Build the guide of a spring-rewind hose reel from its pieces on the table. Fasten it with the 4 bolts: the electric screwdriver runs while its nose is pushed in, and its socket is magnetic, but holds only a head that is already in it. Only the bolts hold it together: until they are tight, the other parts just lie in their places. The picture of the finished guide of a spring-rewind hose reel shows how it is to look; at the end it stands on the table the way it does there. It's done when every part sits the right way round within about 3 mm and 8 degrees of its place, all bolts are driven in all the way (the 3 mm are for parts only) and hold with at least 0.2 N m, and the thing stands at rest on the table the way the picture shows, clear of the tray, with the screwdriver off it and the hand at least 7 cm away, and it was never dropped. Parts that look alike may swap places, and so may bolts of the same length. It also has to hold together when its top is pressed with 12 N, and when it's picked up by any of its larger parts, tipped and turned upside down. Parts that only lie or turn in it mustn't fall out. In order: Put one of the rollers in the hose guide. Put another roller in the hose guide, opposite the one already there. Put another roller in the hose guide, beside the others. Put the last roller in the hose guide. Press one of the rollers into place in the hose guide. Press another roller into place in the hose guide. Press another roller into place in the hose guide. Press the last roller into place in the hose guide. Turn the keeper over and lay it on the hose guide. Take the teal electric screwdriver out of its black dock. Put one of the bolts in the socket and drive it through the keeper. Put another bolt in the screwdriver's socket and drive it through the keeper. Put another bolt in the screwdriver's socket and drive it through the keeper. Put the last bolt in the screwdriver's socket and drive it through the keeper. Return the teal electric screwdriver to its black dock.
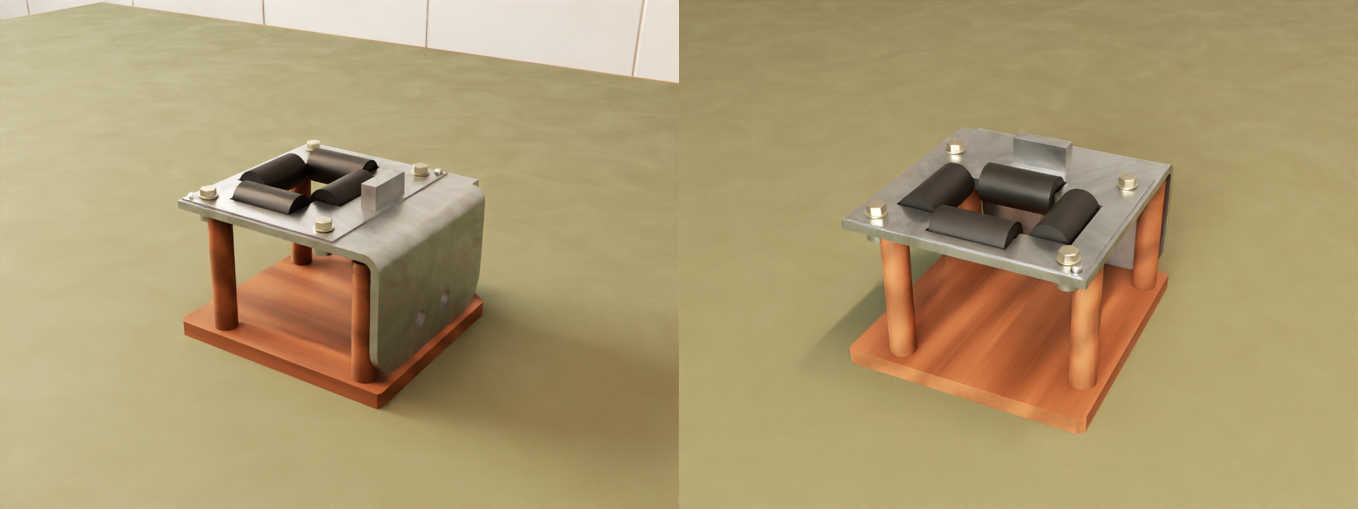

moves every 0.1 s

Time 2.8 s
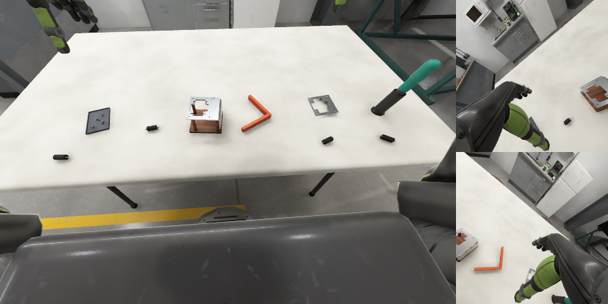C560 R539523339500600500494500600096t515488623i521606624m504606625r487607622l472604602e598523300 L429535335500600499506499400096t515512623i521394624m504394625r487393622l472396602e384540284

R500499499 L500499499
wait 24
B497500500
B487499500
L501498497 B471497499
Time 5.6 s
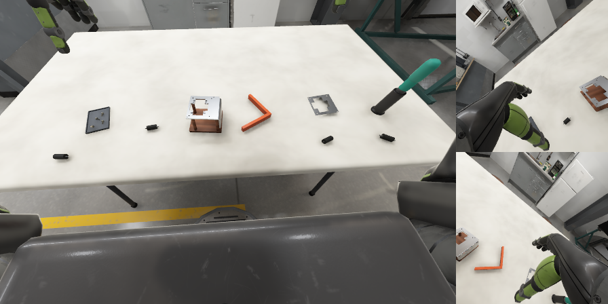C560 R539523338500600500494500600096t515488623i521606624m504606625r487607622l472604602e598523298 L429535335500600499506499400096t515512623i521394624m504394625r487393622l472396602e384540281

B458495499
B452495499
B453495499
B461496499
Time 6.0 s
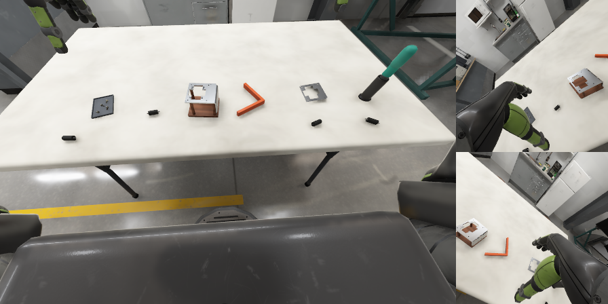C560 R540519341500600501493499600096t515488623i521606624m504606625r487607622l472604602e600521302 L430532336500600500507500400096t515512623i521394624m504394625r487393622l472396602e385537284

B477498500
hold
hold
hold
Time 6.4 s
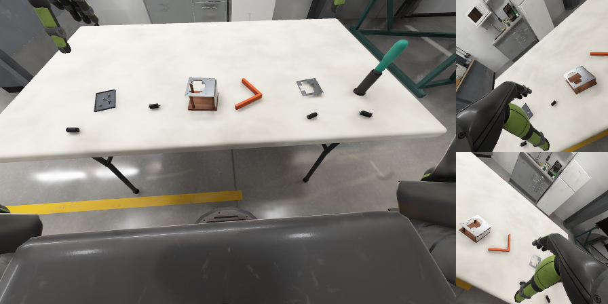C561 R540523340500600500493500600096t515488623i521606624m504606625r487607622l472604602e599524301 L430536336500600499507499400096t515512623i521394624m504394625r487393622l472396602e385540284

hold
hold
hold
hold
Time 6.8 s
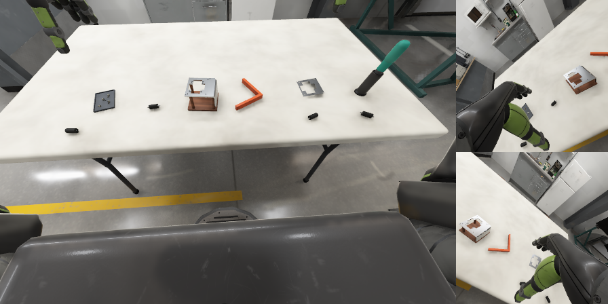C561 R541523337500600500494500600096t515488623i521606624m504606625r487607622l472604602e599524300 L431535333500600500506500400096t515512623i521394624m504394625r487393622l472396602e385540283

hold
hold
hold
hold
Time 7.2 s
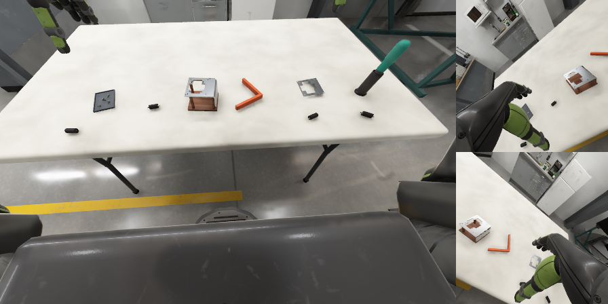C561 R541523338500600500494500600096t515488623i521606624m504606625r487607622l472604602e599524300 L430535334500600499506499400096t515512623i521394624m504394625r487393622l472396602e385540283

hold
hold
Li498500500m500512501r500507501l500501500
Li496500500m500543488r500533498l502518507
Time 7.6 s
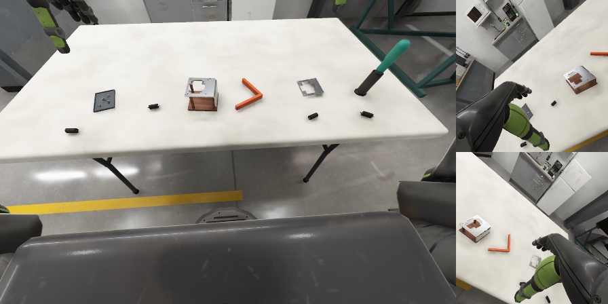C561 R541523338500600500494500600096t515488623i521606624m504606625r487607622l472604602e599524300 L430535334500600499506499400096t515512623i521394624m504397626r487395622l472396602e385540283

Li495500500m501558464r502561474l505549500
Lm502542455r502554453l507562474
Li498500500m502518467r504529453l505542454
Lm501504486r502506474l503513462
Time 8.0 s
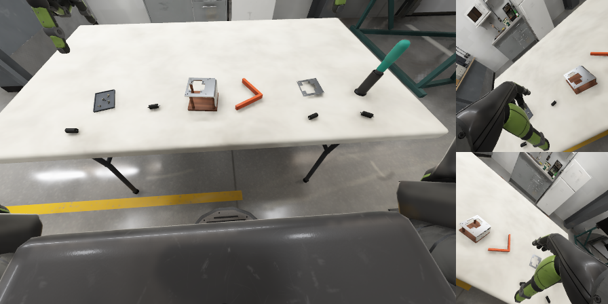C561 R541523338500600500494500600096t515488623i521606624m504606625r487607622l472604602e599524300 L430535334500600499506499400072t515512623i516396624m505454586r490458586l478457590e385540283

Lm500502493r500501491l501500483
Lm500501495r500500495l501500494
Lr500499496l500500496
Ll500500498
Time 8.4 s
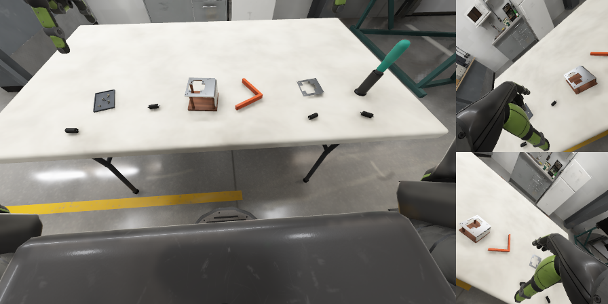C561 R541523338500600500494500600096t515488623i521606624m504606625r487607622l472604602e599524300 L430535334500600499506499400072t515512623i515394624m506457574r490460567l479461561e385540283

Ll500500499
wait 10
L497501499
L493505498t500499500i500501500e492502491
L485510497499501500500t500488502i500511502e485502481
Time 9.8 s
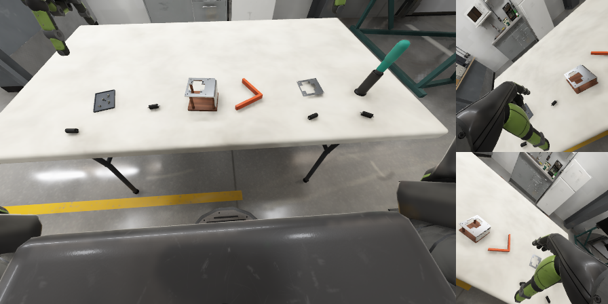C561 R541523338500600500494500600096t515488623i521606624m504606625r487607622l472604602e599523300 L429536334500600499506499400071t515512623i515395624m506457574r490459566l479461560e383541281

L477516497t500488501i500513501e480503471
L469522497499501500500t500486501i500515501e477506463
L462525497499502500500t500489500i500512500
L458528496498502500500t500488500i500512500
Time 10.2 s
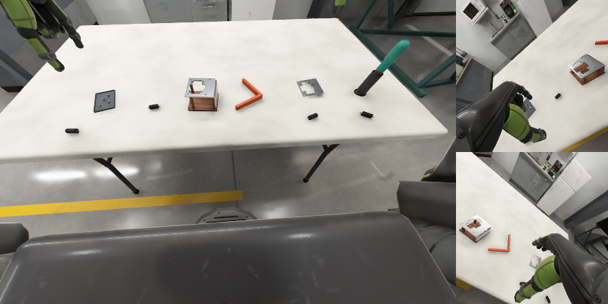C561 R541523338500600500493500600096t515488623i521606624m504606625r487607622l472604602e600524300 L416546333499600497504497400046t515496625i515413626m506457574r490459566l479461560e374544267

L458530496498502500500t500488500i500512500
L460529496499502500500t500489500i500511500
L461528496499502500500t500491500i500505500
L461527495t500502500
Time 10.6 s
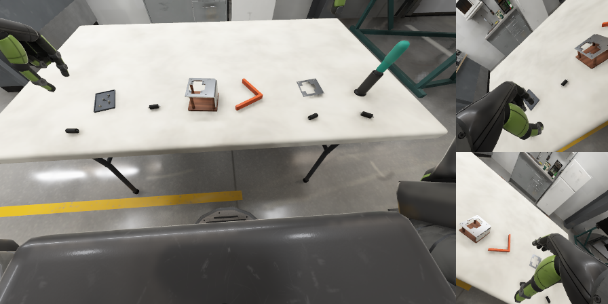C561 R541523338500600500493500600096t515488623i521606624m504606625r487607622l472604602e600524300 L400559332500600495501495400027t515483625i515425626m506457574r490459566l479461560e369549251

L461526494501501500500t501492498i501512498m500500499r500500498l500500499
L461527495t501480495i502524494m500500497r500500497l500500497
L460529496502500500500t502470491i503530489m500500497l501500497
L460531496502500500500t499505501i499490502m500500502r500500502l500500501
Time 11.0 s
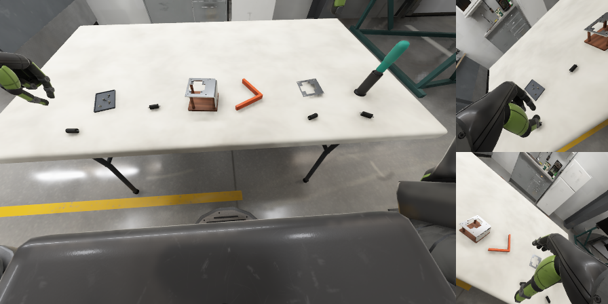C561 R541523338500600500494500600096t515488623i521606624m504606625r487607622l472604602e600524300 L379573330500600496500496400000t516464620i517449620m506457571r491460564l479461557e367550238

L460531496502500500500m500500502r500500502l500500502
L463529496502501501500t499516504m500500502
L466528496502501501500l500500501
L474525497502500500500
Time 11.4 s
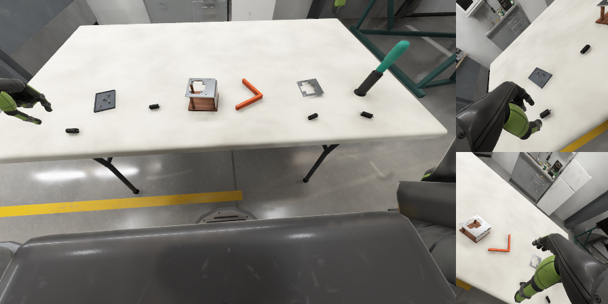C561 R541523338500600500494500600096t515488623i521606624m504606625r487607622l472604602e600524300 L362587329500600498498498400020t515478624i516428625m506457574r491460566l479461559e367549231

L482522497
L490517498
L497510499
L500505500
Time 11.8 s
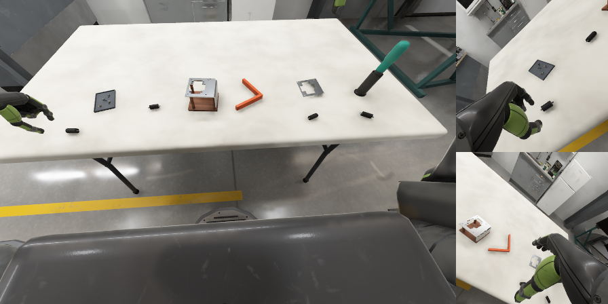C561 R541523338500600500493500600096t515488623i521606624m504606625r487607622l472604602e600524300 L357595328500600499499499400021t515479624i516428625m506457574r491460566l479461560e367549230

L501500500
hold
hold
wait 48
L501500500t500499500i500501500
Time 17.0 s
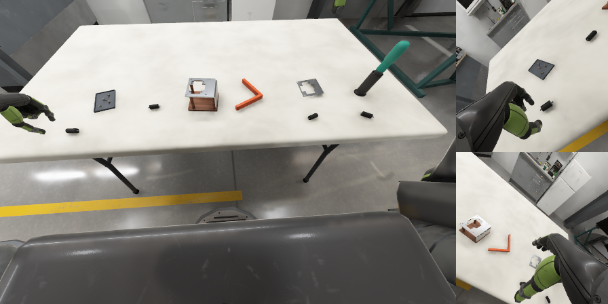C561 R541523338500600500494500600096t515488623i521606624m504606625r487607622l472604602e600524300 L357596328500600499499499400021t515479624i516428625m506457574r491460566l479461560e367549230

L502503502t500494499i500505499m500500499l500500499
L504507505t501490498i501509498m500500497r500500497l501500497
L507512508500499501500t501489498i501510498m500500497
L509516510i501508499m500500497r499500497l501499497
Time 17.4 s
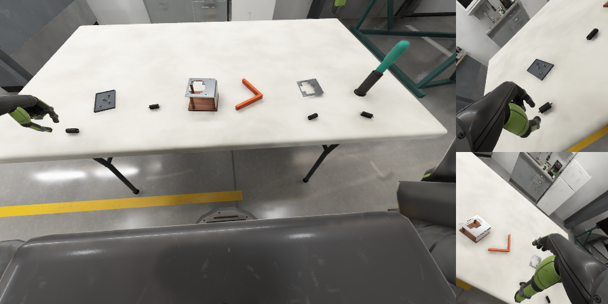C561 R541523338500600500494500600096t515488623i521606624m504606625r487607622l472604602e600524300 L358599330499600499499499400008t516470623i516436624m506457571r491460563l479461557e367550232

L509518509501499500500t499506502i499494502m500500499r499500500l500500499
L507517508m500500502r500500502l500500502
L504514505r500500502l500500502
L502511502i499498500m500500502r500500502l500500502
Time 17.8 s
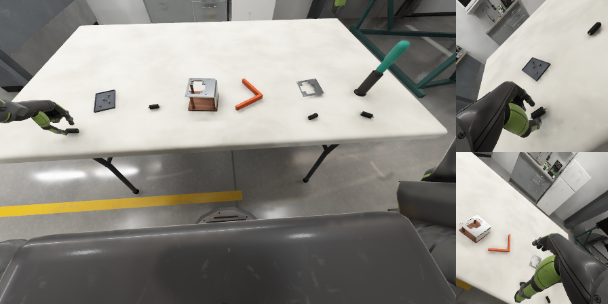C561 R541523338500600500494500600096t515488623i521606624m504606625r487607622l472604602e600524300 L361607334500600500500500400016t515475624i516431626m506457572r490460564l479461558e367552235

L501507501m500500502r500500502l500500502
L501504500
hold
Lm500499501
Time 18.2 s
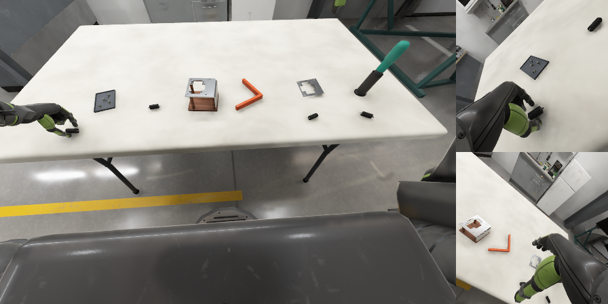C561 R541523338500600500494500600096t515488623i521606624m504606625r487607622l472604602e600524300 L361610334500600500500500400017t515476625i515430625m506457574r490460566l479461560e367552235

hold
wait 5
L501499499t500494500i500505500
hold
Lt500495500i500505500
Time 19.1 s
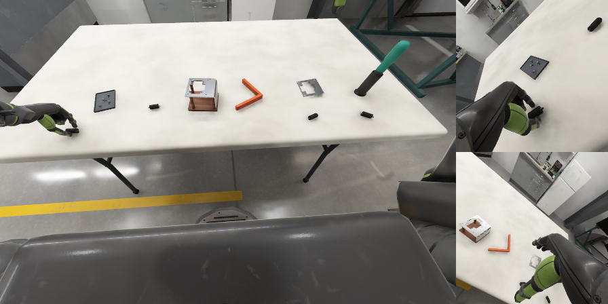C561 R541523338500600500494500600096t515488623i521606624m504606625r487607622l472604602e600524300 L361610334500600500500500400011t515471625i515435626m507456574r490460566l479461560e367552235

Lt500495500i500505500
Lt500496500i500505500
Lt500495500i501506500
Lt500499500i500502500
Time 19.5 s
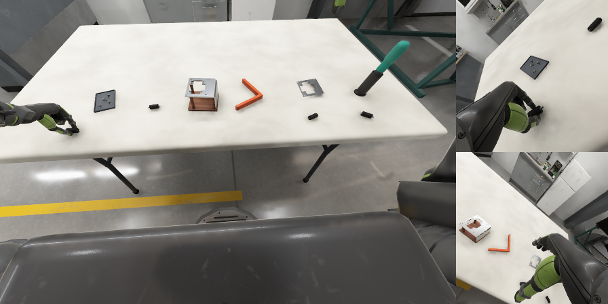C561 R541523338500600500494500600096t515488623i521606624m504606625r487607622l472604602e600524300 L361610334500600500500500400005t515468625i515439626m506456574r490460566l479461560e367552235

Lt501495498i501505498m500500499r500500499l500500499
Lt501491497i502509497m500500497r500500497l500500497
Lt501488496i502511496l501500497
Lm500500497r500500497
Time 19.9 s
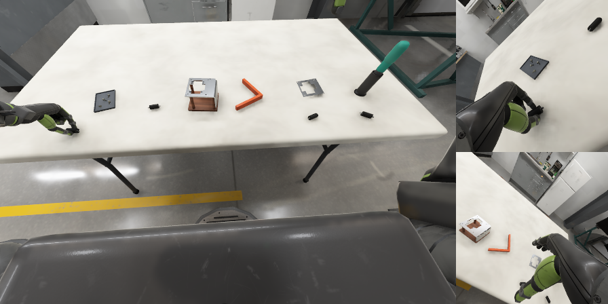C561 R541523338500600500494500600096t515488623i521606624m504606625r487607622l472604602e600524300 L361610334500600500500500400004t515467624i516440625m507456572r490460563l479461557e367552235

Lm500500497r500500497l501499497
Li501511497m500500497
Lm500500497r500500497l500500498
Lm500500497r500500497l500500498
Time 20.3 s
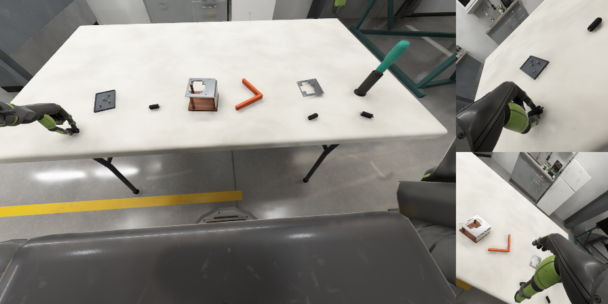C561 R541523338500600500494500600096t515488623i521606624m504606625r487607622l472604602e600524300 L361610334500600500500500400004t515467624i516440626m507456569r490460560l479460554e367552235

Lt501489497i502511496m500500497l500499498
Lm500500497r500499498l500499498
Lm500500497r500499498
R500500499500500501500 Lm500500497l500499499
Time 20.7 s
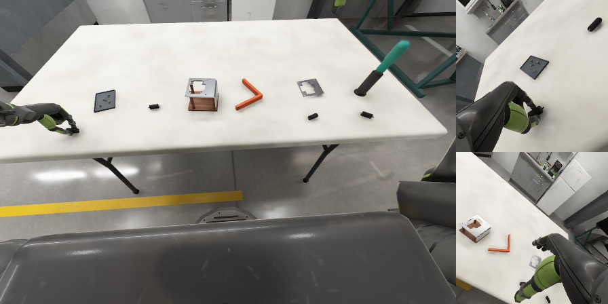C561 R541523338500600500494500600096t515488623i521606624m504606625r487607622l472604602e600524300 L361610334500600500500500400004t515467624i516440625m507456564r490459557l479459552e367552235

R498501498499499503500 Lm500499498r499499499l500499499
R495502498498499505500
R492504497496499507500e502502499 Lr500499499
R488505496495499510500 Lr500498499
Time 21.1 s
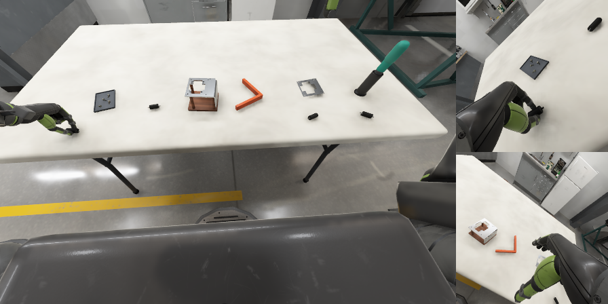C561 R537525337491600496492504600096t515488623i521606624m504606625r487607622l472604602e600525300 L361610334500600500500500400004t515467624i516441625m507455563r490458556l478458551e367552235

R486505494494499512500e504503498
R483505492492498515500e506503497
R481503490490498517500e506505497 Li501510497
R479502488487499520500e506507498
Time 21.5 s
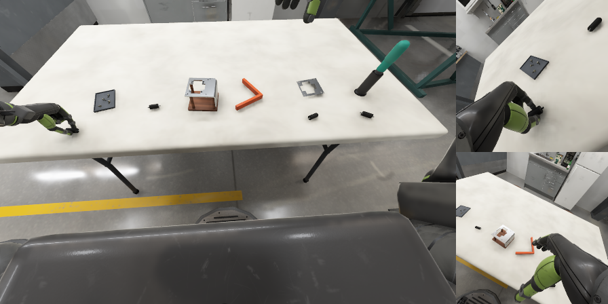C561 R528526333469593482487515598096t515488623i521606624m504606625r487607622l472604602e602527299 L361610334500600500500500400004t515467624i516440625m507455563r490457556l478458551e367552235

R477500485484501522500e507508497
R476496483482502524500e507508497
R477492482479502525500e508509496
R478485481475503527500e509509496
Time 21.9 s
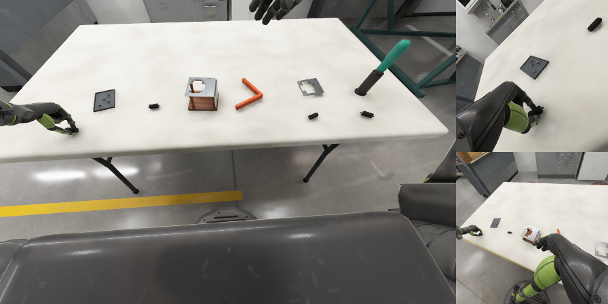C561 R515523325438567459480537591096t515488623i521606624m504606625r487607622l472604602e606530298 L361609334500600500500500400004t515467624i516440625m507455563r490457556l478458551e367552235

R480479482471505529500e509510495
R484473484468506530500e510510494
R488468489463507530500e510511494
R494461495460507530500e510510494
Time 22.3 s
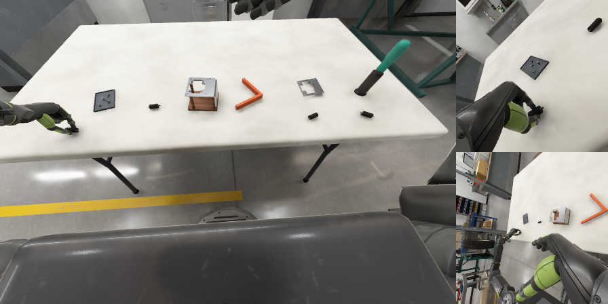C561 R508510319417515447467563570096t515488623i521606624m504606625r487607622l472604602e610534295 L361609334500600500500500400004t515467624i516440625m507455563r490457556l478458551e367552235

R501458503456508530500e510511493
R508457513452508529500e510511492
R516460523449507530500e510512491 Lt502489497
R524463533446507530500
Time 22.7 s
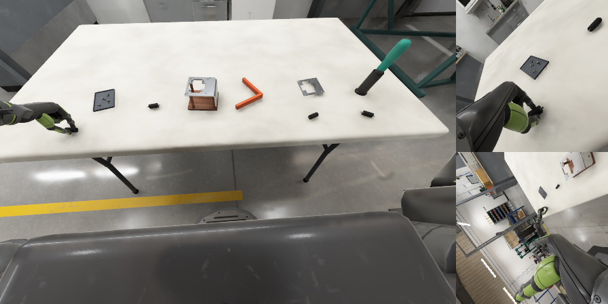C560 R508488332421446472439576523096t515488623i521606624m504606625r487607622l472604602e612537299 L359607341500600500500500400004t515467624i516440625m507455563r490457556l478458551e365551242

R531471543444506530500e511511490
R537480551443505530500
R541491556442505531500
R543500554443505532500
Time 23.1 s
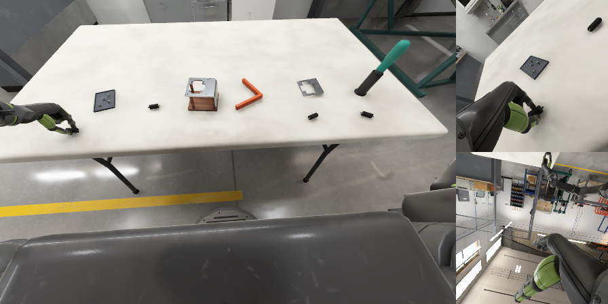C561 R529481353460423550409529472096t515488623i521606624m504606625r487607622l472604602e618544288 L361609334500600500500500400004t516467624i516440625m507455563r490457556l478458551e367552235

R542507549445504532500
R538512540450504531500
R533516531454504530500
R527521523457503528500e503502496
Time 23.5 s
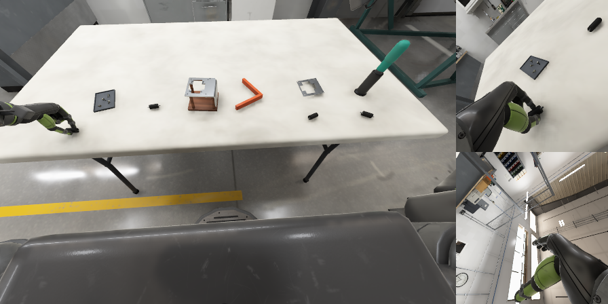C561 R544487369489463592407471477096t515488623i521606624m504606625r487607622l472604602e621545284 L361609334500600500500500400004t516467624i516440625m507455563r490457556l478458551e367552235

R522527517459503525500
R519532511460504523500e502503497
R516535505462505521500 Lt501489496
R514536501465505519500e501504499
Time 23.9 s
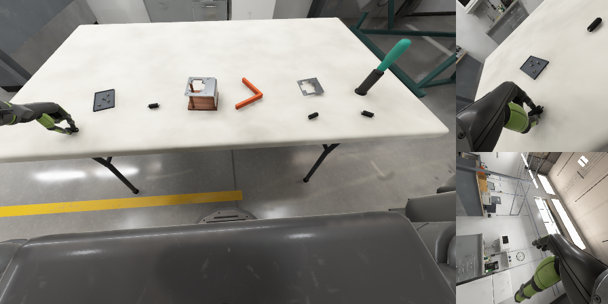C560 R551503383497527596427433517096t515488623i521606624m504606625r487607622l472604602e620544290 L359607341500600500500500400004t516467624i516440625m507455563r490457556l478458551e364551242

R515536498467506517500
R514538495469507514500e501505499
R513536492472508512500
R512533489474508510500e500506500
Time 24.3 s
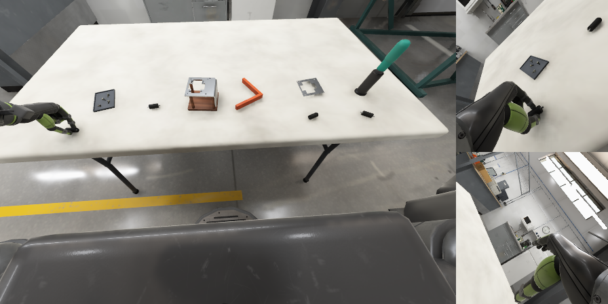C561 R559523372497566575446436554096t515488623i521606624m504606625r487607622l472604602e622548282 L361609334500600500500500400004t516467624i516440625m507455563r490457556l478458551e367552235

R511529487476507509500 Le500498501
R510527485477507507500e500505501 Li502511496
R509524484479506506500 Lt500489497e500497501
R507524485481506505500e499507502
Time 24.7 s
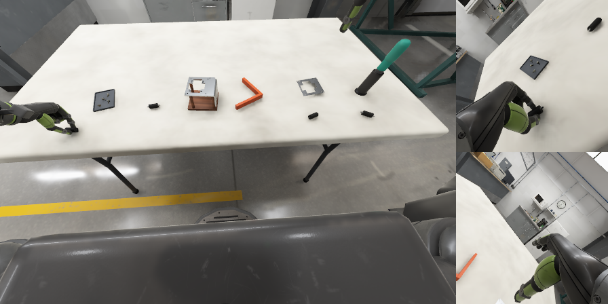C560 R561534372494587549459453578096t515488623i521606624m504606625r487607622l472604602e621548289 L359607341500600500500500400004t515467624i516440625m507455563r490457556l478458551e364551242

R507517485484506504500 Le500498501
R505517486486504503500e499505502
R505511487488504503500 Lt501488497e500497501
R505512489490503502500e499505502
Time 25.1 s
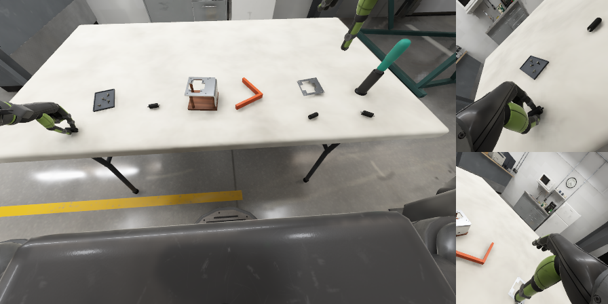C560 R562541366492594533466467588096t515488623i521606624m504606625r487607622l472604602e621549289 L359607341500600500500500400004t515467624i516440625m507455563r490457556l478458551e364551242

R504506491493502501500 Le500497501
R502506493494502500500e498503502 Lt502488497
R502501496 L500499500
R501502499499500500500
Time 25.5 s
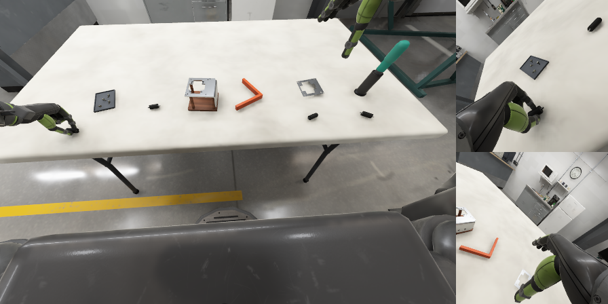C561 R566546355492596525469474591096t515488623i521606624m504606625r487607622l472604602e623552282 L361610334500600500500500400004t515467625i516440625m507455563r490457556l478458551e367552235

hold
hold
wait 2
Li501510497
hold
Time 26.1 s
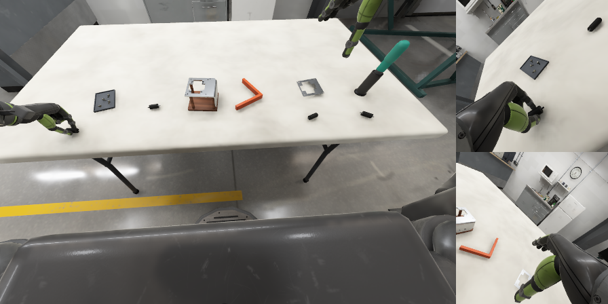C561 R566546355492596525469474591096t515488623i521606624m504606625r487607622l472604602e623552282 L361609334500600500500500400004t515467625i516440625m507455563r490457556l478458551e367552235

hold
hold
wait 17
R499500500 L501498500
R495502501500499501500 L500494500
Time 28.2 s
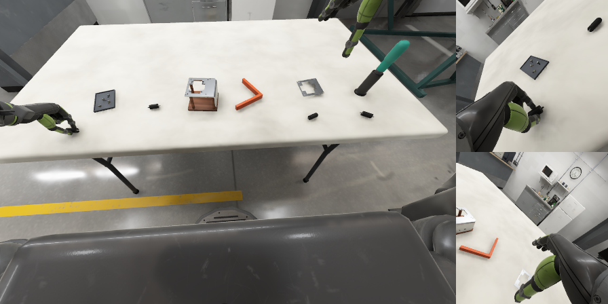C561 R565546356492596525469474591096t515488623i521606624m504606625r487607622l472604602e623552282 L361609334500600500500500400004t515466625i516440625m507455563r490457556l478458551e367552235

R488504504500498502500 L500489500
R478507508501497503500 L502484500t501489496
R469511513502496504500 L505479501
R462512517503495504500 L511475503499501499500
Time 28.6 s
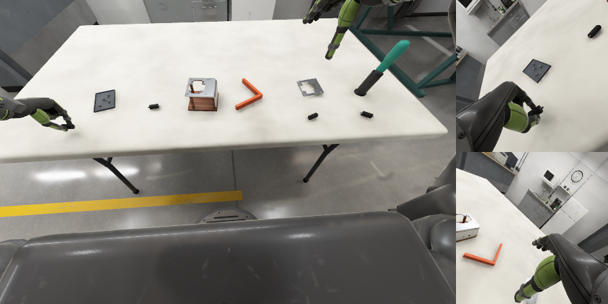C561 R556549359487596526466471590096t515488623i521606624m504606625r487607622l472604602e619554287 L362603335500600500500500400004t515466624i516440625m507455563r490457556l478458551e367552235

R458511518503495505500 L520474506498503497500
R457512517503495506500 L531476508498505496500
R457514515504494506500 L539479509498506495500
R456515515504494505500 L545481511498506495500
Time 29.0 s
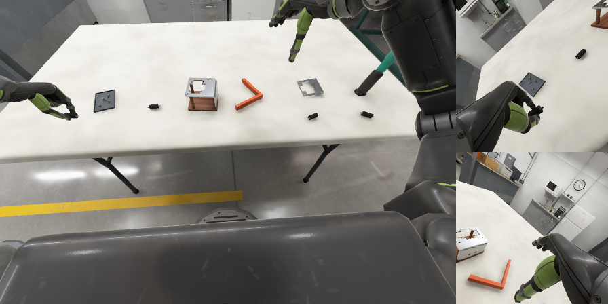C561 R539554366479594528462465586096t515488623i521606624m504606625r487607622l472604602e610560296 L372594337504600498495498400004t515466624i516440625m507455563r490457556l478458551e367553240

R454515516503494505500 L548481513498506494500e503503524
R454515517503494506500 L547481513498506494500
R455514517504494506500 L546480512498506494500
R456515518504495505500 L546480511497506494500
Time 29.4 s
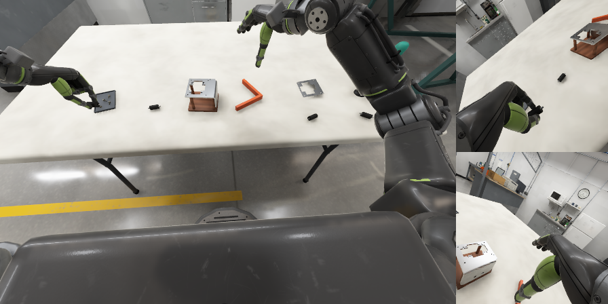C561 R515563375467590530456458579096t515488623i521606624m504606625r487607622l472604602e598567304 L395586343513599493484495401004t515466624i516440625m507455563r490457556l478458551e369556251

R457514519504495506500 L546478510497507494500e508499529
R456513518503494506500 L547479511498507494500
R457511517503494505500 L547479511499506494500
R460511514503495505500 L547481510500506495500
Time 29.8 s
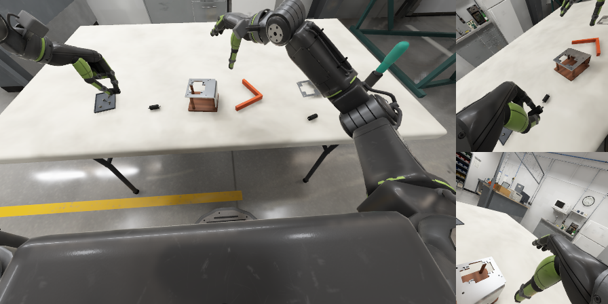C561 R495568383458585530453451573096t515488623i521606624m504606625r487607622l472604602e583572311 L416577348521597488474494404004t515466624i516440625m507455563r490457556l478458551e373555264

R468511510503496505500e476507507 L546481508501505495500
R479507507 L546480507501505495500e513496525
R489502505502499502500 L546479507501505495500
R495499502 L547479509502505496500
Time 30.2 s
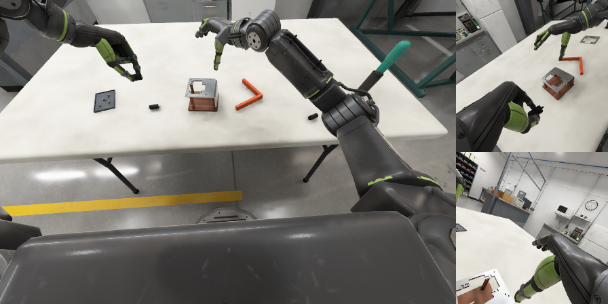C561 R484571387453583531453447570096t515488623i521606624m504606625r487607622l472604602e575573313 L434569351526596487467496406004t515466624i516440625m507455563r490457556l478458551e380553276

L547481510502506496500
L547480509501506495500
L547480507501505495500
L547480505502505496500e523490523
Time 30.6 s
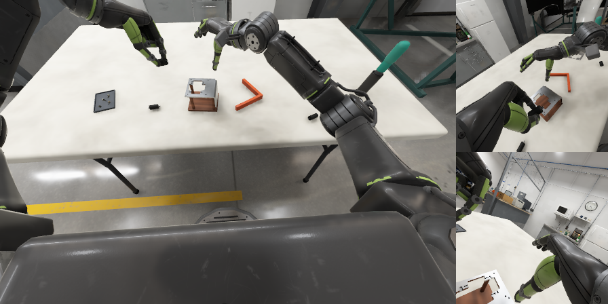C561 R483572387452582531453446570096t515488623i521606624m504606625r487607622l472604602e575573313 L457560356532594486458501409004t515466624i516440625m507455563r490457556l478458551e389552288

Re500500501 L545480503502504496500
L542482500501504496500e522491518
Re500503501 L536487498500503498500
L527485495e514491510
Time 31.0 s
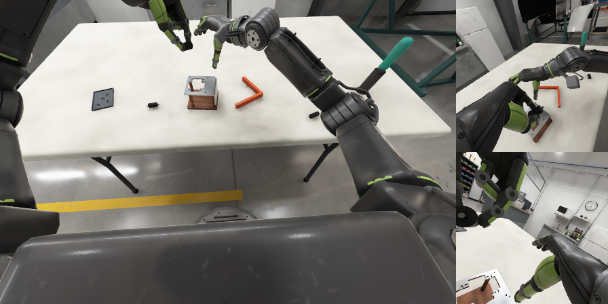C560 R481569395452582531453446570096t515488623i521606624m504606625r487607622l472604602e572570320 L471550364535592485453504412004t515466624i516440625m507455563r490457556l478458551e396543303

L520490493501500499500
L512496494
L507494496
hold
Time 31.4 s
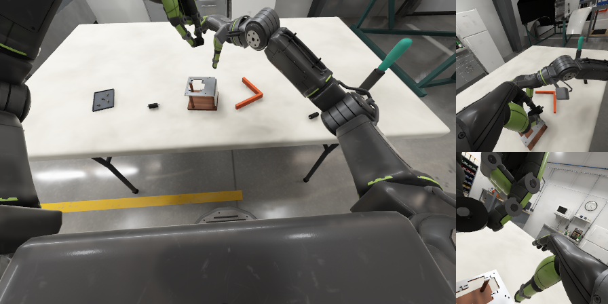C560 R481569395452582531453446570096t515488623i521606624m504606625r487607622l472604602e572571320 L479547362536592486453505412004t515466624i516440625m507455563r490457556l478458551e399542305

hold
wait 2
L501498499
hold
hold
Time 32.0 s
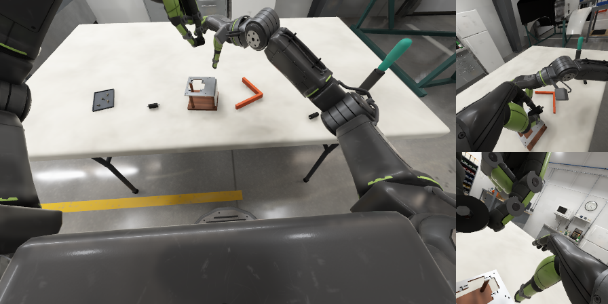C560 R481569395452582531453446570096t515488623i521606624m504606625r487607622l472604602e572571320 L480546362536592486453505412004t515466624i516440625m507455563r490457556l478458551e399542305

hold
hold
Li502511496
Lt501490497
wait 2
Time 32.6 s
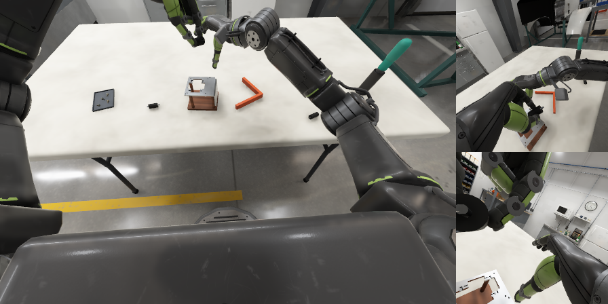C560 R481569395452582531453446570096t515488623i521606624m504606625r487607622l472604602e572571320 L480546362536592486453505412004t515466624i516440625m507455563r490457556l478458551e399542305

Lt501489497
hold
hold
Li501510497
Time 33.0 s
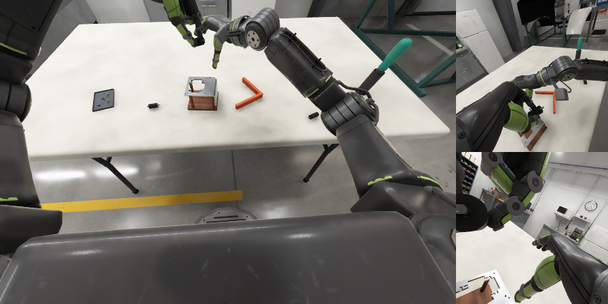C560 R481569395452582531453446570096t515488623i521606624m504606625r487607622l472604602e572571320 L480546362536592486453505412004t515467624i516440625m507455563r490457556l478458551e399542305

hold
hold
hold
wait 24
R504498497 L499500500
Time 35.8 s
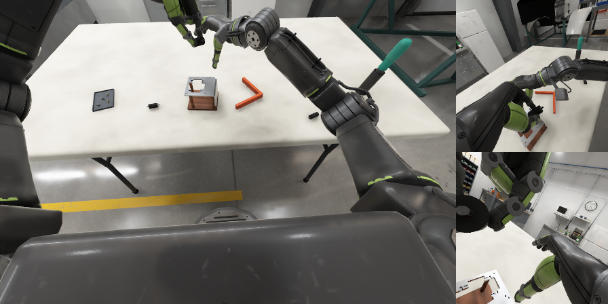C560 R481569395452582531453446569096t515488623i521606624m504606625r487607622l472604602e572571320 L480546362536592486452505412004t515466624i516440625m507455563r490457556l478458551e399542305

R508497495 L497502501500500501500
R517497492499500499500 L495505503499499503500
R525498488498500498500 L493509505497497506500
R536501486497501496500 L494513506496495509500
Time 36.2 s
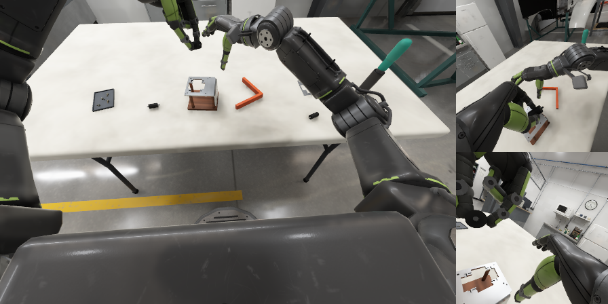C560 R490568391454584530452448571096t515488623i521606624m504606625r487607622l472604602e579571318 L477550364531594484455499411004t515466624i516440625m507455563r490457556l478458551e400542305

R545505484495502495500 L495516506495494512500
R548507483495503494500 L497518506494493514500
R548508483494503493500 L498518507494492515500
R547508483494502493500 L498519507494492515500
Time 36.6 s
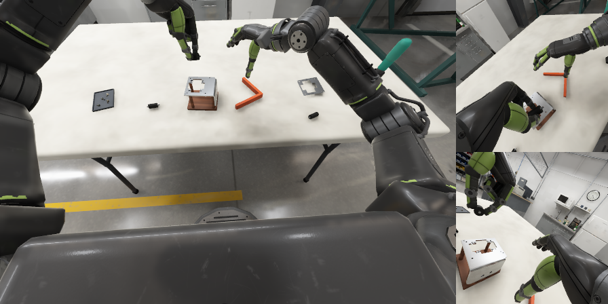C560 R511572384464590525451459577096t515488623i521606624m504606625r487607622l472604602e594570311 L474559367513597477467483407004t515466624i516440625m507455563r490457556l478458551e405539308

R548507483494502493500 L498520506493492515500
R548508482494502493500e532490477 L498520506493492515500
R548508482494502493500 L498520506494492515500
R547509482494503493500 L497519507494492515500
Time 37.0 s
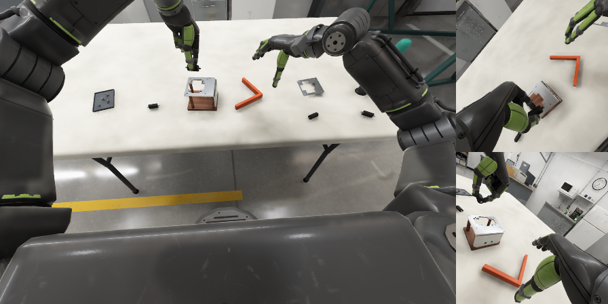C560 R530576377472594519450469581096t515488623i521606624m504606625r487607622l472604602e608567301 L473567369497595469482469407004t515466624i516440625m507455563r490457556l478458551e415536313

R547509482494503493500 L496519508494492515500
R547508483495503494500 L495519507494492514500
R546506484495503494500 L496521506495493512500
R544506484495502493500 L498520504496495510500
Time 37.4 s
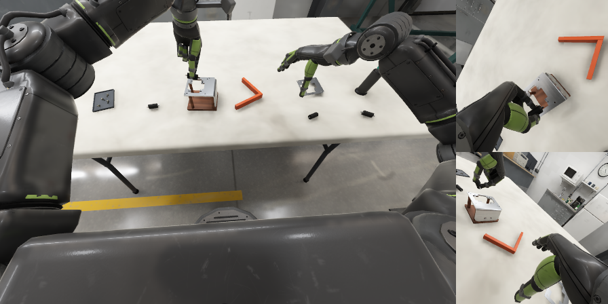C560 R554581368484598512452482586096t515488623i521606624m504606625r487607622l472604602e619564288 L470578373480588458503457410004t515466624i516440625m507455563r490457556l478458551e426536316

R544506484495503493500 L498518502497497507500
R544507484495503494500 L499514501
R545507483495503494500 L499510500500499501500
R545508483495503494500 L499505499
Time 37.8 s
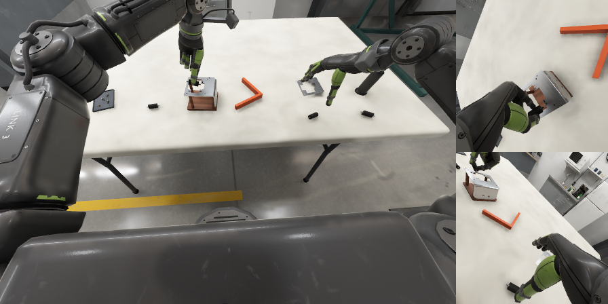C560 R574585361493600505455492589096t515488623i521606624m504606625r487607622l472604602e626559276 L470584374477586455507456411004t515466624i516440625m507455563r490457556l478458551e430539317

R543510483496503494500
R534512487497502495500
R523514491497501497500
R513513494498501498500
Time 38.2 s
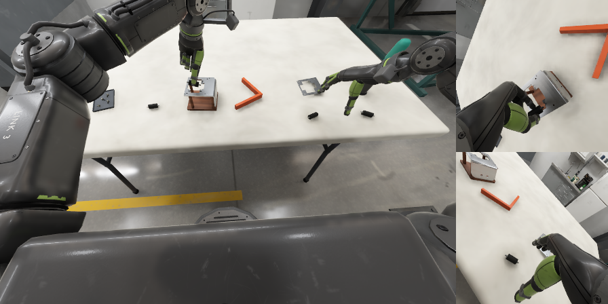C560 R588591356499600500457499590096t515488623i521606624m504606625r487607622l472604602e629555267 L470584374477587455507456411004t515466624i516440625m507455563r490457556l478458551e430539318

R504508497
R499504498
hold
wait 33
Li502511497
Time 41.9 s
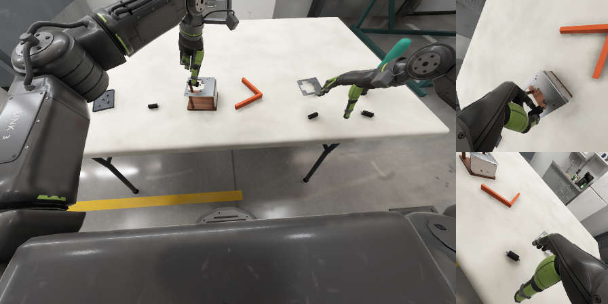C560 R589593355500600500457500590096t515488623i521606624m504606625r487607622l472604602e630555265 L470584374477587455507456411004t515466624i516440625m507455563r490457556l478458551e430539318

L499500499
L498502500
L496505500
L496506500499501499500
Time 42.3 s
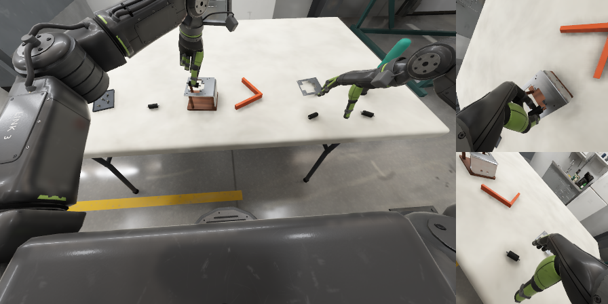C560 R589593355500600500457500590096t515488623i521606624m504606625r487607622l472604602e629555265 L469585374477587455507456411003t515466624i516440626m507455563r490457556l478458551e429540318

L497506500
L498505499
L498505498e499500500
L498506498
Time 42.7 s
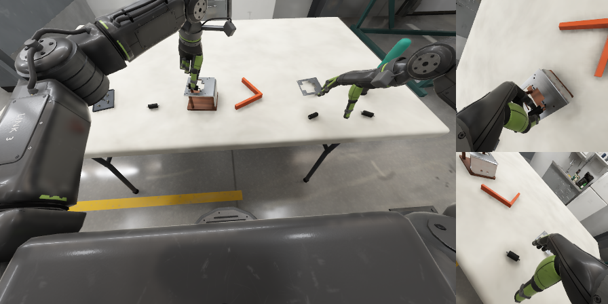C560 R589593355500600500457500590096t515488623i521606624m504606625r487607622l472604602e630555265 L469588374478586455506455411003t515466624i516440626m507455563r490457556l478458551e428541318

L499506499
L500505499
L500503499
L500501499
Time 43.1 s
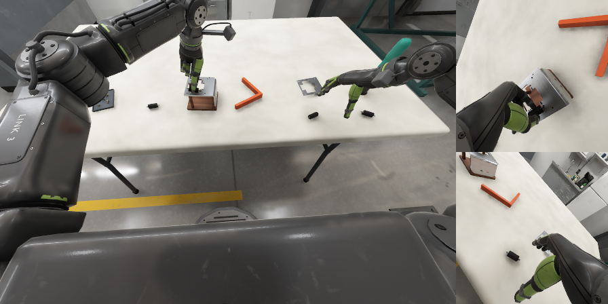C560 R589592355500600500457500590096t515488623i521606624m504606625r487607622l472604602e630555265 L469590374478586455506455411003t515466624i516440626m507455563r490457556l478458551e428542318

L501500499
L502500499
L502500499
hold
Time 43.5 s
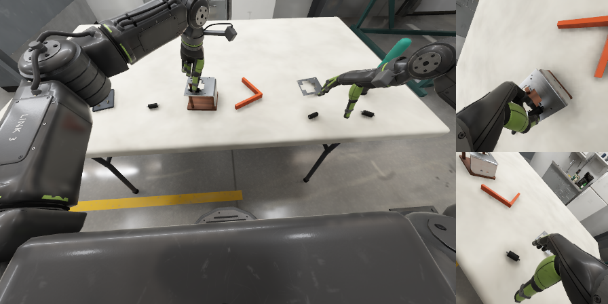C560 R589593355500600500457500590096t515488623i521606624m504606625r487607622l472604602e630555266 L469590374477586455506455411003t515466624i516440626m507455563r490457556l478458551e429542318

hold
hold
hold
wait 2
Lt503490497
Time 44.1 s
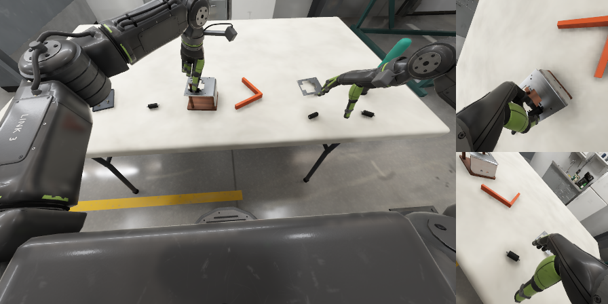C560 R589592355500600500457500590096t515488623i521606624m504606625r487607622l472604602e630555265 L470590374478586455506455411003t515466624i516440626m507455563r490457556l478458551e429542318

L500499500500500499500
L500500500500500498500
L499501500500500497500
L499502499500500497500t503489497
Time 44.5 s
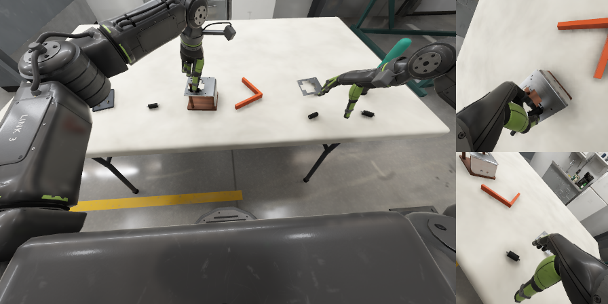C560 R589592355500600500457500590096t515488623i521606624m504606625r487607622l472604602e630555265 L470591374479587455505455411003t514466624i516440626m507455563r490457556l478458551e428543318

L499502498500500498500
L498502498500500497500
L498501498500500496500t504489497
L498500498500500496500
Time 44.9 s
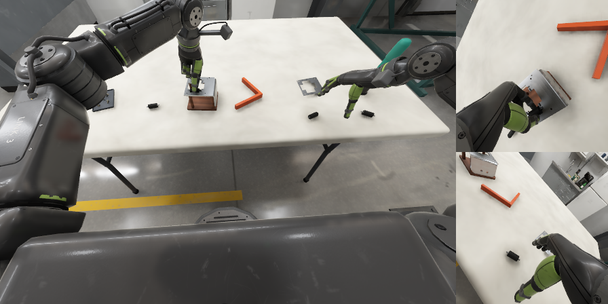C560 R589592355500600500457500590096t515488623i521606624m504606625r487607622l472604602e630555265 L469592374483587455503454411003t514466624i516440626m507455563r490457556l478458551e426544317

L498500499500500496500
L499500500500500497500
L499500501
L500500501
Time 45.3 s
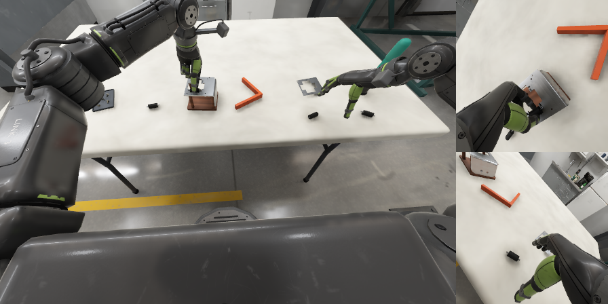C560 R589592355500600500457500590096t515488623i521606624m504606625r487607622l472604602e630555266 L469592375487588454501454411004t515466624i516441625m507455563r490457556l478458551e424545317

hold
L499498499
hold
hold
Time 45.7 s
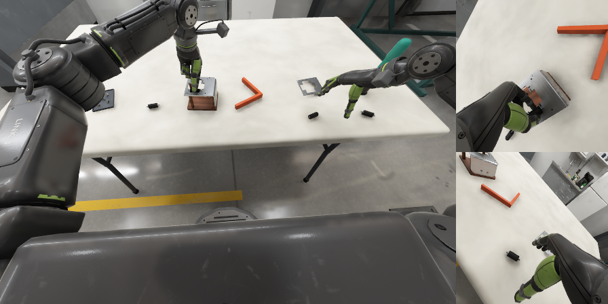C560 R589592355500600500457500590096t515488623i521606624m504606625r487607622l472604602e630555265 L469592375487588454501454411004t516467624i516441625m507455563r490457556l478458551e424545317

hold
hold
hold
hold
Lt501493498i500506498
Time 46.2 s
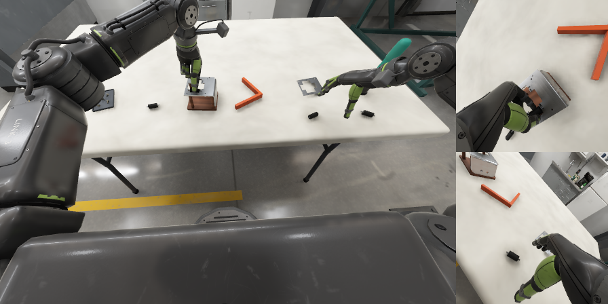C560 R589592355500600500457500590096t515488623i521606624m504606625r487607622l472604602e630555265 L469592375487588455501454411004t516467624i516441625m507455563r490457556l478458551e424545317

Lt500499500i500501500
Lt500502500i500498500
Lt500504500i500496500
Lt500506500i500494500m500500502r500501501l500501501
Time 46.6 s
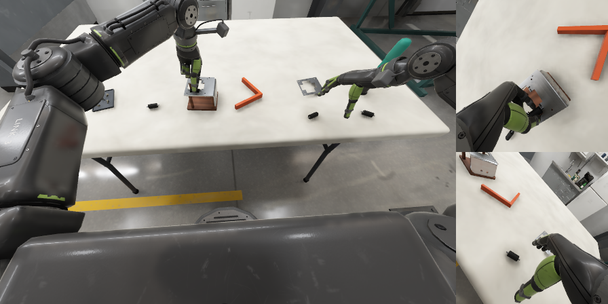C560 R589592355500600500457500590096t515488623i521606624m504606625r487607622l472604602e630555265 L469592375487588455501454411007t516469625i516438626m507455563r490457556l478458551e424545317

Lt500504500m500499504r500501502l500500503
Lm500500505r500502506l500501503
Li499499500m499502507r500501504l501502506
Lr500503504
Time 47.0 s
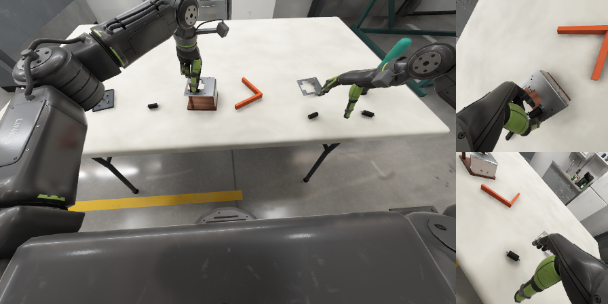C560 R589592355500600500457500590096t515488623i521606624m504606625r487607622l472604602e630555265 L469592375487588455501454411013t515473625i516433626m507455569r490459561l478460555e424545317

Lm500500502r500502504l500500503
Lm500500502l500500502
Lm500500502
Lm500500502r500499501
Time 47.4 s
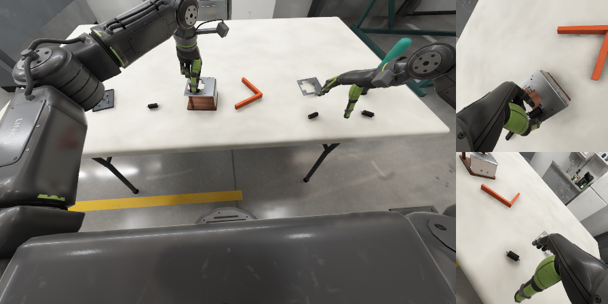C560 R589592355500600500457500590096t515488623i521606624m504606625r487607622l472604602e630555265 L469592375487588455501454411013t515473625i515433626m506457572r490461565l478461559e424545317

Lm500500502r500499501
Lr500499501
hold
L499494500
L499489500
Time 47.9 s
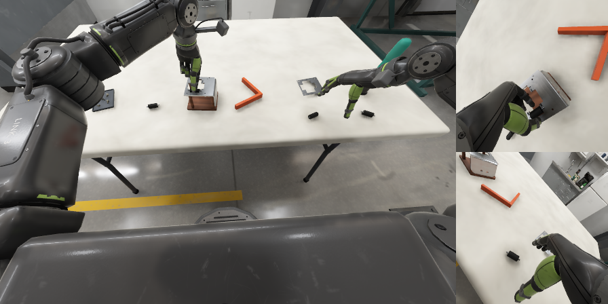C560 R589592355500600500457500590096t515488623i521606624m504606625r487607622l472604602e630555265 L469590375487588455501454411013t515473625i515433626m506457574r490460566l478461559e425544317

L498484499503500498500
L495481497506500496500
L489482496510500495500
R499498499 L487486495512500493500e466497488
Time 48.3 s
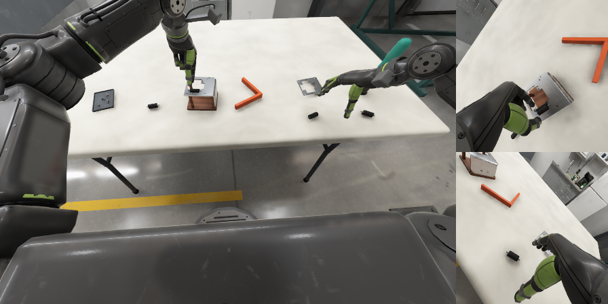C560 R589593355499600500457500590096t515488623i521606624m504606625r487607622l472604602e629555265 L467584375492592463499463407013t515473625i515433626m506457574r490460566l478461559e417542315

L489489495510500494500
L492491496507500496500
L496495498504500497500
hold
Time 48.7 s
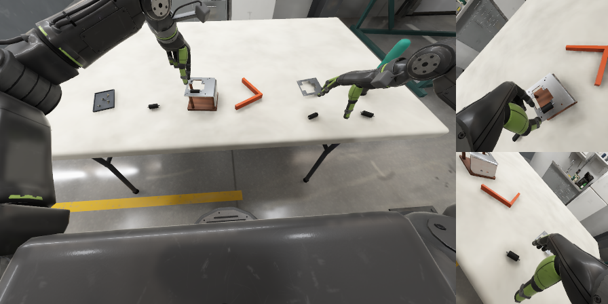C561 R591594348500600500457500590096t515488623i521606624m504606625r487607622l472604602e632556258 L466583366498597474496474404013t515473625i515433626m506457574r490460566l478461559e410544304

hold
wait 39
Ri499500500m500495500r500499500
Ri497500500m500471496r500482501l500494503
Ri496500500m501447477r501452490l503467507
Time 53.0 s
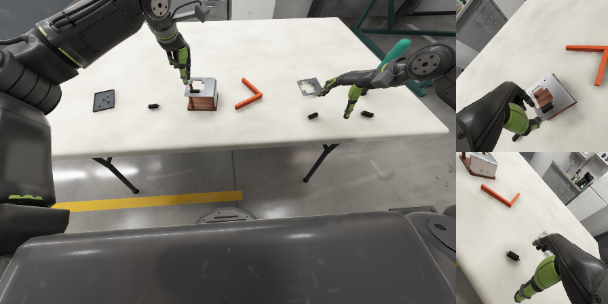C561 R591594348500600500457500590096t515488623i520606624m504596625r487601622l472603603e632556258 L466583366499597474496474404013t515473625i515433626m506457574r490460566l478461559e410544303

Ri495500500m502448460r502438461l507441489
Rm502470456r502458450l507444460
Rr501484463l502472455
Rm500499489r501498482l500495471
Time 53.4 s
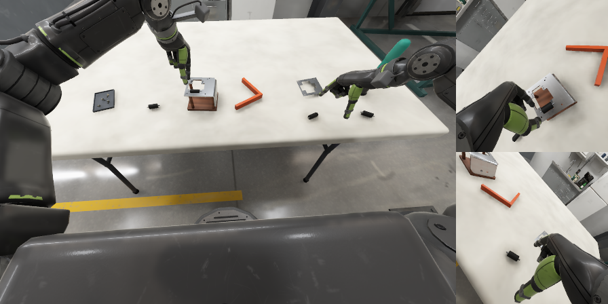C561 R591594348500600500457500590072t515488623i515605624m506544581r489541578l478538579e632556258 L466583366499597474496474404013t515473625i515433626m506457574r490460566l478461559e410544303

Rm500500497l500501490
Rr500500495l501500496
hold
hold
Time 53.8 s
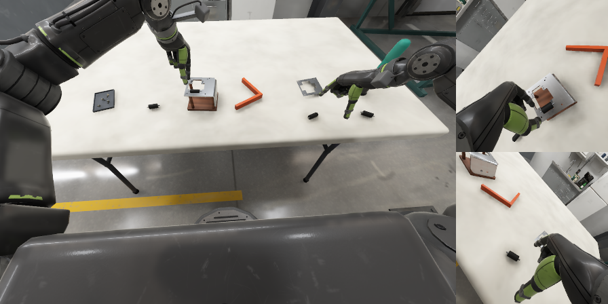C561 R591594348500600500457500590072t515488623i515605624m506544575r490540566l479539560e632556258 L466583366499597474496474404013t515473625i515433626m506457574r490460566l478461559e410544303

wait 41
Rt500501501i500498501
R497501499t500512502i500482502
R493504499t500512501i500483501
R489509499500499499500t500513501i500488500
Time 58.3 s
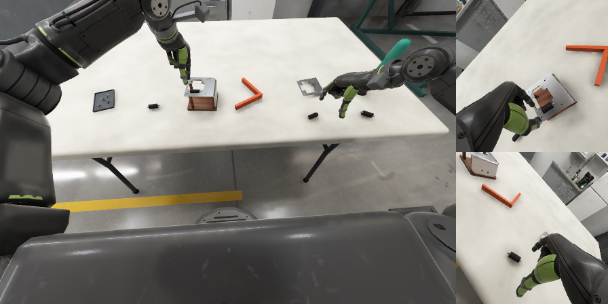C561 R589596348500600500457500590054t515497625i515589625m506544574r490540566l479539560e632557258 L466583366499597474496474404013t515473625i515433626m506457574r490460566l478461559e410544304

R485514500i500490500
R483517501500499500500i500487500
R485517502t500503498i500488500
R488516502500499500500t500508499i500489500
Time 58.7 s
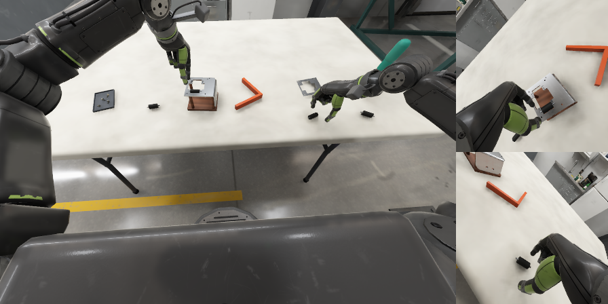C561 R583604349500600500456500590039t515506625i515575625m506544574r490540566l479539560e631560261 L466583366499597474496474404013t515473625i515433626m506457574r490460566l478461559e410544303

R492514501t500510500i500495500
R496510500t500511500i500495500
R499507499t500511500
Rt500510500
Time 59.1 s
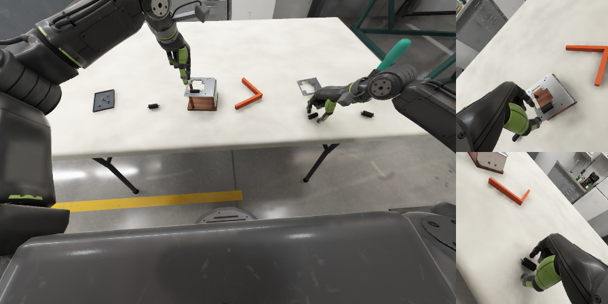C561 R582609349500600500455500589023t515519625i515570626m506544574r490540566l479539560e630562262 L466583366499597474496474404013t515473625i515433626m506457574r490460566l478461559e410544303

R500500499t500502499i500495499m500500499r500500499l500500499
R499499499t500505499i501491498m500500497r500500497l500500498
Rt500508498i501489497m500500497l501500497
Rm500500497r500500497l501501497
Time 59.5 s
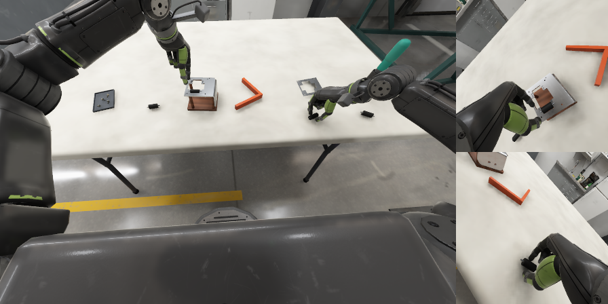C561 R582609349500600500455500589010t515527623i516560623m506544571r490540564l479539557e630562262 L466583366499597474496474404013t515473625i515433626m506457574r490460566l478461559e410544303

Rt500499501i499508502m500500502r500500502l500500502
Rm500500502r500500502l500500502
Rm500500502
R499498500t500503500i500497500m500500502r500501501l500500501
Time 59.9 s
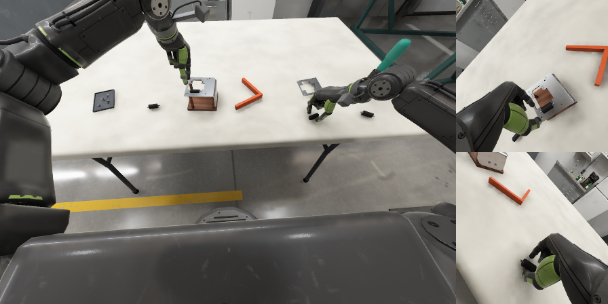C561 R582609349500600500455500589017t515524624i515569626m506544573r490540565l479539559e630562262 L466583366499597474496474404013t515473625i515433626m506457574r490460566l478461559e410544303

Rt500506500
R499498500i500494500m500500501r500500501
Rt500504500i500495500
Rt499504500i500495500
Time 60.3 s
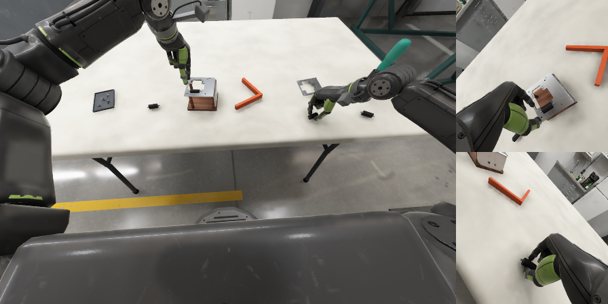C561 R582609350500600500455500589008t515530624i515562626m506544574r490540566l478539560e630562262 L466583366499597474496474404013t515473625i515433626m506457574r490460566l478461559e410544303

Rt500504500i501495500
Rt500499500i500499500
Rt501504499i501495498m500500499r500500499l501500499
Rt501508497i501491496m500500497r500500497l501501498
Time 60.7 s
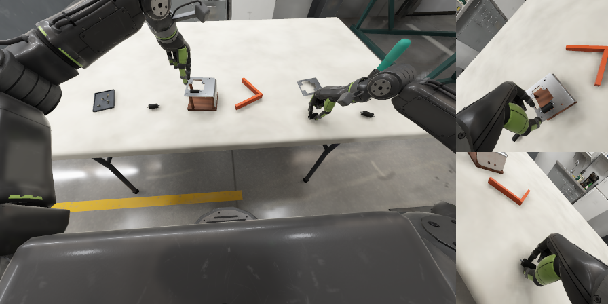C561 R582609350500600500455500589005t515531624i516559625m506544574r490540566l479539559e630562262 L466583366499597474496474404013t515473625i515433626m506457574r490460566l478461559e410544303

Rt501512496i502489496l501500497
Rm500500497r500500497l501500497
Rm500500497r500500497
Rm500500497r500500497l501500498
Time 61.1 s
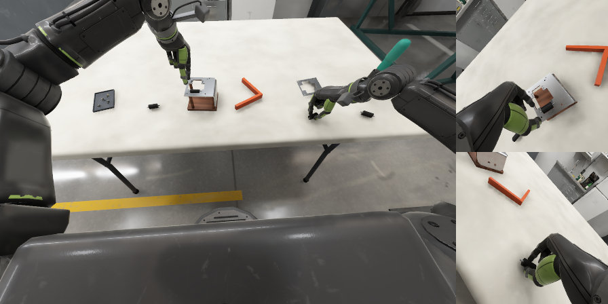C561 R582609350500600500455500589004t515532624i516559625m507544570r490540562l479539556e630562262 L466583366499597474496474404013t515473625i515433626m506457574r490460566l478461559e410544303

Rm500500497r500500497l500500498
Rm500500497r500500497l500500498
Rm500500497l500500498
Rm500500497r500501498l500501498
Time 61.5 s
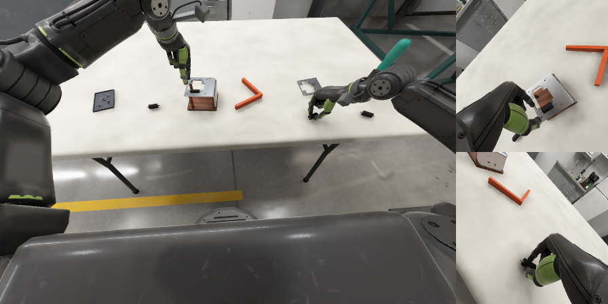C561 R582609350500600500455500589004t515532624i516559625m507544566r490540559l479539553e630562262 L466583366499597474496474404013t515473625i515433626m506457574r490460566l478461559e410544303

Rm500500497r500501498
Rl500501499
Rm500501498r500501499l500501499
hold
Rr499501499l500501499
Rr499501499
Rr500501499
Rr500502499
Rt502510497
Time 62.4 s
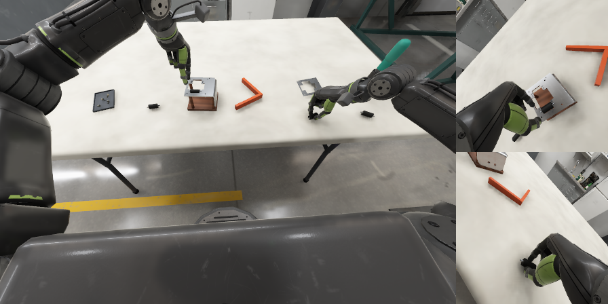C561 R582609350500600500455500589004t515532624i516559625m507545563r490542556l478542551e630562262 L466583366499597474496474404013t515473625i515433626m506457574r490460566l478461559e410544303

hold
hold
Ri501491497
hold
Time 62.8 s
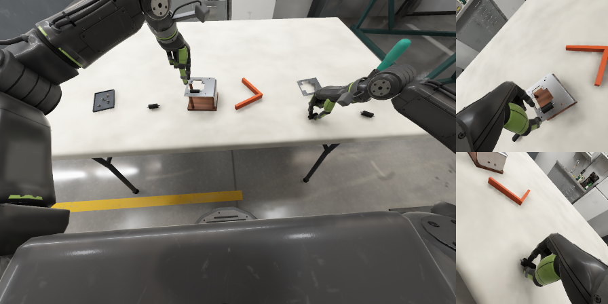C561 R582609350500600500455500589005t516532624i516559625m507545563r490543556l478542551e630562262 L466583366499597474496474404013t515473625i515433626m506457574r490460566l478461559e410544303

hold
hold
hold
R499498499
R499495499 L501498500502500500500
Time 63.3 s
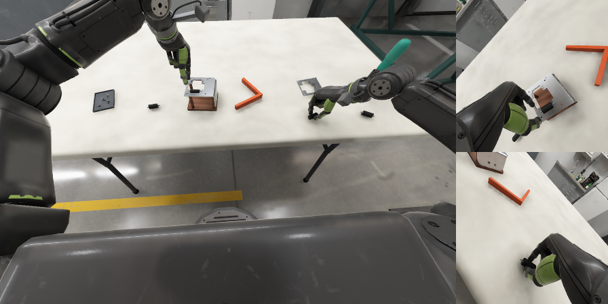C561 R582609350500600500455500589005t516532624i516559625m507545563r490543556l478542551e630562262 L466583366499597474496474404013t515473625i515433626m506457574r490460566l478461559e410544303

R499491499 L504497502504502499500
R498484498501499500500 L509495505507504497500
R496477498 L515494508510505496500
R490472500501499502500t500511497 L519493511512506495500
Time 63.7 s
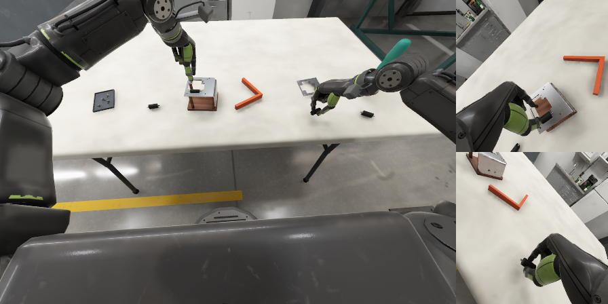C561 R580601349500600501454499589005t516532624i516559625m507545563r490543556l478542551e630561262 L472581370502599486489486402013t515473625i515433626m506457574r490460566l478461559e410545304

R482470501502498504500 L521492513514508494500
R472470503504497505500 L521491513515508494500
R465471506505496507500e494502517 L521491512516508494500
R462473508505495508500t501510497 L521492512516508494500e500506500
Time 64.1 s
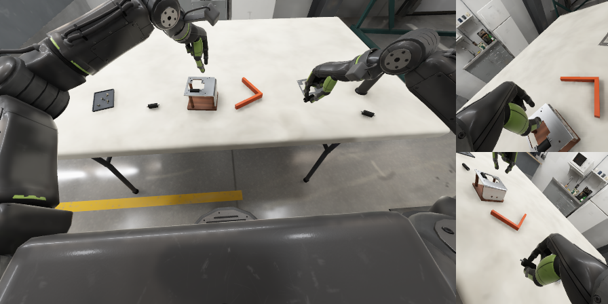C560 R565586359490599506450489586004t515532624i516559625m507545563r490543556l478542551e626559275 L480575385510599508477510403013t515473625i515433626m506457574r490460566l478461559e409546311

R461473509505495509500 L521492511516507494500
R461473510505495509500 L521490510517506494500
R460474510505496509500 L521494509517506494500
R459473509506496509500 L521493509517506495500
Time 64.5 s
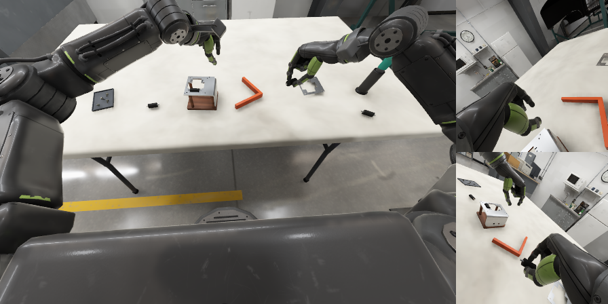C560 R547574364476596513447476581004t515532624i516559625m507545563r490543556l478542551e621561286 L490572390520593531469536412013t515473625i515433626m506457574r490460566l478461559e409549312

R459473508506495509500t502511497 L520492508516506495500
R459473507506495509500 L519493508515506495500
R459474506506495509500 L516494508514505495500
R460473505506496508500 L511496505510503497500
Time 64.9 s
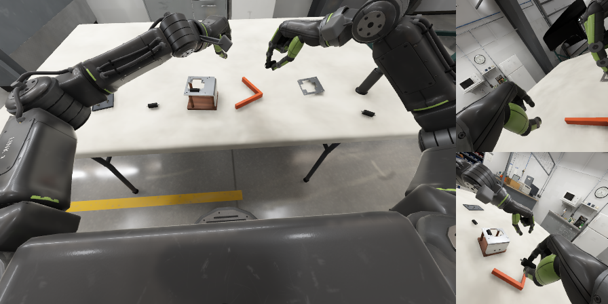C560 R529563368462591519445462574004t516533624i516559625m507545563r490543556l478542551e613563296 L499569395529583548466556424013t515473625i515433626m506457574r490460566l478461559e411555312

R461474505505496508500 L507498502506502498500
R466477501504496507500 L503498500
R472481496504497505500 L500499499501500499500
R478485491503499503500 L500499499501500500500
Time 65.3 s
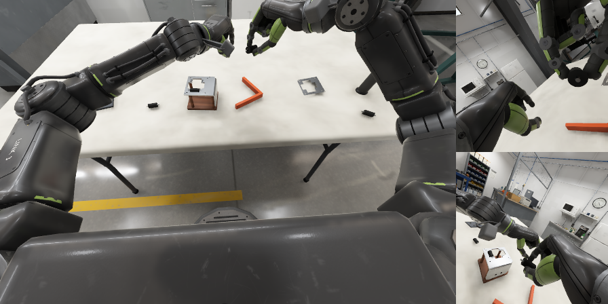C560 R515553368454586522445453569004t516533624i516559625m507545563r490543556l478542551e605563304 L501568395531581551466559427013t515473625i515433626m506457574r490460566l478461559e413557312

R484489488t501510497 L499499499
R490494489
R494497492500499501500
R497498496
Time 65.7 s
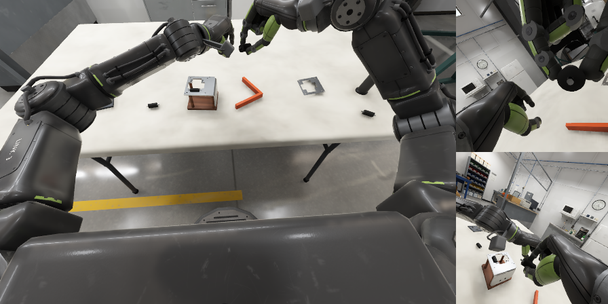C560 R511551365453585522445452569004t516533624i516559625m507545563r490543556l478542551e604563306 L501568395531580551465559427013t515473625i515433626m506457574r490460566l478461559e413557313

hold
hold
hold
hold
hold
hold
hold
hold
R499499498
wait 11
Rt500511497
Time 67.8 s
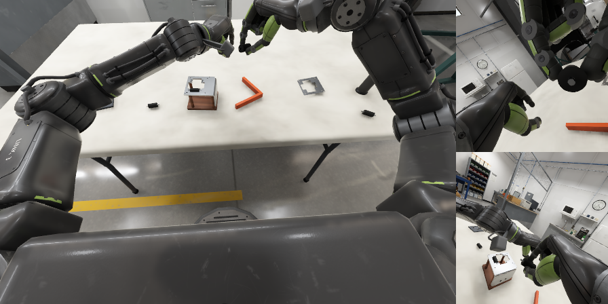C560 R511551364452585522445452568004t516533624i516559625m507545563r490543556l478542551e604563306 L500568395531581551465559427013t515473625i515433626m506457574r490460566l478461559e413557312

hold
hold
hold
hold
Rt501511497
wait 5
Rt502511497
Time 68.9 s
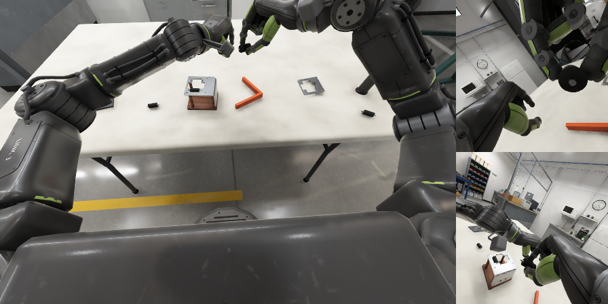C560 R511551364452585522445452568004t515533624i516559625m507545563r490543556l478542551e604563306 L500568395531581551465559427013t515473625i515433626m506457574r490460566l478461559e413557312

hold
hold
hold
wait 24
Rt500511496
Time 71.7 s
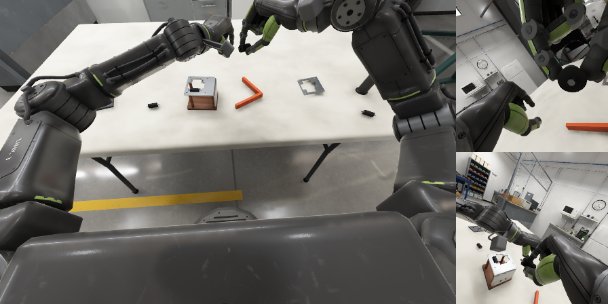C560 R511551364452585522445452568004t516533624i516559625m507545563r490543556l478542551e604563306 L500568395531581551465559427013t515473625i515433626m506457574r490460566l478461559e413557312

hold
hold
Rt501511497
hold
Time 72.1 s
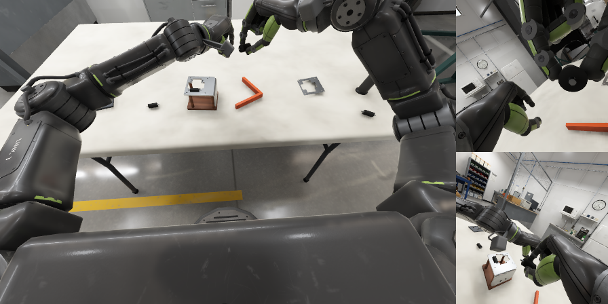C560 R511551364452585522445452568004t515533624i516559625m507545563r490543556l478542551e604563306 L500568395531581551465559427013t515473625i515433626m506457574r490460566l478461559e413557312

hold
hold
Rt502511497
hold
hold
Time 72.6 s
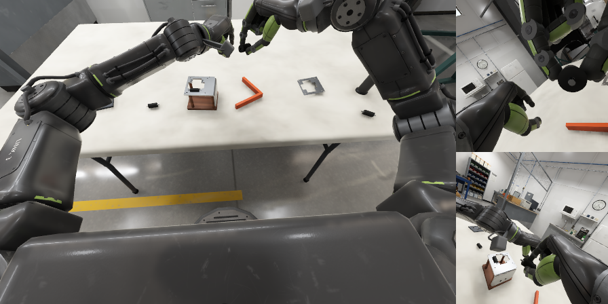C560 R511551364452585522445452568004t516533624i516559625m507545563r490543556l478542551e604563306 L500568395531581551465559427013t515473625i515433626m506457574r490460566l478461559e413557312

hold
hold
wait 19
L501497500502501498500
L503496500504503496500
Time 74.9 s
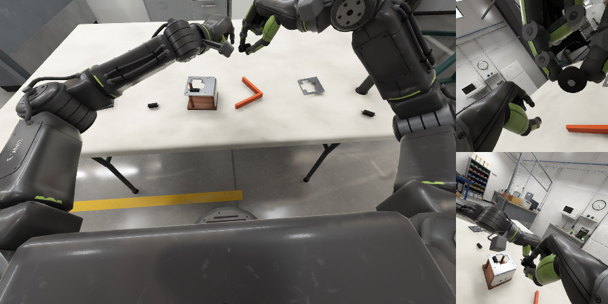C560 R511551364452585522445452568004t516533624i516559625m507545563r490543556l478542551e604563306 L501568396533579552466561429013t515473625i515433626m506457574r490460566l478461559e413558312

L505495501507504494500
L507494502509504493500
L507494502508504493500
L505495501506503495500
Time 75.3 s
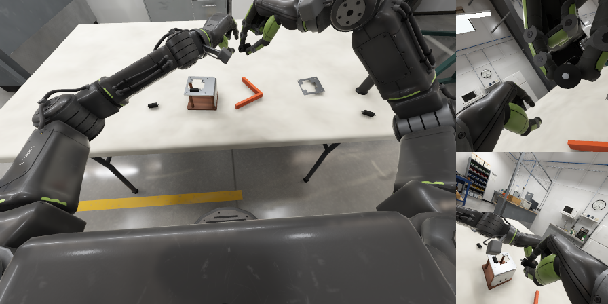C560 R511551364452585522445452568004t516533624i516559625m507545563r490543556l478542551e604563306 L504565397543569558468572438013t515473625i515433626m506457574r490460566l478461559e413564312

L502497500
L500498499501501499500
hold
hold
hold
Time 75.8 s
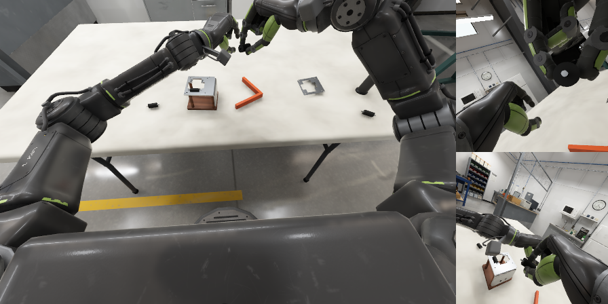C560 R511551364452585522445452568004t516533624i516559625m507545563r490543556l478542551e604563306 L505565397545568559468573440013t515473625i515433626m506457574r490460566l478461559e413566311

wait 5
Ri501491498
hold
hold
Rt501510497i502490497
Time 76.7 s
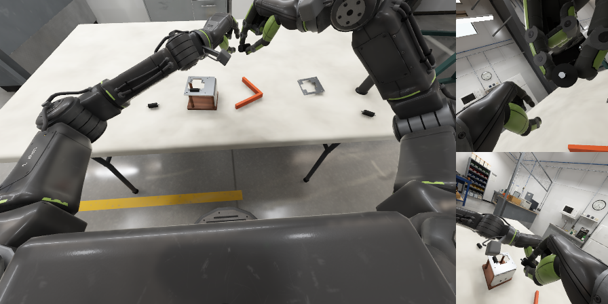C560 R511551364452585522445452568004t516534624i515560626m507545563r490543556l478542551e604563306 L505565397545568559468573440013t515473625i515433626m506457574r490460566l478461559e413566311

Rt500511497i502488496
hold
hold
hold
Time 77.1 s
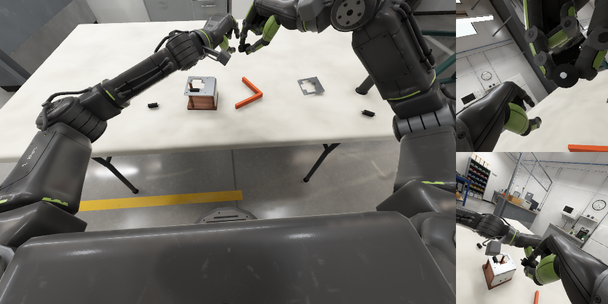C560 R511551364452585522445452568003t515534624i516560626m507545563r490543556l478542551e604563306 L505565397545568559468573440013t515473625i515433626m506457574r490460566l478461559e413566311

hold
hold
hold
hold
hold
hold
hold
hold
hold
hold
Ri502488496
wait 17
L497498497
L494497494
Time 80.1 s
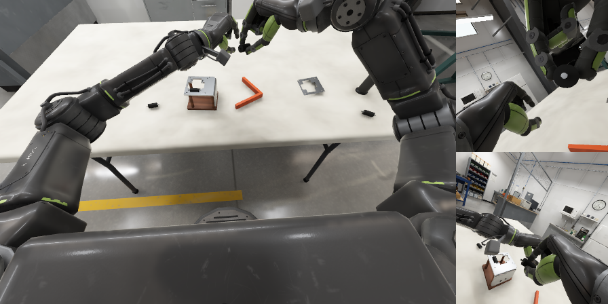C560 R511551364452585522445452568004t515534624i516560626m507545563r490543556l478542551e604563306 L504565396545568559468573440013t515473625i515433626m506457574r490460566l478461559e413566311

L487496489499498501500
L479495485497497501500e480492491
L469495482495496501500
L461495481494494502500
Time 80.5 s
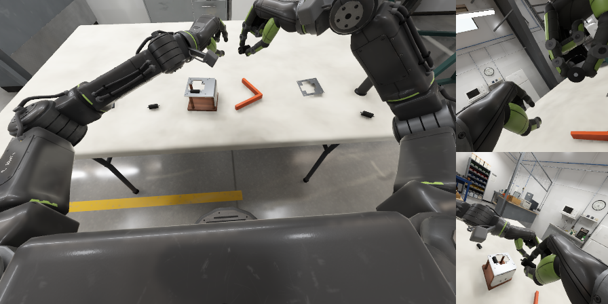C561 R513554357452585522445452568004t515534624i516560626m507545563r490543556l478542551e606565298 L495566383540571557470569434013t515473625i515433626m506457574r490460566l478461559e407566300

R500501501500501499500 L457498480492493502500
R500501504 L457499479491492503500
R495505508502503498500 L457500479491492503500e471484479
R488511512503506497500 L457500479491492503500
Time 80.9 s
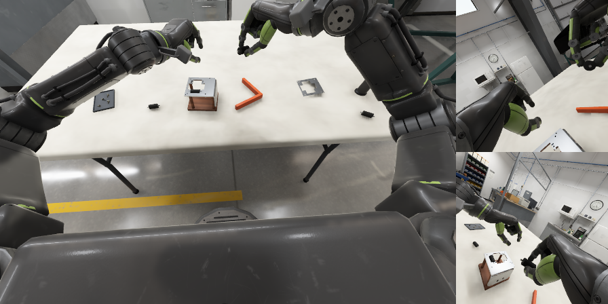C561 R513555359454586524446452569003t515534624i516560626m507545563r490543556l478542551e605565299 L479566375532579553476561424013t515473625i515433626m506457574r490460566l478461559e393561291

R478515514504510495500 L456500480491492504500
R470517515506513493500 L455499480492493504500
R464517514507515492500 L455499479492495504500
R462517512507516492500t502511496 L456500478491497505500
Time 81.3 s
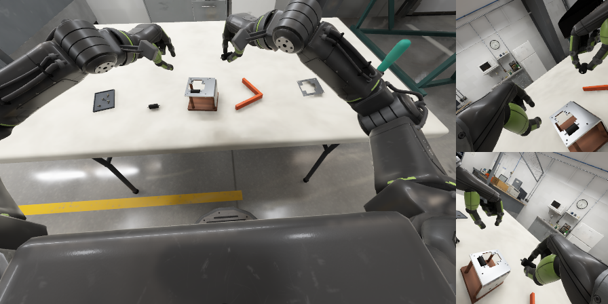C561 R499564368471587539456451575003t515534624i516560626m507545563r490543556l478542551e593567307 L456567365521587544481548414013t515473625i515433626m506457574r490460566l478461559e382556279

R463516512506516492500 L457500478492497506500
R467516513505516492500 L458498478492498506500
R469515512503516492500t501511497e450497515 L457498478492498506500
R472514510501517493500 L458497479492498506500e486490470
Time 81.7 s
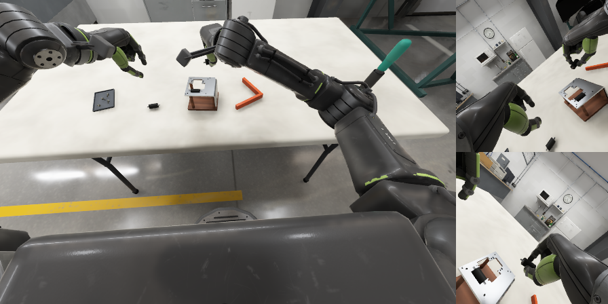C560 R485569381489587548467451581003t516534624i516560626m507545563r490543556l478542551e569566323 L436566363513593535481537409013t515473625i515433626m506457574r490460566l478461559e372550273

R474514509500517493500 L461498480493498505500
R475514509500517492500 L467499482494499504500
R476516508500516493500 L477501485495499504500
R478515506500514494500e453492498 L486499491497499503500
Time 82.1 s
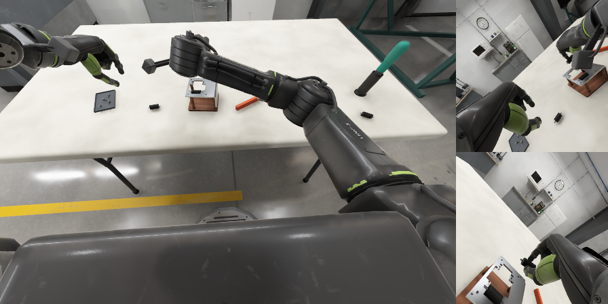C561 R476579378511587547484455588003t516534624i516560626m507545563r490543556l478542551e549566317 L424569348506596527481527406013t515473625i515433626m506457574r490460566l478461559e370550255

R484516504500511495500t500511497e464489497 L494499495
R491515502500508496500e476490497
R497511501 L501497499
R500509500500502500500e496497500
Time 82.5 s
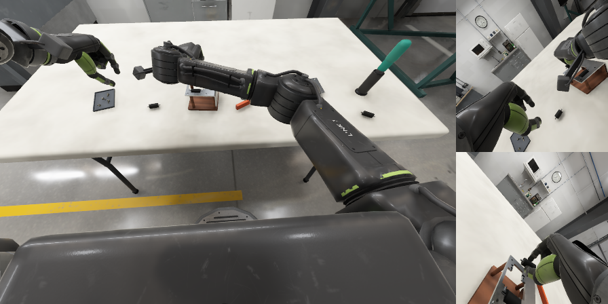C560 R469584387522587545492456589003t515534624i516560626m507545563r490543556l478542551e536560323 L419566354505597525481526405013t515473625i515433626m506457574r490460566l478461559e368548261

R501504499 Le500497499
L501499499
L501498499500500500500
R501501499
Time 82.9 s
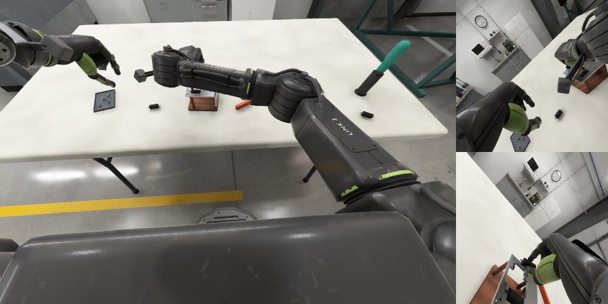C561 R471587379522587545493456589003t515534624i516560626m507545563r490543556l478542551e538561316 L422568347505597525481526405013t515473625i515433626m506457574r490460566l478461559e370550253

hold
hold
hold
hold
hold
hold
hold
hold
Rt501511497
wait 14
R502501499
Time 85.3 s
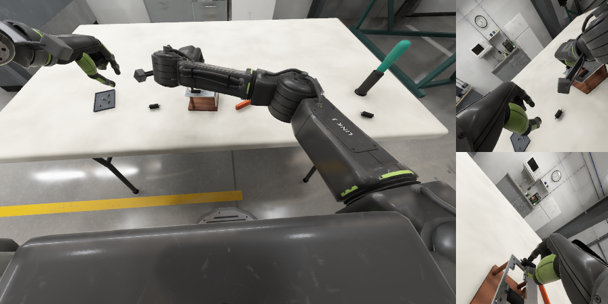C561 R471587379522587545493456589003t515534624i516560626m507545563r490543556l478542551e538561316 L422568347505597525481525405013t515473625i515433626m506457574r490460566l478461559e370550253

R502506499500499500500
R503510499e502502501
R502509498
R501505498e499498500
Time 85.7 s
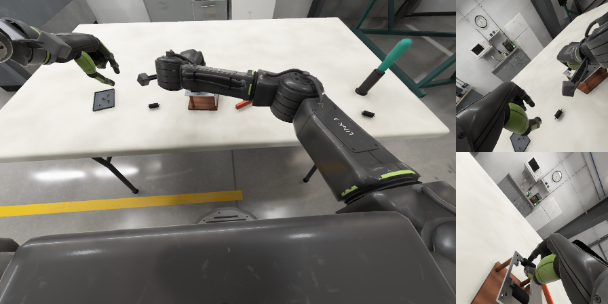C560 R470588387522587545492456589003t515534624i516560626m507545563r490543556l478542551e537559324 L419566354505597525481525405013t515473625i515433626m506457574r490460566l478461559e368548261

R501503499
R501502500
R500501499
R499499499i502488496
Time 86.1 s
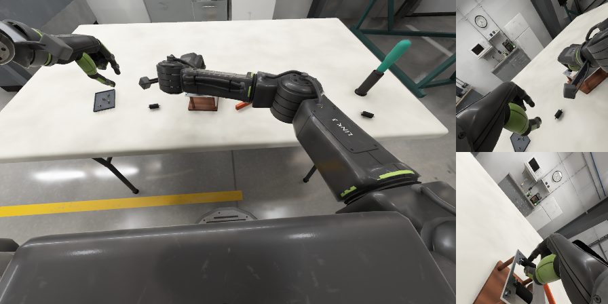C561 R472592379522587545492456589003t515534624i516560626m507545563r490543556l478542551e539561316 L422568347505597525481525405013t515473625i515433626m506457574r490460566l478461559e370550253

R499498500
R499498499
R499498499
hold
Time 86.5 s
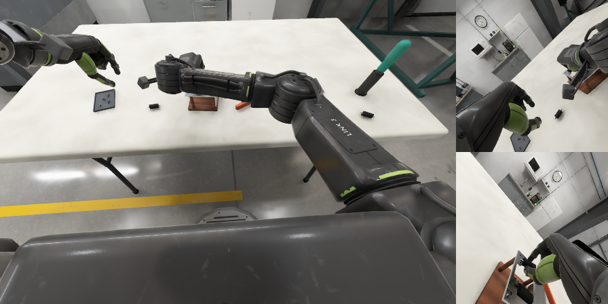C561 R471592379522587545492456589003t515534624i516559626m507545563r490543556l478542551e538561316 L422568347505597525481525405013t515473625i515433626m506457574r490460566l478461559e370550253

Rt502511496
hold
hold
hold
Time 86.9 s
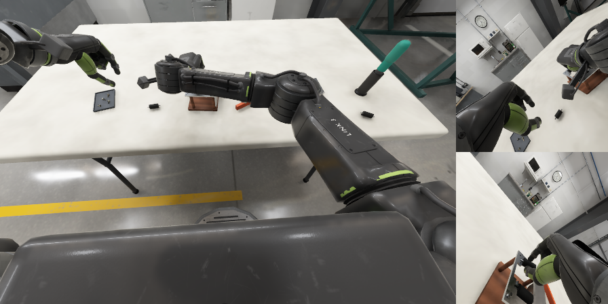C561 R471592379522587545492456589003t515534624i516559626m507545563r490543556l478542551e538561316 L422568347505597525481526405013t515473625i515433626m506457574r490460566l478461559e370550253

hold
R500499499
R499500499
R499500499500500501500
R500501499500500502500
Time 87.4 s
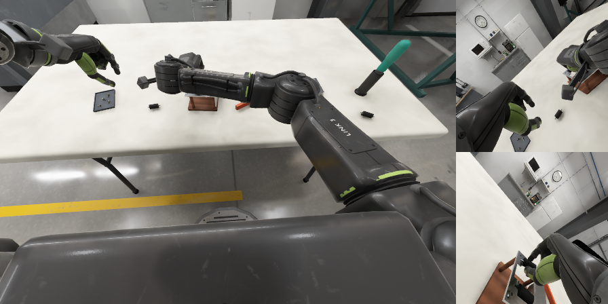C561 R471592380522587545493456589003t515534624i516560626m507545563r490543556l478542551e537561316 L422568347505597525481526405013t515473625i515433626m506457574r490460566l478461559e370550254

R501502498500500503500t503510497
R501502498500500503500
R501502499500499503500
R502502500500499503500
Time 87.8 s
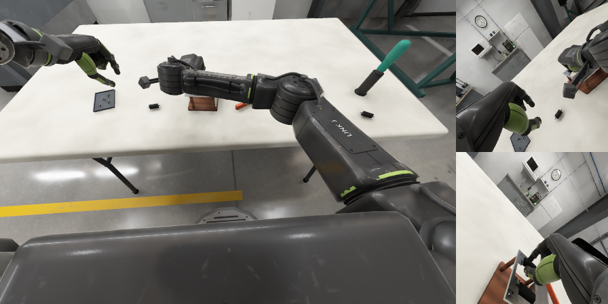C561 R471593379519587545494455589003t515534624i516560626m507545563r490543556l478542551e539563316 L421568347505597525481525405013t515473625i515433626m506457574r490460566l478461559e370550253

R502501501500500503500
R502500501500500504500
R502501500500500504500t502511497
R502501500500500503500
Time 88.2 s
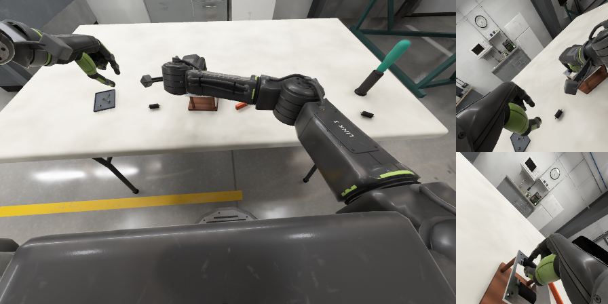C561 R471593380514588545497455589004t516533624i516559625m507545563r490543556l478542551e541564317 L421568347505597525481526405013t515473625i515433626m506457574r490460566l478461559e370550254

R501501499500500502500
R501501498
hold
R501500500
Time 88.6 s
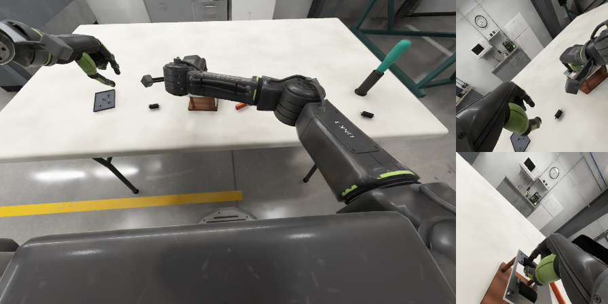C561 R471594379512588545497455589003t516534624i516559625m507545563r490543556l478542551e542564316 L422568347505597525481525405013t515473625i515433626m506457574r490460566l478461559e370550254

R501499500
hold
hold
hold
hold
hold
R501499499
R501500498
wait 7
Rt501506498i501493498
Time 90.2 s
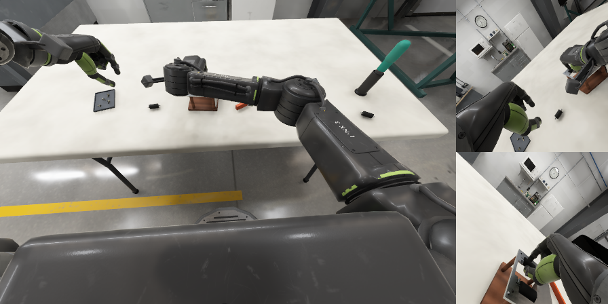C561 R472594379512588545497455589003t516534624i516560626m507545563r490543556l478542551e542564316 L422568347505597525481525405013t515473625i515433626m506457574r490460566l478461559e370550253

Rt500501500i500499500
Rt500498500i500502500
Rt500496500i500503500
Rt500492500i500507499m500500502r500499501l500499501
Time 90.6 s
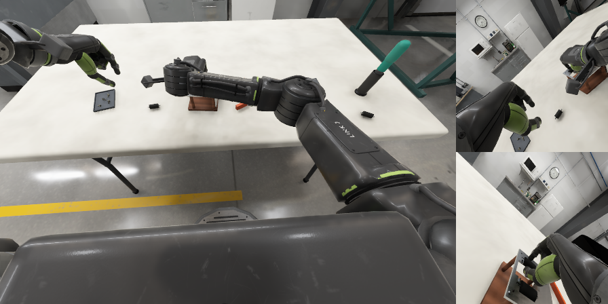C561 R472594379512589545497455589007t516532624i516562626m507545563r490543556l478542551e542564316 L422568347505597525481526405013t515473625i515433626m506457574r490460566l478461559e370550254

Ri499508499r500499502
Rt499496500i499505499m500499507r500498506l501498505
Ri499501500m500500506r500499504l501499504
Rm499500506r500499507
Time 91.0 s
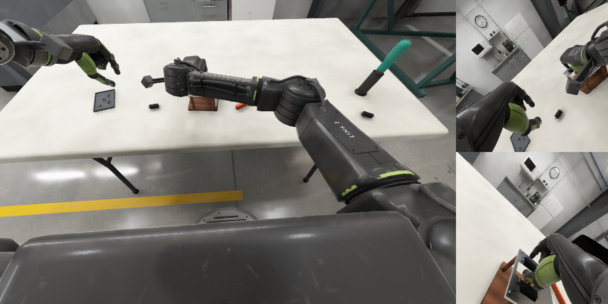C561 R472594379512589545497455589016t516526624i515569625m507544569r490541561l479540555e542565316 L422568347505597525481525405013t515473625i515433626m506457574r490460566l478461559e370550253

Rm500500502r500499505l500500502
Ri500499500m500500502r500499503
Rm500500502r500500502l500500502
Rl500500502
Rm500500502
Rl500500501
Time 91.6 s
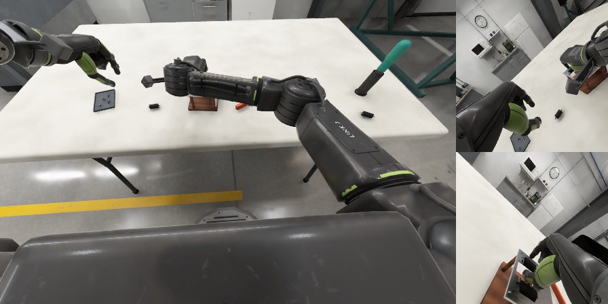C561 R472594379512588545497455589016t515526624i515569625m506544573r490540566l478540558e542564316 L422568347505597525481525405013t515473625i515433626m506457574r490460566l478461559e370550253

R501496499l501500501
R501491499
R502486500499500501500e500487503
R504484502496500501500e501479503 Le500500500
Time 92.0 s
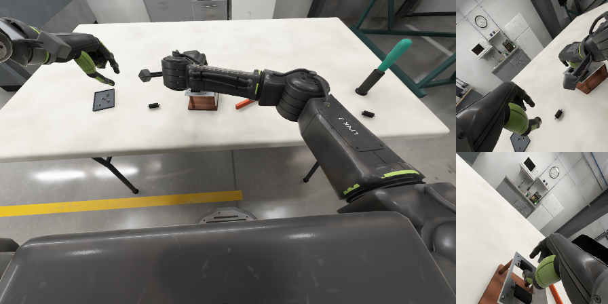C560 R470588387511589544497456590016t515526624i515568625m507544574r490540566l479539559e541559324 L419566354505597525481525405013t515473625i515433626m506457574r490460566l478461559e368548261

R506484505491500502500e501478502
R507487509487501504500e500477502
R508492512485501504500e499480501 Le500502500
R508491512485501504500e497481500
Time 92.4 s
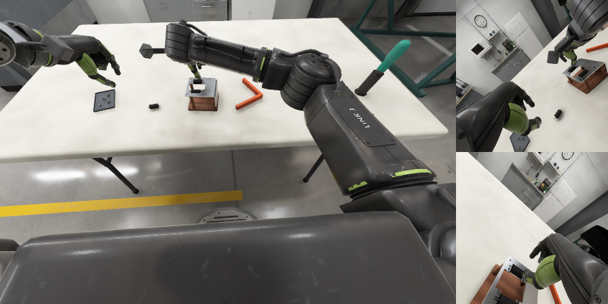C561 R475586383507597525501475597016t515526624i515568625m507544574r490540566l479539559e543553318 L422568347505597525481525405013t515473625i515433626m506457574r490460566l478461559e370550254

R507489513485501505500e494480499
R508493513485501505500 Le500501500
R507492512487500504500e487487496
R505495508490500503500 Le500504501
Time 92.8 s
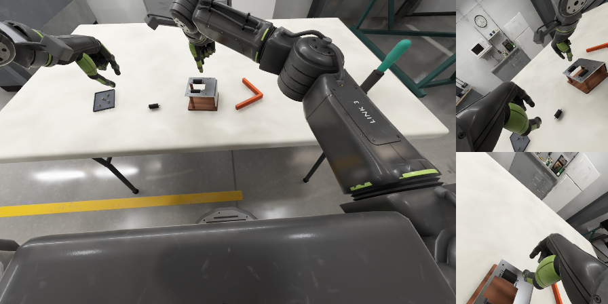C560 R475582396501600504502496600016t515526624i515568625m507544574r490540566l479539559e537544324 L419567354505597525481525405013t515473625i515433626m506457574r490460566l478461559e368549261

R503492505495501502500
R502496501498500501500
hold
hold
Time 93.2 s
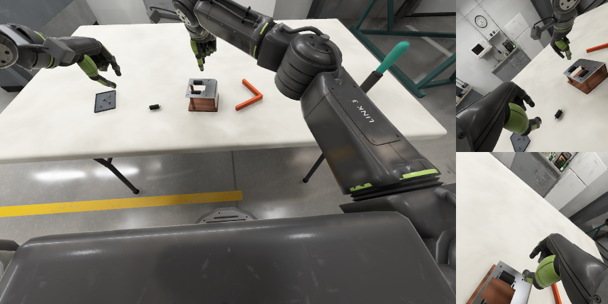C561 R477583389500600500503500600016t515526624i515568625m507544574r490540566l479539559e538544316 L422569347505597525481525405013t515473625i515433626m506457574r490460566l478461559e370551253

hold
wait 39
L501501501499499500500
L502504503498497500500t500503500i500498500
L503510506497494500500t500506500i500495500
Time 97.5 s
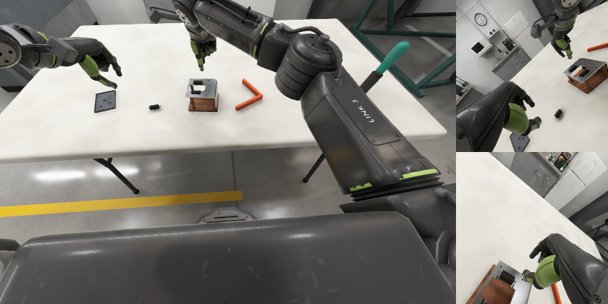C561 R477583389500600500503500600016t515526624i515568625m507544574r490540566l479539559e538544316 L422570347505597524482525405013t515473625i515433626m506457574r490460566l478461559e370551255

L502515510495491500500
L502520513493489500500
L503525515492487501500
L503526515492486501500
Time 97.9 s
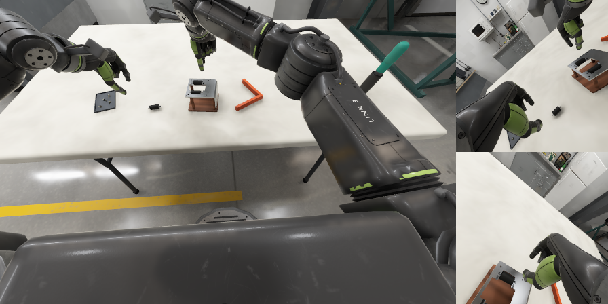C561 R477583389500600500503500600016t515526624i515568625m507544574r490540566l479539559e538544316 L422580353501599514499514401021t515479625i515428626m506457574r490460566l478461559e373553264

L503525514492486500500
L503526512493487500500
L502527511494489500500
L501524508495492500500
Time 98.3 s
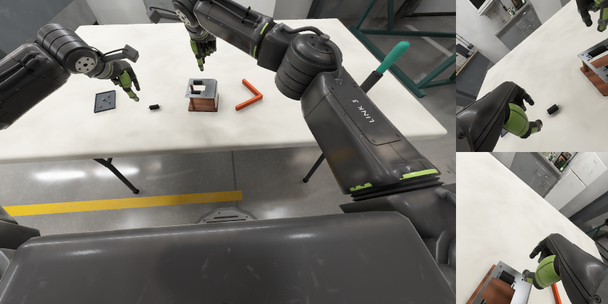C561 R477583389500600500503500600016t515526624i515568625m507544574r490540566l479539559e538544316 L423592358500600503518503402021t515479625i515428626m506457574r490460566l478461559e379556274

L501519505497494501500
L502514502
L501509500e501500501
L501504499500500500500
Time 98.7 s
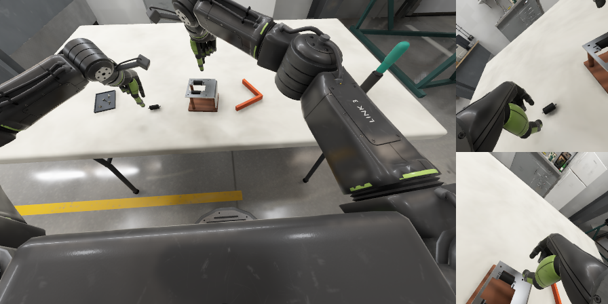C561 R477583389500600500503500600016t515526624i515568625m507544574r490540566l479539559e538544316 L423599360499600500524500403021t515479625i515428626m506457574r490460566l478461559e380558276

R501499499
hold
hold
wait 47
L502500499t500497499i500503499
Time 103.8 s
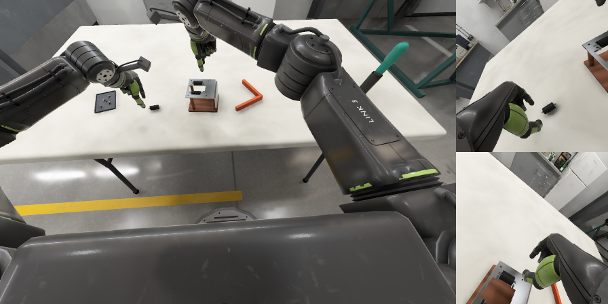C561 R477584389500600500503500600016t515526624i515568625m507544574r490540566l479539559e538544316 L423600360499600500524500403021t515479625i515428626m506457574r490460566l478461559e380559276

L504503501t500492499i501508499m500500499r500500499l501500499
L507507503t500489498i501511498m500500497r500500497l501500497
L510512506t500490498i501510498m500500497
L512516507t500504501i499495501m500500502r500500502l500500502
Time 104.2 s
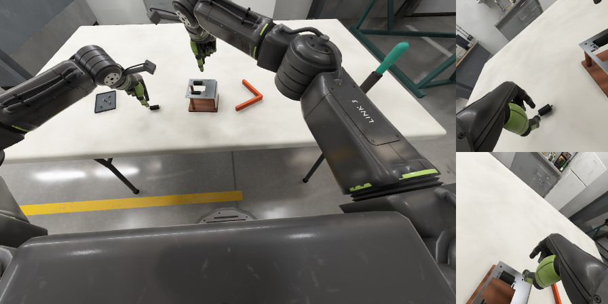C561 R477584389500600500503500600016t515526624i515568625m507544574r490540566l479539559e538544316 L425604362499600500524500403005t515468623i516439624m506457571r490460563l479461557e382560278

L510515505m500500502r500500502l500500502
L506512503m500500502r500500502
L503508501l500500501
L501504500
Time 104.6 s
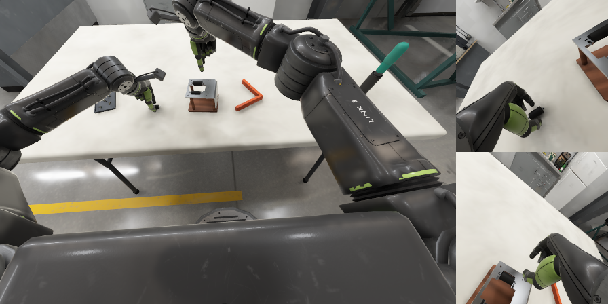C561 R477584389500600500503500600016t515526624i515568625m507544574r490540566l479539559e538544316 L428610363499600499524500403016t515475624i515431626m506457574r490460565l479461559e384563280

L500501499
hold
hold
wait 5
L501500500t500494500i500506500
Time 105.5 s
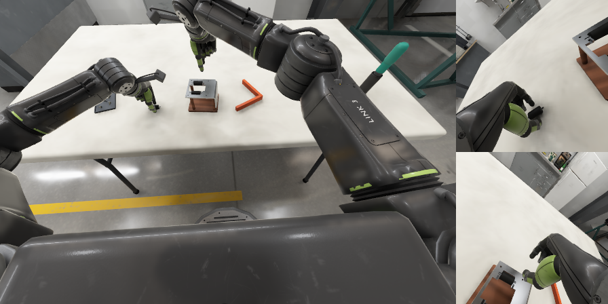C561 R477584389500600500503500600016t515526624i515568625m507544574r490540566l479539559e538544316 L428611364499600500524500403017t515475624i515431626m506457574r490460566l479461560e384563280

hold
L501499499t500494500i500506500
Lt500495500i501506500
Lt500496500i501506500
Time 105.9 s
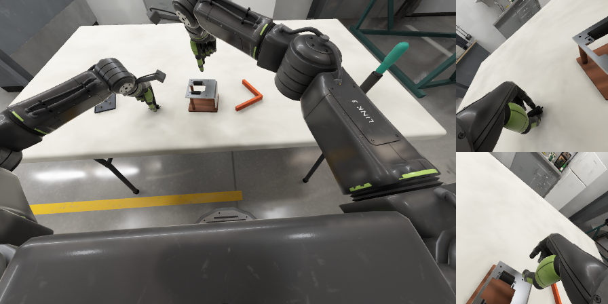C561 R477584389500600500503500600016t515526624i515568625m507544574r490540566l479539559e538544316 L428611364499600500524500403006t515468625i516438626m506457574r490460566l479461560e384564280

Lt500495500i501506500
Lt500496498i500505498
Lt500492497i501509496m500500498r500499498l500500498
Lt501488496i502512495m500500497r500500497l501500497
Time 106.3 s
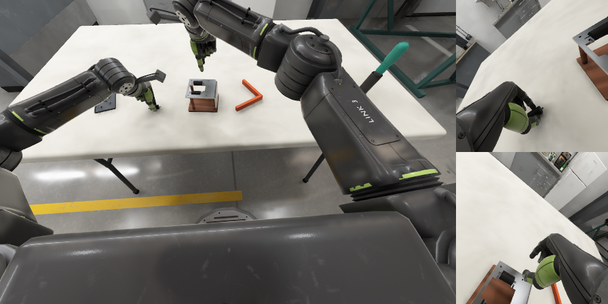C561 R477584389500600500503500600016t515526624i515568625m507544574r490540566l479539559e538544316 L428611364499600500524500403004t515468624i516441625m507457573r490459565l479461559e384563280

Li502511496m500500497r500500497
Lm500500497r500500497l501499497
Lm500500497r500500497
Lm500500497r500500497l500500498
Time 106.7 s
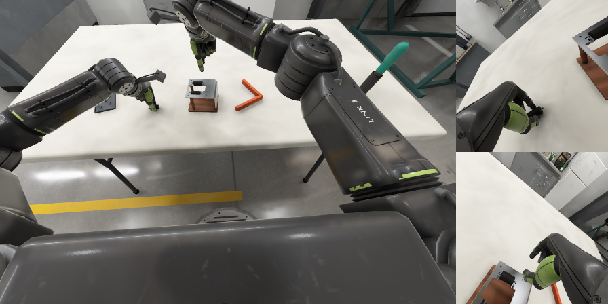C561 R477584389500600500503500600016t515526624i515568625m507544574r490540566l479539559e538544316 L428611364499600500524500403004t515468624i516441625m507456569r490460561l479460555e384564280

Lm500500497r500500497l500500498
Li501510497m500500497l500500498
Lm500500497r500499497l500499498
Lm500500497l500499498
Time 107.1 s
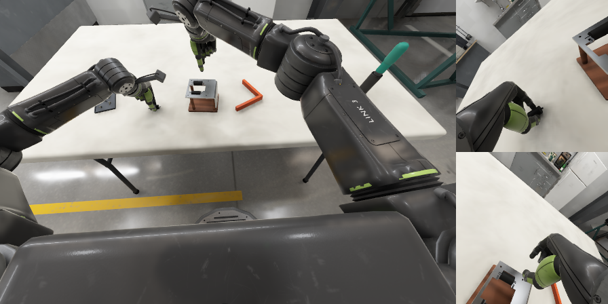C561 R477584389500600500503500600016t515526624i515568625m507544574r490540566l479539559e538544316 L428611364499600500524500403004t515467624i516440625m507456565r491459558l479460553e384564280

L501498499
L501495499m500499498r499499499l500499499
L500491500
L500485500r499498499
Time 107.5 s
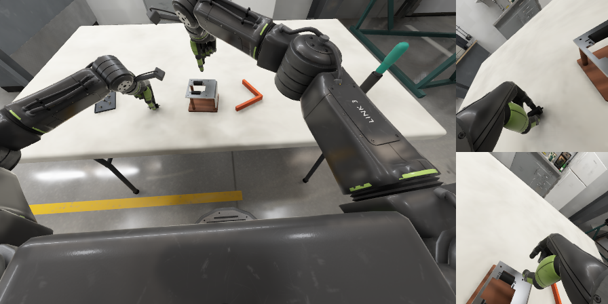C561 R477584389500600500503500600016t515526624i515568625m507544574r490540566l479539559e538544316 L428609364499600499524500403004t515467624i516440625m507455563r490458556l478458551e384563280

L501481500
L501480500500501500500
L501482499
L500486499
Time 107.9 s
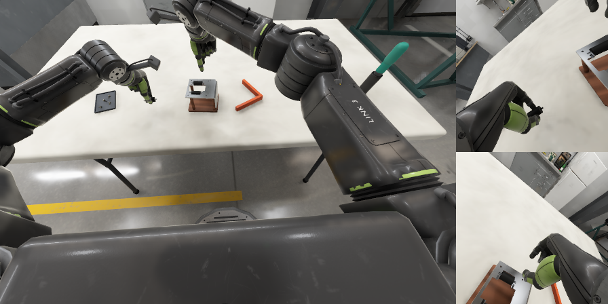C561 R477584389500600500503500600016t515526624i515568625m507544574r490540566l479539559e538544316 L428601364500600500523500403004t515467624i516440625m507455563r490457556l478458551e384560281

L501491499
hold
hold
hold
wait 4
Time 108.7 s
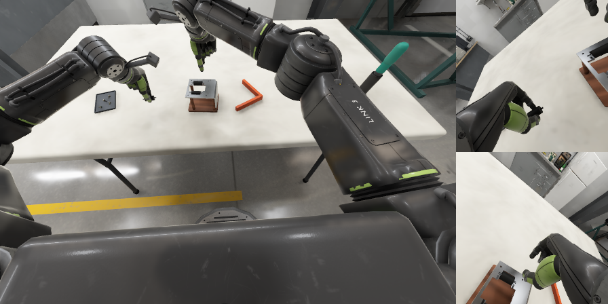C561 R477584389500600500503500600016t515526624i515568625m507544574r490540566l479539559e538544316 L428600364500600499523500403004t515467624i516440625m507455563r490457556l478458551e384560281

B505507500
B513519500
B522531499
B527538499
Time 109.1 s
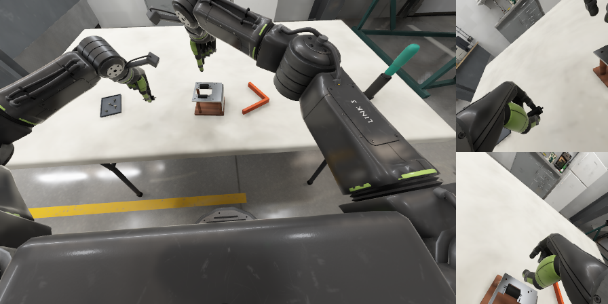C560 R470582390500600500502500600016t515526624i515568625m507544574r490540566l479539559e530543319 L421598365499600500524500403004t515467624i516440625m507455563r490457556l478458551e377558282

B527538500
B522532500
L504495497 B514521500
hold
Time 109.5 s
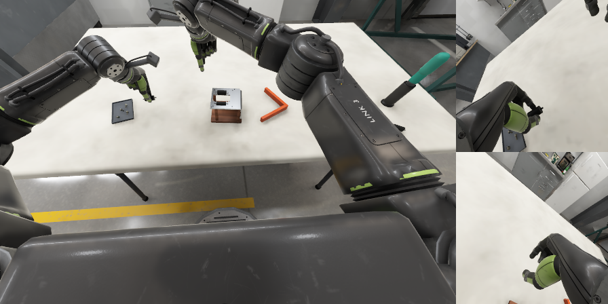C560 R477581390501600500503500600016t515526624i515568625m507544574r490540566l479539559e539542317 L428597366500600499522499403004t515467624i516440625m507455563r490457556l478458551e385557282

hold
hold
hold
hold
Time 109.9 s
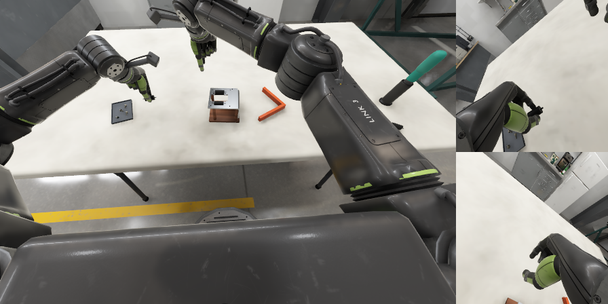C560 R475582390500600500501500600016t515526624i515568625m507544574r490540566l479539559e536543319 L425598364499600500524500403004t515467624i516440625m507455563r490457556l478458551e383558281

hold
hold
hold
hold
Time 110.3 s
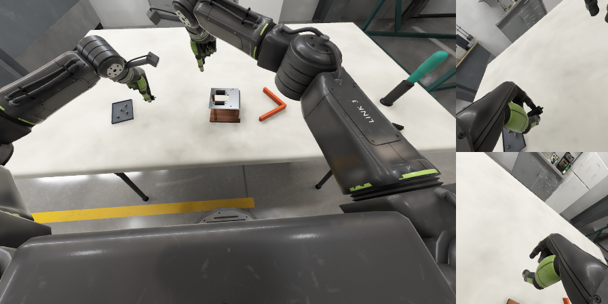C560 R475583390500600500501500600016t515526624i515568625m507544574r490540566l479539559e536543319 L426598364500600499525500403004t515467624i516440625m507455563r490457556l478458551e383558280

Lt502488497
hold
hold
Lt501489496
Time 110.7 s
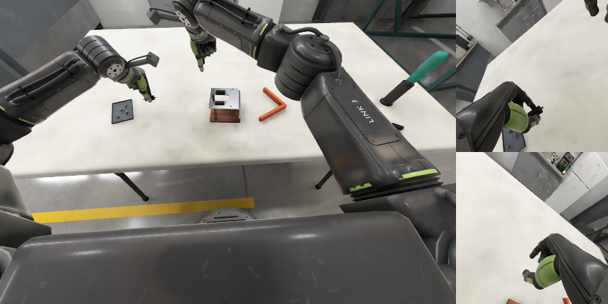C560 R475583390500600500501500600016t515526624i515568625m507544574r490540566l479539559e536543319 L425598364500600499525500403004t516467624i516440625m507455563r490457556l478458551e383558281

hold
hold
hold
hold
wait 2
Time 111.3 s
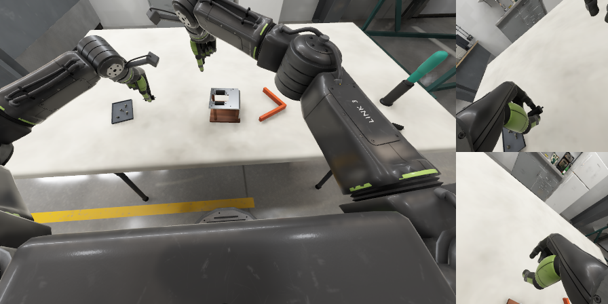C560 R475583390500600500501500600016t515526624i515568625m507544574r490540566l479539559e536543319 L425598364500600499525500403004t516467624i516440626m507455563r490457556l478458551e383558281

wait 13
L501498499
R501496498501498501500 L503494499500502499500
R501492497503496501500 L507487498501504497500
R501487497505493502500e515494503 L511477497502507494500
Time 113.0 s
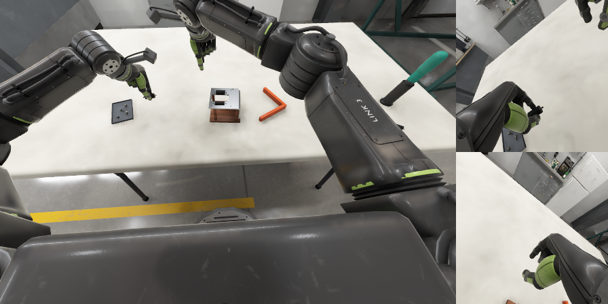C560 R474581390499600503496497600016t515526624i515568625m507544574r490540566l479539559e539543319 L427595364503600500520500402004t516467624i516440626m507455563r490457556l478458551e383558280

R500482496506489504500 L515468497502510491500
R500478495507487504500 L517461497503512489500
R501476494508486504500 L518458497503513488500
R500474494508485505500 L519455498503513488500i502511496
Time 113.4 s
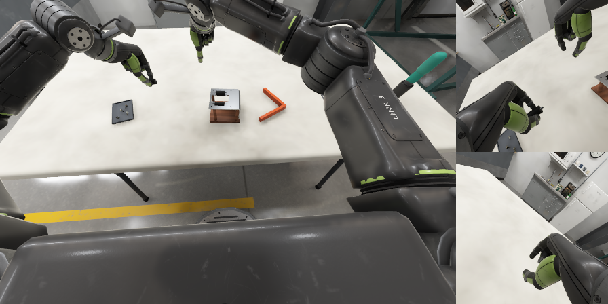C560 R474572388491599513477485596016t515526624i515568625m507544574r490540566l479539559e549541321 L435578363520598503502502400004t516467624i516440625m507455563r490457556l478458551e381555279

R500474495508484505500 L520455498503514488500t500490497
R501476495509485505500 L521456497504514488500
R501477495509485505500 L521457497504514488500t500489497
R500478495507486505500e516498499 L522458496504513489500
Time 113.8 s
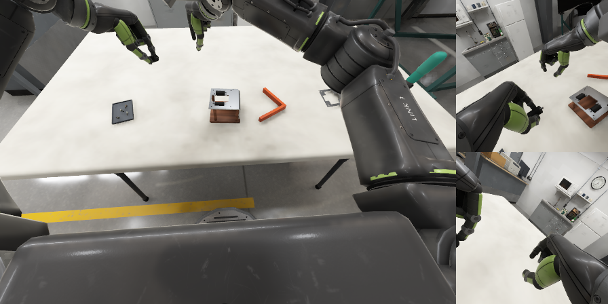C560 R473562387481596522459472587016t515526624i515568625m507544574r490540566l479539559e559541321 L444561363536593502484508402004t515467624i516440625m507455563r490457556l478458551e383552281

R499481497506489504500 L523458495505513489500t501489497e506493508
R500486497504492503500 L522459495505513488500
R501492497502495502500 L520460495505513489500
R502497499501498501500 L520465493504511491500
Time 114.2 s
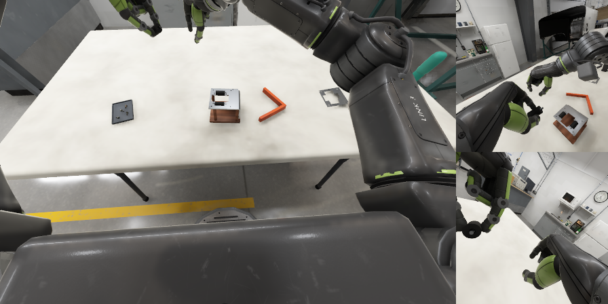C560 R472556386474593525450465579016t515526624i515568625m507544574r490540566l479539559e563540320 L454543361551586500467520408004t515467624i516441625m507455563r490457556l478458551e386549285

L520470491503508493500
R501499499 L519476490502504496500
L515483490501502498500
L511490492
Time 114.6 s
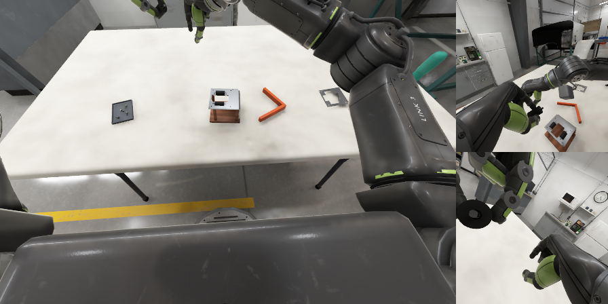C560 R472556386474593525449464579016t515526624i515568625m507544574r490540566l479539559e564540320 L461533357557582499461525411004t515467624i516441625m507455563r490457556l478458551e389547288

L507494495
hold
Lt502489497
hold
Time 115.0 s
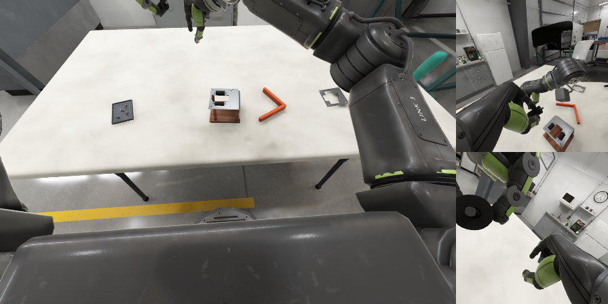C560 R472556386474593525449464579016t515526624i515568625m507544574r490540566l479539559e564540320 L463531356557582498461525412004t515467624i516441625m507455563r490457556l478458551e389546289

hold
hold
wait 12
Li501510497
hold
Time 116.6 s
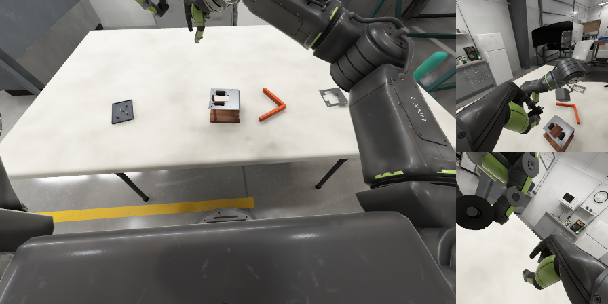C560 R472556386474593525450464579016t515526624i515568625m507544574r490540566l479539559e564540320 L463531356557582498461525412004t516467624i516441625m507455563r490457556l478458551e389546289

hold
hold
hold
hold
Lt501489497
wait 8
Lt500490497
hold
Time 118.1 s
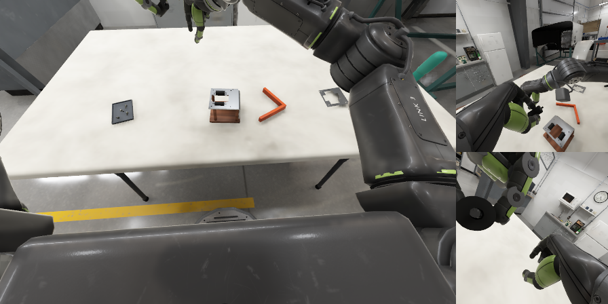C560 R472556386474593525450464579016t515526624i515568625m507544574r490540566l479539559e564540320 L463531356557582498461525412004t516467624i516440625m507455563r490457556l478458551e389546289

hold
hold
hold
hold
Lt501490497
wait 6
R502498498
R505496497 L501501500
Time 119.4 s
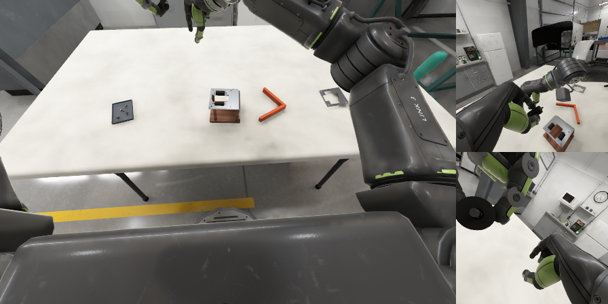C560 R473556386474593525449464579016t515526624i515568625m507544574r490540566l479539559e564540320 L463531356557582499461526412004t515467624i516440625m507455563r490457556l478458551e389546289

R510495495 L500505502501501501500
R520496491499501500500 L502510503503504501500
R531499489498503501500 L507516503505508502500
R540504488497504501500 L514522502507511503500
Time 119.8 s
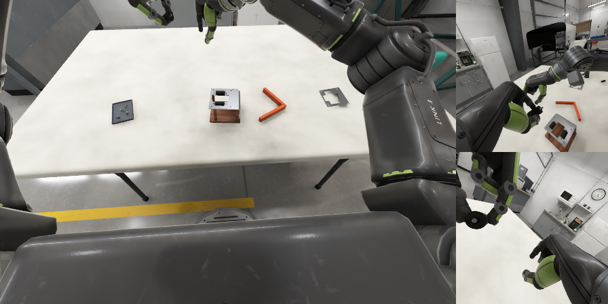C560 R483556382474593525452465581016t515526624i515568625m507544574r490540566l479539559e572541319 L464538358555584498453529417004t515467624i516440625m507455563r490457556l478458551e390549289

R547508489497505501500 L518525501509513503500
R550509490496506501500e540506486 L520526501510514503500e508515507
R550509491495506501500 L521526502510515504500
R549507491496506501500 L521526502510515504500
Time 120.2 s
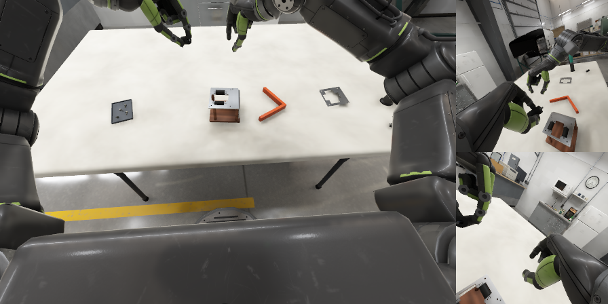C560 R504559378474594522460469587016t515526624i515568625m507544574r490540566l479539559e590544313 L473549359550587499434537435004t515467624i516440625m507455563r490457556l478458551e393556292

R549507492496506501500 L521526501511515503500
R550511492495505501500e534505478 L520525500511514502500
R550513491495505501500 L518523500511514503500
R550513491496506501500 L517523499512514503500
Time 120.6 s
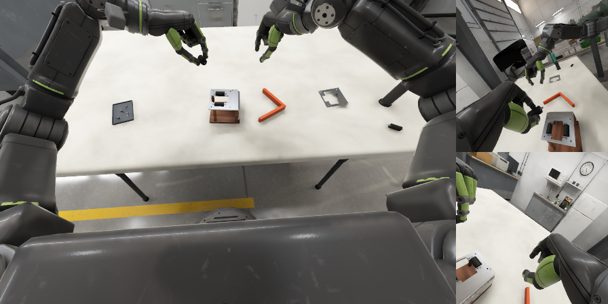C560 R525561376474595518467474591016t515526624i515568625m507544574r490540566l479539559e607544304 L482556361546589503422542454004t515467624i516440625m507455563r490457556l478458551e401560296

R550513490496506501500 L517524498513514502500
R550510490496506501500 L517522499513513501500
R550510489496506501500 L517522500513513502500
R550512489496506501500 L517523500513513502500t502490497
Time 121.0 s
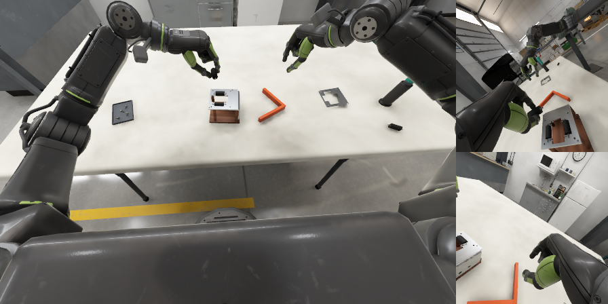C560 R551567372474595515478479595016t515526624i515568625m507544574r490540566l479539559e620547291 L490568361544589512413546484004t515467624i516440625m507455563r490457556l478458551e407567299

R549513489496506501500 L516523500513513502500
R548512488496506500500 L514523500512512502500
R547510488496507499500 L512523499510511501500
R547509487496508498500 L509522498507508501500t501490497
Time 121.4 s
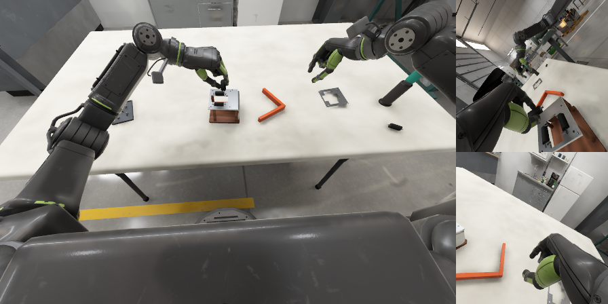C560 R572573367476596512488485598016t515526624i515568625m507544574r490540566l479539559e628548277 L497579362545587518411545507004t516467624i516440625m507455563r490457556l478458551e413573300

R547509486496509498500 L505519498505505501500
R548509484497510497500 L502514498
R548509483497510496500 L500507498
R547510482497509496500 L499502498t500490497
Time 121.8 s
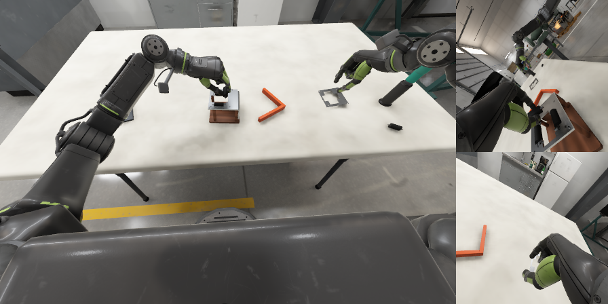C560 R594578361482598510502490599016t515526624i515568625m507544574r490540566l479539559e633546264 L498585361545587520411544511004t516467624i516440625m507455563r490457556l478458551e415576300

R547511481497510497500
R547511481497510497500
R548509481497510496500e503500477 L499499500
R549508483497510496500 Le498498502
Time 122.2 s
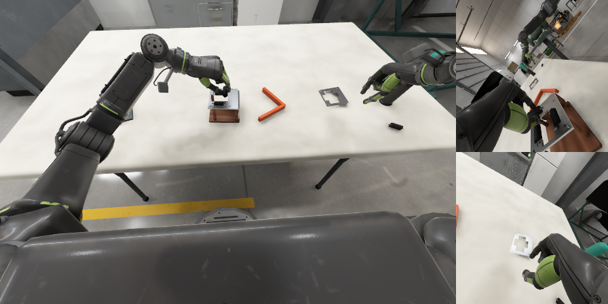C560 R615586353488599508517494598016t515526624i515568625m507544574r490540566l479539559e633548251 L496588361545587520411544511004t515467624i516440625m507455563r490457556l478458551e413580299

R549507484497510496500
R549507484497510496500
R549508482496510496500e500500487
R548507481497510496500
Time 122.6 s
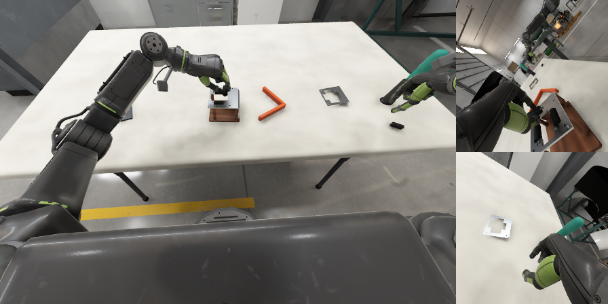C560 R637589346494600505532498595016t515526624i515568625m507544574r490540566l479539559e634546245 L496587361545587520411543511004t515467624i516440625m507455563r490457556l478458551e412578300

R546506481497510496500
R543506484497509497500
R538509487498508497500
R528511491498506497500
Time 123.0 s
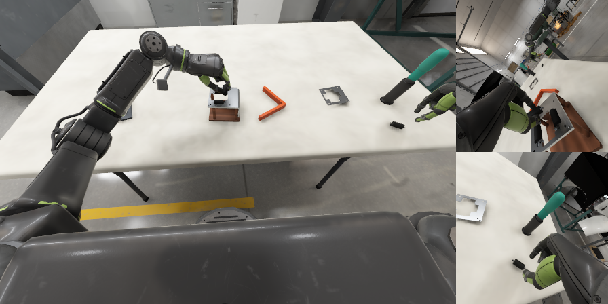C560 R661592343499600501545499589016t515526624i515568625m507544574r490540566l479539559e638544245 L501585367545587519411544512004t515467624i516440625m507455563r490457556l478458551e417577307

R518511494499504498500
R508509497
R502506498
hold
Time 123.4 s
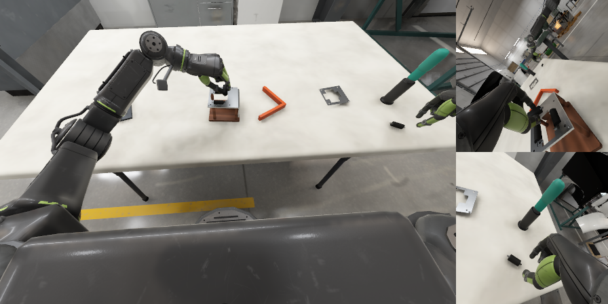C560 R665596342500600501547500588016t515526624i515568625m507544574r490540566l479539559e637544245 L501585367545587519411544512004t515467624i516440625m507455563r490457556l478458551e416577307

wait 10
R499499499
hold
hold
hold
hold
hold
hold
hold
hold
Lt501490497
hold
hold
hold
L499500499
L499504498
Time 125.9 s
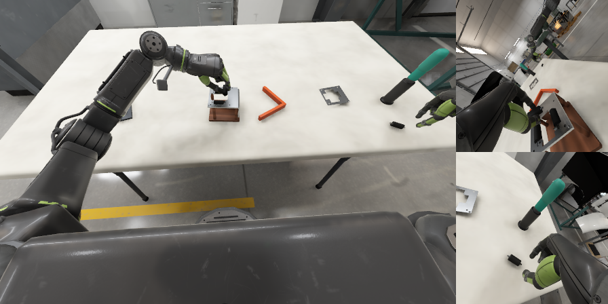C560 R664596342500600501547499588016t515526624i515568625m507544574r490540566l479539559e638544245 L501585367545587519411543512004t515467624i516440625m507455563r490457556l478458551e417577307

L498508497500501499500
L498508498
L499507499
L500505499
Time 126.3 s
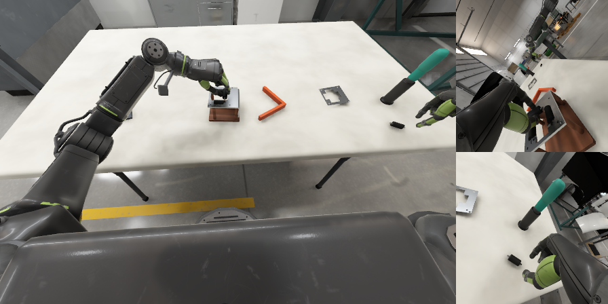C560 R664596342500600501547499588016t515526624i515568625m507544574r490540566l479539559e638544245 L501589366546587518411544513004t515467624i516440625m507455563r490457556l478458551e416579305

L500503499
L499500498
L499499497
L499499497
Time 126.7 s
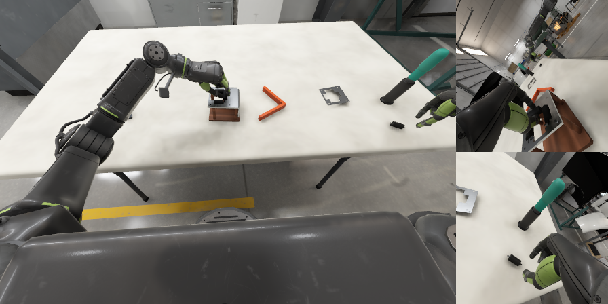C560 R664596342500600501547499588016t515526624i515568625m507544574r490540566l479539559e637544245 L501590366546587518411544513004t515467624i516440625m507455563r490457556l478458551e416580305

L499499497
L499499497i502511496
Lt502490497
R499498499
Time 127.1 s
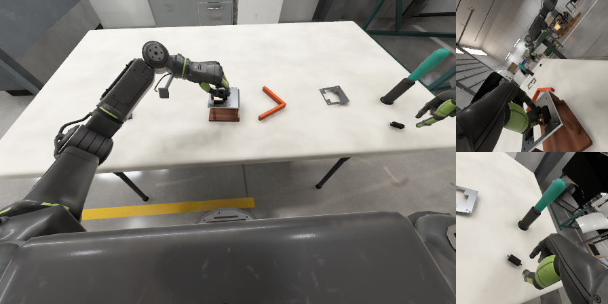C560 R664596342500600501547499588016t515526624i515568625m507544574r490540566l479539559e637544245 L501590365546587519411544513004t514467624i516440625m507455563r490457556l478458551e416580305

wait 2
Lt503490497
hold
L499501498499500500500
L498501499498500500500
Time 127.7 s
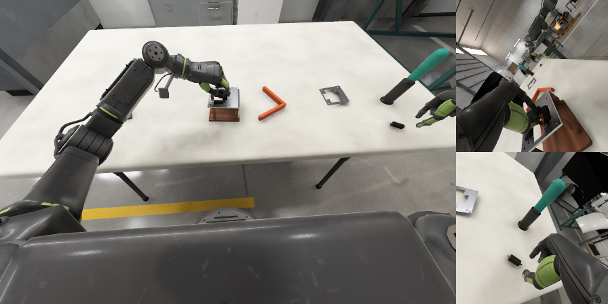C560 R664596342500600501547499588016t515526624i515568625m507544574r490540566l479539559e637544245 L501590365546587518411544513004t515467624i516440625m507455563r490457556l478458551e416580305

L499502499498500500500
L500502498498500501500
L500502498497501501500
L500502498497501500500
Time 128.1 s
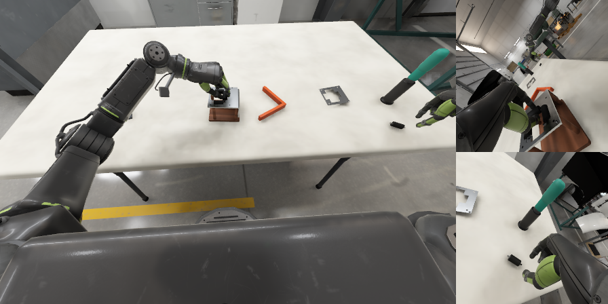C560 R664596342500600501547499588016t515526624i515568625m507544574r490540566l479539559e637544245 L501591365546588515411544511004t515466624i516440625m507455563r490457556l478458551e417580305

L500501498496500500500
L500501499496500500500
L500500499496501500500
L499499499497501500500i502511497
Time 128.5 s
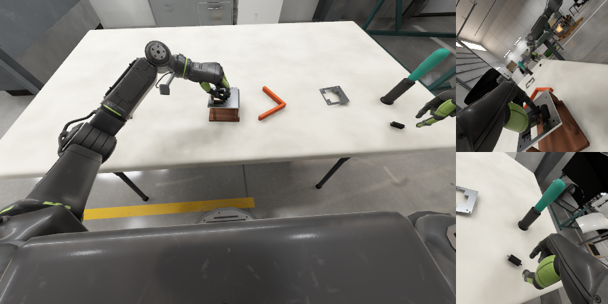C560 R664596342500600501547499588016t515526624i515568625m507544574r490540566l479539559e638544245 L501592366546588510411545509004t515467624i516440625m507455563r490457556l478458551e418579306

L498499498498500500500
L498499498
L499500498
L500500498
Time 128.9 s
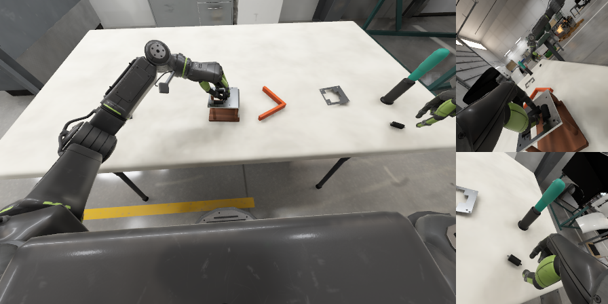C560 R664596342500600501547499588016t515526624i515568625m507544574r490540566l479539559e637543245 L501592366546588509411545508004t515466624i516440626m507455563r490457556l478458551e418579306

hold
hold
hold
hold
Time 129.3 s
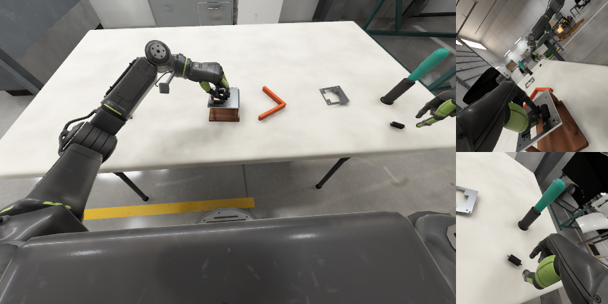C560 R664596342500600501547499588016t515526624i515568625m507544574r490540566l479539559e638544245 L501592366546588509411545508004t515466624i516440626m507455563r490457556l478458551e418579306

hold
hold
hold
L500499499
L500499500
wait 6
Lt500495499i500505499
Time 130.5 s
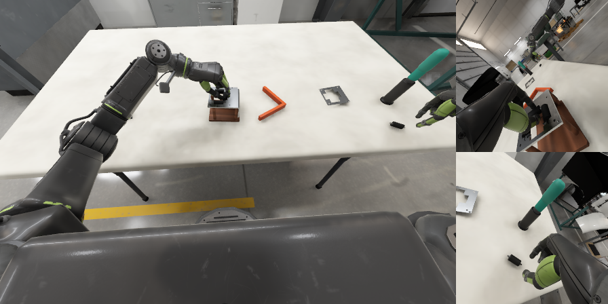C560 R664596342500600501547499588016t515526624i515568625m507544574r490540566l479539559e638544245 L501592366546589509411545508004t516467624i516440626m507455563r490457556l478458551e419579307

Lt500501500i500499500
Lt500502500i500498500
Lt500504500i500496500
Lt500507500i500492500m500501503r500501502l500501502
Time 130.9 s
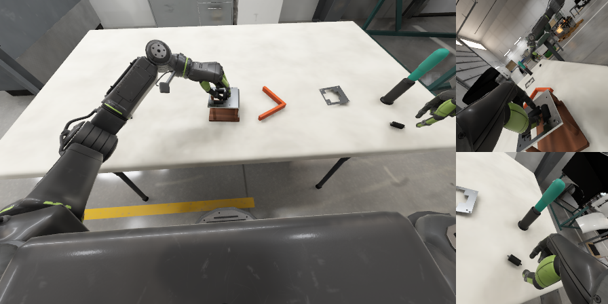C560 R664596342500600501547499588016t515526624i515568625m507544574r490540566l479539559e638544245 L501592366546589509411545508008t516470624i516438626m507455563r490457556l478458551e419579307

Li499494500m500500504r500501504l501502503
Lt499503500m500502507r501503505l501502505
Lm500501507r500501506l500500504
Lm500502504r500500504l500500502
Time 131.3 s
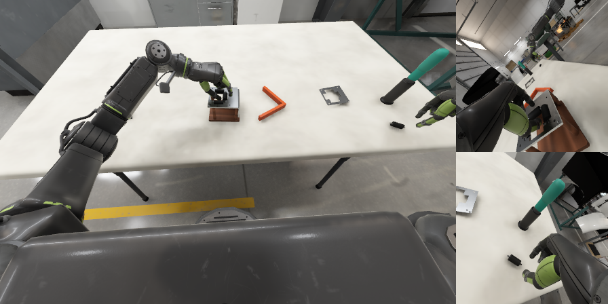C560 R664596342500600501547499588016t515526624i515568625m507544574r490540566l479539559e637544245 L501592366546589509411545508016t515475624i515432626m507457569r490460561l479460555e419579307

Lm499500502r500499503l500500502
Lm499500502r500500502
Ll500500502
Lm500499502r500501501
hold
Lr500500501l501501501
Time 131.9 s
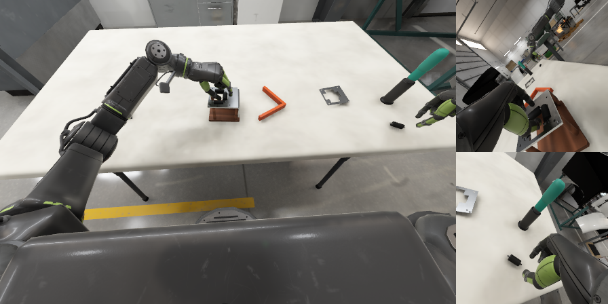C560 R664596342500600501547499588016t515526624i515568625m507544574r490540566l479539559e638544245 L501592366546589509411545508015t515475624i515431626m506457574r490460565l478460559e419579307

L499496499
L499491499
L501487500500500502500
L503485501499500505500
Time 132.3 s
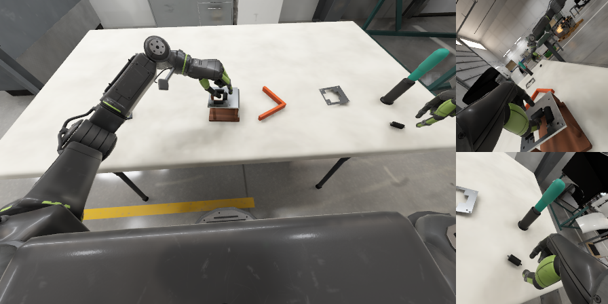C560 R664596342500600501547499588016t515526624i515568625m507544574r490540566l479539559e638544245 L501589366545589509411544508016t515475624i515431626m506457574r490460566l479461560e419577308

L507486503498500509500
L511488504497499513500
L513490504497499515500
L513490505497499515500
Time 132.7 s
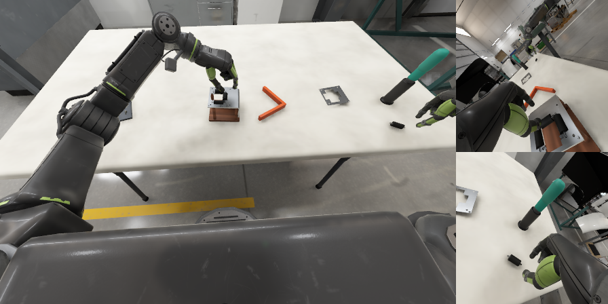C560 R665596342500600501547499588016t515526624i515568625m507544574r490540566l479539559e638544245 L505584368528596505404528506016t515475624i515431626m506457574r490460566l479461560e426567314

L513490505497499516500
L512491505498499516500
L510493505498499513500
L508494503498499510500
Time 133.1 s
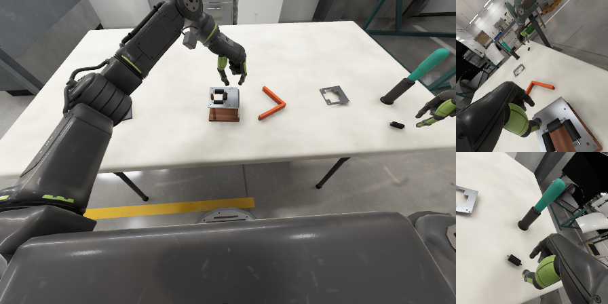C560 R664596342500600501547499588016t515526624i515568625m507544574r490540566l479539559e637544245 L510581371505600501400505504016t515475624i515431626m506457574r490460566l479461560e438555318

L504496501499500506500
L501497500
hold
hold
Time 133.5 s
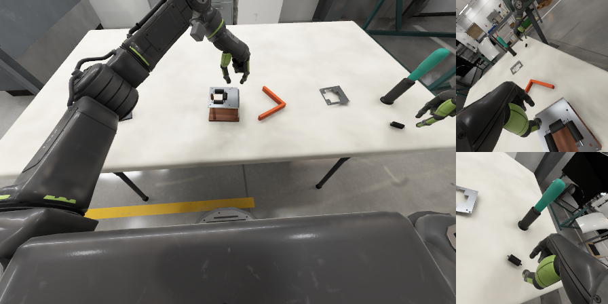C560 R664596342500600501547499588016t515526624i515568625m507544574r490540566l479539559e637544245 L511581371500600500400500504016t515475624i515431626m506457574r490460566l479461560e442552319

hold
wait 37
Rt500496501i501505501m499499505
Rt499485502i500518502m498505523
Rt500472501i505529501m498527543
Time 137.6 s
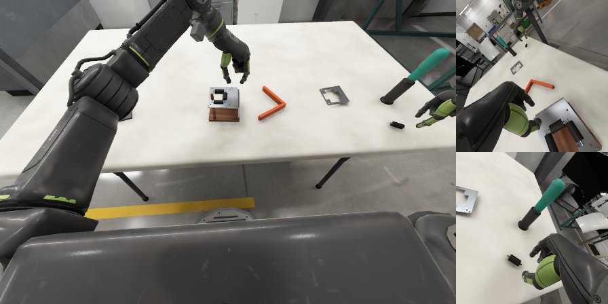C560 R664596342500600501547499588024t515520625i516576627m505543582r490540566l479539559e637544245 L511580371500600500400500504016t515475624i515431626m506457574r490460566l479461560e442552319

Rt500469498i505526499m501552544
Rt500477497i505517497m503551526
Ri504509497m501536506
Rt500496499m500517500
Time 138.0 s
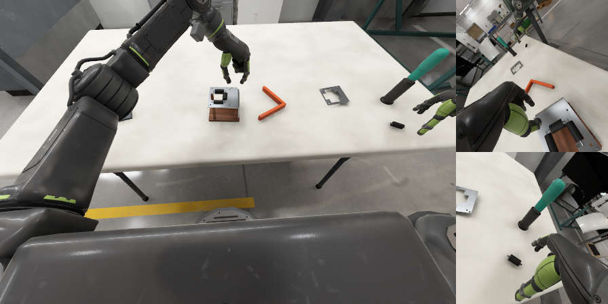C560 R664596342500600501547499588096t515489623i522604625m507599626r490540566l479539559e637544245 L511580371500600500400500504016t515475624i515431626m506457574r490460566l479461560e442552319

hold
Ri501503499
hold
hold
hold
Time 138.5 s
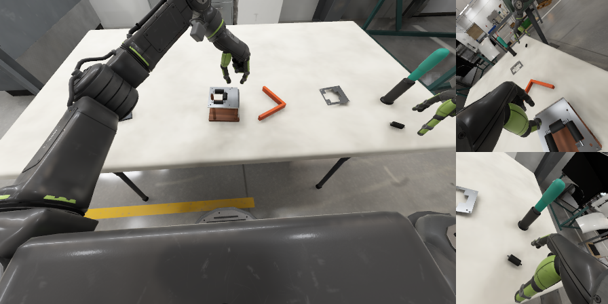C560 R664596342500600501547499588096t515488623i524604625m506606626r490540566l479539559e637544245 L511580371500600500400500504016t515475624i515431626m506457574r490460566l479461560e442552319

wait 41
R498500500t500509501i500491500m500491499
R496503502t500511501i500488500m500488499
R493508506499501500500t500514501i500489500m500489500
R489514509t500512500i500489500m500487500
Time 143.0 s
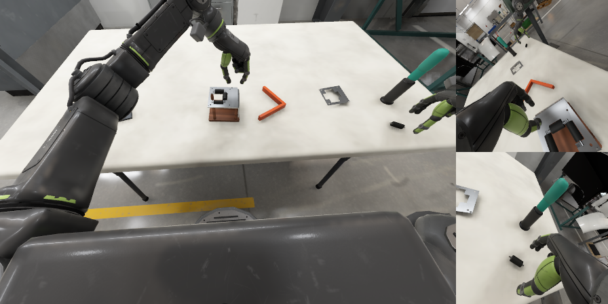C560 R663598343500600500548500588079t515499624i524592625m506595625r490540566l479539559e637544247 L511580371500600500400500504016t515475624i515431626m506457574r490460566l479461560e442552319

R489517510t500512500i500488500m500487500
R492516507500500499500t500513500i500489500m500488500
R496512504t500512500i500488500m500488500
R498507501t500510500i500488500m500488500
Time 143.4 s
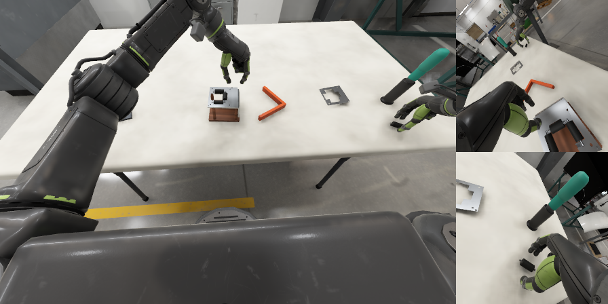C560 R660605347501600500548500588048t515515625i524578626m506579625r490540566l479539559e637546250 L511581371500600500400500504016t515475624i515431626m506457574r490460566l479461560e442552319

R499504499t500509500i500495500m500490500
Rt500502500i500496500m500495500
Rt500503500m500498500
Rm500499500
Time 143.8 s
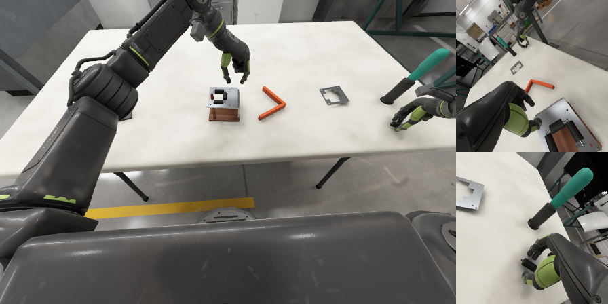C560 R660607347501600500548500588033t515522625i524570626m506570625r490540566l479539559e637546250 L511580371500600500400500504016t515475624i515431626m506457574r490460566l479461560e442552319

Rt501507499i500496499m500497499r500500498l500500499
Rt501511498i500494499m500494499r500500497l500500497
Rt499500500i500501500m500501500r500499500l500500501
Rt499496501r500500501
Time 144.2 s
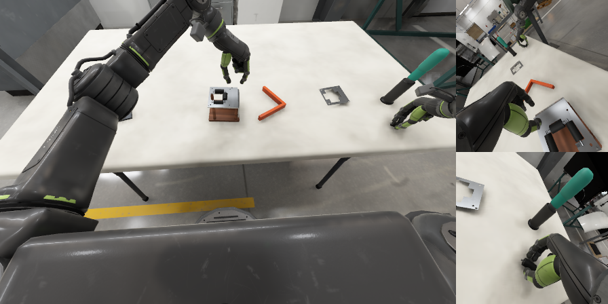C560 R660607347501600500548500588021t516530623i524566625m506566624r490540564l479539558e637546250 L511580371500600500400500504016t515475624i515431626m506457574r490460566l479461560e442552319

R500498499r500500502l500500502
R501497499t500504500i500496500m500496500
Rm500496500
Rt500506500i500495500m500496500
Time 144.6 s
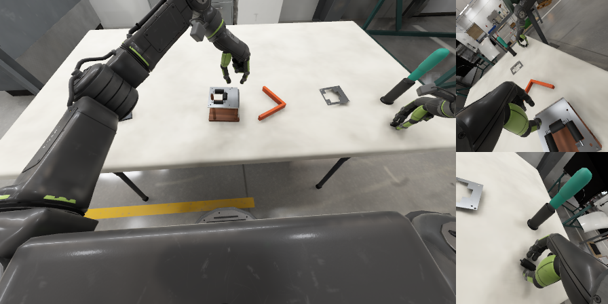C560 R660607347501600500548500588022t515529624i524566625m506566625r490540566l479539560e637546250 L511580371500600500400500504016t515475624i515431626m506457574r490460566l479461560e442552319

Rt500504500i500495500m500496500
Rt500504500i500495500m500496500
Rt500502500i500495500m500496500
Rt500499500i500497500m500496500
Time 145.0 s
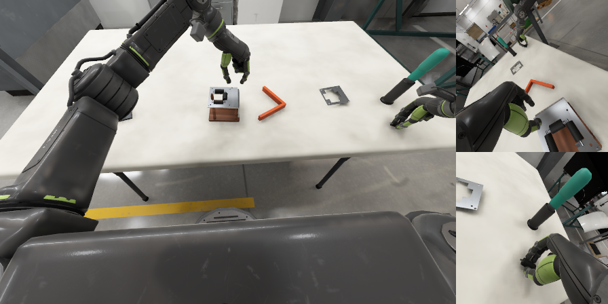C560 R660606347501600500548500588014t515532625i524561626m506562625r490540566l479539560e637546250 L511580371500600500400500504016t515475624i515431626m506457574r490460566l479461560e442552319

Ri500501500m500496501
Rt500501499i500499499m500501500
Rt501507499i500497499m500499499r500500499
Rt501511498i499494499m500497498r500500497l500500498
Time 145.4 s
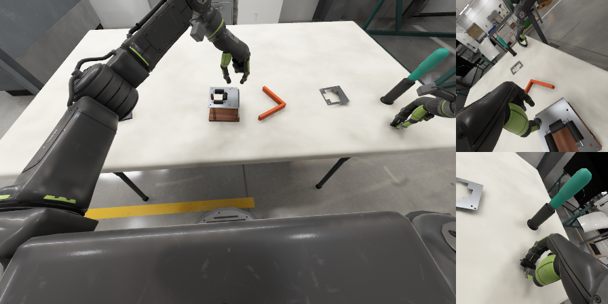C560 R660606347501600500548500588013t515532624i524560625m506561625r490540566l479539560e637546250 L511581371500600500400500504016t515475624i515431626m506457574r490460566l479461560e442552319

Rt501512497i499493499m500495498
Ri499493498m500495498r500500497l501500497
Rt501512497i499492498m500494498r500500497
Rr500500497l501501498
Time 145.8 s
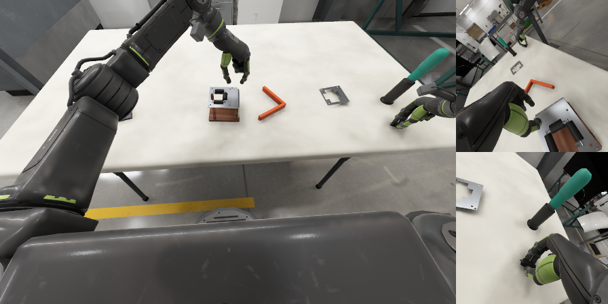C560 R660606347501600500548500588011t515533624i524559626m506560625r490540562l479540556e637546250 L511580371500600500400500504016t515475624i515431626m506457574r490460566l479461560e442552319

Rr500500497l500500498
Rt501512496i498493497r500500497l500500498
Rl500500498
Rr500501497l500501498
Rl500501498
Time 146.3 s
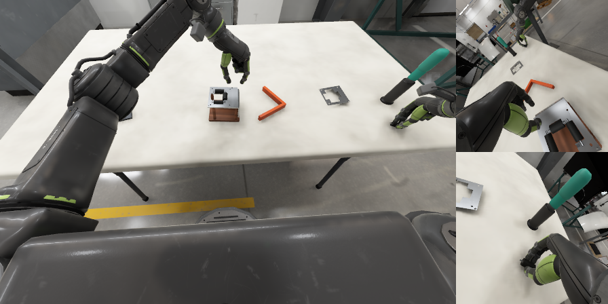C560 R660606347501600500548500588011t515533624i524559625m507559625r490540558l479540553e637546250 L511580371500600500400500504016t515475624i515431626m506457574r490460566l479461560e442552319

Rl500501498
Rr499501499
Rm499496498l500501499
Rr499502499
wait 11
R499497500m500496499 L499498500501499500500
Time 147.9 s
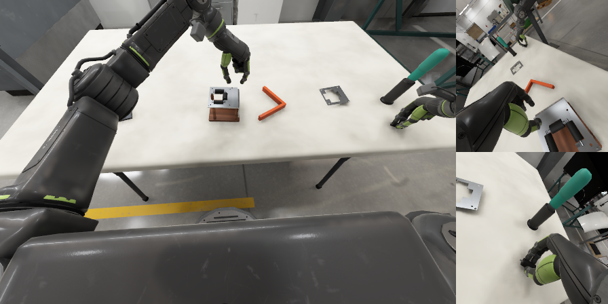C560 R660606347501600500548500588011t515533624i524559625m506559625r490543556l478542551e637546250 L511580371500600500400500504016t515475624i515431626m506457574r490460566l479461560e442552319

R498493500 L498497503501497499500
R497485501 L497495508502494497500e494497500
R495477501e500500499 L496493513503491494500
R488473502501497501500 L495490517504488493500
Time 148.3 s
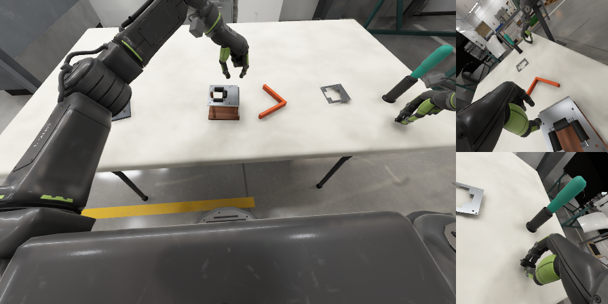C560 R654601342501600499548500588011t514534624i524559625m506560626r490543556l478542551e632545245 L505577369503600502400503497016t515475624i515431626m506457574r490460566l479461560e434549314

R479472506502495502500t502512497 L495488521505486492500
R467479508502493503500 L495492522505485491500
R457481511503490504500 L498488523505485491500
R453485512504489505500 L497488523506485491500
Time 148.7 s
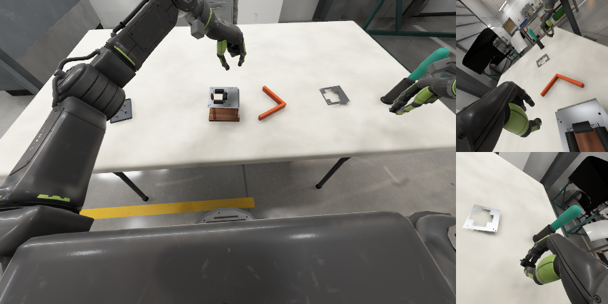C560 R645591351496600503538499593011t514534625i524559625m506560626r490543556l478542551e637545250 L510574386515598512405518474016t515475624i515431626m506457574r490460566l479461560e436552318

R453486512504488505500 L495489523506485491500
R452485512504488505500 L493490523505485491500
R450485514504488506500 L494490522505485491500
R450485515504489506500 L494489521506485492500
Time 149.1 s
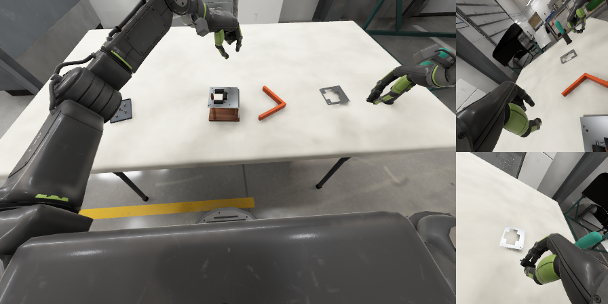C560 R624585358487599508521495598011t514534625i524559625m506560626r490543556l478542551e637547255 L508570397524594524417533455016t515475624i515431626m506457574r490460566l479461560e433553318

R451486514503489505500 L495488522506485492500
R452487512503488505500 L496489520505486492500
R453486511504488505500 L496491517504487492500
R452484512505489505500 L497493512504490494500
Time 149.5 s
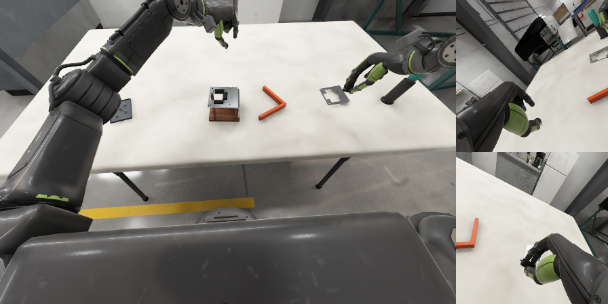C560 R602580364478597509504491600010t514534625i524559625m506560626r490543556l478542551e636549263 L507565406529589536433546441016t515475624i515431626m506457574r490460566l479461560e432554317

R451483513505489505500e494502524 L497495507503494497500
R450483513504489505500 L498497504501497498500
R450483511505489505500 L498498501501498499500
R450484509505490505500
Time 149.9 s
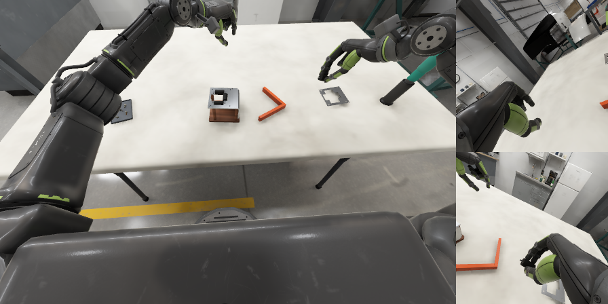C560 R578576364471595511488485598010t514534625i524559625m506560626r490543556l478542551e628553271 L500566404529587540439549438016t515475624i515431626m506457574r490460566l479461560e427556310

R450484509505490505500t503511496
R450486509505490505500e487502527
R449487510506490505500
R449485511506490505500
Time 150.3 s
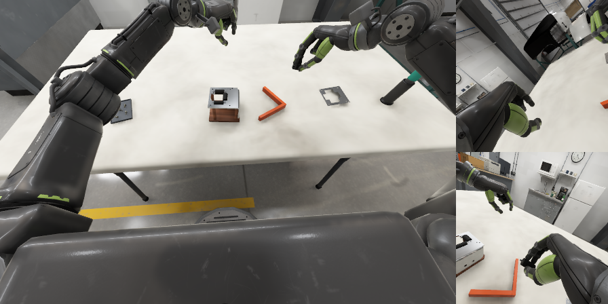C560 R552568369460591513473475593010t515534624i524559625m506559625r490543556l478542551e622555283 L500566403528587541440549437016t515475624i515431626m506457574r490460566l479461560e427556310

R450484511505490505500
R450483512505491506500t501512497
R450484512506491506500e475501530
R451484512506490505500
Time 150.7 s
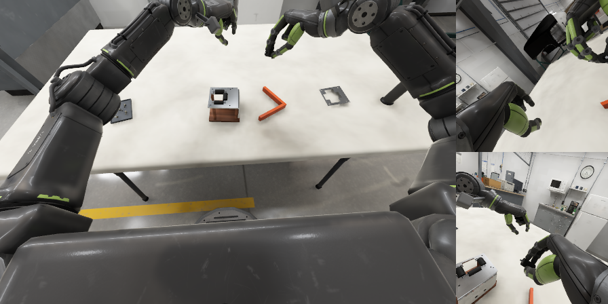C560 R530562375451586513462465586010t515534624i524559625m506559625r490543556l478542551e612556296 L500566403528587541440550438016t515475624i515431626m506457574r490460566l479461560e427556310

R453483511505490505500
R457484507505492504500
R463486502504494503500
R471487496503496503500
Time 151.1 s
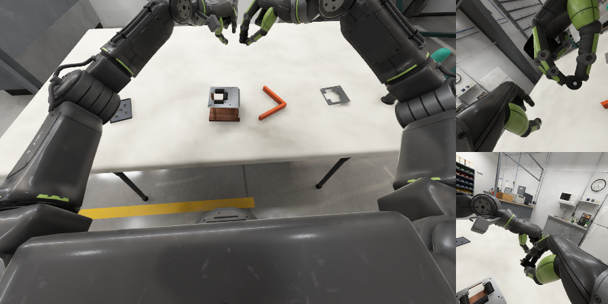C561 R519555375445583513455458579010t515534625i524559625m506560626r490543556l478542551e606556302 L507566401529587541439550438016t515475624i515431626m506457574r490460566l479461560e433556309

R479488491502498502500
R486490489
R491492491
R495496494
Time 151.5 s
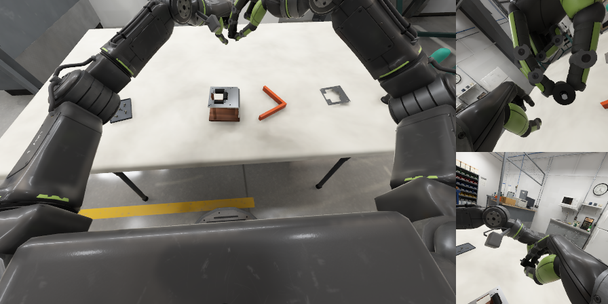C560 R504550374443581512453455576010t515534625i524559625m506560626r490543556l478542551e598554308 L500565403528587541440550438016t515475624i515431626m506457574r490460566l479461560e427555310

R498498497
hold
hold
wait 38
Rm500497499
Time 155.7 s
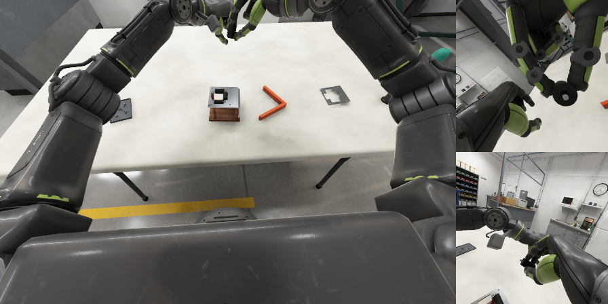C560 R504550374443581512453456576010t515534625i524559625m506560626r490543556l478542551e598554308 L500565403528587541440550438016t515475624i515431626m506457574r490460566l479461560e427555310

hold
hold
R500500500m500496498 L498498497
R501501501500499500500 L495497495
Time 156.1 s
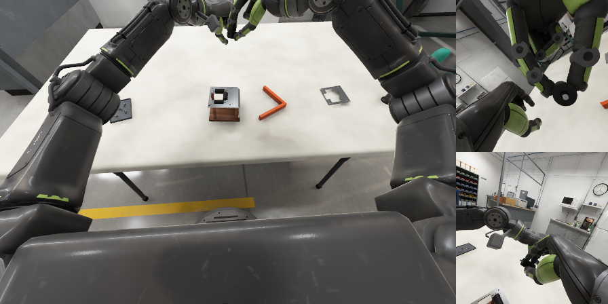C560 R504550374443581512453456576010t515534624i524559625m506560626r490543556l478542551e598554308 L500565403528587541440550438016t515475624i515431626m506457574r490460566l479461560e427555310

R501503501501497499500 L487496493
R500507500503495497500 L478494491
R496510498505493496500 L470494491
R492512493507490494500e497504501 L467495492
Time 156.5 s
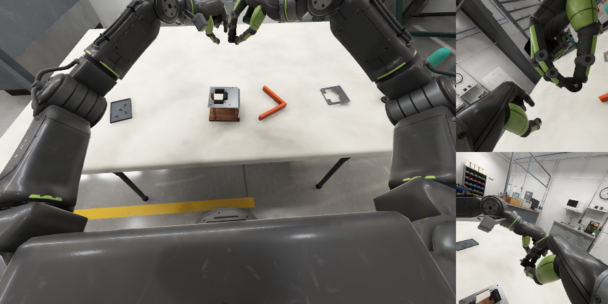C560 R504553374445582511447455572010t515534624i524559625m506560625r490543556l478542551e597556308 L493563400528587541440550437016t515475624i515431626m506457574r490460566l479461560e419556307

R490514491508488493500 L471498495
R489515490509487493500 L480499497
R488516490509487493500t502512496 L489501498
R487515490509487493500 L496499499
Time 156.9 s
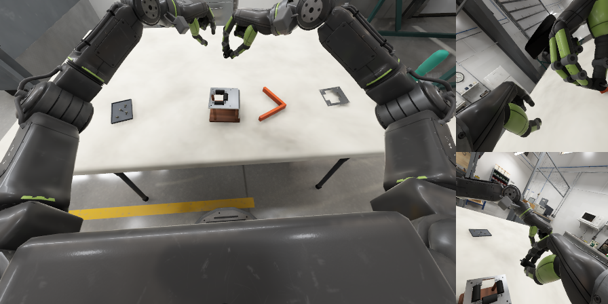C560 R500561371451586512431453555010t515534624i524559625m506560625r490543556l478542551e596560309 L483564399529586541440550438016t515475624i515431626m506457574r490460566l479461560e413558305

R487516490508486492500
R488517489508486492500
R488517490509487493500
R487515490509487493500
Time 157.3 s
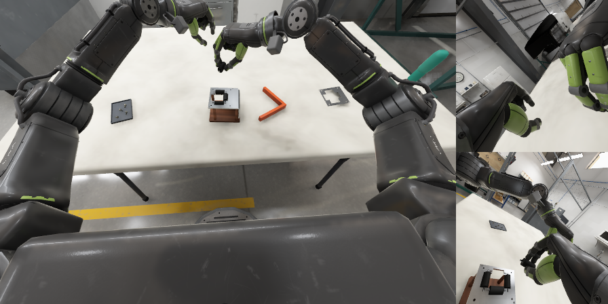C560 R494570366459590515415456529010t515534624i524559625m506560625r490543556l478542551e591563311 L482564399528587541440550438016t515475624i515431626m506457574r490460566l479461560e413558305

R487514490508487493500
R487515489508487492500
R488516490508487493500
R489517491508488494500
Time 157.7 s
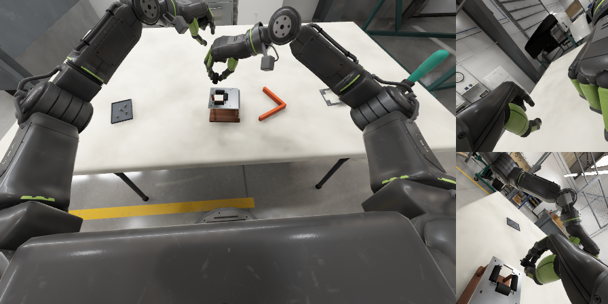C560 R490576363465592519408463509010t515534624i524559625m506560625r490543556l478542551e586565313 L482564399528587541440550437016t515475624i515431626m506457574r490460566l479461560e413558305

R491517494506492495500e493503503
R493516497504495496500
R497512498502497498500
R499508498
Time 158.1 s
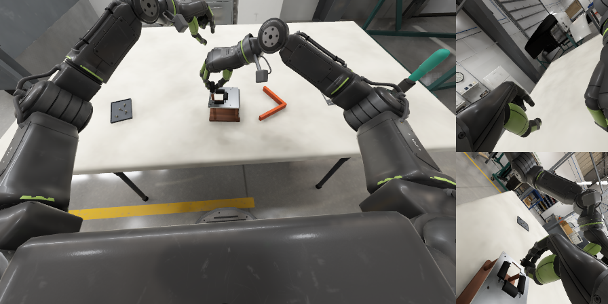C560 R486584361469592523405469495010t515534624i524559625m506560625r490543556l478542551e584566314 L482563399528587541440550437016t515475624i515431626m506457574r490460566l479461560e413557305

R500505499
Rt503511496
hold
hold
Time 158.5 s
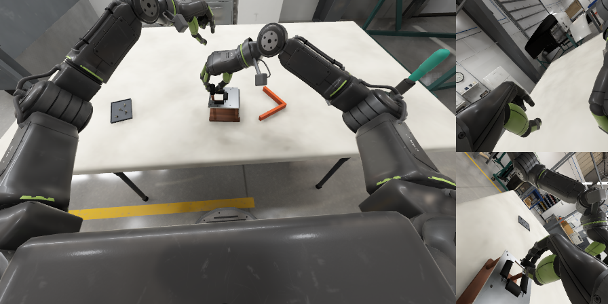C560 R486586361469592522405469495010t515534624i524559625m506560625r490543556l478542551e584567313 L482563399528587541440550438016t515475624i515431626m506457574r490460566l479461560e413558305

hold
Rt502511497
hold
hold
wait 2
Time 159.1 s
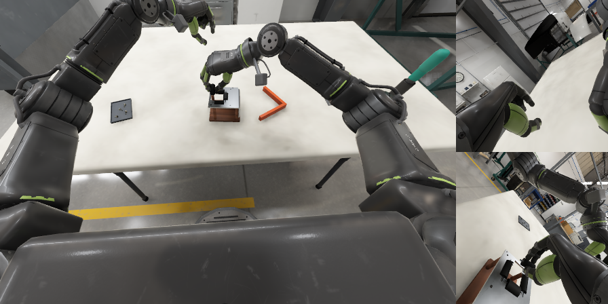C560 R486586361469592522405469495010t515534624i524559625m506560625r490543556l478542551e584567313 L482563399528587541440550437016t515475624i515431626m506457574r490460566l479461560e413558305

hold
hold
hold
Rt501512497
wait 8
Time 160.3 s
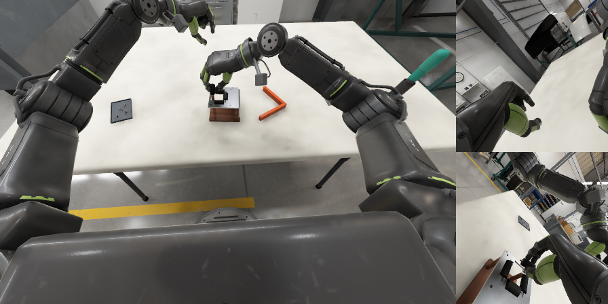C560 R486586361469592522405469495010t515534624i524559625m506560625r490543556l478542551e584567313 L482563399528587541440550438016t515475624i515431626m506457574r490460566l479461560e413558305

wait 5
R501501498
R502506496
R502509496500499501500
R501508497t502511496
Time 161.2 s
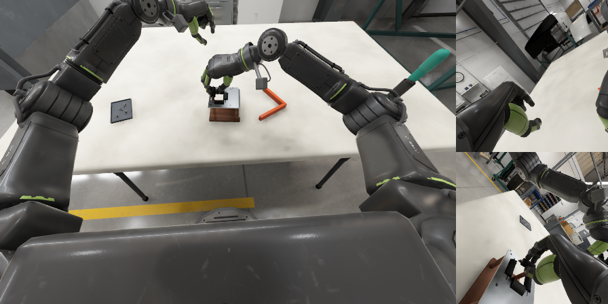C560 R487588360468592522405469494010t515534624i524559625m506560625r490543556l478542551e585569313 L482563399528587541440550438016t515475624i515431626m506457574r490460566l479461560e413558305

R501506499
R500504499
R499502498
R499501497
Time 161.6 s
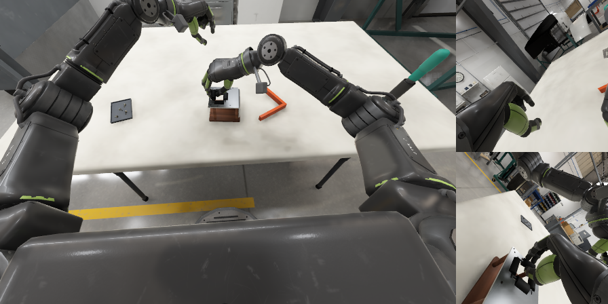C560 R487591360468592522405468494010t515534624i524559625m506560625r490543556l478542551e585570312 L482563399528587541440550437016t515475624i515431626m506457574r490460566l479461560e413558305

R500500496
hold
R500499497
hold
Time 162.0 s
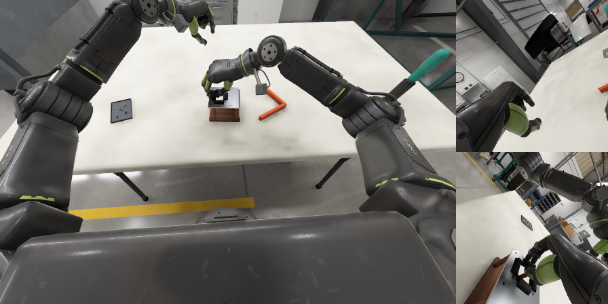C560 R487591359468592522405468494010t515534624i523559625m506560625r490543556l478542551e586570312 L482563399528587541440550437016t515475624i515431626m506457574r490460566l479461560e413558305

hold
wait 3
Rt503511497
R500500498496500500500
R500501499492500500500
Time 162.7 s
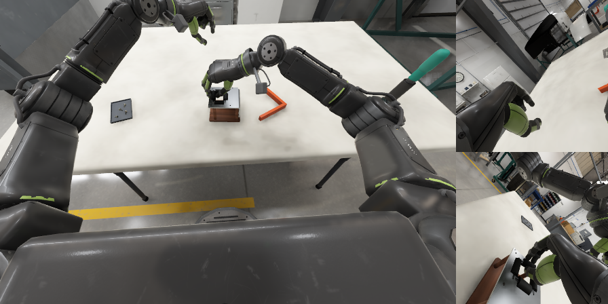C561 R493591356468593519405468497010t515534624i523559625m506560625r490543556l478542551e591571308 L489564396529587541439550438016t515475624i515431626m506457574r490460566l479461560e419558303

R500501501490500500500
R500501501490500500500
R499501501490500500500
R499500501490500500500
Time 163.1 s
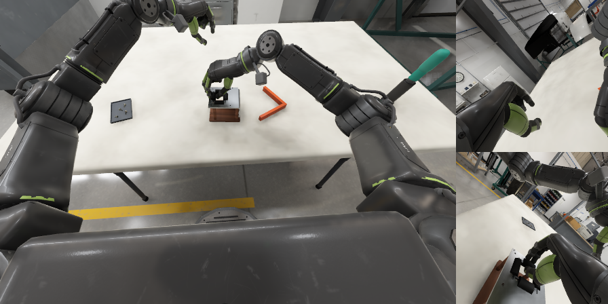C561 R493592357468595505405468502010t515534624i523559625m506560625r490543556l478542551e587571309 L489564396529587541439550438016t515475624i515431626m506457574r490460566l479461560e419558303

R500499501493500500500
R502499500497500500500
R502499500499500500500t502510497
R501499500
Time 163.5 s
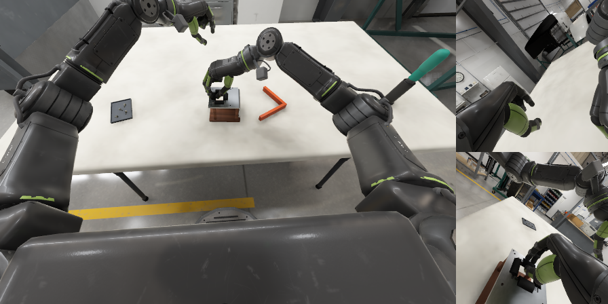C560 R487592360468595499405468502008t516535624i523558625m506559625r490543556l478542551e580570314 L482563399528587541440550438016t515475624i515431626m506457574r490460566l479461560e413558305

R500499500t501505499i500495499m500498499r500500501l501499501
Rr500499502l501499502
Rr500499503
Rt500506498l500499502 L500499499
Ri499496498
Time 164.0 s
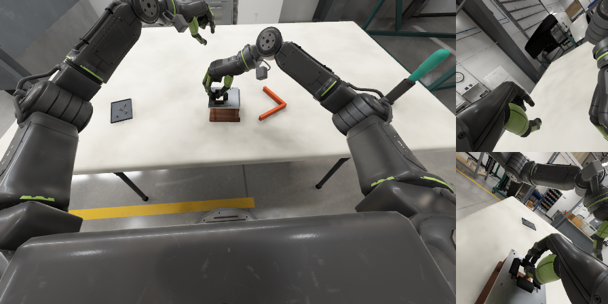C560 R487592360468595499405468502009t516535624i524558626m506559625r490542559l479541553e580570314 L482563399528587541440550438016t515475624i515431626m506457574r490460566l479461560e413558305

hold
Rt500505499i499496499
Rt500502500i500499500m500499500
Rt500499500i500501500m500501500
Rt500497500i500503500m500503500
Rt500495500i500505500m500505500
Rt500494500i500507500m500505500r500500502l500500502
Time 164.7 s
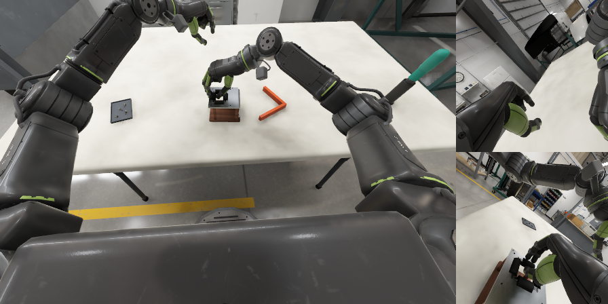C560 R487592360468595499405468502015t516532624i524561626m506562625r490542559l478540554e580570314 L482563399528587541440550437016t515475624i515431626m506457574r490460566l479461560e413558305

Rt500497500i500504500m500503500r500499505l500500503
Rt499499500
Rr500499503
Ri499499500r500500502l500500502
Rr500500502
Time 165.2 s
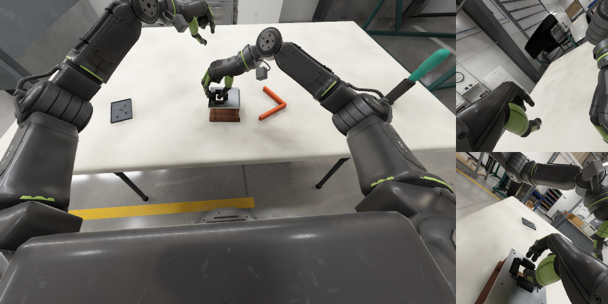C560 R487592360468595499405468502021t515529624i524565626m507565625r490540565l478540558e580570314 L482563399528587541440550438016t515475624i515431626m506457574r490460566l479461560e413558305

hold
Rl501499501
Rl501499501
hold
R500498499
R500495499
R500490499
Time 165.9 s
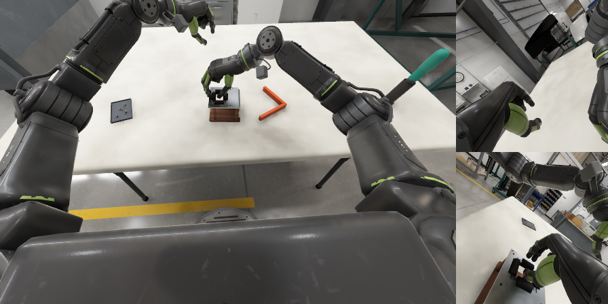C560 R487591360468595499405468502021t515529624i523565626m507565625r490540566l479539559e580570314 L482563399528587541440550437016t515475624i515431626m506457574r490460566l479461560e413558305

R498485499500500498500e496487505
R495483501500500495500
R489485504500499491500
R484489506500499487500
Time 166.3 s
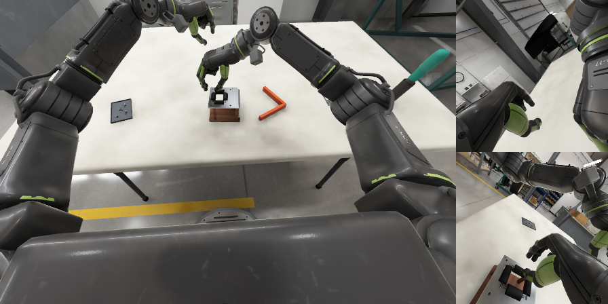C560 R484585362478598499402478502021t515529624i523565626m507565625r490540566l479539559e575563317 L482563399528587541440550438016t515475624i515431626m506457574r490460566l479461560e413558305

R482490507501499485500
R483490506501500485500
R487492505501500488500
R491494503501500492500
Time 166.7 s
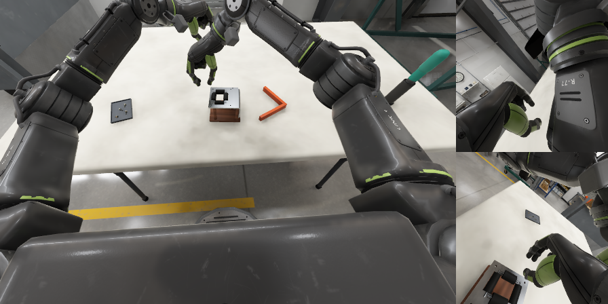C561 R485582362498600500400498502021t515529624i523565626m507565625r490540566l479539559e567552317 L489564396529587541439550438016t515475624i515431626m506457574r490460566l479461560e419558303

R496497501
hold
R501499500500500500500
hold
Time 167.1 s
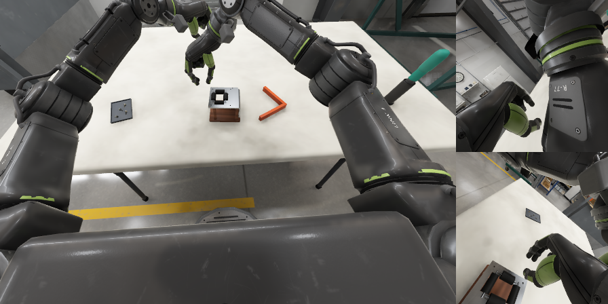C561 R484582363500600500400500502021t515529624i523565626m507565625r490540566l479539559e563551317 L489564396529587541439550438016t515475624i515431626m506457574r490460566l479461560e419558303

hold
hold
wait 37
Rt500498501i500504501m500499499
Rt500488502i499515502m499489491
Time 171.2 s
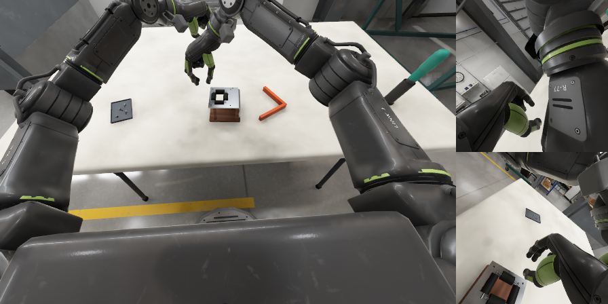C561 R484582363500600500400500502023t515527625i523567626m506564624r490540566l479539559e563551317 L489564396529587541439550438016t515475624i515431626m506457574r490460566l479461560e419558303

Rt500473501i496529501m499479473
Rt500466499i496533498m499482463
Rt500471497i494525496m501493464
Ri495512497m501499478
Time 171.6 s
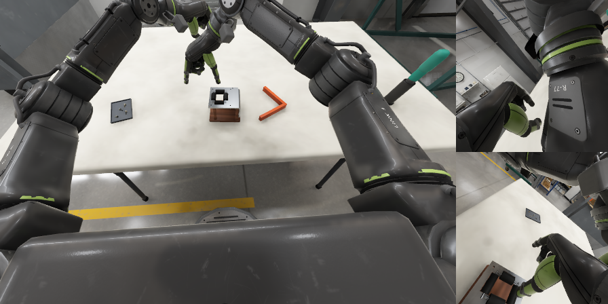C561 R484582363500600500400500502067t515492624i518604625m506544581r490540566l479539559e563551317 L489564396529587541439550438016t515475624i515431626m506457574r490460566l479461560e419558303

hold
Rm500499496
hold
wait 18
R503499498t500505502i499495502 L499499499
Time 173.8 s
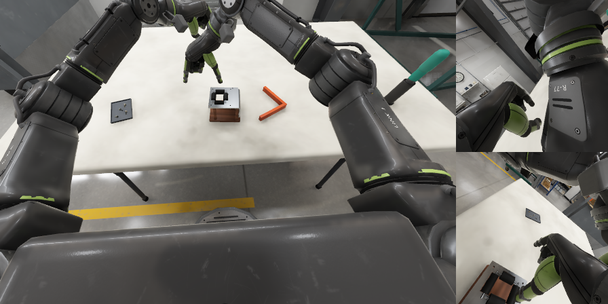C561 R484582363500600500400500502072t515488623i515605624m506543574r490540566l479539559e563551317 L489564396529587541439550438016t515475624i515431626m506457574r490460566l479461560e419558303

R507499497500500501500 L496499498
R514498497500499503500t500499500i500501500 L491499497
R525495495501499505500 L485499497
R536494493501499506500e540508494 L479499497
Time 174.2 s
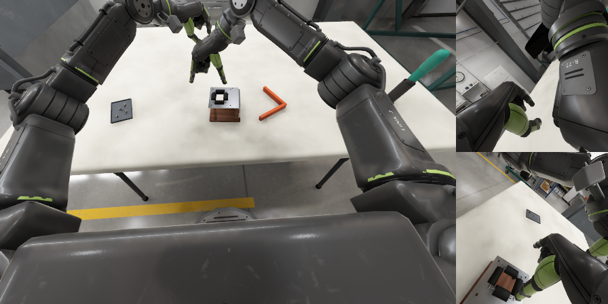C561 R488582362497600500400497502067t515490624i515601625m506543574r490540566l479539559e572553317 L486564396529587541439550438016t515475624i515431626m506457574r490460566l479461560e416559302

R543494493501498508500i500503499 L477498497e489501494
R545495492500498509500 L479498497
R542497490500498510500 L484496498
R535506487500499511500 L489503499
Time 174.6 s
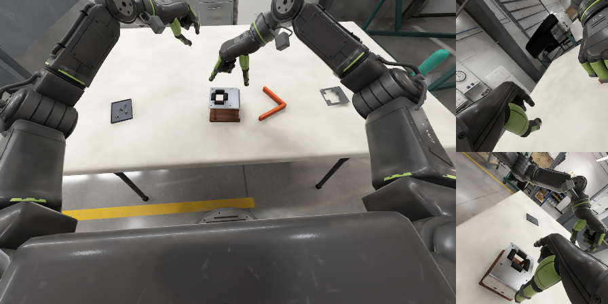C560 R502580361482598502402482497072t515488623i515605624m506543574r490540566l479539559e586558315 L468564397528587541440550438016t515475624i515431626m506457574r490460566l479461560e405559301

R520509486500501512500
R507515484499502512500
R497518485498502510500
R492517487498502508500
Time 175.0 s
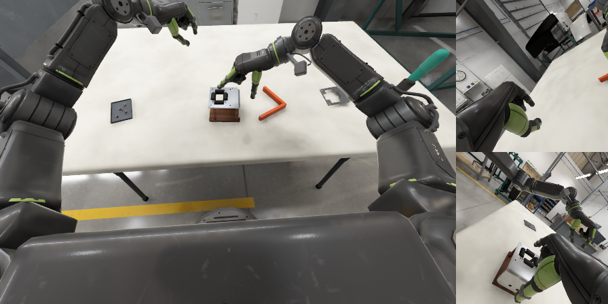C560 R506585354465594501406465500072t515488623i515605624m506543574r490540566l479539559e596568307 L467564397529587541440550438016t515475624i515431626m506457574r490460566l479461560e405559301

R493513492499501505500
R496507496
R498502498500500501500
hold
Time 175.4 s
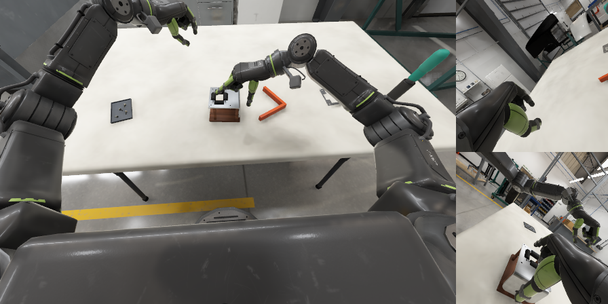C560 R504589352461592501408461501072t515488623i515605624m506543574r490540566l479539559e597572305 L467564397528587541440550437016t515475624i515431626m506457574r490460566l479461560e405559301

hold
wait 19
Rt500505501i500495501
R501501499
R501502499t500506501i500495501
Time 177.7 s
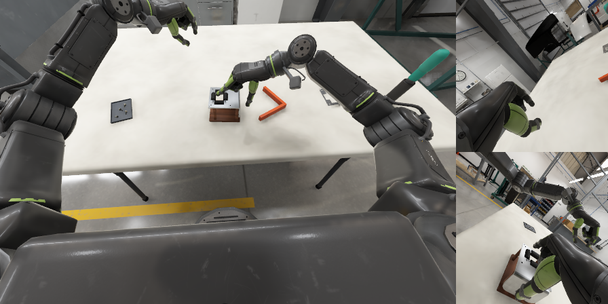C560 R504590352461592501408461501064t515492624i515599626m506543574r490540566l479539559e598572305 L467564397528587541440550438016t515475624i515431626m506457574r490460566l479461560e405559301

R501504500t500505501
R500506500t500509502i500497501m500500497r500500498l500500498
R499505499t500512502i500494501r500500497l501500497
R500503499i500494501m500500497
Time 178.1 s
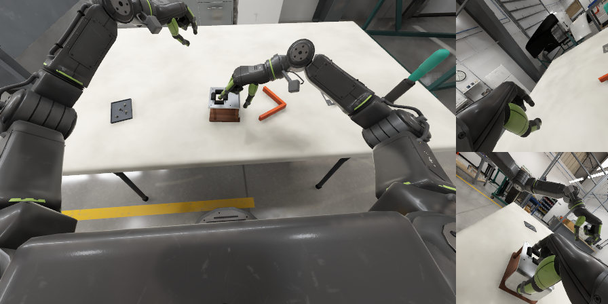C560 R504592353461592501408461501052t515501626i515592627m506543572r490540564l479539558e597573304 L467564397528587541440550437016t515475624i515431626m506457574r490460566l479461560e405559301

Rm500500497r500500497l501501498
Rt500503500i500497500m500500497r500500497l500500498
Rm500500497l500500498
Rt500502500m500500497r500500497l500500498
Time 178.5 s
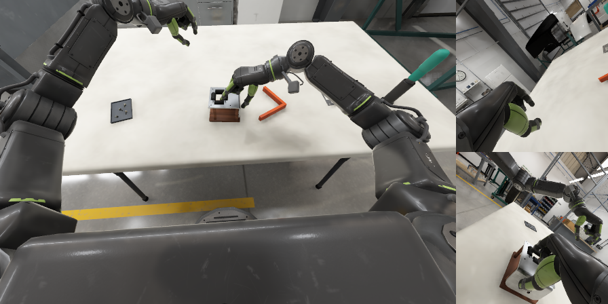C560 R504593353461592501408461501043t515507626i515586628m506543568r490540561l479540555e597574304 L467564397528587541440550438016t515475624i515431626m506457574r490460566l479461560e405559301

Rt500488498i500512497m500500506r500500505l500499505
Rm500500506
Rm500500506r500501504
R499501498r500500502
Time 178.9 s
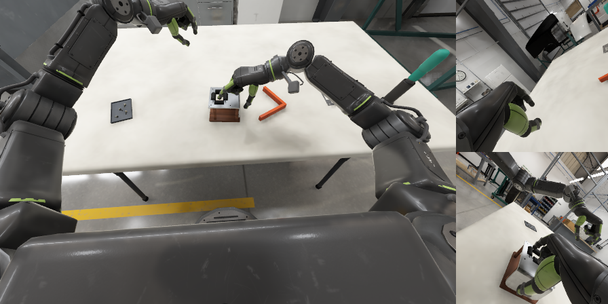C560 R504593353461592501408461501059t515497625i515598625m506543574r490540565l479539559e597574304 L467564397528587541440550437016t515475624i515431626m506457574r490460566l479461560e405559301

R499503498
R500503499
R500503499
R500503499
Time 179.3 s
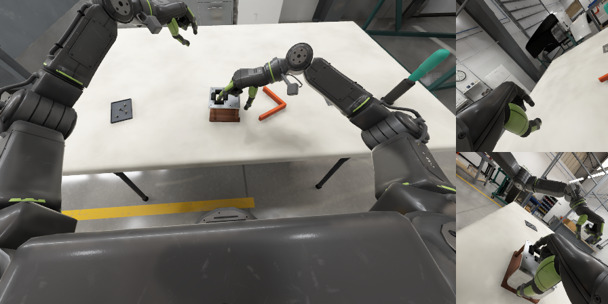C560 R504594352461592501408461501060t515496624i515598625m506543575r490540566l479539560e597574304 L467564397528587541440550437016t515475624i515431626m506457574r490460566l479461560e405559301

R499502499
R499501499
R499502499
R500503499
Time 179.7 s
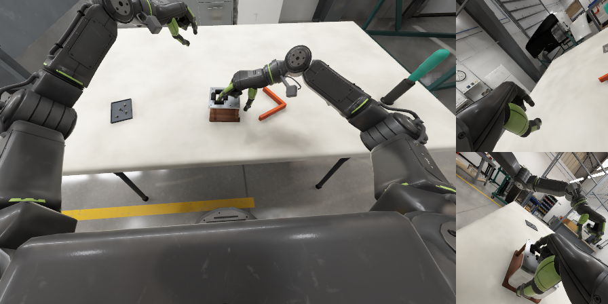C560 R504596352460592501408460501060t515496624i515599625m506543575r490540566l479539560e597575304 L467564397528587541440550438016t515475624i515431626m506457574r490460566l479461560e405559301

R500499499i500499501
hold
hold
hold
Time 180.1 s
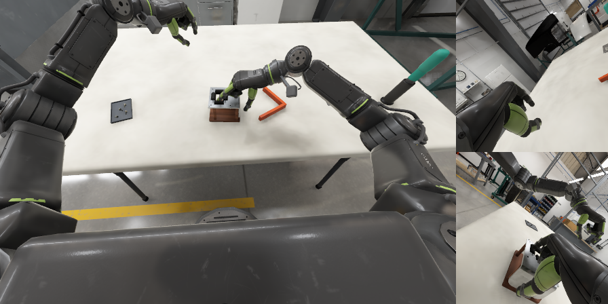C560 R504595352460592501408460501061t515495624i515599625m506543575r490540566l479539560e597575304 L467564398528587541440550437016t515475624i515431626m506457574r490460566l479461560e405559301

hold
Ri499498500
hold
hold
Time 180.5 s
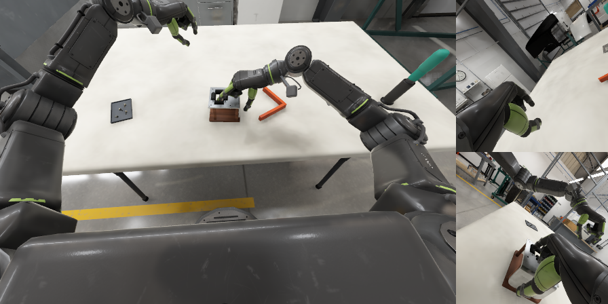C560 R504595352460592501408460501060t515495624i514599625m506543575r490540566l479539560e597575304 L467564398528587541440550438016t515475624i515431626m506457574r490460566l479461560e405559301

R500499500
R500497500
R500495499i501498501
R500495495
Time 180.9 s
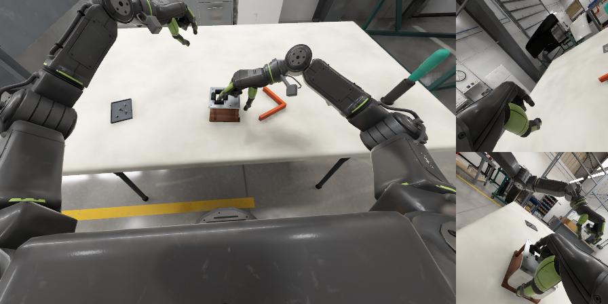C560 R504595353461592501408461501060t515495624i514598625m506543575r490540566l479539560e597575304 L467564397528587541440550437016t515475624i515431626m506457574r490460566l479461560e405559301

R499496493501501499500i501500500
R499500494i500501499
R500502497
R500502500i500501500
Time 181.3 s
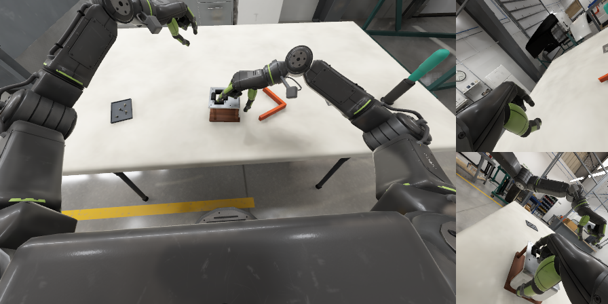C560 R504595351461592502408461502060t515495624i515598625m506543575r490540566l479539560e598575303 L467564397528587541440550438016t515475624i515431626m506457574r490460566l479461560e405559301

hold
R500500500
hold
R501500499
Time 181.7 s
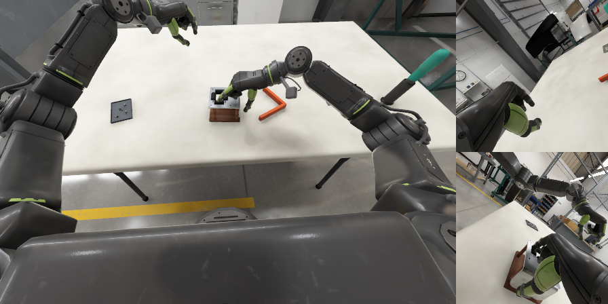C560 R504595351461592502408461502060t515495624i515598626m506543575r490540566l479539560e598575303 L467564397528587541440550437016t515475624i515431626m506457574r490460566l479461560e405559301

R500501500
R500501500
hold
hold
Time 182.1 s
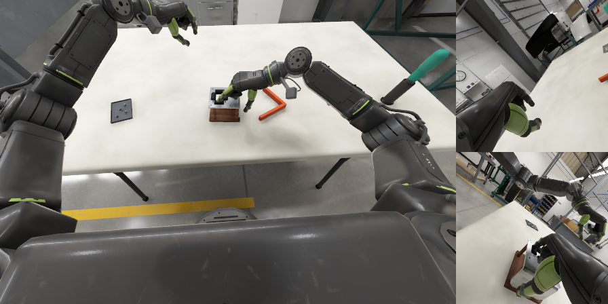C560 R504596351461592502408461502061t515495624i515599625m506543575r490540566l479539560e598575303 L467564397528587541440550438016t515475624i515431626m506457574r490460566l479461560e405559301

Ri499499500
hold
hold
hold
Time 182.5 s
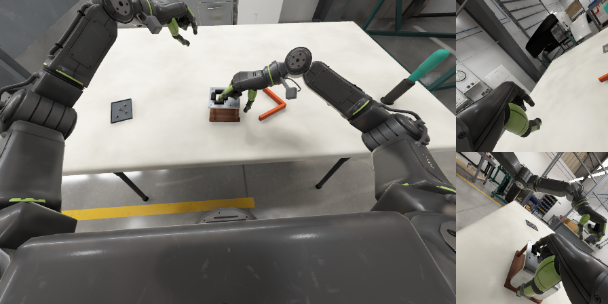C560 R504596351461592502408461502061t515495624i515599625m506543575r490540566l479539560e598575303 L467564398528587541440550437016t515475624i515431626m506457574r490460566l479461560e405559301

Ri500498500
R500500500
R500499501
R500499502
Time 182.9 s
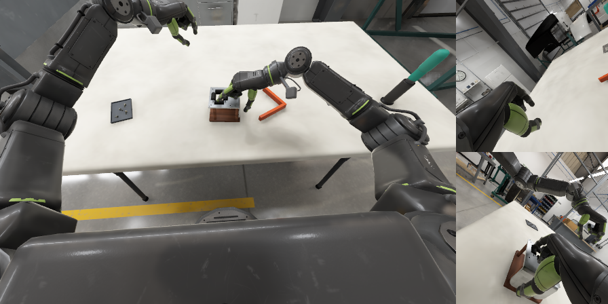C560 R504596352461592502408461502061t515495624i515599625m506543575r490540566l479539560e598575303 L467564398528587541440550438016t515475624i515431626m506457574r490460566l479461560e405559301

R500498502i499497501
R500499503
R500499503
R500500503i500497501
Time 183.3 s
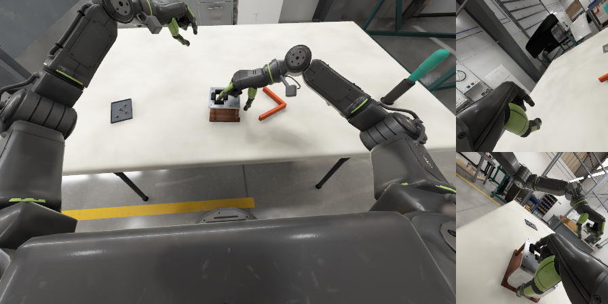C560 R504595353461592502408461502060t515495624i514599625m506543575r490540566l479539560e597575304 L467564398528587541440550437016t515475624i515431626m506457574r490460566l479461560e405559301

R500501503
R501501502i501497501
hold
hold
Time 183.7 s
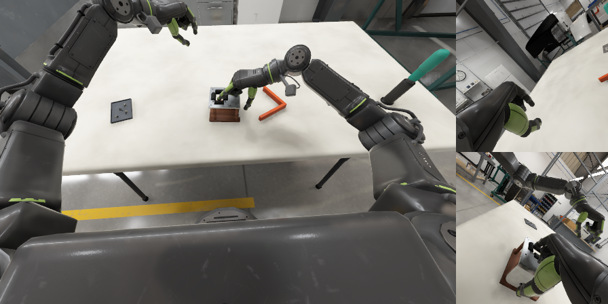C560 R504596354461592502408461502060t515495624i514599625m506543575r490540566l479539560e596575304 L467564397528587541440550438016t515475624i515431626m506457574r490460566l479461560e405559301

R500499499
Ri501497500
hold
hold
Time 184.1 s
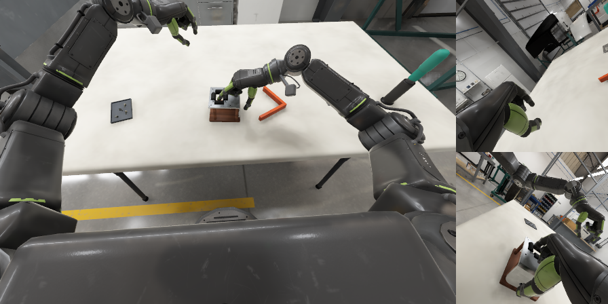C560 R504596354461592502408461502060t515495624i514598625m506543575r490540566l479539560e596575304 L467564397529587541440550438016t515475624i515431626m506457574r490460566l479461560e405559301

Ri501497501
Ri502497501
R500498499
hold
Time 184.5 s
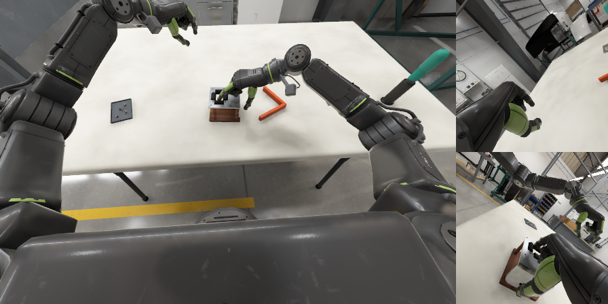C560 R504596354461592502408461502060t515495624i516598625m506543575r490540566l479539560e596575304 L467564397528587541440550437016t515475624i515431626m506457574r490460566l479461560e405559301

R499498499
hold
R500499500i500498501
hold
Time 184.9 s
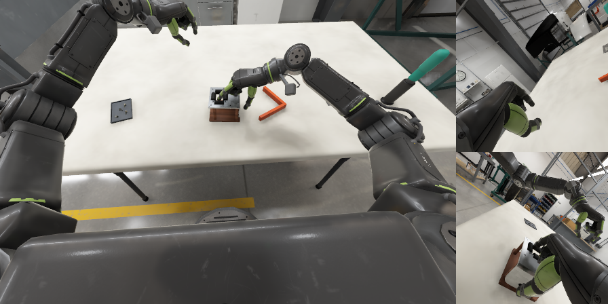C560 R504596355461592502408461502060t515495624i516597626m506543575r490540566l479539560e596575305 L467564397528587541440550438016t515475624i515431626m506457574r490460566l479461560e405559301

R500498500i500499500
hold
R500497500
R500496500i499502500
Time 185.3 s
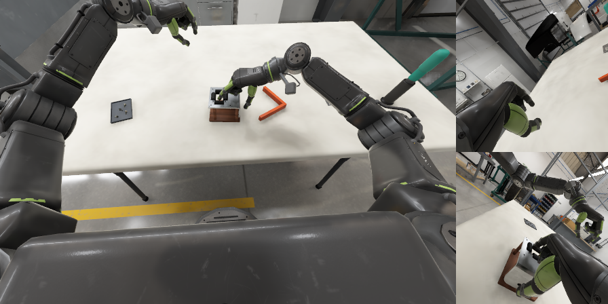C560 R504595355461592502408461502059t515495624i516596626m506543575r490540566l479539560e596575305 L467564397528587541440550437016t515475624i515431626m506457574r490460566l479461560e405559301

R500495501
R500496506
R500498513
R500499519
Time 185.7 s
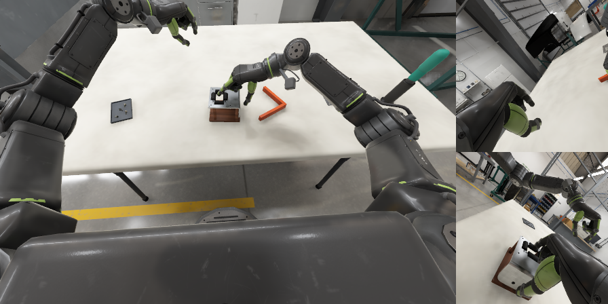C560 R504594359461592501408461502060t515495624i515598626m506543575r490540566l479539560e594574306 L467564397528587541440550437016t515475624i515431626m506457574r490460566l479461560e405559301

R500499522
R500499520
R500500515
R500500508
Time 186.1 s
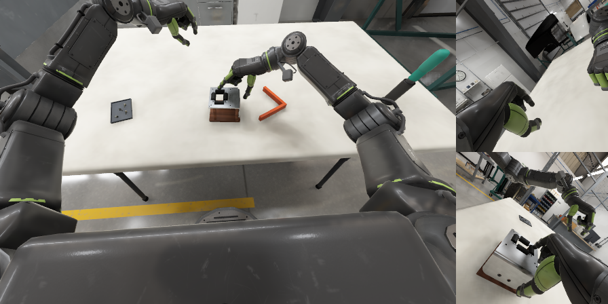C561 R510595365461592502408461503060t515495624i515598626m506543575r490540566l479539560e593574306 L475564395529587541439550438016t515475624i515431626m506457574r490460566l479461560e411559299

R501500501
hold
R500500499
hold
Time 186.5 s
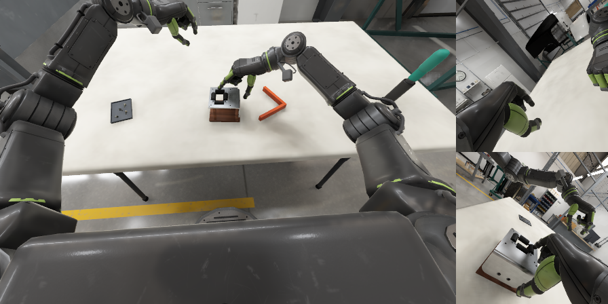C560 R504595368461592502408461502060t515495624i515598626m506543575r490540566l479539560e587573310 L467564397528587541440550438016t515475624i515431626m506457574r490460566l479461560e405559300

R500500499
R500500499
R500501498
R500501498
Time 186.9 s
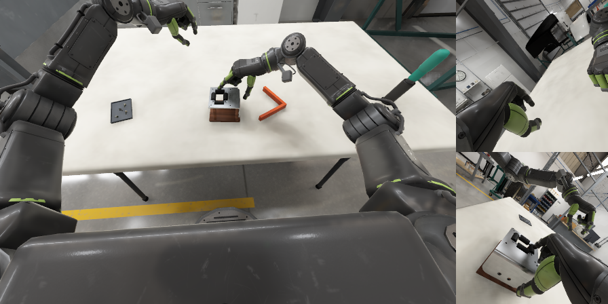C560 R504595367461592502408461502060t515495624i514599626m506543575r490540566l479539560e587574310 L467564397528587541440550437016t515475624i515431626m506457574r490460566l479461560e405559300

R500501498
hold
Ri501499499
hold
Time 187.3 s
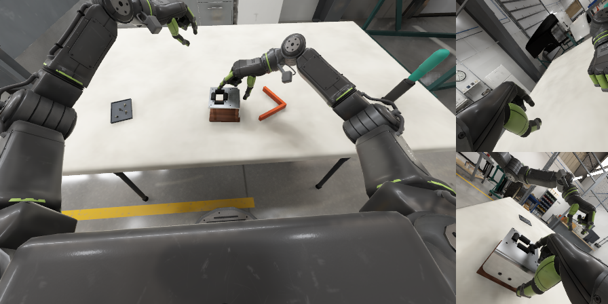C560 R504596367461592502408461502061t515495624i515599625m506543575r490540566l479539560e587574310 L467564397528587541440550438016t515475624i515431626m506457574r490460566l479461560e405559301

hold
Ri501498501
R500500499
hold
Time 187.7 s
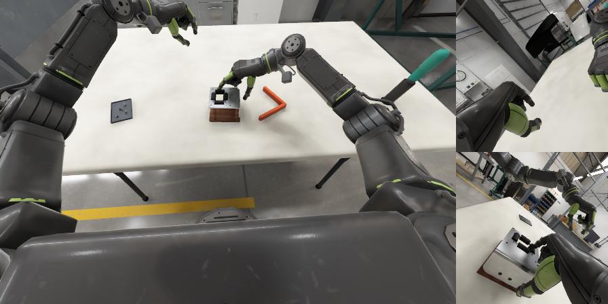C560 R504596367461592502408461502061t515495624i515600625m506543575r490540566l479539560e587574310 L467564397528587541440550438016t515475624i515431626m506457574r490460566l479461560e405559301

Ri500497501
R500500498
Ri500496501
hold
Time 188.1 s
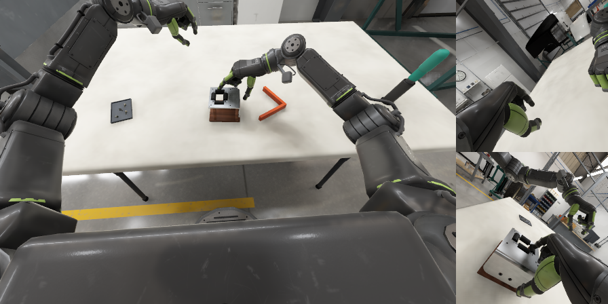C560 R504596367461592502408461502061t515495624i515599625m506543575r490540566l479539560e588574310 L467564397528587541440550438016t515475624i515431626m506457574r490460566l479461560e405559301

hold
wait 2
Ri501496501
R500500499
R500499499
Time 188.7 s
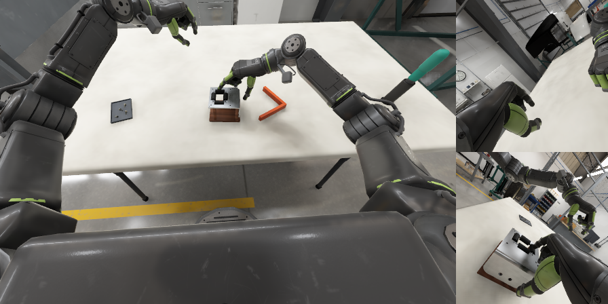C560 R504595367461592502408461502061t515495624i515599625m506543575r490540566l479539560e588574310 L467564397528587541440550438016t515475624i515431626m506457574r490460566l479461560e405559301

Ri500496501
R500499499i500496501
hold
R500498499
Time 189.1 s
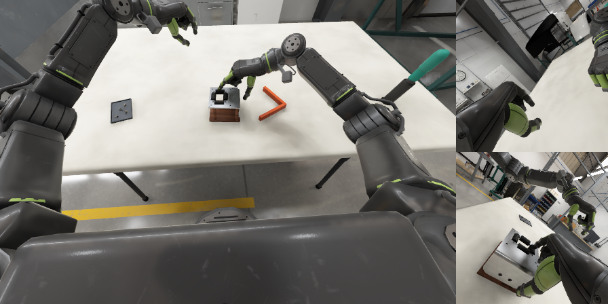C560 R504595367461592502408461502060t515495624i515598626m506543575r490540566l479539560e588574310 L467564397529587541440550438016t515475624i515431626m506457574r490460566l479461560e405559301

hold
R500498499
hold
R500497500i500498500
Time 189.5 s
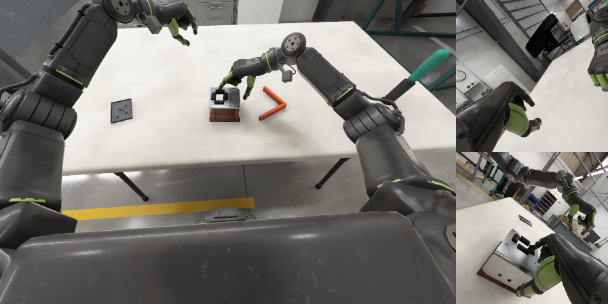C560 R504595367461592502408461502059t515495624i515597626m506543575r490540566l479539560e588574310 L467564397529587541440550438016t515475624i515431626m506457574r490460566l479461560e405559301

R500497500
R499496499i499500500e500495502
R499494498i499502500
R500489495i500503500
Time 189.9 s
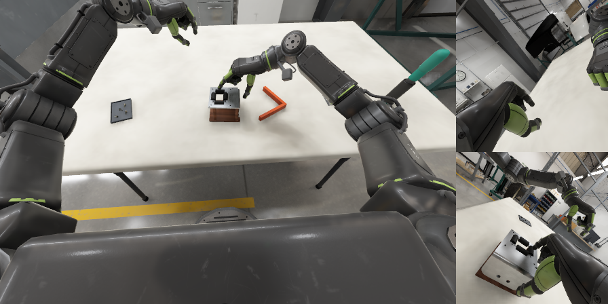C560 R503593367461592502408461502059t515495624i515596626m506543575r490540566l479539560e588572310 L467564397529587541440550437016t515475624i515431626m506457574r490460566l479461560e405559300

R500485491
R500482488
R501480486
R501481487
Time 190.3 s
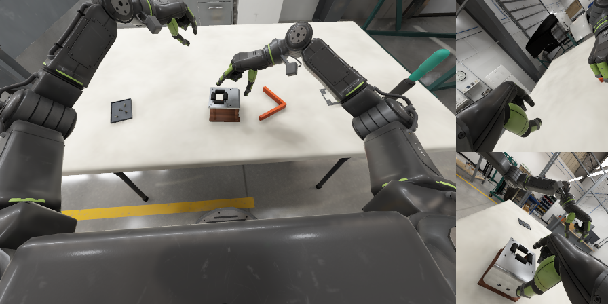C560 R503588363461592502408461502060t515495624i515598626m506543575r490540566l479539560e591570309 L467564397529587541440550438016t515475624i515431626m506457574r490460566l479461560e405559300

R500485490
R500492494
hold
hold
hold
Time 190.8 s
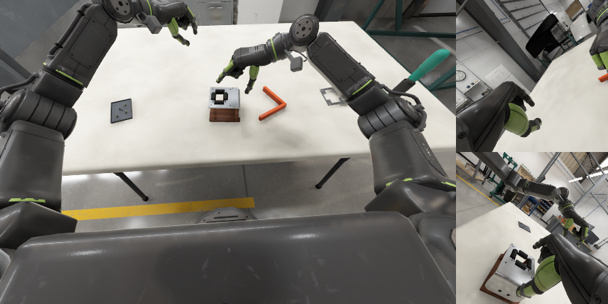C560 R504583360461592502408461502060t515495624i515598626m506543575r490540566l479539560e593568309 L467564397528587541440550437016t515475624i515431626m506457574r490460566l479461560e405559301

hold
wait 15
R502499499 L501499497
R506498499500502500500 L503499493499498500500
R514496499499505499500 L506500486499496500500t500509500i500491500
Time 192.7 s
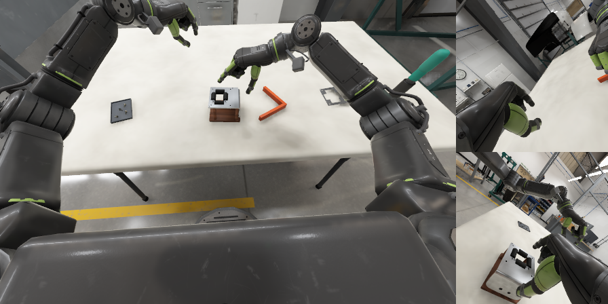C561 R512583357462592503408462505060t515495624i515598626m506543575r490540566l479539560e600569304 L475564393528587540440549437016t515475624i515431626m506457574r490460566l479461560e410559299

R523494499498509499500 L511500476499493499500t500521500i500479500
R532491499498513499500e527491483 L516502467497490499500t500531500i500470499
R540490500498515498500 L520503462496488500500t500525499i500476498
R545489501497517498500 L522502458495487499500t500517498i500484498
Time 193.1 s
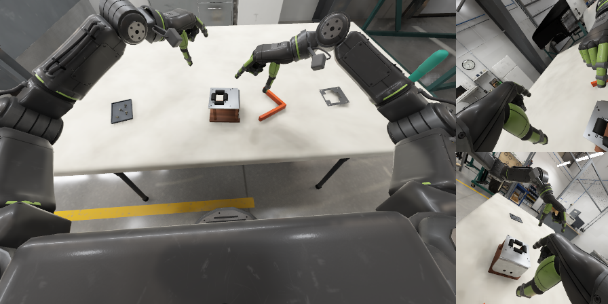C560 R518580361464593506409464521060t515495624i515598626m506543575r490540566l479539560e605566302 L474566384523588542450547427060t515504625i515402625m506457574r490460566l479461560e399560296

R546489501497517498500 L521502457495486499500t500508498
R545487501497517498500 L520503458496486499500
R545488500497517498500 L520508461496486499500
R544489499498517498500 L520514464496486499500
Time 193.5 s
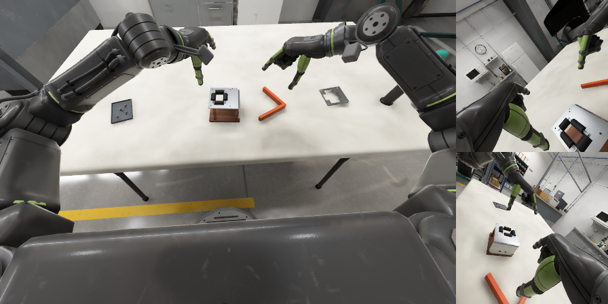C560 R541575362470595511419468549060t515495624i515598626m506543575r490540566l479539560e617561291 L484569364515590540471543415071t515512623i515395624m506457574r490460566l479461560e400562297

R543491498498517497500 L520519467496485500500
R543492497498517497500 L520524471497485501500
R544493497499517498500 L520531475498485502500e532512514
R545494497500518498500e516487470 L518533479498486502500
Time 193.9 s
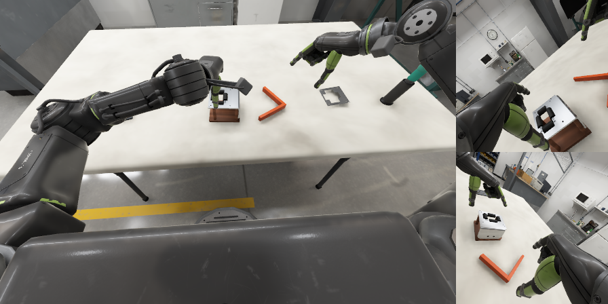C560 R559572362476596516431472567060t515495624i515598626m506543575r490540566l479539560e625557279 L492579353507591540488541409072t515512623i515395624m506457574r490460566l479461560e412567303

R546494497501518497500 L514529484498489502500
R545494495501517497500 L509522488499493501500
R544494495500517497500 L505514493500496501500
R541492495500517497500 L502507497
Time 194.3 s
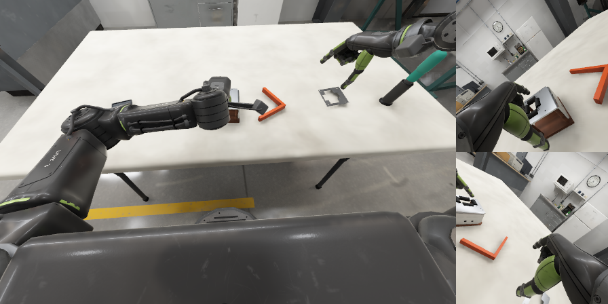C560 R587569365486596523455473585060t515495624i515598626m506543575r490540566l479539560e634551270 L502589354501592539498539408072t515512623i515395624m506457574r490460566l479461560e425572312

R537493496500515498500
R529495497500512498500 L499500500499500500500
R518496498500508498500
R509497499500505499500
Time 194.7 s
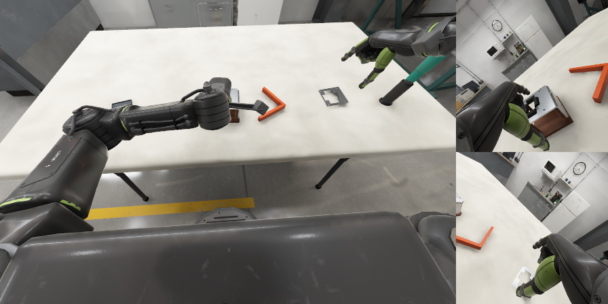C560 R599568365492597524468474591060t515495624i515598626m506543575r490540566l479539560e636549264 L502589354500592539498539408072t515512623i515395624m506457574r490460566l479461560e425572312

hold
hold
R499498499
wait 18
Lt500492502i500507502
L499501499i500510503
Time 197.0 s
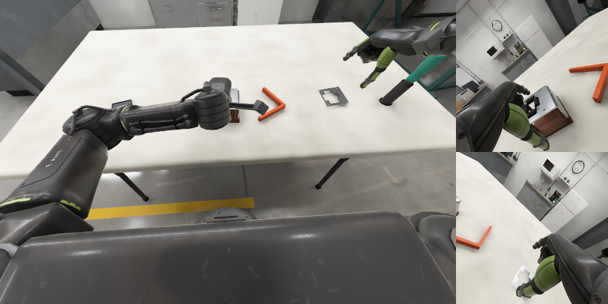C560 R599568365492597524469474592060t515495624i515598626m506543575r490540566l479539560e636549263 L502589354500592539498539408069t515511623i515396624m506457574r490460566l479461560e425572312

L499503499t500488503i500513503m500500498r500500497l500500498
L499505500t500488502i500513502m500500497l500500497
L499506500m500500497r500500497l501500497
L499506499t500494501m500500497r500500497l501499497
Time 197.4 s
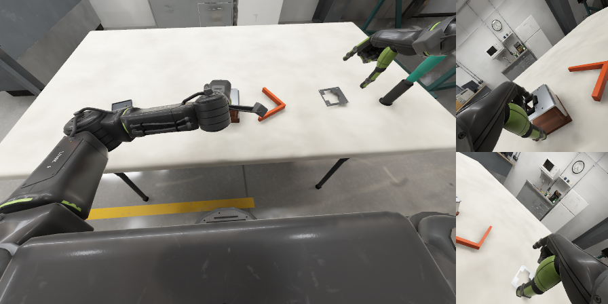C560 R599568365492597524469474592060t515495624i515598626m506543575r490540566l479539560e636549263 L502592354500592539498539408047t515496626i515412627m506457571r490460563l479461557e425574311

L499504499t500508498i500489498m500500503r500500502l500500502
L499501499501500499500r500500502
Lt500508498r500499503l500500503
Lr500500502
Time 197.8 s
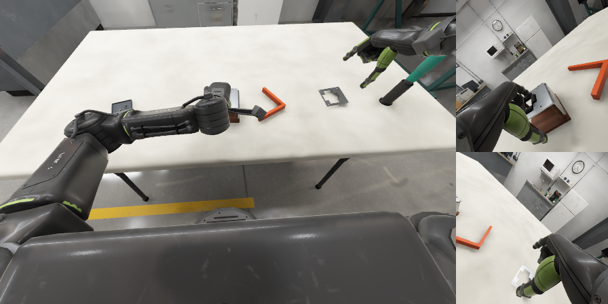C560 R599568365492597524469474592060t515495624i515598626m506543575r490540566l479539560e636549263 L501593354501592539498539408058t515503625i515403626m506457574r490460564l479461558e424575311

Ll500500501
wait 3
L500500500
L500501500
L499502499
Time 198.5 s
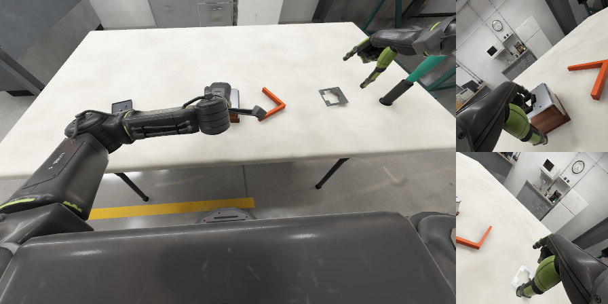C560 R600568365492597524469474592060t515495624i515598626m506543575r490540566l479539560e636549263 L502593354501592539498539408060t515504624i515402625m506457574r490460566l479461560e425575311

L499503499
L499503499
L498502498
L498502498
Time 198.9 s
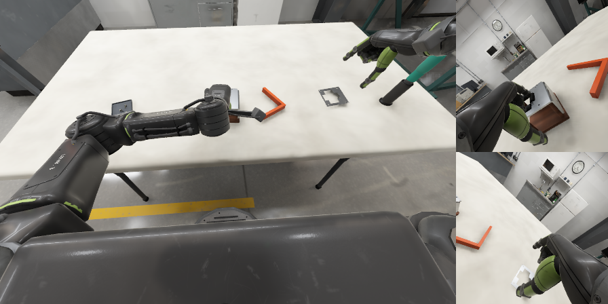C560 R599568365492597524469474592060t515495624i515598626m506543575r490540566l479539560e636549263 L502595354501592539498539408060t515504624i515402625m506457574r490460566l479461560e424576310

L499502498
L499502499
L499503499i500501500
L499499499
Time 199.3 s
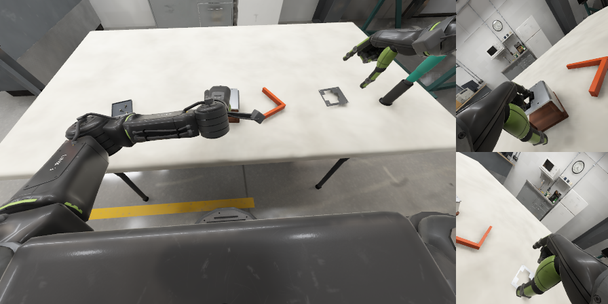C560 R599567365492597524469474592060t515495624i515598626m506543575r490540566l479539560e636549263 L501596354501592540498540408061t515504624i515400625m506457574r490460566l479461560e424576310

hold
Li501503501
hold
hold
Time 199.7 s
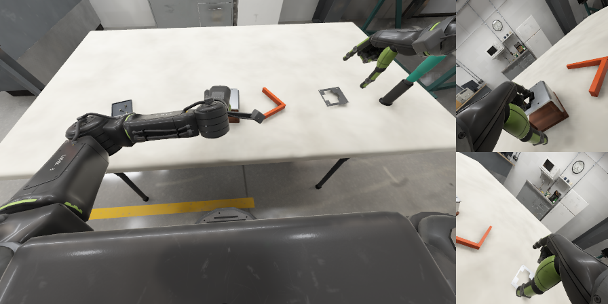C560 R599568365492597524469474592060t515495624i515598626m506543575r490540566l479539560e636549263 L501596354501592539498539408060t515504624i515401625m506457574r490460566l479461560e424576310

Li500503501
hold
hold
hold
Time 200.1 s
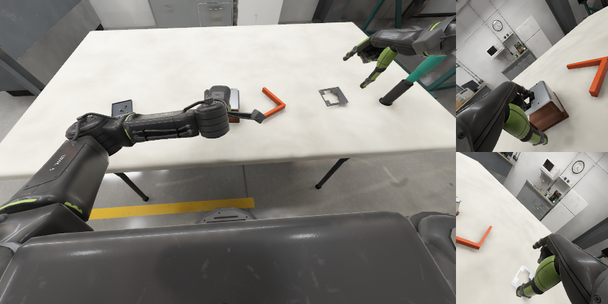C560 R600568365492597524469474592060t515495624i515598626m506543575r490540566l479539560e636549263 L501596354501592540498540408060t515504624i515401626m506457574r490460566l479461560e424576310

L500498499i500503500
L500497499
L499496501
L498495503499501500500
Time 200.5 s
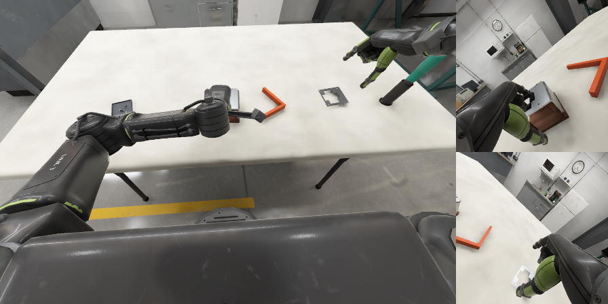C560 R600568365492597524469474592060t515495624i515598626m506543575r490540566l479539560e636549263 L502595354501592539498539408059t515504624i515404625m506457574r490460566l479461560e424576310

L498497503i500499500
L498500501i500498500
L499502500
hold
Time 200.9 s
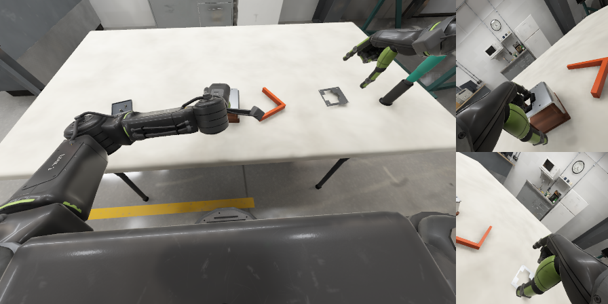C560 R599568365492597524469474592060t515495624i515598626m506543575r490540566l479539560e636549263 L501595355501592538497538408060t515504624i515402625m506457574r490460566l479461560e424576310

L499500499
L499500499
L499501499
hold
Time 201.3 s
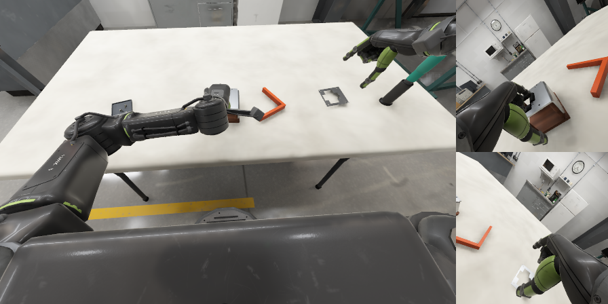C560 R599567365492597524469474592060t515495624i515598626m506543575r490540566l479539560e636549263 L501595355501592539497539408060t515504624i515401625m506457574r490460566l479461560e424576310

hold
L499501499
hold
hold
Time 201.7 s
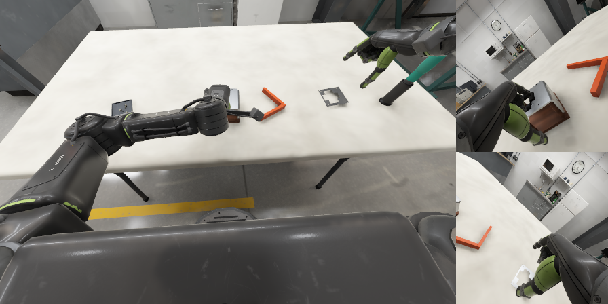C560 R599567365492597524469474592060t515495624i515598626m506543575r490540566l479539560e636549263 L501596355501592539497539408060t515504624i515401625m506457574r490460566l479461560e423576310

hold
hold
Li501502501
Li501503501
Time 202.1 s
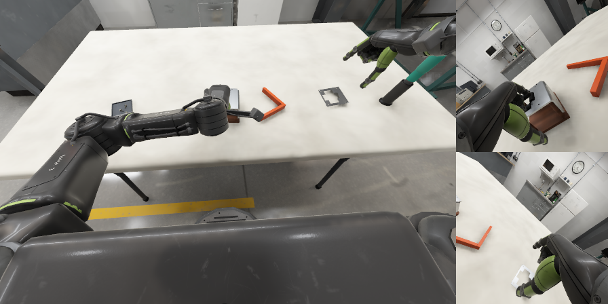C560 R600567365492597524469474592060t515495624i515598626m506543575r490540566l479539560e636549263 L501596355501592539497539408061t515504624i515400625m506457574r490460566l479461560e424576310

hold
L500500499i500503500
L502500499i500503500
L502500499
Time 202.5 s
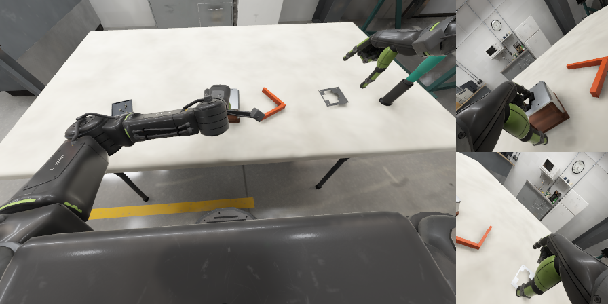C560 R594569360492597524468474591060t515495624i515598626m506543575r490540566l479539560e632550260 L496597349501592539499539408060t515504624i515401625m506457574r490460566l479461560e419577303

L501500499
Li500504501
hold
hold
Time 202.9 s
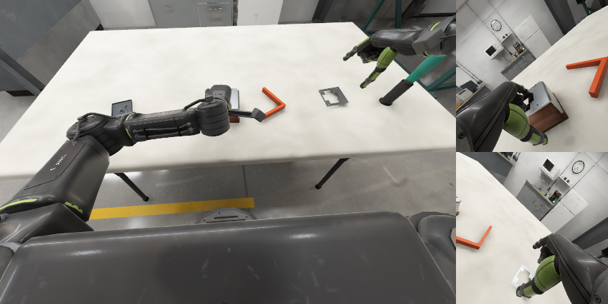C560 R599568365492597524469474592060t515495624i515598626m506543575r490540566l479539560e636549263 L502596355501592539497539408060t515504624i515401625m506457574r490460566l479461560e424576310

Li501505501
hold
hold
L499499499
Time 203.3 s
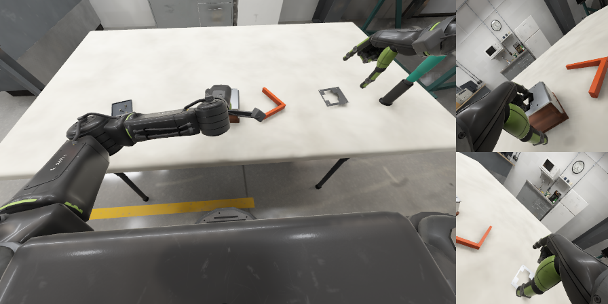C560 R599568365492597524469474592060t515495624i515598626m506543575r490540566l479539560e636549263 L502596355501592539497539408060t515504624i516401625m506457574r490460566l479461560e424576310

hold
hold
L499499499i499505502
hold
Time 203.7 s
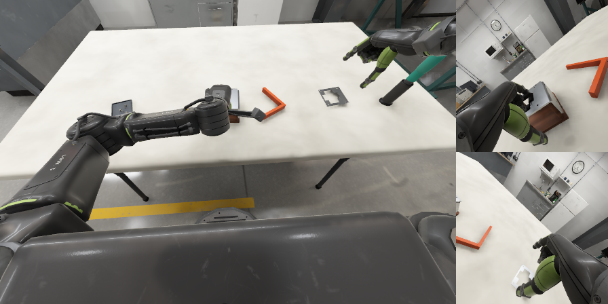C560 R599568365492597524469474592060t515495624i515598626m506543575r490540566l479539560e636549263 L502596355501592539497539408060t515504624i516401625m506457574r490460566l479461560e424576310

hold
L499499500
L500498500i500503500
L500498499i500502500
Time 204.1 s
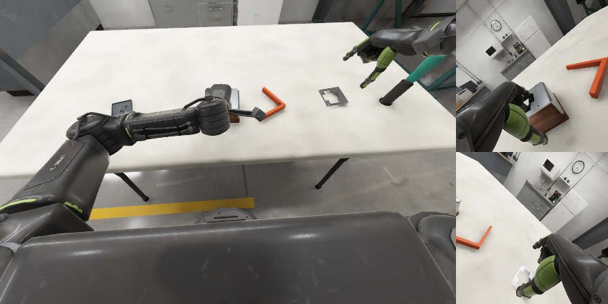C560 R599567365492597524469474592060t515495624i515598626m506543575r490540566l479539560e636549263 L502595355501592539497539408059t515504624i515403626m506457574r490460566l479461560e425576310

L500497499i500502500
L499496499
L495496499i500499500
L489497499i500498499
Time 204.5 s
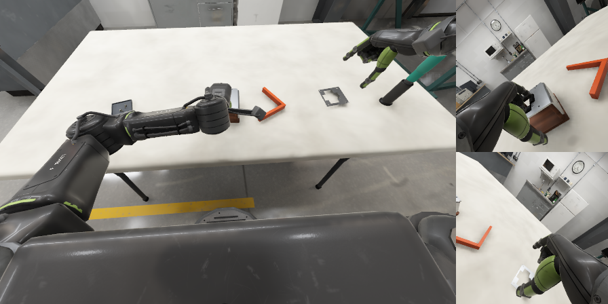C560 R599568365492597524469474592060t515495624i515598626m506543575r490540566l479539560e636549263 L501594355501592538497538408059t515504624i515404626m506457574r490460566l479461560e424576310

L484498499i500498499
L480499499
L480499499i500499500
L483499500i500499500e485496495
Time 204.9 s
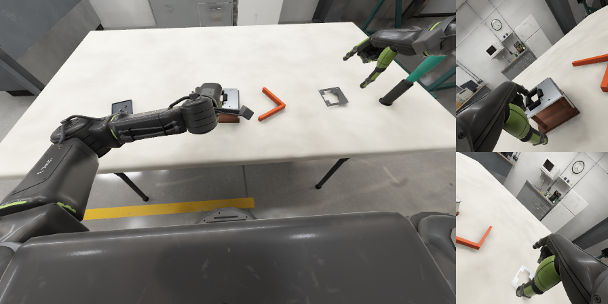C560 R594569360492597524468474591060t515495624i515598626m506543575r490540566l479539560e632550260 L489595349501592538498538408060t515504624i515402625m506457574r490460566l479461560e412577300

L489501500
L495502500
hold
L499501500
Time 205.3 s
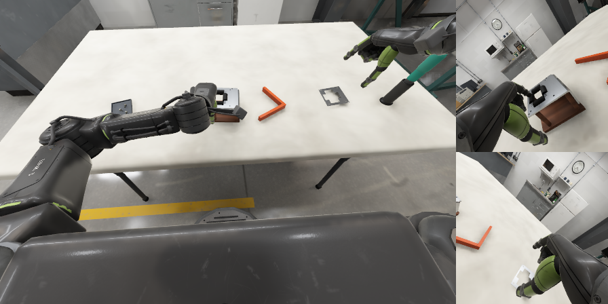C560 R594568360492597524468474591060t515495624i515598626m506543575r490540566l479539560e632550260 L486596349501592538498538408060t515504624i515402625m506457574r490460566l479461560e409576299

hold
L499500499
L499500499
L499501499
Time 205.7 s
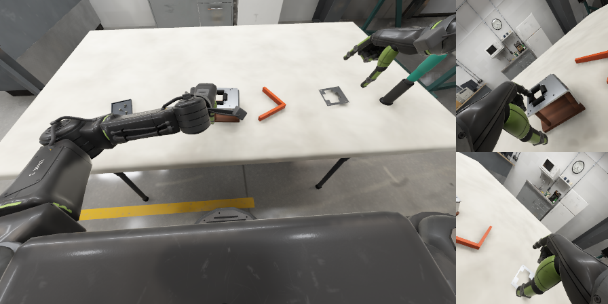C560 R594568360492597524468474591060t515495624i515598626m506543575r490540566l479539560e632550260 L486596349501592539498539408060t515504624i515401625m506457574r490460566l479461560e409576299

L499502499
hold
L499501499
Li500502501
hold
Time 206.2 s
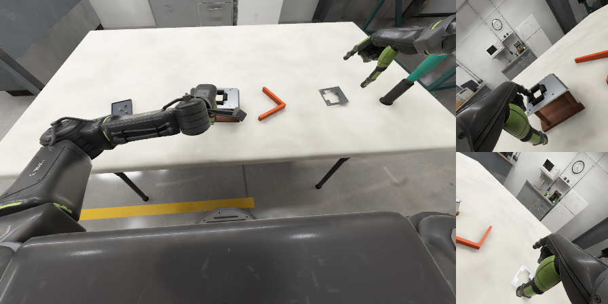C560 R594568361492597524468474591060t515495624i515598626m506543575r490540566l479539560e632550260 L486597349501592539498539408061t515504624i515400625m506457574r490460566l479461560e409576299

hold
L499501500i500503501
hold
Li501504501
Li501504500
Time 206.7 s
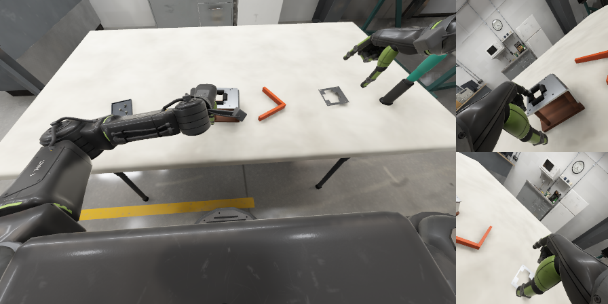C560 R594568361492597524468474591060t515495624i515598626m506543575r490540566l479539560e632550260 L486596349501592539498539408060t515504624i515401626m506457574r490460566l479461560e409576299

L498501500
hold
hold
hold
Li499504501
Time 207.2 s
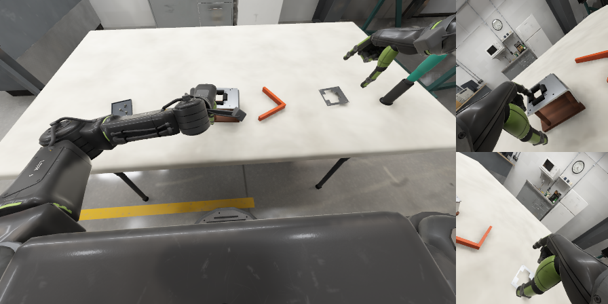C560 R594568360492597524468474591060t515495624i515598626m506543575r490540566l479539560e632550260 L486597349501592539498539408060t515504624i516401625m506457574r490460566l479461560e409576299

hold
hold
hold
L499500500i500505501
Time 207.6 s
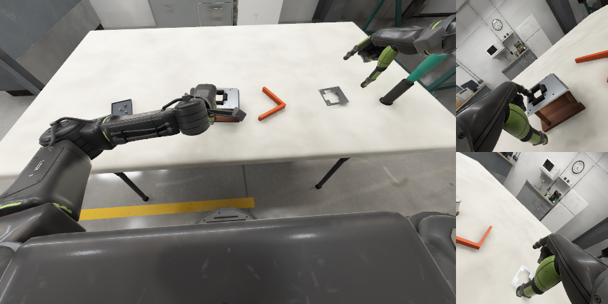C560 R594568361492597524468474591060t515495624i515598626m506543575r490540566l479539560e632550260 L486597349501592539498539408060t515504624i515401625m506457574r490460566l479461560e409576299

hold
hold
L499499499
Li501504502
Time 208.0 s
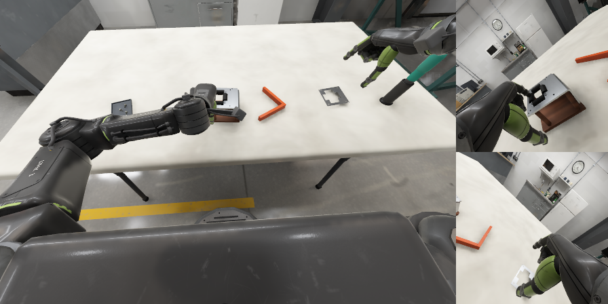C560 R594568361492597524468474591060t515495624i515598626m506543575r490540566l479539560e632550260 L485596350501592539498539408060t515504624i515402625m506457574r490460566l479461560e409576299

hold
L500499499
L500498500i500503500
L499498500
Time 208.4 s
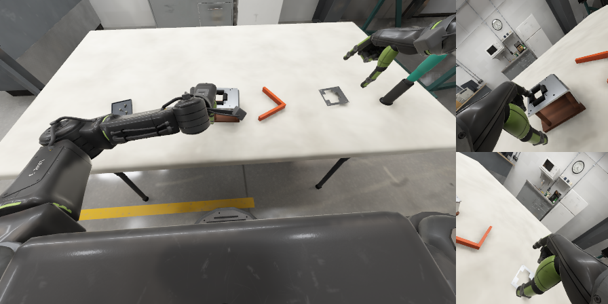C560 R594568361492597524468474591060t515495624i515598626m506543575r490540566l479539560e632550260 L486596350501592539498539408059t515504624i515403626m506457574r490460566l479461560e409576299

L499498499
L499496499i500501500
L500493499
L503489498i500498500
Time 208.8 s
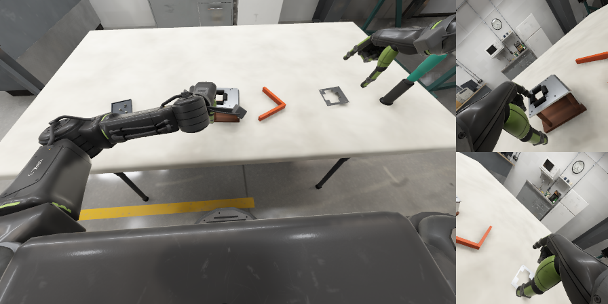C560 R594568360492597524468474591060t515495624i515598626m506543575r490540566l479539560e632550260 L486595349501592538498538408059t515504624i515405626m506457574r490460566l479461560e409575299

L507484498
L509481498
L509480499i500499500
L508481499e511487508
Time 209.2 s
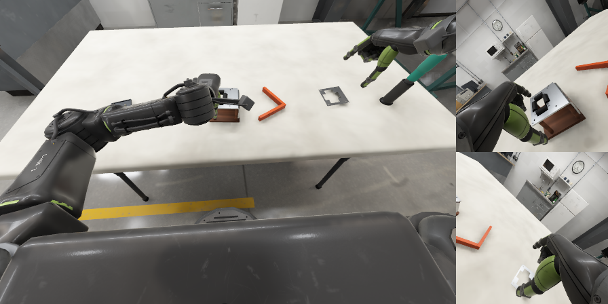C560 R594568360492597524468474591060t515495624i515598626m506543575r490540566l479539560e632550260 L489587349501592538498538408060t515504624i515402626m506457574r490460566l479461560e414572303

L506486498
hold
hold
hold
hold
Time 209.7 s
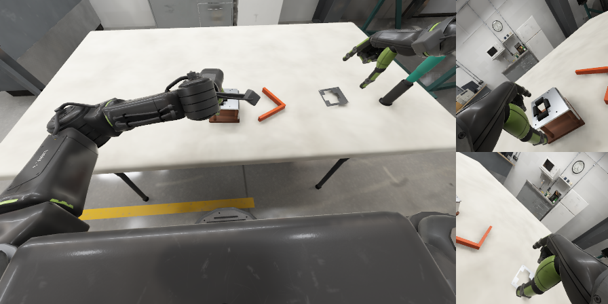C560 R600568365492597524469474592060t515495624i515598626m506543575r490540566l479539560e636549263 L496583355501592538497538408060t515504624i515402626m506457574r490460566l479461560e420569311

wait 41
Rt500499500i501501500m500500503
Rt500497500i503503499m499502518
Rt500495499i506506499m499522540
Rt500494499i506506499m500548545
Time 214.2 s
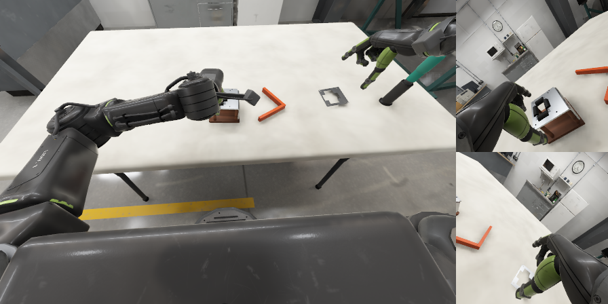C560 R594569360492597524468474591072t515491624i520604625m505554607r490540566l479539560e632550259 L491585349501592538498538408060t515504624i515402626m506457574r490460566l479461560e416570304

Ri505504499m501558529
Rm501542509
hold
hold
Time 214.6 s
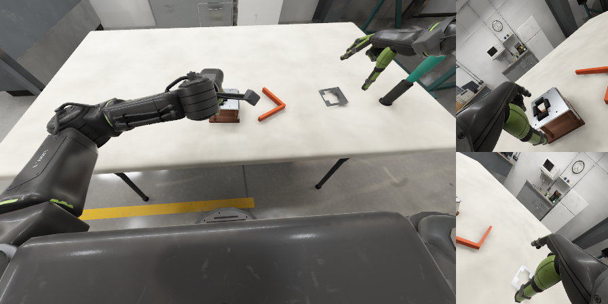C560 R594569360492597524468474591096t515488623i523603625m506606625r490540566l479539560e632550259 L491585349501592538498538408060t515504624i515402626m506457574r490460566l479461560e416570304

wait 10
Ri501502499
R500499500500501500500
R501500501499504500500t500502501i500499500m500498500
R502502502498507501500t500511501i500491500m500488500
R504503504498511502500t500512501
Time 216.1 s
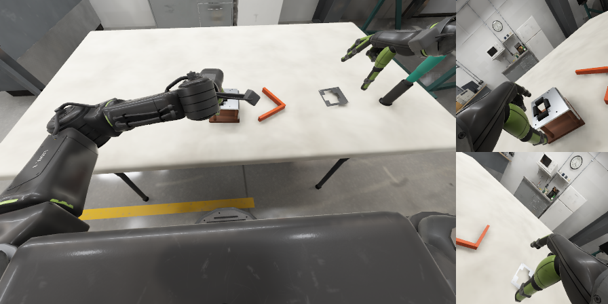C560 R600568365493597524473475593096t515489623i523599626m506604625r490540566l479539560e636549264 L497583355501592538497538408060t515504624i515402626m506457574r490460566l479461560e420569311

R505505505497514502500t500513501i500494499m500488500
R506507505496516503500i500493499m500488500
R507507506496518503500i500491500m500488500
R507507506496518502500t500502498i500490500m500488500
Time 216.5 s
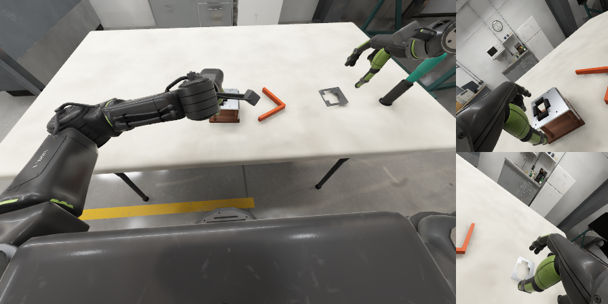C560 R598573364493598519498481598066t515504625i523586626m506585625r490540566l479539560e631552263 L491585349501592538498538408060t515504624i515402626m506457574r490460566l479461560e416570304

R506506506496517502500t500507499i500489500m500488500
R506506505496517503500t500510500i500490500m500495500
R507506506496518503500t500511500i500495500m500496500
R507506507496518502500t500501500
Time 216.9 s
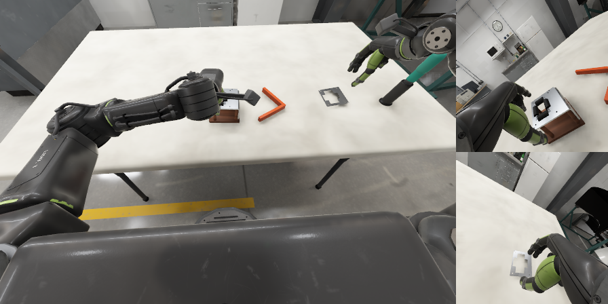C560 R601576367493599515525488596046t515514625i523574626m506575625r490540566l479539560e629553269 L491585349501592538498538408060t515504624i515402626m506457574r490460566l479461560e416570304

R507506507496517502500t500503499i500496499m500495499r500501499l500501499
R507506507496517502500t501508499i500494499m500494499r500500497l501500497
R507506506497518502500t501511499i500494499m500494499r500500497l501500497
R507506506497518501500t501510499m500497499r500500497l501500497
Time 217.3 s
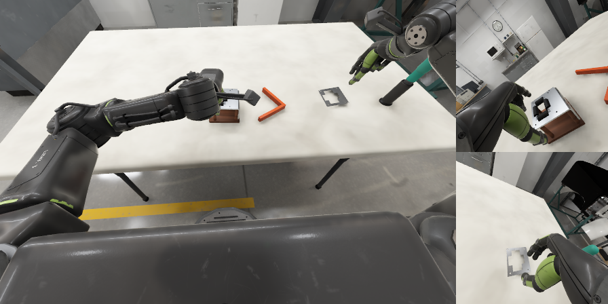C560 R605580370493599511551494586033t516521624i523569625m506569624r490540564l479539557e626555276 L491585349501592538498538408060t515504624i515402626m506457574r490460566l479461560e416570304

R507507505497517500500t499499501i500504501m500505501r500500502l500500502
R506507504497518500500t499496501r500500502l500500502
R507507504497518499500r500500502
R507506505498518499500r500500501l500500501
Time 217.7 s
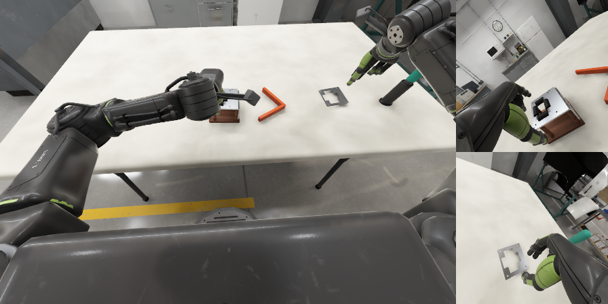C560 R609584373495600507572498569037t515521624i523573626m506573625r490540565l479539558e622557283 L491585349501592538498538408060t515504624i515402626m506457574r490460566l479461560e416570304

R507506505498518499500e489500517
R507506506497518499500
R507507506497518499500
R507507506498518499500
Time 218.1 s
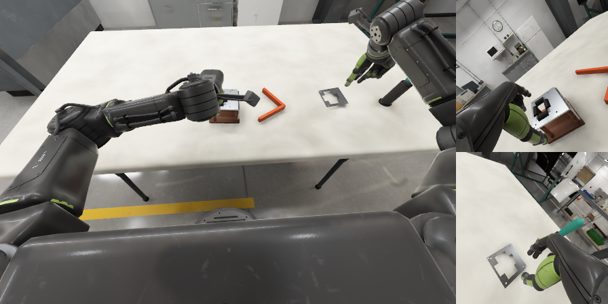C560 R614584377498600504589500546038t515520624i523573626m506574625r490540566l479539559e618554292 L493581349501592538499538408060t515504624i515402626m506457574r490460566l479461560e417567304

R507506506498518499500
R507507506498518499500
R506509505498517499500
R505510504498514499500
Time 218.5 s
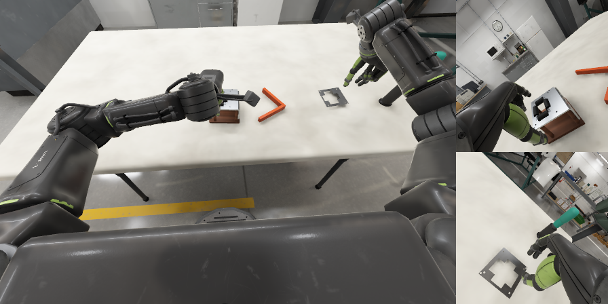C560 R618588380499600501598501521038t515520624i523573626m506574625r490540566l479539559e611555300 L493581349501592538499538408060t515504624i515402626m506457574r490460566l479461560e418567304

R504511502498511499500
R503512501499507499500
R501511500500503499500
R500508499
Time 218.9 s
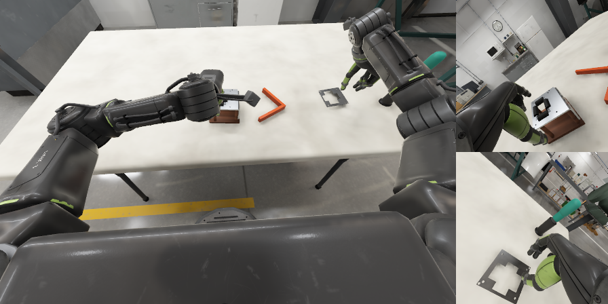C560 R620594380500600499600500509038t515520624i523573626m506574625r490540566l479539559e607557303 L493581349501592538499538408060t515504624i515402626m506457574r490460566l479461560e418567304

R498503499500500500500
hold
R499498499
hold
hold
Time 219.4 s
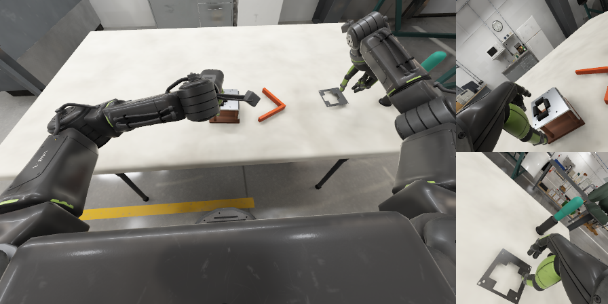C560 R620595380500600499600500509038t515520624i523573626m506574625r490540566l479539559e607557303 L493581349501592538499538408060t515504624i515402626m506457574r490460566l479461560e418567304

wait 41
Rt500502500i500497500m500499500
R500501501t500504499i500497499
R501506503t500508499i500495499m500496499r500501498l500501499
R502512507t501512498i500494499m500494499r500500497l501500497
R503517512501500500500r500500497l501500497
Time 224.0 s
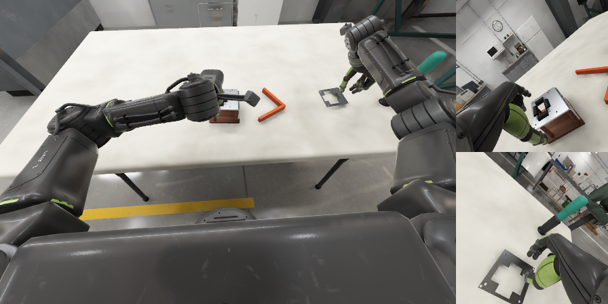C560 R620598383500600499600500509025t515528623i523567625m506570625r490540564l479539558e605558304 L493581349501592538499538408060t515504624i515402626m506457574r490460566l479461560e418567304

R502517510t500495501i500503501m500501501r500500502l500500502
R500514505r500500502l500500502
R499510501r500500502
R499506499i500501500r500500501l500500501
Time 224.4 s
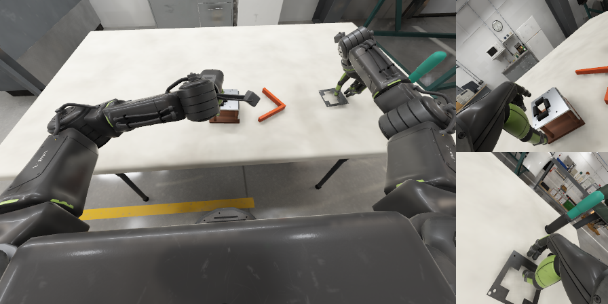C560 R621605386500600500600500509031t515524624i523570626m506570626r490540565l479539559e602561306 L493581349501592538499538408060t515504624i515402626m506457574r490460566l479461560e418567304

R499503498
hold
hold
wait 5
R500500498t500503500i500497500m500497500
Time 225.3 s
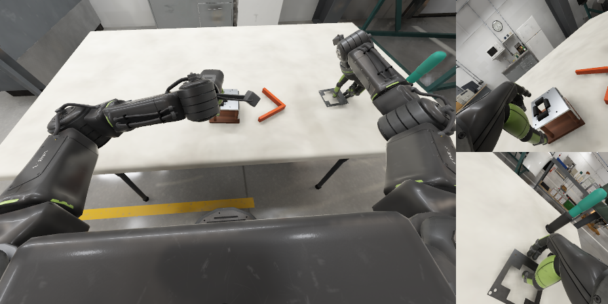C560 R621606386500600500600500509032t515523624i523570626m506571626r490540566l479539560e602561306 L493581349501592538499538408060t515504624i515402626m506457574r490460566l479461560e418567304

Rt500505500i500494500m500494500e502497500
Rt500505500i500494500
Rt500505500i500494500m500494500
Rt500504500i500494500m500494500 L499498499
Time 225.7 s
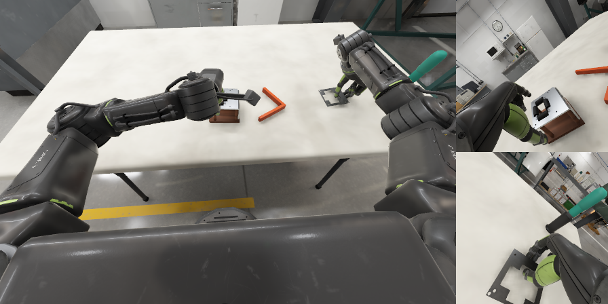C560 R619610384500600500600500509020t515529624i523564626m506564626r490540566l479539560e601564305 L491585349501592538498538408060t515504624i515402626m506457574r490460566l479461560e416570304

Rt500504500i500494500m500494500
Rt500504500i500494500m500494500
Rt500502499i500497499m500499499
Rt500507498i499497498m500498498r500500499l500500499
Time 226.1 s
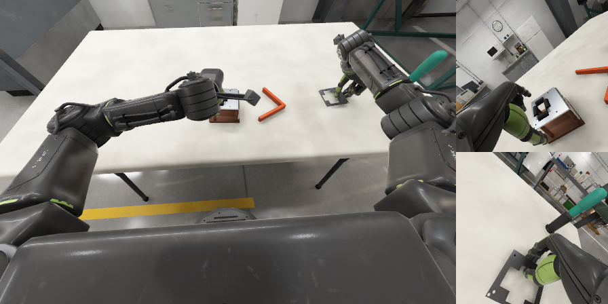C560 R619610384500600500600500509014t515530625i524559626m506559626r490540566l479539560e601564305 L491584348501592538498538408060t515504624i515402626m506457574r490460566l479461560e416570304

Rt501512496i499496497m500496497r500500497l500500497
Ri499495498l501500497
Ri499495499m500495498r500500497
Rt500505499i500496499r500500497l501501497
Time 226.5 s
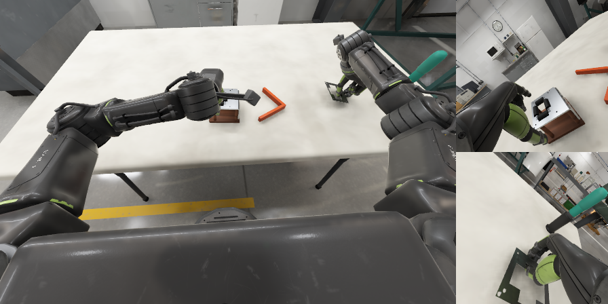C560 R619610384500600500600500509005t516537623i523557624m506557624r490540563l479539557e601564305 L491584348501592538498538408060t515504624i515402626m506457574r490460566l479461560e416570304

Rr500500497
Ri499496499r500500497l500500498
Rt500506498i499496499m500496499r500500497l500500498
Rl500500498
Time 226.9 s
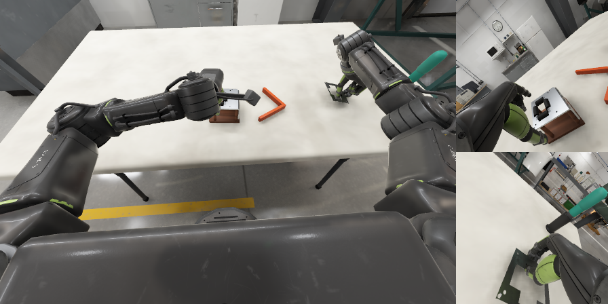C560 R619610384500600500600500509005t515536623i523556625m506557624r491540559l479540554e601564304 L491584348501592538498538408060t515504624i515402626m506457574r490460566l479461560e416570304

Rt500507498r500501498l500501498
hold
Rr499501499l500501499
Rr499501499l500501499
Ri499495499
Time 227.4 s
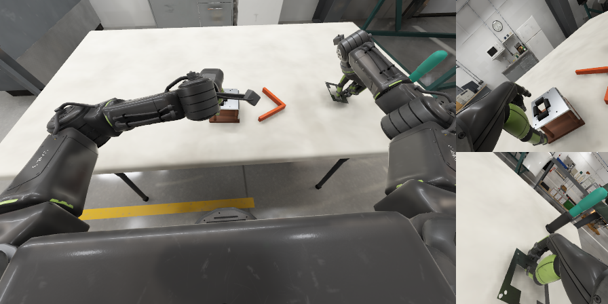C560 R619610384500600500600500509005t515536623i523556625m506557625r490541557l478541551e601564304 L491584348501592538498538408060t515504624i515402626m506457574r490460566l479461560e416570304

Rr500501499
Rm500496498r500502499
hold
Rt501508498
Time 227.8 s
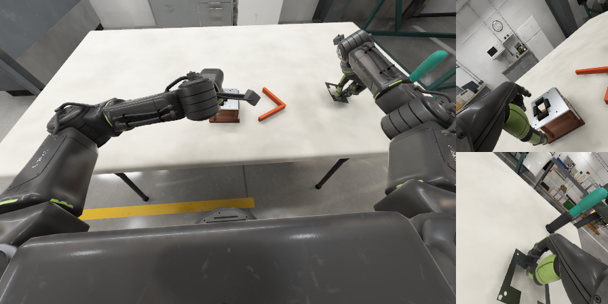C560 R619610384500600500600500509005t515536623i523555625m507556624r490543556l478542551e601564304 L491584348501592538498538408060t515504624i515402626m506457574r490460566l479461560e416570304

Rm499496499
hold
hold
hold
hold
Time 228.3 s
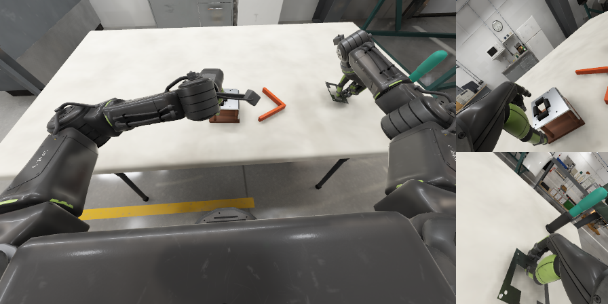C560 R619610384500600500600500509005t515536623i523556625m506556625r490543556l478542551e601564304 L491584348501592538498538408060t515504624i515402626m506457574r490460566l479461560e416570304

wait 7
R499495499 L499498500499499499500
R499491499 L498497500497499498500t500496500i500503500
R499484499 L498495501494499495500t500488500i500510500
R499478498 L497494503492498492500i500510499
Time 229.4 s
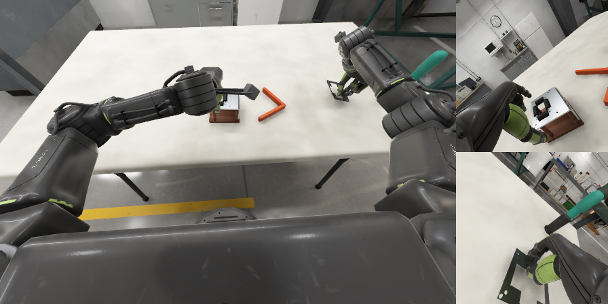C560 R619607384500600500600500509005t515536623i523556625m506556625r490543556l478542551e601563305 L491584349504594534501534406053t515499625i515406626m506457574r490460566l479461560e416570304

R496473498501499500500 L497492505489497490500t500489500i500508499
R490473497503497501500 L497491505487497489500t500489500i500510500
R481475496506495502500 L497491505487497488500t500489500i500512500
R471478494509492503500 L497491505487496488500t500496500i500508500
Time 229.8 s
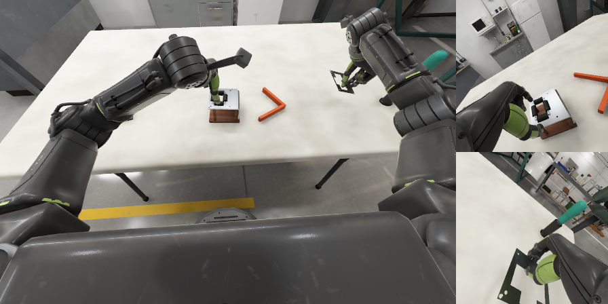C560 R616598384499600503599501512005t515536623i523556625m506556625r490543556l478542551e605560302 L491581350516597519509518402034t515487625i515418626m506457574r490460566l479461560e415571303

R463480492511490503500 L497490505487496488500t500497499i500504499m500500499r500500499l500500499
R460482490512489504500 L497490504488496488500t501492499i501508499m500500497r500500497l500500498
R458483490513488504500e514502485 L497491505487496488500t501489498i501511498l501500497
R457483491514488504500 L497492505487497488500t501490499i501510499m500500497r500500497
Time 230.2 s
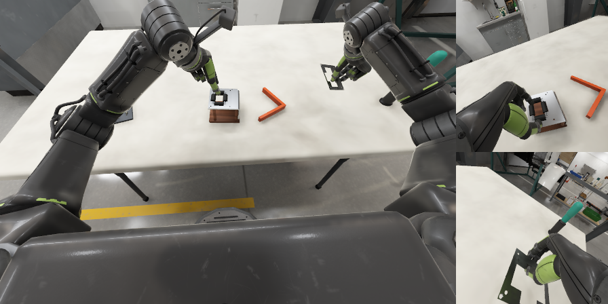C560 R598588381491597523595502530005t515536623i523556625m506556625r490543556l478542551e612562296 L490577353536593499517493402018t516477624i516430624m506457572r490460564l479461558e416571304

R456483492514488505500 L497492505487497488500t499503501i499496501m500500502r500500502l500500502
R456484492513488505500t500507498 L496492505487496489500r500500502l500500502
R456484491513487504500 L496491506487496489500t499506501i499494501
R455485490513487504500e503502496 L496492506488497488500m500500502r500500501l500500501
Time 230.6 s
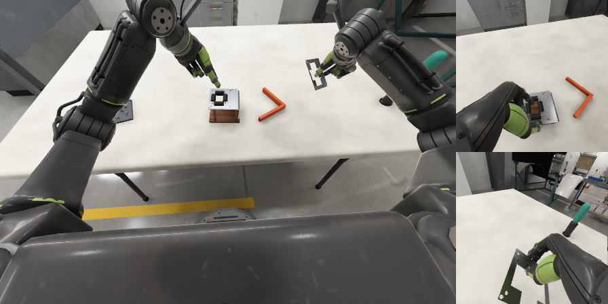C560 R578581378479589540588499548005t515536623i523556625m506556625r490543556l478542551e614564292 L490573355553583483518470407022t515479624i515427625m506457573r490460565l479461559e418572304

R456484492513488505500i500496498 L496493505488497488500
R456484493513488505500 L496493504487496488500
R460485492512487505500 L497492504487496488500
R464486491512487506500 L498492504487496488500
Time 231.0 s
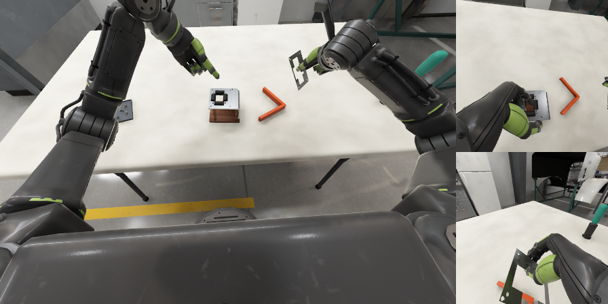C560 R559574374465578551578494563004t515536623i524555625m506556625r490543556l478542551e614565292 L489570357568567472515449415023t515480624i515427625m506457575r490460566l479461560e419573305

R467484490512487506500 L498493504487497489500
R467483489512487506500t501507498e503501496 L497493504487497489500
R467485489511486506500 L497493505487496488500e501500501
R467487488511486506500 L497494505487496488500
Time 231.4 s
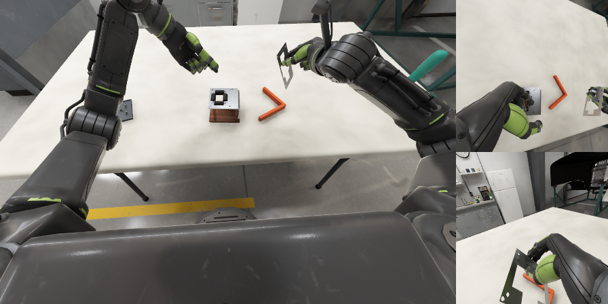C560 R545568371449566555566489574004t515536623i524555625m506556625r490543556l478542551e616566290 L489566358579550464510433427023t515480624i515427625m506457575r490460566l479461560e421573305

R466488487511487506500 L497494504488496488500
R464488486511487507500 L497494503487496488500
R465487487511486507500 L497494503487497488500
R466486488512486506500i499497499e496507501 L498494503487497488500
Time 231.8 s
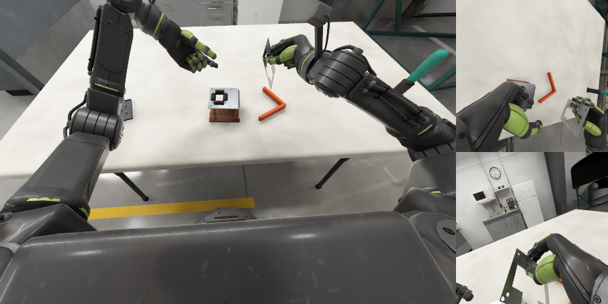C560 R528561364430550552549481585004t515536623i524555625m506556625r490543556l478542551e614570290 L488562361589524462498417444023t515480624i515427625m506457575r490460566l479461560e422574305

R466485489512487506500 L498494503487496488500
R466485490511487506500 L497494503487496488500
R468486491510488506500t501508498i499496499m500495498 L497494503487497489500
R473487492509489505500 L499494502487497489500e501503499
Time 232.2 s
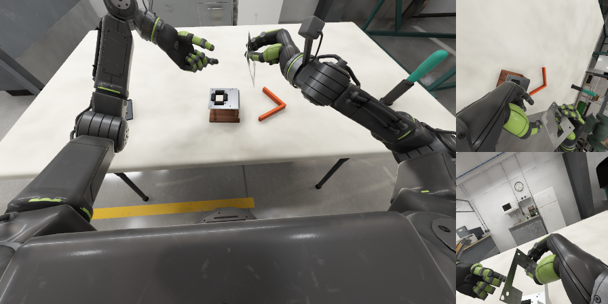C560 R513555360417535544534470589004t515536623i523556625m506556625r490543556l478542551e610575293 L488560363593500464485409461023t515480624i515427625m506457575r490460566l479461560e424576305

R480490493507492504500 L502493501489497489500e498503498
R487493494504495502500 L505493500491497491500
R494496496502498501500 L508494498493498494500
R498498498 L510495496495499496500
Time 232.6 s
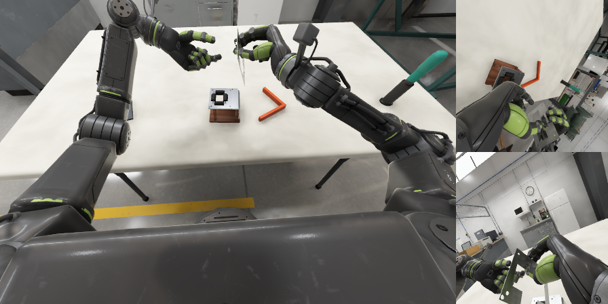C560 R506552357412529539528465589004t515536624i523555625m506556625r490543556l478542551e608578294 L490557363594482469474407474023t515480624i515427625m506457575r490460566l479461560e425578304

L509496496e501502499
L507497496
L504497497
hold
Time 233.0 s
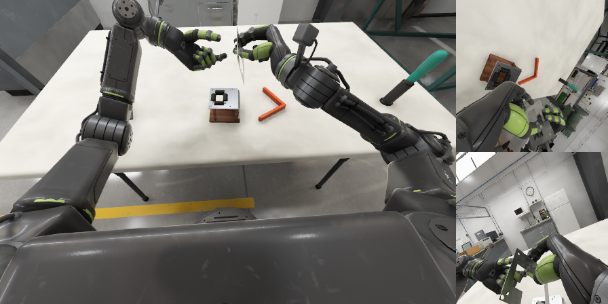C560 R506552357412528539528465589004t515536624i523555625m506556625r490543556l478542551e608578294 L494555362593480470472407475023t515480624i515427625m506457575r490460566l479461560e425578304

Rt502508497
hold
L499499499
Rt501508498
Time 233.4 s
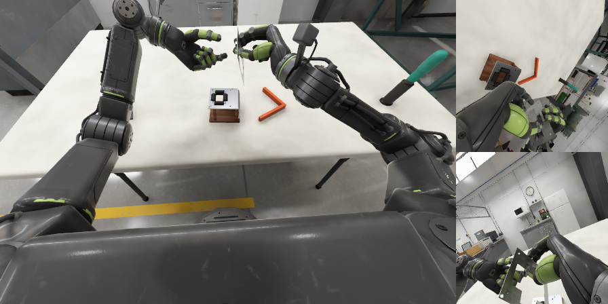C560 R506552357412528539528465589004t516537623i523556625m506556625r490543556l478542551e608578294 L494555362593480470472407475023t515480624i515427625m506457575r490460566l479461560e425578304

hold
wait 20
Rt500508498
hold
hold
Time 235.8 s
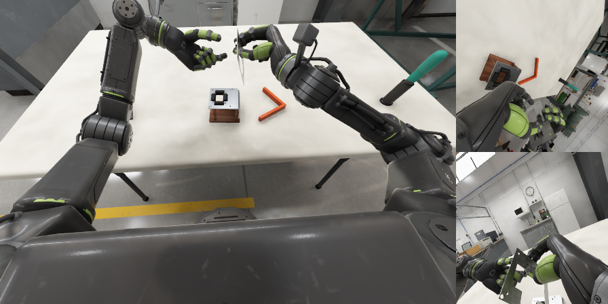C560 R506552357412528539528465589004t515536624i523556625m506556625r490543556l478542551e608578294 L494555362593480470472407475023t515480624i515427625m506457575r490460566l479461560e425578304

Rt501508497m500495497
hold
hold
hold
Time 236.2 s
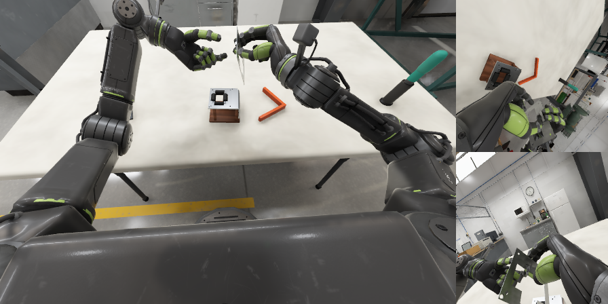C560 R506552357412528539528465589004t515537623i523555625m507556625r490543556l478542551e608578294 L494555362593480470472407475023t515480624i515427625m506457575r490460566l479461560e425578304

hold
Rm499495498
hold
hold
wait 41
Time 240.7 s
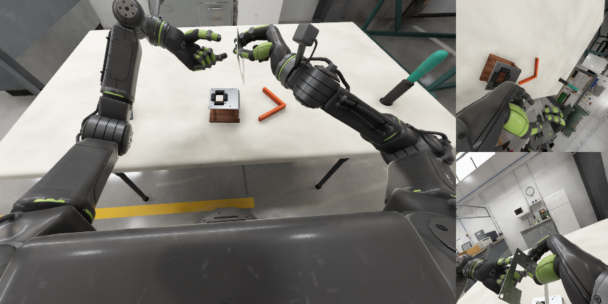C560 R506552357412528539528465589004t515537623i523555625m506556625r490543556l478542551e608578294 L494555362593480470472407475023t515480624i515427625m506457575r490460566l479461560e425578304

L500499498500499499500t500499500i500501500
L503499496500497499500
L507499494500494499500e494509494
L511498491499490499500
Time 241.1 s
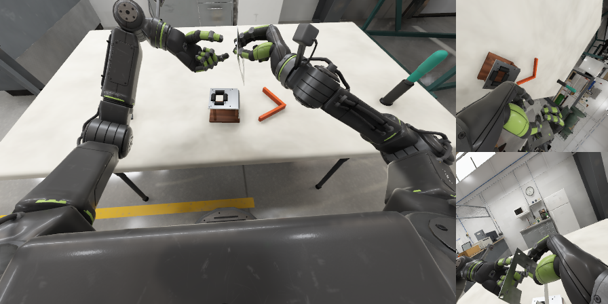C560 R506552357412528539528465589004t515537623i523555625m506556625r490543556l478542551e608578294 L495555362594479473472407474022t515479624i515427625m506457575r490460566l479461560e424581303

L513497489499488498500
L513497489499489498500
L512496491499492498500
L511497495
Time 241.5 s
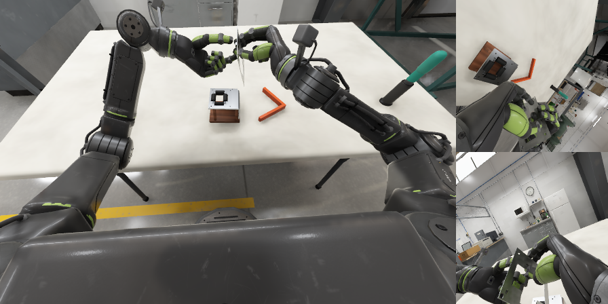C560 R506552357412528539528465589004t515537623i523555625m506556625r490543556l478542551e608578294 L501554358597476491475408471021t515479624i515427625m506457575r490460566l479461560e423588299

L509497498500499500500
L506498499
L503498499
hold
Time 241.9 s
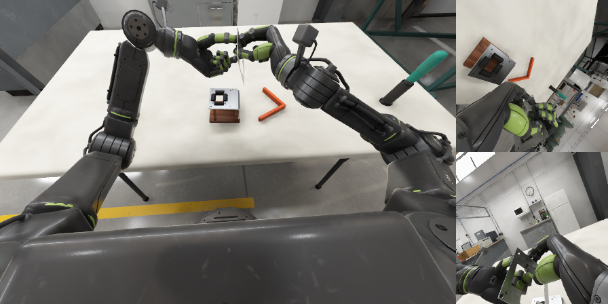C560 R506552357412528539528465589004t515537623i523555625m506556625r490543556l478542551e608578294 L504554358597476492475408471021t515479624i515427625m506457575r490460566l479461560e424588299

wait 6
Rt500507498 L500498498
Lt500491500i500509500
Lt500488500i500512500
Rt501507498 Lt500488500i500512500
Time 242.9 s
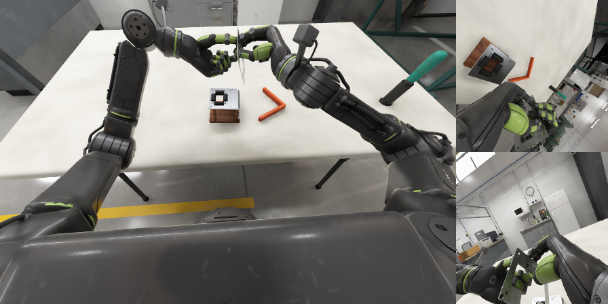C560 R506552357412528539528465589004t515537623i523555625m506556625r490543556l478542551e608578294 L504554358597476492475408471012t515473625i515434626m506457575r490460566l479461560e424588299

Lt501496499i501505499m500499499
Lt501489496i502511496m500500497r500499498l500499498
Lt502482493i503518493r500500497l501500497
Lt502481493m500500497l501500497
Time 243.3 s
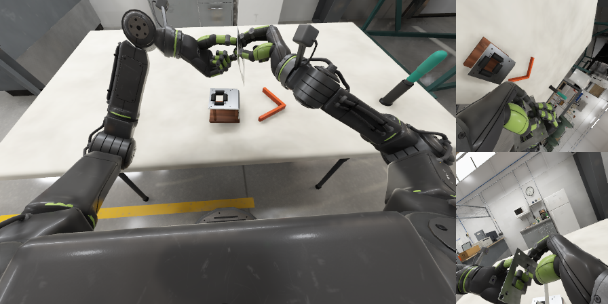C560 R506552357412528539528465589004t515537623i523555625m506556625r490543556l478542551e608578294 L504554358597476492475408471010t515471624i515436625m506457572r490459564l479461558e424588299

L500498499t502479494i503519494m500500497r500500497l501500497
Lt502480494m500500497r500500497
Rt501506498m500496498 Lm500500497l500500498
Rt500502499i500498499m500498499 Li503519493m500500497r500500497l500500498
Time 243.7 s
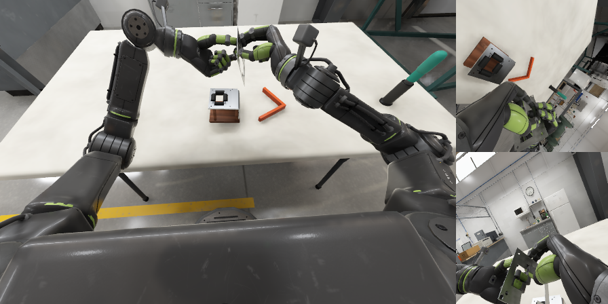C560 R506552357412528539528465589004t515537623i523555625m506556625r490543556l478542551e608578294 L504554358597476491475408471009t515470624i515436625m507456568r491460560l479461554e424588299

Rt500499500i500501500m500501500 Lm500500497l500500498
Rt500497500i500503500m500503500 Lm500500497r500499497l500499498
Rt500496500i500505500m500505500 Lm500500497
Rt500489501i500513500m500512500r500498503l500500502 Lr499499498l500499499
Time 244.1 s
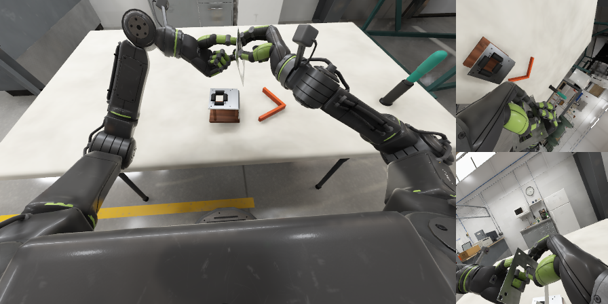C560 R506552357412528539528465589010t515534623i523558625m506559625r490543556l478542551e608578294 L505554358597476491475408471009t515471624i515436625m507456565r491459557l479460552e424588299

Rt500491501i500511500m500510500r500497504l500499503 Lm500499498r499499499l500499499
Rr500498507l501498506
Lm500499499r500498499l500499499
Rr500500504l500500503
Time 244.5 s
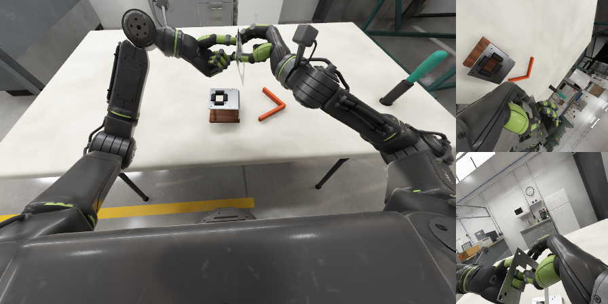C560 R506552357412528539528465589029t515525624i523569625m506569625r490540563l479540557e608578294 L505554358597476491475408471010t515471624i515436625m507455563r490458556l478458551e424588299

Rr500500502l500500502
R503498497r500500502l500500502
R507496495r500500502
R513494492
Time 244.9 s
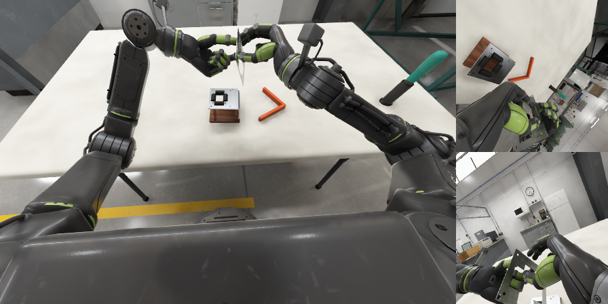C560 R509551356412528539528465589029t515525624i523569625m506569625r490540566l479540559e609577293 L505554358597476491475408471010t515471624i515436625m507455563r490457556l478458551e424588299

R519493490l500499501
R519493490
R514494492
R507496495
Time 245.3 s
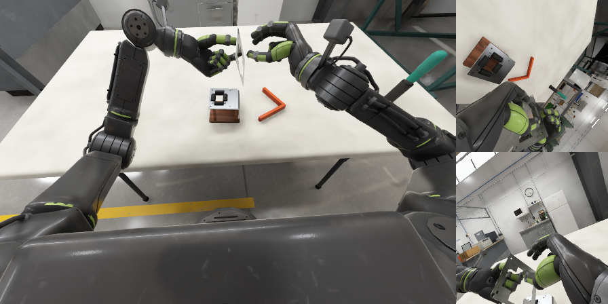C560 R516549353412528539528465589029t515525624i523569625m506569625r490540566l479539560e616573286 L504554358597476491475408471010t515471624i515436625m507455563r490457556l478458551e424588300

hold
R499499499
hold
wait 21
R501498498
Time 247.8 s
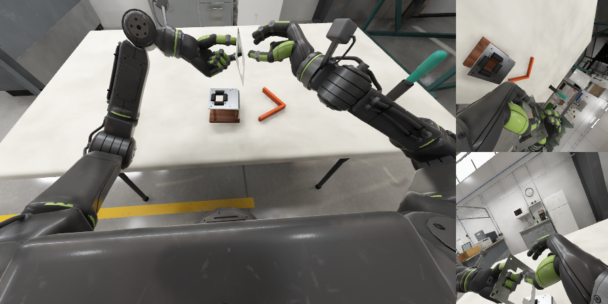C560 R516549353412528539528465589029t515525624i523569625m506569625r490540566l479539560e617573285 L504554358597476491475408471010t515471624i515436625m507455563r490457556l478458551e424588299

R505497497
R513497497 L499499499501500500500
R522497498e518484478 L499500499502501502500
R528496499 L498501499504503505500
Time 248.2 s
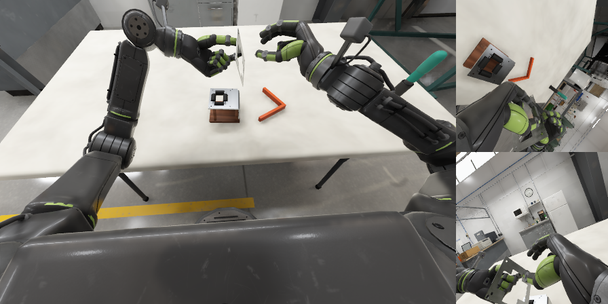C560 R521548352412528539528465589029t515525624i523569625m506569625r490540566l479539560e622569280 L504554358597477491475408470010t515471624i515436625m507455563r490457556l478458551e424587299

R531497500 L497502500507505508500
R526498500 L496504501510506510500
R517498499 L495504502511506512500
R508498499 L495504501511506513500
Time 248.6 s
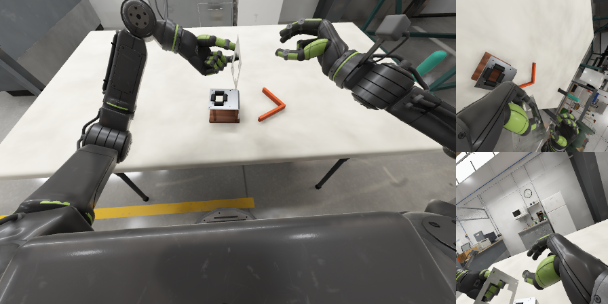C560 R533548353412528539528465589029t515525624i523569625m506569625r490540566l479539560e628562269 L503557358598495480487410459010t515471624i515436625m507455563r490457556l478458551e423582302

L495503500512507513500i503520493
R500499499 L496503500512508513500
L497503501512507512500
L498503501512507512500
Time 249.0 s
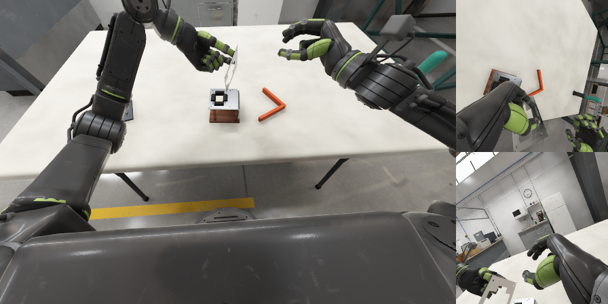C560 R534548353412528539528465589029t515525624i523569625m506569625r490540566l479539560e629562268 L501560358594518471499417444010t515471624i515436625m507455563r490457556l478458551e422575305

L497504501511507513500
L497503501511507513500
L498503501512507513500t501481494
L498504500512507513500
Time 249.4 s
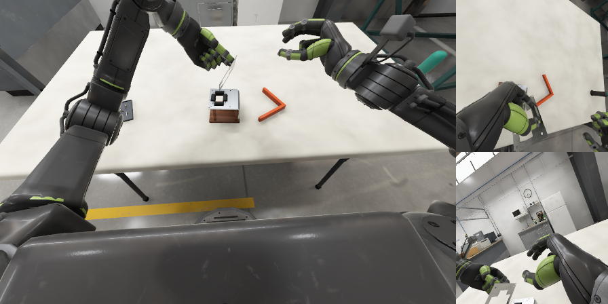C560 R534548353412528539528465589029t515525624i523569625m506569625r490540566l479539560e629562268 L500563359584542466508428431010t515471624i515436625m507455563r490457556l478458551e423569307

L498504500511507513500
L498504501511507513500t502481494
L497504501511507514500t503481494
L497504500511507514500
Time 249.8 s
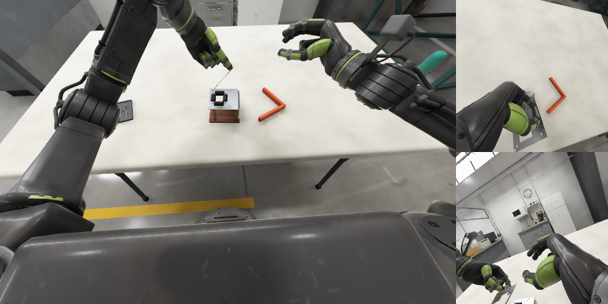C560 R534548353412528539528465589029t515525624i523569625m506569625r490540566l479539560e629562268 L499566360571561466512441420010t514471624i515436625m507455563r490457556l478458551e424563309

L498504499511507513500
L498505498510507513500
L498505499510507514500
L499506499511507514500
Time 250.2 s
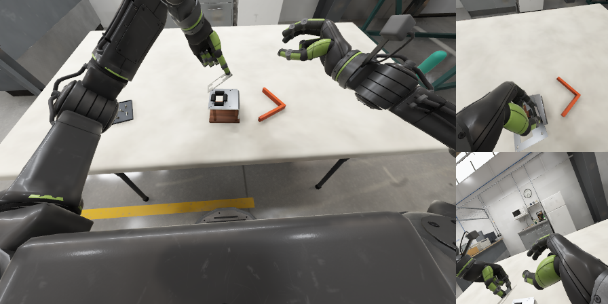C560 R534548353412528539528465589029t515525624i523569625m506569625r490540566l479539560e629562268 L497569360550582471513460410010t515471624i515436625m507455563r490457556l478458551e425559309

L499506499511507514500
L498506499511507514500
L498506498510507513500
L498506498510507513500
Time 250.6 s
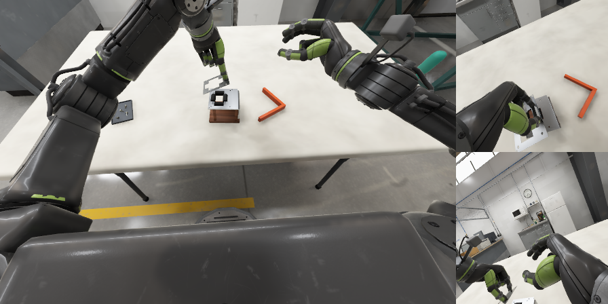C560 R534548353412528539528465589029t515525624i523569625m506569625r490540566l479539560e629562268 L496573361531593480511475404010t515471624i515436625m507455563r490457556l478458551e425557310

L499506499511507513500
L499507499510507513500
L499509499509506513500
L499511499508505510500
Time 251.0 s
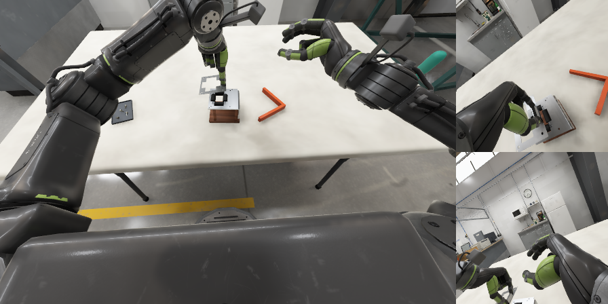C560 R534548353412528539528465589029t515525624i523569625m506569625r490540566l479539560e629562268 L495577361507600494503493400010t515471624i515436625m507455563r490457556l478458551e426556310

L499512499506504507500
L498511499503502504500
L499508499
L499505499
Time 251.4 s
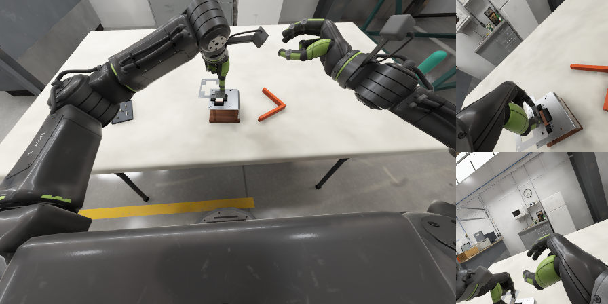C560 R534548353412528539528465589029t515525624i523569625m506569625r490540566l479539560e629562268 L495582361500600499499499400010t515471624i515436625m507455563r490457556l478458551e426557310

L499501499501500500500
L499499499
L499499499500500500500
hold
hold
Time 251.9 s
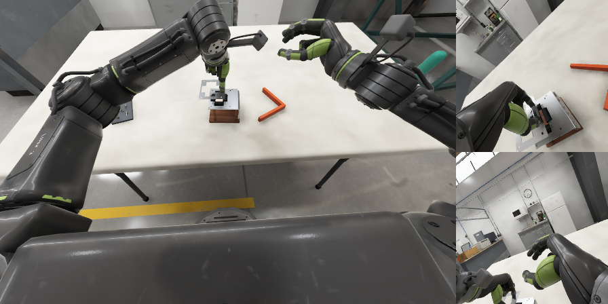C560 R534548353412528539528465589029t515525624i523569625m506569625r490540566l479539560e629562268 L495583361500600499499499400010t515471624i515436625m507455563r490457556l478458551e425558310

L500498499
hold
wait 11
Lt501481494
hold
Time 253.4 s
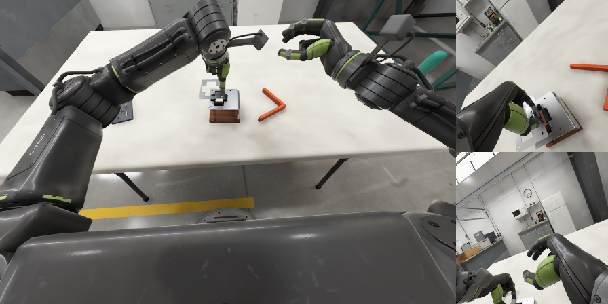C560 R534548353412528539528465589029t515525624i523569625m506569625r490540566l479539560e629562268 L495583361500600499499499400010t515471624i515436625m507455563r490457556l478458551e426558310

hold
Lt502481494
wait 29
Lt503481494
hold
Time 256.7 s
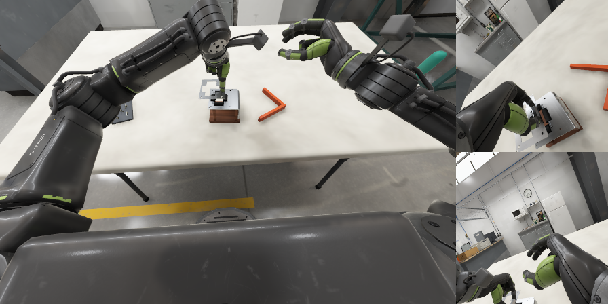C560 R534548353412528539528465589029t515525624i523569625m506569625r490540566l479539560e629562268 L495583361500600499499499400010t515471624i515436625m507455563r490457556l478458551e426558310

hold
hold
Lt501481494
hold
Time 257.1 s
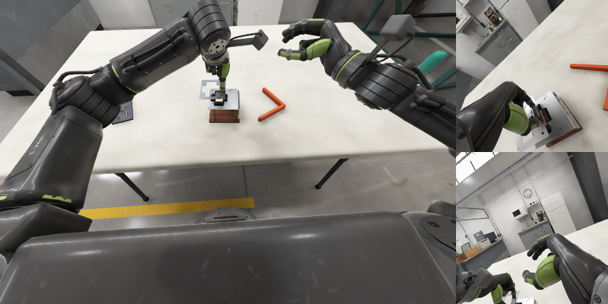C560 R534548353412528539528465589029t515525624i523569625m506569625r490540566l479539560e629562268 L495583361500600499499499400010t515471624i515436625m507455563r490457556l478458551e426558310

hold
hold
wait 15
L500499499
L504501498500500502500
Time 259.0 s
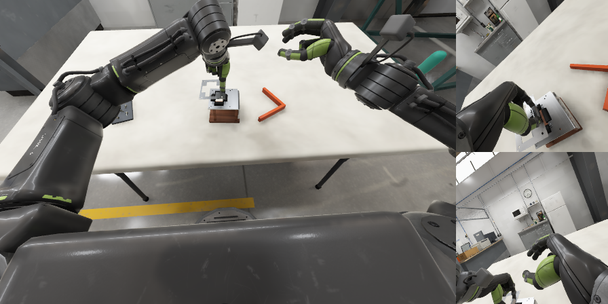C560 R534548353412528539528465589029t515525624i523569625m506569625r490540566l479539560e629562268 L495583361499600499499499400010t515471624i515436625m507455563r490457556l478458551e426558310

L509504498501500506500
L515508497501499509500
L517510497501499510500e526493505
L513510498501500507500
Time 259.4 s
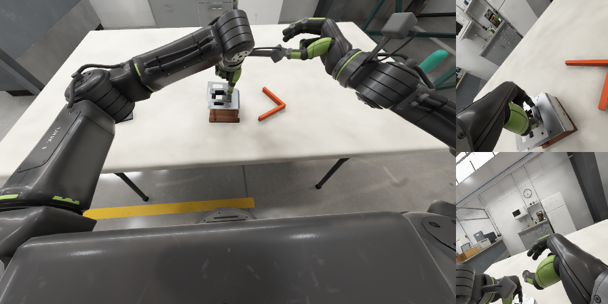C560 R534547353412528539528465589029t515525624i523569625m506569625r490540566l479539560e628561268 L501587361486599500500500400010t515471624i515436625m507455563r490457556l478458551e435555312

L507509499500500504500
L502507499
L499505499
L499501499
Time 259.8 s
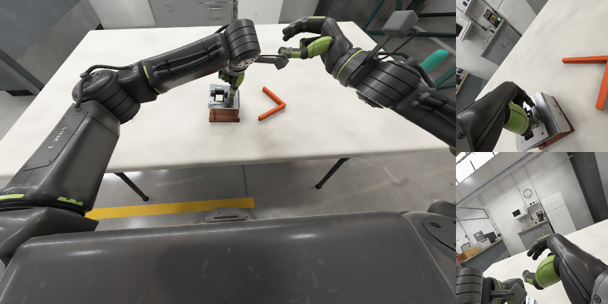C560 R534547353412528539528465589029t515525624i523569625m506569625r490540566l479539560e628561269 L502590361484599500500500400010t515471624i515436625m507455563r490457556l478458551e437556312

hold
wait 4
L499499499
L499501499500500498500
L499503499
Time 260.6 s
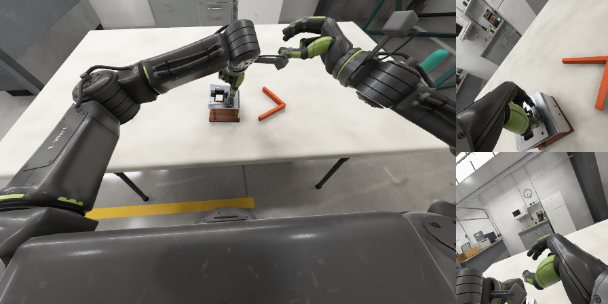C560 R540546358413528540529465589029t515525624i523569625m506569625r490540566l479539560e633560272 L508589366485599500498500400010t515471624i515436625m507455563r490457556l478458551e442555319

L500502500
hold
L500500498
L499500497
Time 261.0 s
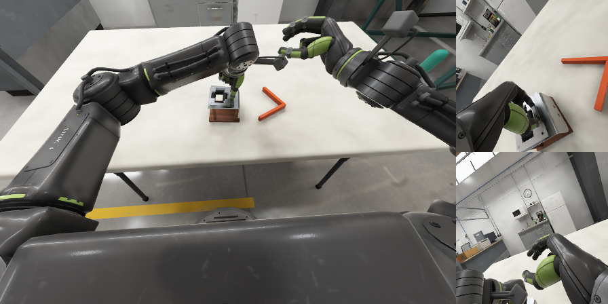C560 R534547353412528539528465589029t515525624i523569625m506569625r490540566l479539560e628561269 L503591361486599500500500400010t515471624i515436625m507455563r490457556l478458551e437557312

L499500497
L499500497
L499500499500500498500
L498500501
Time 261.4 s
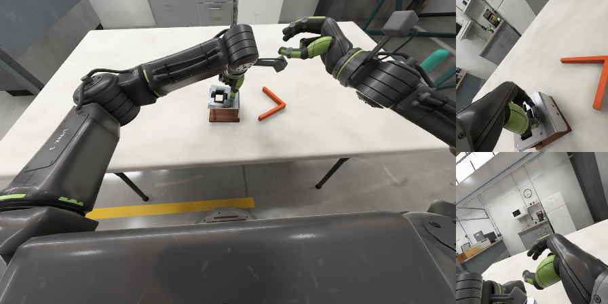C560 R540546358413528540529465589029t515525624i523569625m506569625r490540566l479539560e633560272 L508590366486599500498500400010t514471624i515436625m507455563r490457556l478458551e441556318

L497500501
L496500500500499499500
L495500499500499497500
L495499499500500496500
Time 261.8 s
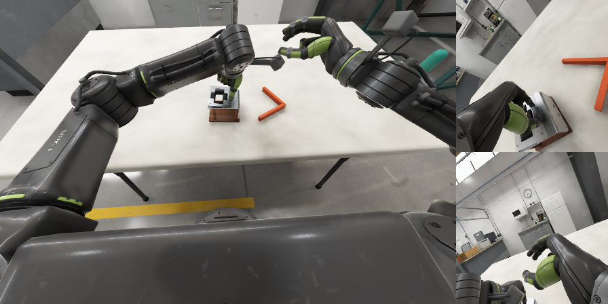C560 R540546358413528540529465589029t515525624i523569625m506569625r490540566l479539560e632560272 L507590366490599500499500400010t514471624i515436625m507455563r490457556l478458551e439557318

L495500499500500494500
L497500498499500492500
L497500497499500492500
L499500497500500493500
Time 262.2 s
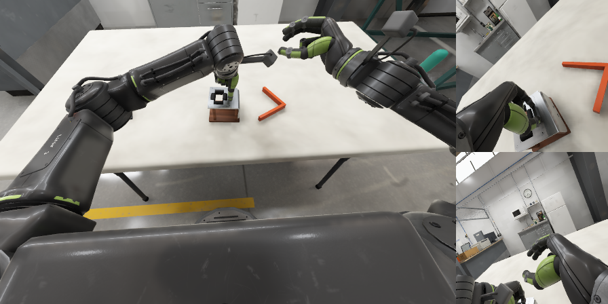C560 R540546358413528540529465589029t515525624i523569625m506569625r490540566l479539560e632560272 L507590366499600500499500400010t515471624i515436625m507455563r490457556l478458551e434560317

L501501497
L503501497
L503500499
L502500500
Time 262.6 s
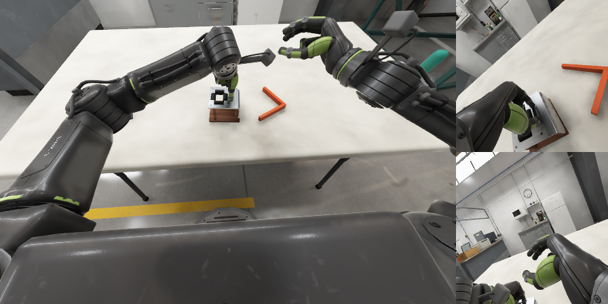C560 R534547352412528539528465589029t515525624i523569625m506569625r490540566l479539560e629561268 L502592361504600501501501400010t515471624i515436625m507455563r490457556l478458551e429562310

L499500500
L497499500
L497499499
L497499498t502482494
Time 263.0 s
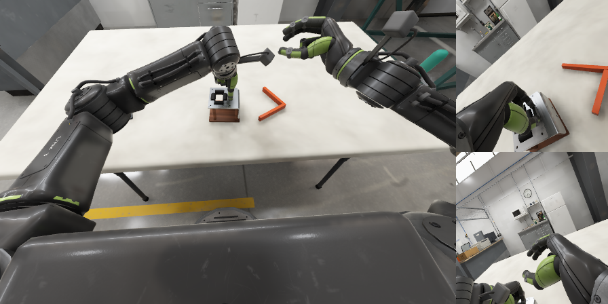C560 R534547353412528539528465589029t515525624i523569625m506569625r490540566l479539560e628561269 L502592361503600500500500400006t515468624i516440624m507455563r490457556l478458551e429563310

L498499497
L499500496
L500500497t502484495
L501500498
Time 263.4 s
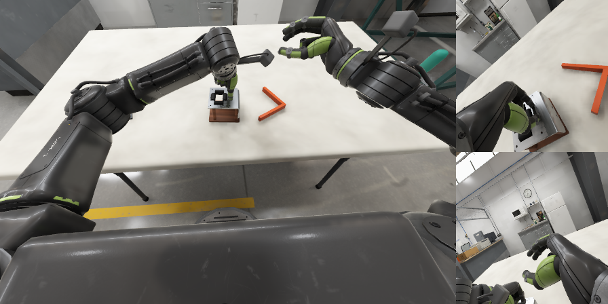C560 R540546358413528540529465589029t515525624i523569625m506569625r490540566l479539560e633560272 L507591366504600500499500400005t515466623i515438625m507455563r490457556l478458551e433562316

L501500499
L500500500i503519493
L499499501
L498499500
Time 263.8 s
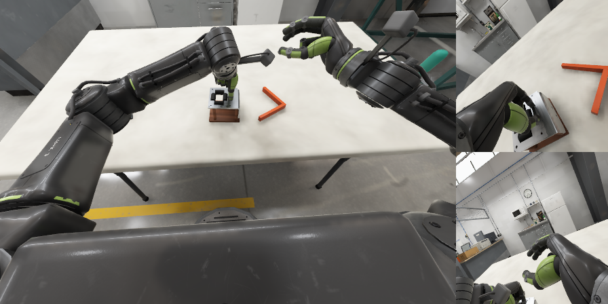C560 R534547353412528539528465589029t515525624i523569625m506569625r490540566l479539560e629561269 L502592361503600500500500400005t515467624i516439625m507455563r490457556l478458551e429563310

Li503517494
L499499499t501483494
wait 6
Lt500492497i501509497
Lt501500500i500501500
Lt500502500i500498500
Lt500504500i500496500
Lt500510500i500490500m500501503r500501502l500501502
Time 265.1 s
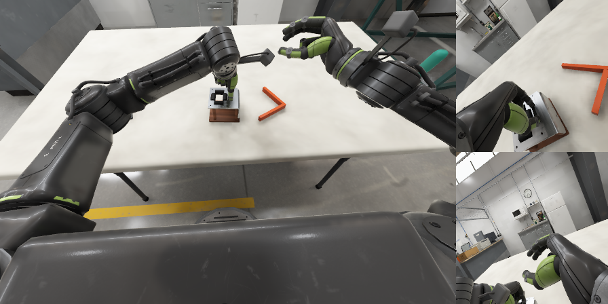C560 R534547353412528539528465589029t515525624i523569625m506569625r490540566l479539560e628561269 L502592361503600500500500400009t515470624i515437625m507455563r490457556l478458551e429563310

Lt500510500i500489500m500501507r500502506l500502505
Li500493500m500502507r500503507l500502506
Lm500500506r500502506l500502505
Lt500501501m500500505r500501504l500501504
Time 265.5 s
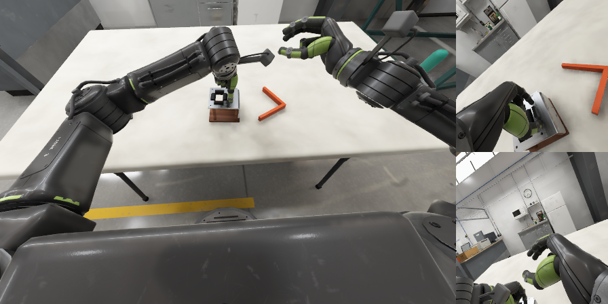C560 R534547353412528539528465589029t515525624i523569625m506569625r490540566l479539560e628561269 L502592361503600500500500400022t515479624i515427625m507457570r490460562l479460556e429563310

Lr500500503
hold
hold
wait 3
L499497499
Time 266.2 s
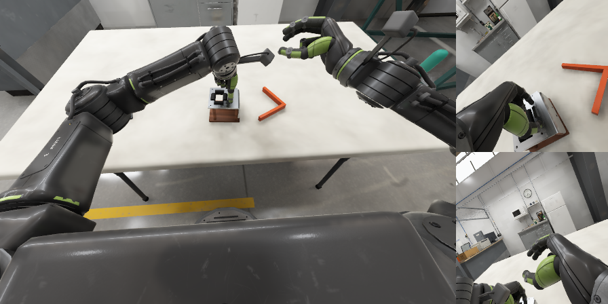C560 R534547353412528539528465589029t515525624i523569625m506569625r490540566l479539560e628561269 L502592361503600500500500400023t515480625i515427625m507457574r490460566l478461559e429563310

L499493499
L500487497e501490501
L500482494500500501500
L500482491500501502500
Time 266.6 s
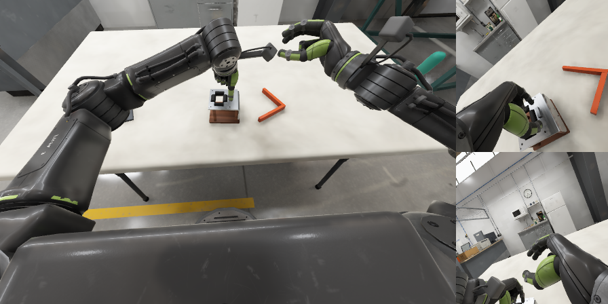C560 R536544353412528539528465589029t515525624i523569625m506569625r490540566l479539560e630558269 L504584360502600500500500400023t515480625i515427625m507457574r490460566l478461559e431556311

L500487489500501503500
L499492491
L499496496500500501500
L499498499
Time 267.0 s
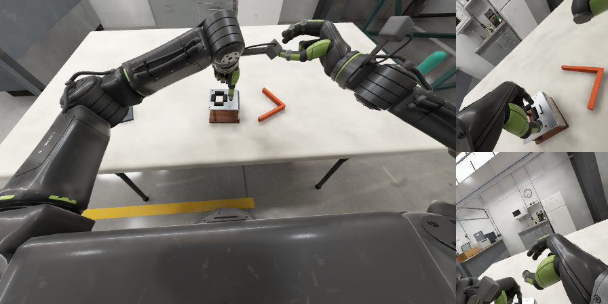C560 R536544353412528539528465589029t515525624i523569625m506569625r490540566l479539560e630558269 L504581357500600500500500400023t515480625i515427625m507457574r490460566l478461559e432554312

hold
hold
L499499499
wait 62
Rt500496501i500505502m500502501r500500501
Rt500485502i500515502m500512502r500498513l501499505
Rt500473501i499527501m499522503r499507537l501501526
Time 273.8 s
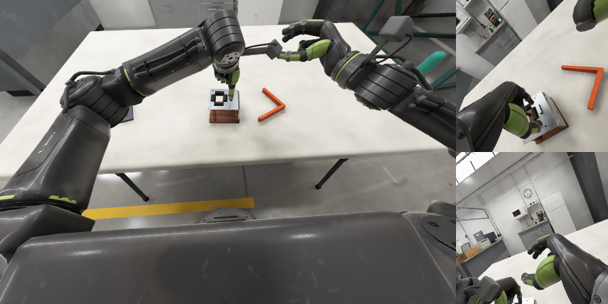C560 R536544353412528539528465589048t514515626i524580627m506577627r490538575l479537564e630558269 L504581357500600500500500400023t515480625i515427625m507457574r490460566l478461559e432554311

Rt501470498i498527498m498528500r497544552l497525546
Rt501478497i498517498m498522499r498561540l492554539
Ri498510497m499515497r499551516l492558516
Rr500528500l496539496
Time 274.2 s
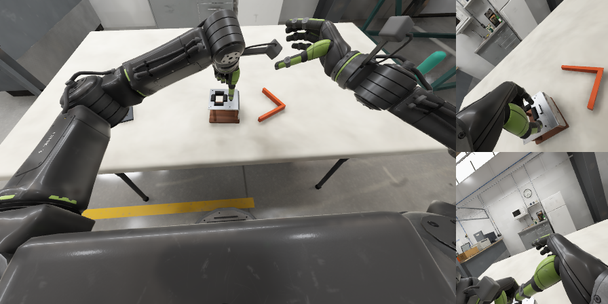C560 R536544353412528539528465589096t515489623i521603625m504603626r488594624l472586609e630558269 L504581357500600500500500400023t515480625i515427625m507457574r490460566l478461559e432554311

Rr500512498l500517494
Ri500501500m500501500l501508496
hold
L499497499
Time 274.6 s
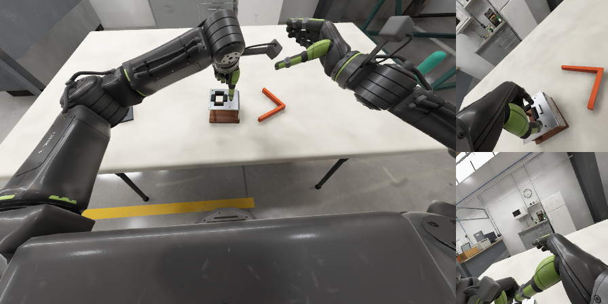C560 R536544353412528539528465589096t515488623i521606624m504606625r488606622l472604602e630558269 L504581357500600500500500400023t515480625i515427625m507457574r490460566l478461559e432554311

L499494499
L499491499
L500490499
L500492499
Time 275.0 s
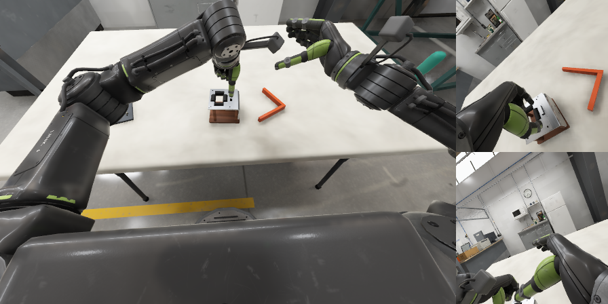C560 R536544353412528539528465589096t515488623i521606624m504606625r488606622l472605602e630558269 L504578357500600500500500400023t515480625i515427625m507457574r490460566l478461559e432553312

L499496499
hold
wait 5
Lt500504501i499494502
Lt500514501i499483502
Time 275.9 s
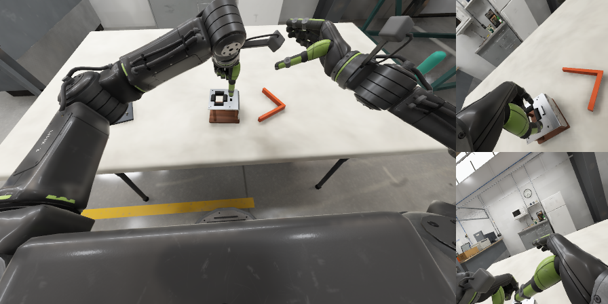C560 R536544353412528539528465589096t515488623i521606624m504606625r488606622l472605602e630558269 L504577357500600500500500400028t515483625i515422626m507457574r490460566l478461559e432552312

Lt500524500i500477500
Lt500526498i501476497
Lt500519497i501484497
hold
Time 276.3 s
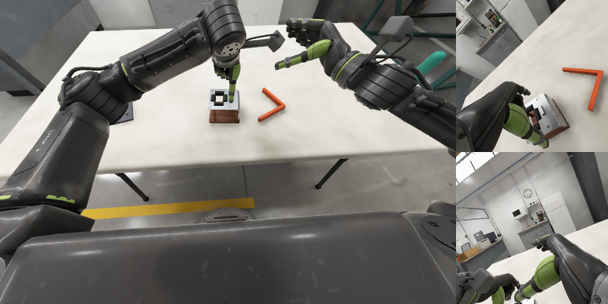C560 R536544353412528539528465589096t515488623i521606624m504606625r488606622l472605602e630558269 L504577357500600500500500400068t515509624i515396624m507457574r490460566l478461559e432552312

hold
hold
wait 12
Rt500501500i500498500m500499500r500499500l500499501
R501499499500500499500 L496499499
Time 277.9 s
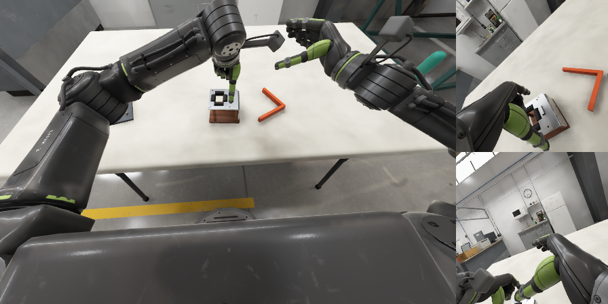C560 R536544353412528539528465589096t515489623i521605624m504606625r488606622l472605602e630558269 L504577357500600500500500400071t515512623i515395624m507457574r490460566l478461559e432552312

R503499500500501497500t500502500i500499500m500498500r500498500l500498501 L490499500t501499500i500501500
R508501501501502493500t500499500i500502500m500501500r500502500l500501499 L481501500500499500500t500488501i499512501
R512503501501503489500 L470502500t500485501i500512501
R516503501501504487500 L461503500501499500500t500486498i500511499
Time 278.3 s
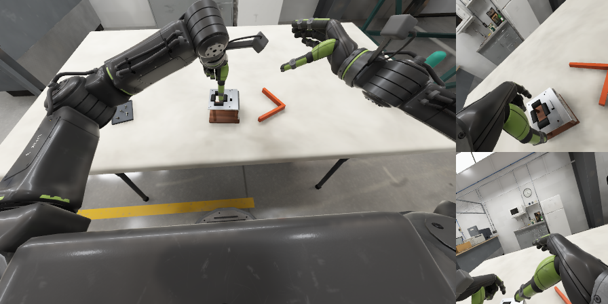C559 R537545359418539543528461588096t515488623i521606624m504606625r488607622l473601604e626554271 L489577363500600500499500400052t515500624i515408625m507457574r490460566l478461559e421553316

R518504502501505484500 L453505501501499500500t500489492i500510489e461504486
R520504503501506483500 L450505501501499500500t501487483i501513482
R521504502501506483500 L449505499501499500500i501510485
R522505502501505482500 L449505499501498501500t500489491i501510493
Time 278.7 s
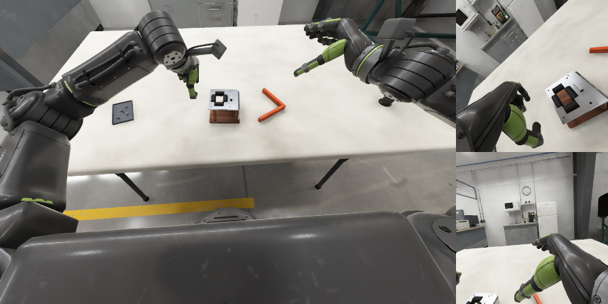C560 R550549356432555549524453585096t515488623i521606624m504606625r488607622l473601604e633550263 L475581358500600502502502400031t516486610i516422609m507457574r490460566l478461559e408557302

R522505503501505482500 L450505499t500489497i501510499
R522504503501506483500 L451504500501499500500t501490499i501512500
R522505503501506483500 L451504502501499500500t501491500i501512500
R521505503501506483500 L451504502501499500500t501494500i501506500e470499473
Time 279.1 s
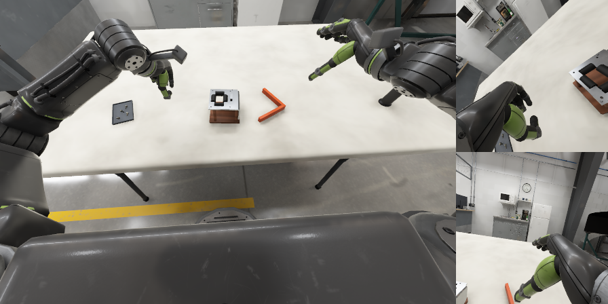C560 R562552359456571555516446582096t515488623i521606624m504606625r488607622l473601604e634548260 L450583358499600503504504400010t517472607i518437608m507457574r490460566l478461559e393559290

R520505504501506483500e500502501 L452506500501499500500i501505500
R520504504501506482500 L452505499502499500500t500494499
R521503504501506483500 L453502498503499500500t500503499i501504499
R520506503501505483500 L452505496503499500500t500499498i501506497m500500498r500500498l500499498
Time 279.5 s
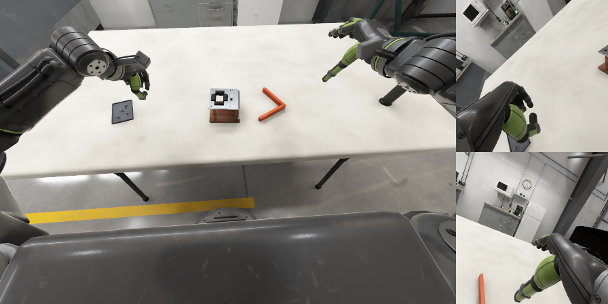C560 R571559360481578560509441580096t515488623i521606624m504606625r488607622l473601604e632551260 L427589357499600507505507400005t517470606i519442608m507457574r490460566l478461559e380561276

R520506503501505483500 L451506496504499500500t501495497i501509495m500500497r500500497l501500497
R520506504501506483500 L451507496503499500500t501491496i501508495m500500497r500500497l501499497
R520507506501506483500 L452506496503499500500i501504498m500500497r500500497l501499498
R520507506501505482500 L453505496504499500500t499502503i498492504m499500502r500500502l500500502
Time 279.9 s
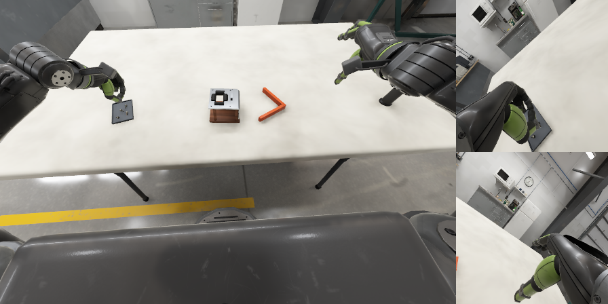C560 R581562363507579561499438579096t515488623i521606624m504606625r488607622l473601604e632552260 L406592356498599512507512401000t518462603i520449603m507457570r490460562l479460556e372560261

R520507506500505483500 L452505496503499500500t499503503r500499503l500500502
R521507505498505483500 L453504497503499500500t500503503m500500502
R522507504496504483500 L458502498503499500500t500501501m500500502r500500502l500500502
R524507504494504483500 L468501498502500500500
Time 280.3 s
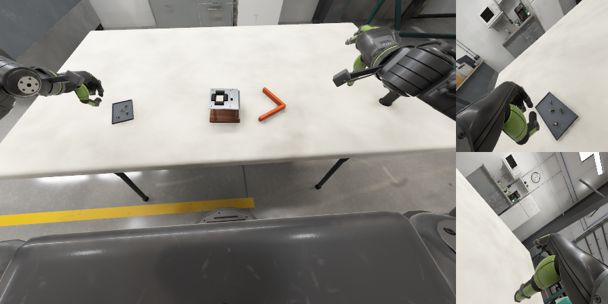C560 R591566365531576557489443581096t515488623i521606624m504606625r488607622l473601604e632553262 L386594355498599516508516402001t518465606i518441608m506457573r490459566l479460559e369558250

R526506504493504484500 L480501499501500500500
R526506504493504484500 L490500500
R525506504494503484500 L496499500
R525507504494503483500
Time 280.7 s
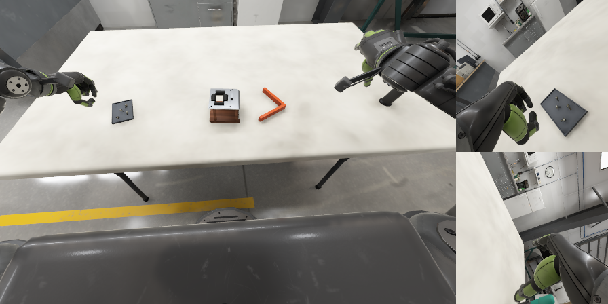C560 R604569367553570548481455587096t515488623i521606624m504606625r488607622l473601604e632554263 L382594355499599516508516402001t517465606i518441608m506457574r490460566l479460559e368557248

R525507505493504483500
R524507505493504484500
R523506504494503484500
R524506504493503483500
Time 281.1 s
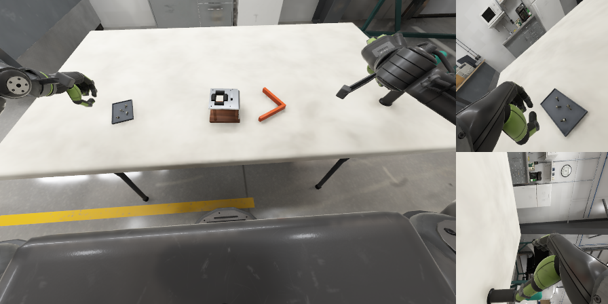C560 R615572369572558537476471592096t515488623i521606624m504606625r488607622l473601604e631556266 L382594355498599516508516402001t517465606i518441608m506457574r490460566l479460559e368557248

R524506505493504483500 L501499499501500500500
R523506506494504484500e498501508
R524506505494504484500 Le500498500
R525505504494503484500e498503505
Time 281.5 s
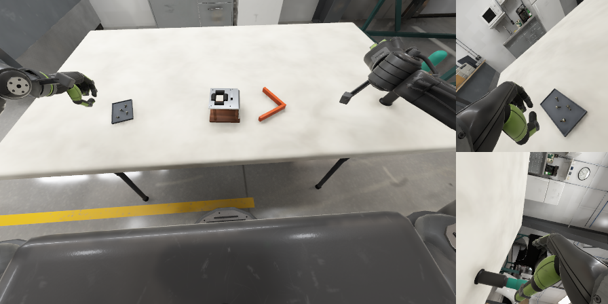C560 R627573371587541528476486596096t515488623i521606624m504606625r488607622l473601604e630556269 L382594355498599517508517402001t517465606i518441608m506457574r490460566l479460559e368557248

R525507505493503484500 Le500497500
R526508505493503483500e497507506 L500500499
R528505504494503483500
R527508504494503485500
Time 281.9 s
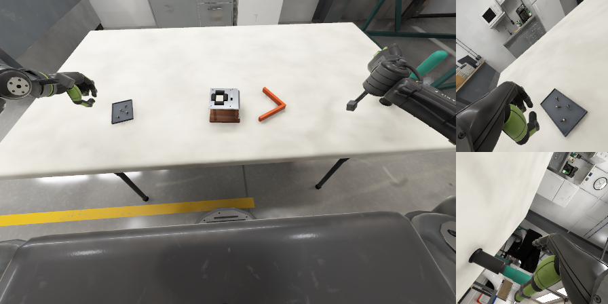C560 R639577373596520520479502598096t516488623i521606624m504606625r488607622l473601604e628558271 L382594355498599517508517402001t517465606i518441608m506457574r490460566l479460559e368557248

R526504504495503487500
R525504503496502490500
R523504502497501493500
R517502501
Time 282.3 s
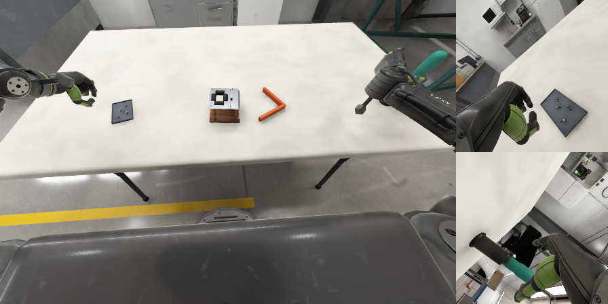C560 R649578375598509516483510598096t516488623i521606624m504606625r488607622l473601604e628560272 L382594355498599517508517402001t517465606i518441608m506457574r490460566l479460559e368557248

R511500501500500499500
R506498500
hold
hold
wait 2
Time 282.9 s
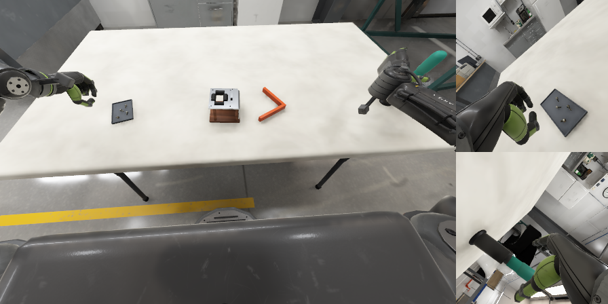C560 R652578376598508516483510598096t516488623i521606624m504606625r488607622l473601604e628560272 L382594355498599517508517402001t517465606i518441608m506457574r490460566l479460559e368557248

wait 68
R502499500
R508499500
R515500500
R523500500
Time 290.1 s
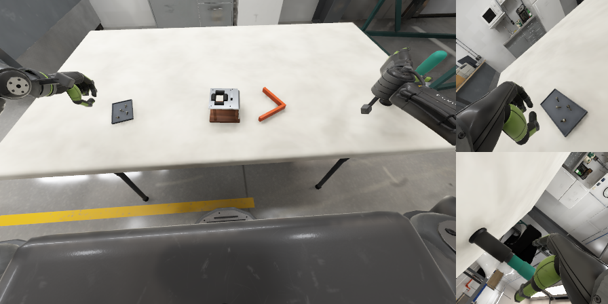C560 R655579376598508516483510598096t516488623i521606624m504606625r488607622l473601604e628560272 L382594355498599517508517402001t517465606i518441608m506457574r490460566l479460559e368557248

R528500500
R529499501
R528499502
R526499502
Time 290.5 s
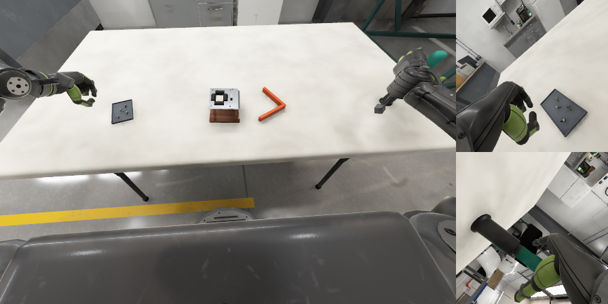C560 R666579377598508516483510598096t516488623i521606624m504606625r488607622l473601604e628559271 L382594355498599517508517402001t517465606i518441608m506457574r490460566l479460559e368557248

R523499501
R518499501
R513499501
R509499501
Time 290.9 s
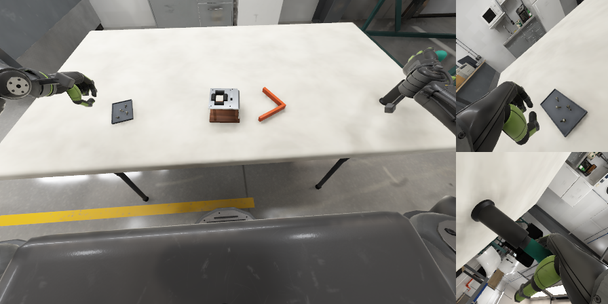C560 R675579378598508516483510598096t516488623i521606624m504606625r488607622l473601604e628560272 L382594355498599517508517402001t517465606i518441608m506457574r490460566l479460559e368557248

R505499500
R502499499
hold
hold
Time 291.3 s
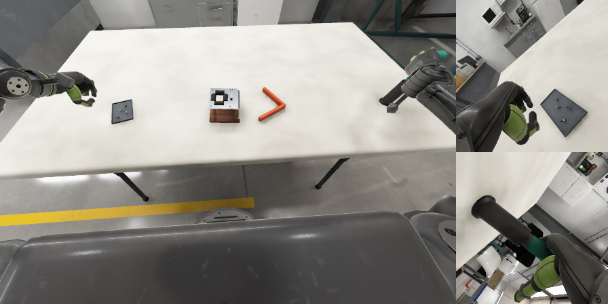C560 R678579378598508516483510598096t516488623i521606624m504606625r488607622l473601604e628560272 L382594355498599517508517402001t517465606i518441608m506457574r490460566l479460559e368557248

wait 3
Rt500501500i500496501
Rt505515503i501471502m500485500r500494501
Rt512539502i500441483m501455489r500467499l500487505
Rt515560490i499441452m501439461r502433471l504452499
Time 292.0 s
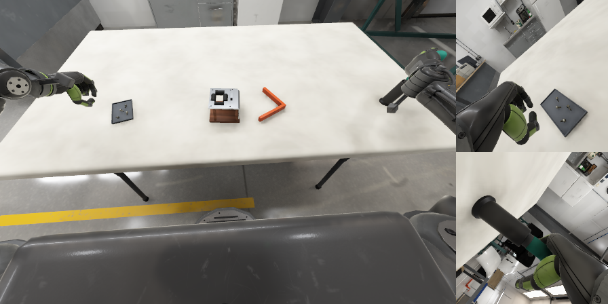C560 R678579378598508516483510598058t521505626i521571624m504586624r488595623l473597606e628560272 L382594355498599517508517402001t517465606i518441608m506457574r490460566l479460559e368557248

Rt511558478i499471441m501454442r503440444l506437471
Rt506536481i500497459r502470442l504456446
Rt504516488i500504482m500497482
Rt501508492i500505488m500501489r500503486l499503477
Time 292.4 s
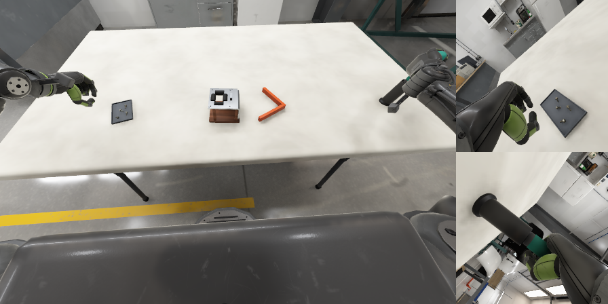C560 R678579378598508516483510598000t533558609i521537573m505538575r490534571l478534570e627560272 L382594355498599517508517402001t517465606i518441608m506457574r490460566l479460559e368557248

R496498500t500504496i500506489m500502489r500504487l499506481
Rt499505495i500507488m500502488r500505486l499507482
Rt500505496i500508488m500503487r499507487l499509481
R495497500t501505497i500509487m500504487r499508486l499509481
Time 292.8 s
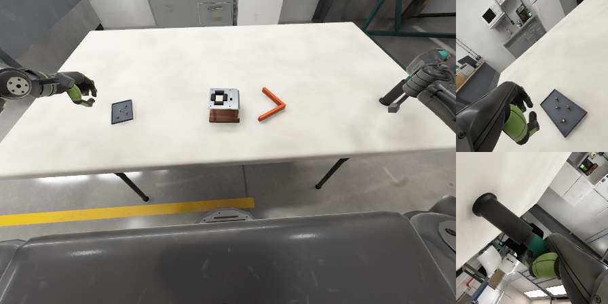C560 R679579378598508516484511598000t534561604i521537572m506536573r491533569l478533568e627560272 L382594355498599517508517402001t517465606i518441608m506457574r490460566l479460559e368557248

R495491501t501502499m500505486r499509485l500510480
R495483502t501503499i500510487m500506486l500509481
R495473502m500507485r499510484
R497467501t500503498i499509487l499509480
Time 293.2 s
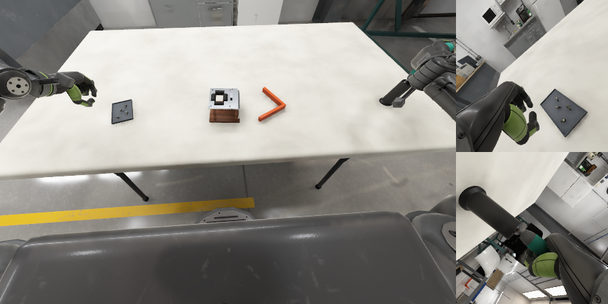C560 R678574379598507516483511598000t535562604i521537571m506536572r491532568l479532567e628558272 L382594355498599517508517402001t517465606i518441608m506457574r490460566l479460559e368557248

R499464500i499509486m499507485
R499465500m499507484r498510484l500509479
R499465499r498510484e500489502
R499467499r498510483l499510480
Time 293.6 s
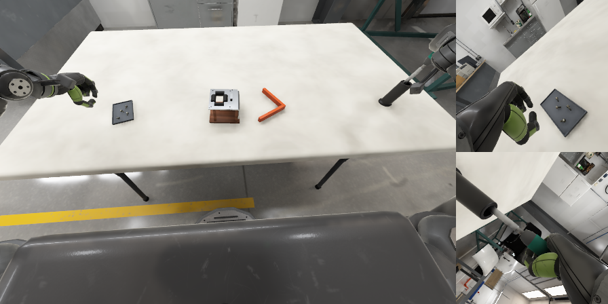C560 R679554380598507517483511598000t535562604i521536570m506535571r491531567l479531566e630552273 L384590355498599517508517402001t517465606i518441608m506457574r490460566l479460559e370553248

R500473499l499510479
R501482499
Ri498510487
R500496499
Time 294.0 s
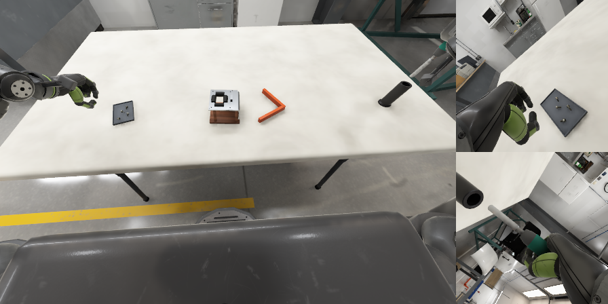C560 R680549380598508516483510598000t535562604i521536570m506535571r491531566l479531565e630550274 L384592355498599517508517402001t517465606i518441608m506457574r490460566l479460559e370553248

Rl499510479
R499497499500500501500
Rl499510478
R499498498
hold
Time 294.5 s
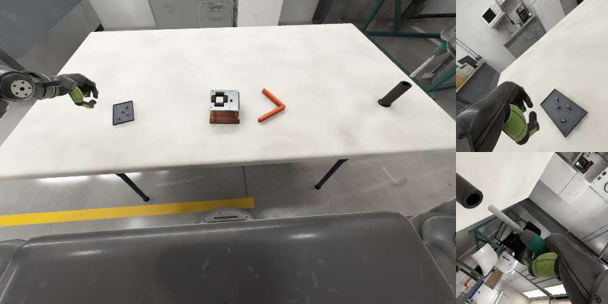C560 R680549380598508516483510598000t535562604i520536570m506534570r491531566l479530565e630550274 L384591355498599517508517402001t517465606i518441608m506457574r490460566l479460559e370553248

hold
Ri498510487r499511484
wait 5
Ri497511487
Rm498508486
hold
hold
hold
Rr498511484
Rm499508486
hold
Rl500511479
hold
hold
hold
hold
Ri498511487l499510479
hold
hold
Rl499510479
Rm500508486
Ri499511487
hold
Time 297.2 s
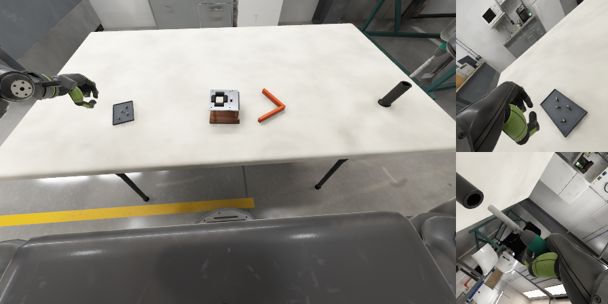C560 R680549380598508516483510598000t535562604i519536569m506534570r491531566l479530565e630550274 L384591355498599517508517402001t517465606i518441608m506457574r490460566l479460559e370553248

hold
hold
hold
hold
hold
Rm499509486l498510479
hold
hold
hold
hold
Rl499510479
hold
hold
Rm498509487
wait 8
Rm499509486
hold
hold
hold
hold
Rm500509487
hold
hold
hold
hold
hold
hold
Rm499509487
Rr499512484
hold
hold
hold
hold
hold
hold
Rm498509487
hold
hold
hold
hold
Rr498511484
hold
hold
Rm499509486
Ri498511488
hold
hold
hold
hold
R497498499m500509487 L500499499500499500500
R492497499500499501500 L500500500500498499500
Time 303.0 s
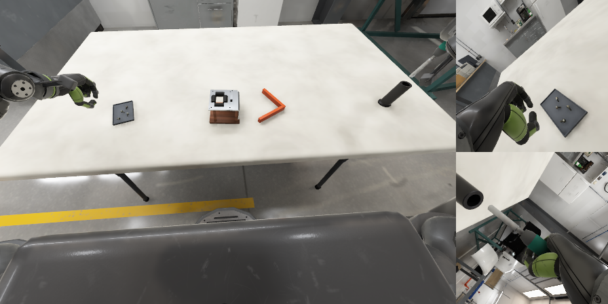C560 R679549380598508517483510598000t535562604i520536570m506534571r491531566l479530565e630550274 L384591355498599517509517402001t517465606i518441608m506457574r490460566l479460559e370553248

R484496498499498500500 L500501501499495498500
R473495498499497500500 L501502501499491497500
R462495498499495501500l499511479 L503502501499487496500
R452496498498494501500 L504504501498485495500
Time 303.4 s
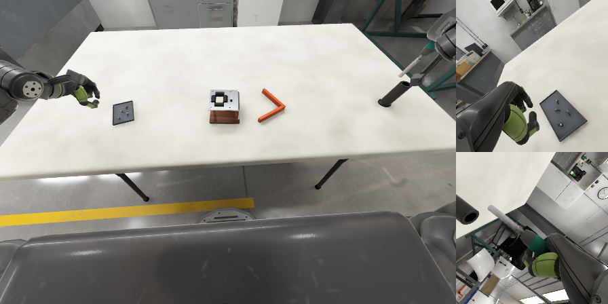C560 R668548379597508522477512597000t535562604i520536570m506534571r491531566l479530565e631550272 L385593356501599515522515404001t517465606i518441608m506457574r490460566l479460559e370554250

R448497497498494500500 L504505502498484494500
R446496498498493500500 L504505502499483494500
R447495499498493500500 L504505502499483494500
R447495499498493500500m499509487 L504505502498483494500
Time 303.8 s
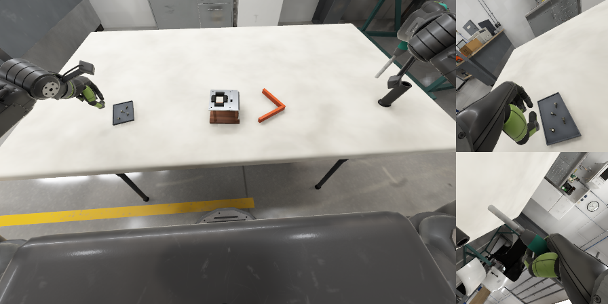C560 R644547379594508532467515593000t535562604i520536570m506534570r491531566l479530565e631550272 L387595357506599514547510412001t517465606i518441608m506457574r490460566l479460559e372557255

R448495499498493501500 L504505502498483494500
R447495499498493501500e494500514 L504504502498482495500
R447496499498494500500 L505504501499482495500
R447498498498494500500r498512485 L506505501499483496500
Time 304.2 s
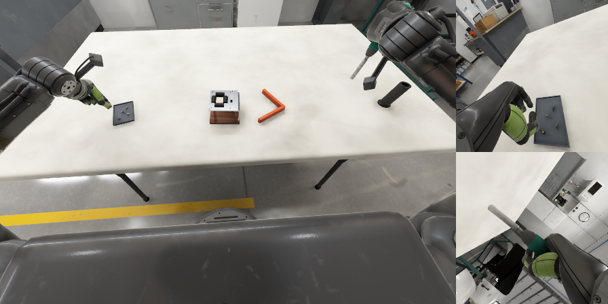C560 R618547379590509543456518588000t535562604i519536570m506534570r491530566l479530565e628551277 L390599358512598515572502431001t517465606i518441608m506457574r490460566l479460559e374560261

R447499498498493500500l499510479 L507507502500483497500
R448497498498493501500e489500520 L507506502501482498500
R449496497498492501500 L506507501501482499500
R450496495499491501500 L506507502501481500500
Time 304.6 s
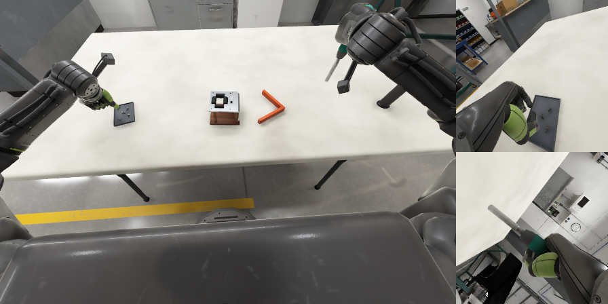C560 R594553375585511551448520583000t535562604i519536570m506534570r491530566l479530565e620559282 L391609361510598518587500451001t517465606i518441608m506457574r490460566l479460559e375569269

R451497494499491501500 L508508502501481500500
R452496494499490501500 L508506502501482499500l500501500
R451497494499489502500l498510480e486500519 L507505502501482499500
R450498495500489502500m498509487 L507505502501484500500e512507518
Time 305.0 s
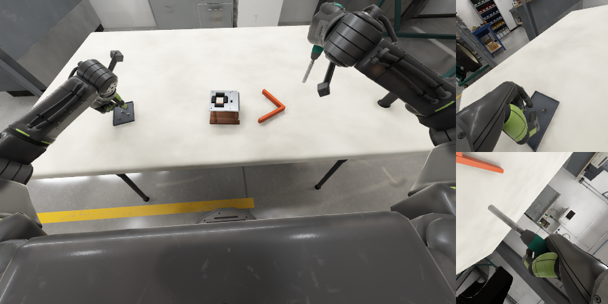C560 R576546376576512564435520573000t535562604i519536570m506534570r491530566l479530565e617553294 L395605361506597522597500476002t517466606i518441608m506457574r490460566l479461560e384568275

R448499495500489502500i499511487 L507504502501487500500
R447498496499489502500 L504502501501491500500
R448498497499490501500m499509487 L502501500500495500500
R450498496499490501500e476498520
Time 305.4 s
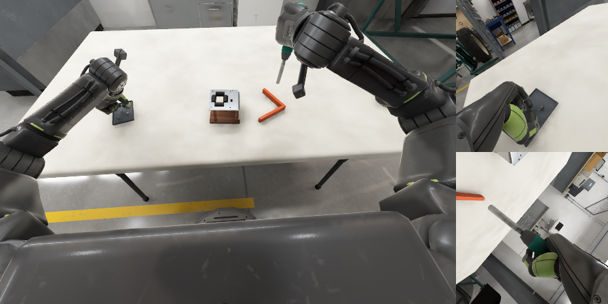C560 R549545375563514577423520560000t535562604i519536570m505534570r491530566l479530564e607554304 L397606362502597524600500491002t518466606i518441608m506457574r490460566l479461559e387568280

R452498495499489502500l499511480 L500499500500499500500
R451497494500489502500
R451498495499489501500
R456495496499490501500
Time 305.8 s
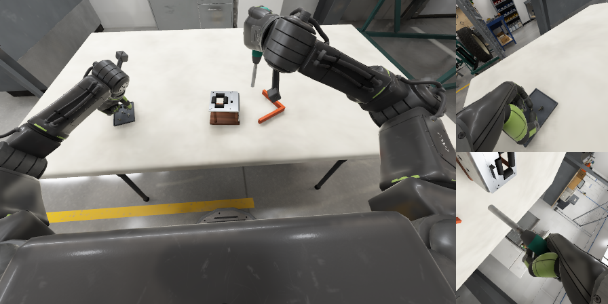C560 R527546373549515586414519547000t535562604i519536570m505534570r491530566l479530565e595555312 L397608362502597524600500492002t518466606i518441608m506457574r490460566l479461559e388569280

R465496496500492502500m500509487
R478497497500494502500
R489498498499496501500
R496498499
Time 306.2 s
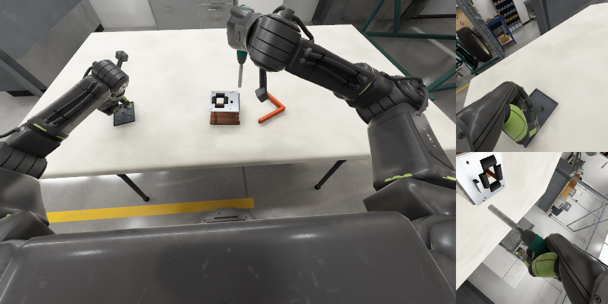C560 R518546372543516589410518540000t535562604i519536570m506534570r491530566l479530565e589555315 L397608362502597524600500492002t518466606i518441608m506457574r490460566l479461559e388569280

hold
R501499499r499512486
R501499499500500500500i500511488
hold
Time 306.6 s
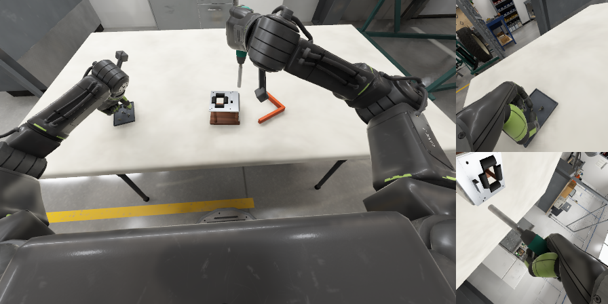C560 R517546372543516589410518540000t535562604i520536570m506534570r491530566l479530565e588555315 L397608362502597524600500492002t518466606i518441608m506457574r490460566l479461559e388569280

hold
hold
hold
hold
Rm499509488r498512486
hold
hold
hold
hold
hold
Ri499511487
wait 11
Rr498512486
Rm498509488
Rl498510480
hold
hold
Rm499509488
hold
hold
hold
hold
Rm500509488
Rl499511480
hold
hold
hold
hold
hold
hold
hold
hold
Rm499509489
hold
hold
hold
Rr498512487
L500501501500501500500
L498505504500502500500
L497508506500503500500
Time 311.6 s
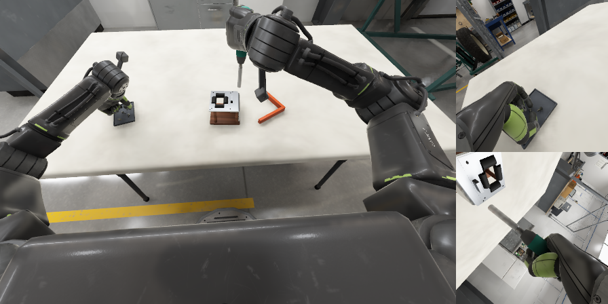C560 R517546372543516589410518540000t535562604i520536570m505534570r491531566l479530565e588555315 L397609363502597523600500491002t518466606i518441608m506457574r490460566l479461559e388569280

L497510507501503500500
L498508504
L500505501500501500500
Rm499509488
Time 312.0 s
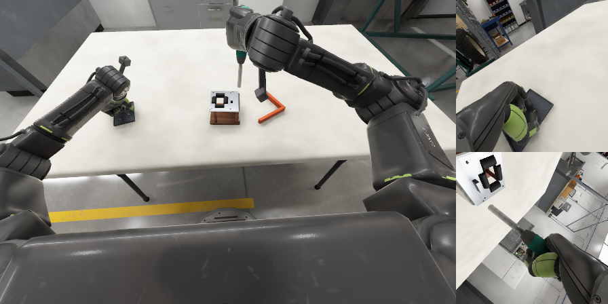C560 R517546372543516589410518540000t535562604i520536570m505534570r491531566l479530565e588555315 L396613365503597524599499488002t518466606i518441608m506457574r490460566l479461559e388571280

hold
Rr499512486
Ri498511487
hold
Rr498512486
hold
Rl498510480 L500499499
L500500499
hold
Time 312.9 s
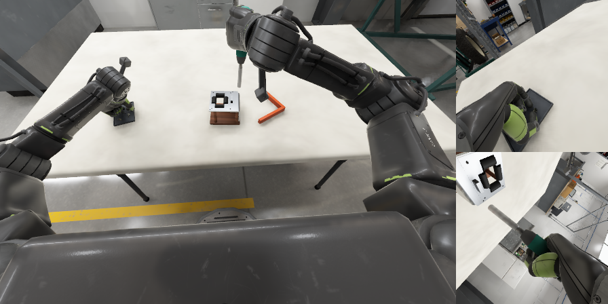C560 R517546372543516589410518540000t535562604i519536570m505534570r491531566l479530565e588555315 L395613365503597524599499487002t518466606i518441608m506457574r490460566l479461559e388571280

Ri499510487 L501500500
hold
L501500499t500497500i500503500
L501501499t500496500i500505500
hold
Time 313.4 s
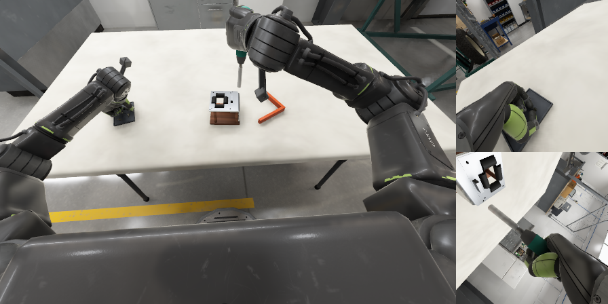C560 R517546372543516589410518540000t535562604i519536570m505534570r491531566l479530564e588555315 L395614365503597524599500487000t518463606i519444608m506457574r490460566l479461559e388571280

L501500499i501505500
Rl499511480 Lt500498500i501505500
Rr498512485
Lt500501500i500500499
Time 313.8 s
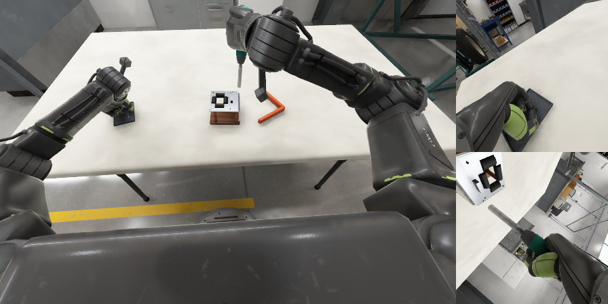C560 R517546372543516589410518540000t535562604i519536570m505534570r491531566l479530565e588555315 L395613365503597524599500487000t518462606i519447608m506457574r490460566l479461559e388571280

Lt500498498i500502498m500500499r500500498l500499499
Lt501496497i501504497m500500497r500500497l500500497
Ri500510487 Lr500500497l501500497
Lm500500497r500500497l501500497
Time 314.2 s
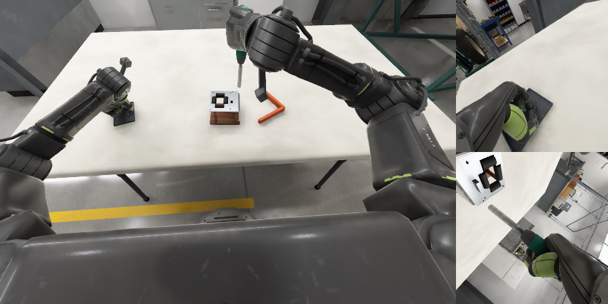C560 R517546372543516589410518540000t535562604i520536570m505534570r491530566l479530565e588555315 L396614365503597524599500487000t518461605i520447607m506457571r490460563l479461557e389571280

Lt500496499m500500497r500500497l501499497e513529498
Lm500500497r500500497
L500501498500499500500t500495498i500505497m500500497r500500497l500500498
L500498499t501489494i501511493m500500497r500499498l499499498
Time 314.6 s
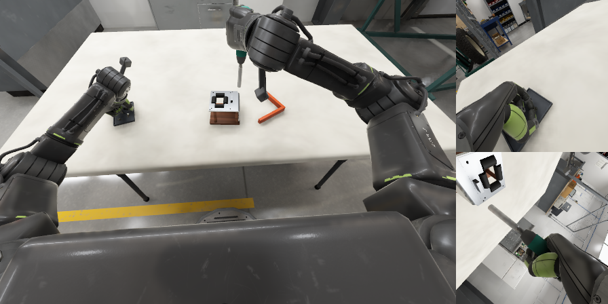C560 R517546372543516589410518540000t535562604i520536570m505534570r491530566l479530565e588555315 L396613365504597524599499488000t518461605i519447607m506457567r490460559l479460554e392578279

L500496499t502482489i503517488r500499498
L500493499m500499498r500499498l500499499
L500490499t503482489m500499498l500499499
Ri499510487 L500489499i504518486m500499498r499499498l500499499
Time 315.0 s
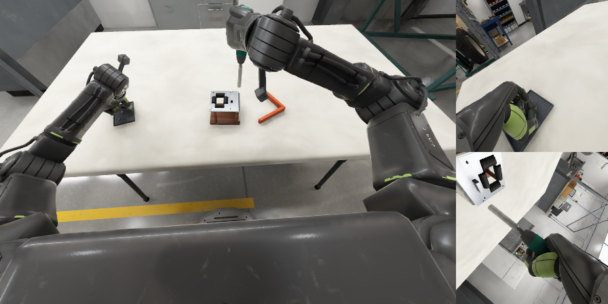C560 R517546372543516589410518540000t535562604i520536570m505534570r491530566l479530565e588555315 L396611365504597524599499488000t517460605i519447608m506456565r490459558l479459552e392577279

L500488499m500499498l500499499
Rm499509487r499512486 L501488500r500499499
L501490500r500499499
L501493500
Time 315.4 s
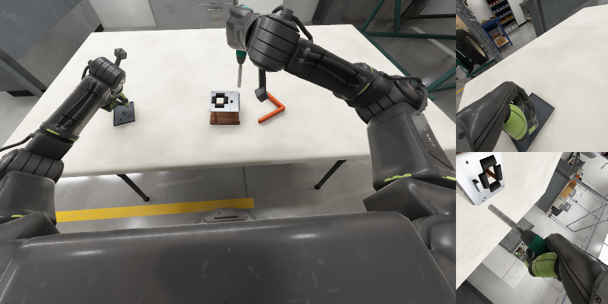C560 R517545372543516589410518540000t535562604i520536569m505534570r491531566l479530564e588555315 L396607365504597524599499488000t517460606i519448608m506455563r490457556l478458551e391576280

hold
Rr498512486
hold
hold
hold
Rm500509488
hold
hold
Rm499509488
hold
Rl498510480
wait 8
Rl499511480
hold
Ri498511487
hold
hold
Li504518485
hold
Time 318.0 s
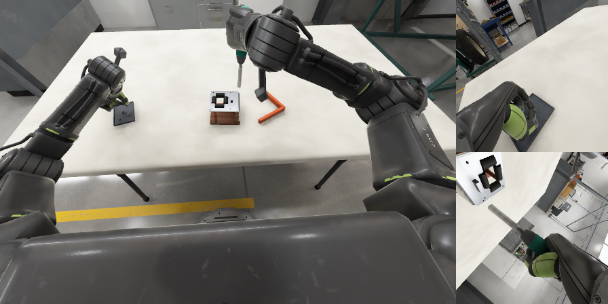C560 R517546372543516589410518540000t535562604i519536570m506534570r491531566l479530564e588555315 L396607365504597524599499488000t517460606i519447608m506455563r490457556l478458551e391576280

hold
Lt503483489
Rr498512486
Ri499510487
Rm499509489
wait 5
Rl498510480
hold
hold
Ri500510487
hold
hold
hold
Rl499511480
hold
hold
hold
Lt503483490
Rm499509488
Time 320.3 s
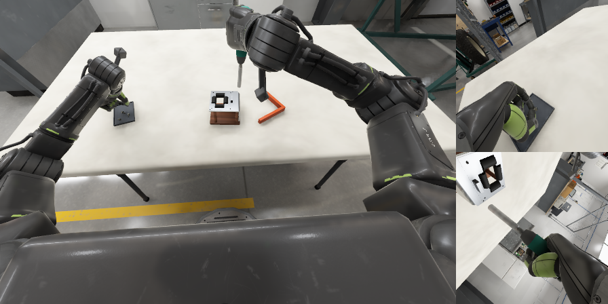C560 R517546372543516589410518540000t535562604i520536569m505534570r491530566l479530564e588555315 L396607365504597524599499488000t517460606i519448608m506455563r490457556l478458551e391576280

hold
Ri499510487 Li504519484
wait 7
Lt504483490
hold
hold
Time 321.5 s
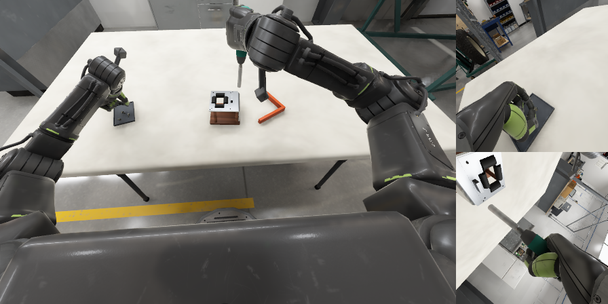C560 R517546372543516589410518540000t535562604i520536569m505534570r491530566l479530564e588555315 L396607365504597524599499488000t518460606i519448608m506455563r490457556l478458551e391576280

hold
hold
R500499499499500501500 L503498498501501500500
R498501500497501503500 L507497497502503499500
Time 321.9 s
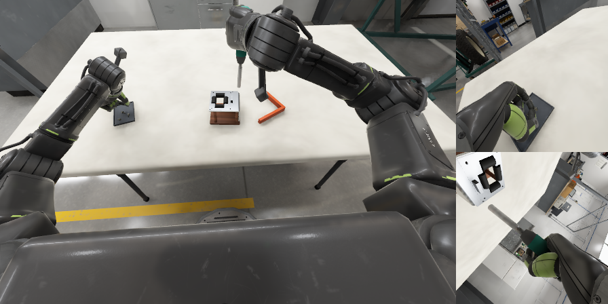C560 R517546372543517589410518540000t535562604i520536569m505534570r491530566l479530564e588555315 L396607365504597525599499487000t518460606i519448608m506455563r490457556l478458551e391576280

R495504501495502505500 L513495495503505498500
R492506502493502508500 L521493492505508497500
R490510504491503511500 L526492491507511496500
R487513505490503512500l498510480 L528490492508513496500
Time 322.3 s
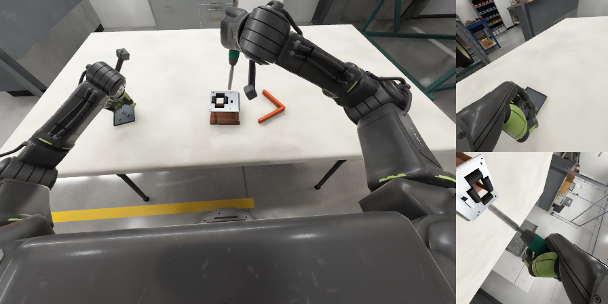C560 R513551374543533584410511542000t535562604i520536570m505534570r491530566l479530564e584557317 L406604363512594532596496473000t518460606i519448608m506455563r490457556l478458551e389577276

R486514505489503513500 L531489491508514496500e491500487
R486514505489504513500 L534490489508515495500
R486514505489504513500 L534491489509515495500
R485513505489503514500 L533491489509515495500
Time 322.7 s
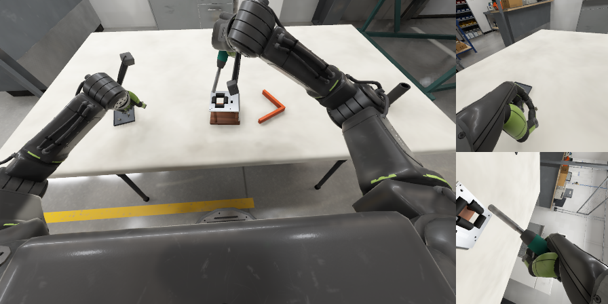C560 R507557376540552576411502545000t535562604i520536570m505534570r491530566l479529564e576561318 L419600360525589539589495454000t518460606i519448608m506455563r490457556l478458551e385578270

R486514506489503514500 L533490489509515495500
R486515506489504513500 L534489489509514495500
R485516506489504513500 L535489489509514494500
R484515507489503514500 L535489490509515494500
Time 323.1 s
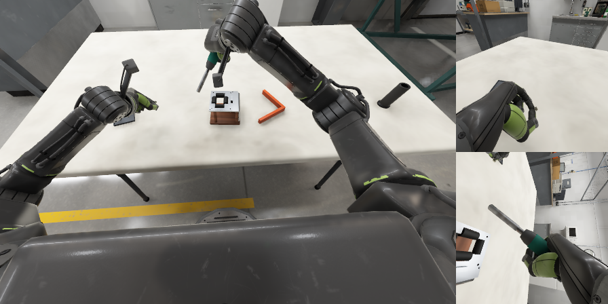C560 R498567379530573561415492552000t535562604i520536570m505534570r491530566l479529564e569566318 L437595355542579544574497433000t518460606i519448608m506455563r490457556l478458551e384580265

R485515506490503513500l499511480 L533489491508514495500e497500494
R487514504490504513500 L532490491508513496500
R487514502491503511500 L528491494507511497500
R487514500493502509500 L523492497505509497500
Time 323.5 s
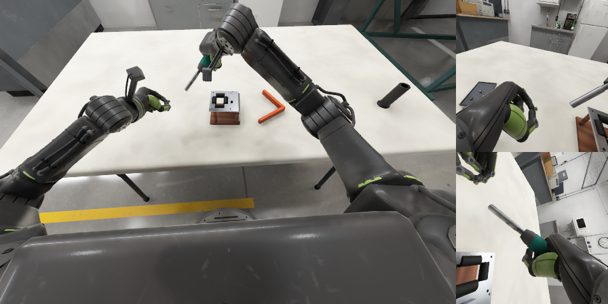C561 R490580380520585548421485559000t535562604i520536570m505534570r491530566l479530564e562576316 L449597353555572542559502419000t518460606i519448608m506455563r490457556l478458551e380586265

R486512497496501506500 L516493500503506498500
R487510494498500503500i498511487 L510494501
R490507493 L505496501
R495504494
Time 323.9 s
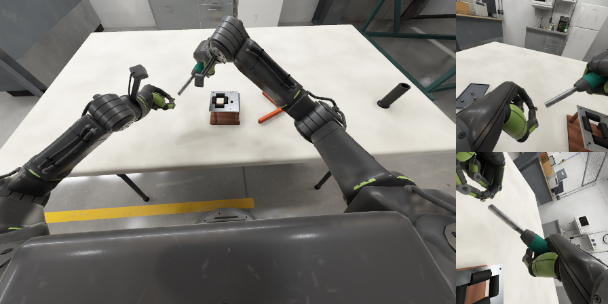C561 R485584378517588545422484560000t535562604i519536570m505534570r491530566l479530564e558579315 L453595353558571541556502417000t518460606i519448608m506455563r490457556l478458551e382588267

R498501496 L501498500
hold
Ri499511487
Rr499512487
Rm500509488
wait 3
Li504519483
Ri500510487
hold
Rr498512486
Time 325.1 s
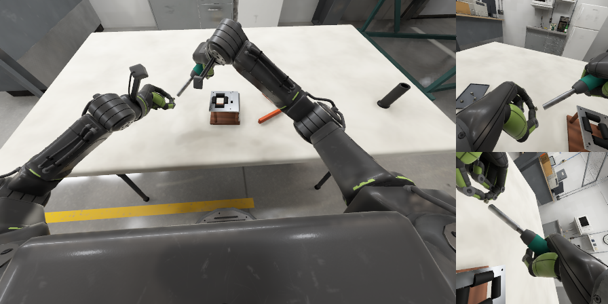C561 R484585378517587545422484560000t535562603i520536570m506534570r491531566l479529564e558579315 L453595354558571541556502417000t518460606i519448608m506455563r490457556l478458551e382588267

hold
hold
hold
Rm499509489
hold
Rl498510480
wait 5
Lt503484491
Rl499511480
hold
hold
Li505519483
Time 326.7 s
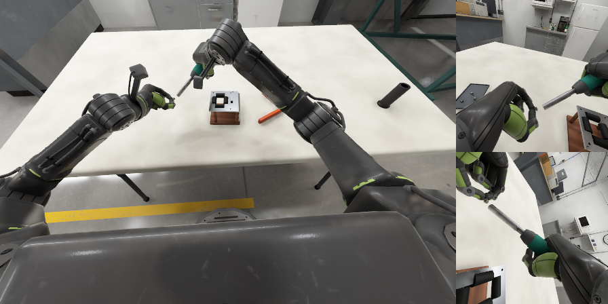C561 R484585378517587545422484560000t535562603i520536570m506534570r491531566l479530564e558579315 L453595354558571541556502417000t518460606i519448608m506455563r490457556l478458551e382588267

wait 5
Rm499509489
hold
hold
R499499498
R494502498
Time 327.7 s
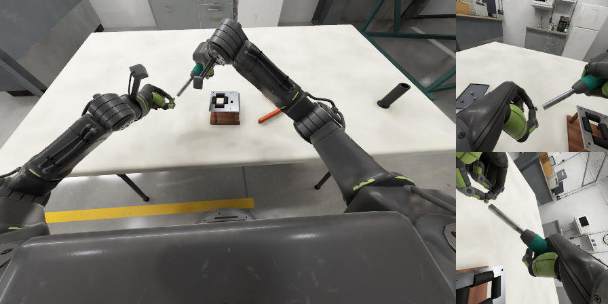C561 R484585377517587545422484560000t535562603i520536570m505534570r491531566l479530564e558580314 L453595354558571541556502417000t518460606i519448608m506455563r490457556l478458551e382588267

R490504497
R492502497
R497500497
R498499498
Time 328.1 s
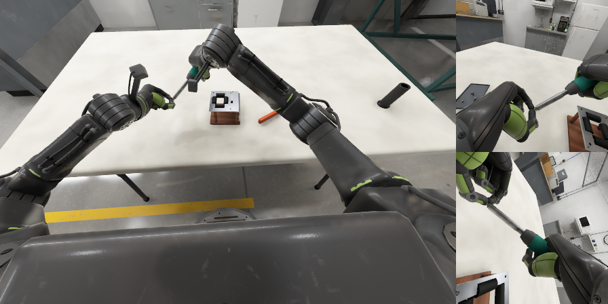C561 R481587377517587545422484560000t535562603i520536570m505534570r491531566l479530564e555580314 L452595354558571541556502417000t518460606i519448608m506455563r490457556l478458551e382587267

R498499498
R498498498i499511487
R498497498l498510480
R498496497 L503497499
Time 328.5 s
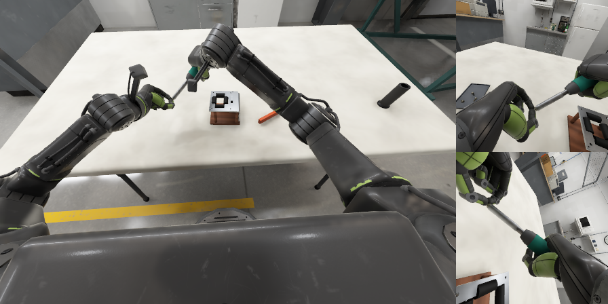C561 R480587377517588545422484560000t535562603i520536570m505534570r491531566l479529564e555580314 L452595354558571541556502417000t518460606i519448608m506455563r490457556l478458551e382587267

R499496496
R500497495r498512486 L503498499
R501499495
R500500496l499511480
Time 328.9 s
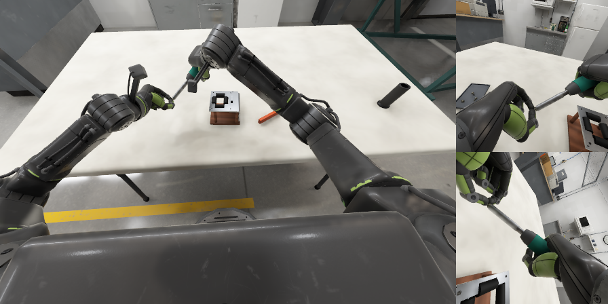C561 R481587376517587545422484560000t535562603i520536570m505534570r491530566l479529564e555580314 L452595353558571541556502417000t518461606i519448608m506455563r490457556l478458551e382587267

R499500498
R499500499500500500500
R498499500
R498499500
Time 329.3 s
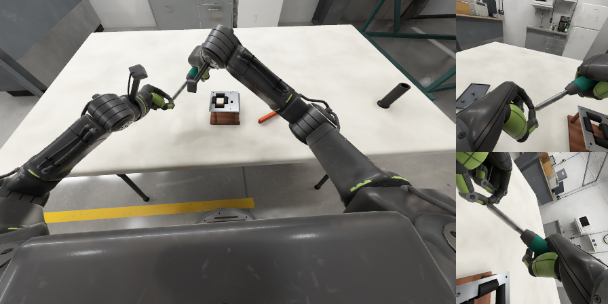C561 R481587377517588545422484561000t535562603i520536570m505534570r491530566l479529564e555580314 L452595353558571541556502417000t518460606i519448608m506455563r490457556l478458551e382587267

R498498500
R498497499
R499496497
Rm499509488
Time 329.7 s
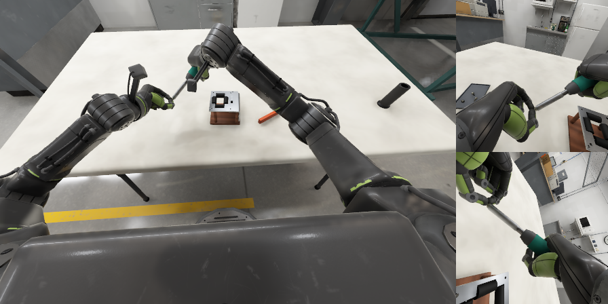C561 R480587377517587545422484560000t535562603i520536570m505534570r491530566l479529564e555580314 L452595354558571541556502417000t518460606i519448608m506455563r490457556l478458551e382587267

R499498498501500502500 L503498499499501499500
R498498499505497504500 L503499500495504496500
R497497501509494506500 L503499501492507494500
R496496502510493507500 L502499501491509494500
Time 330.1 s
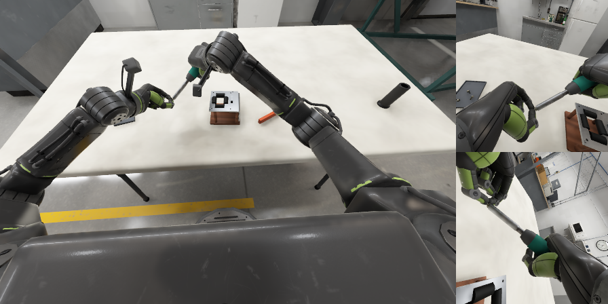C561 R480587378511585552420477555000t535562603i520536570m505534570r491530566l479529564e558583313 L452595354563570533552494415000t518460606i519448608m506455563r490457556l478458551e381586267

R495496501510492508500 L502498501490509493500
R494495500511492508500 L502498500489508493500
R494494500510492508500 L502498500490508493500
R494495500510491508500 L502498500490509493500
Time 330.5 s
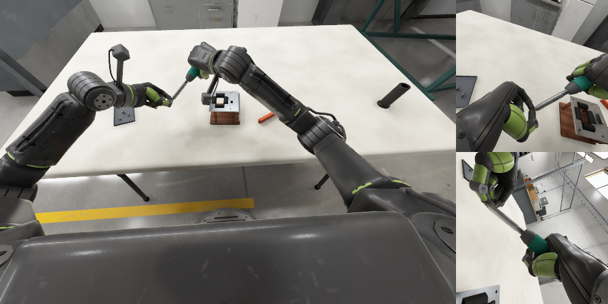C561 R477585380493574567417459538000t535562603i520536570m505534570r491530566l479529564e563588310 L452595353574566511537473411000t518460606i519448608m506455563r490457556l478458551e380582268

R495494500510492508500 L502499501490509493500
R495494500510492508500 L502499501490508493500
R497494501509493507500 L501500500491507495500
R499495500505496504500m500510489 L501499499495504497500
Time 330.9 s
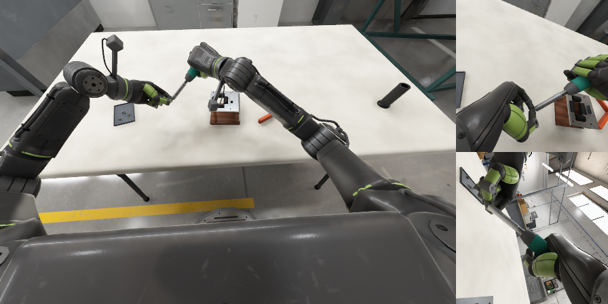C561 R474583381480563575418447522000t535562603i520536570m505534570r491530566l479529564e566592307 L453595353580560494524459412000t518461606i519448608m506455563r490457556l478458551e381582271

Lt503485492i505518484
R502497499 Lt502487493i504516485
R502498499 Lt502490496i504514488m500500501r500500501
R502498499499500501500r499513487 Lt502493498i503512490m500501502l500501501
Lt501496499i502509493m500501503r500501502l501501502
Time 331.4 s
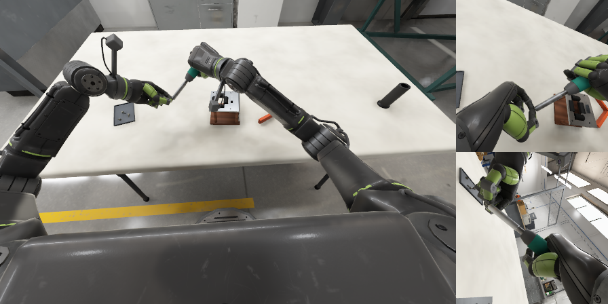C561 R474583381479562576418447521000t535562603i520536569m506534570r491530566l479529564e567592307 L453595353580559494524458413000t518461606i519448608m506455564r490457557l478458551e381582272

Lt500498499i501505496m500501504r500501503l501501503
Lm500500504r500501503l501501503
Lt499497499r500501503
Ri500510487 L502500499t499496498i501506495
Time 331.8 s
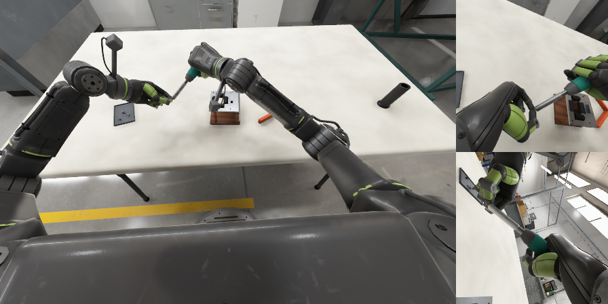C561 R474583381479562576418446521000t535562603i520536569m506534570r491530566l479529564e567592307 L453595353580559494524458413000t519461606i519448608m506456568r490459560l479460555e381582272

Rm499510489 L501499499t500495498
L501499499i502507495
Lt500494498i502508495
Li502508494r500499499
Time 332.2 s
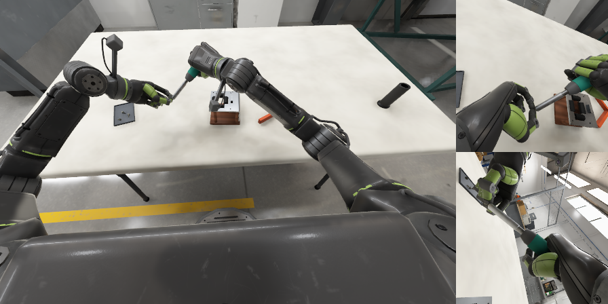C561 R474583381479562576418446521000t535562603i520536569m506534570r491530566l479529564e567592307 L453595353580559494524458413000t518461606i522448608m506456568r490459561l479460555e381582272

Lt500492496i499509493
Li501510493m500500499
Rr498512487 Lt501491495
Lt501490495i503511492r500500499l500500499
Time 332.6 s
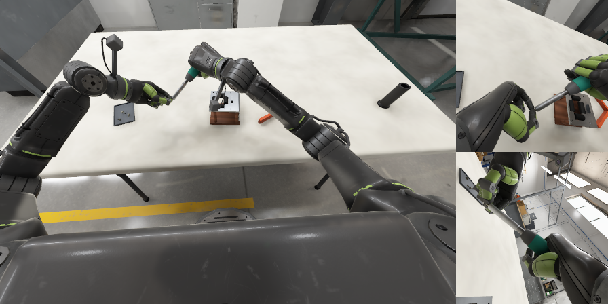C561 R474583381479562575418446521000t535562603i520536569m505534570r491530566l479529564e567592307 L453595353580559494524458413000t518461606i519448608m506456568r490458561l479460555e381582272

Lm500500499
Lt501489494i503512491
Lt501488494r500500499
Li503513490m500500499
Lt501487493l500499499
Li503514489m500500499r500499499
Lt501486492m500500499
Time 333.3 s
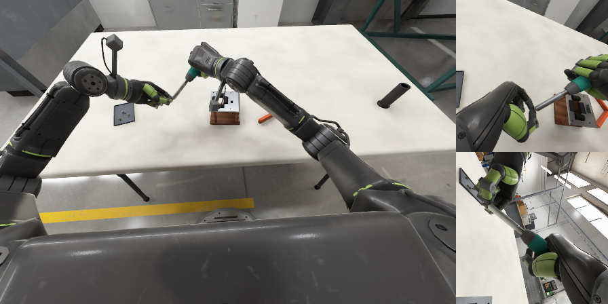C561 R474583381479562576418446521000t535562603i520536569m505534570r491530566l479529564e567592307 L453595353580559494524458413000t518461606i519448608m506456566r490458559l479459553e381582272

Li503515488
Lt501485491m500500499r500500499l500500499
R501498499498500501500i499511488 Li504516487
Lt502484491i504517487
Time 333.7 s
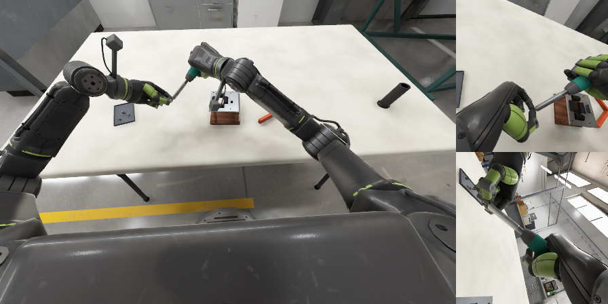C561 R474583382479562575418446521000t535562603i520536569m505534570r491530566l479529564e567592307 L453595353580559494524458413000t518461606i519448608m506456565r490458558l478459552e381582272

Rm499510490 Lt502483490i504517486m500499499r500500499
hold
Lt502482489i504518485r499499499l500500499
L502500499t502483490i504517486m500500499
Lt501492496i502508495r500500499
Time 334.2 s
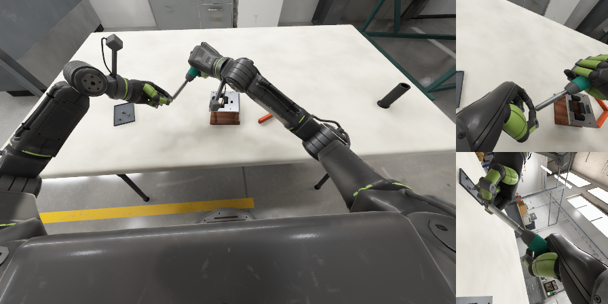C561 R474583382479562575418447521000t535562603i520536570m505534570r491530566l479529564e567592307 L453595353580559494524458412000t518461606i519448608m506455564r490457557l478459552e381582272

Lt500501500i499500500m500500501r501501500l500500501
Rr498513488 L501499499t500503500i499497500m500500501
Rl498511481 Lt500505500i498495500r500500501
Rm499509489 Lt499509500i498490500m500501503r500501502l501501502
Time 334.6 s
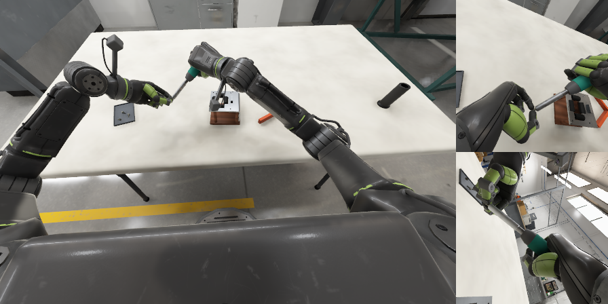C561 R474583382478563575418446521000t535562603i520536570m505535570r491531566l479529564e567592307 L453595353580559494524458413000t518464606i519445608m506455564r490458557l478459552e381582272

L501499499t499508501i499493500m500501505r500503503l501501504
Ri500510487r498512487 Lt499504500m500500506r500501505l500500503
R501498499 Lt500498500m500500506r500500504l500500503
Rm500509489 L500499498r500500503
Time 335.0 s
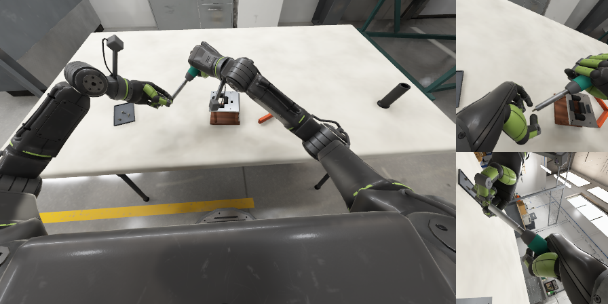C561 R474583381478563575419446521000t535562603i520536570m505534570r491531566l479529564e567592307 L453595353580559494524458413008t517471607i518438608m506456570r490460561l478460556e381582272

L498501497m500501503r500500502l500500502
R503498499 L495503496r500500502
R505496501500500500500 L493505494t500499500i500502500r500500503l501501502
R507493502501500499500 L491505494499497502500t500499499i500503499r500500502
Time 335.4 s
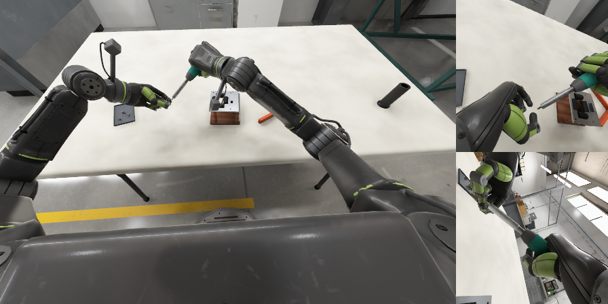C561 R475583382478563575419446522000t535562603i520536570m506534570r491531566l479529564e568591307 L451597352580559494524458412005t518468606i518438608m507457574r491460564l478460558e380582269

R509491502501501497500 L488505495498494504500t500495497i501507497m500500498r499500499l501501499
R509488500502502494500l499511481 L485506497496491506500t501490496i502510495m500500497r500500497l500500497
R508486497503503491500i499510487 L482505500495488507500t500500501i500499501m500500499r500500499l500500499
R506485494505504488500e501485508 L480504502495487508500m500500502r500500502l500500502
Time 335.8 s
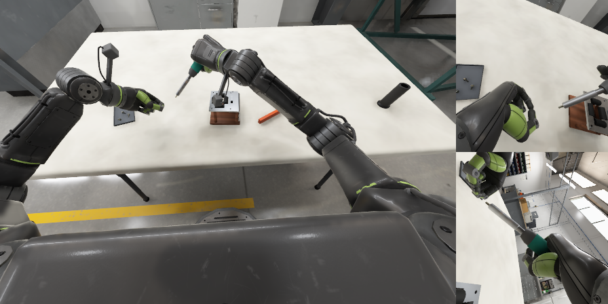C561 R479578382486561578415453522000t535562603i520536570m506534570r491531566l479529564e569587309 L443600351576565501539456419000t518461604i519446605m507457572r490460564l479461557e377580267

R506484492506505486500 L479504502494486509500r500500502l500500502e498491503
R506484492506505485500 L480503502494485509500l500500502
R505484492507505484500m499509489 L480502502494485509500
R506485492507506484500r498512487 L482504501494486509500
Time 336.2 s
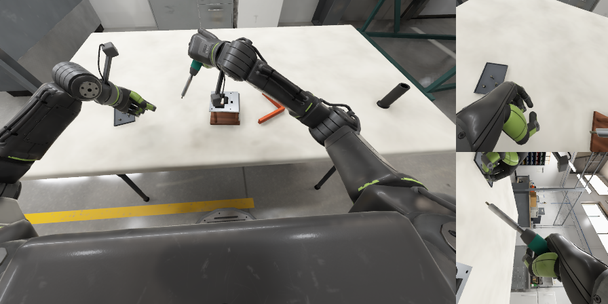C561 R481572380505554584407471524000t535562603i520536570m506534570r491531566l479529564e568580313 L433603352565575510561456434002t518466606i518441608m507457574r490460566l479461560e377577268

R506485492506506484500 L482503501495486510500
R505484492506505484500 L482504500496486510500
R506484492507505484500 L481504500497486510500
R506484492507506484500 L481505499499485510500
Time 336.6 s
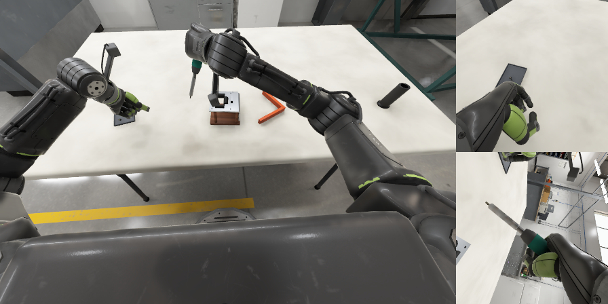C561 R485565377525540588405492530000t535562603i520536570m505534570r491531566l479529564e565573316 L424606353550585518580463453002t518466606i518441608m507457574r490460566l479461560e378576271

R506485492506506485500 L481504498500485510500
R506486491506505485500 L481505498501486510500
R506488492506505485500i499510486 L480506498502486511500
R505492493505504488500 L480507498501486511500
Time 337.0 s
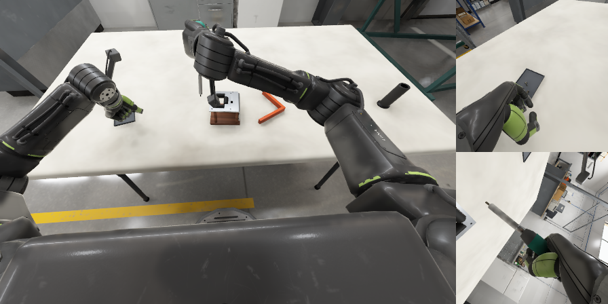C561 R488559374540523589408511538000t535562603i520536570m505534570r491531566l479529564e562566318 L414609353531591529593477472002t518466606i518441608m507457574r490460566l479461560e379577271

R503497495504503492500 L481506499501486511500
R502501497502502495500r499512487l498511481 L482506500501487510500
R502504498 L483505500502488509500
R502502499500501500500 L487504499501491507500
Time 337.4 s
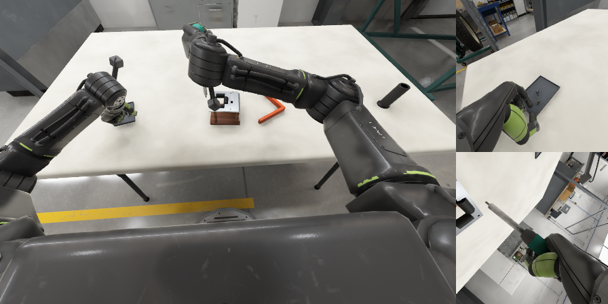C561 R488559373544516588411518541000t535562603i520536569m505534570r491531566l479529564e561565319 L405612354514593534599490489002t518466606i518441608m507457574r490460566l479461560e381578273

L492502499500494504500
R501499499 L497500499500497502500
hold
Rl499511481
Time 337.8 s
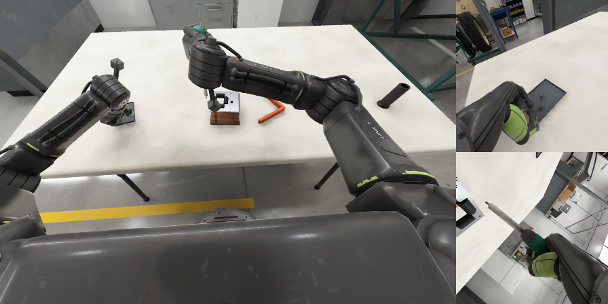C561 R489560373545515588411518542000t535562603i520536569m505534570r491531566l479529564e560565318 L402613354506593535600495497002t518466606i518441608m507457574r490460566l479461560e381579274

hold
hold
hold
hold
Rr498512487
Ri500510486
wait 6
Rm499510490
hold
hold
hold
hold
hold
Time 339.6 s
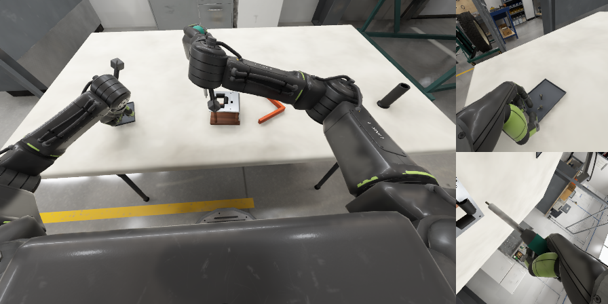C561 R489560373545515588411518542000t535562603i520536569m505534570r491530566l479529564e560565318 L402613354506593535600495496002t518466606i518441608m507457574r490460566l479461560e381579274

hold
hold
hold
hold
Ri499510487
hold
hold
hold
Rm500509489
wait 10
Rm499510490
hold
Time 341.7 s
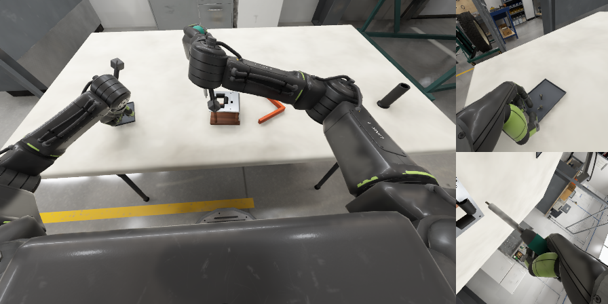C561 R489560373545515588411518542000t535562603i520536569m506534570r491530565l479529564e560565318 L402613354506593535600495496002t518466606i518441608m507457574r490460566l479461560e381579274

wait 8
Rl498511482
hold
hold
hold
hold
hold
hold
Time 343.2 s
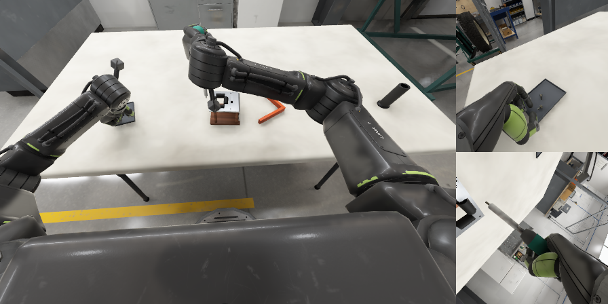C561 R489560373545515588411518542000t535562603i520536569m505534570r491531566l479529564e560565318 L402613354506593535600495496002t518466606i518441608m507457574r490460566l479461560e381579274

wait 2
R501499501499500500500
R502499507498500499500m499509489
R504500515497500499500
R506501524495500499500l499511481
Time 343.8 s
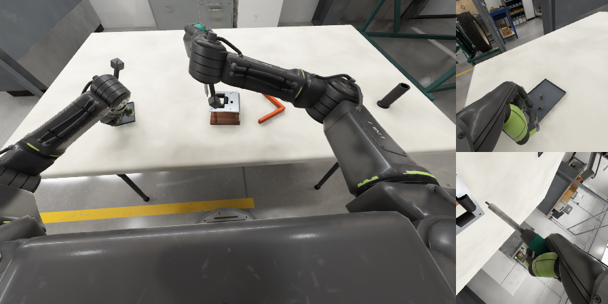C561 R489561376545517588411520542000t535562603i520536569m505534570r491530565l479529564e560564319 L402613354506593535600495496002t518466606i518441608m507457574r490460566l479461560e381579274

R508503529494500498500
R508504529494499498500
R507505522495499499500
R505506513497500499500
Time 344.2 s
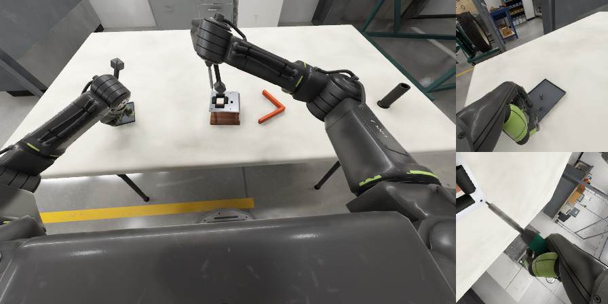C561 R492563387546522586412526540000t535562603i520536569m505534570r491530565l479529564e561563319 L402613354506593535600495496002t518466606i518441608m507457574r490460566l479461560e381579274

R502507505
R500506500
R500503499
hold
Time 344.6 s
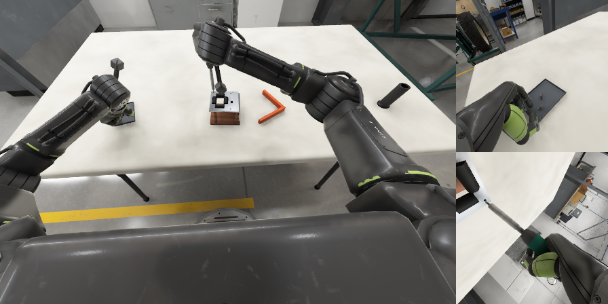C561 R492566390546523586412527540000t535562603i520536569m505534570r491530565l479529564e560564319 L402613354506593535600495496002t518466606i518441608m507457574r490460566l479461560e381579274

R501499499m500510490
Ri500510486
hold
hold
hold
hold
Rr499513488
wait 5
Ri499510486l498511482
Rr498512487
Rm499509490
Rl499511482
hold
hold
hold
R501499498499500501500
hold
R501499498
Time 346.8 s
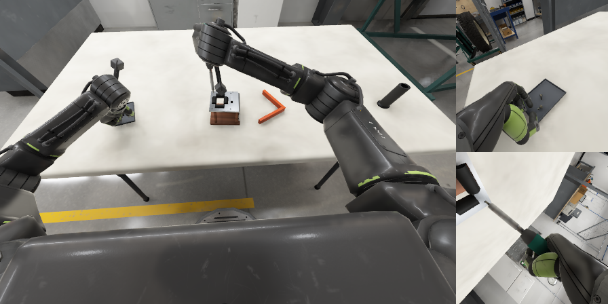C561 R492567390546523586412527539000t535562603i520536569m505534570r491531565l479529564e560564318 L402613354506593535600495496002t518466606i518441608m507457574r490460566l479461560e381579274

R501500498
R501501499
R501502499
R501498499
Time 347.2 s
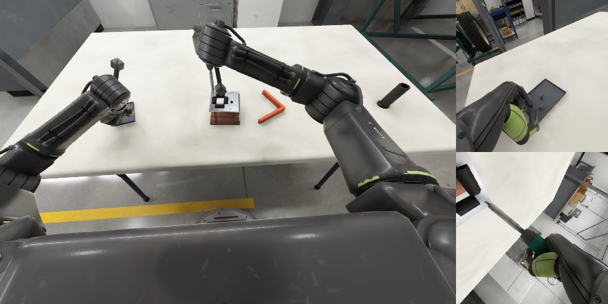C561 R492567390546524586412527539000t535562603i520536569m505534570r491531565l479529564e560565319 L402613354506593535600495496002t518466606i518441608m507457574r490460566l479461560e381579274

hold
hold
hold
Rl498511482
hold
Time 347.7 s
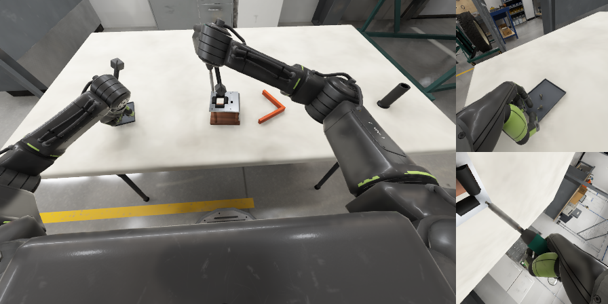C561 R492567390546523586412527539000t535562603i520536569m505534570r491531566l479529564e560565318 L402613354506593535600495496002t518466606i518441608m507457574r490460566l479461560e381579274

Rr498512488
hold
hold
Rm499509489
Rl499511482
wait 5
Ri499510487
hold
hold
Rm500510490
hold
hold
hold
R500499500
hold
R501499500
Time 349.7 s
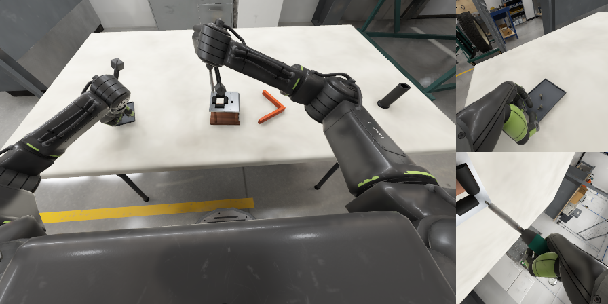C561 R492567390546523586412527539000t535562603i520536569m506535570r491531566l479529564e560565319 L402613354506593535600495496002t518466606i518441608m507457574r490460566l479461560e381579274

hold
hold
R501499499
hold
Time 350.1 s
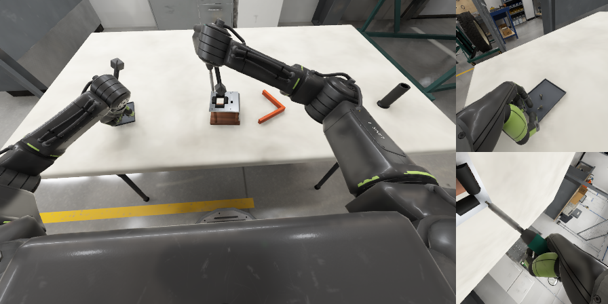C561 R492568390546524586412527539000t535562603i520536569m506535570r491531566l479529564e560565318 L402613354506593535600495496002t518466606i518441608m507457574r490460566l479461560e381579274

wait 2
Rm499509490
Ri500510486
hold
R501499498r499512487
R501500498
R501500498
hold
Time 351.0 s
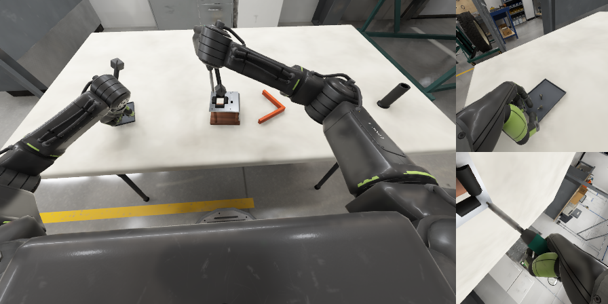C561 R492568390546523586412527539000t535562603i520536569m505534570r491531565l479529564e560565318 L402613354506593535600495496002t518466606i518441608m507457574r490460566l479461560e381579274

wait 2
Rr498512487
hold
R501498499500500501500
R501498496502500501500l498511482
R502497493504500502500
R503496491505500502500
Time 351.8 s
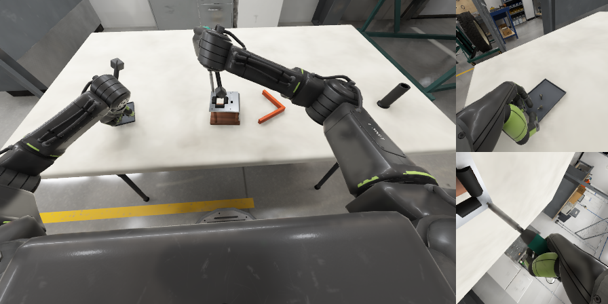C561 R492568389545521587412525540000t535562603i520536569m505534570r491531565l479529564e561566318 L402613354506593535600495496002t518466606i518441608m507457574r490460566l479461560e381579274

R504496491506500503500
R503497492506500503500
R502498493505500502500
R502500494503500501500l499511482
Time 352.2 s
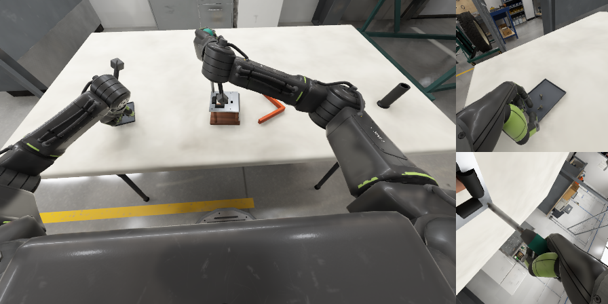C561 R493567386545514588411519542000t535562603i520536569m505534570r491531565l479529564e564569317 L402613354506593535600495496002t518466606i518441608m507457574r490460566l479461560e381579274

R502503497
R501504499
R501506499
R500506499
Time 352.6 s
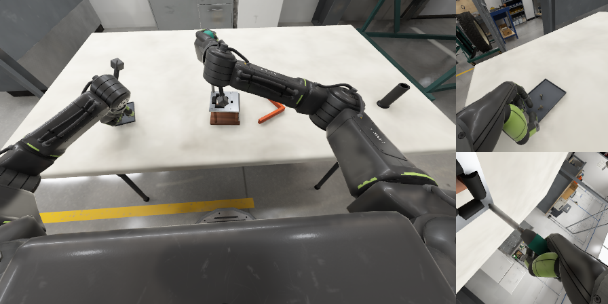C560 R493567385544513589411518542000t535562603i520536569m505534570r491531565l479529564e565570317 L402613354506593535600495496002t518466606i518441608m507457574r490460566l479461560e381579274

hold
R500505498i499510487
R500505498r498513488
hold
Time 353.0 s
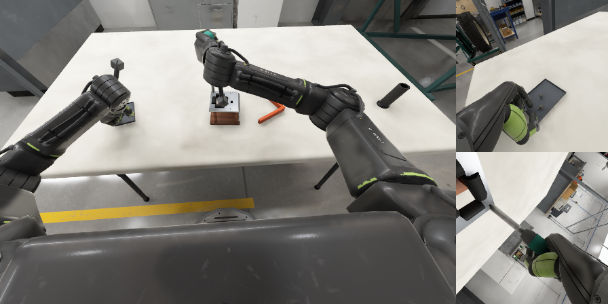C560 R493568386544513589411518542000t535562603i520536569m505534570r491531565l479529564e565570317 L402613354506593535600495496002t518466606i518441608m507457574r490460566l479461560e381579274

R499506499m500509489
R500506498t499503499
hold
hold
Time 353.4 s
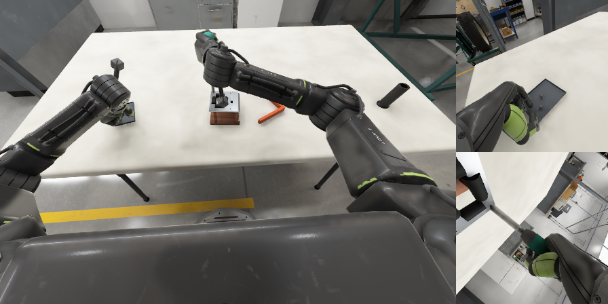C560 R493568386544513589411518542000t535563604i520536569m506534570r491531566l479529564e565570317 L402613354506593535600495496002t518466606i518441608m507457574r490460566l479461560e381579274

R500506499
hold
R500506499t499503498
R500506499
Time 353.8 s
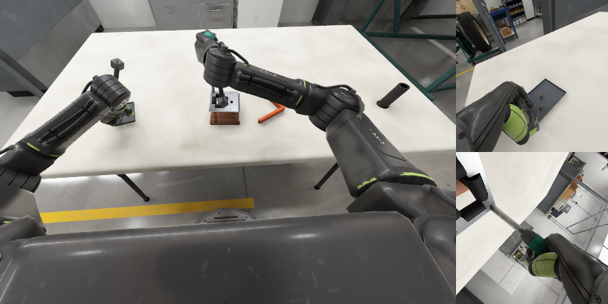C560 R493568386544513589411518542000t535563604i520536569m506534570r491531566l479529564e565570317 L402613354506593535600495496002t518466606i518441608m507457574r490460566l479461560e381579274

Rr499512487
R500507498
hold
R501507498m499510490
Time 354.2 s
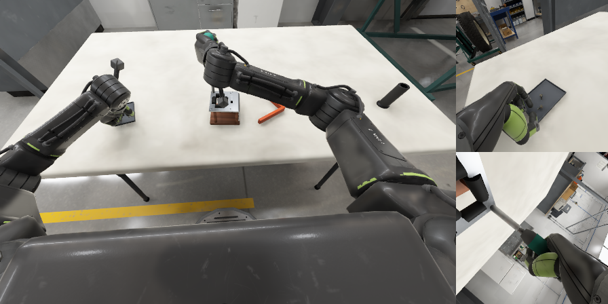C560 R493568386544513589411518542000t535563603i520536569m506534570r491531565l479529564e565570317 L402613354506593535600495496002t518466606i518441608m507457574r490460566l479461560e381579274

hold
hold
hold
Rl498511482
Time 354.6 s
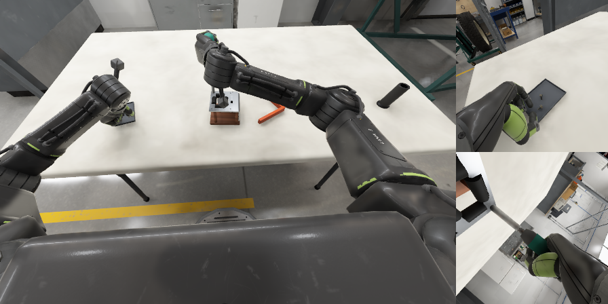C560 R493569386544514589411518542000t535563603i520536569m505534570r491531565l479529564e565571317 L402613354506593535600495496002t518466606i518441608m507457574r490460566l479461560e381579274

Ri500509486
hold
Rl499511482
hold
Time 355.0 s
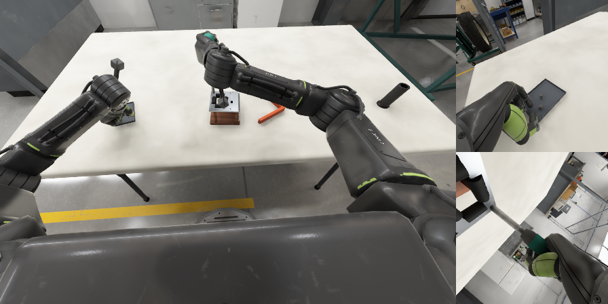C560 R493569386544513589411517541000t535563603i520536569m505535570r491531565l478529564e565571317 L402613354506593535600495496002t518466606i518441608m507457574r490460566l479461560e381579274

R500506499
hold
hold
R500505498500500500500
R499502499500498500500m500509489
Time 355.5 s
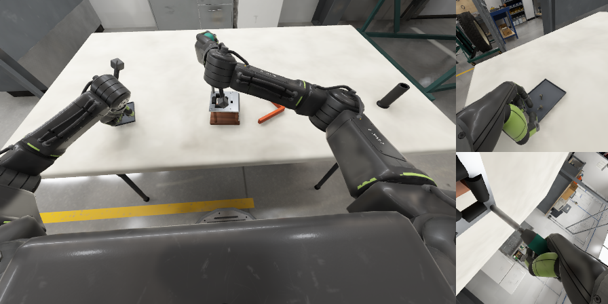C560 R493569386544514589411517542000t535563603i520536569m505535570r491531565l479529564e565571317 L402613354506593535600495496002t518466606i518441608m507457574r490460566l479461560e381579274

R498498499500496500500
R498497498500495500500
R499498498500496500500
R500498498500501500500
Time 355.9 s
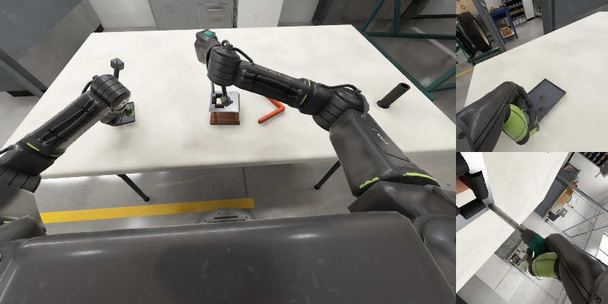C561 R492568386538513591408518536000t535563603i520536569m506534569r491531565l479529564e567570316 L402613354506593535600495496002t518466606i518441608m507457574r490460566l479461560e381579274

R502497497500504500500
R500497498500500501500
R499496499499497501500
R501495498499500501500m500510490
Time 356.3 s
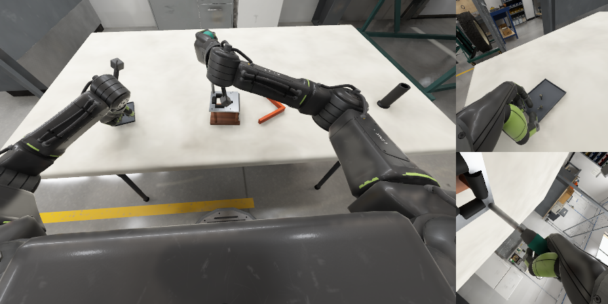C561 R492568386539513591409518536000t535563603i520536569m506534569r491531565l479529564e567570316 L402613354506593535600495496002t518466606i518441608m507457574r490460566l479461560e381579274

R503494498500504501500
R501495499499501501500r498512488
R500497500499497501500
R501497500499498500500
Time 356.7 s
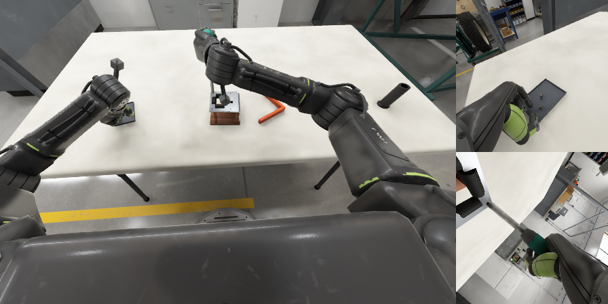C561 R492566385539513591409518537000t535563603i520536569m506535569r491531565l479529564e567569317 L402613354506593535600495496002t518466606i518441608m507457574r490460566l479461560e381579274

R502497499499501500500m499510490
hold
R501497499
hold
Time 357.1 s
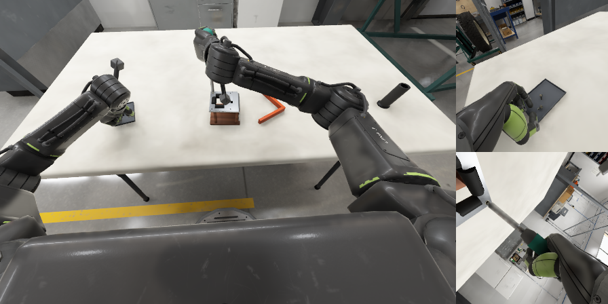C561 R493566385540513591409518538000t535563603i520536569m506535569r491531565l479529564e566569317 L402613354506593535600495496002t518466606i518441608m507457574r490460566l479461560e381579274

hold
hold
hold
hold
Rr498512488l499511481
hold
hold
hold
Ri499509486
hold
hold
hold
Rm499510490
hold
hold
hold
hold
hold
hold
hold
hold
hold
Rl498511482
hold
hold
hold
hold
hold
hold
hold
hold
hold
hold
hold
Rl499511481
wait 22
Rl499511482
hold
L499501502
L497504505
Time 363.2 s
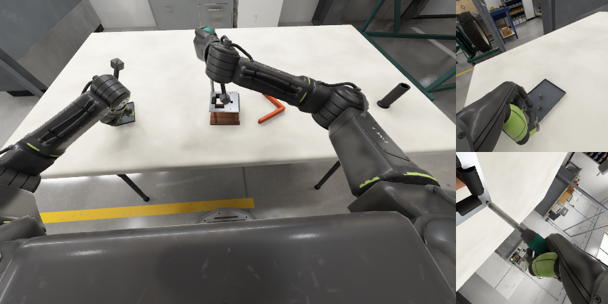C561 R493566385540513591409518538000t535563603i520536569m505535570r491531565l479529564e566569317 L401613354506593535600495496002t518466606i518441608m507457574r490460566l479461560e381579274

L497507507500499501500
L497509508
L498508506
L499505502
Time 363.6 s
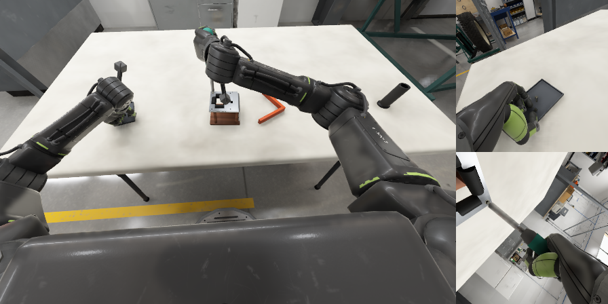C561 R493566386540513591409518538000t535563603i520536569m505535570r491531565l479529564e566569317 L400617357505593535600496497002t518466606i518441608m507457574r490460566l479461560e383580275

L500502500
hold
Rl498511482
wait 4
L501499499
hold
L501500499
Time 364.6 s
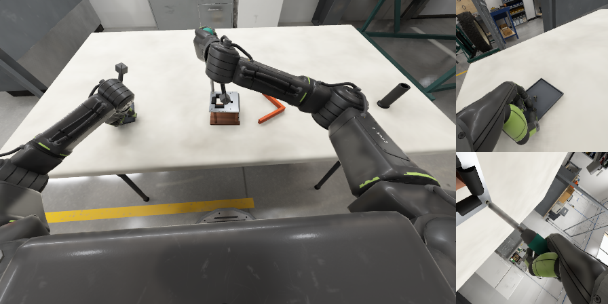C561 R493566385540513591409518538000t535563603i520536569m505535570r491531565l479529564e566569317 L400619358505593535600496497002t518466606i518441608m507457574r490460566l479461560e383581275

L501500499
L501500499
L501501499t500495500i500505500
Rl499511481
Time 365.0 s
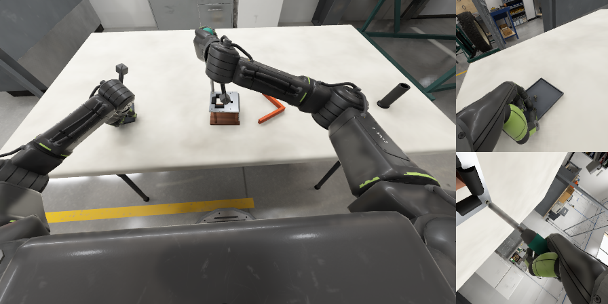C561 R493566385540513591409518538000t535563603i520536569m505535570r491531565l479529564e566569317 L399619358505593536600496497000t518463606i519443608m507457574r490460566l479461560e383581275

Li501505500
Li501505500
Lt500499500
Lt500501499i500500499
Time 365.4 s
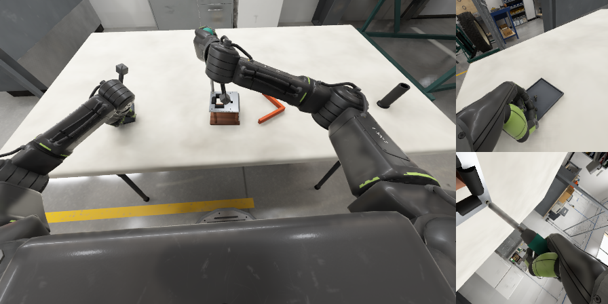C561 R493566386540513591409518538000t535563603i520536569m505535569r491531565l479529564e566569317 L399619358505593536600496497000t518462607i519447608m507457574r490460566l479461560e383581275

Lt500498498i500502498m500500499r500499499l500500499
Lt500496497i500504497m500500497r500500497l501500497
Lm500500497
Lt501495498m500500497r500500497l501500497
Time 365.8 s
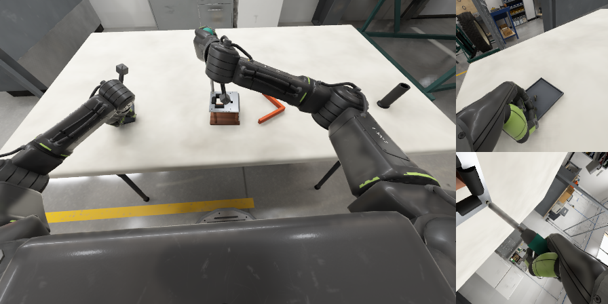C561 R493566386540513591409518538000t535563603i520536569m505535569r491531565l479529564e566569317 L399619358505593535600496497000t518461606i519447607m507457571r490460563l479461557e383581275

Lm500500497r500500497l500500498
Lm500500497l500500498
Lt500496498m500500497r500500497l500500498
Li501505498m500500497l500499498
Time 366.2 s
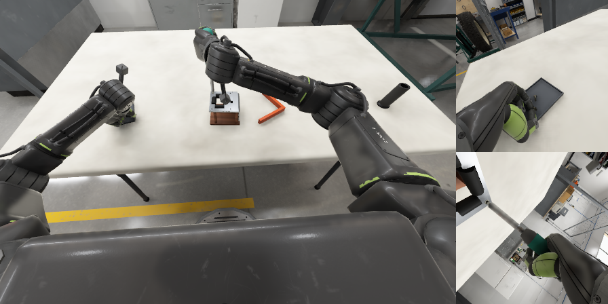C561 R493566386540513591409518538000t535563603i520536569m505535569r491531565l479529564e566569317 L400619358505593536600496497000t518461606i519447607m507457567r491460559l479461554e383581275

Lm500500497r500499497l500499498
Lm500500497l500499498e522541496
Lm500499498r499499498l500499498
R501499499m500510490 L499501497m500499498r499499499
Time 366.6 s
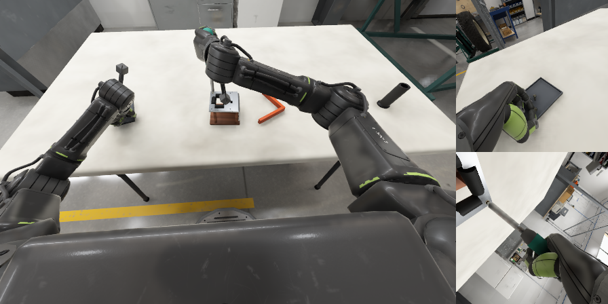C561 R493566386540513591409518538000t535563603i520536569m505535569r491531565l479529564e566569317 L400619358505593535600496497000t518462606i519448608m507456564r490459557l478459552e388591274

Lm500499499l500499499
Lt501492496i501507495m500499500r500498500
Ri498509486 L501497499t502486492i503513491m500500501r500499501l500500501
L501495499t503482488i504516487r500499500
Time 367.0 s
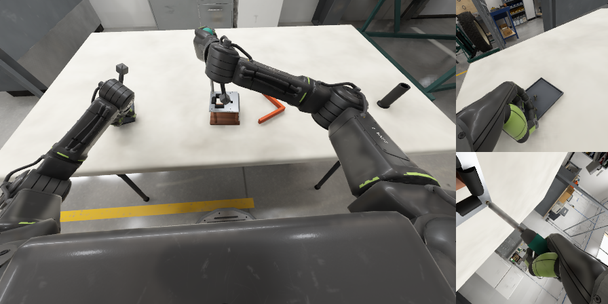C561 R492566386540513591409518538000t535563603i520536569m506535569r491531565l479529564e566569317 L400619358505593535600496497000t518461606i519448608m507455564r490458557l478458552e388591274

L501492500i504517487l501500500
L500489500t502481488m500499499l500500499
Rl499511482 L500488499
L500489498r500499499
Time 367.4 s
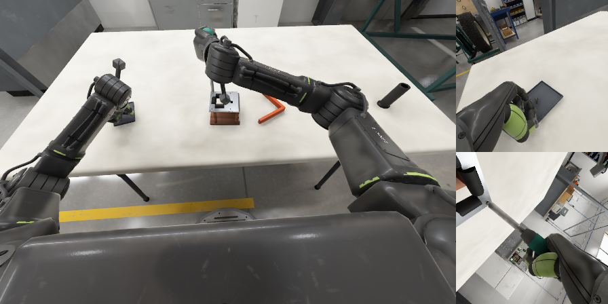C561 R493566385540513591409518538000t535563603i519536569m506535569r491531565l479529564e566569317 L400615358505593535600496497000t518460606i519447608m507455563r490457557l478458551e388590275

Ri499509486 L501490499t503482488i504518486
L501492500
L502495500
Rm499510490
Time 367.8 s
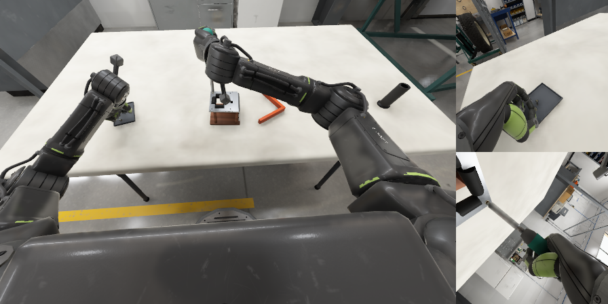C561 R493566385540513591409518538000t535563603i520536569m506535569r491531565l479529564e566569317 L400613358505593535600496497000t518460606i519447608m507455563r490457556l478459551e388589276

hold
hold
hold
Rl498511482
hold
hold
hold
hold
Ri500509486
hold
hold
Li504518485
hold
Rl499511481
hold
hold
hold
hold
hold
hold
Ri499509486 Lt502482489
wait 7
Rl499511482
hold
hold
hold
hold
hold
hold
Rr499512488
hold
Lt503483489
hold
Rl498511482
Li504519484
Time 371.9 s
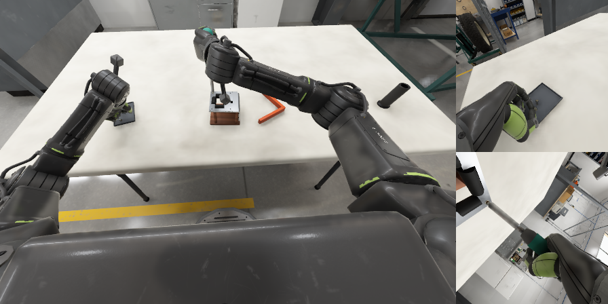C561 R493566385540513591409518538000t535563603i520536569m505535569r491531565l479529564e566569317 L400613358505593535600496497000t518460606i519447608m507455563r490457556l478459551e388589276

hold
hold
hold
Rr498512488
hold
hold
hold
hold
hold
hold
hold
Rl499511481
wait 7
Rr498512488
hold
hold
hold
R501498499l499511482 L501498499
R501495499 L504497498501502500500t502483490
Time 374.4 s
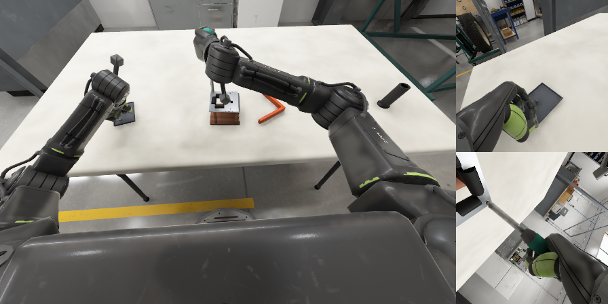C561 R493566385540513591409518538000t535563603i520536569m505535569r491531565l479529564e566569317 L400613358505593535600496497000t518460606i519447608m507455563r490457556l478459551e388589276

R501491499 L509495497502504500500
R502487498499501501500 L515495495504507499500
R502485498498501503500 L521494495506510498500
R501488498495502505500 L527493495507513498500
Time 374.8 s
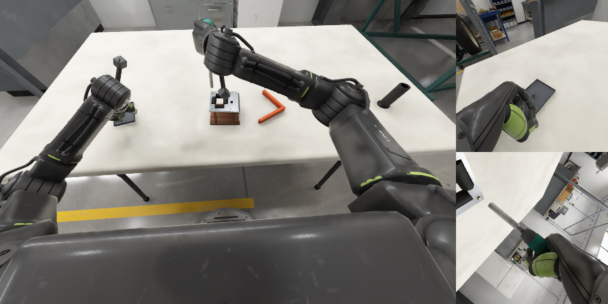C561 R493561385541516590409516538000t535563603i520536569m505535569r491531565l479529564e565567317 L408611356511591541599495484000t518460606i519447608m507455563r490457556l478459551e387590273

R502493497493503507500 L530493495508515497500
R501501497491503510500 L530493494508515497500e494501488
R500508496489504512500 L530492494508515497500
R501511497488504512500 L532490494508516497500
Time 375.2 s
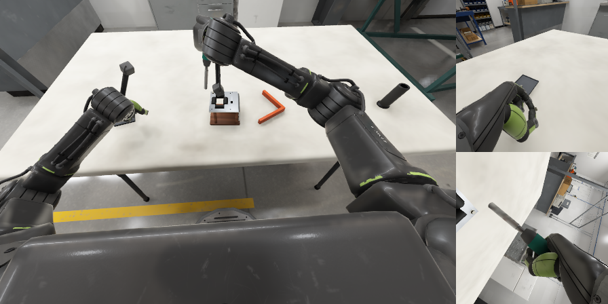C561 R493564384542535584409508542000t535563603i520536569m505535569r491531565l479529564e563567318 L421608354526584547592494461000t518460606i519447608m507455563r490457556l478459551e385591268

R501512498488504512500l498511482 L533489494508516497500i505519483
R501511498488505513500 L533489493508515497500
R500510497488505513500e497505499 L533491493508515497500
R500510497488504512500 L532491494509516497500t503483490i505519483e496500493
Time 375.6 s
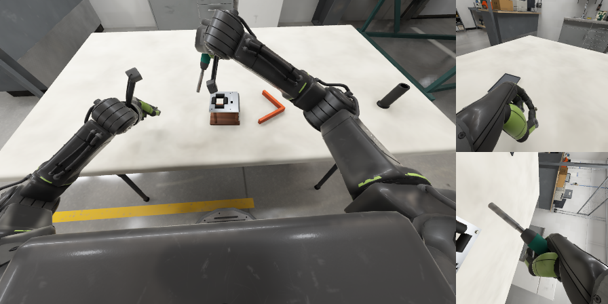C561 R492570383539557573412499547000t535563603i520536569m505535570r491531565l479529564e561570317 L437603352541577549580496440000t518460606i519447608m507455563r490457556l478459551e384593265

R501510498488504512500 L531492495508516497500
R502511498488505513500 L530491496508514497500
R502511497488505513500 L530490496507513497500
R501511497489504512500 L527491498506511498500
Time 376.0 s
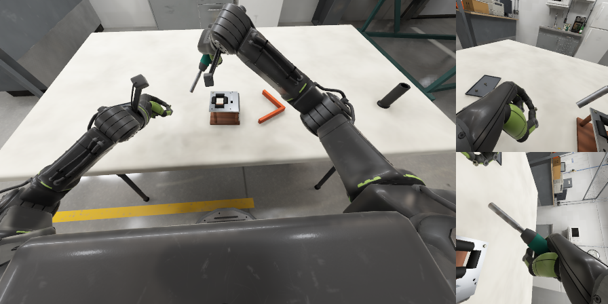C561 R492576382530575559416492554000t535563603i520536569m505535570r491531565l479529564e561574316 L450599350554570547565501424000t518460606i519448608m507455563r490457556l478459551e384594264

R499510496490504511500 L522492499504508499500
R496511495492503509500 L514493501502504499500
R492511493494502507500l499511482 L508494502501502499500
R490511491496501504500 L504496501
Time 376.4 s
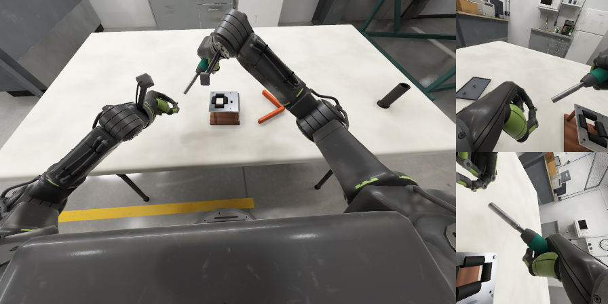C561 R489582379523584548420488559000t535563603i520536569m505535570r491531565l479529564e559578315 L455597351558568546560502420000t518460606i519448608m507455563r490457556l478459551e386595266

R489510491498501502500
R492507493
R495503495
hold
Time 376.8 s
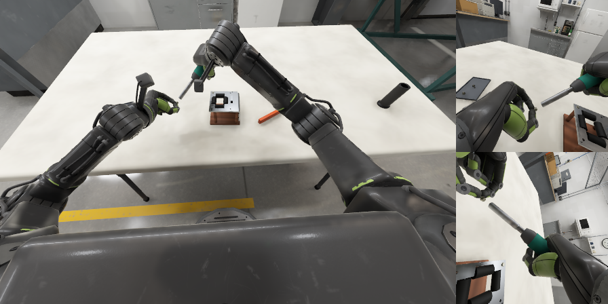C561 R486585377523585548420488559000t535563603i520536569m505535570r491531565l479529564e557580314 L456597351558567546560502420000t518460606i519448608m507455563r490457556l478459551e386595266

hold
R501498499
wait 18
Lt503484491
hold
hold
hold
hold
Rl499511481 Li505519482
hold
hold
hold
hold
hold
hold
hold
hold
R500499498 Lt502484491
R497502494
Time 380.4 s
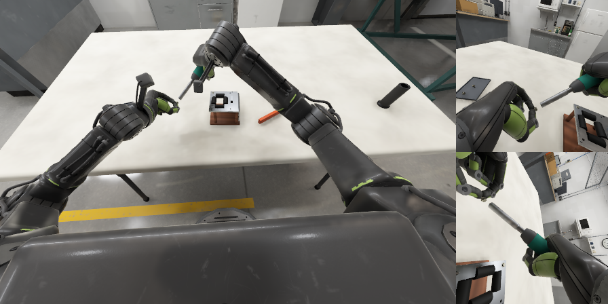C561 R485586377523585548420488559000t535563603i520536569m505535569r491531565l479529564e557581314 L456597351558567546561502420000t518461606i519448608m507455563r490457556l478459551e386595266

R495504492
R497503494l498511482 L501498499
R498501496
hold
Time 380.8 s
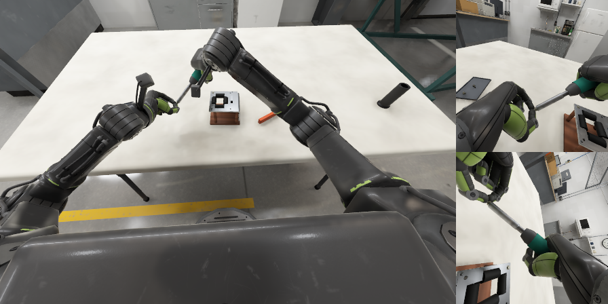C561 R484587375523585548420488559000t535563603i520536569m505535570r491531565l479529564e556582314 L455597351558568546561502420000t518461606i519448608m507455563r490457556l478459551e386595266

R498499498
hold
R498498497
R499498496
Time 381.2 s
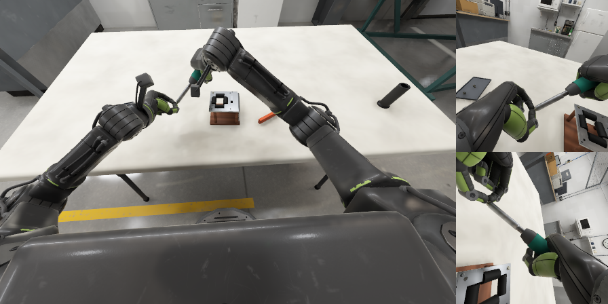C561 R484587375522585547420488559000t535563603i520536569m505535570r491531565l478529564e556582314 L455597351558568546561502421000t517460606i519448608m507455563r490457556l478459551e386595266

R500498495
R501498495
R501499496
R501500497l499511482
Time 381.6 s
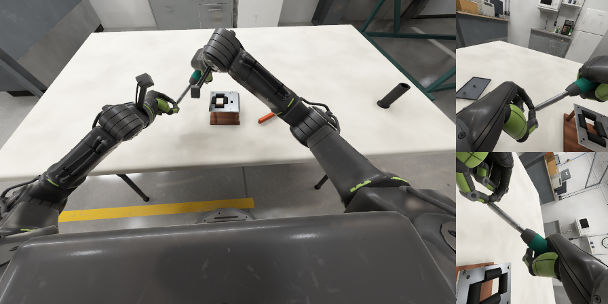C561 R484587374523585547421488560000t535563603i520537569m505535570r491531565l479529564e556582314 L455597351558568546561502420000t517461606i519448608m507455563r490457556l478459551e386595266

R501501498
R501501499
R500500500 L501497500
R499499500
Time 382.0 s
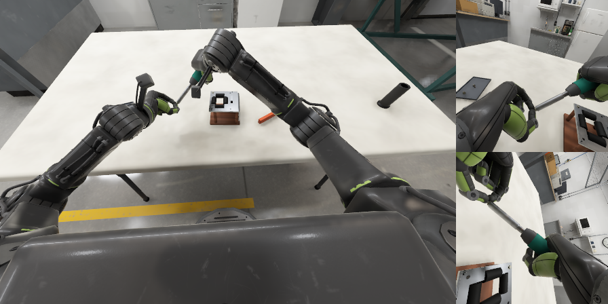C561 R484588375522585547421488560000t535563603i520536569m505535569r491531565l479529564e556582313 L455597351558568546561502420000t517461606i519448608m507455563r490457556l478459551e386595266

R499498499
R499497498
hold
R500498497
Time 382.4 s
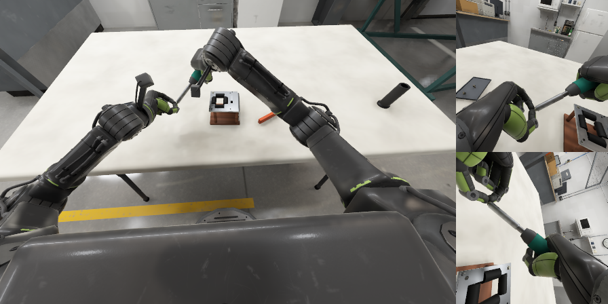C561 R484587375522585547420488559000t535563603i520536569m505535569r491531565l479529564e556582314 L455597351558568546561502420000t517461606i519448608m507455563r490457556l478459551e386595266

R499499497502498501500 L501498500499501499500
R497498499505495504500 L501498500495505497500
R496497501508492506500 L501498501492508494500e492487501
R496498501509491506500 L502498502490509493500t503484492
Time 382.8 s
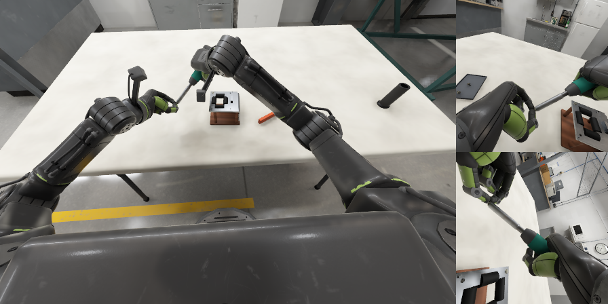C561 R482587376513582556417478552000t535563603i520537569m505535570r491531565l479529564e559585312 L456597351565567535554491416000t517461606i519448608m507455563r490457556l478459551e384592266

R496497502510491507500 L502498501490509493500
R496497502510491507500 L501499501490509493500
R496496501509491507500 L501499500490509493500
R496496501509491507500 L501498500490509492500t503483491
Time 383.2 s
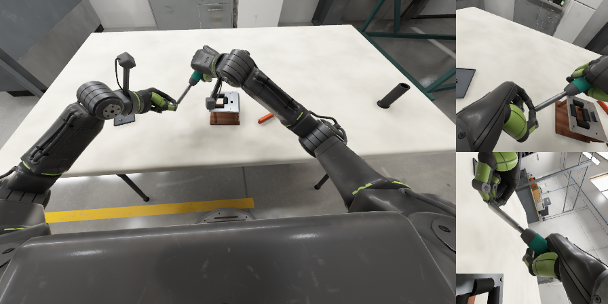C561 R480586378498574568414463537000t535563603i520536569m505535569r491531565l479529564e564590309 L456597350576563515540473412000t518461607i519448608m507455563r490457556l478459551e382588267

R496496501509492507500 L501498501490509492500
R496496500509492507500 L501498501490509493500
R497496500508493506500 L501498501492507494500
R499496500505496504500 L502498500496504497500
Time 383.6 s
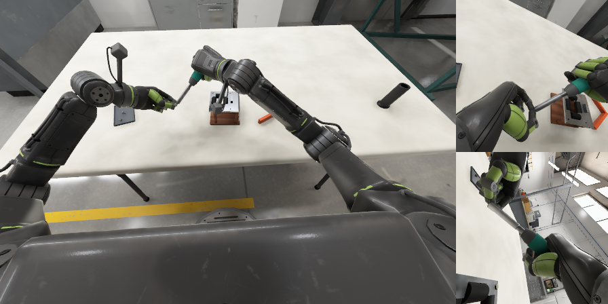C561 R478585379484564575415452522000t535563603i520537569m505535569r491531565l479529564e568593306 L456597350583556498526458413000t518461607i520450606m507455563r490457556l478458551e382587269

Ri500509485 Lt503480485i503516489
R501498499
Lt503480486
hold
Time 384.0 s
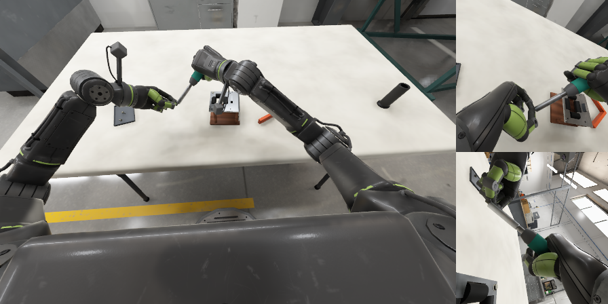C561 R478585379483563576415452521000t535563603i520536569m505535569r491531565l479529564e569593306 L456596350583556498526458413000t517459606i520451607m507455563r490457556l478459551e383587270

Rr499512488
R501498498
hold
Rl500511481
Rl499511481
hold
hold
Rl499511482
Ri499509486
hold
hold
hold
Rr498512488
hold
hold
hold
hold
hold
hold
hold
hold
hold
hold
hold
Rl498511482
hold
hold
Rl499511482
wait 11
Lt503484489i503513490m500501501r500501501l501500501
Lt502494495i501503496m500501505r500502503l500500503
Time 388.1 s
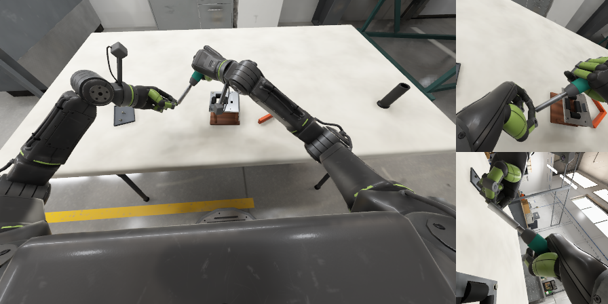C561 R478584379483563576415452521000t535563603i520536569m505535569r491531565l479529564e569593306 L457597350583556497526458413000t517459606i520451607m507455563r490457556l478459551e383587270

Ri500509487 Lt501505501i499491500m499501508r500501505l501502506
Lt500509503i498488502r500502508l501502507
Lt500509503m500500506
Lt500507502m500501504r500502503
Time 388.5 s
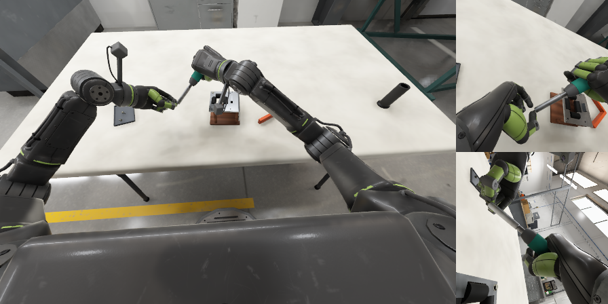C561 R478584379483563576415452521000t535563603i520537569m505535569r491531565l479529564e569593306 L457597350583556497526458413003t517466607i518440608m506456571r490460564l479461559e383587270

R501498499 Lt500502499m500500502r500500502
Rl499511482 Lm500500501
R501497499499500500500 L499499499
L498501497
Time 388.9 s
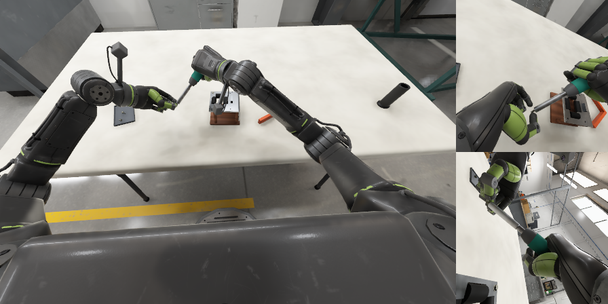C561 R478584379483563576415452522000t535563603i520537569m505535569r491531565l479529564e569593306 L457597350582556497526458413006t517468607i518438608m506456574r490460566l479461559e383587270

R502497500 L495503495
R504497501 L493504494t500499500i500502500
R507494502500500500500 L489505494501502501500t500498499i500502499
R509491502501501498500 L484507496502505503500t501494497i501505497m500500498r500500498l500500499
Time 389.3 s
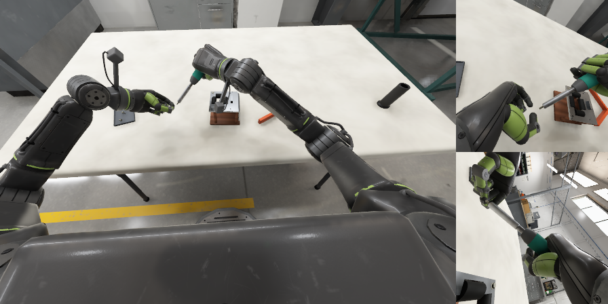C561 R479583380483563575415452522000t535563603i520537569m505535569r491531565l479529564e570592306 L453599348582557497525459412004t517467606i518439608m506456574r490460566l479461559e380586266

R511488499502502496500 L479507499504507506500t501491496i502508496m500500497r500500497l500500497
R513486495503502493500 L474505501506510508500i501507497m500500497r500500497
R515484491505503489500 L470504503507512509500m500500497r500500497l501500497
R515483487507505486500 L468504504507513510500t499506503i498494503m500500502r500500502l500500502
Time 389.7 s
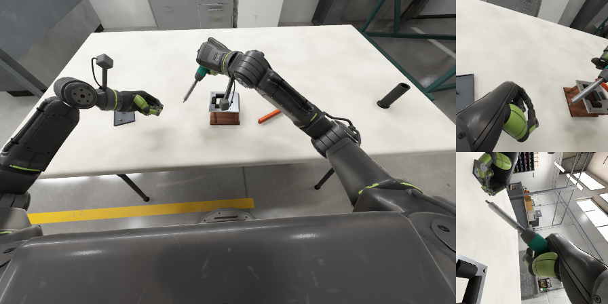C561 R485578379493560580411460522000t535563603i520537569m505535569r491531565l479529564e573588308 L441602349575566490516468407000t518459603i519446605m506456570r490460563l479461556e377583263

R515483484507506485500e506485506 L467505505507513510500i499494503m500501503r500500502l500500504
R516484484507506485500 L466505505507513510500
R517484485507505485500i499509486 L466504504507513510500m500500502r500500502
R516483486507505485500 L467504503508513510500
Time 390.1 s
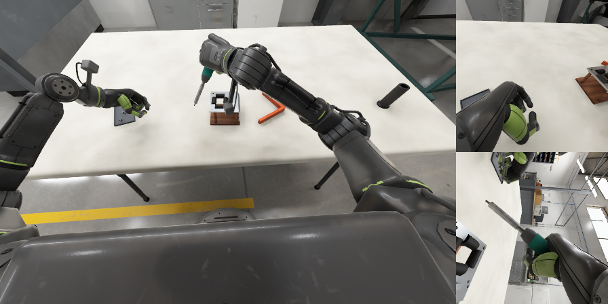C561 R492571372513549586406479526000t535563603i520537569m505535569r491531565l479529564e576583310 L425606351561577484500479402001t517465606i518441607m506457573r490460565l479461560e376581262

R516482486507506485500 L468504502508513510500
R515484486507506485500 L468504501507513510500
R515485485507506485500 L468504501507513511500
R516484484507506485500 L468504502508513511500
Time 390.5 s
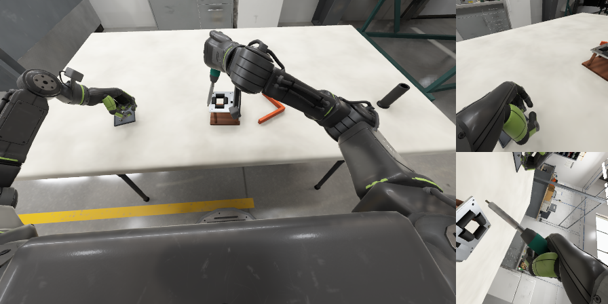C561 R498565367528536589405496532000t535563603i520537569m505535569r491531565l479529564e577576312 L412608352548586482485488402002t517466606i518440608m507457574r490460566l479461560e376579263

R516485485507505486500 L468505502508513510500
R516488486506505486500l499511483 L468505502507513510500
R513492488505505488500 L470505501506513510500
R510496491504504491500 L474504500506511509500
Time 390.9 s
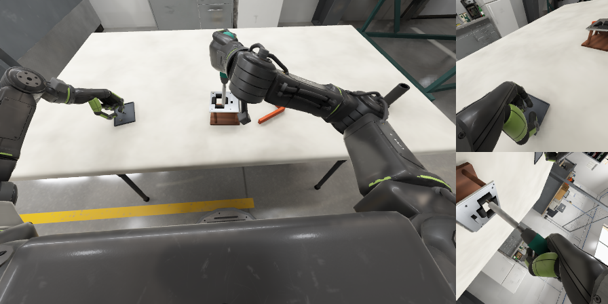C560 R506559361542517589409514540000t535563603i520537569m505535569r491531565l479529564e577570314 L395612354529595485465496407002t517466606i518440608m507457574r490460566l479461560e376578265

R506500493502502495500 L480503499505508507500
R503503496501501498500 L487501499503505504500
R502503498m500510491 L494500499502503502500
hold
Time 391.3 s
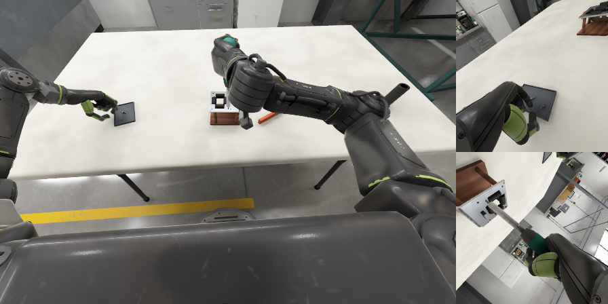C560 R508560359544512589411518542000t535563603i520537569m505535569r491531565l479529564e578570314 L388613354521597488456498410002t517466606i518440608m507457574r490460566l479461560e376578266

L501499499500500501500
hold
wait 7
Rm499509490
hold
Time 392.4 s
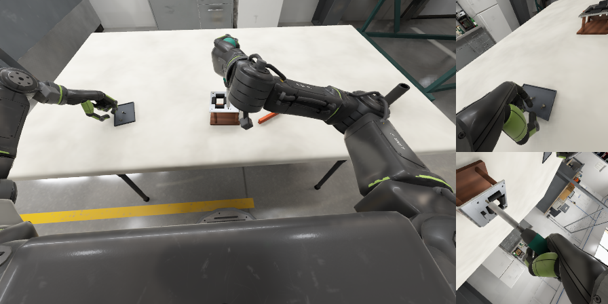C561 R508560359545512589411518542000t535563603i520537569m506535569r491531565l479529564e578570314 L388613354520597488456498410002t517466606i518440608m507457574r490460566l479461560e376578266

hold
hold
Rl498511483
hold
hold
hold
hold
Rl499511483
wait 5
R501499500
R501500504497500500500
R502503510495500499500
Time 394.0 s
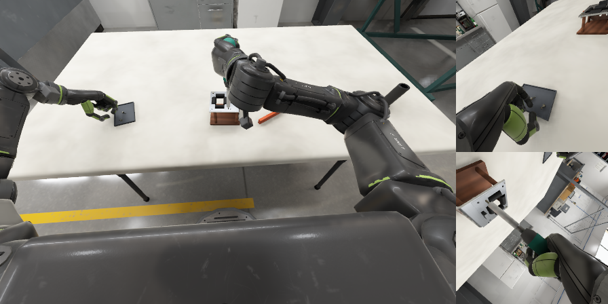C560 R508560360545513588411519542000t535563603i520537569m505535569r491531565l479529564e578570314 L388613354520597488456498410002t517466606i518440608m507457574r490460566l479461560e376578266

R502505517493500498500 L501498500
R502506520492500498500
R502507514494500499500
R502508506497500499500m500510491l499511482
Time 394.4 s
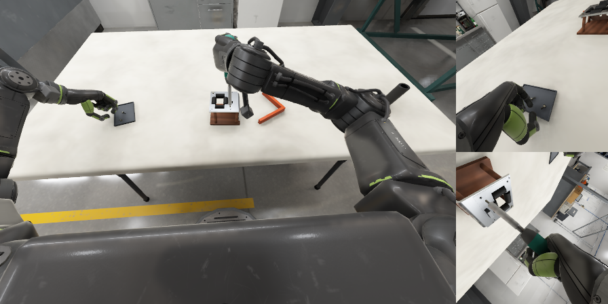C561 R508564367546520587412525540000t535563603i520537569m505535569r491531565l479529564e577570314 L388613354520597488456498410002t517466606i518440608m507457574r490460566l479461560e376578266

R501506501
R500503500
hold
R501500499
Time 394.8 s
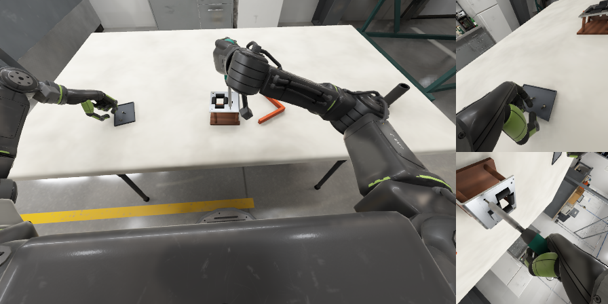C561 R508566368546520587412526540000t535563603i520537569m506535569r491531565l479529564e578571314 L388613354520597488456498410002t517466606i518440608m507457574r490460566l479461560e376578266

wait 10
Rm499509490
hold
hold
hold
hold
hold
hold
hold
R501499499499500500500
R501499500
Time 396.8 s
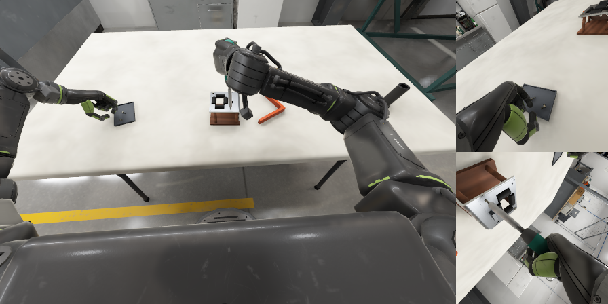C561 R508567368546521587412527540000t535563603i520537569m505535569r491531565l479529564e578571314 L388613354520597488456498410002t517466606i518440608m507457574r490460566l479461560e376578266

R501500500
R501500500499501501500
R501501499
R501501499
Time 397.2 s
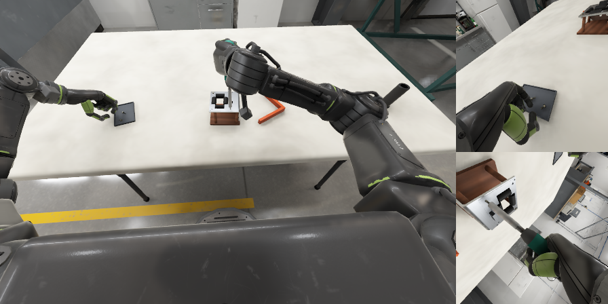C561 R508567368546521586413527540000t535563603i520537569m505535569r491531565l479529564e577571314 L388613354520597488456498410002t517466606i518440608m507457574r490460566l479461560e376578266

hold
hold
hold
Rm500510491
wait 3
R502498497502500501500
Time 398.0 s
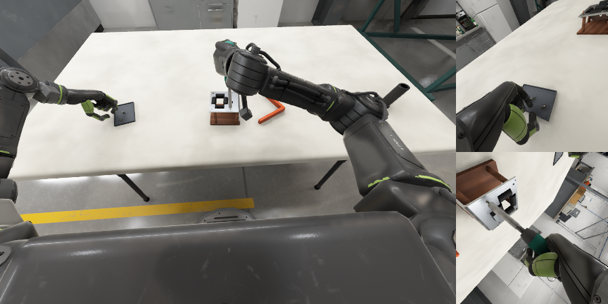C561 R508568368546521586412527540000t535563603i520537569m506535569r491531565l479529564e577571314 L388613354520597488456498410002t517466606i518440608m507457574r490460566l479461560e376578266

R502497495504500502500
R503497493506500503500
R503497491507500503500
R503498491507500503500
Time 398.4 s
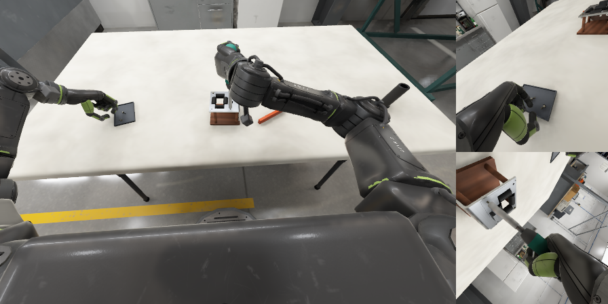C560 R509567366545515588412521542000t535563603i520537569m506535569r491531565l479529564e580573312 L388613354520597488456498410002t517466606i518440608m507457574r490460566l479461560e376578266

R503498492505500502500e505501498
R502499495503500502500
R501501498
R501504499
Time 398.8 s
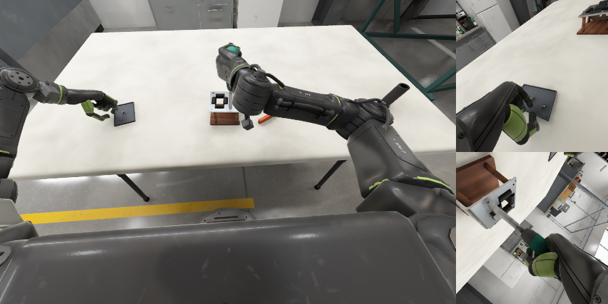C560 R510567364545512589411517542000t535563603i520537569m506535569r491531565l479529564e581574312 L388613354520597488456498410002t517466606i518440608m507457574r490460566l479461560e376578266

R501505500
R500505500500501500500
hold
R500504499
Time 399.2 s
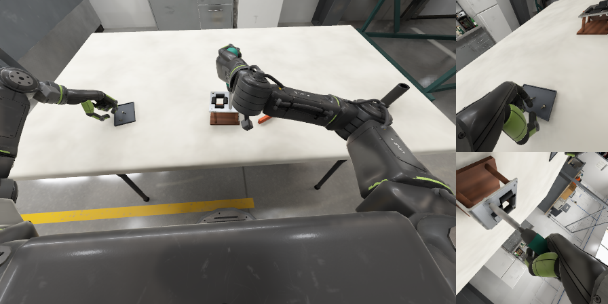C560 R510568364545512588411517543000t535563603i520537569m506535569r491531565l479529564e581574312 L388613354520597488456498410002t517466606i518440608m507457574r490460566l479461560e376578266

R500504499m499509490
hold
R500504499
hold
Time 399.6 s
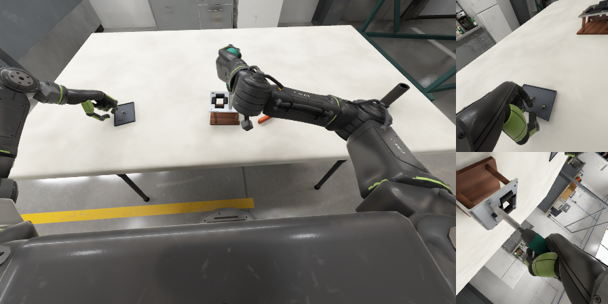C560 R510568364545512589411517543000t535563603i520536569m505535569r491531565l479529563e581575312 L388613354520597488456498410002t517466606i518440608m507457574r490460566l479461560e376578267

R500504499
R500505499
hold
hold
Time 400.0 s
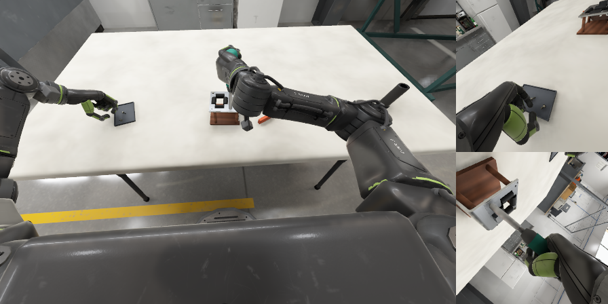C560 R510568364545512589411517543000t535563603i520536569m505535569r491531565l479529563e581575311 L388613354520597488456498410002t517466606i518440608m507457574r490460566l479461560e376578267

R500505499
hold
R500505499m500510491
R500506499i500509487
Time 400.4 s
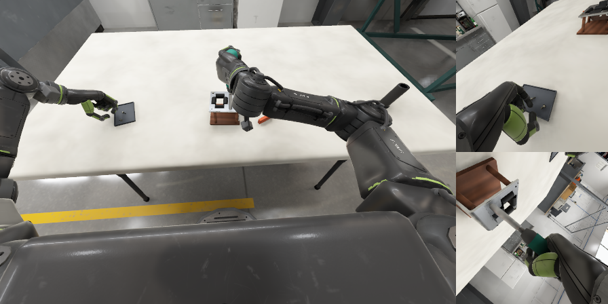C560 R510568364545512589411517543000t535563603i520536569m505535569r491531565l479529563e581575311 L388613354520597488456498410002t517466606i518440608m507457574r490460566l479461560e376578267

hold
R500506499r499512488
hold
hold
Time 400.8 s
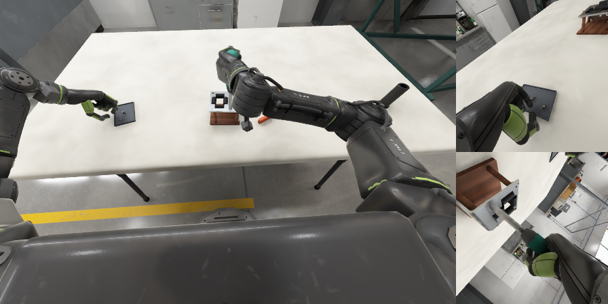C560 R510569364545512589411517543000t535563603i520537569m506535569r491531565l479529563e581575311 L388613354520597488456498410002t517466606i518440608m507457574r490460566l479461560e376578267

hold
hold
hold
Rl498511482
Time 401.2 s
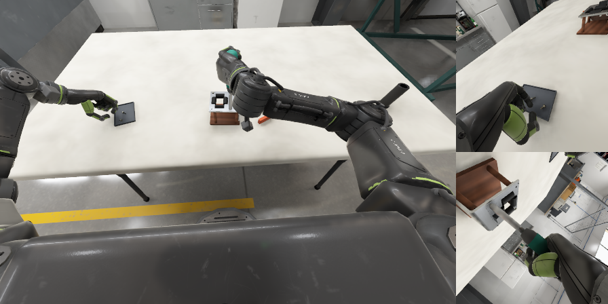C560 R510569364545512589411517542000t535563603i520537569m506535569r491531565l478529563e581575311 L388613354520597488456498410002t517466606i518440608m507457574r490460566l479461560e376578267

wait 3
Rl499511482
hold
hold
R499502499501498500500
R498499499501496500500
R498497500501496500500m499509490
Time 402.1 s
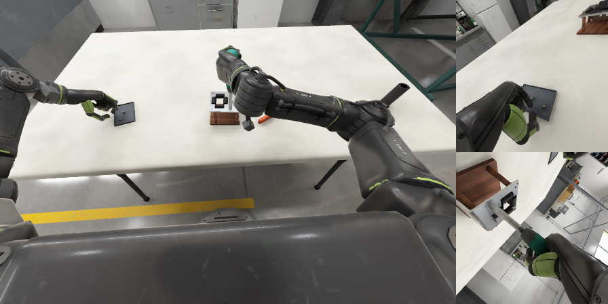C560 R509568364542512590410517540000t535563603i520537569m506535569r491531565l478529563e583575311 L388613354520597488456498410002t517466606i518440608m507457574r490460566l479461560e376578266

R498497500500496500500
R500497499500500501500
R502496499501505501500
R501496499501502501500
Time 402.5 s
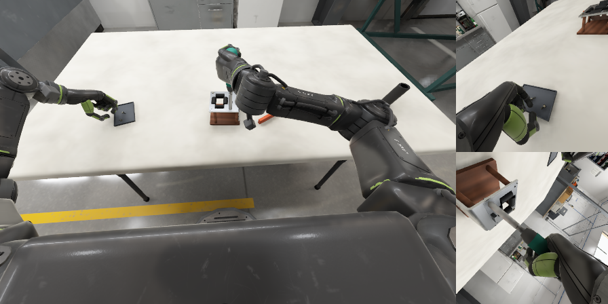C561 R509567364541512591409518538000t535563603i520537569m505535569r491531565l479529563e582574311 L388613354520597488456498410002t517466606i518440608m507457574r490460566l479461560e376578266

R500495499500497501500l499511482
R502495499500499501500
R503496499500504501500
R501497499500502501500r498512488
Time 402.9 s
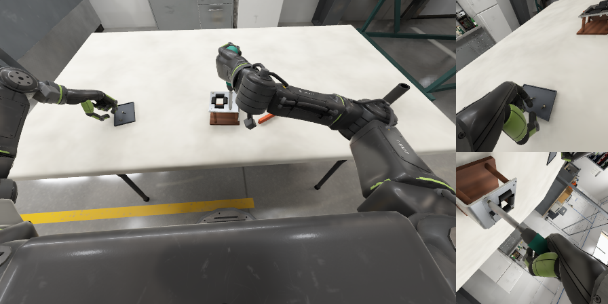C560 R509566364541511591409517539000t535563603i520537569m505535569r491531565l479529563e582574311 L388613354520597488456498410002t517466606i518440608m507457574r490460566l479461560e376578266

R499497499500497501500i499509486
R501496499499498500500
R502496499499501500500
R501496499
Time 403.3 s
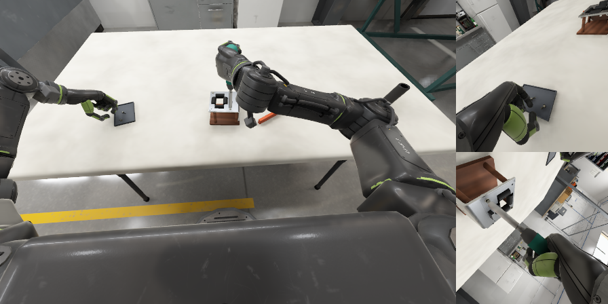C561 R509565364540511591409517538000t535563603i520537569m505535569r491531565l479529563e583573311 L388613354520597488456498410002t517466606i518440608m507457574r490460566l479461560e376578266

Rm500510491
hold
R502499499
hold
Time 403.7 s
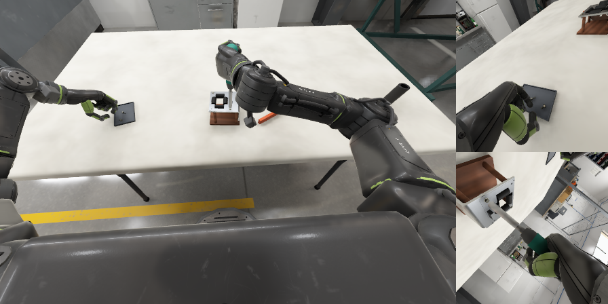C561 R509565364541511591409517539000t535563603i520537569m506535569r491531565l479529563e583573311 L388613354520597488456498410002t517466606i518440608m507457574r490460566l479461560e376578266

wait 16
Rr498512489
hold
hold
hold
Rm499509490
hold
hold
hold
Rr498512488
hold
hold
hold
hold
hold
hold
Rm499510491
hold
hold
hold
hold
Rm500509491
hold
hold
hold
hold
hold
hold
hold
hold
hold
hold
hold
Rr499512488
hold
hold
hold
hold
hold
Rr498512488
hold
L502499499
L505501498500499500500
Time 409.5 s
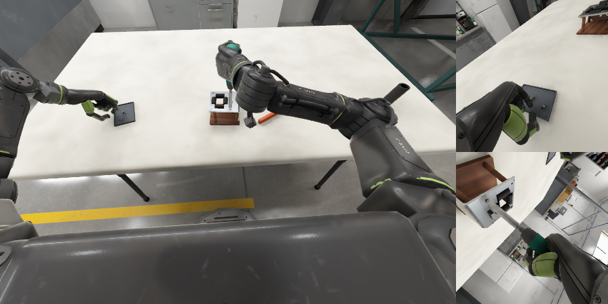C561 R509565364541511591409517539000t535563603i520537569m506535569r491531565l479529563e583573311 L388613354520597488456498410002t517466606i518440608m507457574r490460566l479461560e376578266

L508503498501498500500
L512505498501497500500
L513507498501496499500
L509507498e498501494
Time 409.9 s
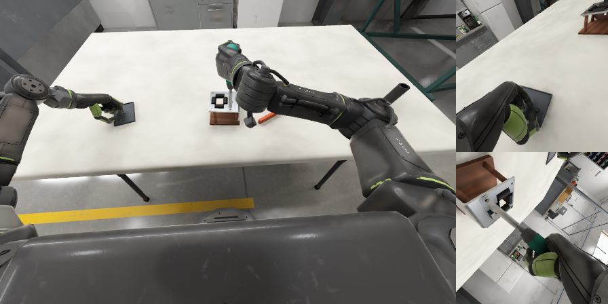C560 R509565364541511591409517539000t535563603i520537569m506535569r491531565l479529563e583573311 L392616353522597490460499408002t517466606i518440608m507457574r490460566l479461560e376579263

L505506499500499500500
L503504499
L502502499
L501500499
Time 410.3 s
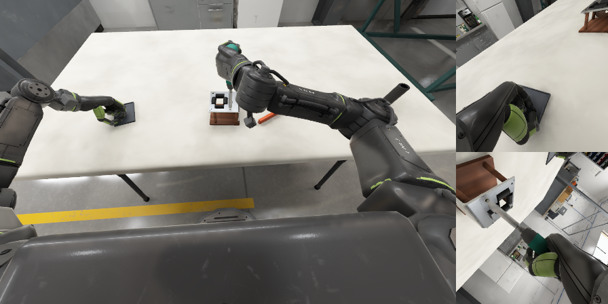C561 R509565364541511591409517539000t535563603i520537569m506535569r491531565l479529563e583573311 L394619353522597490461499408002t517466606i518440608m507457574r490460566l479461560e376580262

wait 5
Rm499509490
hold
L500499500
L500500500
hold
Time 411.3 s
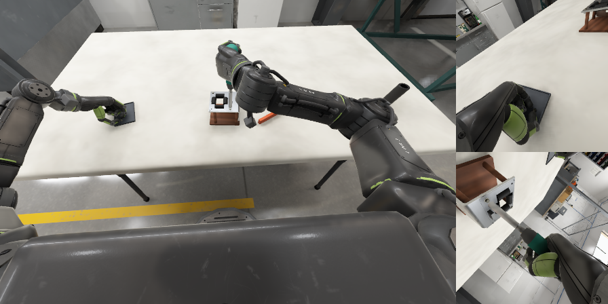C560 R509565364541511591409517539000t535563603i520537569m505535569r491531565l479529563e583573311 L394619354522597490461499408002t517466606i518440608m507457574r490460566l479461560e376580262

hold
L501499499t500495500i500505500
hold
Li500505500
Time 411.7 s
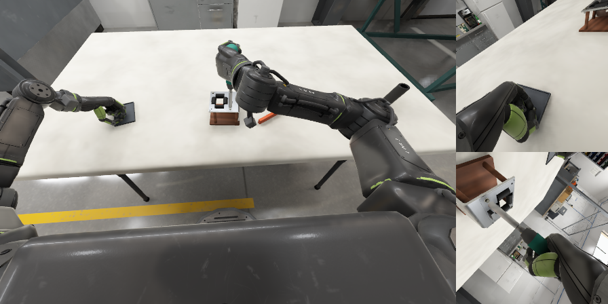C560 R509565364541511591409517539000t535563603i520537569m505535569r491531565l479529563e583573311 L394619353522597490461499408000t517462606i519444608m507457574r490460566l479461560e376580262

Li500505500
Rm500510491
L501499499t500502500i500501500
Lt501499499i501502498m500500499r500500499l500500499
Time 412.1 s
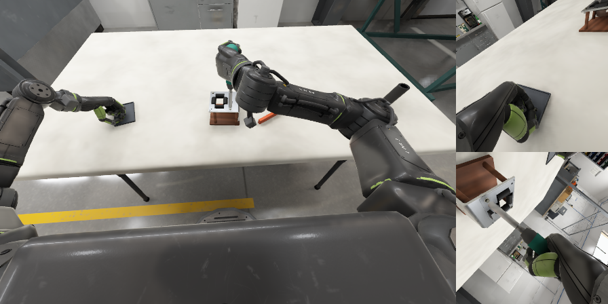C560 R509565364541511591409517539000t535563603i520537569m506535569r491531565l479529563e583573311 L394619354522597490461499408000t517462606i519447608m507457574r490460566l479461560e376580262

Lt501497498i501503497m500500497r500500497l500500497
hold
L501499499t500496498i500504498m500500497r500500497l501500497
Lt500495498m500500497r500500497l501499498
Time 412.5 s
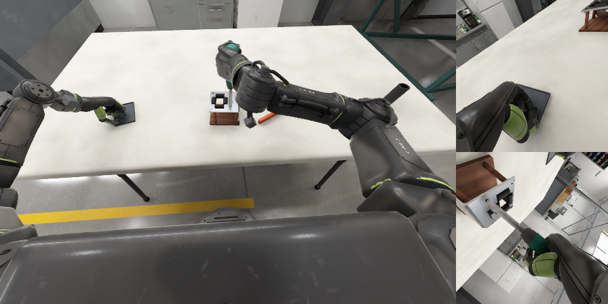C560 R509565364541511591409517539000t535563603i520537569m506535569r491531565l479529563e583573311 L394619353522597490461499408000t518462606i519447607m507457571r490460563l479461557e376580262

Li501505498m500500497r500500497l501499498
L500500499m500500497r500500497l500500498
Lm500500497r500500497l500500498
Lm500500497l500500498
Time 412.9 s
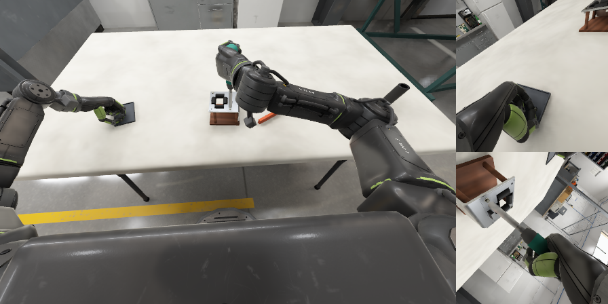C560 R509565364541511591409517539000t535563603i520537569m506535569r491531565l479529563e583573311 L393619354522597490461499408000t518461606i519448608m507457567r491460559l479460554e376580262

L501499499m500500497r500499498l500499498
Rl498511482 Ll500499498
Lm500499498r499499498
Lr499499499l500499499
Lm500499499
Lm500499499r500498499
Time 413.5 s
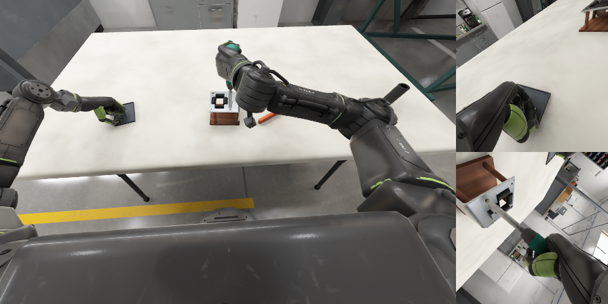C560 R509565364541511591409517539000t535563603i520537569m506535569r491531565l478529563e583573311 L393619354522597490461499408000t518461606i519448608m507456563r490458557l478458551e376580262

Rm499509491l499511482 Le510520503
hold
hold
Lt500497499i500504498m500501502r500501501l500501501
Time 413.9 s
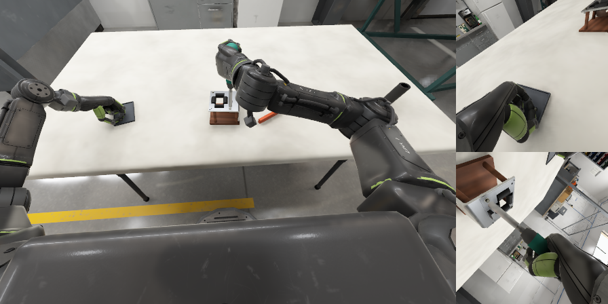C560 R510559365539511592409517536000t535563603i520537569m505535569r491531565l479529563e585567314 L395613352522597491463499407000t518461606i519448608m507455563r490457556l478458551e382579261

L501497499t500498499i500503498m500501504r500501503l501501503
L501495499m500501505r500501504l501502504
L501492499m500500505r500501504
Rr498512488 L501490500t501496499i501504498r500501503l500501502
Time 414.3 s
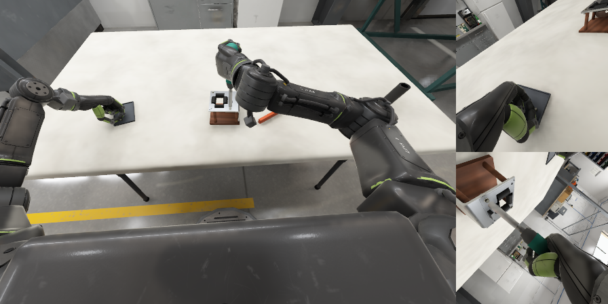C560 R510559365539511592409517536000t535563603i520537569m505535569r491531565l479529563e585567314 L395613352522597490463499407000t517461606i519448608m507456567r490458560l479460555e381578261

L500488500t501496498i501505497
L500488499t501495498
L501489499t501494497i501506496
L502492499i502507496
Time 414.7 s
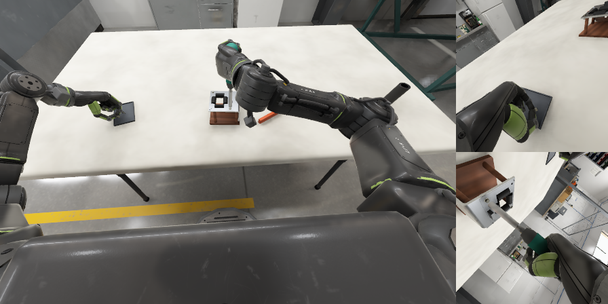C560 R510559365539511592408517536000t535563603i520537569m505535569r491531565l479529563e585567314 L395608352522597490463499407000t518461606i519448608m507456569r490459562l479460556e381577262

L501495499t501493497m500500499r500500499
Lt501493496i501508495l500500499
Lt501492496
Ri500509485 Lt501491495i499509494l500499499
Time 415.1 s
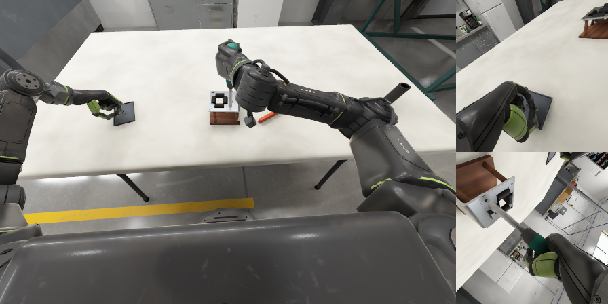C560 R510559365539511592409517536000t535563603i520537569m505535569r491531565l479529563e585567314 L395607352522597490463499407000t518461606i521448608m507456568r490459561l478460555e381577262

Lm500500499r500499499
Lt502490494i501510493
Li501511492
Lt502489493m500500499r500500499l501500499
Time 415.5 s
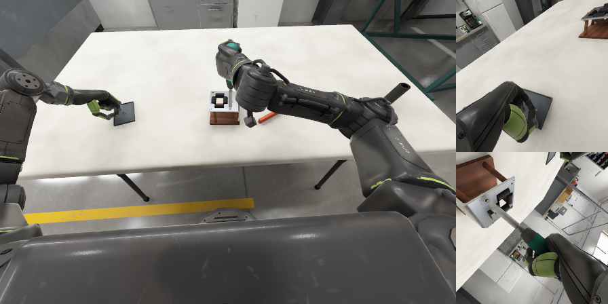C560 R510559365539511592409517536000t535563603i520537569m505535569r491531565l479529563e585567314 L395607352522597490463499407000t517461606i519448608m507456568r490458560l478460555e381577262

Lt503488493
Li502512492
Ri499509486 Lt502487493i502513491m500500499r500500499l500500499
Lt502487492
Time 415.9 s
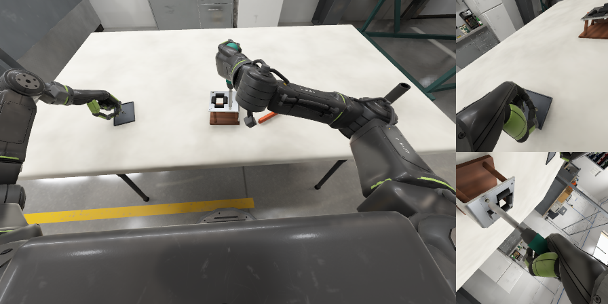C560 R510559365539511592409517536000t535563603i520537569m505535569r491531565l479529563e585567314 L395607352522597490463499407000t517461606i519448608m507456567r490459559l479460554e381577262

Lt503486491i503514490
Rl499511482 Li503514489m500500499r499499499
Lt503485491i503515489l500499499
Lt503484490
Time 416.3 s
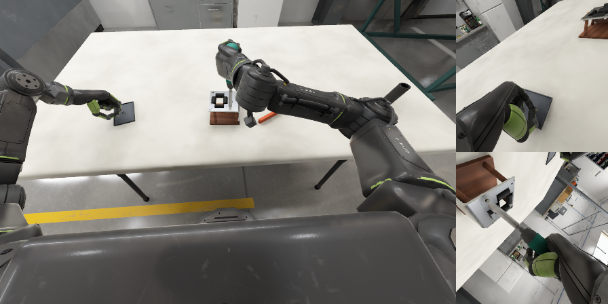C560 R510559365539511592409517536000t535563603i520537569m505535569r491531565l479529563e585567314 L395607352522597490463499407000t517461606i519448608m507456565r490458558l479459553e381577262

Li504516488m500500499r500500499
Rm500509491 Lt503483489
Li504517487m500499499
Lt503482488r500499499l500500499
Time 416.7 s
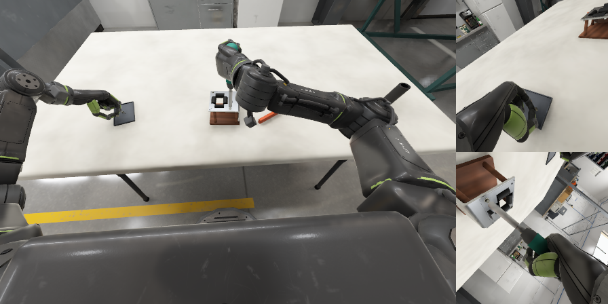C560 R510559365539511592409517536000t535563603i520537569m506535569r491531565l479529563e585567314 L395607352522597490463499407000t517460606i519448608m507456564r490458557l478459552e381577262

Li504517486m500500499
Lt504481487
Li505518486r500500499
Rr498512489 Li504518486m500500499
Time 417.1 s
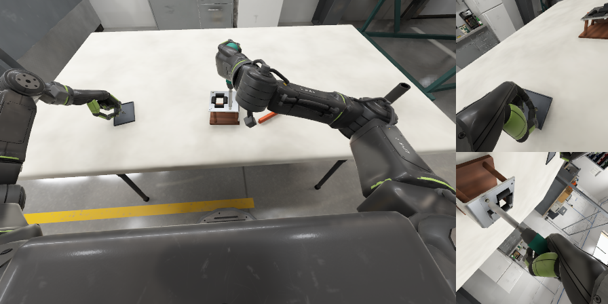C560 R510559365539511592409517536000t535563603i520537569m506535569r491531565l479529563e585567314 L395607352522597490463499407000t517460606i519448608m507455564r490457557l478459551e381577262

hold
hold
hold
hold
hold
hold
hold
hold
hold
hold
hold
hold
hold
Rr499512488
hold
hold
hold
hold
hold
Rm499509491r498512488
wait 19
Li504518485
R501496499l498511482 L503498500500499499500
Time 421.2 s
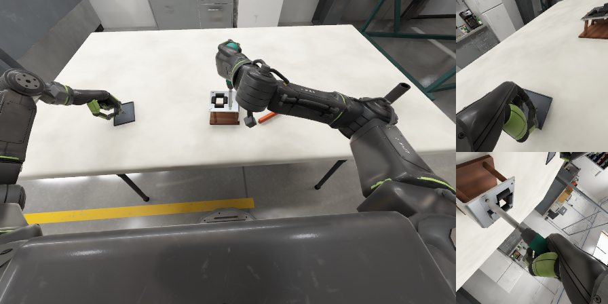C560 R510559365539511592409517536000t535563603i520537569m505535569r491531565l479530563e585567314 L395607352522597490463499407000t517460606i519448608m507455563r490457556l478459551e381577262

R502492499 L508498500500498498500
R501489499499501501500 L515497499499496495500
R500487498499502502500 L522494499498494492500
R498487498498503504500 L530492499497493489500
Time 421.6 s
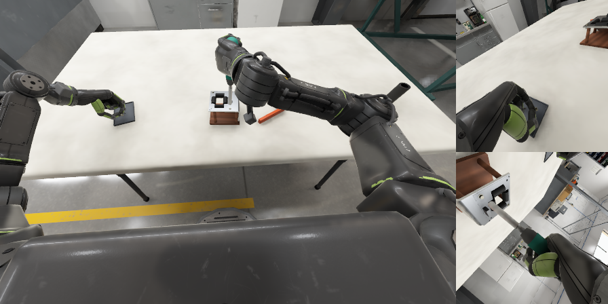C560 R510556365539512591409517537000t535563603i520537569m505535569r491531565l478529563e584566315 L399606352528596490468500405000t517460606i519448608m507455563r490457556l478459551e381578261

R496492499496504508500 L536492498497491486500
R494498500495506511500l499511482 L539492497497490485500
R492505500494508513500 L541491497496490485500
R491509501494509514500 L542491497496490485500
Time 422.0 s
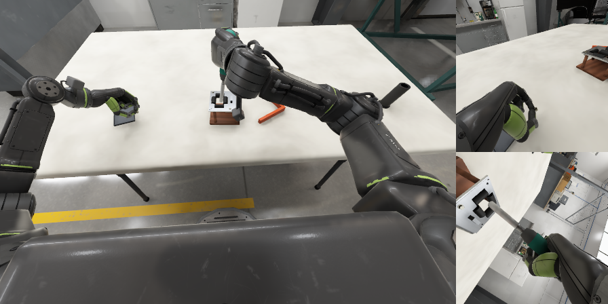C560 R507555365545525586411506545000t535563603i520537569m505535569r491531565l479529563e576567317 L419602352551586492483500401000t517460606i519448608m507455563r490457556l478459551e383582259

R491510501494510514500 L540493498497490486500
R492510501494510515500e481508501 L539494498497490485500
R492510500493509515500 L541494498496490485500
R493509500493509515500 L542494498496490485500
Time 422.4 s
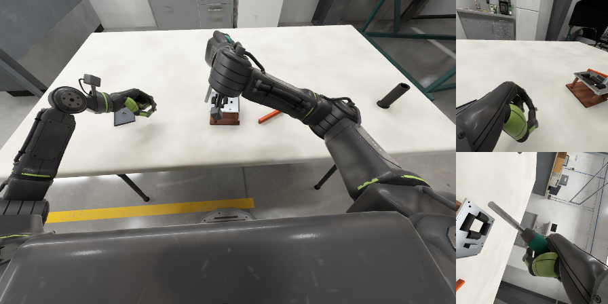C560 R502567365551544574420492560000t535563603i520537569m505535569r491531565l479529563e566577315 L436605352570572496496497400000t517460606i519448608m507455563r490457556l478459551e382594259

R493509501494509514500 L540493499497491486500
R492509502494509514500 L536492499497492488500
R492510501494509514500m500509490 L530491499498494490500
R492511500494508513500 L523492499499496493500
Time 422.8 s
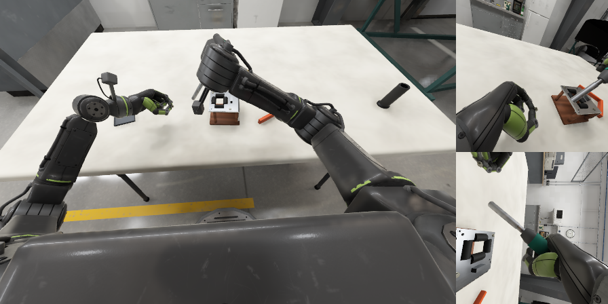C560 R498573366550561562432482571000t535563603i520537569m505535569r491531565l479529563e558581314 L452601352582557502507492401000t517460606i519448608m507455563r490457556l478459551e387600260

R490512500495507511500 L514493500499498497500
R488513499497505508500i499509487r498512489 L507494500500499499500
R487512497499502504500
R489510497500500502500
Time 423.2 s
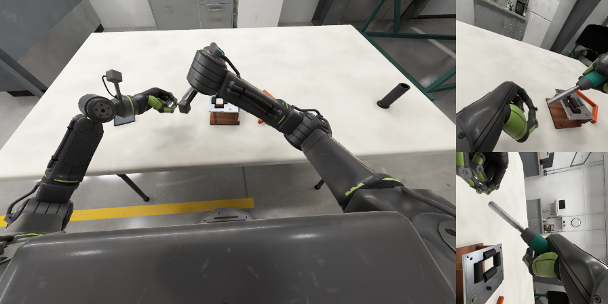C561 R493579365547569555440479577000t535563603i519537569m506535569r491531565l479529563e552585312 L455600353584555503509492401000t518460606i519448608m507455563r490457556l478459551e389601261

R492507498 L501499499t503482488
R496503499m500510491
R499500499
L501498499
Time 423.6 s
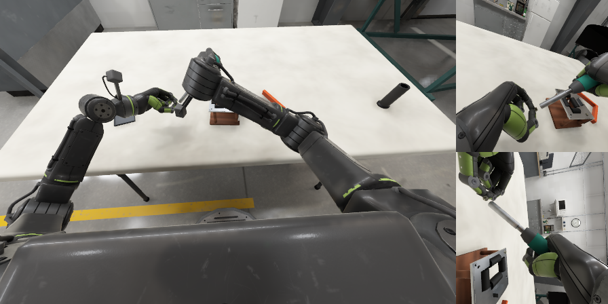C561 R490582365546569555440478577000t535563603i519537569m506535569r491531565l479529563e550586311 L456600353584555503509492401000t518460606i519448608m507455563r490457556l478459551e389601261

Ri500509486
Rm499509491
hold
hold
hold
hold
Rr498512488
hold
hold
hold
Ri500509487
hold
hold
Rl499511482
hold
hold
hold
Ri500509486
hold
hold
Rl500511482
hold
Rl499511482
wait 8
Rr499512488
hold
hold
hold
R500498498l498511482
R497499498
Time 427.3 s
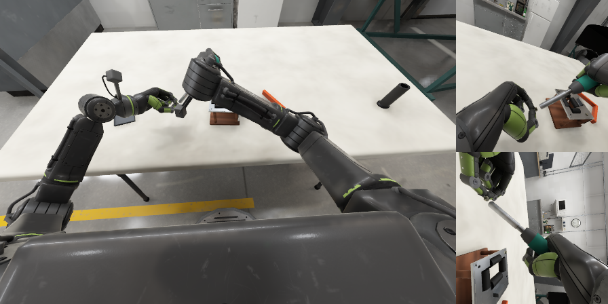C561 R490582365546569555440478577000t535563603i520537569m505535569r491531565l479529563e550587311 L456599353584555503509492401000t518460606i519448608m507455563r490457556l478459551e389601261

R495500497
R495500498
R497501499
Rl499511482
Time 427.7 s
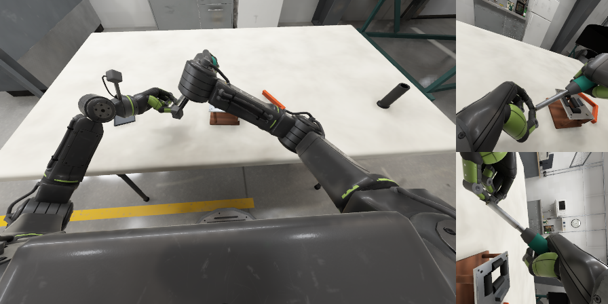C560 R488583365546569556440478577000t535563603i520537569m505535569r491531565l478529563e549587311 L455600353584555503509492401000t518460606i519448608m507455563r490457556l478459551e389601261

R500500499
R499499499r498512489 L501498499500500500500
hold
R499498497i499509486
hold
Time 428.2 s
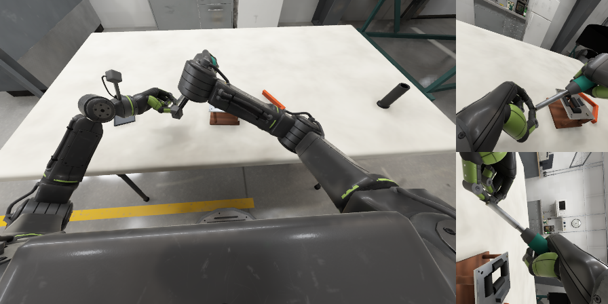C561 R488583365546570555440478577000t535563603i520537569m505535569r491531565l479529563e548587311 L455600353584555503510491401000t518460606i519448608m507455563r490457556l478459551e388601261

R500499497
R501500497
Rr498512488
R501501499
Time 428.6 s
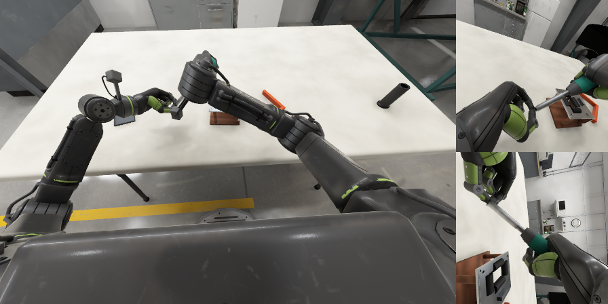C560 R488583364545570555440478577000t535563603i520537569m505535569r491531565l479529563e548587311 L455600353584555503510491401000t518460606i519448608m507455563r490457556l478459551e388601261

R501500500
R501500501
R500499501
R499498500i500509486
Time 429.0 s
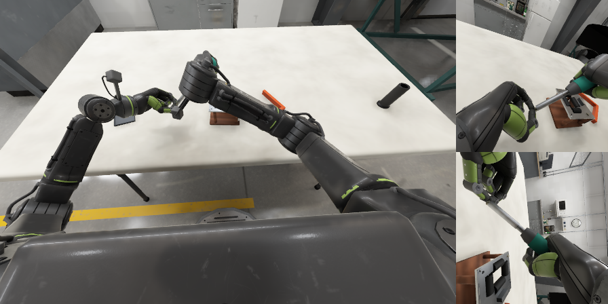C560 R488583365545570555440478577000t535563603i520537569m505535569r491531565l479529563e549587311 L455600353584555503510491401000t518460606i519448608m507455563r490457556l478459551e388601261

R498498499500501500500
R499498498
R500498497
R501499498501499500500 L503497499499501500500
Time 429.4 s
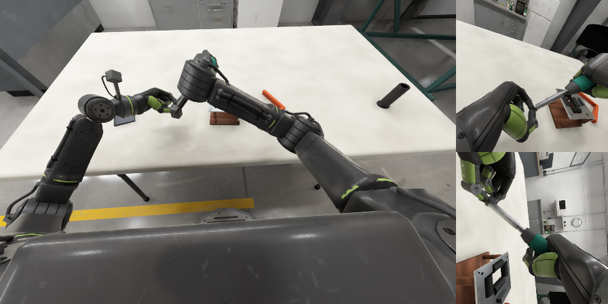C561 R487583365546570555441478577000t535563603i520537569m505535569r491531565l479529563e548587311 L455600353584555503510491401000t518460606i519448608m507455563r490457556l478459551e388601261

R500499500505494501500 L503498500495505499500
R499498503509490501500 L503498501492508499500
R498497504511489502500 L503498501491510499500
R497496503511489502500e521503498 L503498501491510498500
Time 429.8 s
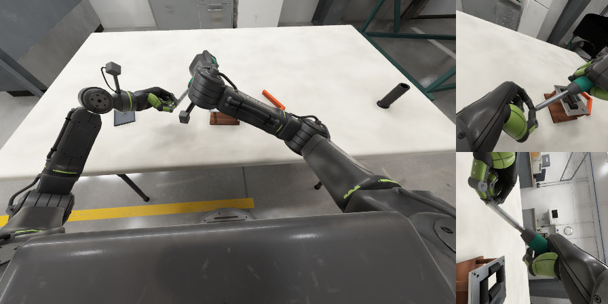C560 R487582367537564568432468566000t535563603i520537569m505535569r491531565l479529563e555589310 L455600352584553489499481402000t518460606i519448608m507455563r490457556l478459551e389598266

R496496502511489502500 L503498500491510498500
R496495502511489502500 L503498500491510498500
R496496503511490502500 L502498500491510498500
R496495503511490502500 L503498500491510499500
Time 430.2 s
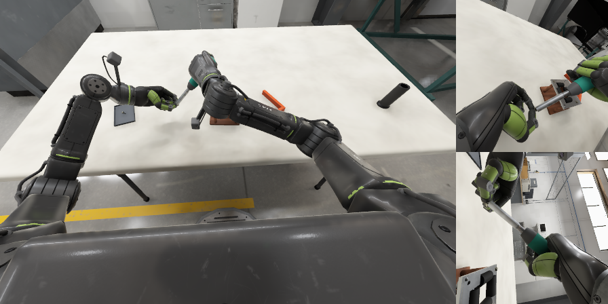C561 R484580369523552582424457548000t535563603i520537569m505535569r491531565l479529563e563591309 L456600352583547470484468407000t517460606i519448608m507455563r490457556l478459551e392596274

R496496502511489502500 L503498500490510499500
R497496501510490502500 L503498500492509499500
R499497500 L502497500496505499500
R500497499502499500500m500509491 L502497499t504482488
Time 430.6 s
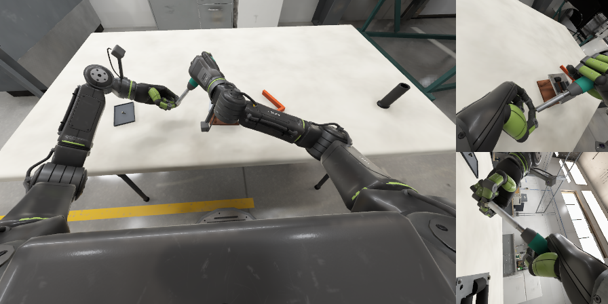C561 R482579370510541591420450532000t535563603i520537569m505535569r491531565l479529563e569592306 L456600352579542455473458414000t517460606i519448608m507455563r490457556l478459551e395593280

hold
hold
hold
hold
Rr499512489
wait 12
Rr498512488
hold
hold
hold
hold
hold
hold
hold
hold
hold
Rm499509491
hold
hold
Ri499509486
Rl500511482
hold
hold
hold
hold
Ri500509486l499511482
hold
hold
hold
R502498499
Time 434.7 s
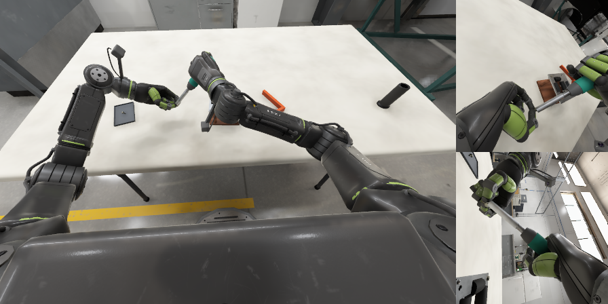C561 R482578370510541591419450531000t535563603i520537569m505535569r491531565l479530563e569592307 L456600352579542455473458414000t517460606i519448608m507455563r490457556l478459551e395593280

R503497499
R504496499499502500500m500509491 L502497499501499500500
R505496498495505500500 L501498499503497501500
R506497496492509499500l498511482 L500499499505494502500
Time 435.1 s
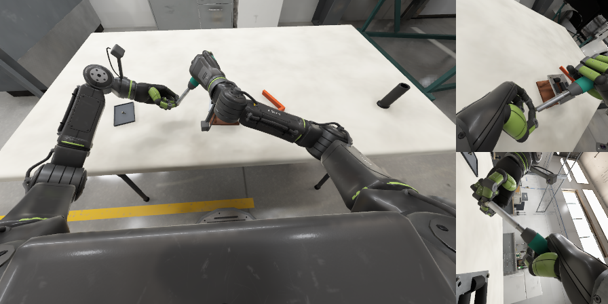C561 R483578370513543589420451535000t535563603i520537569m506535569r491531565l479530563e569591307 L456600352580543457475459412000t517460606i519448608m507455563r490457556l478459551e395594280

R507498494489511498500e483492508 L499499498509491502500
R507499493487513498500 L500499497511489502500
R507500494487514498500l499511482 L501499497512488502500
R506500495487513498500r499513489 L501499498512488502500
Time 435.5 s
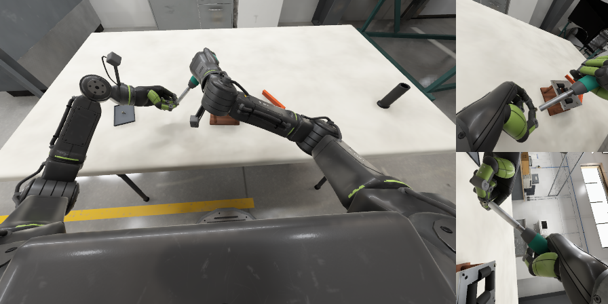C561 R487579367530557576428461557000t535563603i520537569m506535569r491531565l478529563e560589310 L456600352583550478491473404000t517460606i519448608m507455563r490457556l478459551e391597271

R506500495486513498500 L500499498511488502500
R506500495487512498500 L500498498511489502500
R505500495490510498500 L501498498509491502500
R504500496493507499500 L502498498506494501500
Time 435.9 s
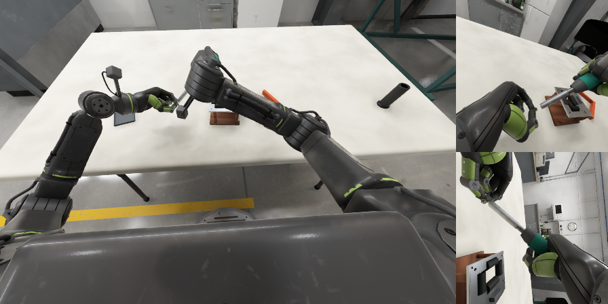C560 R489580365542568560437474573000t535563603i520537569m506535569r491531565l479529563e551586312 L456600353584554498506488401000t518460606i519448608m507455563r490457556l478459551e388600263

R502499498497504500500
hold
hold
L501498499
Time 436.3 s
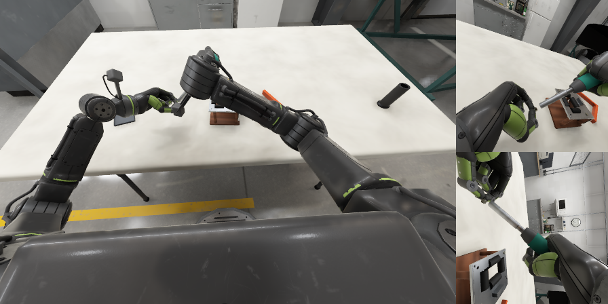C561 R490581365546570555441478578000t535563603i520537569m506535569r491531565l479529563e550585312 L456600353584555503509491401000t518460606i519448608m507455563r490457556l478459551e388600261

Ri501509486
Rr498512488
hold
hold
hold
hold
Ri500509486
hold
Ri499509486
hold
hold
Rr498512489
Rl500511482
Rl499511482
hold
hold
hold
hold
hold
hold
hold
Rl499511483
hold
Rm499509491
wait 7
R500502498
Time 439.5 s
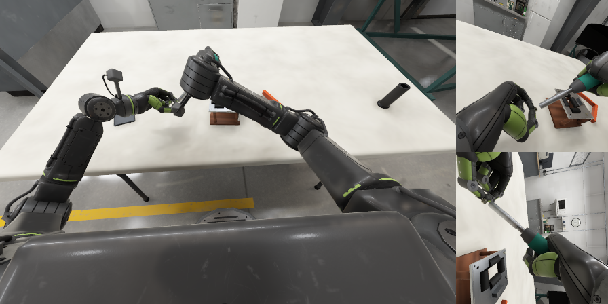C561 R490581365546570555441478577000t535563603i520537569m505535569r491531565l479529563e550585312 L456599353584555503509491401000t518460606i519448608m507455563r490457556l478459551e388600262

R499505498
R499505498
R499503498
R499501498
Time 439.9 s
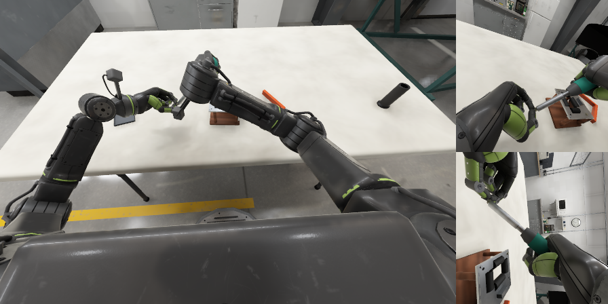C561 R489583364546570555441478577000t535563603i520537569m505535569r491531565l479529563e550587311 L456599353584555503509491401000t518460606i519448608m507455563r490457556l478459551e388600262

R499500498
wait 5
Rm500510491
hold
R500498498
hold
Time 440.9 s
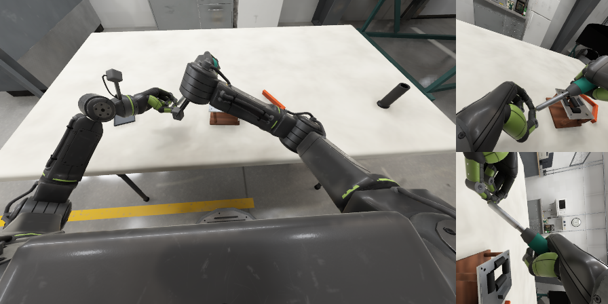C560 R489583364546570555441478578000t535563603i520537569m505535569r491531565l479529563e549587311 L455600353584555503509491401000t518460606i519448608m507455563r490457556l478459551e388600261

R499497499
R499497499r499512489
R499497498
R500497496
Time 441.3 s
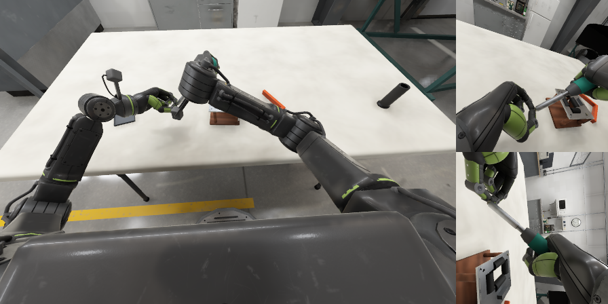C561 R488583364546570555441478578000t535563603i520537569m505535569r491531565l479530563e549586311 L456599353584555503509491401000t518460606i519448608m507455563r490457556l478459551e388600261

R501498496
R502499496
R502500497
R502500499m500509491
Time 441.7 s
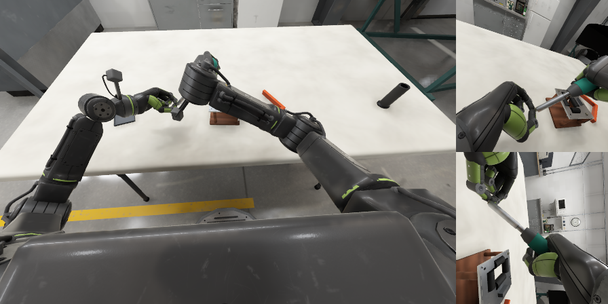C560 R489583363546569555441478578000t535563603i520537569m506535569r491531565l479530563e549587311 L456599353584555503509491401000t517460606i519448608m507455563r490457556l478459551e388600261

R502500501
R501500502
R499499502
R498498501
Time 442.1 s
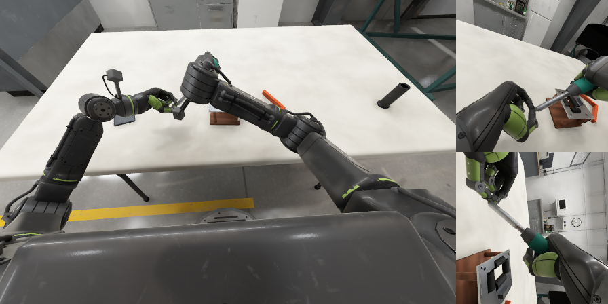C561 R489583364546570555441478578000t535563603i520537569m506535569r491531565l479530563e549587311 L456600353584555503509491401000t518461606i519448608m507455563r490457556l478459551e388600261

R498497499
hold
R501498497500500500500
R501499498501499500500 L502499499499501500500
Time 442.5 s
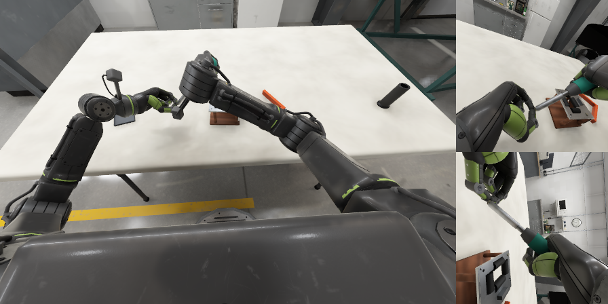C560 R488583364546570555441478577000t535563603i520537569m506535569r491531565l479529563e549587311 L456599353584555503509491401000t518461606i519448608m507455563r490457556l478459551e388600261

R499498501505495501500 L502499500496504499500
R498497504509490502500 L501499501492508499500
R497496504511488502500 L502499501490510499500
R497495503511489502500m499509491e521503498 L502499501491510499500
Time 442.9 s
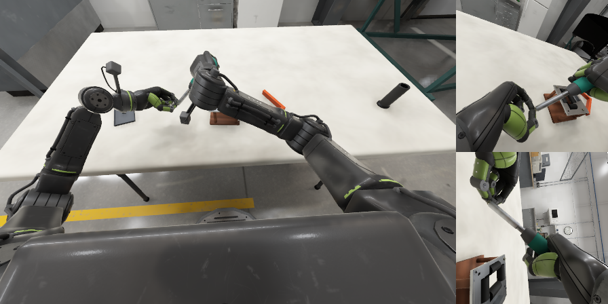C560 R487582367537563568432468567000t535563603i520537569m506535569r491531565l479530563e555589310 L456600353584553489499481402000t518461606i519448608m507455563r490457556l478459551e389598267

R497496503511489502500r498512489 L501499500491509498500
R497496503511489503500 L501499500490509498500
R497495502510489503500 L502499500490510499500
R496494502511489502500 L502499500491510499500
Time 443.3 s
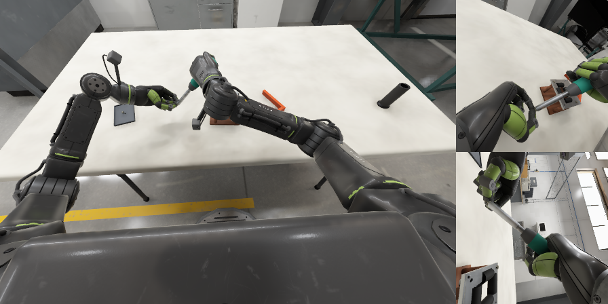C561 R485581369523551583424457548000t535563603i520537569m505535569r491531565l479530563e564590309 L456600352582547469484467407000t518461606i519448608m507455563r490457556l478459551e392595275

R496494502511489502500 L501500500491510499500
R498495502509490502500 L501500499492508499500
R501495501505494502500 L501499499496504499500
R503496499 L501499499499501500500
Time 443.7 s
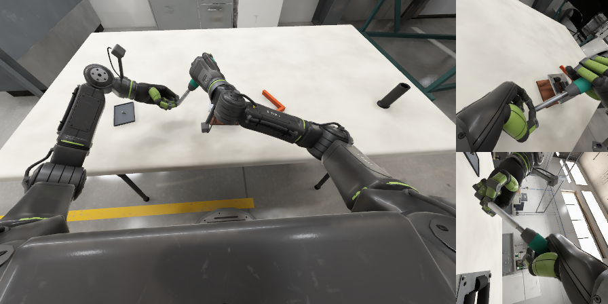C561 R483579370511540591420450532000t535563603i520537569m505535569r491531565l479530563e570592306 L456600352579542455473458413000t518461606i519448608m507455563r490457556l478459551e395593280

R503497499
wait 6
Rm500510492
Rl498511484
hold
hold
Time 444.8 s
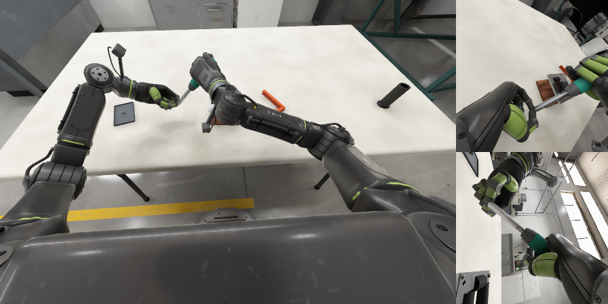C561 R483579370511540591420449531000t535563603i520537569m506535569r491531565l478530563e570592306 L456599352579542455473458414000t518461606i519448608m507455563r490457556l478459551e395593281

Rl499511484
hold
Rl500511484
Rl499511484
hold
hold
hold
hold
Rm500509491
hold
hold
Rr499512489
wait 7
Li504517487
Lt501491495i501509494
Lt500501500i501500500
Rr498512489 L500500499t500503500i500498500
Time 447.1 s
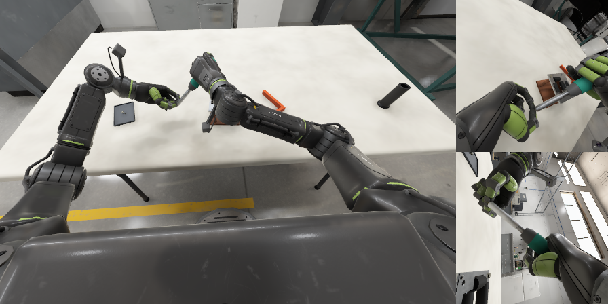C561 R483578370511540591420449531000t535563603i520537569m506535569r491531565l478530563e570592306 L456600352579542455473457414000t519461606i521448608m507455563r490457556l478459551e395593281

L500500499500500500500t500505500i498496500
Rl500511484 Lt500509502i498490500m500501503r500501502l500501501
Lt499504500m500501507r500503503l501503503
Lm499501508r500502506l501502505
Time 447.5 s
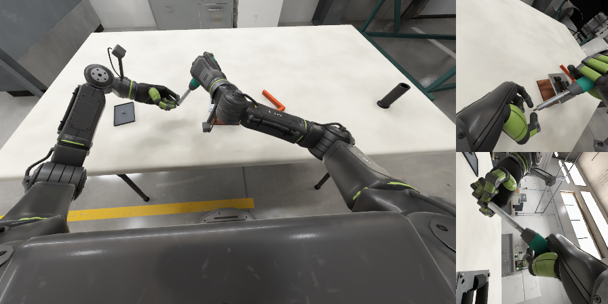C561 R483578370511540591420449531000t535563603i520537569m506535569r491531565l479530563e571592306 L456600352579542455473457414005t518468607i519440608m507456566r490459558l478460552e395593280

Rm499510492 Li499499500m499500506r500501504
L500499499m500500504r500500503
R501498498 L498501499m500500503r500500502l500500502
R501497498 L495504498r500500502
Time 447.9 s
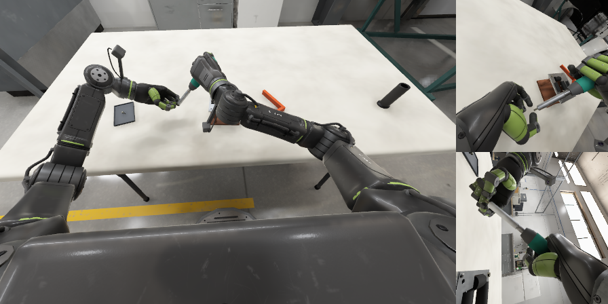C561 R483578370511540591420449532000t535563603i520537569m505535569r491531565l479530563e571592306 L455600352579542455473457414005t518467606i518438608m506457573r490460563l479461557e395593280

R502496499l499511484 L491506497501500501500t500499500i500502500r500500503l500500503
R505493500499500500500 L487506499502501503500t500498499i500502499
R508490500500500499500 L482505501504502505500t500495498i501505497m500500498r500499500l500499500
R511488499500501496500 L477503503507502508500t501492496i502508496m500500497r500500497l501500497
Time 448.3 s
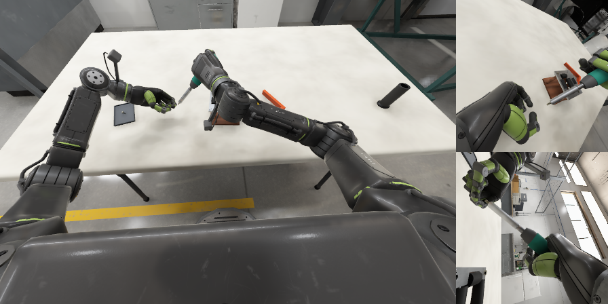C561 R485577370511540591419450532000t535563603i520537569m505535569r491531565l479530563e572590307 L451603351577545455474458413003t518466606i518440608m506457574r490460565l478461559e393592279

R512486497500502493500 L473501504510503511500i501507497m500500497r500500497l501499497
R512485495501503490500m500509491e504482508 L471501505512504513500t500496499m500500497r500500497
R511486494502504486500 L470502505512504513500t499506503i499494503m500500502r500500502l500500502
R511486493501505484500r499512489 L470502504512504513500m500499503r500500502l500501503
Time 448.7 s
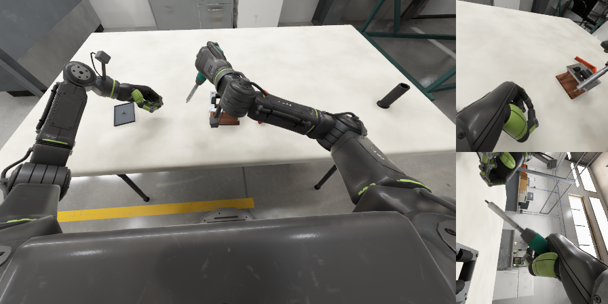C561 R490571369519536591415460534000t535563603i520537569m505535569r491531564l479530563e574583310 L437606354566564460475468408000t518459603i519446605m506457570r490460562l479460556e389588278

R511485492501504484500 L469503503512504514500r500500502
R511484492501504484500 L469503503512504514500t500502501m500500502r500500502
R512485493501504484500 L470502504512504513500l500500501
R510485493501503484500 L471502504511505513500
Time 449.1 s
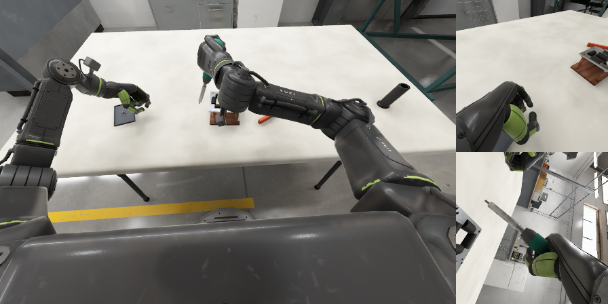C561 R495565366533527590409482539000t535563603i520537569m505535569r491531564l479530563e574575314 L423608356549582470474480405002t517466606i519440608m506456573r490460565l479461559e385585275

R509486494500502483500l498510484 L471501504510506514500
R509487494500502484500e499477506 L471501504511506514500
R510488494500502485500 L471502503511506514500
R509492495500502487500m500510492 L471503503510506514500
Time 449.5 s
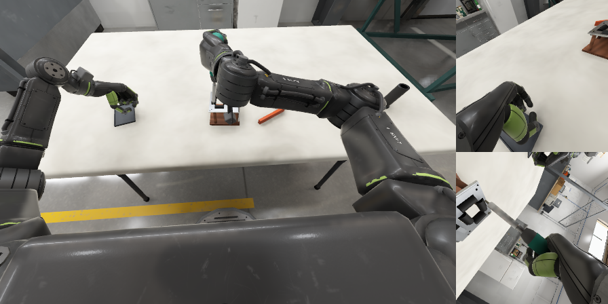C561 R500559363542515589409508542000t535563603i520537569m505535569r491531564l478530562e573566316 L407611359526595483468491406002t517466606i519440608m506457574r490460566l479461560e382582273

R507497496500501491500 L471503503510505514500
R504501497499501495500l500511484 L473503503510505513500
R502503498499501498500 L477503502509505512500
R501502499 L482502501507504509500
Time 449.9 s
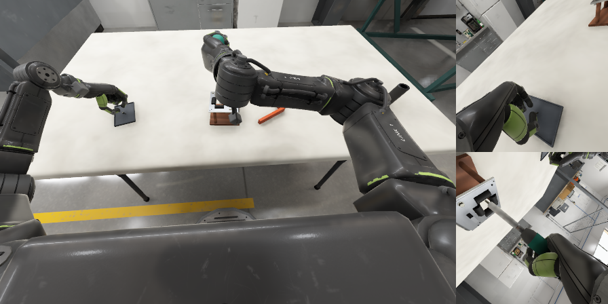C561 R501560363545511589411517543000t535563603i520537569m506535569r491531564l478530563e573564316 L393613362505600496461498408002t517466606i519440608m506457574r490460566l479461560e380581269

R501500499 L489500501504502506500
L495500501502501503500
hold
hold
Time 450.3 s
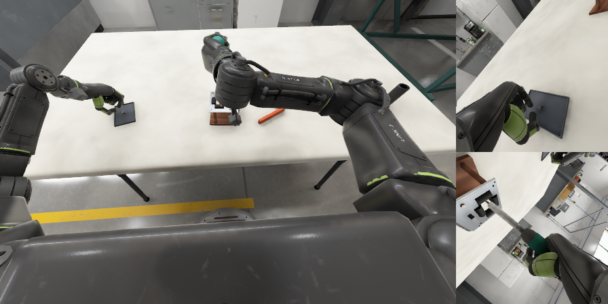C561 R502560363545511589411517543000t535563603i520537569m506535569r491531564l479530563e573565316 L390614363500600500459500409002t517466606i519440608m506457574r490460566l479461560e379581268

hold
hold
hold
Rr498512489
hold
R501499499500500500500
hold
hold
R501498499
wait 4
Rr499512490
hold
hold
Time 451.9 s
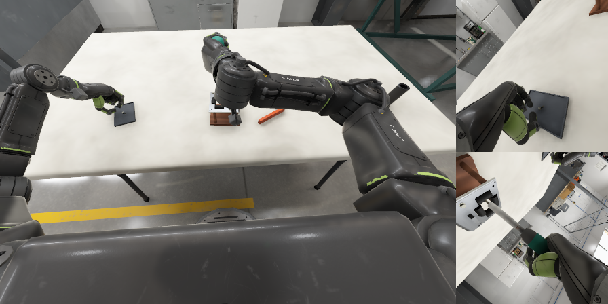C561 R501560363545510589411517543000t535563603i520537569m506535569r491531564l479530563e573564316 L390614363500600500459500409002t517466606i519440608m506457574r490460566l479461560e379581268

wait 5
Rl499510484
hold
hold
R502499502
R503499506498500500500m500509491
R505500513497500500500
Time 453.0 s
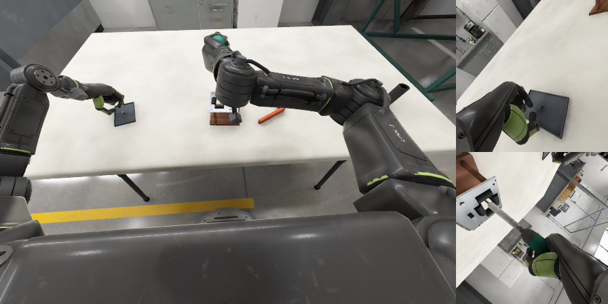C561 R502560364545511588412518543000t535563603i520537569m506535569r491531564l478530562e574564316 L390614363500600500459500409002t517466606i519440608m506457574r490460566l479461560e379581268

R506501521497499500500
R508502526496500500500
R508501528495500500500r498512489
R507500528496499499500
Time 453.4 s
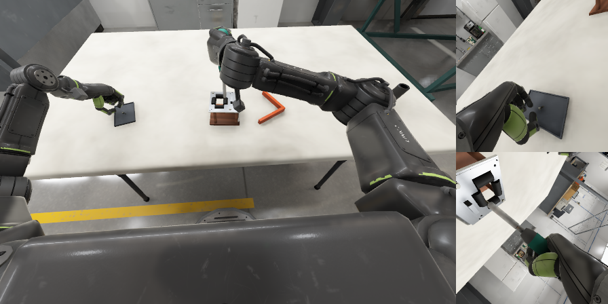C561 R505562375546516588412521542000t535563603i520537569m506535569r491531564l478530562e576564316 L390614363500600500459500409002t517466606i519440608m506457574r490460566l479461560e379581268

R507500527496499499500
R507501525496500500500
R507501522496500500500i500509487
R506503516497500500500
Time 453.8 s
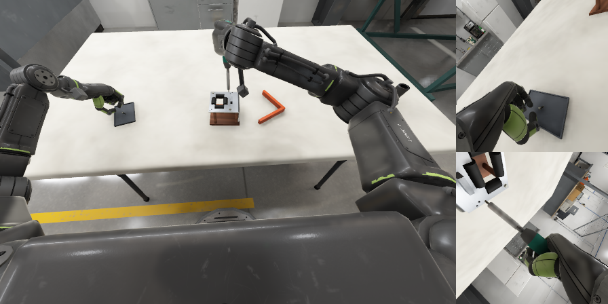C561 R507563386546519587412524541000t535563603i520537569m506535568r491531564l478530562e576562316 L390614363500600500459500409002t517466606i519440608m506457574r490460566l479461560e379581268

R504506509m499510492
R502507503499499501500
R501505500
Rr499512490
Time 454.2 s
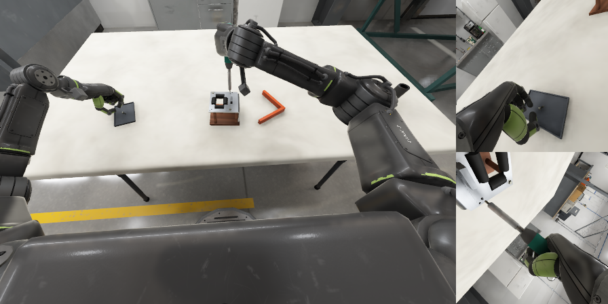C561 R508566390545521587412525540000t535563603i520537569m505535569r491531564l478530562e576564315 L390614362500600500459500409002t517466606i519440608m506457574r490460566l479461560e379581268

R501500498
hold
R501498499
Rl500511484
R501498499m500510492
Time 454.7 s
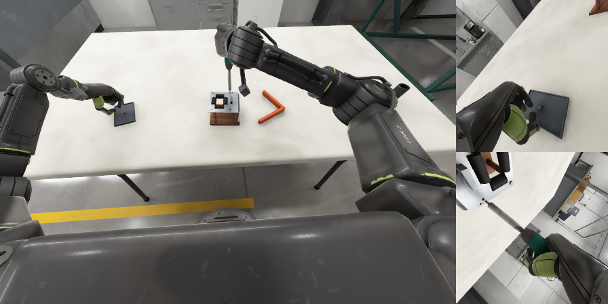C561 R508567390545521587412525540000t535563603i520537569m505535569r491531564l479530562e577564315 L390614363500600500459500409002t517466606i519440608m506457574r490460566l479461560e379581268

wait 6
Rl499510484
hold
Rm500509492
hold
hold
hold
hold
Rr498512490
hold
R502499498499501500500
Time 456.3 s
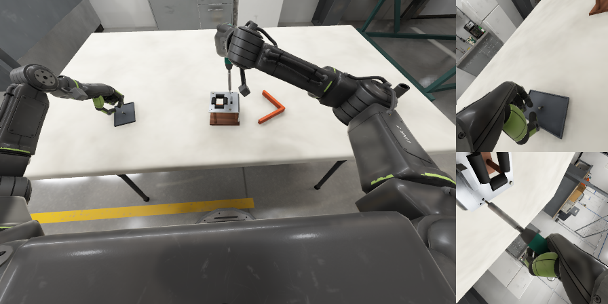C561 R508567390545521587412525540000t535563603i520537569m505535569r491531564l478530562e577564315 L390614363500600500459500409002t517466606i519440608m506457574r490460566l479461560e379581268

R503500498
R503501498
R503501499
R501498499
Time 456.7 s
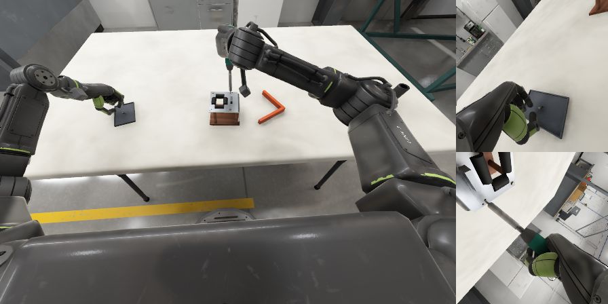C561 R509567389546522586412525541000t535563603i520537569m505535569r491531564l478530562e577564315 L390614363500600500459500409002t517466606i519440608m506457574r490460566l479461560e379581268

R501498499
hold
Rr499512490
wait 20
R500499498l500511484
R499499497
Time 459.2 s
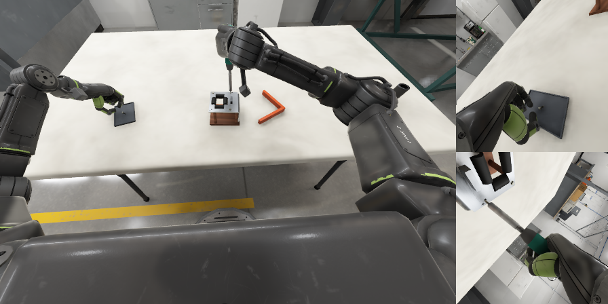C561 R509567389546521586412526541000t535563603i520537569m505535569r491531564l478530562e577564315 L390614363500600500459500409002t517466606i519440608m506457574r490460566l479461560e379581268

R499499496
hold
hold
R501499499
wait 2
Rl499510484
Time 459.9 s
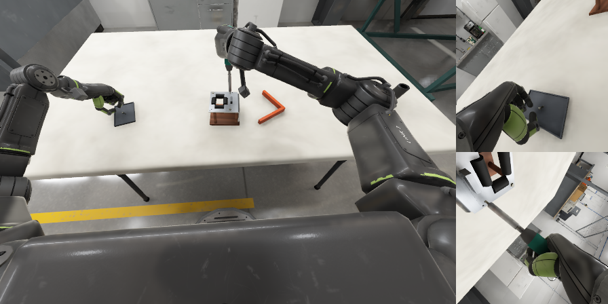C561 R508567389546522586412526540000t535563603i520537569m505535569r491531564l478530562e577564315 L390614363500600500459500409002t517466606i519440608m506457574r490460566l479461560e379581268

hold
hold
hold
R501500499
hold
R502502499
R501498499
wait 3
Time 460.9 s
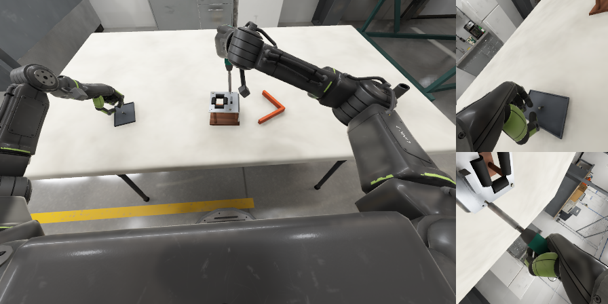C561 R508567389546522586412526540000t535563603i520537569m506535569r491531564l478530562e576564315 L390614363500600500459500409002t517466606i519440608m506457574r490460566l479461560e379581268

hold
hold
Rr498512489
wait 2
R500498498
hold
R500498497
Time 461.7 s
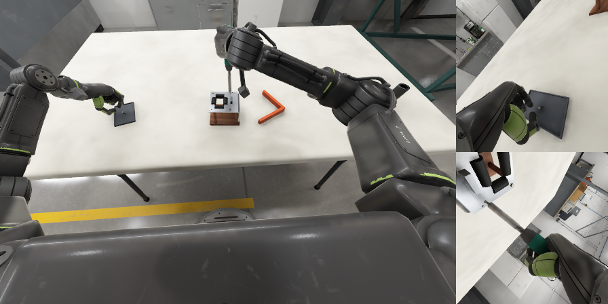C561 R508567389546521586412526541000t535563603i520537569m505535569r491531564l478530562e576564315 L390614363500600500459500409002t517466606i519440608m506457574r490460566l479461560e379581268

R502499498
Rr499512490
hold
R502499500
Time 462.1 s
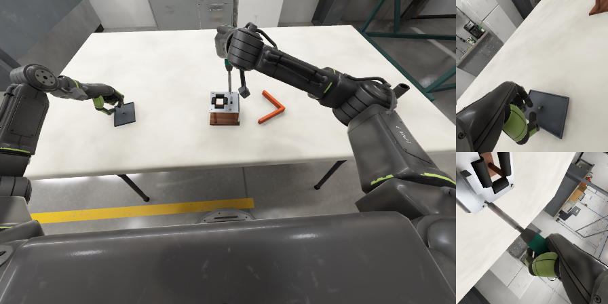C561 R509567388546522586412526541000t535563603i520537569m506535569r491531564l478530562e577564315 L390614363500600500459500409002t517466606i519440608m506457574r490460566l479461560e379581268

R502499501
R501499501
R500499500
hold
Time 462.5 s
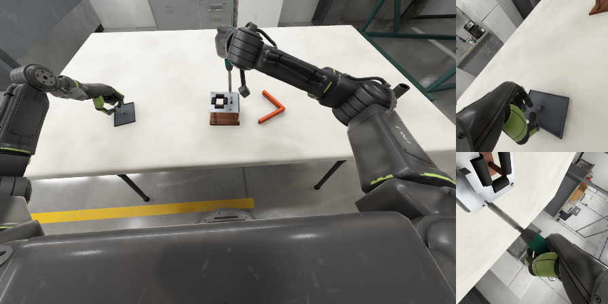C561 R509567389546522586412526541000t535563603i520537569m506535569r491531564l478530562e577565315 L390614363500600500459500409002t517466606i519440608m506457574r490460566l479461560e379581268

R500498498
R500498497
R500498496
R501498496
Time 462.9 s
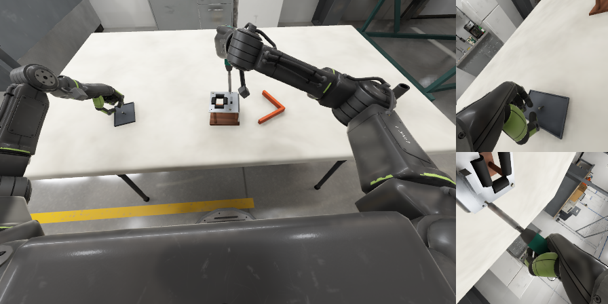C561 R508567388546521586412526541000t535563603i520537569m506535569r491531564l478530562e576565315 L390614363500600500459500409002t517466606i519440608m506457574r490460566l479461560e379581268

R502499497
R502499498
R502499500
R502498502
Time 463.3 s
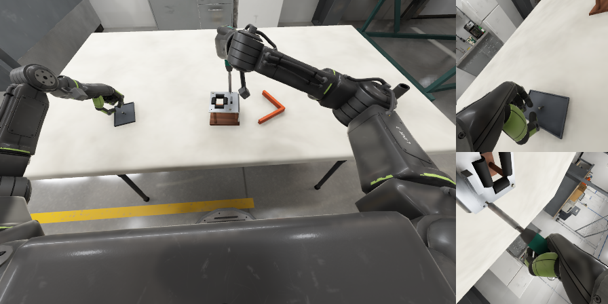C561 R509567388546521586412525541000t535563603i520537569m506535569r491531564l478530562e577565315 L390614362500600500459500409002t517466606i519440608m506457574r490460566l479461560e379581268

R501498503
R500497502
R500497500
R501497497
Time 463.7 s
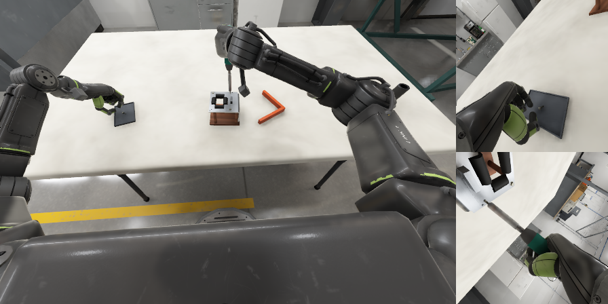C561 R508567389546522586412526540000t535563603i520537569m506535569r491531564l478530562e576564315 L390614363500600500459500409002t517466606i519440608m506457574r490460566l479461560e379581268

R502498496
hold
hold
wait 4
R501499498
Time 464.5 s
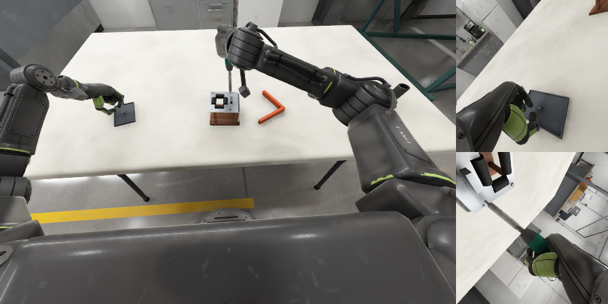C561 R509567389546521586412526541000t535563603i520537569m506535569r491531564l478530562e577564315 L390614363500600500459500409002t517466606i519440608m506457574r490460566l479461560e379581268

R501500498
R502500499
R502501499
R501502499
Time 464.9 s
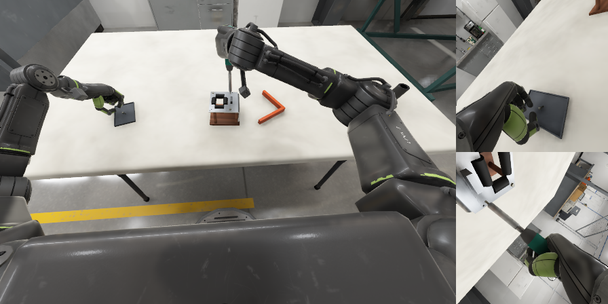C561 R509567389546522586412525541000t535563603i520537569m505535569r491531564l478530562e577565315 L390614363500600500459500409002t517466606i519440608m506457574r490460566l479461560e379581268

R501498499r498512490
hold
hold
hold
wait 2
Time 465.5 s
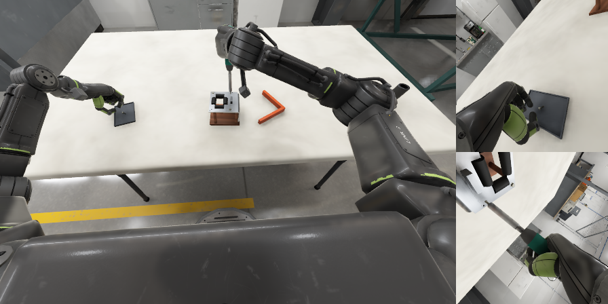C561 R509567389546522586412526541000t535563603i520537569m506535569r491531564l478530562e577565315 L390614363500600500459500409002t517466606i519440608m506457574r490460566l479461560e379581268

hold
hold
Rr499512490l500511485
hold
hold
hold
hold
hold
hold
Rl499511485
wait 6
R501499499l499510485
R500499499
hold
R500499500
R500499500
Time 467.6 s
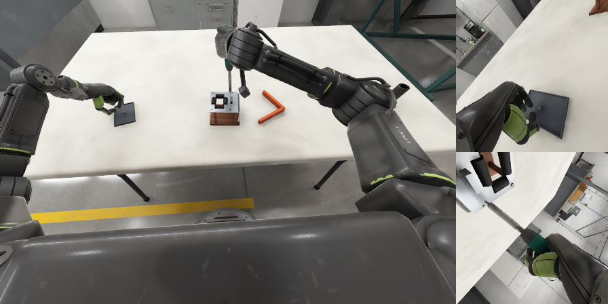C561 R509567389546522586412526541000t535563603i520537569m506535569r491531564l478530562e576565315 L390614363500600500459500409002t517466606i519440608m506457574r490460566l479461560e379581268

R500499500
R500499499
hold
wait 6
R501500499
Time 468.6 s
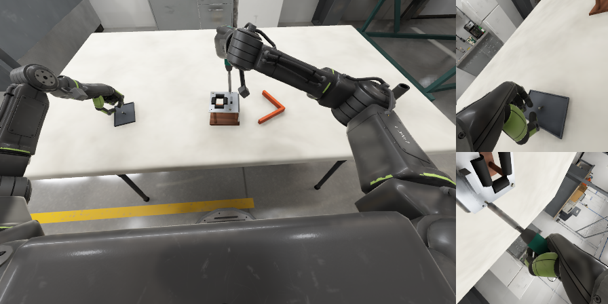C561 R508568389546521586412526540000t535563603i520537569m506535569r491531564l478530562e576565315 L390614363500600500459500409002t517466606i519440608m506457574r490460566l479461560e379581268

R502501499500500502500
R502501499
R501500498
hold
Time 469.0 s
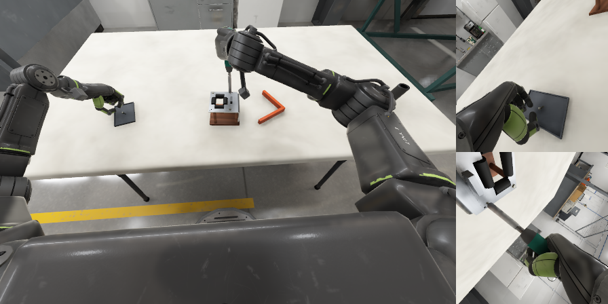C561 R508568389545522586412525540000t535563603i520537569m505535569r491531564l478530562e577565315 L390614363500600500459500409002t517466606i519440608m506457574r490460566l479461560e379581268

R501499499500501501500r498512490
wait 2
Rl499510484
hold
R500498498501500501500
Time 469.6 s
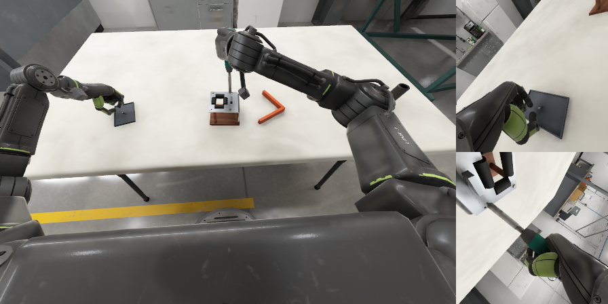C561 R509569389546522586412525540000t535563603i520537569m505535569r491531564l478530562e577566315 L390614363500600500459500409002t517466606i519440608m506457574r490460566l479461560e379581268

R501498496503500502500
R502498494505500503500r499512490
R503498492506500503500
R503499491507501503500
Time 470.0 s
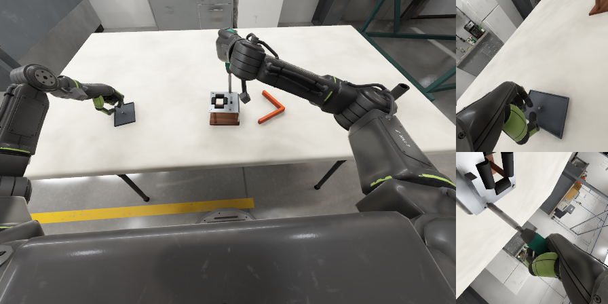C560 R509568387545517588411521541000t535563603i520537569m505535569r491531564l478530562e579567314 L390614363500600500459500409002t517466606i519440608m506457574r490460566l479461560e379581268

R502499491506501503500l500511484
R502501493504500503500
R501503497503500502500
R501505499501501501500
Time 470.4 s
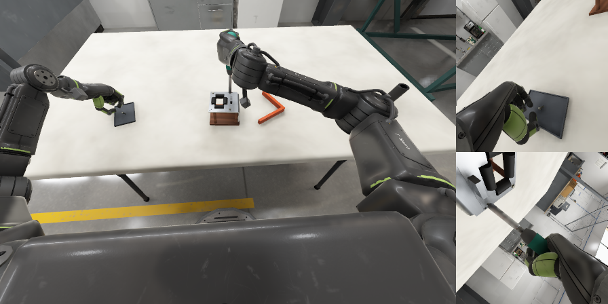C560 R510567385544512589411516542000t535563603i520537569m505535569r491531564l478530562e580570313 L390614363500600500459500409002t517466606i519440608m506457574r490460566l479461560e379581269

R500506499
R500507499
hold
hold
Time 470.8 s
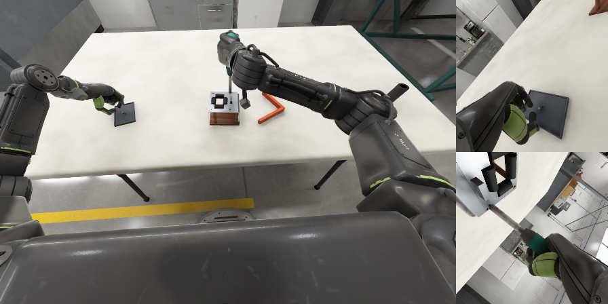C560 R510568385545512589411516543000t535563603i520537569m505535569r491531564l478530562e580570313 L390614363500600500459500409002t517466606i519440608m506457574r490460566l479461560e379581269

R500505499
R500506499
hold
hold
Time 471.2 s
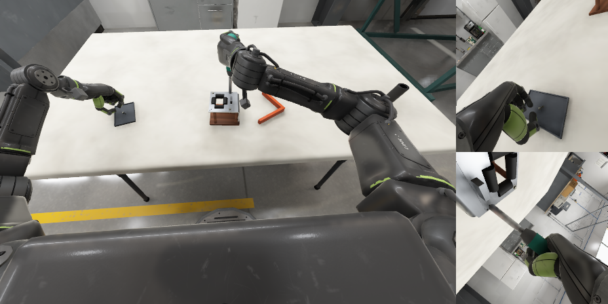C560 R510568385545513589411516543000t535563603i520537569m505535569r491531564l478530562e580570313 L390614363500600500459500409002t517466606i519440608m506457574r490460566l479461560e379581269

R499506499
R499506498
R499507498
hold
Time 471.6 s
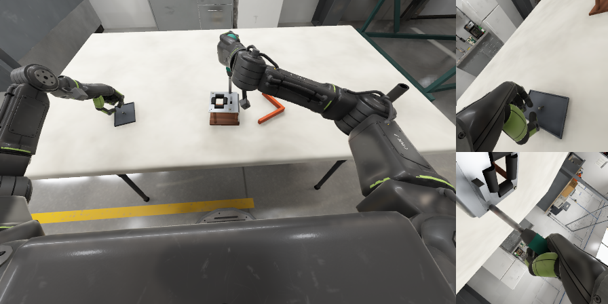C560 R510569385545513589411516543000t535563603i520537569m505535569r491531564l478530562e580571313 L390614363500600500459500409002t517466606i519440608m506457574r490460566l479461560e379581269

hold
R499507498
hold
R499507499
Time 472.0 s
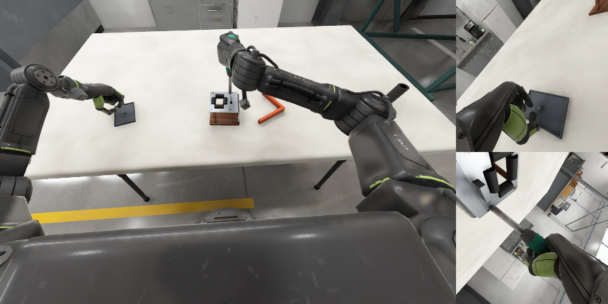C560 R510569385545513589411516543000t535563603i520537569m505535569r491531564l478530562e580571313 L390614363500600500459500409002t517466606i519440608m506457574r490460566l479461560e379581269

hold
R499507499
hold
hold
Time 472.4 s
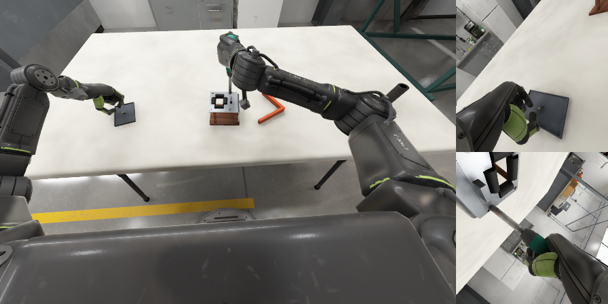C560 R510569385544513589411516542000t535563603i520537569m505535569r491531564l478530562e580571313 L390614363500600500459500409002t517466606i519440608m506457574r490460566l479461560e379581269

hold
Rl499510484
hold
hold
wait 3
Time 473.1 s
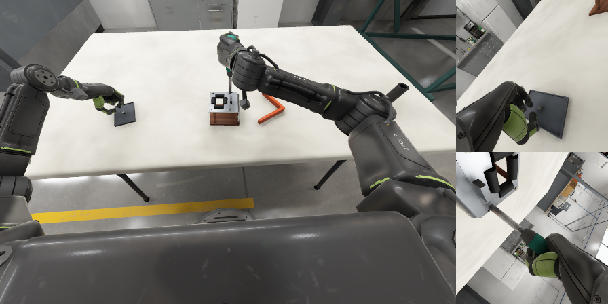C560 R510569385544513589411516542000t535563603i520537569m505535569r491531564l478530562e580571313 L390614363500600500459500409002t517466606i519440608m506457574r490460566l479461560e379581269

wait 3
R499505499501500500500
R498502499501498501500
R497499499501496501500
R497497499501495501500
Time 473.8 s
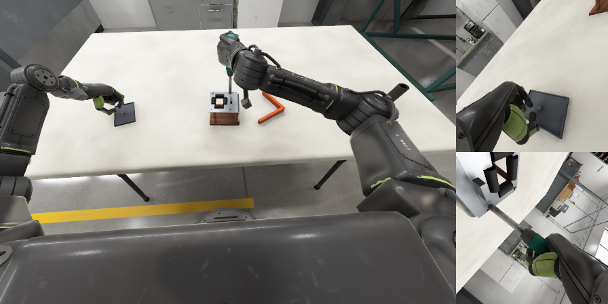C560 R509568385541513590409516539000t535563603i520537569m505535569r491531564l478530562e582570313 L390614363500600500459500409002t517466606i519440608m506457574r490460566l479461560e379581269

R498497499
R501498498501502501500
R502498498501505501500
R500497499500501501500r499512490
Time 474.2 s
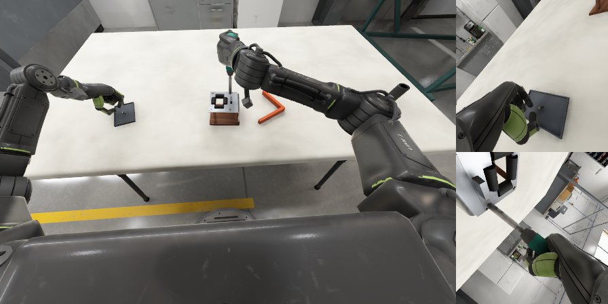C561 R509568385541512590410516539000t535563603i520537569m505535569r491531564l478530562e582570312 L390614363500600500459500409002t517466606i519440608m506457574r490460566l479461560e379581268

R500496500500497501500
R501495499501501502500
R503495498500504502500
R501495499500500501500
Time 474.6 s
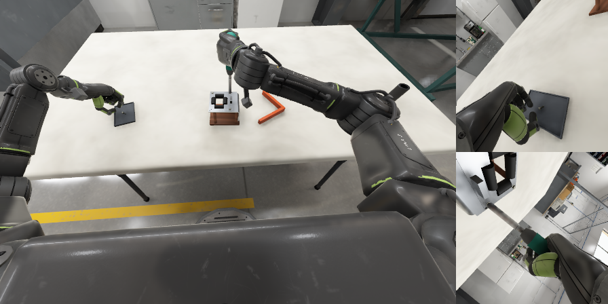C561 R509567385541511590409516539000t535563603i520537569m506535569r491531564l478530562e582570312 L390614363500600500459500409002t517466606i519440608m506457574r490460566l479461560e379581268

R500497499500497501500
R502497499499499501500
R503497499499502501500l500511484
hold
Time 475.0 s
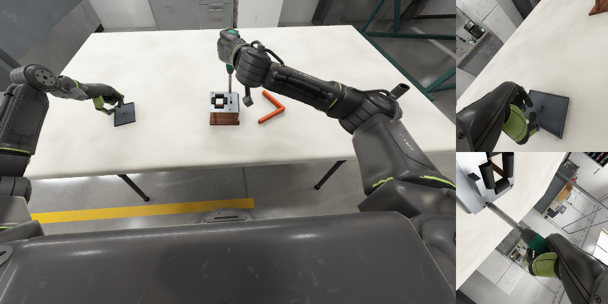C561 R509566385540512591409515539000t535563603i520537569m506535569r491531564l478530562e582569312 L390614363500600500459500409002t517466606i519440608m506457574r490460566l479461560e379581268

hold
hold
hold
hold
hold
hold
hold
Rr498512490
hold
hold
hold
Rl499510485
hold
hold
hold
hold
hold
hold
hold
hold
Rm499510493r499512490
hold
hold
hold
hold
Rm500509492
hold
hold
hold
hold
hold
hold
hold
hold
hold
hold
hold
hold
Ri499509487r498512490
hold
hold
hold
Rm500509492
hold
hold
Ri500509487
Rr499512490
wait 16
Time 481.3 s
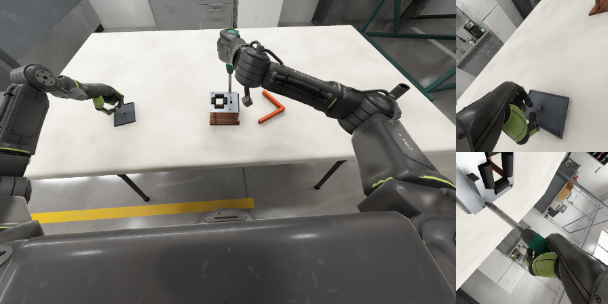C561 R509566385541512591409515539000t535563603i520537569m505535569r491531564l478530562e582570312 L390614363500600500459500409002t517466606i519440608m506457574r490460566l479461560e379581268

L505501499
L509504500
L510508500
L509510499500501501500
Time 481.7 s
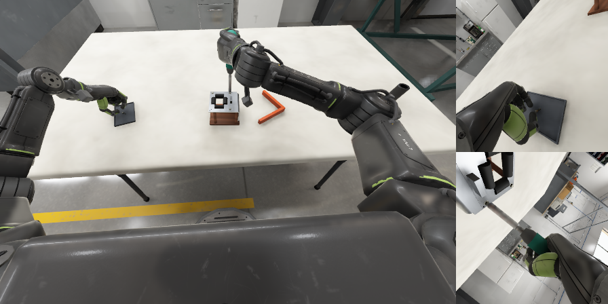C561 R509566385541512591409515539000t535563603i520537569m505535569r491531564l478530562e582570312 L393616363500600500459500409002t517466606i519440608m506457574r490460566l479461560e380582268

L506508499
L503505499
hold
hold
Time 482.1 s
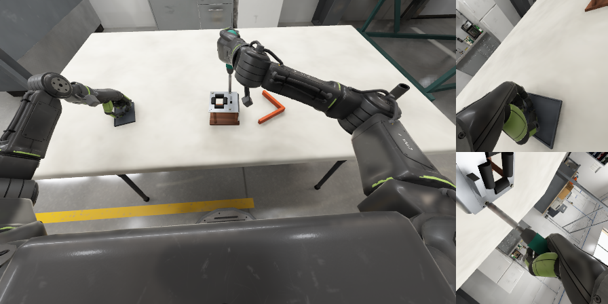C561 R509566385541512590409515539000t535563603i520537569m505535569r491531564l478530562e582570312 L394619363499600499459499409002t517466606i519440608m506457574r490460566l479461560e380584268

hold
Rr498512490
Rl500511484
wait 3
L500499499
L500500499
L501500499
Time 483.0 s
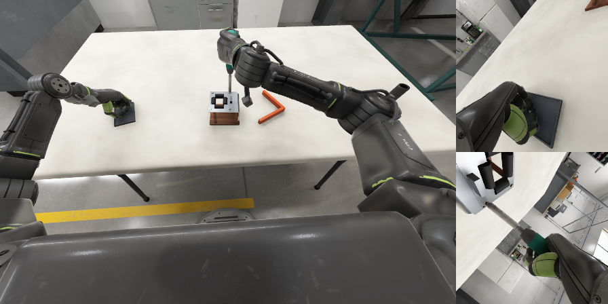C561 R509566385541512591409515539000t535563603i520537569m505535569r491531564l479530562e582570312 L394620363499600500459499409002t517466606i519440608m506457574r490460566l479461560e380584268

Rm500510492
Rr499512490 L501499499t500495500i500505500
hold
Li500505500
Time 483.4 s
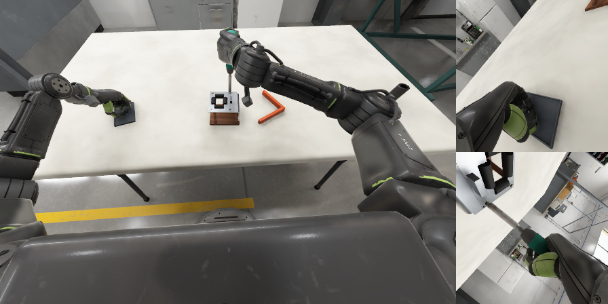C561 R509566385541512591409515539000t535563603i520537569m506535569r491532564l479530562e582570312 L394620363499600500459499409000t517462606i519444608m506457574r490460566l479461560e380584268

Rl499510485 Li500505500
L501500499i501504500
Lt500497500
L501500499t500499499i500501499l500500499
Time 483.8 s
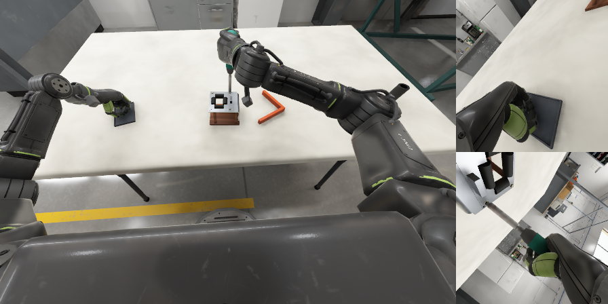C561 R509566385541512590409515539000t535563603i520537569m506535569r491532564l478530562e582570312 L394619363499600500459500409000t517461607i519447608m506457574r490460566l479461560e380584268

Lt500497498i500502498m500500498r500500498l500500498
Li500503498m500500497r500500497l501500497
L501499499t501497498i501504498m500500497r500500497
Lm500500497r500500497l500500497
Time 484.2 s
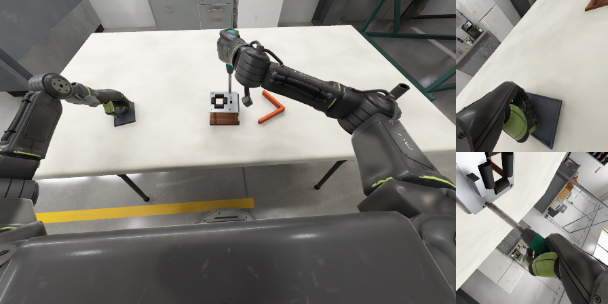C561 R509566385541512590409515539000t535563603i520537569m506535569r491532564l478530562e582570312 L394620363499600500459499409000t518461606i519447607m507457571r490460563l479461557e380584268

Lm500500497r500500497
Lm500500497l500499498
Lr500499498
Lm500499498l500499499
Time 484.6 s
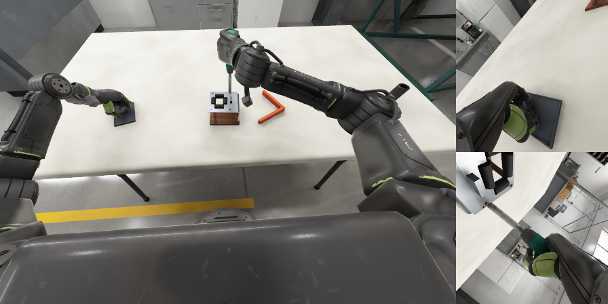C561 R509566385541512591409515539000t535563603i520537569m506535569r491532564l478530562e582570312 L394620363499600500459499409000t518461606i519447607m507457568r490460560l479460554e380584268

Lr500499499e506509503
hold
Rr498512490 Lm500500501
L501496499m500501502r500500501l500500501
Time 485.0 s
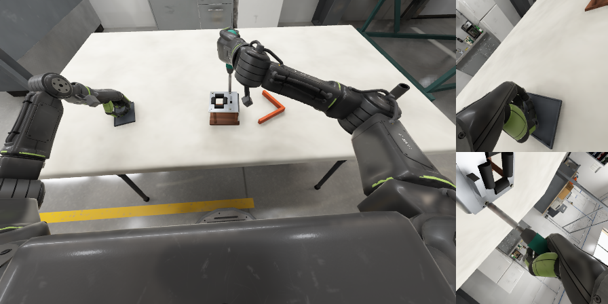C561 R509566385541512591409515539000t535563603i520537569m506535569r491531564l478530562e582569312 L394619363499600500459499409000t518461606i519447607m507456567r490459559l479460554e381586268

L501494499m500501503r500500502l500500502
L501491499
L501490499r500500502
L501489500m500500501l501501501
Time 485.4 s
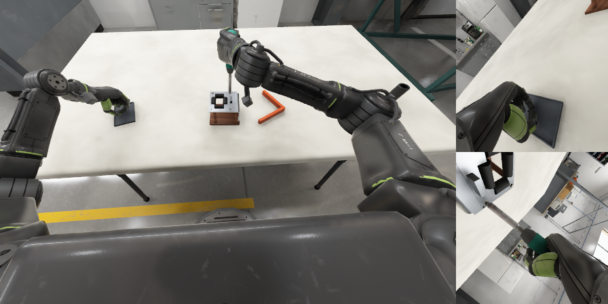C561 R509566385541512591409515539000t535563603i520537569m506535569r491531564l478530562e582569312 L394616363499600500459499409000t518461606i519447607m507457570r490459562l478460556e381585269

L501488500
L501489499
L500491498
Rr499512490
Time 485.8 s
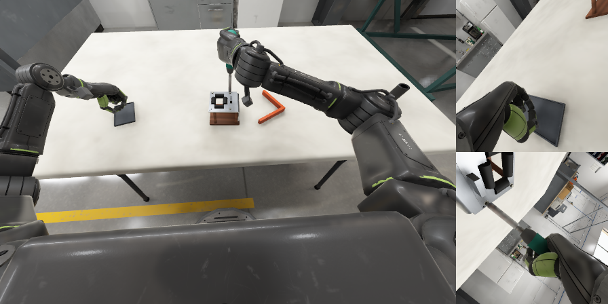C561 R509566385541512591409515539000t535563603i520537569m506535569r491531564l478530562e582569312 L394613362499600500459499409000t518461606i519447607m507457570r490459562l479461557e381584269

L501497499
Lt500497499
Rm499509492
hold
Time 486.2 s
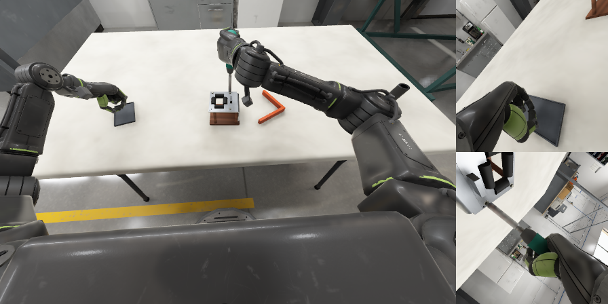C561 R509566385541512591409515539000t535563603i520537568m506535568r491531564l478530562e582569312 L394613362499600500459499409000t518461606i519447608m507457570r490459562l479461557e381583269

hold
hold
hold
hold
hold
hold
hold
hold
hold
hold
Rm500510492
hold
hold
hold
hold
Rr498512490
hold
hold
hold
hold
hold
hold
hold
Rr499512490
hold
hold
Rm500509492
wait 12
Ri501509487
hold
hold
hold
Ri500509487
hold
Rr498512490
hold
hold
Ri499509487
hold
hold
hold
hold
hold
hold
hold
Rr499512490
hold
hold
R501498499
R501495499 L503497499501502500500
R501490498 L506496498502504500500
R499485498499499500500 L511495495502508501500
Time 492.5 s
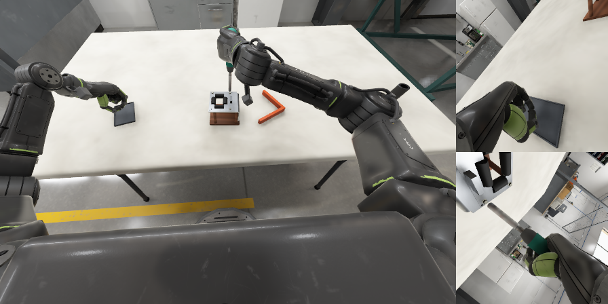C561 R509564385541512590409515539000t535564603i520537568m506535568r491532564l478530562e582569313 L395612362499600501456501410000t518461606i519447608m507457570r490459562l479461557e381584269

R497483498498498502500 L516494493503512501500i501504497
R494485497496496505500 L520492492505514501500
R490491496494494507500e499492502 L523491490505516500500
R485497495493492508500 L523491489505517500500t501497499i500505497
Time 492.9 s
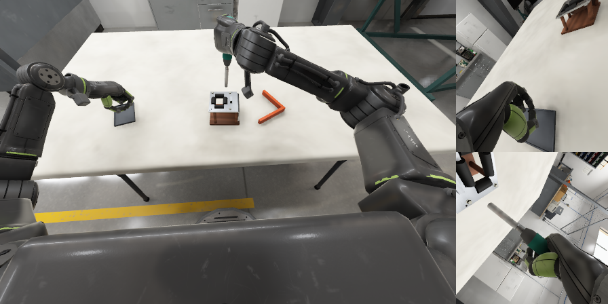C561 R506559384535519592406512533000t535564603i520537568m506535568r491532564l478530562e581565314 L403609359499600507438505422000t518461606i520447607m507457570r490459562l479461557e380584267

R481502494491491510500 L522491489505517501500t501496499
R479505493490490511500 L522492490505518501500t501495498i501506496r500500499
R478506494491489511500 L522492490505518501500m500500499l500499499
R478507496491489512500 L522492489505517500500i501507496
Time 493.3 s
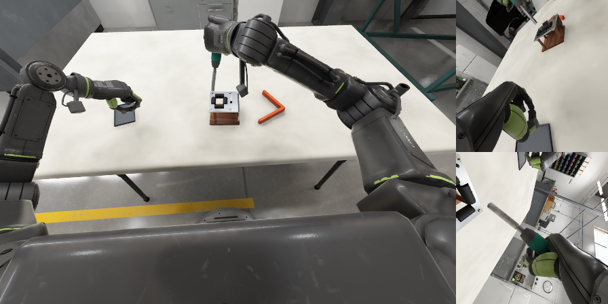C561 R495562382516535592402500518000t535564603i520537568m506535568r491532564l478530562e580567314 L413606355501599516419510442000t518461606i520448607m507457570r490459562l479460556e380585267

R478508496490490512500 L521491489505517500500t501494497
R479506496490490511500 L522490489505517501500t501493497i501508495r500500499
R480506495491489511500 L522489489505517501500t501492496m500499499l500500499
R480506495491490511500 L523491488505517500500i502509494
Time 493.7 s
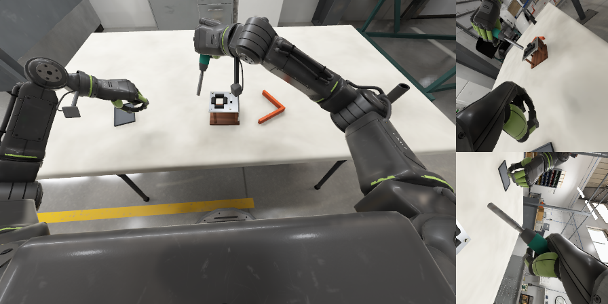C561 R485566380495549587401484503000t535564603i520537568m506535568r491532564l478530562e578570314 L422602351505597523407512466000t518461606i520448608m507457569r490459561l479460555e381586268

R480507495492491510500 L523491488506517500500t501491495
R482510493493492508500r498512490 L522492488507517500500i501510493m500500499r500500499
R485513491495494506500m499510493 L522492488507516499500t501490495l500500499
R488513491497497504500 L523492487507516498500t501489494i502511492m500500499
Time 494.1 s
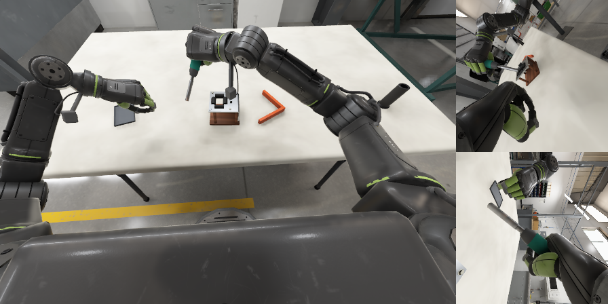C561 R475572377479556580404472494000t535564603i520537569m505535569r491532564l478530562e575574314 L432599346512594530401515492000t518461606i520448608m507456568r490459560l479460554e383587269

R491512490498498502500 L523491487508516498500m500500499r499499499
R494508492 L522491487508516498500t501488493i502512491
R497504495 L522492487508516498500m500500499r500499499
R500500497m500509492 L521493487508516498500t502487493i503513491m500500499l500499499
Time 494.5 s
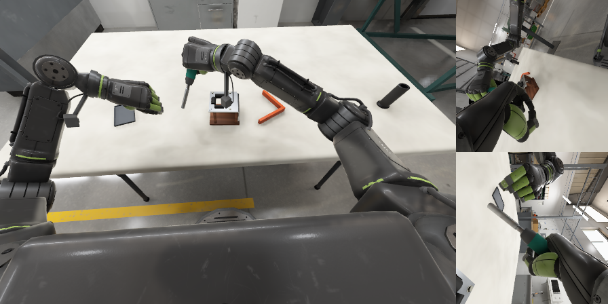C561 R472576375476556579405470493000t535564603i520537569m505535569r491532564l478530562e573577313 L442595341523590538403517519000t518461606i519448608m507456567r490458559l478460554e385590270

L520493487508516498500t502487492i503513490m500500499r500500499
Rr499512490 L521492487508517498500t502486492i503514490m500500499
L522492488508516498500t502485491i503514489r500500499
L522491489508516498500i503515489m500500499
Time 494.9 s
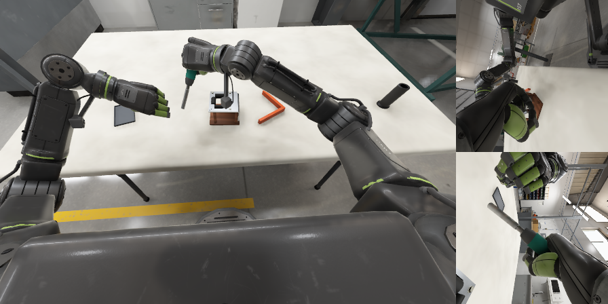C561 R472576374476556579405470493000t535564603i520537569m505535569r491532564l478530562e573577313 L450593336535584541410516541000t518461606i519448608m507456566r490458558l478459553e388592272

L521491489508516499500t502484490i503515488r500499499l500500499
L518492490507514499500i503516488m500499499
L515493491506512498500t502483489i503516487
L512495493504509499500i503517487m500500499r500500499
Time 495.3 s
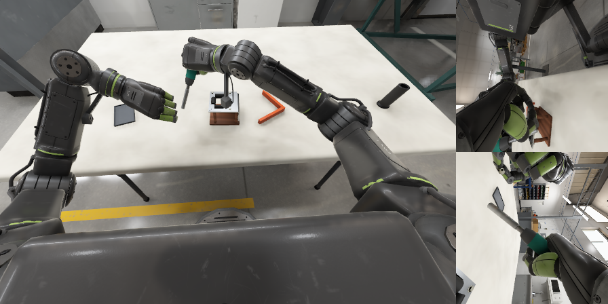C561 R472576374476556579405470493000t535564603i520537569m505535569r491532564l478530562e573577313 L460589331547578541424512564000t518460606i519448608m507455564r490457557l478459552e391593276

L508497495503506500500i504517486m500500499
L505497497t503482488i504518486l501500499
Lr500499499
Rm500509492 Lm500500499
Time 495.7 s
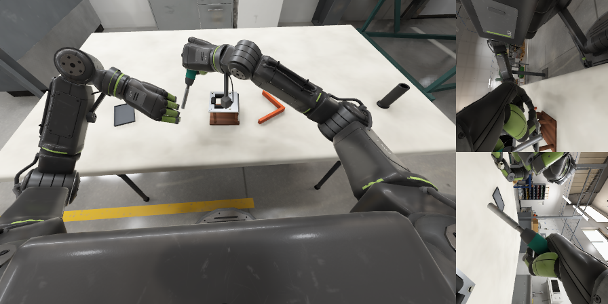C561 R472576374476556579405470493000t535564603i520537569m505535569r491532564l478530562e573577313 L462588330549577541428510568000t518461606i519448608m507455563r490457556l479459551e392593277

hold
Ll500499500
Lt502482488
hold
hold
hold
hold
Rl500511485
hold
hold
hold
hold
hold
hold
hold
hold
Rl499510485
hold
hold
Rr498512490
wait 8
Rr499512490
hold
L501502502
L500506506
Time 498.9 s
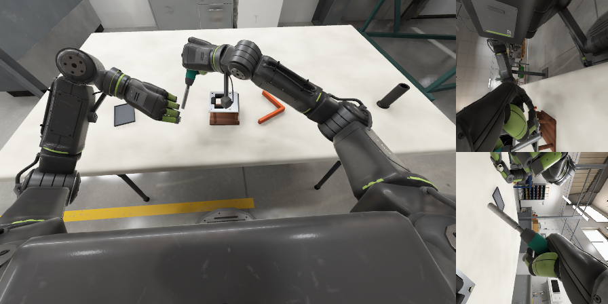C561 R472576374476556579405470493000t535564603i520537568m505535569r491532564l478530562e573577313 L462589331549577541428511568000t518461606i519448608m507455563r490457556l478458551e393593278

L501510510
L501513514
L500514517
L499514517
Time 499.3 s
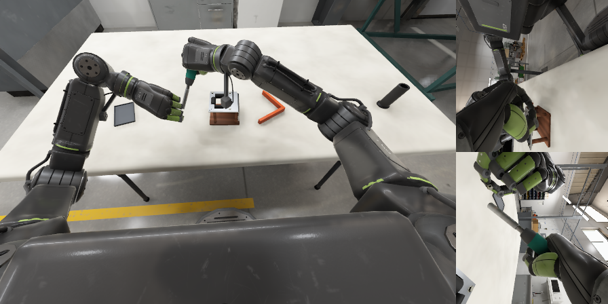C561 R472576374476556579405470493000t535564603i520537568m505535569r491532564l478530562e573577313 L462595337550577540428511568000t518461606i519448608m507455563r490457556l478458551e395594279

L499512514
L500509510
L501505506
hold
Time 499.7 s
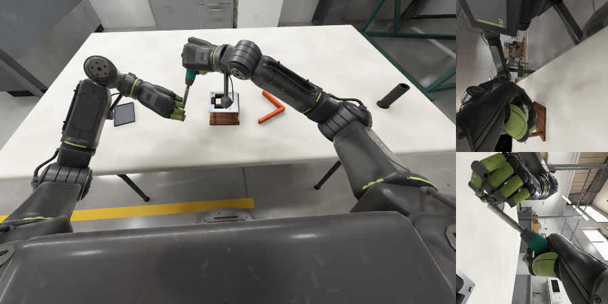C561 R472576374476556579405470493000t535564603i520537568m505535569r491532564l478530562e573577313 L461599342550577540428511568000t518461606i519448608m507455563r490457556l478458551e397595281

hold
hold
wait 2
L501499499500501500500
hold
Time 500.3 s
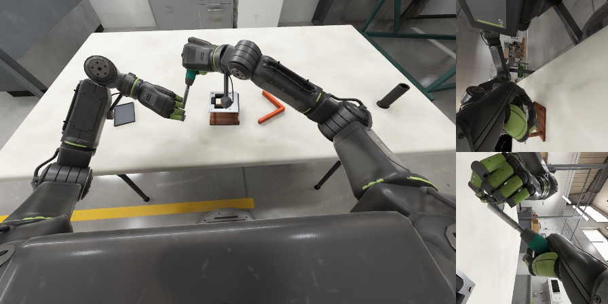C561 R472576374476556579405470493000t535564603i520537568m505535569r491532564l478530562e573577313 L461599342550577540428511569000t518461606i519448608m507455563r490457556l478458551e398595281

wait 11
Li504518485
hold
hold
Rr498512490
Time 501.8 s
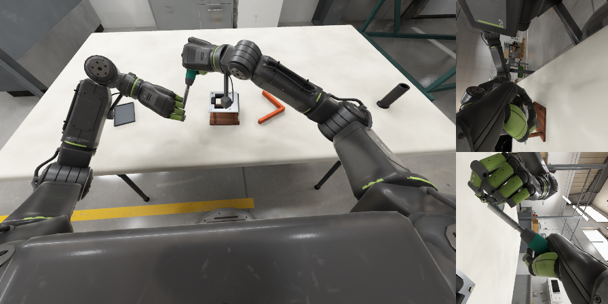C561 R472576374476556579405470493000t535564603i520537568m505535569r491532564l478530562e573577313 L462599342550577540428511569000t518461606i519448608m507455563r490457556l478458551e398595281

hold
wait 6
R500501497 Lt501482488
R498504495
R497505495i500509487r499512490 L500498499
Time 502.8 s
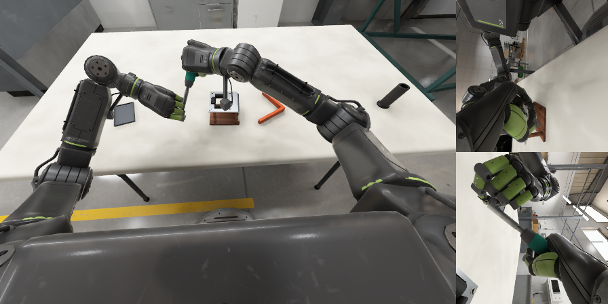C561 R471578373476556579405470493000t535564603i520537568m505535569r491532564l478530562e573578312 L461599342550577540428511569000t518460606i519448608m507455563r490457556l478458551e398595281

R497504496
R498502497
R498501498
hold
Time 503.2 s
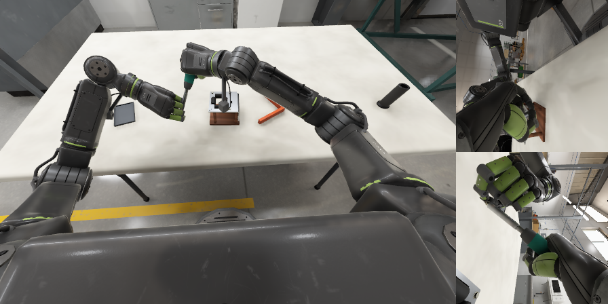C561 R470579373476557579405470493000t535564603i520537568m505535568r491532564l478530562e572579312 L461600342550577540428511569000t518461606i519448608m507455563r490457556l478458551e397595281

R499498497
R500497496
R501497496
R503499497
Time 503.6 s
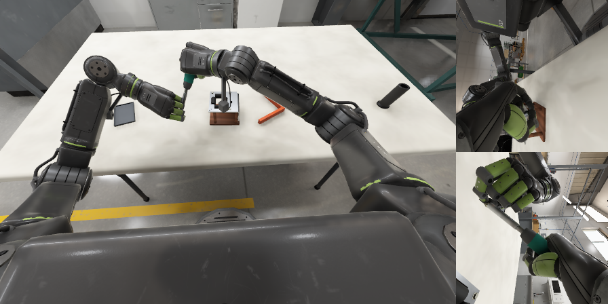C561 R470578373476557579405470492000t535564603i520537568m505535569r491532564l478530562e572579312 L461599342550577540428511569000t518460606i519448608m507455563r490457556l478458551e397595281

R503500498 Li504518485
R502500499
R502500499
R501500500
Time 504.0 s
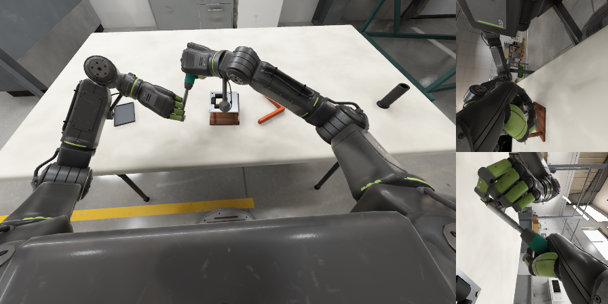C561 R471579373476557579405470493000t535564603i520537568m505535568r491532564l478530562e573579312 L461599342550577540428511569000t518460606i519448608m507455563r490457556l478458551e397595281

R500500500
R499499499
R498498499
R498498498
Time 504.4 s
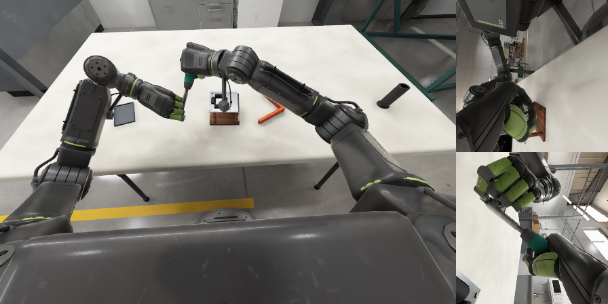C561 R470579373476557579405470493000t535564603i520537568m505535568r491532564l478530562e572579312 L461599342550577540428511569000t518461606i519448608m507455563r490457556l478458551e397595281

R500499497
L502498499
R501500497
R502500497499503498500 L502498499502497502500
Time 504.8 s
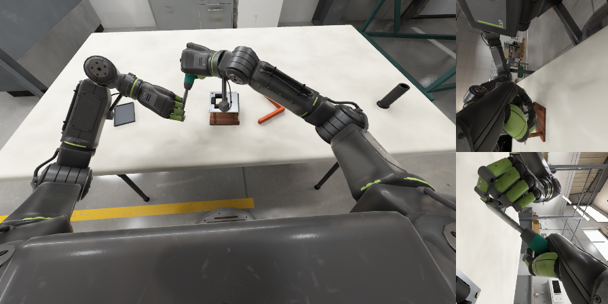C561 R471579373477557579405471493000t535564603i520537568m505535568r491532564l478530562e572579312 L461599342549577541428510568000t518460606i519448608m507455563r490457556l478458551e397595281

R503500498498506496500 L502498499504493505500
R503500497497508495500 L502497499505490506500
R504501497497509494500 L502497499505489507500
R504500497497509494500 L502497499505489507500
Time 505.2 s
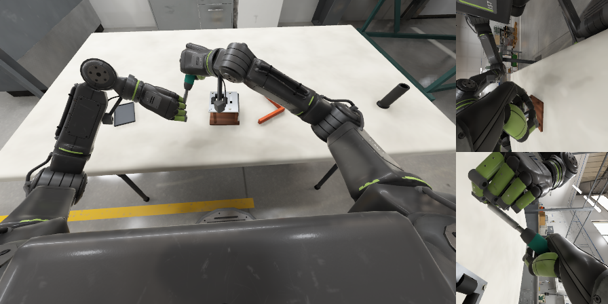C561 R472580372488562578403477504000t535564603i520537568m505535568r491532564l478530562e569578313 L461599342537577551419500559000t518460606i519448608m507455563r490457556l478458551e395595278

R504499498496509495500 L502499499505490507500
R505500498496509495500 L503498499505490507500
R505499498497509494500 L502499499505490507500
R505499497496509494500 L502499499505490506500
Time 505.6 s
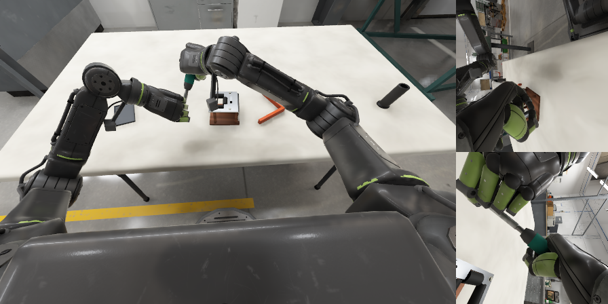C561 R475581372505567574403487519000t535564603i520537568m505535569r491532564l478530562e565576315 L461599343518576563411485543000t518461606i519448608m507455563r490457556l478458551e393594276

R505499497496510494500 L502498499505489506500
R505499496497509494500 L503498499505489507500
R505499496497509495500 L503498499505490507500
R504499497497507496500 L503498499504493505500
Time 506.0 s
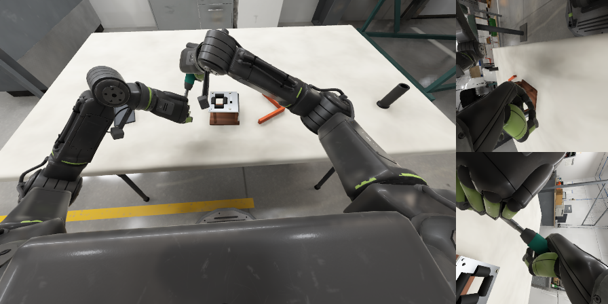C561 R478581371520570568405496532000t535564603i520537568m505535569r491532564l478530562e560573317 L461599343500572570407474527000t518461606i519448608m507455563r490457556l478458551e393594277

R502498499
L501498499500499501500
Ri499509487
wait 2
Rm500510493
hold
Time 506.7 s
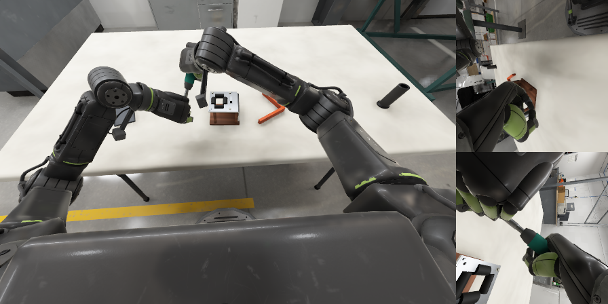C561 R478581371522571567406498533000t535564603i520537569m506535569r491532564l478530562e559572317 L461599343498571570407473526000t518461606i519448608m507455563r490457556l478458551e393594277

hold
hold
Rm500509492
hold
Ri500509487
hold
hold
hold
hold
hold
hold
hold
Rm499509492
hold
hold
hold
Rr498512490
hold
hold
hold
Rm500509492
hold
hold
hold
hold
hold
hold
hold
hold
hold
hold
hold
hold
Rr499512489
hold
hold
Rr499512490
hold
hold
hold
hold
Rm500509492
hold
hold
hold
hold
Rr498512490
hold
hold
hold
hold
hold
hold
hold
hold
hold
hold
hold
Rr499512490
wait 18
Rr498512490
hold
hold
hold
hold
R501498499
R502497500
hold
R502496500
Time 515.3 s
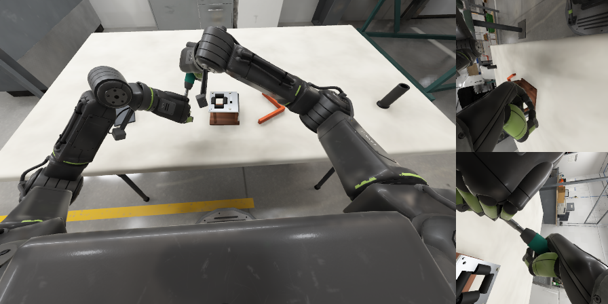C561 R478581371522571567406498533000t535564603i520537568m506535568r491532564l478530562e559572317 L461599343498571570407473526000t518460606i519448608m507455563r490457556l478458551e393594277

R502496500r499512490
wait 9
Lt503482489
hold
hold
hold
Lt503482488
hold
hold
hold
Rm499510493r498512490
hold
hold
hold
hold
Rm500509492
hold
Ri499509488
hold
Rr499512490
hold
hold
hold
Ri500509487
hold
hold
Rm500509492
hold
hold
hold
hold
hold
hold
hold
hold
Lt503485491i504515488
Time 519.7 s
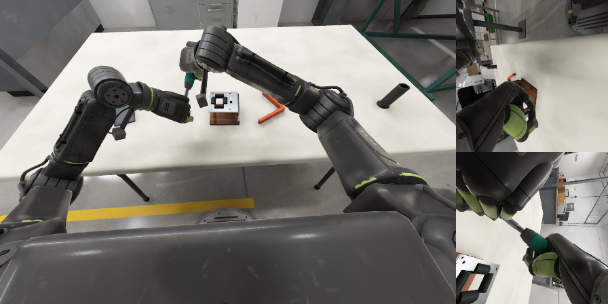C561 R478580371522570568406498533000t535564603i520537569m506535569r491532564l478530562e559572317 L461599343498571570407473526000t517460607i519448608m507455563r490457556l478458551e393594277

Lt501494497i501506496
L500500498t500501500i500499500
Rr498512490 Lt500503500i500497500
L501500498t500505501i499495500
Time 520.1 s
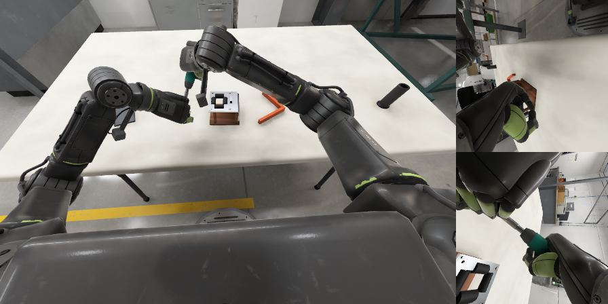C561 R478580371522570568406498533000t535564603i520537569m506535569r491532564l478530562e559572317 L461599343498571570407473526000t517462607i519446608m507455563r490457556l478458551e393594277

Lt500508501i499491500m500501505r500500503l500500502
Lt500505500i499493500m500502507r500502506l501502505
Lm500501508r500501503l501503504
Lt500500499i500499500m499500506r500502505l501502504
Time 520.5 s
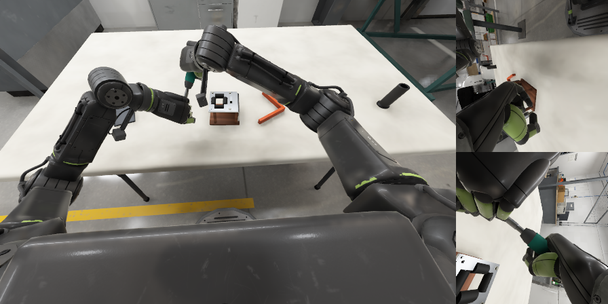C561 R478580371522570568406498533000t535564603i520537569m506535569r491532564l478530562e559572317 L461599343498571570407473526006t517468607i518438608m507457570r490458561l479460555e393594277

L500501498m499499504r500502503l500500503
L499503497m500500502r500502503
R501497500 L497505495m500500502r500500502l500500502
R502494501 L496506493500499499500t500499500r500500502l500501502
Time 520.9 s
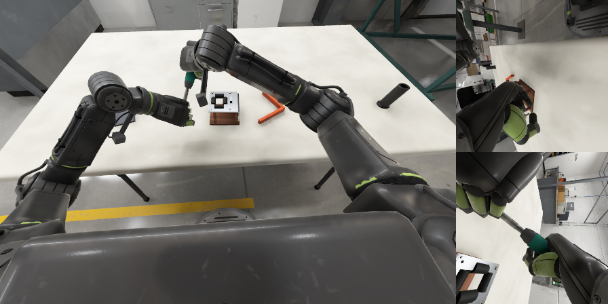C561 R478580372522570568406498533000t535564603i520537569m506535569r491532564l478530562e559571317 L460601341498571570407473525005t517468606i518438608m506457574r490460565l479460559e392595275

R504491502500500500500r499512490 L494503495498496497500t501497499i501503499m500499500r500500501l500501501
R505490501501500499500 L492499497497492496500t501493497i501507497m500500497r500500498l500500498
R507487500504501497500 L491494500496489494500t502489495i502511495r500500497l501500497
R509485497507501495500 L490490501495487492500t501491496m500500497r500500497
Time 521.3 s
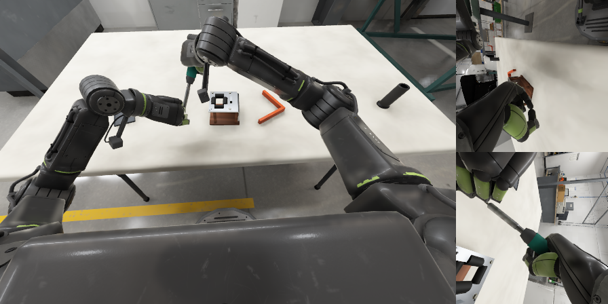C561 R480576372524568570406499534000t535564603i520537569m506535569r491532564l478530562e560569318 L456601341496575567403480516000t518461604i519445605m506457572r490460564l479461557e390595271

R510483493510501493500 L488488502494485491500t499505503i499496503m500500502r500500502l500500502
R510481490512502491500 L487487503494485491500r500500502l500500502
R510482489513502490500 L486487503494485492500t499506503r500500502
R510483489513501490500 L487487504494485492500m500500502r500500501l500500501
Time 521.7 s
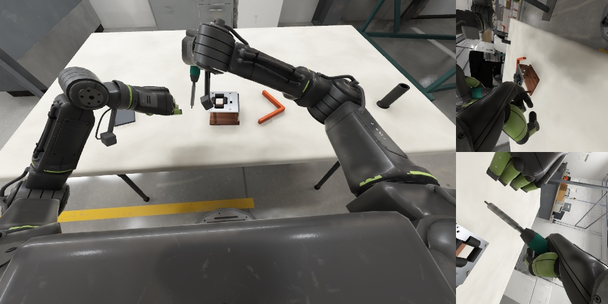C561 R485568369535547581407507536000t535564603i520537569m506535569r491532564l478530562e562565318 L449596342491582556400495492001t517465606i518441608m506457573r490460565l479461559e388594270

R511484489513501490500 L487487504494485491500m500500501
R512484490513502490500 L486488503494485491500
R511485491512502490500e504486501 L486488502494485491500
R510487492512502490500 L487488502494485491500
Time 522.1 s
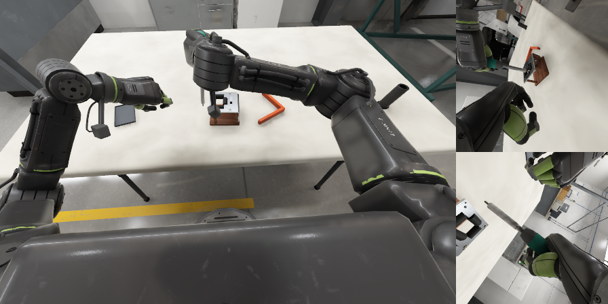C561 R490561365542524587409514540000t535564603i520537569m506535569r491532564l478530562e564561319 L443591344492588546405508469002t517466607i518441608m506457574r490460566l479461559e386593269

R508492494510502492500 L487488503494484492500
R507498495506501495500 L487489504495484492500
R505500497503500498500 L487487504496484492500
R503502498501500499500 L487487503497484492500
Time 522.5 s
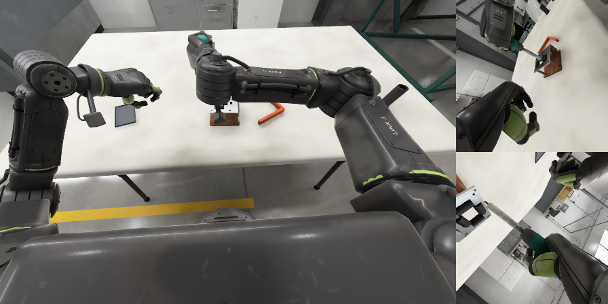C561 R492561364545513589411516542000t535564603i520537569m506535569r491532564l478530562e565560319 L437587345493593537417516446002t517466607i518441608m506457574r490460566l479461559e385592268

R501502499 L487488502497484492500
L488488502497484492500
L488487503498483493500
L488486504498483493500
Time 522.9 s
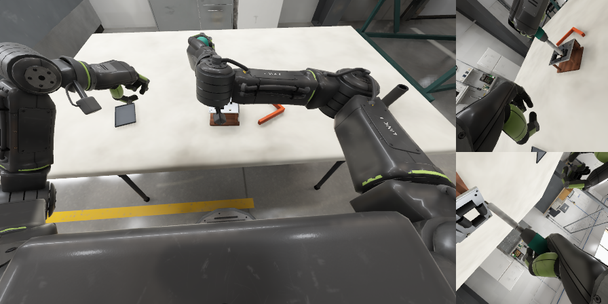C561 R492561364545512589411517543000t535564603i520537569m506535569r491532564l478530562e565560319 L431583347496595532436522426002t517466607i518441608m506457574r490460566l479461559e384591268

L488487503497484492500e500500505
L487488501497484492500
L487489501497483492500
Ri500508486 L486487502498483493500
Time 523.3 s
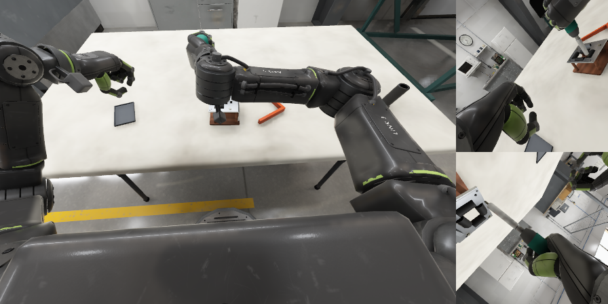C561 R492560364545512589411517543000t535564603i520537569m506535569r491532564l478530562e565559319 L425577348501596527460525412002t517466607i518441608m506457574r490460566l479461559e384589269

L487489502498485494500
L489491502498487494500
Rr498512490 L493493502498490495500
L496495501499494497500
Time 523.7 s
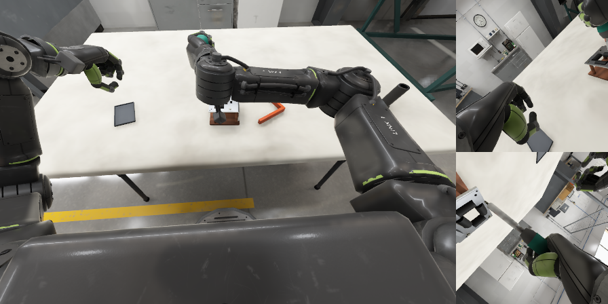C560 R492560364545512589411517543000t535564603i520537568m506535568r491532564l478530562e565559319 L420574349505597524479525405002t517466607i518441608m506457574r490460566l479461559e384588271

L499497500500497499500
L501498499
hold
hold
hold
hold
hold
hold
hold
Ri499509487
hold
hold
Rr499512490
hold
hold
hold
hold
hold
Ri500509487
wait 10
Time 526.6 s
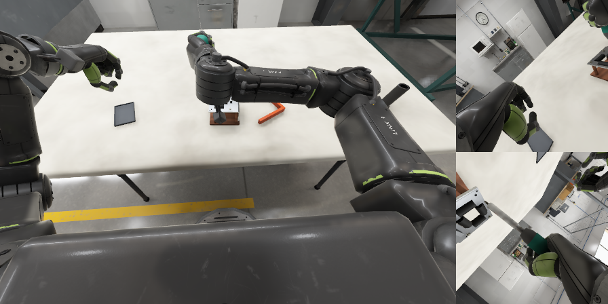C561 R492560364545512589411517543000t535564603i520537568m506535568r491532564l478530562e565559319 L420573349505597525481525405002t517466607i518441608m506457574r490460566l479461559e384588271

R501499501498500500500
R501501504495500500500
R500503508493500499500
R500505510491501498500
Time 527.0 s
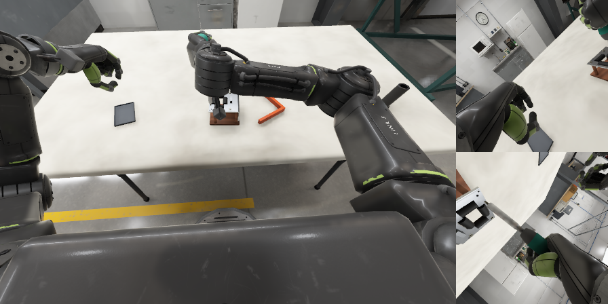C560 R492562367545518587412522541000t535564603i520537568m506535568r491532564l478530562e565559319 L420573349505597525481525405002t517466607i518441608m506457574r490460566l479461559e384588271

R500507507492501499500
R500507503496500500500
R501506500
R502503499
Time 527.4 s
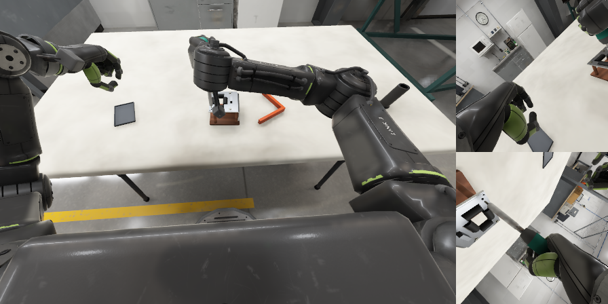C561 R492566369546522586412525541000t535564603i520537568m506535568r491532564l478530562e564560319 L420573349505597525481525405002t517466607i518441608m506457574r490460566l479461559e384588271

hold
R501499499
hold
R501499499499500500500
Rr498512490
hold
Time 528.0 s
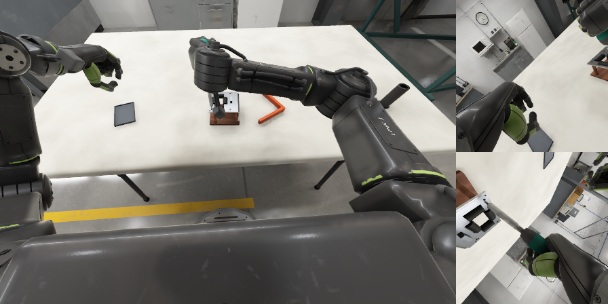C561 R492566369546523586412525541000t535564603i520537568m505535568r491532564l478530562e564560319 L420573349505597525481525405002t517466607i518441608m506457574r490460566l479461559e384588271

Rm499509492
hold
hold
hold
hold
hold
hold
Rm500509492
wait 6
Rr499512490
hold
R501499498
R500500498500500501500
R500501498
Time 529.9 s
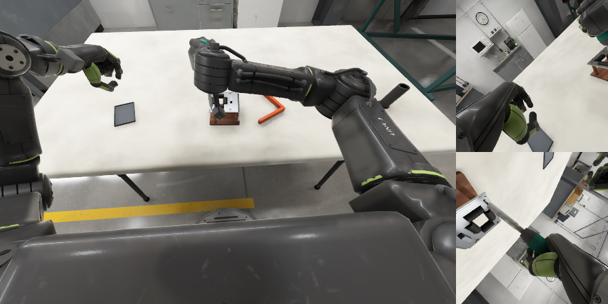C561 R492567368546523586412525541000t535564603i520537568m505535568r491532564l478530562e564561319 L420573349505597525481525405002t517466607i518441608m506457574r490460566l479461559e384588271

R500501499m500509492
R501501499
R501501499
hold
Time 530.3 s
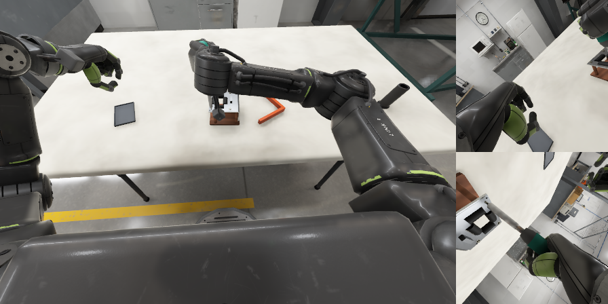C561 R492568368546523586412525541000t535564603i520537568m505535568r491532564l478530562e564561319 L420573349505597525481525405002t517466607i518441608m506457574r490460566l479461559e384588271

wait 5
R501499498
R501498496501500501500
R502497494504500502500
R503497492506499503500
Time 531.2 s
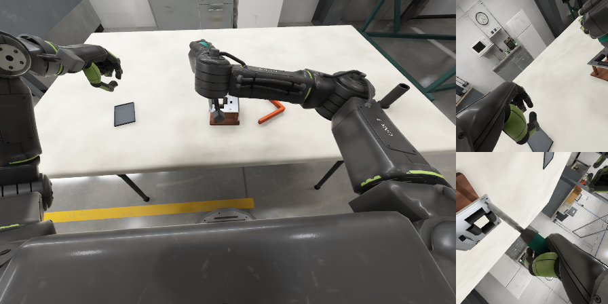C561 R492567368546521586412523541000t535564603i520537568m505535568r491532564l478530562e565562318 L420573349505597525481525405002t517466607i518441608m506457574r490460566l479461559e384588271

R503497491506500503500e505501499
R503497492506500503500
R502498492505500502500
R502500494
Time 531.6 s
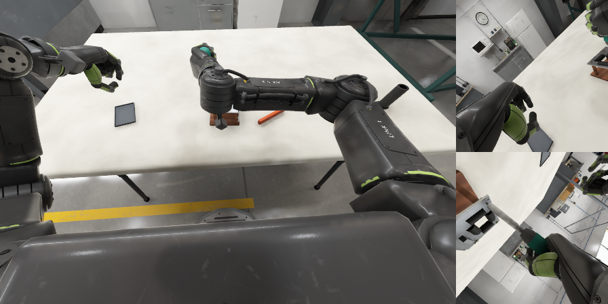C560 R493567364544513589411516542000t535564603i520537568m505535568r491532564l478530562e567563318 L420574349505597525481525405002t517466607i518441608m506457574r490460566l479461559e384588271

R502501497
R501503499500500501500
R501505498l500511485
R501506499
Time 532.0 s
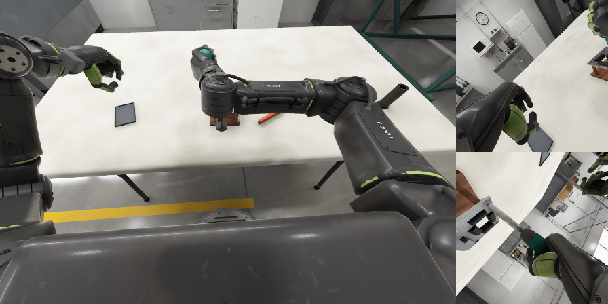C560 R493568364544512589411515542000t535564603i520537569m505535568r491532564l478530562e567564318 L420574349505597525481525405002t517466607i518441608m506457574r490460566l479461559e384588271

R500506499
R500505499
hold
R500505499
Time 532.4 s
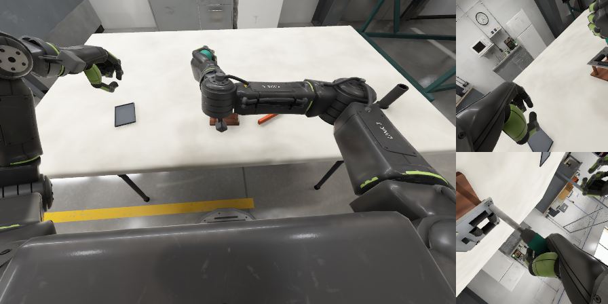C560 R493569364544513589411515542000t535564603i520537569m505535568r491532564l479530562e567565318 L420574350505597525481525405002t517466607i518441608m506457574r490460566l479461559e384588271

hold
hold
R500505498
Rl499510485
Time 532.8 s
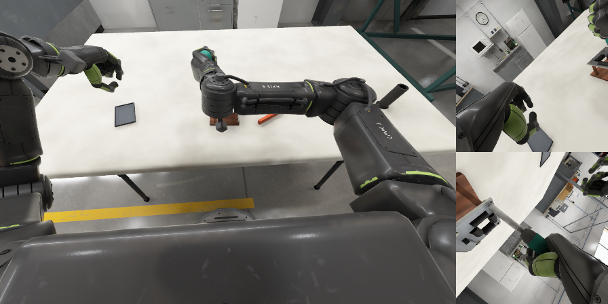C560 R493569364544513589411515542000t535564603i520537569m505535568r491532564l479530562e567565318 L420574350505597525481525405002t517466607i518441608m506457574r490460566l479461559e384588271

R500506499
hold
hold
hold
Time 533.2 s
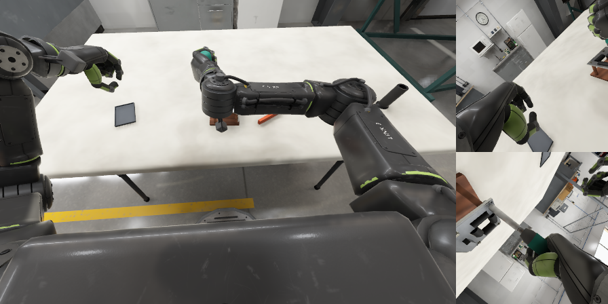C560 R493569364544513589410515542000t535564603i520537569m505535568r491532564l478530562e567565318 L420574350505597525481525405002t517466607i518441608m506457574r490460566l479461559e384588271

hold
hold
R500505498
hold
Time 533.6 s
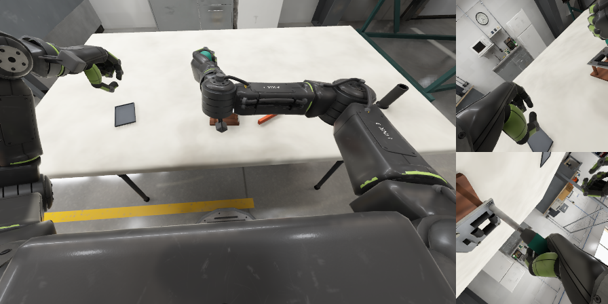C560 R493569364544513589411515542000t535564603i520537568m505535568r491532564l478530562e567565318 L420574350505597525481525405002t517466607i518441608m506457574r490460566l479461559e384588271

hold
R500505499
hold
hold
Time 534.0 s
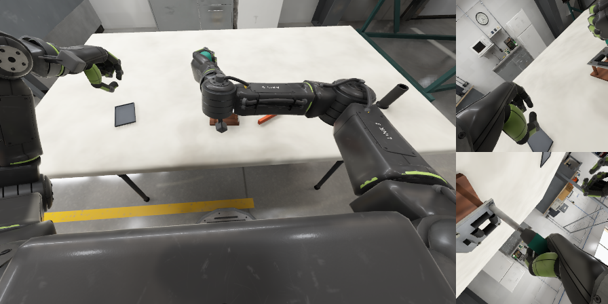C560 R493570364544513589410515542000t535564603i520537569m505535569r491532564l478530562e567565318 L420574349505597525481525405002t517466607i518441608m506457574r490460566l479461559e384588271

hold
Rr498511489
hold
hold
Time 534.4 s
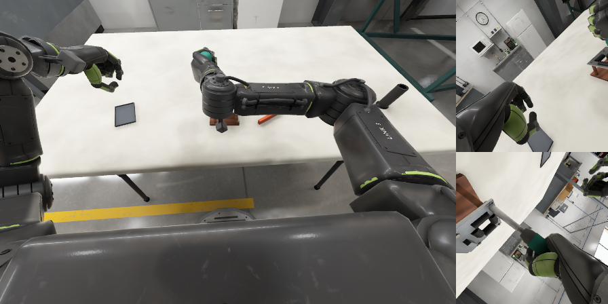C560 R493570364544514589410515542000t535564603i520537569m505535569r490532564l478530562e567565318 L420574350505597525481525405002t517466607i518441608m506457574r490460566l479461559e384588271

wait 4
R500503498500500500500r499512490
R499499498500497500500
R499497499501495500500
R499497499501495500500
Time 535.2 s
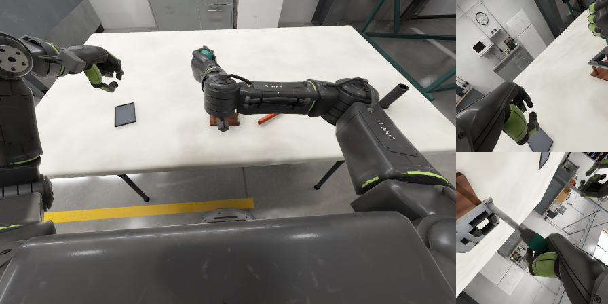C560 R492569364540513591409515538000t535564603i520537569m505535569r491532564l478530562e569565317 L420574349505597525481525405002t517466607i518441608m506457574r490460566l479461559e384588271

R500497498500498500500
R502497498500504500500
hold
R499497498500498500500
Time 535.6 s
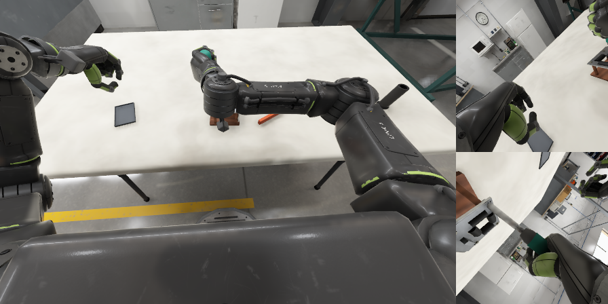C561 R492568364542513590410515540000t535564603i520537569m505535569r491532564l478530562e568564317 L420574349505597525481525405002t517466607i518441608m506457574r490460566l479461559e384588271

R500496499
R502495499499502501500
R503495499
R501496499499498501500
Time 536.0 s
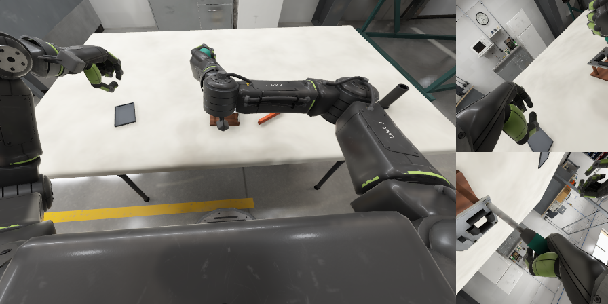C561 R492567364542512590409515540000t535564603i520537569m505535569r491532564l478530562e568564318 L420574349505597525481525405002t517466607i518441608m506457574r490460566l479461559e384588271

R501497500
R501496499l500510484
R501496499500501500500
hold
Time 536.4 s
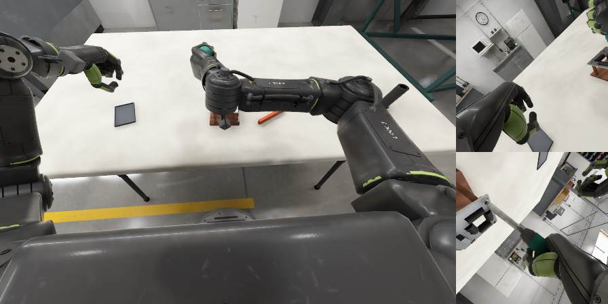C561 R492566364540512591409515538000t535564603i520537569m506535568r491532564l478530562e569564318 L420574349505597525481525405002t517466607i518441608m506457574r490460566l479461559e384588271

R501499499499501501500
Rm500509492
hold
R501498499500500500500
hold
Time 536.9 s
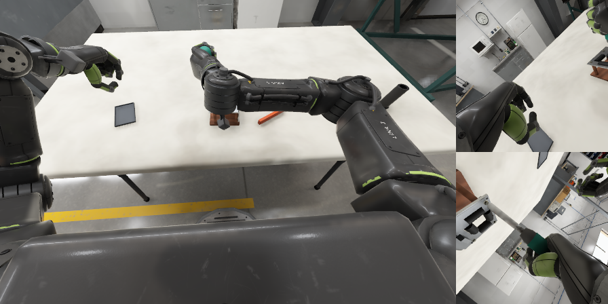C561 R492566364541513590409515539000t535564603i520537569m506535568r491532564l478530562e569564318 L420574349505597525481525405002t517466607i518441608m506457574r490460566l479461559e384588271

hold
hold
hold
hold
Rl500510485
hold
hold
hold
hold
hold
hold
hold
Rl499510485
hold
hold
hold
hold
hold
hold
hold
hold
hold
hold
Rm499509492
hold
hold
hold
hold
hold
Rm500509492
hold
hold
hold
Ri500508486l500511485
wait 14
Rl499510486
hold
Ri499509487
hold
hold
hold
hold
hold
hold
Rl499510485
hold
Rm500509492
hold
hold
hold
Ri500509487
hold
R501497499
R501493498l500510485
R503489498
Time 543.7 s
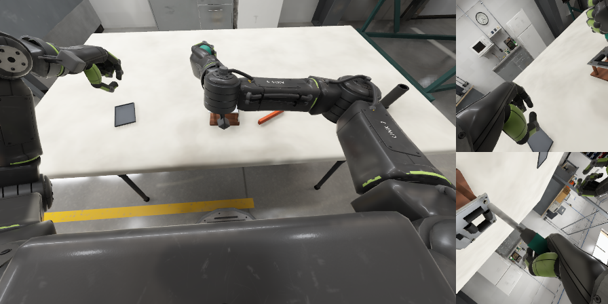C561 R492566364541513590409515539000t535564603i520537568m506535568r491532564l478530562e568563318 L420574349505597525481525405002t517466607i518441608m506457574r490460566l479461559e384588271

R507484499499501500500
R514482500499503500500e508487500
R525484501500504500500 Le501502502
R535488501500506500500
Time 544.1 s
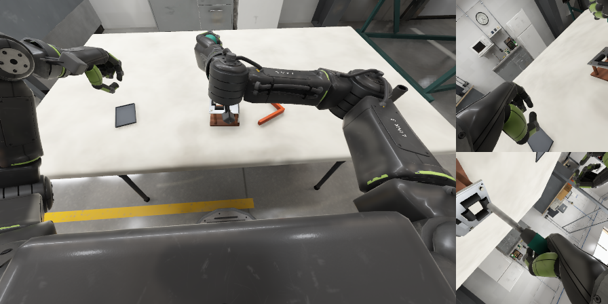C560 R497560364543513589410516541000t535564603i520537568m506535568r491532564l478530562e572560317 L420575349505597525481525405002t517466607i518441608m506457574r490460566l479461559e384589271

R544495500499508499500e528496493
R548495500499509499500r499512491
R549499502499510499500
R548499504499510499500
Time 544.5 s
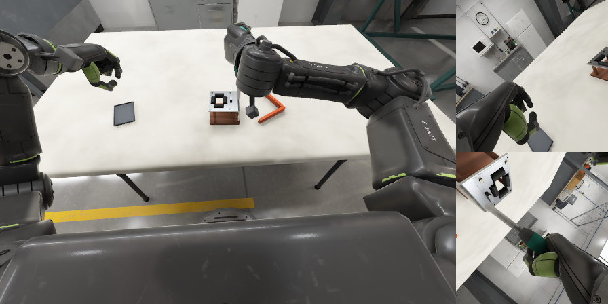C560 R519556365555512582417518553000t535564603i519537569m506535568r491532564l477531559e586557313 L420573349505597525481525405002t517466607i518441608m506457574r490460566l479461559e384587272

R549499504499510498500l501510488
R550499503499509499500e532496482
R551500503499509499500
R553500504499510499500i501509487
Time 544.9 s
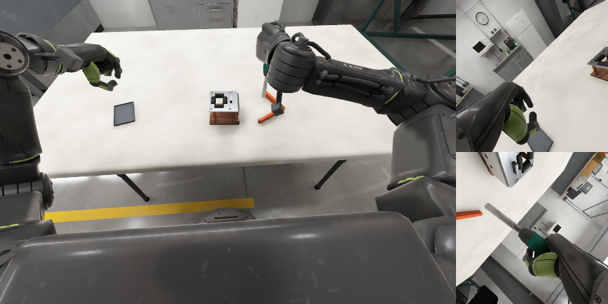C561 R538557366565512575425520563000t535564603i519537569m506535568r491532564l477531559e600556305 L420573349505597525481525405002t517466607i518441608m506457574r490460566l479461559e384587271

R553499504499510499500
R552498504499509499500r498511490
R549497504499509499500l502510488e524495476
R548497503499509499500 Le500499499
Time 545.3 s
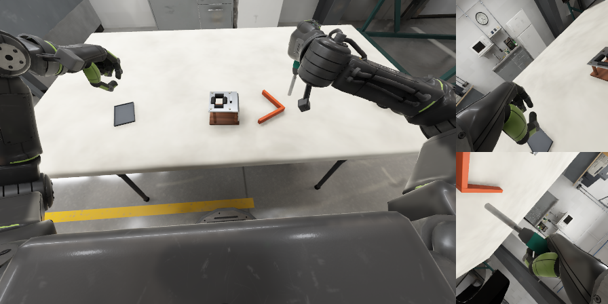C561 R565557368577511563436523574000t535564603i519537569m506535568r491532564l478531559e611556294 L420573349505597524481525405002t517466607i518441608m506457574r490460566l479461559e384587271

R549498502500509499500e521496476
R550500501500509499500
R551495499501509500500
R551497498500508501500i502509487m499509492
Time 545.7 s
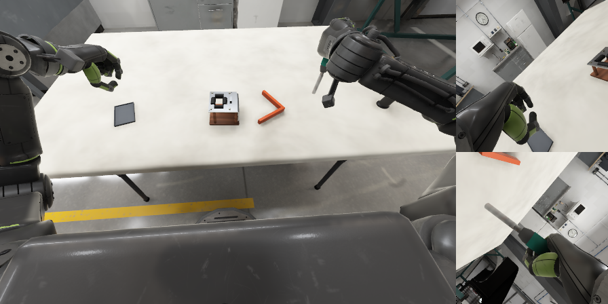C560 R587557368585509552447523582000t535564603i519537569m506535568r491532564l478531559e620555283 L420573349505597525481525405002t517466607i518441608m506457574r490460566l479461559e384588271

R550497497500507501500
R549498496501507501500
R548499497501507502500
R548498498501507502500
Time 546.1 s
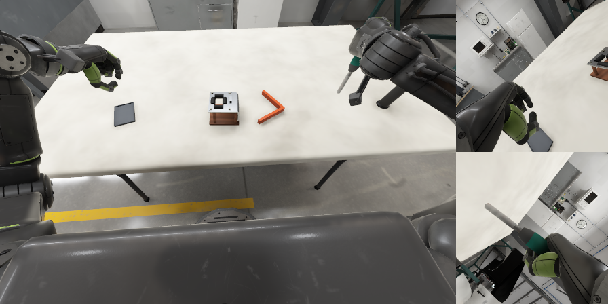C560 R610557367590510542456522587000t535563603i520537569m505535568r491532563l478531559e626554271 L420573349505597525481525405002t517466607i518441608m506457574r490460566l479461559e384588271

R549498498501507501500
R550499498501507501500
R550498499501507502500
R551497499501507502500l502511489
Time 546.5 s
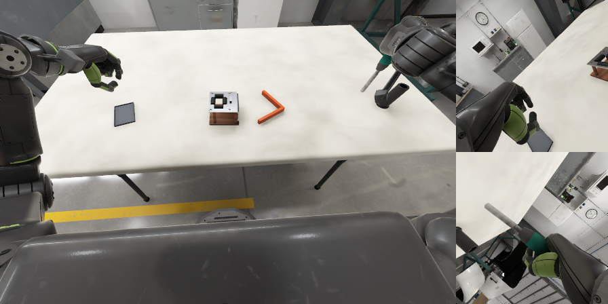C560 R629557366594510533465520592000t535563603i520537569m505535568r491532563l478531559e629553263 L420573349505597525481525405002t517466607i518441608m506457574r490460566l479461559e384588271

R551498498501507501500
R549499497501507501500
R548498498502507501500
R545497500502506501500i501509487
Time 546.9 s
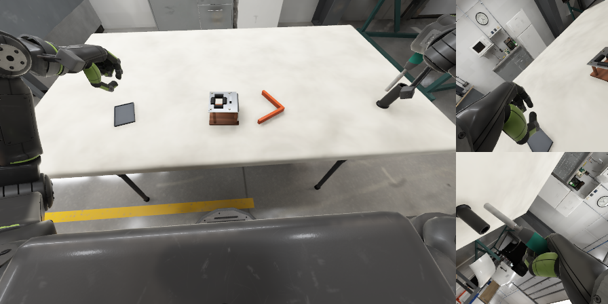C560 R655557365597512522477517596000t535563603i520537569m505536568r491532564l478532560e630552259 L420573349505597525481525405002t517466607i518441608m506457574r490460566l479461559e383588271

R541497500501505501500m500509492
R534498498501505501500
R524498497500503501500l501510489
R513497498500501501500r499511490
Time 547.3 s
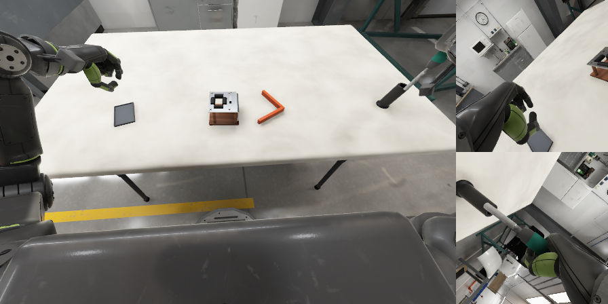C560 R670557365598512515483516597000t535563603i520537569m506536568r491532564l478532560e630553260 L420573349505597525481525405002t517466607i518441608m506457574r490460566l479461559e383588271

R505496498
hold
hold
hold
hold
hold
hold
hold
Rl500510489
hold
hold
hold
hold
hold
Rl501510489
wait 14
Rm499509491
hold
hold
Rr498510489
Rl502510488
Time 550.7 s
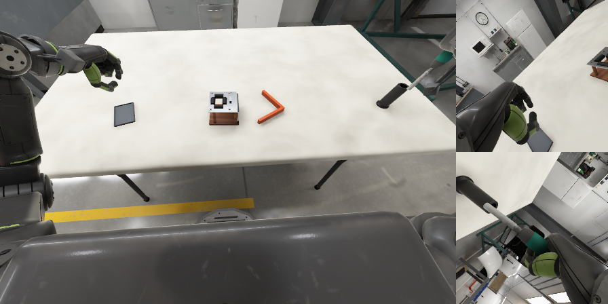C560 R673557364598513515484516597000t535563603i520537569m505536568r491532563l478532560e630553260 L420573349505597525481525405002t517466607i518441608m506457574r490460566l479461559e383588271

hold
hold
Rr499511490
Rm500509492
hold
hold
hold
Rl501510489
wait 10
R499498500
R502498502501500501500e499497503
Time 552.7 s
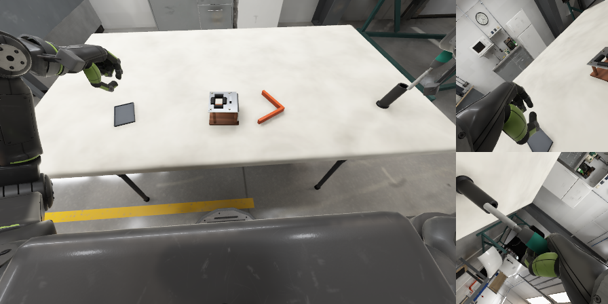C560 R673557365598513515483516597000t535563603i520537569m505536568r491532563l478532559e630553260 L420573349505597525481525405002t517466607i518441608m506457574r490460566l479461559e383588271

R506498506
R511498511502501501500
R513499516
R513499517
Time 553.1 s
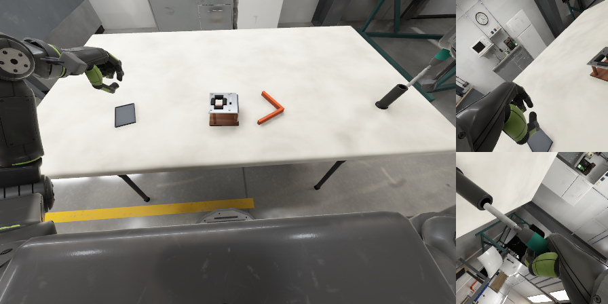C560 R678558370598513514484514598000t535563603i520537569m505536568r491532563l478532559e628554266 L420574349505597525481525405002t517466607i518441608m506457574r490460566l479461559e383589271

R512501514502500501500
R506506508e497500508
R501512502
R499515498
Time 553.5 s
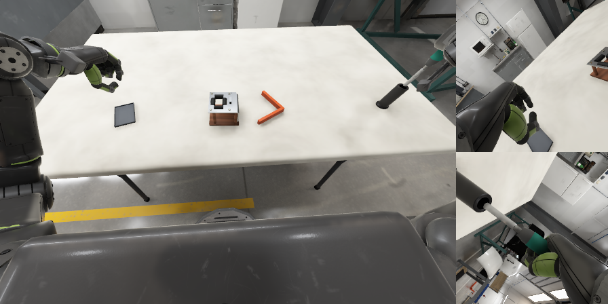C561 R681563374598513514484512598000t535563603i520537569m505536568r491532563l478532559e626555270 L420574349505597525481525405002t517466607i518441608m506457574r490460566l479461559e383588271

R499519497
R499522499
R499523500
R499523499
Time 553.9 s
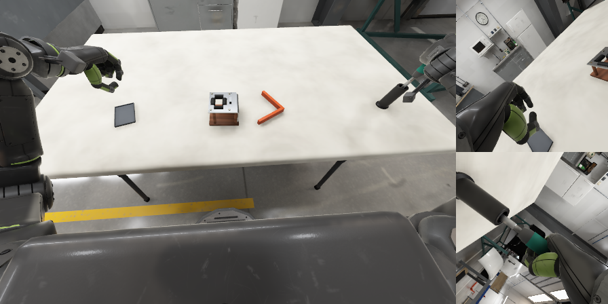C560 R681573374598513514484512598000t535563603i520537569m505536568r491532563l478532559e626557270 L420574349505597525481525405002t517466607i518441608m506457574r490460566l479461559e383588271

R500522498
R500516498
R500510498
Ri501509488r499511491
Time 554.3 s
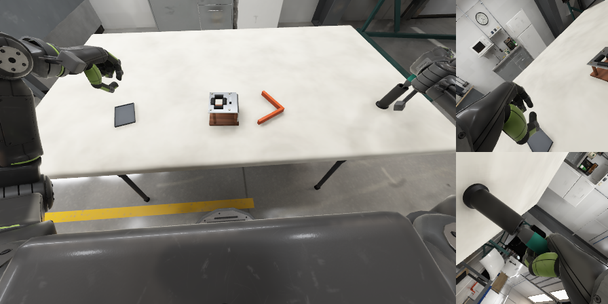C560 R682580374598513514484512598000t535563603i520537569m505536568r491532563l478532559e626559269 L420574349505597525481525405002t517466607i518441608m506457574r490460566l479461559e383588271

R499499499
hold
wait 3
R499498499
R498500500
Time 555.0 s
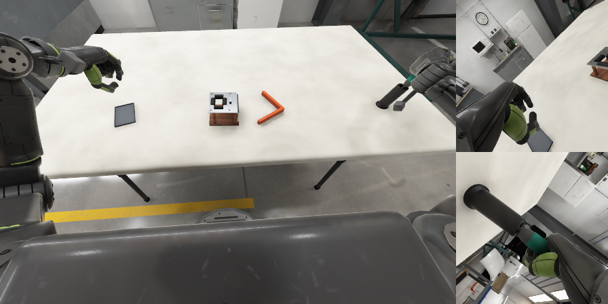C560 R682581374598513514484512598000t535564603i520537569m505536568r491533564l478532560e626560270 L420574349505597525481525405002t517466607i518441608m506457574r490460566l479461559e383588271

R497502501r498511490
R498503500
R499503499
R499503499
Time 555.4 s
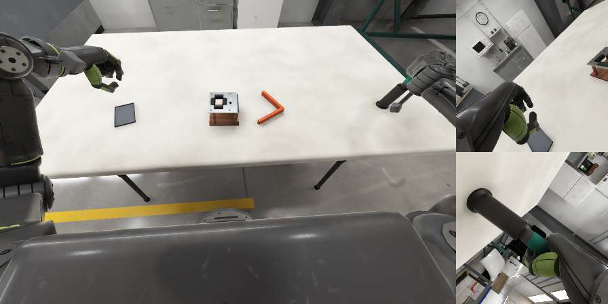C560 R681583374598513514484512598000t535564603i520537569m505536568r490533564l478532560e626560270 L420574349505597525481525405002t517466607i518441608m506457574r490460566l479461559e383588271

R499502499
R498502499
R498503499
R499503499r499511490
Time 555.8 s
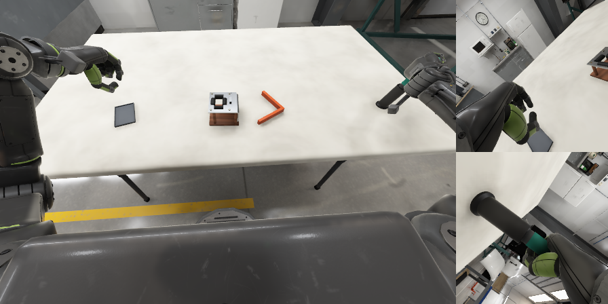C560 R681585374598514514484512598000t535564603i520537569m505536568r490533564l478532560e626561271 L420574349505597525481525405002t517466607i518441608m506457574r490460566l479461559e383588271

R499498499
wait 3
Ri502509487
Rr499510489
hold
hold
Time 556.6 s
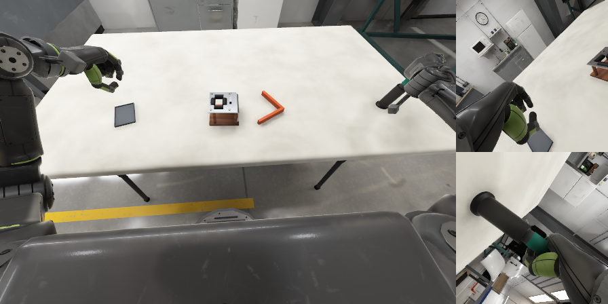C560 R681585375598514514484512598000t535563603i520537569m505536568r491532563l478532560e626561271 L420574349505597525481525405002t517466607i518441608m506457574r490460566l479461559e384588271

R499498499500500499500i500502498m500502498r500501499l500502498
Rt499498503i500499505m500502500
Rt498484513i500502530m500502512r500500505l501502500
Rt495458523i502528552m499524543r498511534l501501516
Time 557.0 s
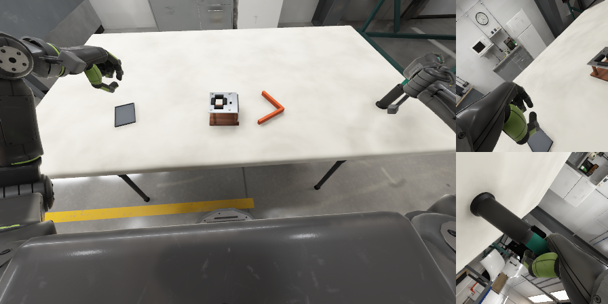C560 R681585375598513514484512598000t535558608i520535579m506535573r491531567l476531562e626561271 L420574349505597525481525405002t517466607i518441608m506457574r490460566l479461559e384588271

Rt489441518i502562548m499552553r497542554l499522541
Rt484448507i503559524m499561539r498572546l495559542
Rt487466498i499540501m499541513r498563520l496566522
Rt490482496i499516497m500523500l497548498
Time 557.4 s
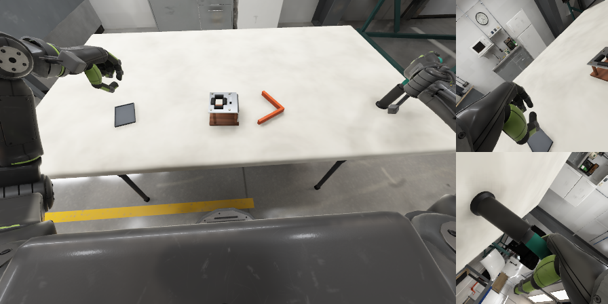C560 R681585375598513514484512598085t520497626i522598626m504594627r488596623l472583610e626561271 L420574349505597525481525405002t517466607i518441608m506457574r490460566l479461559e384588271

Rm500512498r500511498l501517495
Rm500508499l500505498
Rl500502499
R498498498t500504501i500498500m500499500r500495500l499500500
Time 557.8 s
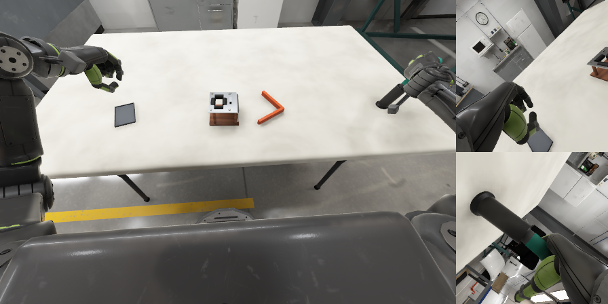C560 R681585375598513514484512598096t515488623i521604625m504606625r488607622l472601604e626561271 L420574349505597525481525405002t517466607i518441608m506457574r490460566l479461559e384588271

R492498498t500510503i500497501m500497500
R485498497t500517504i500494502m500495501
R476498496t500522503i500493502m500494501
R468498495l500501499
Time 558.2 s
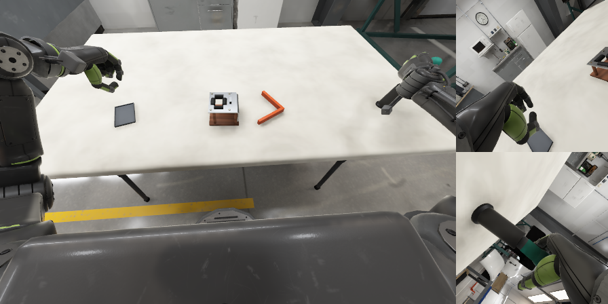C560 R673585374598513514484512598074t515509627i521596627m504600626r488602622l472600605e626561269 L420574349505597525481525405002t517466607i518441608m506457574r490460566l479461559e383588271

R464498496
R465498496t500481497i500507498m500502499
R466499495m500502499
R467500494i500506498
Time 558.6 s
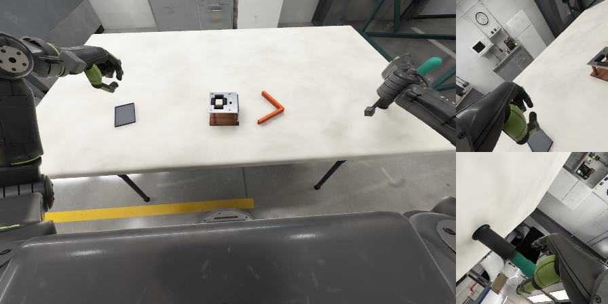C560 R658585372598513514484512598090t515496625i521600626m504601625r488602622l473597606e627561268 L420574349505597525481525405002t517466607i518441608m506457574r490460566l479461559e384588271

R473499494
R481498496
R491498498
hold
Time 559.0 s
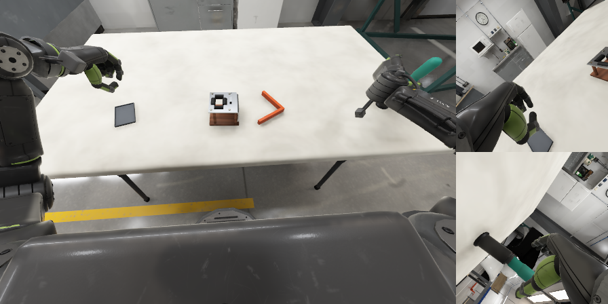C560 R651585371598513514484512598093t515493624i521601625m504601625r488602622l473597606e627562268 L420574349505597525481525405002t517466607i518441608m506457574r490460566l479461559e384588271

hold
hold
hold
hold
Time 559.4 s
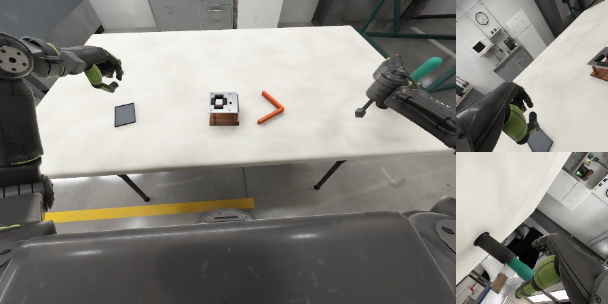C560 R651585371598513514484512598093t515493624i521601625m504601625r488602622l473597606e627562268 L420574349505597525481525405002t517466607i518441608m506457574r490460566l479461559e384588271

hold
hold
hold
hold
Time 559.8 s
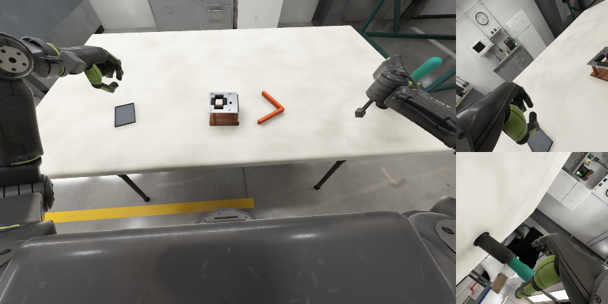C560 R651585371598513514484512598093t515493624i521601625m504601625r488602622l473597606e627562268 L420574349505597525481525405002t517466607i518441608m506457574r490460566l479461559e384588271

done
